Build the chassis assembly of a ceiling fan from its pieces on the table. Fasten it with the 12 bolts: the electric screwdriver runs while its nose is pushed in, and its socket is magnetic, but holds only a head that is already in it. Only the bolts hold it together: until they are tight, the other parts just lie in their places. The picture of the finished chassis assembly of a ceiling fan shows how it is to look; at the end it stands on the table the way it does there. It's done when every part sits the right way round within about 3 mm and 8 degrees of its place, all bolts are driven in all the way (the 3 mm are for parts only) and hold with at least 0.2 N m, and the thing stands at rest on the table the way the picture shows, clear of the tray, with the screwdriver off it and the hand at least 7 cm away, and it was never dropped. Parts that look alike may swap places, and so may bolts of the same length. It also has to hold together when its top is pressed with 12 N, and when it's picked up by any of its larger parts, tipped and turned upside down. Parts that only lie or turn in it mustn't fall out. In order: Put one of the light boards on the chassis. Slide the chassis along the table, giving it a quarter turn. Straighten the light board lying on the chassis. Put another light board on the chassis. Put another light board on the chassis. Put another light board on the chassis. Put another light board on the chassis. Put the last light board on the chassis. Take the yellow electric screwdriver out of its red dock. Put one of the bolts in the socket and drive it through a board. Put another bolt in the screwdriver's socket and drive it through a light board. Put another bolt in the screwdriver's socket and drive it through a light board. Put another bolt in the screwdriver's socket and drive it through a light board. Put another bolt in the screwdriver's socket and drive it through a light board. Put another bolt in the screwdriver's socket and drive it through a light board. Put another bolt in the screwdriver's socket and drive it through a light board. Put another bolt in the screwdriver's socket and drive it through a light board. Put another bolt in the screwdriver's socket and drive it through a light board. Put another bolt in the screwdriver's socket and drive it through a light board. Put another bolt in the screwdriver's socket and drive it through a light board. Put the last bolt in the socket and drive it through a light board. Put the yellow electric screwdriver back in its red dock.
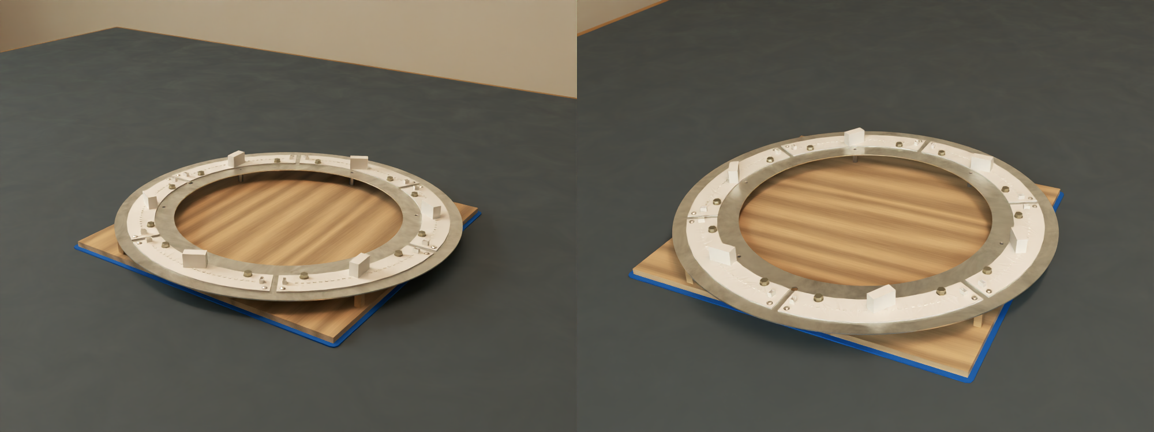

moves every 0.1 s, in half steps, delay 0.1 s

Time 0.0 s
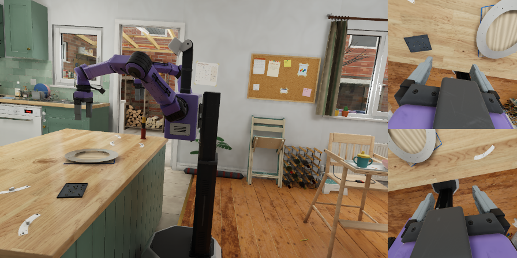C509 R411527691500600500510500600094e476475744 L367547573500600500509500600094e441480534

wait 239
R498504504
R491514517e489520517
R482528533e478540535
R471544552e469564550
R464556566e471578556
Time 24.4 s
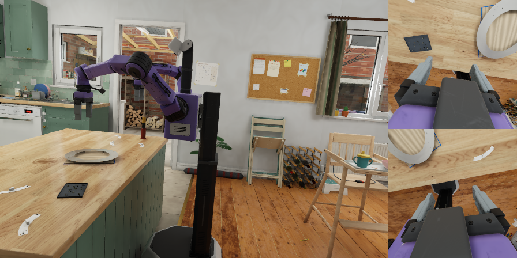C509 R409530695500600500510500600094e473482750 L367547572500600500509500600094e441480534

R463562576
R463562578
R461564579
R459564579e494550526
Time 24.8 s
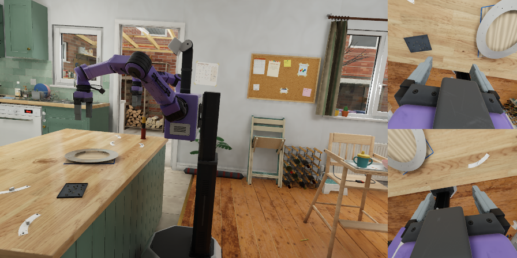C509 R402542709500600499510501600094e470494757 L367547573500600500509500600094e441480534

R461566581
R466560574
R477546557
R484526537
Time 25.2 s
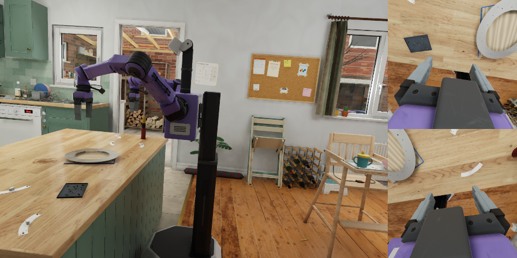C509 R395554724501600499510501600094e470502761 L367547573500600500509500600094e441480534

R493510516
hold
R500500500
hold
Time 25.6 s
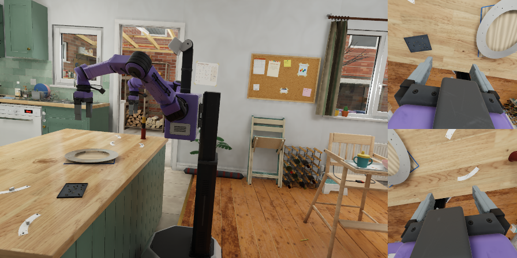C509 R394556727500600500510500600094e470503762 L367547573500600500509500600094e441480534

hold
R500500500
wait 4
B500500501
R498500496 L502500496 B499500506
R491500490500498500500 L505500488500498500500 B499500513
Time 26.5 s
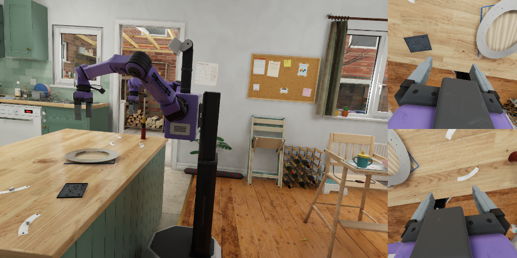C509 R393556726500600500509500600094e469503761 L368547572500600500509500600094e441480533

R485500481500496500500 L511500477500494500500 B498500520
R481498473500494500500 L515500469500494500500 B498500526
R481498470500492500500 L517500468500494500500 B497500533
R482498470500492500500e474492484 L520500468500494500500 B497500540
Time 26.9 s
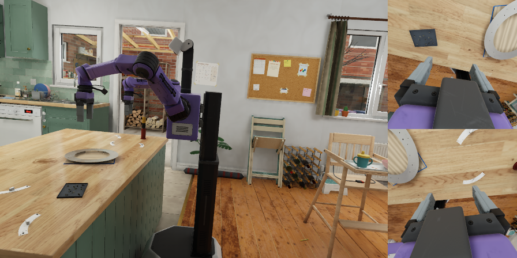C509 R384556713500600499498501600094e457500756 L376547557500600500498500600094e454480526

R483500472500492500500 L521498470500492500500 B496500546
R483500473500494500500 L520498471500492500500 B495500551
R486498473500494502500 L518500474500494500500 B494500556
R489498472500494502500 L521500477500494500500 B494500561
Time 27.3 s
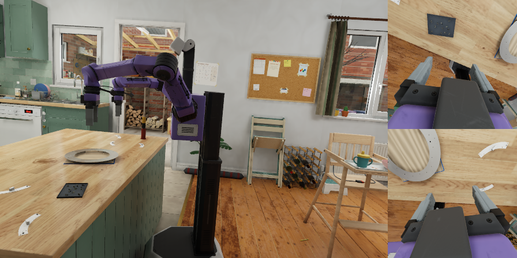C509 R373556689501600500478500598094e437498743 L396547534500600500478500598094e477481518

R490498474 L522500479500494500500 B494500566
R492500474500496500500 L521498480 B494500571
R494500476500494500500 L519500483500496500500 B494499575
R497500478 L520500486500496500500 B493499577
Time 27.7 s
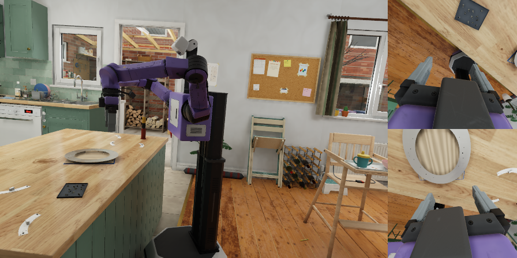C509 R366556656501600500455500589094e415496723 L426547511500600500455500589094e510482514

R499498482500496500500 L517500490500496500500 B492499579
R502498487 L516498494 B492499581
R501500489499498502500 L514498496498496499500 B493499584
R501500491499498502500 L509498496 B493499584
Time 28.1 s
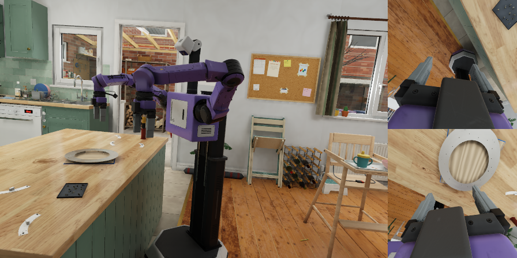C509 R368556619500600500433500575094e399496697 L465547496500600500433500574094e544482520

R500500493 L507500498 B492499585
R501500496 B492499584
Re496506499 B492499583
R500498503500500500500 L499498501 B493499582
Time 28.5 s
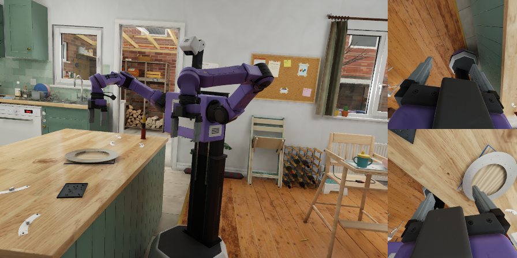C509 R380556585500600500416500554094e389496668 L505547491500600500416500554094e576482536

R497500505 L494500502 B493499580
R496500508 L490500500500502500500 B493499577
R495500510500502500500 L488500500 B493499574
R493498513 L487498500500502500500 B494499571
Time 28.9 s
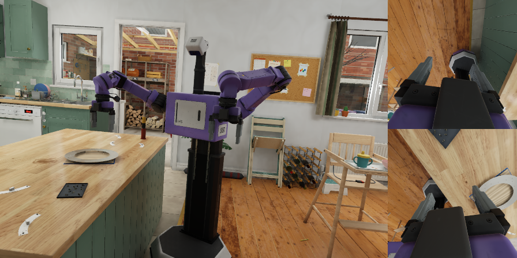C509 R397556559500600500406500534094e386496642 L540547496500600500406500533094e599482555

R489500514500504500500 L484498499500504500500 B494499567
R487502516500504500500 L481500495e489504489 B494499562
R485502518500504500500 L477500495500504500500 B495499557
R483500520500504500500 L475500495500504500500 B496499552
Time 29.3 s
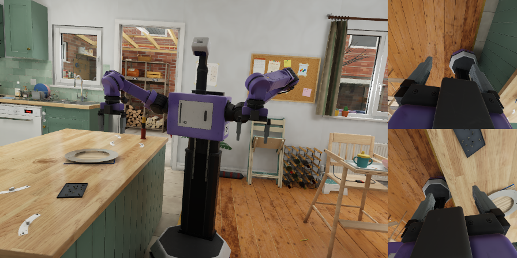C509 R413556543500600500402500517094e388497623 L565547505500600500401500517094e612482573

R480498518500506500500 L473498492500506500500 B496499546
R480500519500506500500 L473500489500506500500 B496499540
R477500520500506500500 L472500489500506500500 B497500534
R477500522500506500500 L470500488500506500500 B498500528
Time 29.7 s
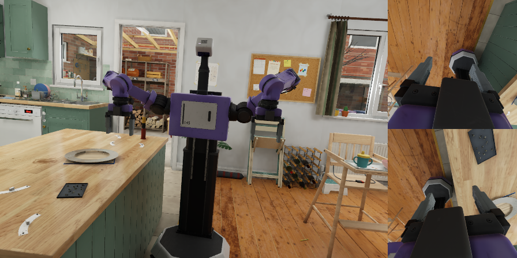C509 R423556536500600500400500509094e389499613 L578547512500600500400500508094e617481585

R474500521500506500500 L468500486500506500500 B499500521
R474502521500506500500 L466500486500506500500 B499500514
R472500521500508500500 L466500485500508500500e484500477 B499500507
R474500522502508500500 L467498485500508500500 B503500502
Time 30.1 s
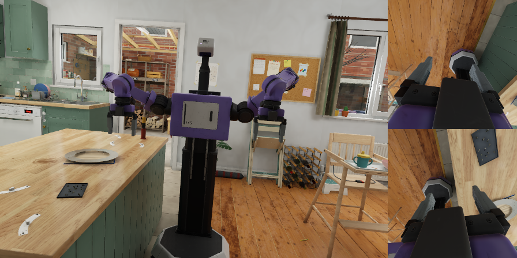C509 R423556536500600500400500508094e388501613 L578547512500600500400500508094e616480586

R478500520 L473500488500506500500 B512500500
R485502511502504500500 L479502488 B523500501
L489504487500502500500 B534500502
B544500503
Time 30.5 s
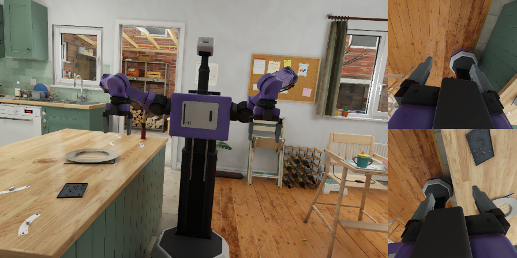C509 R418556531500600500401500512094e385502608 L571547502500600500401500511094e612479573

R501502494 B552500502
L502502498 B558500502
R500500498500500500500 B562500501
R498502500 B565500501
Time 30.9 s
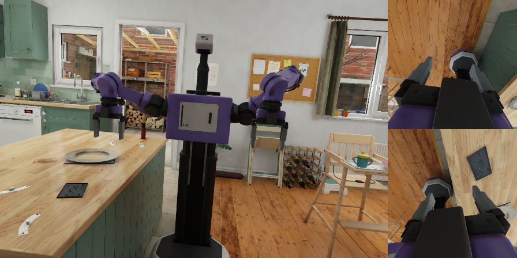C509 R416556506500600500401500512094e383502583 L569547477500600500401500511094e609479549

L498500498 B566500500
R498500502 L498500498 B564500500
B560500500
B555500500
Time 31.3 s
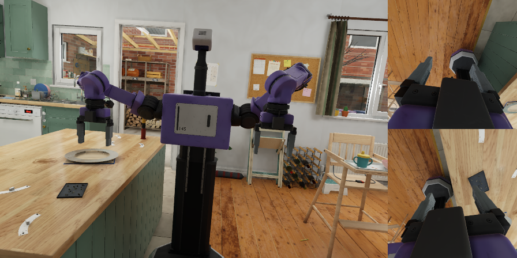C509 R412556479500600500401500512094e379503556 L566547449500600501401500511094e606479522

R500498504 B548500500
B538500500
B527500500
B516500500
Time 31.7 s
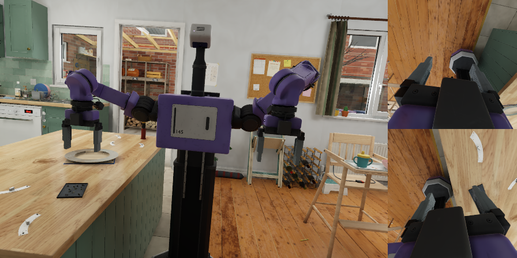C509 R410557461500600501401500512094e377502539 L563547431500600501401500511094e604479504

B507500499
R497496510498502500500 L496496504498502500500 B503500491
R485498517498504500500 L482498495500504500500 B506500479
R470502527500508500500 L458500484500508500500 B510500466
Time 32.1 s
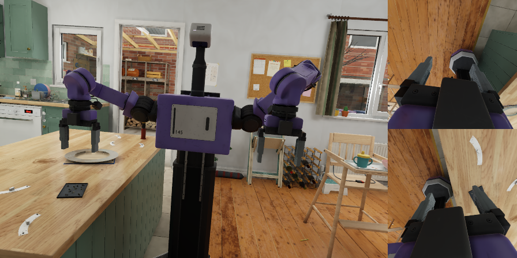C509 R407556463500600500401500515094e376503540 L560547428500600500401500515094e601479499

R457504533502510500500 L443502476500512500500 B514500456
R459504538502512500500 L439502480500512500500 B518499446
R466500540500512500500e484546539 L447500487500510500500e465504476 B521499438
R476500538500510500500 L455498491500508500500 B523499433
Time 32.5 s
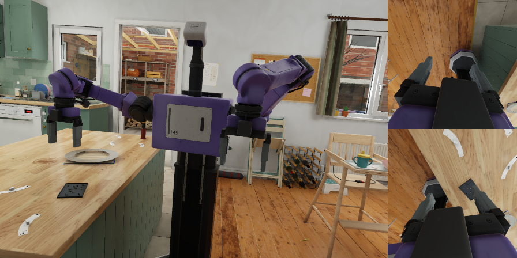C509 R384556480500600500407500538094e370510562 L525547411500600500407500537094e580479473

R482500532500508500500 L464500495500508500500 B524499429
R485500526 L470500497500506500500 B525498424
R490500523502504499500 L474500499500506500500 B526498422
R493500519 L481498502 B526498425
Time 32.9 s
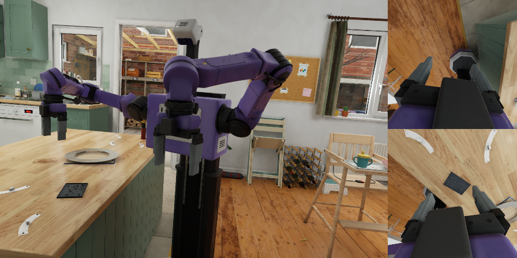C509 R364556505500600499421501561094e371517588 L481547401500600501421500561094e549480447

R498500505 L495500503 B525498429
R503500493 L509500499498498501500 B523498432
R504498485501498502500 L519500496498496501500 B521499439
R504498476501496502500 L526498495498494501500 B518499447
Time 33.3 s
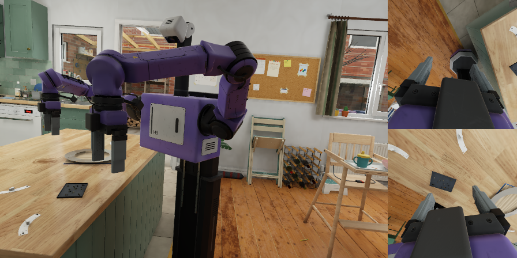C509 R352556525501600500435500576094e376516604 L446547400500600500434500575094e523479431

R504498468500492500500 L533498490501494502500 B514499456
R505500463500492500500 L539498486501492501500 B511499466
R505498456499490501500 L548500484500490500500 B507499479
R505498446499490501500 L555500481500490500500e548504494 B503500490
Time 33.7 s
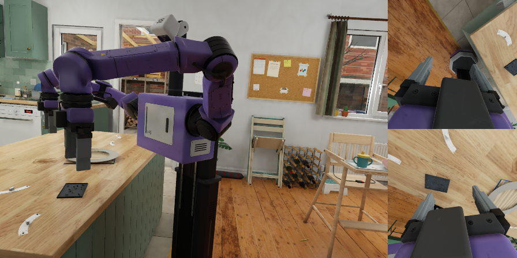C509 R348557530501600500439500579094e378509607 L434547399500600500438500579094e514479424

R507498443499488501500 L558500480500490500500
R507496452500490500500 L549498483500490500500
R503498467 L532498489
R498500484499496499500 L515500495
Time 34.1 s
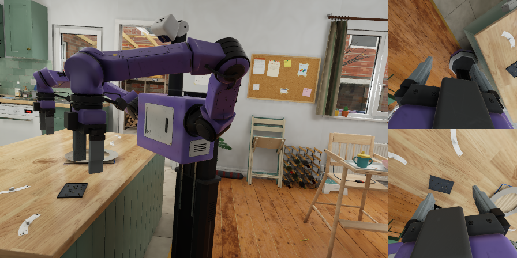C509 R349556521500600501435500576094e375503600 L443547396499600500434499575094e521479423

R497502494
R500500497 L503500500500498500500
hold
hold
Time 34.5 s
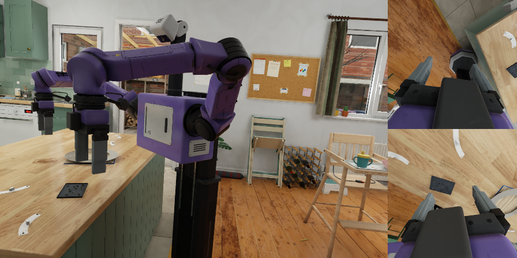C509 R349556520501600500434501575094e375503599 L444547396500600500433500575094e522480423

hold
hold
hold
hold
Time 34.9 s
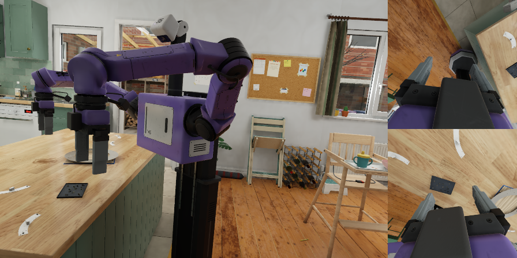C509 R349556520501600500434501575094e375503599 L444547396500600500433500575094e522480423

hold
E498500
E484498
E457495
E423491
E392488
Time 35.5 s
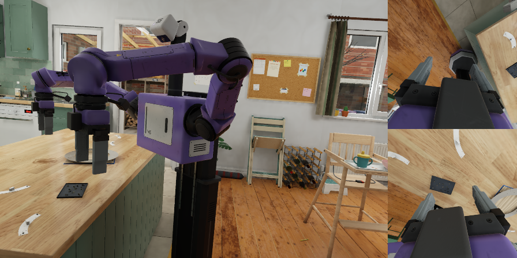C509 R349556520501600500434501575094e375503599 L444547396500600500433500575094e522480423

E369485
E359484
E362484
E379486
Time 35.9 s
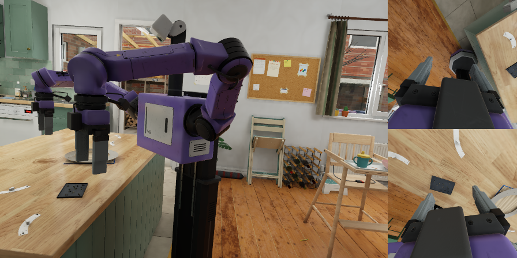C509 R349556520501600500434501575094e375503599 L444547396500600500433500575094e522480423

E407489
E443494
hold
hold
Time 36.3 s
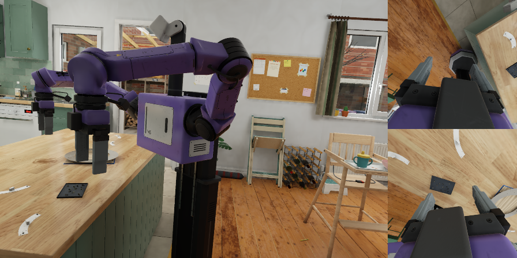C509 R349556520501600500434501575094e375503599 L444547396500600500433500575094e522480423

hold
hold
hold
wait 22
R499502498500498500460
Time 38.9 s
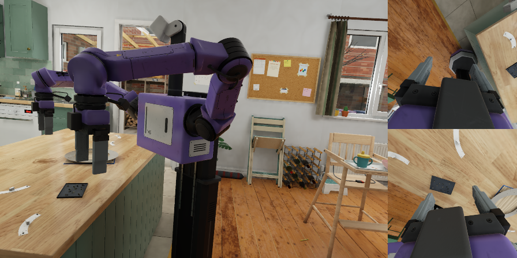C509 R349556520501600500434501575094e375503599 L444547396500600500433500575094e522480423

R491516497500494500460
R481534491500486500460
R468558485500476500472
R457576478500468500500
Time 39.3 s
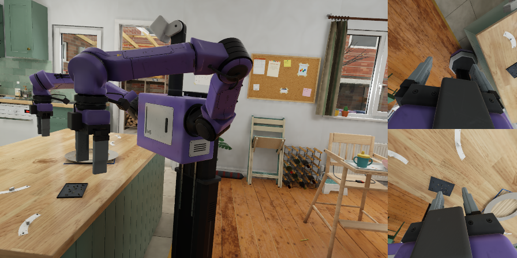C509 R345562518501600500428501569026e374504597 L444547396500600500433500575094e522480423

R447590470498464501500
R442594468498462501500
R441596470499462503500e474536449
R442596474499462503500
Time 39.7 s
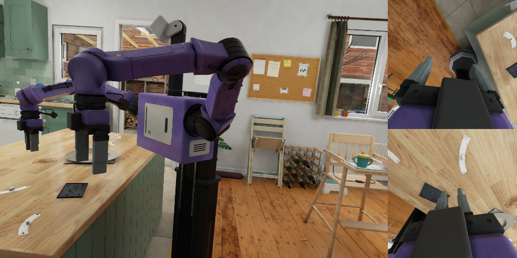C509 R335579513502600501413501550026e369508587 L444547396500600500433500575094e522480423

R440598477499462503500
R442596476497462503500
R449592478499466503500
R461582483499474503500
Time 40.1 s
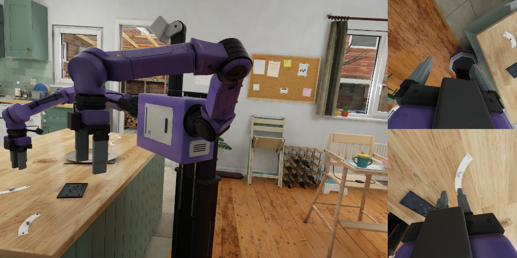C509 R324598508501600501404501528026e365516576 L444547396500600500433500575094e522480423

R476566489499484503500e491538471
R490550495
R497530499
hold
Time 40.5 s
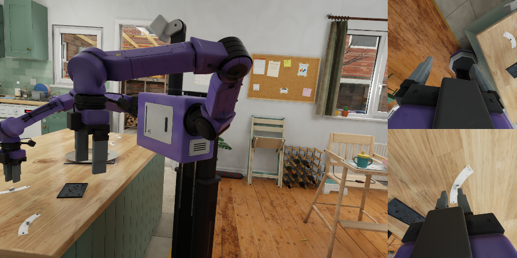C509 R321608507501600501402501521026e364522572 L444547396500600500433500575094e522479423

hold
hold
hold
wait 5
R493508504
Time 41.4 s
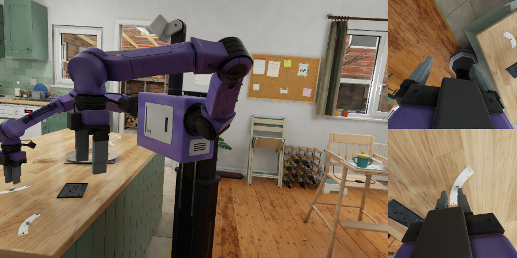C509 R321609507500600500402500521026e364522572 L444547396500600500433500575094e522479423

R482520510
R479532513500502500500
R481536512
R490534509
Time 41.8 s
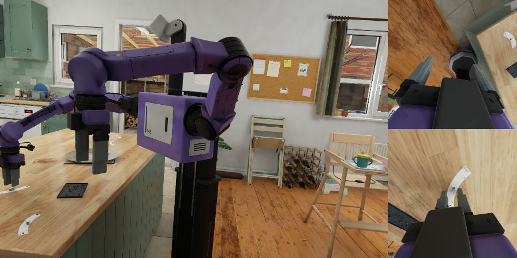C509 R318614509500600500402500521026e364524571 L444547396500600500433500575094e522479423

R495530506
R501520502
hold
R500502500
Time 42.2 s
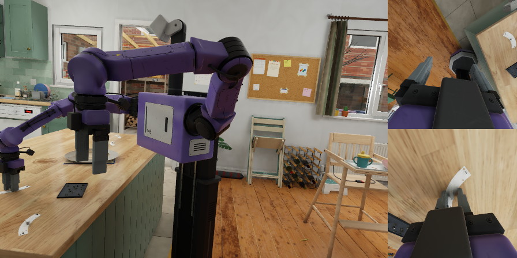C509 R318618509500600500402500522026e363526570 L444547396500600500433500575094e522479423

R500500500500500500494
hold
R500500500500500500494
hold
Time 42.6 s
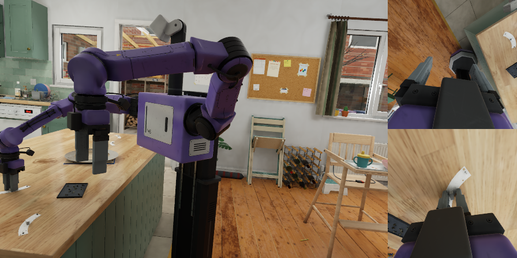C509 R318618509500600500402500522014e363526570 L444547396500600500433500575094e522479423

R500500500500500500495
hold
R500500500500500500497
hold
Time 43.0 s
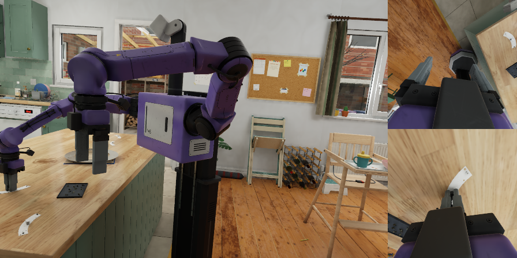C509 R318618509500600500402500522007e363526570 L444547396500600500433500575094e522479423

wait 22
R500498500
R500482500
R501460502
R502442512500506500500
R503440529500514500500e505476544
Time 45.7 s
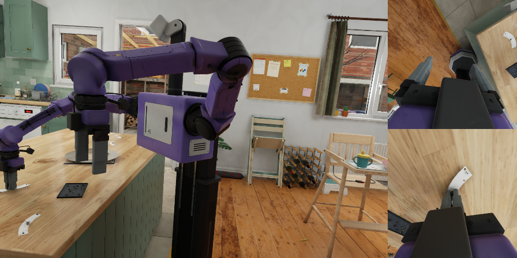C509 R318613509500600500402500522007e364523572 L444547396500600500433500575094e522479423

R500454554499528498500
R498476582499540498500
R500488602499550498500
R504494614500554500500
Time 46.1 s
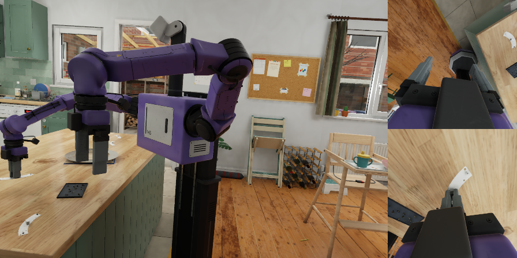C509 R317606521500600500409500541007e366520586 L444547396500600500433500575094e522480423

R503492618502556499500
R499492620502556499500
R497492618501556497500
R496496616499556498500
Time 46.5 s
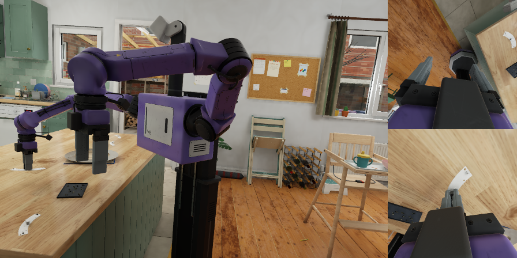C509 R318604543500600499429500571007e373522604 L444547396500600500433500575094e522480423

R498496614500556500500
R497494612502556499500
R500494613502554499500
R498496616502556499500e552544553
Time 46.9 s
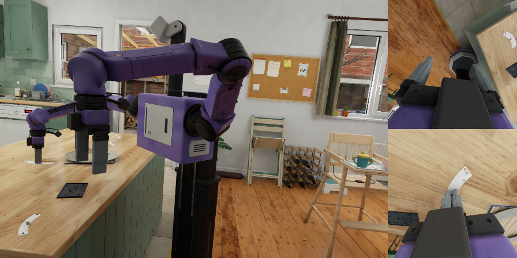C509 R317603565500600499459501591007e383530618 L444547396500600500433500575094e522480423

R499498618502556499500
R499496618502556499500
R501496617502556499500
R501494617502556499500e542524529
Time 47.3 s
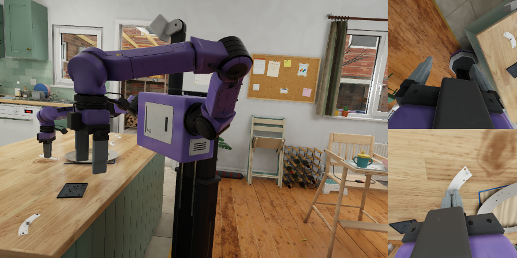C509 R317602586500600499494501600007e393539626 L444547396500600500433500575094e522479423

R499492618502556499500
R499490618502556499500
R496490616502556499500
R496494616502556499500
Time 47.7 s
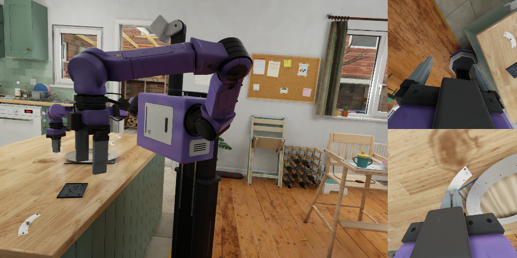C509 R318600608500600499530501595007e399541630 L444547396500600500433500575094e522479423

R496498616502556499500
R498504614502554499500
R500514601500548500500e502506499
R500526582500538500500
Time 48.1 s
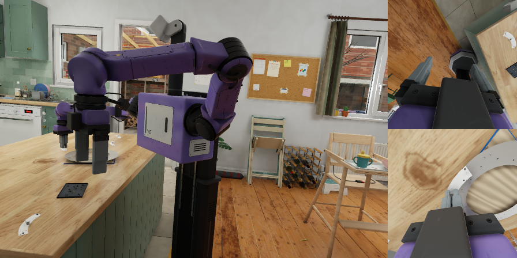C509 R317601630500600499562500579007e401542631 L444547396500600500433500575094e522479423

R501538552502524499500
R501544525
R502534508
R501516502501500502500
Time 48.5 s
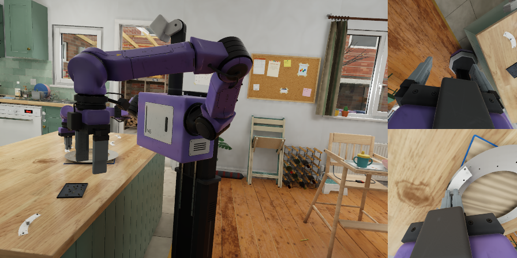C509 R317608638501600500572500569007e400542630 L444547396500600500433500575094e522479423

hold
hold
hold
hold
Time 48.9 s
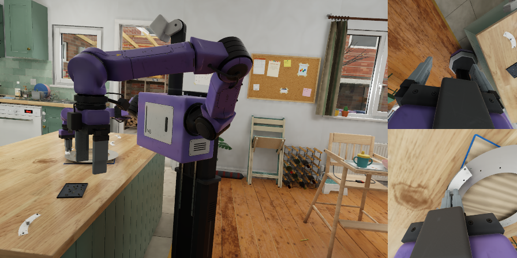C509 R318609638500600500572500569007e400543630 L444547396500600500433500575094e522479423

hold
hold
R502500499
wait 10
R504504499
R515512493
R520518492
R515516495
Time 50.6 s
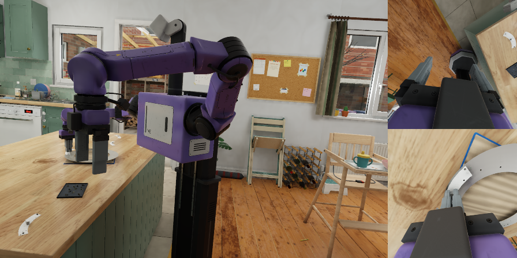C509 R319610638500600500572500569007e402544631 L444547396500600500433500575094e522479423

R508512498
hold
R499504498
R500504500
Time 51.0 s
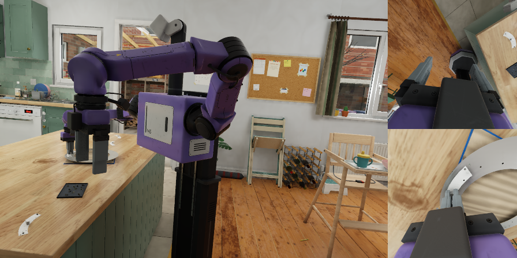C509 R321612637500600500572500569007e403544631 L444547396500600500433500575094e522479423

hold
R500504500
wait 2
R499506498
hold
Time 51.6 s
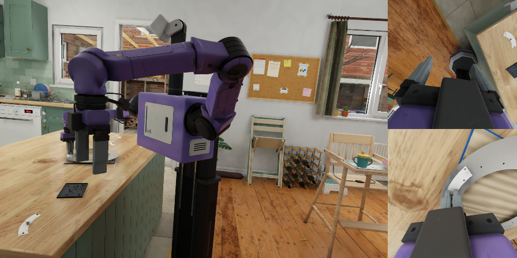C509 R321613637500600500572500569007e403544631 L444547396500600500433500575094e522479423

R499508498
hold
R500506500
R500508500
hold
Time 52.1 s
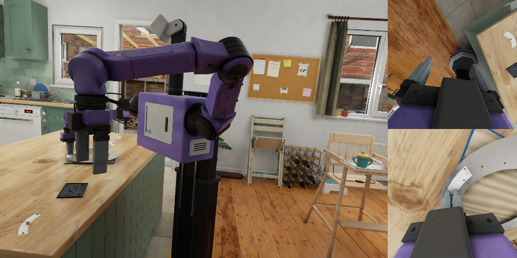C509 R321613637499600500572501569007e403544631 L444547396500600500433500575094e522479423

R500504500
hold
R500502500
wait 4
R499502498500500500540
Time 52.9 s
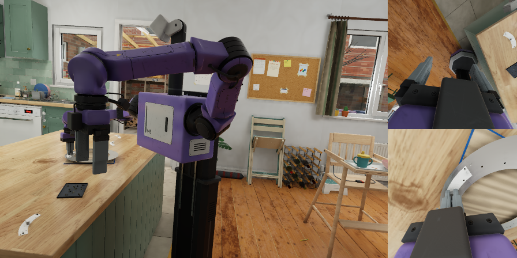C509 R321613637500600500572500569007e403544631 L444547396500600500433500575094e522479423

R499502498500500500540
R499502498500500500540
R494504502500500500494
R494504500500500500494
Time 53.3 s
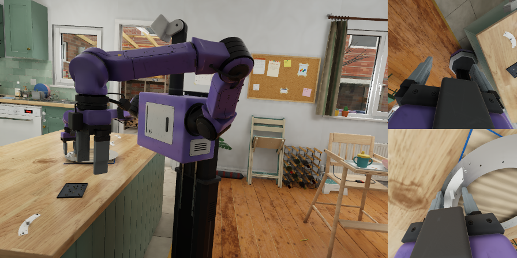C509 R321612637500600499572501569061e403544631 L444547396499600500433499575094e522479423

R498498501502500499494
R504496501500500500494
R504496499500500500494
R503498501 L500500500
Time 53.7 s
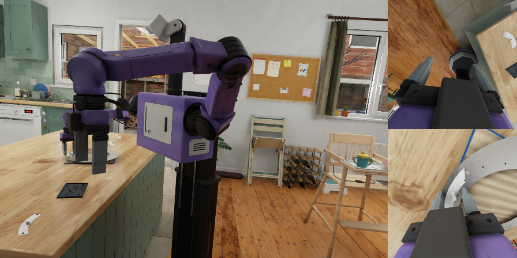C509 R320613637499600500572501569042e402544631 L444547396500600500433500575094e522479423

R506498505500500500494
hold
R508498506502500499494
R508498506501498497500
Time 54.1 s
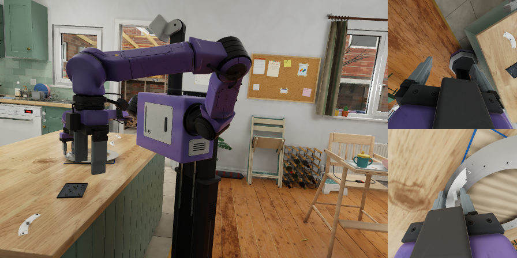C509 R319613636499600499573502569034e403544631 L443547395500600500433500575094e522479423

R509500508501498497494
hold
hold
R512500511501498497494
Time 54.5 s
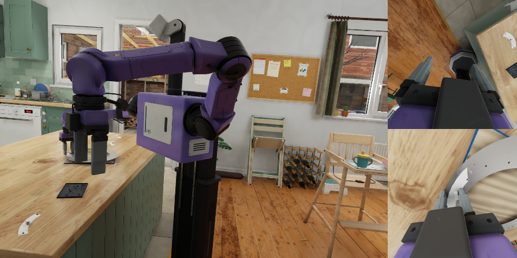C509 R319613636498600499573502569031e403544631 L443547395500600500433500575094e522479423

hold
R514502510503498495494
hold
R514502510503498497494
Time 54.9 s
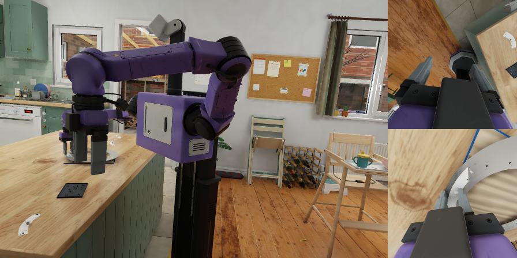C509 R319613636498600499573502568028e402544631 L443547395500600500433500575094e522479423

hold
R513500508 L507498502
hold
hold
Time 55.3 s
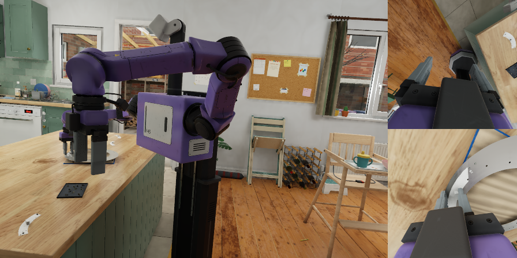C509 R319613636498600499573502568028e403544631 L443547395500600500433500575094e522479423

hold
hold
hold
hold
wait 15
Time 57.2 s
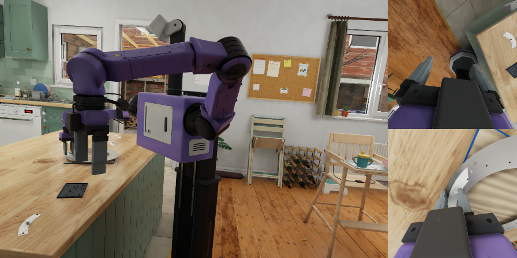C509 R319613636498600499573502569028e403544631 L443547396500600500433500575094e522479423

hold
hold
hold
hold
hold
hold
hold
hold
hold
hold
hold
L503498501
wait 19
R511496507501498496508
R513486507501496496500
R513478508499496496500
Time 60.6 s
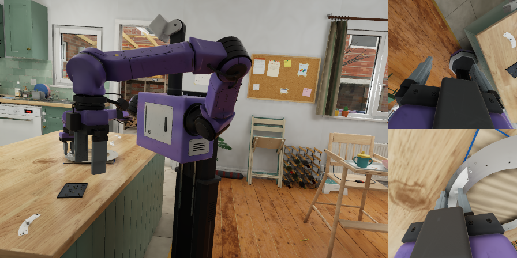C509 R319612636499600499573502569028e403544631 L443547396500600500433500575094e522479423

R513482507499496496500
R505492503
R497502499500500500500 B500500500
hold
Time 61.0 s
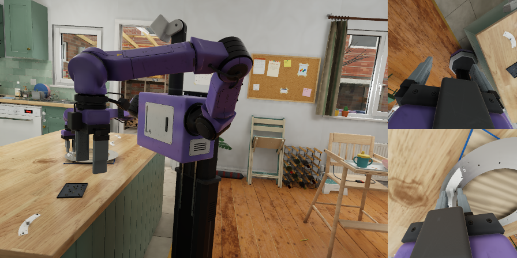C509 R322610638500600498571501570026e404543632 L444547396500600500434500575094e522479423

hold
hold
hold
hold
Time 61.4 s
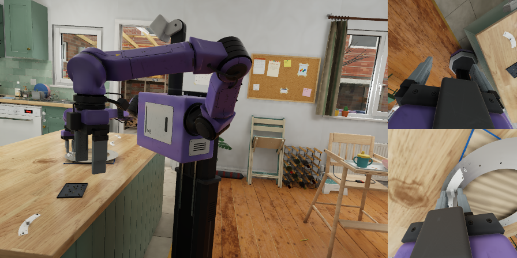C509 R321610637500600498572501570026e404543632 L443547396500600500434500575094e522479423

R500500500
hold
hold
hold
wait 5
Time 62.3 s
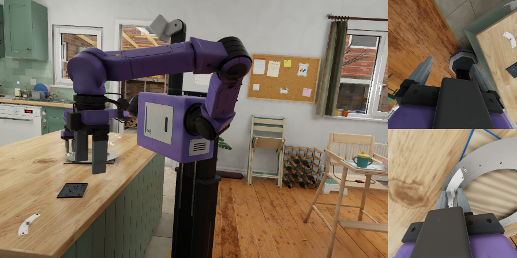C509 R321610637500600498571501570026e404543632 L443547396500600500434500575094e522479423

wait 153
R500498500
R500490500
R499480498500502500494
R498480488500508500500
R499486475502514499494
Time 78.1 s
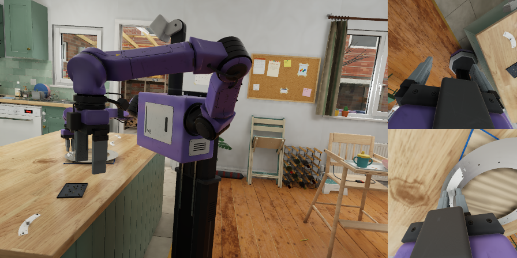C509 R321607637500600498573501569020e404543632 L443547396500600500434500575094e522479423

R499494465502518499500
R498500459502520499495
R497502457500520500500
R498502461500520500497
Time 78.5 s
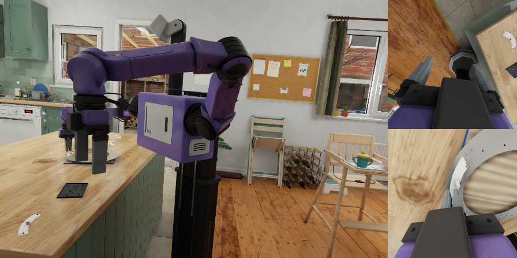C509 R321607629500600500581500559007e403542632 L443547396500600500434500575094e522479423

R498506467500516500500
R499512477500512500500
R500516487
R501516496
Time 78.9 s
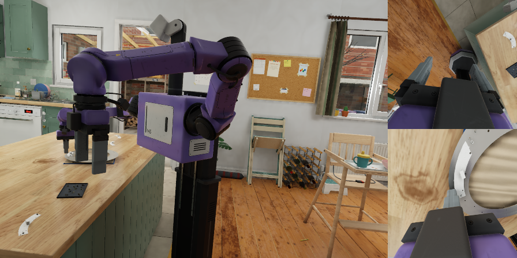C509 R320609625500600500586500552000e402541632 L443547396500600500434500575094e522479423

hold
R500504500
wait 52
R500500500
R498502501
R498504501
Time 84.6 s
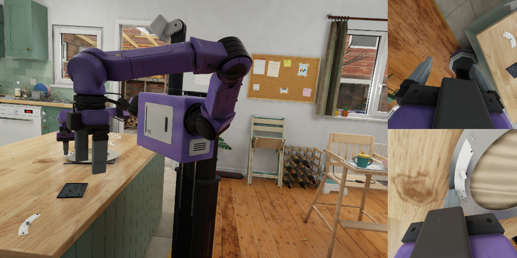C509 R320610624500600500586500552000e402541632 L443547396500600500434500575094e522479423

hold
R499502498
R499502498
hold
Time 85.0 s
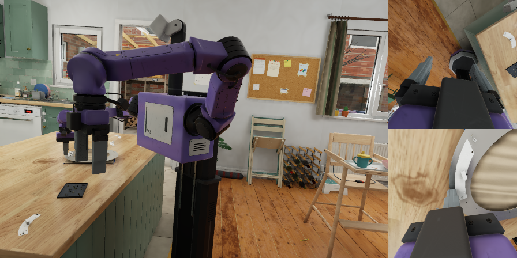C509 R320611624500600500586500552000e402541632 L443547396500600500434500575094e522479423

R500502500
R500502500
R499502498
R499502498
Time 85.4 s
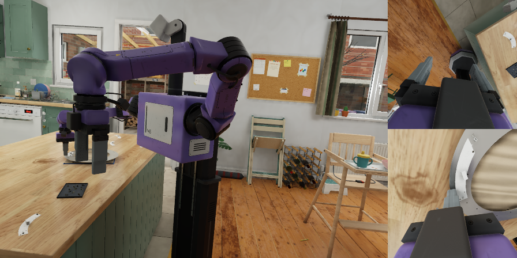C509 R320611624500600500586500552000e402541631 L443547396500600500434500575094e522479423

hold
R502504499
hold
hold
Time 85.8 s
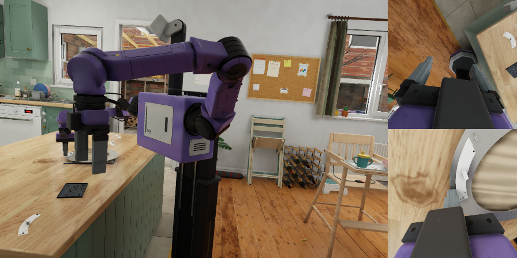C509 R320612624500600500586500552000e402541631 L443547396500600500434500575094e522479423

R501502502
hold
R500502500
R498502501
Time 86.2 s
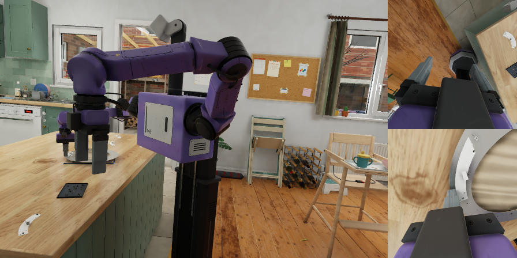C509 R320612624500600500586500552000e402541631 L443547396500600500434500575094e522479423

hold
R498502501
R500502500
R501504502
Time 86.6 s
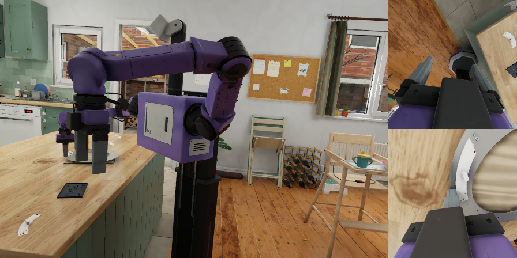C509 R320613624500600500586500552000e401541631 L443547396500600500434500575094e522479423

hold
R500502500
R499502498
R499504498
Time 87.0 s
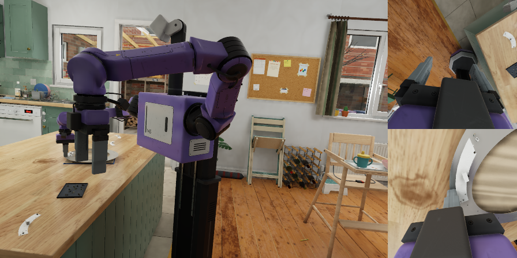C509 R320613624500600500586500552000e401541631 L443547396500600500434500575094e522479423

hold
hold
hold
hold
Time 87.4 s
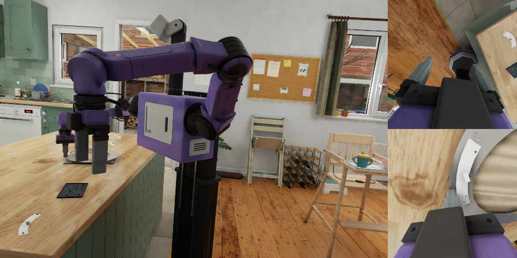C509 R320614624500600500586500552000e401541631 L444547396500600500434500575094e522479423

hold
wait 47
R500498500
R501492502e504508501
R499486503
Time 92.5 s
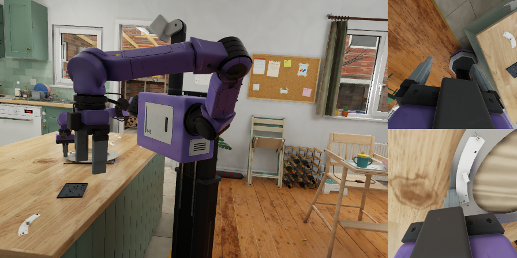C509 R320613624500600500586500552000e401541631 L443547396500600500434500575094e522479423

R498484501
R499484498
R499484496
R501484497
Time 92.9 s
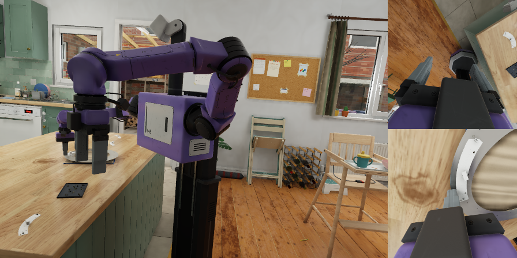C509 R320610624500600500586500552000e402541631 L443547396500600500434500575094e522479423

R503486497500498500500
R510488497500494500500
R517492495500488500500
R522496495500486500500
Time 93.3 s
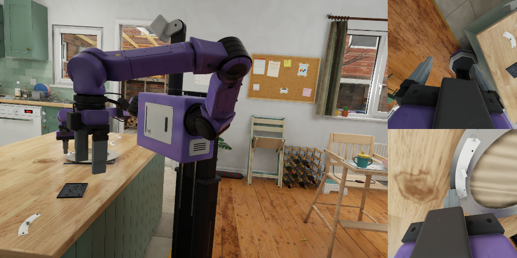C509 R321608624500600500584500555000e403542632 L443547396500600500434500575094e522479423

R524498495500486500500
R518498497502488499500
hold
R504500499500498500500
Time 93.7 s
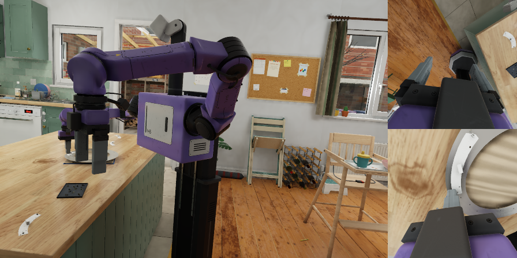C509 R324607623500600500579500561000e407543634 L444547396500600500434500575094e522479423

hold
hold
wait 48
R500502500
R500508500
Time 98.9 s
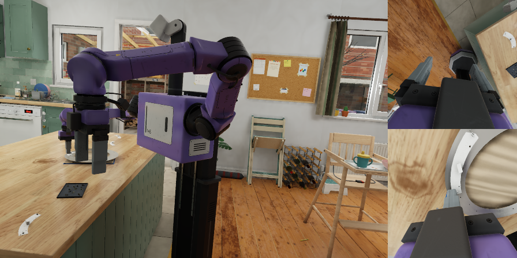C509 R325608623500600500579500561000e407543634 L443547396500600500434500575094e522479423

R500510500
hold
hold
hold
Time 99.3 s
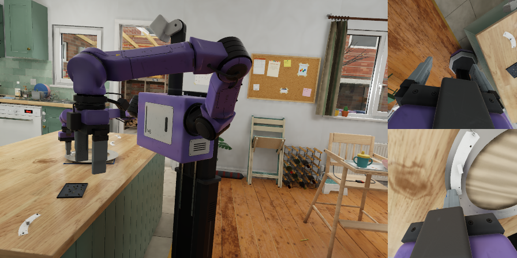C509 R325609623500600500579500561000e407543634 L443547396500600500434500575094e522479423

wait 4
R500502500
hold
R500504500
hold
R500504500
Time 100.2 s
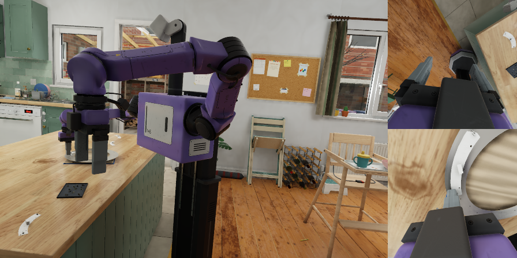C509 R325610623500600500579500561000e407543634 L443547396500600500434500575094e522479423

R502504499
hold
R502502499
R500502500
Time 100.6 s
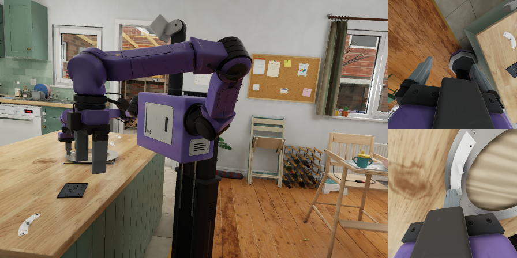C509 R325610623499600500579500561000e407543634 L444547396500600500434500575094e522479423

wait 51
R500498500
R498494501500502500500
R495494506500508500500
R493496513500512500500
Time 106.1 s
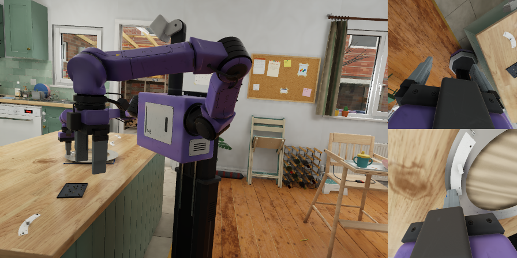C509 R324609623500600500580500560000e406543634 L443547396500600500434500575094e522479423

R492498515500514500500
R490500516500516500500
R492502513500514500500
R495504510500510500500
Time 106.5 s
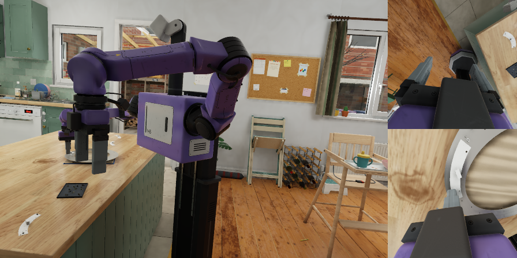C509 R323609626500600500586500552000e405542633 L443547396500600500434500575094e522479423

R497506505500506500500
R501508502
hold
hold
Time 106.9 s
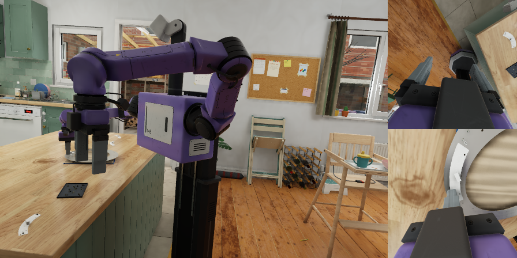C509 R322610627500600500587500549000e404542633 L443547396500600500434500575094e522479423

R500500500
hold
hold
R500500500
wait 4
R500502500
R498504501
hold
R499504503
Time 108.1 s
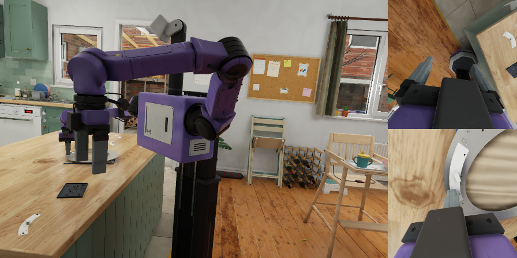C509 R322611627500600500587500549000e404542633 L444547396500600500434500575094e522479423

R500500500
hold
hold
hold
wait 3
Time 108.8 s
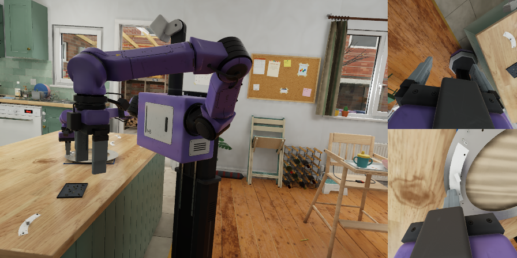C509 R322611627500600500587500549000e404542633 L444547396500600500434500575094e522479423

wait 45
R500502500
hold
hold
hold
R498504501
hold
hold
R501504502
hold
hold
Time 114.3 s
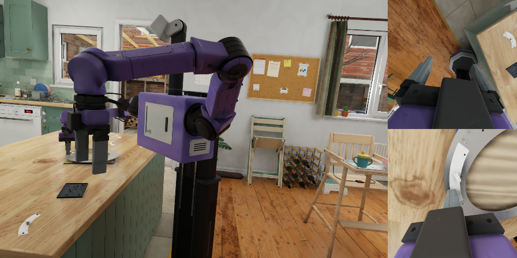C509 R322611627500600500587500549000e404542633 L444547396500600500434500575094e522479423

hold
hold
hold
hold
hold
hold
hold
hold
hold
hold
R498504501
hold
R498506501
hold
hold
hold
R501506502
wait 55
R498502501
R498500501
R500496500
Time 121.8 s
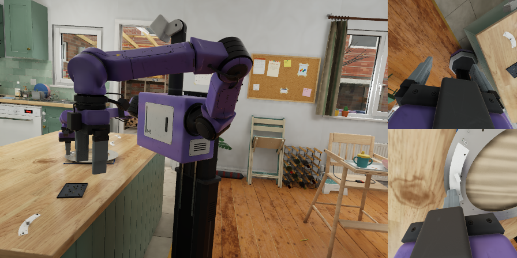C509 R322611627500600500587500549000e404541633 L444547396500600500434500575094e522479423

R500492500
R500488500
R501482502
R501476504500498500540
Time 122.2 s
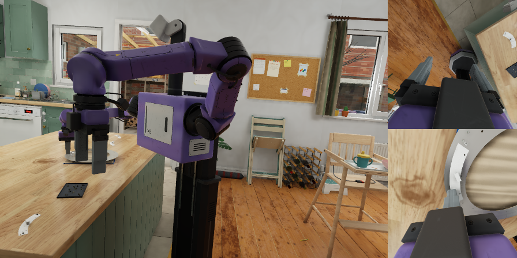C509 R322609627500600500587500549000e405541633 L443547396500600500434500575094e522479423

R499478511500492500540
R496486520500484500540
R492494530500478500536
R492498534500476500500
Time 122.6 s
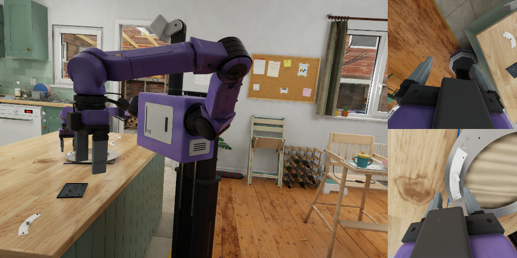C509 R322605629500600500583500555070e405541633 L443547396500600500434500575094e522479423

R494498535500476500500
R496498533500478500500
R497498524502484499500
hold
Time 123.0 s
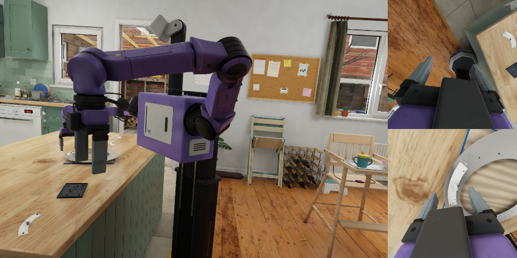C509 R321605636500600499574501567076e403541632 L443547396500600500434500575094e522479423

hold
hold
hold
hold
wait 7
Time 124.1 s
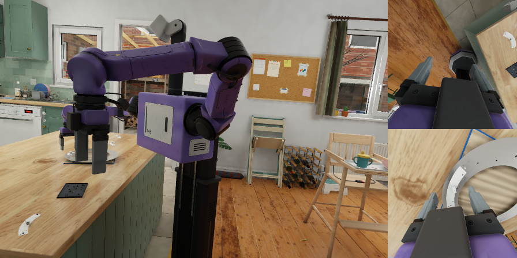C509 R320605637500600500573500568076e403541632 L443547396500600500434500575094e522479423

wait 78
R500500500498500501494
R501502502491498505500
R504508505483496507494
R505510509480496508500
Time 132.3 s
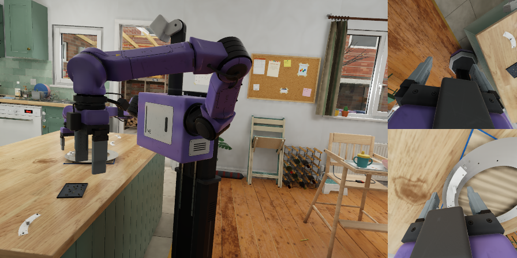C509 R321606637498600495572505569064e405542633 L443547396500600500434500575094e522479423

R505512509480496508494e515524502
R503512503485496507500
R502510499492498502494
R501506497
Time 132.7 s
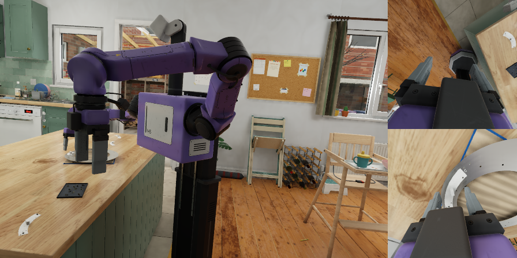C509 R321608638494599485570515570052e407545633 L443547396500600500434500575094e522479423

R499502498500500500494
hold
R500500500500500500494
hold
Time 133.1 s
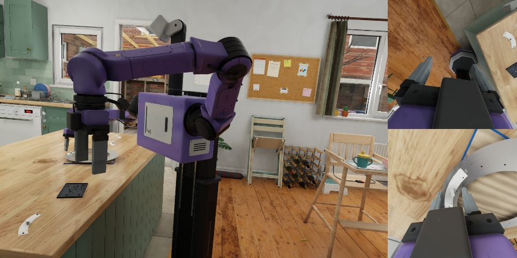C509 R321608638494599485570515570040e407545633 L443547396500600500434500575094e522479423

R500500500500500500494
hold
R500500500500500500494
hold
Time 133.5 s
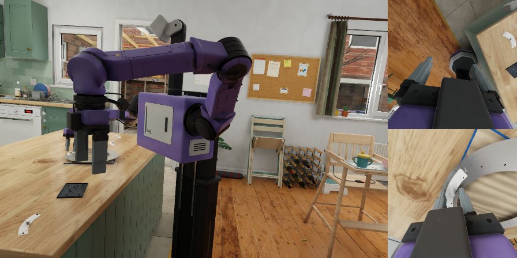C509 R321608638494599485570515570028e406545633 L443547396500600500434500575094e522479423

R500502500
R499504498
R500506500
R500506500
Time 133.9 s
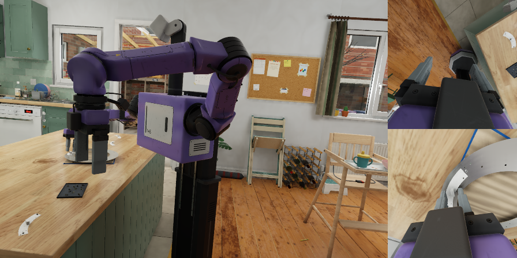C509 R321609638494599485570515570028e406545633 L443547396500600500434500575094e522479423

R501504502500500500503
R500504500
R500502500500500500496
R502502499
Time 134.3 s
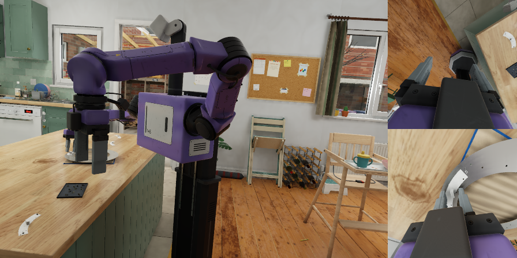C509 R321610638494599485570515570030e406546633 L443547396500600500434500575094e522479423

R502502499
hold
R500502500
hold
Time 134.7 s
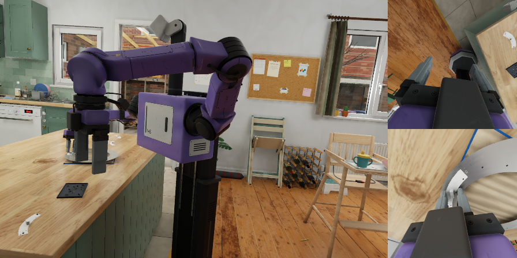C509 R321610638494599485570515570026e406546633 L443547396500600500434500575094e522479423

hold
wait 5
R500500500500500500494
hold
hold
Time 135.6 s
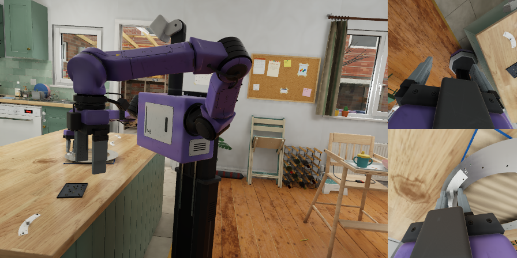C509 R321611638494599485570515570020e406546633 L443547396500600500434500575094e522479423

R500500500500500500494
hold
R500500500501500502495
hold
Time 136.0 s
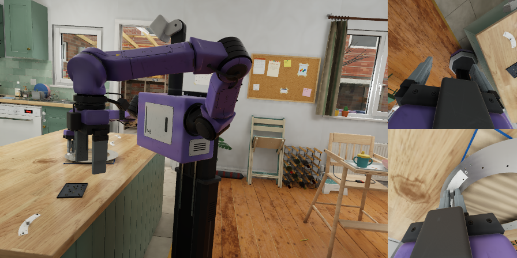C509 R321611638494599485570515570009e406546633 L443547396500600500434500575094e522479423

R503500501500500500497
hold
R503498501
hold
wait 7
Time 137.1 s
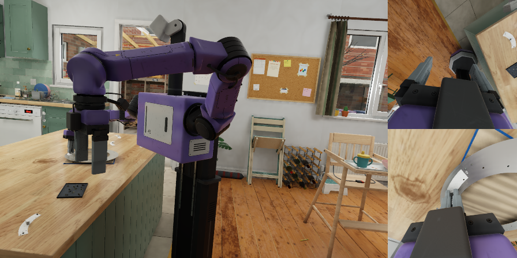C509 R321611638494599485570515570007e407546633 L443547396500600500434500575094e522479423

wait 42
R498498501
hold
R496500501
hold
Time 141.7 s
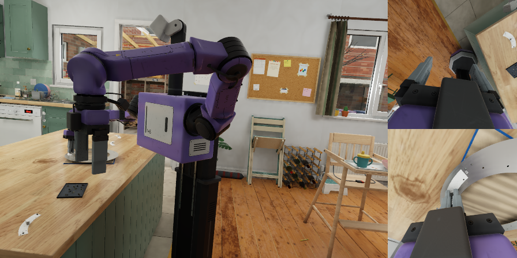C509 R321611638494599485570515570007e406546633 L444547396500600500434500575094e522479423

R500500500
hold
hold
hold
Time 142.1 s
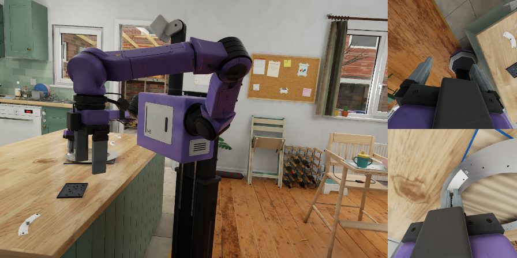C509 R321611638494599485570515570007e406546633 L443547396500600500434500575094e522479423

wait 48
R498498501498500501500
R497498499496500501500
hold
R498496501496500501500
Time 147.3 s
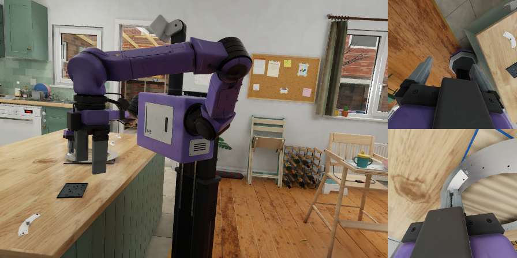C509 R321611638494598484570516570007e406546633 L444547396500600500434500575094e522479423

R498496501494500502500
hold
R499500498500500500500
hold
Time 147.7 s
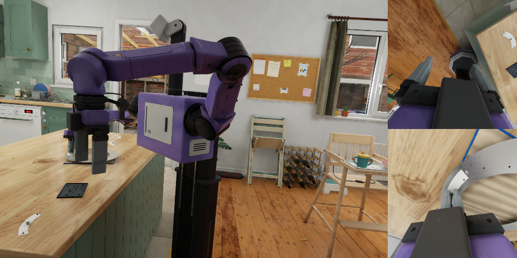C509 R321611638494598482570517570007e406546633 L443547396500600500434500575094e522479423

hold
hold
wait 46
R497498499497502503500
R497498497497504503500
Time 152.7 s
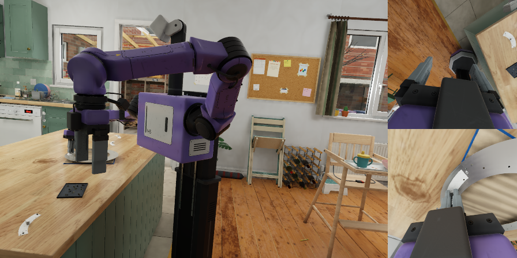C509 R321611638494598482570517569007e406546633 L443547396500600500434500575094e522479423

hold
R495498497500504500500
R495498497500506500500
hold
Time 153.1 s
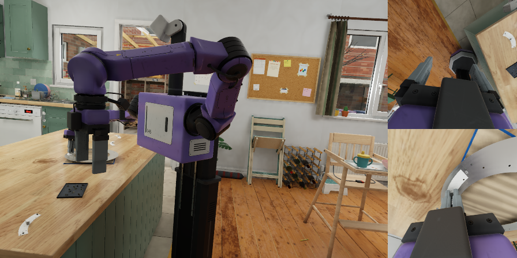C509 R321611638493598482572517568007e406546633 L444547396500600500434500575094e522479423

R492498496499506503500
R492498496499506503500
R492498496499508503500
R499500498500502500500
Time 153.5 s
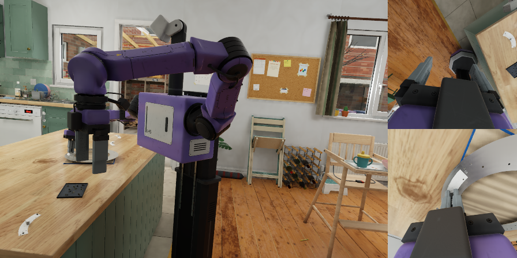C509 R321611638492598482573518566008e406546633 L444547396500600500434500575094e522479423

hold
hold
hold
hold
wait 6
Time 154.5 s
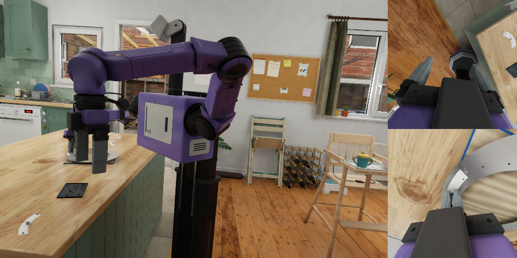C509 R321611638493598482573517566007e406546633 L443547396500600500434500575094e522479423

hold
hold
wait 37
R501498496498502501519
hold
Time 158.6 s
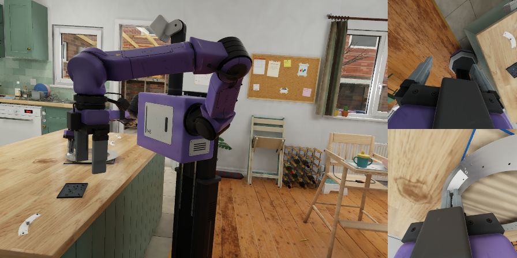C509 R321611637492598482573518566022e406546633 L443547396500600500434500575094e522479423

hold
R501500502500502500500
hold
hold
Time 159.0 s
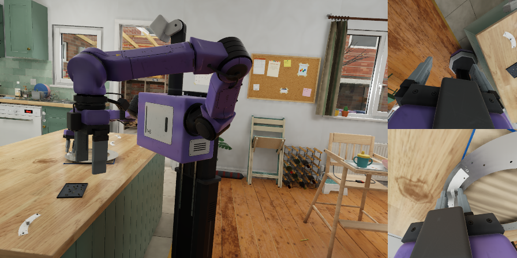C509 R321611637492598482574518565026e407546633 L444547396500600500434500575094e522479423

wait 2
R500496500
R501486502
R501480504500500500494
R503478501502502499500
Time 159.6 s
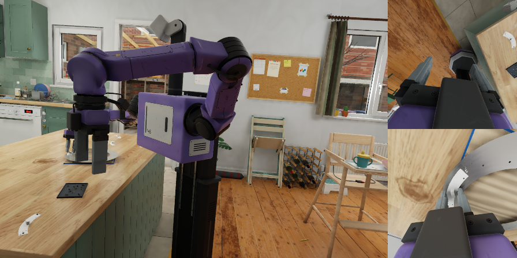C509 R321609637492598482574518565026e407545633 L443547396500600500434500575094e522479423

R504482492505508496494
R502490480509514495500
R504498472512518492495
R502500468514520491500
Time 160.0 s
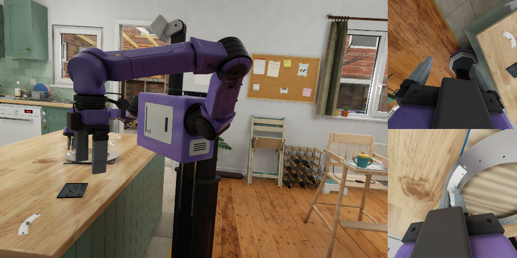C509 R321606635493599486578514560009e408543634 L443547396500600500434500575094e522479423

R502500468514522491497
R505500469514522491500
R504502474513518494497
R505506482509512495500
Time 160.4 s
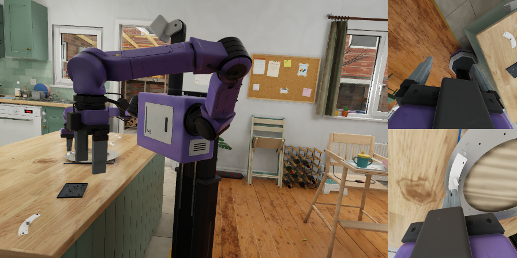C509 R322606629498600496587504550000e406540634 L443547396500600500434500575094e522479423

R503512491
R501514497
R501512502
hold
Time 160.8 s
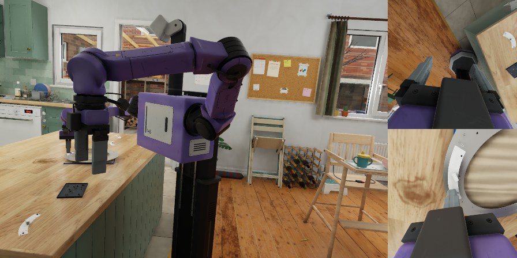C509 R323609628499600499589501546000e405540633 L443547396500600500434500575094e522479423

hold
hold
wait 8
R501500497
R501502497
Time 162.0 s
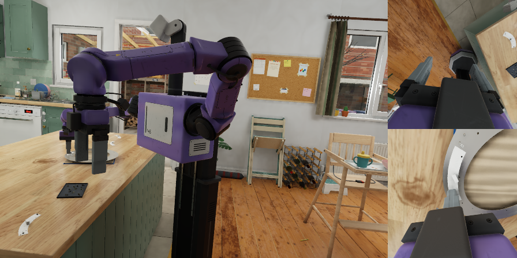C509 R323609628499600499589501546000e405540634 L443547396500600500434500575094e522479423

R499502498
R498502501
R498502501
hold
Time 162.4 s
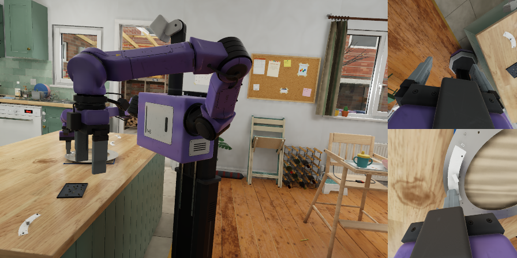C509 R322610628499600499589501546000e405540633 L443547396500600500434500575094e522479423

R500504500
hold
R500504500
R500504500
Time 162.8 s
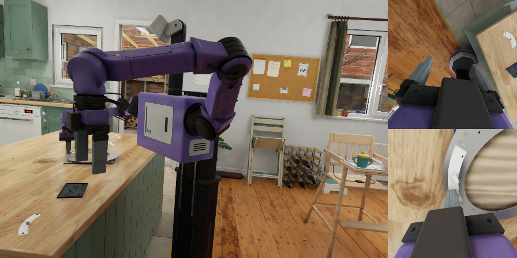C509 R322610628499600499589501546000e405540633 L443547396500600500434500575094e522479423

R502504499
hold
R502502499
hold
R500500500
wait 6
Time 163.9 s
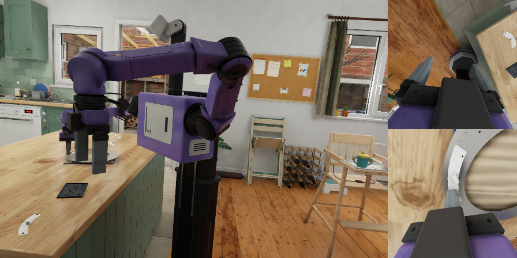C509 R323611628499600499589501546000e405540633 L443547396500600500434500575094e522479423

hold
R502500499
hold
hold
R501502502
hold
hold
R500504500
hold
hold
R500504500
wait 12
R501506502
hold
R498506501
R500506500
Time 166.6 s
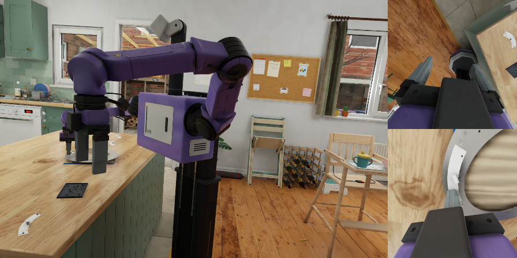C509 R323611628499600499588501547000e405540633 L444547396500600500434500575094e522479423

hold
hold
R498508501
hold
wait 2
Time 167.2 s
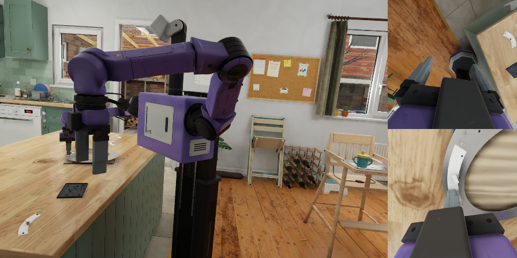C509 R323611628499600499588501547000e404540633 L444547396500600500434500575094e522479423

hold
R498508501
hold
hold
hold
hold
hold
hold
hold
hold
hold
R498510501
hold
hold
hold
R500512500
hold
R498512501
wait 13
R501514502
hold
R501516502
hold
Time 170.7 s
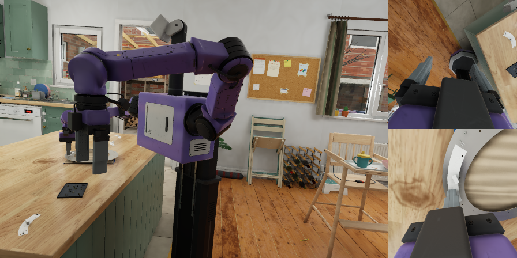C509 R323611628499600499588502547000e404540633 L444547396499600500434499575094e522479423

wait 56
R500514500
R500510500
hold
R500508500
R500506500
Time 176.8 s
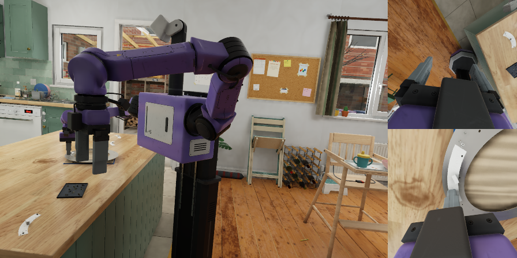C509 R323611628499600499588501547000e405540633 L444547396500600500434500575094e522479423

R498504501
R500502500
R500500500
R500496500
R500492500
R497488499
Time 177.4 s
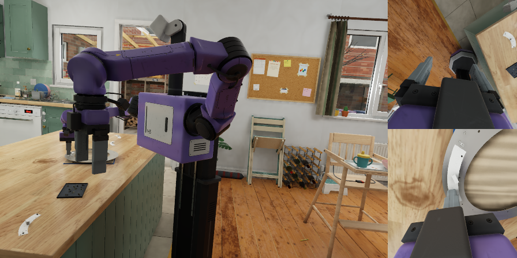C509 R323610628499600499589501547000e405540634 L443547396500600500434500575094e522479423

R497488499
R491490497
R486496494
R482500489
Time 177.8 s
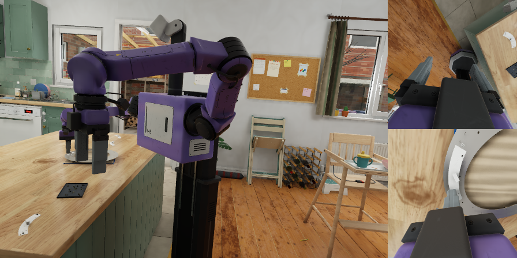C509 R322608627499600499589501547000e404539633 L444547396500600500434500575094e522479423

R483502486
R486504488
R489506493
R495510497
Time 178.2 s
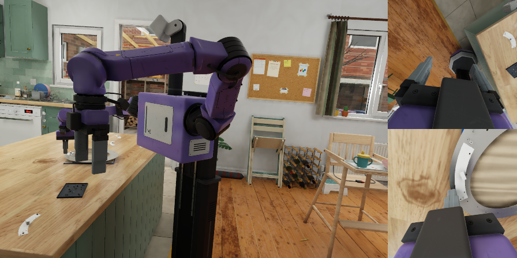C509 R319609625499600499589501546000e400538631 L443547396500600500434500575094e522479423

R498512501
R500512500
R501510502
hold
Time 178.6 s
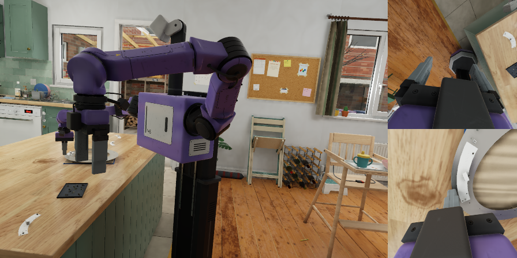C509 R318611625499600499589501546000e400538631 L443547396500600500434500575094e522479423

hold
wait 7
R504502499500498500500
R506502500500492500500
R510502499500488500500
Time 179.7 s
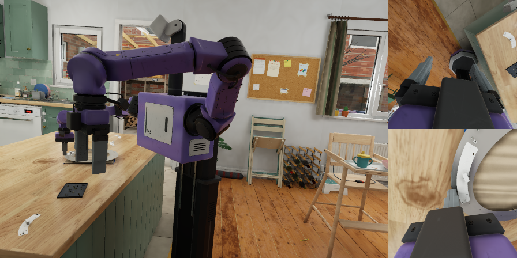C509 R319612625499600499588501547000e400538631 L443547396500600500434500575094e522479423

R512500498500486500500
R512498498500488500500
R513498500500486500500
R515498502500486500500
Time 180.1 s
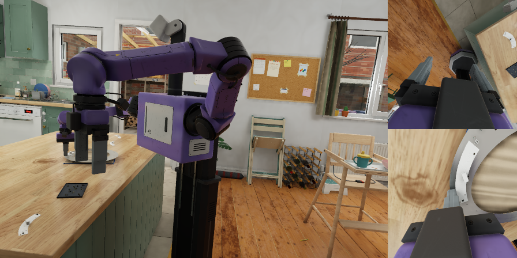C509 R320612625499600499584502555000e402539632 L443547396500600500434500575094e522479423

R517500501500486500500
R502496499500502500500
hold
hold
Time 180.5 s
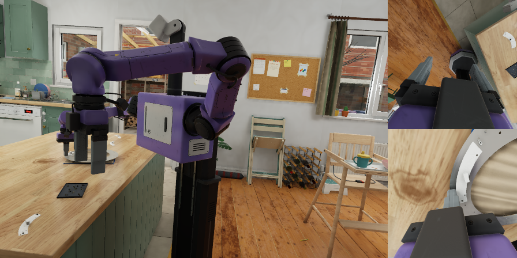C509 R320612625497600499581503558000e403539633 L443547396500600500434500575094e522479423

hold
hold
hold
hold
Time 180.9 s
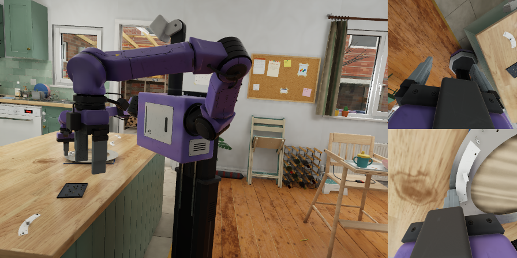C509 R320611625498600499582502557000e403539633 L443547396500600500434500575094e522479423

hold
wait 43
R502500499500498500500
hold
R502500499500498500500
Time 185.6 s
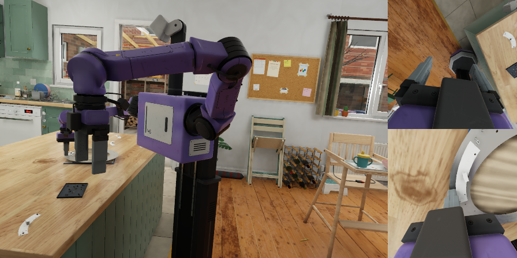C509 R320611625498600499582502558000e403539633 L443547396500600500434500575094e522479423

R504500501500498500500
hold
R504500501500498500500
hold
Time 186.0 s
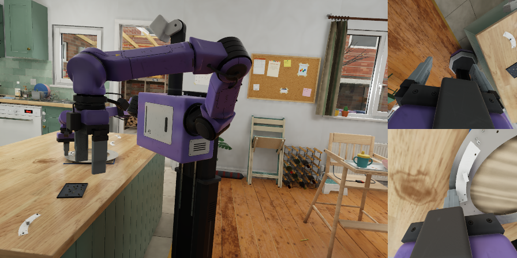C509 R320611625497600499581503558000e403539633 L443547396500600500434500575094e522479423

hold
hold
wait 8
R504500501500498500500
hold
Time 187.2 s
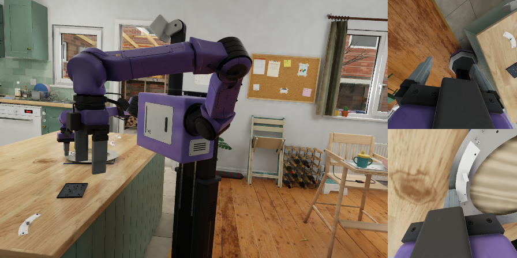C509 R321611625497600499581503559000e404539633 L443547396500600500434500575094e522479423

hold
R506500498501498497500
hold
R506500498499498498500
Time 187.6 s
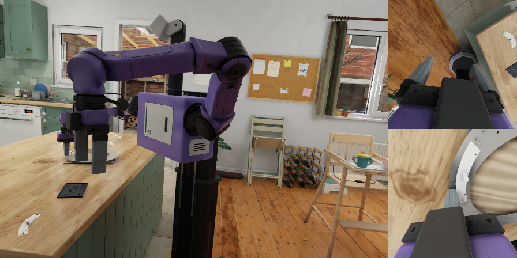C509 R321611625498600499580502560000e404539633 L443547396500600500434500575094e522479423

hold
R504498501
hold
hold
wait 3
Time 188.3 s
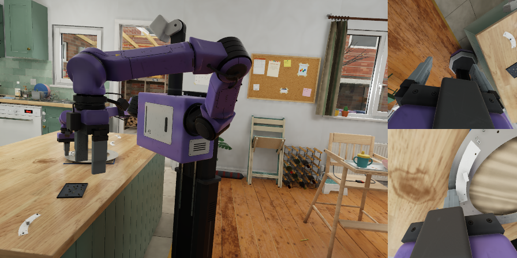C509 R321611625498600499580503560000e404539633 L443547396500600500434500575094e522479423

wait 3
R504500501500498500500
hold
R505498503500498500500
hold
R505500503501498497500
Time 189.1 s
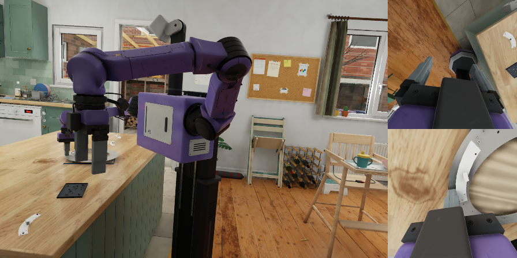C509 R321611625497600499579503561000e404539633 L443547396500600500434500575094e522479423

R505500503
R505498503500498500500
R505498503500498500500
hold
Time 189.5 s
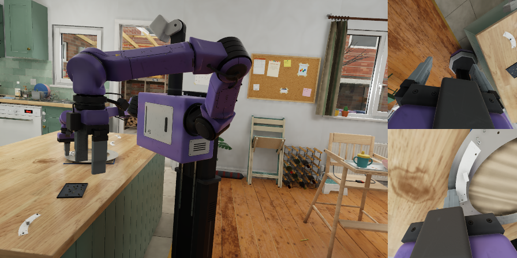C509 R322611625497600499578503562000e405539633 L443547396500600500434500575094e522479423

hold
hold
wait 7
R503500503500498500500
R505500503
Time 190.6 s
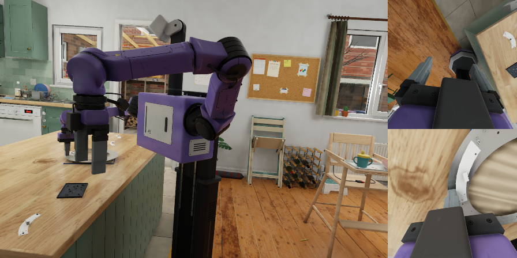C509 R322611625497600499578503563000e405539633 L443547396500600500434500575094e522479423

hold
R505500503501498497500
hold
R505500503
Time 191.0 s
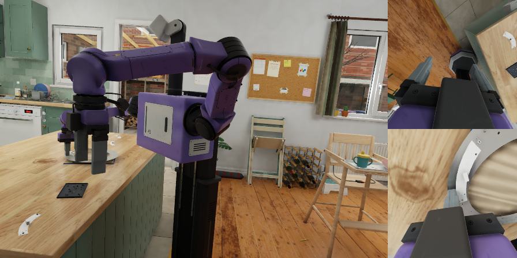C509 R322611625498600499577503564000e405539633 L443547396500600500434500575094e522479423

R505498503500498500500
hold
hold
hold
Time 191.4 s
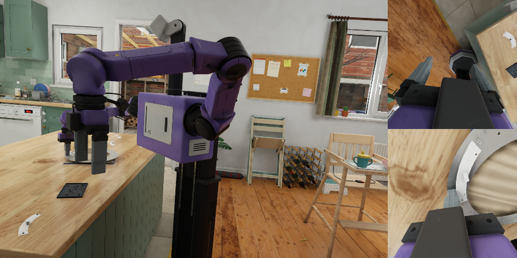C509 R322611625497600498577503564000e405539634 L443547396500600500434500575094e522479423

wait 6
R505500503
R505500503501498497500
hold
R505500503502496499500
R505498503
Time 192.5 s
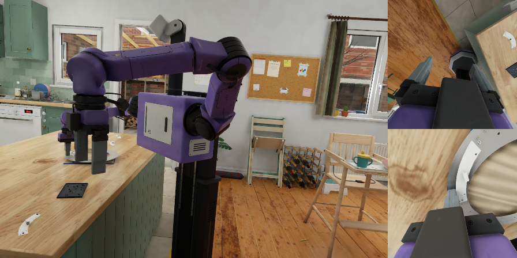C509 R322611625498600499576502565000e405539634 L443547396500600500434500575094e522479423

hold
R505500503
hold
hold
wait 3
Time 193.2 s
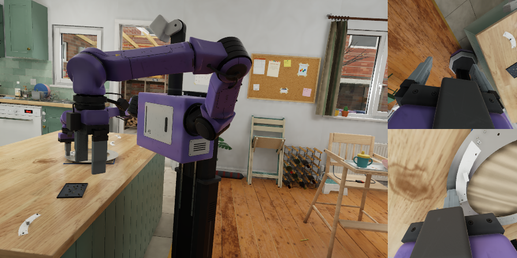C509 R323611625497600499575503566000e406539634 L443547396500600500434500575094e522479423

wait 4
R505500503499498498500
hold
hold
R507500502500498500500
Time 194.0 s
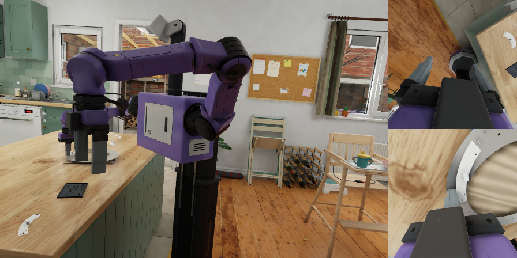C509 R323611625498600499575503566000e406540634 L443547396500600500434500575094e522479423

hold
R507500502502498499500
R507500502501498497500
hold
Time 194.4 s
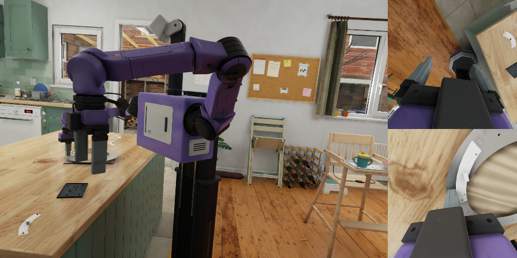C509 R323611625497600499574503567000e406540634 L443547396500600500434500575094e522479423

hold
hold
hold
hold
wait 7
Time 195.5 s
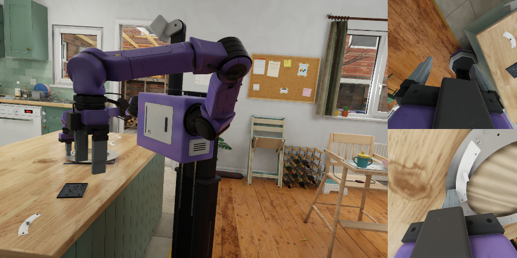C509 R323611625498600499574502568000e406540634 L443547396500600500434500575094e522479423

hold
hold
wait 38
R503500501500498500500
R504498501500496500500
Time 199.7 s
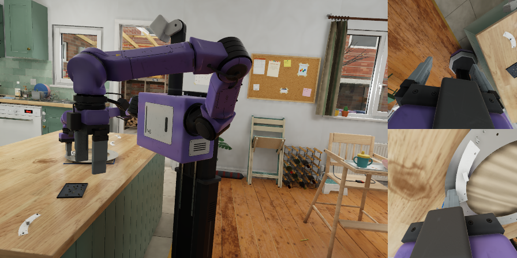C509 R324611625498600499574502568000e406540634 L443547396500600500434500575094e522479423

R509498501500494500500
R509498501500492500500
R511498501500492500500
R511498501500492500500
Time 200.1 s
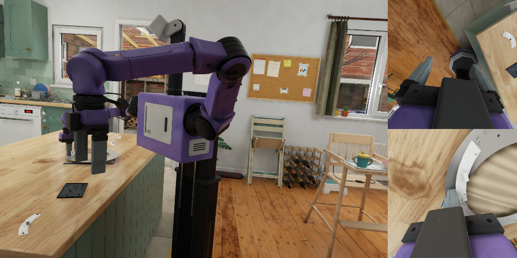C509 R324611625498600499571503571000e407540635 L443547396500600500434500575094e522479423

R513498502501492497500
R514498504501494497500
R514498504501494497500
R516498505499494498500
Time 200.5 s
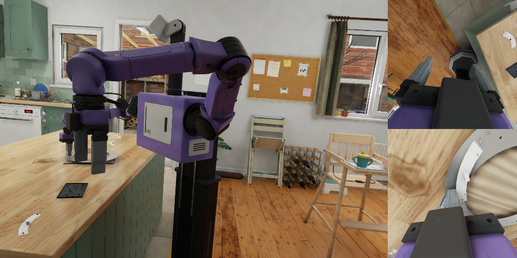C509 R324611625497600499568503574000e408540635 L443547396500600500433500575094e522479423

R516498505501492497500
R503496501500500500500
hold
hold
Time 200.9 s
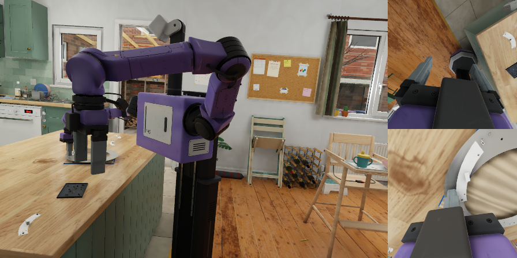C509 R325611625496600498566504575000e409540635 L443547396500600500434500575094e522479423

R503498501
hold
hold
R503498501
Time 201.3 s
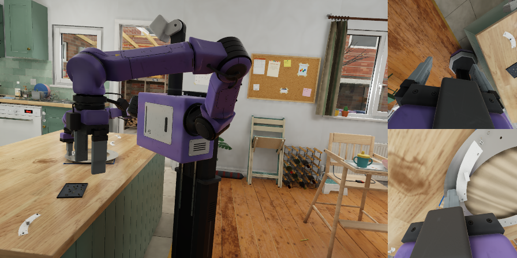C509 R325611625496600498567504574000e409540635 L443547396500600500434500575094e522479423

L504500499
hold
hold
hold
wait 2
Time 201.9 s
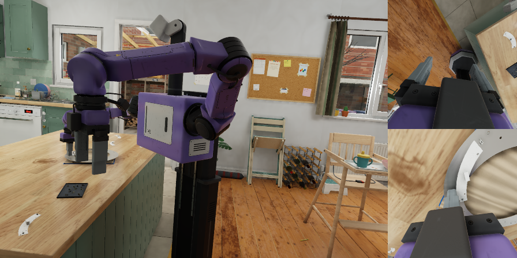C509 R325611625497600498567504575000e408540635 L444547396500600500434500575094e522479423

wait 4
L499500503
R501500502
hold
hold
hold
L500498500
hold
hold
hold
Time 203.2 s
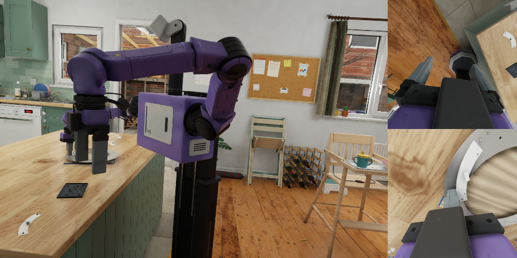C509 R325611625497600498567504575000e408540635 L443547396500600500434500575094e522479423

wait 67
R500496500
R497494499
R497486497
R497480497
R500474500
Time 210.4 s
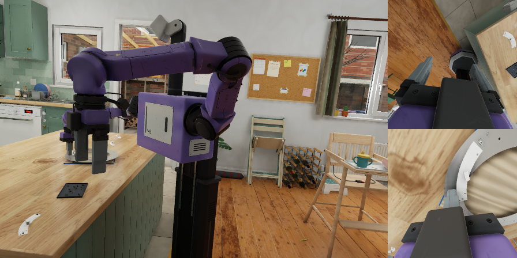C509 R325609625497600498567504574000e408540635 L443547396500600500434500575094e522479423

R501472504500498500540 L502500499
R500478515502496499540 L502500499
R498486526501492497540
R496494535501490497531
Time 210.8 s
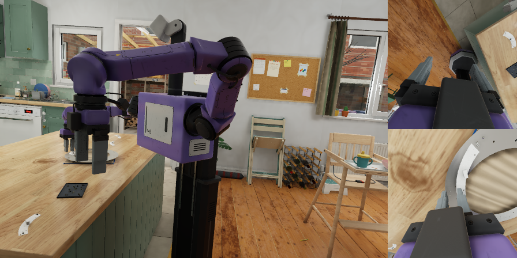C509 R325605627497600499565503576049e409539635 L444547396500600500434500575094e522479423

R497498539501490497500
R500500540501490497500 L498500501
R500498540501490497500
R499498538501490497500
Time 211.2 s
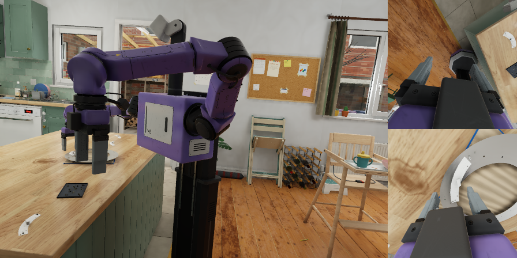C509 R324604634499600499560502580070e408539635 L443547396500600500434500575094e522479423

R498500534503490497500
R498502521
hold
hold
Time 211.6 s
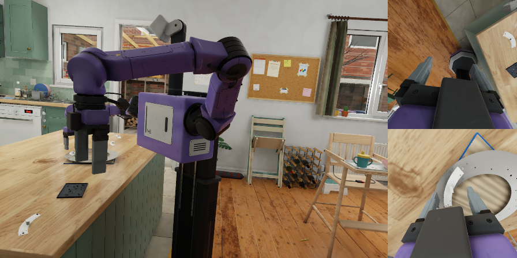C509 R324604639500600500556500583070e406539634 L443547396500600500434500575094e522479423

hold
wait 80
R500500500498500501494
R502504499492500502500
R502508499485500505494
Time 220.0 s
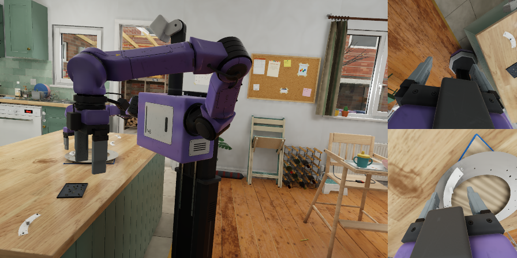C509 R324604639500600500556500583064e407539634 L443547396500600500434500575094e522479423

R502512499480500504500e506520500
R499514498480500504494
R501516497486500502500
R501514497492500502494
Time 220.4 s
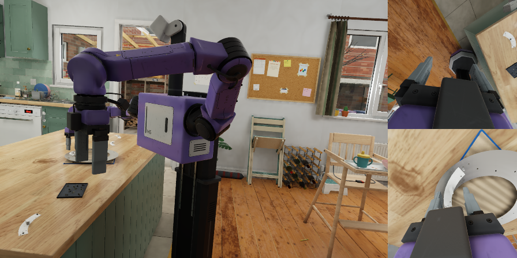C509 R324607639498599488555511582052e408542634 L443547396500600500434500575094e522479423

hold
R499504498500500500494
R499500498
R500500500500500500494
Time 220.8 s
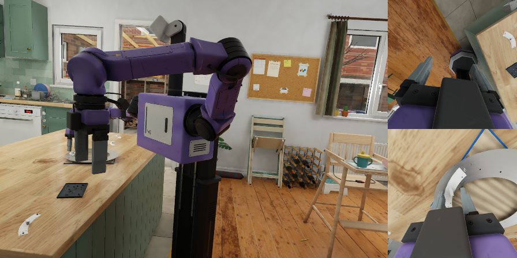C509 R324609639497599486555513582040e408542634 L443547396500600500434500575094e522479423

hold
R500500500500500500494
R500498500
hold
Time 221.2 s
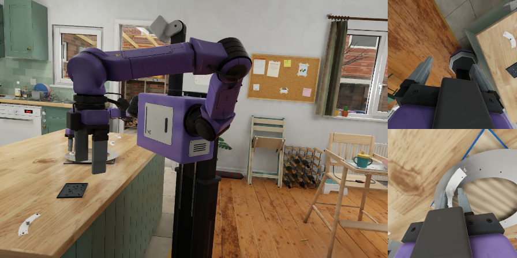C509 R324609639497599486555513582028e408542634 L443547396500600500434500575094e522479423

R500500500
R499502498
R497504499
R497504499500500500503
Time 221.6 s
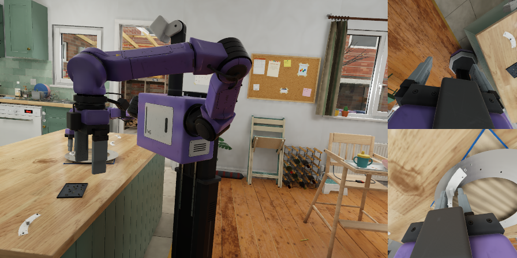C509 R324609639497599486555513582028e407542634 L443547396500600500434500575094e522479423

R499504498
R500504500500500500497
R500506500
R500506500
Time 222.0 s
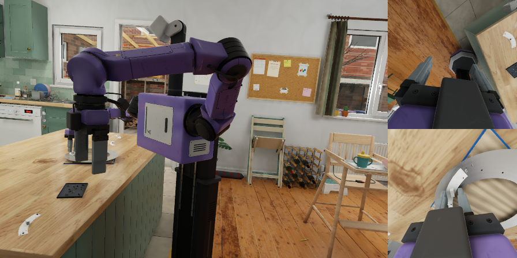C509 R324610639497599486555513582026e407542634 L443547396500600500434500575094e522479423

hold
R498502501
R497502499
R497502499
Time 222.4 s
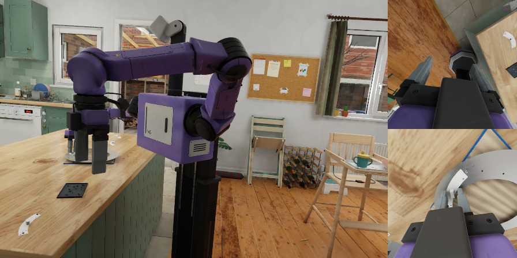C509 R323611639497599486556513582026e407542634 L443547396500600500434500575094e522479423

R499502498
hold
hold
R500500500
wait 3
R500500500500500500474
hold
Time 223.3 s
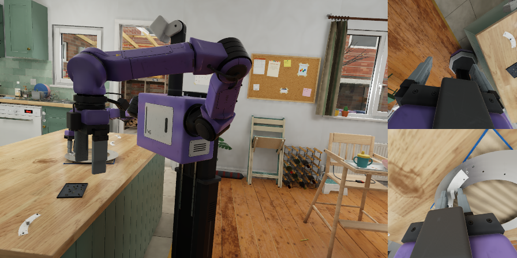C509 R323611638497599486555513582026e406542634 L443547396500600500434500575094e522479423

hold
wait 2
L502500499
R499500498
hold
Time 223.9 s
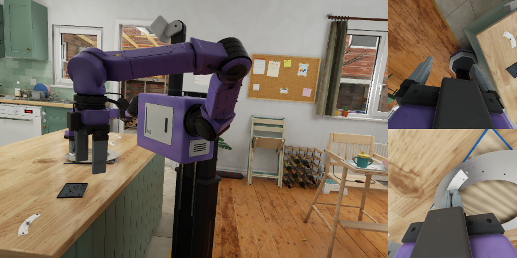C509 R323611639497599486556513582007e406542634 L444547396500600500434500575094e522479423

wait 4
R499498496
R497498497498502501500
R496498495498506501500
R496500495498508501500
R496500493500510500500
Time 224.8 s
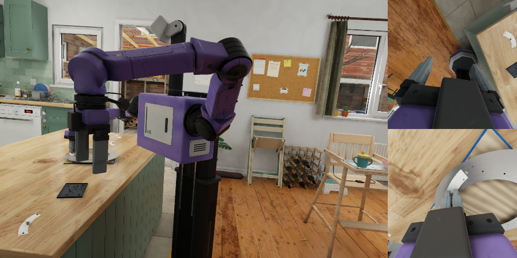C509 R323611638497599486557513581007e406542634 L444547396500600500434500575094e522479423

R494498494500510500500
R494498494498510501500
R491498492498510501500
R491498492499512503500
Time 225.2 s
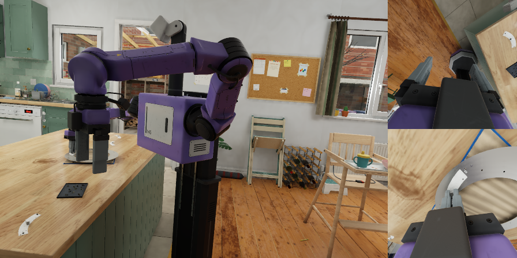C509 R323611638497599487561512579007e406542634 L444547396500600500434500575094e522479423

R491498490499512503500
R489498491497512503500
R489498491497510503500
R487498492497512503500
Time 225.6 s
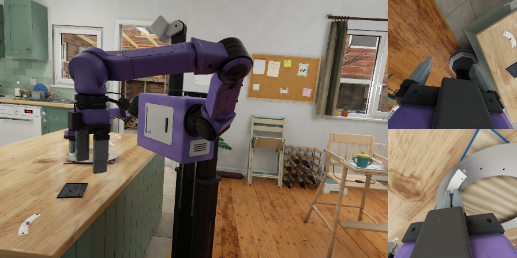C509 R323611638497599487565512575008e406542634 L444547396500600500434500575094e522479423

R487498492497512503500
R487500492497510503500
hold
hold
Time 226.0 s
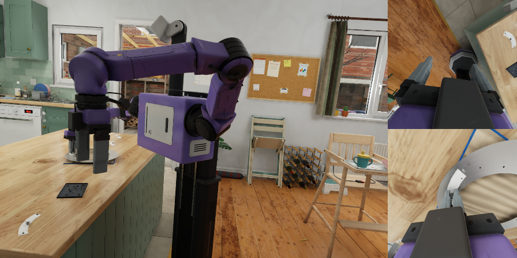C509 R323611638496599487567512573008e406541634 L444547396499600500434500575094e522479423

hold
hold
R489500491497504503500
hold
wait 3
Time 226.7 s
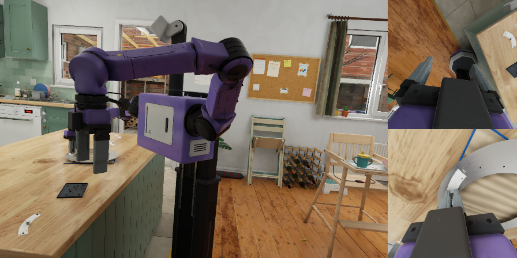C509 R323611638496599487568512572008e406541634 L444547396499600500434500575094e522479423

hold
R491498492 L495502497
hold
R496498493497506503500
R496498495499510503500
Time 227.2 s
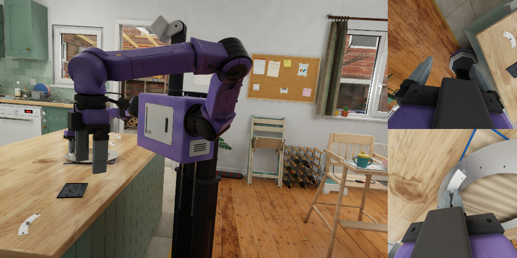C509 R322611638496599487568512572008e406541634 L444547396500600500434500575094e522479423

R496498495499512503500
R494498495499512503500
R494498494497512503500
R492498494497512503500
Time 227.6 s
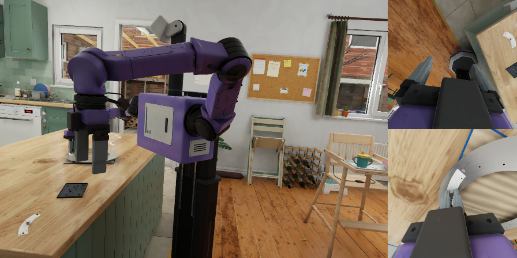C509 R322611638495599488572512569009e406541634 L444547396500600500434500575094e522479423

R492498494497512503500
R490498495499512503500
R490498495499512503500
R489498497497512503500
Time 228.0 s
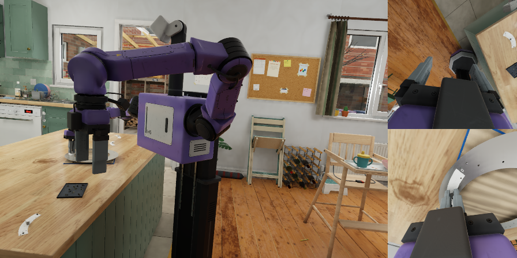C509 R322611638495599488575512565009e406541634 L444547396500600500434500575094e522479423

R487498498497510503500
R486498496497512503500
R486500496499512503500 L498500501
R484500497499512503500
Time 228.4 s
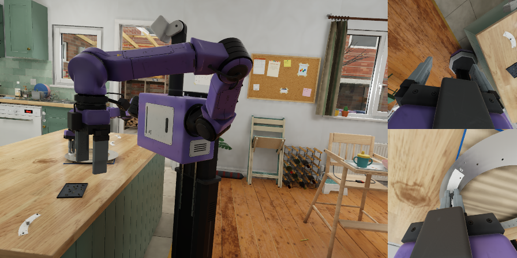C509 R322611638495599488578512561010e406541634 L444547396499600500434500575094e522479423

hold
R486498494 L497502499
hold
R486498496497502505500
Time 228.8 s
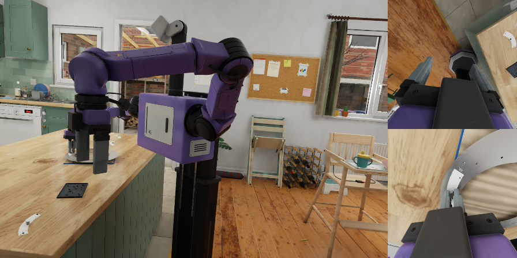C509 R322611638495599488580511559010e405540634 L444547396499600500434500575094e522479423

hold
hold
hold
hold
hold
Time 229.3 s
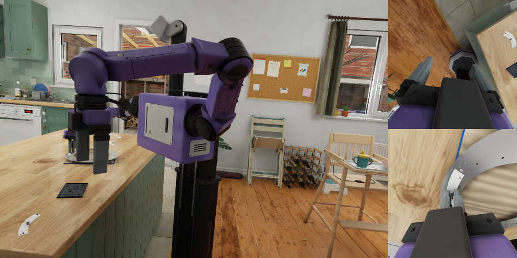C509 R322611638495599488579512560010e405540634 L444547396499600500434500575094e522479423

hold
R489498497499504504500 L496500499
hold
R493498498499506504500
R496498499499508504500
R496498499499510504500e509510501
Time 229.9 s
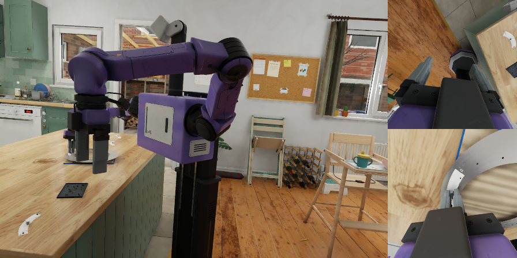C509 R321611638494599488580512559010e406540634 L444547396500600500434500575094e522479423

R494500500499512503500
R491500499499512503500
R491500499499512503500
R489500499499512503500
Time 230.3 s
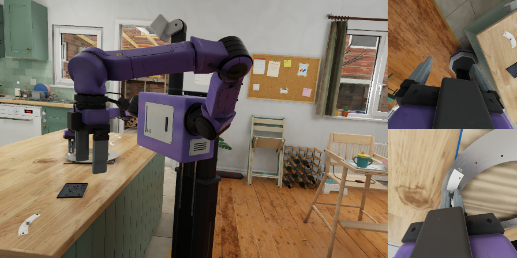C509 R321611638493599489583512555010e406541634 L444547396500600500434500575094e522479423

R489500499499512503500
R489500499499512503500
R489500497499512504500
R487500498499512504500
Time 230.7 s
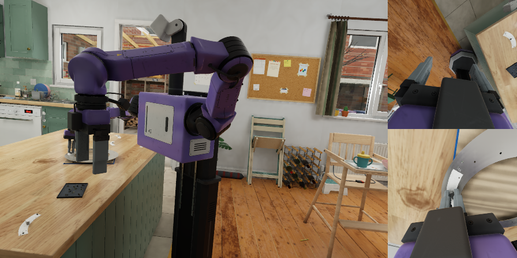C509 R321611638493599489585512551011e406541634 L444547396500600500434500575094e522479423

R487500498497512505500
R486500496497512503500
R484500497499512503500
hold
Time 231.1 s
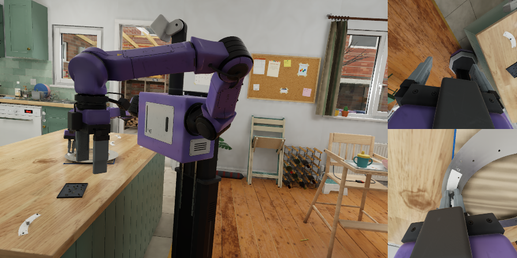C509 R321611638493599489588512546012e406540634 L444547396499600500434500575094e522479423

L497502499
R486500496497504505500
hold
R486500496
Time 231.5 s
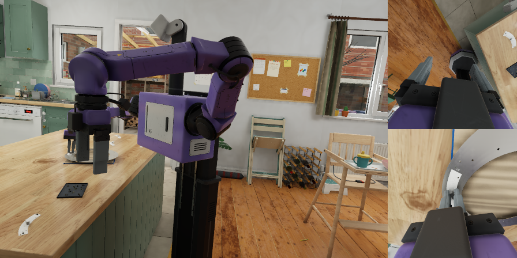C509 R321611638493599489589511545012e406540634 L444547396499600500434500575094e522479423

hold
hold
hold
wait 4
R489500497 L494500502
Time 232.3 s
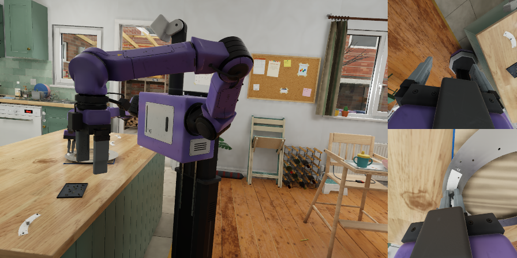C509 R321611638493599489589511545011e405540633 L444547396499600500434500575094e522479423

hold
hold
hold
hold
hold
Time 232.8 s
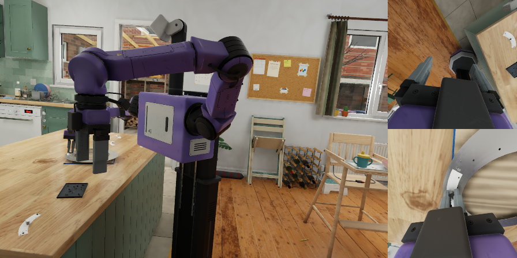C509 R320611638492599489589512545011e405540633 L444547396500600500434500575094e522479423

hold
hold
hold
hold
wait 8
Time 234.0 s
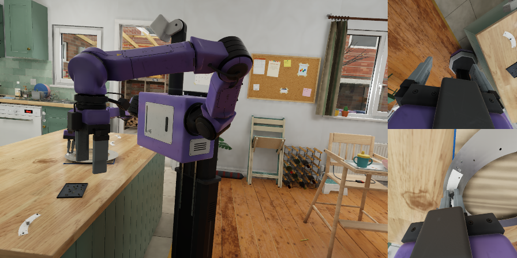C509 R320611638492599489589512545011e405540634 L444547396500600500434500575094e522479423

hold
hold
hold
hold
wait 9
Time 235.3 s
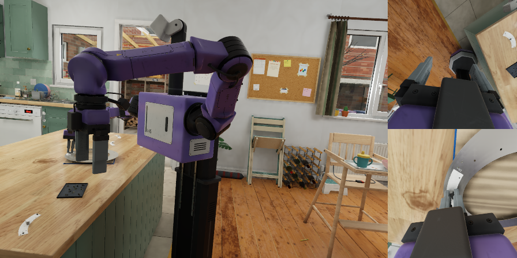C509 R320611638492599489589512545011e405540633 L444547396500600500434500575094e522479423

hold
hold
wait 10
R496500499499496503500
R496500499499492503500
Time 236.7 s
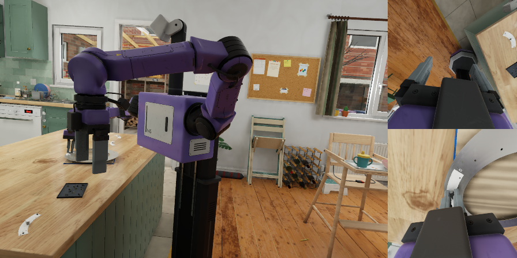C509 R320611638492599489589512545010e405540633 L444547396500600500434500575094e522479423

R496500499499488503500
R495500497501488502500
R496500499501488502500
R496498499499488503500
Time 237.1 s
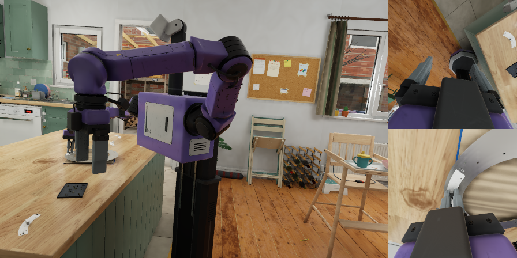C509 R320611638492599489584513553009e405540633 L444547396500600500434500575094e522479423

R496498499499488503500
R498498501498488501500
R497498499500488500500
R497498499500488500500
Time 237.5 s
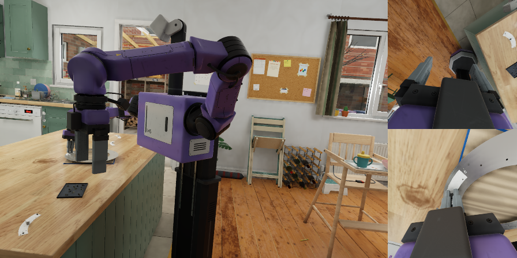C509 R319611638493599487578513561007e404541633 L443547396500600500434500575094e522479423

R497498499500488500500
R498498501499486503500
R498498501499484503500
R498498501499484503500
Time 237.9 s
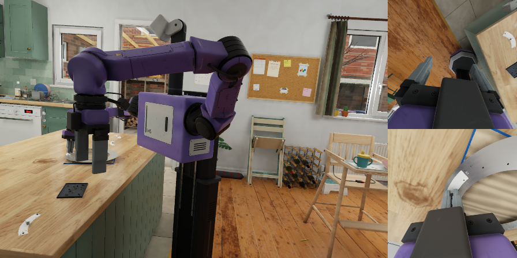C509 R319611638494599487574513566007e404541633 L443547396500600500434500575094e522479423

R498498501500484500500
R498498501500484500500
hold
hold
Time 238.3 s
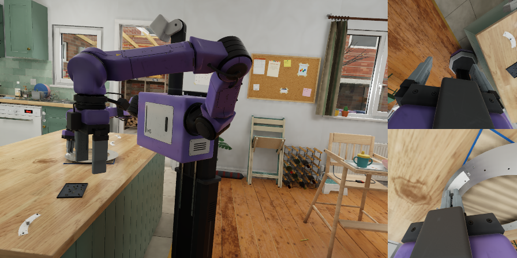C509 R319611638496599486568513572008e402540632 L443547396500600500434500575094e522479423

hold
hold
hold
hold
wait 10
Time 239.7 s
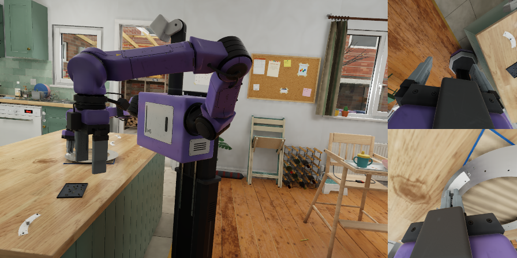C509 R320611638496599486568513573008e403540632 L444547396500600500434500575094e522479423

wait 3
R496498501499496503500
R496498501497496503500
R496498501495498504500
R496496501495498504500
hold
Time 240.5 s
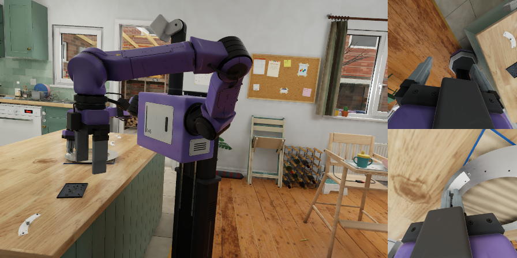C509 R320611638495599484567515572008e403541632 L444547396500600500434500575094e522479423

R496496501494496502500
hold
R496496501495498504500
L500500500
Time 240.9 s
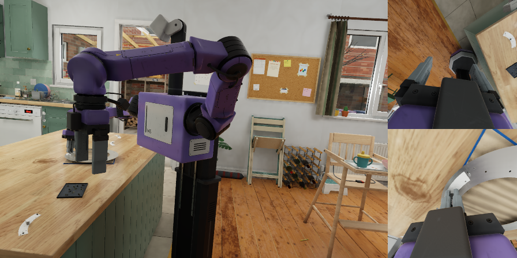C509 R320611638496598482567516572008e402541632 L443547396500600500434500575094e522479423

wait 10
R496496501
hold
hold
R497494503497498503500
hold
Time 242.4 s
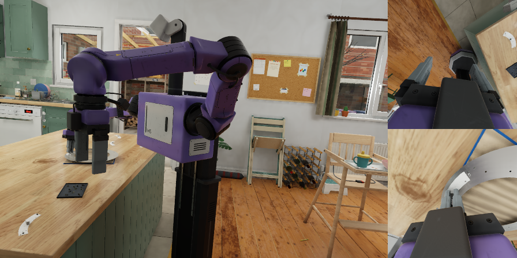C509 R320611638495598481567517572008e403541632 L443547396500600500434500575094e522479423

R495494504495498504500
hold
R496494501495496504500
hold
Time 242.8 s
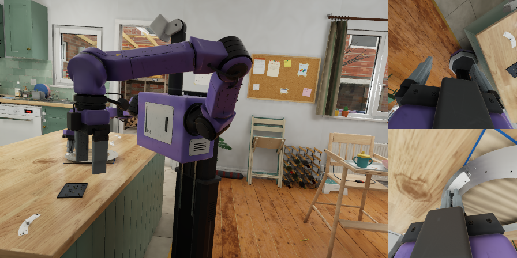C509 R320610638495598479567519571008e403541632 L444547396500600500434500575094e522479423

R496494501495498504500e499510498
hold
R499496503496498501500
hold
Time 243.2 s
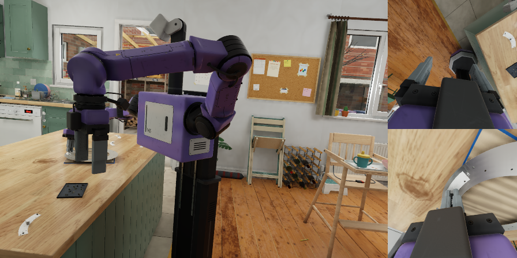C509 R319610638494597476567522571008e403542632 L443547396500600500434500575094e522478423

hold
hold
hold
hold
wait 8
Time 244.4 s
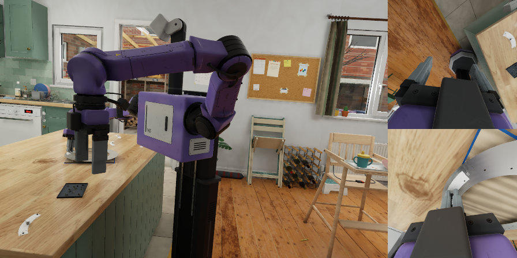C509 R319610639494597476567522571007e402542631 L443547396500600500434500575094e522478423

R500498500497498503500
hold
R500498500494498502500
hold
R500496500494498502500
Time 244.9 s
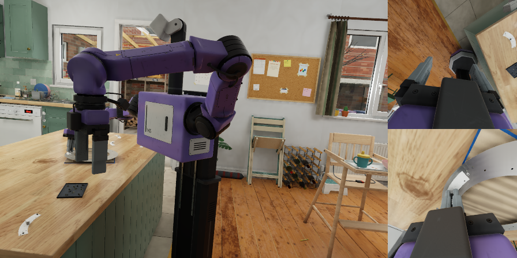C509 R319610639494596474567524571007e402542631 L443547396500600500434500575094e522478423

hold
R500496500494498502500
hold
hold
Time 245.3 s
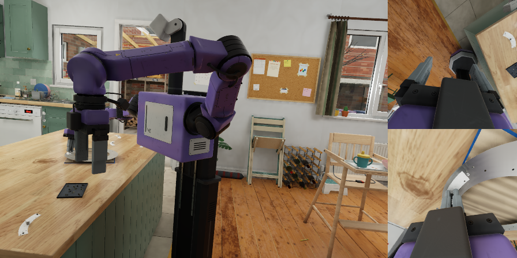C509 R319610639493596472567525570008e402543631 L443547396500600500434500575094e522478423

hold
hold
hold
hold
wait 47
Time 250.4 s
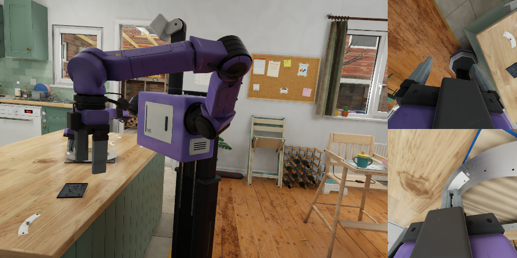C509 R319610639494596472566525571007e402543631 L443547396500600500434500575094e522478423

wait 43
R499498498501500502500
hold
R499498498503500501500
hold
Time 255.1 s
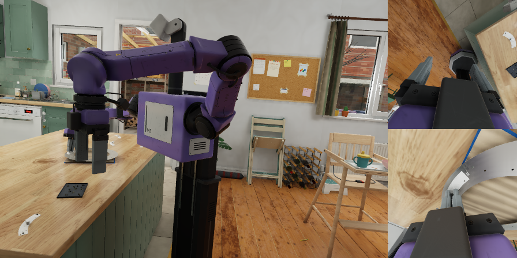C509 R320610639493596473566525571007e403542631 L443547396500600500434500575094e522478423

R497500499503500501500
R497500499503498501500 L501500497
R497500499503498501500
R497498499503500501500
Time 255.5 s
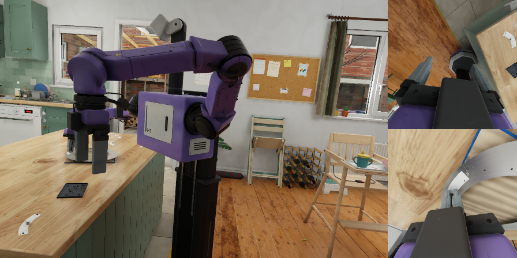C509 R319610639494597475566523571007e402542631 L444547396500600500434500575094e522478423

R497498499503500501500
R497498499503500501500
R497498499503500501500
R497498499503500501500
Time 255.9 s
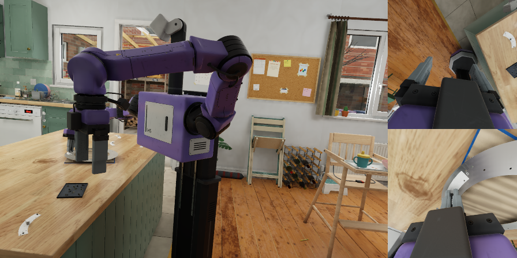C509 R319610639494597477567521572007e403542632 L444547396500600500434500575094e522478423

R497500499503498501500
R498500501503498501500
R498500501503500501500
R498500501504500501500
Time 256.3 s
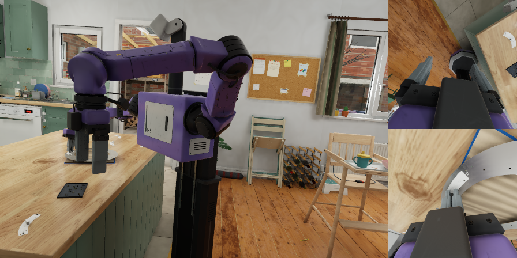C509 R319610639495598479566519572007e402541632 L444547396500600500434500575094e522478423

hold
R498502501504498501500
hold
R498502501505498503500
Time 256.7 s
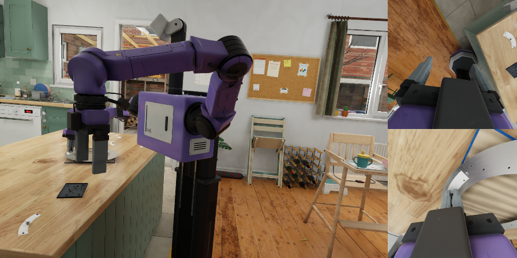C509 R319610639495598481567518572007e402541632 L444547396500600500434500575094e522478423

R497502499505500503500 L498500501
R497504499504500501500
R497504499504500501500
hold
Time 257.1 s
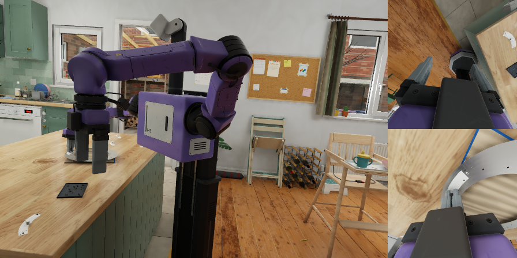C509 R319610639495598483567516573007e403541632 L444547396500600500434500575094e522478423

R496504499503498501500
L500500500
hold
hold
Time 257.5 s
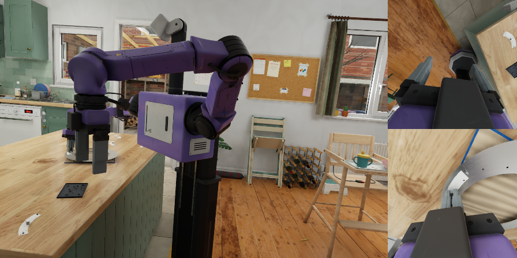C509 R319610639496599484567515573007e402541632 L444547396500600500434500575094e522478423

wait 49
R497502499
hold
hold
hold
R500498500
R502496499
hold
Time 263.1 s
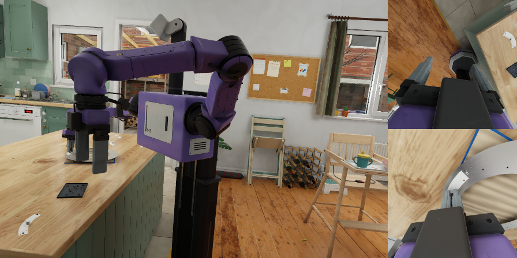C509 R319610639495599484567515573007e403541632 L444547396500600500434500575094e522478423

R502496499501500502540
R501496497501500502540
R502498499503500501540
R500500500502498499525
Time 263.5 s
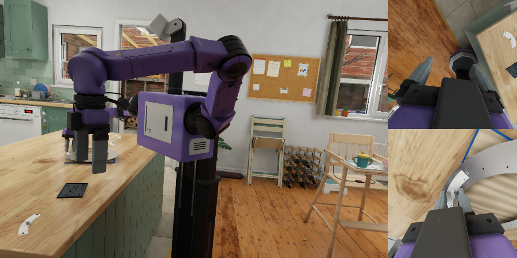C509 R320609638495599484567515573051e403541632 L444547396500600500434500575094e522478423

L498500501
R500500500500500500500
hold
hold
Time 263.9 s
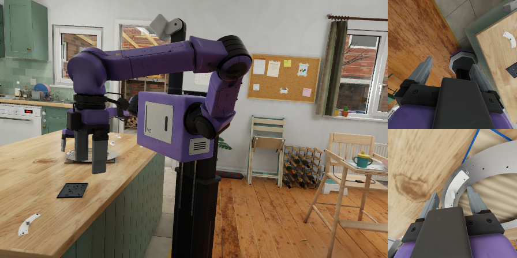C509 R319610638495599485566515573070e403541632 L443547396500600500434500575094e522478423

R500500500
hold
R500498500
R501490502
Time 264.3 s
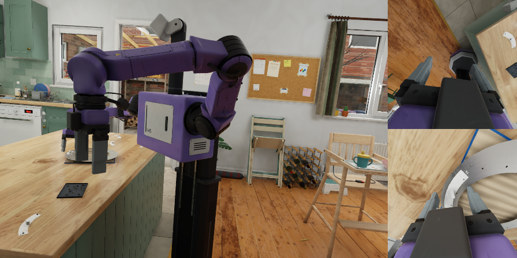C509 R320610639495599485566515573070e403541632 L443547396500600500434500575094e522478423

R501480504502500499500
R501474504508500498500
R502472506516502497500
R502476506520502496500
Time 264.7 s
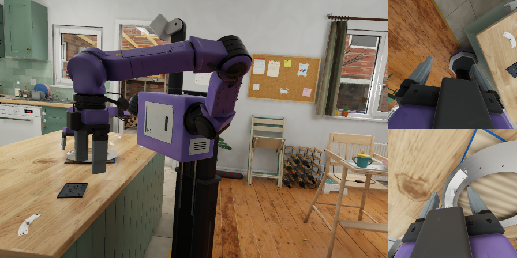C509 R320606639496599488567512574070e404539633 L443547396500600500434500575094e522478423

R503482503520504496500
R500490500513502496500
R500496500
hold
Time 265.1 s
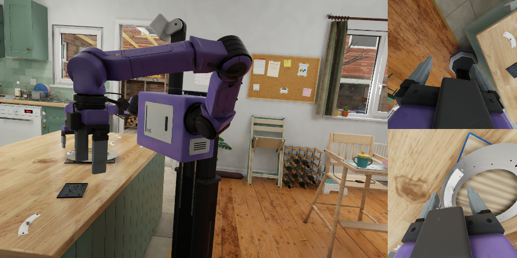C509 R320603640498600499568502573070e404538633 L444547396500600500434500575094e522478423

hold
hold
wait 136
R500498500
R502482499
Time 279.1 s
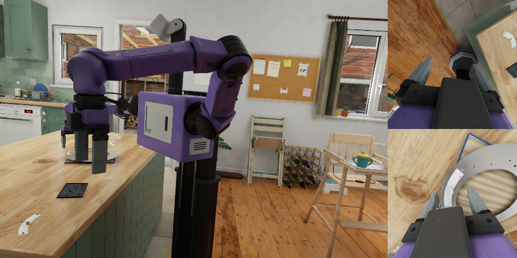C509 R320603640498600499568502573070e404538633 L443547396500600500434500575094e522478423

R502460499e508504504
R507442487500498500500
R509438470500496500500
R513444441500492500500
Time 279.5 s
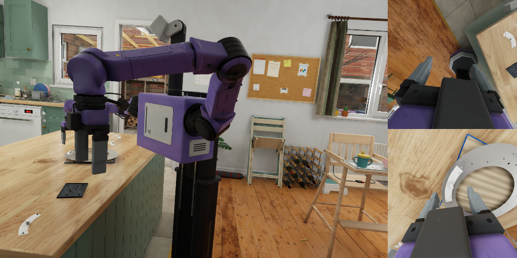C509 R321593637498600499567503574070e406538634 L443547396500600500434500575094e522479423

R519458419499488498500
R521466401499484498500
R523470394499482498500
R526468389500482500500
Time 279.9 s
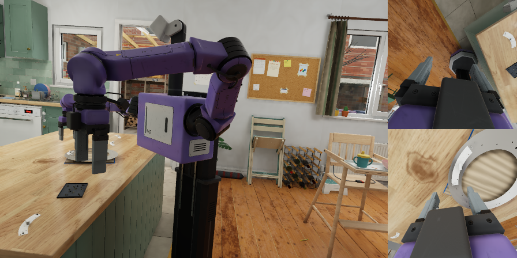C509 R324586621498600499560502580070e408536635 L443547396500600500434500575094e522479423

R530466388499484498500
R531464390499484498500
R530462394499482498500e483494493
R527466393499482498500
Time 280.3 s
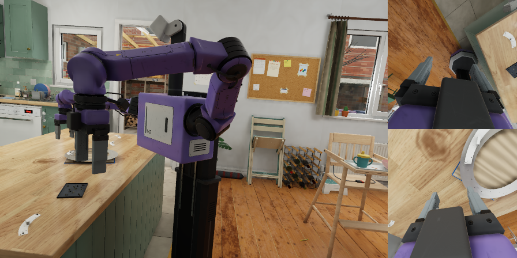C509 R330579600498600499551502586070e406534635 L444547396500600500434500575094e522479423

R526468389499482498500
R527470387499482498500
R527470387499482498500
R528468389499484498500
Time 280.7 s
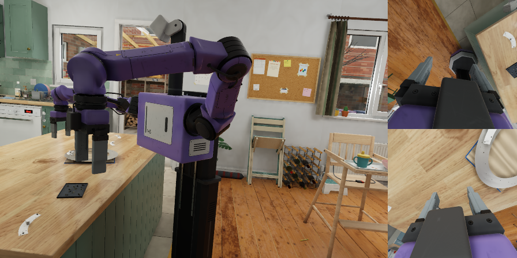C509 R335573579499600499541501591070e399532632 L443547396500600500434500575094e522479423

R529468390500484500500
R529470392500484500500
R530470394500482500500
R530470394499482498500
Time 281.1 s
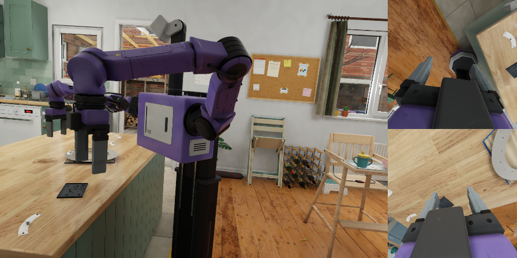C509 R340567559499600500530501595070e389528625 L443547396500600500434500575094e522479423

R530466394497484499500
R528468395497484499500
R526468395500484500500
R523470399500484500500
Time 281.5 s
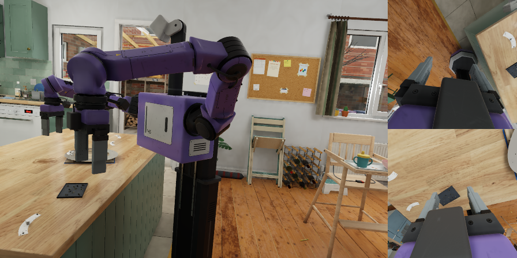C509 R345561539500600499520501598070e379524613 L443547396500600500434500575094e522479423

R521472401500484500500
R519478419497486499500
R516480438498490501500
R510488465498494501500
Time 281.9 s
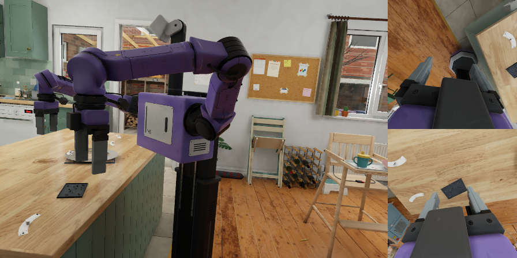C509 R349557522500600499511501599070e371520601 L443547396500600500434500575094e522479423

hold
R501498497
R500500500
hold
hold
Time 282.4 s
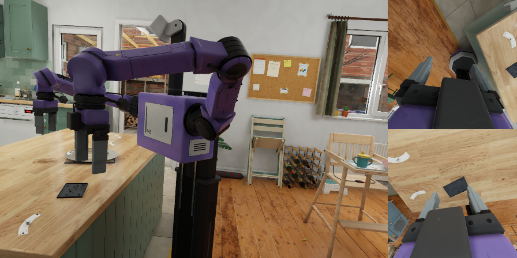C509 R350556521500600499510501600070e371519599 L443547396500600500434500575094e522479423

hold
R499500503 L498500501 B500500496
R497500511500502500500 L489500504500502500500 B500500487
R498500526500506500500 L474500510500506500500 B500500476
R497500541500508500500 L459500518500508500500 B500500467
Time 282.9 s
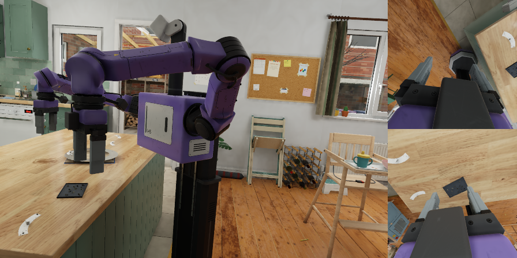C509 R349556525500600499513501599070e374520605 L439547397499600500436499577094e516479422

R496500550500510500500 L455498522500510500500 B500500458
R500500549500510500500 L455498523500510500500 B500500450
R503500544499510498500 L461500521500508500500 B500500443
R505500539500508500500 L466500521498508501500 B500500437
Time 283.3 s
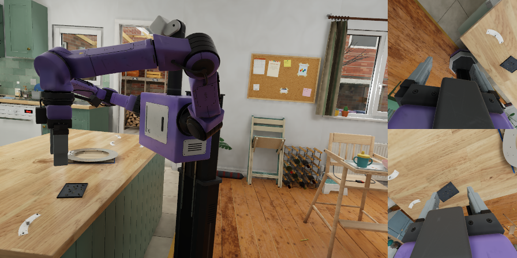C509 R350556553499600499532501595070e391522628 L413547410500600501452499588094e492478422

R506500537500506500500 L471500522498508501500 B500500431
R508500533502506499500 L474500522500506500500e477506504 B500500426
R509500528502506499500 L478498522500506500500 B500500423
R508498521500506500500 L483500518 B500500421
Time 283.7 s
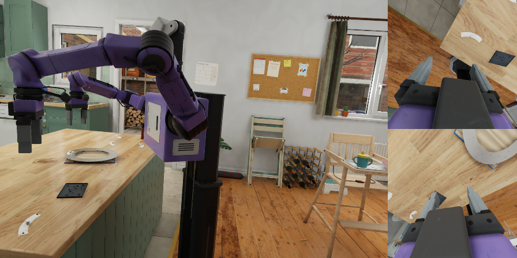C509 R359556588499600499555501583070e418523650 L384547434500600500476500597094e462479427

R509498516 L488500513501504502500 B500500419
R508498511500502500500 L493500510 B500500419
B500500420
R501500498 L500498500 B500500422
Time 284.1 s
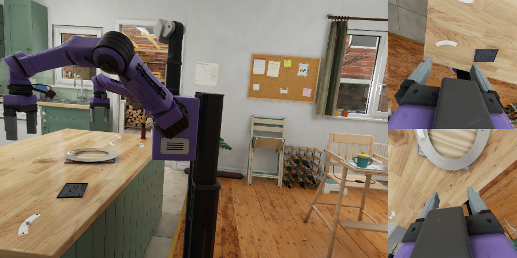C509 R378556621499600499575501566070e451524665 L361547466500600501503499600094e436479438

R497500493 L505500493 B500500426
R492500490500498500500 L506500487499498502500 B500500431
R487498486500496500500 L508500482500496500500 B500500436
R484498483500494500500 L508500475500494500500 B500500442
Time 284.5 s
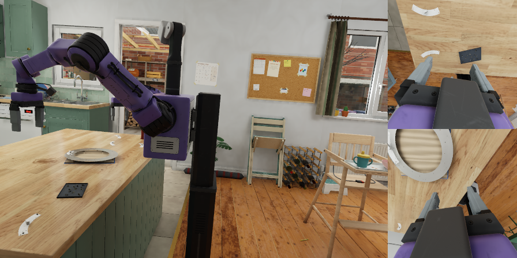C509 R399556643499600499588501548070e477523670 L349547495500600500524500597094e417479451

R478500480500494500500 L508500471500494500500 B500500450
R474500479500494500500 L507500464500494500500 B500500458
R470500477500492500500 L510500459500492500500 B500500467
R466500475500492500500 L507500456500492500500 B500500476
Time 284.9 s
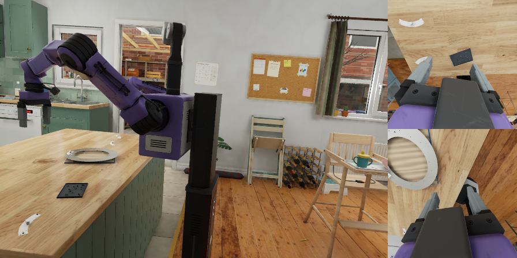C509 R411556652499600499592501539070e490522671 L346547510500600500534500594094e409478456

R463500471500490500500e457496498 L509500453500492500500 B500500485
R462498471502490501500 L509500451500490500500
R464498472502490500500 L508500452500490500500
R470498478 L507500463500492500500e512504470
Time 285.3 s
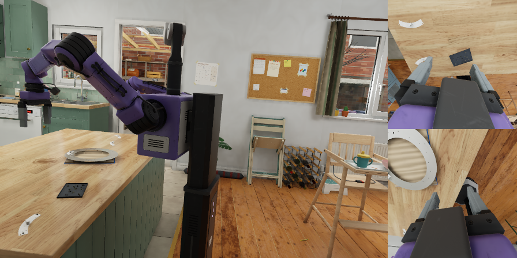C509 R408556650500600500591500541070e486520671 L347547506499600501532500595094e411478452

R481500485500496500500 L506500475
R491500494 L503500488
hold
R500500500
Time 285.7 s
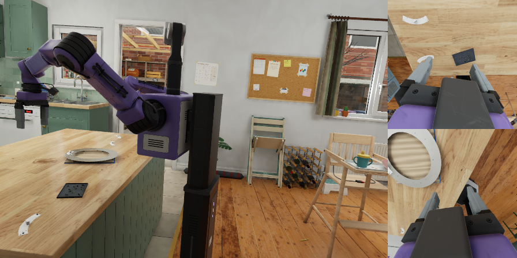C509 R405556647500600500590500543070e483519670 L347547502499600501529500596094e412479449

hold
hold
R500500500
hold
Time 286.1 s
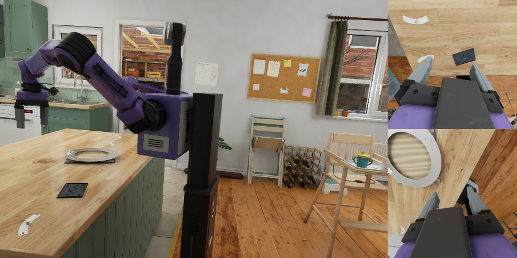C509 R405556647499600500590500543070e483519670 L347547502500600501529500596094e412479449

R500500500
hold
hold
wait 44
R500500500500498500505
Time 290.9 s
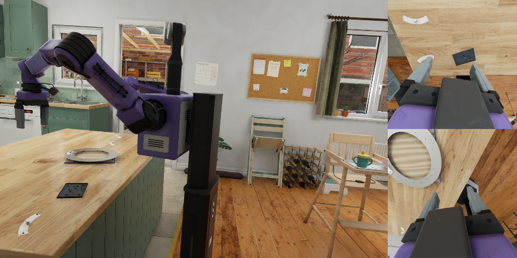C509 R405556647500600500590500543070e483519670 L347547502500600500529500596094e412479449

R495510497500484500500
R489522495500468500500
R478538488500444500497
R471548484500426500500
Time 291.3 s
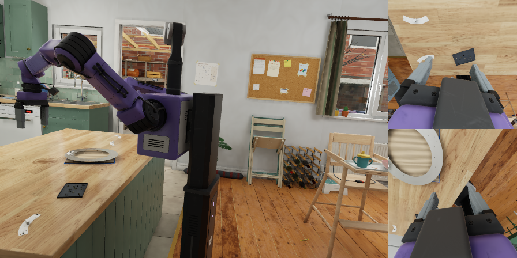C509 R402560646500600500580500560075e481520670 L348547502499600500529500596094e412479449

R466556481500414500500e468526496
R466560481500410500500
R465558483500406500500
R465554483500406502500
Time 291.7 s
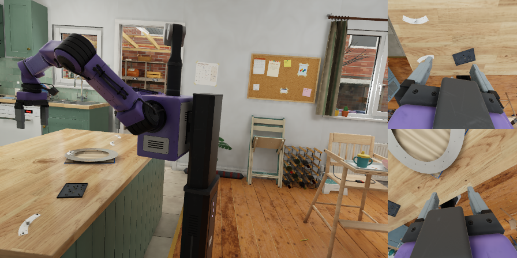C509 R395571643500600500533500594072e474525669 L347547502500600501529500596094e412480449

R467556483500406502500e469532492
R470560482500406502500 Le498492500
R470562482500406500500e468540488
R466560479500406500500
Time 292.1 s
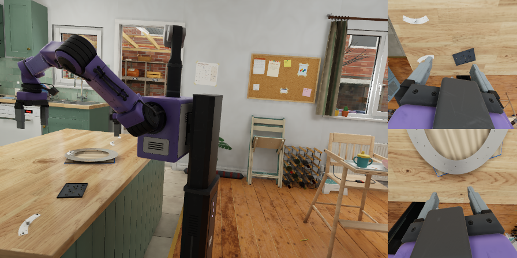C509 R389581640501600499472501596072e468530668 L347547502499600501529500596094e412479449

R464564479500408500500
R462560478500408502500e466542481
R466562481500414502500
R471566484500424502500
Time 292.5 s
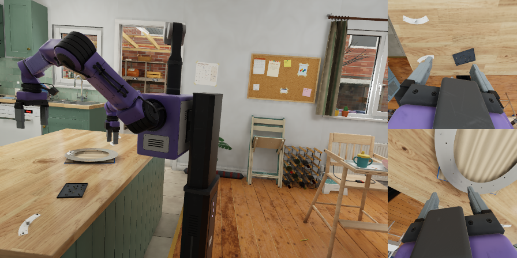C509 R382594635501600499423502563072e461538664 L347547502500600500529500596094e412478449

R484560492501450502500
R495550497501474502500
R500530500e502518499
R502514500
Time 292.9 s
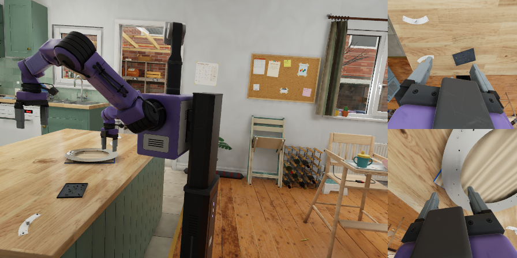C509 R380604634501600500410501543072e459543662 L347547502500600500529500596094e412479449

hold
hold
R500500500
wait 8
R499510498
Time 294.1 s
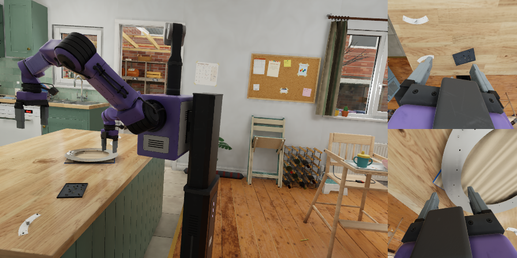C509 R380604634500600500410500544072e459544662 L347547502500600500529500596094e412479449

R494526492
R494538490
R496542493
R499538496
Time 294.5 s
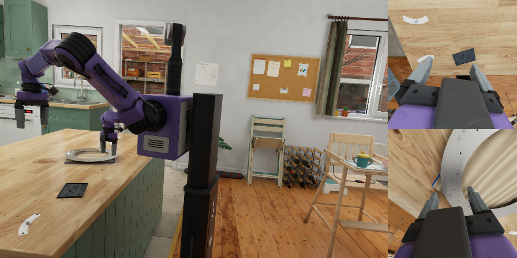C509 R379610633501600500410501543072e458546661 L347547502500600500529500596094e412479449

R500534498
R501522496e501516494
R500512498
hold
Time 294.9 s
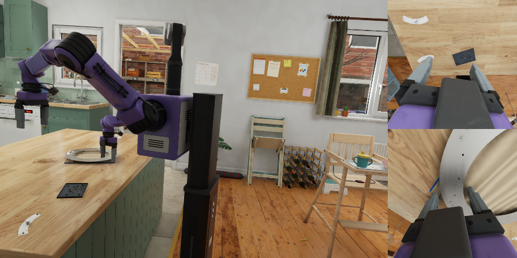C509 R379615632501600500410501544072e458548660 L347547502499600500529500596094e412479449

R500500500500500500460
R500498500500500500460
R502500499500500500460
R502498499500500500490
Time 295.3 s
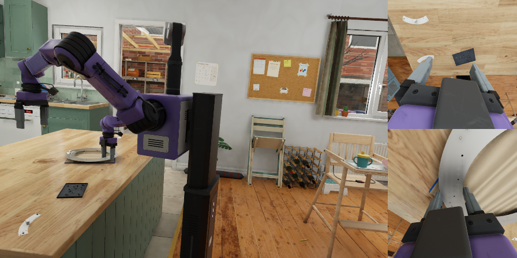C509 R379615632500600500410500543054e458548660 L347547502500600500529500596094e412479449

R502498499500500500490
R502498499500500500490
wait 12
R503494497500502500500
R501492494500504500500
R502492486500510500500
R502490476500516500500
R503490464500524500500
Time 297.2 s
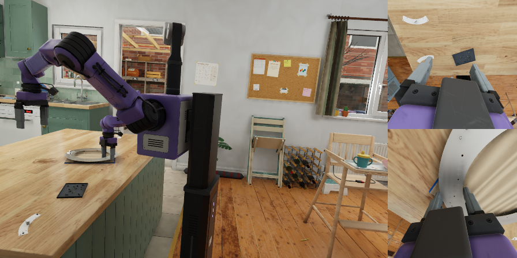C509 R378615632501600500411501545054e457548660 L347547502500600500529500596094e412479449

R506492452500528500500
R505492450500532502500
R500498451500532502500
R496500451501534502500e483506487
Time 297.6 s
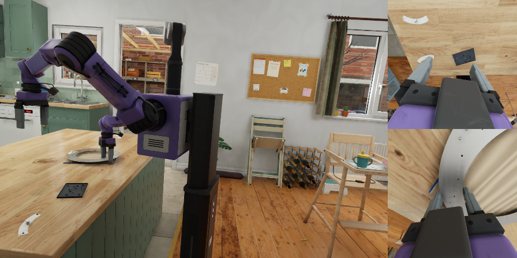C509 R379614623501600499421501561054e454547658 L348547501499600501529500596094e412479449

R494502451502534500500
R492498450500534500500
R489496452500534500500
R487498455500534502500
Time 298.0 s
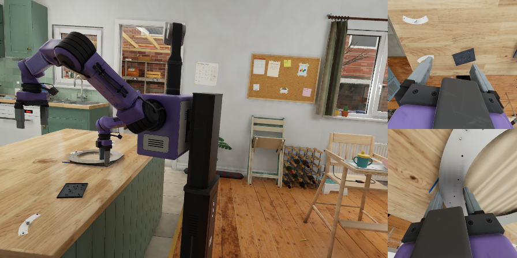C509 R378614614501600500437501578054e450548655 L347547502500600500529500596094e412479449

R486498457500534502500e476502480
R487498462500534500500
R489498462500534500500
R487500464500534500500
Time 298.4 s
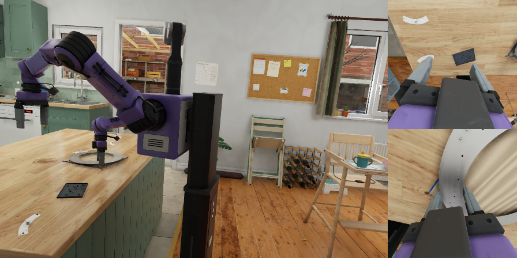C509 R376614607501600499457501590054e445548651 L347547502500600500529500596094e412478449

R484500465500534500500e477502478
R484498465500534500500
R483496469500536502500
R485496471500534502500
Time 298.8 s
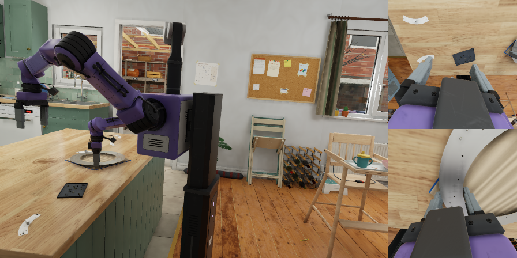C509 R373614600501600500479501598054e440548647 L347547502500600500529500596094e412478449

R484498475500534500500
R485498480500532500500e482502481
R486498482500528500500
R489498487500520500500
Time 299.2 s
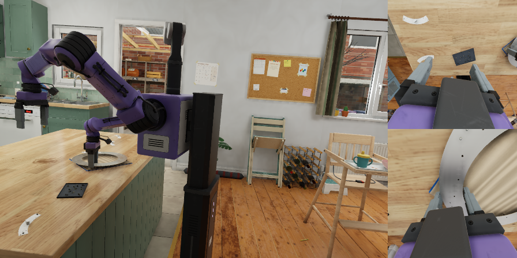C509 R370614596500600499501501600054e437548643 L347547502500600500529500596094e412479449

R492498492500516500500
R495498497500512500500
R497498497500510500500
R495498497500514500500
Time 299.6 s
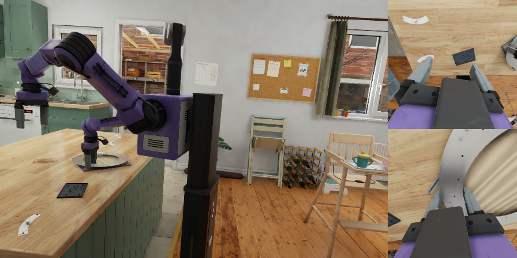C509 R368614594500600499511501599054e436547642 L347547502500600500529500596094e412479449

R492498492500520500500
R488496491500528500500e491500487
R486496488502530500500
R488496491502528500500
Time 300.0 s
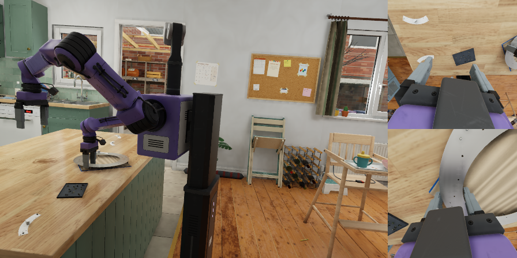C509 R366614593500600499525501597054e434547639 L347547502500600500529500596094e412479449

R489498493502522500500
R495500497500512500500
R499504498500506500500
hold
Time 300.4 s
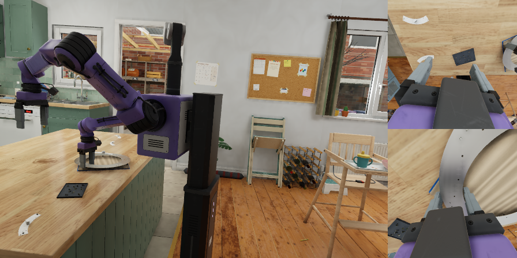C509 R365614591500600500536500593054e433546638 L347547502500600500529500596094e412479449

hold
hold
R500498500
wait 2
R500498500500502502518
hold
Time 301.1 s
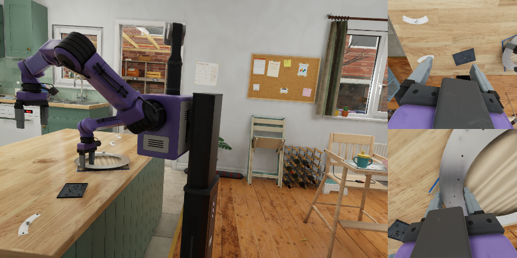C509 R365615591500600500537500593059e433546638 L347547502500600501529500596094e412479449

hold
hold
hold
hold
hold
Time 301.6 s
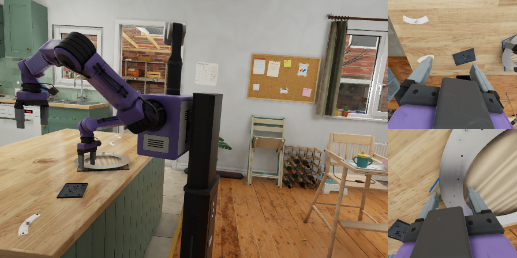C509 R365615591499600500537500593072e433546638 L347547502500600501529500596094e412479449

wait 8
E505501
E526504
E558510
E590515
E609519
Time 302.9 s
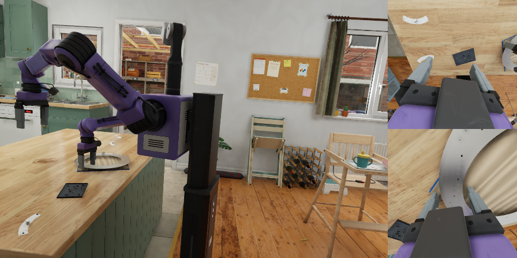C509 R365615591499600500537500593072e433546638 L347547502500600500529500596094e412479449

E610519
E591516
E557510
hold
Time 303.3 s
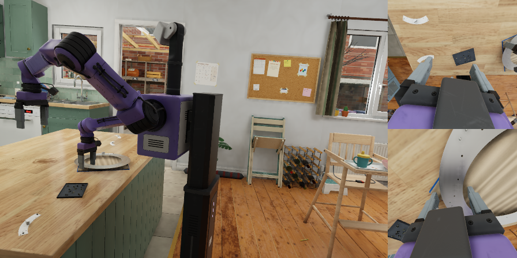C509 R365615591499600500537500593072e433546638 L347547502500600501529500596094e412479449

hold
hold
hold
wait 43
R502490499 L502504509500502500466
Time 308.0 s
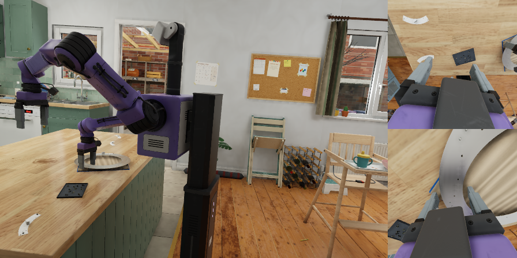C509 R365615591499600500537500593072e433546638 L347547502500600501529500596094e412479449

R502470499 L508512529500508500500
R502452509499496498503e503482510 L516522554500516500500
R500444528499484498500 L523534576500524500500e474504534
R501452556500468500495 L527544594500528500500
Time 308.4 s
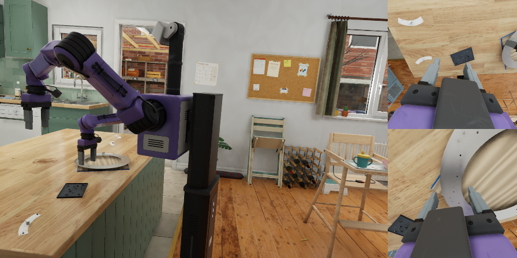C509 R365607593500600499534501594075e434543640 L350551510500600500538500593060e409478454

R502468583500450500500 L530550601500532500500
R505482599500438500500e537500542 L531550606500532500500e465510562
R503490608502430499500 L530552604500532500500
R504494613502428499500 L529552603500532500500
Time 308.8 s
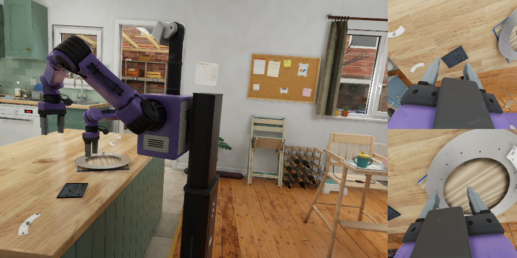C509 R365602610500600499497501600070e440542648 L356560530500600500556500583060e403480466

R503494618502426499500e538506534 L528550601503532500500
R506496619500426500500 L526548602503532500500
R506496619500426500500 L526548605501532502500e472532579
R505494614500428500500 L525548608500532500500
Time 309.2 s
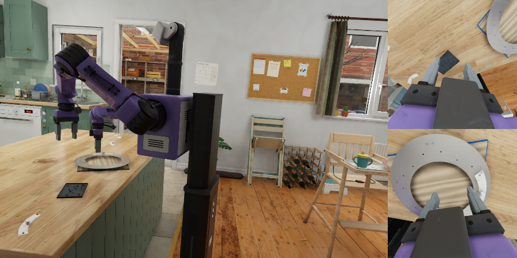C509 R365601633500600499450501587070e447543654 L361570549500600500572500569060e397485480

R503498606500434500500e520506512 L525552608501532502500
R501506584501446502500 L528554608503532500500
R502524550503466500500 L530554607503532500500e489554588
R502528524503484500500 L530554607501532502500
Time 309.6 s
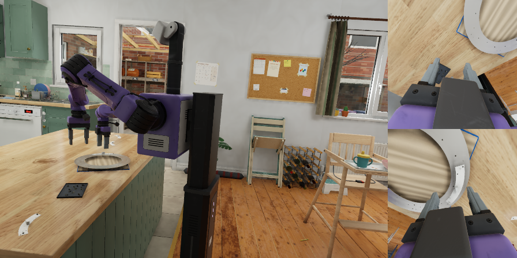C509 R366603649500600499423501563070e450544656 L366580570501600500585500552060e394493498

R501520507 L527556604501532502500
L527556604501532502500
R502500499500500500500 L527556604503532500500
L526554600503530500500e523582586
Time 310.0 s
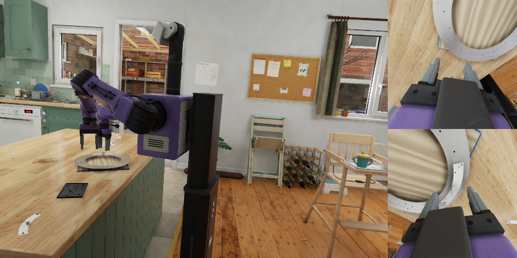C509 R366605650500600500421501562070e450546656 L371591589501600499594500533060e396506516

L524554594501528502500
L520556576501524502500
L516562554501516502500
L508564532501510502500
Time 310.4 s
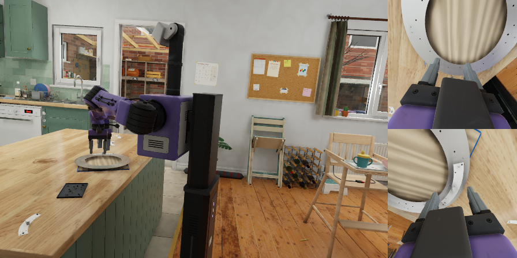C509 R366605650500600500421501562070e450546656 L376602604501600499598499518060e402521529

L503560516e515558519
Re499498498 L498546507
Le500526500
Re499490496
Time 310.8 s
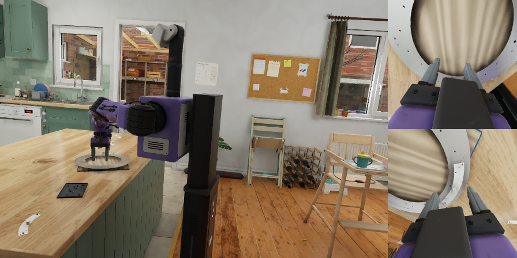C509 R366605650500600500421501562070e450546656 L376610607501600500599499516060e405530533

hold
hold
hold
L500502500
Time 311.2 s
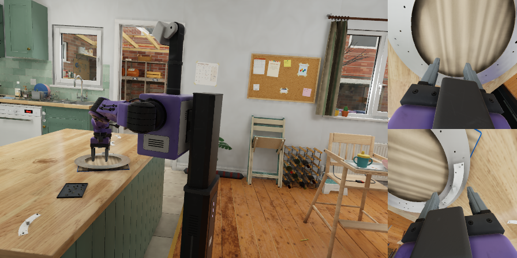C509 R366605650501600499421501562070e450546656 L376611606501600500599499516060e405530532

hold
hold
hold
R500500500
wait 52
L500498500
L499496498
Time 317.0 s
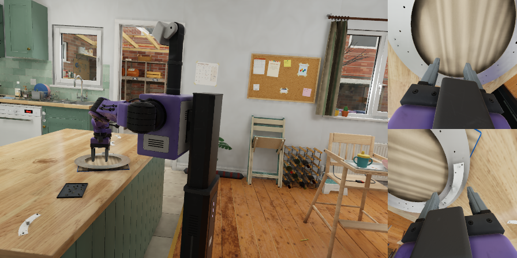C509 R366605650500600500421501562070e450546656 L376611606501600500599500516060e405530532

hold
L499494498
L500494500e496502495
L500494500
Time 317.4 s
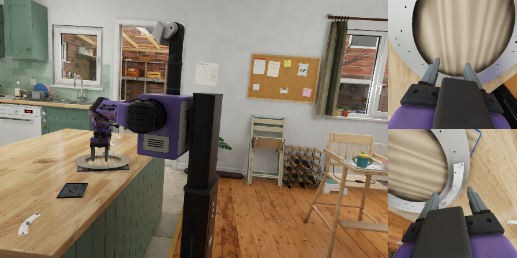C509 R366605650500600500421501562070e450546656 L376610606501600500599500516060e404529532

L500496497
L500494497
hold
L500496497
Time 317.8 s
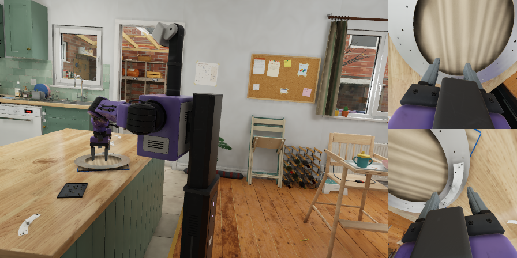C509 R366605650500600500421501562070e450546656 L376609606500600500599500516060e404529531

L499496498
L499494498
L500494500
L502494499
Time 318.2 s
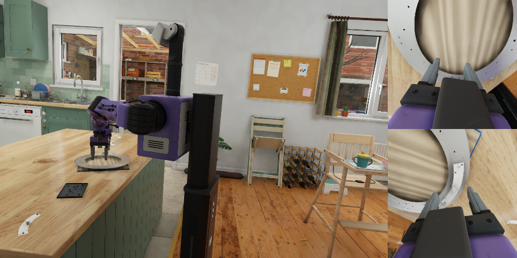C509 R366605650500600500421501562070e450547656 L376608606500600500599500516060e403528531

hold
hold
L498498501
hold
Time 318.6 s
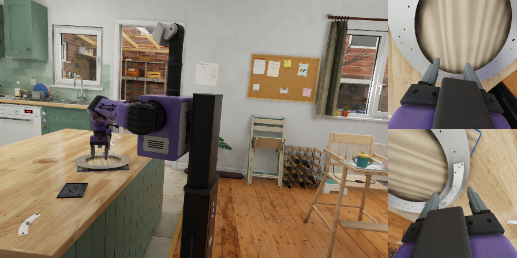C509 R366605650500600500421501562070e450547656 L376608606500600500599500516060e403528531

hold
L502500499
hold
hold
hold
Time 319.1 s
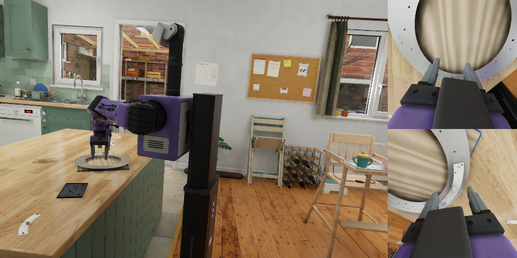C509 R366605650500600500421501562070e450547656 L376608606501600500599500516060e403528531

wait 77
L500496500
L499478498
L497458497
L497440484
L498436468
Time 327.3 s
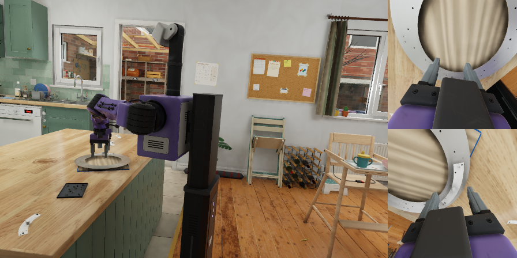C509 R366605650500600500421501562070e450547656 L376603605500600500599500516060e402523529

L494440441
L490450418e459430417
L485458402
L483464393
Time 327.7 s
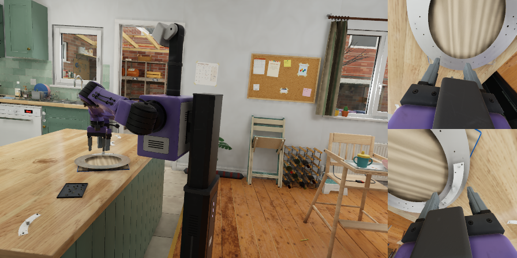C509 R366605650500600499421501562070e450547656 L374592594500600500599500516060e395509515

L483466390e474448398
L485466392
L481464394
L479464394e495468401
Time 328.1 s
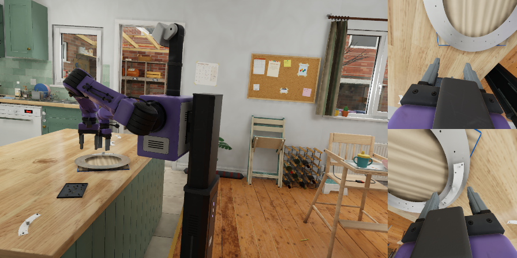C509 R366605650500600499421501562070e450547656 L371585574500600501599500516060e391499496

L476464394
L476464394
L480462393e511480402
L484462394
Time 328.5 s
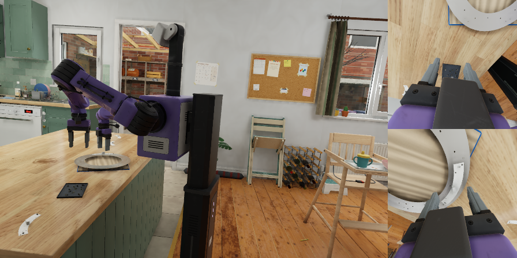C509 R366605650500600499421501562070e450547656 L366578554500600501599500516060e392494477

L485464392
L485466389
L485464386e532502400
L484464384
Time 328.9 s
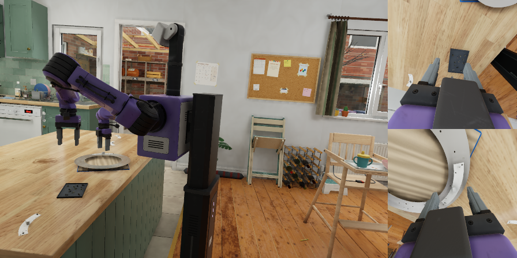C509 R366605650500600499421501562070e450547656 L363571534500600501599500516060e397492457

L484464384
L486464388
L489464391e546522420
L489464391
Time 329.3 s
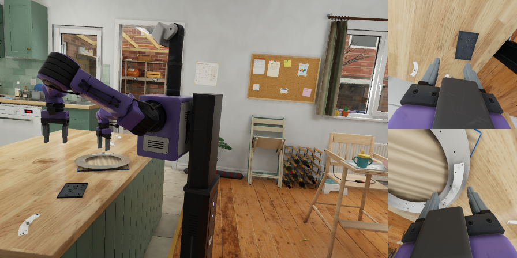C509 R366605650500600499421501562070e450547656 L361564512500600501599500516060e406495440

L488466396
L486468406
L487474423
L490482444
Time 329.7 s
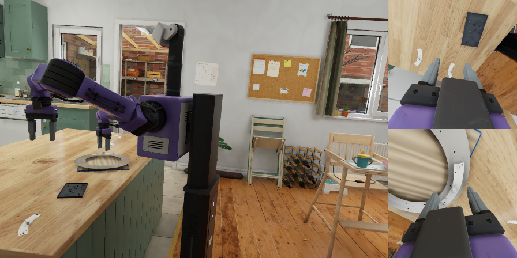C509 R366605650500600500421501562070e450547656 L358557494500600501599500516060e414500429

L494492467
L496498485
hold
hold
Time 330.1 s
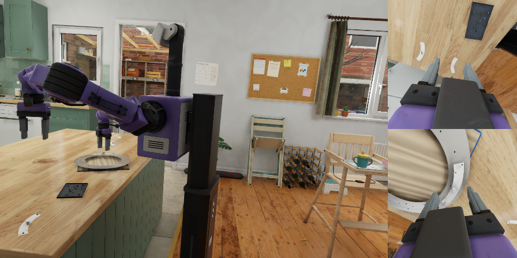C509 R366605650500600500421501562070e450547656 L357556488500600500599500516060e415501427

hold
hold
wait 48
R500500500500500500494
R498508501
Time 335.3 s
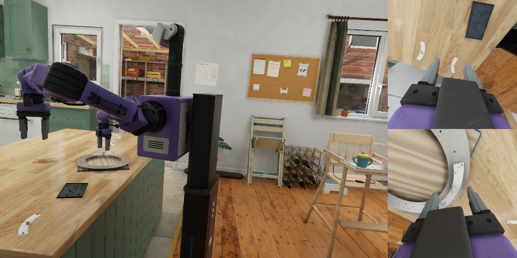C509 R366605650500600500421501562070e450547656 L357556488500600500599500516060e415501427

R495516504499498498494
R495522504
R494520502500500500494
R498516501
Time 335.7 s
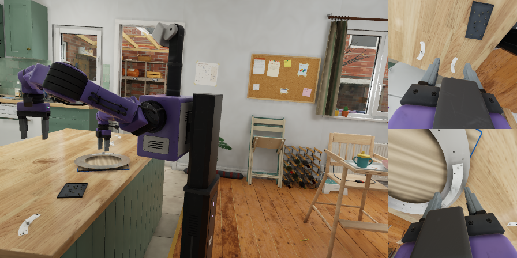C509 R365608650501600499421502561052e449548655 L357556488500600500599500516060e415501427

R498510501500500500494
R501508502
R500506500500500500494
R503506500
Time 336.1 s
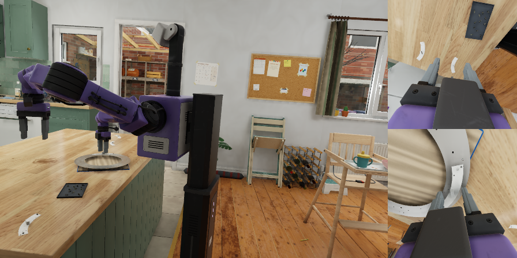C509 R365610651501600499421502561040e448548654 L357556488500600500599500516060e415501427

R501504502500500500494
R501504502
R500504500500500500494
hold
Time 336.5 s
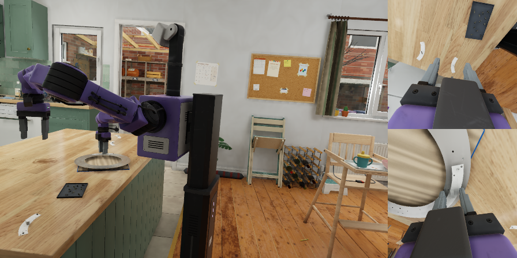C509 R365611651501600499421502561028e449549654 L357556488500600500599500516060e415501427

hold
R499500498
R499500498500500500494
hold
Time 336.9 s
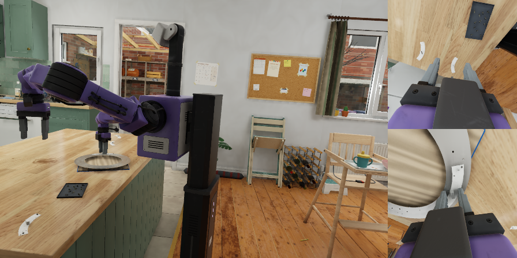C509 R365612651501600499421502561022e448549654 L357556488500600500599500516060e415501427

R500500500500500500494
hold
R502500499500500500494
hold
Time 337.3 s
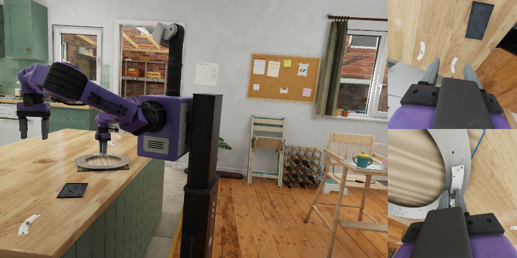C509 R365612651501600499421502561010e448549654 L357556488500600500599500516060e415501427

R500500500500500500497
hold
R500500500500500500497
hold
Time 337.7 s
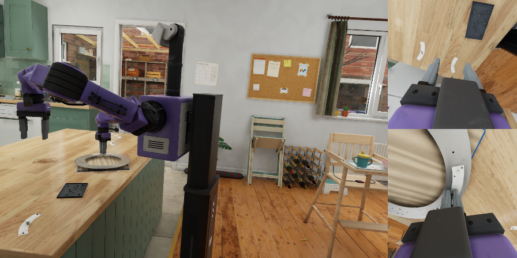C509 R365612650501600499421502561007e448549654 L357556488500600500599500516060e415501427

hold
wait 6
R501498502
R501494502
R501492502
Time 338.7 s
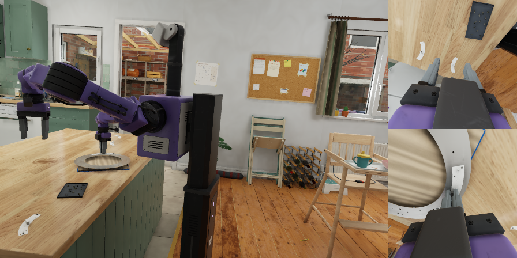C509 R365611651501600499421502561007e449548654 L357556488500600500599500516060e415501427

R500494500
R500496500
hold
hold
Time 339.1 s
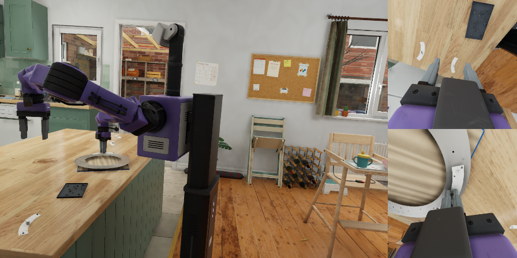C509 R365610651501600499421502561007e449548655 L357556488500600500599500516060e415501427

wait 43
R500498500
R499494498501506502500
R497490500501510502500
R497490500
hold
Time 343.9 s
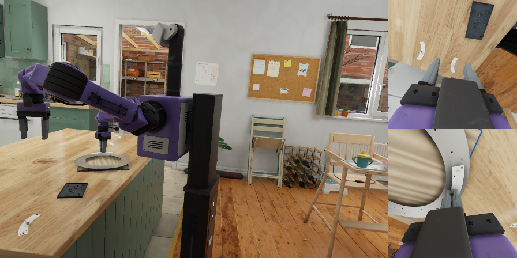C509 R365609651501600500424501564007e449547655 L357556488500600500599500516060e415501427

hold
hold
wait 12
R500506500
R499510498
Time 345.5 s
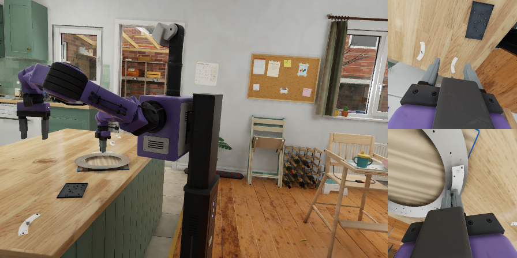C509 R365609651501600500424501565007e449547655 L357556488500600500599500516060e415501427

R499512498
R500510500
R500508500
R501506502
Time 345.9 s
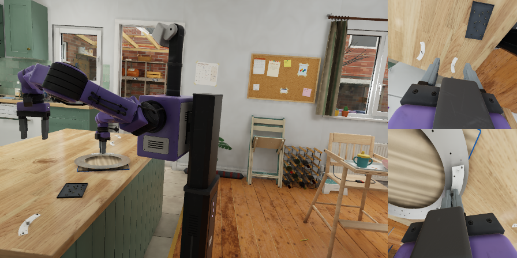C509 R365611650501600500424501565007e448548654 L357556488500600500599500516060e415501427

R500504500
R500504500
hold
R500502500
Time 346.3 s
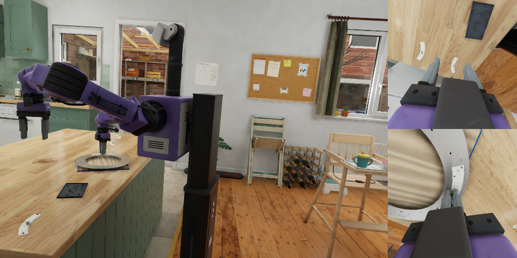C509 R365612650501600500424501565007e448548654 L357556488500600500599500516060e415501427

R500502500
R500504500
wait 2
R501506502e503510497
R501508502
hold
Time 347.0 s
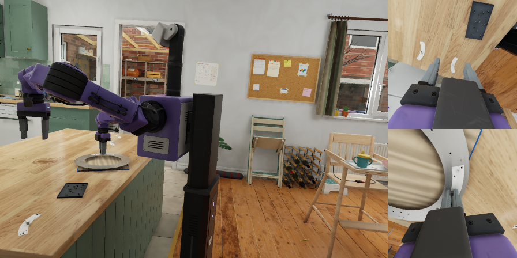C509 R365612650500600500424500565007e449549654 L357556488500600500599500516060e415501427

R500510500
R500508500
R500504500
hold
hold
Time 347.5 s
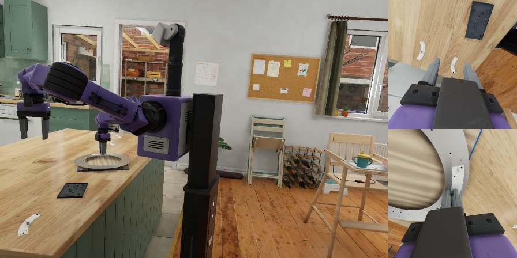C509 R365612650500600500424500565007e448549654 L357556488500600500599500516060e415501427

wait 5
R500500500498500501500
R500498500
hold
R499500498
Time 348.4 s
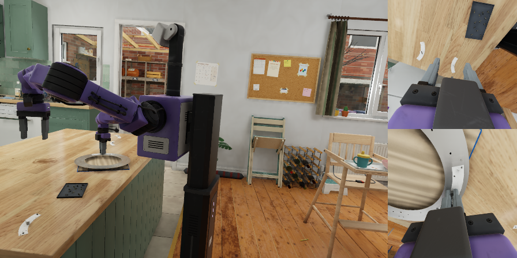C509 R365612650500600499424500565007e449549654 L357556488500600500599500516060e415501427

hold
R499502498
hold
R500504497
R502506499
hold
R500508497
R500510497
hold
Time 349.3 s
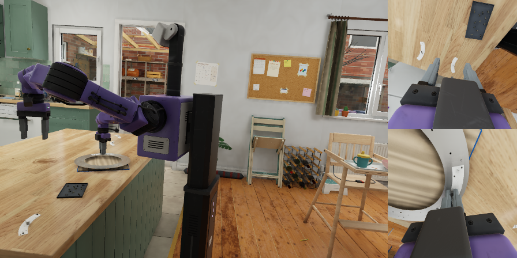C509 R365612650500600500424500565007e449549654 L357556488500600500599500516060e415501427

hold
R499508498
R499506498 L498500501
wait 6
R499504498
hold
R499502498
R499502498498500501540
R499502498498500501540
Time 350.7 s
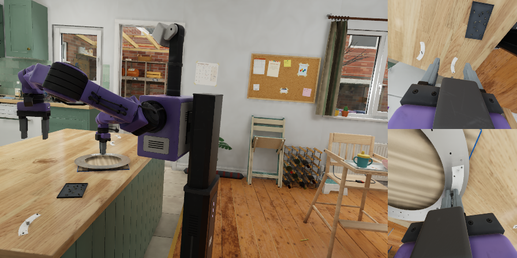C509 R364612650500600499424500565018e449549654 L357556488500600500599500516060e415501428

R500502500500500500540
R500500500500500500529
hold
hold
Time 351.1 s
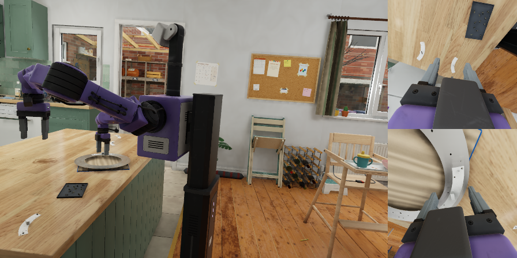C509 R364612650499600499424500565076e449549654 L357556488500600500599500516060e415501427

hold
R501488502
R503472500
R503462500
R503464500
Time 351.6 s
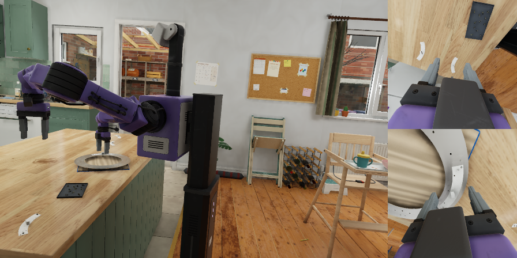C509 R365608650499600499424500565076e449547655 L357556488500600500599500516060e415501428

R500476500
R500490500
hold
hold
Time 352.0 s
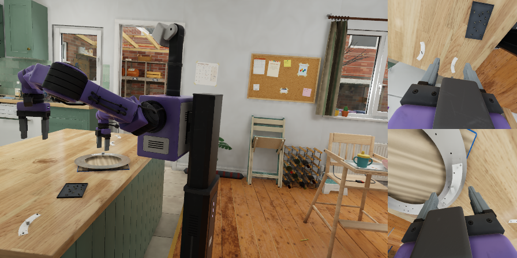C509 R365605650499600499424500565076e449546656 L357556488500600500599500516060e415501428

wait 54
E501500
E514500
E542499
E576499
E604499
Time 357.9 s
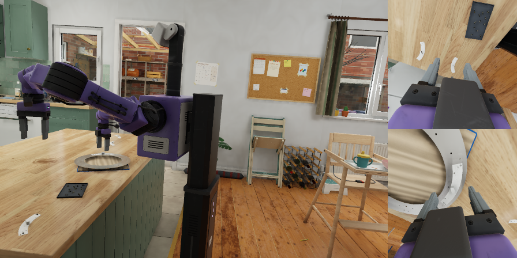C509 R365605650499600499424500565076e449546656 L357556488500600500599500516060e415501428

E617499
E612499
E589499
E555499
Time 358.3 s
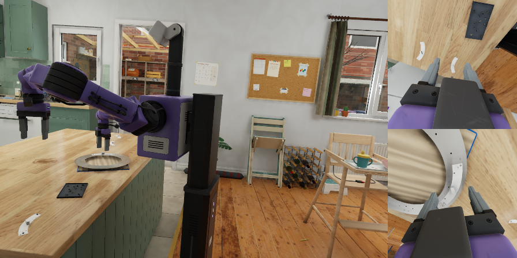C509 R365605650499600499424500565076e449546656 L357556488500600500599500516060e415501428

hold
hold
hold
hold
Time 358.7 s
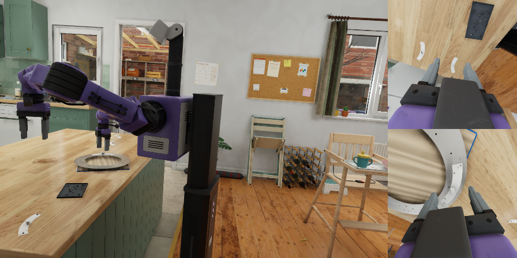C509 R365605650499600499424500565076e449546656 L357556488500600500599500516060e415501428

hold
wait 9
R500492500 L502504496500506500466
R500472502e500496502 L504512490500522500500
R504452502 L509524478500542500500
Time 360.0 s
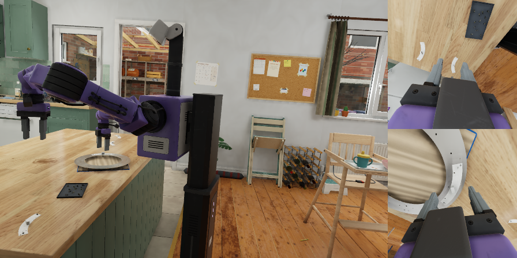C509 R365604650499600499424500565076e449545656 L357557487500600500599500511026e415502427

R512438502 L513538464500562500500
R524432499 L517548457500578500500
R538430495 L520552453500590500500
R554430494e543474529 L522556453500594500500
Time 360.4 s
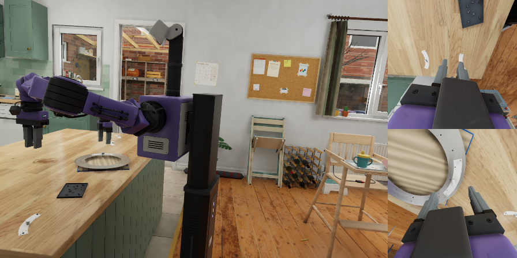C509 R369591650499600499424500565076e453540660 L360565480500600500593500464026e419513420

R568428496 L520556453500594500500e533570467
R574424499 L520558453500594500500
R576422497 L518558453500594500500
R576420495500500496500 L518556451500596500500
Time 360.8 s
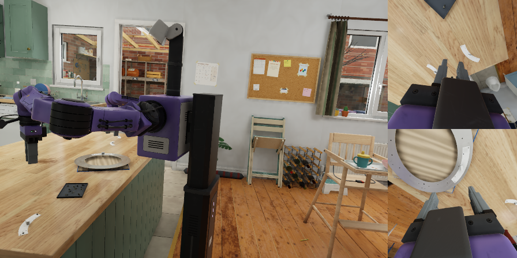C509 R382577650498600500424499565076e464535666 L363576470500600500555500416026e426526415

R576422493 L520558449498596500500
R574426495 L522558447500594502500
R570430494 L524558447500594502500
R564440494 L524558447500594500500
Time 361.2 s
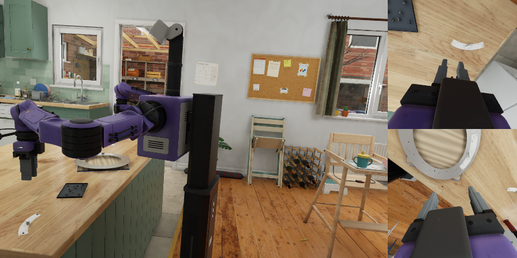C509 R396563648499600500424499565076e475528670 L367587460499600500495500400026e435538411

R550454492 L522558449498596500500
R534470493 L520560453498592500500
R518486497 L517562457500584500500
L515562464500568500500
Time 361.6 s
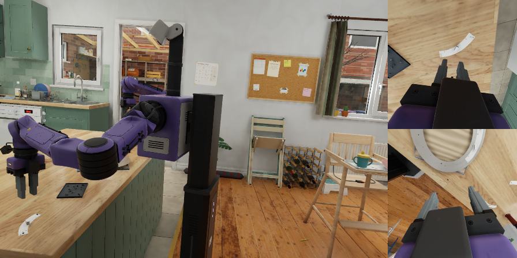C509 R403556647500600500424500565076e481525671 L371599451500600500440500420026e445549411

L509556478500540500500
L504544492498516500500
L500524498
hold
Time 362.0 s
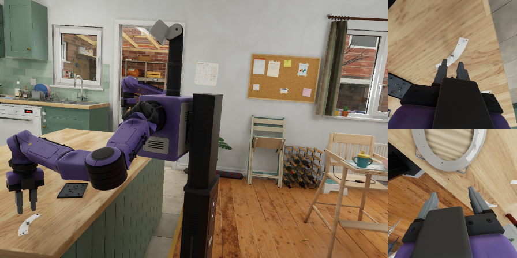C509 R403556647500600500424500565076e481525670 L372607448500600500426500432026e448553412

hold
hold
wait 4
L500502502e502510504
Re498506500 L500516504
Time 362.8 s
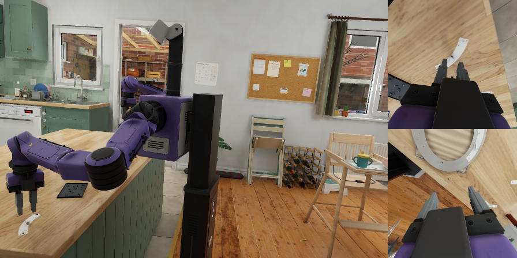C509 R403556647500600500424501565076e481525670 L372607448500600500426500432026e448554413

L500532506e500510504
L500538506
L498532502
L500522500
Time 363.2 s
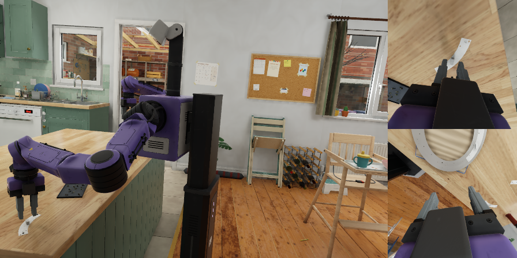C509 R403556647500600500424501565076e481525670 L372613449500600500426500432026e448555413

L500512498
L502506500
L502506500
hold
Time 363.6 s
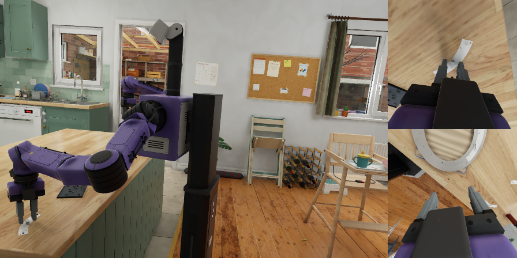C509 R403556647500600500424501565076e481525670 L372615449500600500426500432026e448555413

L500504500
L500504500
L500504500
hold
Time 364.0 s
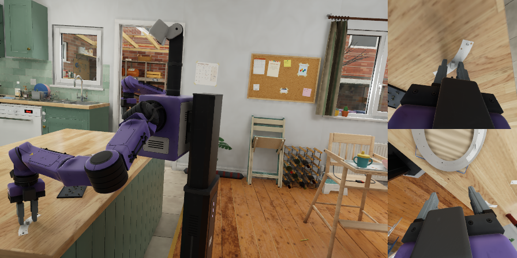C509 R403556647500600500424501565076e481525670 L372616449500600500426500432026e448556413

L498502500
hold
hold
L500500500502500500494
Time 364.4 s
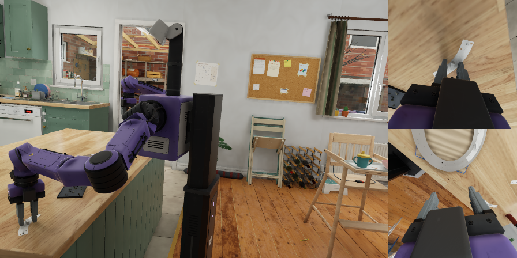C509 R403556647500600500424501565076e481525670 L372617449500600500426500432026e448555413

hold
L500500500500500500494
hold
L500500500500500500495
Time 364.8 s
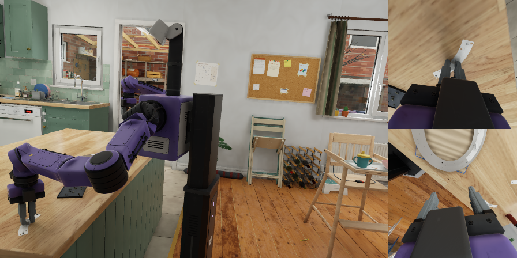C509 R403556647500600500424501565076e481525670 L372617449500600500426500432014e448556413

hold
L500500500500500500497
hold
hold
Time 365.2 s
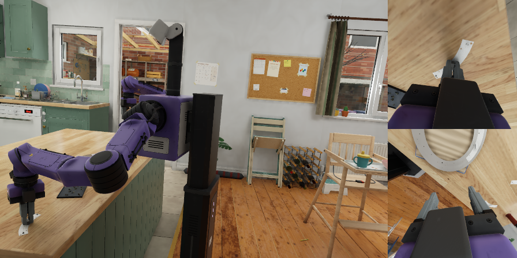C509 R403556647500600500424501565076e481525670 L372617449500600500426500432007e448556413

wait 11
L502498500
L502482500
L500464502e502496498
L502450514500496500500
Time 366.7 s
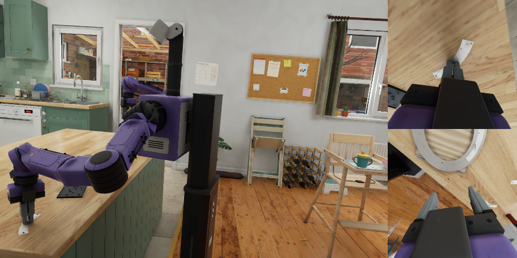C509 R403556647500600500424501565076e481525670 L372615449500600500426500432007e448555413

L503448532500490500500
L508460560500478500500
L509478588500470500500
L508488606500464500500
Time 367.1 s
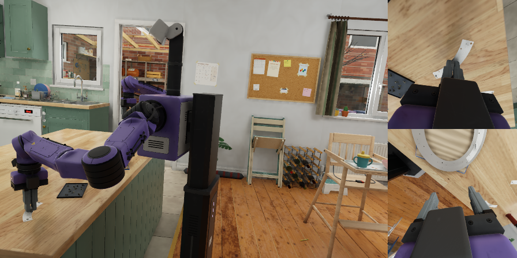C509 R403556647500600500424500565076e481525670 L373606457499600500433499426007e442548412

L508488610500462500500
L510486610500460500500
L512486610502458500500
L512488612502460500500
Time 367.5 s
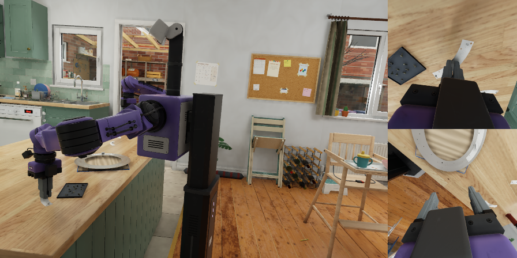C509 R403556647500600500424500565076e481525670 L375604478499600498454498411007e421520417

L510490614502460500500
L510494618502460500500
L512496624504460500500e420446609
L514498627504460500500
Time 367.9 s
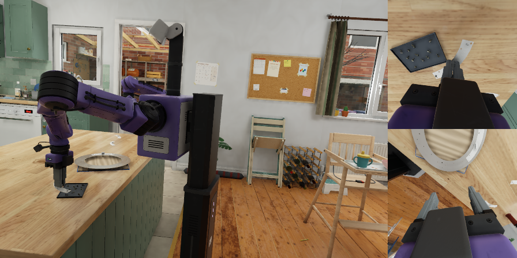C509 R403556647500600500424500565076e481525670 L377603499500600498479498402007e403503438

L512496624504460500500
L512496620502460500500
L512496616502460500500e464482613
L512498614502460500500
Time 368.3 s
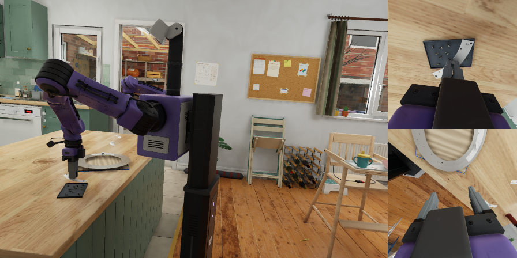C509 R403556647500600500424500565076e481525670 L379602522500600498505498400007e394497461

L510498612502460500500
L512494614502460502500
L514490619502460502500e498496606
L514490621502460502500
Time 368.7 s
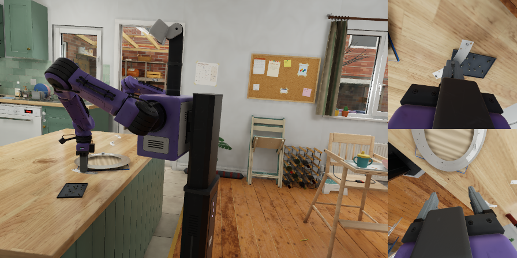C509 R403556647500600500424500565076e481525670 L382602544500600498531498405007e391495482

L512494618502460500500
L510494616502460500500
L512494614502460500500
L510496614502462500500e521524593
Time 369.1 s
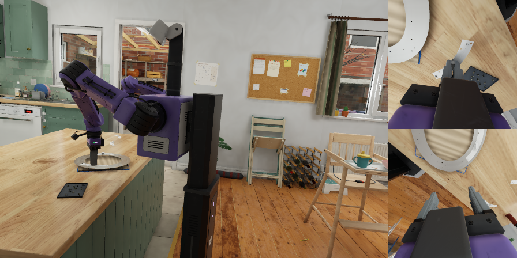C509 R403556647500600500424500565076e481525670 L385600566501600498555498416007e394497502

L508498616502462502500
L507510602502466502500
L507524582502472502500
L502536552502482500500
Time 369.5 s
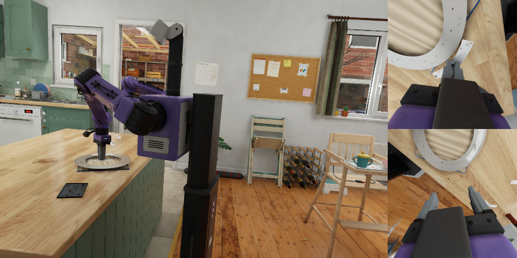C509 R403556647500600500424501565076e481525670 L387601586501600498573498431007e399504518

L499540524
L496530506
hold
hold
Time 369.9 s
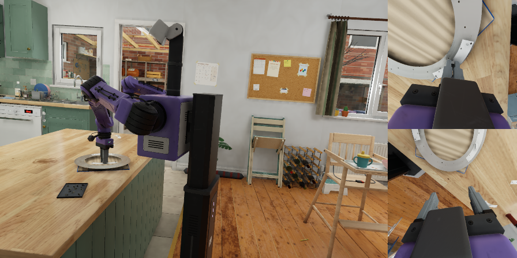C509 R403556647500600500424501565076e481525670 L387608591501600499577498436007e400508522

hold
hold
hold
hold
hold
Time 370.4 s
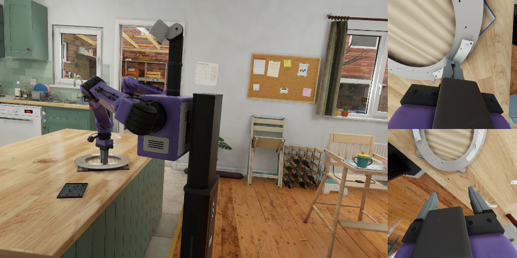C509 R403556647500600500424501565076e481525670 L387608591501600499577499436007e400508522

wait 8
L500504498
L498508496
L498512496
L500512498
L500510500
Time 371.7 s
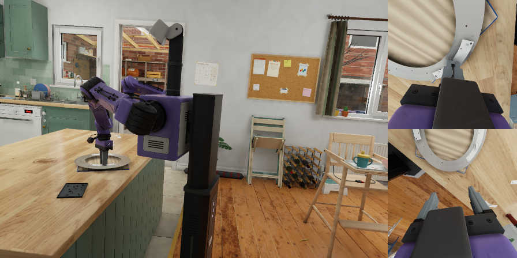C509 R403556647500600500424501565076e481525670 L387610590501600499577499436007e399509522

L500508500
L500506500
hold
L502504500
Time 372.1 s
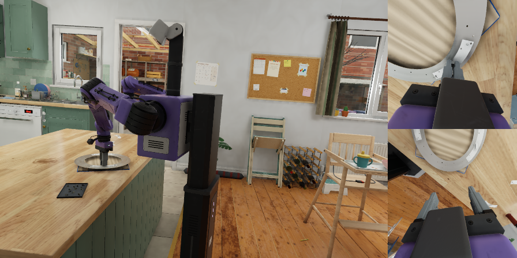C509 R403556647500600500424501565076e481525670 L387611590501600499577499436007e399510522

hold
L500504500
L500502498
L500502498
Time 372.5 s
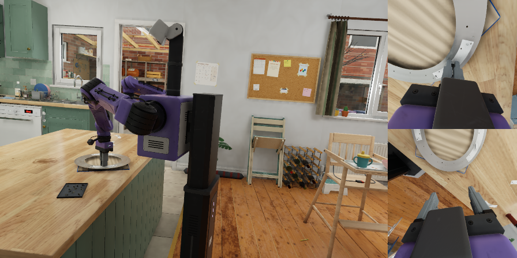C509 R403556647500600500424500565076e481525670 L387612590501600499577499436007e399510522

L500504500
hold
L502504500
hold
L502506500
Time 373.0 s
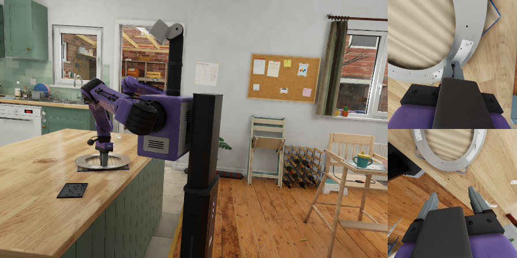C509 R403556647500600500424500565076e481525670 L387612590501600499577499436007e399510522

L500504500
L500502500
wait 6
L500502500500500500540
L500502500500500500540
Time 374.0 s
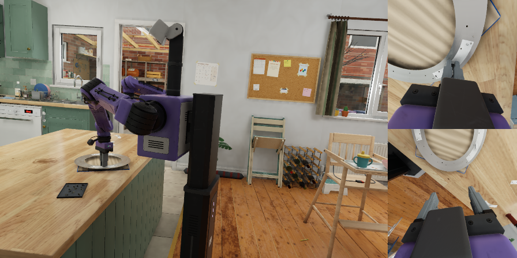C509 R403556647500600500424500565076e481525670 L387612590501600499577499436015e399510522

L500502500500500500540
L500498500500500500531
L500498500
hold
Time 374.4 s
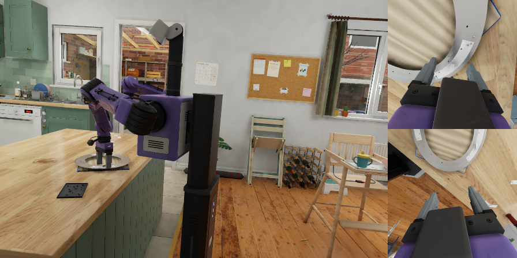C509 R403556647500600500424501565076e481525670 L387612590501600499577499436076e399510523

L500498500
L500484498e496494492
L498470498
L498462500
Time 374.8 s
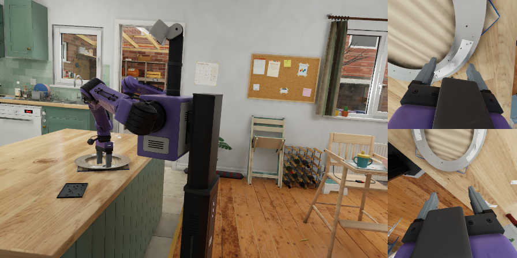C509 R403556647500600500424501565076e481525670 L387610590501600499577499436076e399509521

L498466502
L500478502
hold
hold
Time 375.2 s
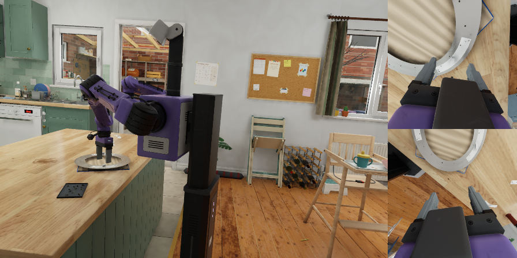C509 R403556647500600500424501565076e481525670 L387605590501600499577499436076e399507521

hold
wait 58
L500492498
L502470498
L498452492500498500494
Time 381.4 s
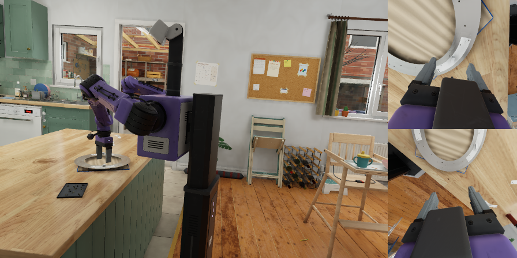C509 R403556647500600500424501565076e481525670 L387603590501600499577499436076e399505520

L491444476500494500500
L478452453500490500494
L464472427500482500500
L455490406500478500494e479468425
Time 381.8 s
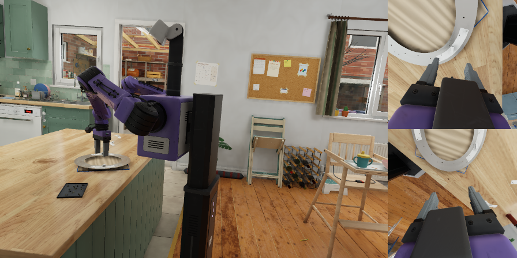C509 R403556647500600499424501565076e481525670 L383594582500600499580499441064e399497512

L450502394500476500500
L448506390500476500494
L446508392498474500500
L445506396498474500494
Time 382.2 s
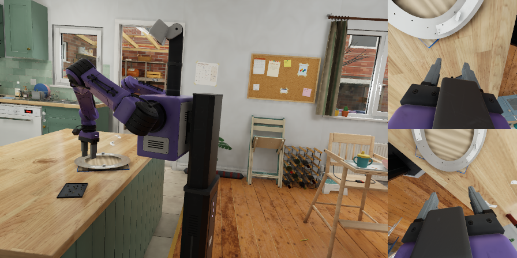C509 R403556647500600500424501565076e481525670 L373595562500600500589500455052e395492497

L441506398498476500500e488494428
L439508396500476500494
L442508392500474500500
L442506390498474500494
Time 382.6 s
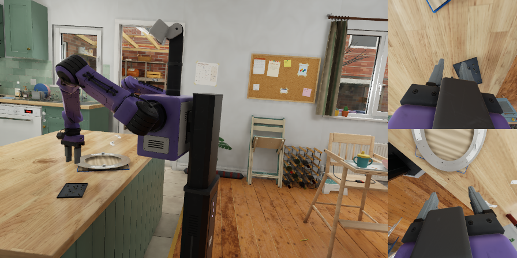C509 R403556647500600499424501565076e481525671 L362596543500600500595500470040e393491483

L442508392498476500500
L440508394498476500494e498512434
L441508396500474500500
L443508396500474500500
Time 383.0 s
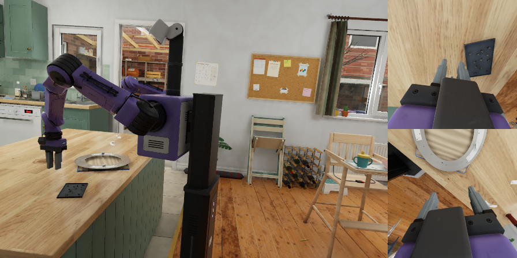C509 R403556647500600499424501565076e481525671 L351598522500600500599499486028e393493470

L448506394500476500500
L450502394498476500500
L448502394498476502500
L445504396498474502503e506522452
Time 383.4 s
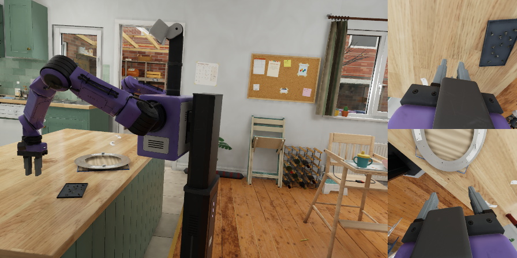C509 R403556647500600500424501565076e481525671 L341599502500600500600500503028e394495460

L448508394500474500500
L448508394500474500495
L448508394500476500500
L445508396498476502500
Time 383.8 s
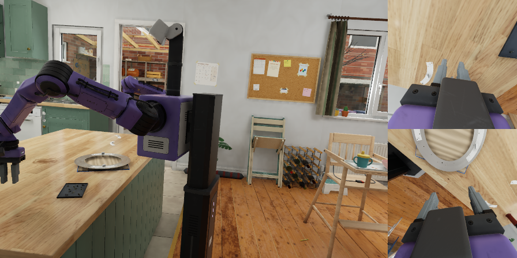C509 R403556647500600500424500565076e481525670 L330600482501600500598499519026e395501452

L446506392498476500500
L446506394500476502500
L449512400500478502500
L461524419500482502500
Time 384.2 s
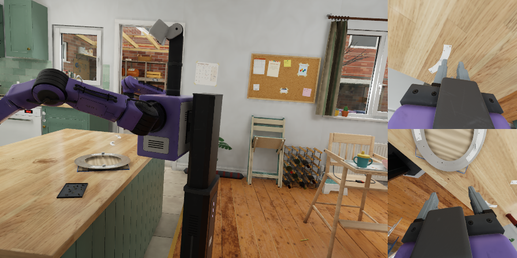C509 R403556647500600500424500565076e481525670 L320602462500600501594499534026e394508449

L476534451498488500500
L491536480
L498524496
L500508500500500502500
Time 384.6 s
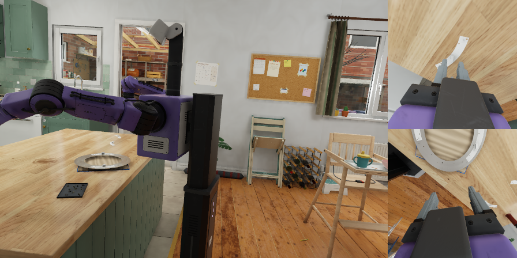C509 R403556647500600500424501565076e481525670 L317608455501600500592499539026e391514450

hold
hold
hold
hold
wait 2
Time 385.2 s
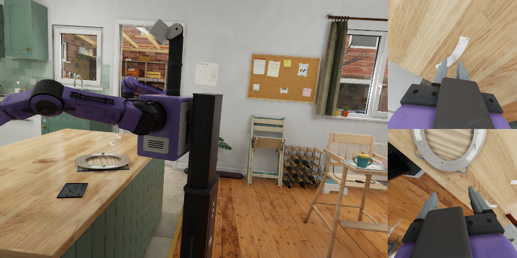C509 R403556647500600500424501565076e481525670 L317608455500600500592500539026e391514450

L500504500
L500520498
L500532498
L500536498
L500530500
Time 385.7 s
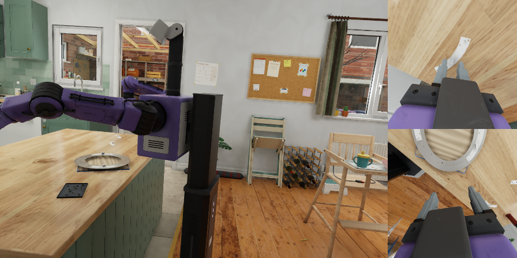C509 R403556647500600500424501565076e481525670 L317612455500600500592500540026e390517451

L500520500
L500510500
L500506500
L502506500
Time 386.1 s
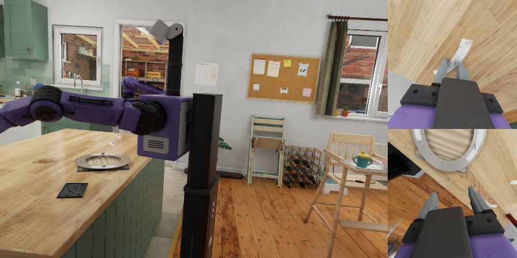C509 R403556647500600500424501565076e481525670 L317615455500600500592500540026e390519452

hold
L502504500
hold
L500504502
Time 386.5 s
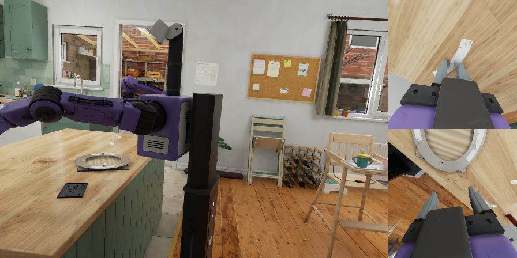C509 R403556647500600500424501565076e481525670 L317616455500600500592500539026e390519452

hold
hold
hold
L500500500500500500494
hold
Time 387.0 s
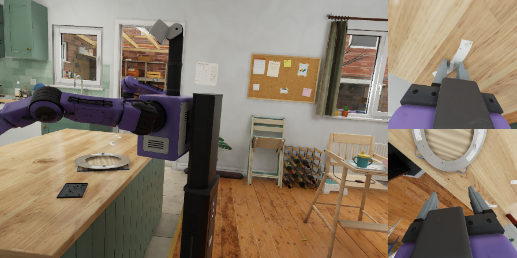C509 R403556647500600500424501565076e481525670 L317617456500600500592500539026e390519452

hold
L500500500500500500494
hold
L500500500500500500495
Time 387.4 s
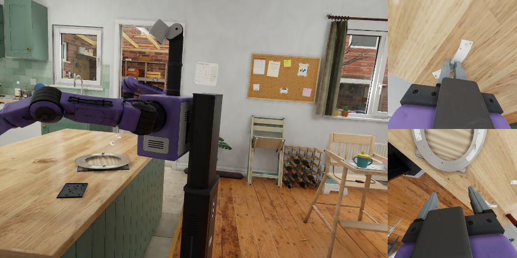C509 R403556647500600500424501565076e481525670 L317617456500600500592500540014e390520452

hold
L500500500500500500497
hold
hold
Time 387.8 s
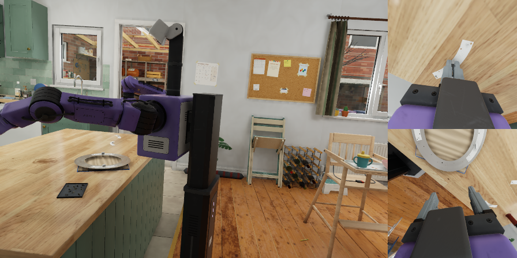C509 R403556647500600500424501565076e481525670 L317617456500600500592500540007e390520452

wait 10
L500486500
L500466498e508482486
Re498504500 L504444502
L510432508
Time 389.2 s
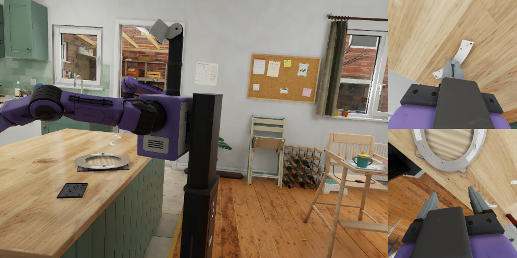C509 R403556647500600500424501565076e481525671 L317611455500600500592500540007e391516450

L525424521
L539420533
L553418542
L560420548
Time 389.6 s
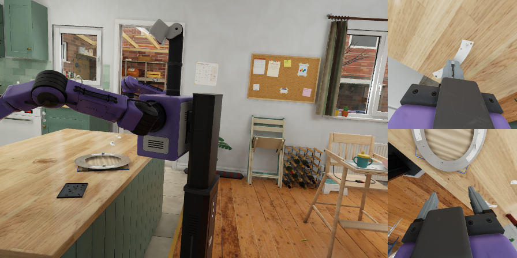C509 R403556647500600500424501565076e480526670 L324597461499600500592501539007e397504446

L564422552
L564424554
L564422554
L564420556e548446496
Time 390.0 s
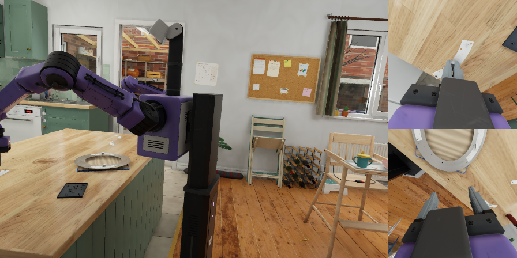C509 R403556647500600500424501565076e480526670 L335582471499600500592501539007e406491443

L568418556
L570416556
L568418554
L564420552
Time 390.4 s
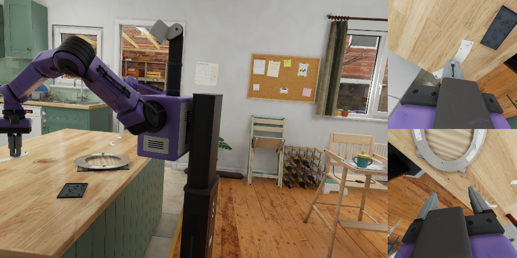C509 R403556647500600500424501565076e480526670 L348566481499600500592501539007e417480443

L555434544e540466505
L541450533
L525472521
hold
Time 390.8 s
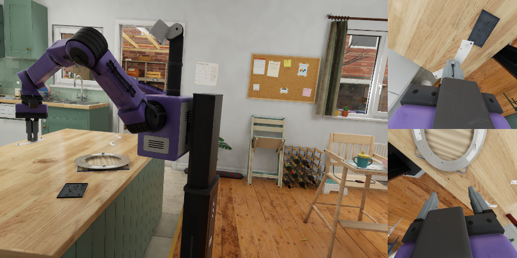C509 R403556647500600500424501565076e480526670 L357556488499600500592501539007e423475444

hold
hold
hold
hold
hold
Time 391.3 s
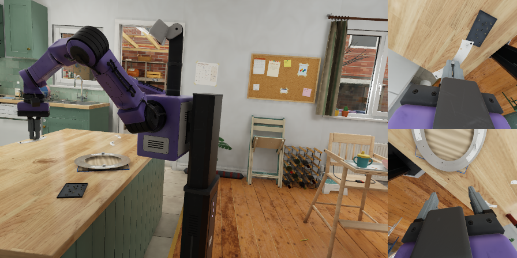C509 R403556647500600500424501565076e480526670 L357556488500600500592500539007e423475444

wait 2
L500500502 B500500498
R506500504 L498498506 B499500492
R514500510500504500500 L495498516500504500500 B498500484
R526500519500506500500 L493498528500506500500 B497500475
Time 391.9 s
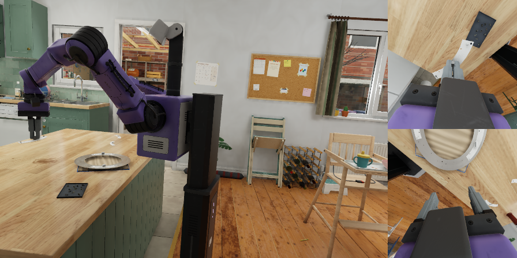C509 R407556649500600500426500567076e485526671 L356556492500600500593500537007e421475447

R532500522500508500500 L494498536500508500500 B496500468
R532500522500508500500 L492500538500508500500 B495500462
R533500519500508500500 L493500536500506500500 B495500455
R531498516500506500500 L494500534500506500500 B494500449
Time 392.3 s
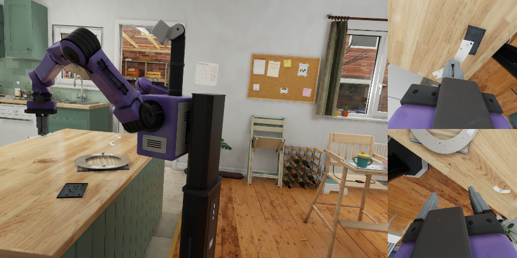C509 R429556661500600500438500578076e509526669 L353556514501600500598500521007e410474459

R532498515500506500500 L495498535500506502500 B493500443
R530500514500506500500 L501498532500506502500 B493500438
R530500511500506500500 L502498530500506500500 B492501432
R529500508500506500500 L503500528500506500500 B491501428
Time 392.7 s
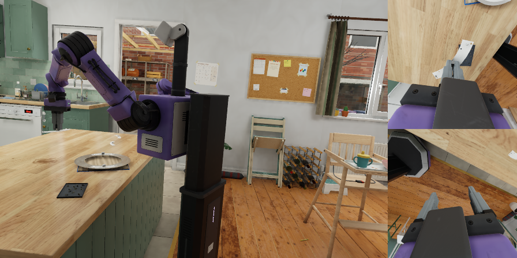C509 R462556671500600500457500590076e542526661 L355556545500600499600500499007e399474479

R525498505500506500500 L503500524500506500500 B491501425
R522498503 L505498520 B491501422
R518500501500504500500 L504500516503504501500 B491501419
R515500499 L504500513 B490501418
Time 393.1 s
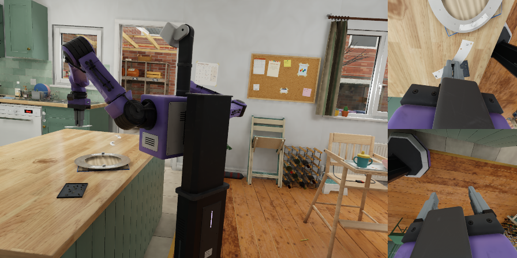C509 R503556672500600500482500598076e577526641 L366556579500600500596500472007e393474504

R512500497 L504500511500504500500 B490501417
R508498497500502500500 L504498507500502500500 B490501416
R506498498 L502500503 B490501417
L500500500 B490501418
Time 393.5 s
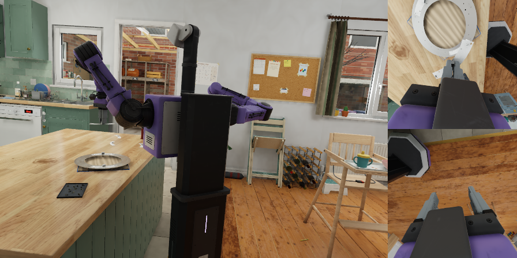C509 R543556662500600500509500600076e606526613 L386556609500600500585500448007e392474529

R497500500 L497500497 B490501420
R493500502500498500500 L495500493 B491501422
R490500503 L492500491500498500500 B491501426
R487500505498498499500 L490500490500496500500 B492501429
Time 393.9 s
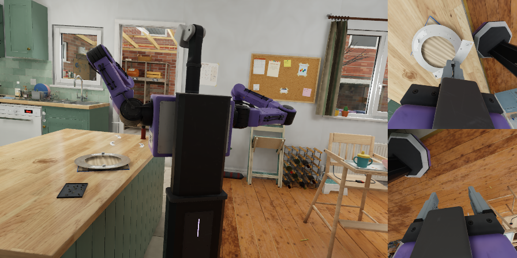C509 R574556645499600500532500595076e625526582 L410556629500600500571500429007e397474550

R484500507500496500500 L487500490500496500500 B492501434
R483498511500496500500 L483500489500496500500 B493501438
R480498513500496500500 L480500486500496500500 B494501444
R478500515500496500500 L478500486500494500500 B494501450
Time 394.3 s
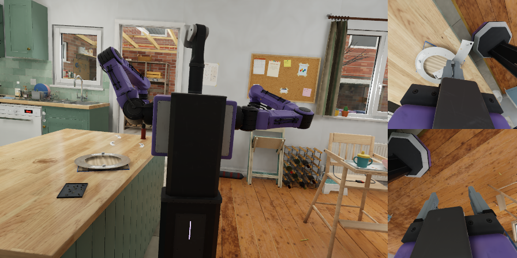C509 R594556628499600499547501588076e634526558 L429556639500600500558500419007e403474564

R476500519500494500500 L473500486500494500500 B495501456
R477500519500492500500 L472500484500494500500e479504480 B496501463
R474500523500492500500 L469500484500494500500 B497501470
R473500524501494498500 L469500485500494500500 B497500477
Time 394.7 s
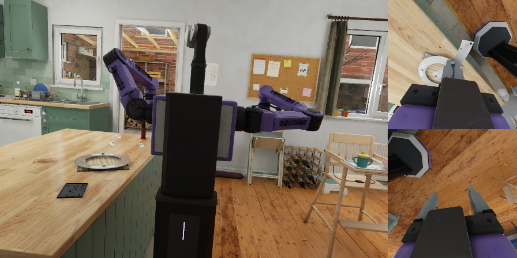C509 R602556619499600499553501585076e636526546 L438556643500600500552500415007e405474570

R471500526500494498500 L467500483498492500500 B498500485
R471498526500492500500 L465500482498492500500 B499500492
R471498526500492500500 L465500482500492500500 B502500498
R477500521500494500500e492506529 L470502485500494500500 B507500500
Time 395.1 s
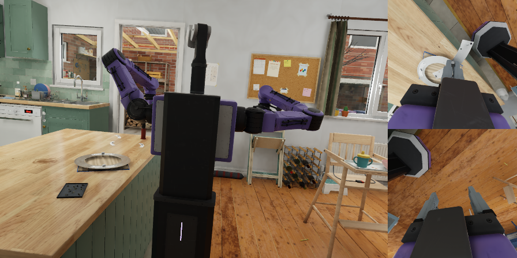C509 R600556620500600499552501586076e635525549 L435555641500600500554500416007e403474568

R484500517500496500500 L479500491 B514500500
R491502512 L490502498498498502500 B520500499
R498502508 B527500498
R502502502 L503502503 B534500498
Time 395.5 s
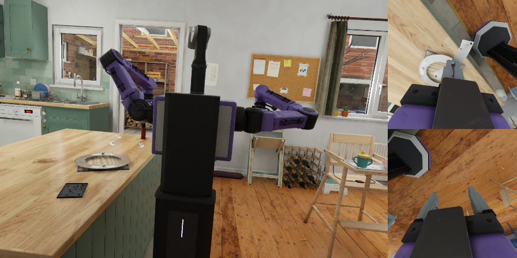C509 R598556631500600499550501587076e635526560 L433556647500600500556500417007e403475574

L503500503500500500500 B540500498
B545500498
B550500499
L500502502 B555500499
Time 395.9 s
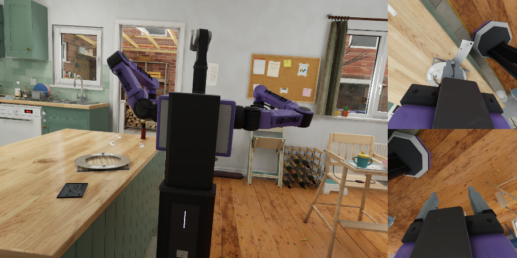C509 R600556650500600499550501587076e637526579 L436555667500600500556500417007e405475593

R499502504 L498502502 B559500500
L498502500 B563500500
B566500500
R500500502 B569500500
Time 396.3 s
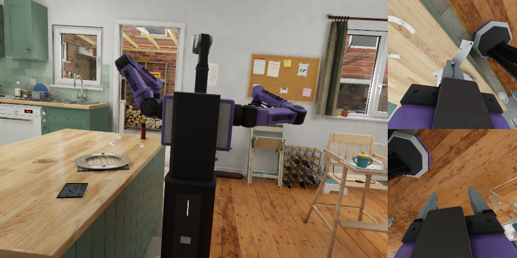C509 R603556677500600499550501587076e640526606 L438556693500600500556500417007e408475620

B571500500
B572500500
B573500500
B573500501
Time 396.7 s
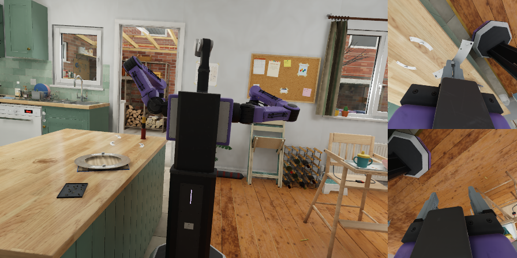C509 R606556709500600499550501587076e643526637 L441556725500600500556500417007e411475651

L498500500 B572500501
B570500501
L500498500 B569500500
B566500500
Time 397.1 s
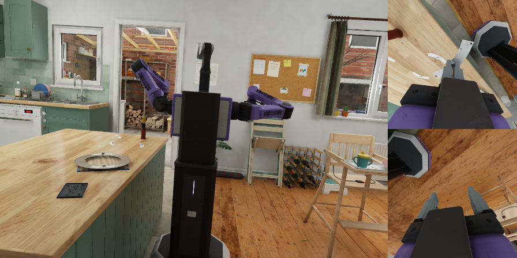C509 R609556740500600499550501587076e646526668 L444556755500600500556500417007e414475682

B563500500
L500500498 B559500501
B555500501
B550500500
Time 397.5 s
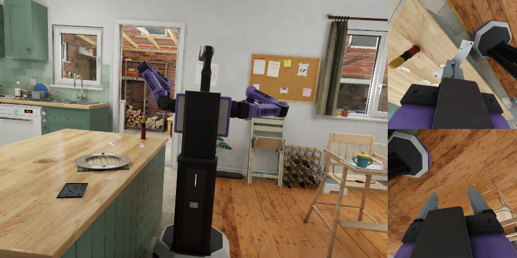C509 R611556766500600499549501587076e649526695 L447556781500600499556500417007e417475708

B544500500
B538500500
B533500500
B527500500
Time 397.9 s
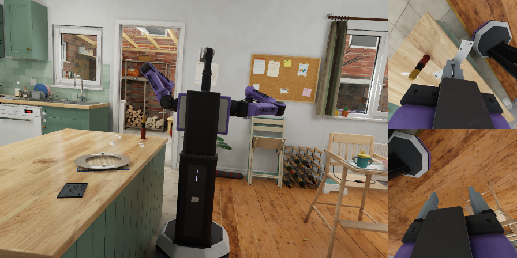C509 R613556783500600499549501587076e650526712 L449556799500600499556500417007e418475725

B520500500
B513500500
B506500501
R497498497502498500500 L497498493 B501500503
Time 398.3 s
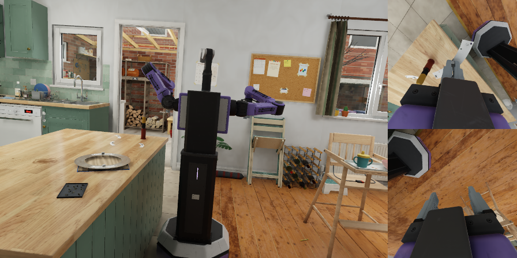C509 R614556789500600499550501587076e651526718 L449556805500600499556500417007e419475731

R494498501 L494498492502498500500 B500500507
R488498508500496500500 L488498491500496500500 B500500513
R484500515500496500500 L481500492500496500500 B501500518
R479500518500496500500 L476502490500494500500 B501500523
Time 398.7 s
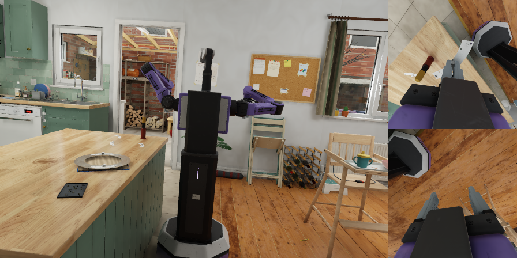C509 R609556793499600499545501589076e649526724 L444555801500600500560500420007e417475726

R479500515500496500500 L476500488e460522486 B501500527
R480498513500494500500 L480500484500494500500e433554488 B502500532
R479498513 L480500483e422574487 B502500537
R476500515500496500500 L477502486500494500500e433578486 B502500542
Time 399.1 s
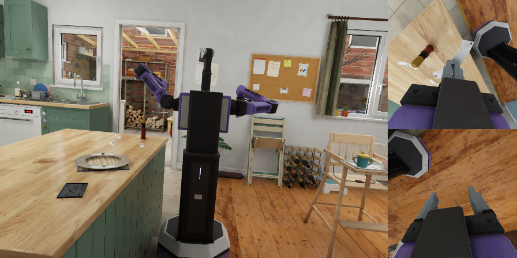C509 R594556805499600499533501594076e643525740 L429555791500600500570500428007e403483714

R478500513500496500500 L479500486e445572487 B502500546
R478500511500494500500 L483500483500494500500e456566487 B503500551
R481500509 L486500483e464560486 B503500555
R479500507500494500500 L486500484500496500500e473556487 B503500559
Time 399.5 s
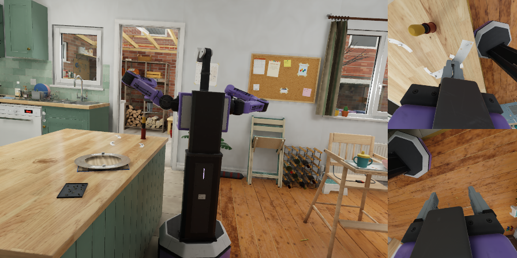C509 R570556818500600499516501599076e629525763 L410555774500600500582500442007e391496692

R480500507 L484494484496496507500e484534491 B503500562
R481498505503496499500 L488484488497496512500 B504500566
R482498505503496499500 L501478498500496510500e500498500 B504500569
R483500502500496500500 L510478507505500506500 B504500573
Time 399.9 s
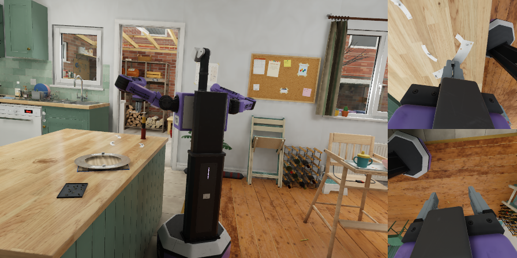C509 R538556827500600500493500600076e608525786 L393553750495600499592504462007e390500667

R483500501500496500500 L514480509506504502500 B504500575
R483500501 L512484508506504503500 B504500578
R484500498500498500500 L510486507504504502500 B504500580
R487500497500498500500 L511486507504504502500 B504501582
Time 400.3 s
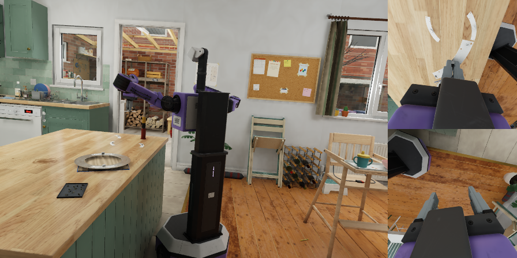C509 R501556829500600499468501595076e579525807 L382550723493600501598507483007e397499639

R490498497 L510488507503504500500e498502501 B504501583
R492500498500498500500 L509490506503504501500 B505501585
R492500498 L507492505 B505501586
R493500499500498500500 L504494505 B505501586
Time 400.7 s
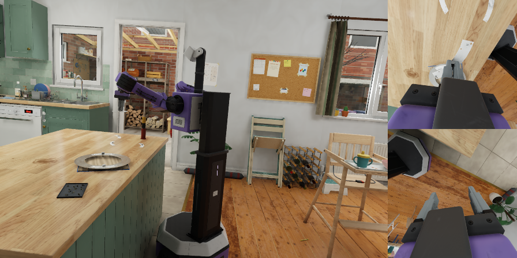C509 R462556821501600499444501583076e543524820 L378548690492600501599508506007e412500611

Re496508500 L503496503 B504501586
R499498498 B504501586
L504498499502502500500 B504501586
B505501585
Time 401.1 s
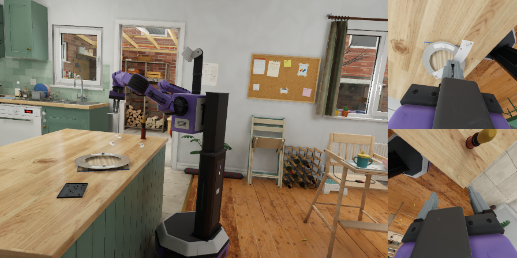C509 R428556803501600499424501565076e506525823 L381547655492600499595508531007e435500588

R502500502 L500502498500500500500 B505501584
R504500504 L498504496498498500500 B504501582
R506500504 L498504496 B504501581
R508500505 L500504494498498500500 B504501579
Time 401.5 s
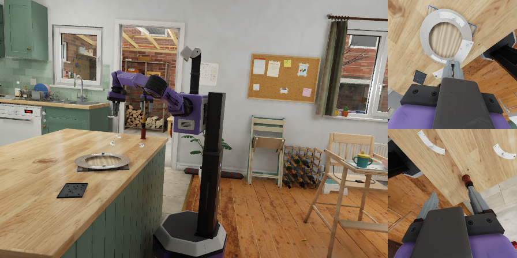C509 R401556778501600500410501544076e471525817 L392548623492600497584508554007e461500572

R505500505500502500500 L499506492498498498500 B504501577
R505500507 L498510487498496498500 B503501574
R506500510500502500500 L499512487499496498500e499496496 B503501572
R508498513499502502500e511502510 L502512488499496496500 B503501568
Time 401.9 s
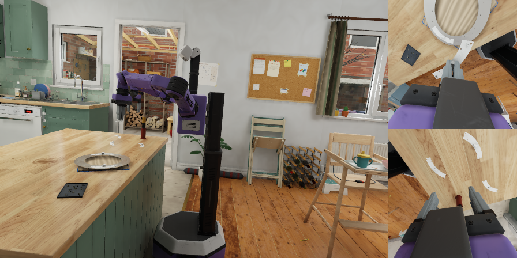C509 R383556752501600500403501523076e443525806 L409550595495600495568507573007e487501563

R508498514499504502500 L505514487500496496500 B503501565
R508502517500504500500 L506518485501494494500 B503501561
R507500517500504500500 L507518486501498494500e500498500 B503501558
R506500517500504500500 L504522493506502494500 B503501553
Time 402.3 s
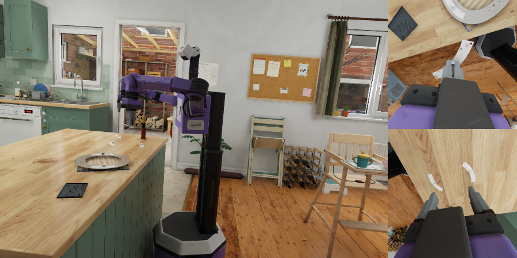C509 R373556730500600500400500507076e423525793 L428553575500600495551504586007e510501560

R506500520500504500500 L496522507510504499500e499494502 B502501549
R507500522500504500500 L488512514509504501500e492474512 B502501544
R505500524500504500500 L482502514503504502500e485452521 B502501540
R504500524500504500500 L480496512500504500500e479442527 B501501535
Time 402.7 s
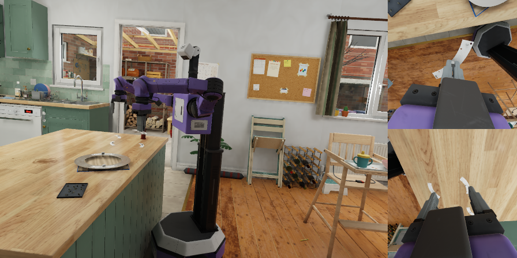C509 R369556714500600500400500496076e411525783 L442556566500600500541500591007e525496562

R504500524500506500500 L479498513500504500500e475438534 B501501530
R505500525 L478500513500506500500e470434540 B501501526
R504498522500504500500 L478498512e467436543 B501501521
R504500525500506500500 L478500512500506500500e466444539 B500501515
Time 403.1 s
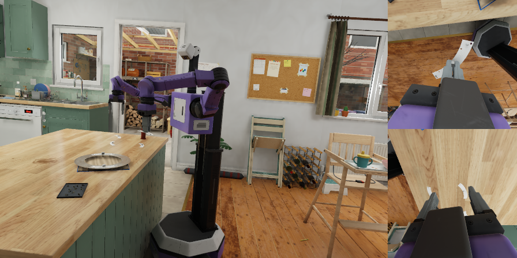C509 R367556707500600500400500491076e405526778 L447556563501600500536500593007e529484571

R503500528500506500500 L478498512e466458532 B500501509
R504500530500506500500 L476498513499506501500e468470524 B500501504
R503500525500506500500 L476498513500506503500e472478517
R501500521 L480500508
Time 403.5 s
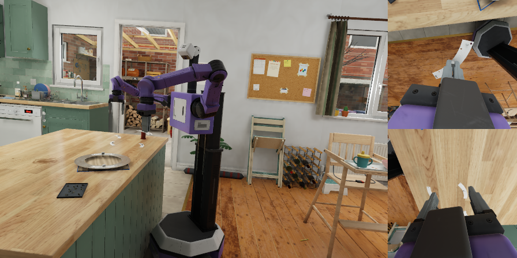C509 R368556710500600500400500493076e407525781 L445556564500600499538500592007e524477576

R503500514 L489500506500502500500e484490510
L494500503500502500500
hold
L499500501e496494504
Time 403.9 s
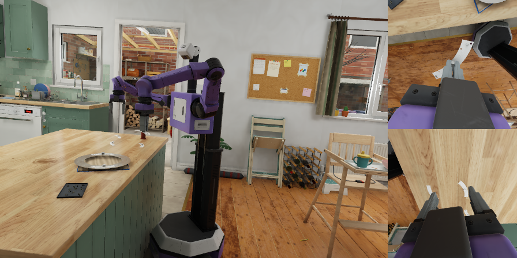C509 R368556712500600500400500494076e408526782 L443556565500600500540500592007e522476577

R500500500
hold
hold
hold
hold
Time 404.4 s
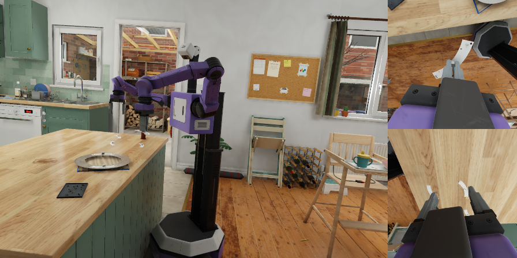C509 R368556712500600500400500494076e408525782 L443556565500600500540500592007e522475578

B500500500
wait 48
E498500
E482498
E453495
E419491
E389488
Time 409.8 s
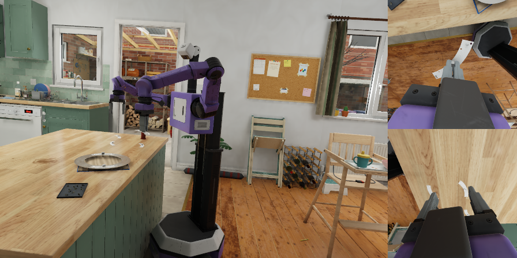C509 R368556712500600500400500494076e408525782 L443556565500600500540500592007e522475578

E372485
E369485
E383487
E410490
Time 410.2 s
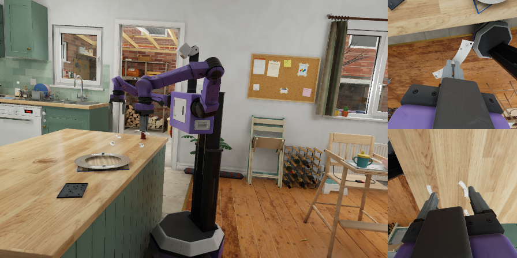C509 R368556712500600500400500494076e408525782 L443556565500600500540500592007e522475578

E447494
hold
hold
hold
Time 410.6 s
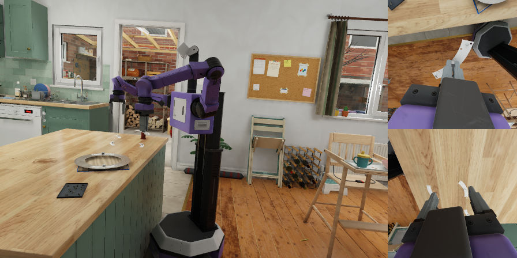C509 R368556712500600500400500494076e408525782 L443556565500600500540500592007e522475578

hold
hold
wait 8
R500500500500500500494
R495506515500496500500
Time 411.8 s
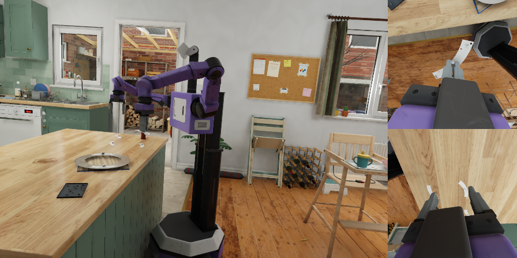C509 R368556712500600500400500494070e408525782 L443556565500600500540500592007e522475578

R490516535500490500494
R484530562500484500500
R482540582500478500494
R480542595500474500500
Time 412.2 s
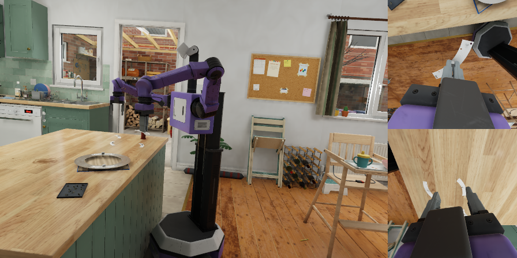C509 R365561722500600500401500485058e413527788 L443556565500600500540500592007e522475578

R476540597500472500494
R474540597500472500500
R474542597500472500494
R474544599500470502500
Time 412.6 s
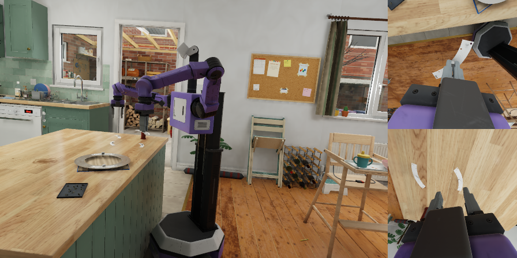C509 R361569740501600499406501467046e422528796 L443556565500600500540500592007e522475578

R474546603502470502494
R473546605502470502500
R475546605500472500494
R473544605500472500500
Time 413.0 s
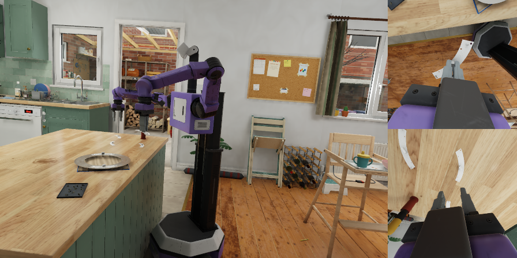C509 R356578760501600500414500449034e429528801 L443556565500600500540500592007e522475578

R473544605500472500494
R474546603500470502500
R474550603500470502500
R474550601500470502500
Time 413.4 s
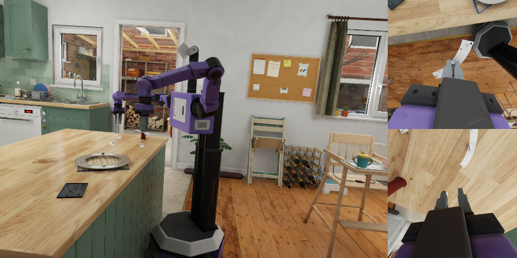C509 R351587780501600499425500434028e432528802 L443556565500600500540500592007e522475578

R474546601502472502500
R476546599502472502500
R478548599502470500503
R479552593500472500500
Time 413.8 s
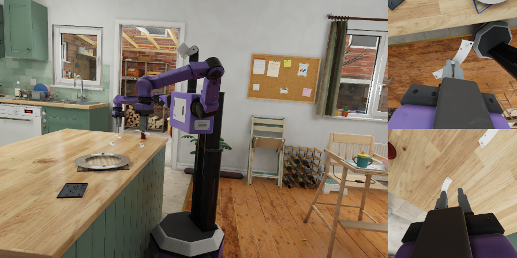C509 R346596799501600500439500421031e429529801 L443556565500600500540500592007e522475578

R478552581500476502495
R482552556500484502500
R487550529
R493536509
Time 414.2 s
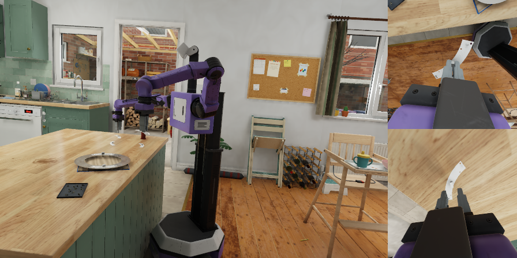C509 R343606811501600500449500414026e423532797 L443556565500600500540500592007e522475578

R496516498
hold
hold
R500500498
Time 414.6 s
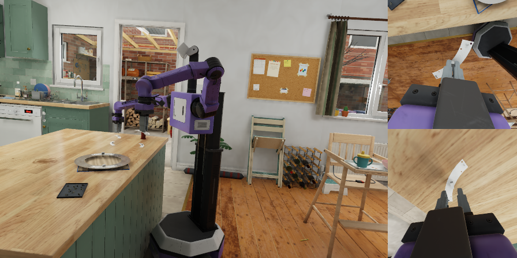C509 R343608811501600500449500414026e422532796 L443556565500600500540500592007e522475578

hold
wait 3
R504506498
R509520493
R513532493
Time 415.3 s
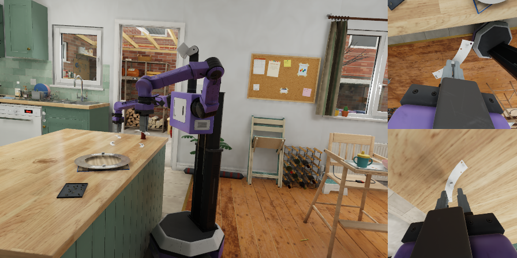C509 R343610810500600500449500414026e423532796 L443556565500600500540500592007e522475578

R509534493
R504528498
R500520500
R498510502
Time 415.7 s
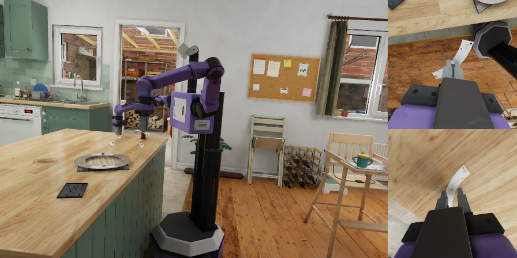C509 R344615810501600500449500414026e423533796 L443556565500600500540500592007e522475578

R498506500
R500504500
R502504500
R502504502
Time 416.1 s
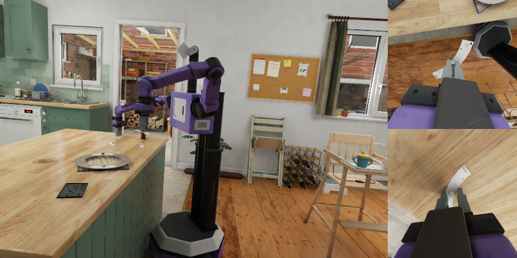C509 R344616810501600500449500414026e422533796 L443556565500600500540500592007e522475578

hold
R500502502
hold
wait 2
R500500500500500500494
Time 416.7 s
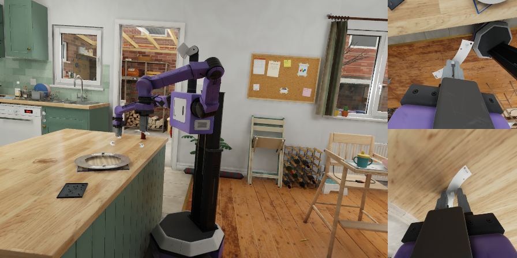C509 R344617810501600500449500414026e422533796 L443556565500600500540500592007e522475578

hold
R500500500500500500494
hold
R500500500500500500495
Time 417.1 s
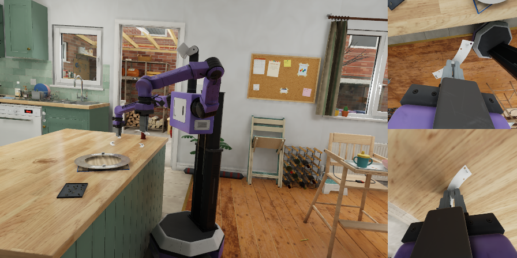C509 R344617810501600500449500414014e422533796 L443556565500600500540500592007e522475578

hold
R500500500500500500497
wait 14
R500498500
R500484500
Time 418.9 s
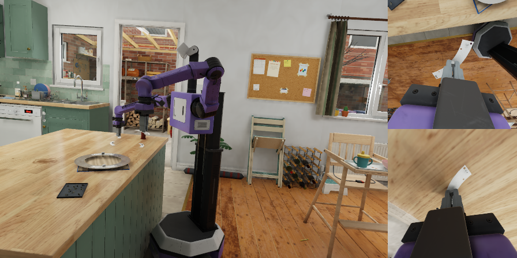C509 R344617810501600500449500414007e422533796 L443556565500600500540500592007e522475578

R500464498
R505448485
R508442465500498500500
R520456436500496500500
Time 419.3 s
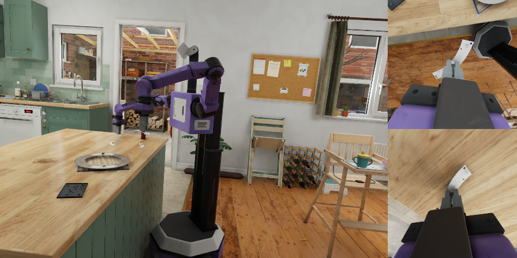C509 R345610808500600500449500414007e426531798 L443556565500600500540500592007e522475578

R529476411500494500500
R535490392500492500500
R536492382500492498500
R538494380500492498500
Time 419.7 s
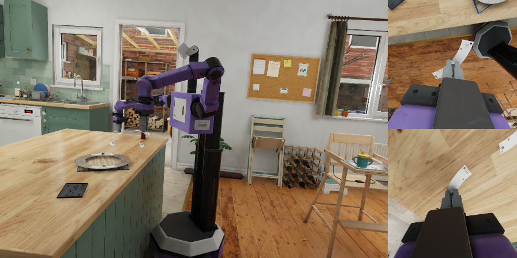C509 R350605792500600500452500412007e432530802 L443556565500600500540500592007e522475578

R536498382498492498500
R536500382498492500500
R536500380498494498500
R536498380500494498500
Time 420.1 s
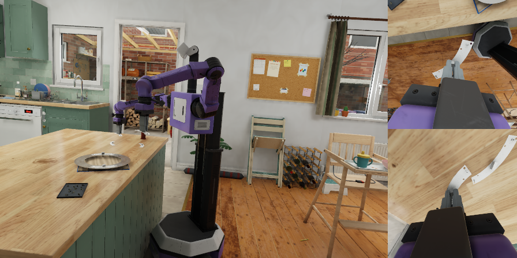C509 R357605769500600501457500410007e432530802 L443556565500600500540500592007e522475578

R536496382500492498500
R538494383500492500500
R540490383498492500500
R540490383498494498500
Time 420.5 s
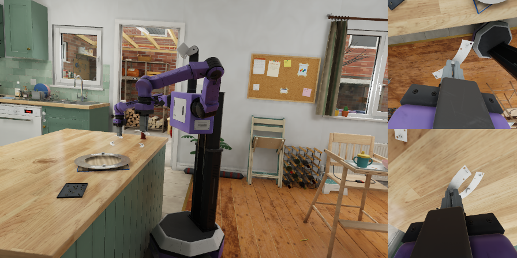C509 R364604747500600501461501408007e426530799 L443556565500600500540500592007e522475578

R537492386498494498500
R534494384500492498500e448512461
R534494382500492500500 Le500500500
R534494382500492500500e442514446
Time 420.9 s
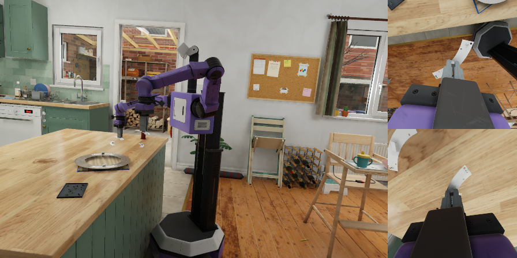C509 R371602725500600501465501406007e417532791 L443556565500600500540500592007e522476578

R530494380498492500500
R532496384498492500500
R535490388498494500500e446510427
R537492390500494500500
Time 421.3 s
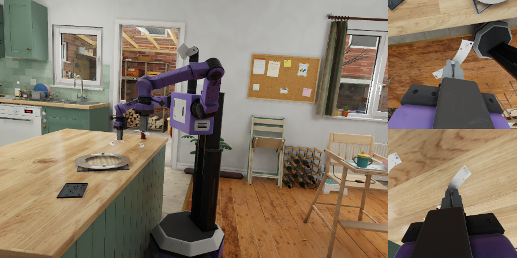C509 R377601702500600500470500405007e405533779 L443556565500600500540500592007e522476578

R535496390500494500500
R537496386500492500500e456506408
R540498383498492500500
R540498383498492500500
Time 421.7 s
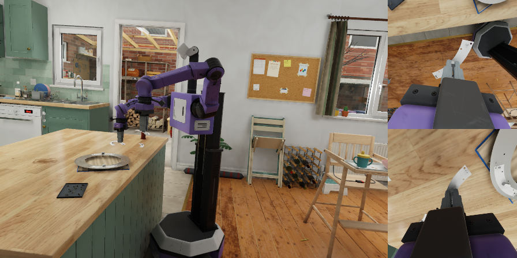C509 R384600681500600501474501403007e397535761 L443555565500600500540500592007e522474578

R538500383498494500500e475508392
R537498386498492500500
R539502391498492500500
R534512404498494500500e498512406
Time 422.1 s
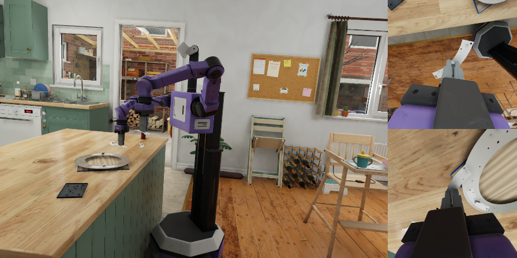C509 R391600659500600501479501402007e393535740 L443556565500600500540500592007e522475578

R528526417498496500500
R516538444
R505546473498498500500
R499536494
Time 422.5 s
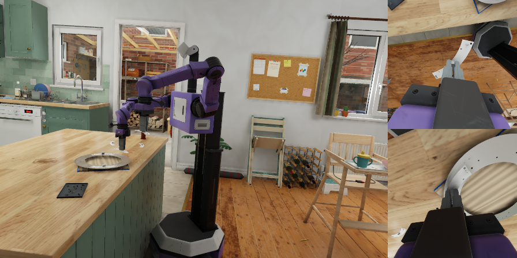C509 R396605645501600501482501402007e394539728 L443556565500600500540500592007e522475578

R498520500
hold
hold
hold
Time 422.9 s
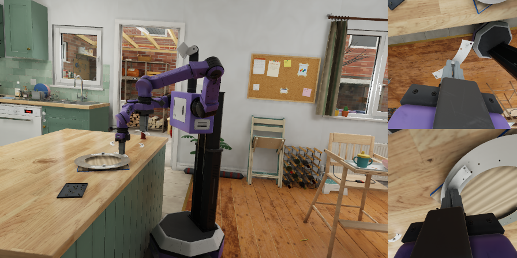C509 R396609644501600500482500402007e394540728 L443556565500600500540500592007e522475578

hold
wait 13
R502504500
R504508500e502510498
R504510500
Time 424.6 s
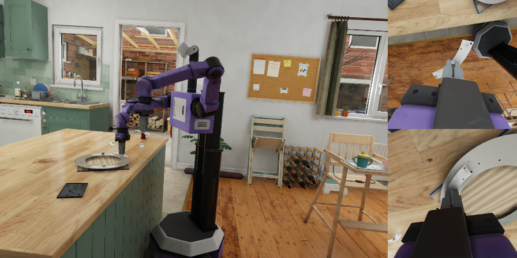C509 R396610644500600500482500402007e394541728 L443556565500600500540500592007e522475578

R502510500
R502508500
R500506500
R498504500
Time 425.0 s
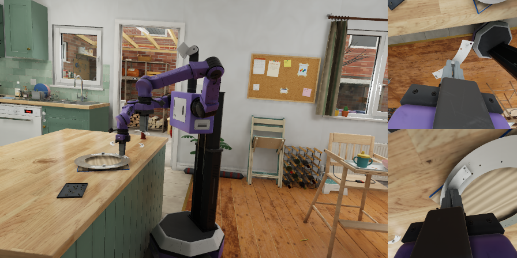C509 R397611644501600500482500402007e394542728 L443556565500600500540500592007e522475578

R498504500
hold
R500502502
R502500502
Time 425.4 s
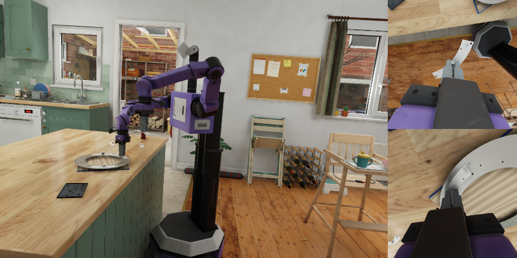C509 R397612644501600500482500402007e394542728 L443556565500600500540500592007e522475578

hold
R502502500
hold
R500504500
R500506500
R500508500
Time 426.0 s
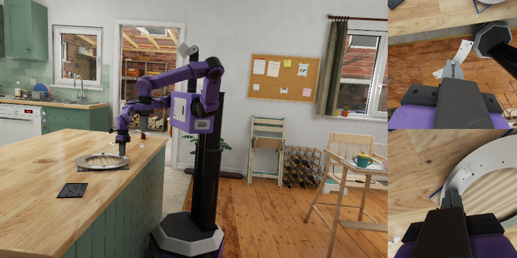C509 R397612644500600500482500402007e394542728 L443556565500600500540500592007e522475578

hold
R500504500
R500502502
hold
hold
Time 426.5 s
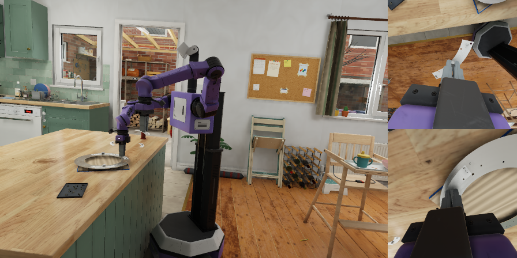C509 R397612644500600500482500402007e394542728 L443556565500600500540500592007e522475578

hold
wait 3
R500502500500500500540
R500502500500500500540
R500502500500500500540
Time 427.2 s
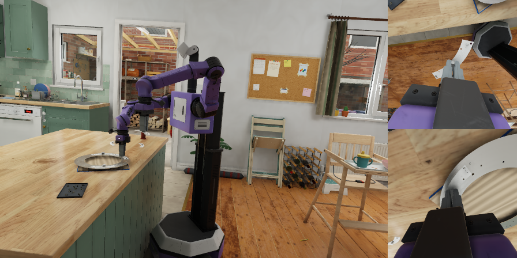C509 R397613644500600500482500402034e394542728 L443556565500600500540500592007e522475578

R500500500500500500529
hold
hold
R500492500
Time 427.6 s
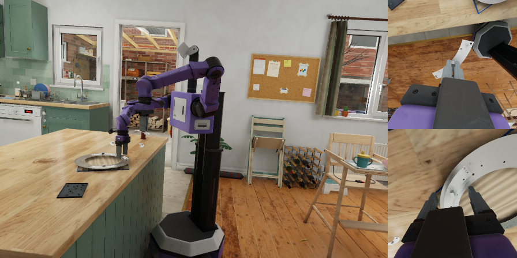C509 R397613644500600500482500402076e394542728 L443556565500600500540500592007e522475578

R500476500
R500464500e496486502
R500462502
R500470502
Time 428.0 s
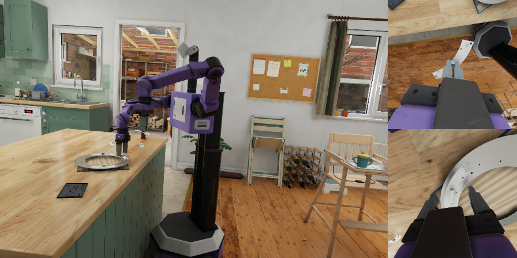C509 R397608644500600500482500402076e394540728 L443556565500600500540500592007e522475578

R500482500
hold
hold
hold
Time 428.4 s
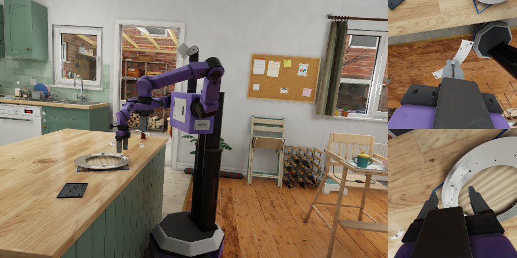C509 R397605644500600500482500402076e394539728 L443556565500600500540500592007e522475578

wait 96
R500496500 L498502504500502500500
R500478500 L490514517500508500500
R500458502 L479528532500514500500
R497444512e495472515 L467544550500524500500
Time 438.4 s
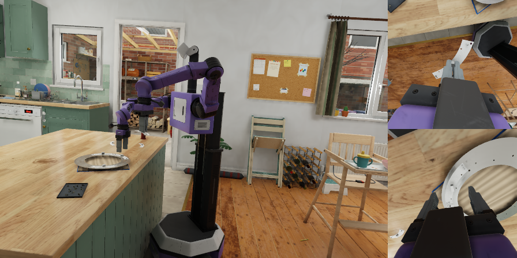C509 R397601644500600500482500402076e393536729 L441558568500600500544500590007e520475578

R491438529 L456552565500530500500
R479436554 L449560574500534500500
R469436574e497468573 L443564576500536500500
R463440590 L442568578500536500500
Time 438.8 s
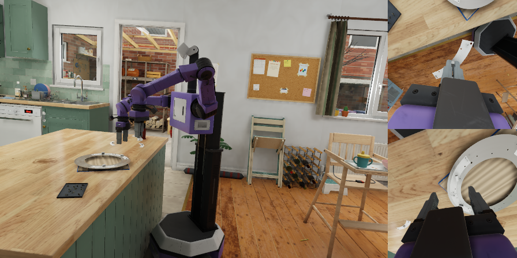C509 R393589653500600500482500402076e392530738 L432569580501600499562500579007e507477578

R462442596 L442568580502536502500
R460446599e513478591 L442568580502538502500
R460450597 L444568580502538502500e411532511
R461450594 L444566580500538502500
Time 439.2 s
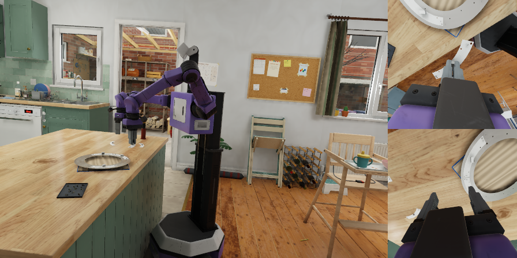C509 R386579671500600499482499402076e395526756 L421582595502600500579499562007e489482580

R463450594 L446566580500536502500
R463444592 L446564578500534502500
R461446592 L451570573502532502500
R459446591 L460570560502526502500e436554525
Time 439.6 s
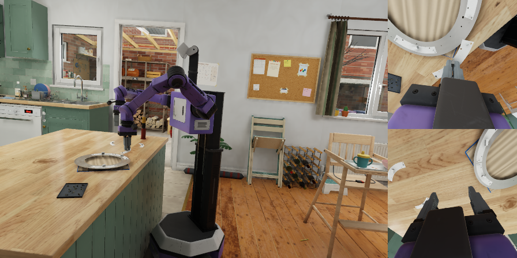C509 R379569688500600499482499402076e401523770 L412595610502600500591498542007e474491586

R459446587 L470568541500520502500
R460450584 L482558520
R464454580 L492546505
R471464567502500500500 L500526498
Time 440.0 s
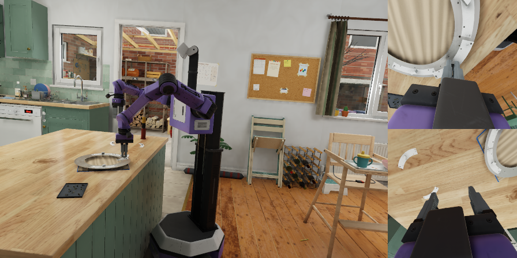C509 R371559704500600499482499402076e407521780 L407607615501600500594499534007e466499589

R479476548
R489488525 L500502498
R495496511
hold
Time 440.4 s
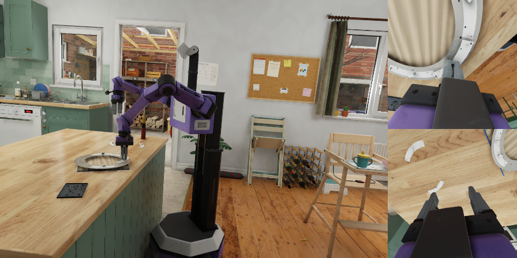C509 R369556711500600500482500402076e409520783 L408608615501600500594499534007e466499589

hold
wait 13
L502504500
L502512500
L502514498
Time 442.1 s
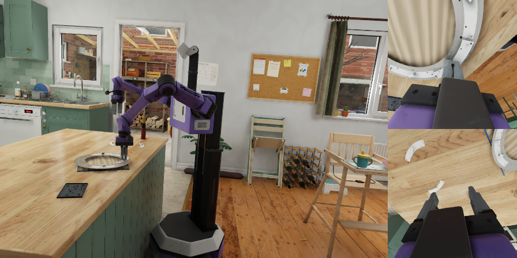C509 R369556711500600500482500402076e409520783 L408609615501600500594499534007e465500589

L502510498
L502508500
L502508500
L500506500
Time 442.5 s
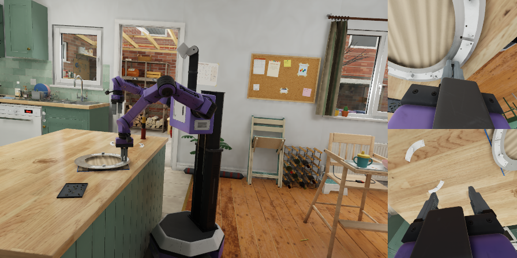C509 R369556711500600500482500402076e409520783 L408611615501600500594499534007e465501589

L500504500
L500504502
L502504502
hold
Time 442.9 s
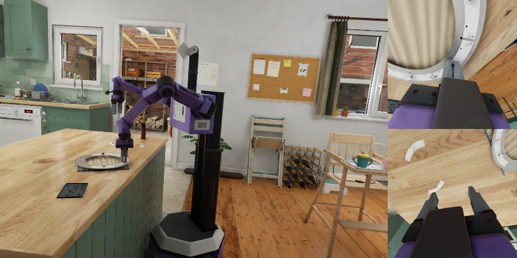C509 R369556711500600500482500402076e409520783 L408612615501600500594499534007e465501589

L500502500
L500504500
hold
hold
hold
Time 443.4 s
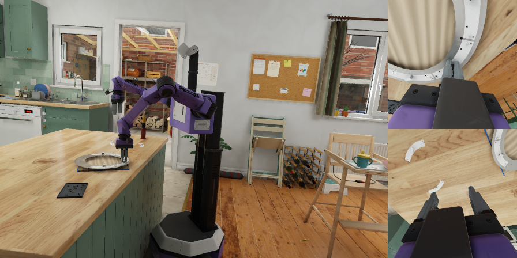C509 R369556711500600500482500402076e409520783 L408612615501600500594499534007e465501589

L500504500
hold
hold
L500500500
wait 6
L500500500500500500540
L500500500500500500540
L500500500500500500540
L500500500500500500540
L500500500500500500540
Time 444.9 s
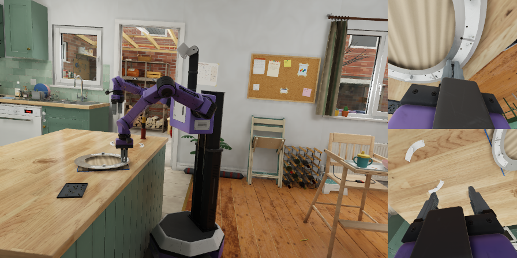C509 R369556711500600500482500402076e409520783 L408612615501600500594499534007e464501589

L500500500500500500540
L500500500500500500540
L500500500500500500533
hold
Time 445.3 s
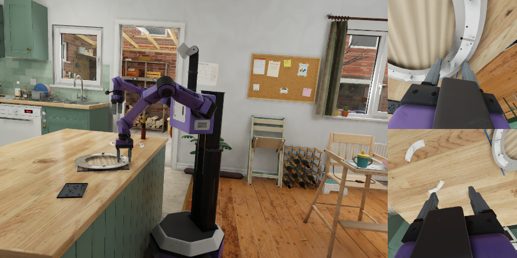C509 R369556711500600500482500402076e409520783 L408612615501600500594499534076e464501589

hold
L500496500
L502482500
L502468502
L502464502
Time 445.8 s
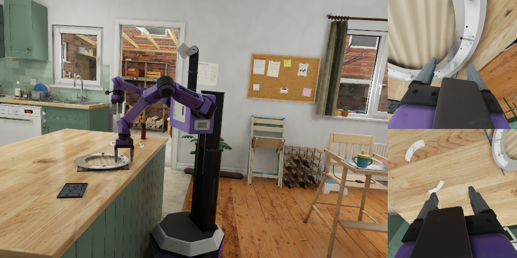C509 R368556711500600500482500402076e409520783 L408610615501600500594499534076e466500589

L500468502e513486491
Re498506498 L500480500
hold
hold
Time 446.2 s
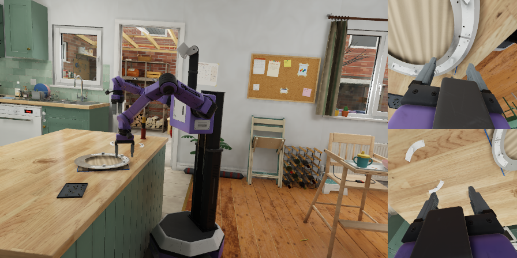C509 R369556711500600500482500402076e409521783 L408605615501600500594499534076e467498588

hold
hold
hold
hold
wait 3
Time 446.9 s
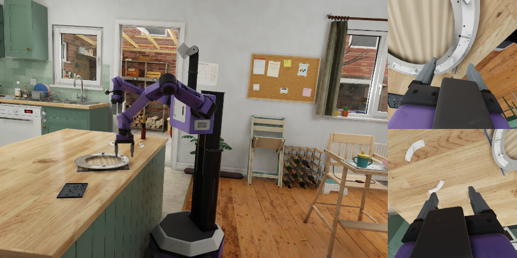C509 R369556711500600500482500402076e409521783 L408605615501600500594499534076e467498588

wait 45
L500490500
L500470502
L502450498
L507436487
L517432468
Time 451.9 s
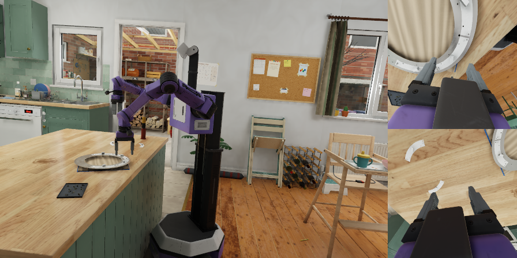C509 R368556711500600500482500402076e409521783 L408599615501600500594499534076e471493587

L533434446
L545438429
L554440420
L556440416e589480451
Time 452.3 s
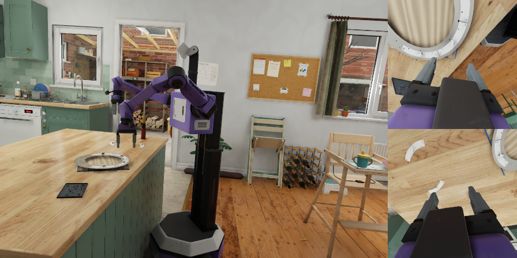C509 R368556711500600500482500402076e409521783 L414586604500600500594500534076e484486580

L556438416
L554438416
L552438418
L552438420
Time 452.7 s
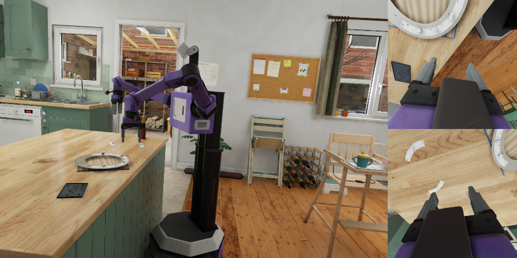C509 R369556711500600500482500402076e409521783 L425574589500600500594500534076e501484573

L558440422500500500500
L562440421e590510479
L562440421
L553446430
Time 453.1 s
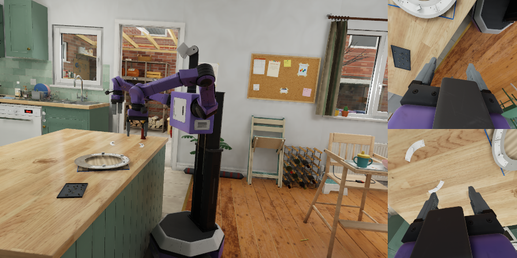C509 R369556711500600500482500402076e409521783 L436562574499600501594501534076e519485569

L541460446
L524476463
L512490481
hold
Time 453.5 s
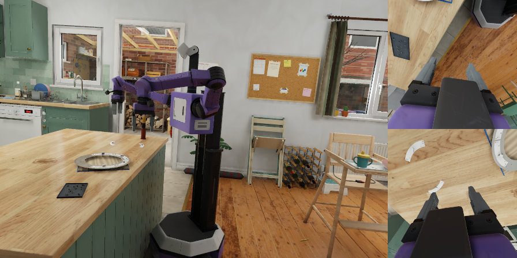C509 R369556711500600500482500402076e409521783 L443555564499600500594501534076e525487568

hold
hold
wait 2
B500500498
R501500506 L494500503500502500500 B500500492
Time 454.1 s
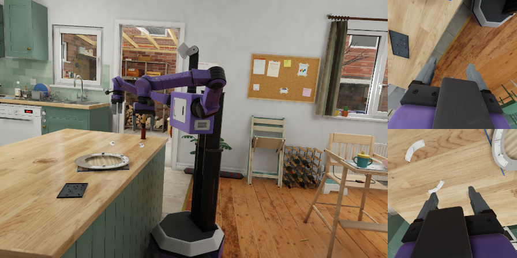C509 R369556711500600500482500402076e409521783 L443555564500600500594500534076e525486568

R504500518500504500500 L483498510500504500500 B500500482
R506500534500506500500 L472498517500506500500 B500500473
R508500543500508500500 L465498523498508500500 B500500465
R509500543500508500500 L465500525500508500500 B500500458
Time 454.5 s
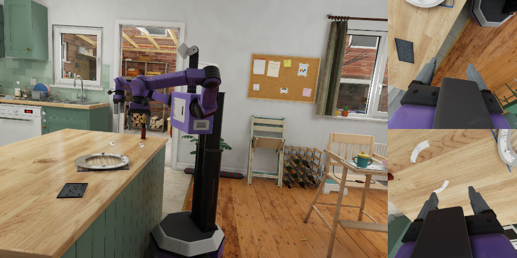C509 R371556723500600500474500404076e419522793 L432555570500600500597500526076e511485569

R511500539500508500500 L468498524500508500500 B500500451
R512500536500508500500 L470500523500508500500e469498507 B500500444
R515500533500508500500 L473500523500508500500 B500500438
R516500533500508500500 L475500527500508500500 B500500433
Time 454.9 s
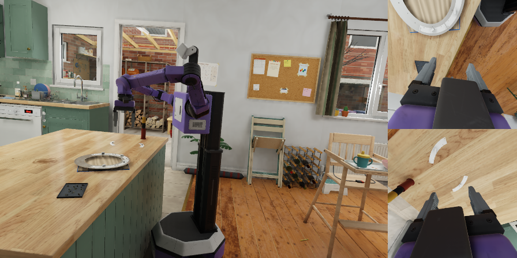C509 R381556751500600500454500411076e443523810 L409555589501600500600499505076e485484572

R515500529500506500500 L479498524501506502500 B500500428
R514500524500506500500 L483498522501506502500 B500500424
R516500519 L487500520 B500500421
R515500515501504497500 L491500517500504500500 B500500419
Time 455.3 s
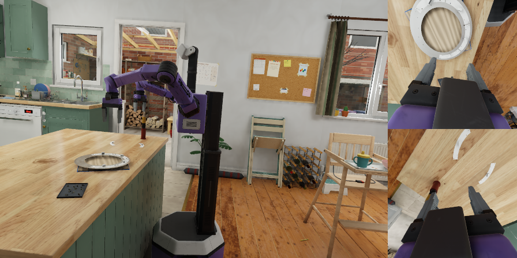C509 R401556782500600500432500426076e477524823 L386555618500600500598500479076e455483584

R512500511 L494500513 B500500417
R508500507500502500500 L497500510 B500500417
R505500503 B500500418
R501498499 B500500420
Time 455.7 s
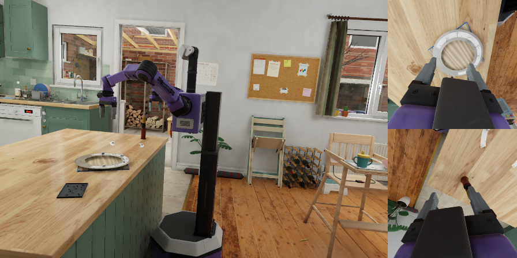C509 R429556807500600500415500447076e513525826 L371555654501600500589499454076e430483602

R497498497 L501498496 B500500422
R493498496 L502498491 B500500425
R489500495500498500500 L501500486 B500500429
R484500492500496500500 L500500481500496500500 B500500435
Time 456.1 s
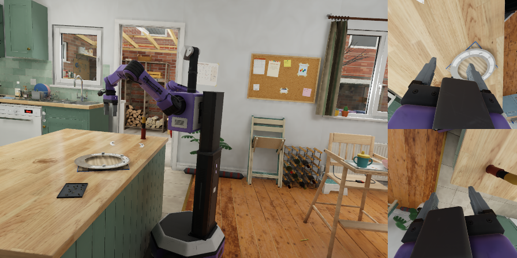C509 R458556822500600500405500468076e543524822 L367555686500600500576500435076e412483621

R480500491500494500500 L500500477 B500500441
R475500492500494500500 L498500472500494500500 B500500447
R471500491500494500500 L499500469500494500500 B500500453
R467500491500494500500 L498500467500492500500 B500500461
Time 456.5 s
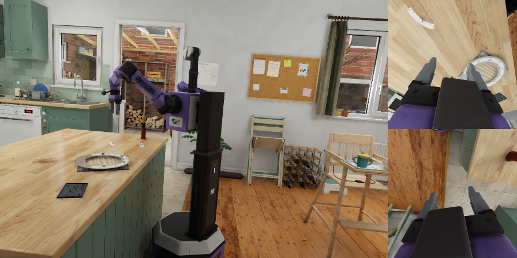C509 R478556828500600500402500481076e560523817 L367555706500600500565500424076e403483634

R465498491500494500500 L496500464500492500500 B500500469
R461498491500492500500 L495500460500492500500 B500500478
R459498491500492500500 L492500458500492500500 B500500486
R457500489500490500500 L492500456500492500500e504514457
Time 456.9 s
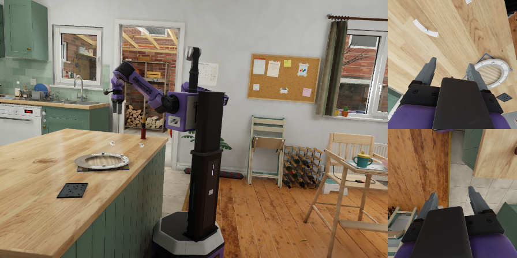C509 R483556829500600499401500485076e563522815 L368555711500600500563500422076e400484635

R459500490502492501500 L493502458500492500500
R467500493502494501500 L495500465500494500500
R478498496500496500500 L498500477500496500500
R490500497
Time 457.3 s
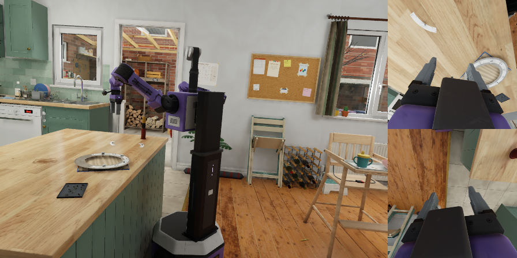C509 R476556828501600500402501481076e557520817 L367555705500600500566500425076e401487629

R498500499
hold
hold
hold
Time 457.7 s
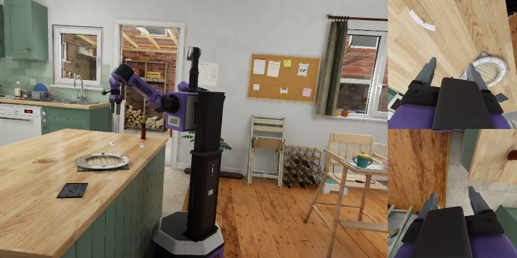C509 R475556827500600499402500480076e557520817 L367555704500600500566500425076e401487629

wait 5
E502500
E516501
E542502
E574503
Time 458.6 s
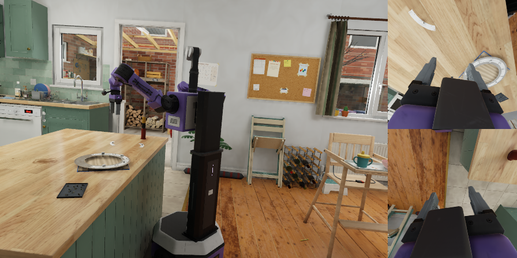C509 R475556827500600499402500480076e557520817 L367555704500600500566500425076e401487629

E605504
E630504
E648505
E656505
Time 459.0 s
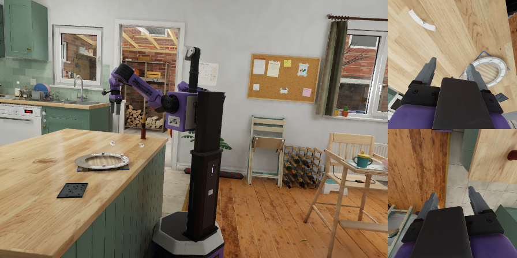C509 R475556827500600499402500480076e557520817 L367555704500600500566500425076e401487629

E653505
E641505
E620504
E591503
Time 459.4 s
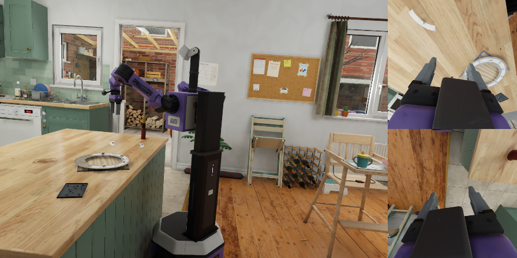C509 R475556827500600499402500480076e557520817 L367555704500600500566500425076e401487629

E556502
hold
hold
hold
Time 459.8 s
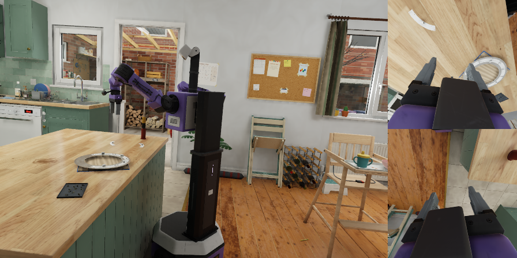C509 R475556827500600499402500480076e557520817 L367555704500600500566500425076e401487629

hold
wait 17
L500500500500500500494
L497508506500508500500
L492520517500518500500
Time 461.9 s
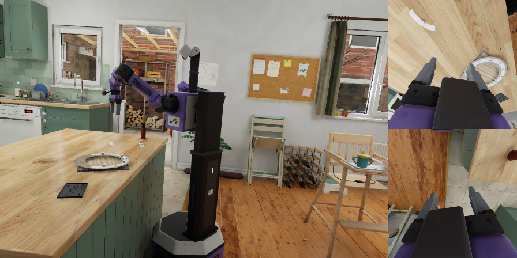C509 R475556827500600499402500480076e557520817 L367555704500600500566500425070e401487629

L484536533500534500494
L479552546500550500500
L478568558500562500494
L475580564502570502500
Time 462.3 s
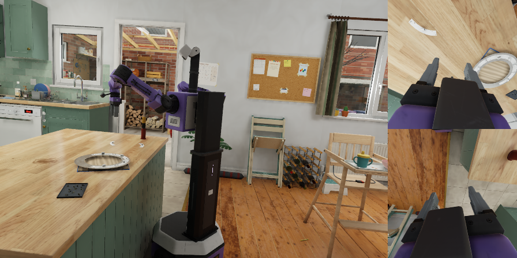C509 R475556827500600500402500480076e557520817 L364563710501600500545499411058e395490637

L474586570502574502494
L472586575502576500500
L470586575502576500494
L470586573502574502500e470564575
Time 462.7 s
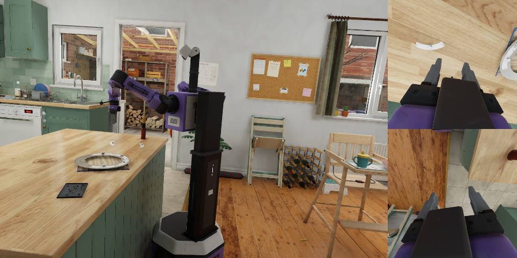C509 R475556827500600500402500480076e557520817 L359579724501600499499499400046e388499653

L472586569504574502494
L473584567502574502500
L473580559502566500494
L475574550502556502500
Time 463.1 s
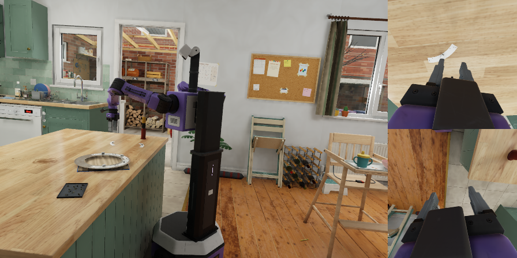C509 R475556827500600500402500480076e557520817 L353595737500600499452499412034e385512668

L482564532502538502494
L492554515502520502500
L498536502
hold
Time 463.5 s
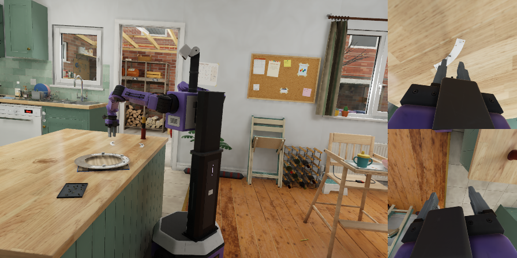C509 R475556828500600499402500480076e557520817 L351607743500600499434500425028e385519674

hold
L500500500502500500500
L500500500502500500503
hold
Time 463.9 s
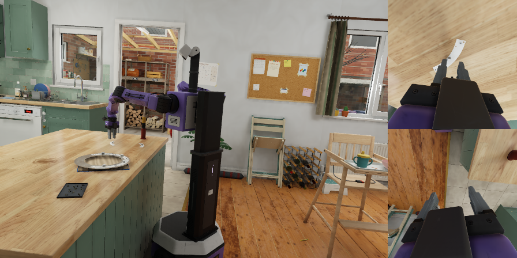C509 R475556828500600499402500480076e557520817 L351608742500600500434500425028e384520673

hold
L500500500500500500495
hold
hold
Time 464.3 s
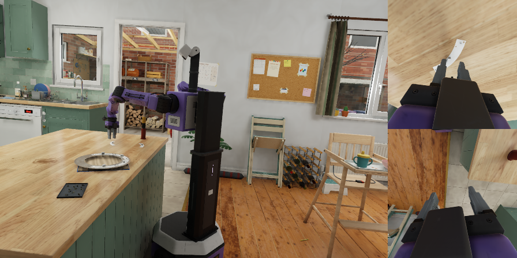C509 R475556827500600499402500480076e557520817 L351608742500600501434500425026e384520673

hold
L499508506
L500522514
L502532518
L505534513
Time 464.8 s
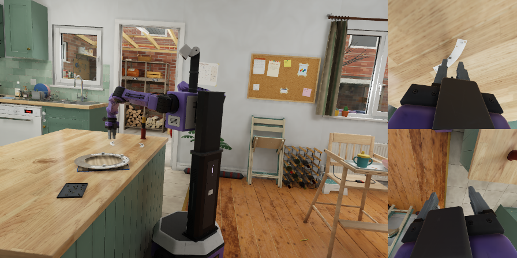C509 R475556827500600500402500480076e557520817 L351611744500600500434500425026e385522676

L501526506
L500518502
L498510500
L500506500
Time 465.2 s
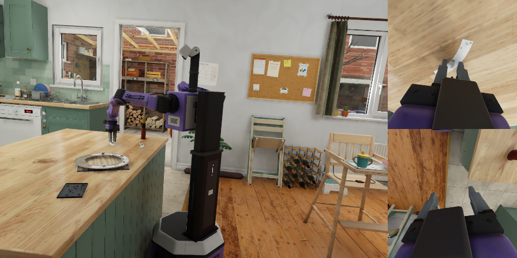C509 R475556827500600499402500480076e557520817 L351615745500600500434500425026e385524678

L500504500
L500504500
L498504498
L498504498
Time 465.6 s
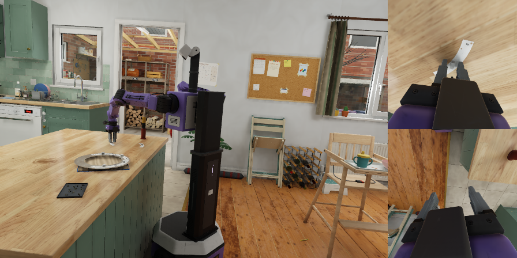C509 R475556828500600499402500480076e557520817 L351616745500600500434500425026e385525678

hold
L500502500
hold
hold
L500500500500500500494
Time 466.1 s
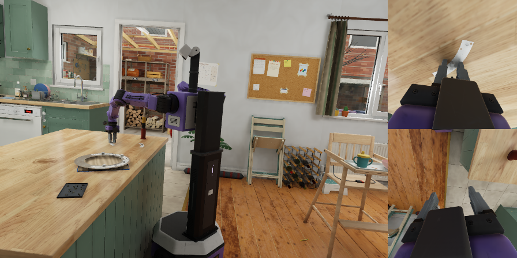C509 R475556827500600499402500480076e557520817 L351617745500600500434500425026e385525678

hold
L500500500500500500494
hold
L500500500500500500495
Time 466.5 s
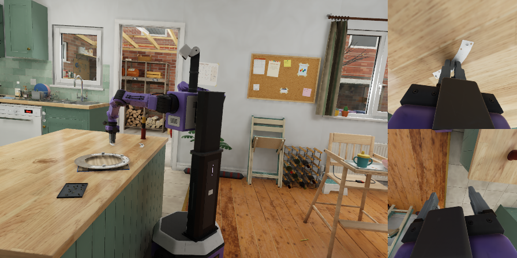C509 R475556827500600499402500480076e557520817 L351617745500600500434500425014e385525678

hold
L500500500500500500497
hold
hold
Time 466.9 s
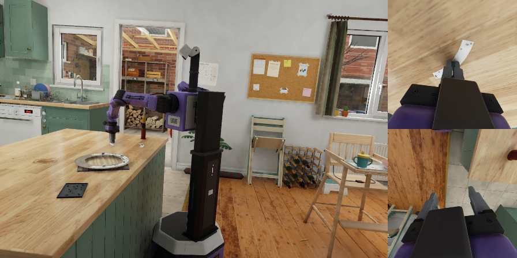C509 R475556827500600499402500480076e557520817 L351617745500600500434500425007e385525678

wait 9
L500498500
L500480500
L498460498e498484486
L501440492
L506432485
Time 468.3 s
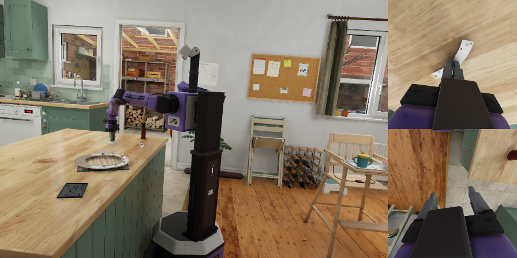C509 R475556827500600499402500480076e557521817 L350611745500600501434500425007e385522676

L513422471
L521420456
L524418442
L523418436e499454417
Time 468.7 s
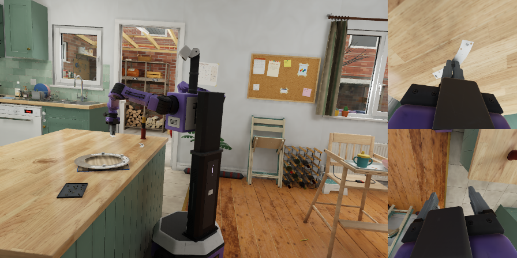C509 R475556828500600499402500480076e557521817 L354596738499600501434500425007e385512665

L524418430
L526416426
L528418427
L528418431
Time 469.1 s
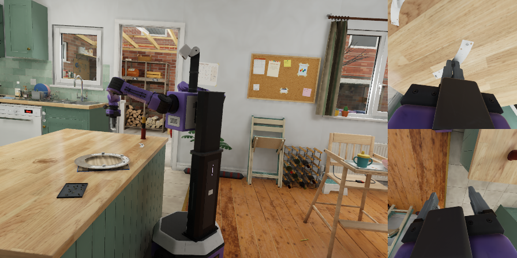C509 R475556827501600499402500480076e557520817 L358580724499600501434500425007e386504647

L527418435
L525418434
L525422438e523496434
L526428444
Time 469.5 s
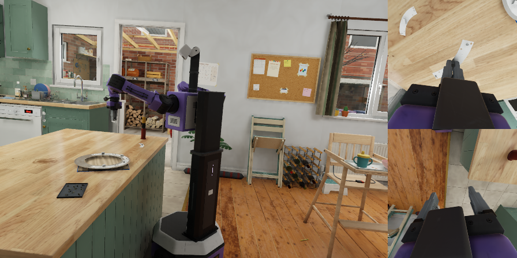C509 R475556827500600499402500480076e557520817 L363564712499600501434500425007e391501632

L523442454
L518456464
L510476479
L503490490
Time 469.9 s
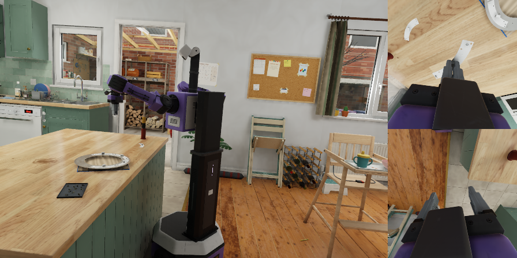C509 R475556827500600499402500480076e557520817 L367555705499600501434500425007e394502625

hold
hold
hold
hold
B500500502
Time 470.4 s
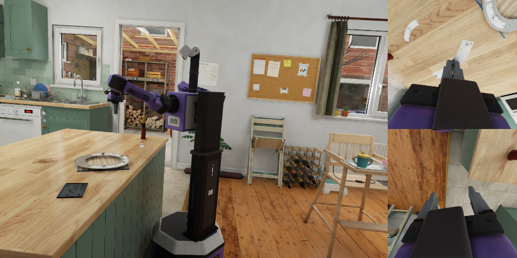C509 R475556827500600499402500480076e557520817 L367555704500600500434500425007e394502625

R490500497500498500500 L499500492500498500500 B500500512
R473500493500494500500 L497500472500494500500 B500500528
R448500484500490500500 L495500445500490500500 B500500545
R435498476500486500500 L496502429500486500500 B500500557
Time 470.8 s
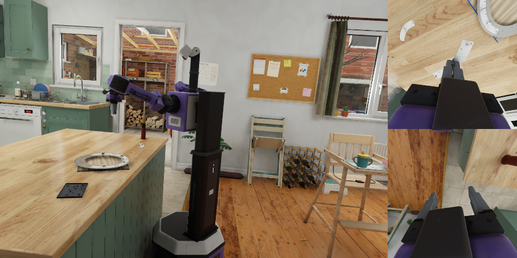C509 R461556824500600499405500470076e543519821 L366555689499600500442500418007e401504613

R436498472502486500500 L501502431500486500500 B500500564
R451498474502488500500 L505500444500490500500 B500500568
R470500483 L509498463498492499500 B500500568
L508498484498496499500 B500500563
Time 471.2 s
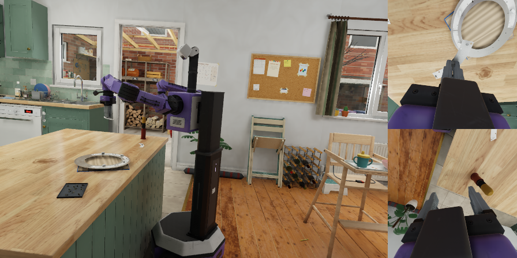C509 R426556805501600500417501444076e507518824 L371555650499600501467500406007e424512585

R503500503 L502500505498500499500 B500500554
R519500515500504500500 L494500523498506499500 B500500543
R535500529500508500500 L485498542498510499500e475468528 B500500528
R548502542500512500500 L479498559500512500500 B500500511
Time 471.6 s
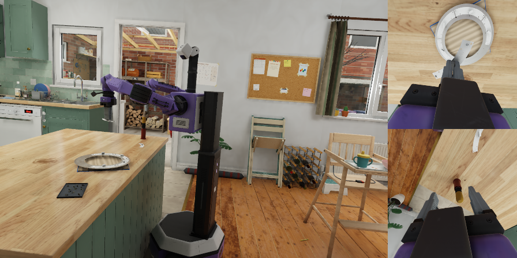C509 R414556795501600500424501436076e491518823 L377555635500600500477500403007e436509577

R553500549499514502500 L476498569500514500500
R549500542497514501500 L478498561500512500500
R533500526 L486500540502508501500
R516500509501504498500 L493500517502504501500
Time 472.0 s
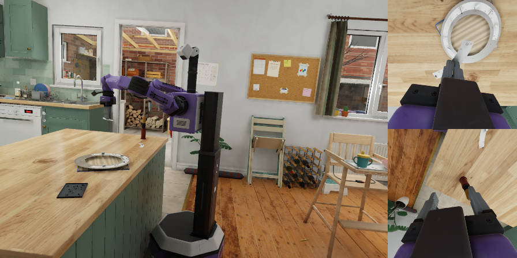C509 R422556803500600499419499442076e502520826 L373555646500600499470499405007e430502585

R504498500 L496500502
hold
hold
hold
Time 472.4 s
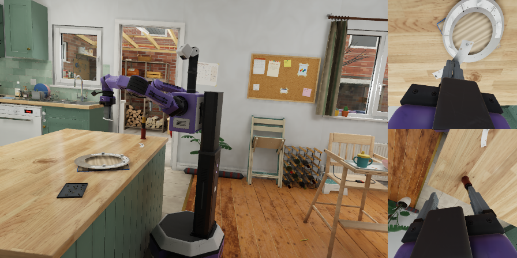C509 R423556803501600500418500442076e502520826 L373555646500600500470500405007e429502585

hold
L500500500
hold
L500500500
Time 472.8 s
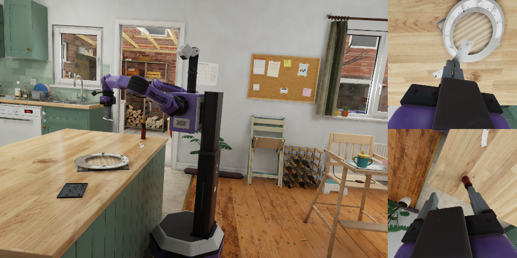C509 R423556803501600500418501442076e502520826 L373555646500600500470500405007e429502585

hold
hold
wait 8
L497508489
L493520473500498500500
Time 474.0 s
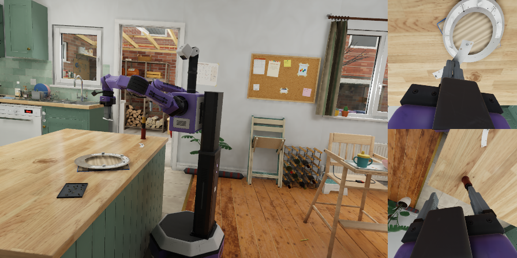C509 R423556803501600500418501442076e502520826 L373555646500600500470500405007e430502585

L484538452500496500500
L478552434500494500500
L476564422500494500500
L477568415500494500500
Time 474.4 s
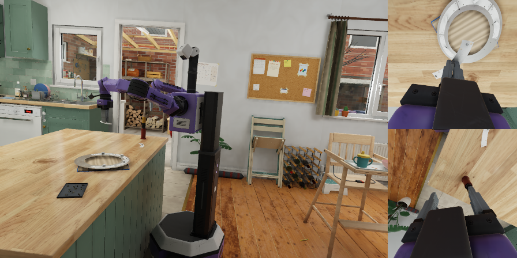C509 R423556803501600500418500442076e502520826 L369563637500600500472500404007e432509580

L477570415499494502500
L474568416499494502500
L474568416499494502500
L474568413499494502500
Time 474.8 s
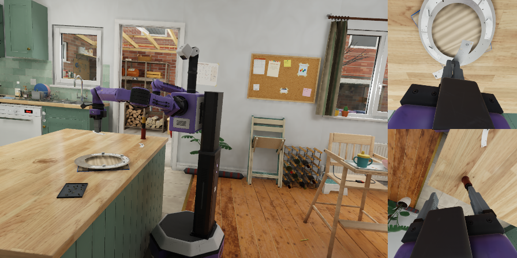C509 R423556803501600500418500442076e502520826 L364576621500600500476500403007e436518575

L474568416499494502500
L475566419500494500500
L476568422500494500500
L475574423499494502500
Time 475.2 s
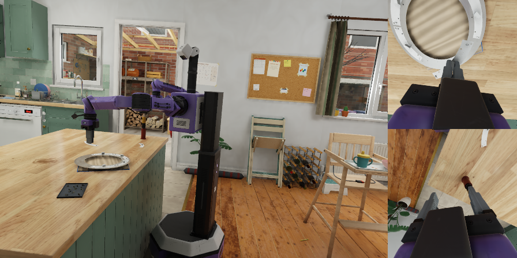C509 R423556803501600500418500442076e502520826 L360589605500600500480500402007e437522574

L478574437
L481566457499498502500
L490556478499498502500
L495546493
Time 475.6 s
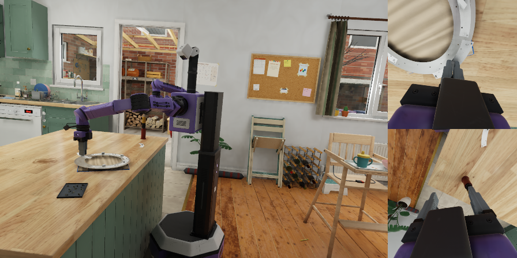C509 R423556803501600500418501442076e502520826 L356603594500600500482500402007e434523576

L499530502
hold
hold
hold
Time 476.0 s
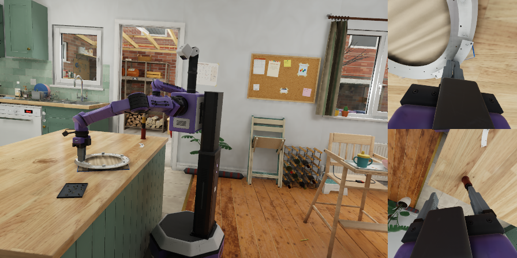C509 R423556803501600500418501442076e502520826 L356608593499600500483500401007e433523576

hold
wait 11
L501502503
L500510512
L502518517
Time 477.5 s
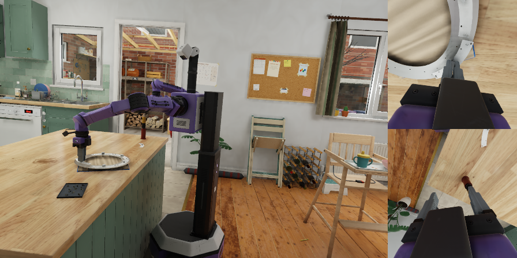C509 R423556803501600500418501442076e502520826 L356609594499600500483500401007e432523577

L502518513
L500512504
L500508500
L501506498
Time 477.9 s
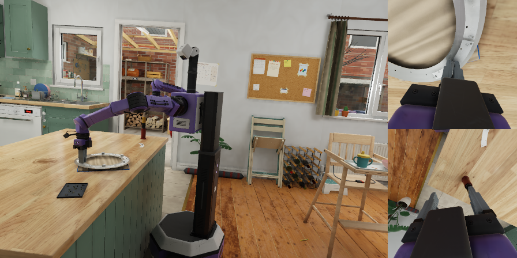C509 R423556803501600500418501442076e502520826 L356611596499600500483500401007e431523578

L501504498
L500504500
L500506500
L500506500
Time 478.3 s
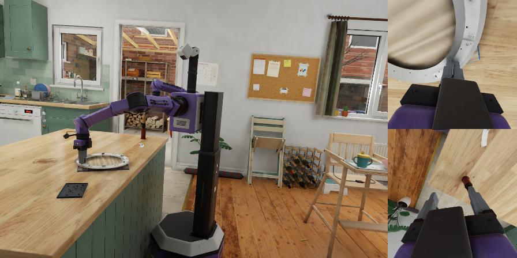C509 R423556803501600500418500442076e502520826 L356612596499600499483499401007e431523578

L500506500
L500508500
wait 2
L500510500
hold
L501512498
L501510498
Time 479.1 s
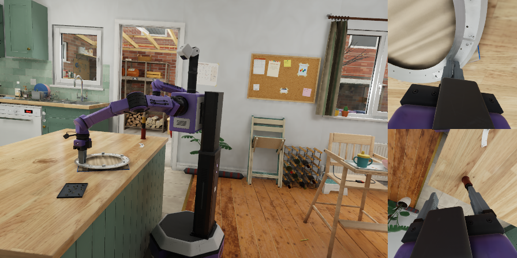C509 R423556803501600500418500442076e502520826 L355612596499600499483499401007e430523578

L501506498
L500504500
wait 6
L500502500
hold
L500500500
L500500500500500500540
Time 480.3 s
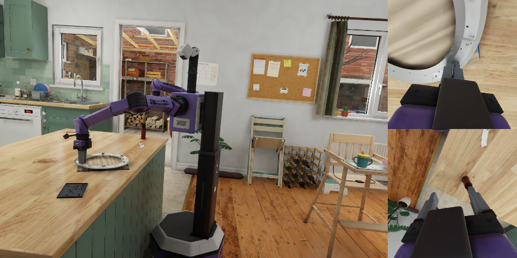C509 R423556803501600500418500442076e502520826 L355612596499600500483499401007e430523578

L500500500500500500540
L500500500500500500540
L500500500500500500529
hold
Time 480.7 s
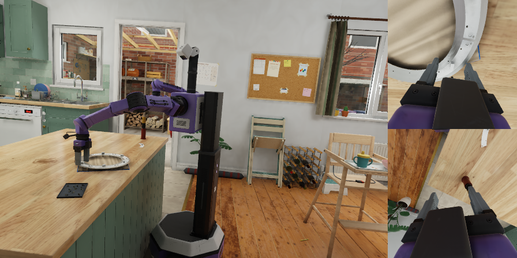C509 R423556803501600500418501442076e502520826 L355612596499600500483499401076e430523578

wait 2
L500488500
L498474499
L498464499e511502493
L498466499
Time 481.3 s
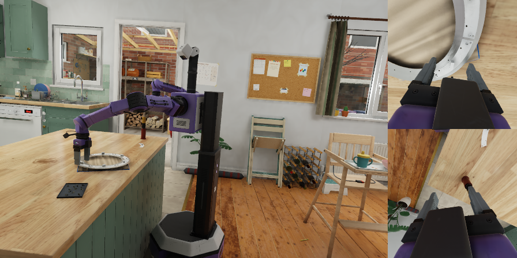C509 R423556803501600500418501442076e502520826 L355609596499600500483499401076e432522577

L500476500
hold
hold
L500500500
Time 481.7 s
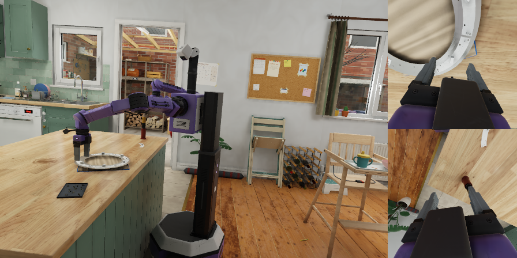C509 R423556803501600500418500442076e502520826 L355605596499600500483499401076e433523577

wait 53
E495501
E474505
E443511
E414517
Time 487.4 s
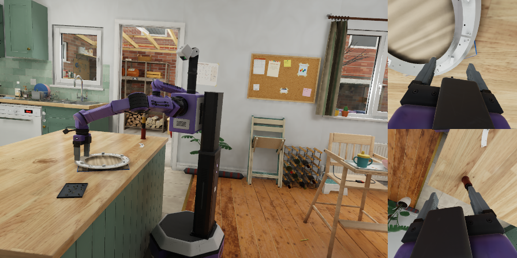C509 R423556803501600500418501442076e502520826 L355605596499600500483499401076e433523577

E402519
E410518
E438512
hold
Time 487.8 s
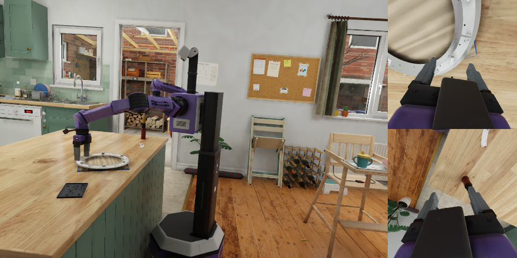C509 R423556803501600500418501442076e502520826 L355605596499600500483499401076e433523577

hold
hold
hold
hold
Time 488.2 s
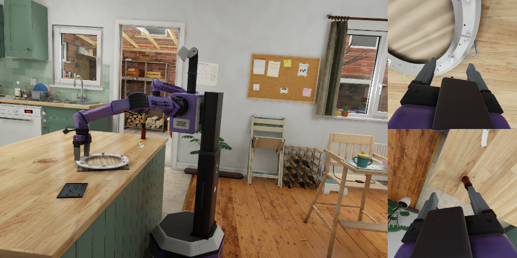C509 R423556803501600500418501442076e502520826 L355605596499600500483499401076e433523577

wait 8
L500492500
L500472502
L502454508500502500494
L508444526
L518448546500506498494
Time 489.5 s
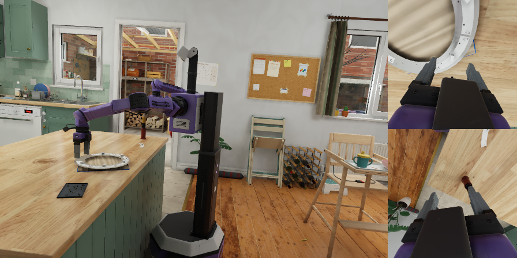C509 R423556803501600500418501442076e502520826 L355600597499600500482499402070e435522575

L528466572500508498500
L534486590500512498494
L536502602500512500500e488490508
L538508608500512500494
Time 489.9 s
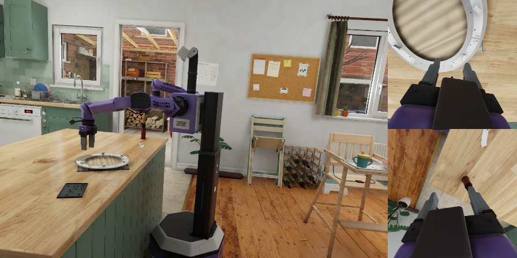C509 R423556803501600500418501442076e502520826 L360594611499600499476499403058e434520576

L540510610500512500500
L540508612502514498494
L540506614502514498500e462474536
L540506614502514500494
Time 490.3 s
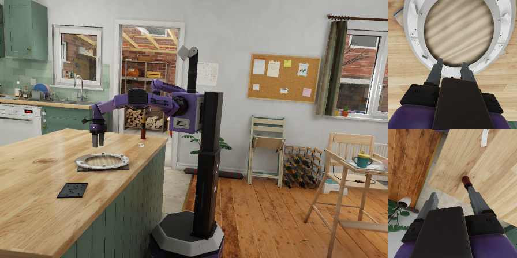C509 R423556803501600500418501442076e502520826 L368595631499600499468499405046e428515581

L540504612502512500500
L542502612502512500494
L540500614502512500500e450470562
L540500614502514500494
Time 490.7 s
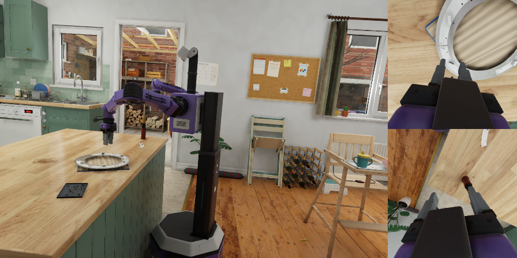C509 R423556803501600500418501442076e502520826 L376596653499600499461499408034e420509591

L538502614502514500500
L538508612502514500500
L538510614502512500500e458490588
L536510614502512498500
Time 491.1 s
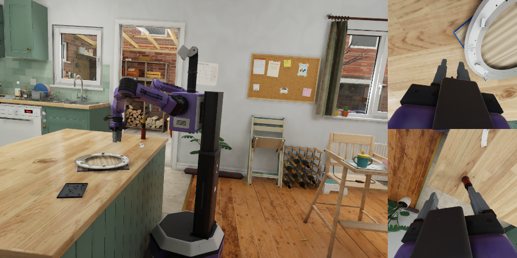C509 R423556803501600500418501442076e502519826 L383597674499600499452499412028e411505607

L534508614502514498500
L530504610502514500503
L534506608502514500500e478504594
L536508608502512500496
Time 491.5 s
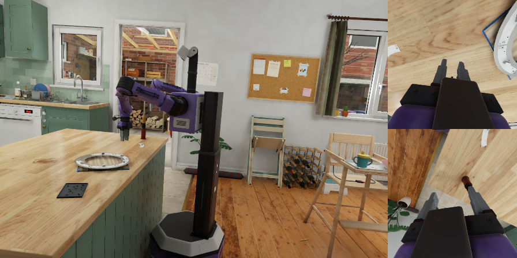C509 R423556803501600500418501442076e502520826 L390598695500600499445499417031e405504626

L536510610502512500500
L534506612502512500500
L534504612502514500500e500518596
L534502610502514502500
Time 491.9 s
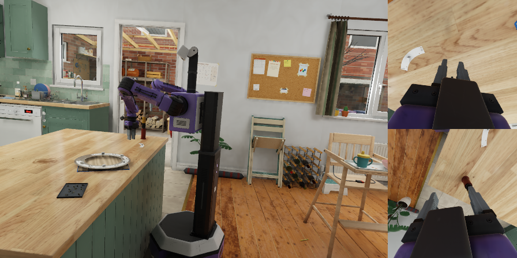C509 R423556803501600500418501442076e502520826 L396600716500600499438500421026e404506645

L536506610502514502500
L538508610502512500500
L536512604502512500500e522536590
L530518588502510500500
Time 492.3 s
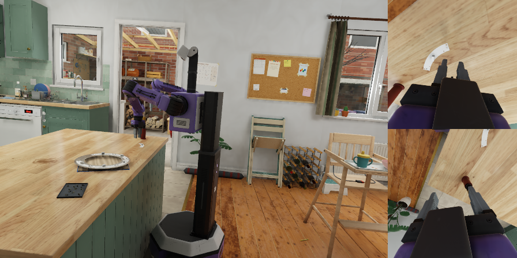C509 R423556803501600500418501442076e502520826 L404601736500600499432500427026e407511663

L518530554
L508532524
L500524506
hold
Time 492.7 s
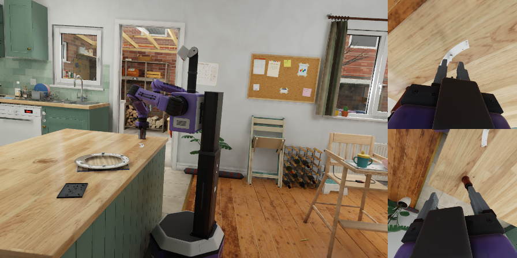C509 R423556803501600500418500442076e502520826 L407606746500600500429500429026e409517670

hold
hold
hold
hold
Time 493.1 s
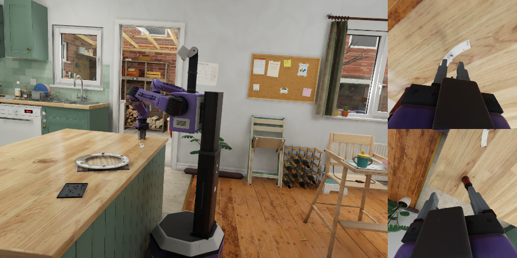C509 R423556803501600500418501442076e502520826 L407607746500600500429500429026e409517670

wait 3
L502512504
L502528508
L502538508
L498538506
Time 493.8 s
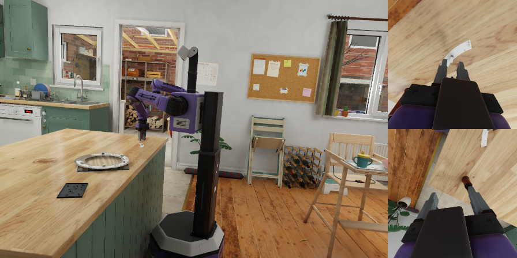C509 R423556803501600500418501442076e502520826 L407610747500600500429500429026e410519672

L498528500
L500516498
L502508498
L502506500
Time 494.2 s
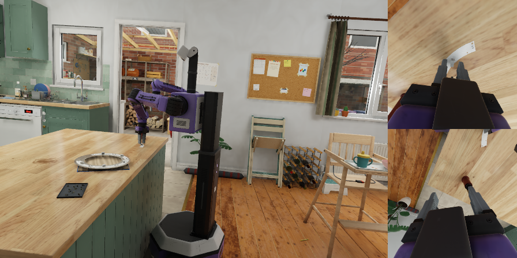C509 R423556803501600500418501442076e502520826 L407615747500600500429500429026e410522673

L502506500
L500506498
hold
L500502498
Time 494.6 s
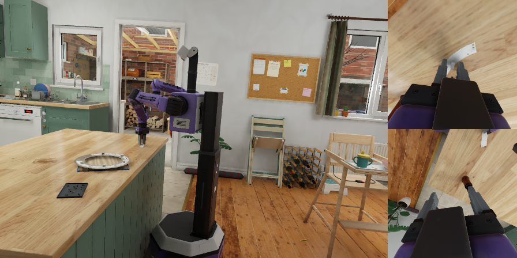C509 R423556803501600500418500442076e502520826 L407616747500600500429500429026e410522673

L502502500
L502504500
hold
hold
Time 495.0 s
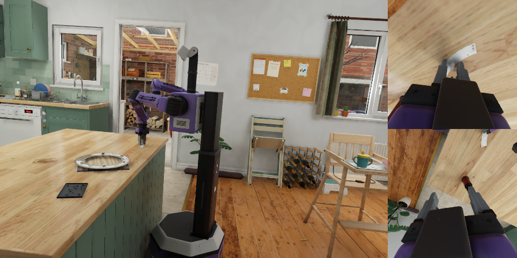C509 R423556803501600500418500442076e502520826 L407617747500600500429500429026e410523673

L500498500500500500494
hold
L500500500500500500494
hold
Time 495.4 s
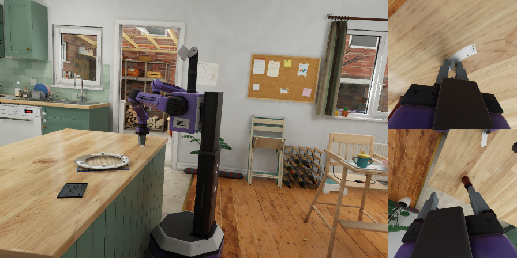C509 R423556803501600500418501442076e502520826 L407617747500600500429500429014e410522673

L500500500500500500495
hold
L500498500500500500497
hold
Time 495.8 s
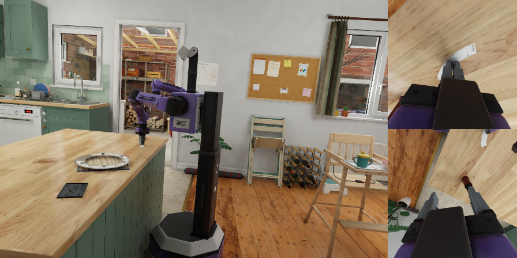C509 R423556803501600500418501442076e502520826 L407617747500600500429500429007e410522673

hold
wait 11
L500492498
L502470498e496486488
L498450490500496500500
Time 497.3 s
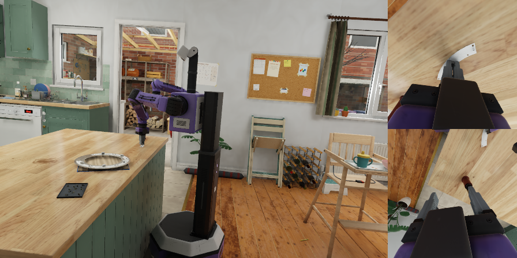C509 R423556803501600500418500442076e502520826 L407615747500600500429500429007e410521672

L490442472500486500500
L474450450500472500500
L460466426500454500500
L450482410500440500500
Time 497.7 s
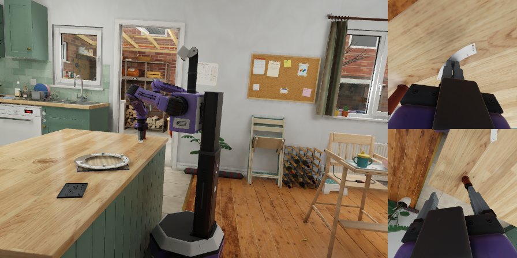C509 R423556803501600500418500442076e502520826 L403605739499600501442500419007e408512664

L446492398500434498500e482464418
L446496392500432498500
L448494392498432498500
L448494394498432500500
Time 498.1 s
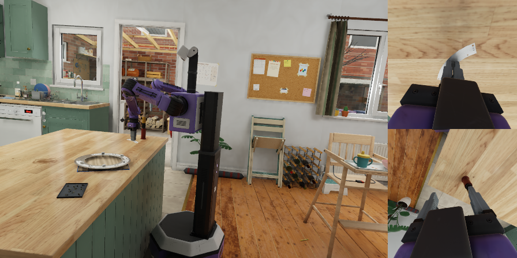C509 R423556803501600500418501442076e502520826 L393604719500600501482501402007e405505648

L450494396498432500500e502474424
L448498396498430500500
L446500394500430498500
L444498392500432498500
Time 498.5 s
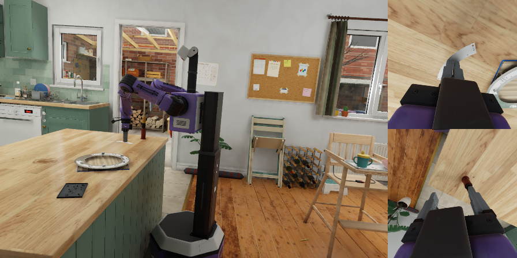C509 R423556803501600500418500442076e502520826 L383603699500600501528501404007e406500634

L444494392500432498500
L442492392498432500500
L442494394498432500500e516494442
L442498396498432500500
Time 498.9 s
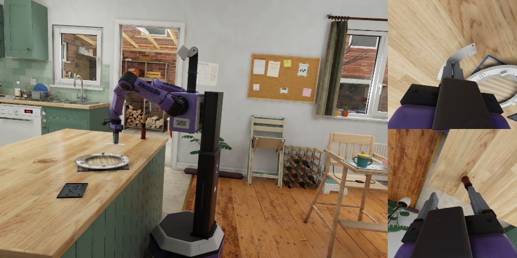C509 R423556803501600500418500442076e502520826 L372602679500600501567501426007e409498622

L442498398498432500500
L442494398498432500500
L446492396498432500500e514502458
L448492394498434500500
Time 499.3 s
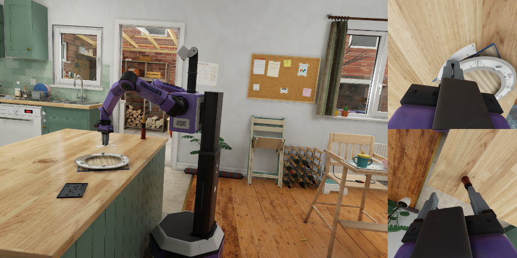C509 R423556803501600500418500442076e502520826 L362601659500600500593500463007e412498613

L448494394500434500500
L446496396500432500500
L442498394498432500500
L446504398498438498500
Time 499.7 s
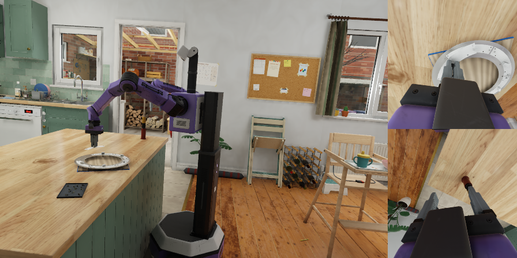C509 R423556803501600500418500442076e502520826 L351600639500600501600500507007e414499607

L456518412498448500500
L468530436500460500500
L482540468
L494538490500492500500
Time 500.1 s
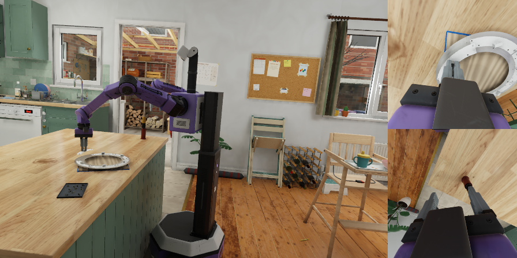C509 R423556803501600500418501442076e502520826 L345605626501600501594499534007e412504607

L500524500
hold
hold
hold
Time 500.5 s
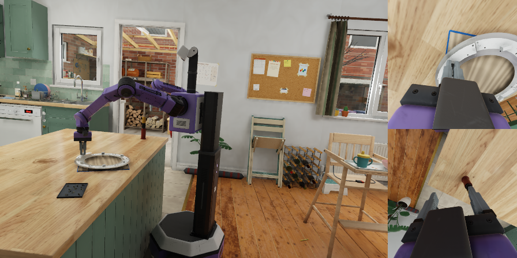C509 R423556803501600500418500442076e502520826 L345608626501600501594499534007e411506607

hold
hold
L500500502
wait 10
L500502498
L504508498
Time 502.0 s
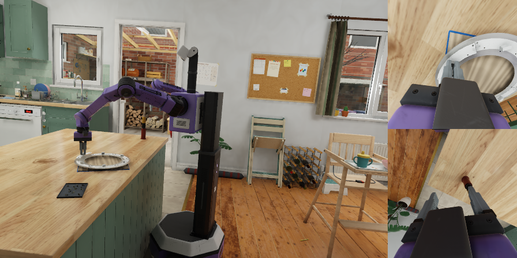C509 R423556803501600500418501442076e502520826 L344608626501600501594499534007e411506607

L504512496e500508492
L504514498
L500510498
L500508500
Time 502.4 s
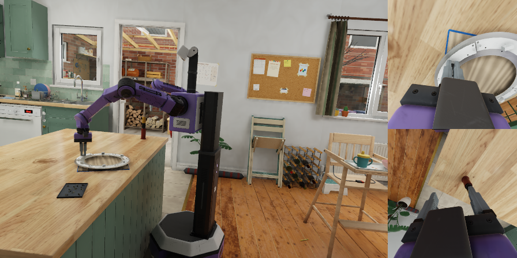C509 R423556803501600500418501442076e502520826 L345611626501600501594499534007e410507606

L498504500
L500504502
hold
L502504500
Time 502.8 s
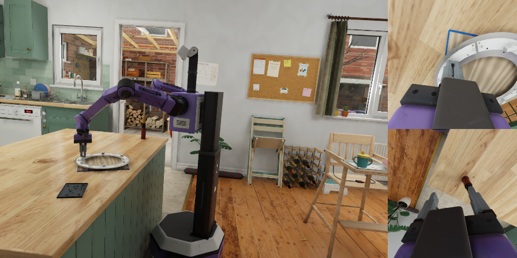C509 R423556803501600500418501442076e502520826 L345612626501600501594499534007e410508607

hold
hold
L500504500
hold
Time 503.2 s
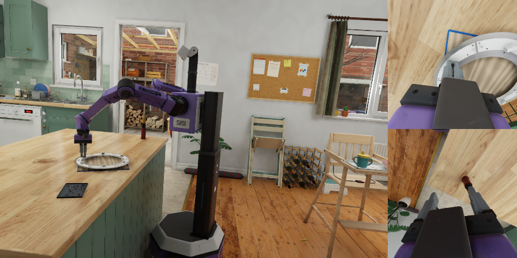C509 R423556803501600500418501442076e502520826 L345612626501600501594499534007e410508607

hold
L500506500
L500506500500500500500
L500508500
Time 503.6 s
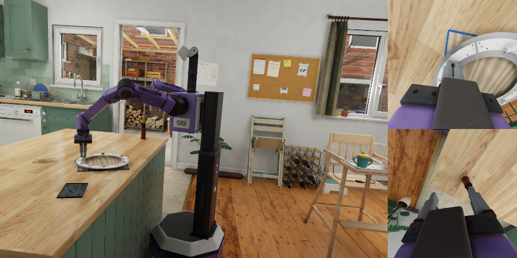C509 R423556803501600500418500442076e502520826 L345612626500600500594499534007e410508607

hold
L500504500
L502502500
hold
hold
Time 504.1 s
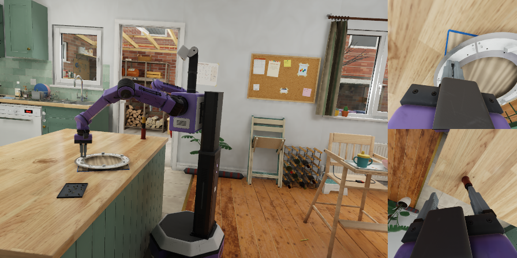C509 R423556803501600500418501442076e502520826 L345612626500600500594500534007e410508607

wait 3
L500502500500500500540
L500502500500500500540
L500502500500500500540
L500500500500500500536
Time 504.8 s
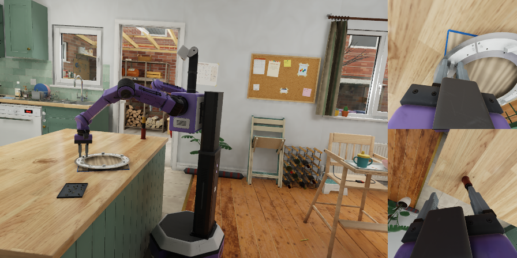C509 R423556803501600500418501442076e502520826 L345612626500600500594500534047e410508607

hold
hold
hold
L500488500
L498470500
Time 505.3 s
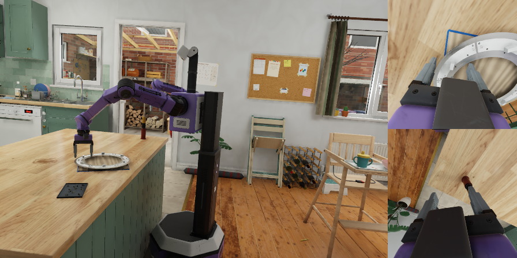C509 R423556803501600500418501442076e502520826 L345612626500600500594500534076e410508607

L498462502
L500464502
L500476502
hold
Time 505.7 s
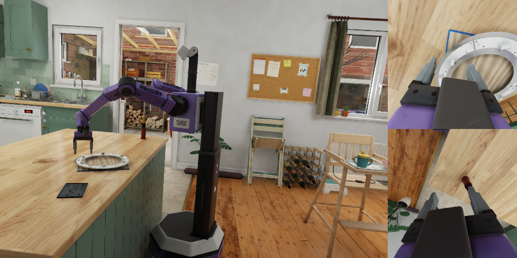C509 R423556803501600500418500442076e502520826 L345606626500600500594500534076e412504606

hold
hold
hold
hold
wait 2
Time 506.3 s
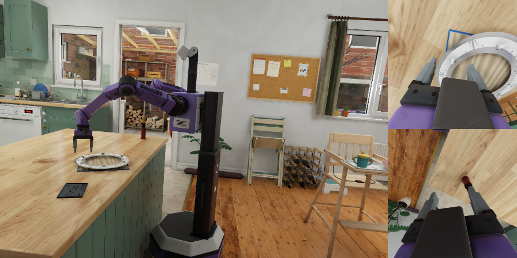C509 R423556803501600500418501442076e502520826 L345605626500600500594500534076e412504606

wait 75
R500500500500502500494 L500498498
R494500500500520500500 L502480498
R484500502500542500494 L502458498
R476500502500568500500 L506438506
R470502504500586500496 L514428514
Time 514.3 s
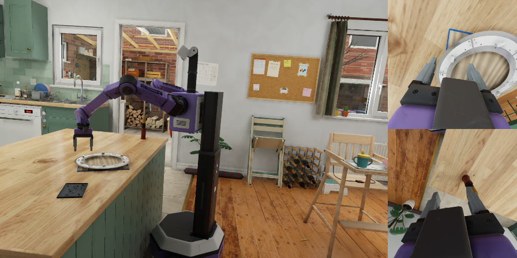C509 R421556803501600500409501458066e500518825 L345600626500600500594500534076e414500605

R466502504500596500500e474486492 L532420526e534452488
R466504504500600500500 L548416534
R466504504502600500500 L560414540
R468502504502600502500 L564412542
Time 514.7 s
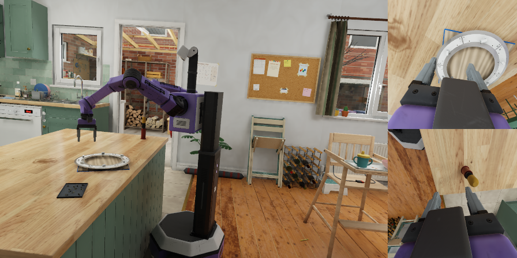C509 R415557804501600499402501519062e495515824 L351585631500600500594500534076e422490603

R468502506502600502500e476486490 L566412546
R468504506500600502500 L566412548
R466504504500600500500 L566414548e554452500
R466502504500600500500 L562418542
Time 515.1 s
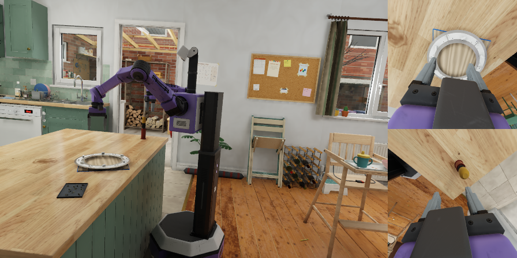C509 R409558805500600500435501576062e490511821 L364568639499600500594501534076e433479602

R466500502500600500500e472480486 L552434534
R468502502500600502500 L538452524
R468510502500598502500 L522474516
R470522502500592500500
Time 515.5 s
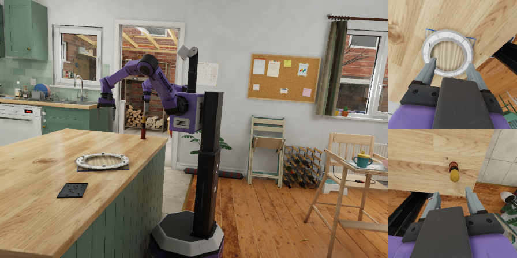C509 R403558806500600500495501600062e485507818 L373557645500600500594500534076e440474603

R478534502500562500500e482502492
R488540500500530500500
R496530500
R500514500 L502498500
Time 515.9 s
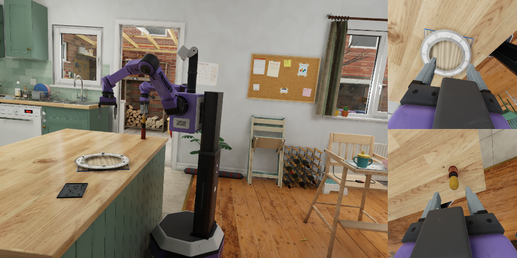C509 R399564806501600499531500595062e482508817 L373556646500600500594500534076e440474603

hold
hold
hold
hold
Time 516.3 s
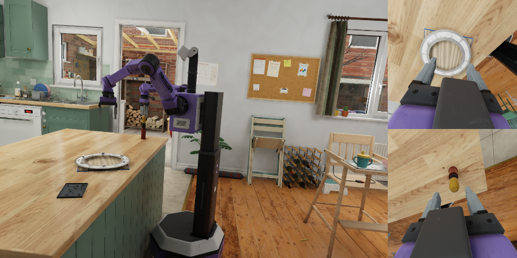C509 R399565806500600499531500595062e482508817 L374556646500600500594500534076e440474603

hold
hold
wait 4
R502510502
R502530506
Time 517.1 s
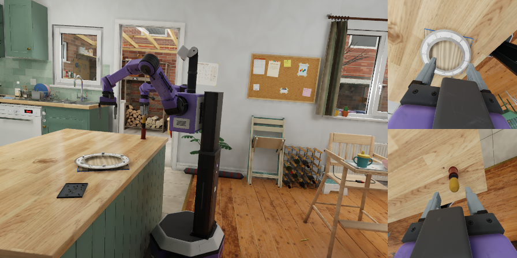C509 R399565806500600499531500595062e482508818 L373556646500600500594500534076e440474603

R504550506
R502566504
R502572502502500502500e498530508
R498572502
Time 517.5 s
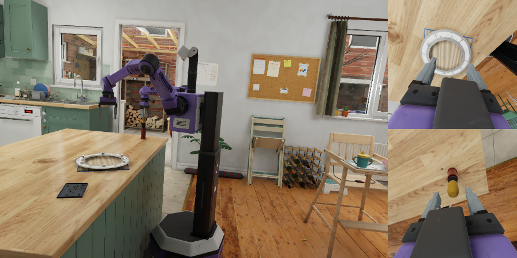C509 R399575807500600500531500595062e482512819 L373556646500600500594500534076e440474603

R498562500
R500550500
R500534498
hold
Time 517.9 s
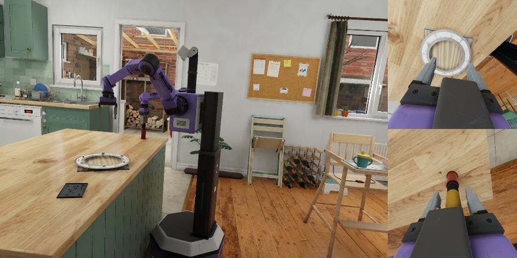C509 R399586807500600500531500595062e481516819 L373556646500600500594500534076e440474603

hold
R502500500
R502500500500502500460
R500500500500500500460
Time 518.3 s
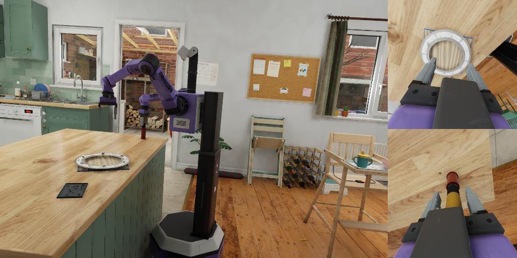C509 R399588807500600500531500595060e481516819 L373556646500600500594500534076e440474603

R500500500500500500460
R498500498498500500490
R498500498498500500490
R500500498498500500490
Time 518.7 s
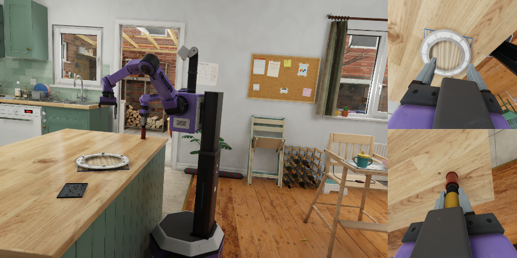C509 R400588808500600500531500595030e481516819 L374556646500600500594500534076e440474603

hold
hold
R500500498500500500500
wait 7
R498494498
R498476498
R498452500e506490500
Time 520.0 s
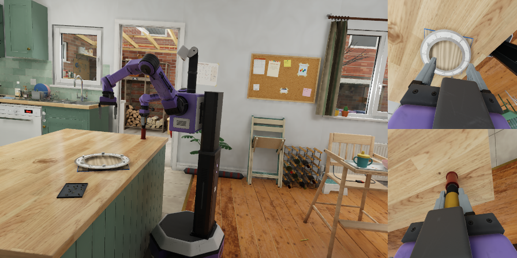C509 R399588808500600500531500595030e481515819 L373556646500600500594500534076e440474603

R500432500
R500420498
R500412498
R500406498
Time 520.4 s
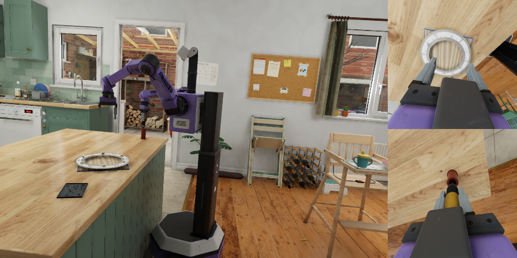C509 R399575807500600500531500595030e482511818 L374556646500600500594500534076e440474603

R500396500e502466490
R498386500
R498382498
R498388494
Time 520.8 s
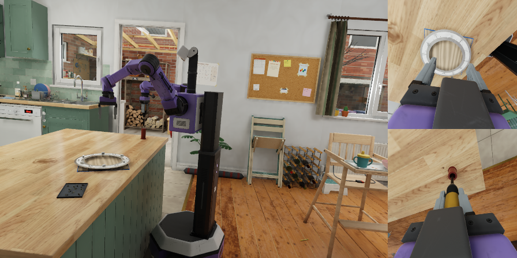C509 R399555807500600500531500595030e482503816 L373556646500600500594500534076e440474603

R500412496e494468484
R500440500
R500470500
R500488502
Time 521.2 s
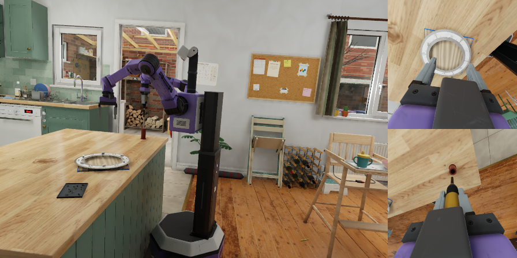C509 R399540807500600500531500595030e481498813 L373556646500600500594500534076e440474603

hold
hold
hold
hold
hold
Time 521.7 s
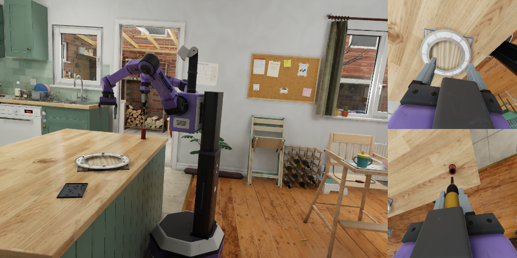C509 R399540807500600500531500595030e481498813 L373556646500600500594500534076e440474603

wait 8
R498498496 L502500498 B500500503
R494498492500498500500 L504500492500498500500 B499500509
R486498484500496500500 L506500482500496500500 B499500516
R480496476500494500500 L508500472500494500500 B498500522
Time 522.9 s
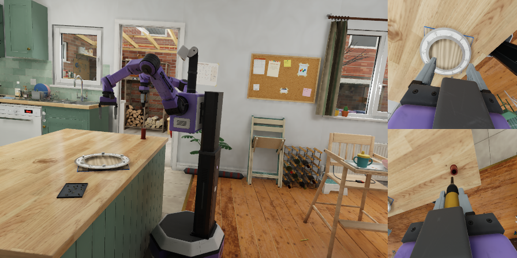C509 R395540803500600500528500596030e477498812 L375556641500600500593500537076e443474600

R477496471500494500500 L511500468500494500500e513520462 B498500528
R477498473500494500500 L513500469500494500500e503564422 B497500534
R478498473500494500500 L514500471500494500500e498592404 B497500539
R480498472502494500500 L513500471500494500500e500596416 B496500545
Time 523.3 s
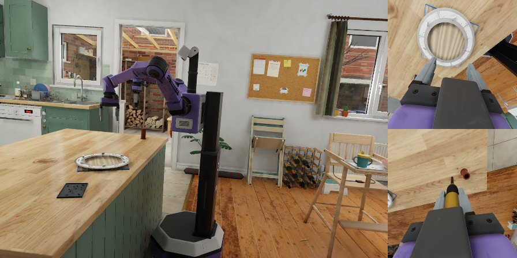C509 R382540786500600499514501599030e462498804 L385556623500600500587500550076e456483582

R483496472502494502500 L514500471498494500500e502584436 B496500550
R486498473500494502500 L516500474498494500500e506576450 B495500555
R487496475 L514494478496496501500e507558465 B495500559
R490498475500496500500 L512484478487498501500e504528484 B495500563
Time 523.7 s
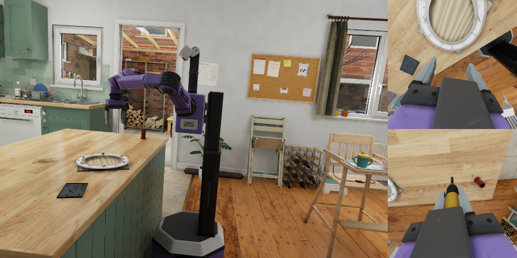C509 R367540758500600500494500600030e443497791 L402556599500600499575501566076e479498564

R490498476500494500500 L504474493486498504500 B494500567
R491500476 L497474509492500506500e499494504 B494500571
R494498478500496500500 L494474521497504507500 B494500575
R497496479500496500500 L493478519499506506500 B493500578
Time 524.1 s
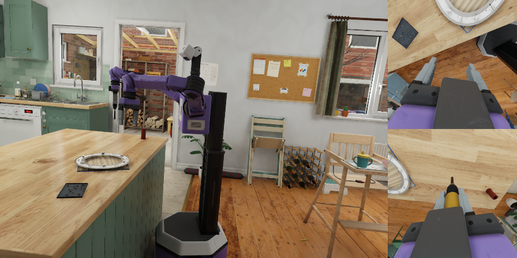C509 R357540721500600500470500596030e424497770 L426551578498600493559507580076e508498560

R497496480 L494482515501506507500 B493500580
R502496482499496502500 L498484515500506507500 B493500582
R502498487 L497486515e501504498 B493499584
R502498488 L497488513500504503500 B493499586
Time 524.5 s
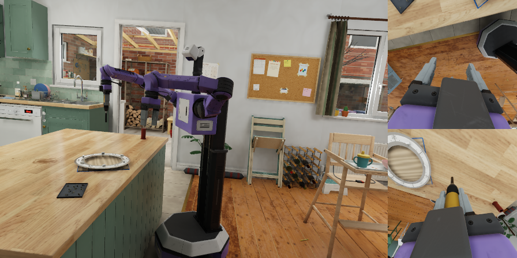C509 R357540679500600500446500584030e410497744 L457548563496600492541510591076e544498564

R502498491500498500500 L496490510 B493499586
L498494507 B493499586
R502498499 B492499586
B492499585
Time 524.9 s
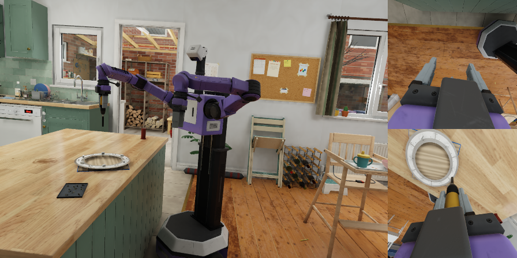C509 R369540639501600500425500567030e403497715 L494547555497600491517509598076e578498576

R502496503 L503500501 B493499584
R500496504 L504502498 B493499582
R496498506500502500500 L505506496499498498500 B493499580
R495498510 L509508494501498497500 B494499577
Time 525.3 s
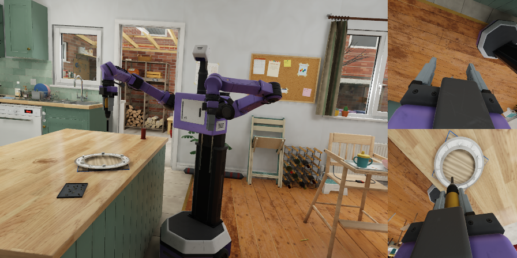C509 R389540606500600500411500546030e403497688 L532547555500600491492509599076e607498597

R494498513500502500500 L511510494501496497500 B494499575
R491498513500502500500 L513512495501496498500 B494499572
R489498515500504500500 L513514495504496497500 B494500568
R486498516 L516516496504494497500 B495500564
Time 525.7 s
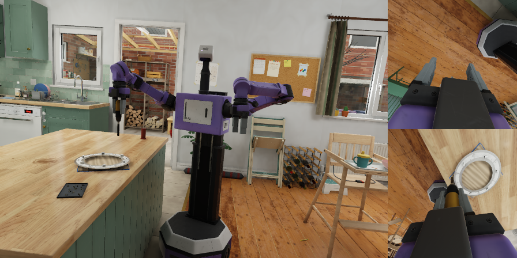C509 R411540583500600500404500527030e408497666 L566550562503600492468508594076e628499620

R484498518500504500500 L518520498506494495500 B495500560
R483498517500504500500 L518522501508494496500e500496500 B495500556
R480496516500506500500e482504516 L512524504510500502500e498494500 B496500550
R479498517 L492526502507502512500e498492500 B497500545
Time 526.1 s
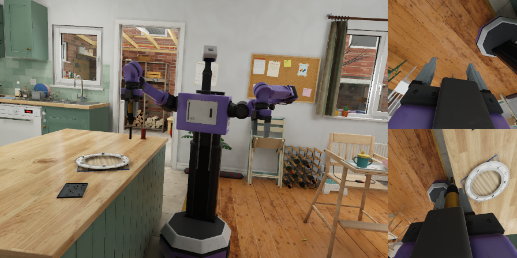C509 R429539570500600500401500514030e412497651 L592554573505600498450504587076e640499640

R477500518500506500500 L478516494503504510500e482470499 B497500540
R474500517 L475506489502504504500e466444496 B497500535
R473498518500506500500 L476498486500506500500e450426493 B497500529
R470496519500506500500 L474496486e440420492 B498500523
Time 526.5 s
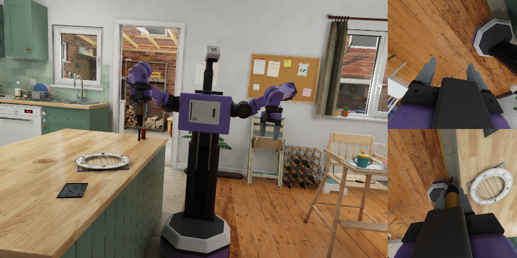C509 R439540565500600500400500506030e414498644 L601556581501600501443500582076e641490653

R470498521500506500500 L472498485500506500500e437428490 B499500517
R470498518500506500500 L473498482500506500500e442442486 B499500510
R469500518500506500500 L473500482500506502500e450458485 B500500504
R471498518500506500500 L474498486498506502500 B504500501
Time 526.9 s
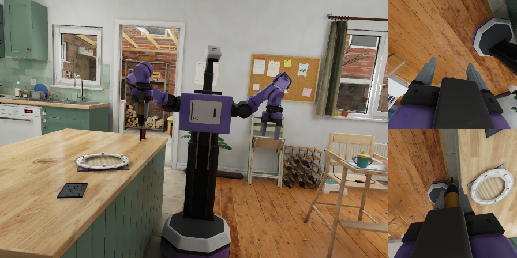C509 R438540565500600500400500507030e412498644 L600556580500600501444500583076e631479655

R478498517 L478498489e470480487 B512500500
R486500509502504500500 L486500489500504500500 B521500500
R492502498 L492504488e471480493 B530500500
B538500500
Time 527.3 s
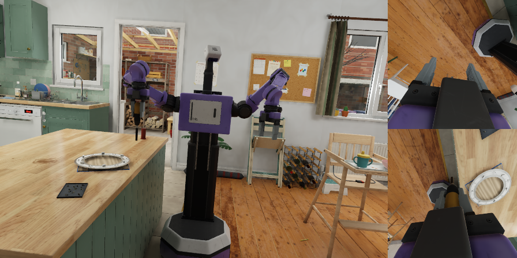C509 R434539560500600500400500509030e409498638 L597556571500600500446500584076e625475644

B545500500
B552500501
L502500500 B558500501
Le512508501 B563500501
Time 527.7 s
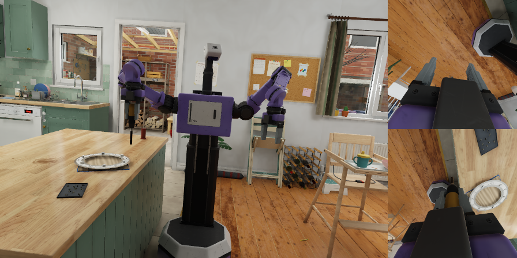C509 R432539538500600500400500509030e408498616 L595556549500600500446500584076e622474623

Le502500500 B566500500
R500500498 B568500500
B570500501
Le506504501 B570500501
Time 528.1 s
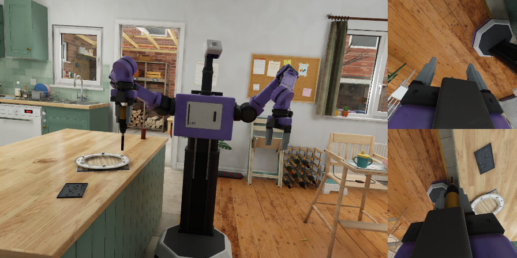C509 R430540508500600500400500509030e405498586 L592556519500600500446500584076e620474593

B568500501
B565500501
B562500501
R501496504498500500500 Le494494501 B557500500
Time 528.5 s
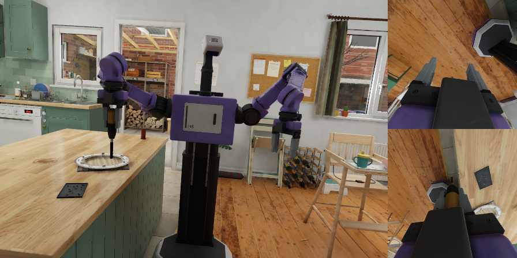C509 R428540479500600501400500509030e403498558 L590556490500600501445500584076e618475565

B551500500
R499496504 B544500500
B537500500
B528500500
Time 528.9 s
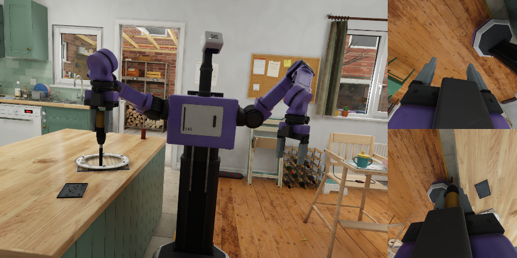C509 R426540459500600500400500509030e401498538 L589556471500600501445500584076e616474545

B519500501
B510500500
B503500498
R496494509 L495498503 B500500494
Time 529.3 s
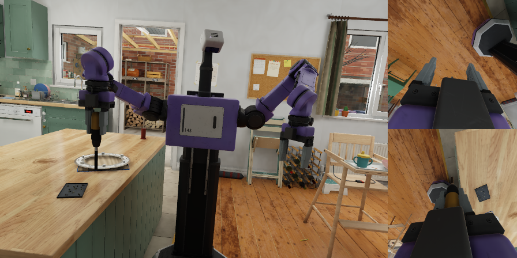C509 R426540453500600500400500509030e401498533 L588556465500600501445500584076e615474540

R487496513500502500500 L488498497498504500500 B501500487
R476498515500506500500 L478500487500506500500 B502500479
R470502518500508498500 L469500481500506500500 B502500472
R467500522500508498500 L467498483500506500500 B503500466
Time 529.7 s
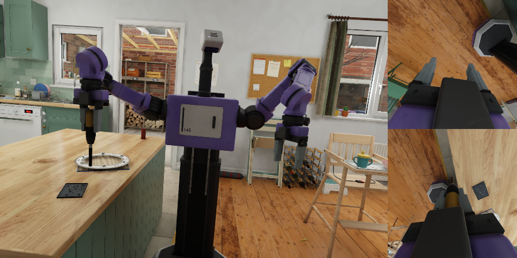C509 R415540461500600500402500517030e395499542 L578556459500600501453500588076e611474531

R469498527500506500500 L469498489500506500500 B504500460
R474496527500506500500 L471498490500506500500 B504500455
R477498526500506500500 L471500489500506500500 B504500449
R478498524500506500500 L471500492498506500500 B505500443
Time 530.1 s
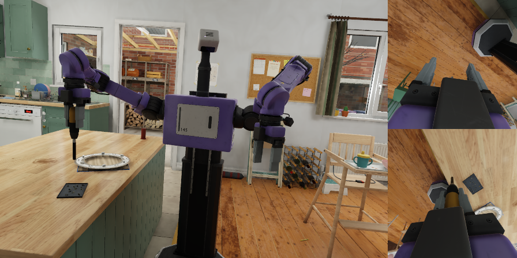C509 R394539479500600500406501534030e388500562 L554556448501600501469499595076e598474514

R477498525502506500500 L472500493498506500500 B505499438
R480498526502506500500 L472498496500506500500 B506499434
R483498525500506500500 L476498497500506500500 B506499430
R488498523 L478498498500506502500 B506499427
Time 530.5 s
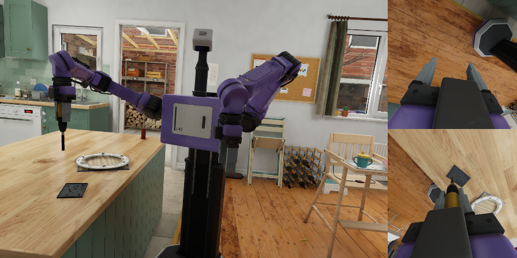C509 R371540508500600500417500556030e384501589 L520556441501600500492500600076e577474495

R491498522500504500500 L482500499 B507499423
R492496520e495512515 L482500502500504500500 B507499421
R494498516500504500500 L484500502 B507499419
R496500514 L489500504498502501500 B507499417
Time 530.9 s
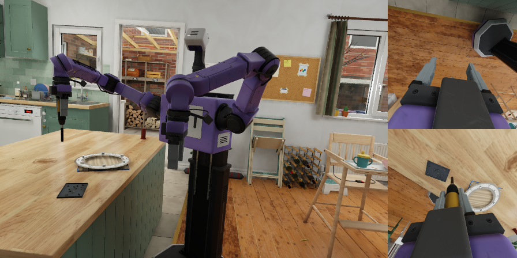C509 R355540545500600500434500575030e387503621 L481556441501600501519499598076e550474479

R499498513 L491498504498502501500 B507499416
R501496511500502500500 L495498503 B507499416
B507499416
R501496502 B507499417
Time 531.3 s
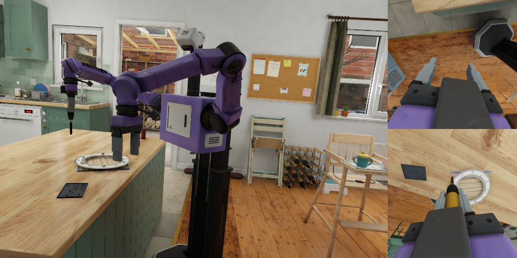C509 R349540586500600500457501590030e400503650 L443556452501600500544500590076e519474471

R502498499 B507499418
R502498496 L504500499 B507499420
R500498492501498501500 L508500497 B507499423
R499498489 L511500494501498501500 B506499426
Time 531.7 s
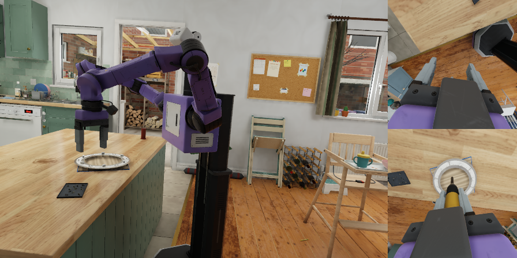C509 R353540623500600500480500598030e418503673 L412556471501600499565500576076e491474470

R497496485500496500500 L510498490502496501500 B506499429
R497496483 L512498489500496500500 B506499432
R494496482500496500500 L513500487500496500500 B505499437
R491498479500496500500 L513500484500496500500 B504499442
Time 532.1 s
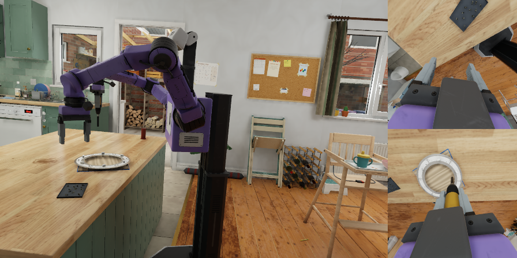C509 R362540650500600500498500600030e435502686 L391556489500600500577500563076e469474473

R489498477500496500500 L516500481500496500500 B504499448
R488498473499494502500 L519498478500496500500 B504499453
R485498473 L516500476500494500500 B504499459
R484498473500494500500 L515500476500494500500 B503499465
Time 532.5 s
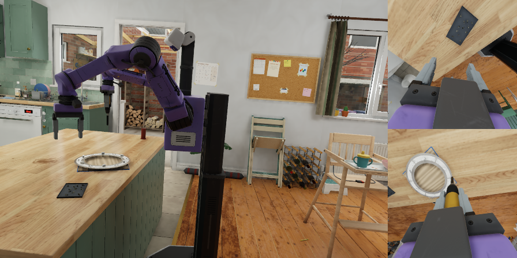C509 R369540665500600499509501600030e447500693 L380556503500600500584500554076e455473477

R482498471500494500500 L517500474500494500500 B502499471
R482498468502494501500 L519500472500494500500 B501499478
R482496468502494501500 L519500470500494500500e520504481 B501499484
R480496466500492500500 L518500470500492500500 B501499491
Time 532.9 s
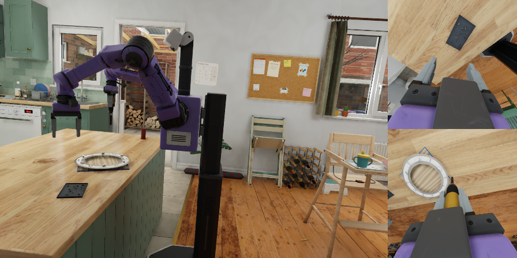C509 R371540669500600500513500599030e450499693 L378556506500600500586500551076e451473478

R479498468500492500500 L516500469500492500500
R480498471500494500500 L515500473500494500500
R485496476500496502500 L513500479500496500500
R493496486500498502500 L510498486
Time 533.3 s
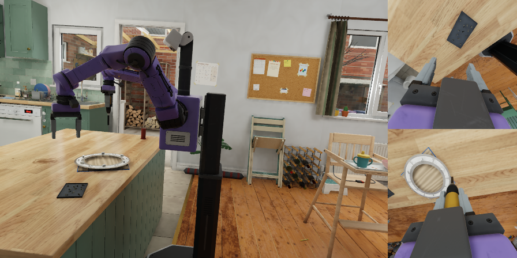C509 R368540664500600500509500600030e447498689 L380556502500600500584500554076e454474475

R497498495
L502500499
hold
hold
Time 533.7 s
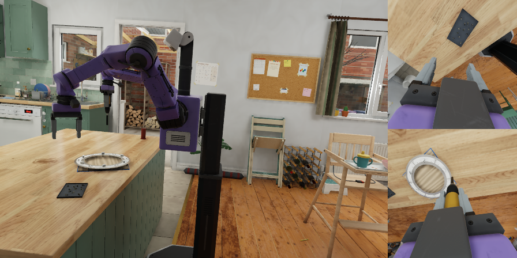C509 R367540664500600500508500600030e446498689 L380556501500600500584500555076e455474474

hold
hold
hold
B500500500
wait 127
L500504500500504500494
L502516500500516500500
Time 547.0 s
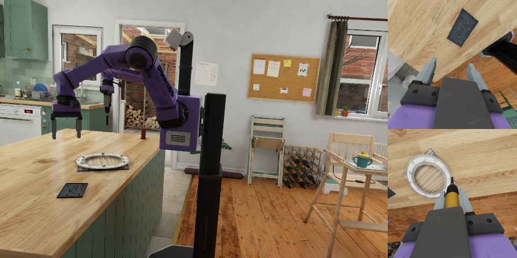C509 R367540664500600500508500600030e446498689 L380556501500600500584500554074e455474474

L501534502500534498500
L501556506501558496494
L500574508503576495500
L500594508505594495494e457568457
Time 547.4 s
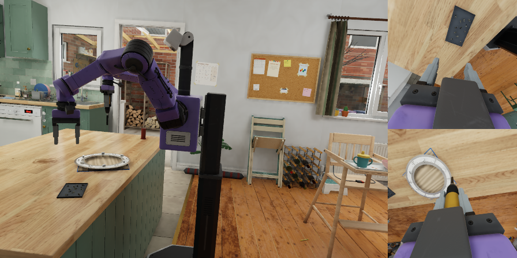C509 R367540664500600500508500600030e446498689 L380566502502600500597498523064e450480470

L500608508507606496500
L501616506507612496494
L501618504509612496500
L501616506511612497494
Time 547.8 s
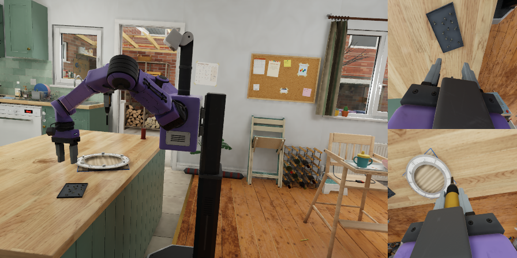C509 R367540664500600500508500600030e446498689 L380587503507600502588494454052e440495464

L502610509513608497500e460580486
L502596509513596499494
L504582509510578500500
L502562507508552502494
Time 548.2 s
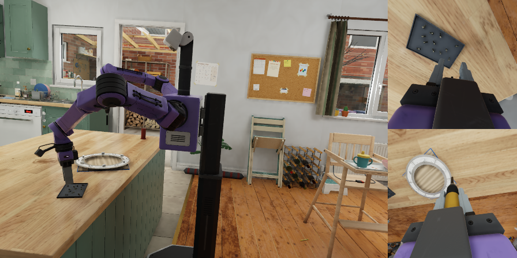C509 R367540664500600500508500600030e446498689 L380606505511599503543498410040e433508463

L503544503504528501500
L502524500501510502494
hold
L500500500500500500494
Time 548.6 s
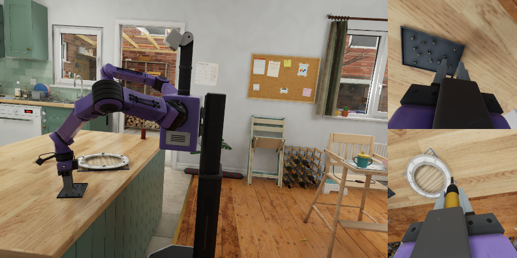C509 R367540664500600500508500600030e446498689 L381612505511599503531500405028e431511464

hold
L500498500500500500494
L500500500
L500500500500500500494
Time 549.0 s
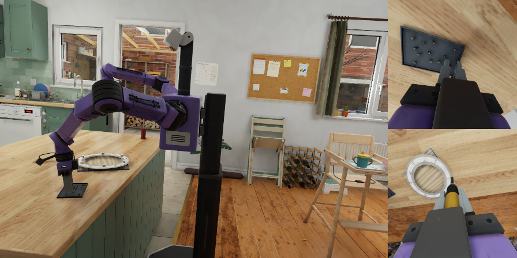C509 R367540664500600500508500600030e446498689 L380612505511599503531500405016e431511464

hold
hold
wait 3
L500500500500498500503
L500500500500498500503
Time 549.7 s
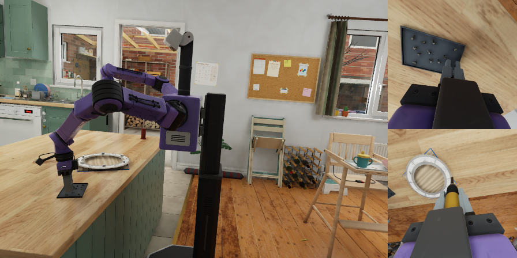C509 R367540664500600500508500600030e446498689 L380612505512599503532500405009e431511464

L500500500500500500503
L502498499500500502496
hold
L502500500502500500500
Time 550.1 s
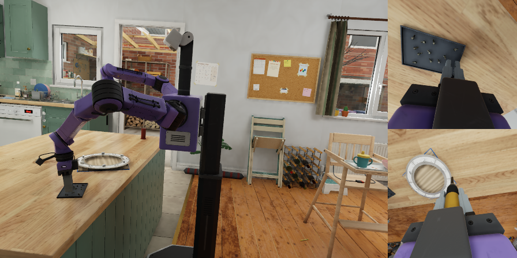C509 R367540664500600500508500600030e446498689 L380612505511599503532500405007e431510464

L500500500
L500500500
hold
hold
hold
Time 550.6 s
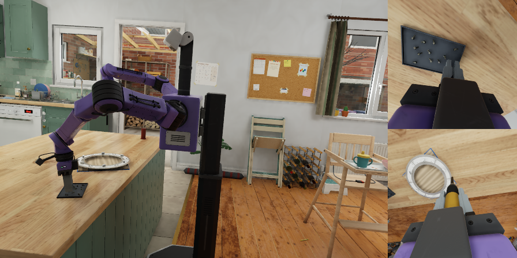C509 R367540664500600500508500600030e446498689 L380612505511599504532500405007e432511463

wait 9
L500502500500498498500
L501504504504490491500
L502506509508482483500
L502506507511476478500
L503508503511474478500
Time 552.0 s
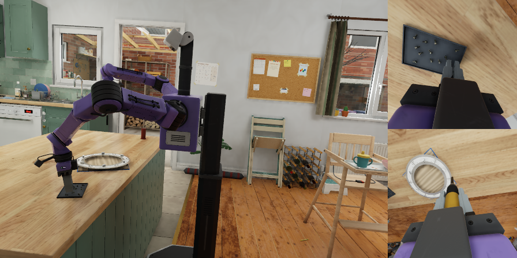C509 R367540664500600500508500600030e446498689 L381613506518598508539501408007e429512465

L502506500509478480500
L500506500506484483500
L500506500
L502508500501496496500
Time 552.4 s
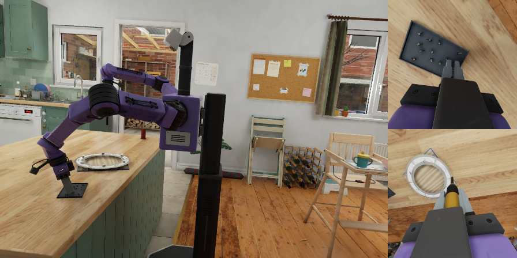C509 R367540664500600500508500600030e446498689 L381614506529594517551500414007e427515467

hold
hold
hold
hold
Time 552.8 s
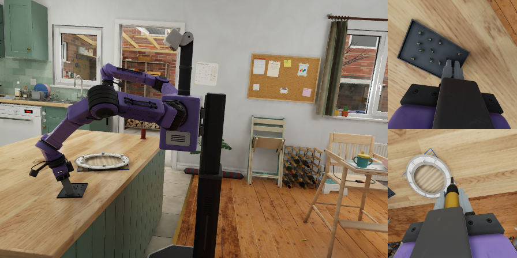C509 R367540664500600500508500600030e446498689 L381615506529594517552500415007e427515467

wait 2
L500500500
hold
L500502500
L500504502
L500504502
L500504502
L500506500
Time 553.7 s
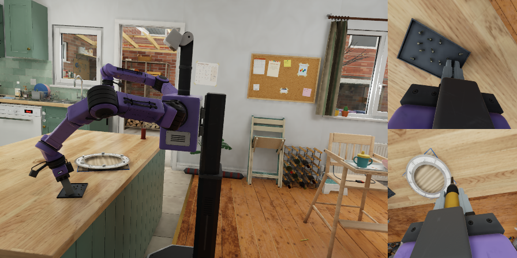C509 R367540664500600500508500600030e446498689 L381616507529594517552500415007e426516467

hold
L500504498
L500500498
hold
hold
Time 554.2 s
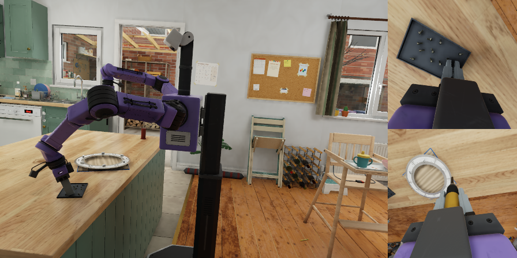C509 R367540664500600500508500600030e446498689 L381616507529594517552500414007e426516467

hold
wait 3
L502500500500500500503
L502500500500500500503
L502500500500500500497
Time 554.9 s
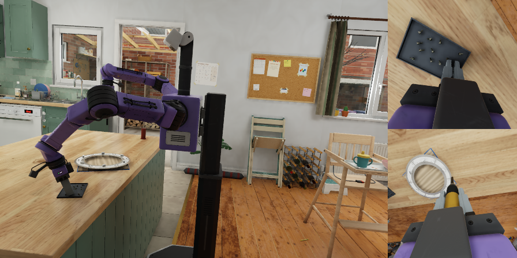C509 R367540664500600500508500600030e446498689 L381616507529594517552500414010e426516467

L500500500
hold
hold
hold
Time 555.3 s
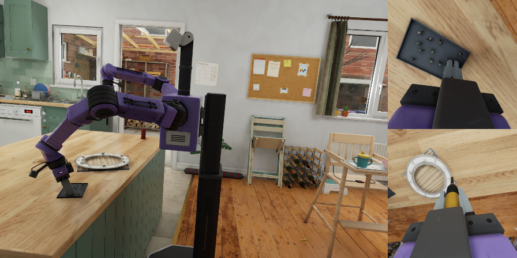C509 R367540664500600500508500600030e446498689 L381616507529594517552500414003e426516467

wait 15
L500500500500500500495
hold
hold
hold
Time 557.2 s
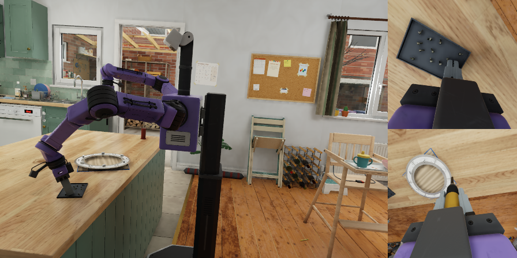C509 R367540664500600500508500600030e446498689 L381616507529594517552500414002e426516467

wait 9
R501502486498496500500 L502484499
R504508466496492501500 L502464500500496500500
R509516438494488501500 L499456512497472497500
R514522417491482502500 L499462529490438491500
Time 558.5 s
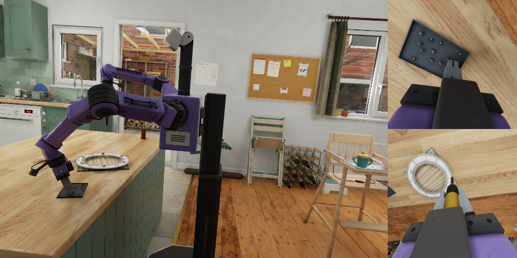C509 R367541660500600498505502600030e446498688 L381612507529594518554500416002e428513466

R516524401489478502500e487510495 L500478543485410484500
R517526395487478501500 L500492551482394479500
R519528394487478503500 L499500555481386477500
R520532390487476503500 L499500555481382475500
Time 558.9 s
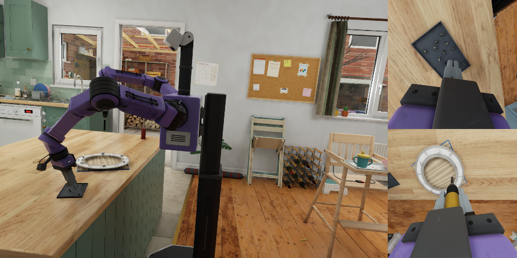C509 R370546641500600491492509599030e443499687 L381609515526593525591485461002e426506472

R521532386487476503500e474514481 L501498554484382473500e488470532
R517530385487476503500 L504498552487384470500
R515528386486478505500 L502498552490386467500
R514528388486476505500e468516472 L496498552490386465500
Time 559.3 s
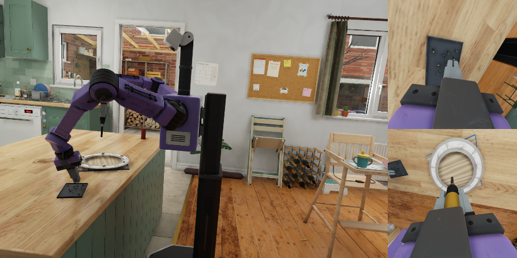C509 R374552620500599483476516596030e437501682 L381609526521592533587467536002e423500479

R516530389486476507500 L495500554490386463500
R518534389486476507500 L495500556491386459500
R519534387486478507500e465520459 L497502555494388457500
R517532385486478507500 L498502551496388456500
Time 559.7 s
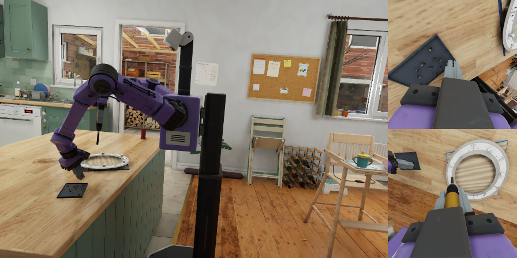C509 R377559599499597475461523589030e430504675 L380609537516590541528456585002e420496488

R516530389486478507500 L500500551497388452500
R512528398488480507500e466524453 L500496551500390451500
R510532426490486506500 L499496555500392447500
R505534460495492505500 L497498557503394445500
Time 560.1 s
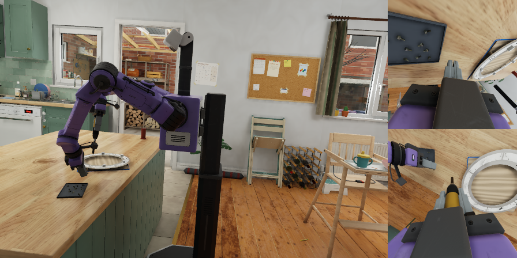C509 R379565578499595468448527581030e424509666 L380608547511586550451461578002e418494496

R503526486 L498500553503398445500
R501512496 L499498549504404448500
L501498539504422456500
L502498527504444466500
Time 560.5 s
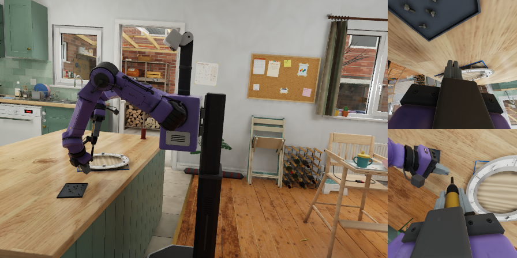C509 R380570575498594466446528580030e423510665 L379608557506582557405488527002e417494501

R500498500 L501498515503468480500
hold
L500500502500496498500
hold
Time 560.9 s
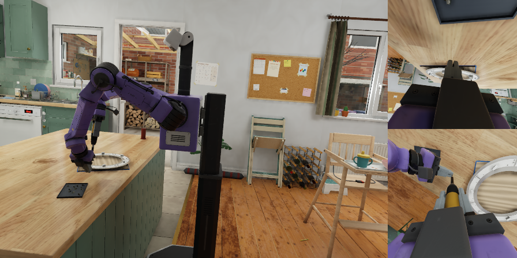C509 R380570575498594466446528580030e423510665 L379608559504581559400500508002e417494502

hold
hold
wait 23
R502498500499506498500
R502498500498522491500
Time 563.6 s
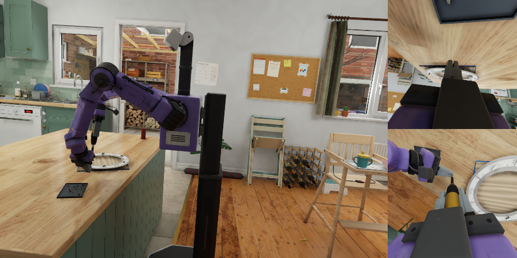C509 R380570575498594466446528580030e423510665 L379608559504581559400500508002e416494502

R502498500497544485500e502488499
R502500500497564477500
R502500500496576472500
R501500502497582468500e508472494
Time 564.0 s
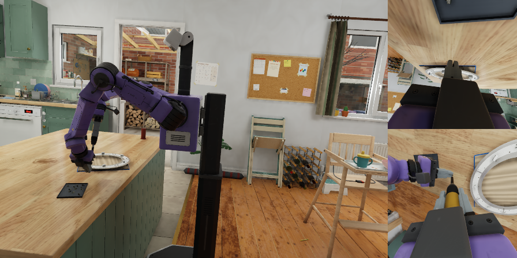C509 R380570575498594465477533591030e424506665 L379608559504581559400500508002e416494502

R501500502497584468500
R500500502497584468500e508472492
R498498501496580472500
R500498500497564477500
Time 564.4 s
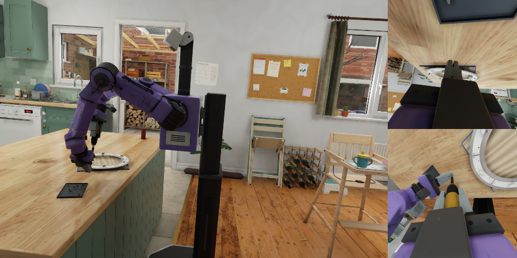C509 R380570575498593464535534587030e426501663 L379608559504581559400500508002e416494502

R502498500498546483500e505486495
R502498500500524492500
hold
hold
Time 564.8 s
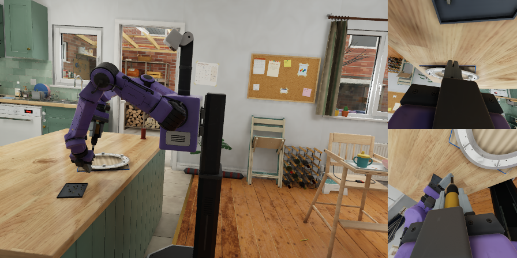C509 R381570575498593464561530574030e427499662 L379608559504581559400500508002e417494502

hold
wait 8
R500498500498500500500
R499504504494500501500
R499512512487500501500
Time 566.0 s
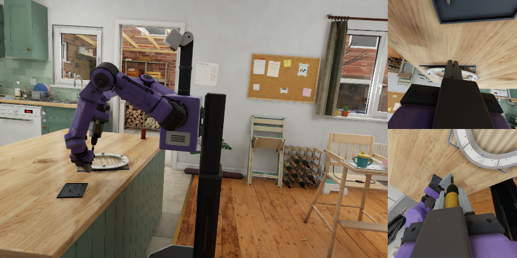C509 R381571575497593463560531573030e427499663 L379608559504581559400500508002e417494502

R499522520479500501500
R498530524473500502500
R499528522475500500500
R498522518481500502500
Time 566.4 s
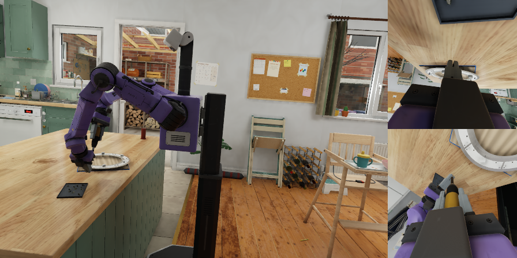C509 R380576579497586450560542568030e428507673 L379608559504581559400500508002e417494502

R498510510489500502500
hold
R502498500
hold
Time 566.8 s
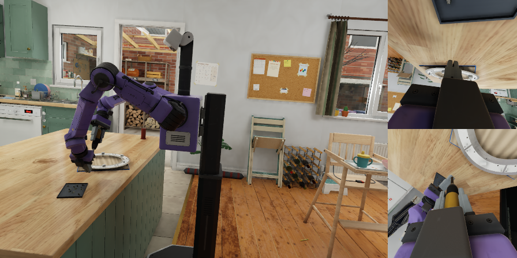C509 R380577580496584446560545566030e429509676 L379608559504581559400500508002e417494502

hold
R500498500
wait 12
R505504497
R508508494
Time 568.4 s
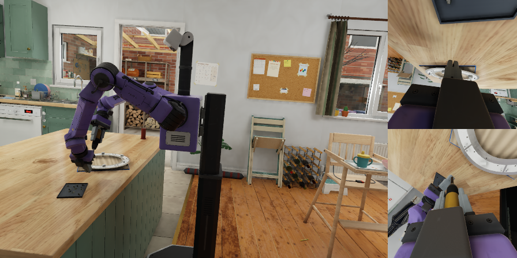C509 R380577580496584446560545566030e429509676 L379608559504581559400500508002e417494502

R508510492
R504508493
R503508497 L500498500
R500506498
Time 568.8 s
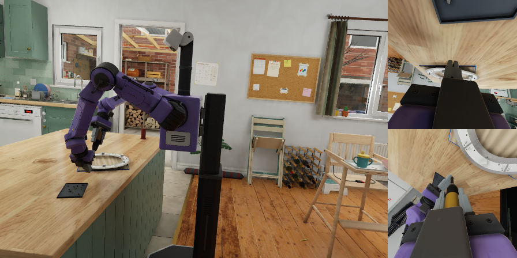C509 R381579579496584446560545566030e428509675 L379608559504581559400500508002e417494502

R500504498
R500504498
R500502498
R500500498
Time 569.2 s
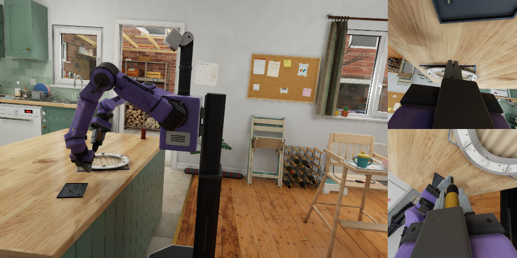C509 R381581579496584446560545566030e428510674 L379608559504581559400500508002e417494502

hold
R501498496
hold
R499498494
R499492487511500498500e490488475
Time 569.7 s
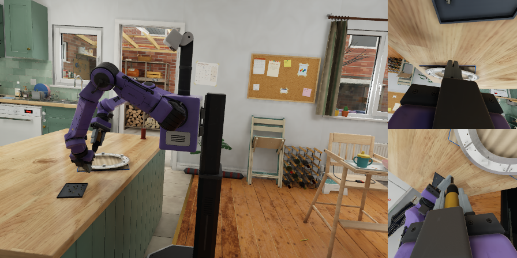C509 R381580578496584446560545566030e428509674 L379608559504581559400500508002e417494502

R499486479521500497500
R499484471529500499500
R499486469529496501500
R499492477520478509500
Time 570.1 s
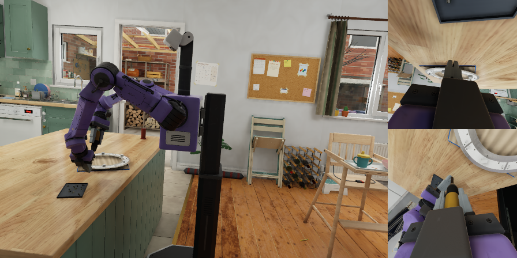C509 R381578574498591459560534572030e425503662 L379608559504581559400500508002e417494502

R500498490508454518500e491512487
R502502500501438523500
R501502504500434525500
R501500502500434525500e493532513
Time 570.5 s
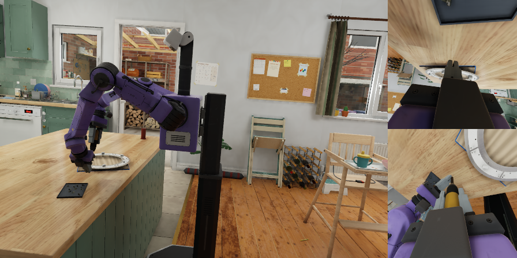C509 R380578573498593465532534588030e423505661 L379608559504581559400500508002e417494503

R500500498500434525500
R500498498500434525500
R500498500500432525500
R500498500502432525500e495526505
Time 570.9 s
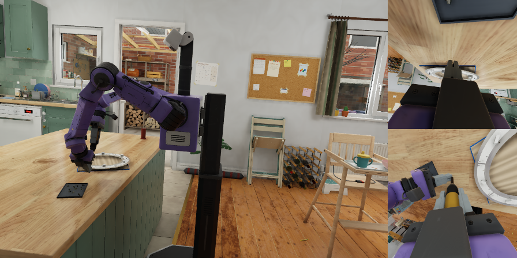C509 R380578573498593464486535593030e422510663 L379608559504581559400500508001e417494502

R500498500503434523500
R500498498501436523500
R500500498501440523500
R502500499501460515500e497518503
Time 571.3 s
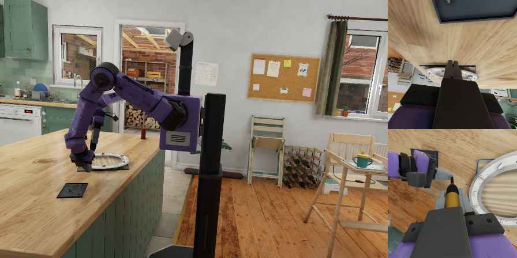C509 R380578572499594465443528577030e422514664 L379608559504581559400500508001e417494502

hold
hold
hold
hold
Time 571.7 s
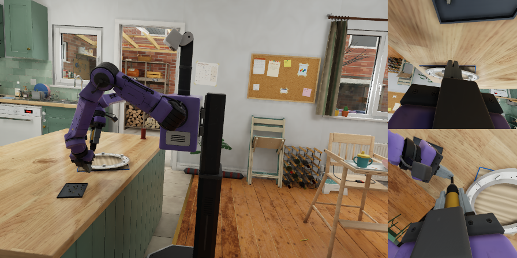C509 R380578572498594465433525570030e421516664 L379608559504581559400500508002e416494502

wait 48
L500500500500500500514
L500500500500500500507
L502500500
hold
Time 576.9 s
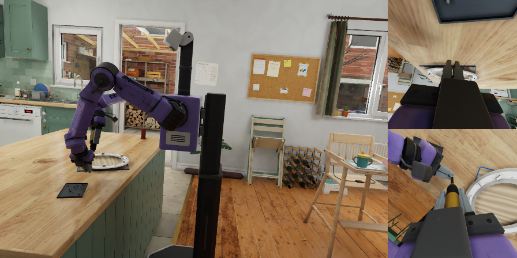C509 R380578572499594465433525569030e421516664 L379608559505581559400500508008e416494502

R500496502 L500498498
R501486506 L499488485
R501478515500502500500 L500480473501506504500
R500478533504508499500 L501482463500528518500
R500486553510514494500 L500490457498554534500
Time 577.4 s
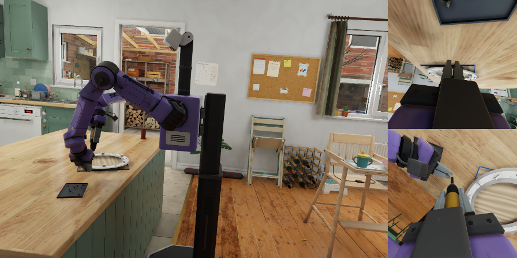C509 R380576574499594465433525570030e422514666 L379606556504581559401498510008e418492500

R495492579514524491500e521480534 L500498457497578549500
R490496601519532488500 L500502457496594559500
R488498617521536489500 L500504457498604561500
R489500625523538489500e532478545 L500504457498608561500
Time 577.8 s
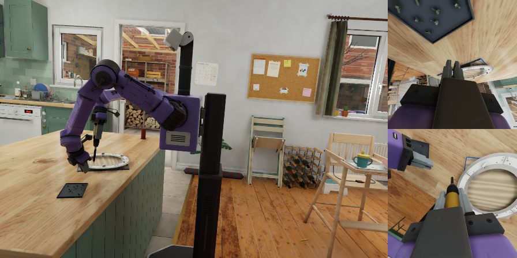C509 R379574590499597475447521582030e427509673 L379606548507584554425468558008e420493493

R490500625523538491500 L500506457498610559500
R490500625522540493500 L500506457499610557500
R492500626524540493500e534484537 L499504454501612554500
R494498626524540495500 L499500452502612552500
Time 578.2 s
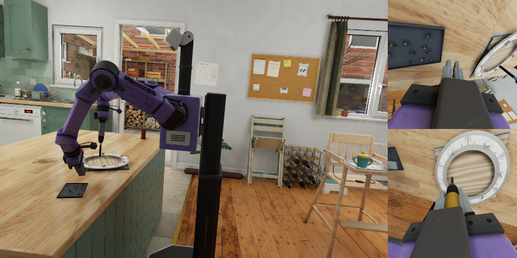C509 R377575613500599489471510595030e434506681 L379607539510587547498453588008e422496485

R494498628523540497500 L499502454502612550500
R492496626523538497500e532488528 L498504456503614548500
R490502617523536499500 L500504459505614547500
R490512601520532501500 L500502459506616543500
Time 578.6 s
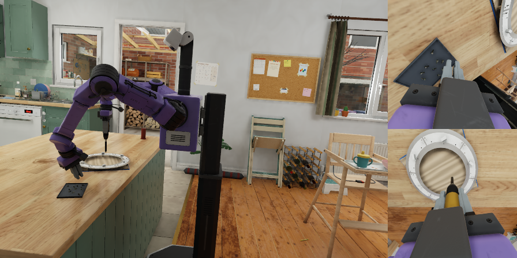C509 R376574637501600504496497600030e440504686 L379607530514591540571463559008e424500477

R492526566514520501500 L500502457509616541500
R497534530506510499500e497516505 L502502455509616539500
R498528508 L502504457510612537500
L501506461509604533500
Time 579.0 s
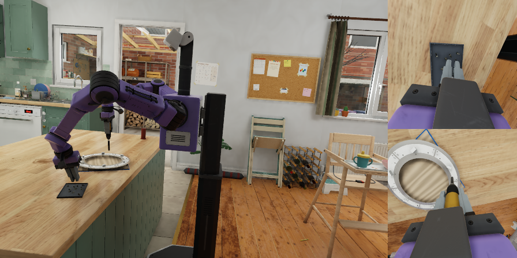C509 R374579648502599511508489599030e440506688 L379608522517593533598486489008e427506470

L503516472505576522500
R502498500 L502524484503546513500
L502522492
L499510498501506502500
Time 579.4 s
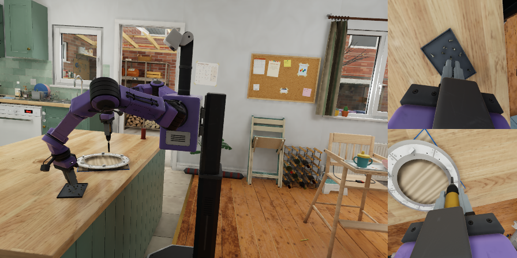C509 R374580648502599511508489599030e440506688 L379611517519594528584500446008e427510468

hold
hold
hold
hold
hold
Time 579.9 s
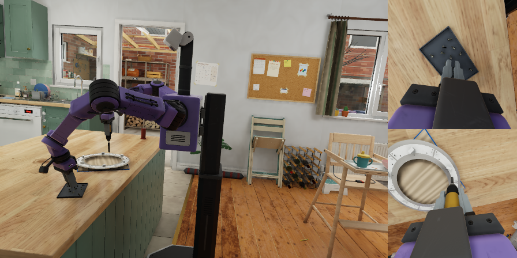C509 R374580648502599511508489599030e440506688 L379612517518594529584500445008e427510468

R500498500502500500500
hold
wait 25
R500500502
R500502502
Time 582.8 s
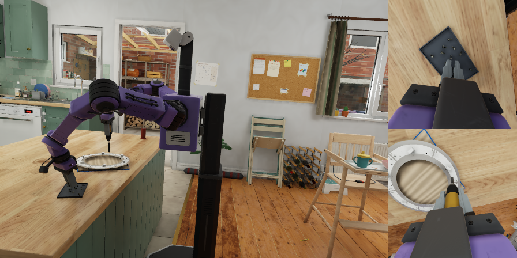C509 R374580648502599512508488599030e440506688 L379612517518594529584500445008e427510468

R501504502
R501504502
hold
hold
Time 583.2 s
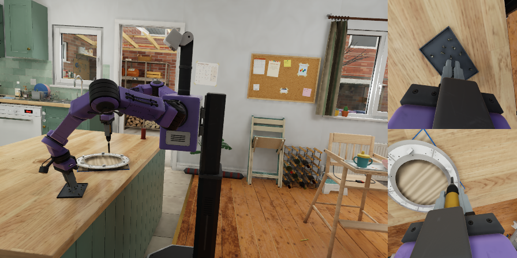C509 R374582649502599512508488599030e440506688 L379612517518594529584500445008e427510468

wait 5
R500500498
hold
R502502499
R502502500
R502502500
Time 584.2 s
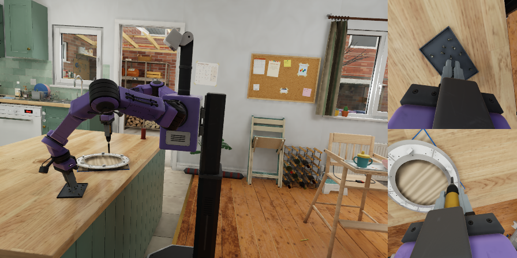C509 R374582648502599512508488599030e440506688 L379612517518594529584500445008e427510468

hold
R502502499
hold
R500498500
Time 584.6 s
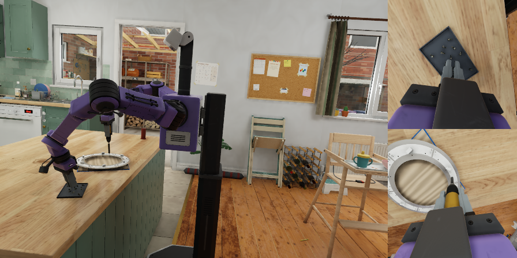C509 R375582649501599512508488599030e440506688 L379612517518594529584500445008e427510468

R500498500
hold
hold
hold
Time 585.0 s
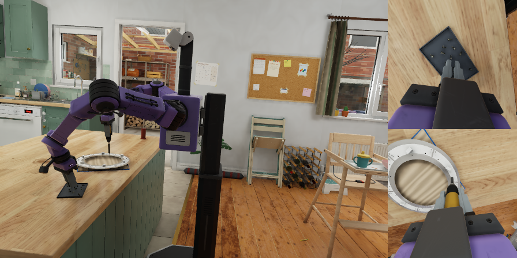C509 R375582648502599512508488599030e440506688 L379612517518594529584500445008e427510468

hold
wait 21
R502496500 L502502499
R506494501 L502506499
R508492502 L505512497
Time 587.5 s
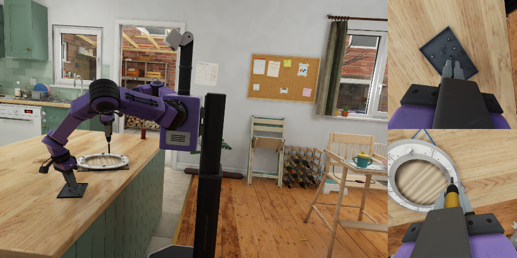C509 R375582649502599512508488599030e440506688 L379612517518594529584500445008e427511468

R508496500 L502514499
L502512499
R502504499 L500510500
R500504500 L500506500
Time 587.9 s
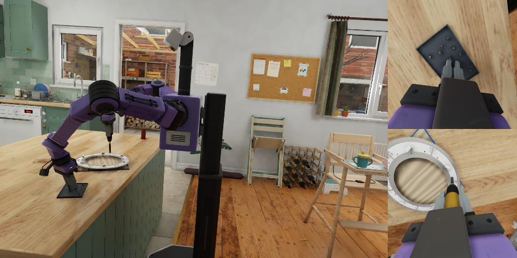C509 R376582649502599512508488599030e441506689 L379615516518594529584500445008e427512468

R500504498 L500506502
R501502496 L500504502
R501502494 L498504501
R500502498496500501500 L498504500
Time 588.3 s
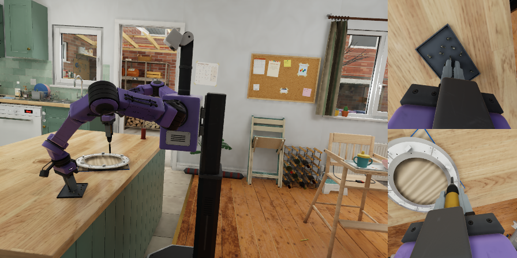C509 R376583648502599512508488599030e441506688 L379616517518594529584500445008e426512468

R501500506489500502500 L498506500
R503496515483500502500 L500504500
R501496521481500502500 L500502502
R501498521483500502500
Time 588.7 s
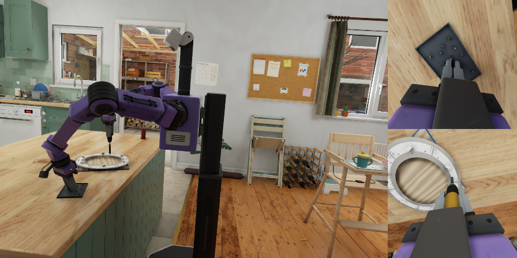C509 R376583651501600504508496600030e444508692 L379616517518594529584500445008e426513469

R499500514490500500500
hold
R500500500
hold
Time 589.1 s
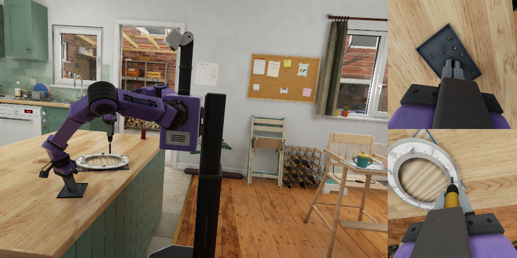C509 R376583652501600499508501600030e446509694 L379616517518594529584500445008e426513469

hold
L500502500500500500503
L500502500500500500503
L502502500500500500496
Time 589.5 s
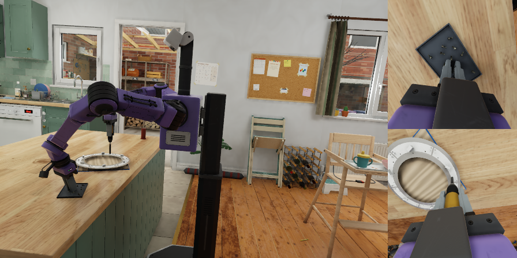C509 R376583652501600499508501600030e446509694 L379616517518594529584500445011e426513469

hold
hold
L500502500500500500497
hold
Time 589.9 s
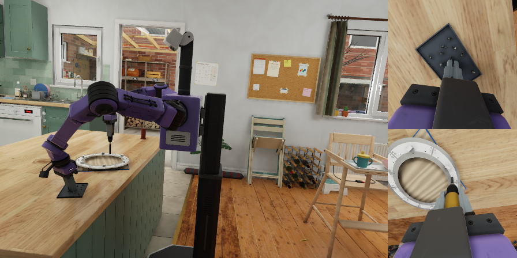C509 R376583652501600499508501600030e446509694 L379616517518594528584500445001e426513469

L500502500500500500505
hold
L500500500
hold
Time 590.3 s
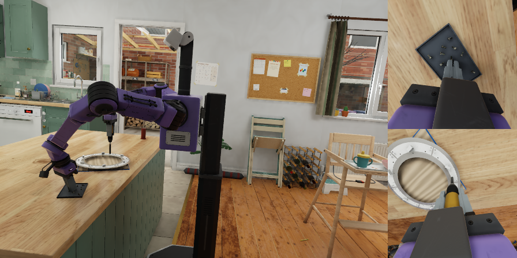C509 R376583652501600499508501600030e446509694 L379616517518594528584500445003e426513469

hold
hold
hold
hold
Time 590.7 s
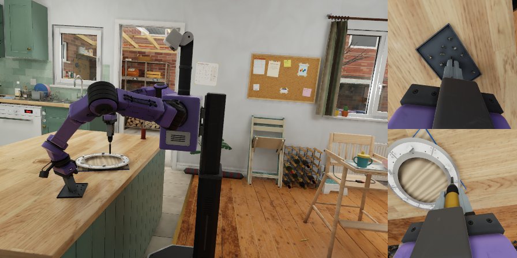C509 R376583652501600499508501600030e446509694 L379616517518594528584500445003e426513469

hold
hold
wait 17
L500500498500500500495
hold
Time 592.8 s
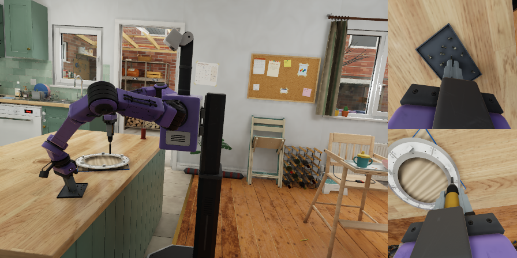C509 R376583652501600499508501600030e446509694 L379616517518594528584500445003e426513469

hold
hold
hold
hold
hold
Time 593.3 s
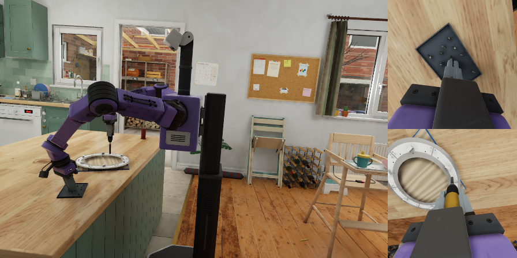C509 R376583652501600499508501600030e446509694 L379616517518594528584500445002e426513469

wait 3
L502494500
R500502498 L502474500500498500500
R500504498 L501456504499488498500
R500506498 L500456516497458489500
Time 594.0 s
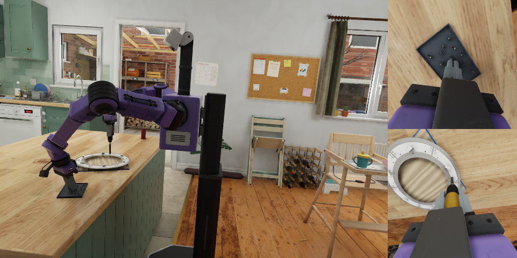C509 R376583652501600499508501600030e445509694 L379614517518594529584500446002e427510468

R500510498 L501470531493426478500
L500486543491402469500
R498510500 L500496549490392465500
L499500549492388463500
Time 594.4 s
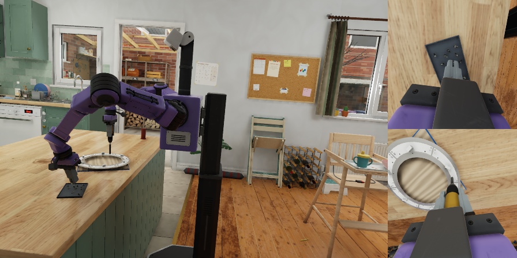C509 R376584652501600500508500600030e445509694 L379608523517593533599485493002e425503474

R500508500 L499500549493386461500
R500508500 L499500549494386457500
L499500549494388455500
L499500549495390453500
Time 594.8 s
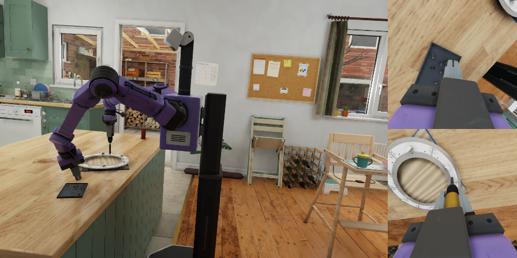C509 R376584652501600500508500600030e445509694 L379608533514591540570463561002e422498483

L499500549497390454500
R500508500 L499500547497390452500
L499502545498392448500
L499502545500394447500
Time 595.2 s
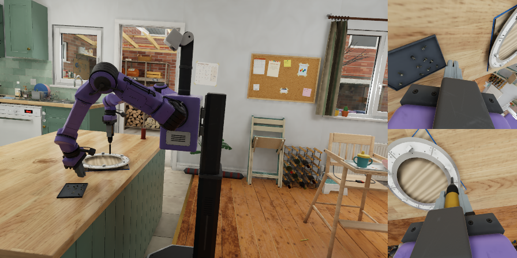C509 R376584652501600500508500600030e445510694 L379608542510588546498454589002e419495492

L499502547501394445500
L501498548501394443500
L501498548501396443500
R502508500 L500500543503402445500
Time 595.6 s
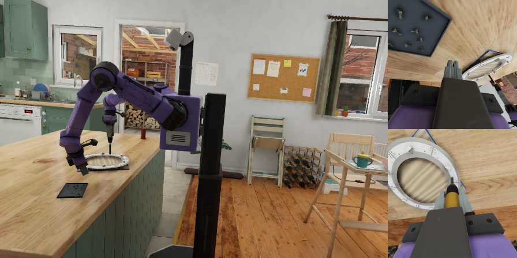C509 R376584652501600500508500600030e445510694 L379608551508584553427469561002e418494499

L501502539504414450500
L501502531504434460500
R500508500 L499502522503456472500
L499500512502478484500
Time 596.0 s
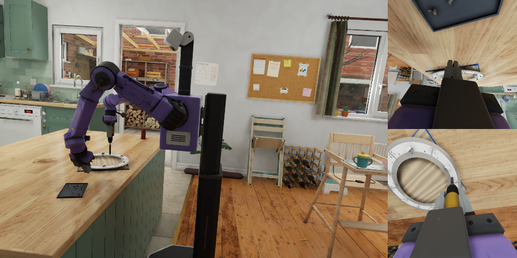C509 R376584652501600500508500600030e445510694 L379608558504582558401495514002e416494503

L499500504
R500508500
hold
hold
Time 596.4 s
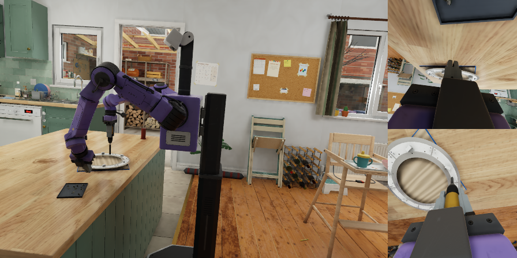C509 R376585652501600500508500600030e445510694 L379608559505581558400500508002e416494504

hold
hold
hold
hold
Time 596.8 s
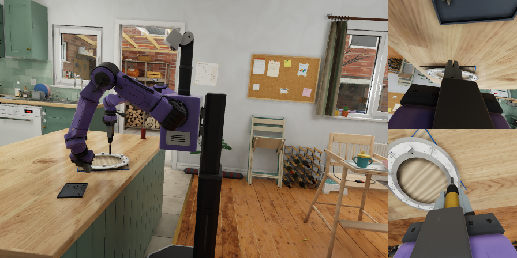C509 R376585652501600499508500600030e445510694 L379609559505581558400500508002e416494504

R502508500
hold
hold
hold
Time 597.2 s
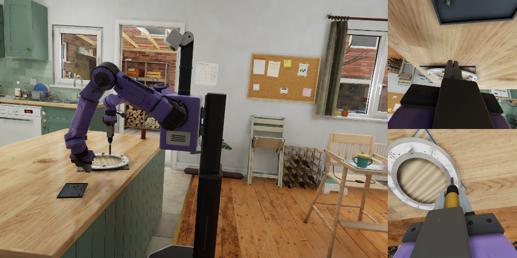C509 R376585652500600500508500600030e445510694 L379609559505581558400500508002e416494504

hold
hold
hold
hold
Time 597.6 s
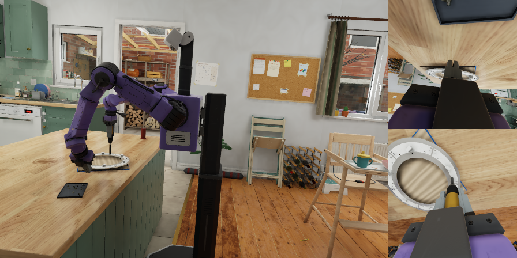C509 R376585652500600499508501600030e445510694 L379609559505581558400500508002e416494504

hold
R502506500
R502500500
R502494500
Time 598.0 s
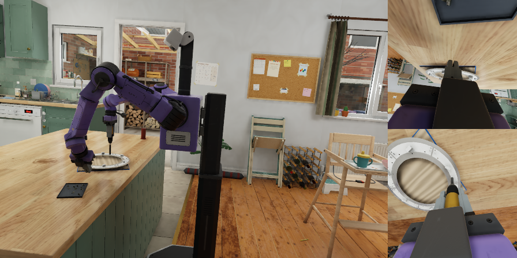C509 R376585652500600499508501600030e446510694 L379609559505581558400500508002e416494504

R502490500
R502484499
R502466492
R502452482498502500500
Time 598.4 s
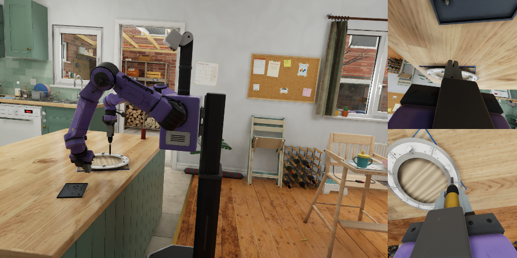C509 R376583652501600499508501600030e446508694 L379609559505581558400500508002e416494504

R504460450492510500500e496486493
R507476417484518500500 L500500500500498500500
R505490394475524500500
R503494385471528499500
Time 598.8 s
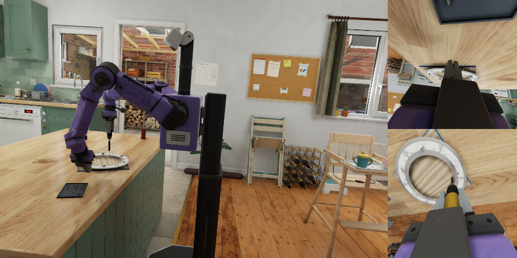C509 R377577641500600492516508598030e444506691 L379608559504581558400500507002e416494504

R507492378470530497500e477500478
R511488375470528497500
R512486373470528495500
R511486375470528495500e472500471
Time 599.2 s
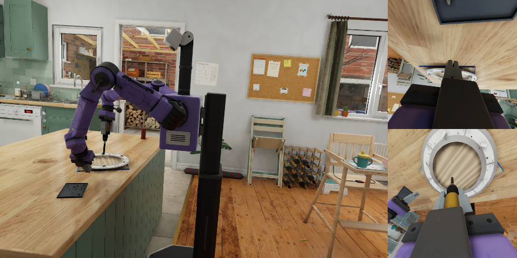C509 R378575618499597474534525591030e439505686 L379609559504581558400500507002e416494504

R510488373469528493500
R508492372469528491500
R507494376469526491500e466508461
R506498388473524492500
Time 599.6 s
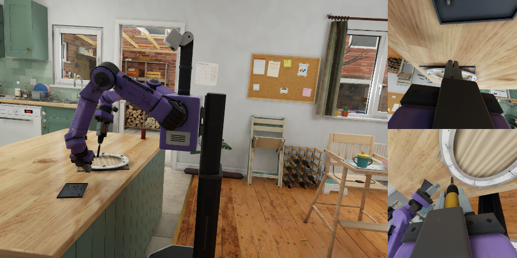C509 R380574594498590457551538577030e433505679 L379609559504581558400500507002e416494504

R503512418481516493500
R501522453488508497500
R500522482494504499500
R499510496
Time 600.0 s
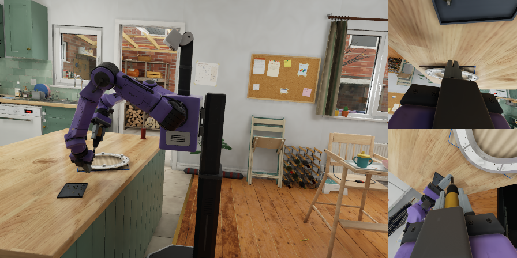C509 R381577580497585447560544567030e429507674 L379609559504581558400500507002e416494504

hold
hold
hold
hold
hold
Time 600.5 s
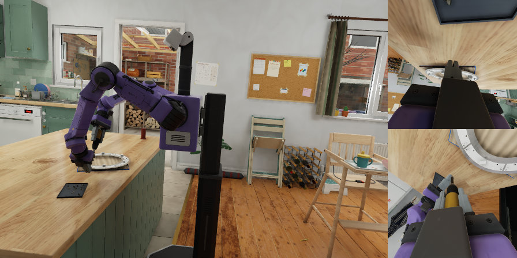C509 R381578580497585447560544566030e429507674 L379609559504581558400500507002e416494504

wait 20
R500500498
R499506496
R499510494
R502510492
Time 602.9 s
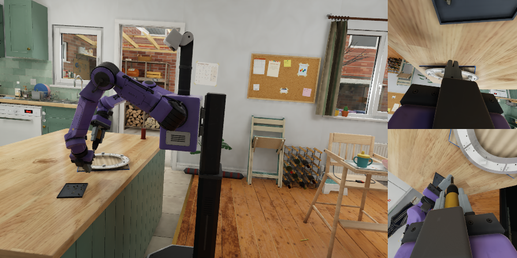C509 R380578579497585447560544566030e428508674 L379609559504581558400500507002e416494504

R501508494
R503506497
R502504499e498510501
R501504496 L500498500
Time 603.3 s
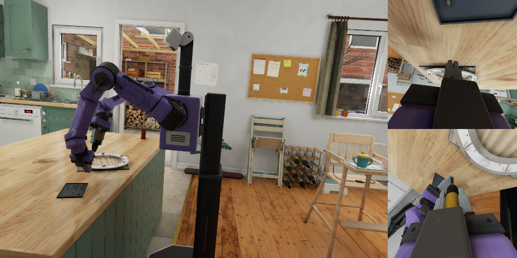C509 R381580578497585447560544567030e428508673 L379609559504581558400500507002e416494504

hold
L500498500
R500500498
R501500496
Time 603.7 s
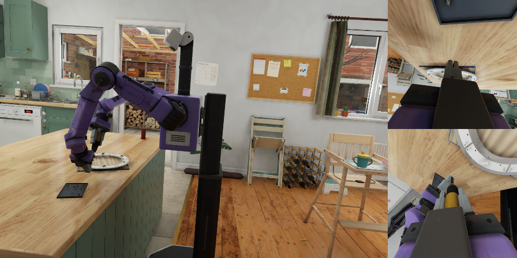C509 R380580578497585447560544566030e427509673 L379609559504581558400500507002e416494504

hold
R501500494
R500498490504500501500
R500492484515500499500
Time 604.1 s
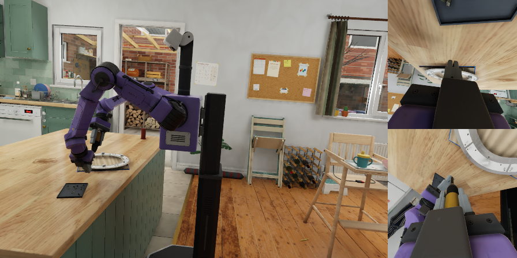C509 R380580577497585448560543567030e427508672 L379609559504581558400500507002e416494504

R500488475523500499500
R499488471529500499500
R500492473526490504500
R499496485515468514500
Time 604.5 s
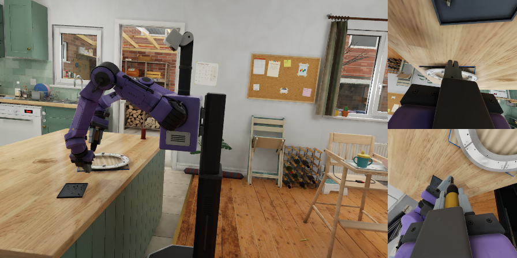C509 R380578573498593464559531575030e424501660 L379609559504581558400500507002e417494504

R501500496506446520500e491522502
R500500502501434523500
R500500502500432525500
R500498500500434525500
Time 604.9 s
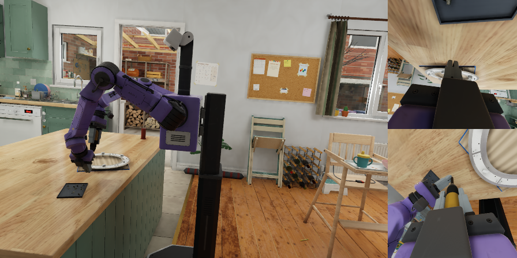C509 R380578573498594465522534591030e423505660 L379608559504581558400500507001e416494504

R500498498500434525500e495528511
R500498498500434525500
R498500500500432525500
R498500500500434525500e494528507
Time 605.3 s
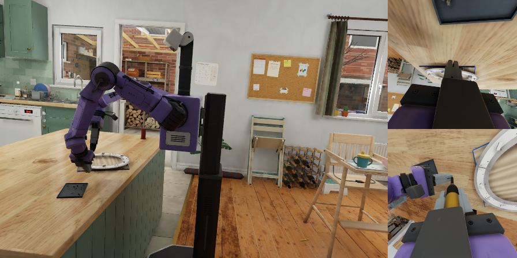C509 R380578572498594465475533591030e422510662 L379608559504581558400500507001e417494504

R500500500501436523500
R500500498501436523500
R500500498499446520500
R500500498499470512500
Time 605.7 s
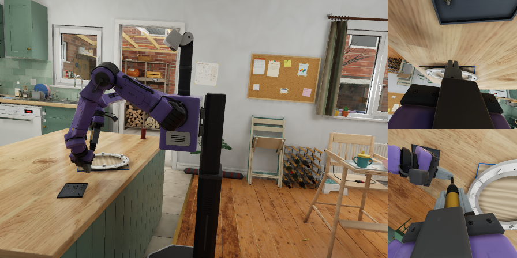C509 R379578572499594465436526572030e421514663 L379609559504581558400500507001e417494504

hold
hold
hold
hold
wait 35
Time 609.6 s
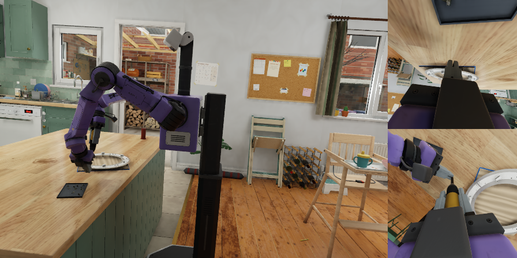C509 R379578572499594465433525570030e421514663 L379609559504581558400500507002e417494504

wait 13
L502500500500500500514
L502500500500500500507
hold
L500500500
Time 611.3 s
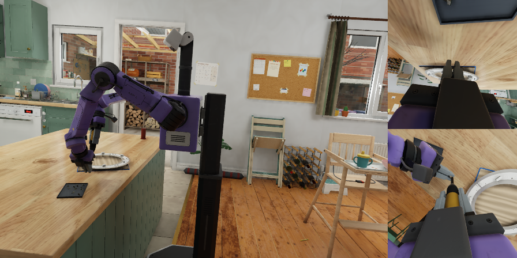C509 R379578572499594465433525570030e421514663 L379609559504581558400500507008e417494504

R500494502 L499496496
R499484506e501500504 L499488485
R496476516502502499500 L499482471498502501500
R492478533507508498500 L500484459492508506500
R483486555510516494500 L500490447484516515500
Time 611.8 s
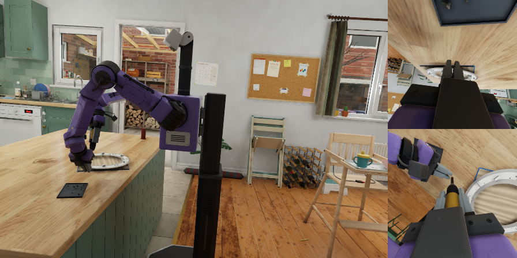C509 R379576574499594466433525570030e422513664 L379606555504582557400499508008e418491503

R474494584514526491500e514484526 L502500433474528523500
R467496603519532490500 L502506416462538528500
R464496615521536489500 L498510397454548530500
R462494614523538491500e517482523 L497512382448556529500
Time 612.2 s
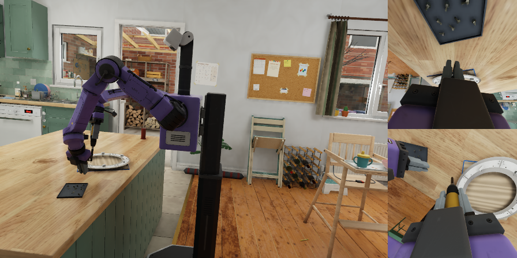C509 R374575590499597476448520583030e425509669 L379607542500591541405488528008e422485507

R459496611523540491500 L499510376444560526500
R455500609522540493500 L500510381445558522500
R455502611524540495500 L503510394449552515500
R455498611523540497500e505490503 L502512414458542511500
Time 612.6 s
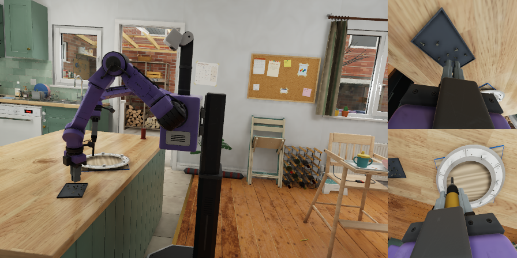C509 R366574611500599490472510595030e428506672 L379609519494599509425490565008e424481517

R454494614523540497500 L501518445472528506500
R454494614523538499500 L501522471485516503500
R462502606522534501500e500500500 L500518490
R473514586518528502500
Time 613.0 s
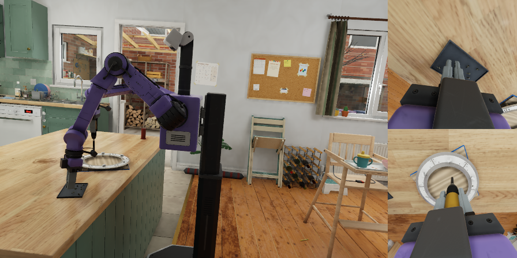C509 R357574633501600504497496600030e428505672 L379612510491599494438499578008e422484521

R487528554512518501500
R493534527
R498526508
R500510502
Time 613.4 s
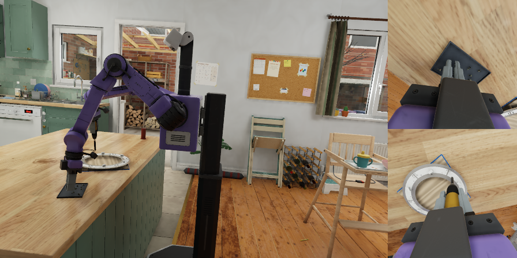C509 R355579642502599511508489599030e427508672 L379613510491599493438499578008e422484521

hold
hold
hold
hold
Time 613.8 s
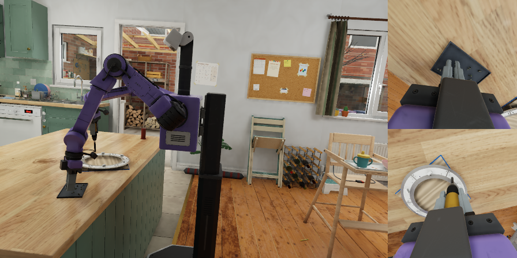C509 R355580642501599511508489599030e427508672 L379613510491599494438499578008e422484521

hold
hold
hold
hold
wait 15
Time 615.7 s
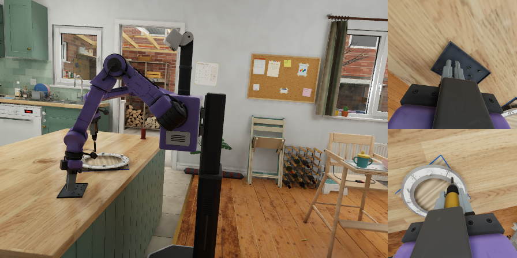C509 R355580642501599511508489599030e427508672 L379613510491599494438499578008e422484521

hold
hold
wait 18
R502500499 L500500498
R505504497 L499506498
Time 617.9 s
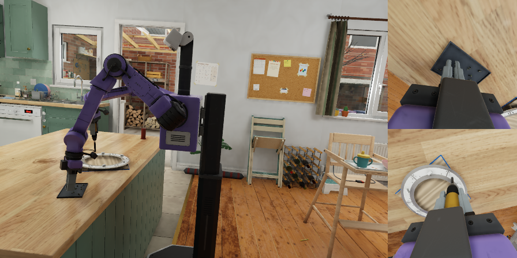C509 R355580642501599511508489599030e427508672 L379613509491599494438499578008e422484521

R505508495 L497510497
R505510495 L499514498
R505508497 L499512498
R502504499 L500510500
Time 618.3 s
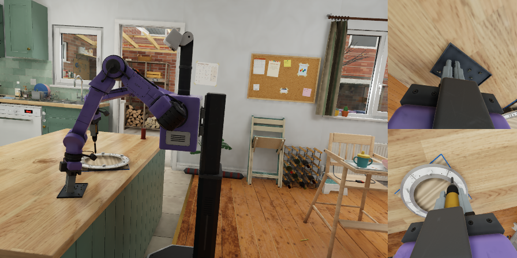C509 R356582642501599511508489599030e427508672 L378615509491599494438499578008e421486521

R502502499 L500508500
R500502498 L502506500
R501502496 L502504500
R499500496 L500504500
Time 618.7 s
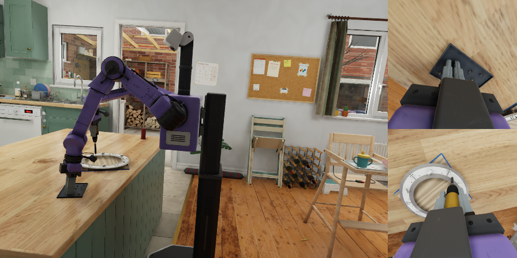C509 R356582641501599511508488599030e427508672 L379616509491599494438499578008e420487521

R499500498498500501500
R501496504491500502500 L500504500
R503496511485500503500
R504498517481500504500 L502504500
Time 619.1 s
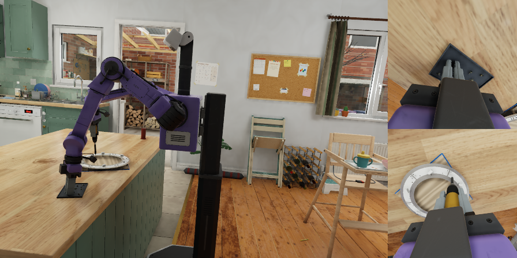C509 R356583642501600507508493599030e428509674 L378617509491599494438499578007e420487521

R502500519483500502500
R501502513
R501500504496500499500
R500500500
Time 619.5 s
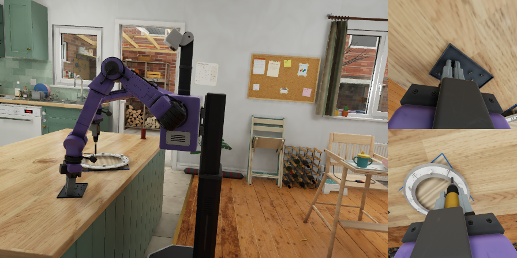C509 R356583645500600500508500600030e431510679 L378617509491599493438499578008e420487521

hold
L502504500500500500503
L502504500498500500503
L502504499498500500497
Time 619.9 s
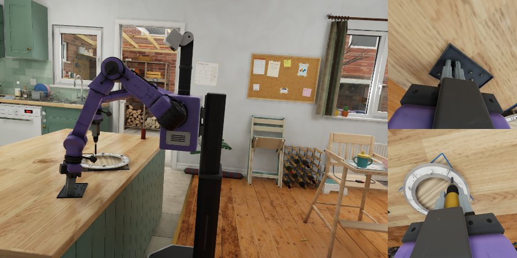C509 R356583645500600500508500600030e431510679 L378617509491599493438500578010e420487521

L502504499500500500500
hold
hold
L500504498500500500497
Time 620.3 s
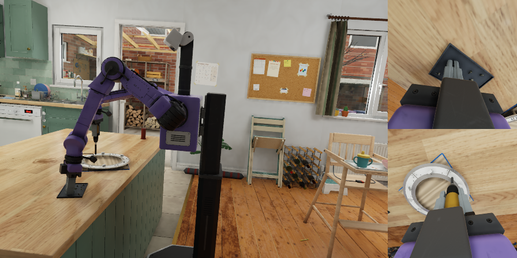C509 R356583645500600500508500600030e431510679 L378617509490599493438499578003e420487521

hold
hold
hold
hold
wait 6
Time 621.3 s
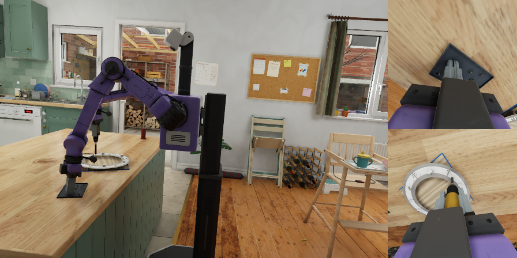C509 R356583645500600500508500600030e431510679 L378617509491599493438500578002e420487521

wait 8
Re501508504 L500502500
R500500498 L502484500
R500504500 L502466507502498499500
R502506500 L501456529515488497500
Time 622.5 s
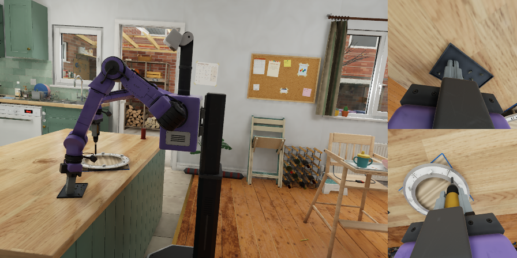C509 R356583645500600500508500600030e430511679 L379614509491599493437499578002e421485522

R502510500 L503464554530476495500
L503482583547464491500
R498510500 L504496604560456483500
R498510500 L503500618565452477500
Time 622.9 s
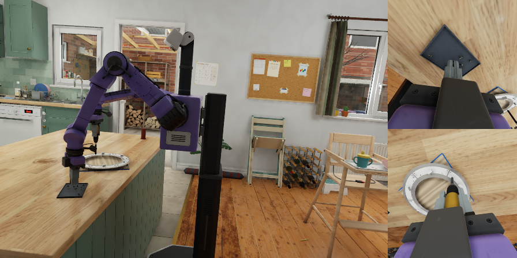C509 R356584645500600500508500600030e430511679 L380610523495598518422485561002e423483510

L502498622566450473500
R500508502 L502496622566452466500
R501508504 L501496617564454464500
L498496604558462465500
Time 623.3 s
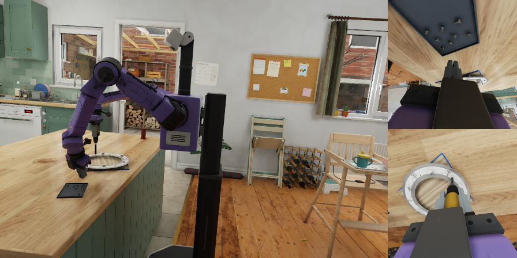C509 R356584645500600500508500600030e430512679 L380609546503583556405485527002e419493494

L495498587549468467500
L495498563537478474500
L496500542525486481500
L497500522513492491500
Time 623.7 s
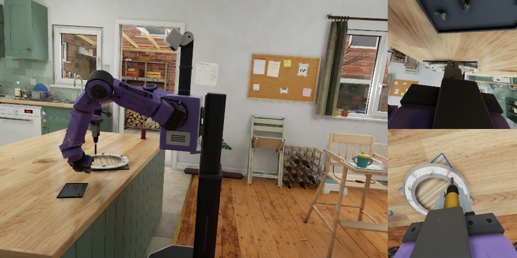C509 R356584645500600500508500600030e430512679 L379608559506565576400498509002e416505488

L500500510505496495500
R500508500
hold
L498500500
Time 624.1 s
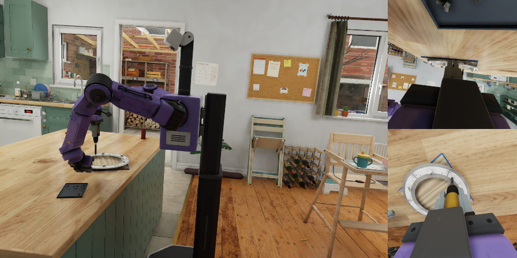C509 R356584645500600500508500600030e430512679 L379608560506563577400500507002e416506488

R500508502
hold
R500508502
R500508500
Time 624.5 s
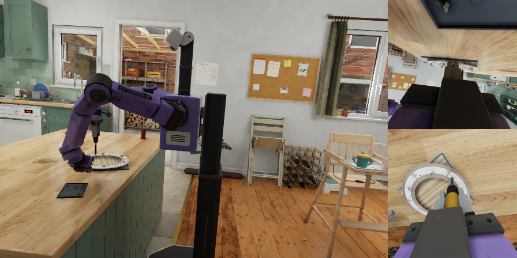C509 R356584645500600500508500600030e430512679 L379608560506563577400500507002e416506488

R498510500
hold
hold
hold
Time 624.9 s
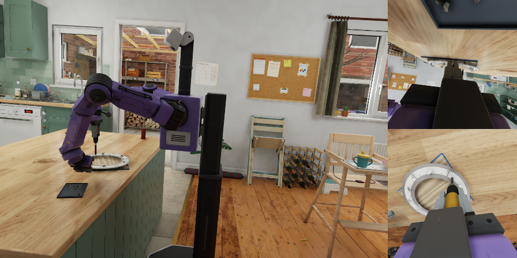C509 R356585645500600500508500600030e430512679 L379608560506563577400500507002e416506488

hold
hold
hold
hold
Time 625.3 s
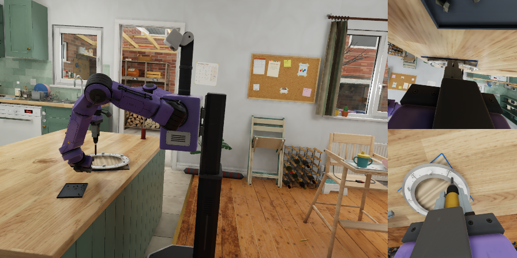C509 R356585645500600500507500600030e430512679 L379608560506563577400500507002e416506488

hold
hold
hold
hold
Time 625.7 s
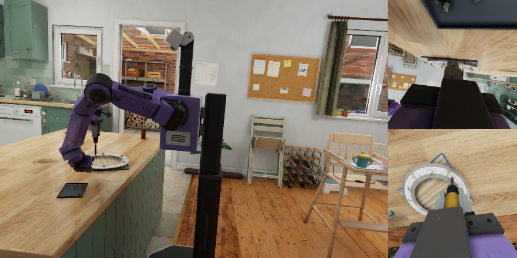C509 R356585645500600500508500600030e430512679 L379608560506563577400500507002e416506488

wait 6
R500504500
R500498500
R500492502
R501488502
R502478500
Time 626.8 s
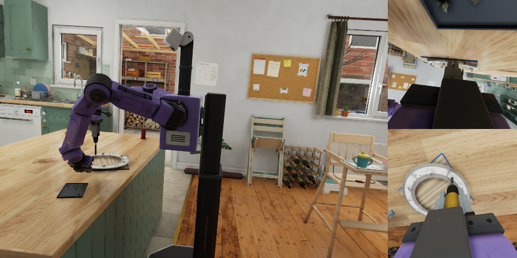C509 R356584645501600499508501600030e430511679 L379609560506563577400500507002e416506488

R501460496500502502500
R509456478496506501500
R520464449487512501500
R532478419480520499500e509490506
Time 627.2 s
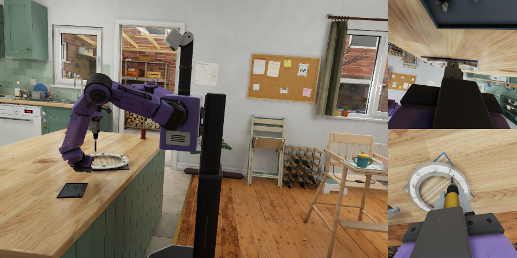C509 R358577641499600496511504599030e432507679 L379608560506563577400500507002e416506488

R539488396474526498500
R542490385472528497500
R545488383470528497500e502494500
R545488383470528495500
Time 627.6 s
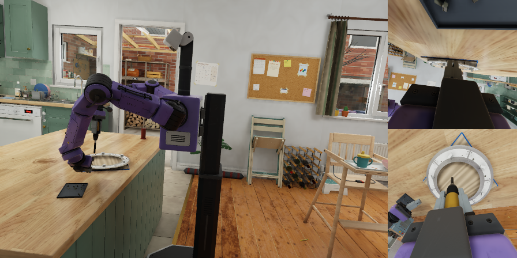C509 R365575620498598479529520594029e433506679 L379608560506563577400500507002e416506488

R542492385468530494500
R540492384469530493500e492502492
R541492380469528491500
R545490381469526491500
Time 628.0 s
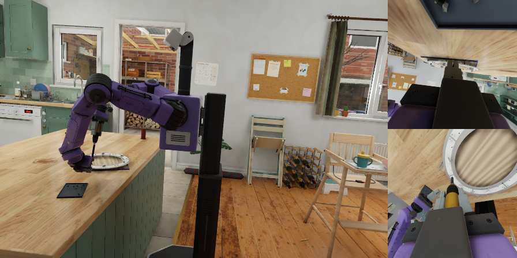C509 R373574598497592461547535581030e432505678 L379608560506563577400500507002e416506488

R546492388471524491500e490502483
R538502410475520492500
R524518444483514494500
R510524474
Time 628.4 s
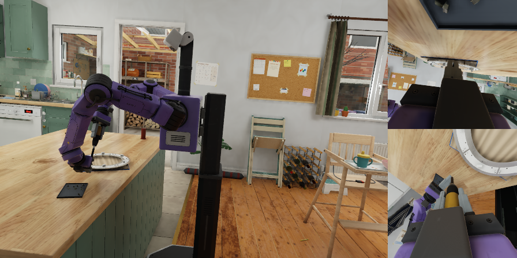C509 R380575581496585448559544568030e430506675 L379608560506563577400500507002e416506488

R502518490
R500504498498500500500
R500498500
hold
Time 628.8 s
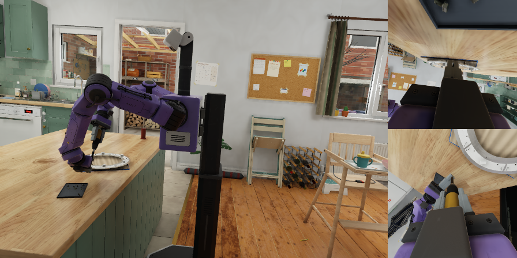C509 R381577580496585447560545566030e429507674 L379608560506563577400500507002e416506488

hold
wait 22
R502502499
R502508499
R503512495
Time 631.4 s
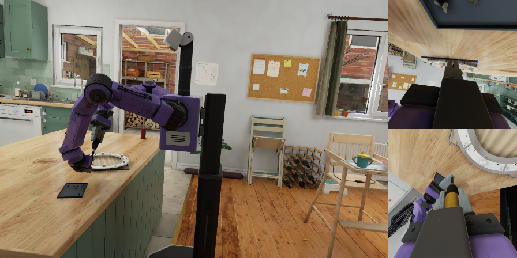C509 R381578580496585447560545566030e429507674 L379608560506563577400500507002e416506488

R502510492
R502508492
R503506497
R502506499
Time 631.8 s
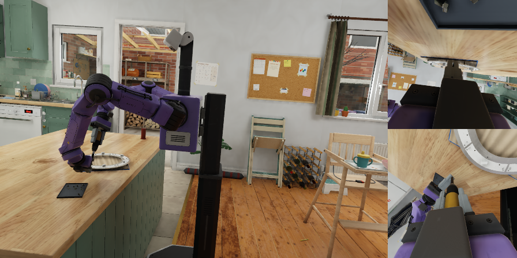C509 R381580578496585447560545566030e428508673 L379609560506563577400500507002e416506488

R502506499
hold
R500502498
hold
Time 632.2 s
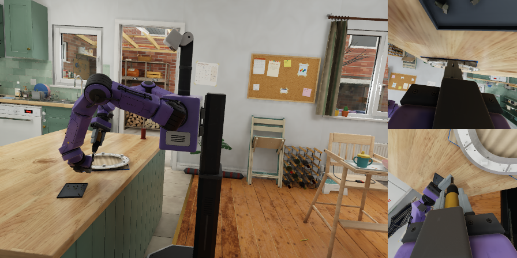C509 R381580578496584447560545566030e428508673 L379609560506564577400500507002e416506488

R501500496
hold
R499500496
R498496489508500500500
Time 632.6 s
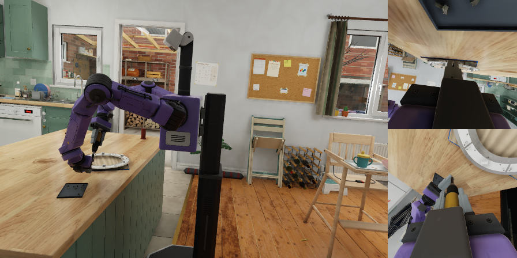C509 R381580578496585447560544566030e428508673 L379609560506564577400500507002e416506488

R497490479521500499500
R499488469529500499500e480462427
R500488465531500499500
R500492475523484506500
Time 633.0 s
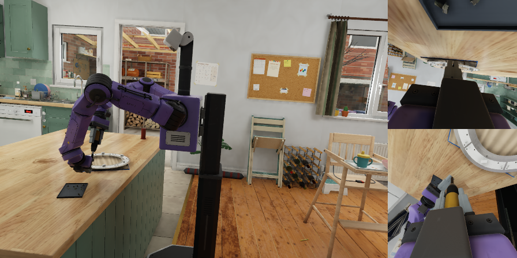C509 R381578573497592462561532573030e425501661 L379609560506564577400500507002e416506488

R499496487513460515500
R500500498503442521500
R500500502501432523500e491530512
R500502500501432523500
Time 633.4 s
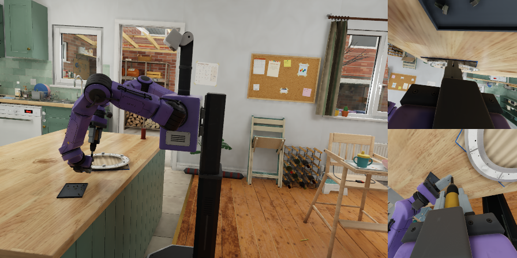C509 R380577572498594467530532590030e424503659 L379609560506564577400500507002e416506488

R500502498501432523500
R500502498501432523500e493532511
R500500498500432525500
R498500500500432525500
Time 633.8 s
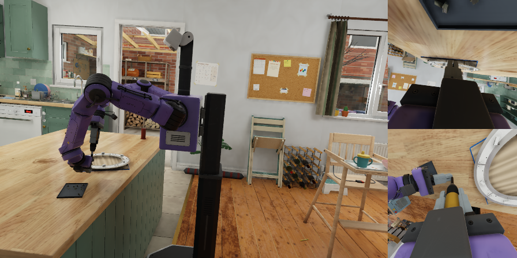C509 R380578572498594467483532593030e422508661 L379609560506563577400500507001e416506488

R500500500501434523500
R500498498501434523500e494528507
R500498498501436523500
R499498498500454516500
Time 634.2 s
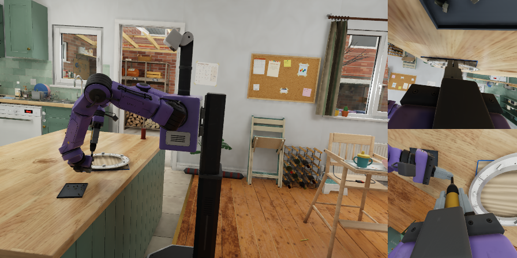C509 R380578572498594467441526576030e421513662 L379609560506563577400500507002e416506488

R498500500498476508500
R500500500
L502498500
hold
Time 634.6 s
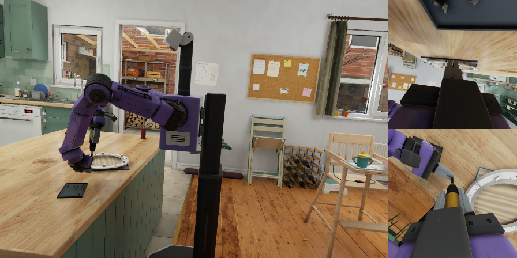C509 R379578572499594467432524570030e421514662 L379609560506563577400500507002e416506488

hold
hold
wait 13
L500500502500500500514
L500500502500500500507
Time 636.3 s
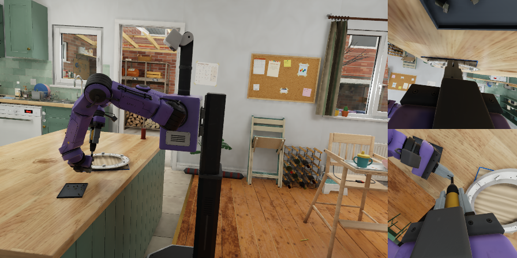C509 R379578572499594467432524570030e421514662 L379608560506563577400500507016e416506488

R500494502 L501498496
R501484506 L501494480501502502500
R499478514502502500500 L498490467500508510500
R491482529505508497500 L499492463495526528500
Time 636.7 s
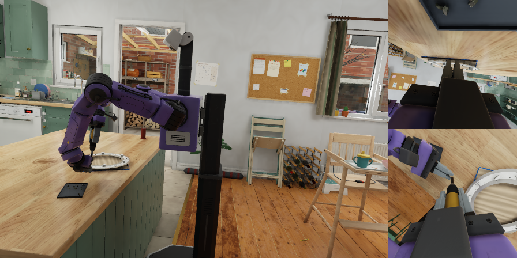C509 R379576573499594467433524570030e422513663 L379608557505563577400498509008e417505486

R479490546510516494500e506490510 L500494467491546547500
R461494569514526491500 L500498473487566565500
R450496589519532490500 L499500477485580572500
R446498598521538491500e508486510 L499502479484588574500
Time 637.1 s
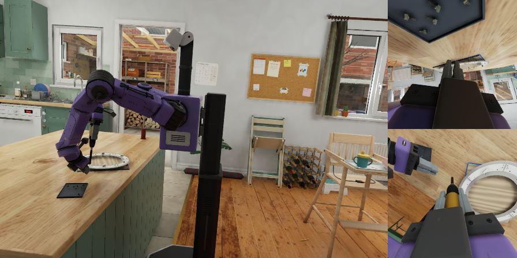C509 R373575585499597475445520581030e423510665 L379607551508572569419464546008e419502485

R447498602521538491500 L499504479487592573500
R448496605522540493500 L501504478488594569500
R448494607522540495500 L501502478488596565500
R447492602524540495500e503490497 L502500476489598561500
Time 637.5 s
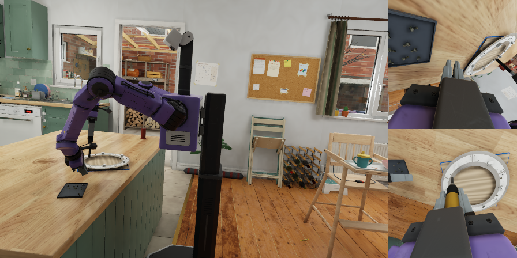C509 R363574605500599489469510594030e425507666 L379608547511582557483445582008e419500486

R447494600523540497500 L499502477490602557500
R445496600523540497500 L499502477491604553500
R446502598522538501500 L499504477490606549500
R452512589520536501500 L500504473491608545500
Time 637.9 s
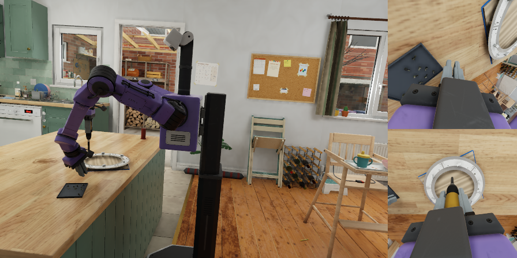C509 R353574624501600504495497600030e424506664 L379608543514589543557457570008e419499486

R464522572518528502500e489518487 L498502473493610539500
R480532542510516502500 L500502473494610535500
R491534519 L500500475494612532500
R497524503502502500500 L502500474496614526500e498516489
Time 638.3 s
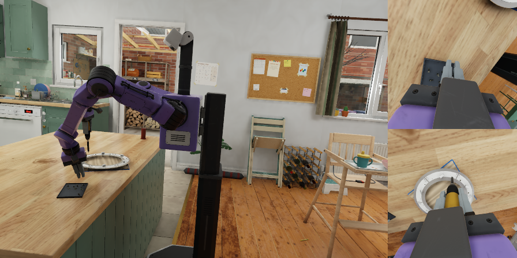C509 R348579634501599511508489599030e422510662 L379609538517595527597479512008e419500486

R500508500 L500498473497614522500
L500500475498616518500
L501500478499616512500
L501500480500616508500
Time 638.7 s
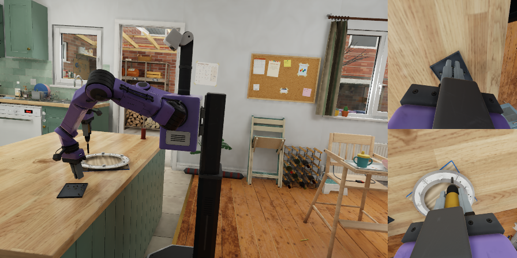C509 R348580634501599512508488599030e422510662 L379609533520597511580491441008e418504484

L501500478499616504500
L500500475500618498500
L500500475501618494500e492528498
L500498475503616488500
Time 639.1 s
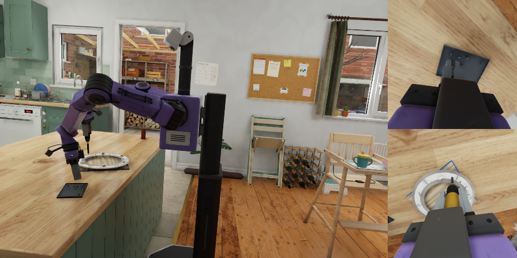C509 R348580634501599512508488599030e422510662 L378609528522597495515492402008e417508484

L500498475504614484500
L501500478505610481500
L501504480505596481500
L501514486504568484500
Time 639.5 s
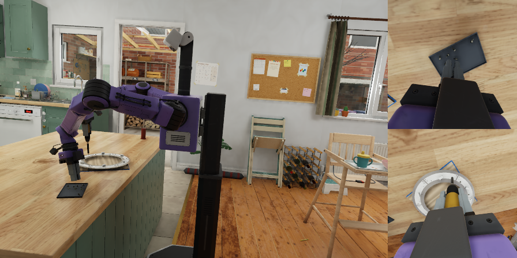C509 R348580634501599512508488599030e422511662 L378609524524595481446497416008e415512485

L500522492502538490500
L501516496501516496500
hold
L502500500
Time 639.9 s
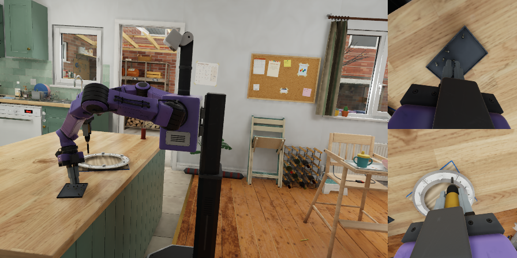C509 R347581634501599512508488599030e422511662 L378612523525594477432500427008e414514486

hold
hold
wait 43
R502498499 L500502500
R505500497 L500506500503502503500
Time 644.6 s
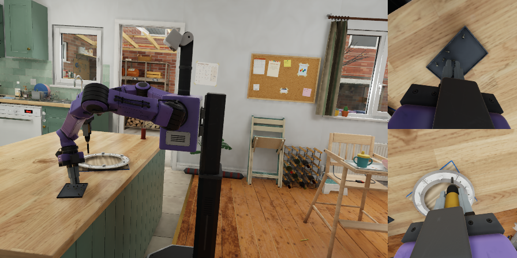C509 R348580634501599511508488599030e422511662 L378612523525594477432500427008e414515486

R507504496 L502512500504502507500
R507506496 L502514500506502508500
R505506497 L500514500506502508500e507512481
R502506500 L500512500
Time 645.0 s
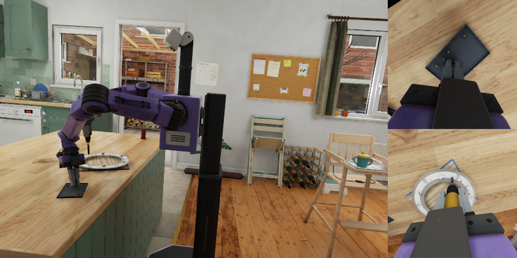C509 R349582633501599511508488599030e422511662 L378614523521596480431500427008e415516483

L500510500
R500502500 L502508500
R500502498 L500506500
R501502496 L500504500
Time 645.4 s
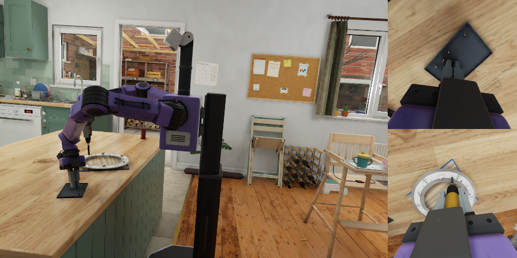C509 R349583633501599511508488599030e422511662 L378616523520596481431500428008e415517483

R500498498498500501500 L500504500
R501496504491500502500
R501496515485500503500
R502496519481500502500
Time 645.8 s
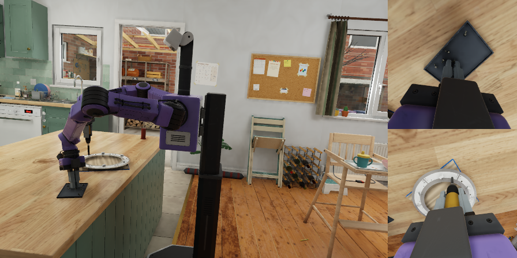C509 R349583634501600507508493599030e423511665 L378616523520596481431500428008e415517483

R502498519483500502500 L500504500
R501498513489500502500
R501500506
hold
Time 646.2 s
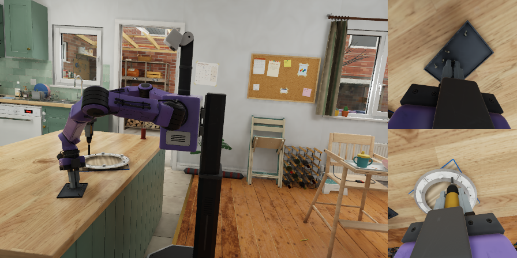C509 R349583637500600499508501600030e425512669 L378617523520596481431500428008e415517483

hold
R500498500 L502504499500500500503
L502504499500500500503
L502504500500500500496
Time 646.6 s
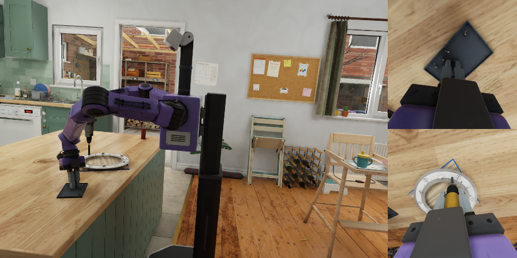C509 R349583637500600499508501600030e425512669 L378617523519596481431500428010e415517483

hold
hold
L500504498500500500497
hold
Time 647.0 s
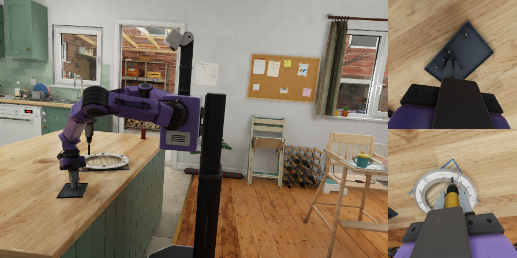C509 R349583637500600499508501600030e425512670 L378617524519596481431500428002e415517483

L500504498500500500504
hold
hold
L500504498500500500495
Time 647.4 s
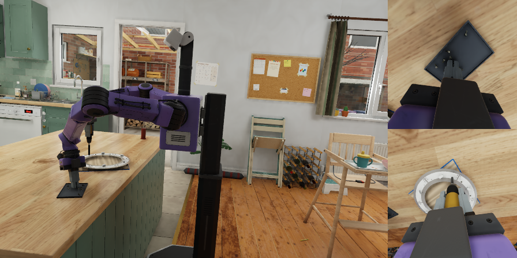C509 R349583637500600499508501600030e425512670 L378617523519596481431500428002e415517483

hold
hold
hold
hold
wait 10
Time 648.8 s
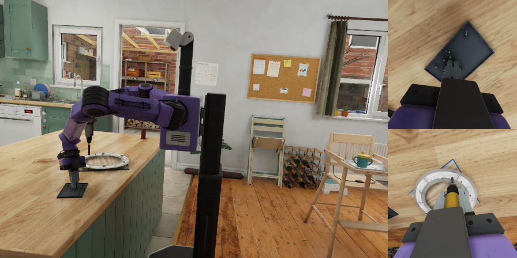C509 R349583637500600499508501600030e425512670 L378617524519596481431500428002e415517483

hold
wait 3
R500500500 L500494498
R500502500 L502474499
R500506500 L501458504500482502500
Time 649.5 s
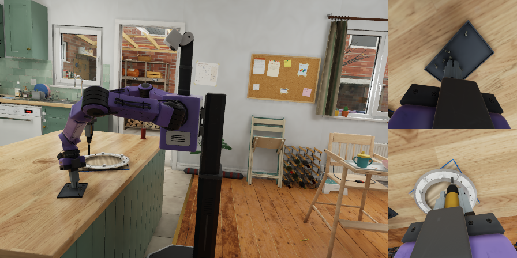C509 R349583637500600499508501600030e425512670 L378616523519596481431500428002e416516482

R500508500 L501458513498452508500
R500510500 L502472519497420514500
R498510501 L501488523496400516500e506476499
R498510501 L498498524497390514500
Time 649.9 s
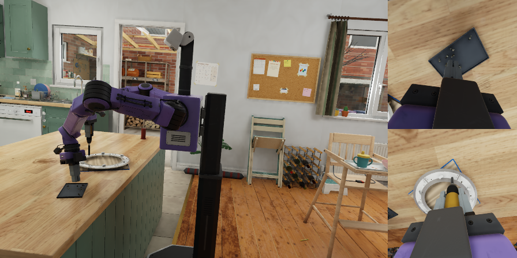C509 R349584637500600499508501600030e424512669 L379609526519597487461495408002e417510482

L498502524497386512500
R498508500 L498502526498384510500
L499502529499384506500e504478509
R500508502 L499500529500386502500
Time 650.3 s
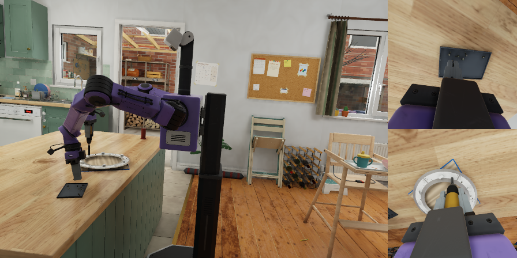C509 R349584637500600500508500600030e424512669 L379609530517599499535493406002e418506484

R500510500 L500500527500386498500
L498500526499384494500
L500500527500384490500e501482515
L498500526501386486500
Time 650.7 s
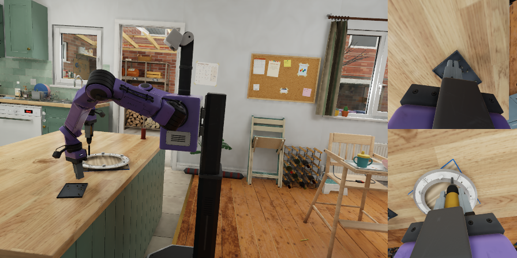C509 R349584636500600500508500600030e424512669 L379609535515598511590491457002e418501487

L500500527502386482500
L498500526503386480500
L499498529504386476500
L501500529505388472500
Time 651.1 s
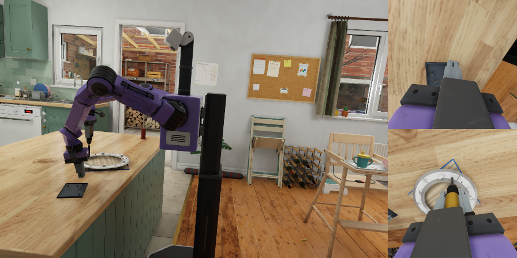C509 R349584636500600500508500600030e424512669 L379609541513596523594480529002e418498490

L499500529505390470500
R498510500 L499500529506390466500
L499500529507392463500
L502500527508392459500
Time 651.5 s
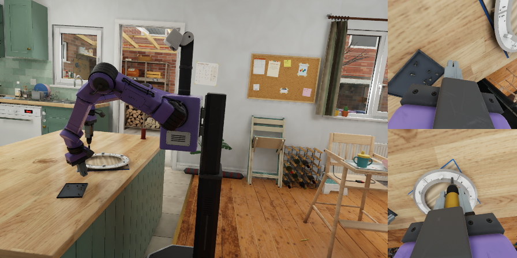C509 R349584636500600500508500600030e424512669 L379609546511593536544463582002e418496494

L500500527506394456500
L500500527507396452500
L498500526508398450500
L498500524511398447500
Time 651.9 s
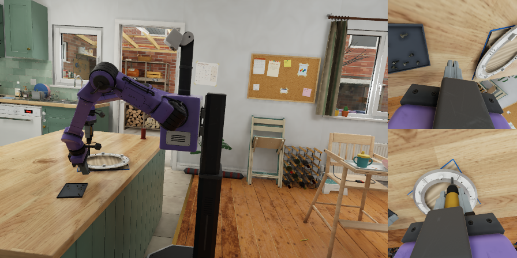C509 R349584636500600500508500600030e424513669 L380609552509588547470458585002e417495496

R500508500 L498498524511400445500
L499498522512404443500
L499500522510412443500
L499500520509424447500
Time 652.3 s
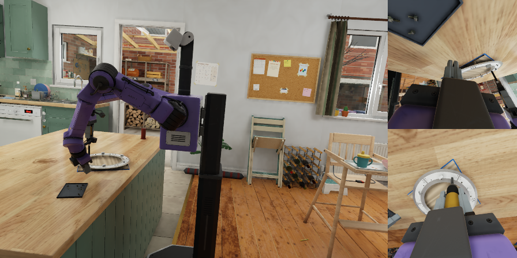C509 R349585636500600500508500600030e424512669 L379608556506582558413476543002e417496497

L498500516508442459500
L499498512507462473500
L499500506503480486500
hold
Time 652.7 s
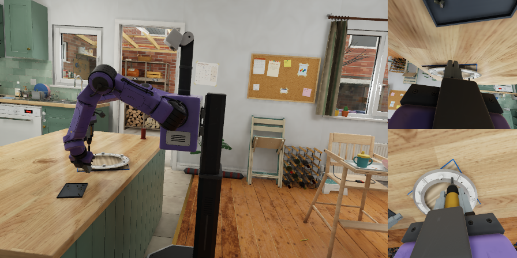C509 R349585637500600500508500600030e424512669 L379608559505577563400499509002e416497497

hold
hold
L500500500
hold
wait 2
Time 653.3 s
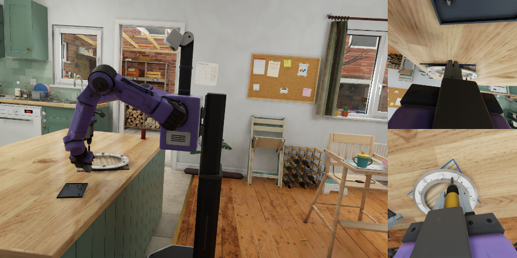C509 R349585636500600500508500600030e424512669 L379608559504577563400500507002e416497497

R498506500
R498500500
R500492500
R500490500
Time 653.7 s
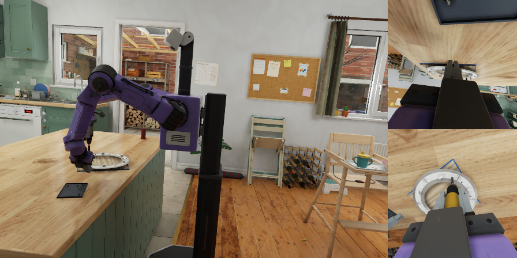C509 R349584636500600500508500600030e424512669 L379608559504577563400500507002e416497497

R500484500
R502468499e503494505
R506456491498502501500
R520464470492508500500
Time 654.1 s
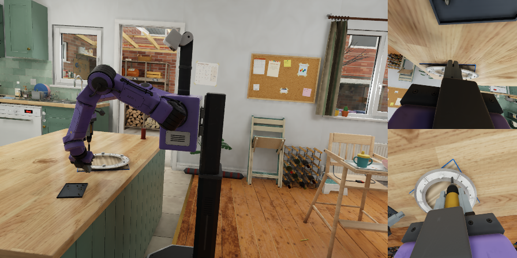C509 R349580636500600499509501600030e425511670 L379608559504577563400500507002e416497497

R530474443484516500500
R544480420478524499500
R555484406472528497500
R562484396470530497500e517488523
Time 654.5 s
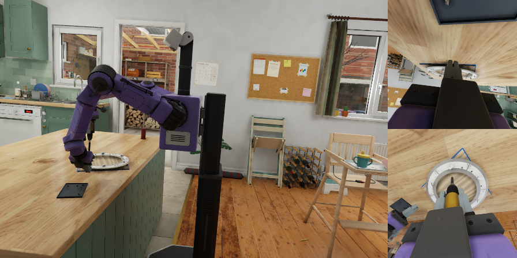C509 R357576623499599486522514597030e428506673 L379608559505577563400500507002e416497497

R563486394470530497500
R563490394468530494500
R560494395467530492500
R556494396467528490500e502502507
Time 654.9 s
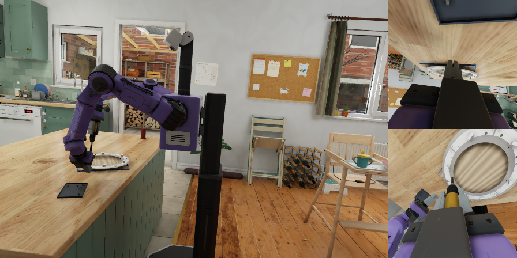C509 R369574603497594467541531586030e431504676 L379608559504577563400500507002e416497497

R553492398469528491500
R551496401470526489500
R545502414474522490500e495508495
R531516440481514493500
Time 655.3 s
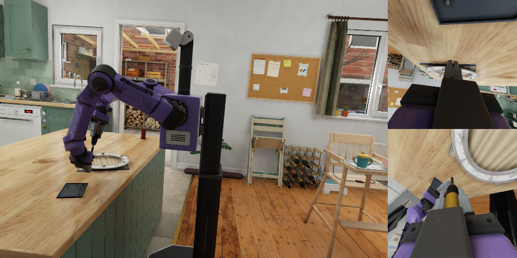C509 R378574584496587451557542570030e430505675 L379608559504577563400500507002e416497497

R516524467489508495500
R507520489
hold
hold
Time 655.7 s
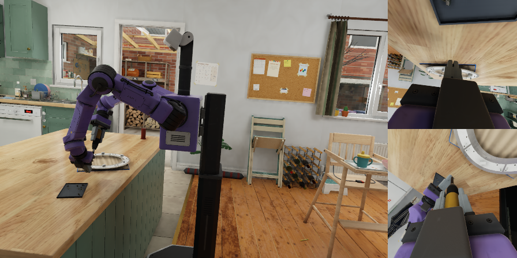C509 R380578580496585447560544566030e429507674 L379608559504577563400500507002e416497497

hold
hold
R500498500
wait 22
R500502498498500501500
R501510496496500501500
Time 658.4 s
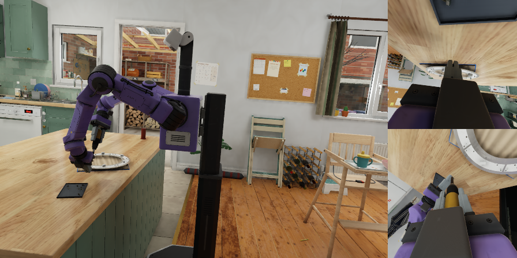C509 R380577580496585447560544566030e429507674 L379608559504577563400500507002e416497497

R503514497494500501500
R503514497
R503510497
R503506497
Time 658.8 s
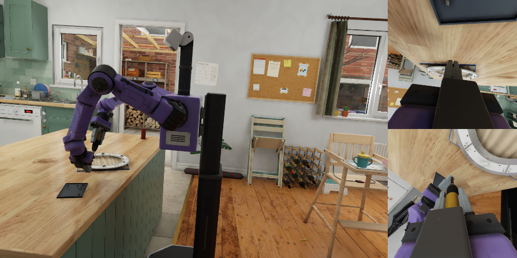C509 R380580579496583444560547565030e428509675 L379608559504577563400500507002e416497497

R501504496
R500504498
R500502498
hold
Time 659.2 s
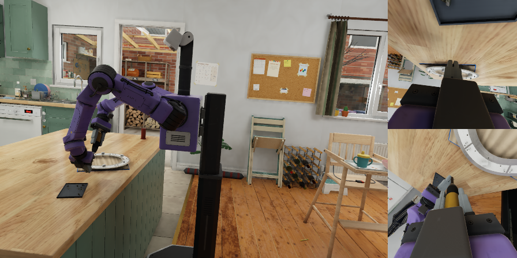C509 R381581579496583444560547565030e428509674 L379609559504577563400500507002e416497497

R501500496
hold
R501500496
R499500496
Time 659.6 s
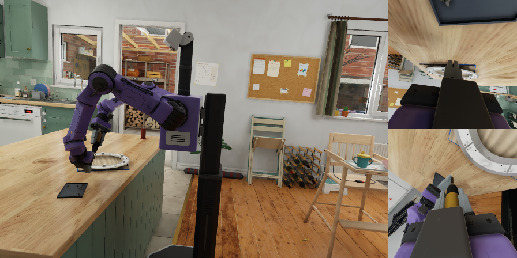C509 R381581578496583444560547565030e428509674 L379609559504577563400500507002e416497497

R500496490506500501500
R499490479516500500500
R499486471527500498500
R500486467529500499500e483460426
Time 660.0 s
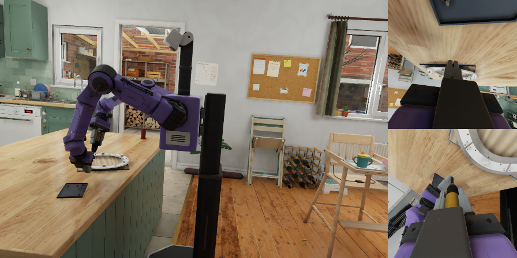C509 R380580576497588453560539570030e426504667 L379609559504578563400500507002e416497497

R501490471523488506500
R501496486513466515500
R501498496505446522500e491522502
R500500500500436525500
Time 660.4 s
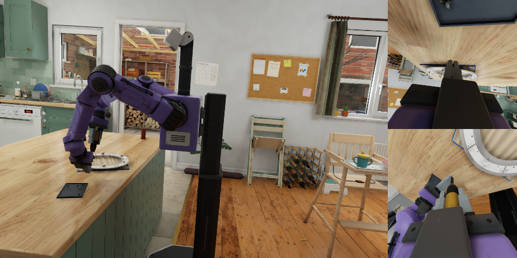C509 R380578572497593464543534584030e424502660 L379609559504578563400500507001e416497497

R498500500500432527500
R499500498500434527500
R501500496500434527500
R500500498500432527500e493532513
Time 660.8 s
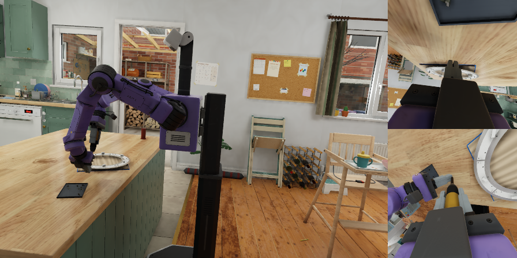C509 R380578573497593463498537593030e423506662 L379609559504578563400500507001e416497497

R500500498500432527500
R500500498500434525500
R500502498500436525500e496530509
R500500498500436525500
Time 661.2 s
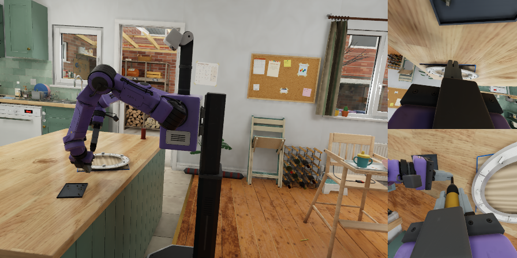C509 R380578572498593464453531583030e422512664 L379608559504577563400500507001e416497497

R500500500499448520500
R500498500497470512500
hold
R500498498
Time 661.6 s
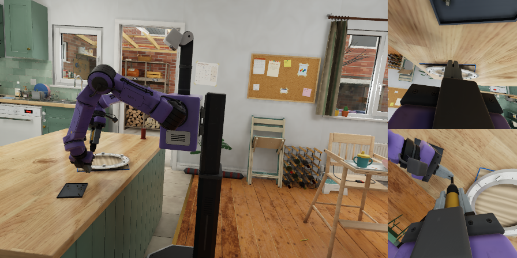C509 R379578573498593463432526569030e422514665 L379608559504577563400500507002e416497497

hold
hold
hold
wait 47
L500500500500500500514
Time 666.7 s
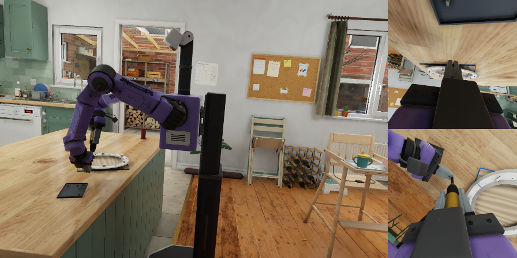C509 R379578572498593463432526569030e422514665 L379608559504577563400500507002e416497497

L500500500500500500507
hold
R500498500500500500500
R500494502 L501496496
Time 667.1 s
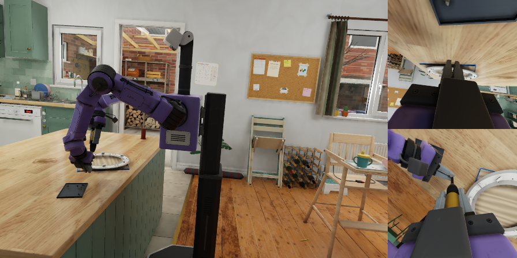C509 R379578572498593462432526569030e422514665 L379609559505577563400500507008e416497497

R500484508 L500490484500502502500
R493476519502506499500 L501484471498512508500
R480478532510514494500 L500486467496534524500
R462488548517526490500e501482488 L501492471493558539500e512492484
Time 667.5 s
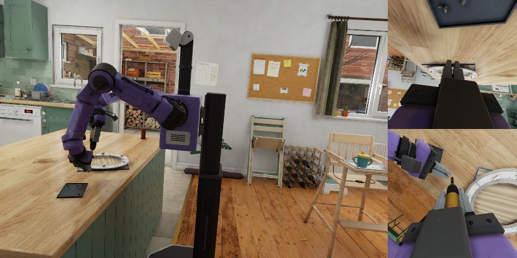C509 R378575575498594465435526572030e423512665 L379606555505578562402494516008e418495495

R441496566524538487500 L502498476489578553500
R425498581530548487500 L501500478488592559500
R414494591532554487500e491478459 L501502480488600559500
R412492594533556490500 L503502480489602555500
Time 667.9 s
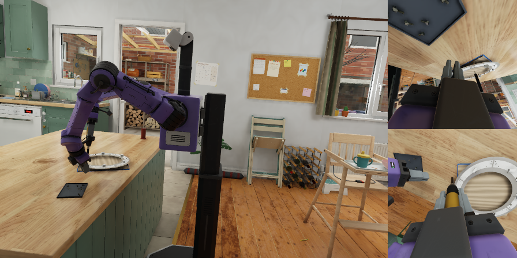C509 R365575590500598482461516591030e422508660 L379606550508585552434465566008e419494493

R410494593534558494500 L503502480490604551500
R414498591535556498500 L503504480493606548500
R424506585533552500500e483520440 L503504480493608546500
R442516570526540502500 L505502481494608542500
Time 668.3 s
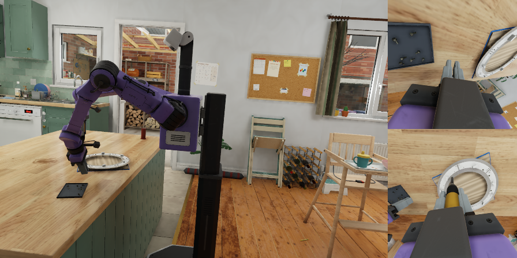C509 R349574607501600504497496600030e419508649 L380607547511591541505458591008e419494493

R467532543516524502500 L505502481493610539500
R487536520508510502500 L505502481494612535500
L503502480494612532500
R500508500 L501500480498614526500
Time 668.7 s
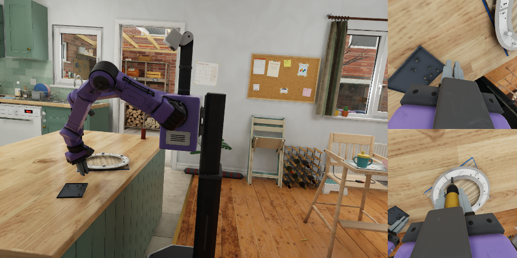C509 R345580613501599511508489599030e417513645 L381607543514595528574471561008e419495491

L501500478499614522500
L501502478500614518500
L503502478498616516500
L503502478499616512500e495526485
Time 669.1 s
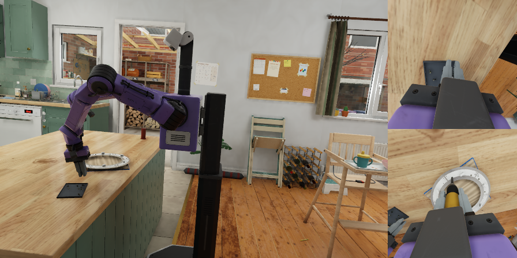C509 R345580613501599511508489599030e417513645 L381608538517597515598484492008e418499489

L503502478502616509500
L501500478503616505500
L501500480504618501500
L501500480503618497500
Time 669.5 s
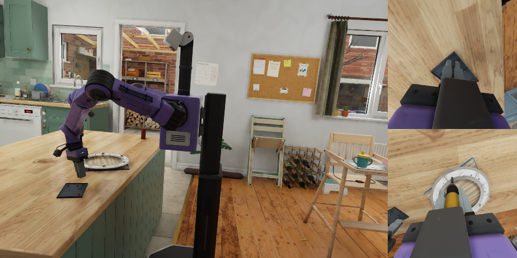C509 R345580612501599511508489599030e417513645 L381608534520598502565488425008e417504486

R501498502 L503502480504616493500
L503502480507616487500e492532492
L503502480508616483500
L501500480509614481500
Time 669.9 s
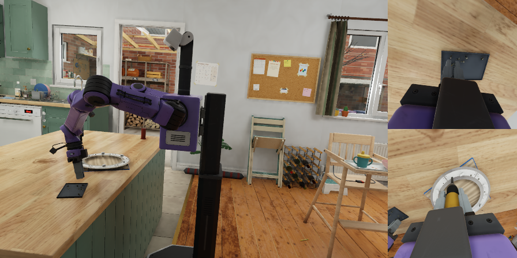C509 R345580613501599511508489599030e417513645 L381608530523597489493490401008e416509485

L503502480507608479500
L502506484507594479500e494528501
L501518488504564484500
L500522492502534492500
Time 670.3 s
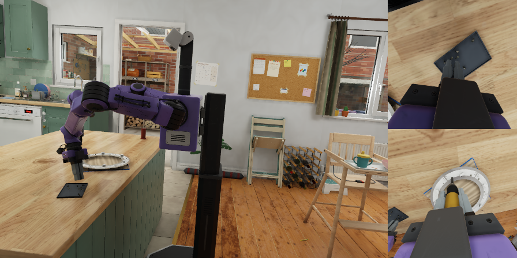C509 R345580613501599511508489599030e417513645 L381610527525594478436499423008e414514485

L501516494501514496500
hold
hold
hold
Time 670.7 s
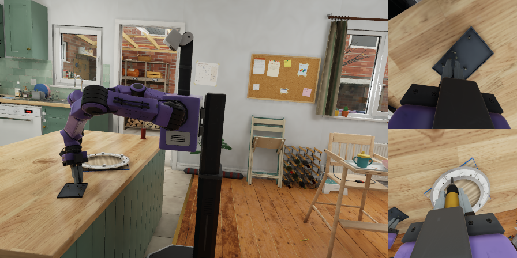C509 R345580613501599511508489599030e417513645 L381612526525594477432500427008e414516486

hold
hold
hold
hold
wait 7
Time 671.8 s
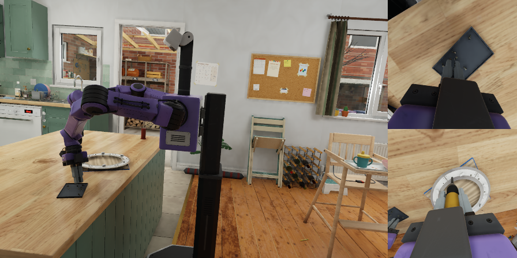C509 R345580613501599511508489599030e417513645 L381612526525594477432500427008e414516486

hold
hold
hold
hold
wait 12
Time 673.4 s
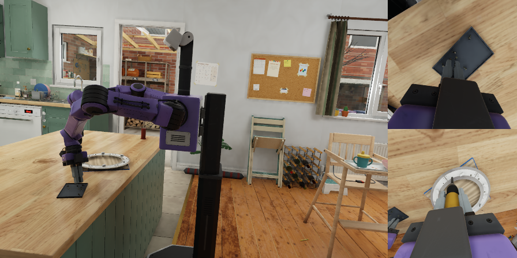C509 R345580613501599511508489599030e417513645 L381612526525594477432500427008e414516486

hold
hold
hold
hold
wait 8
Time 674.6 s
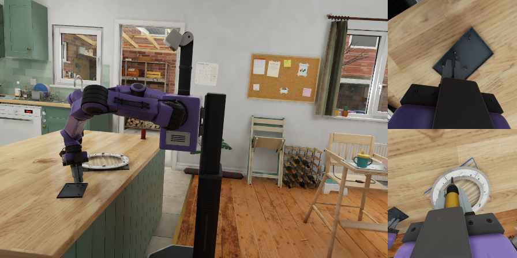C509 R345580613501599511508489599030e417513645 L381612526525594477432500427008e414516486

hold
hold
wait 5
R500502498 L500502500
R500508498 L500508500
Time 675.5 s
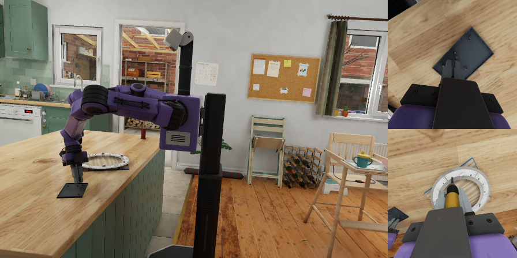C509 R345580613501599511508489599030e417513645 L381612526525594477432500427008e414516486

R503512497 L500512502
R502510499 L500512502
R502508500 L500510502
L502508500
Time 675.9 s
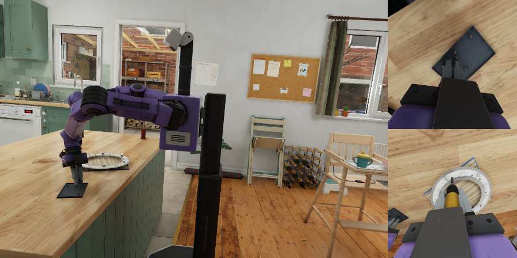C509 R345582612501599511508489599030e417514645 L380614527525594477432500427008e413517486

R502506500 L502508500
R500506498 L500506500
R501506496 L498506500
R499506494 L498506500
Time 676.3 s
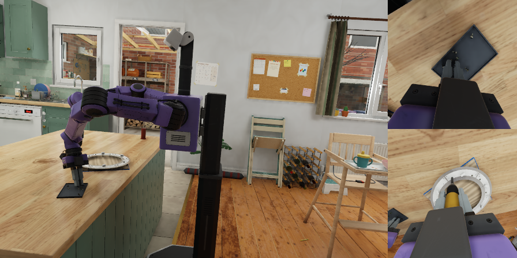C509 R345582612501599512508488599030e417514644 L381615527525594477432500427008e413518487

R500506500494500501500
R500504508487500501500 L500504500
R500504516483500502500
R502504519481500502500 L500504500
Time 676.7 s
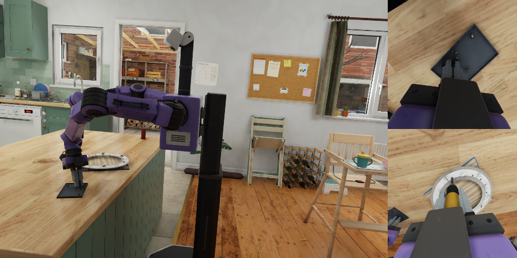C509 R345582613500600508508492599030e418513648 L381616527525594477432500427008e413518487

R501506515485500503500
R502506511
R501508504498500500500
hold
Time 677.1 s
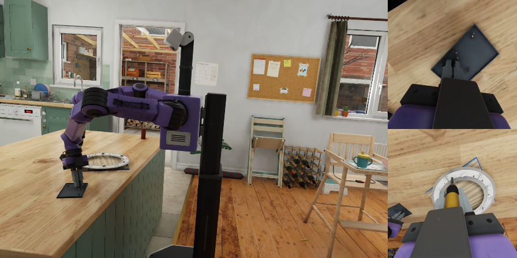C509 R345582615499600499508501600030e419513654 L381616527525594477432500427007e413518487

hold
R500506502 L498502500500500500503
L498502500500500500503
L498502500500500500496
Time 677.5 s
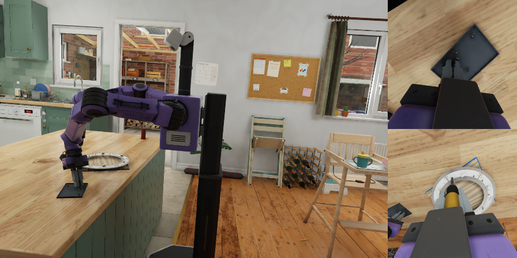C509 R345582615499600499508501600030e419513654 L381616527525594477432500427010e413518487

hold
hold
hold
hold
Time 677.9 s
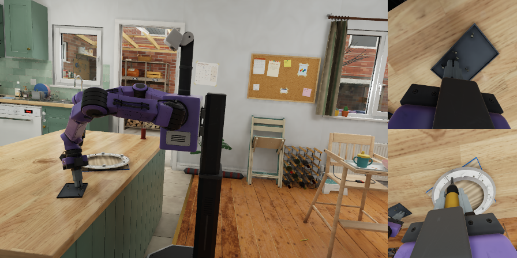C509 R345582615499600499508501600030e419513654 L381616527525594477432500427002e413518487

hold
hold
hold
hold
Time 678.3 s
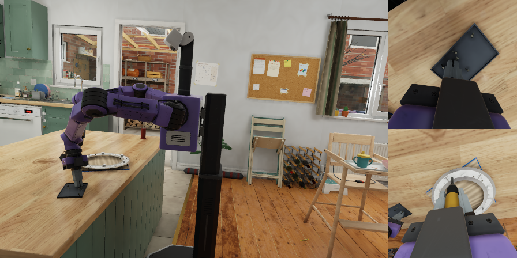C509 R345582616498600499508501600030e419513654 L381616527525594477432500427003e413518487

hold
hold
hold
hold
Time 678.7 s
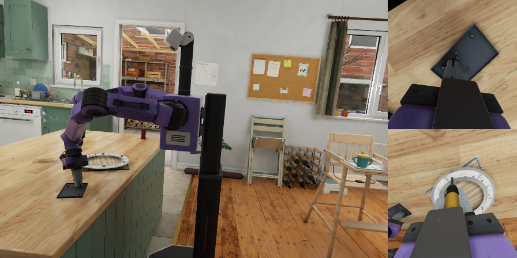C509 R345582616498600499508501600030e419513654 L381616527525594477432500427003e413518487

hold
hold
hold
hold
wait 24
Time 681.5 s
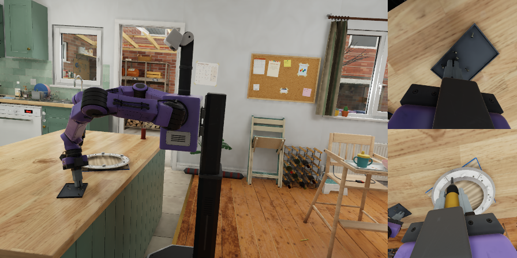C509 R345582616499600499508501600030e419513654 L381616527525594477432500427003e413518487

hold
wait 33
R500504500 L500494500
R500500500 L502474500500498500500
R500496498502500499500 L501460504499482504500
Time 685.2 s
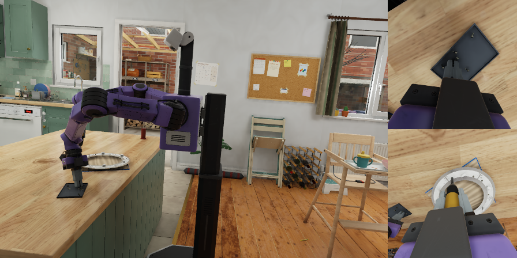C509 R345582616499600499508501600030e419513654 L381616527525594477432500427003e413517486

R498492491509500498500 L500460510497452512500
R495490486515500499500 L500474518493422519500e510472494
R494490482519500498500 L499488522493402521500
R495494485516500500500 L501498523493392519500
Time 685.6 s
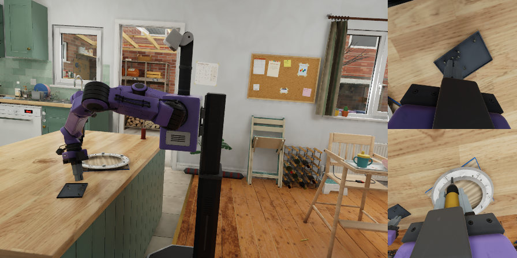C509 R345581614500600506508494600030e418513647 L381609529524596483462493408003e415512485

R496496491 L498502524494386517500
L500500525493386513500e505476505
L500500525494386509500
L500500525495384505500
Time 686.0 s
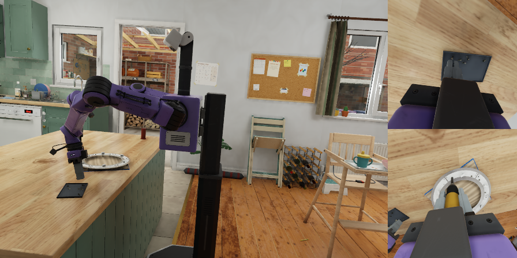C509 R344581613500599511508489599030e417513644 L381609533522598496535488407003e416507486

L498500524495384503500
L498500524496386499500e504478509
R502498500 L498500524499386496500
L498500524500386492500
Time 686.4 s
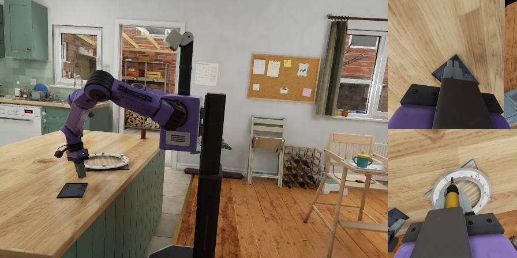C509 R344581613500599511508489599030e417513644 L381609538519598509589487457003e417502488

L499500522499386485500
L499500522500386482500
L501500523501386480500
L501498523502388476500
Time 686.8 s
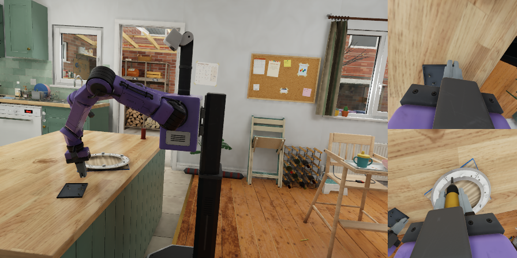C509 R344581613500599511508489599030e417513644 L380610543516596522593477530003e417498492

L500498525505390472500
L500498525506390468500
L500500525506392465500
L501500523505392460500e500500502
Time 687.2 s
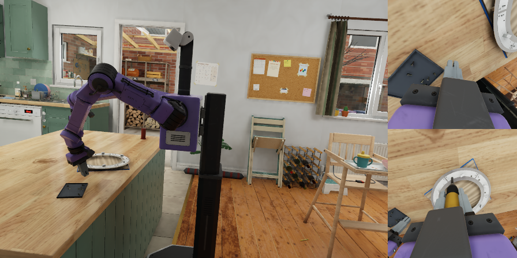C509 R344581613500599511508489599030e417513644 L380609548513593535543463582003e418496494

L501498523506394458500
L501496523507396454500
L499496522510398451500
L498498524511400447500
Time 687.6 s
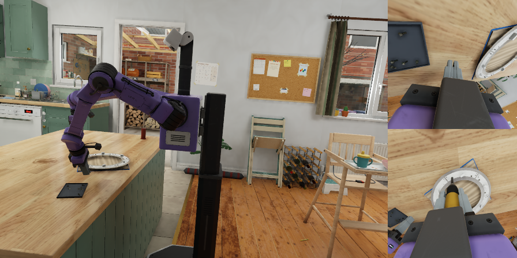C509 R344581613500599511508489599030e417513644 L380609552510588547469458585003e418496495

L499500522512400443500
L499498522510404443500
L499496522512412443500
L499496520510426449500
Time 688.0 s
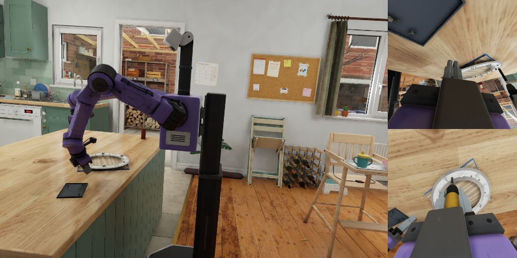C509 R344581613500599511508489599030e417513644 L379609556507581559412477542003e417497495

L500498516510442459500
L500498510507462473500
L501500504503482486500
hold
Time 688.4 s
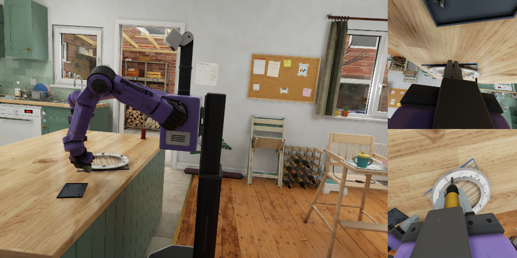C509 R344581613500599511508489599030e417513644 L379608559505576565400499508003e416499494

hold
hold
hold
hold
hold
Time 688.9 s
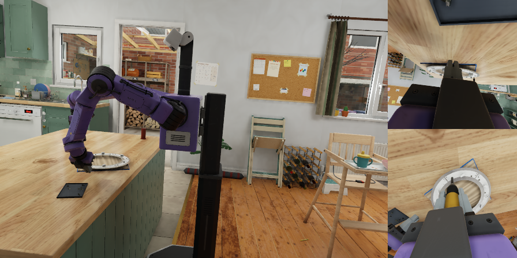C509 R344581613500599511508489599030e417513644 L379609559505576565400500508003e416499494

hold
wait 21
R504502499
R507504498
R506506499
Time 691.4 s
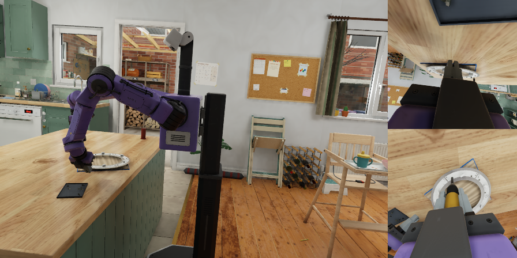C509 R344581613500599511508489599030e417513645 L379609559505576565400500508003e416499494

R506506499
R504506501
R502506500
R500506500
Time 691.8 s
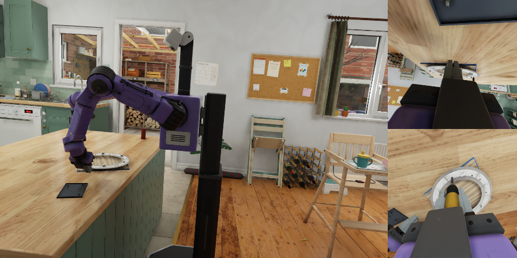C509 R345582612500599511508489599030e418512645 L379608559505576565400500508003e416499494

R499508498
hold
R499506496
R500504502494500501500
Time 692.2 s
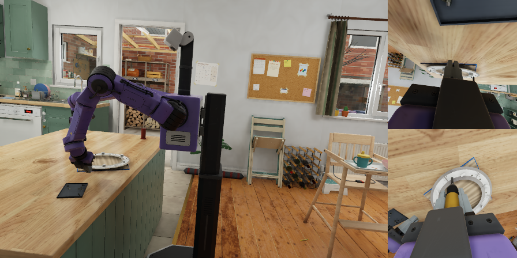C509 R345582612500599512508488599030e417513644 L379608559505576565400500508003e416499494

R502504509487500501500
R502504517481500502500e506504551
R502506519479500501500
R500508516
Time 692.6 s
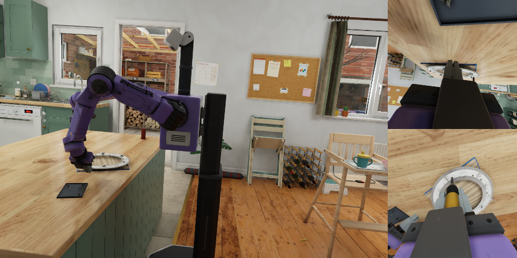C509 R345582614499600504508496600030e418513652 L379608559505576565400500508003e416499494

hold
hold
R500506502500500500500
hold
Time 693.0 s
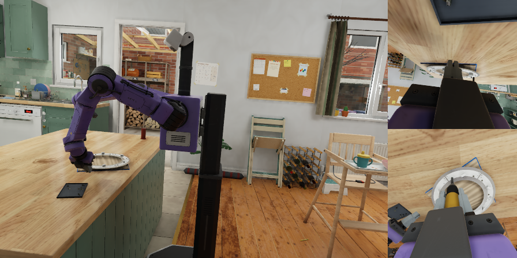C509 R345583615499600500508500600030e419513654 L379608559505576565400500508003e416499494

hold
hold
hold
hold
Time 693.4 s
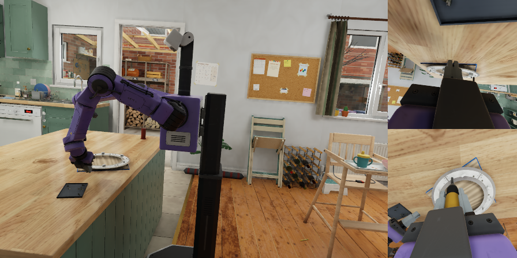C509 R345582616499600499508501600030e419513654 L379608559505576565400500508003e416499494

R502502500
R502496500
R499494494507500498500
R495492486513500497500
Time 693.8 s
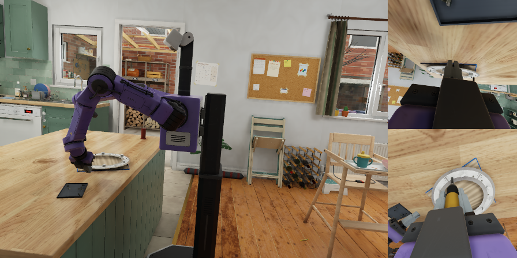C509 R345582616499600500508500600030e419513653 L379608559505576565400500508003e416499494

R494492482519500498500
R495492485518500500500
R496496491512500501500
R499496498
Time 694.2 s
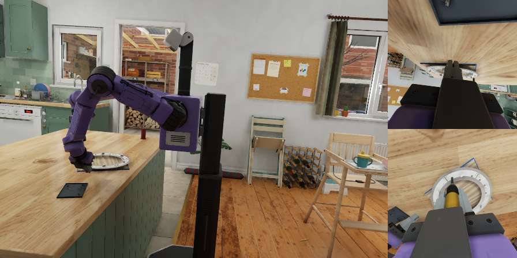C509 R344581613500599511508489599030e417513645 L379608559505576565400500508003e416499494

hold
hold
hold
R500498498
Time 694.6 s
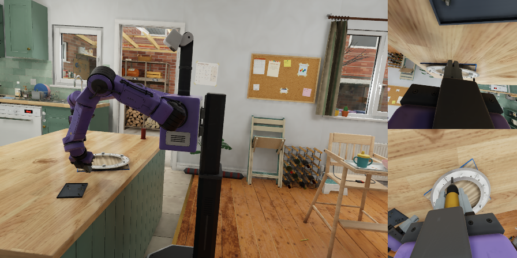C509 R344581613500599512508488599030e417513644 L379608559505576565400500508003e416499494

hold
hold
hold
hold
hold
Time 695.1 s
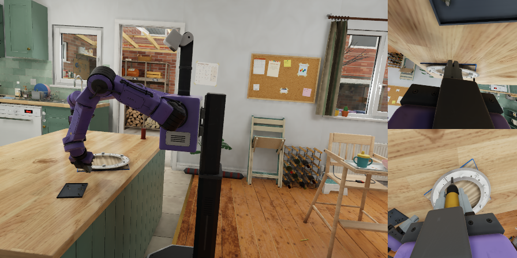C509 R344581613500599512508488599030e417513644 L379608559505576565400500508003e416499494

hold
hold
hold
hold
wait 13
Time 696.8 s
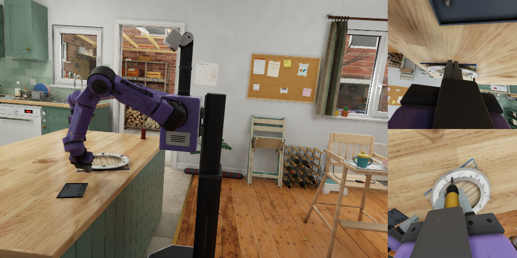C509 R344581613500599512508488599030e417513644 L379608559505576565400500508003e416499494

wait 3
R504500499
R507504498
R507506498
R504506499
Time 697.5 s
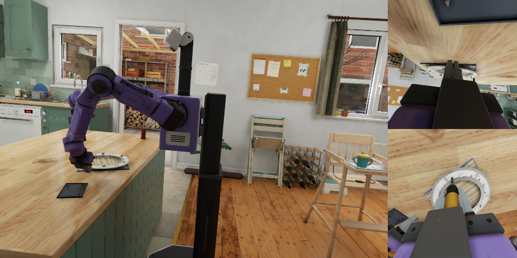C509 R345582612500599512508488599030e418513645 L379608559505576565400500508003e416499494

R502504500
R502506500
R500506498
R499506498
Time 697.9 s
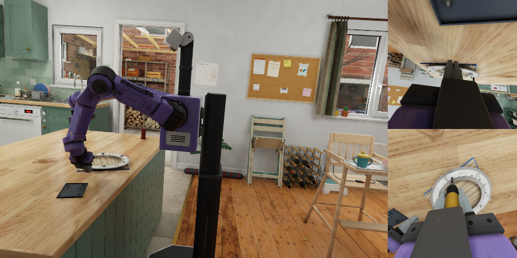C509 R345582612500599512508488599030e418513645 L379608559505576565400500508003e416499494

R499506498
R499506498
R500506502492500500500
R500504510485500501500
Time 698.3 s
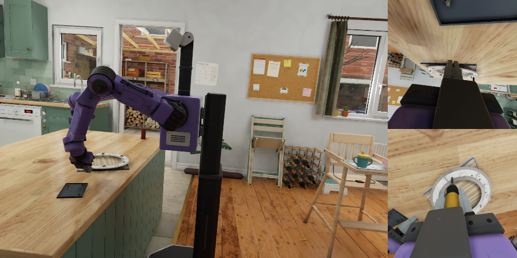C509 R345582612500599512508488599030e417513645 L379608559505576565400500508003e416499494

R500504516481500502500
R501506521481500502500
R500506516487500501500
R500506510
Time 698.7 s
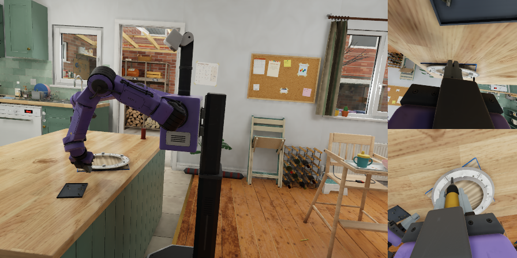C509 R345582615499600501508499600030e419512653 L379608559505576565400500508003e416499494

hold
hold
hold
hold
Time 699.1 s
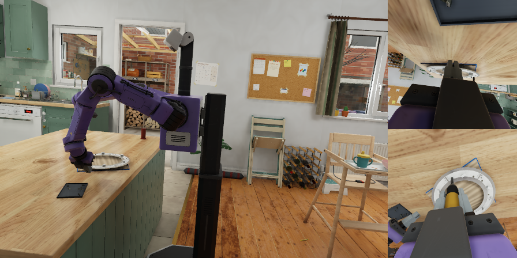C509 R345582616499600500508501600030e419513653 L379608559505576565400500508003e416499494

hold
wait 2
R500500502
R500496500
R497494495507500498500
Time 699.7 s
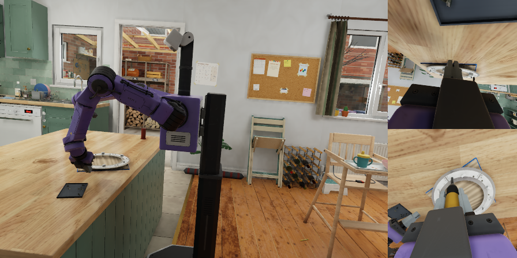C509 R345582616499600499508501600030e419512653 L379608559505576565400500508003e416499494

R495492486513500499500
R492492482519500498500
R492492482518500500500
R495496488
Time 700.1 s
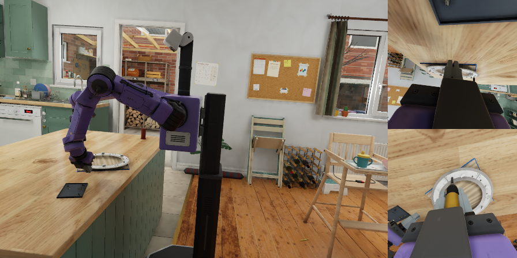C509 R344581614500600508508492599030e417513644 L379608559505576565400500508003e416499494

R499496496504500501500
hold
hold
R500498500
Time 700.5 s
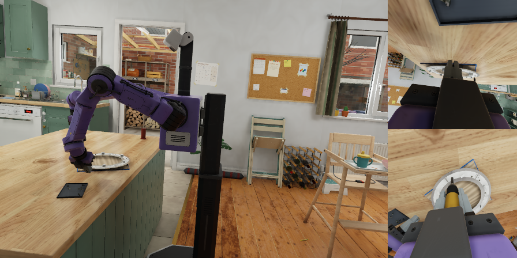C509 R343581613500599512508488599030e417513643 L379608559505576565400500508003e416499494

hold
hold
hold
hold
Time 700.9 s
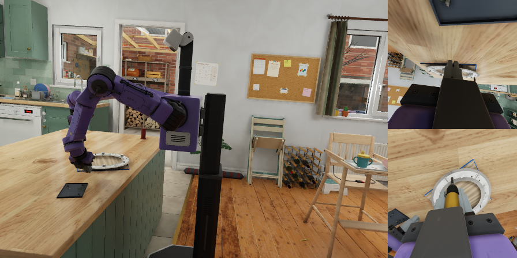C509 R343581613500599512508489599030e417513643 L379608559505576565400500508003e416499494

hold
hold
hold
hold
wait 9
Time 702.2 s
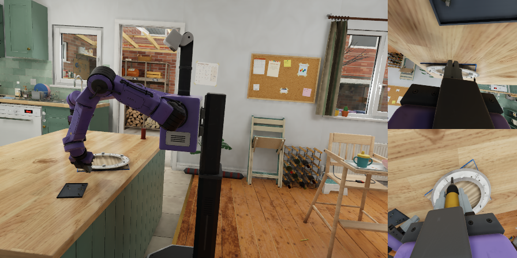C509 R343581613500599512508489599030e417513643 L379608559505576565400500508003e416499494

hold
hold
hold
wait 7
R504500499
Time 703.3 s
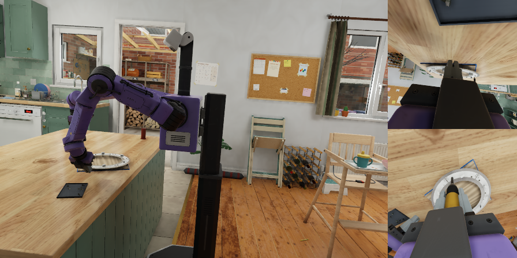C509 R343581613500599512508489599030e417513643 L379608559505576565400500508003e416499494

R511502498e501500515
R515504499
R512506501
R506506501
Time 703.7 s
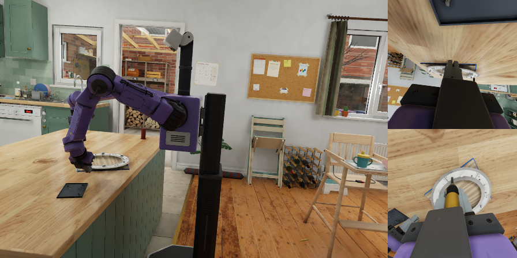C509 R345582612500599512508488599030e418513646 L379608559505576565400500508003e416499494

R502506499
hold
R501506496
R501506496
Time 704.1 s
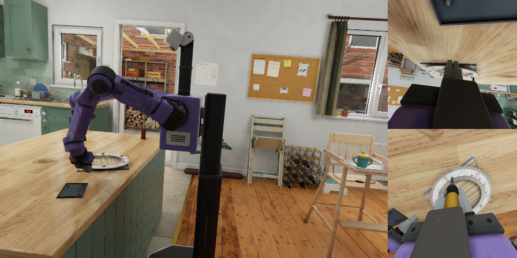C509 R345582612500599512508488599030e418513645 L379608559505576565400500508003e416499494

R501504496
R502504500496500499500
R501498506492500500500
R501496513485500501500
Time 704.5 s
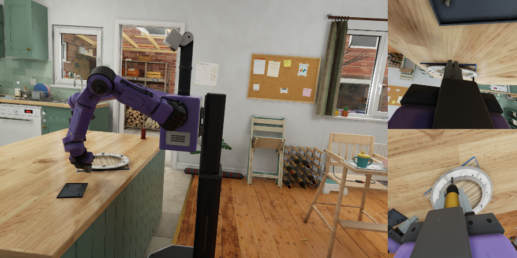C509 R345583612500599511508489599030e418513647 L379609559505576565400500508003e416499494

R502498517481500502500 L502498500
R502500517483500502500
R502500511489500502500
R501500504
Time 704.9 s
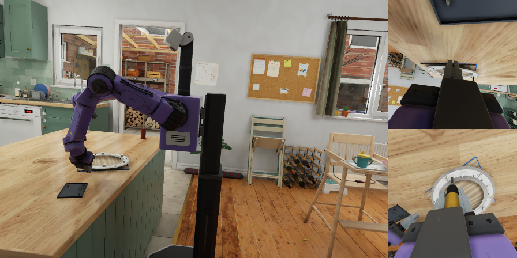C509 R346583615499600500508500600030e419513654 L379608559505576565400500508003e416499494

hold
hold
hold
hold
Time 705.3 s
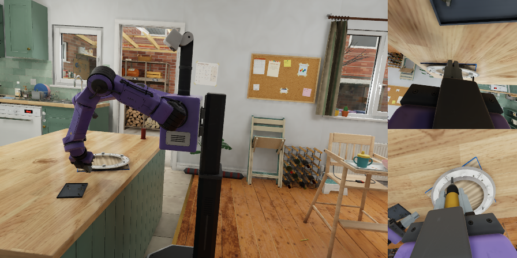C509 R346583616499600500508500600030e419513654 L379608559505576565400500508003e416499494

hold
hold
hold
R498504500
R498508500
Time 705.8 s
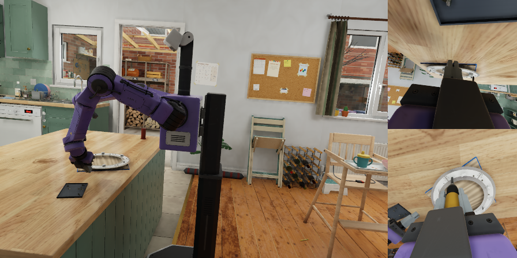C509 R346583616499600500508500600030e419513654 L379608559505576565400500508003e416499494

R498512500
R500514500
R500514500
hold
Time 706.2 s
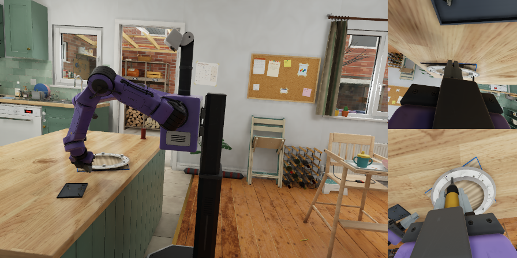C509 R346584616499600500508500600030e419513654 L379608559505576565400500508003e416499494

R498512500
hold
hold
R498512501
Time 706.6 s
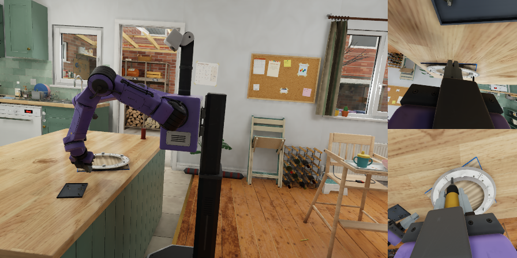C509 R346584616499600500508500600030e419513654 L380608559505576565400500508003e416499494

hold
hold
hold
hold
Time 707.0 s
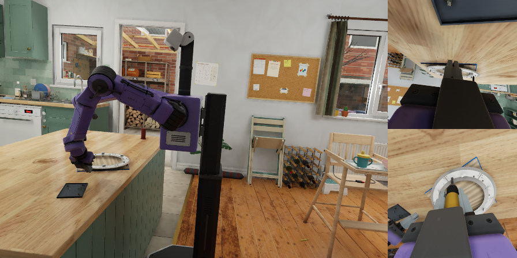C509 R346584616499600500508500600030e419513654 L379608559505576565400500508003e416499494

hold
R498510500
hold
hold
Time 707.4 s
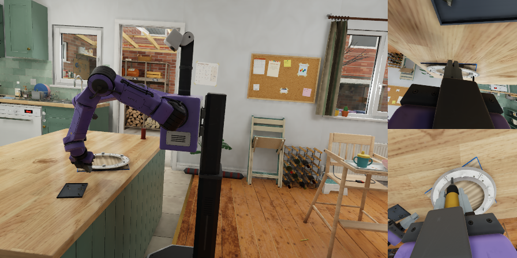C509 R346585616499600500508500600030e419513653 L379608559505576565400500508003e416499494

hold
hold
R498510501
hold
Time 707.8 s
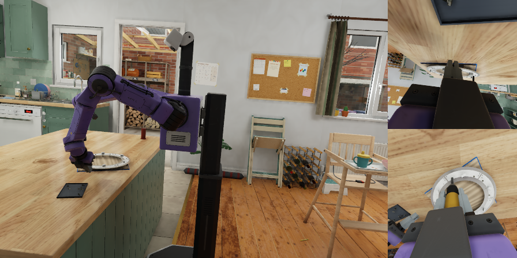C509 R346585616499600500508500600030e419514653 L379608559505576565400500508003e416499494

hold
hold
R498510501
hold
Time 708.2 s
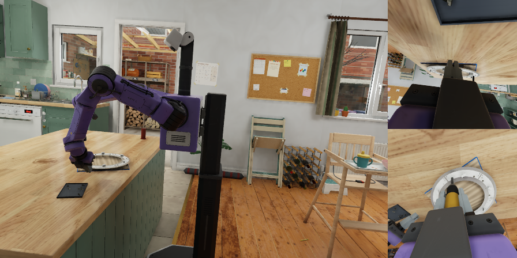C509 R346585616499600500508500600030e419514654 L379608559505576565400500508003e416499494

R498510501500500500500
hold
hold
hold
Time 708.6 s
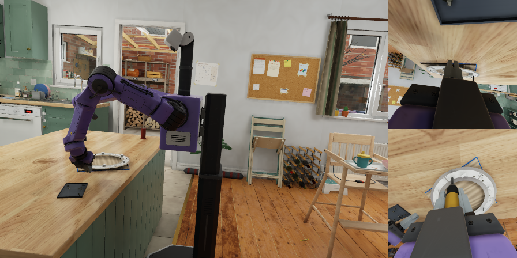C509 R346585616500600500508500600030e419514653 L379608559505576565400500508003e416499494

hold
hold
hold
hold
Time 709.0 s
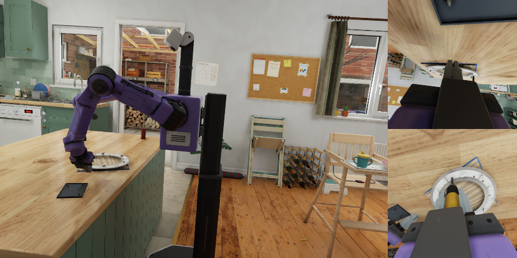C509 R346585616499600500508501600030e419514653 L379608559505576565400500508003e416499494

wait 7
R498502500
R498496500
R498492500
R498490500
R499476498
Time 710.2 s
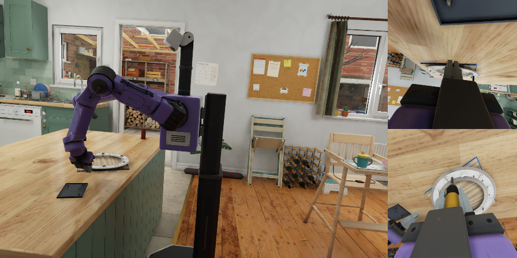C509 R346584616500600500508500600030e419513653 L379608559505576565400500508003e416499494

R504462493498502501500
R520458476491510502500e511476521
R538468460481518502500
R556478439471528499500
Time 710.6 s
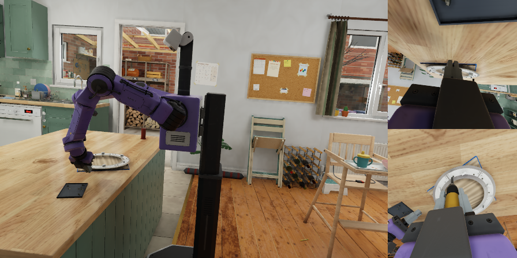C509 R348578613499600496512504599030e420509657 L379608559505576565400500508003e416499494

R568484424466534498500
R578488416463536493500e525482549
R583490413461538493500
R581490412461538491500
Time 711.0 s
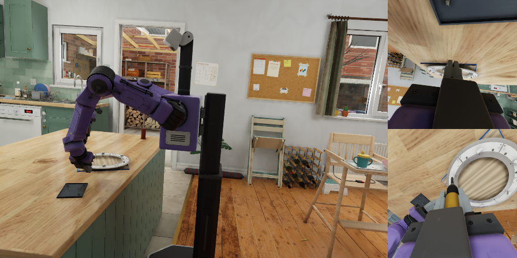C509 R360576599497597475533524591030e425505666 L379608559505576565400500508003e416499494

R578490416462536489500e518496535
R574492421464532485500
R565498433468526486500
R545510457478518491500
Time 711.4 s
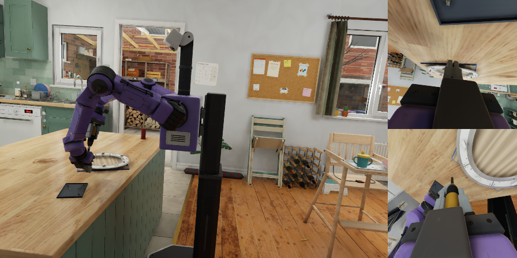C509 R375575583496589454555541573030e428504671 L379608559505576565400500508003e416499494

R525522483487510495500
R511518497
R504508501
hold
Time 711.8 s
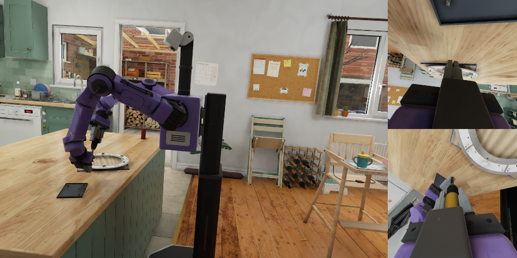C509 R379578579495585447560545566030e429505672 L379608559505576565400500508003e416499494

hold
hold
hold
hold
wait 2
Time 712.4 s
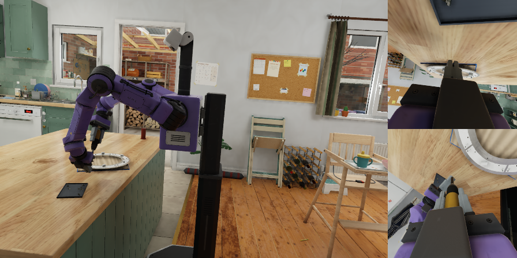C509 R379578579495585447560544566030e429505672 L379608559505576565400500508003e416499494

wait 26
R502498499502500500500
R508498492506500501500
R511498488508500500500
R511502488
R506506491
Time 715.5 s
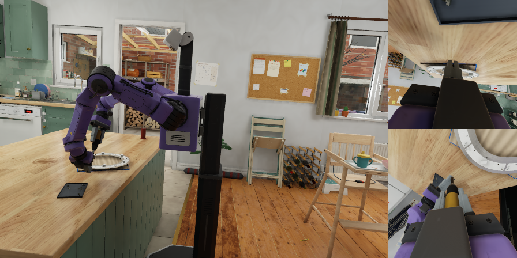C509 R381578578495587451561542568030e428503670 L379608559505576565400500508003e416499494

R503508495 L500498500
R500506498
R500504500
R500502500
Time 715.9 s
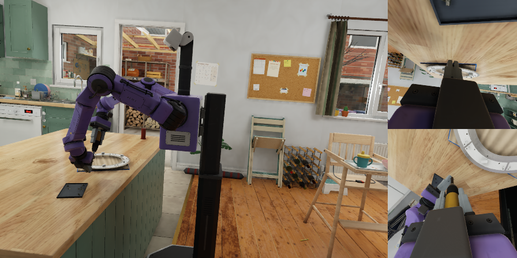C509 R381579577495587451560542568030e428503669 L379608559505576565400500508003e416499494

R500502498
hold
R499500498
R499500496
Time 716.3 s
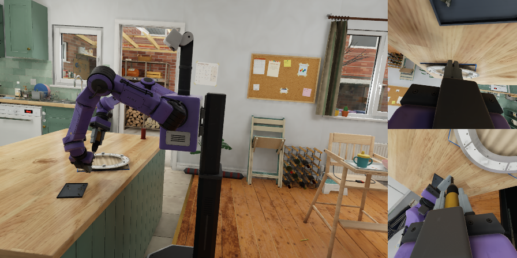C509 R381580577496587451560542568030e427503669 L379608559505576565400500508003e416499494

Re496506499
R499498494506500501500
R499494485516500500500
R498490475525500500500
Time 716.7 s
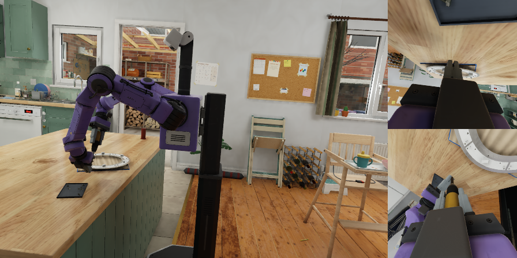C509 R381579576496589454560538570030e426502666 L379608559505576565400500508003e416498495

R497488468529500499500
R499488471526492502500
R500492484516470510500e492498465
R499496494506448518500
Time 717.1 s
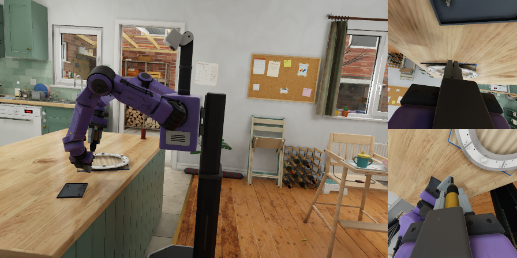C509 R381577570497596471554526580030e424497653 L379608559505576565400500508002e416498494

R500498500499434520500
R500498500499432522500e491530519 L501500502500500500495
R500500498499432522500
R500498498499434520500
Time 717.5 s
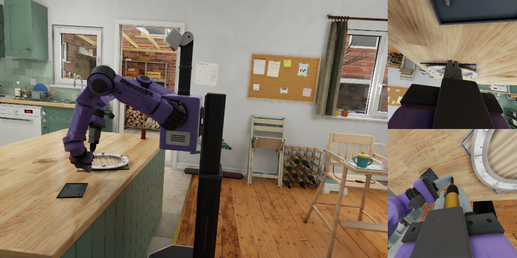C509 R380577571497595470511530595030e423502656 L379608559505576565400500508000e416498494

R500498500499432520500e492530515
R500498500501432523500
R500498500499432522500
R500498498499434520500e493530511
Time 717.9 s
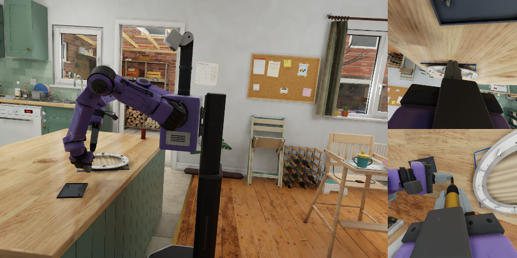C509 R380577571498595470465527590030e422506658 L379608559505576565400500508000e416498494

R499498496499436520500
R499500496500444518500
R499500498497466512500
R500500498
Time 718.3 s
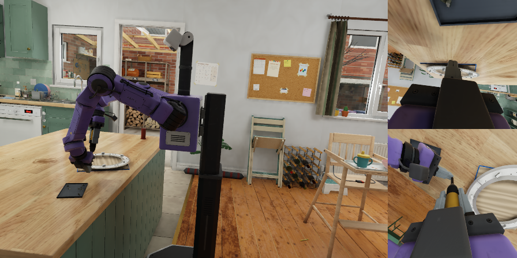C509 R380577570498595470433521571030e421510659 L379608559505576565400500508000e416499494

hold
hold
hold
hold
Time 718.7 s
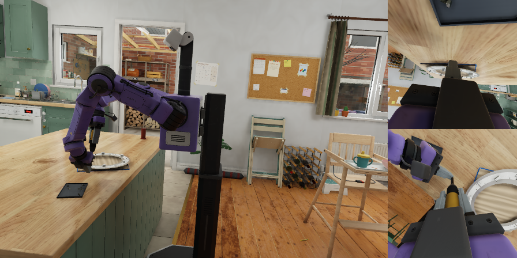C509 R380577570497595470432520570030e421510659 L379608559505576565400500508000e416499494

hold
L500498502
hold
hold
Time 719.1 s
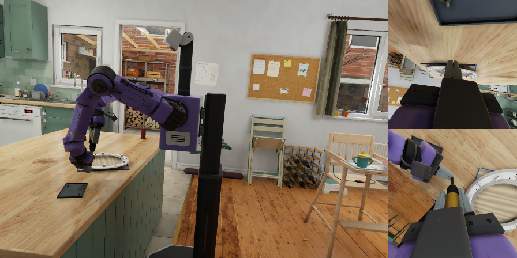C509 R379577570498595470432521570030e421511659 L379608559505576565400500508001e416499494

hold
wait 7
L501498502500500500515
L501498502500500500507
hold
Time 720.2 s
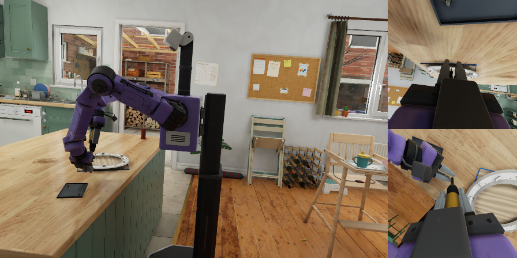C509 R380577570498595469432521570030e421511659 L379608559505576565400500508009e416498495

L500500500502500500497
hold
hold
hold
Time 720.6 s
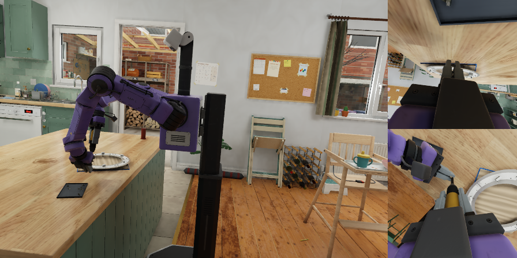C509 R380578570498595469432521570030e421511659 L379608559505576565400500508008e416499494

R499490504 L500494490
R498480510502502500500 L498484475500502502500
R489478520507508498500 L500482467497520514500
R478482532512518495500 L504488468494546532506
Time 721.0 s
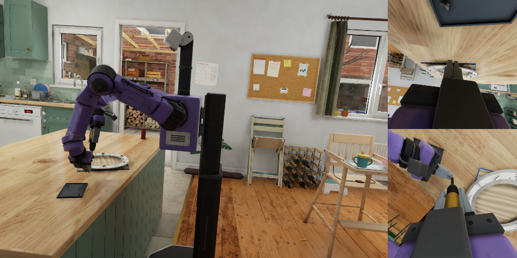C509 R379575572497595470434521572030e422509660 L379606556505576564401497512002e418497493

R459490544514530491500e499488487 L506496477493572548500
R440498562521542489500 L505502481492590558500
R427500573528552488500 L504502482492598560500
R424500578529558491500 L507504481492604558500
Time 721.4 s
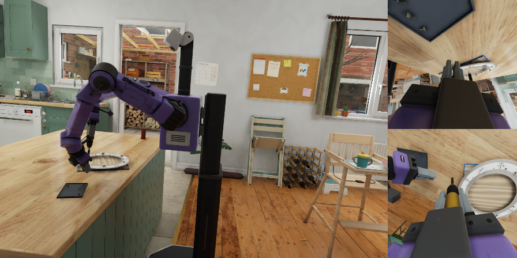C509 R369574582499599483455514588030e421506656 L380606552510582556428467561008e419496492

R422500576530560493500e491494451 L507504479495606554500
R420502575532560497500 L507504481498608551500
R425510571529556499500 L506504483499608547500
R434514562526550502500 L507504481500610543500
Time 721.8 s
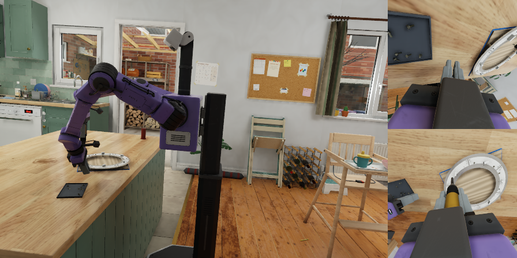C509 R354575597500600503493497600030e419506645 L381607548516588545498455589008e419496491

R455522543518534502500 L509504481503612540500
R477530519 L509502481506612536500
R493528504 L507502481509612533500
L507500481509614531500
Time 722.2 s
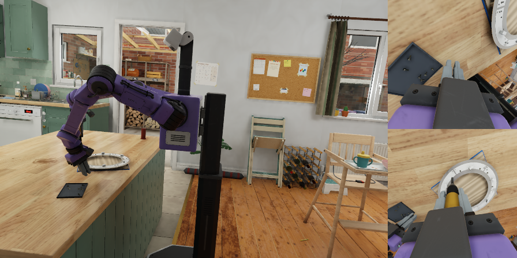C509 R348580602500599511508489599030e418511639 L383608544523591533568461561008e418499488

L507500479510616527500e496528481
L507500481513616524500
L507500479514616518500
L507500481515616514500
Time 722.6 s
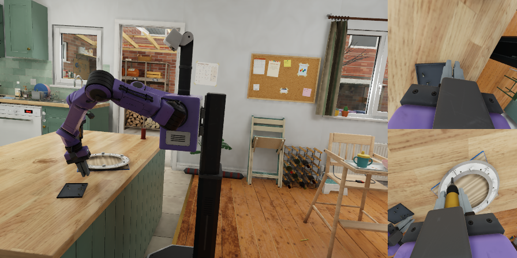C509 R348581602500599511508489599030e418511639 L384608540529593521596472492008e418505485

L505500481518616511500
L507502481521616507500
L507502479522616503500
L507502479524616502500e494534490
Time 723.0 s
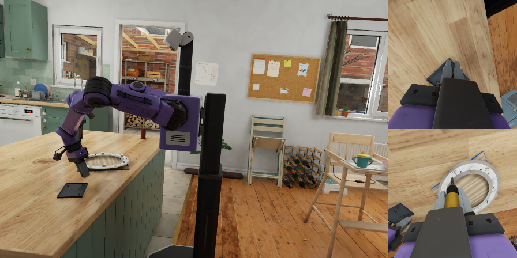C509 R348581602500599511508489599030e418511639 L385608536535593508563483424008e416510484

L509502480525614498500
L509504481526608494500
L506512485520584493500
L502522490514554495500
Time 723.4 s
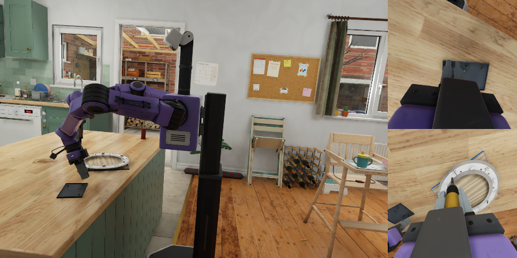C509 R348581602500599511508489599030e418511639 L386609532539592497499497400008e415516483

L501520496507526498500
L502512499
R502498500
hold
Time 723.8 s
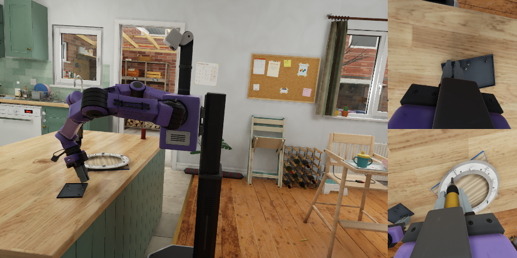C509 R348581602500599511508489599030e418511640 L386612532540592495487500401008e414518483

hold
hold
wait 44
Re500508502
R502500500 L500504500500502508500
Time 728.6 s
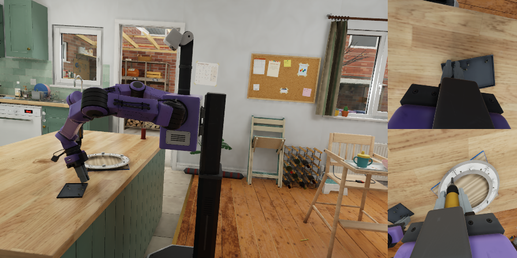C509 R348581602500599511508489599030e418511640 L386612532540592495488500401008e415518483

R503504503 L500510498502502517500
R503504503 L500512498503502523500
R502504500 L503512497503502521500
R502504500 L500510498503500515500
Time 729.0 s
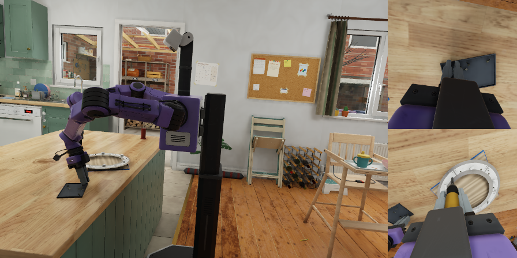C509 R349582602500599511508489599030e418512641 L386614531528596496486500401008e417517479

R500504500 L499508498
R500504500 L500506500
R500504498 L500506500
R500506498
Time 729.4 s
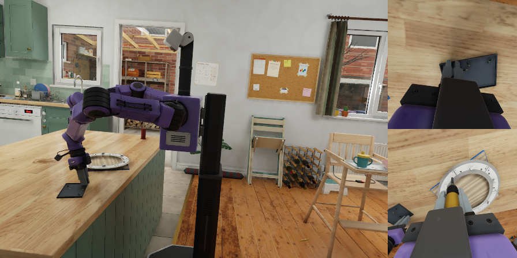C509 R349582602500599512508489599030e418512640 L386615531525597497486500401008e417518479

hold
R501504504494500501500 L500502500
R502504511487500503500
R502502517481500504500 L498502500
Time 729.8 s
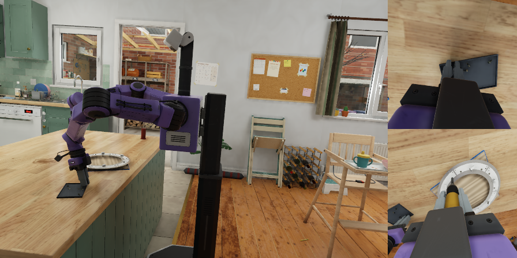C509 R349582603499600509508491599030e418511643 L386616531525597497487500401008e417518479

R502504517481500502500 L498500501500500500503
R501506513487500501500 L498500501500500500503
L500500500500500500497
hold
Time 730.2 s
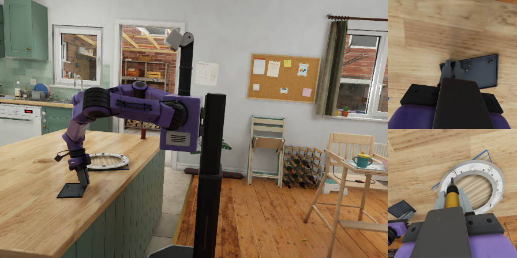C509 R349582605498600500508500600030e419510650 L386616531525597497487500401009e417518479

L498500500
L491500502
L485500503
L481498502
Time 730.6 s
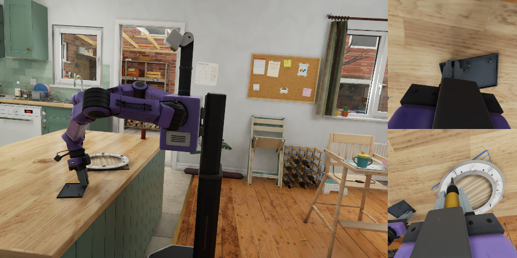C509 R349582605498600500508500600030e419510650 L385616531525597497487500401007e417518479

L481498502
L485498503
L494500501500500500503
L498500500
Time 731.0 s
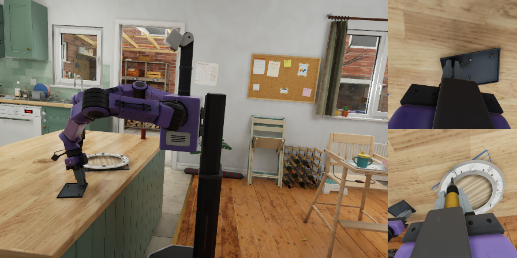C509 R349582605498600500508500600030e419510650 L382616532525597497487500401009e416518481

hold
L500494500
L500486498
L499480498
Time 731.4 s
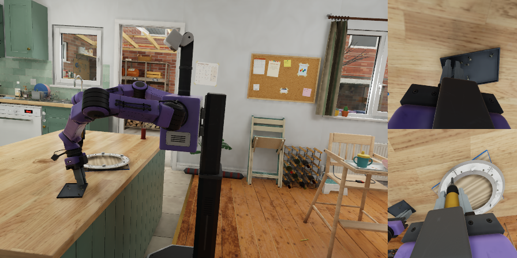C509 R349582605498600500508500600030e419510650 L382614531525597497487500401009e416518480

L498478500e504494493
hold
hold
L500500500
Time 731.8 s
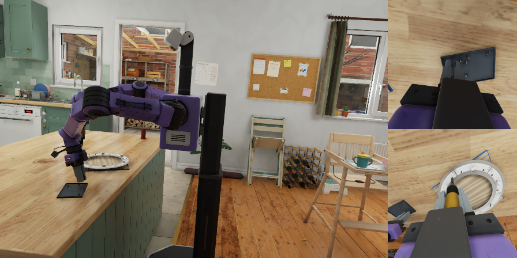C509 R349582605498600500508500600030e419510650 L382612531525597497487500401009e417517479

hold
hold
hold
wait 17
L500502500500500500503
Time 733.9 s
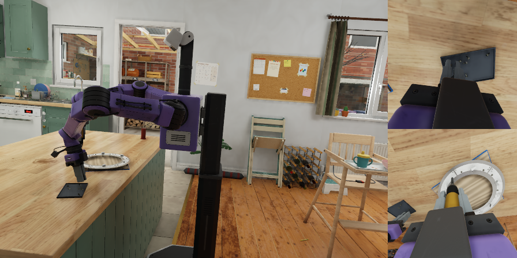C509 R349582605498600500508500600030e419510650 L382612531525597497487500401009e417517479

R502500500 L501508502500500500503
R502496500 L503514503500500500496
R499494494506500499500 L506516501
R495490486513500499500 L506514499
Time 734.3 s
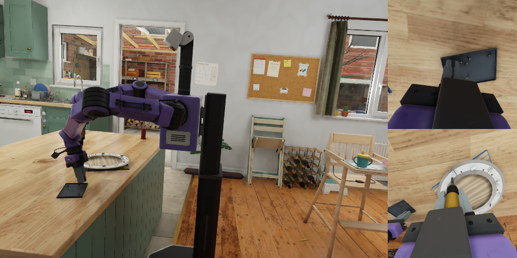C509 R349582605498600501508499600030e419509649 L383614532525597497487500401007e417518480

R494490482517500498500 L505510497
R494492482517500498500 L503510497
R497494489512500501500 L500508500
R497496495506500501500 L500506502
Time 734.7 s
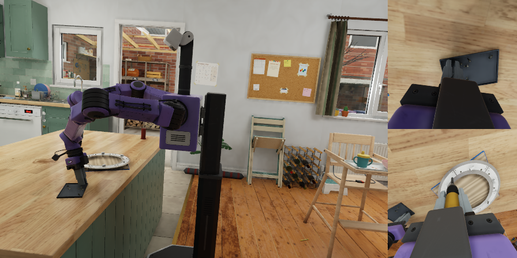C509 R348581602500599511508489599030e418510640 L383616531525597497487500401007e416519480

hold
L502502500
hold
L500504498
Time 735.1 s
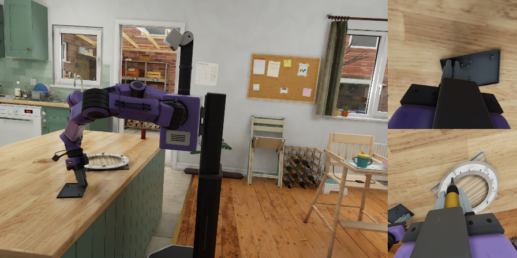C509 R348580602499599512508488599030e418510639 L383616531525597497487500401007e416519480

L500504500
hold
hold
hold
L502502500500500500503
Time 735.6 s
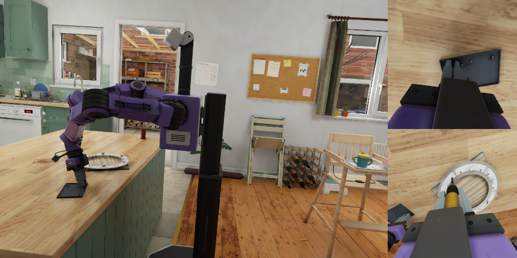C509 R348580602499599512508488599030e418510639 L383617531525597497487500401007e416519480

L502502500500500500503
L502502500500500500503
L500502500500500498496
hold
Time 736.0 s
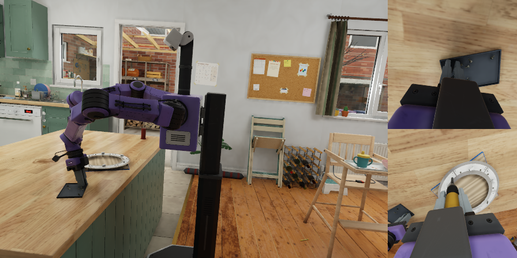C509 R348580602499599512508488599030e418510639 L383617532525597497487500401003e416519480

L500502500500500500497
hold
hold
L500502500500500500514
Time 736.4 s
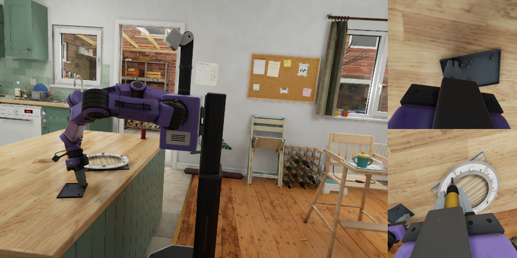C509 R348580602499599512508488599030e418510639 L383617532525597496486500401002e416519480

hold
L500502500500500500484
hold
L500500498
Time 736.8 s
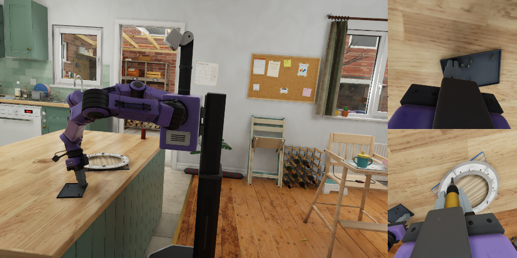C509 R348580602499599512508488599030e418510639 L383617532525597497486500401001e416519480

hold
hold
hold
hold
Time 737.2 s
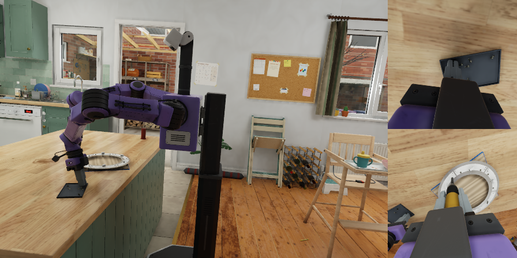C509 R348580602499599512508488599030e418510639 L383617531525597496486500401001e416519480

hold
hold
hold
hold
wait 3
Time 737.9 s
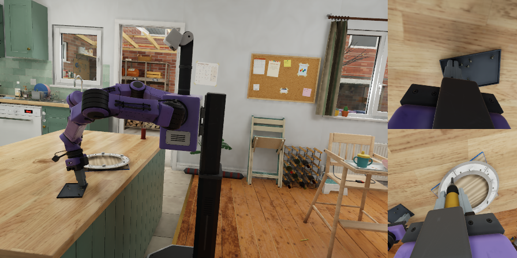C509 R348580602499599512508488599030e418510639 L383617531525597496486500401002e416519480

hold
hold
hold
hold
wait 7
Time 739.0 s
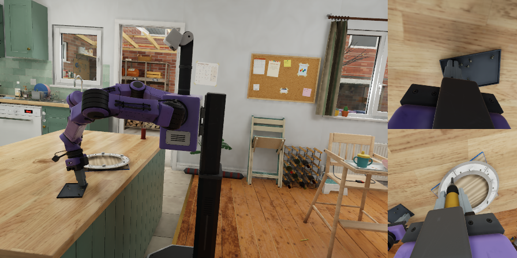C509 R348580602499599512508488599030e418510639 L383617531525597496486500401002e416519480

hold
hold
hold
hold
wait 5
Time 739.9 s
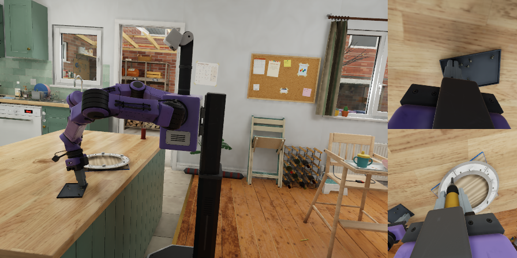C509 R348580602499599512508488599030e418510639 L383617531525597496486500401002e416519480

hold
hold
hold
hold
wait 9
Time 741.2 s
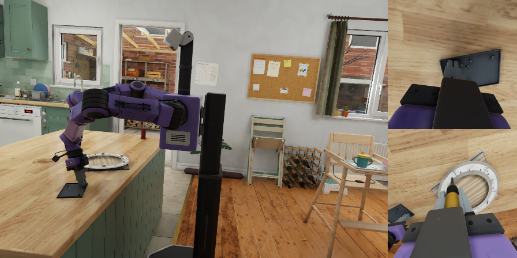C509 R348580602499599512508488599030e418510639 L383617531525597496486500401002e416519480

hold
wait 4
L500498500
R504502501 L502480500
R508506500 L502462500500494500500
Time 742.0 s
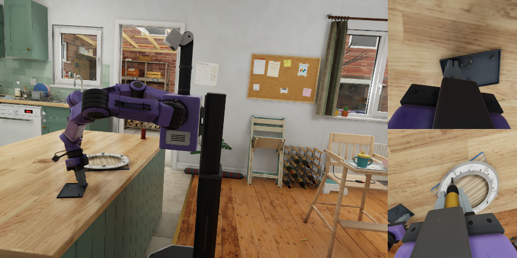C509 R348581602499599512508488599030e418510640 L383616531525597496487500401002e416518480

R508506502 L502456507496466501500
R506504501 L503466515493432502500
R503504503 L499482520491404502500e506472499
R502504500 L498494524489390502500
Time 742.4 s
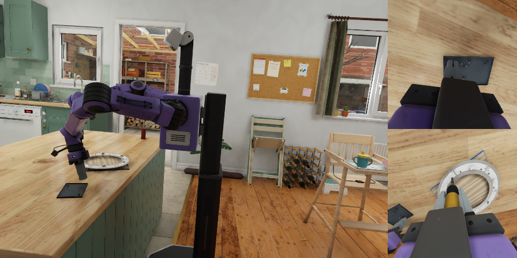C509 R349582602499599512508488599030e418510640 L383609534524597502524496403002e418512479

R500504498 L496500524490384498500
R501504496 L496500524491382494500e502478509
R501504496 L496500526492382490500
L496500526493384488500
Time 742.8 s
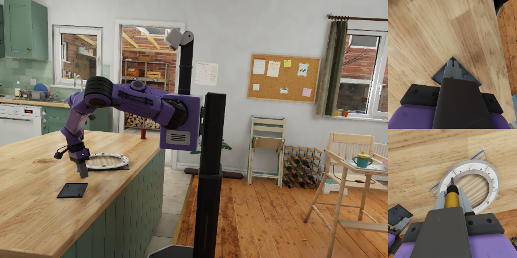C509 R349582602499599513508488599030e418510640 L383609538521597514585489448002e418508481

R500504502492500500500 L496500526494384484500e501478513
R502504509485500501500 L496500524494384480500
R500504516481500502500 L496500524497384477500
R499498520481500502500 L494498523498386473500
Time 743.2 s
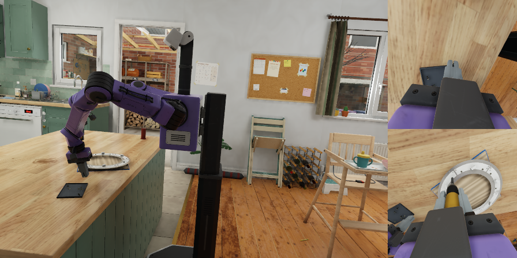C509 R349583603499600506508494600030e418509645 L382609543518595525595477521002e418503484

R498498516485500501500 L497498522499386469500
R500500508 L495498521500388467500
L497500522501388463500e501488515
L497500522502390459500
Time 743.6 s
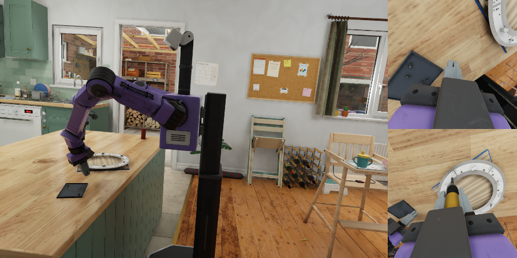C509 R349583606499600499508501600030e419509649 L381609548514592537548461578002e418500488

L496498524502390457500
L494496525503392453500
L496498524506394450500
L496500524506396448500
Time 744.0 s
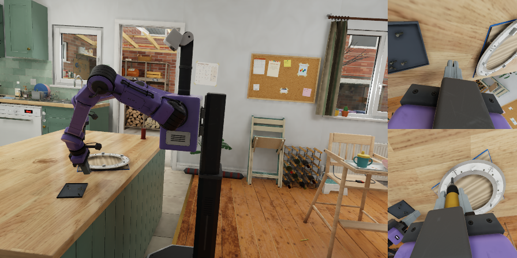C509 R349583606499600499508501600030e419510649 L381608553511587548473456586002e418498491

L497500522507398444500
L497498522508400442500
L497498522508404440500
L497498522508412442500
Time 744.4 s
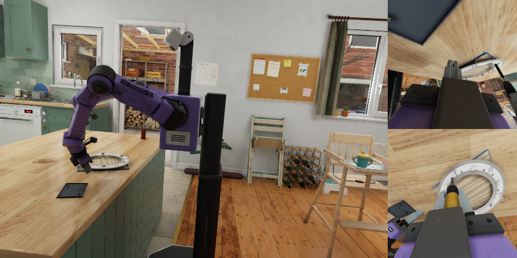C509 R349583606499600500508501600030e419510649 L380608557507581558414476544002e417498492

L498498518507430452500
L497498514506450466500
L499500506505472481500
L500500502502488492500
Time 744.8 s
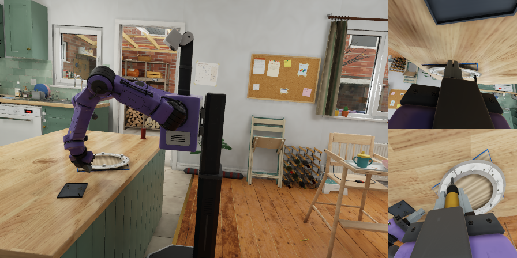C509 R349583606499600499508501600030e419510649 L379608559505577564400499509002e417499493

hold
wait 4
R500502500
R500504500
R500508500
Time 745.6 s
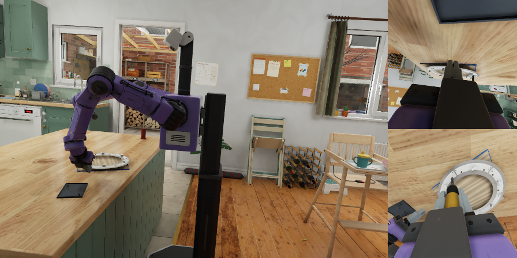C509 R349583606499600499508501600030e419510649 L379608559504577564400500507002e417499493

R500512500
R498514500
hold
R500510500
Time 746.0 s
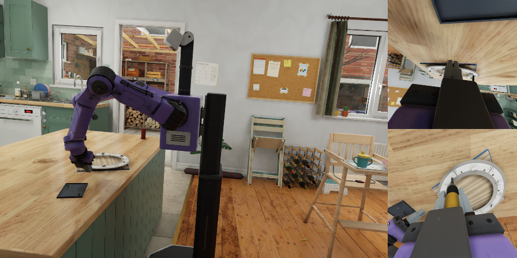C509 R349584606498600500508501600030e419510649 L379608559504577564400499508002e417499493

R500510500
hold
hold
R500510500
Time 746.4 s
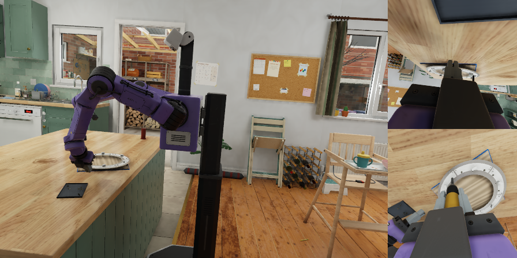C509 R349584606498600500508501600030e419510649 L379608559504577564400499508002e417499493

hold
R500512500
hold
R498510500
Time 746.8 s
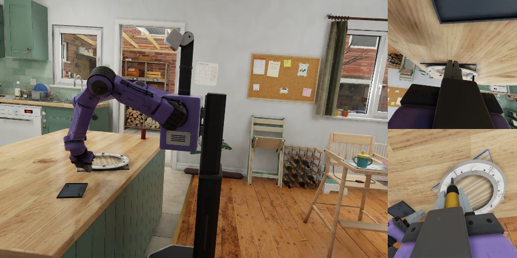C509 R349584606498600500508501600030e419510649 L379608559504577564400499508002e417499493

hold
hold
hold
R498510500
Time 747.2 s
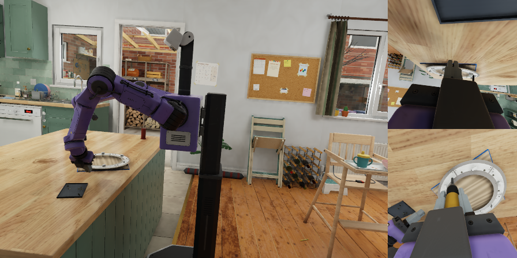C509 R349584606498600500508500600030e419510649 L379608559504577564400499508002e417499493

hold
R498512500
hold
hold
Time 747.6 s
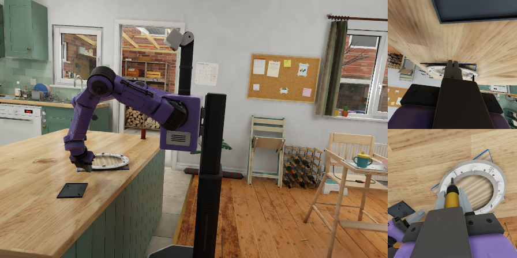C509 R349585606499600500508500600030e419510649 L379608559504577564400499508002e417499493

hold
hold
hold
hold
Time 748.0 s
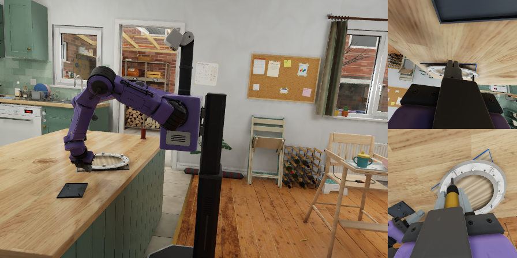C509 R349585606499600500508500600030e419510649 L379608559504577564400499508002e417499493

hold
hold
hold
hold
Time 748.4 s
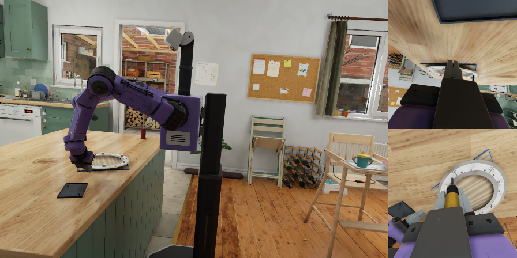C509 R349585605499600500507500600030e419510649 L379608559504577564400499508002e417499493

hold
hold
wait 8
R499504498
R499496498
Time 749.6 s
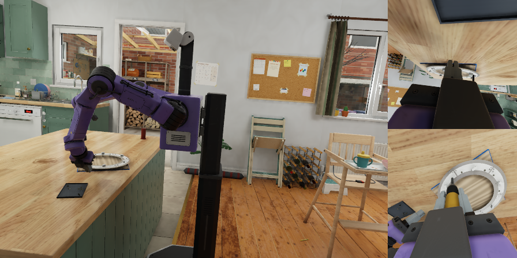C509 R349585606499600500508500600030e419510649 L379608559504577564400499508002e417499493

R499492498
R499492498
R501480496
R503462497
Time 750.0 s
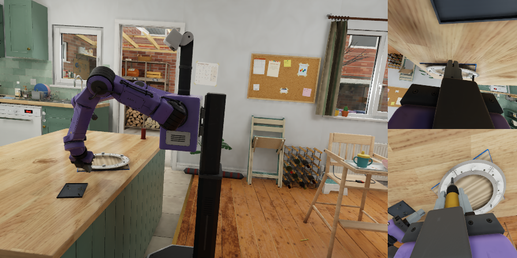C509 R349584605499600500508500600030e419509649 L379608559505577564400500508002e417499493

R516454485491508502500
R536466472481520502500e515474541
R558476454469532499500
R578480443460540496500
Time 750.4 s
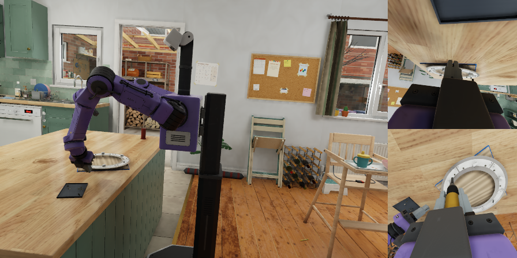C509 R353577601497600492516508598030e422504655 L379608559505577564400500508002e416499493

R590480433454544493500
R598482427451546488500e535484570
R593486428452544484500
R582492433457540483500
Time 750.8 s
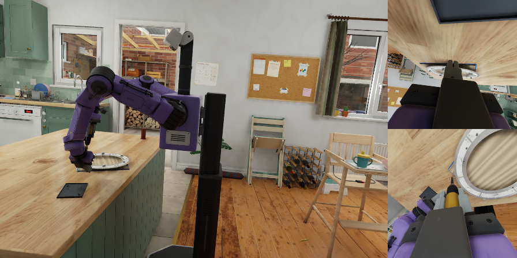C509 R370574589495593465544534583030e428500668 L379608559505577564400500508002e416499493

R559504450466530486500
R536520472480516491500
R515522489491506496500
R505514497
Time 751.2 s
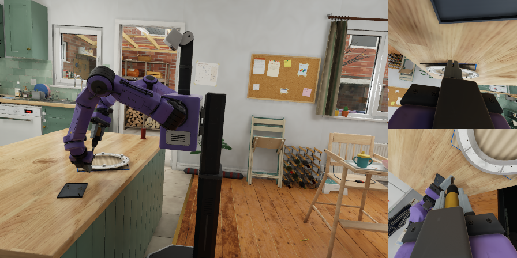C509 R380576580495586448560544567030e430501672 L379608559504577564400500507002e416499493

R502504500
hold
hold
hold
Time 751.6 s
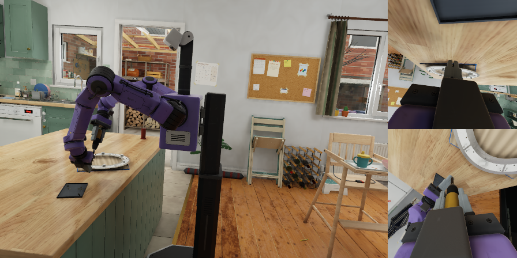C509 R381577580495585448560544567030e430501672 L379608559505577564400500508002e416499493

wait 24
R501502496
R502508492
R502510490
R502508492e496510499 L500498500
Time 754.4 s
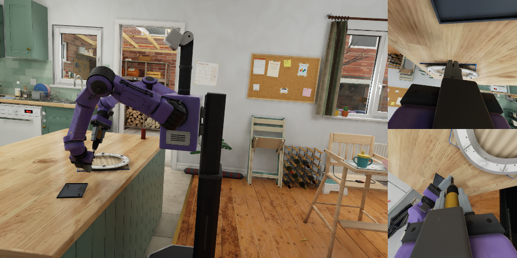C509 R381578579495585448560544567030e429501671 L379608559505577564400500508002e416499493

R501506496
R500506498
R500504500
R500504500
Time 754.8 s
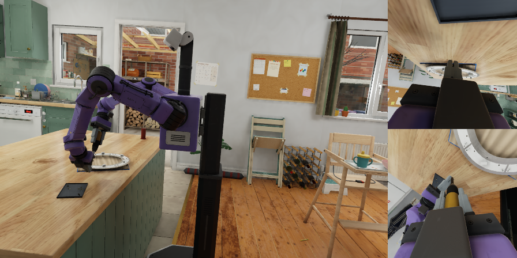C509 R381580578495585448560544567030e428503671 L379608559504577564400500507002e417499493

R500502498
hold
R501500496
R501500496
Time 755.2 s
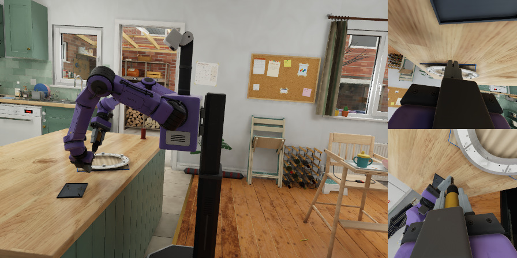C509 R381580578495585448560544567030e428503670 L379608559504577564400500507002e417499493

R501500496
R499500496
R499496487510502500500
R500490475523502499500
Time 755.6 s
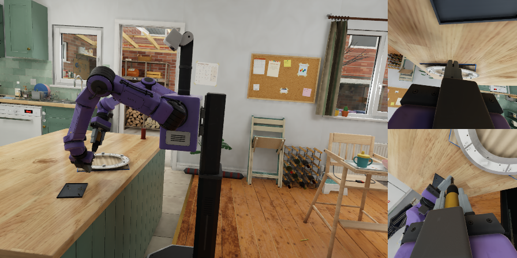C509 R381580578495586448560544567030e428502669 L379608559504577564400500507002e417499493

R500486467531500499500
R498488467531498501500
R497494479520478509500
R498500491508456516500e490514491
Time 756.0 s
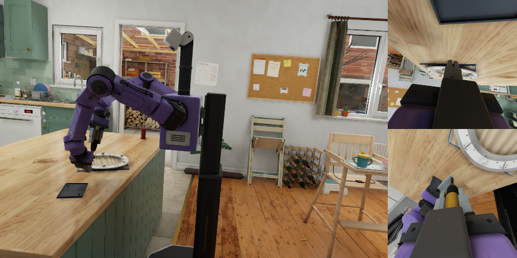C509 R380577572496594466559529575030e426494655 L379608559504577564400500507002e417499493

R500502500501440523500
R500502500500434525500
R500502498500432525500e489530518
R501502496500432525500 Le500504490
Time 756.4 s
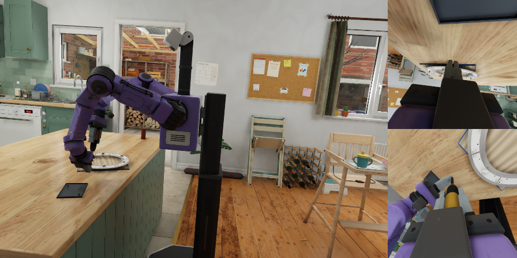C509 R380577572496594467522533592030e424499657 L379608560504577564400500508002e416499493

R499500498500432525500
R498500500500432525500
R500498500501432523500e493532513
R500498498501434523500
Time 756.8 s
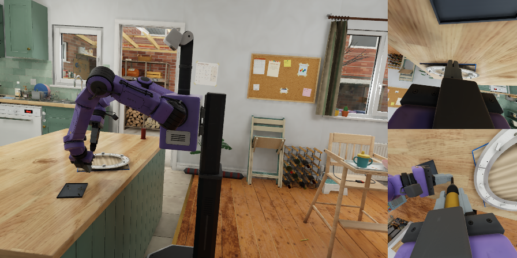C509 R380577572496594466475532591030e423504660 L379608559504577564400500508001e417500492

R500498498500434525500
R500500498501438523500
R500500498500458516500
hold
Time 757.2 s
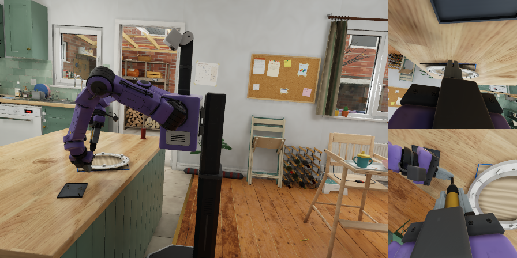C509 R380577572497594466436524573030e422508661 L379608559504577564400500507001e417500492

hold
R500498500498500500500
hold
hold
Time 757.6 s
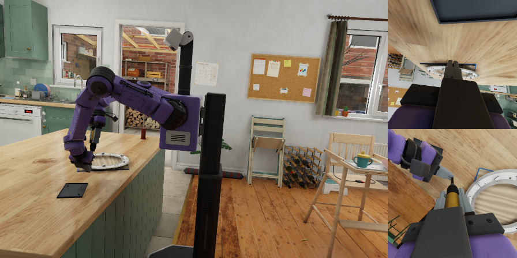C509 R380577572497594466432523570030e422508662 L379608559504577564400500507001e417500492

hold
R500500498
hold
hold
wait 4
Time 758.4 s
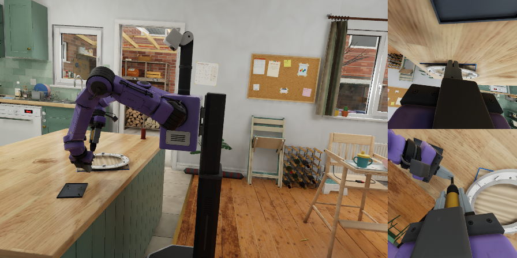C509 R379577572497594466433523570030e422508662 L379608559504577564400500507001e417500492

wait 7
L502500500500500500514
L502500500500500500507
hold
L500500500
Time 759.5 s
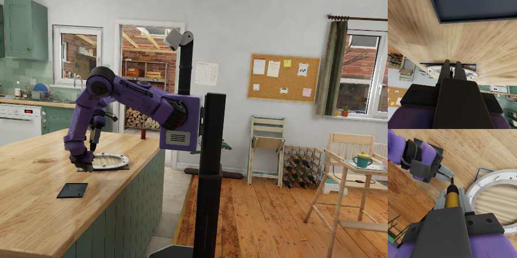C509 R380577571497594465433524570030e422508662 L379608559504577564400500507009e417500492

R500494502e499504504 L501496496
R498482508 L500488482
R494476515505508497500 L501482469498510508500
R485480521514522493500 L503484464494528523500
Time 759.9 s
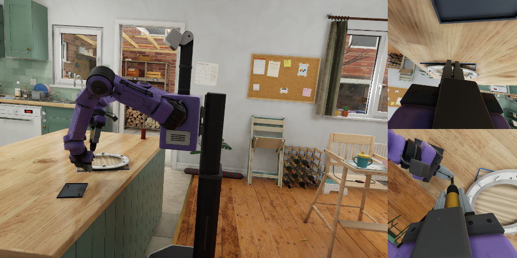C509 R379576572497594465433524570030e423508663 L379607557504577564400499508006e418498490

R475492527521538489500 L505494462488550540500
R462498536530554487500e498468450 L503502462483570555500
R457500543534562486500 L503506462479586561500
R456500547538568488500 L501504461477594562500
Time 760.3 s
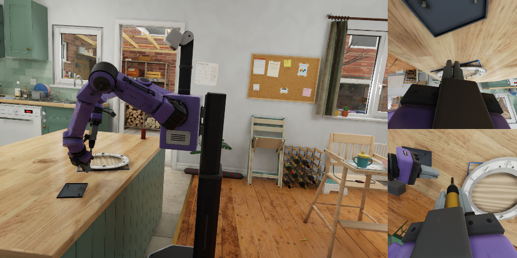C509 R374574578498598481456516589030e422502654 L380606550503583556413474543006e421494489

R456502547536568494500 L504504460475598560500
R457510543535564498500e496490431 L505506460474600556500
R462518536531552501500 L505506462473602551500
R478530522518532502500 L503506464473602545500
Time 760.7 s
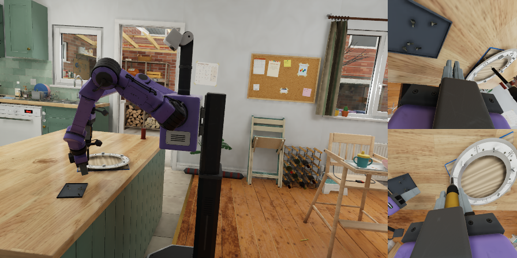C509 R366576587499600506498494600030e422499641 L381607543500591541471461588006e422490490

R489530510508514502500 L503506462472604541500
R499520504 L507506461469606536500
L507504461470606532500
L507504463471602526500
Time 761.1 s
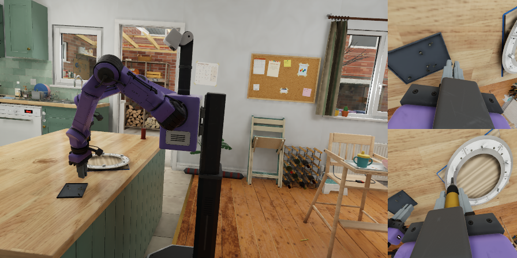C509 R364580589499599512508488599030e421501639 L381608535497597523544480588006e424487493

L506510468474586521500
R500498498 L503522478481558512500e492504515
L505524489488532505500
L503516497
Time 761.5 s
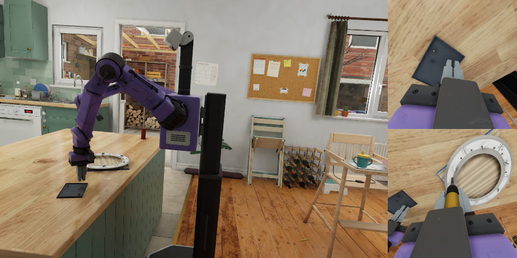C509 R364581589499599511508489599030e421501639 L382611530494599511583499556006e423487495

L502506499
hold
hold
hold
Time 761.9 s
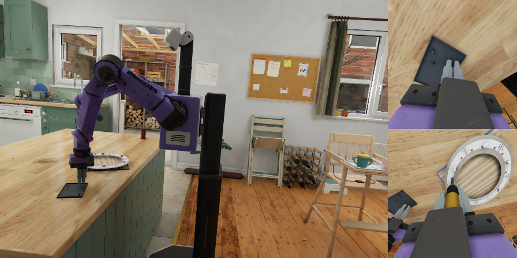C509 R364580589499599511508489599030e421501639 L383613529494599510584500554006e422488496

hold
hold
hold
hold
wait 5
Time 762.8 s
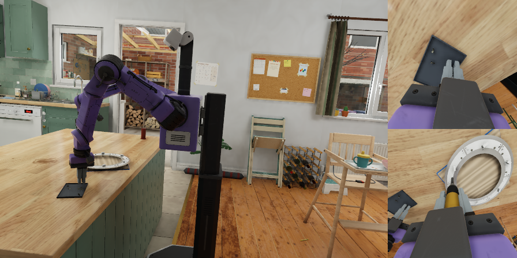C509 R364581589499599511508489599030e421501639 L383613529494599510584500554006e422488496

hold
hold
hold
hold
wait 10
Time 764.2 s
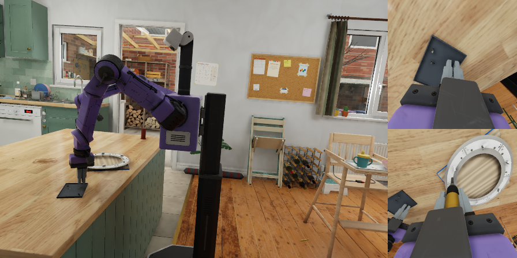C509 R364581589499599511508489599030e421501639 L383613529494599510584500554006e422488496

hold
hold
hold
hold
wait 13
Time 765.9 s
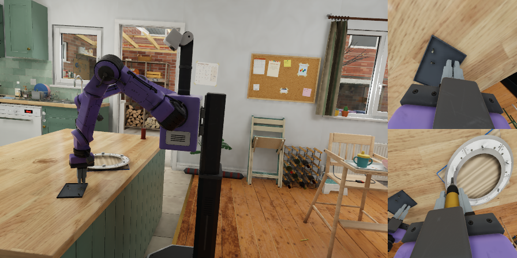C509 R364581589499599511508489599030e421501639 L383613529494599510584500554006e422488496

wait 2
L500500500
R504502501 L498504500
R508504500 L496508501
R508506500 L496512501
R504506499 L496512501
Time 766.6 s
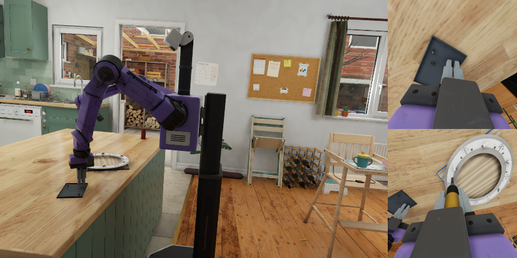C509 R365581589499599511508489599030e421501639 L382614530494599510584500554006e421489496

R502506500 L498512501
R502506499 L500510500
R500506498 L500508500
R499504496 L500506500
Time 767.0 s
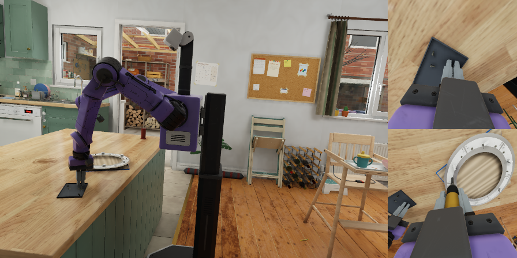C509 R365582589499599512508488599030e421501639 L382616530494599510584500554006e420490497

L500504500
L502504500
R501504502492500500500 L500504500
R502504511485500501500 L500504500
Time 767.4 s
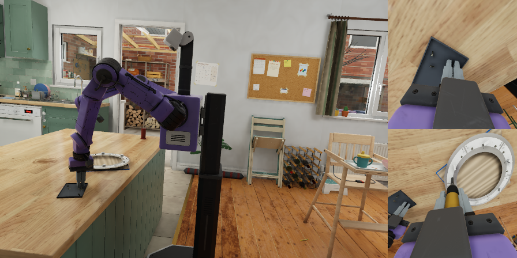C509 R365582588499599512508488599030e421501639 L382617530494599510584500554006e420491498

R502504517479500501500
R501504521479500501500 L500502500
R500502516
Re501504523
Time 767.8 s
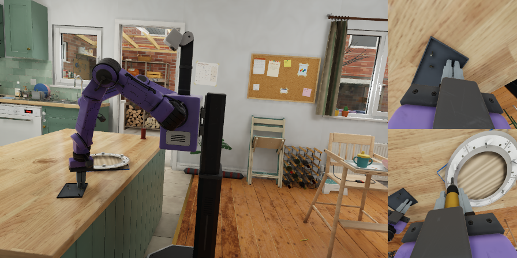C509 R365583592499600500508500600030e422501648 L382617530494599510584500554006e420491498

R502500500500500502500
hold
hold
L500502500500500500503
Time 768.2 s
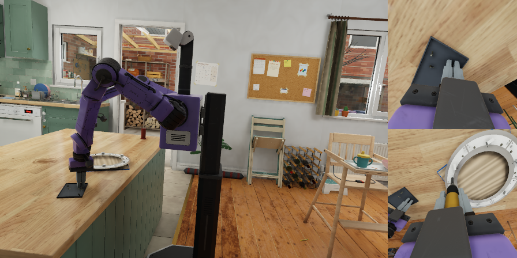C509 R366583592498600499508501600030e421501649 L382617530494599510584500554006e419491498

L500502500500500500503
hold
hold
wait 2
L500502500500500500503
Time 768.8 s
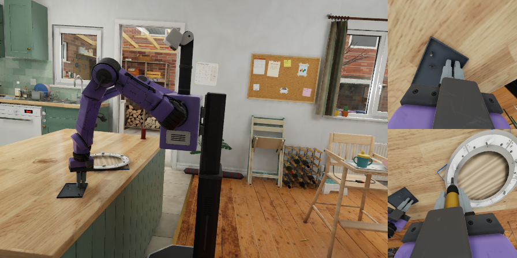C509 R366583592498600499508501600030e421501649 L382617530494599510584500554008e419491498

L500502500500500500503
L500502500500500500495
hold
L500502500500500500495
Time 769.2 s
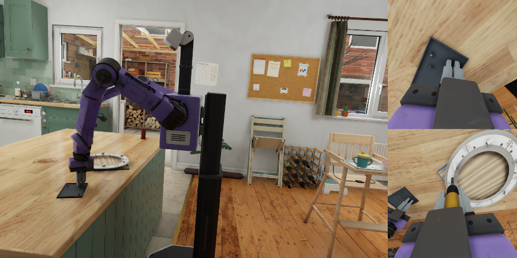C509 R366583592498600499508501600030e421501649 L382617530494599510584500554003e419490498

hold
hold
hold
hold
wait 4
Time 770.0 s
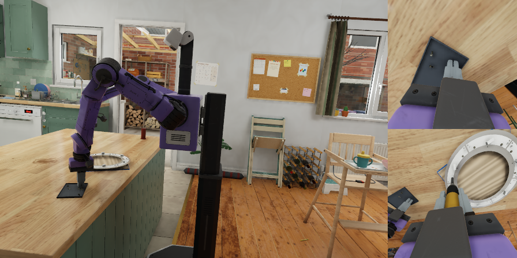C509 R366583592498600499508501600030e421501649 L382617530494599510584500554002e419490498

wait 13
R498502500 L500492500
R498506500 L502474500
R500510500 L500460508507486498500
R500512500 L497460520516456492500
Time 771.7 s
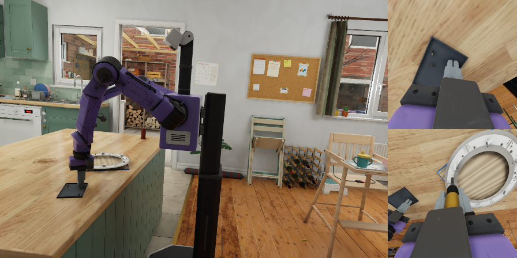C509 R365583592499600499508501600030e421501649 L382613530494599511583499556002e421488497

R500514502 L494474532527428484500
R498514501 L493490537532410477500
L494500542534402469500
L496500544534400463500
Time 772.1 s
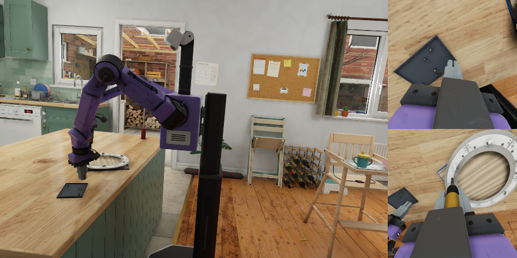C509 R365584592498600499508501600030e421502649 L381610537497596527541476588002e422490491

L497500545535400459500
R500510500 L497500547534402455500
L497500547533404450500
R500510500 L495498546530408443500
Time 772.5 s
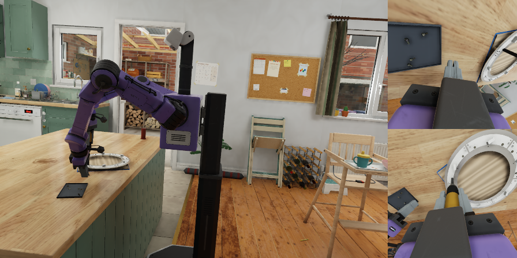C509 R366584592498600499508501600030e421502649 L381609546501588547470456585002e421495487

L496498544529410439500
L496498542530414435500e493542478
L498498543528418433500
L496498540527426432500
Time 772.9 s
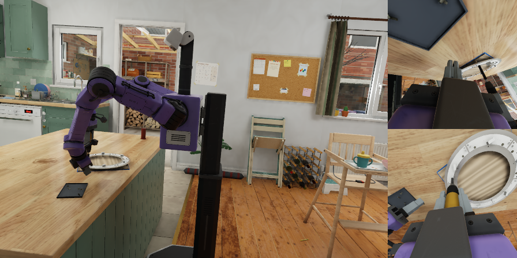C509 R366584592498600499508501600030e421502649 L380609554504577564415469542002e419502484

L495498536523438438500
L495500528518454451500
L496500518510472467500
L498500508504486484500
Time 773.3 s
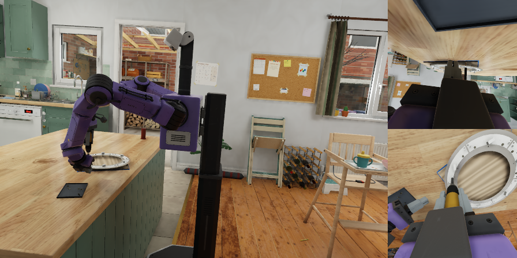C509 R366584592498600499508501600030e421502649 L379609559506567574400498509002e417507484

R500510500 L500500502501496496500
hold
hold
hold
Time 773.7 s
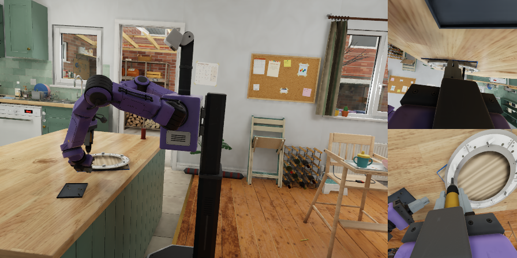C509 R366584592498600499508501600030e421502649 L380608560505566575400500507002e417508484

hold
hold
hold
hold
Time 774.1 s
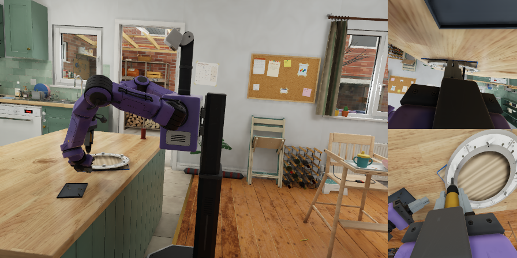C509 R366585592498600499508501600030e421502649 L380609559505567574400500507002e417508484

hold
hold
hold
hold
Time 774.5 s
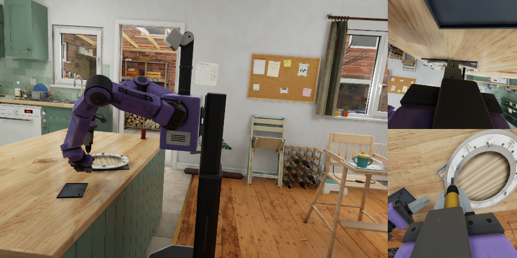C509 R366585592498600499508501600030e421502649 L380609559505567574400500508002e417508484

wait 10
R500502500
R499494498
R498490500
R500490500
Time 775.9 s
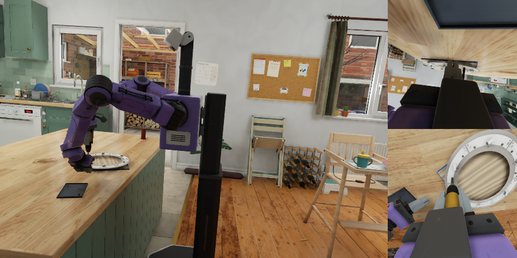C509 R365584592499600500508500600030e421502649 L379609560505567574400500507002e417508484

R500474498498502501500
R503454495496504501500
R516454485482518500500
R530466476466536498500
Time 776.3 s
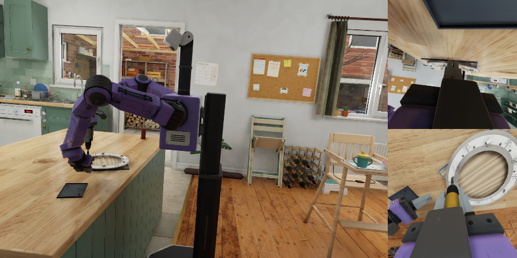C509 R366578591498600495513505599030e423498651 L379609559505566575400500508002e417507484

R542478469452548495500e525490576
R549482467449552492500
R550484465447552487500
R547488466448548483500
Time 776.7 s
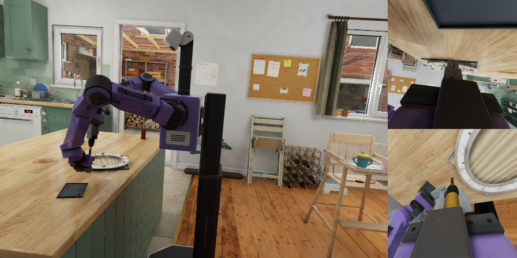C509 R375574585496594465544533583030e428497664 L379609560505567574400500508002e417507484

R535504473460536486500e516524555
R522520485476522490500
R510522494487510495500
hold
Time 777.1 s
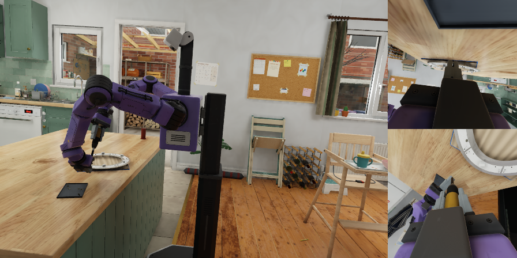C509 R380577581494585448560544567030e430500672 L379609560505567574400500507002e417507484

hold
hold
hold
hold
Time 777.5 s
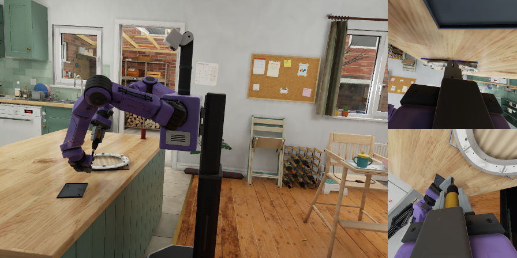C509 R380577581494585448560545566030e430501672 L379609560505567574400500507002e417507484

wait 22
R505504497498500501500
R510510494494500501500
R512512493494500501500
R508508494
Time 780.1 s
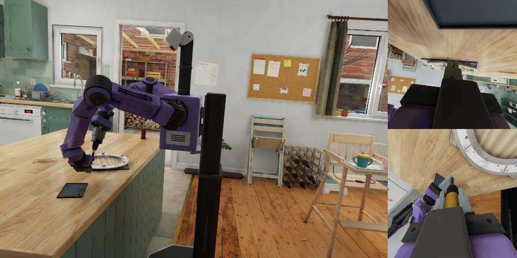C509 R381579580494584445560547565030e430502673 L379609560505567574400500508002e417507484

R503506497
R501506496
R500506498
R500504498
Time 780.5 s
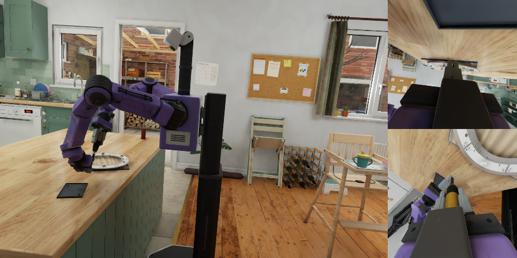C509 R381580579494583445560547565030e429502672 L379609559505567574400500507002e417507484

hold
R500500498
hold
R501500496
R499498496
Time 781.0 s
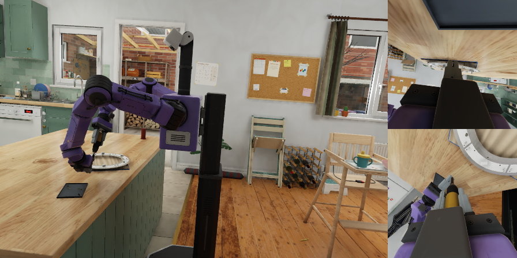C509 R381581579494583445560547565030e429503672 L379609559505567574400500507002e417507484

hold
R498492489508500500500
R500488482519500498500
R498484473527500498500
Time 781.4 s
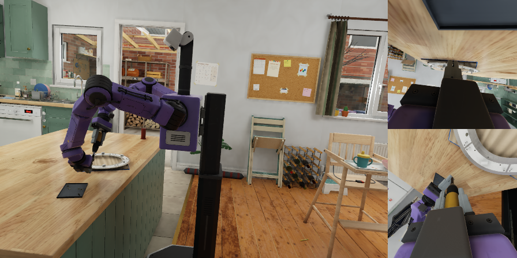C509 R381580578495586448560544567030e428499667 L379609560505567574400500507002e417507484

R499484469529498499500
R499488477521482507500
R498494489510460519500e490508489
R500498500502442525500
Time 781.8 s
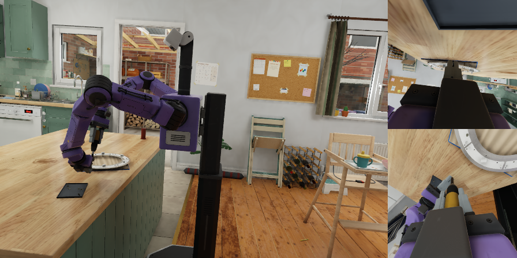C509 R381577573496593464554533577030e427495657 L379609559505567574400500508002e417507484

R501500502500434527500
R502500500500434527500
R503500497500434527500e491532519
R501500496500434525500
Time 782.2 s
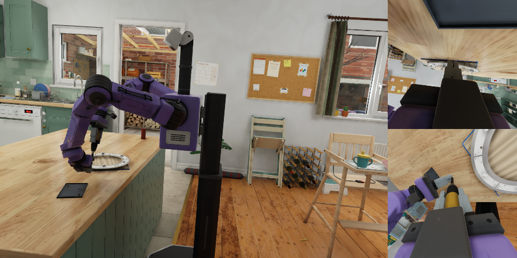C509 R381578573495593463511538592030e425500661 L379609560506567574400500508002e417507484

R499498498500434525500
R498498500500434525500e494534515
R500498500500436527500
R500498500500436527500
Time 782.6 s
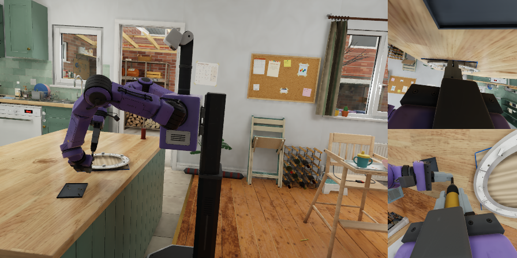C509 R380578573496593462465534587030e424506663 L379609559505567574400500507002e417507484

R500496498500438525500
R500498498500456518500e496522507
R500498498500478508500
hold
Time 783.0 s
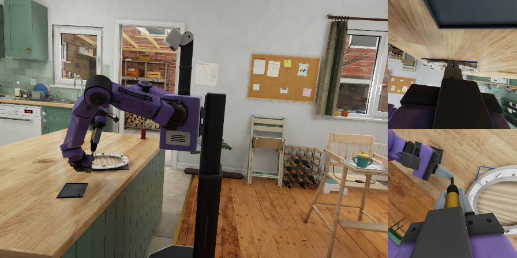C509 R380578573496592462433526570030e423509665 L379609559505567574400500507002e417508484

R500498500498500500500
hold
hold
hold
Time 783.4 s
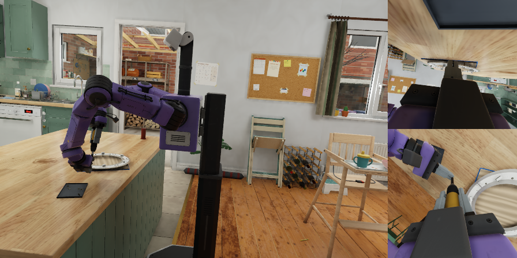C509 R380578573497592462432526569030e423509665 L379609559505567574400500507001e417508484

hold
hold
hold
hold
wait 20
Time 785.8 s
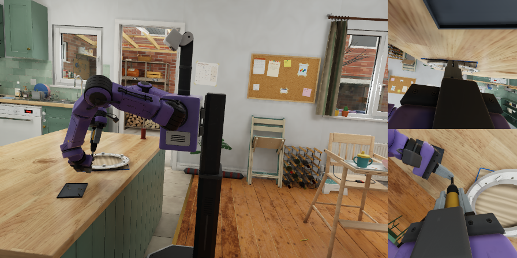C509 R380578573497592462432526569030e423509665 L379609559505567574400500507001e417508484

hold
hold
hold
hold
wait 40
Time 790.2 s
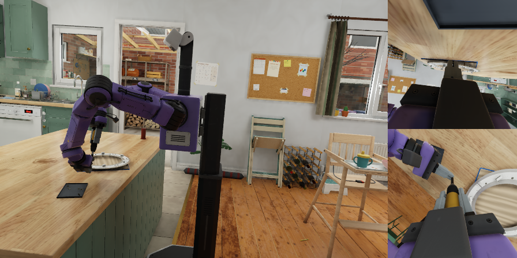C509 R380578573497592462432526569030e423509665 L379609559505567574400500507001e417508484

hold
hold
hold
hold
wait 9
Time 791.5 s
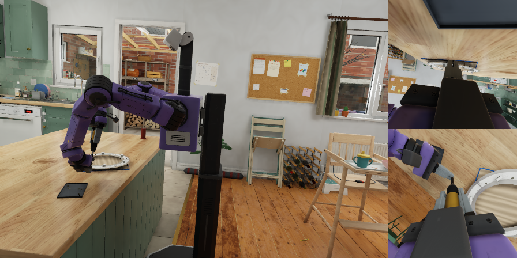C509 R380578573497592462432526569030e423509665 L379609559505567574400500507001e417508484

hold
hold
hold
hold
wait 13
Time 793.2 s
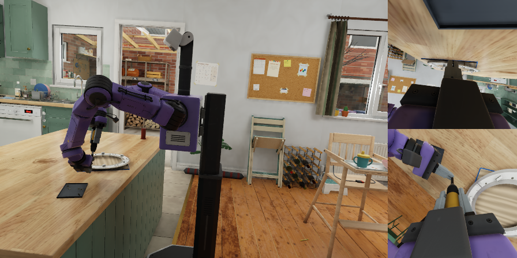C509 R380578573497592462432526569030e423509665 L379609559505566574400500507001e417508484

hold
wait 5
L500500502500500500514
L500500502500500500507
hold
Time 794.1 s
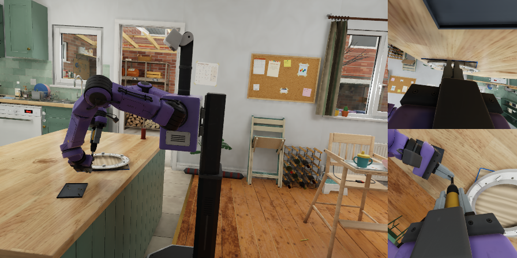C509 R380578573497592461432526569030e423509665 L379609560505566575400500508015e417508484

hold
R501494502 L501496494
R502484507 L499490479
R499478514505508497500 L498486467498510510500
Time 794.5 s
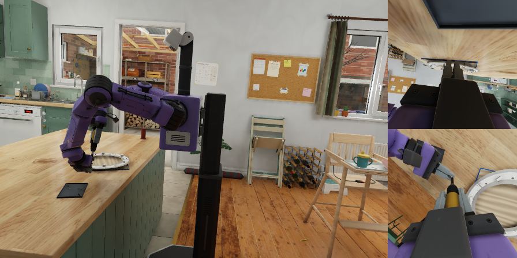C509 R380577573497592461433527569030e424509665 L379608558505567574400500507007e418507483

R495480521516524492500 L501488463495528530500
R490488526526542486500 L505494464490548549500
R487496530533554483500e500452449 L505500464486568567500
R484498533537560484500 L503502464482582574500
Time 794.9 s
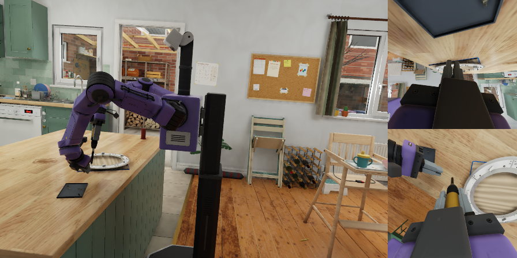C509 R379574578497597476453520586030e424501660 L380607551506572569410474535007e421504480

R483498535540564487500 L502504466482588574500
R483500535539564493500e503460427 L500506467481592571500
R484506533538564497500 L500506467482596568500
R485514527533554500500 L500504465482598566500
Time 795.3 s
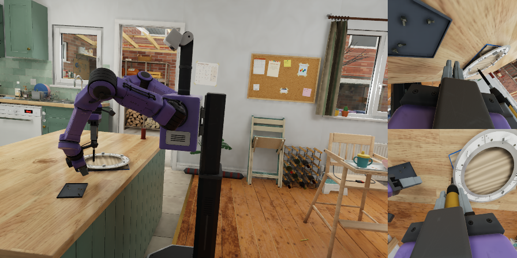C509 R376575585499600502493498600030e425494646 L380608545506583556466449579007e422501479

R489528518520532501500 L502502466481600561500e510492492
R496532509510512502500 L504502466480602557500
R499522504 L506502466480606551500
L506502466481608547500
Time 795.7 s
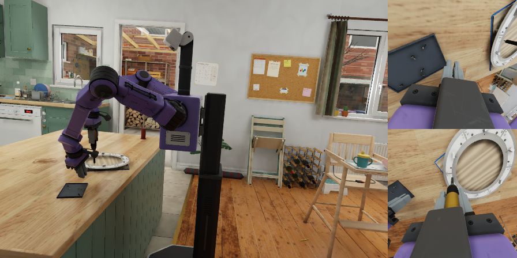C509 R374580587499599512508488599030e424494640 L381608538505591541542460581007e424499478

L506504466481608543500
L505502464480610539500
L503500464481612535500
L502500466481612528500e503506488
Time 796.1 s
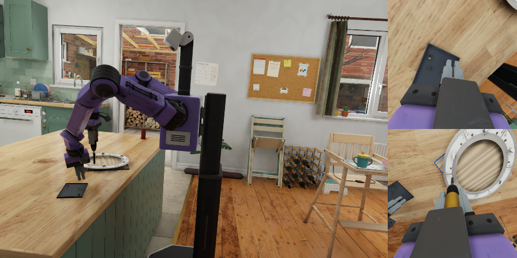C509 R374580587499599512508488599030e424494640 L381609531505596526594487532007e425499477

Re497504505 L503504470482608524500
L504510474483592519500
L505520481487564511500
L502522490493536504500
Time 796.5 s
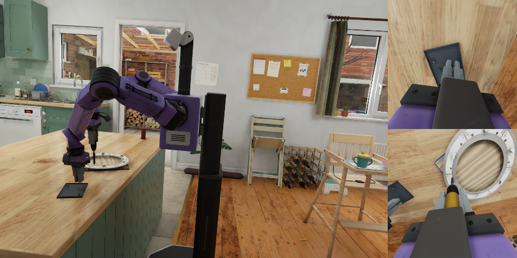C509 R374580587499599512508488599030e424495641 L382611526504599513596500473007e425501475

L501516496
hold
hold
hold
hold
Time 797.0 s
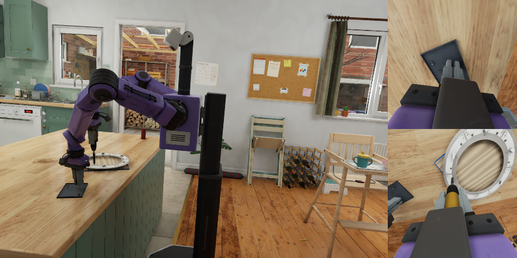C509 R374580587499599512508488599030e424495641 L382613525504599511594500467007e424502476

hold
hold
hold
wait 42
R502500499 L495496497500504500500
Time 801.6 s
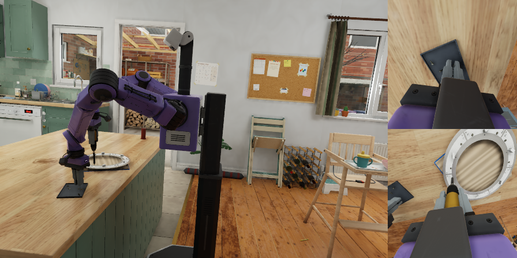C509 R374580587499599512508488599030e424495641 L382613525504599511594500467007e424502476

R507504498 L482486488500516500500
R509506496 L474486481500522500500
R509506498 L476500482500522500500
R507504498 L484512490500514500500
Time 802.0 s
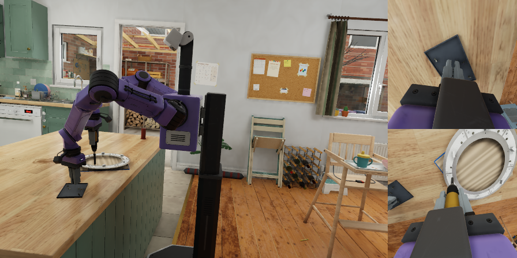C509 R375581586499599512508488599030e424495641 L378611523506599511590500456007e424504474

R504504499
R502502500 L498504500
R500502498
hold
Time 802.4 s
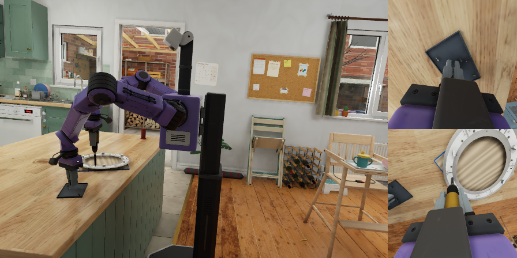C509 R376582586499599512508488599030e424495640 L377613522506599510589500454007e424505475

R499500496
R500500500498500500500
R501498506489500502500
R503496515483502502500
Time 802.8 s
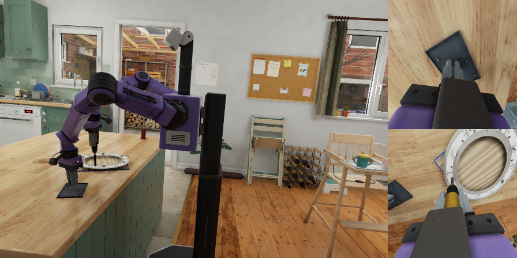C509 R376583586499599511508490599030e423495641 L377613522506599511589500454007e424505475

R501496521479502501500
R500496518483500502500
R501498513489500502500
hold
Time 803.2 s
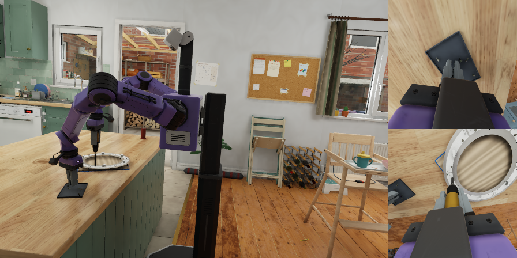C509 R376582590498600500508500600030e425495650 L377613522506599510589500454007e424505475

hold
hold
hold
hold
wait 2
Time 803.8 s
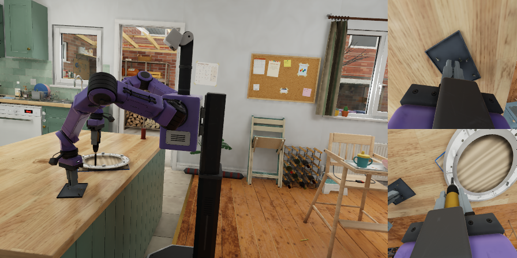C509 R376582590498600499508501600030e425495651 L377613522506599510589500454007e424505475

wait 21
R500502500 L500498500500512502500
R500506498 L500494500500528502500
R500508498 L500492500500550502500
R500510500 L500488500500570500500
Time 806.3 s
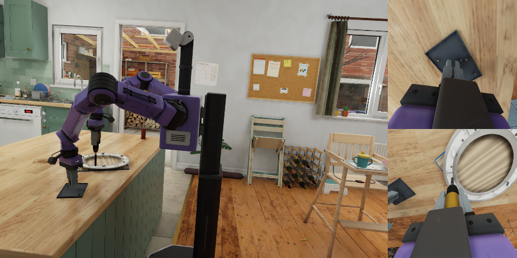C509 R376583590498600500508500600030e425495650 L377612522506599509580500440007e424506474

R500512500 L499490498500582500500e498520491
L499492498500584498500
R500510500 L499500498500566498500
L500512500500540498500
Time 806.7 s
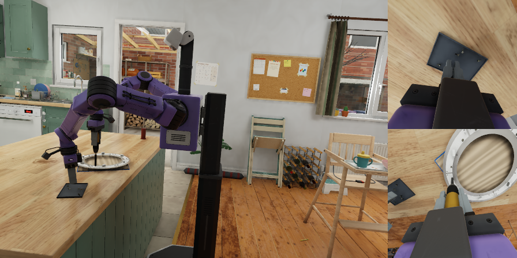C509 R376584590498600500508500600030e424495650 L377610521511599505540500408007e423509473

R500510500 L498516500500518500500
hold
hold
L500500502500500500500
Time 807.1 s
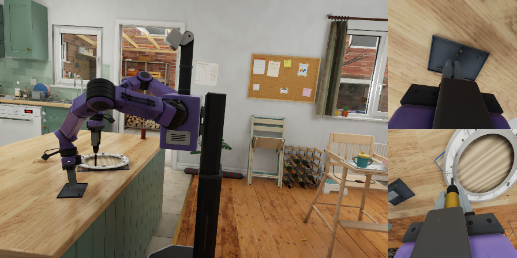C509 R376584590498600500508500600030e424495650 L377612521511599504532500405007e422510474

hold
R498510500
hold
hold
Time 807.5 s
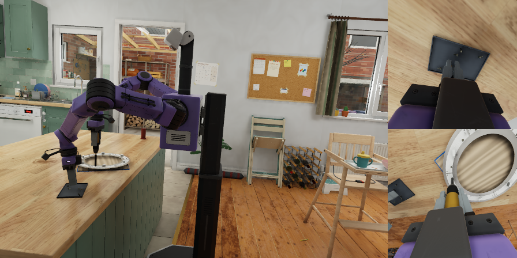C509 R376584590498600500508500600030e424495650 L377612522511599504532500405007e422510474

hold
R500510500
hold
hold
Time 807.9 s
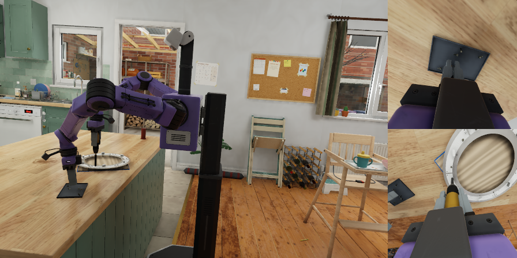C509 R376584590498600500508500600030e424495650 L377612522511599504532500405007e422510474

R500508500
hold
hold
hold
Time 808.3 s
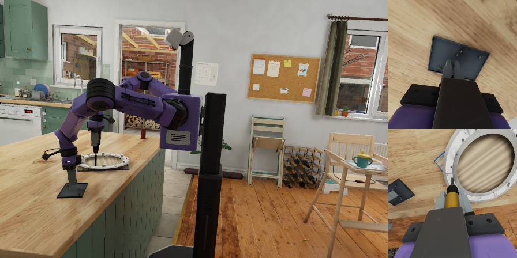C509 R376584590498600500508500600030e424495650 L377612522511599504532500405007e422510474

hold
R500510500
hold
hold
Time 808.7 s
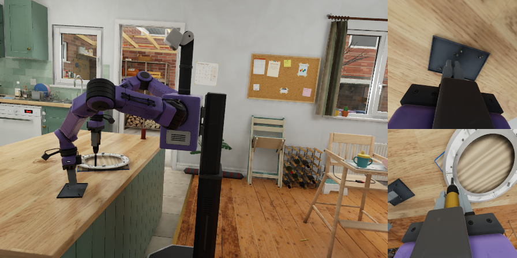C509 R376584590498600500508500600030e424495650 L377612522511599504532500405007e422510474

hold
hold
hold
hold
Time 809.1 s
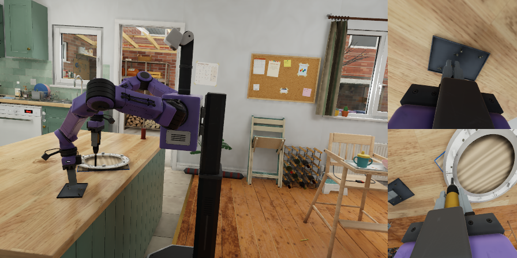C509 R376584590498600500508500600030e424495650 L377612522511599504532500405007e422510474

hold
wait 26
R500504500 L499504498
R500496502 L497512497
R500492502e501504506 L497516495
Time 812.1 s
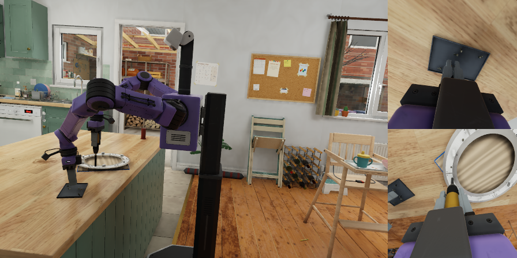C509 R376584590498600500508500600030e424495650 L377612521511599504532500405007e422511474

R500492500 L499516498
R500480500 L499512498
R499458498 L500508500
R500446498 L502506500
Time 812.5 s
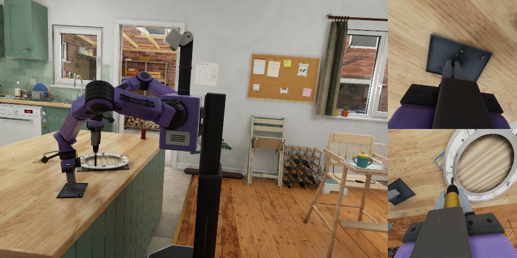C509 R376582590498600499508501600030e425494651 L376615521512599504532500405007e421512474

R501448496 L502506500
R500462498 L502506500
R500478500 L502506500
L502504500
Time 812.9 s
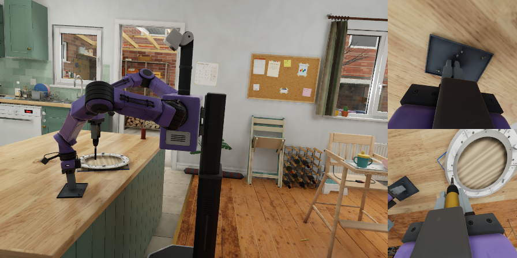C509 R376573590498600499508501600030e427491651 L376617521511599504532500405007e421513474

hold
L500502500
hold
L500502500
hold
L500502500500500500503
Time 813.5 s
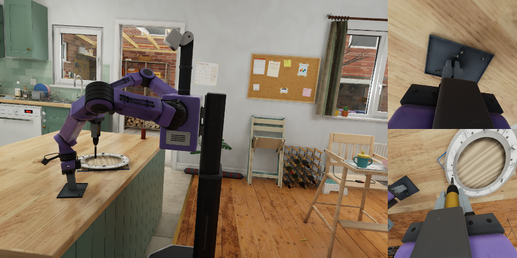C509 R376573590498600499508501600030e427491651 L376617521511599504532500405007e421513475

L500502500500500500503
L500502500500500500496
hold
hold
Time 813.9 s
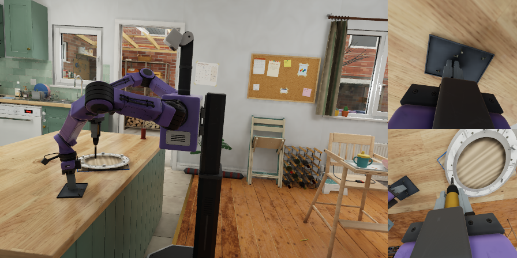C509 R376573590498600499508501600030e427491651 L376617521511599504532500405003e421513475

hold
L502502499500500500495
hold
hold
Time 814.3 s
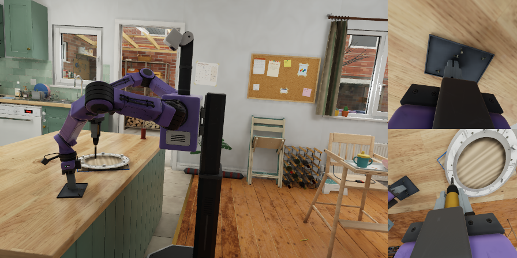C509 R376573590498600499508501600030e427491651 L376617521511599504532500405002e421513474

hold
L500502500
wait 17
L500492500
L501472502500498500500
L500460510502478499500
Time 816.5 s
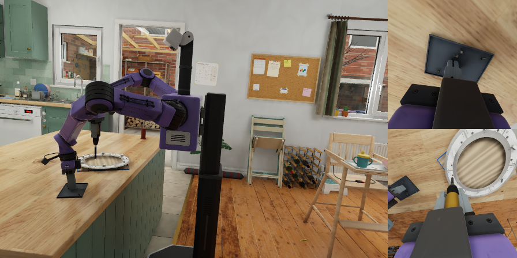C509 R376573590498600499508501600030e427491651 L376615521511599504532500405002e422512474

L501460521505446497500e509478496
L504474528506414493500
L505488532507396489500
L502498533508388485500
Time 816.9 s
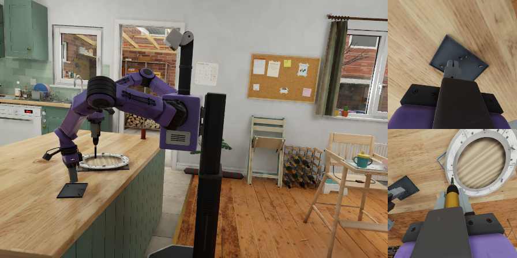C509 R376573590498600499508501600030e427490651 L377610526511599513573501431002e423507474

L502500535509384481500e498488510
L502500535509384478500
L503500538511386472500
L503498538510388467500
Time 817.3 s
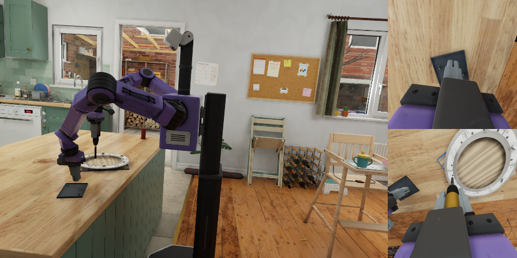C509 R376573590498600499508501600030e427490651 L378610533510596527599490500002e422504477

L501498537509388463500
L501500537509390461500
L501500537510390457500
L504498536511392453500
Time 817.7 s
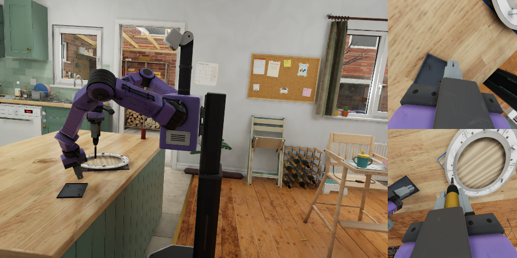C509 R376573590498600499508501600030e427490651 L378610540509591540568465564002e421502481

L504498534512394449500e497504505
L504498536513398447500
L504498536512400443500
L504496534513402439500
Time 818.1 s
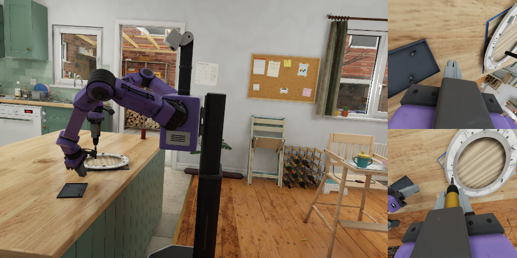C509 R376573590498600499508501600030e427491651 L378610547508584553498447585002e420502483

L504498534513402435500
L504498534514406431500
L504498534513408427500
L502496533513412427500
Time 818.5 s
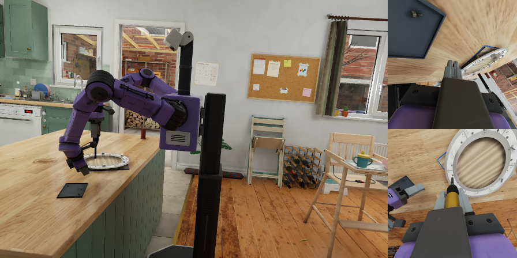C509 R376573590498600499508501600030e427491651 L379609554507576565428459556002e418504484

L503496532513418429500
L504498528511432437500
L503498521510450451500
L501500513507470469500
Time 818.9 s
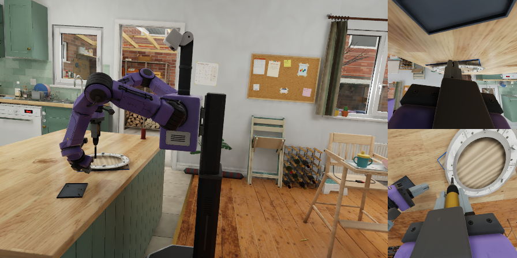C509 R376573590498600499508501600030e427491651 L379609559506568573401494513002e417506486

L501500506503486486500
hold
hold
hold
hold
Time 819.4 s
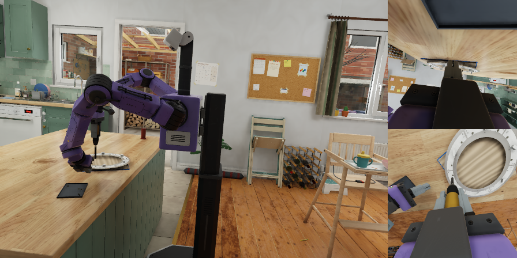C509 R376573590498600499508501600030e427491651 L379609560505567574400500507002e416506486

hold
R500498498498502500500
R504498493488512499500
R505498487478524499500e502506533
R509496481466534498500
R510496476458542496500
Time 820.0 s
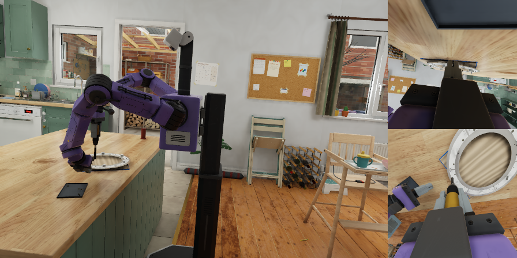C509 R377573588498599490518510598030e428491656 L379609560505567574400500507002e416506486

R512498474454546493500 L500500500
R512498474453546489500
R512500474454544485500e511530558
R509506478458538486500
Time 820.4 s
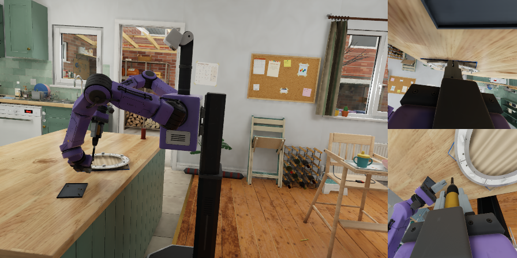C509 R379573583496593462546535581030e430495666 L379609560505567574400500507002e416506486

R507518487472524489500
R503524495485512494500
R500520498
R500508498
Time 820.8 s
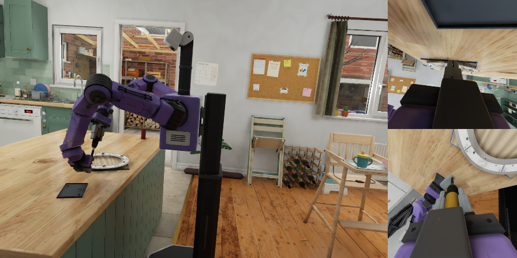C509 R380576580495585448560544567030e430499671 L379609560505567574400500507002e416506486

hold
hold
hold
hold
hold
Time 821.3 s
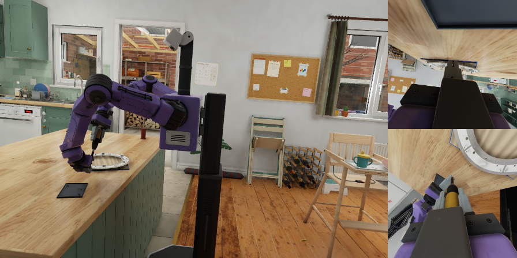C509 R380577580494585448560544567030e430499670 L379609560505567574400500507002e416506486

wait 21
R502500499
R503508495
R506512493
R506512491
R506508491 L500498500
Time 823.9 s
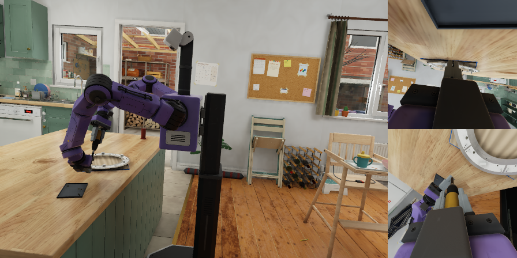C509 R380579579494585448560544567030e429499669 L379609560505567574400500507002e416506486

R503504495
R501502496
R500502498
R500502498
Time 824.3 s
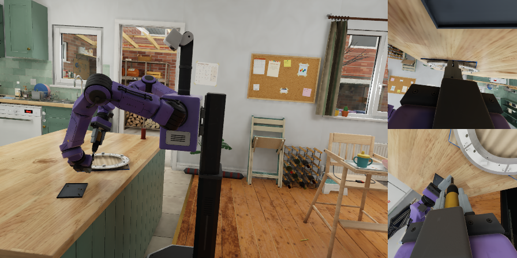C509 R381580578495585448560544567030e429500669 L379609560505567574400500507002e416506486

R500500498
R499500496
hold
R499498496
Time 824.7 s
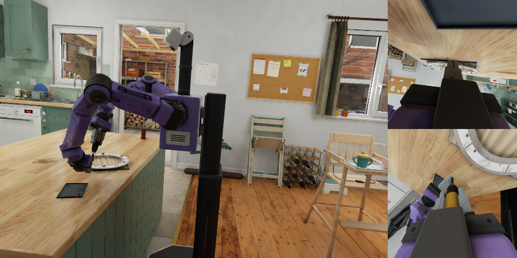C509 R381580578495585448560544567030e428499668 L379609559505567574400500507002e416506486

hold
R500496492502500500500
R500492484513500499500
R500488473523500499500
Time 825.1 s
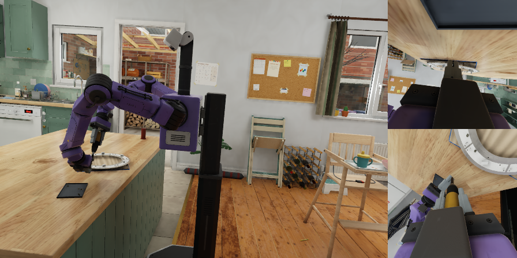C509 R381580577495587450560542568030e428498665 L379609559505567574400500507002e417506486

R500488467529500499500
R501490471524492502500e491480436
R500494484514470512500
R501498496504448519500
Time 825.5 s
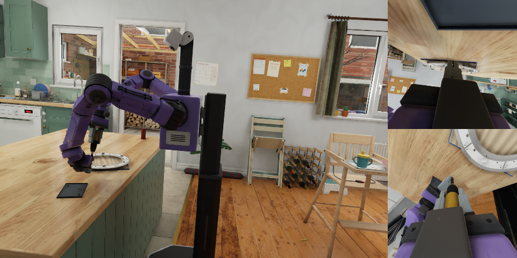C509 R380577572496594467558530576030e427493653 L379609559505567574400500507002e416506486

R500500502501436523500e489530522
R500500502501432523500
R500502498501434523500
R500502498500434525500
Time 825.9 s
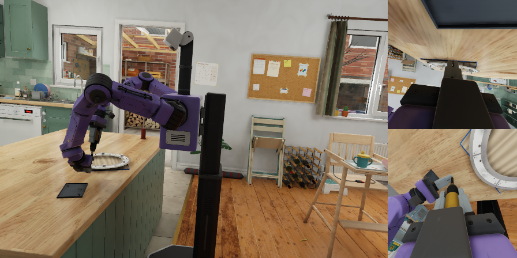C509 R380577572496594467517534593030e425498657 L379609560505567574400500507002e416506486

R500500498500434525500
R500498500500432525500e491534519
R500498500501434523500
R500500500501434523500
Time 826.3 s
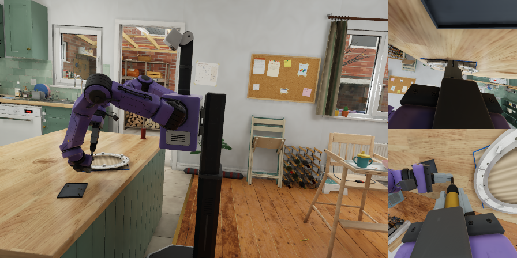C509 R380577572496594466470532590030e424503660 L379609560505567574400500507001e416506486

R500500498501436523500
R500500498499444520500e493526511
R502500499499466512500
hold
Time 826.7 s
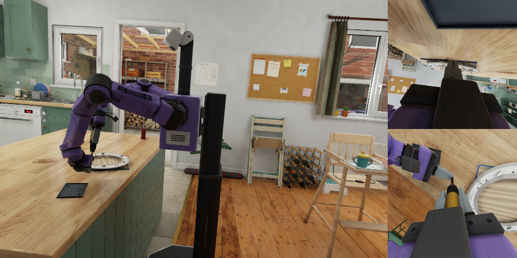C509 R379578572497594465434524571030e423507662 L379609559505567574400500507001e416506486

hold
hold
hold
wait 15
L500500502500500500515
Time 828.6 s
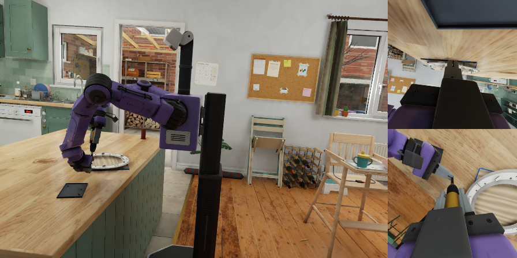C509 R380578572496594465432523570030e423507662 L379609560505567574400500507002e416506486

L500500502500500500507
R500496502 L500500498
R501486504500500498500 L498492483
R503478511503504497500 L497486468499504504497
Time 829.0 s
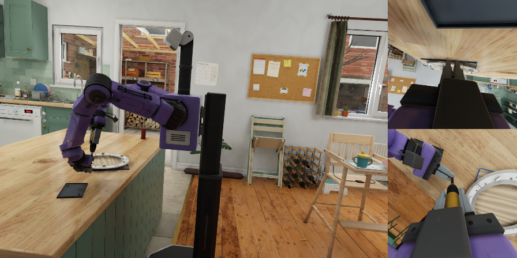C509 R379577572496593465432524570030e423507662 L379609560506567574400500508008e417506486

R511478521510518494500 L499486461496516518500
R522486530519532490500 L502492459490532535506
R533492543528548486500e518446484 L503498462483552554500
R538494554535560484500 L505502464480568565500
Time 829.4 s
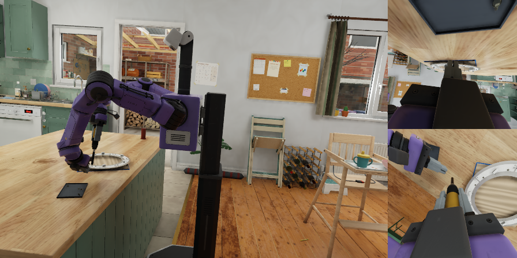C509 R382574576497596473444521580030e425499661 L378607552505571571403486521006e420502483

R543496562538566487500 L505506464477578569500
R543500562539568491500 L505506462475582568500
R542508557538566497500e528440459 L504506460474586564500
R537516552535560500500 L504506460473588559500
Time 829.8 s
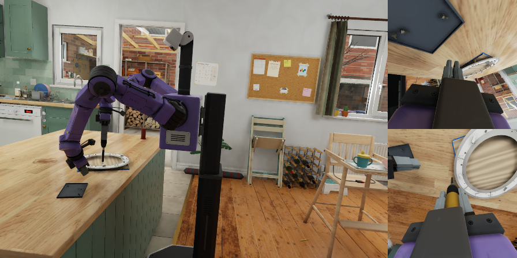C509 R390574587498600498484502599030e431487655 L379608545503582557441455567006e422497483

R527526535523540499500 L502504457472590555500
R512534517511520498500 L502504459471592551500e508476508
R503526505 L502504459470596546500
R500512502 L500504459471598542500
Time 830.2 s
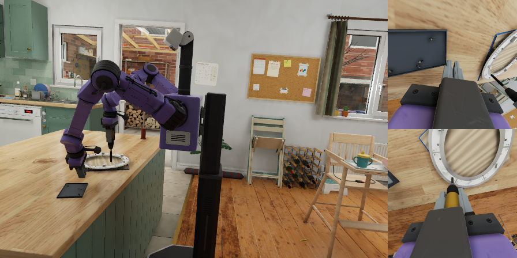C509 R395580593500599511508489599030e431484650 L380609537500592540507460591006e423493485

L504504458470600538500
L506504458469598534500
L505504460469596527500
L505506464471586520500
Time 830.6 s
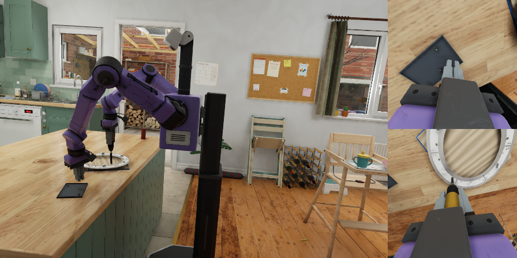C509 R395580593500599511508489599030e431484650 L381610529497597522570486570006e424489488

L502514474479562511500
L501520486488534505500
L501516494495514503500
hold
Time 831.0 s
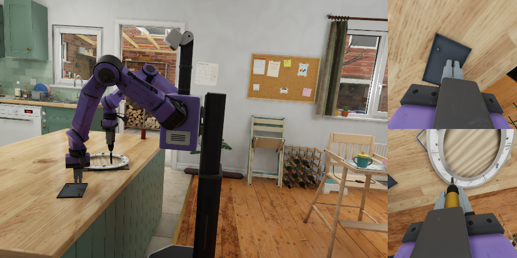C509 R395580593500599511508489599030e431484650 L381612525496599511592499540006e423490490

L502502500
hold
hold
hold
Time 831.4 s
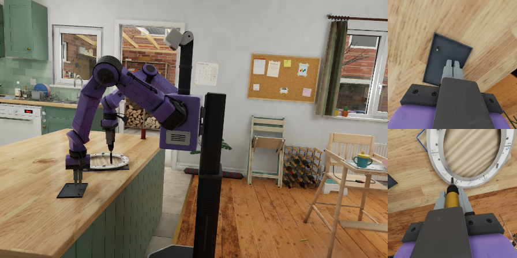C509 R395580593500599511508489599030e431484650 L381613524495599511592500540006e423489491

hold
hold
hold
hold
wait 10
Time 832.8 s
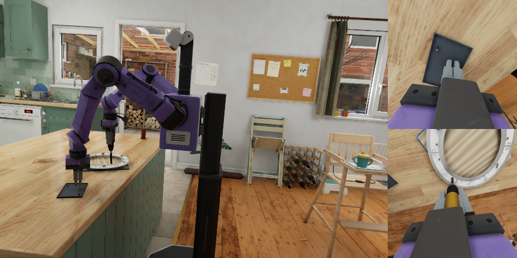C509 R395580593500599511508489599030e431484650 L381613524495599511592500540006e423490491

hold
hold
hold
hold
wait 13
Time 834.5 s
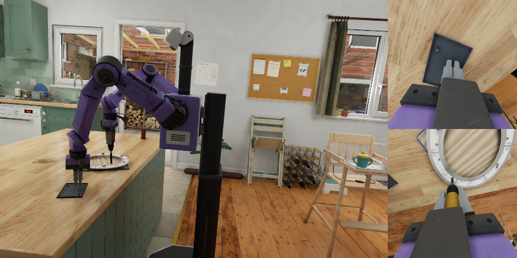C509 R395580593500599511508489599030e431484650 L381613524495599511592500540006e423490491

hold
hold
hold
hold
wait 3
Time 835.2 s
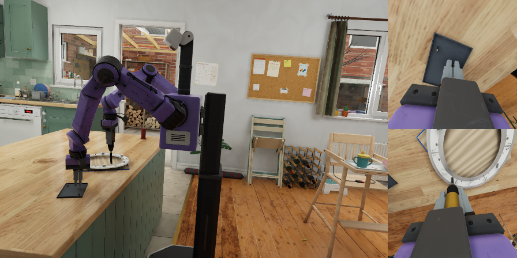C509 R395580593500599511508489599030e431484650 L381613524495599511592500540006e423490491

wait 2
R502498500
R503500503 L501506504
R505502503 L501510506
R505504503 L502512507
R503506503 L501510504
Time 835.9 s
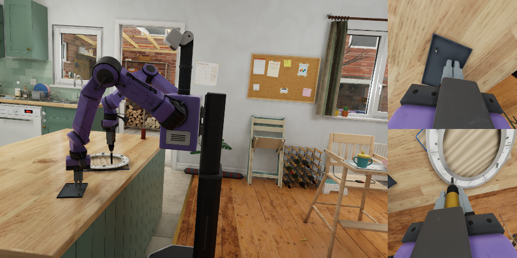C509 R395581594500599511508489599030e431484650 L381615525495599511592500540006e422490492

R503506503 L501510502
R502504500502500500500 L500510500
R500502498 L500508500
R501502496
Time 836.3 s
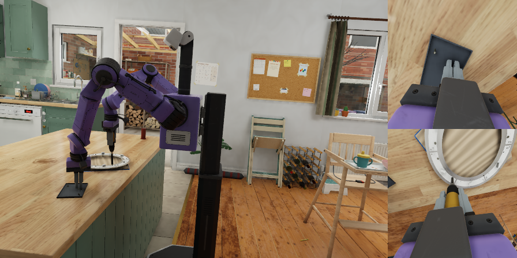C509 R396582594500599512508488599030e431484649 L381616526495599511592500540006e420491493

R499500496 L498504501
R500500500496500501500
R500500508489500502500e504508536 L500502502
R501498515483500502500 L502502500
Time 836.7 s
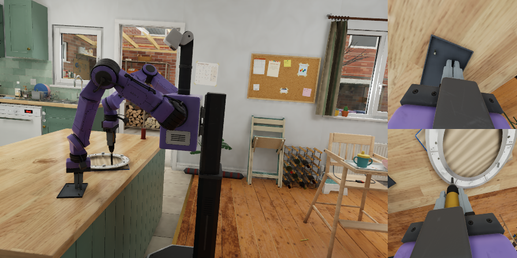C509 R396582594499600510508490599030e431485651 L381617526495599511592500540006e420492493

R500498518481500502500 L502504500
R500498516484500500500 L502504499
R502500509
R501500502
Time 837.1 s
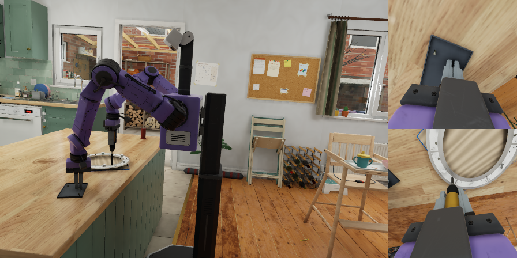C509 R396582597499600500508500600030e433487660 L381617526495599511592500540006e420492493

hold
hold
L502504499500500500503
L502504499500500500503
L502504499500500500494
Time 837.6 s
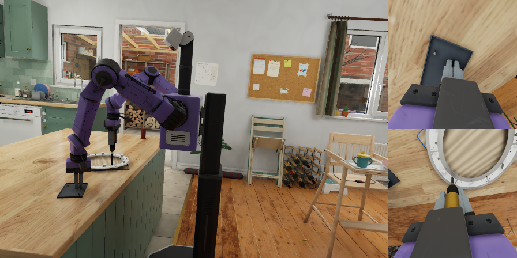C509 R396582597499600500508500600030e433486660 L381617526495599511592500540007e420492493

hold
hold
hold
hold
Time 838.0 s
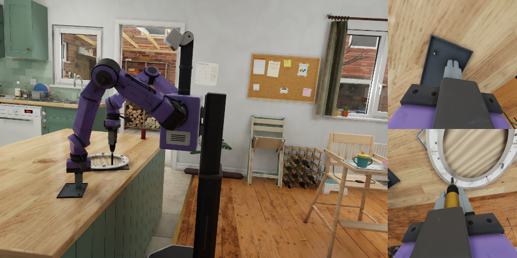C509 R396582597499600500508500600030e433486660 L381617526495599511592500540002e420492493

hold
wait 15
L500498498
R500502500 L500478498500498498500
R500506500 L500458502505488497500
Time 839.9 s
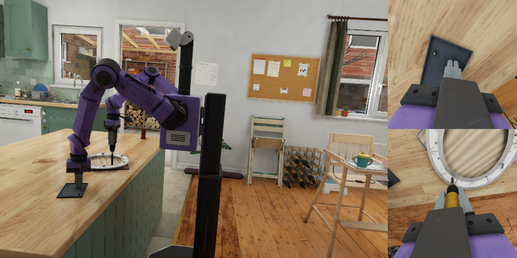C509 R396582597499600500508500600030e433487660 L381617526495599511592500540002e421491492

R500508500 L500456518514458491500
R500510500 L500470533522428485500
R500510500 L497488545528406476500
R500510500 L496498550532396469500
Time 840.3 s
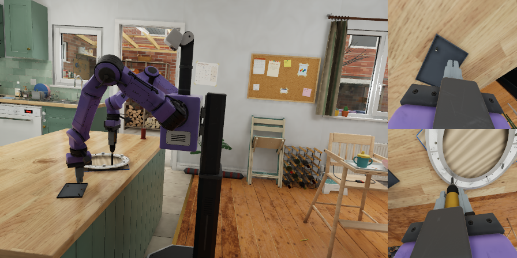C509 R396583597498600500508500600030e433487660 L381610530497598519574489566002e424489490

L495504554534394463500
R500508500 L496502552533394458500
L496500550532396452500
L494500550531400448500e492538475
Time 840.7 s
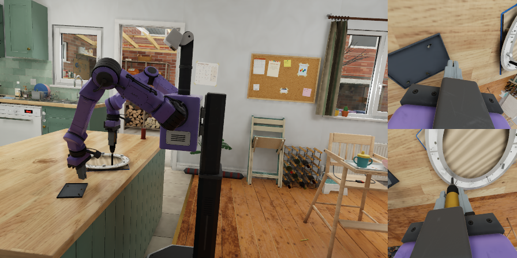C509 R396583597499600500508500600030e433487660 L381610540500592539509461592002e422494487

R500508500 L494500550531402442500
R500510500 L494498550529404437500
L496496550528408433500
L497498549527412428500
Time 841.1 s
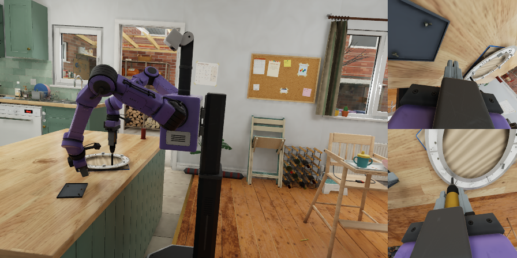C509 R396584597499600500508500600030e433487660 L380609549503582557438457566002e419500485

L497500547526420428500
R502508500 L498500541522430433500
L499498531517448446500
R502506500 L499498520511464462500
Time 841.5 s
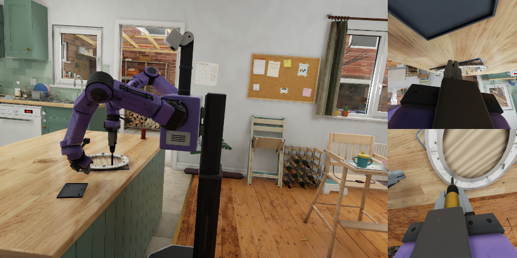C509 R396584597499600500508500600030e433487660 L379609558505570572403488519002e417506485

L500500510507482481500
hold
R502508499
R500508498
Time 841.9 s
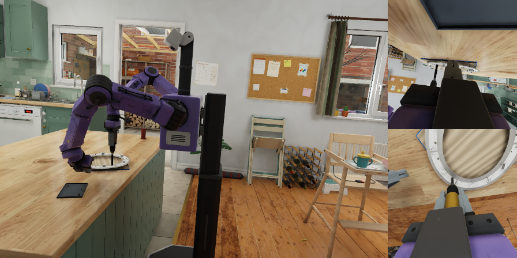C509 R396584597498600500508500600030e433487660 L379609560505566575400499507002e417507485

R500508500
R500508500498500500500
hold
R500508500
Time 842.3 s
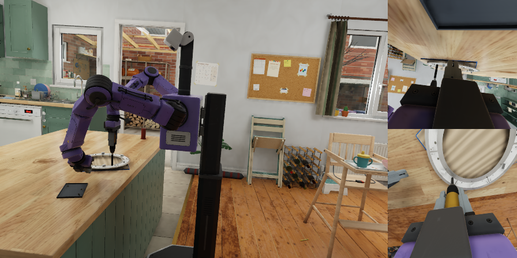C509 R396584597498600500508500600030e433487660 L379609560505566575400499507002e417507485

hold
hold
hold
hold
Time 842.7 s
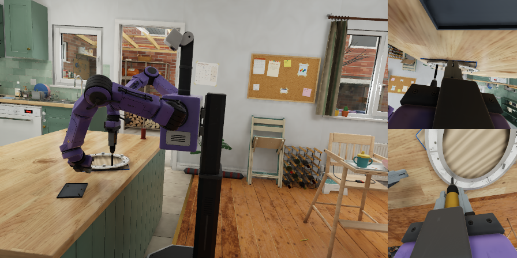C509 R396584597498600500508500600030e433487660 L379609559505566575400499507002e417507485

hold
hold
hold
hold
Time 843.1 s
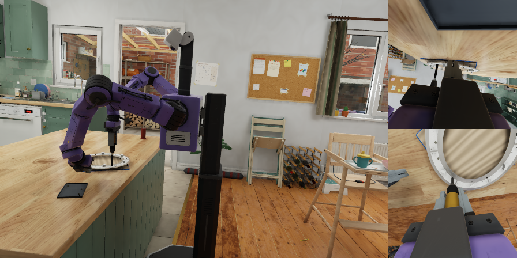C509 R396584597499600500508500600030e433487660 L379609560505566575400499507002e417507485

hold
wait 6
R500502500
R500496498
R500490498
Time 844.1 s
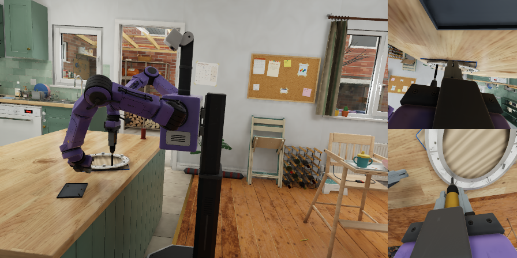C509 R396584597499600500508500600030e433487660 L379609560505566575400499507002e417507485

R502486499
R499472498498502500500
R497458497496504501500e511490515
R483458486484516500500
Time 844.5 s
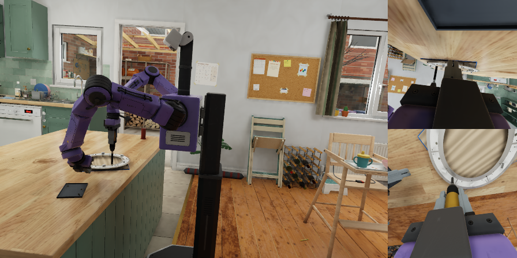C509 R396579597498600499509502600030e434485661 L379609559505566575400499507002e417507485

R467468467467534498500
R453480454454546495500
R447484448448552494500
R447486446447552489500e486544534
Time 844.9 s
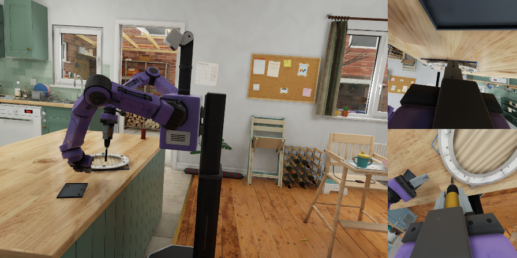C509 R388575589497596474535526590030e434489666 L379609560505566575400499507002e417507485

R449486447448550485500
R461500458458538486500
R473518475473524492500
R489522487486512497500
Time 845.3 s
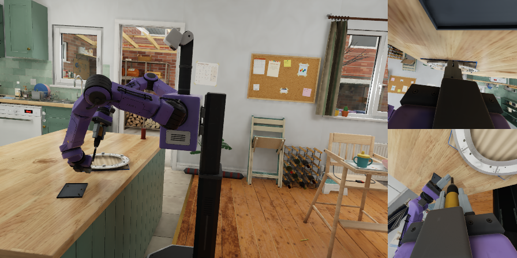C509 R380575581495586450558543569030e431497670 L379609560505566575400499507002e416507485

R497514495
R502502499498502500500
hold
hold
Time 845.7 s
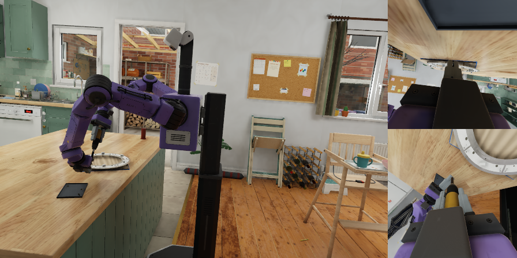C509 R380577580495585448560544566030e430498670 L379609560505566575400499507002e416507485

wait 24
R503502497
R506506493
R506510491
R504508491
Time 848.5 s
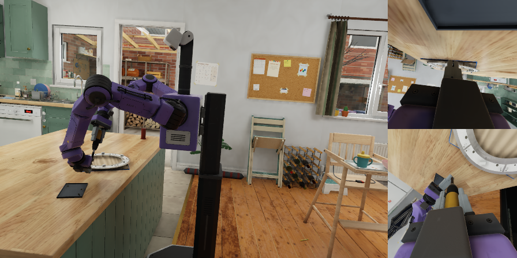C509 R381578579495585448560544566030e430498670 L379609560505566575400499507002e416507485

R501508494 L500498500
R500506498
R500504500
R500502500
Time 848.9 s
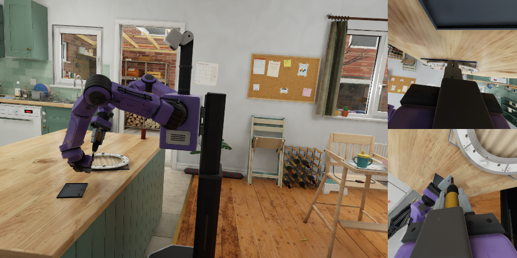C509 R381580579494585448560544566030e429499669 L379609559505566575400499507002e417507485

R500502498
R501500496
hold
hold
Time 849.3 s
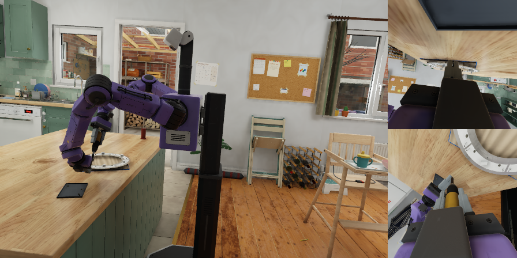C509 R381580578494585448560545566030e429499668 L379609559505566575400499508002e416507485

R501500496
hold
R501496488508500500500e494492480
R501490480518500500500
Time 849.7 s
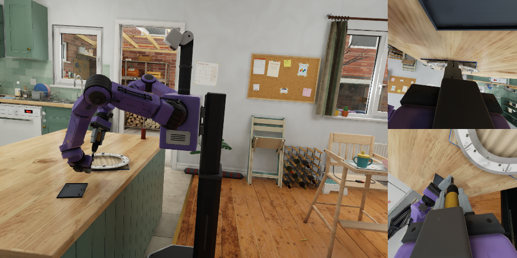C509 R381580578494586449560543567030e429498667 L379609559505566575400499508002e416507485

R500486473527500498500
R501488471527498498500
R501492480521480507500
R500498490510458517500
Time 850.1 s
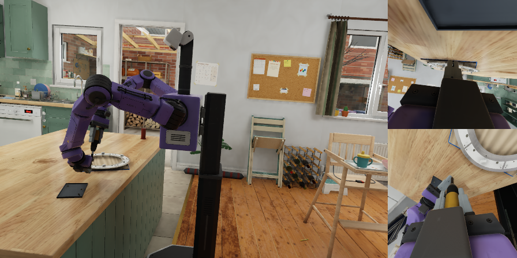C509 R381577573495594465557531576030e427492655 L379609559505566575400499508002e416507485

R500500498503440521500e491526512
R500500500501434523500
R500500500501432523500
R500498498501434523500e489532520
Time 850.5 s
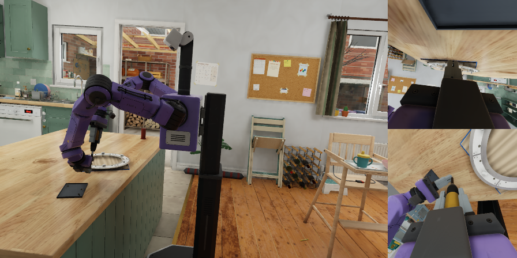C509 R380577573495594465517535592030e426496657 L379609560505566575400499508002e417507485

R500498498501434523500
R500498500502432525500
R500498500500432525500e492532517
R500498498501434523500
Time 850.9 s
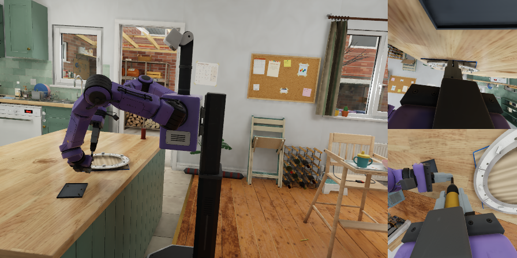C509 R380577573495593465470532590030e424501660 L379609560505566575400499508002e417507485

R500498498501436523500
R500498498501438523500e493528513
R500498500500456516500
R500498500500478508500
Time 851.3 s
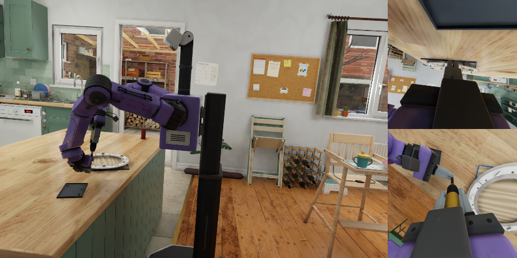C509 R380577572496593464434524571030e423506662 L379609559505566575400499507001e417507485

hold
hold
hold
R502498500
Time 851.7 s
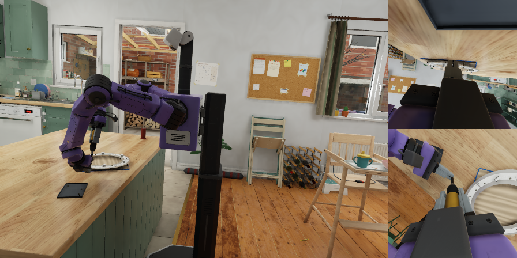C509 R379577572496593464432524569030e423507662 L379609559505566575400499507001e416507485

hold
R500498500498500500500
R500498500
hold
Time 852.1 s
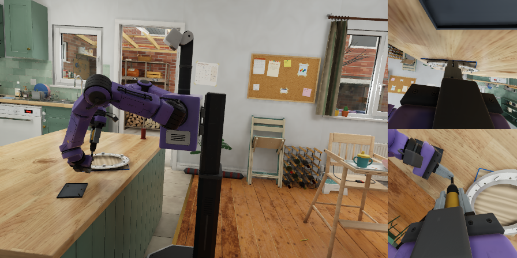C509 R379577572497593464432524569030e423507662 L379609559505566575400499507001e416507485

hold
hold
hold
hold
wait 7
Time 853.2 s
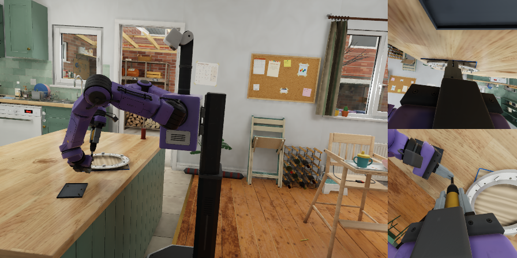C509 R379577572496593464432524569030e423507662 L379609559505566575400499507001e416507485

hold
hold
hold
hold
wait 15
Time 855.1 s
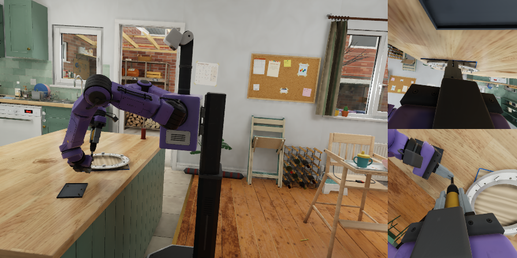C509 R379577572496593464432524569030e423507662 L379609559505566575400499507001e416507485

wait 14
L502500500500500500514
L502500500500500500507
hold
L500500500
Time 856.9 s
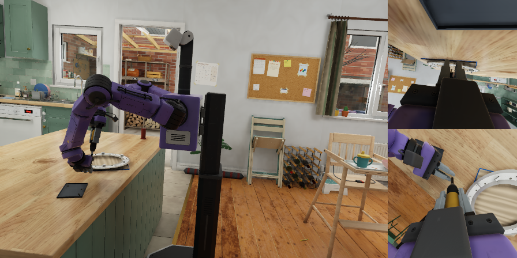C509 R379577572496593464432524569030e423507663 L379609560505566575400499508006e416507485

L500500498
R503488505500502500500 L499494485
R505478514502504499500 L499486471499504504500
R516478528510516494500 L501486463495520519500
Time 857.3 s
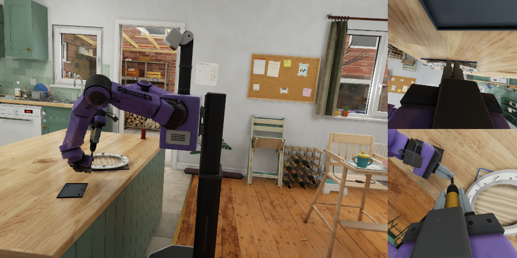C509 R380576573496593464433524570030e424506663 L379608558505566575400499508007e417506483

R530488544517528490500 L503492462491540539500
R545494560526546486500e528444505 L506498465488562557500
R556496575535560484500 L508502465486576567500
R562496585539568485500 L510502465485586570500
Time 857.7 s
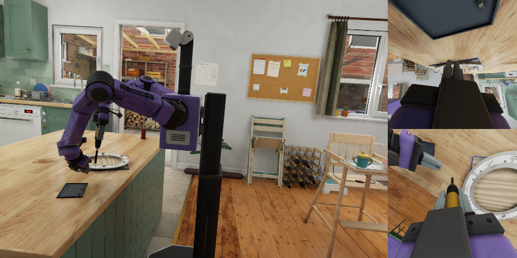C509 R386574582496597477451519585030e429495664 L379607551507572569411474536007e420503481

R565498588542570489500e545424484 L510502465486590569500
R562504585541568493500 L508502465487594565500
R554512577536562496500 L508504467486596560500
R535524552525542500500 L508502467486598556500
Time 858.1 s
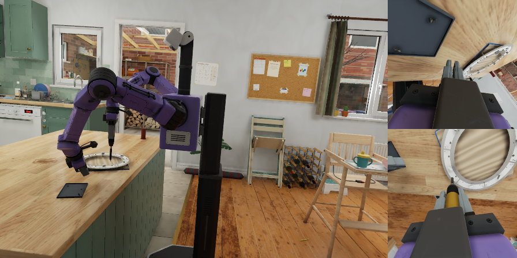C509 R398574598498600503494497600030e437482661 L381608544510582557465449579007e422500480

R517532525 L508502467487600554500
R505526505504506501500 L508502465490602549500
L509502463491604545500e510500486
L511500464490606541500
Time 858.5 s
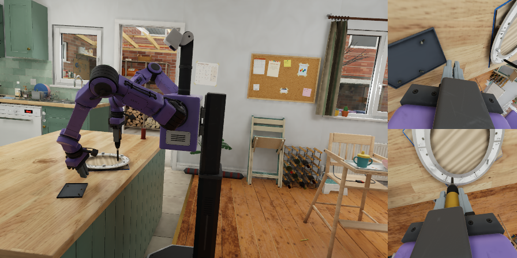C509 R401579602499599511508489599030e437481658 L383608538513590543539456581007e424499479

L512500466491608537500
L510500465492610533500
L508502465493610529500e504512484
Re497504503 L508504465492610523500
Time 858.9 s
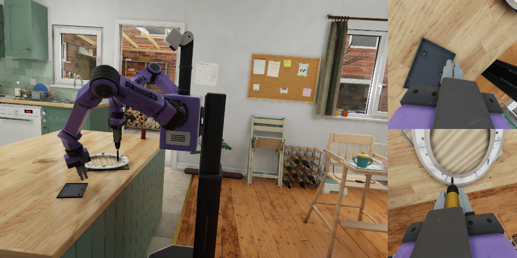C509 R401579602499599511508489599030e437481658 L385608531515595527591476533007e425500476

L508504465493612519500
L508500465494614515500
L508498467497614512500
L510498465497614505500e501516486
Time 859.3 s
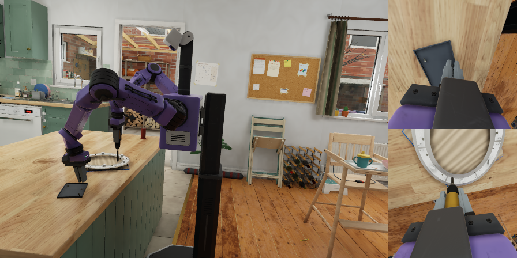C509 R401579602499599511508489599030e436482659 L386609524517598511592488462007e425502474

L510498465498614501500
L510500465499614496500
L508500467498614491500
L508500465499614487500e497520495
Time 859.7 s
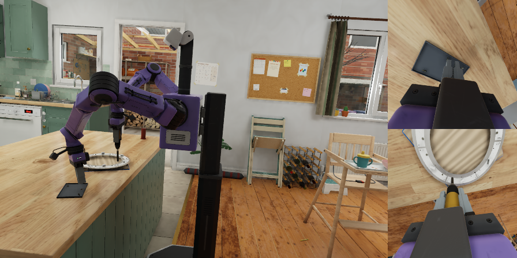C509 R401579602499599511508489599030e436481658 L388609517520598496541488410007e425506472

L508498467500612484500
L510500465501612478500
L508498465502610474500
L508500465503606472500e497520495
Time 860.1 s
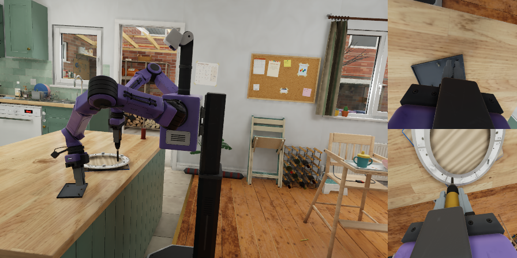C509 R401579602499599511508489599030e436482659 L389608511522595480467488406007e424509472

L510504467503596472500
L508512477501568478500
L504520484499540485500
L502516492499518494500
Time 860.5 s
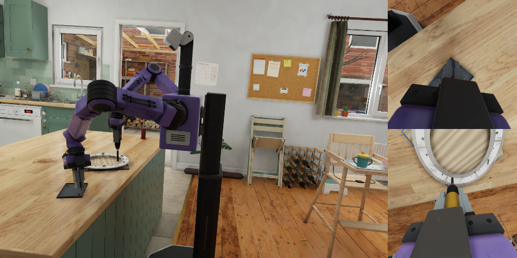C509 R401579602499599511508489599030e436482659 L391610505523592468421499438007e424512471

L500508498
hold
hold
hold
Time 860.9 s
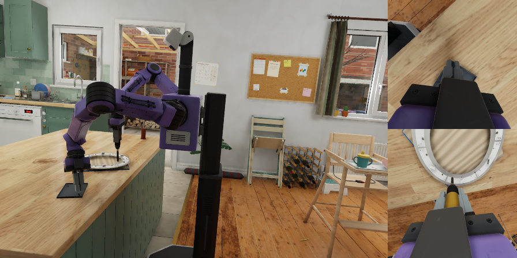C509 R401579602499599511508489599030e436482659 L391612505523592467418500442007e423513471

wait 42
R502498500 L500500500500496500503
R506504501 L500504502500488500500
R508508500 L501508504500478500500
R508510500 L501508506500470500500
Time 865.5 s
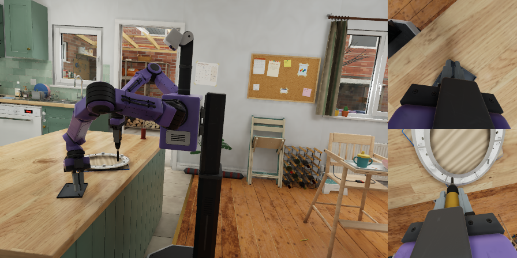C509 R402580603499599511508489599030e436482659 L390612505525592468421500438009e423513472

R506508499 L502508507500466500500
R504506501 L501506504500468500500
R502504500 L501506504500474500500e500510498
R500502498 L500506502
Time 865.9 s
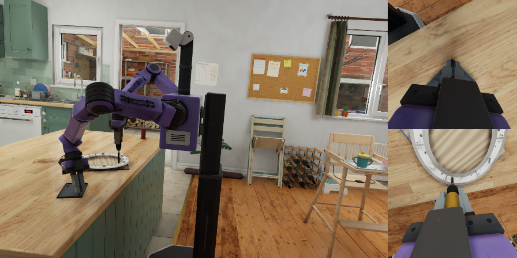C509 R403582602499599511508489599030e436482658 L391613506531591474436500423009e422514473

R501502496 L500508500500494500500
R501502496 L500506500
L500506500
R499500506492500500500 L500504500
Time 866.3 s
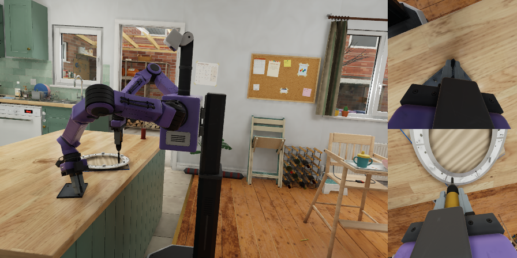C509 R403582602499599512508489599030e436482658 L391615506532591475439500420009e422515473

R499496512485500501500
R502498519482500500500 L502502500
R502500519483500502500
R501500513489500502500 L500502500
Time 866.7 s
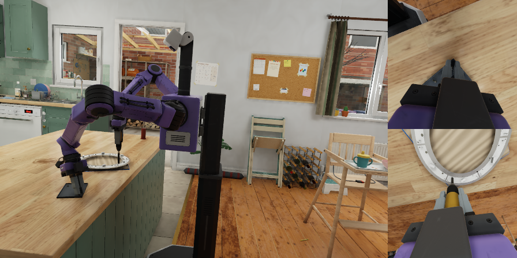C509 R403582604499600503508497600030e438484666 L391615506532591475439500420009e422515473

R501500504
hold
hold
hold
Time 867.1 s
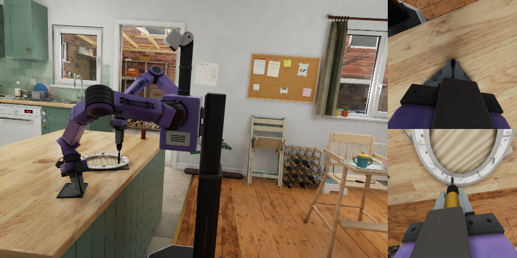C509 R403582605498600500508500600030e439485668 L391616506532591475439500420009e422515473

L502500500500500500503
L500500500500500500503
R500498500 L500500500500500500496
hold
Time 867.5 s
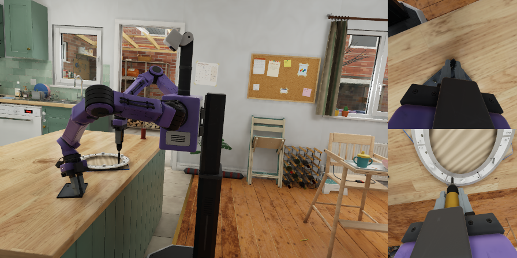C509 R403582605498600500508500600030e439485668 L391616506532591475439500420010e422515473

L500500500
L495500503500500500497
L488498507
L483498510
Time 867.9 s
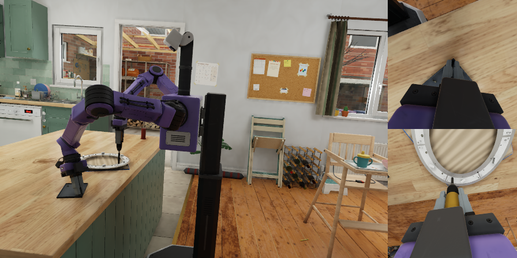C509 R403582605498600500508500600030e439485668 L390616506532591475439500420006e421515474

L481498510
L488500507
L495500503500500500503
hold
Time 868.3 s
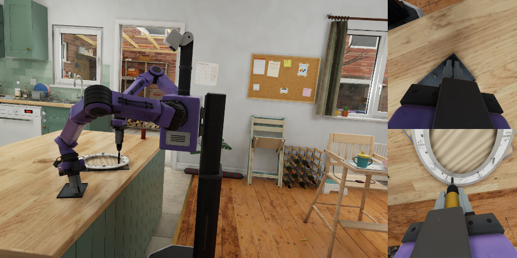C509 R403582606498600500508500600030e439485668 L387615508532591475439500420007e419516476

L500498500
L500492500
L500484500
L500480500
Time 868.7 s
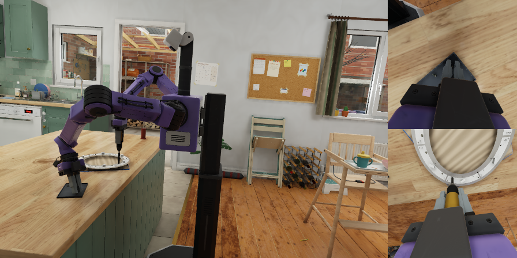C509 R403582605498600500508500600030e439485668 L387615508532591475439500420008e420515476

L500482500
hold
L500496500
hold
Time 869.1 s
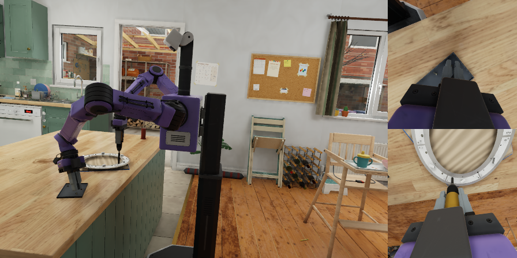C509 R403582606498600500508500600030e439485668 L387612508532591475439500420008e420514475

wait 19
L502500500502502500500
R500502500 L503502497505510505500
R500504500 L504506493508520508500
R500508502 L502508492512526511500
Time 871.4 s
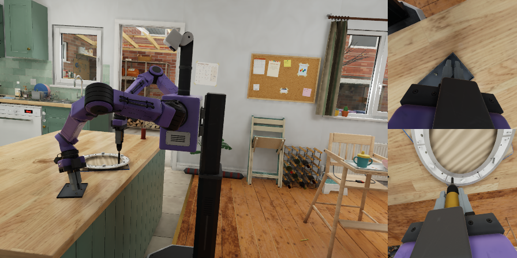C509 R403583606499600500508500600030e439485668 L387612508528593476435500424008e422514473

R500510502 L501510494512528511500
R500512502 L501510496510524511500
L500510498506520508500
L500510498505512505500
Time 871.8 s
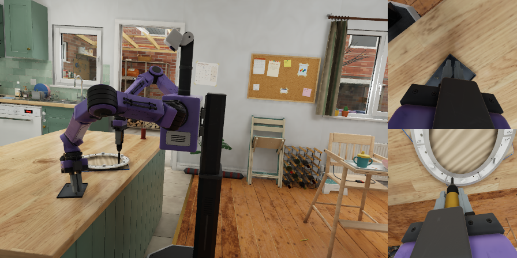C509 R403583606498600500508500600030e438485668 L388614507518596478423500436008e426515468

L500510498
L500508500
R500508502 L500506500
R500508500 L498506501
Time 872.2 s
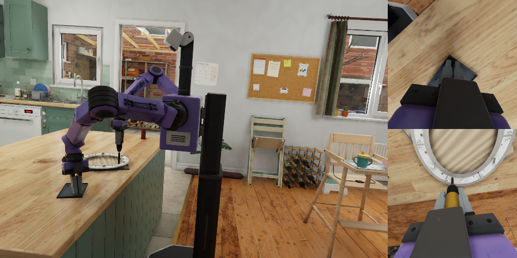C509 R403584606498600500508500600030e438485668 L388616506517596479422500438008e426516467

R502508500
L498504501
R500508502 L500504500
hold
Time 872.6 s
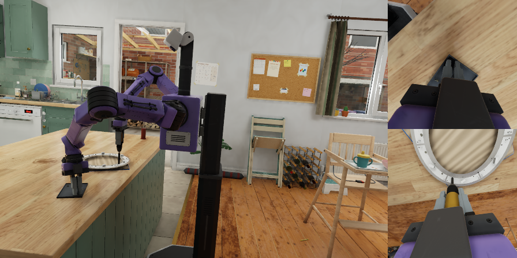C509 R403584605498600500508500600030e438485668 L388617506517596479422500438008e426516468

hold
hold
L499502498498500500503
R500508500 L499502498498500500503
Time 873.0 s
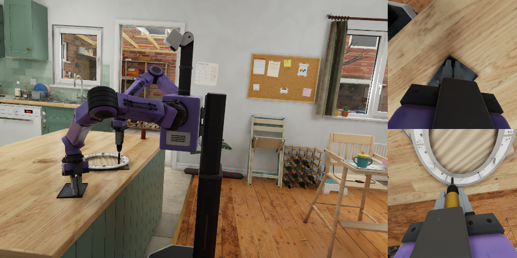C509 R403584606498600500508501600030e438485668 L388617506517596479422500438011e426516468

L500502500500500500495
hold
hold
hold
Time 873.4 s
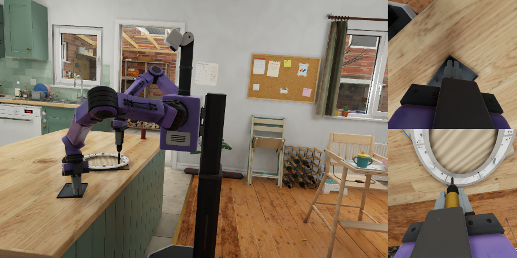C509 R403584605498600500508500600030e438485667 L388617506516596479422500438002e426516467

hold
hold
hold
R500506502
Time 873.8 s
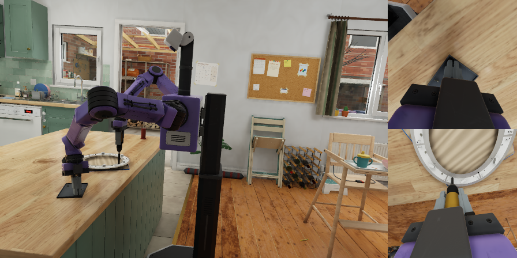C509 R403584605498600500508500600030e438485667 L388617506516596479422500438003e426516467

Re492506506
Le499506498
hold
hold
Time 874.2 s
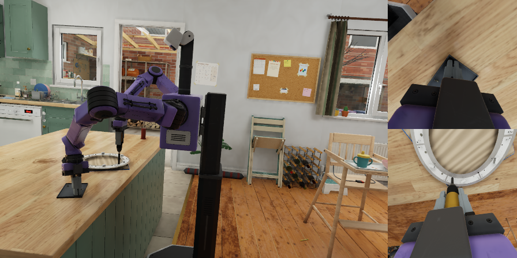C509 R403584606498600499508501600030e437485668 L388617506517596479422500438003e426517467

hold
hold
hold
hold
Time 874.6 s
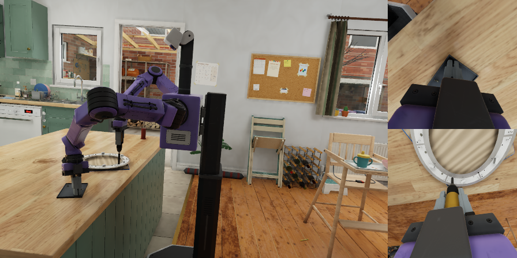C509 R403584606498600500508501600030e437485668 L388617506516596479422500438003e426517467

hold
hold
hold
hold
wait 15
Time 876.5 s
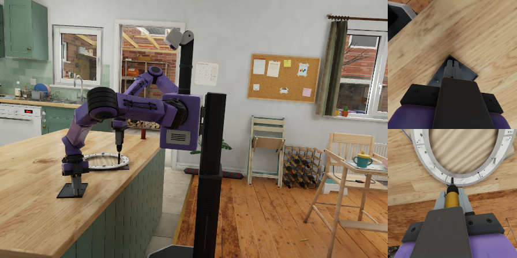C509 R403584606498600500508501600030e437485668 L388617506516596479422500438003e426517467

hold
hold
hold
hold
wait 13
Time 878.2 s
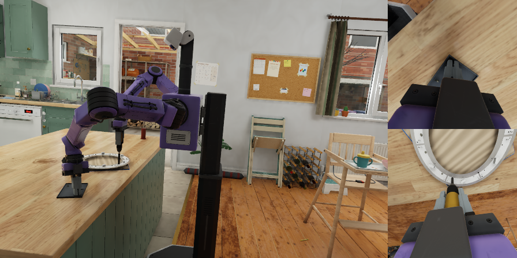C509 R403584606498600500508501600030e437485668 L388617506516596479422500438003e426517467

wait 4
R500508500
hold
hold
hold
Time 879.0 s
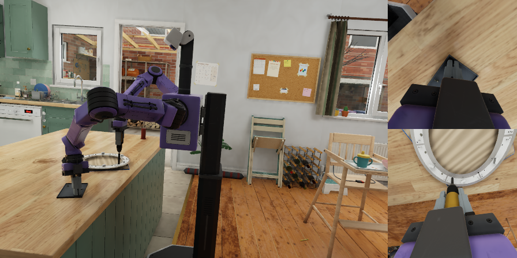C509 R403584606498600500508500600030e437485668 L388617506516596479422500438003e426517467

hold
hold
hold
hold
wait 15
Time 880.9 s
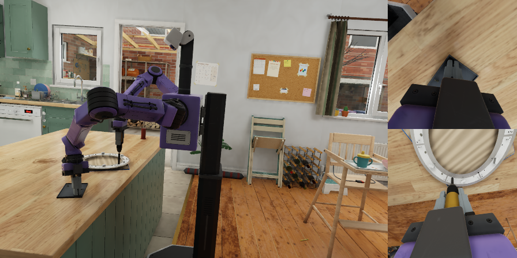C509 R403584606498600500508500600030e437485668 L388617506516596479422500438003e426517467

hold
hold
hold
hold
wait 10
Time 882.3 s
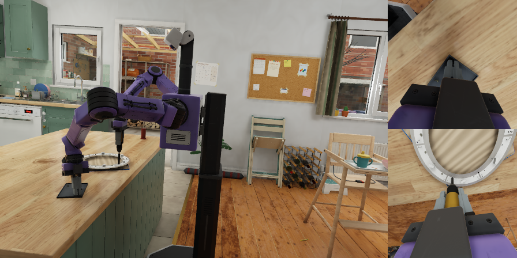C509 R403584606498600500508500600030e437485668 L388617506516596479422500438003e426517467

hold
R500502500 L498490500
R500496500 L498470500500498500500
R500490500 L496458507499480504500
R500490500 L495462519500446510500
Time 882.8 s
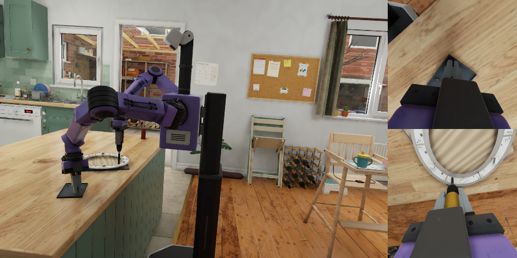C509 R403583605498600500508500600030e438485668 L387612507517596480425499434003e427514466

R500478500 L494476532498414516500
R502462500 L495490536500394518500e500482508
R502454500 L495498538500386516500
R502452500 L497500538501384515500e498488508
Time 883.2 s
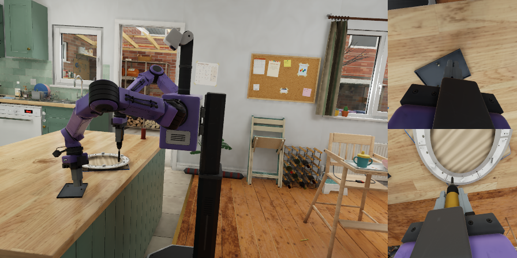C509 R403578606498600500508500600030e441483669 L387609513516598490479493403003e427510468

R500460500 L495500540500382510500
R500478500 L495502540501382506500
L493502539501382502500e494484515
L493500539502382499500
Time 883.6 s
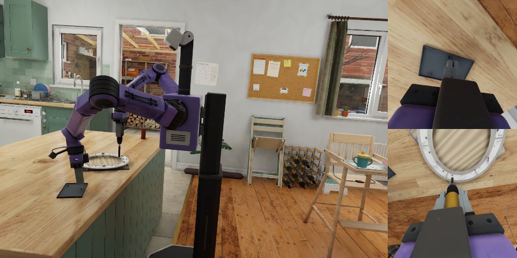C509 R403573606498600500508500600030e443481670 L386610520514599502554494416003e426507471

L495500540503380495500
L495498540504382491500e494480517
L495498538505382487500
L493496537504382484500
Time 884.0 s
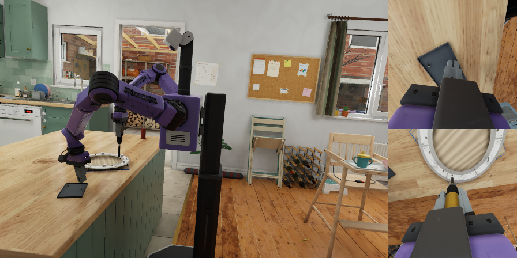C509 R403573606498600500508500600030e443481670 L385609528513598515597491478003e425503474

L495498540505384481500e492482523
L494498542506384477500
L494500542507386471500
L493498539508386467500
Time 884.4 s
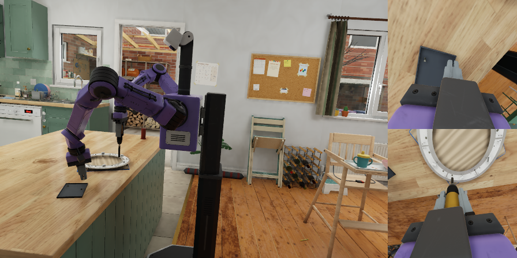C509 R403573606498600500508500600030e443481670 L383609536511596528583476551003e423500479

R500498500 L493500537506388465500
L493498537507388463500
L495500538508390459500e492500517
L495500538511392455500
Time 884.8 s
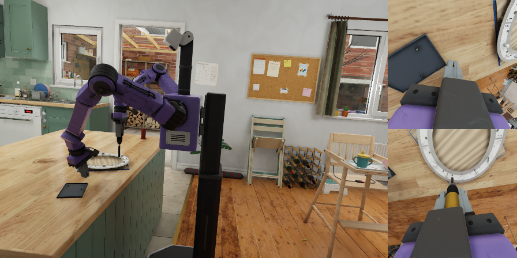C509 R403573606498600500508500600030e443481670 L382609544509591540519459589003e421498485

L495502538510394451500
L495500538511394447500
L495498538512396443500
L495498538512398441500
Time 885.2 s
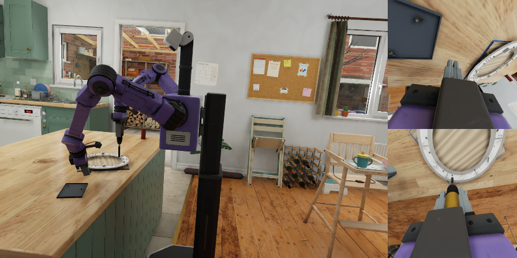C509 R403573606498600500508500600030e443481670 L381609551508585552444461573003e419499488

L493498537512404441500
L494498535510410441500
L495498530511426447500
L497498522508442459500
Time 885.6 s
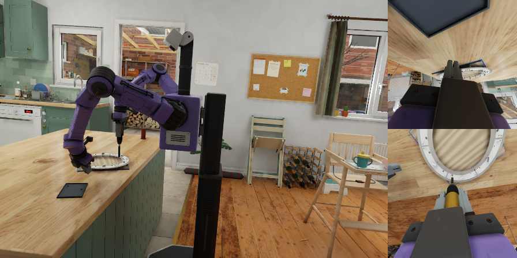C509 R403573606498600500508500600030e443481670 L379609558506579561404488524003e417500491

L499498514507464473500
L501500506503482486500
hold
hold
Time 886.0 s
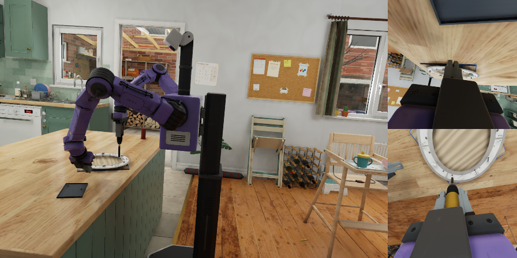C509 R403573606498600500508500600030e443481670 L379609559505576564400500507003e417501491

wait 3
R499498498498502500500
R487498485490510500500
R473498469482520500500
R454500450469532499500e478526505
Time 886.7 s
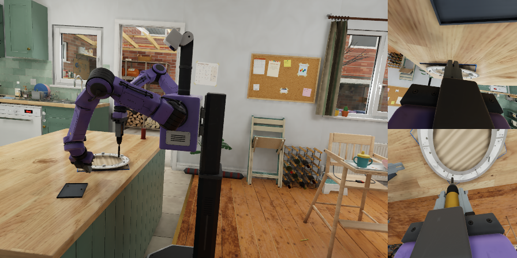C509 R402573604498600496512504599030e442482670 L379609559505576564400500507003e417501491

R441502437459540498500
R431502428452548495500
R428498425449550490500
R431498426450548486500e464554506
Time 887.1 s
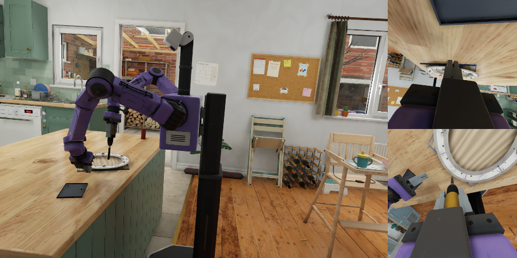C509 R390574592497596471538528588030e436490670 L379609559505576564400500507003e417501491

R441504437456540487500
R461514458469528491500
R478520478482514496500
R494514490
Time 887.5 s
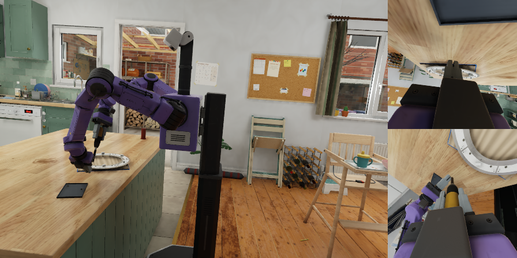C509 R381576581495586449559543568030e431498670 L379609559505576564400500507003e416501491

R499506496
hold
hold
hold
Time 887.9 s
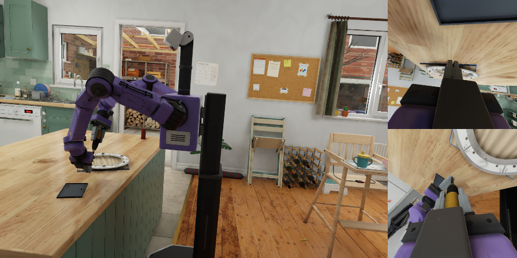C509 R380577580494585448560545567030e430499670 L379609559505576564400500507003e416501491

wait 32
R502500500
R505506497
R505508495
R506508493
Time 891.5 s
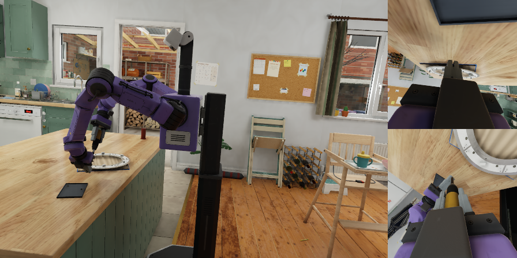C509 R381578580494585448560545567030e430499670 L379609559505576564400500507003e416501491

R505506495 L500498500
R503506497
R500504498
R500504498
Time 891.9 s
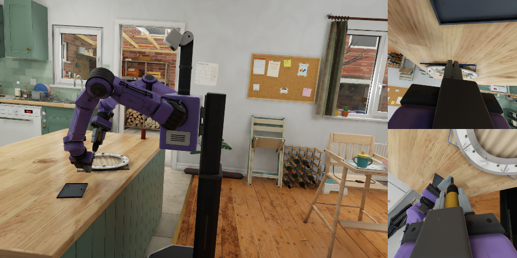C509 R381580579494585448560545567030e429499669 L379608559505576564400500507003e417501491

R501502496
R501502494
hold
R501500496
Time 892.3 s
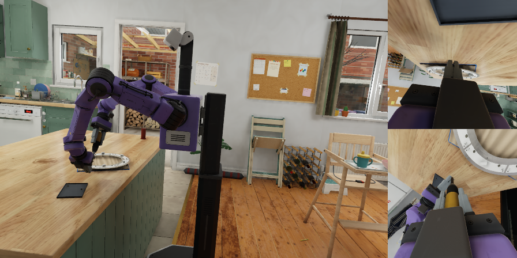C509 R381580578494585448560545566030e429499669 L379609559505577564400500507003e416501491

hold
hold
R500496492504500499500
R498492483515500497500
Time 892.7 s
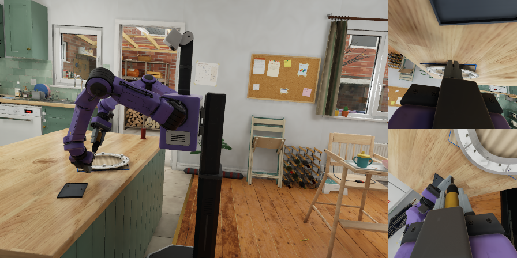C509 R381580578494585448560544567030e429498668 L379609559505577564400500507003e416501491

R498488475523500497500
R499486469529500499500
R502488476523486506500e493480445
R501494488513464515500
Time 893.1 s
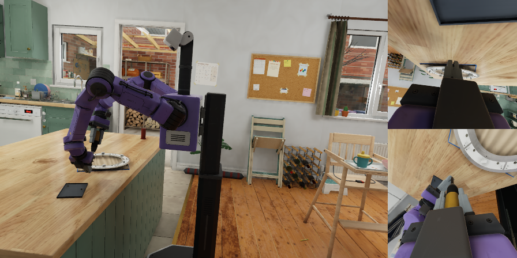C509 R381578574496593463560532573030e427492655 L379609559505577564400500507003e416501491

R500498498503444521500
R500500502501434523500
R500500500500432525500e489534522
R500500498500434525500
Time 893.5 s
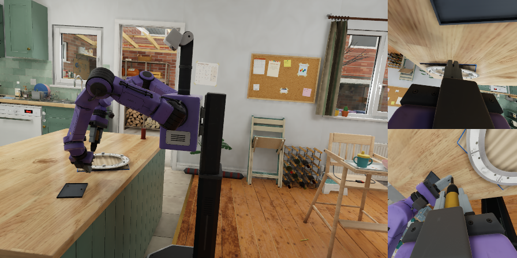C509 R380577573496593465526535590030e426496657 L379609559505577564400500507002e416501491

R500498498500434525500
R500498498500432525500
R500498498500432525500e490534516
R500500498501434523500
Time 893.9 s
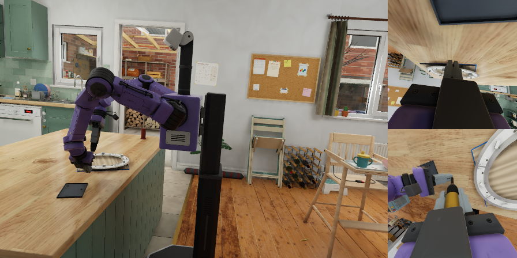C509 R380577573496593464478534591030e424501660 L379609559505577564400500507003e417501491

R499500498501436523500
R500498498499438522500
R500498498500452518500e495524511
R502498499498474510500
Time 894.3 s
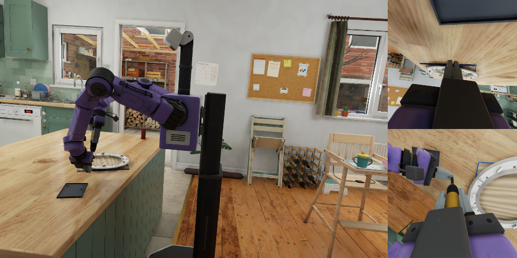C509 R380577573497593464438527574030e423506662 L379608559505576564400500507003e416500491

hold
hold
hold
hold
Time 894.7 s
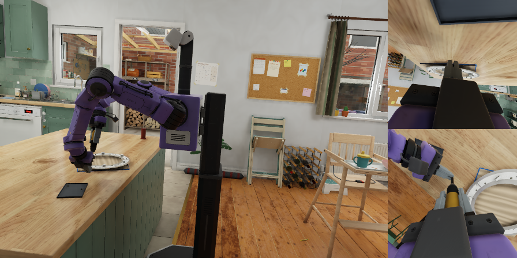C509 R380577572497593464433525570030e423507663 L379608559505576564400500507002e416501491

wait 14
L502500500500500500506
hold
hold
hold
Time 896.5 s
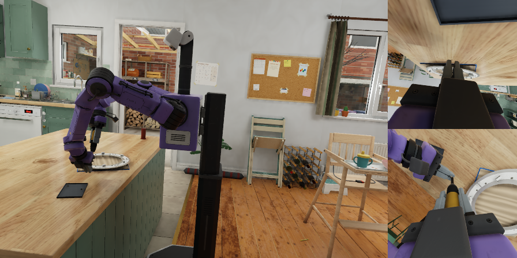C509 R380577572497593463433526569030e423507663 L379609559505576564400500508007e416501491

R500494502 L499498496
R501486506 L498490483500500502500
R505478515502502499500 L499484471499508506500
R514482528507508498500 L502484466497528520500
R522490544512518495500 L506490466498550534500
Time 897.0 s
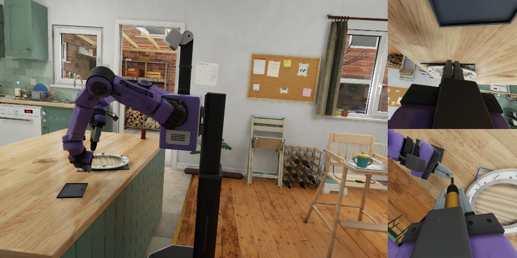C509 R380575574497593464433525570030e424505665 L379607556505577564401497511007e418499488

R532496565517530490500 L509496469497572547500
R540498582522538487500e534460529 L511502472497586555500
R547498594526544488500 L509502471496594559500
R552498599528546488500 L511502470499598557500
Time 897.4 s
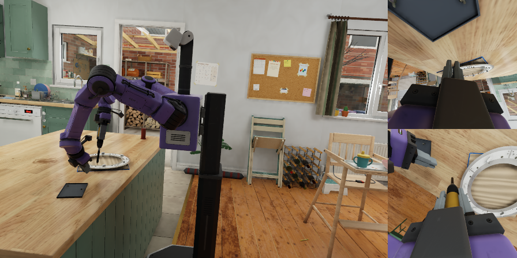C509 R386574587497597475450520584030e431497670 L381606550509580559422469555007e420499484

R556496602529548491500e549448526 L511500470499600555500e509512471
R556496602531550491500 L514502468501600554500
R555494604530550493500e554454525 L512502468504600550500
R553498603530548497500 L512504468505602548500
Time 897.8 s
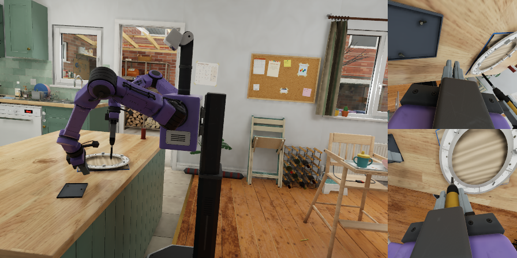C509 R397574606498600495481505598030e441488676 L383606544515585551487451586007e422502478

R550506592527542500500 L510504467506602545500
R540518573520534501500e531480509 L509502469508604543500
R525528541513520499500 L509502469511604542500
R510532517 L510504467513606540500
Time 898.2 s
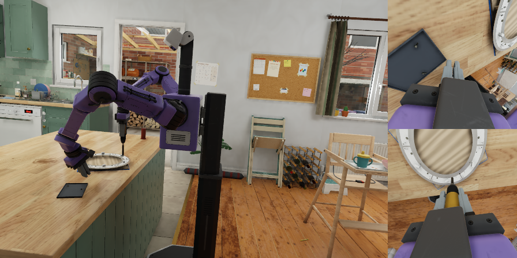C509 R406576622499600510506490599030e447483678 L385607538521588543557454568007e424506473

R501522502 L508504467514606536500
L510502467514606534500
L509500469517606531500e509530480
L511500470518608529500
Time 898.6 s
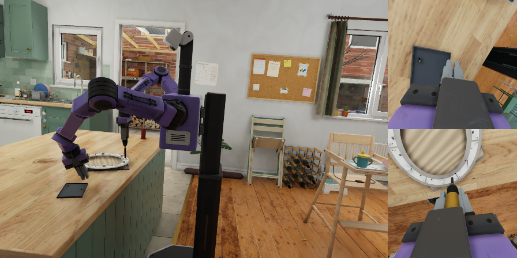C509 R406580623500599511508489599030e446484678 L387608531526590534595469508007e426511469

L509502469520608527500
L509502471521606526500
L509506471522602520500
L508508473521590517500e502526490
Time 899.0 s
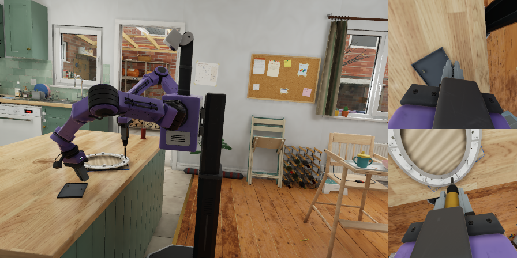C509 R406580623500599511508489599030e446484678 L388608525532591526579489440007e427516466

L507516481514562510500
L505522489507534506500
hold
L500506498502504500500
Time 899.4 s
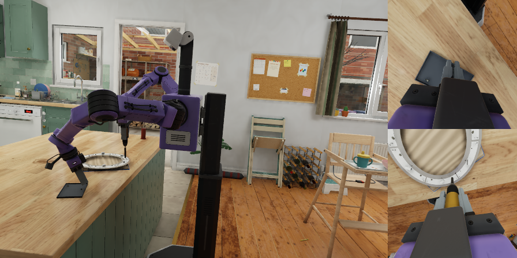C509 R406580623499599511508489599030e446484678 L389611522535591521552500415007e427519466

hold
R500498500
hold
hold
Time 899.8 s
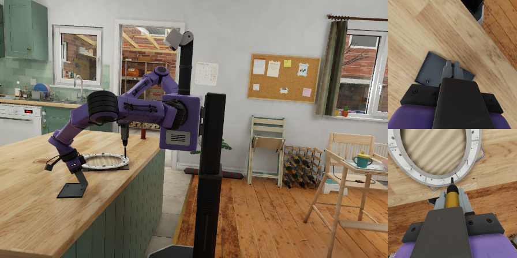C509 R406580623499599511508489599030e446484678 L389611522535591521551500414007e427519465

hold
hold
hold
hold
hold
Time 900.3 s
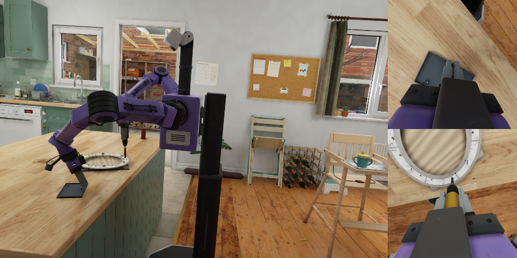C509 R406580623500599511508489599030e446484678 L389611522535591521551500414007e427519465

hold
hold
hold
hold
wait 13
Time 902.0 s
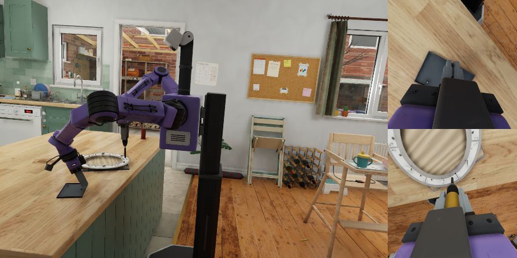C509 R406580623500599511508489599030e446484678 L389611522535591521551500414007e427519465

hold
hold
hold
hold
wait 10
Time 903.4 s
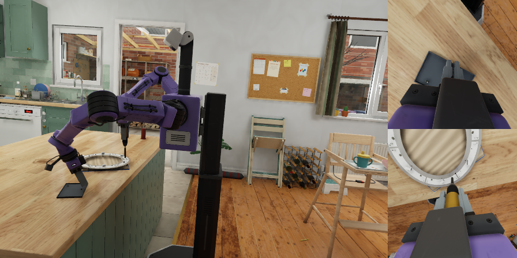C509 R406580623500599511508489599030e446484678 L389611522535591521551500414007e427519465

hold
hold
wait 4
R502500500 L500504500500494502503
R502504500 L498508501500482502500
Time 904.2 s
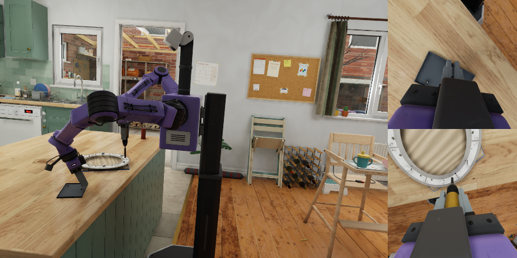C509 R406580623499599511508489599030e446484678 L389612522534591521552500415007e427519465

R502506500 L496512501500472500500
R502508500 L496512499500470500500
L496510499500476500500
R500504502 L496508499
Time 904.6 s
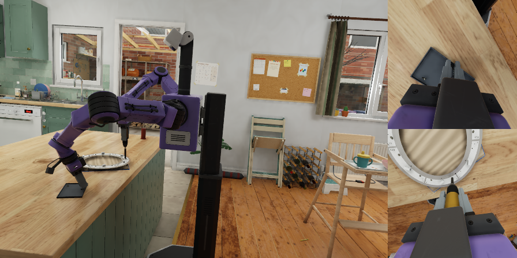C509 R406581623500599511508489599030e446485678 L388614522530591527566500425009e429520464

R500502500 L498506500
R500502498 L502506500
R501502496 L502504500
R499502496 L502504500
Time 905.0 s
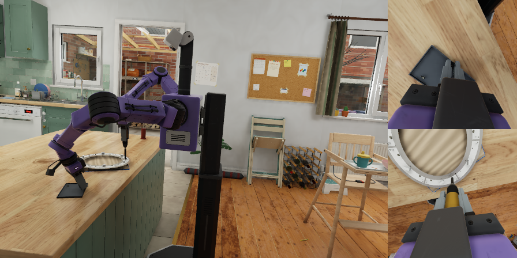C509 R406582623499599512508488599030e445485677 L388615522530591527568500426009e428520464

R500502500496500501500 L500504500
R501500506489500502500
R501496513485502503500
R502498517481500502500 L500500502
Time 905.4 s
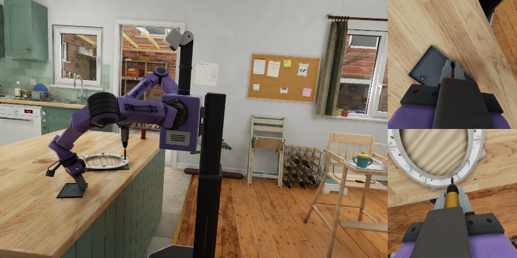C509 R406582624499600507508493599030e447486681 L388616522530591527567500426009e428521464

R502500517484500500500e525530549 L500500500500500500503
R500500510 L500500500500500500503
R499500504 L500500500500500500497
hold
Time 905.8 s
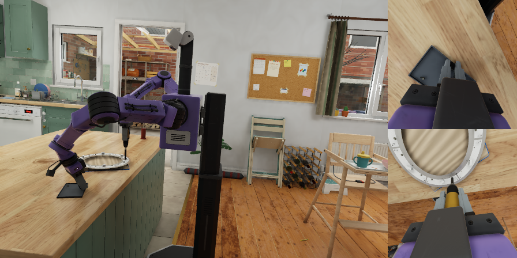C509 R406582626499600499508501600030e450490687 L388616522530592527567500426006e428520464

L497500497
R500498500500500502500 L491500496
L485500494
L483500494
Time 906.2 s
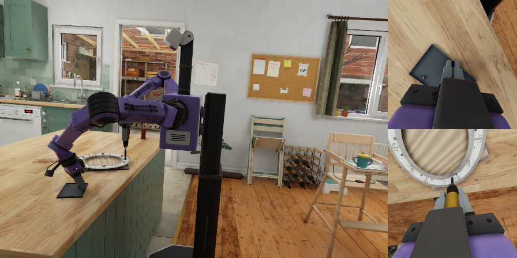C509 R406582626499600499508501600030e450490687 L387616522530592527567500426007e427521465

R500498500 L485502494
L490502498
L496502499500500500503
hold
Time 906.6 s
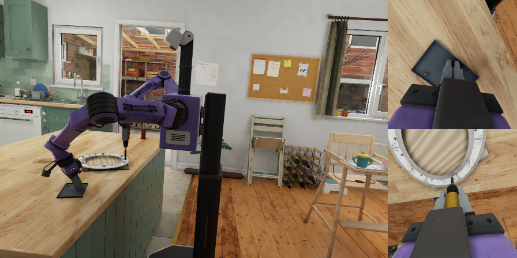C509 R407582626498600499508501600030e451490688 L385616521530591527567500426009e426521466

L500496500e503504495
Re500502500 L500486500
L499480498
L500478500
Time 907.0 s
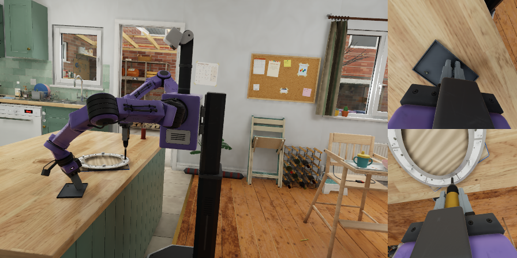C509 R406582626499600500508501600030e450490688 L385614521530591527567500426010e428522464

L498480500
hold
hold
hold
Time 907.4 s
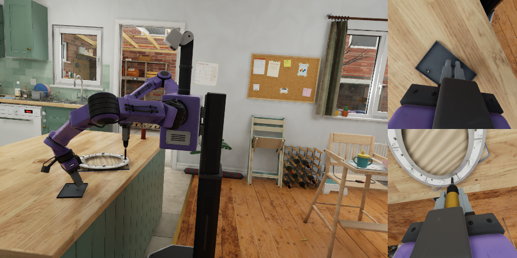C509 R406582626499600499508501600030e451490688 L384612521530591527568500426010e428521464

hold
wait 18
R500500500 L502502500498500501503
R500502500 L505508503492500508503
R502506500 L509512506488500514496
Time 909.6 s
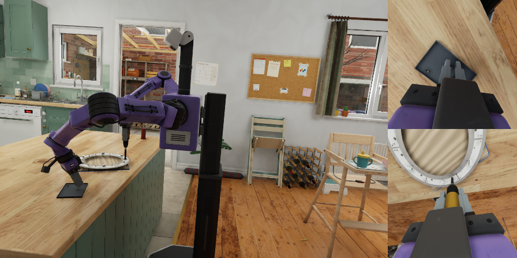C509 R407583626499600500508501600030e450490688 L385612521528592526568500426013e428520464

R502508500 L508514508486500515500
R502512500 L507514506488500514500
R500512500 L503512503
L500510502
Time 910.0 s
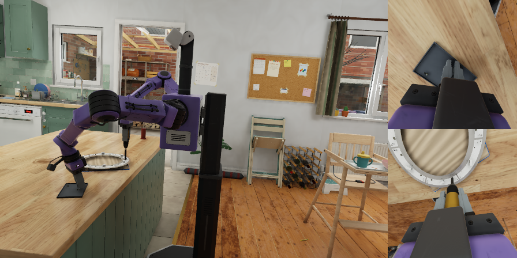C509 R407583626498600500508501600030e450490687 L386615522520596519567500426007e428519464

L498508500
L498506500
R500508500 L498504500
L498504501
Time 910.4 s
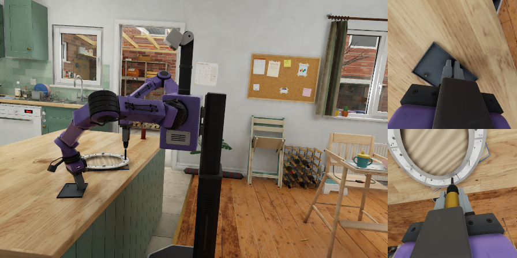C509 R407584626498600500508500600030e450490687 L386616522520596519567500426007e428519464

hold
L500502502
L500502500
L502502500
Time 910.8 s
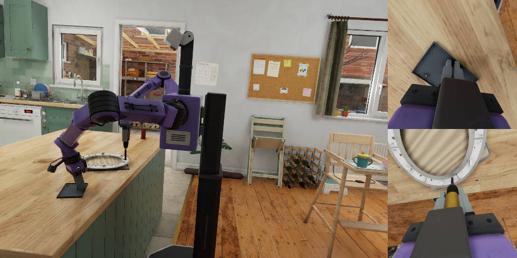C509 R407584626498600500508500600030e450490687 L386617522520596519567500426007e428519465

hold
L500502500500500500503
L500502500500500500503
R500508502 L500502500500500500503
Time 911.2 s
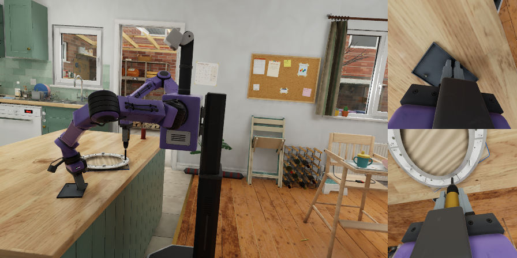C509 R407584626498600500508500600030e450490687 L386617522520596519567501426010e428519465

L500502500500500498496
hold
hold
hold
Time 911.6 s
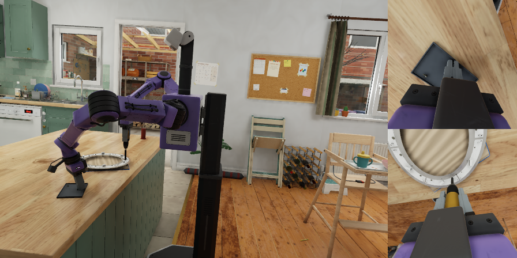C509 R407584627498600499508501600030e450491688 L386617522520596519567500426003e428519465

L498502500500500500495
hold
hold
hold
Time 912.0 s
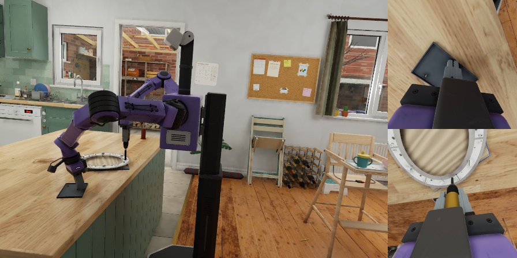C509 R407584627498600499508501600030e450491688 L386616522520596519567500426002e428519465

hold
hold
R500508500
hold
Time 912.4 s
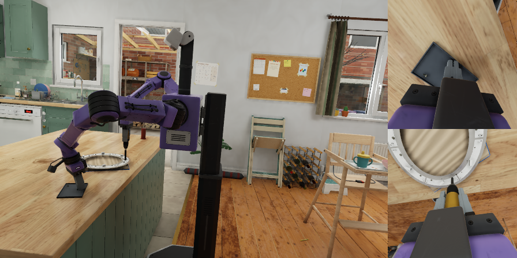C509 R407584626498600499507501600030e450491688 L386616522520596519567500426002e428519465

hold
hold
hold
hold
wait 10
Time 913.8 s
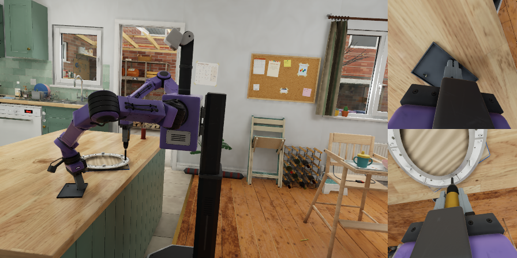C509 R407584626498600500508501600030e450491687 L386617522520596519567500426002e428519465

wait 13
R500502500 L502488500
R500494500 L501466502498498500500
R500488500 L500456510497474495500
R502488500 L495462519496442491500
R502474500 L493478529494414484500
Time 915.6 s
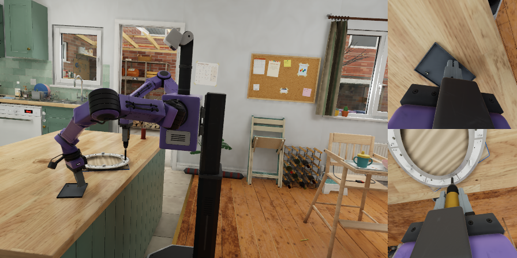C509 R407583626498600499508501600030e451490687 L386611523520596520575498434002e429515464

R500456502 L492490533493398478500
R500450502e521490505 L491498537494390474500
R500452502 L491500537496388472500
R500466500 L493502539497388468500
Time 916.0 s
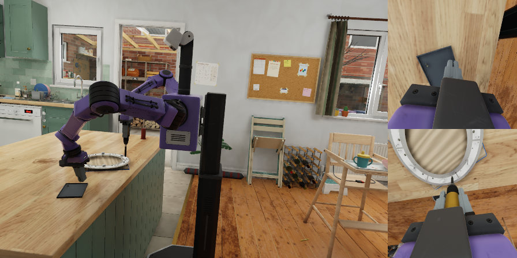C509 R407576627498600499508501600030e455488689 L385609530518594528598483494002e427511468

L493502539498390467500e486482523
L493502537497390462500
L493500537497390460500
L493498537500392457500
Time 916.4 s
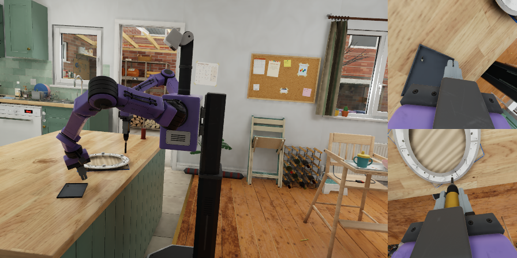C509 R407572627498600499508501600030e455487688 L383609537515591538571463561002e424506473

L495498538501394455500e488486526
L493498537501394453500
L493498537502396449500
L495498538502398447500
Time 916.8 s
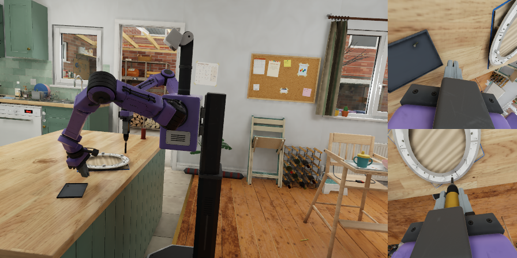C509 R407573627498600499508501600030e455487688 L382609545511587547502452588002e421503479

L495498540505400446500
L497498538506400442500
L495498538506402440500
L496498534506406440500
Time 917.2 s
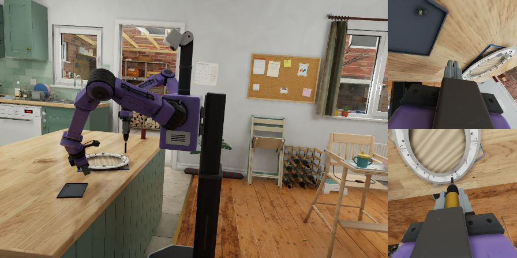C509 R407573627498600499508501600030e455487688 L381609552508582557432463563002e419502485

L494500532506414442500
L495500528506430450500
L497500520505448462500e495508503
L499500512503470478500
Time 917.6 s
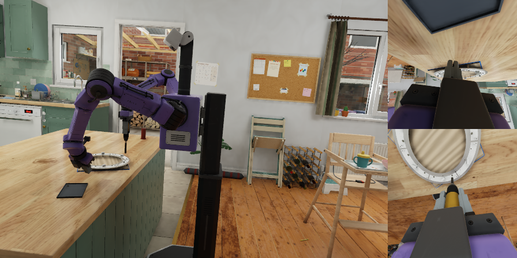C509 R407573627498600499508501600030e455487688 L379609558506577563402494517002e417502488

hold
hold
L500498500502500500500
hold
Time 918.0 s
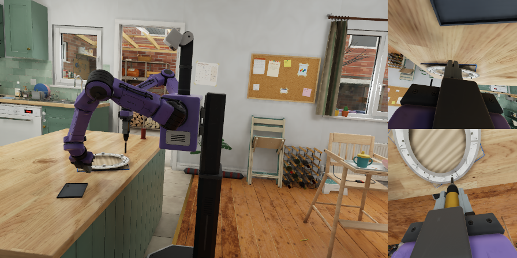C509 R407573627498600499508501600030e455487688 L379609559505576564400500508002e417503487

L502500500500500500500
hold
hold
R497498495498502500500
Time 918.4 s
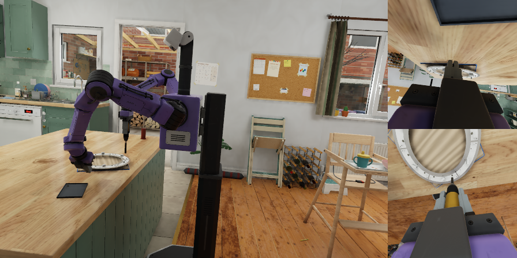C509 R407573627498600499508501600030e455487688 L379609559505576565400500508002e417503487

R487496478494508501500
R473496457485516501500
R457498430475526500500e462508479
R446500409467532498500
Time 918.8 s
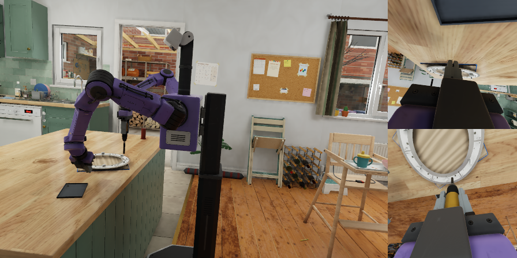C509 R403572621498600494515507599030e451487685 L379609559505576565400500508002e417503487

R439498395462536497500
R436496390460538495500e445520464
R435496392459540492500
R435496394459538490500
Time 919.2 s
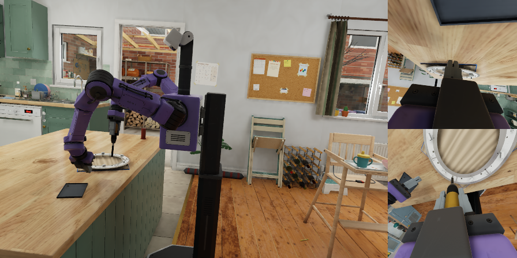C509 R392573602497596471538528588030e440491678 L379609559505576565400500508002e417503487

R436498396462536489500e447538463
R442504406467530490500
R462516435477520494500
R481522467486510497500
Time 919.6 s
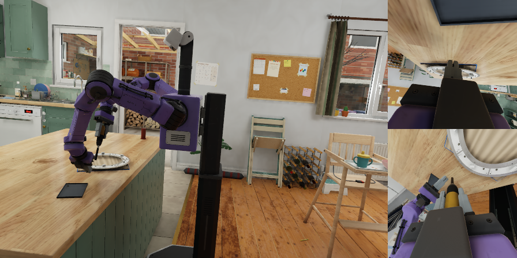C509 R381574583496587451558542570030e431497671 L379609559505576565400500508002e417503487

R496516491
hold
hold
hold
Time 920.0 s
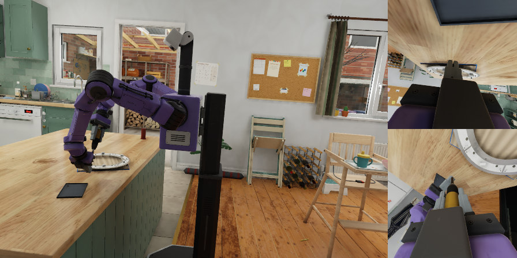C509 R380577581495585448560544567030e430499670 L379609559505576565400500508002e417503487

hold
hold
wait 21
R505502497
R510508492
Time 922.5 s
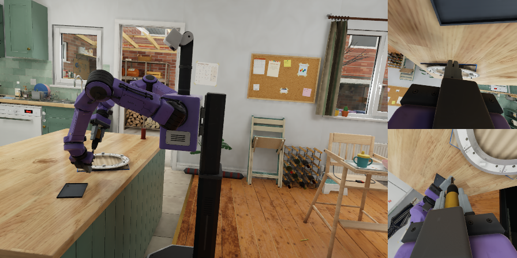C509 R380577581495585448560544567030e430499670 L379609559505576565400500508002e417503487

R511510490
R508510494
R503508495 L500498500
R503508497
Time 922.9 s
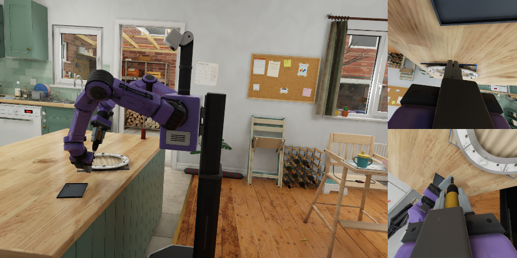C509 R381579579495585448560544567030e429499669 L379609559505576565400500508002e417503487

R500504498
R500502500
R500502498
R501500496
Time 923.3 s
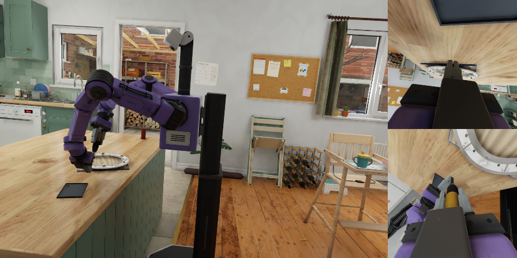C509 R381580579495585448560544567030e429499669 L379609559505576564400500508002e417503487

L500498500
R499500496
hold
R501500496
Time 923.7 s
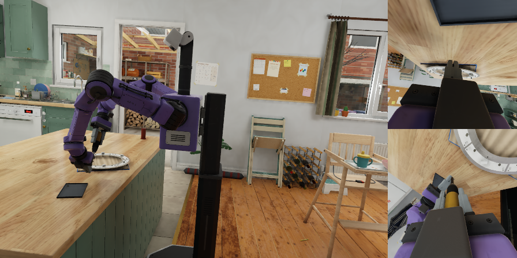C509 R381580578495585448560544567030e429499668 L379609559505576564400500508002e417503487

R500496490510502500500
R499490477523502499500
R499488469531500499500e490462422
R500488467531500499500
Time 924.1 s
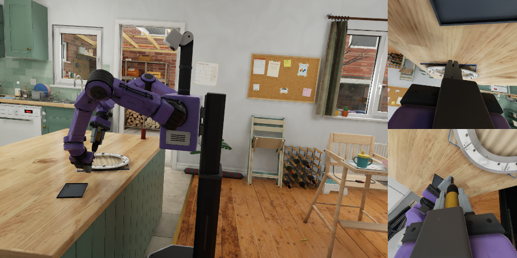C509 R381578576496590456561537570030e428494659 L379609559505577564400500508002e417503488

R500492475523484506500
R500496490513460515500
R500500498503440521500
R500500502501432523500e489528522
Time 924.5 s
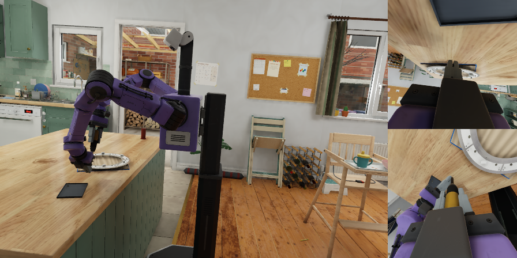C509 R381577572496595468546530583030e427493653 L379609559505576565400500508001e417503487

R500498500501432523500
R500498500501434523500
R502500499501434523500e491530519
R502498499501432523500
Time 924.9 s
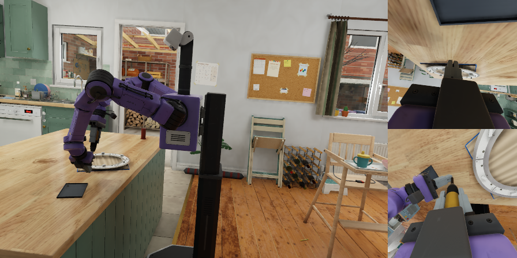C509 R380577572496594467501533594030e425498657 L379608559505576565400500508001e417503487

R500500500501432523500
R500500500501434523500e490532514
R500500500501436521500
R500500498501436521500
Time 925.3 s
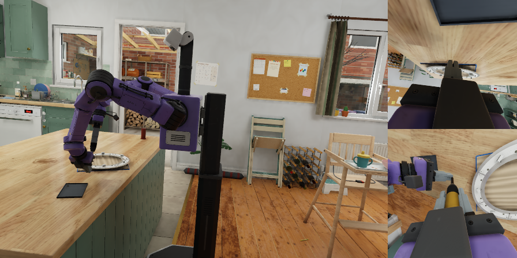C509 R380577572496594466455528585030e423504660 L379609559505576564400500508001e417503487

R500500498500452516500
hold
hold
hold
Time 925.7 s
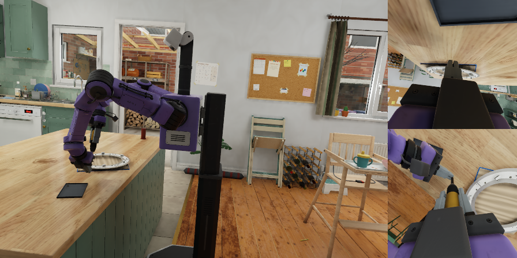C509 R380577572497594466432523570030e423506661 L379609559505576564400500508001e417503487

hold
hold
hold
hold
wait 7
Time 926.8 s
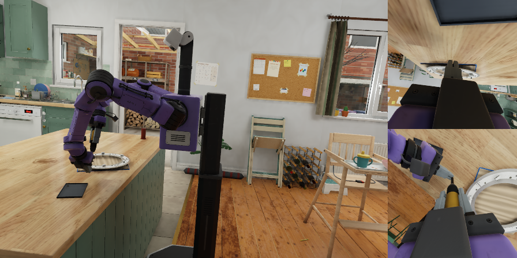C509 R380577572497594466433523570030e423506661 L379608559505576564400500508001e417503487

hold
hold
R500500500
R500498500
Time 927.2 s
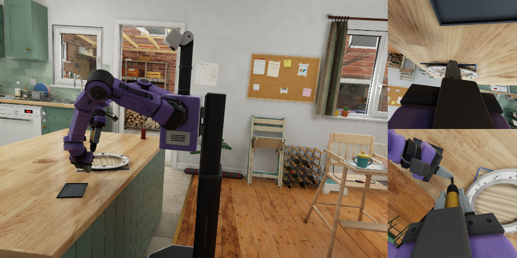C509 R380577572497594466433523570030e423506660 L379608559505576565400500508000e417503487

hold
R502498499500500500500
hold
R500500498
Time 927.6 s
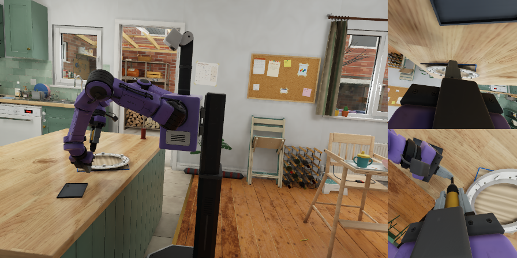C509 R380577571496594467433522570030e423505660 L379608559505576564400500508000e417503487

R500498500
hold
hold
hold
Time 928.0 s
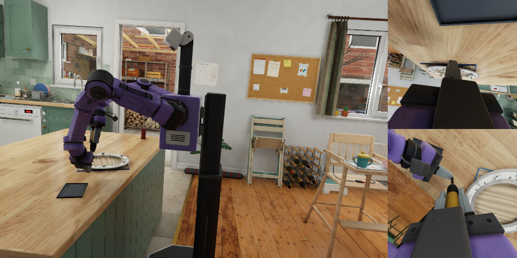C509 R380577572497594467433522570030e423505660 L379608559505576565400500508000e417503487

R502500500
hold
hold
hold
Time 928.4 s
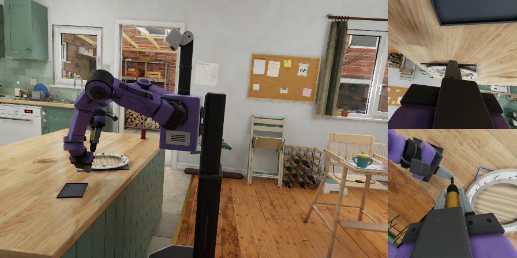C509 R380577572497594467433523570030e423505660 L379609559505576564400500508000e417503487

hold
hold
R500498498
hold
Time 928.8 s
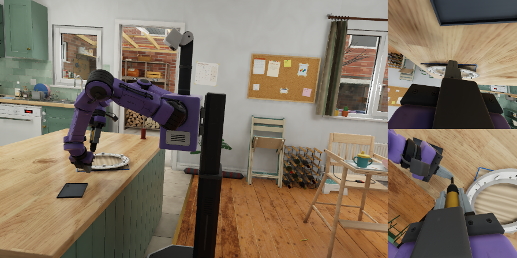C509 R380577572497594467433523570030e423505660 L379609559505576564400500508000e417503487

hold
hold
hold
hold
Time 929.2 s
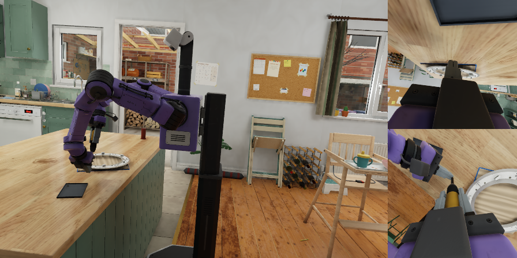C509 R380577572497594467433522570030e423505660 L379608559505576565400500508000e417503487

hold
hold
hold
hold
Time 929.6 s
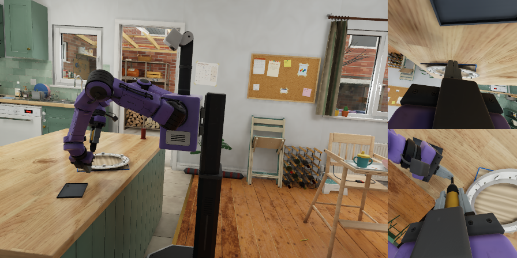C509 R380577572497594467433522570030e423505660 L379608559505576565400500508000e417503487

hold
hold
hold
hold
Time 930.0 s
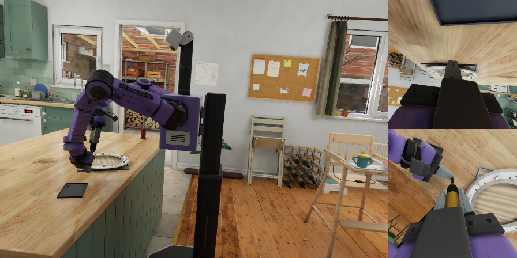C509 R380577572497594467433523570030e423505660 L379608559505576565400500508000e417503487

hold
hold
hold
hold
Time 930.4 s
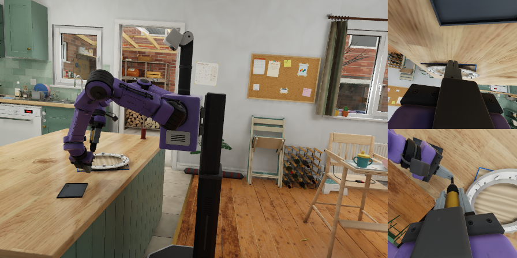C509 R380577572497594467433522570030e423505660 L379608559505576564400500508001e417503487

hold
hold
hold
L502500500500500500514
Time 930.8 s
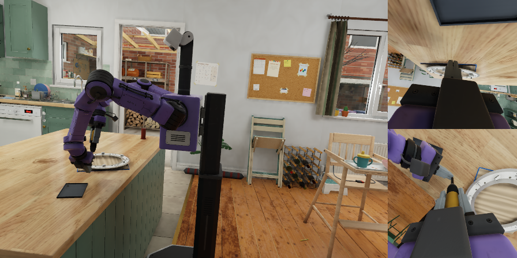C509 R380577572497594467433523570030e423505660 L379609559505576564400500508001e417503487

L501500502500500500508
hold
L500500500
R501496502 L499496496
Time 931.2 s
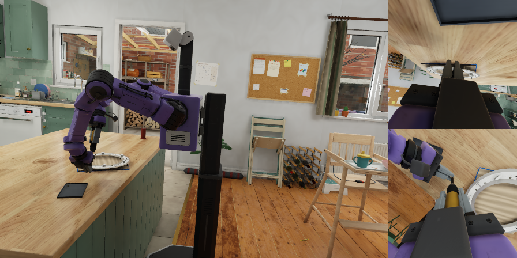C509 R380577572497594467433523570030e423506660 L379609559505576564400500508007e417503487

R502484507 L498488483
R506476518500504498500e508494516 L497482470500506508500
R514480536505510495500 L492484465498522524500
R523488557512520493500 L490490465494544542500
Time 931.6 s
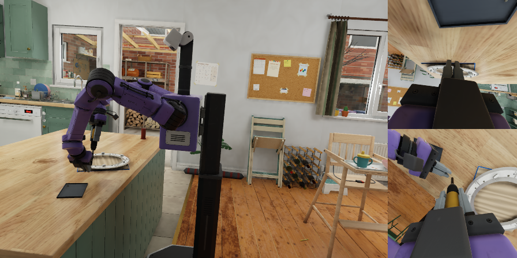C509 R381574575497595467435523572030e424504663 L378606555504577564401494513007e419501484

R529492583519530490500 L484498465490564559500
R537494602521538489500e541458545 L480502464485578570500
R539496612523544489500 L478506464482586576500
R540498617525546490500e550462547 L478504464480590575500
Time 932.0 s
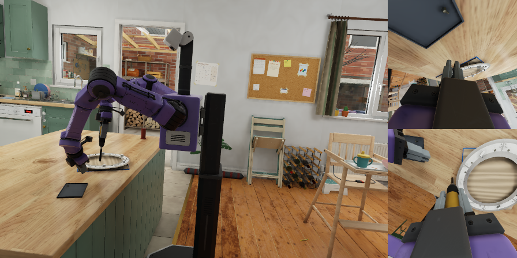C509 R387573592497598480455516588030e432496671 L375606548498582557429459557007e422500480

R539500620527546492500 L478504462478592573500
R541500619527546492500e556466542 L476502461477594571500
R543500619526548494500 L476502463473594568500
R542502615526546496500e555474536 L478502464472594565500
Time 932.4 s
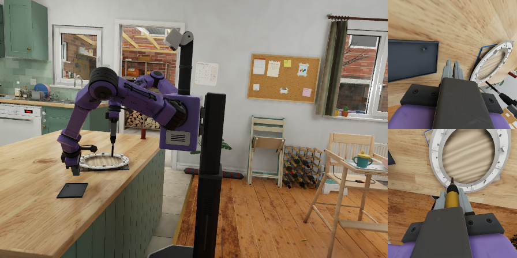C509 R395573615498600497484502599030e442490680 L371607541490587548499452588007e424501477

R538510606525542500500 L480500464469596560500
R532518588520534501500 L480502464468596558500
R521528557514522501500e517500514 L480504464467592554500e507504489
R509532529 L485510470470578546500
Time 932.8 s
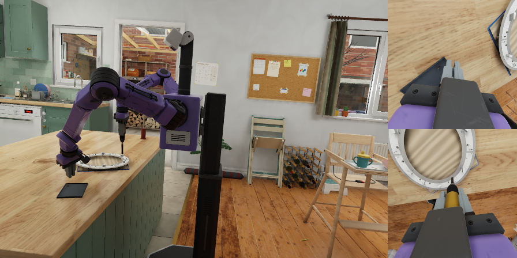C509 R401576632499599510507490599030e450487685 L367607534482591538566482573007e426502474

R502524511504504499500 L489520479478554530500
L495526488488530516500
L498518493
R502498499
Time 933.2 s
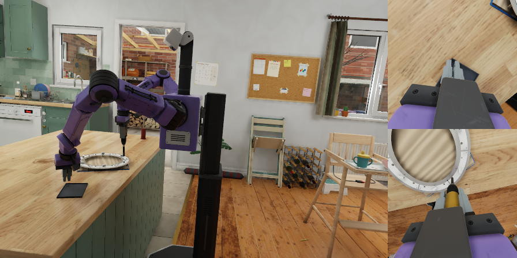C509 R401580633500599512508488599030e449488685 L365611531478591534584499554007e425504474

hold
hold
hold
hold
hold
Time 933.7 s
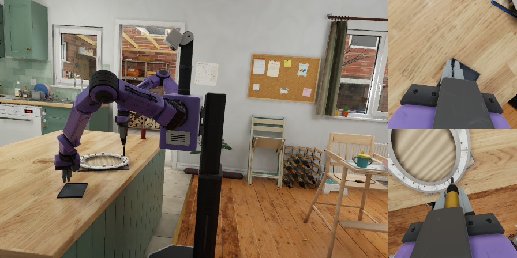C509 R402580633499599512508488599030e449488685 L365611531478591534584499555007e425504474

hold
hold
hold
hold
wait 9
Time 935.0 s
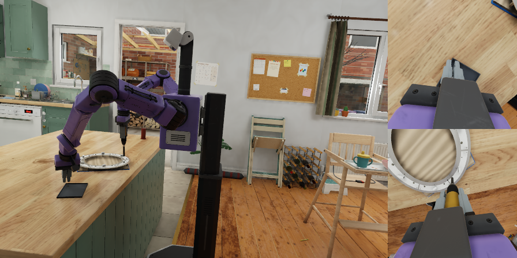C509 R402580633499599512508488599030e449488685 L365611531478591534584499555007e425504474

hold
hold
hold
hold
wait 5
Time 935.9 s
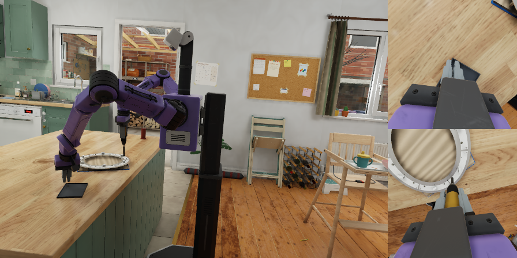C509 R402580633499599512508488599030e449488685 L365611531478591534584499555007e425504474

hold
hold
hold
hold
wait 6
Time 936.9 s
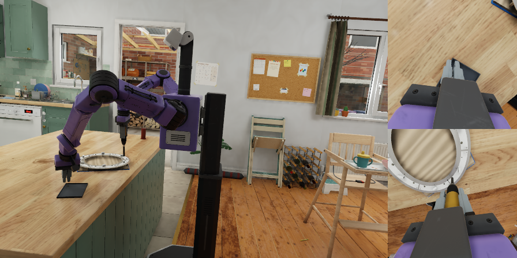C509 R402580633499599512508488599030e449488685 L365611531478591534584499555007e425504474

hold
hold
hold
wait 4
L500500500498500500505
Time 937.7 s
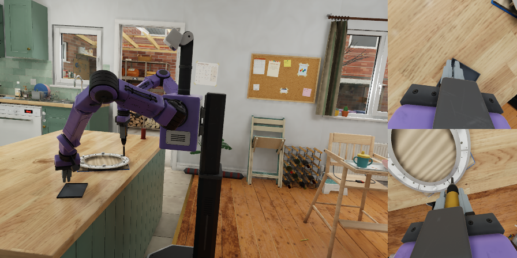C509 R402580633499599512508488599030e449488685 L365611531478591534584499555007e425504474

L504504499494510499500
R502502500 L506508499490522498497
R504504501 L511510498487532495500
R506506501 L511510497483536494500
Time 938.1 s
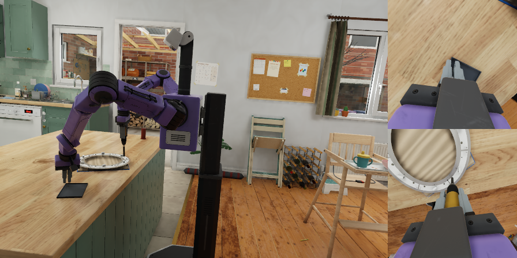C509 R402580633499599512508488599030e449489685 L366613530484593531590501544008e424505474

R504506501 L511510497483536494500
R502506499 L511510498487534495500
L508508500493524494500
L504508499
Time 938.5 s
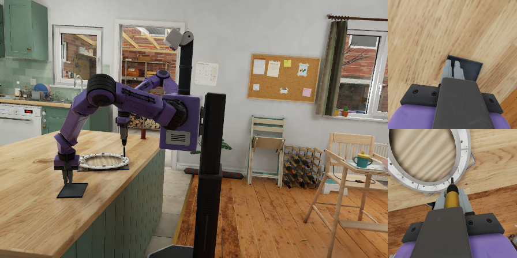C509 R402581633499599512508488599030e448488684 L368615530494596526597500524008e422507476

R500502498 L500506500498502500500
R500504498 L500506500
R501502504494500501500 L502506500
R501498513487500503500
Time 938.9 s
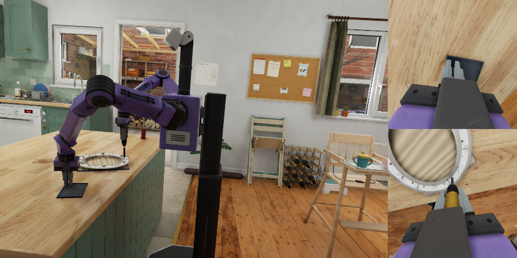C509 R402582633500599511508489599030e449489685 L368616530494597525597500523008e421508477

R502496517483500502500 L502504499
R503498521481500502500
R502498517485500501500
R502500509 L500500500500500500503
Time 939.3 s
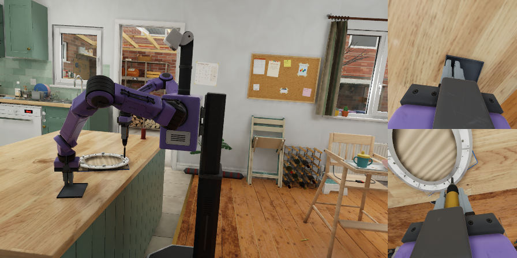C509 R403582636498600500508500600030e455494693 L369616530494597525597500523008e421508477

L500500498500500500503
L500500498500500500497
hold
L500500500500500500497
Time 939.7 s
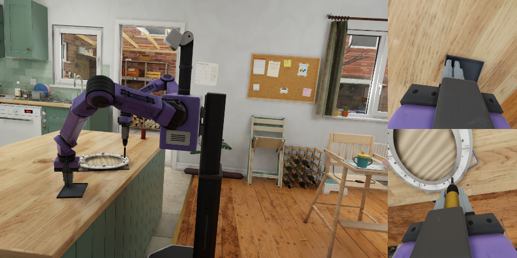C509 R403582637498600500508501600030e456495694 L369616530494597525597500523007e421508477

hold
hold
L502500500
L506500499
L508500500
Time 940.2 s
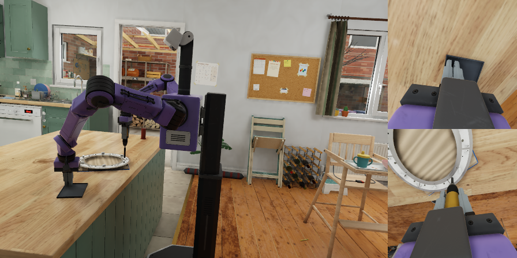C509 R403582637498600499508501600030e456495694 L369616530494597525597500523006e421508477

L511500498
L508500500
L506500499500500500503
hold
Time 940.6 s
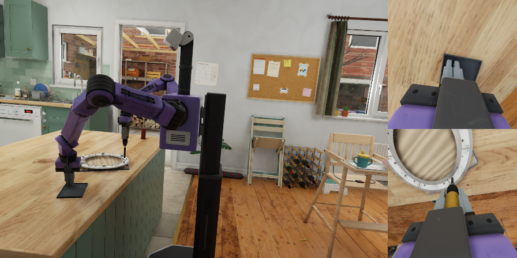C509 R403582637498600499508501600030e456495694 L370616530494597525597500523006e422507476

hold
L500494500
L500488500e506500491
L502482499
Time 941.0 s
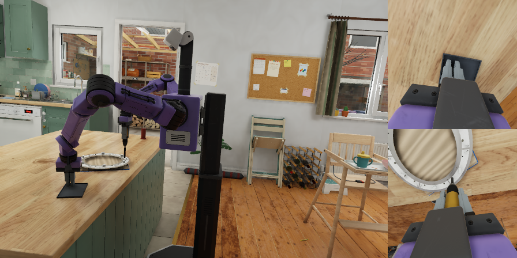C509 R403582637498600499508501600030e456495694 L371616530494597525597500523008e422507476

L502482499
L502486499
hold
hold
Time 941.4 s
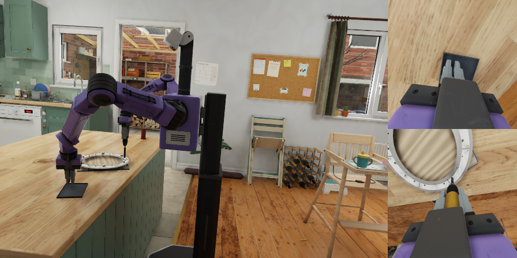C509 R403582637498600499508501600030e456495694 L371613529494597525597500523008e423506475

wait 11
L500498500
hold
hold
hold
hold
hold
hold
R500500500 L498500500500492500500
R500504500 L496502501500482500500
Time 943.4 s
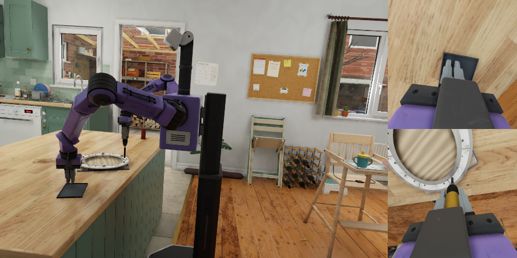C509 R403582637498600499508501600030e456495694 L371613529494597525597500524008e423506475

R500508500 L493504502502470500500
R500512500 L493506504502464500500
R500512500 L492508506502464500500
R500510500 L493508504502468500500
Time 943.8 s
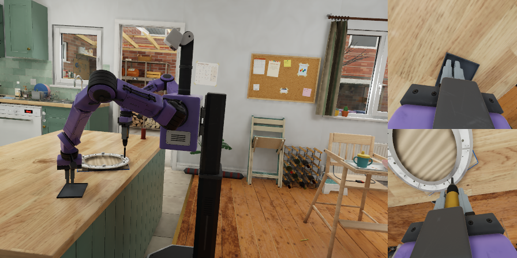C509 R403583637498600500508500600030e455495693 L370614530488596524590500544008e422502479

L493508502502478500500
L498508501
R500508500 L499508504
L500506502
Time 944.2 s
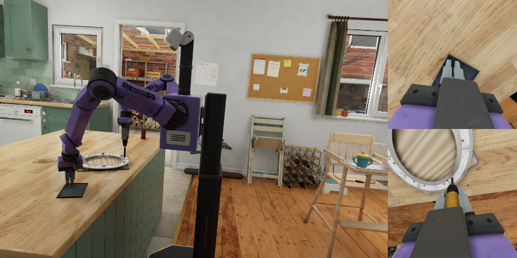C509 R403583637498600500508500600030e455495693 L369615531486596524585500553008e421501481

R500510502 L498506501
hold
L498504500
R502508500 L500504500
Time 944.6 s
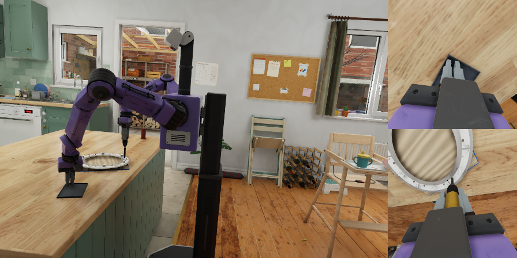C509 R403583637498600500508501600030e455495694 L369616531486596523585500553008e420502482

L500504500
Re499510504 L502504500
R500508500500500500500
R500508502
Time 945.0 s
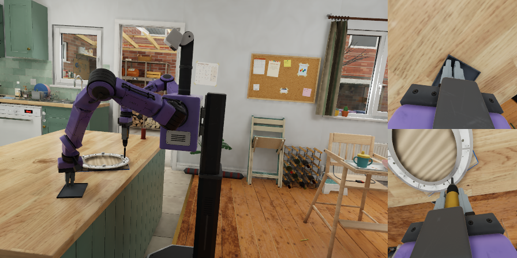C509 R403583637498600500508500600030e455496694 L369617531486596524585500553008e420502482

R500508502
L500504500500500500503
L500504500500500500503
L500504500500500500503
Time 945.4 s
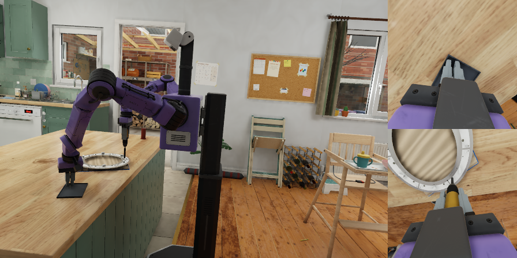C509 R403583637498600500508501600030e455496694 L369616531485596524585500553011e420502482

R500510500 L500504500500500500495
hold
hold
L498504500499500498495
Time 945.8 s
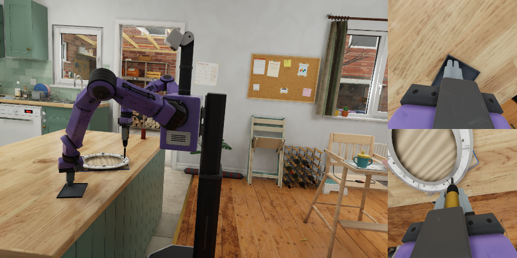C509 R403584637497600500508500600030e455496694 L369616531485596524585500553002e420502482

hold
L498504500500500500500
hold
hold
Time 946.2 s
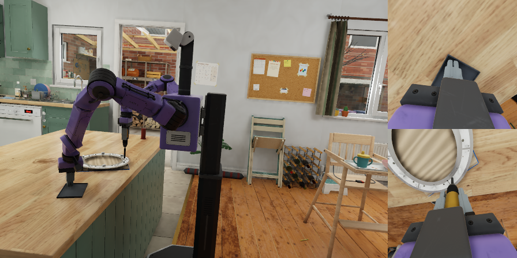C509 R403584637497600500508500600030e455496694 L369617531485596523585500553002e420502482

hold
hold
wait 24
R500504500 L498496500
R500498500 L499476498
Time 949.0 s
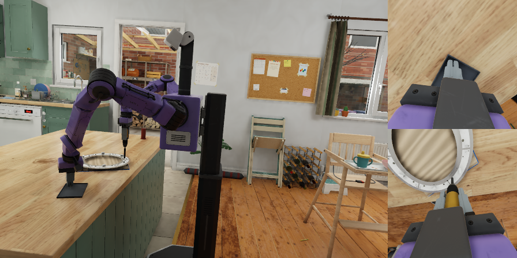C509 R403584637498600500508500600030e455496694 L369617531485596524585500553002e420502482

R500492502 L501460502503486495500
R501490502 L506458516514460485500
R501480502 L511470529523434475500
R501462502 L515482541529414466500e500496500
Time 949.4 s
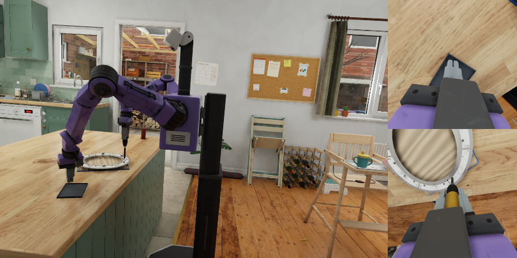C509 R403583637498600499508501600030e456495694 L370610532487596526575492566002e423498481

R501450502 L518494543530406460500
R502450500 L518498543530402454500
R502460500e514494503 L516500543529402449500
R500478500 L516498545527402447500
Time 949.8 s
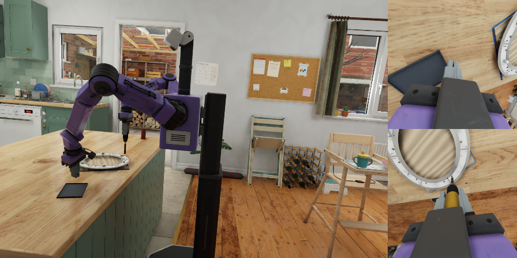C509 R403574637498600500508501600030e460492695 L373609541493592538517464592002e422498483

R500492500 L516500545526406444500
L516502543524408442500
L514502543523408440500
L513500540522410435500
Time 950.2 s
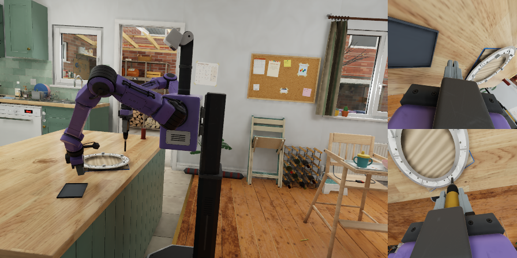C509 R403572637498600500508501600030e460493695 L376609549499586550447457573002e419500485

L513500540520414435500
L514498536517422436500
L515498532514434444500e494514501
L512498526510450457500
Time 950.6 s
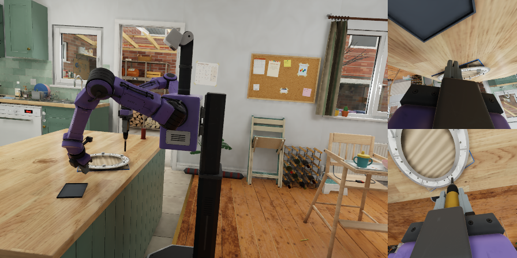C509 R403572637498600500508501600030e460493695 L378609557503579561405484527002e418502487

L508498516507468473500
L504500507503484486500
hold
hold
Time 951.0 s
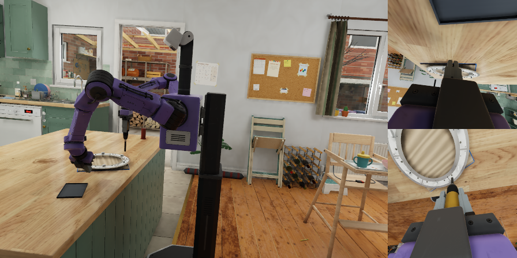C509 R403572637498600500508501600030e460493695 L379608559504576565400500507002e417503487

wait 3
R499498496
R493500478494506501500
R484498455487512501500
R474496428480520499500
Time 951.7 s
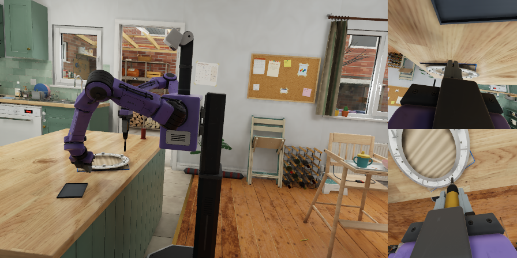C509 R402573635498600498510503599030e457492693 L379608559504576565400500507002e417503487

R465494407475526500500e455494466
R460494394471530499500
R457494389467532498500
R455492386466532496500
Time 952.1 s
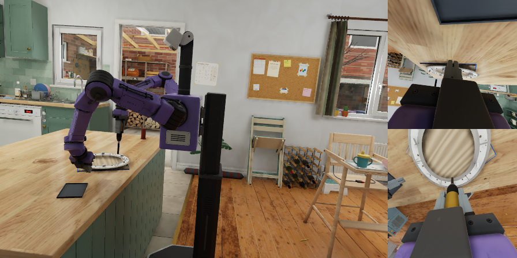C509 R396572617497598482527518595030e448490685 L379608559504576565400500507002e417503487

R455492386466532494500e447512456
R453492388465532492500
R452496392465532492500
R454500400467528490500
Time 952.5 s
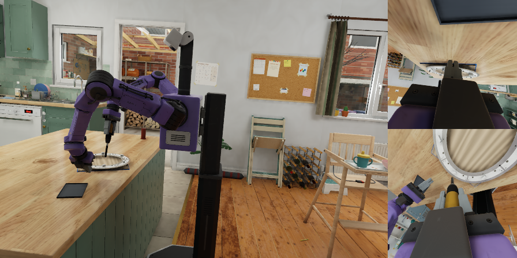C509 R387571596496593462547535581030e438493677 L379608559504576565400500507002e417503487

R461508413471524491500e457530467
R475520443481516495500
R488528472488510497500
R496520493
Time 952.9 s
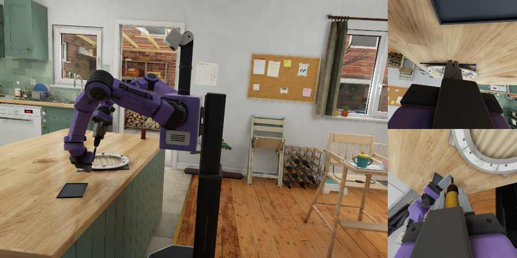C509 R381574581495586449559544568030e431498671 L379608559504576565400500507002e417503487

hold
hold
hold
hold
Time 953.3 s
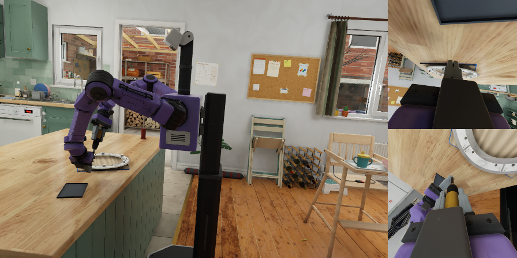C509 R381576581494585448561544566030e431498671 L379608559504576565400500507002e417503487

R502498500
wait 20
R500502498
R501506494
R502508492
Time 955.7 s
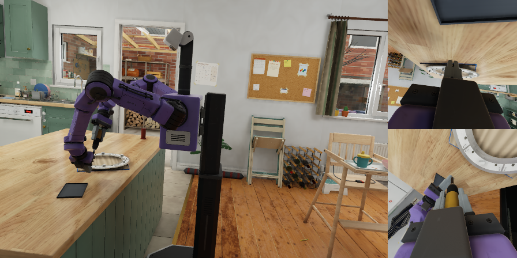C509 R381577581494585448560544566030e430498671 L379608559504576565400500507002e417503487

R504506491
R503504495 L500498500
R503504497
R500504498
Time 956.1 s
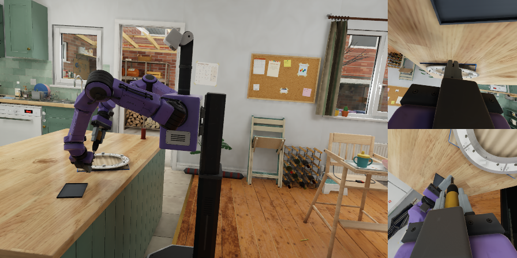C509 R381578579494585448560544566030e430499670 L379608559504576565400500507002e417503487

R500506498
hold
R500502498
hold
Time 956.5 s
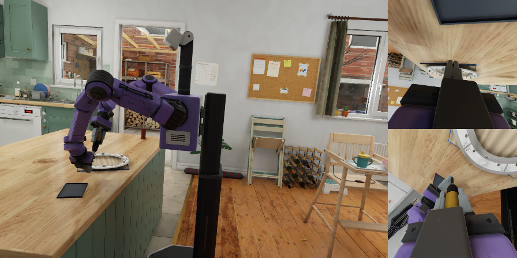C509 R381579579494585448560545566030e429499670 L379608559504576565400500507002e417503487

R499500496
hold
R499500496
R500496490506500501500
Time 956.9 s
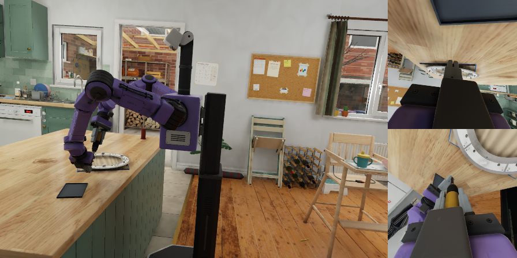C509 R381579579495585448561544566030e429499669 L379609559504576564400500507002e417503487

R500490484515500499500
R499488477523500499500
R500488473527500500500e492468430
R501490478523484508500
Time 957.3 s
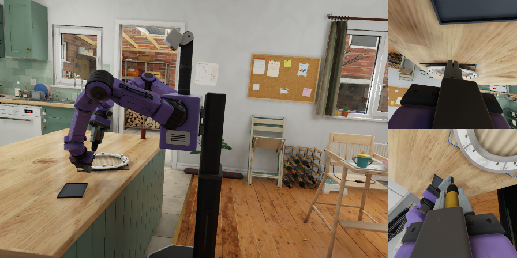C509 R381577576495591458561536571030e428493659 L379608559504576564400500507002e417503487

R501496488513460515500
R500500498505442522500
R500500502500434525500e489532522
R500500500500432525500
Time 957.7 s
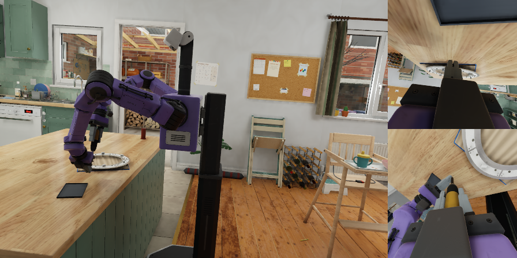C509 R380576574495593465536535587030e427495658 L379608559504576565400500507002e417503487

R500500498500434525500
R500500498502434525500
R502500499502434525500e491532519
R502502499500434525500
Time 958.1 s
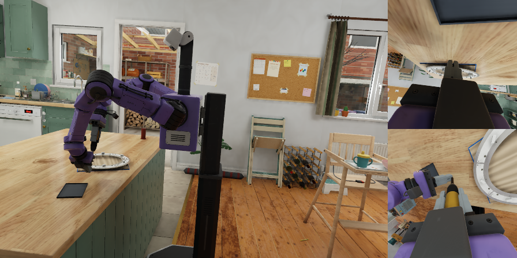C509 R380576573495593464489535593030e425500661 L379608559504576565400500507002e417503487

R502500500500434525500
R500500500500436525500
R500500498501436523500e493530511
R500500498502454517500
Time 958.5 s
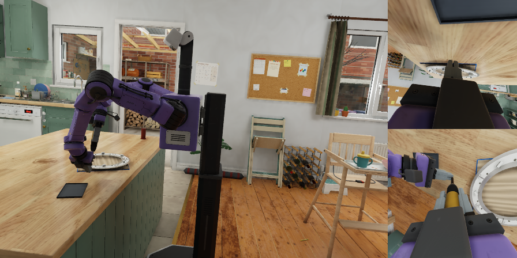C509 R380576573496593463446529579030e424506664 L379608559504576565400500507002e417503487

R500500498500476508500
hold
hold
hold
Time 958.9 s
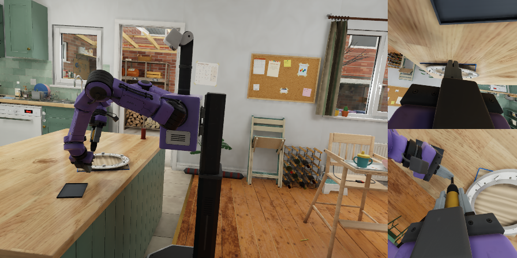C509 R380576573496593463432525569030e424507664 L379608559504576565400500507001e417503487

hold
hold
hold
hold
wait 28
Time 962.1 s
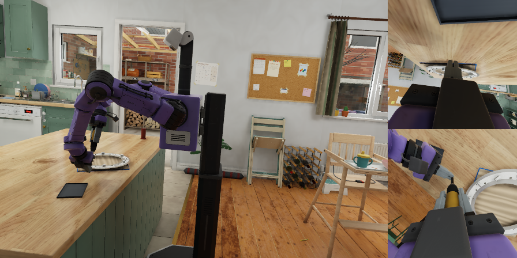C509 R380577573496593463433525569030e423507664 L379608559504576565400500507001e417503487

hold
hold
hold
hold
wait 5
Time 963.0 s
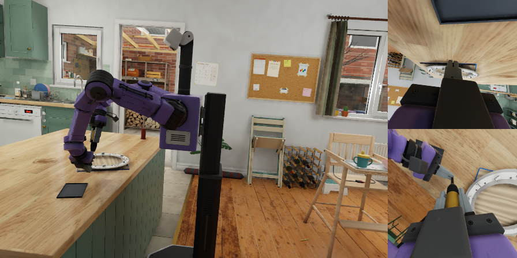C509 R380577573496593463433525569030e423507664 L379608559504576565400500507001e417503487

hold
hold
hold
hold
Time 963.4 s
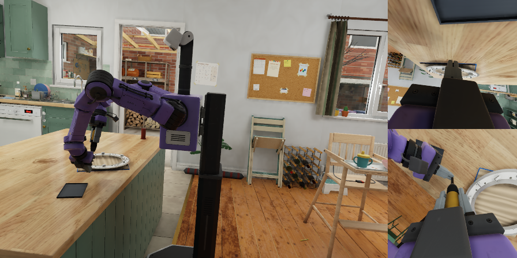C509 R380577573496593463433525569030e423507664 L379608559504576565400500507001e417503487

hold
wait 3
L500500500500500500515
L500500500500500500507
hold
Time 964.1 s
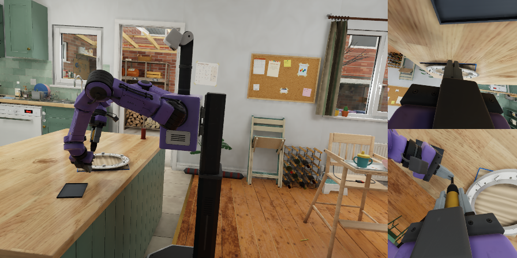C509 R380577573497593462432526569030e423507664 L379608559504576565400500507015e417503487

hold
R501494504 L502496492
R502484509 L501488480
R501478521502504499500 L498480465499504504534
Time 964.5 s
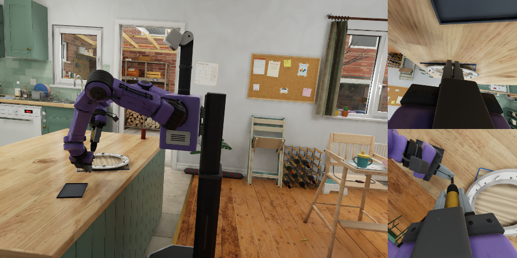C509 R380576573497593462433526569030e424507665 L379608558504576565400500507006e418502486

R503480538507510498500 L498472458494512509500
R504488561512518493500e520482527 L500462451488524518500
R506496586517526490500 L499446442481538528500
R505500606519532488500 L502434431475550535500
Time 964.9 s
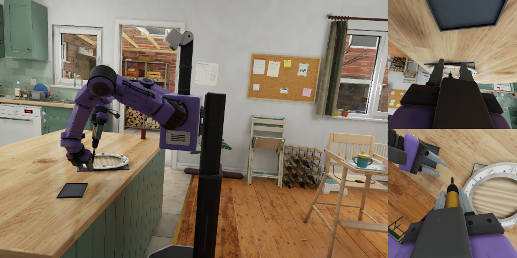C509 R380573582496594467439524576030e428503669 L379602550505579561402492517040e423495483

R509498617521536489500e539472544 L503424420472560539500
R510496622523540489500 L506420415470564538500
R510496620525540492500e542476541 L506416413469568536500
R508496619524540493500 L506416415466570531500
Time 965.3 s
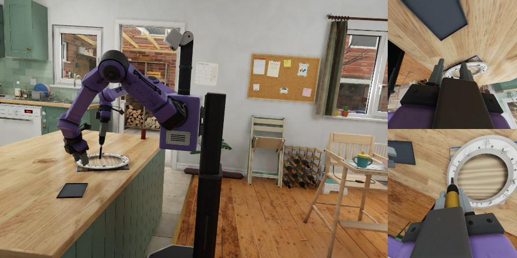C509 R382573604497598482461516591030e435498678 L379588535503590544420476555040e435481482

R510496622524540493500 L506414417467572527500
R509498624524540495500e543480533 L506416415466574523500
R507498623525540498500 L503418412467574519500
R507500617525538500500e537490527 L499422411466572514500
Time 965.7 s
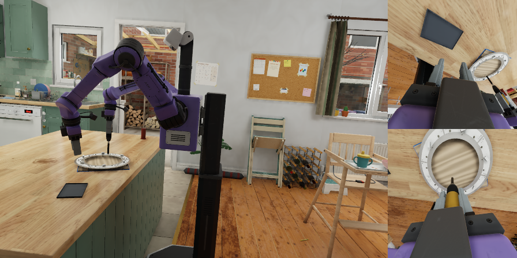C509 R384573627498600497486502599030e444494684 L381572519502597523459480589040e447473481

R507508609523534499500 L493424418469566511500
R506520586516526500500 L492434432474556506500
R504532552510516500500 L496450450481542504500e521498491
R503532521 L500468467485528501500
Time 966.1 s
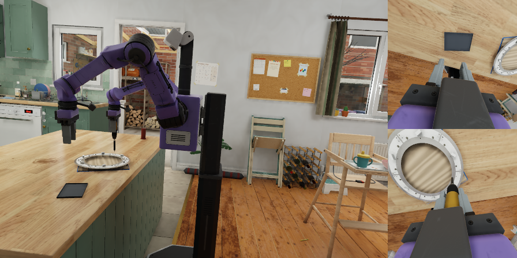C509 R385575645499599510506490599030e448494688 L380558505500600505499495600040e454471479

R501520504
R500506500
hold
hold
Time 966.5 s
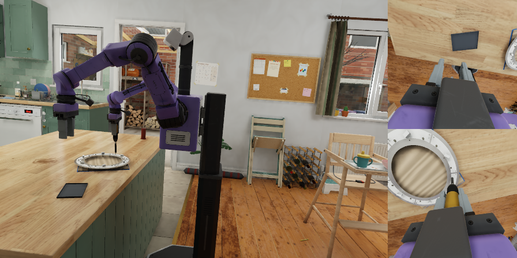C509 R385579647499599512508488599030e448495688 L380556502500600500507500600040e455470479

hold
hold
hold
hold
hold
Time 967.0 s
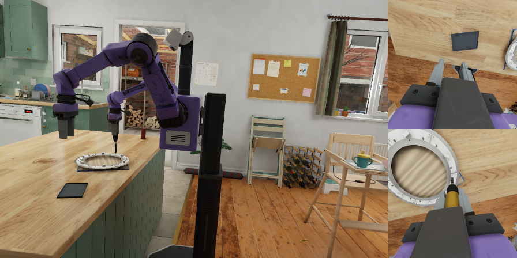C509 R385579647499599512508489599030e448495688 L380556502500600500507500600040e455470479

hold
hold
hold
hold
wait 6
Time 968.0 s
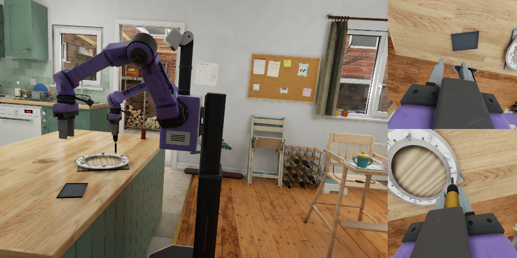C509 R385579647499599512508489599030e448495688 L380556502500600500507500600040e455470479

hold
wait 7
R502500500
R506502499
R508506500
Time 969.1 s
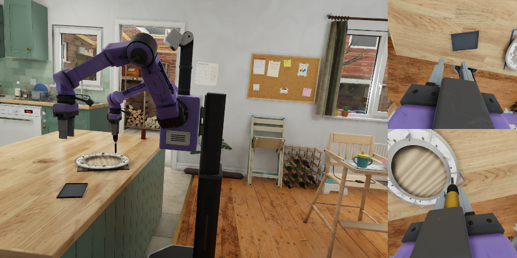C509 R385579647499599512508489599030e448495689 L380556502500600500507500600040e455470479

R507506498
R504506499
R502506500
R500506500
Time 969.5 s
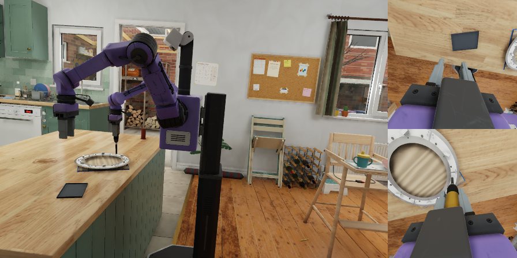C509 R386581647499599512508489599030e448495689 L380556502500600500507500600040e455470479

hold
R499504496
hold
R499502498498500500500
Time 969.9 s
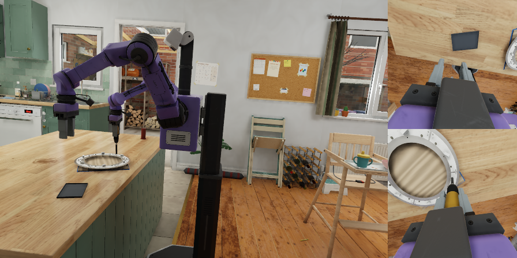C509 R386581646499599512508488599030e447495688 L380556502500600500507500600040e455470479

R501498506492500500500 L500498500
R501496513485500503500e525524535
R504498517481502504500
R504500517481500502500
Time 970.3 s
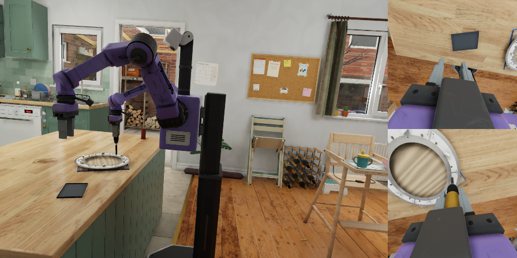C509 R386581648499600507508494599030e450498693 L380555502500600500507500600040e455470479

R502502511487500501500
R501500504
hold
hold
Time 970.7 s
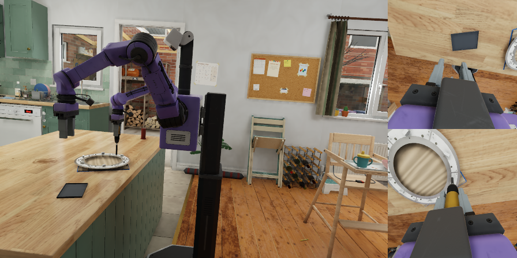C509 R387582650498600500508500600030e453501696 L380555502500600500507500600040e455470479

hold
hold
hold
hold
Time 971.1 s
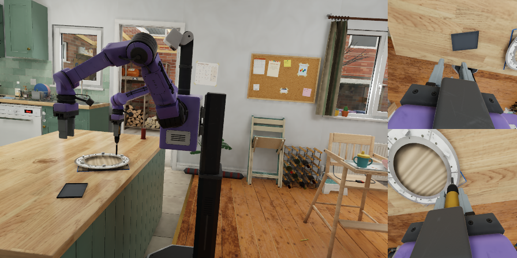C509 R387582650498600500508500600030e453501696 L380555502500600500507500600040e455470479

R500500498
R502502499
R502506500
R502510500
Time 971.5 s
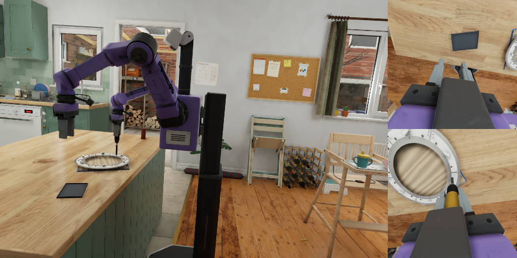C509 R387582650497600500508500600030e453501696 L380555502500600500507500600040e455470479

R502512500
R500512500
hold
R502510500
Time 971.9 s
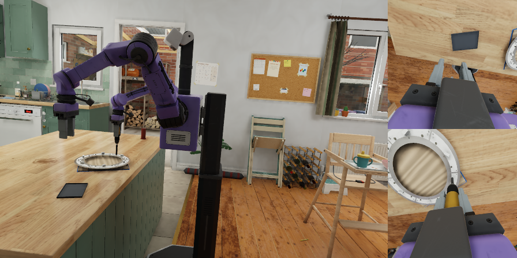C509 R387583650497600500508500600030e453501696 L380555502500600500507500600040e455470479

hold
R501508502
R500508502
hold
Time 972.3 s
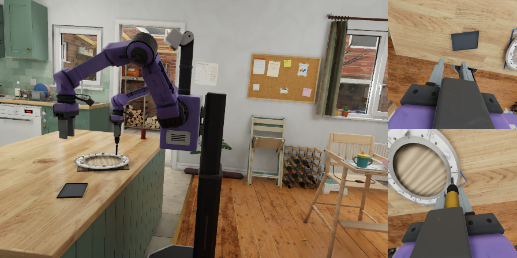C509 R387583650497600500508501600030e453501696 L380555502500600500507500600040e455470479

R498508501
hold
R500510502
hold
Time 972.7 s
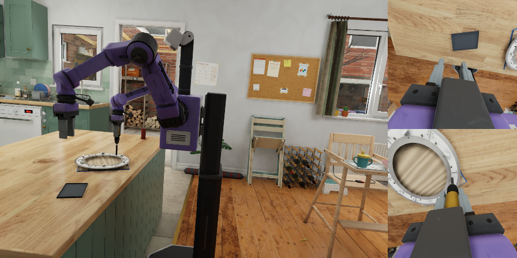C509 R387583650498600500508501600030e453501696 L380555502500600500507500600040e455470479

hold
hold
hold
hold
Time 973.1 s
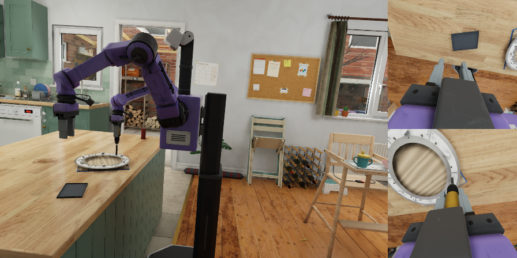C509 R387583650498600499508501600030e453501696 L380555502500600500507500600040e455470479

hold
hold
hold
hold
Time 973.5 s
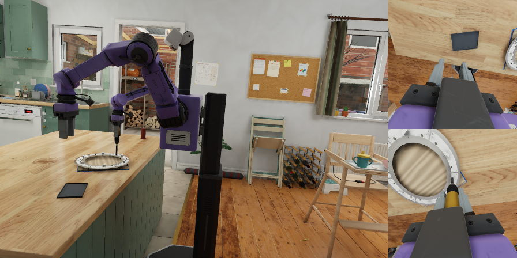C509 R387583650498600499508501600030e453501696 L380555502500600500507500600040e455470479

hold
R500508502
hold
hold
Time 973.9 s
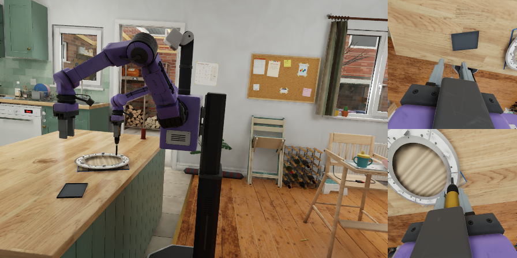C509 R387583650498600499508501600030e453501696 L380555502500600500507500600040e455470479

R500508502
hold
hold
hold
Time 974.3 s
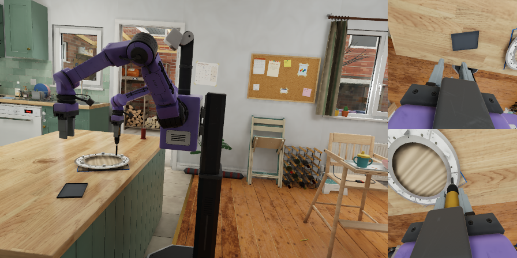C509 R387583650498600499507501600030e453501696 L380555502500600500507500600040e455470479

hold
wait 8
R500504502
R500498502
R498492500
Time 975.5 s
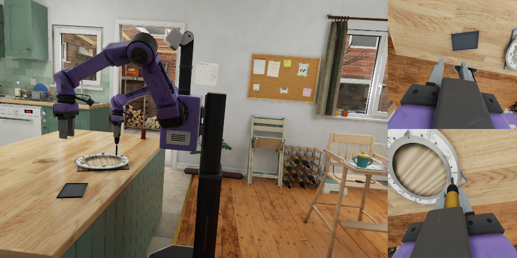C509 R387583650498600499508501600030e453501696 L380555502500600500507500600040e455470479

R498490500
R498480500 L500500500
R500460500
R502442499e514486501
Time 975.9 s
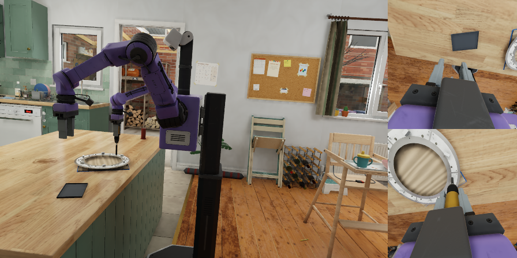C509 R386580650498600499508501600030e454500695 L380555502501600500507500600040e455470479

R502430499
R500418502
R497406503
R500408502e516472492
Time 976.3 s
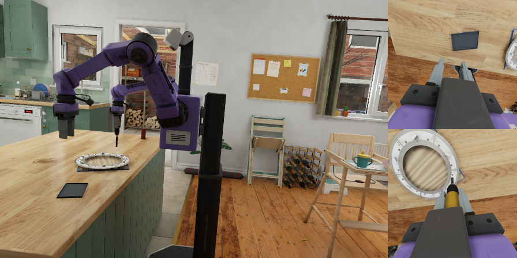C509 R386565651498600499508501600030e457495695 L380555502500600500507500600040e455470479

R502422500
R502448499
hold
R498492500
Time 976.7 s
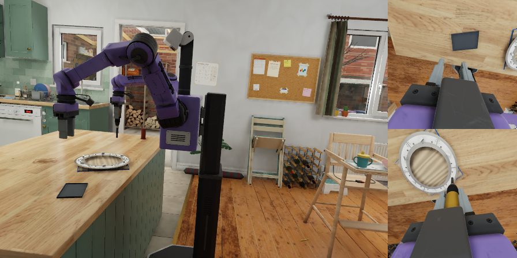C509 R387554650498600499508501600030e459492694 L380555502500600500507500600040e455470479

hold
R500498500
hold
hold
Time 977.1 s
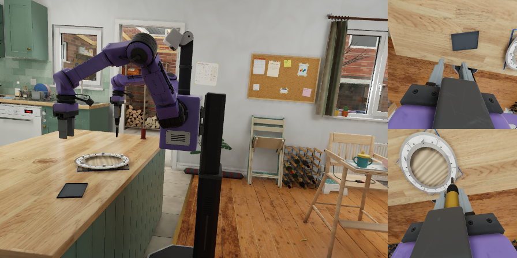C509 R386554651498600499508501600030e459492694 L380555502500600500507500600040e455470479

hold
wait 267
R501496502
R508484516
R516468537500500498500
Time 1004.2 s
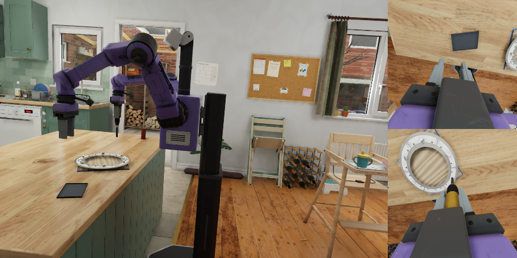C509 R387553651498600499508501600030e460492694 L380556502500600500507500600040e455470479

R525448557
R528440571501500496500e544510523
R523444565
R517458549
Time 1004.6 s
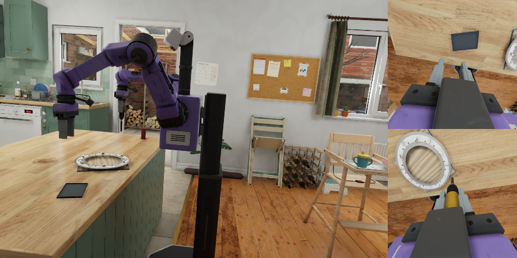C509 R391543663499600499508501600030e468493698 L380555502500600500507500600040e455470479

R508476527
R503490511
R501496502
hold
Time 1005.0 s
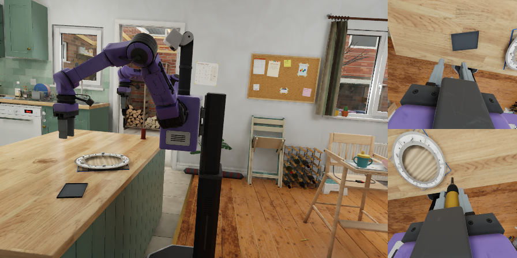C509 R393541667500600500508500600030e470493699 L380555502500600500507500600040e455470479

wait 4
B500500499
R503498503 L500500502500502500500 B500500495
R508498508500502500500 L496500509 B499500488
R515498516500506500500 L489500520500504500500 B498500481
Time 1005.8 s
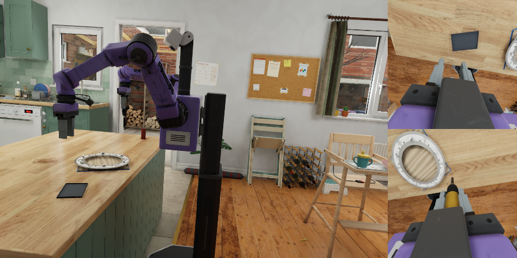C509 R394541668500600500509500600030e472494700 L379556503500600500509500600040e453470480

R521498523500508500500 L486498528500506500500 B497500474
R525498526500506500500 L485498532500508500500 B497500468
R526498525500506500500 L488498532500508500500 B497500461
R525498522500506498500 L487500530500506500500 B496500456
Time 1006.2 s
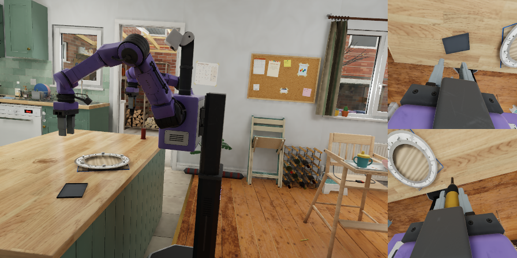C509 R407541680499600500521500598030e490497704 L372556519501600500521500598040e442471488

R524498521500506498500 L488500529500506500500 B496500450
R524498518500506500500 L491500527500506502500 B495500444
R525498517500506500500 L492498530502506502500 B494500439
R526498514500506500500e520526510 L496498528502506500500 B494500435
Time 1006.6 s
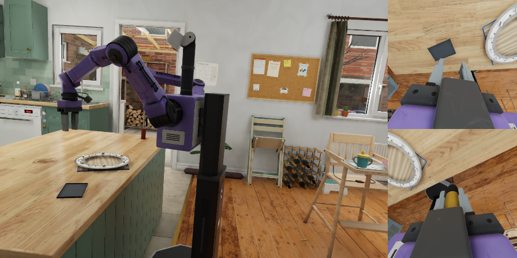C509 R431541697500600500540500592030e518500705 L365556545501600500540500592040e428471503

R526498511500506500500 L499498526500506500500 B494500430
R523498510500506500500 L498500522 B494501426
R520498509 L499500520500504502500 B493501423
R517498505500504500500 L502500518 B493501421
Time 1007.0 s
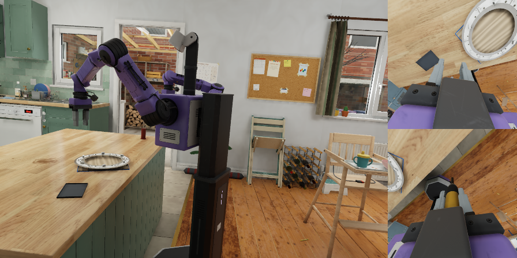C509 R467541710499600500562501578030e553505698 L365556580501600499561500579040e415471524

R517498502 L504498514500504500500 B493501419
R515496499 L503498509 B493501417
R511498500499502498500 L501500508500502500500 B492501416
R506498499 L503500507 B492501416
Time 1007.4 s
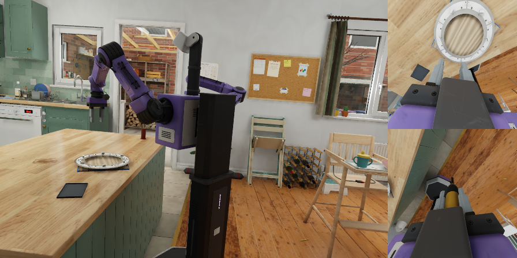C509 R507541714499600500580501559030e586507680 L374555615500600499580500560040e408471548

R505498497 B493501416
B493501417
R499498498 L499500498 B493501418
R496496498 L497500497 B493501419
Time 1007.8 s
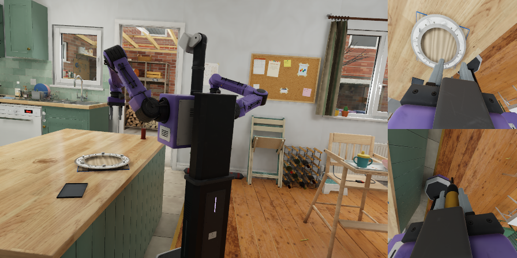C509 R546541707500600499593501536030e613508655 L392555646500600499593500537040e408471572

R494496500 L496500493 B493501421
R490498502501498499500 L494500492 B493501425
R486498504 L490500490501498498500 B494501429
R484498506500496500500 L487500488501496498500 B494501432
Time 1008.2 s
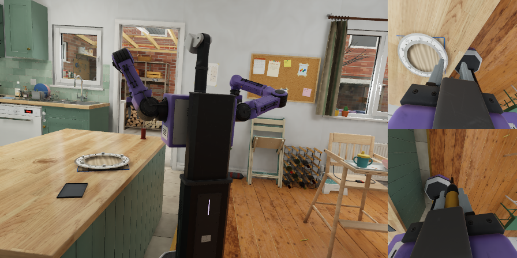C509 R577541693500600500599500514030e630506627 L414555668500600499599500515040e412471592

R481496507502496501500 L484500488500496500500 B494501436
R482496508502496501500 L483500486500496500500 B495501441
R481498511500496500500 L481498484500496500500 B496501446
R480498515500494500500 L479500484500496500500e483502484 B496501452
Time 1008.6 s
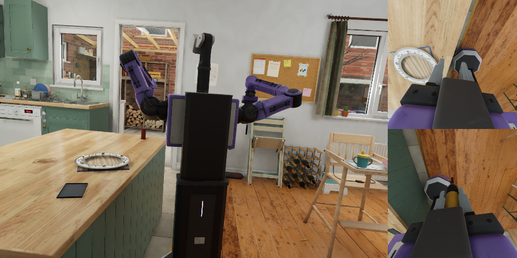C509 R598541678500600500600500498030e639503604 L433555680500600500600500498040e417470605

R476498516500494500500 L476500486500494500500 B496501458
R475496516500494500500 L474500484500494500500 B497501464
R475496517500494500500 L472500482500494500500 B498501470
R475498520500494500500 L471500485500494500500 B498501476
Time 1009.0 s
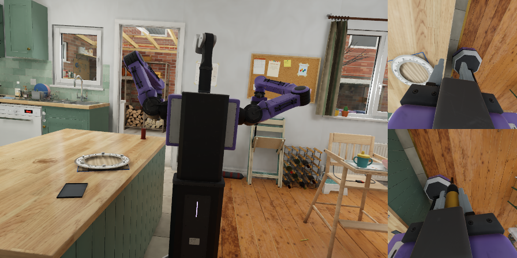C509 R607540668500600500599500489030e640499592 L443555685500600500599500490040e419470611

R475500522500494500500 L471500486500494500500 B499501483
R474498522502494501500 L471500484500494500500 B500501490
R472498522502494500500 L469500482500492500500 B501501496
R474498520500494500500 L471502485500492500500 B507501499
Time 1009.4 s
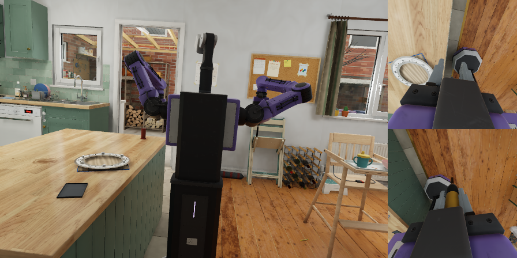C509 R607541668500600500599500489030e638495592 L443555685500600500599500489040e418470610

R480498516500494500500 L479500487 B516501500
L486502497e489504493 B527500497
R500502508500500500500 L500504508 B536500493
R508502502 L510504511 B545500493
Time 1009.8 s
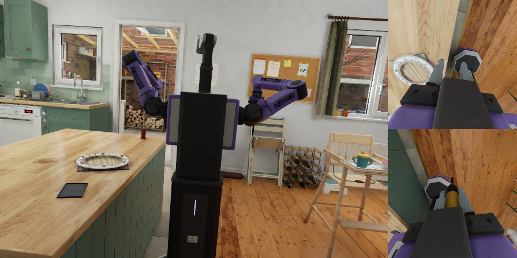C509 R603540679500600500600500493030e637494606 L438555690501600500600499493040e416470618

B552500493
R504500499 L503500503 B559499493
B563499493
B566499495
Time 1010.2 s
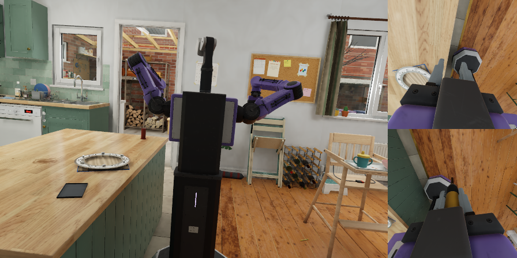C509 R606540702500600500600500492030e639494629 L442555715500600500600500493040e419470644

R499498504 L498500500 B568499496
B568499496
R498498501 L499500498 B566498497
L497500497 B562498498
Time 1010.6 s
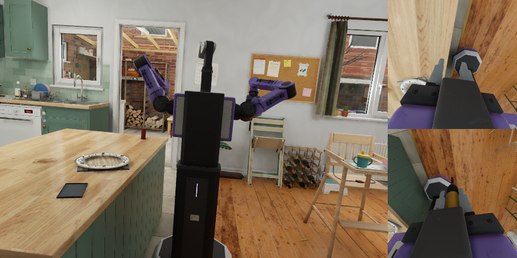C509 R609541731500600500600500491030e641494657 L444555745500600500600500492040e421470674

R498498501 L497500495 B557499500
R496496501500498500500 L494498492500498500500 B551499502
R494496501 L494498492 B543499501
B534499501
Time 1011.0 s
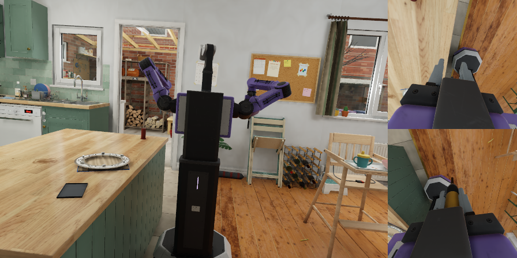C509 R611541756500600500600500491030e642493680 L446556769500600500600500492040e423470696

R497496495 B525499501
L499496494 B515499501
L497496493 B506499503
R495494497 L494498490 B501499507
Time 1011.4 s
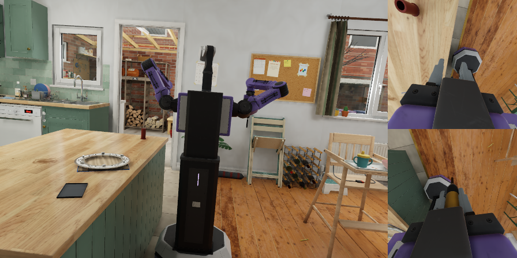C509 R611541765499600500600501492030e643493688 L447556778500600499600500492040e423470703

R487494503500496500500 L487498487500498500500 B501499514
R478498515500494500500 L477500486500494500500 B503499523
R471500525500492500500 L469502486500492500500e452526477 B505499532
R465500528501492498500 L464502480500492500500e383590474 B506499541
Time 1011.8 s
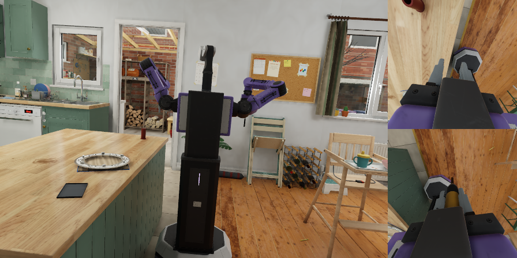C509 R603541772499600500600501499030e638491700 L438555773500600500600500500040e417471695

R461496524501492498500 L462502474500492500500e363630470 B507499549
R458496517501492498500 L461500472500490500500e387634472 B508499556
R462496515502492501500 L463486475499494515500e443582482 B509500562
R469498515502492501500 L481468488501504522500e481530494 B510500568
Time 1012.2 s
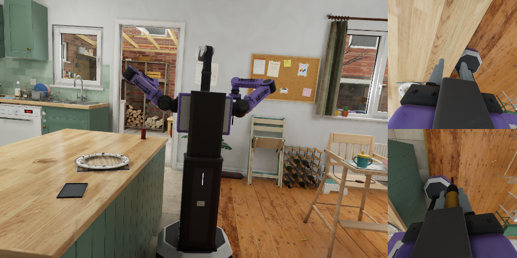C509 R577541790500600500598500520030e624489726 L415555757500600500598500520040e392493673

R475500514499494502500 L507460504505512521500 B510500573
R476500510499494502500 L521464512508512511500e503492502 B511500578
R472498503500494500500 L524472511510510504500 B512500581
R474496501 L519480508507508500500 B513500584
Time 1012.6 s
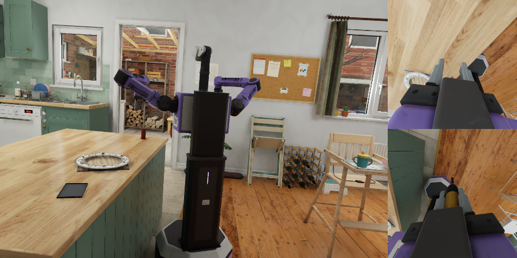C509 R542541805499600499590501544030e602487754 L397548737489599502593510535040e392493649

R479496501501496498500 L517484508506508499500 B513500586
R487498499 L516486506e500500503 B512500587
B512500586
B512500583
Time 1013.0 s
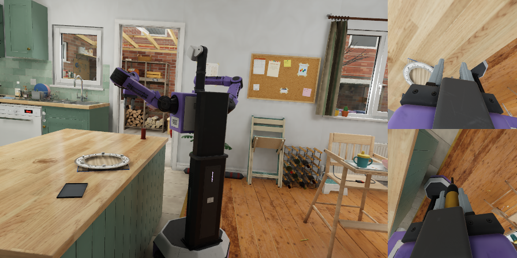C509 R500541811500600500574500567030e572487777 L383546712488599502584509554040e397493623

R504496499 L495504496 B512500581
R508498502500502500500 L490508492497498499500 B512500578
R514498504 L489512488497496499500 B511500573
R520498503500504500500 L486516482495492498500 B510500567
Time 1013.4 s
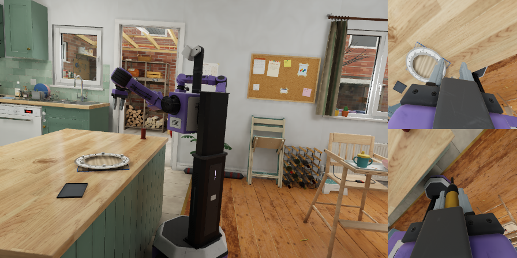C509 R466541807500600500558500581030e545487790 L373547683488599499569509572040e407493602

R525498507501506502500e525512507 L488522477496490495500 B509500560
R530496510501506502500 L491530471495488491500e500498500 B508500553
R532498514498506501500 L498538482501486485500 B507500545
R536498516499508498500 L505540509513492481500e503484510 B506500536
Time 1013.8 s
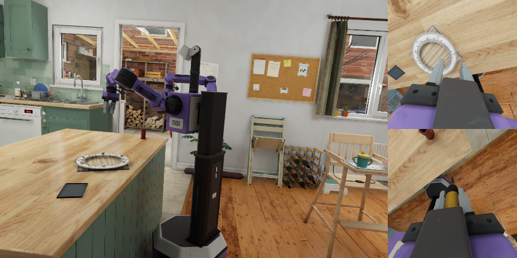C509 R446540802499600500546500589030e529489798 L369551657493600494550509586040e417494587

R538500517499508498500 L502524532513500488500e513438542 B504499527
R540498519500508500500 L496506544505506497500e520404575 B503499518
R544498523500510500500 L496496548500510502500e517406588 B502499508
R544498526500510500500 L496496550500510502500e511430583
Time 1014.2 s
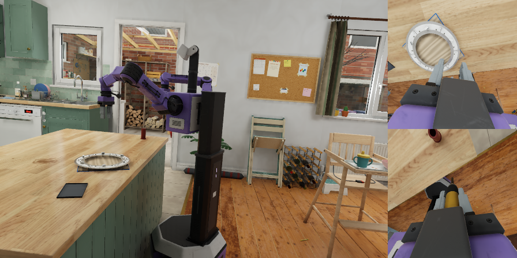C509 R442541801500600500545500589030e527491801 L369556653501600500544500590040e423480594

R536500519500508500500 L496498542500508500500e508452568
R524498509500506500500 L495500527502506500500e506468550
R515496503 L496500513e507478533
L499500504
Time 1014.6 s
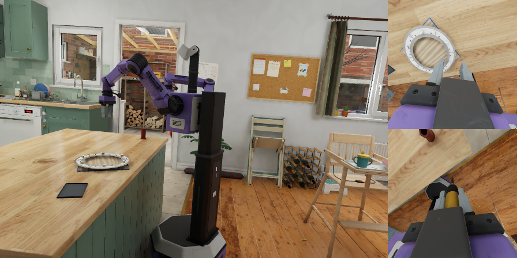C509 R448541805500600500549500587030e532494802 L368556661501600500549500587040e424473605

Le507490513
hold
hold
hold
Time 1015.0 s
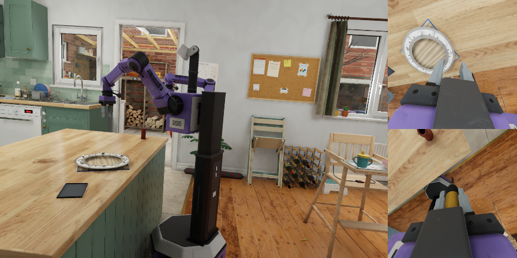C509 R449541805500600500549500587030e532494802 L368556661500600500549500587040e425472607

Le504494507
R498498498
R500498500 Le500502498 B500500500
hold
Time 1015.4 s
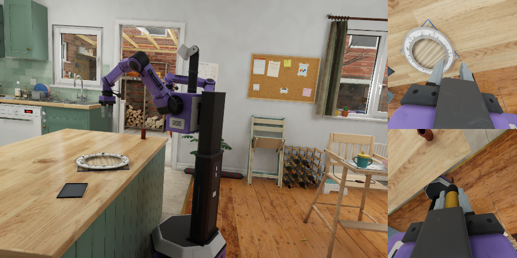C509 R449541805500600500549500587030e532494802 L368556661500600500549500587040e425471607

hold
hold
hold
hold
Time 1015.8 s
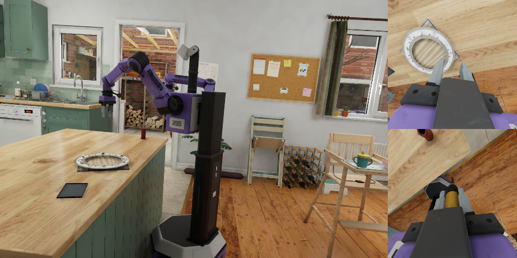C509 R449541805500600500549500587030e532494802 L368556661500600500549500587040e425472607

hold
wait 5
R485502499
R463508497
R432516497
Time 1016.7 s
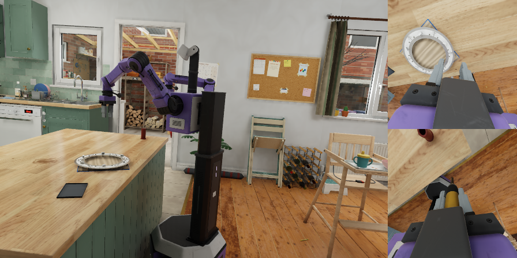C509 R446541805500600500550500587030e529492801 L368555661500600500549500587040e425472607

R406524499500500502500
R390526500e398490488
R384524503
R384524503501500504500
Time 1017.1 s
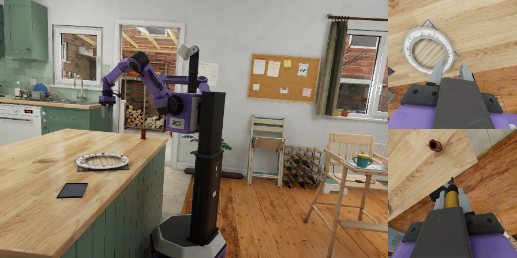C509 R427546805500600500550500587030e511490799 L368556661500600500549500587040e425471607

R384524499
R389528496e392526469
R393532497503500504500
R420538500
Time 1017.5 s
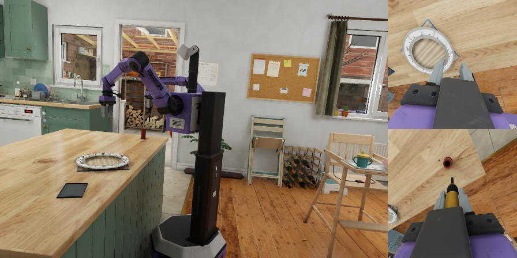C509 R406551805499600500550501587030e489494793 L368556661500600500549500587040e425471607

R451540500
R482530502
R496514501
hold
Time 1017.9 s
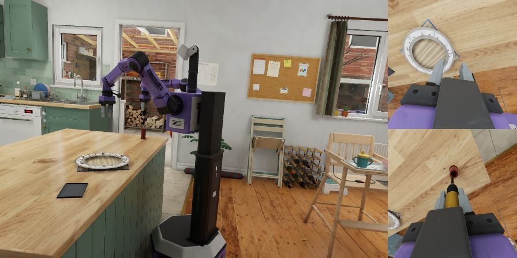C509 R400558805498600501550500587030e483498790 L368556661500600500549500587040e425471607

hold
hold
hold
hold
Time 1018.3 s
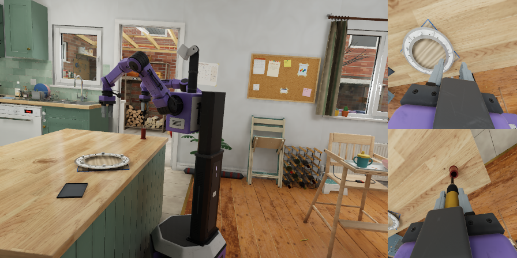C509 R400558805498600501550500587030e483498790 L368556661501600500549499587040e425471607

hold
R502498500
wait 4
R500506502
R498524509
R498542513
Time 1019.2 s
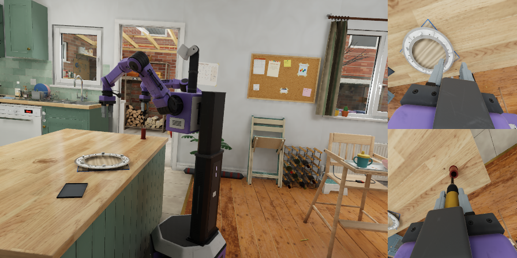C509 R400558805498600501550500587030e483498791 L368556661500600500549499587040e425471607

R498554513
R500556510e498528513
R499556506
R500556502
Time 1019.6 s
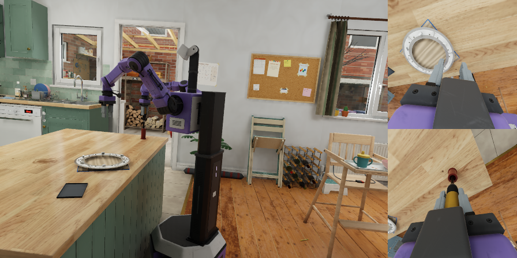C509 R399569808498600501550500587030e482503792 L368556661501600500549499587040e425471607

R498558502
R498556502
R498550500
R500540500
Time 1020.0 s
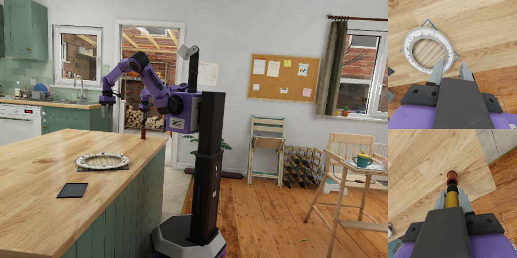C509 R399580808498600501550500587030e480508793 L368556661500600500549499587040e425471607

R502528498
R502518498
R502514498
R500512500
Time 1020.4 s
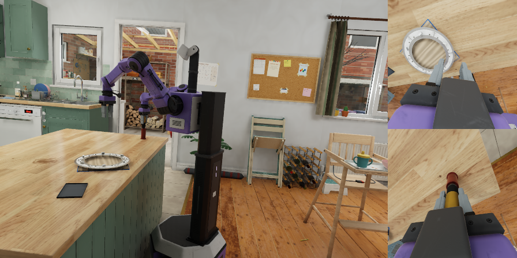C509 R399586808498600501550500587030e480509793 L368555661500600500549499587040e425471607

hold
hold
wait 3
R498506502500500502532
hold
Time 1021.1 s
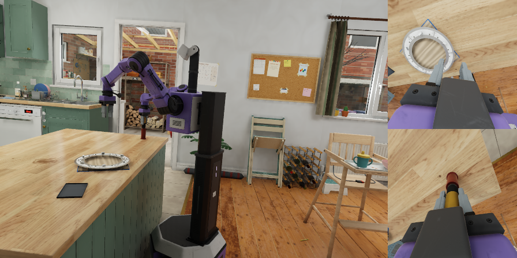C509 R399586808498600500550500587030e480510793 L368555661500600500549499587040e425471607

hold
R500500500
R502496500
R502478500
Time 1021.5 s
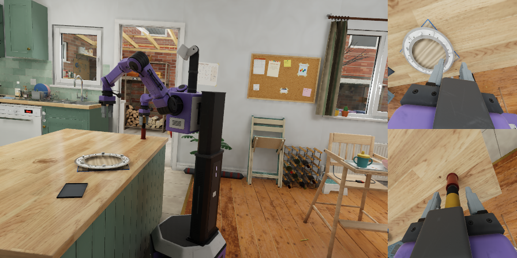C509 R399587808498600501550501587062e480510793 L368556661501600500549499587040e425471607

R502454500e509486502
R502426500
R502404500
R502388498
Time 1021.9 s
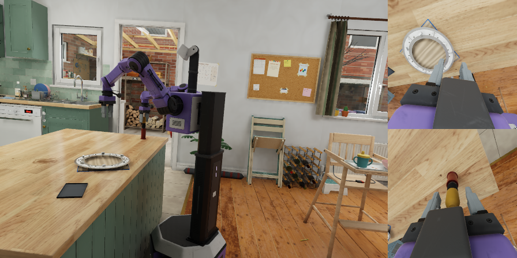C509 R399578808497600501550501587062e482505793 L368556661501600500549500587040e425472607

R502384498
R500402500
R498430500e496484489
R498462500
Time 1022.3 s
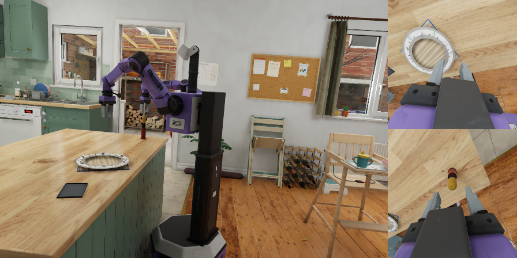C509 R399557808497600501550501587062e483498790 L368556661500600500549499587040e425472607

R498486500
hold
hold
hold
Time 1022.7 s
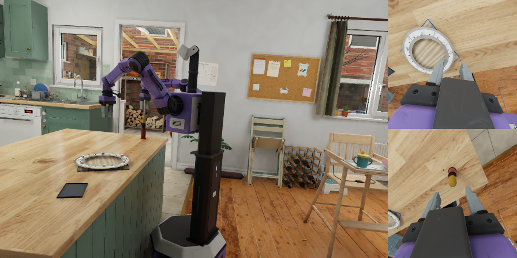C509 R399554808498600501550501587062e482498790 L368556661500600500549500587040e425472607

hold
hold
hold
hold
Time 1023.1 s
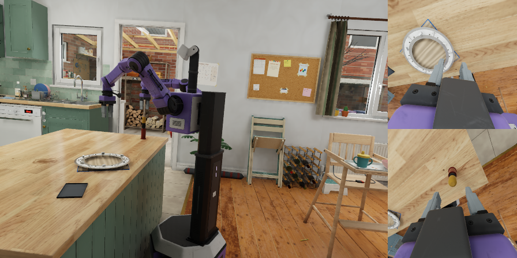C509 R399554808498600501550501587062e482498790 L368556661500600500549499587040e425472607

hold
hold
hold
hold
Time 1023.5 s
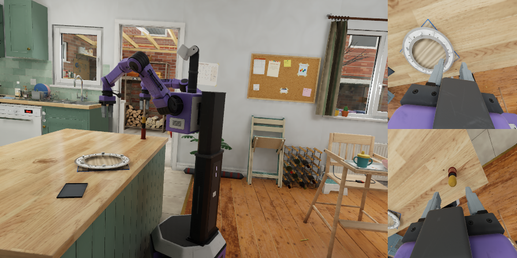C509 R399554808498600501550501587062e482498790 L368556661500600500549499587040e425472607

done
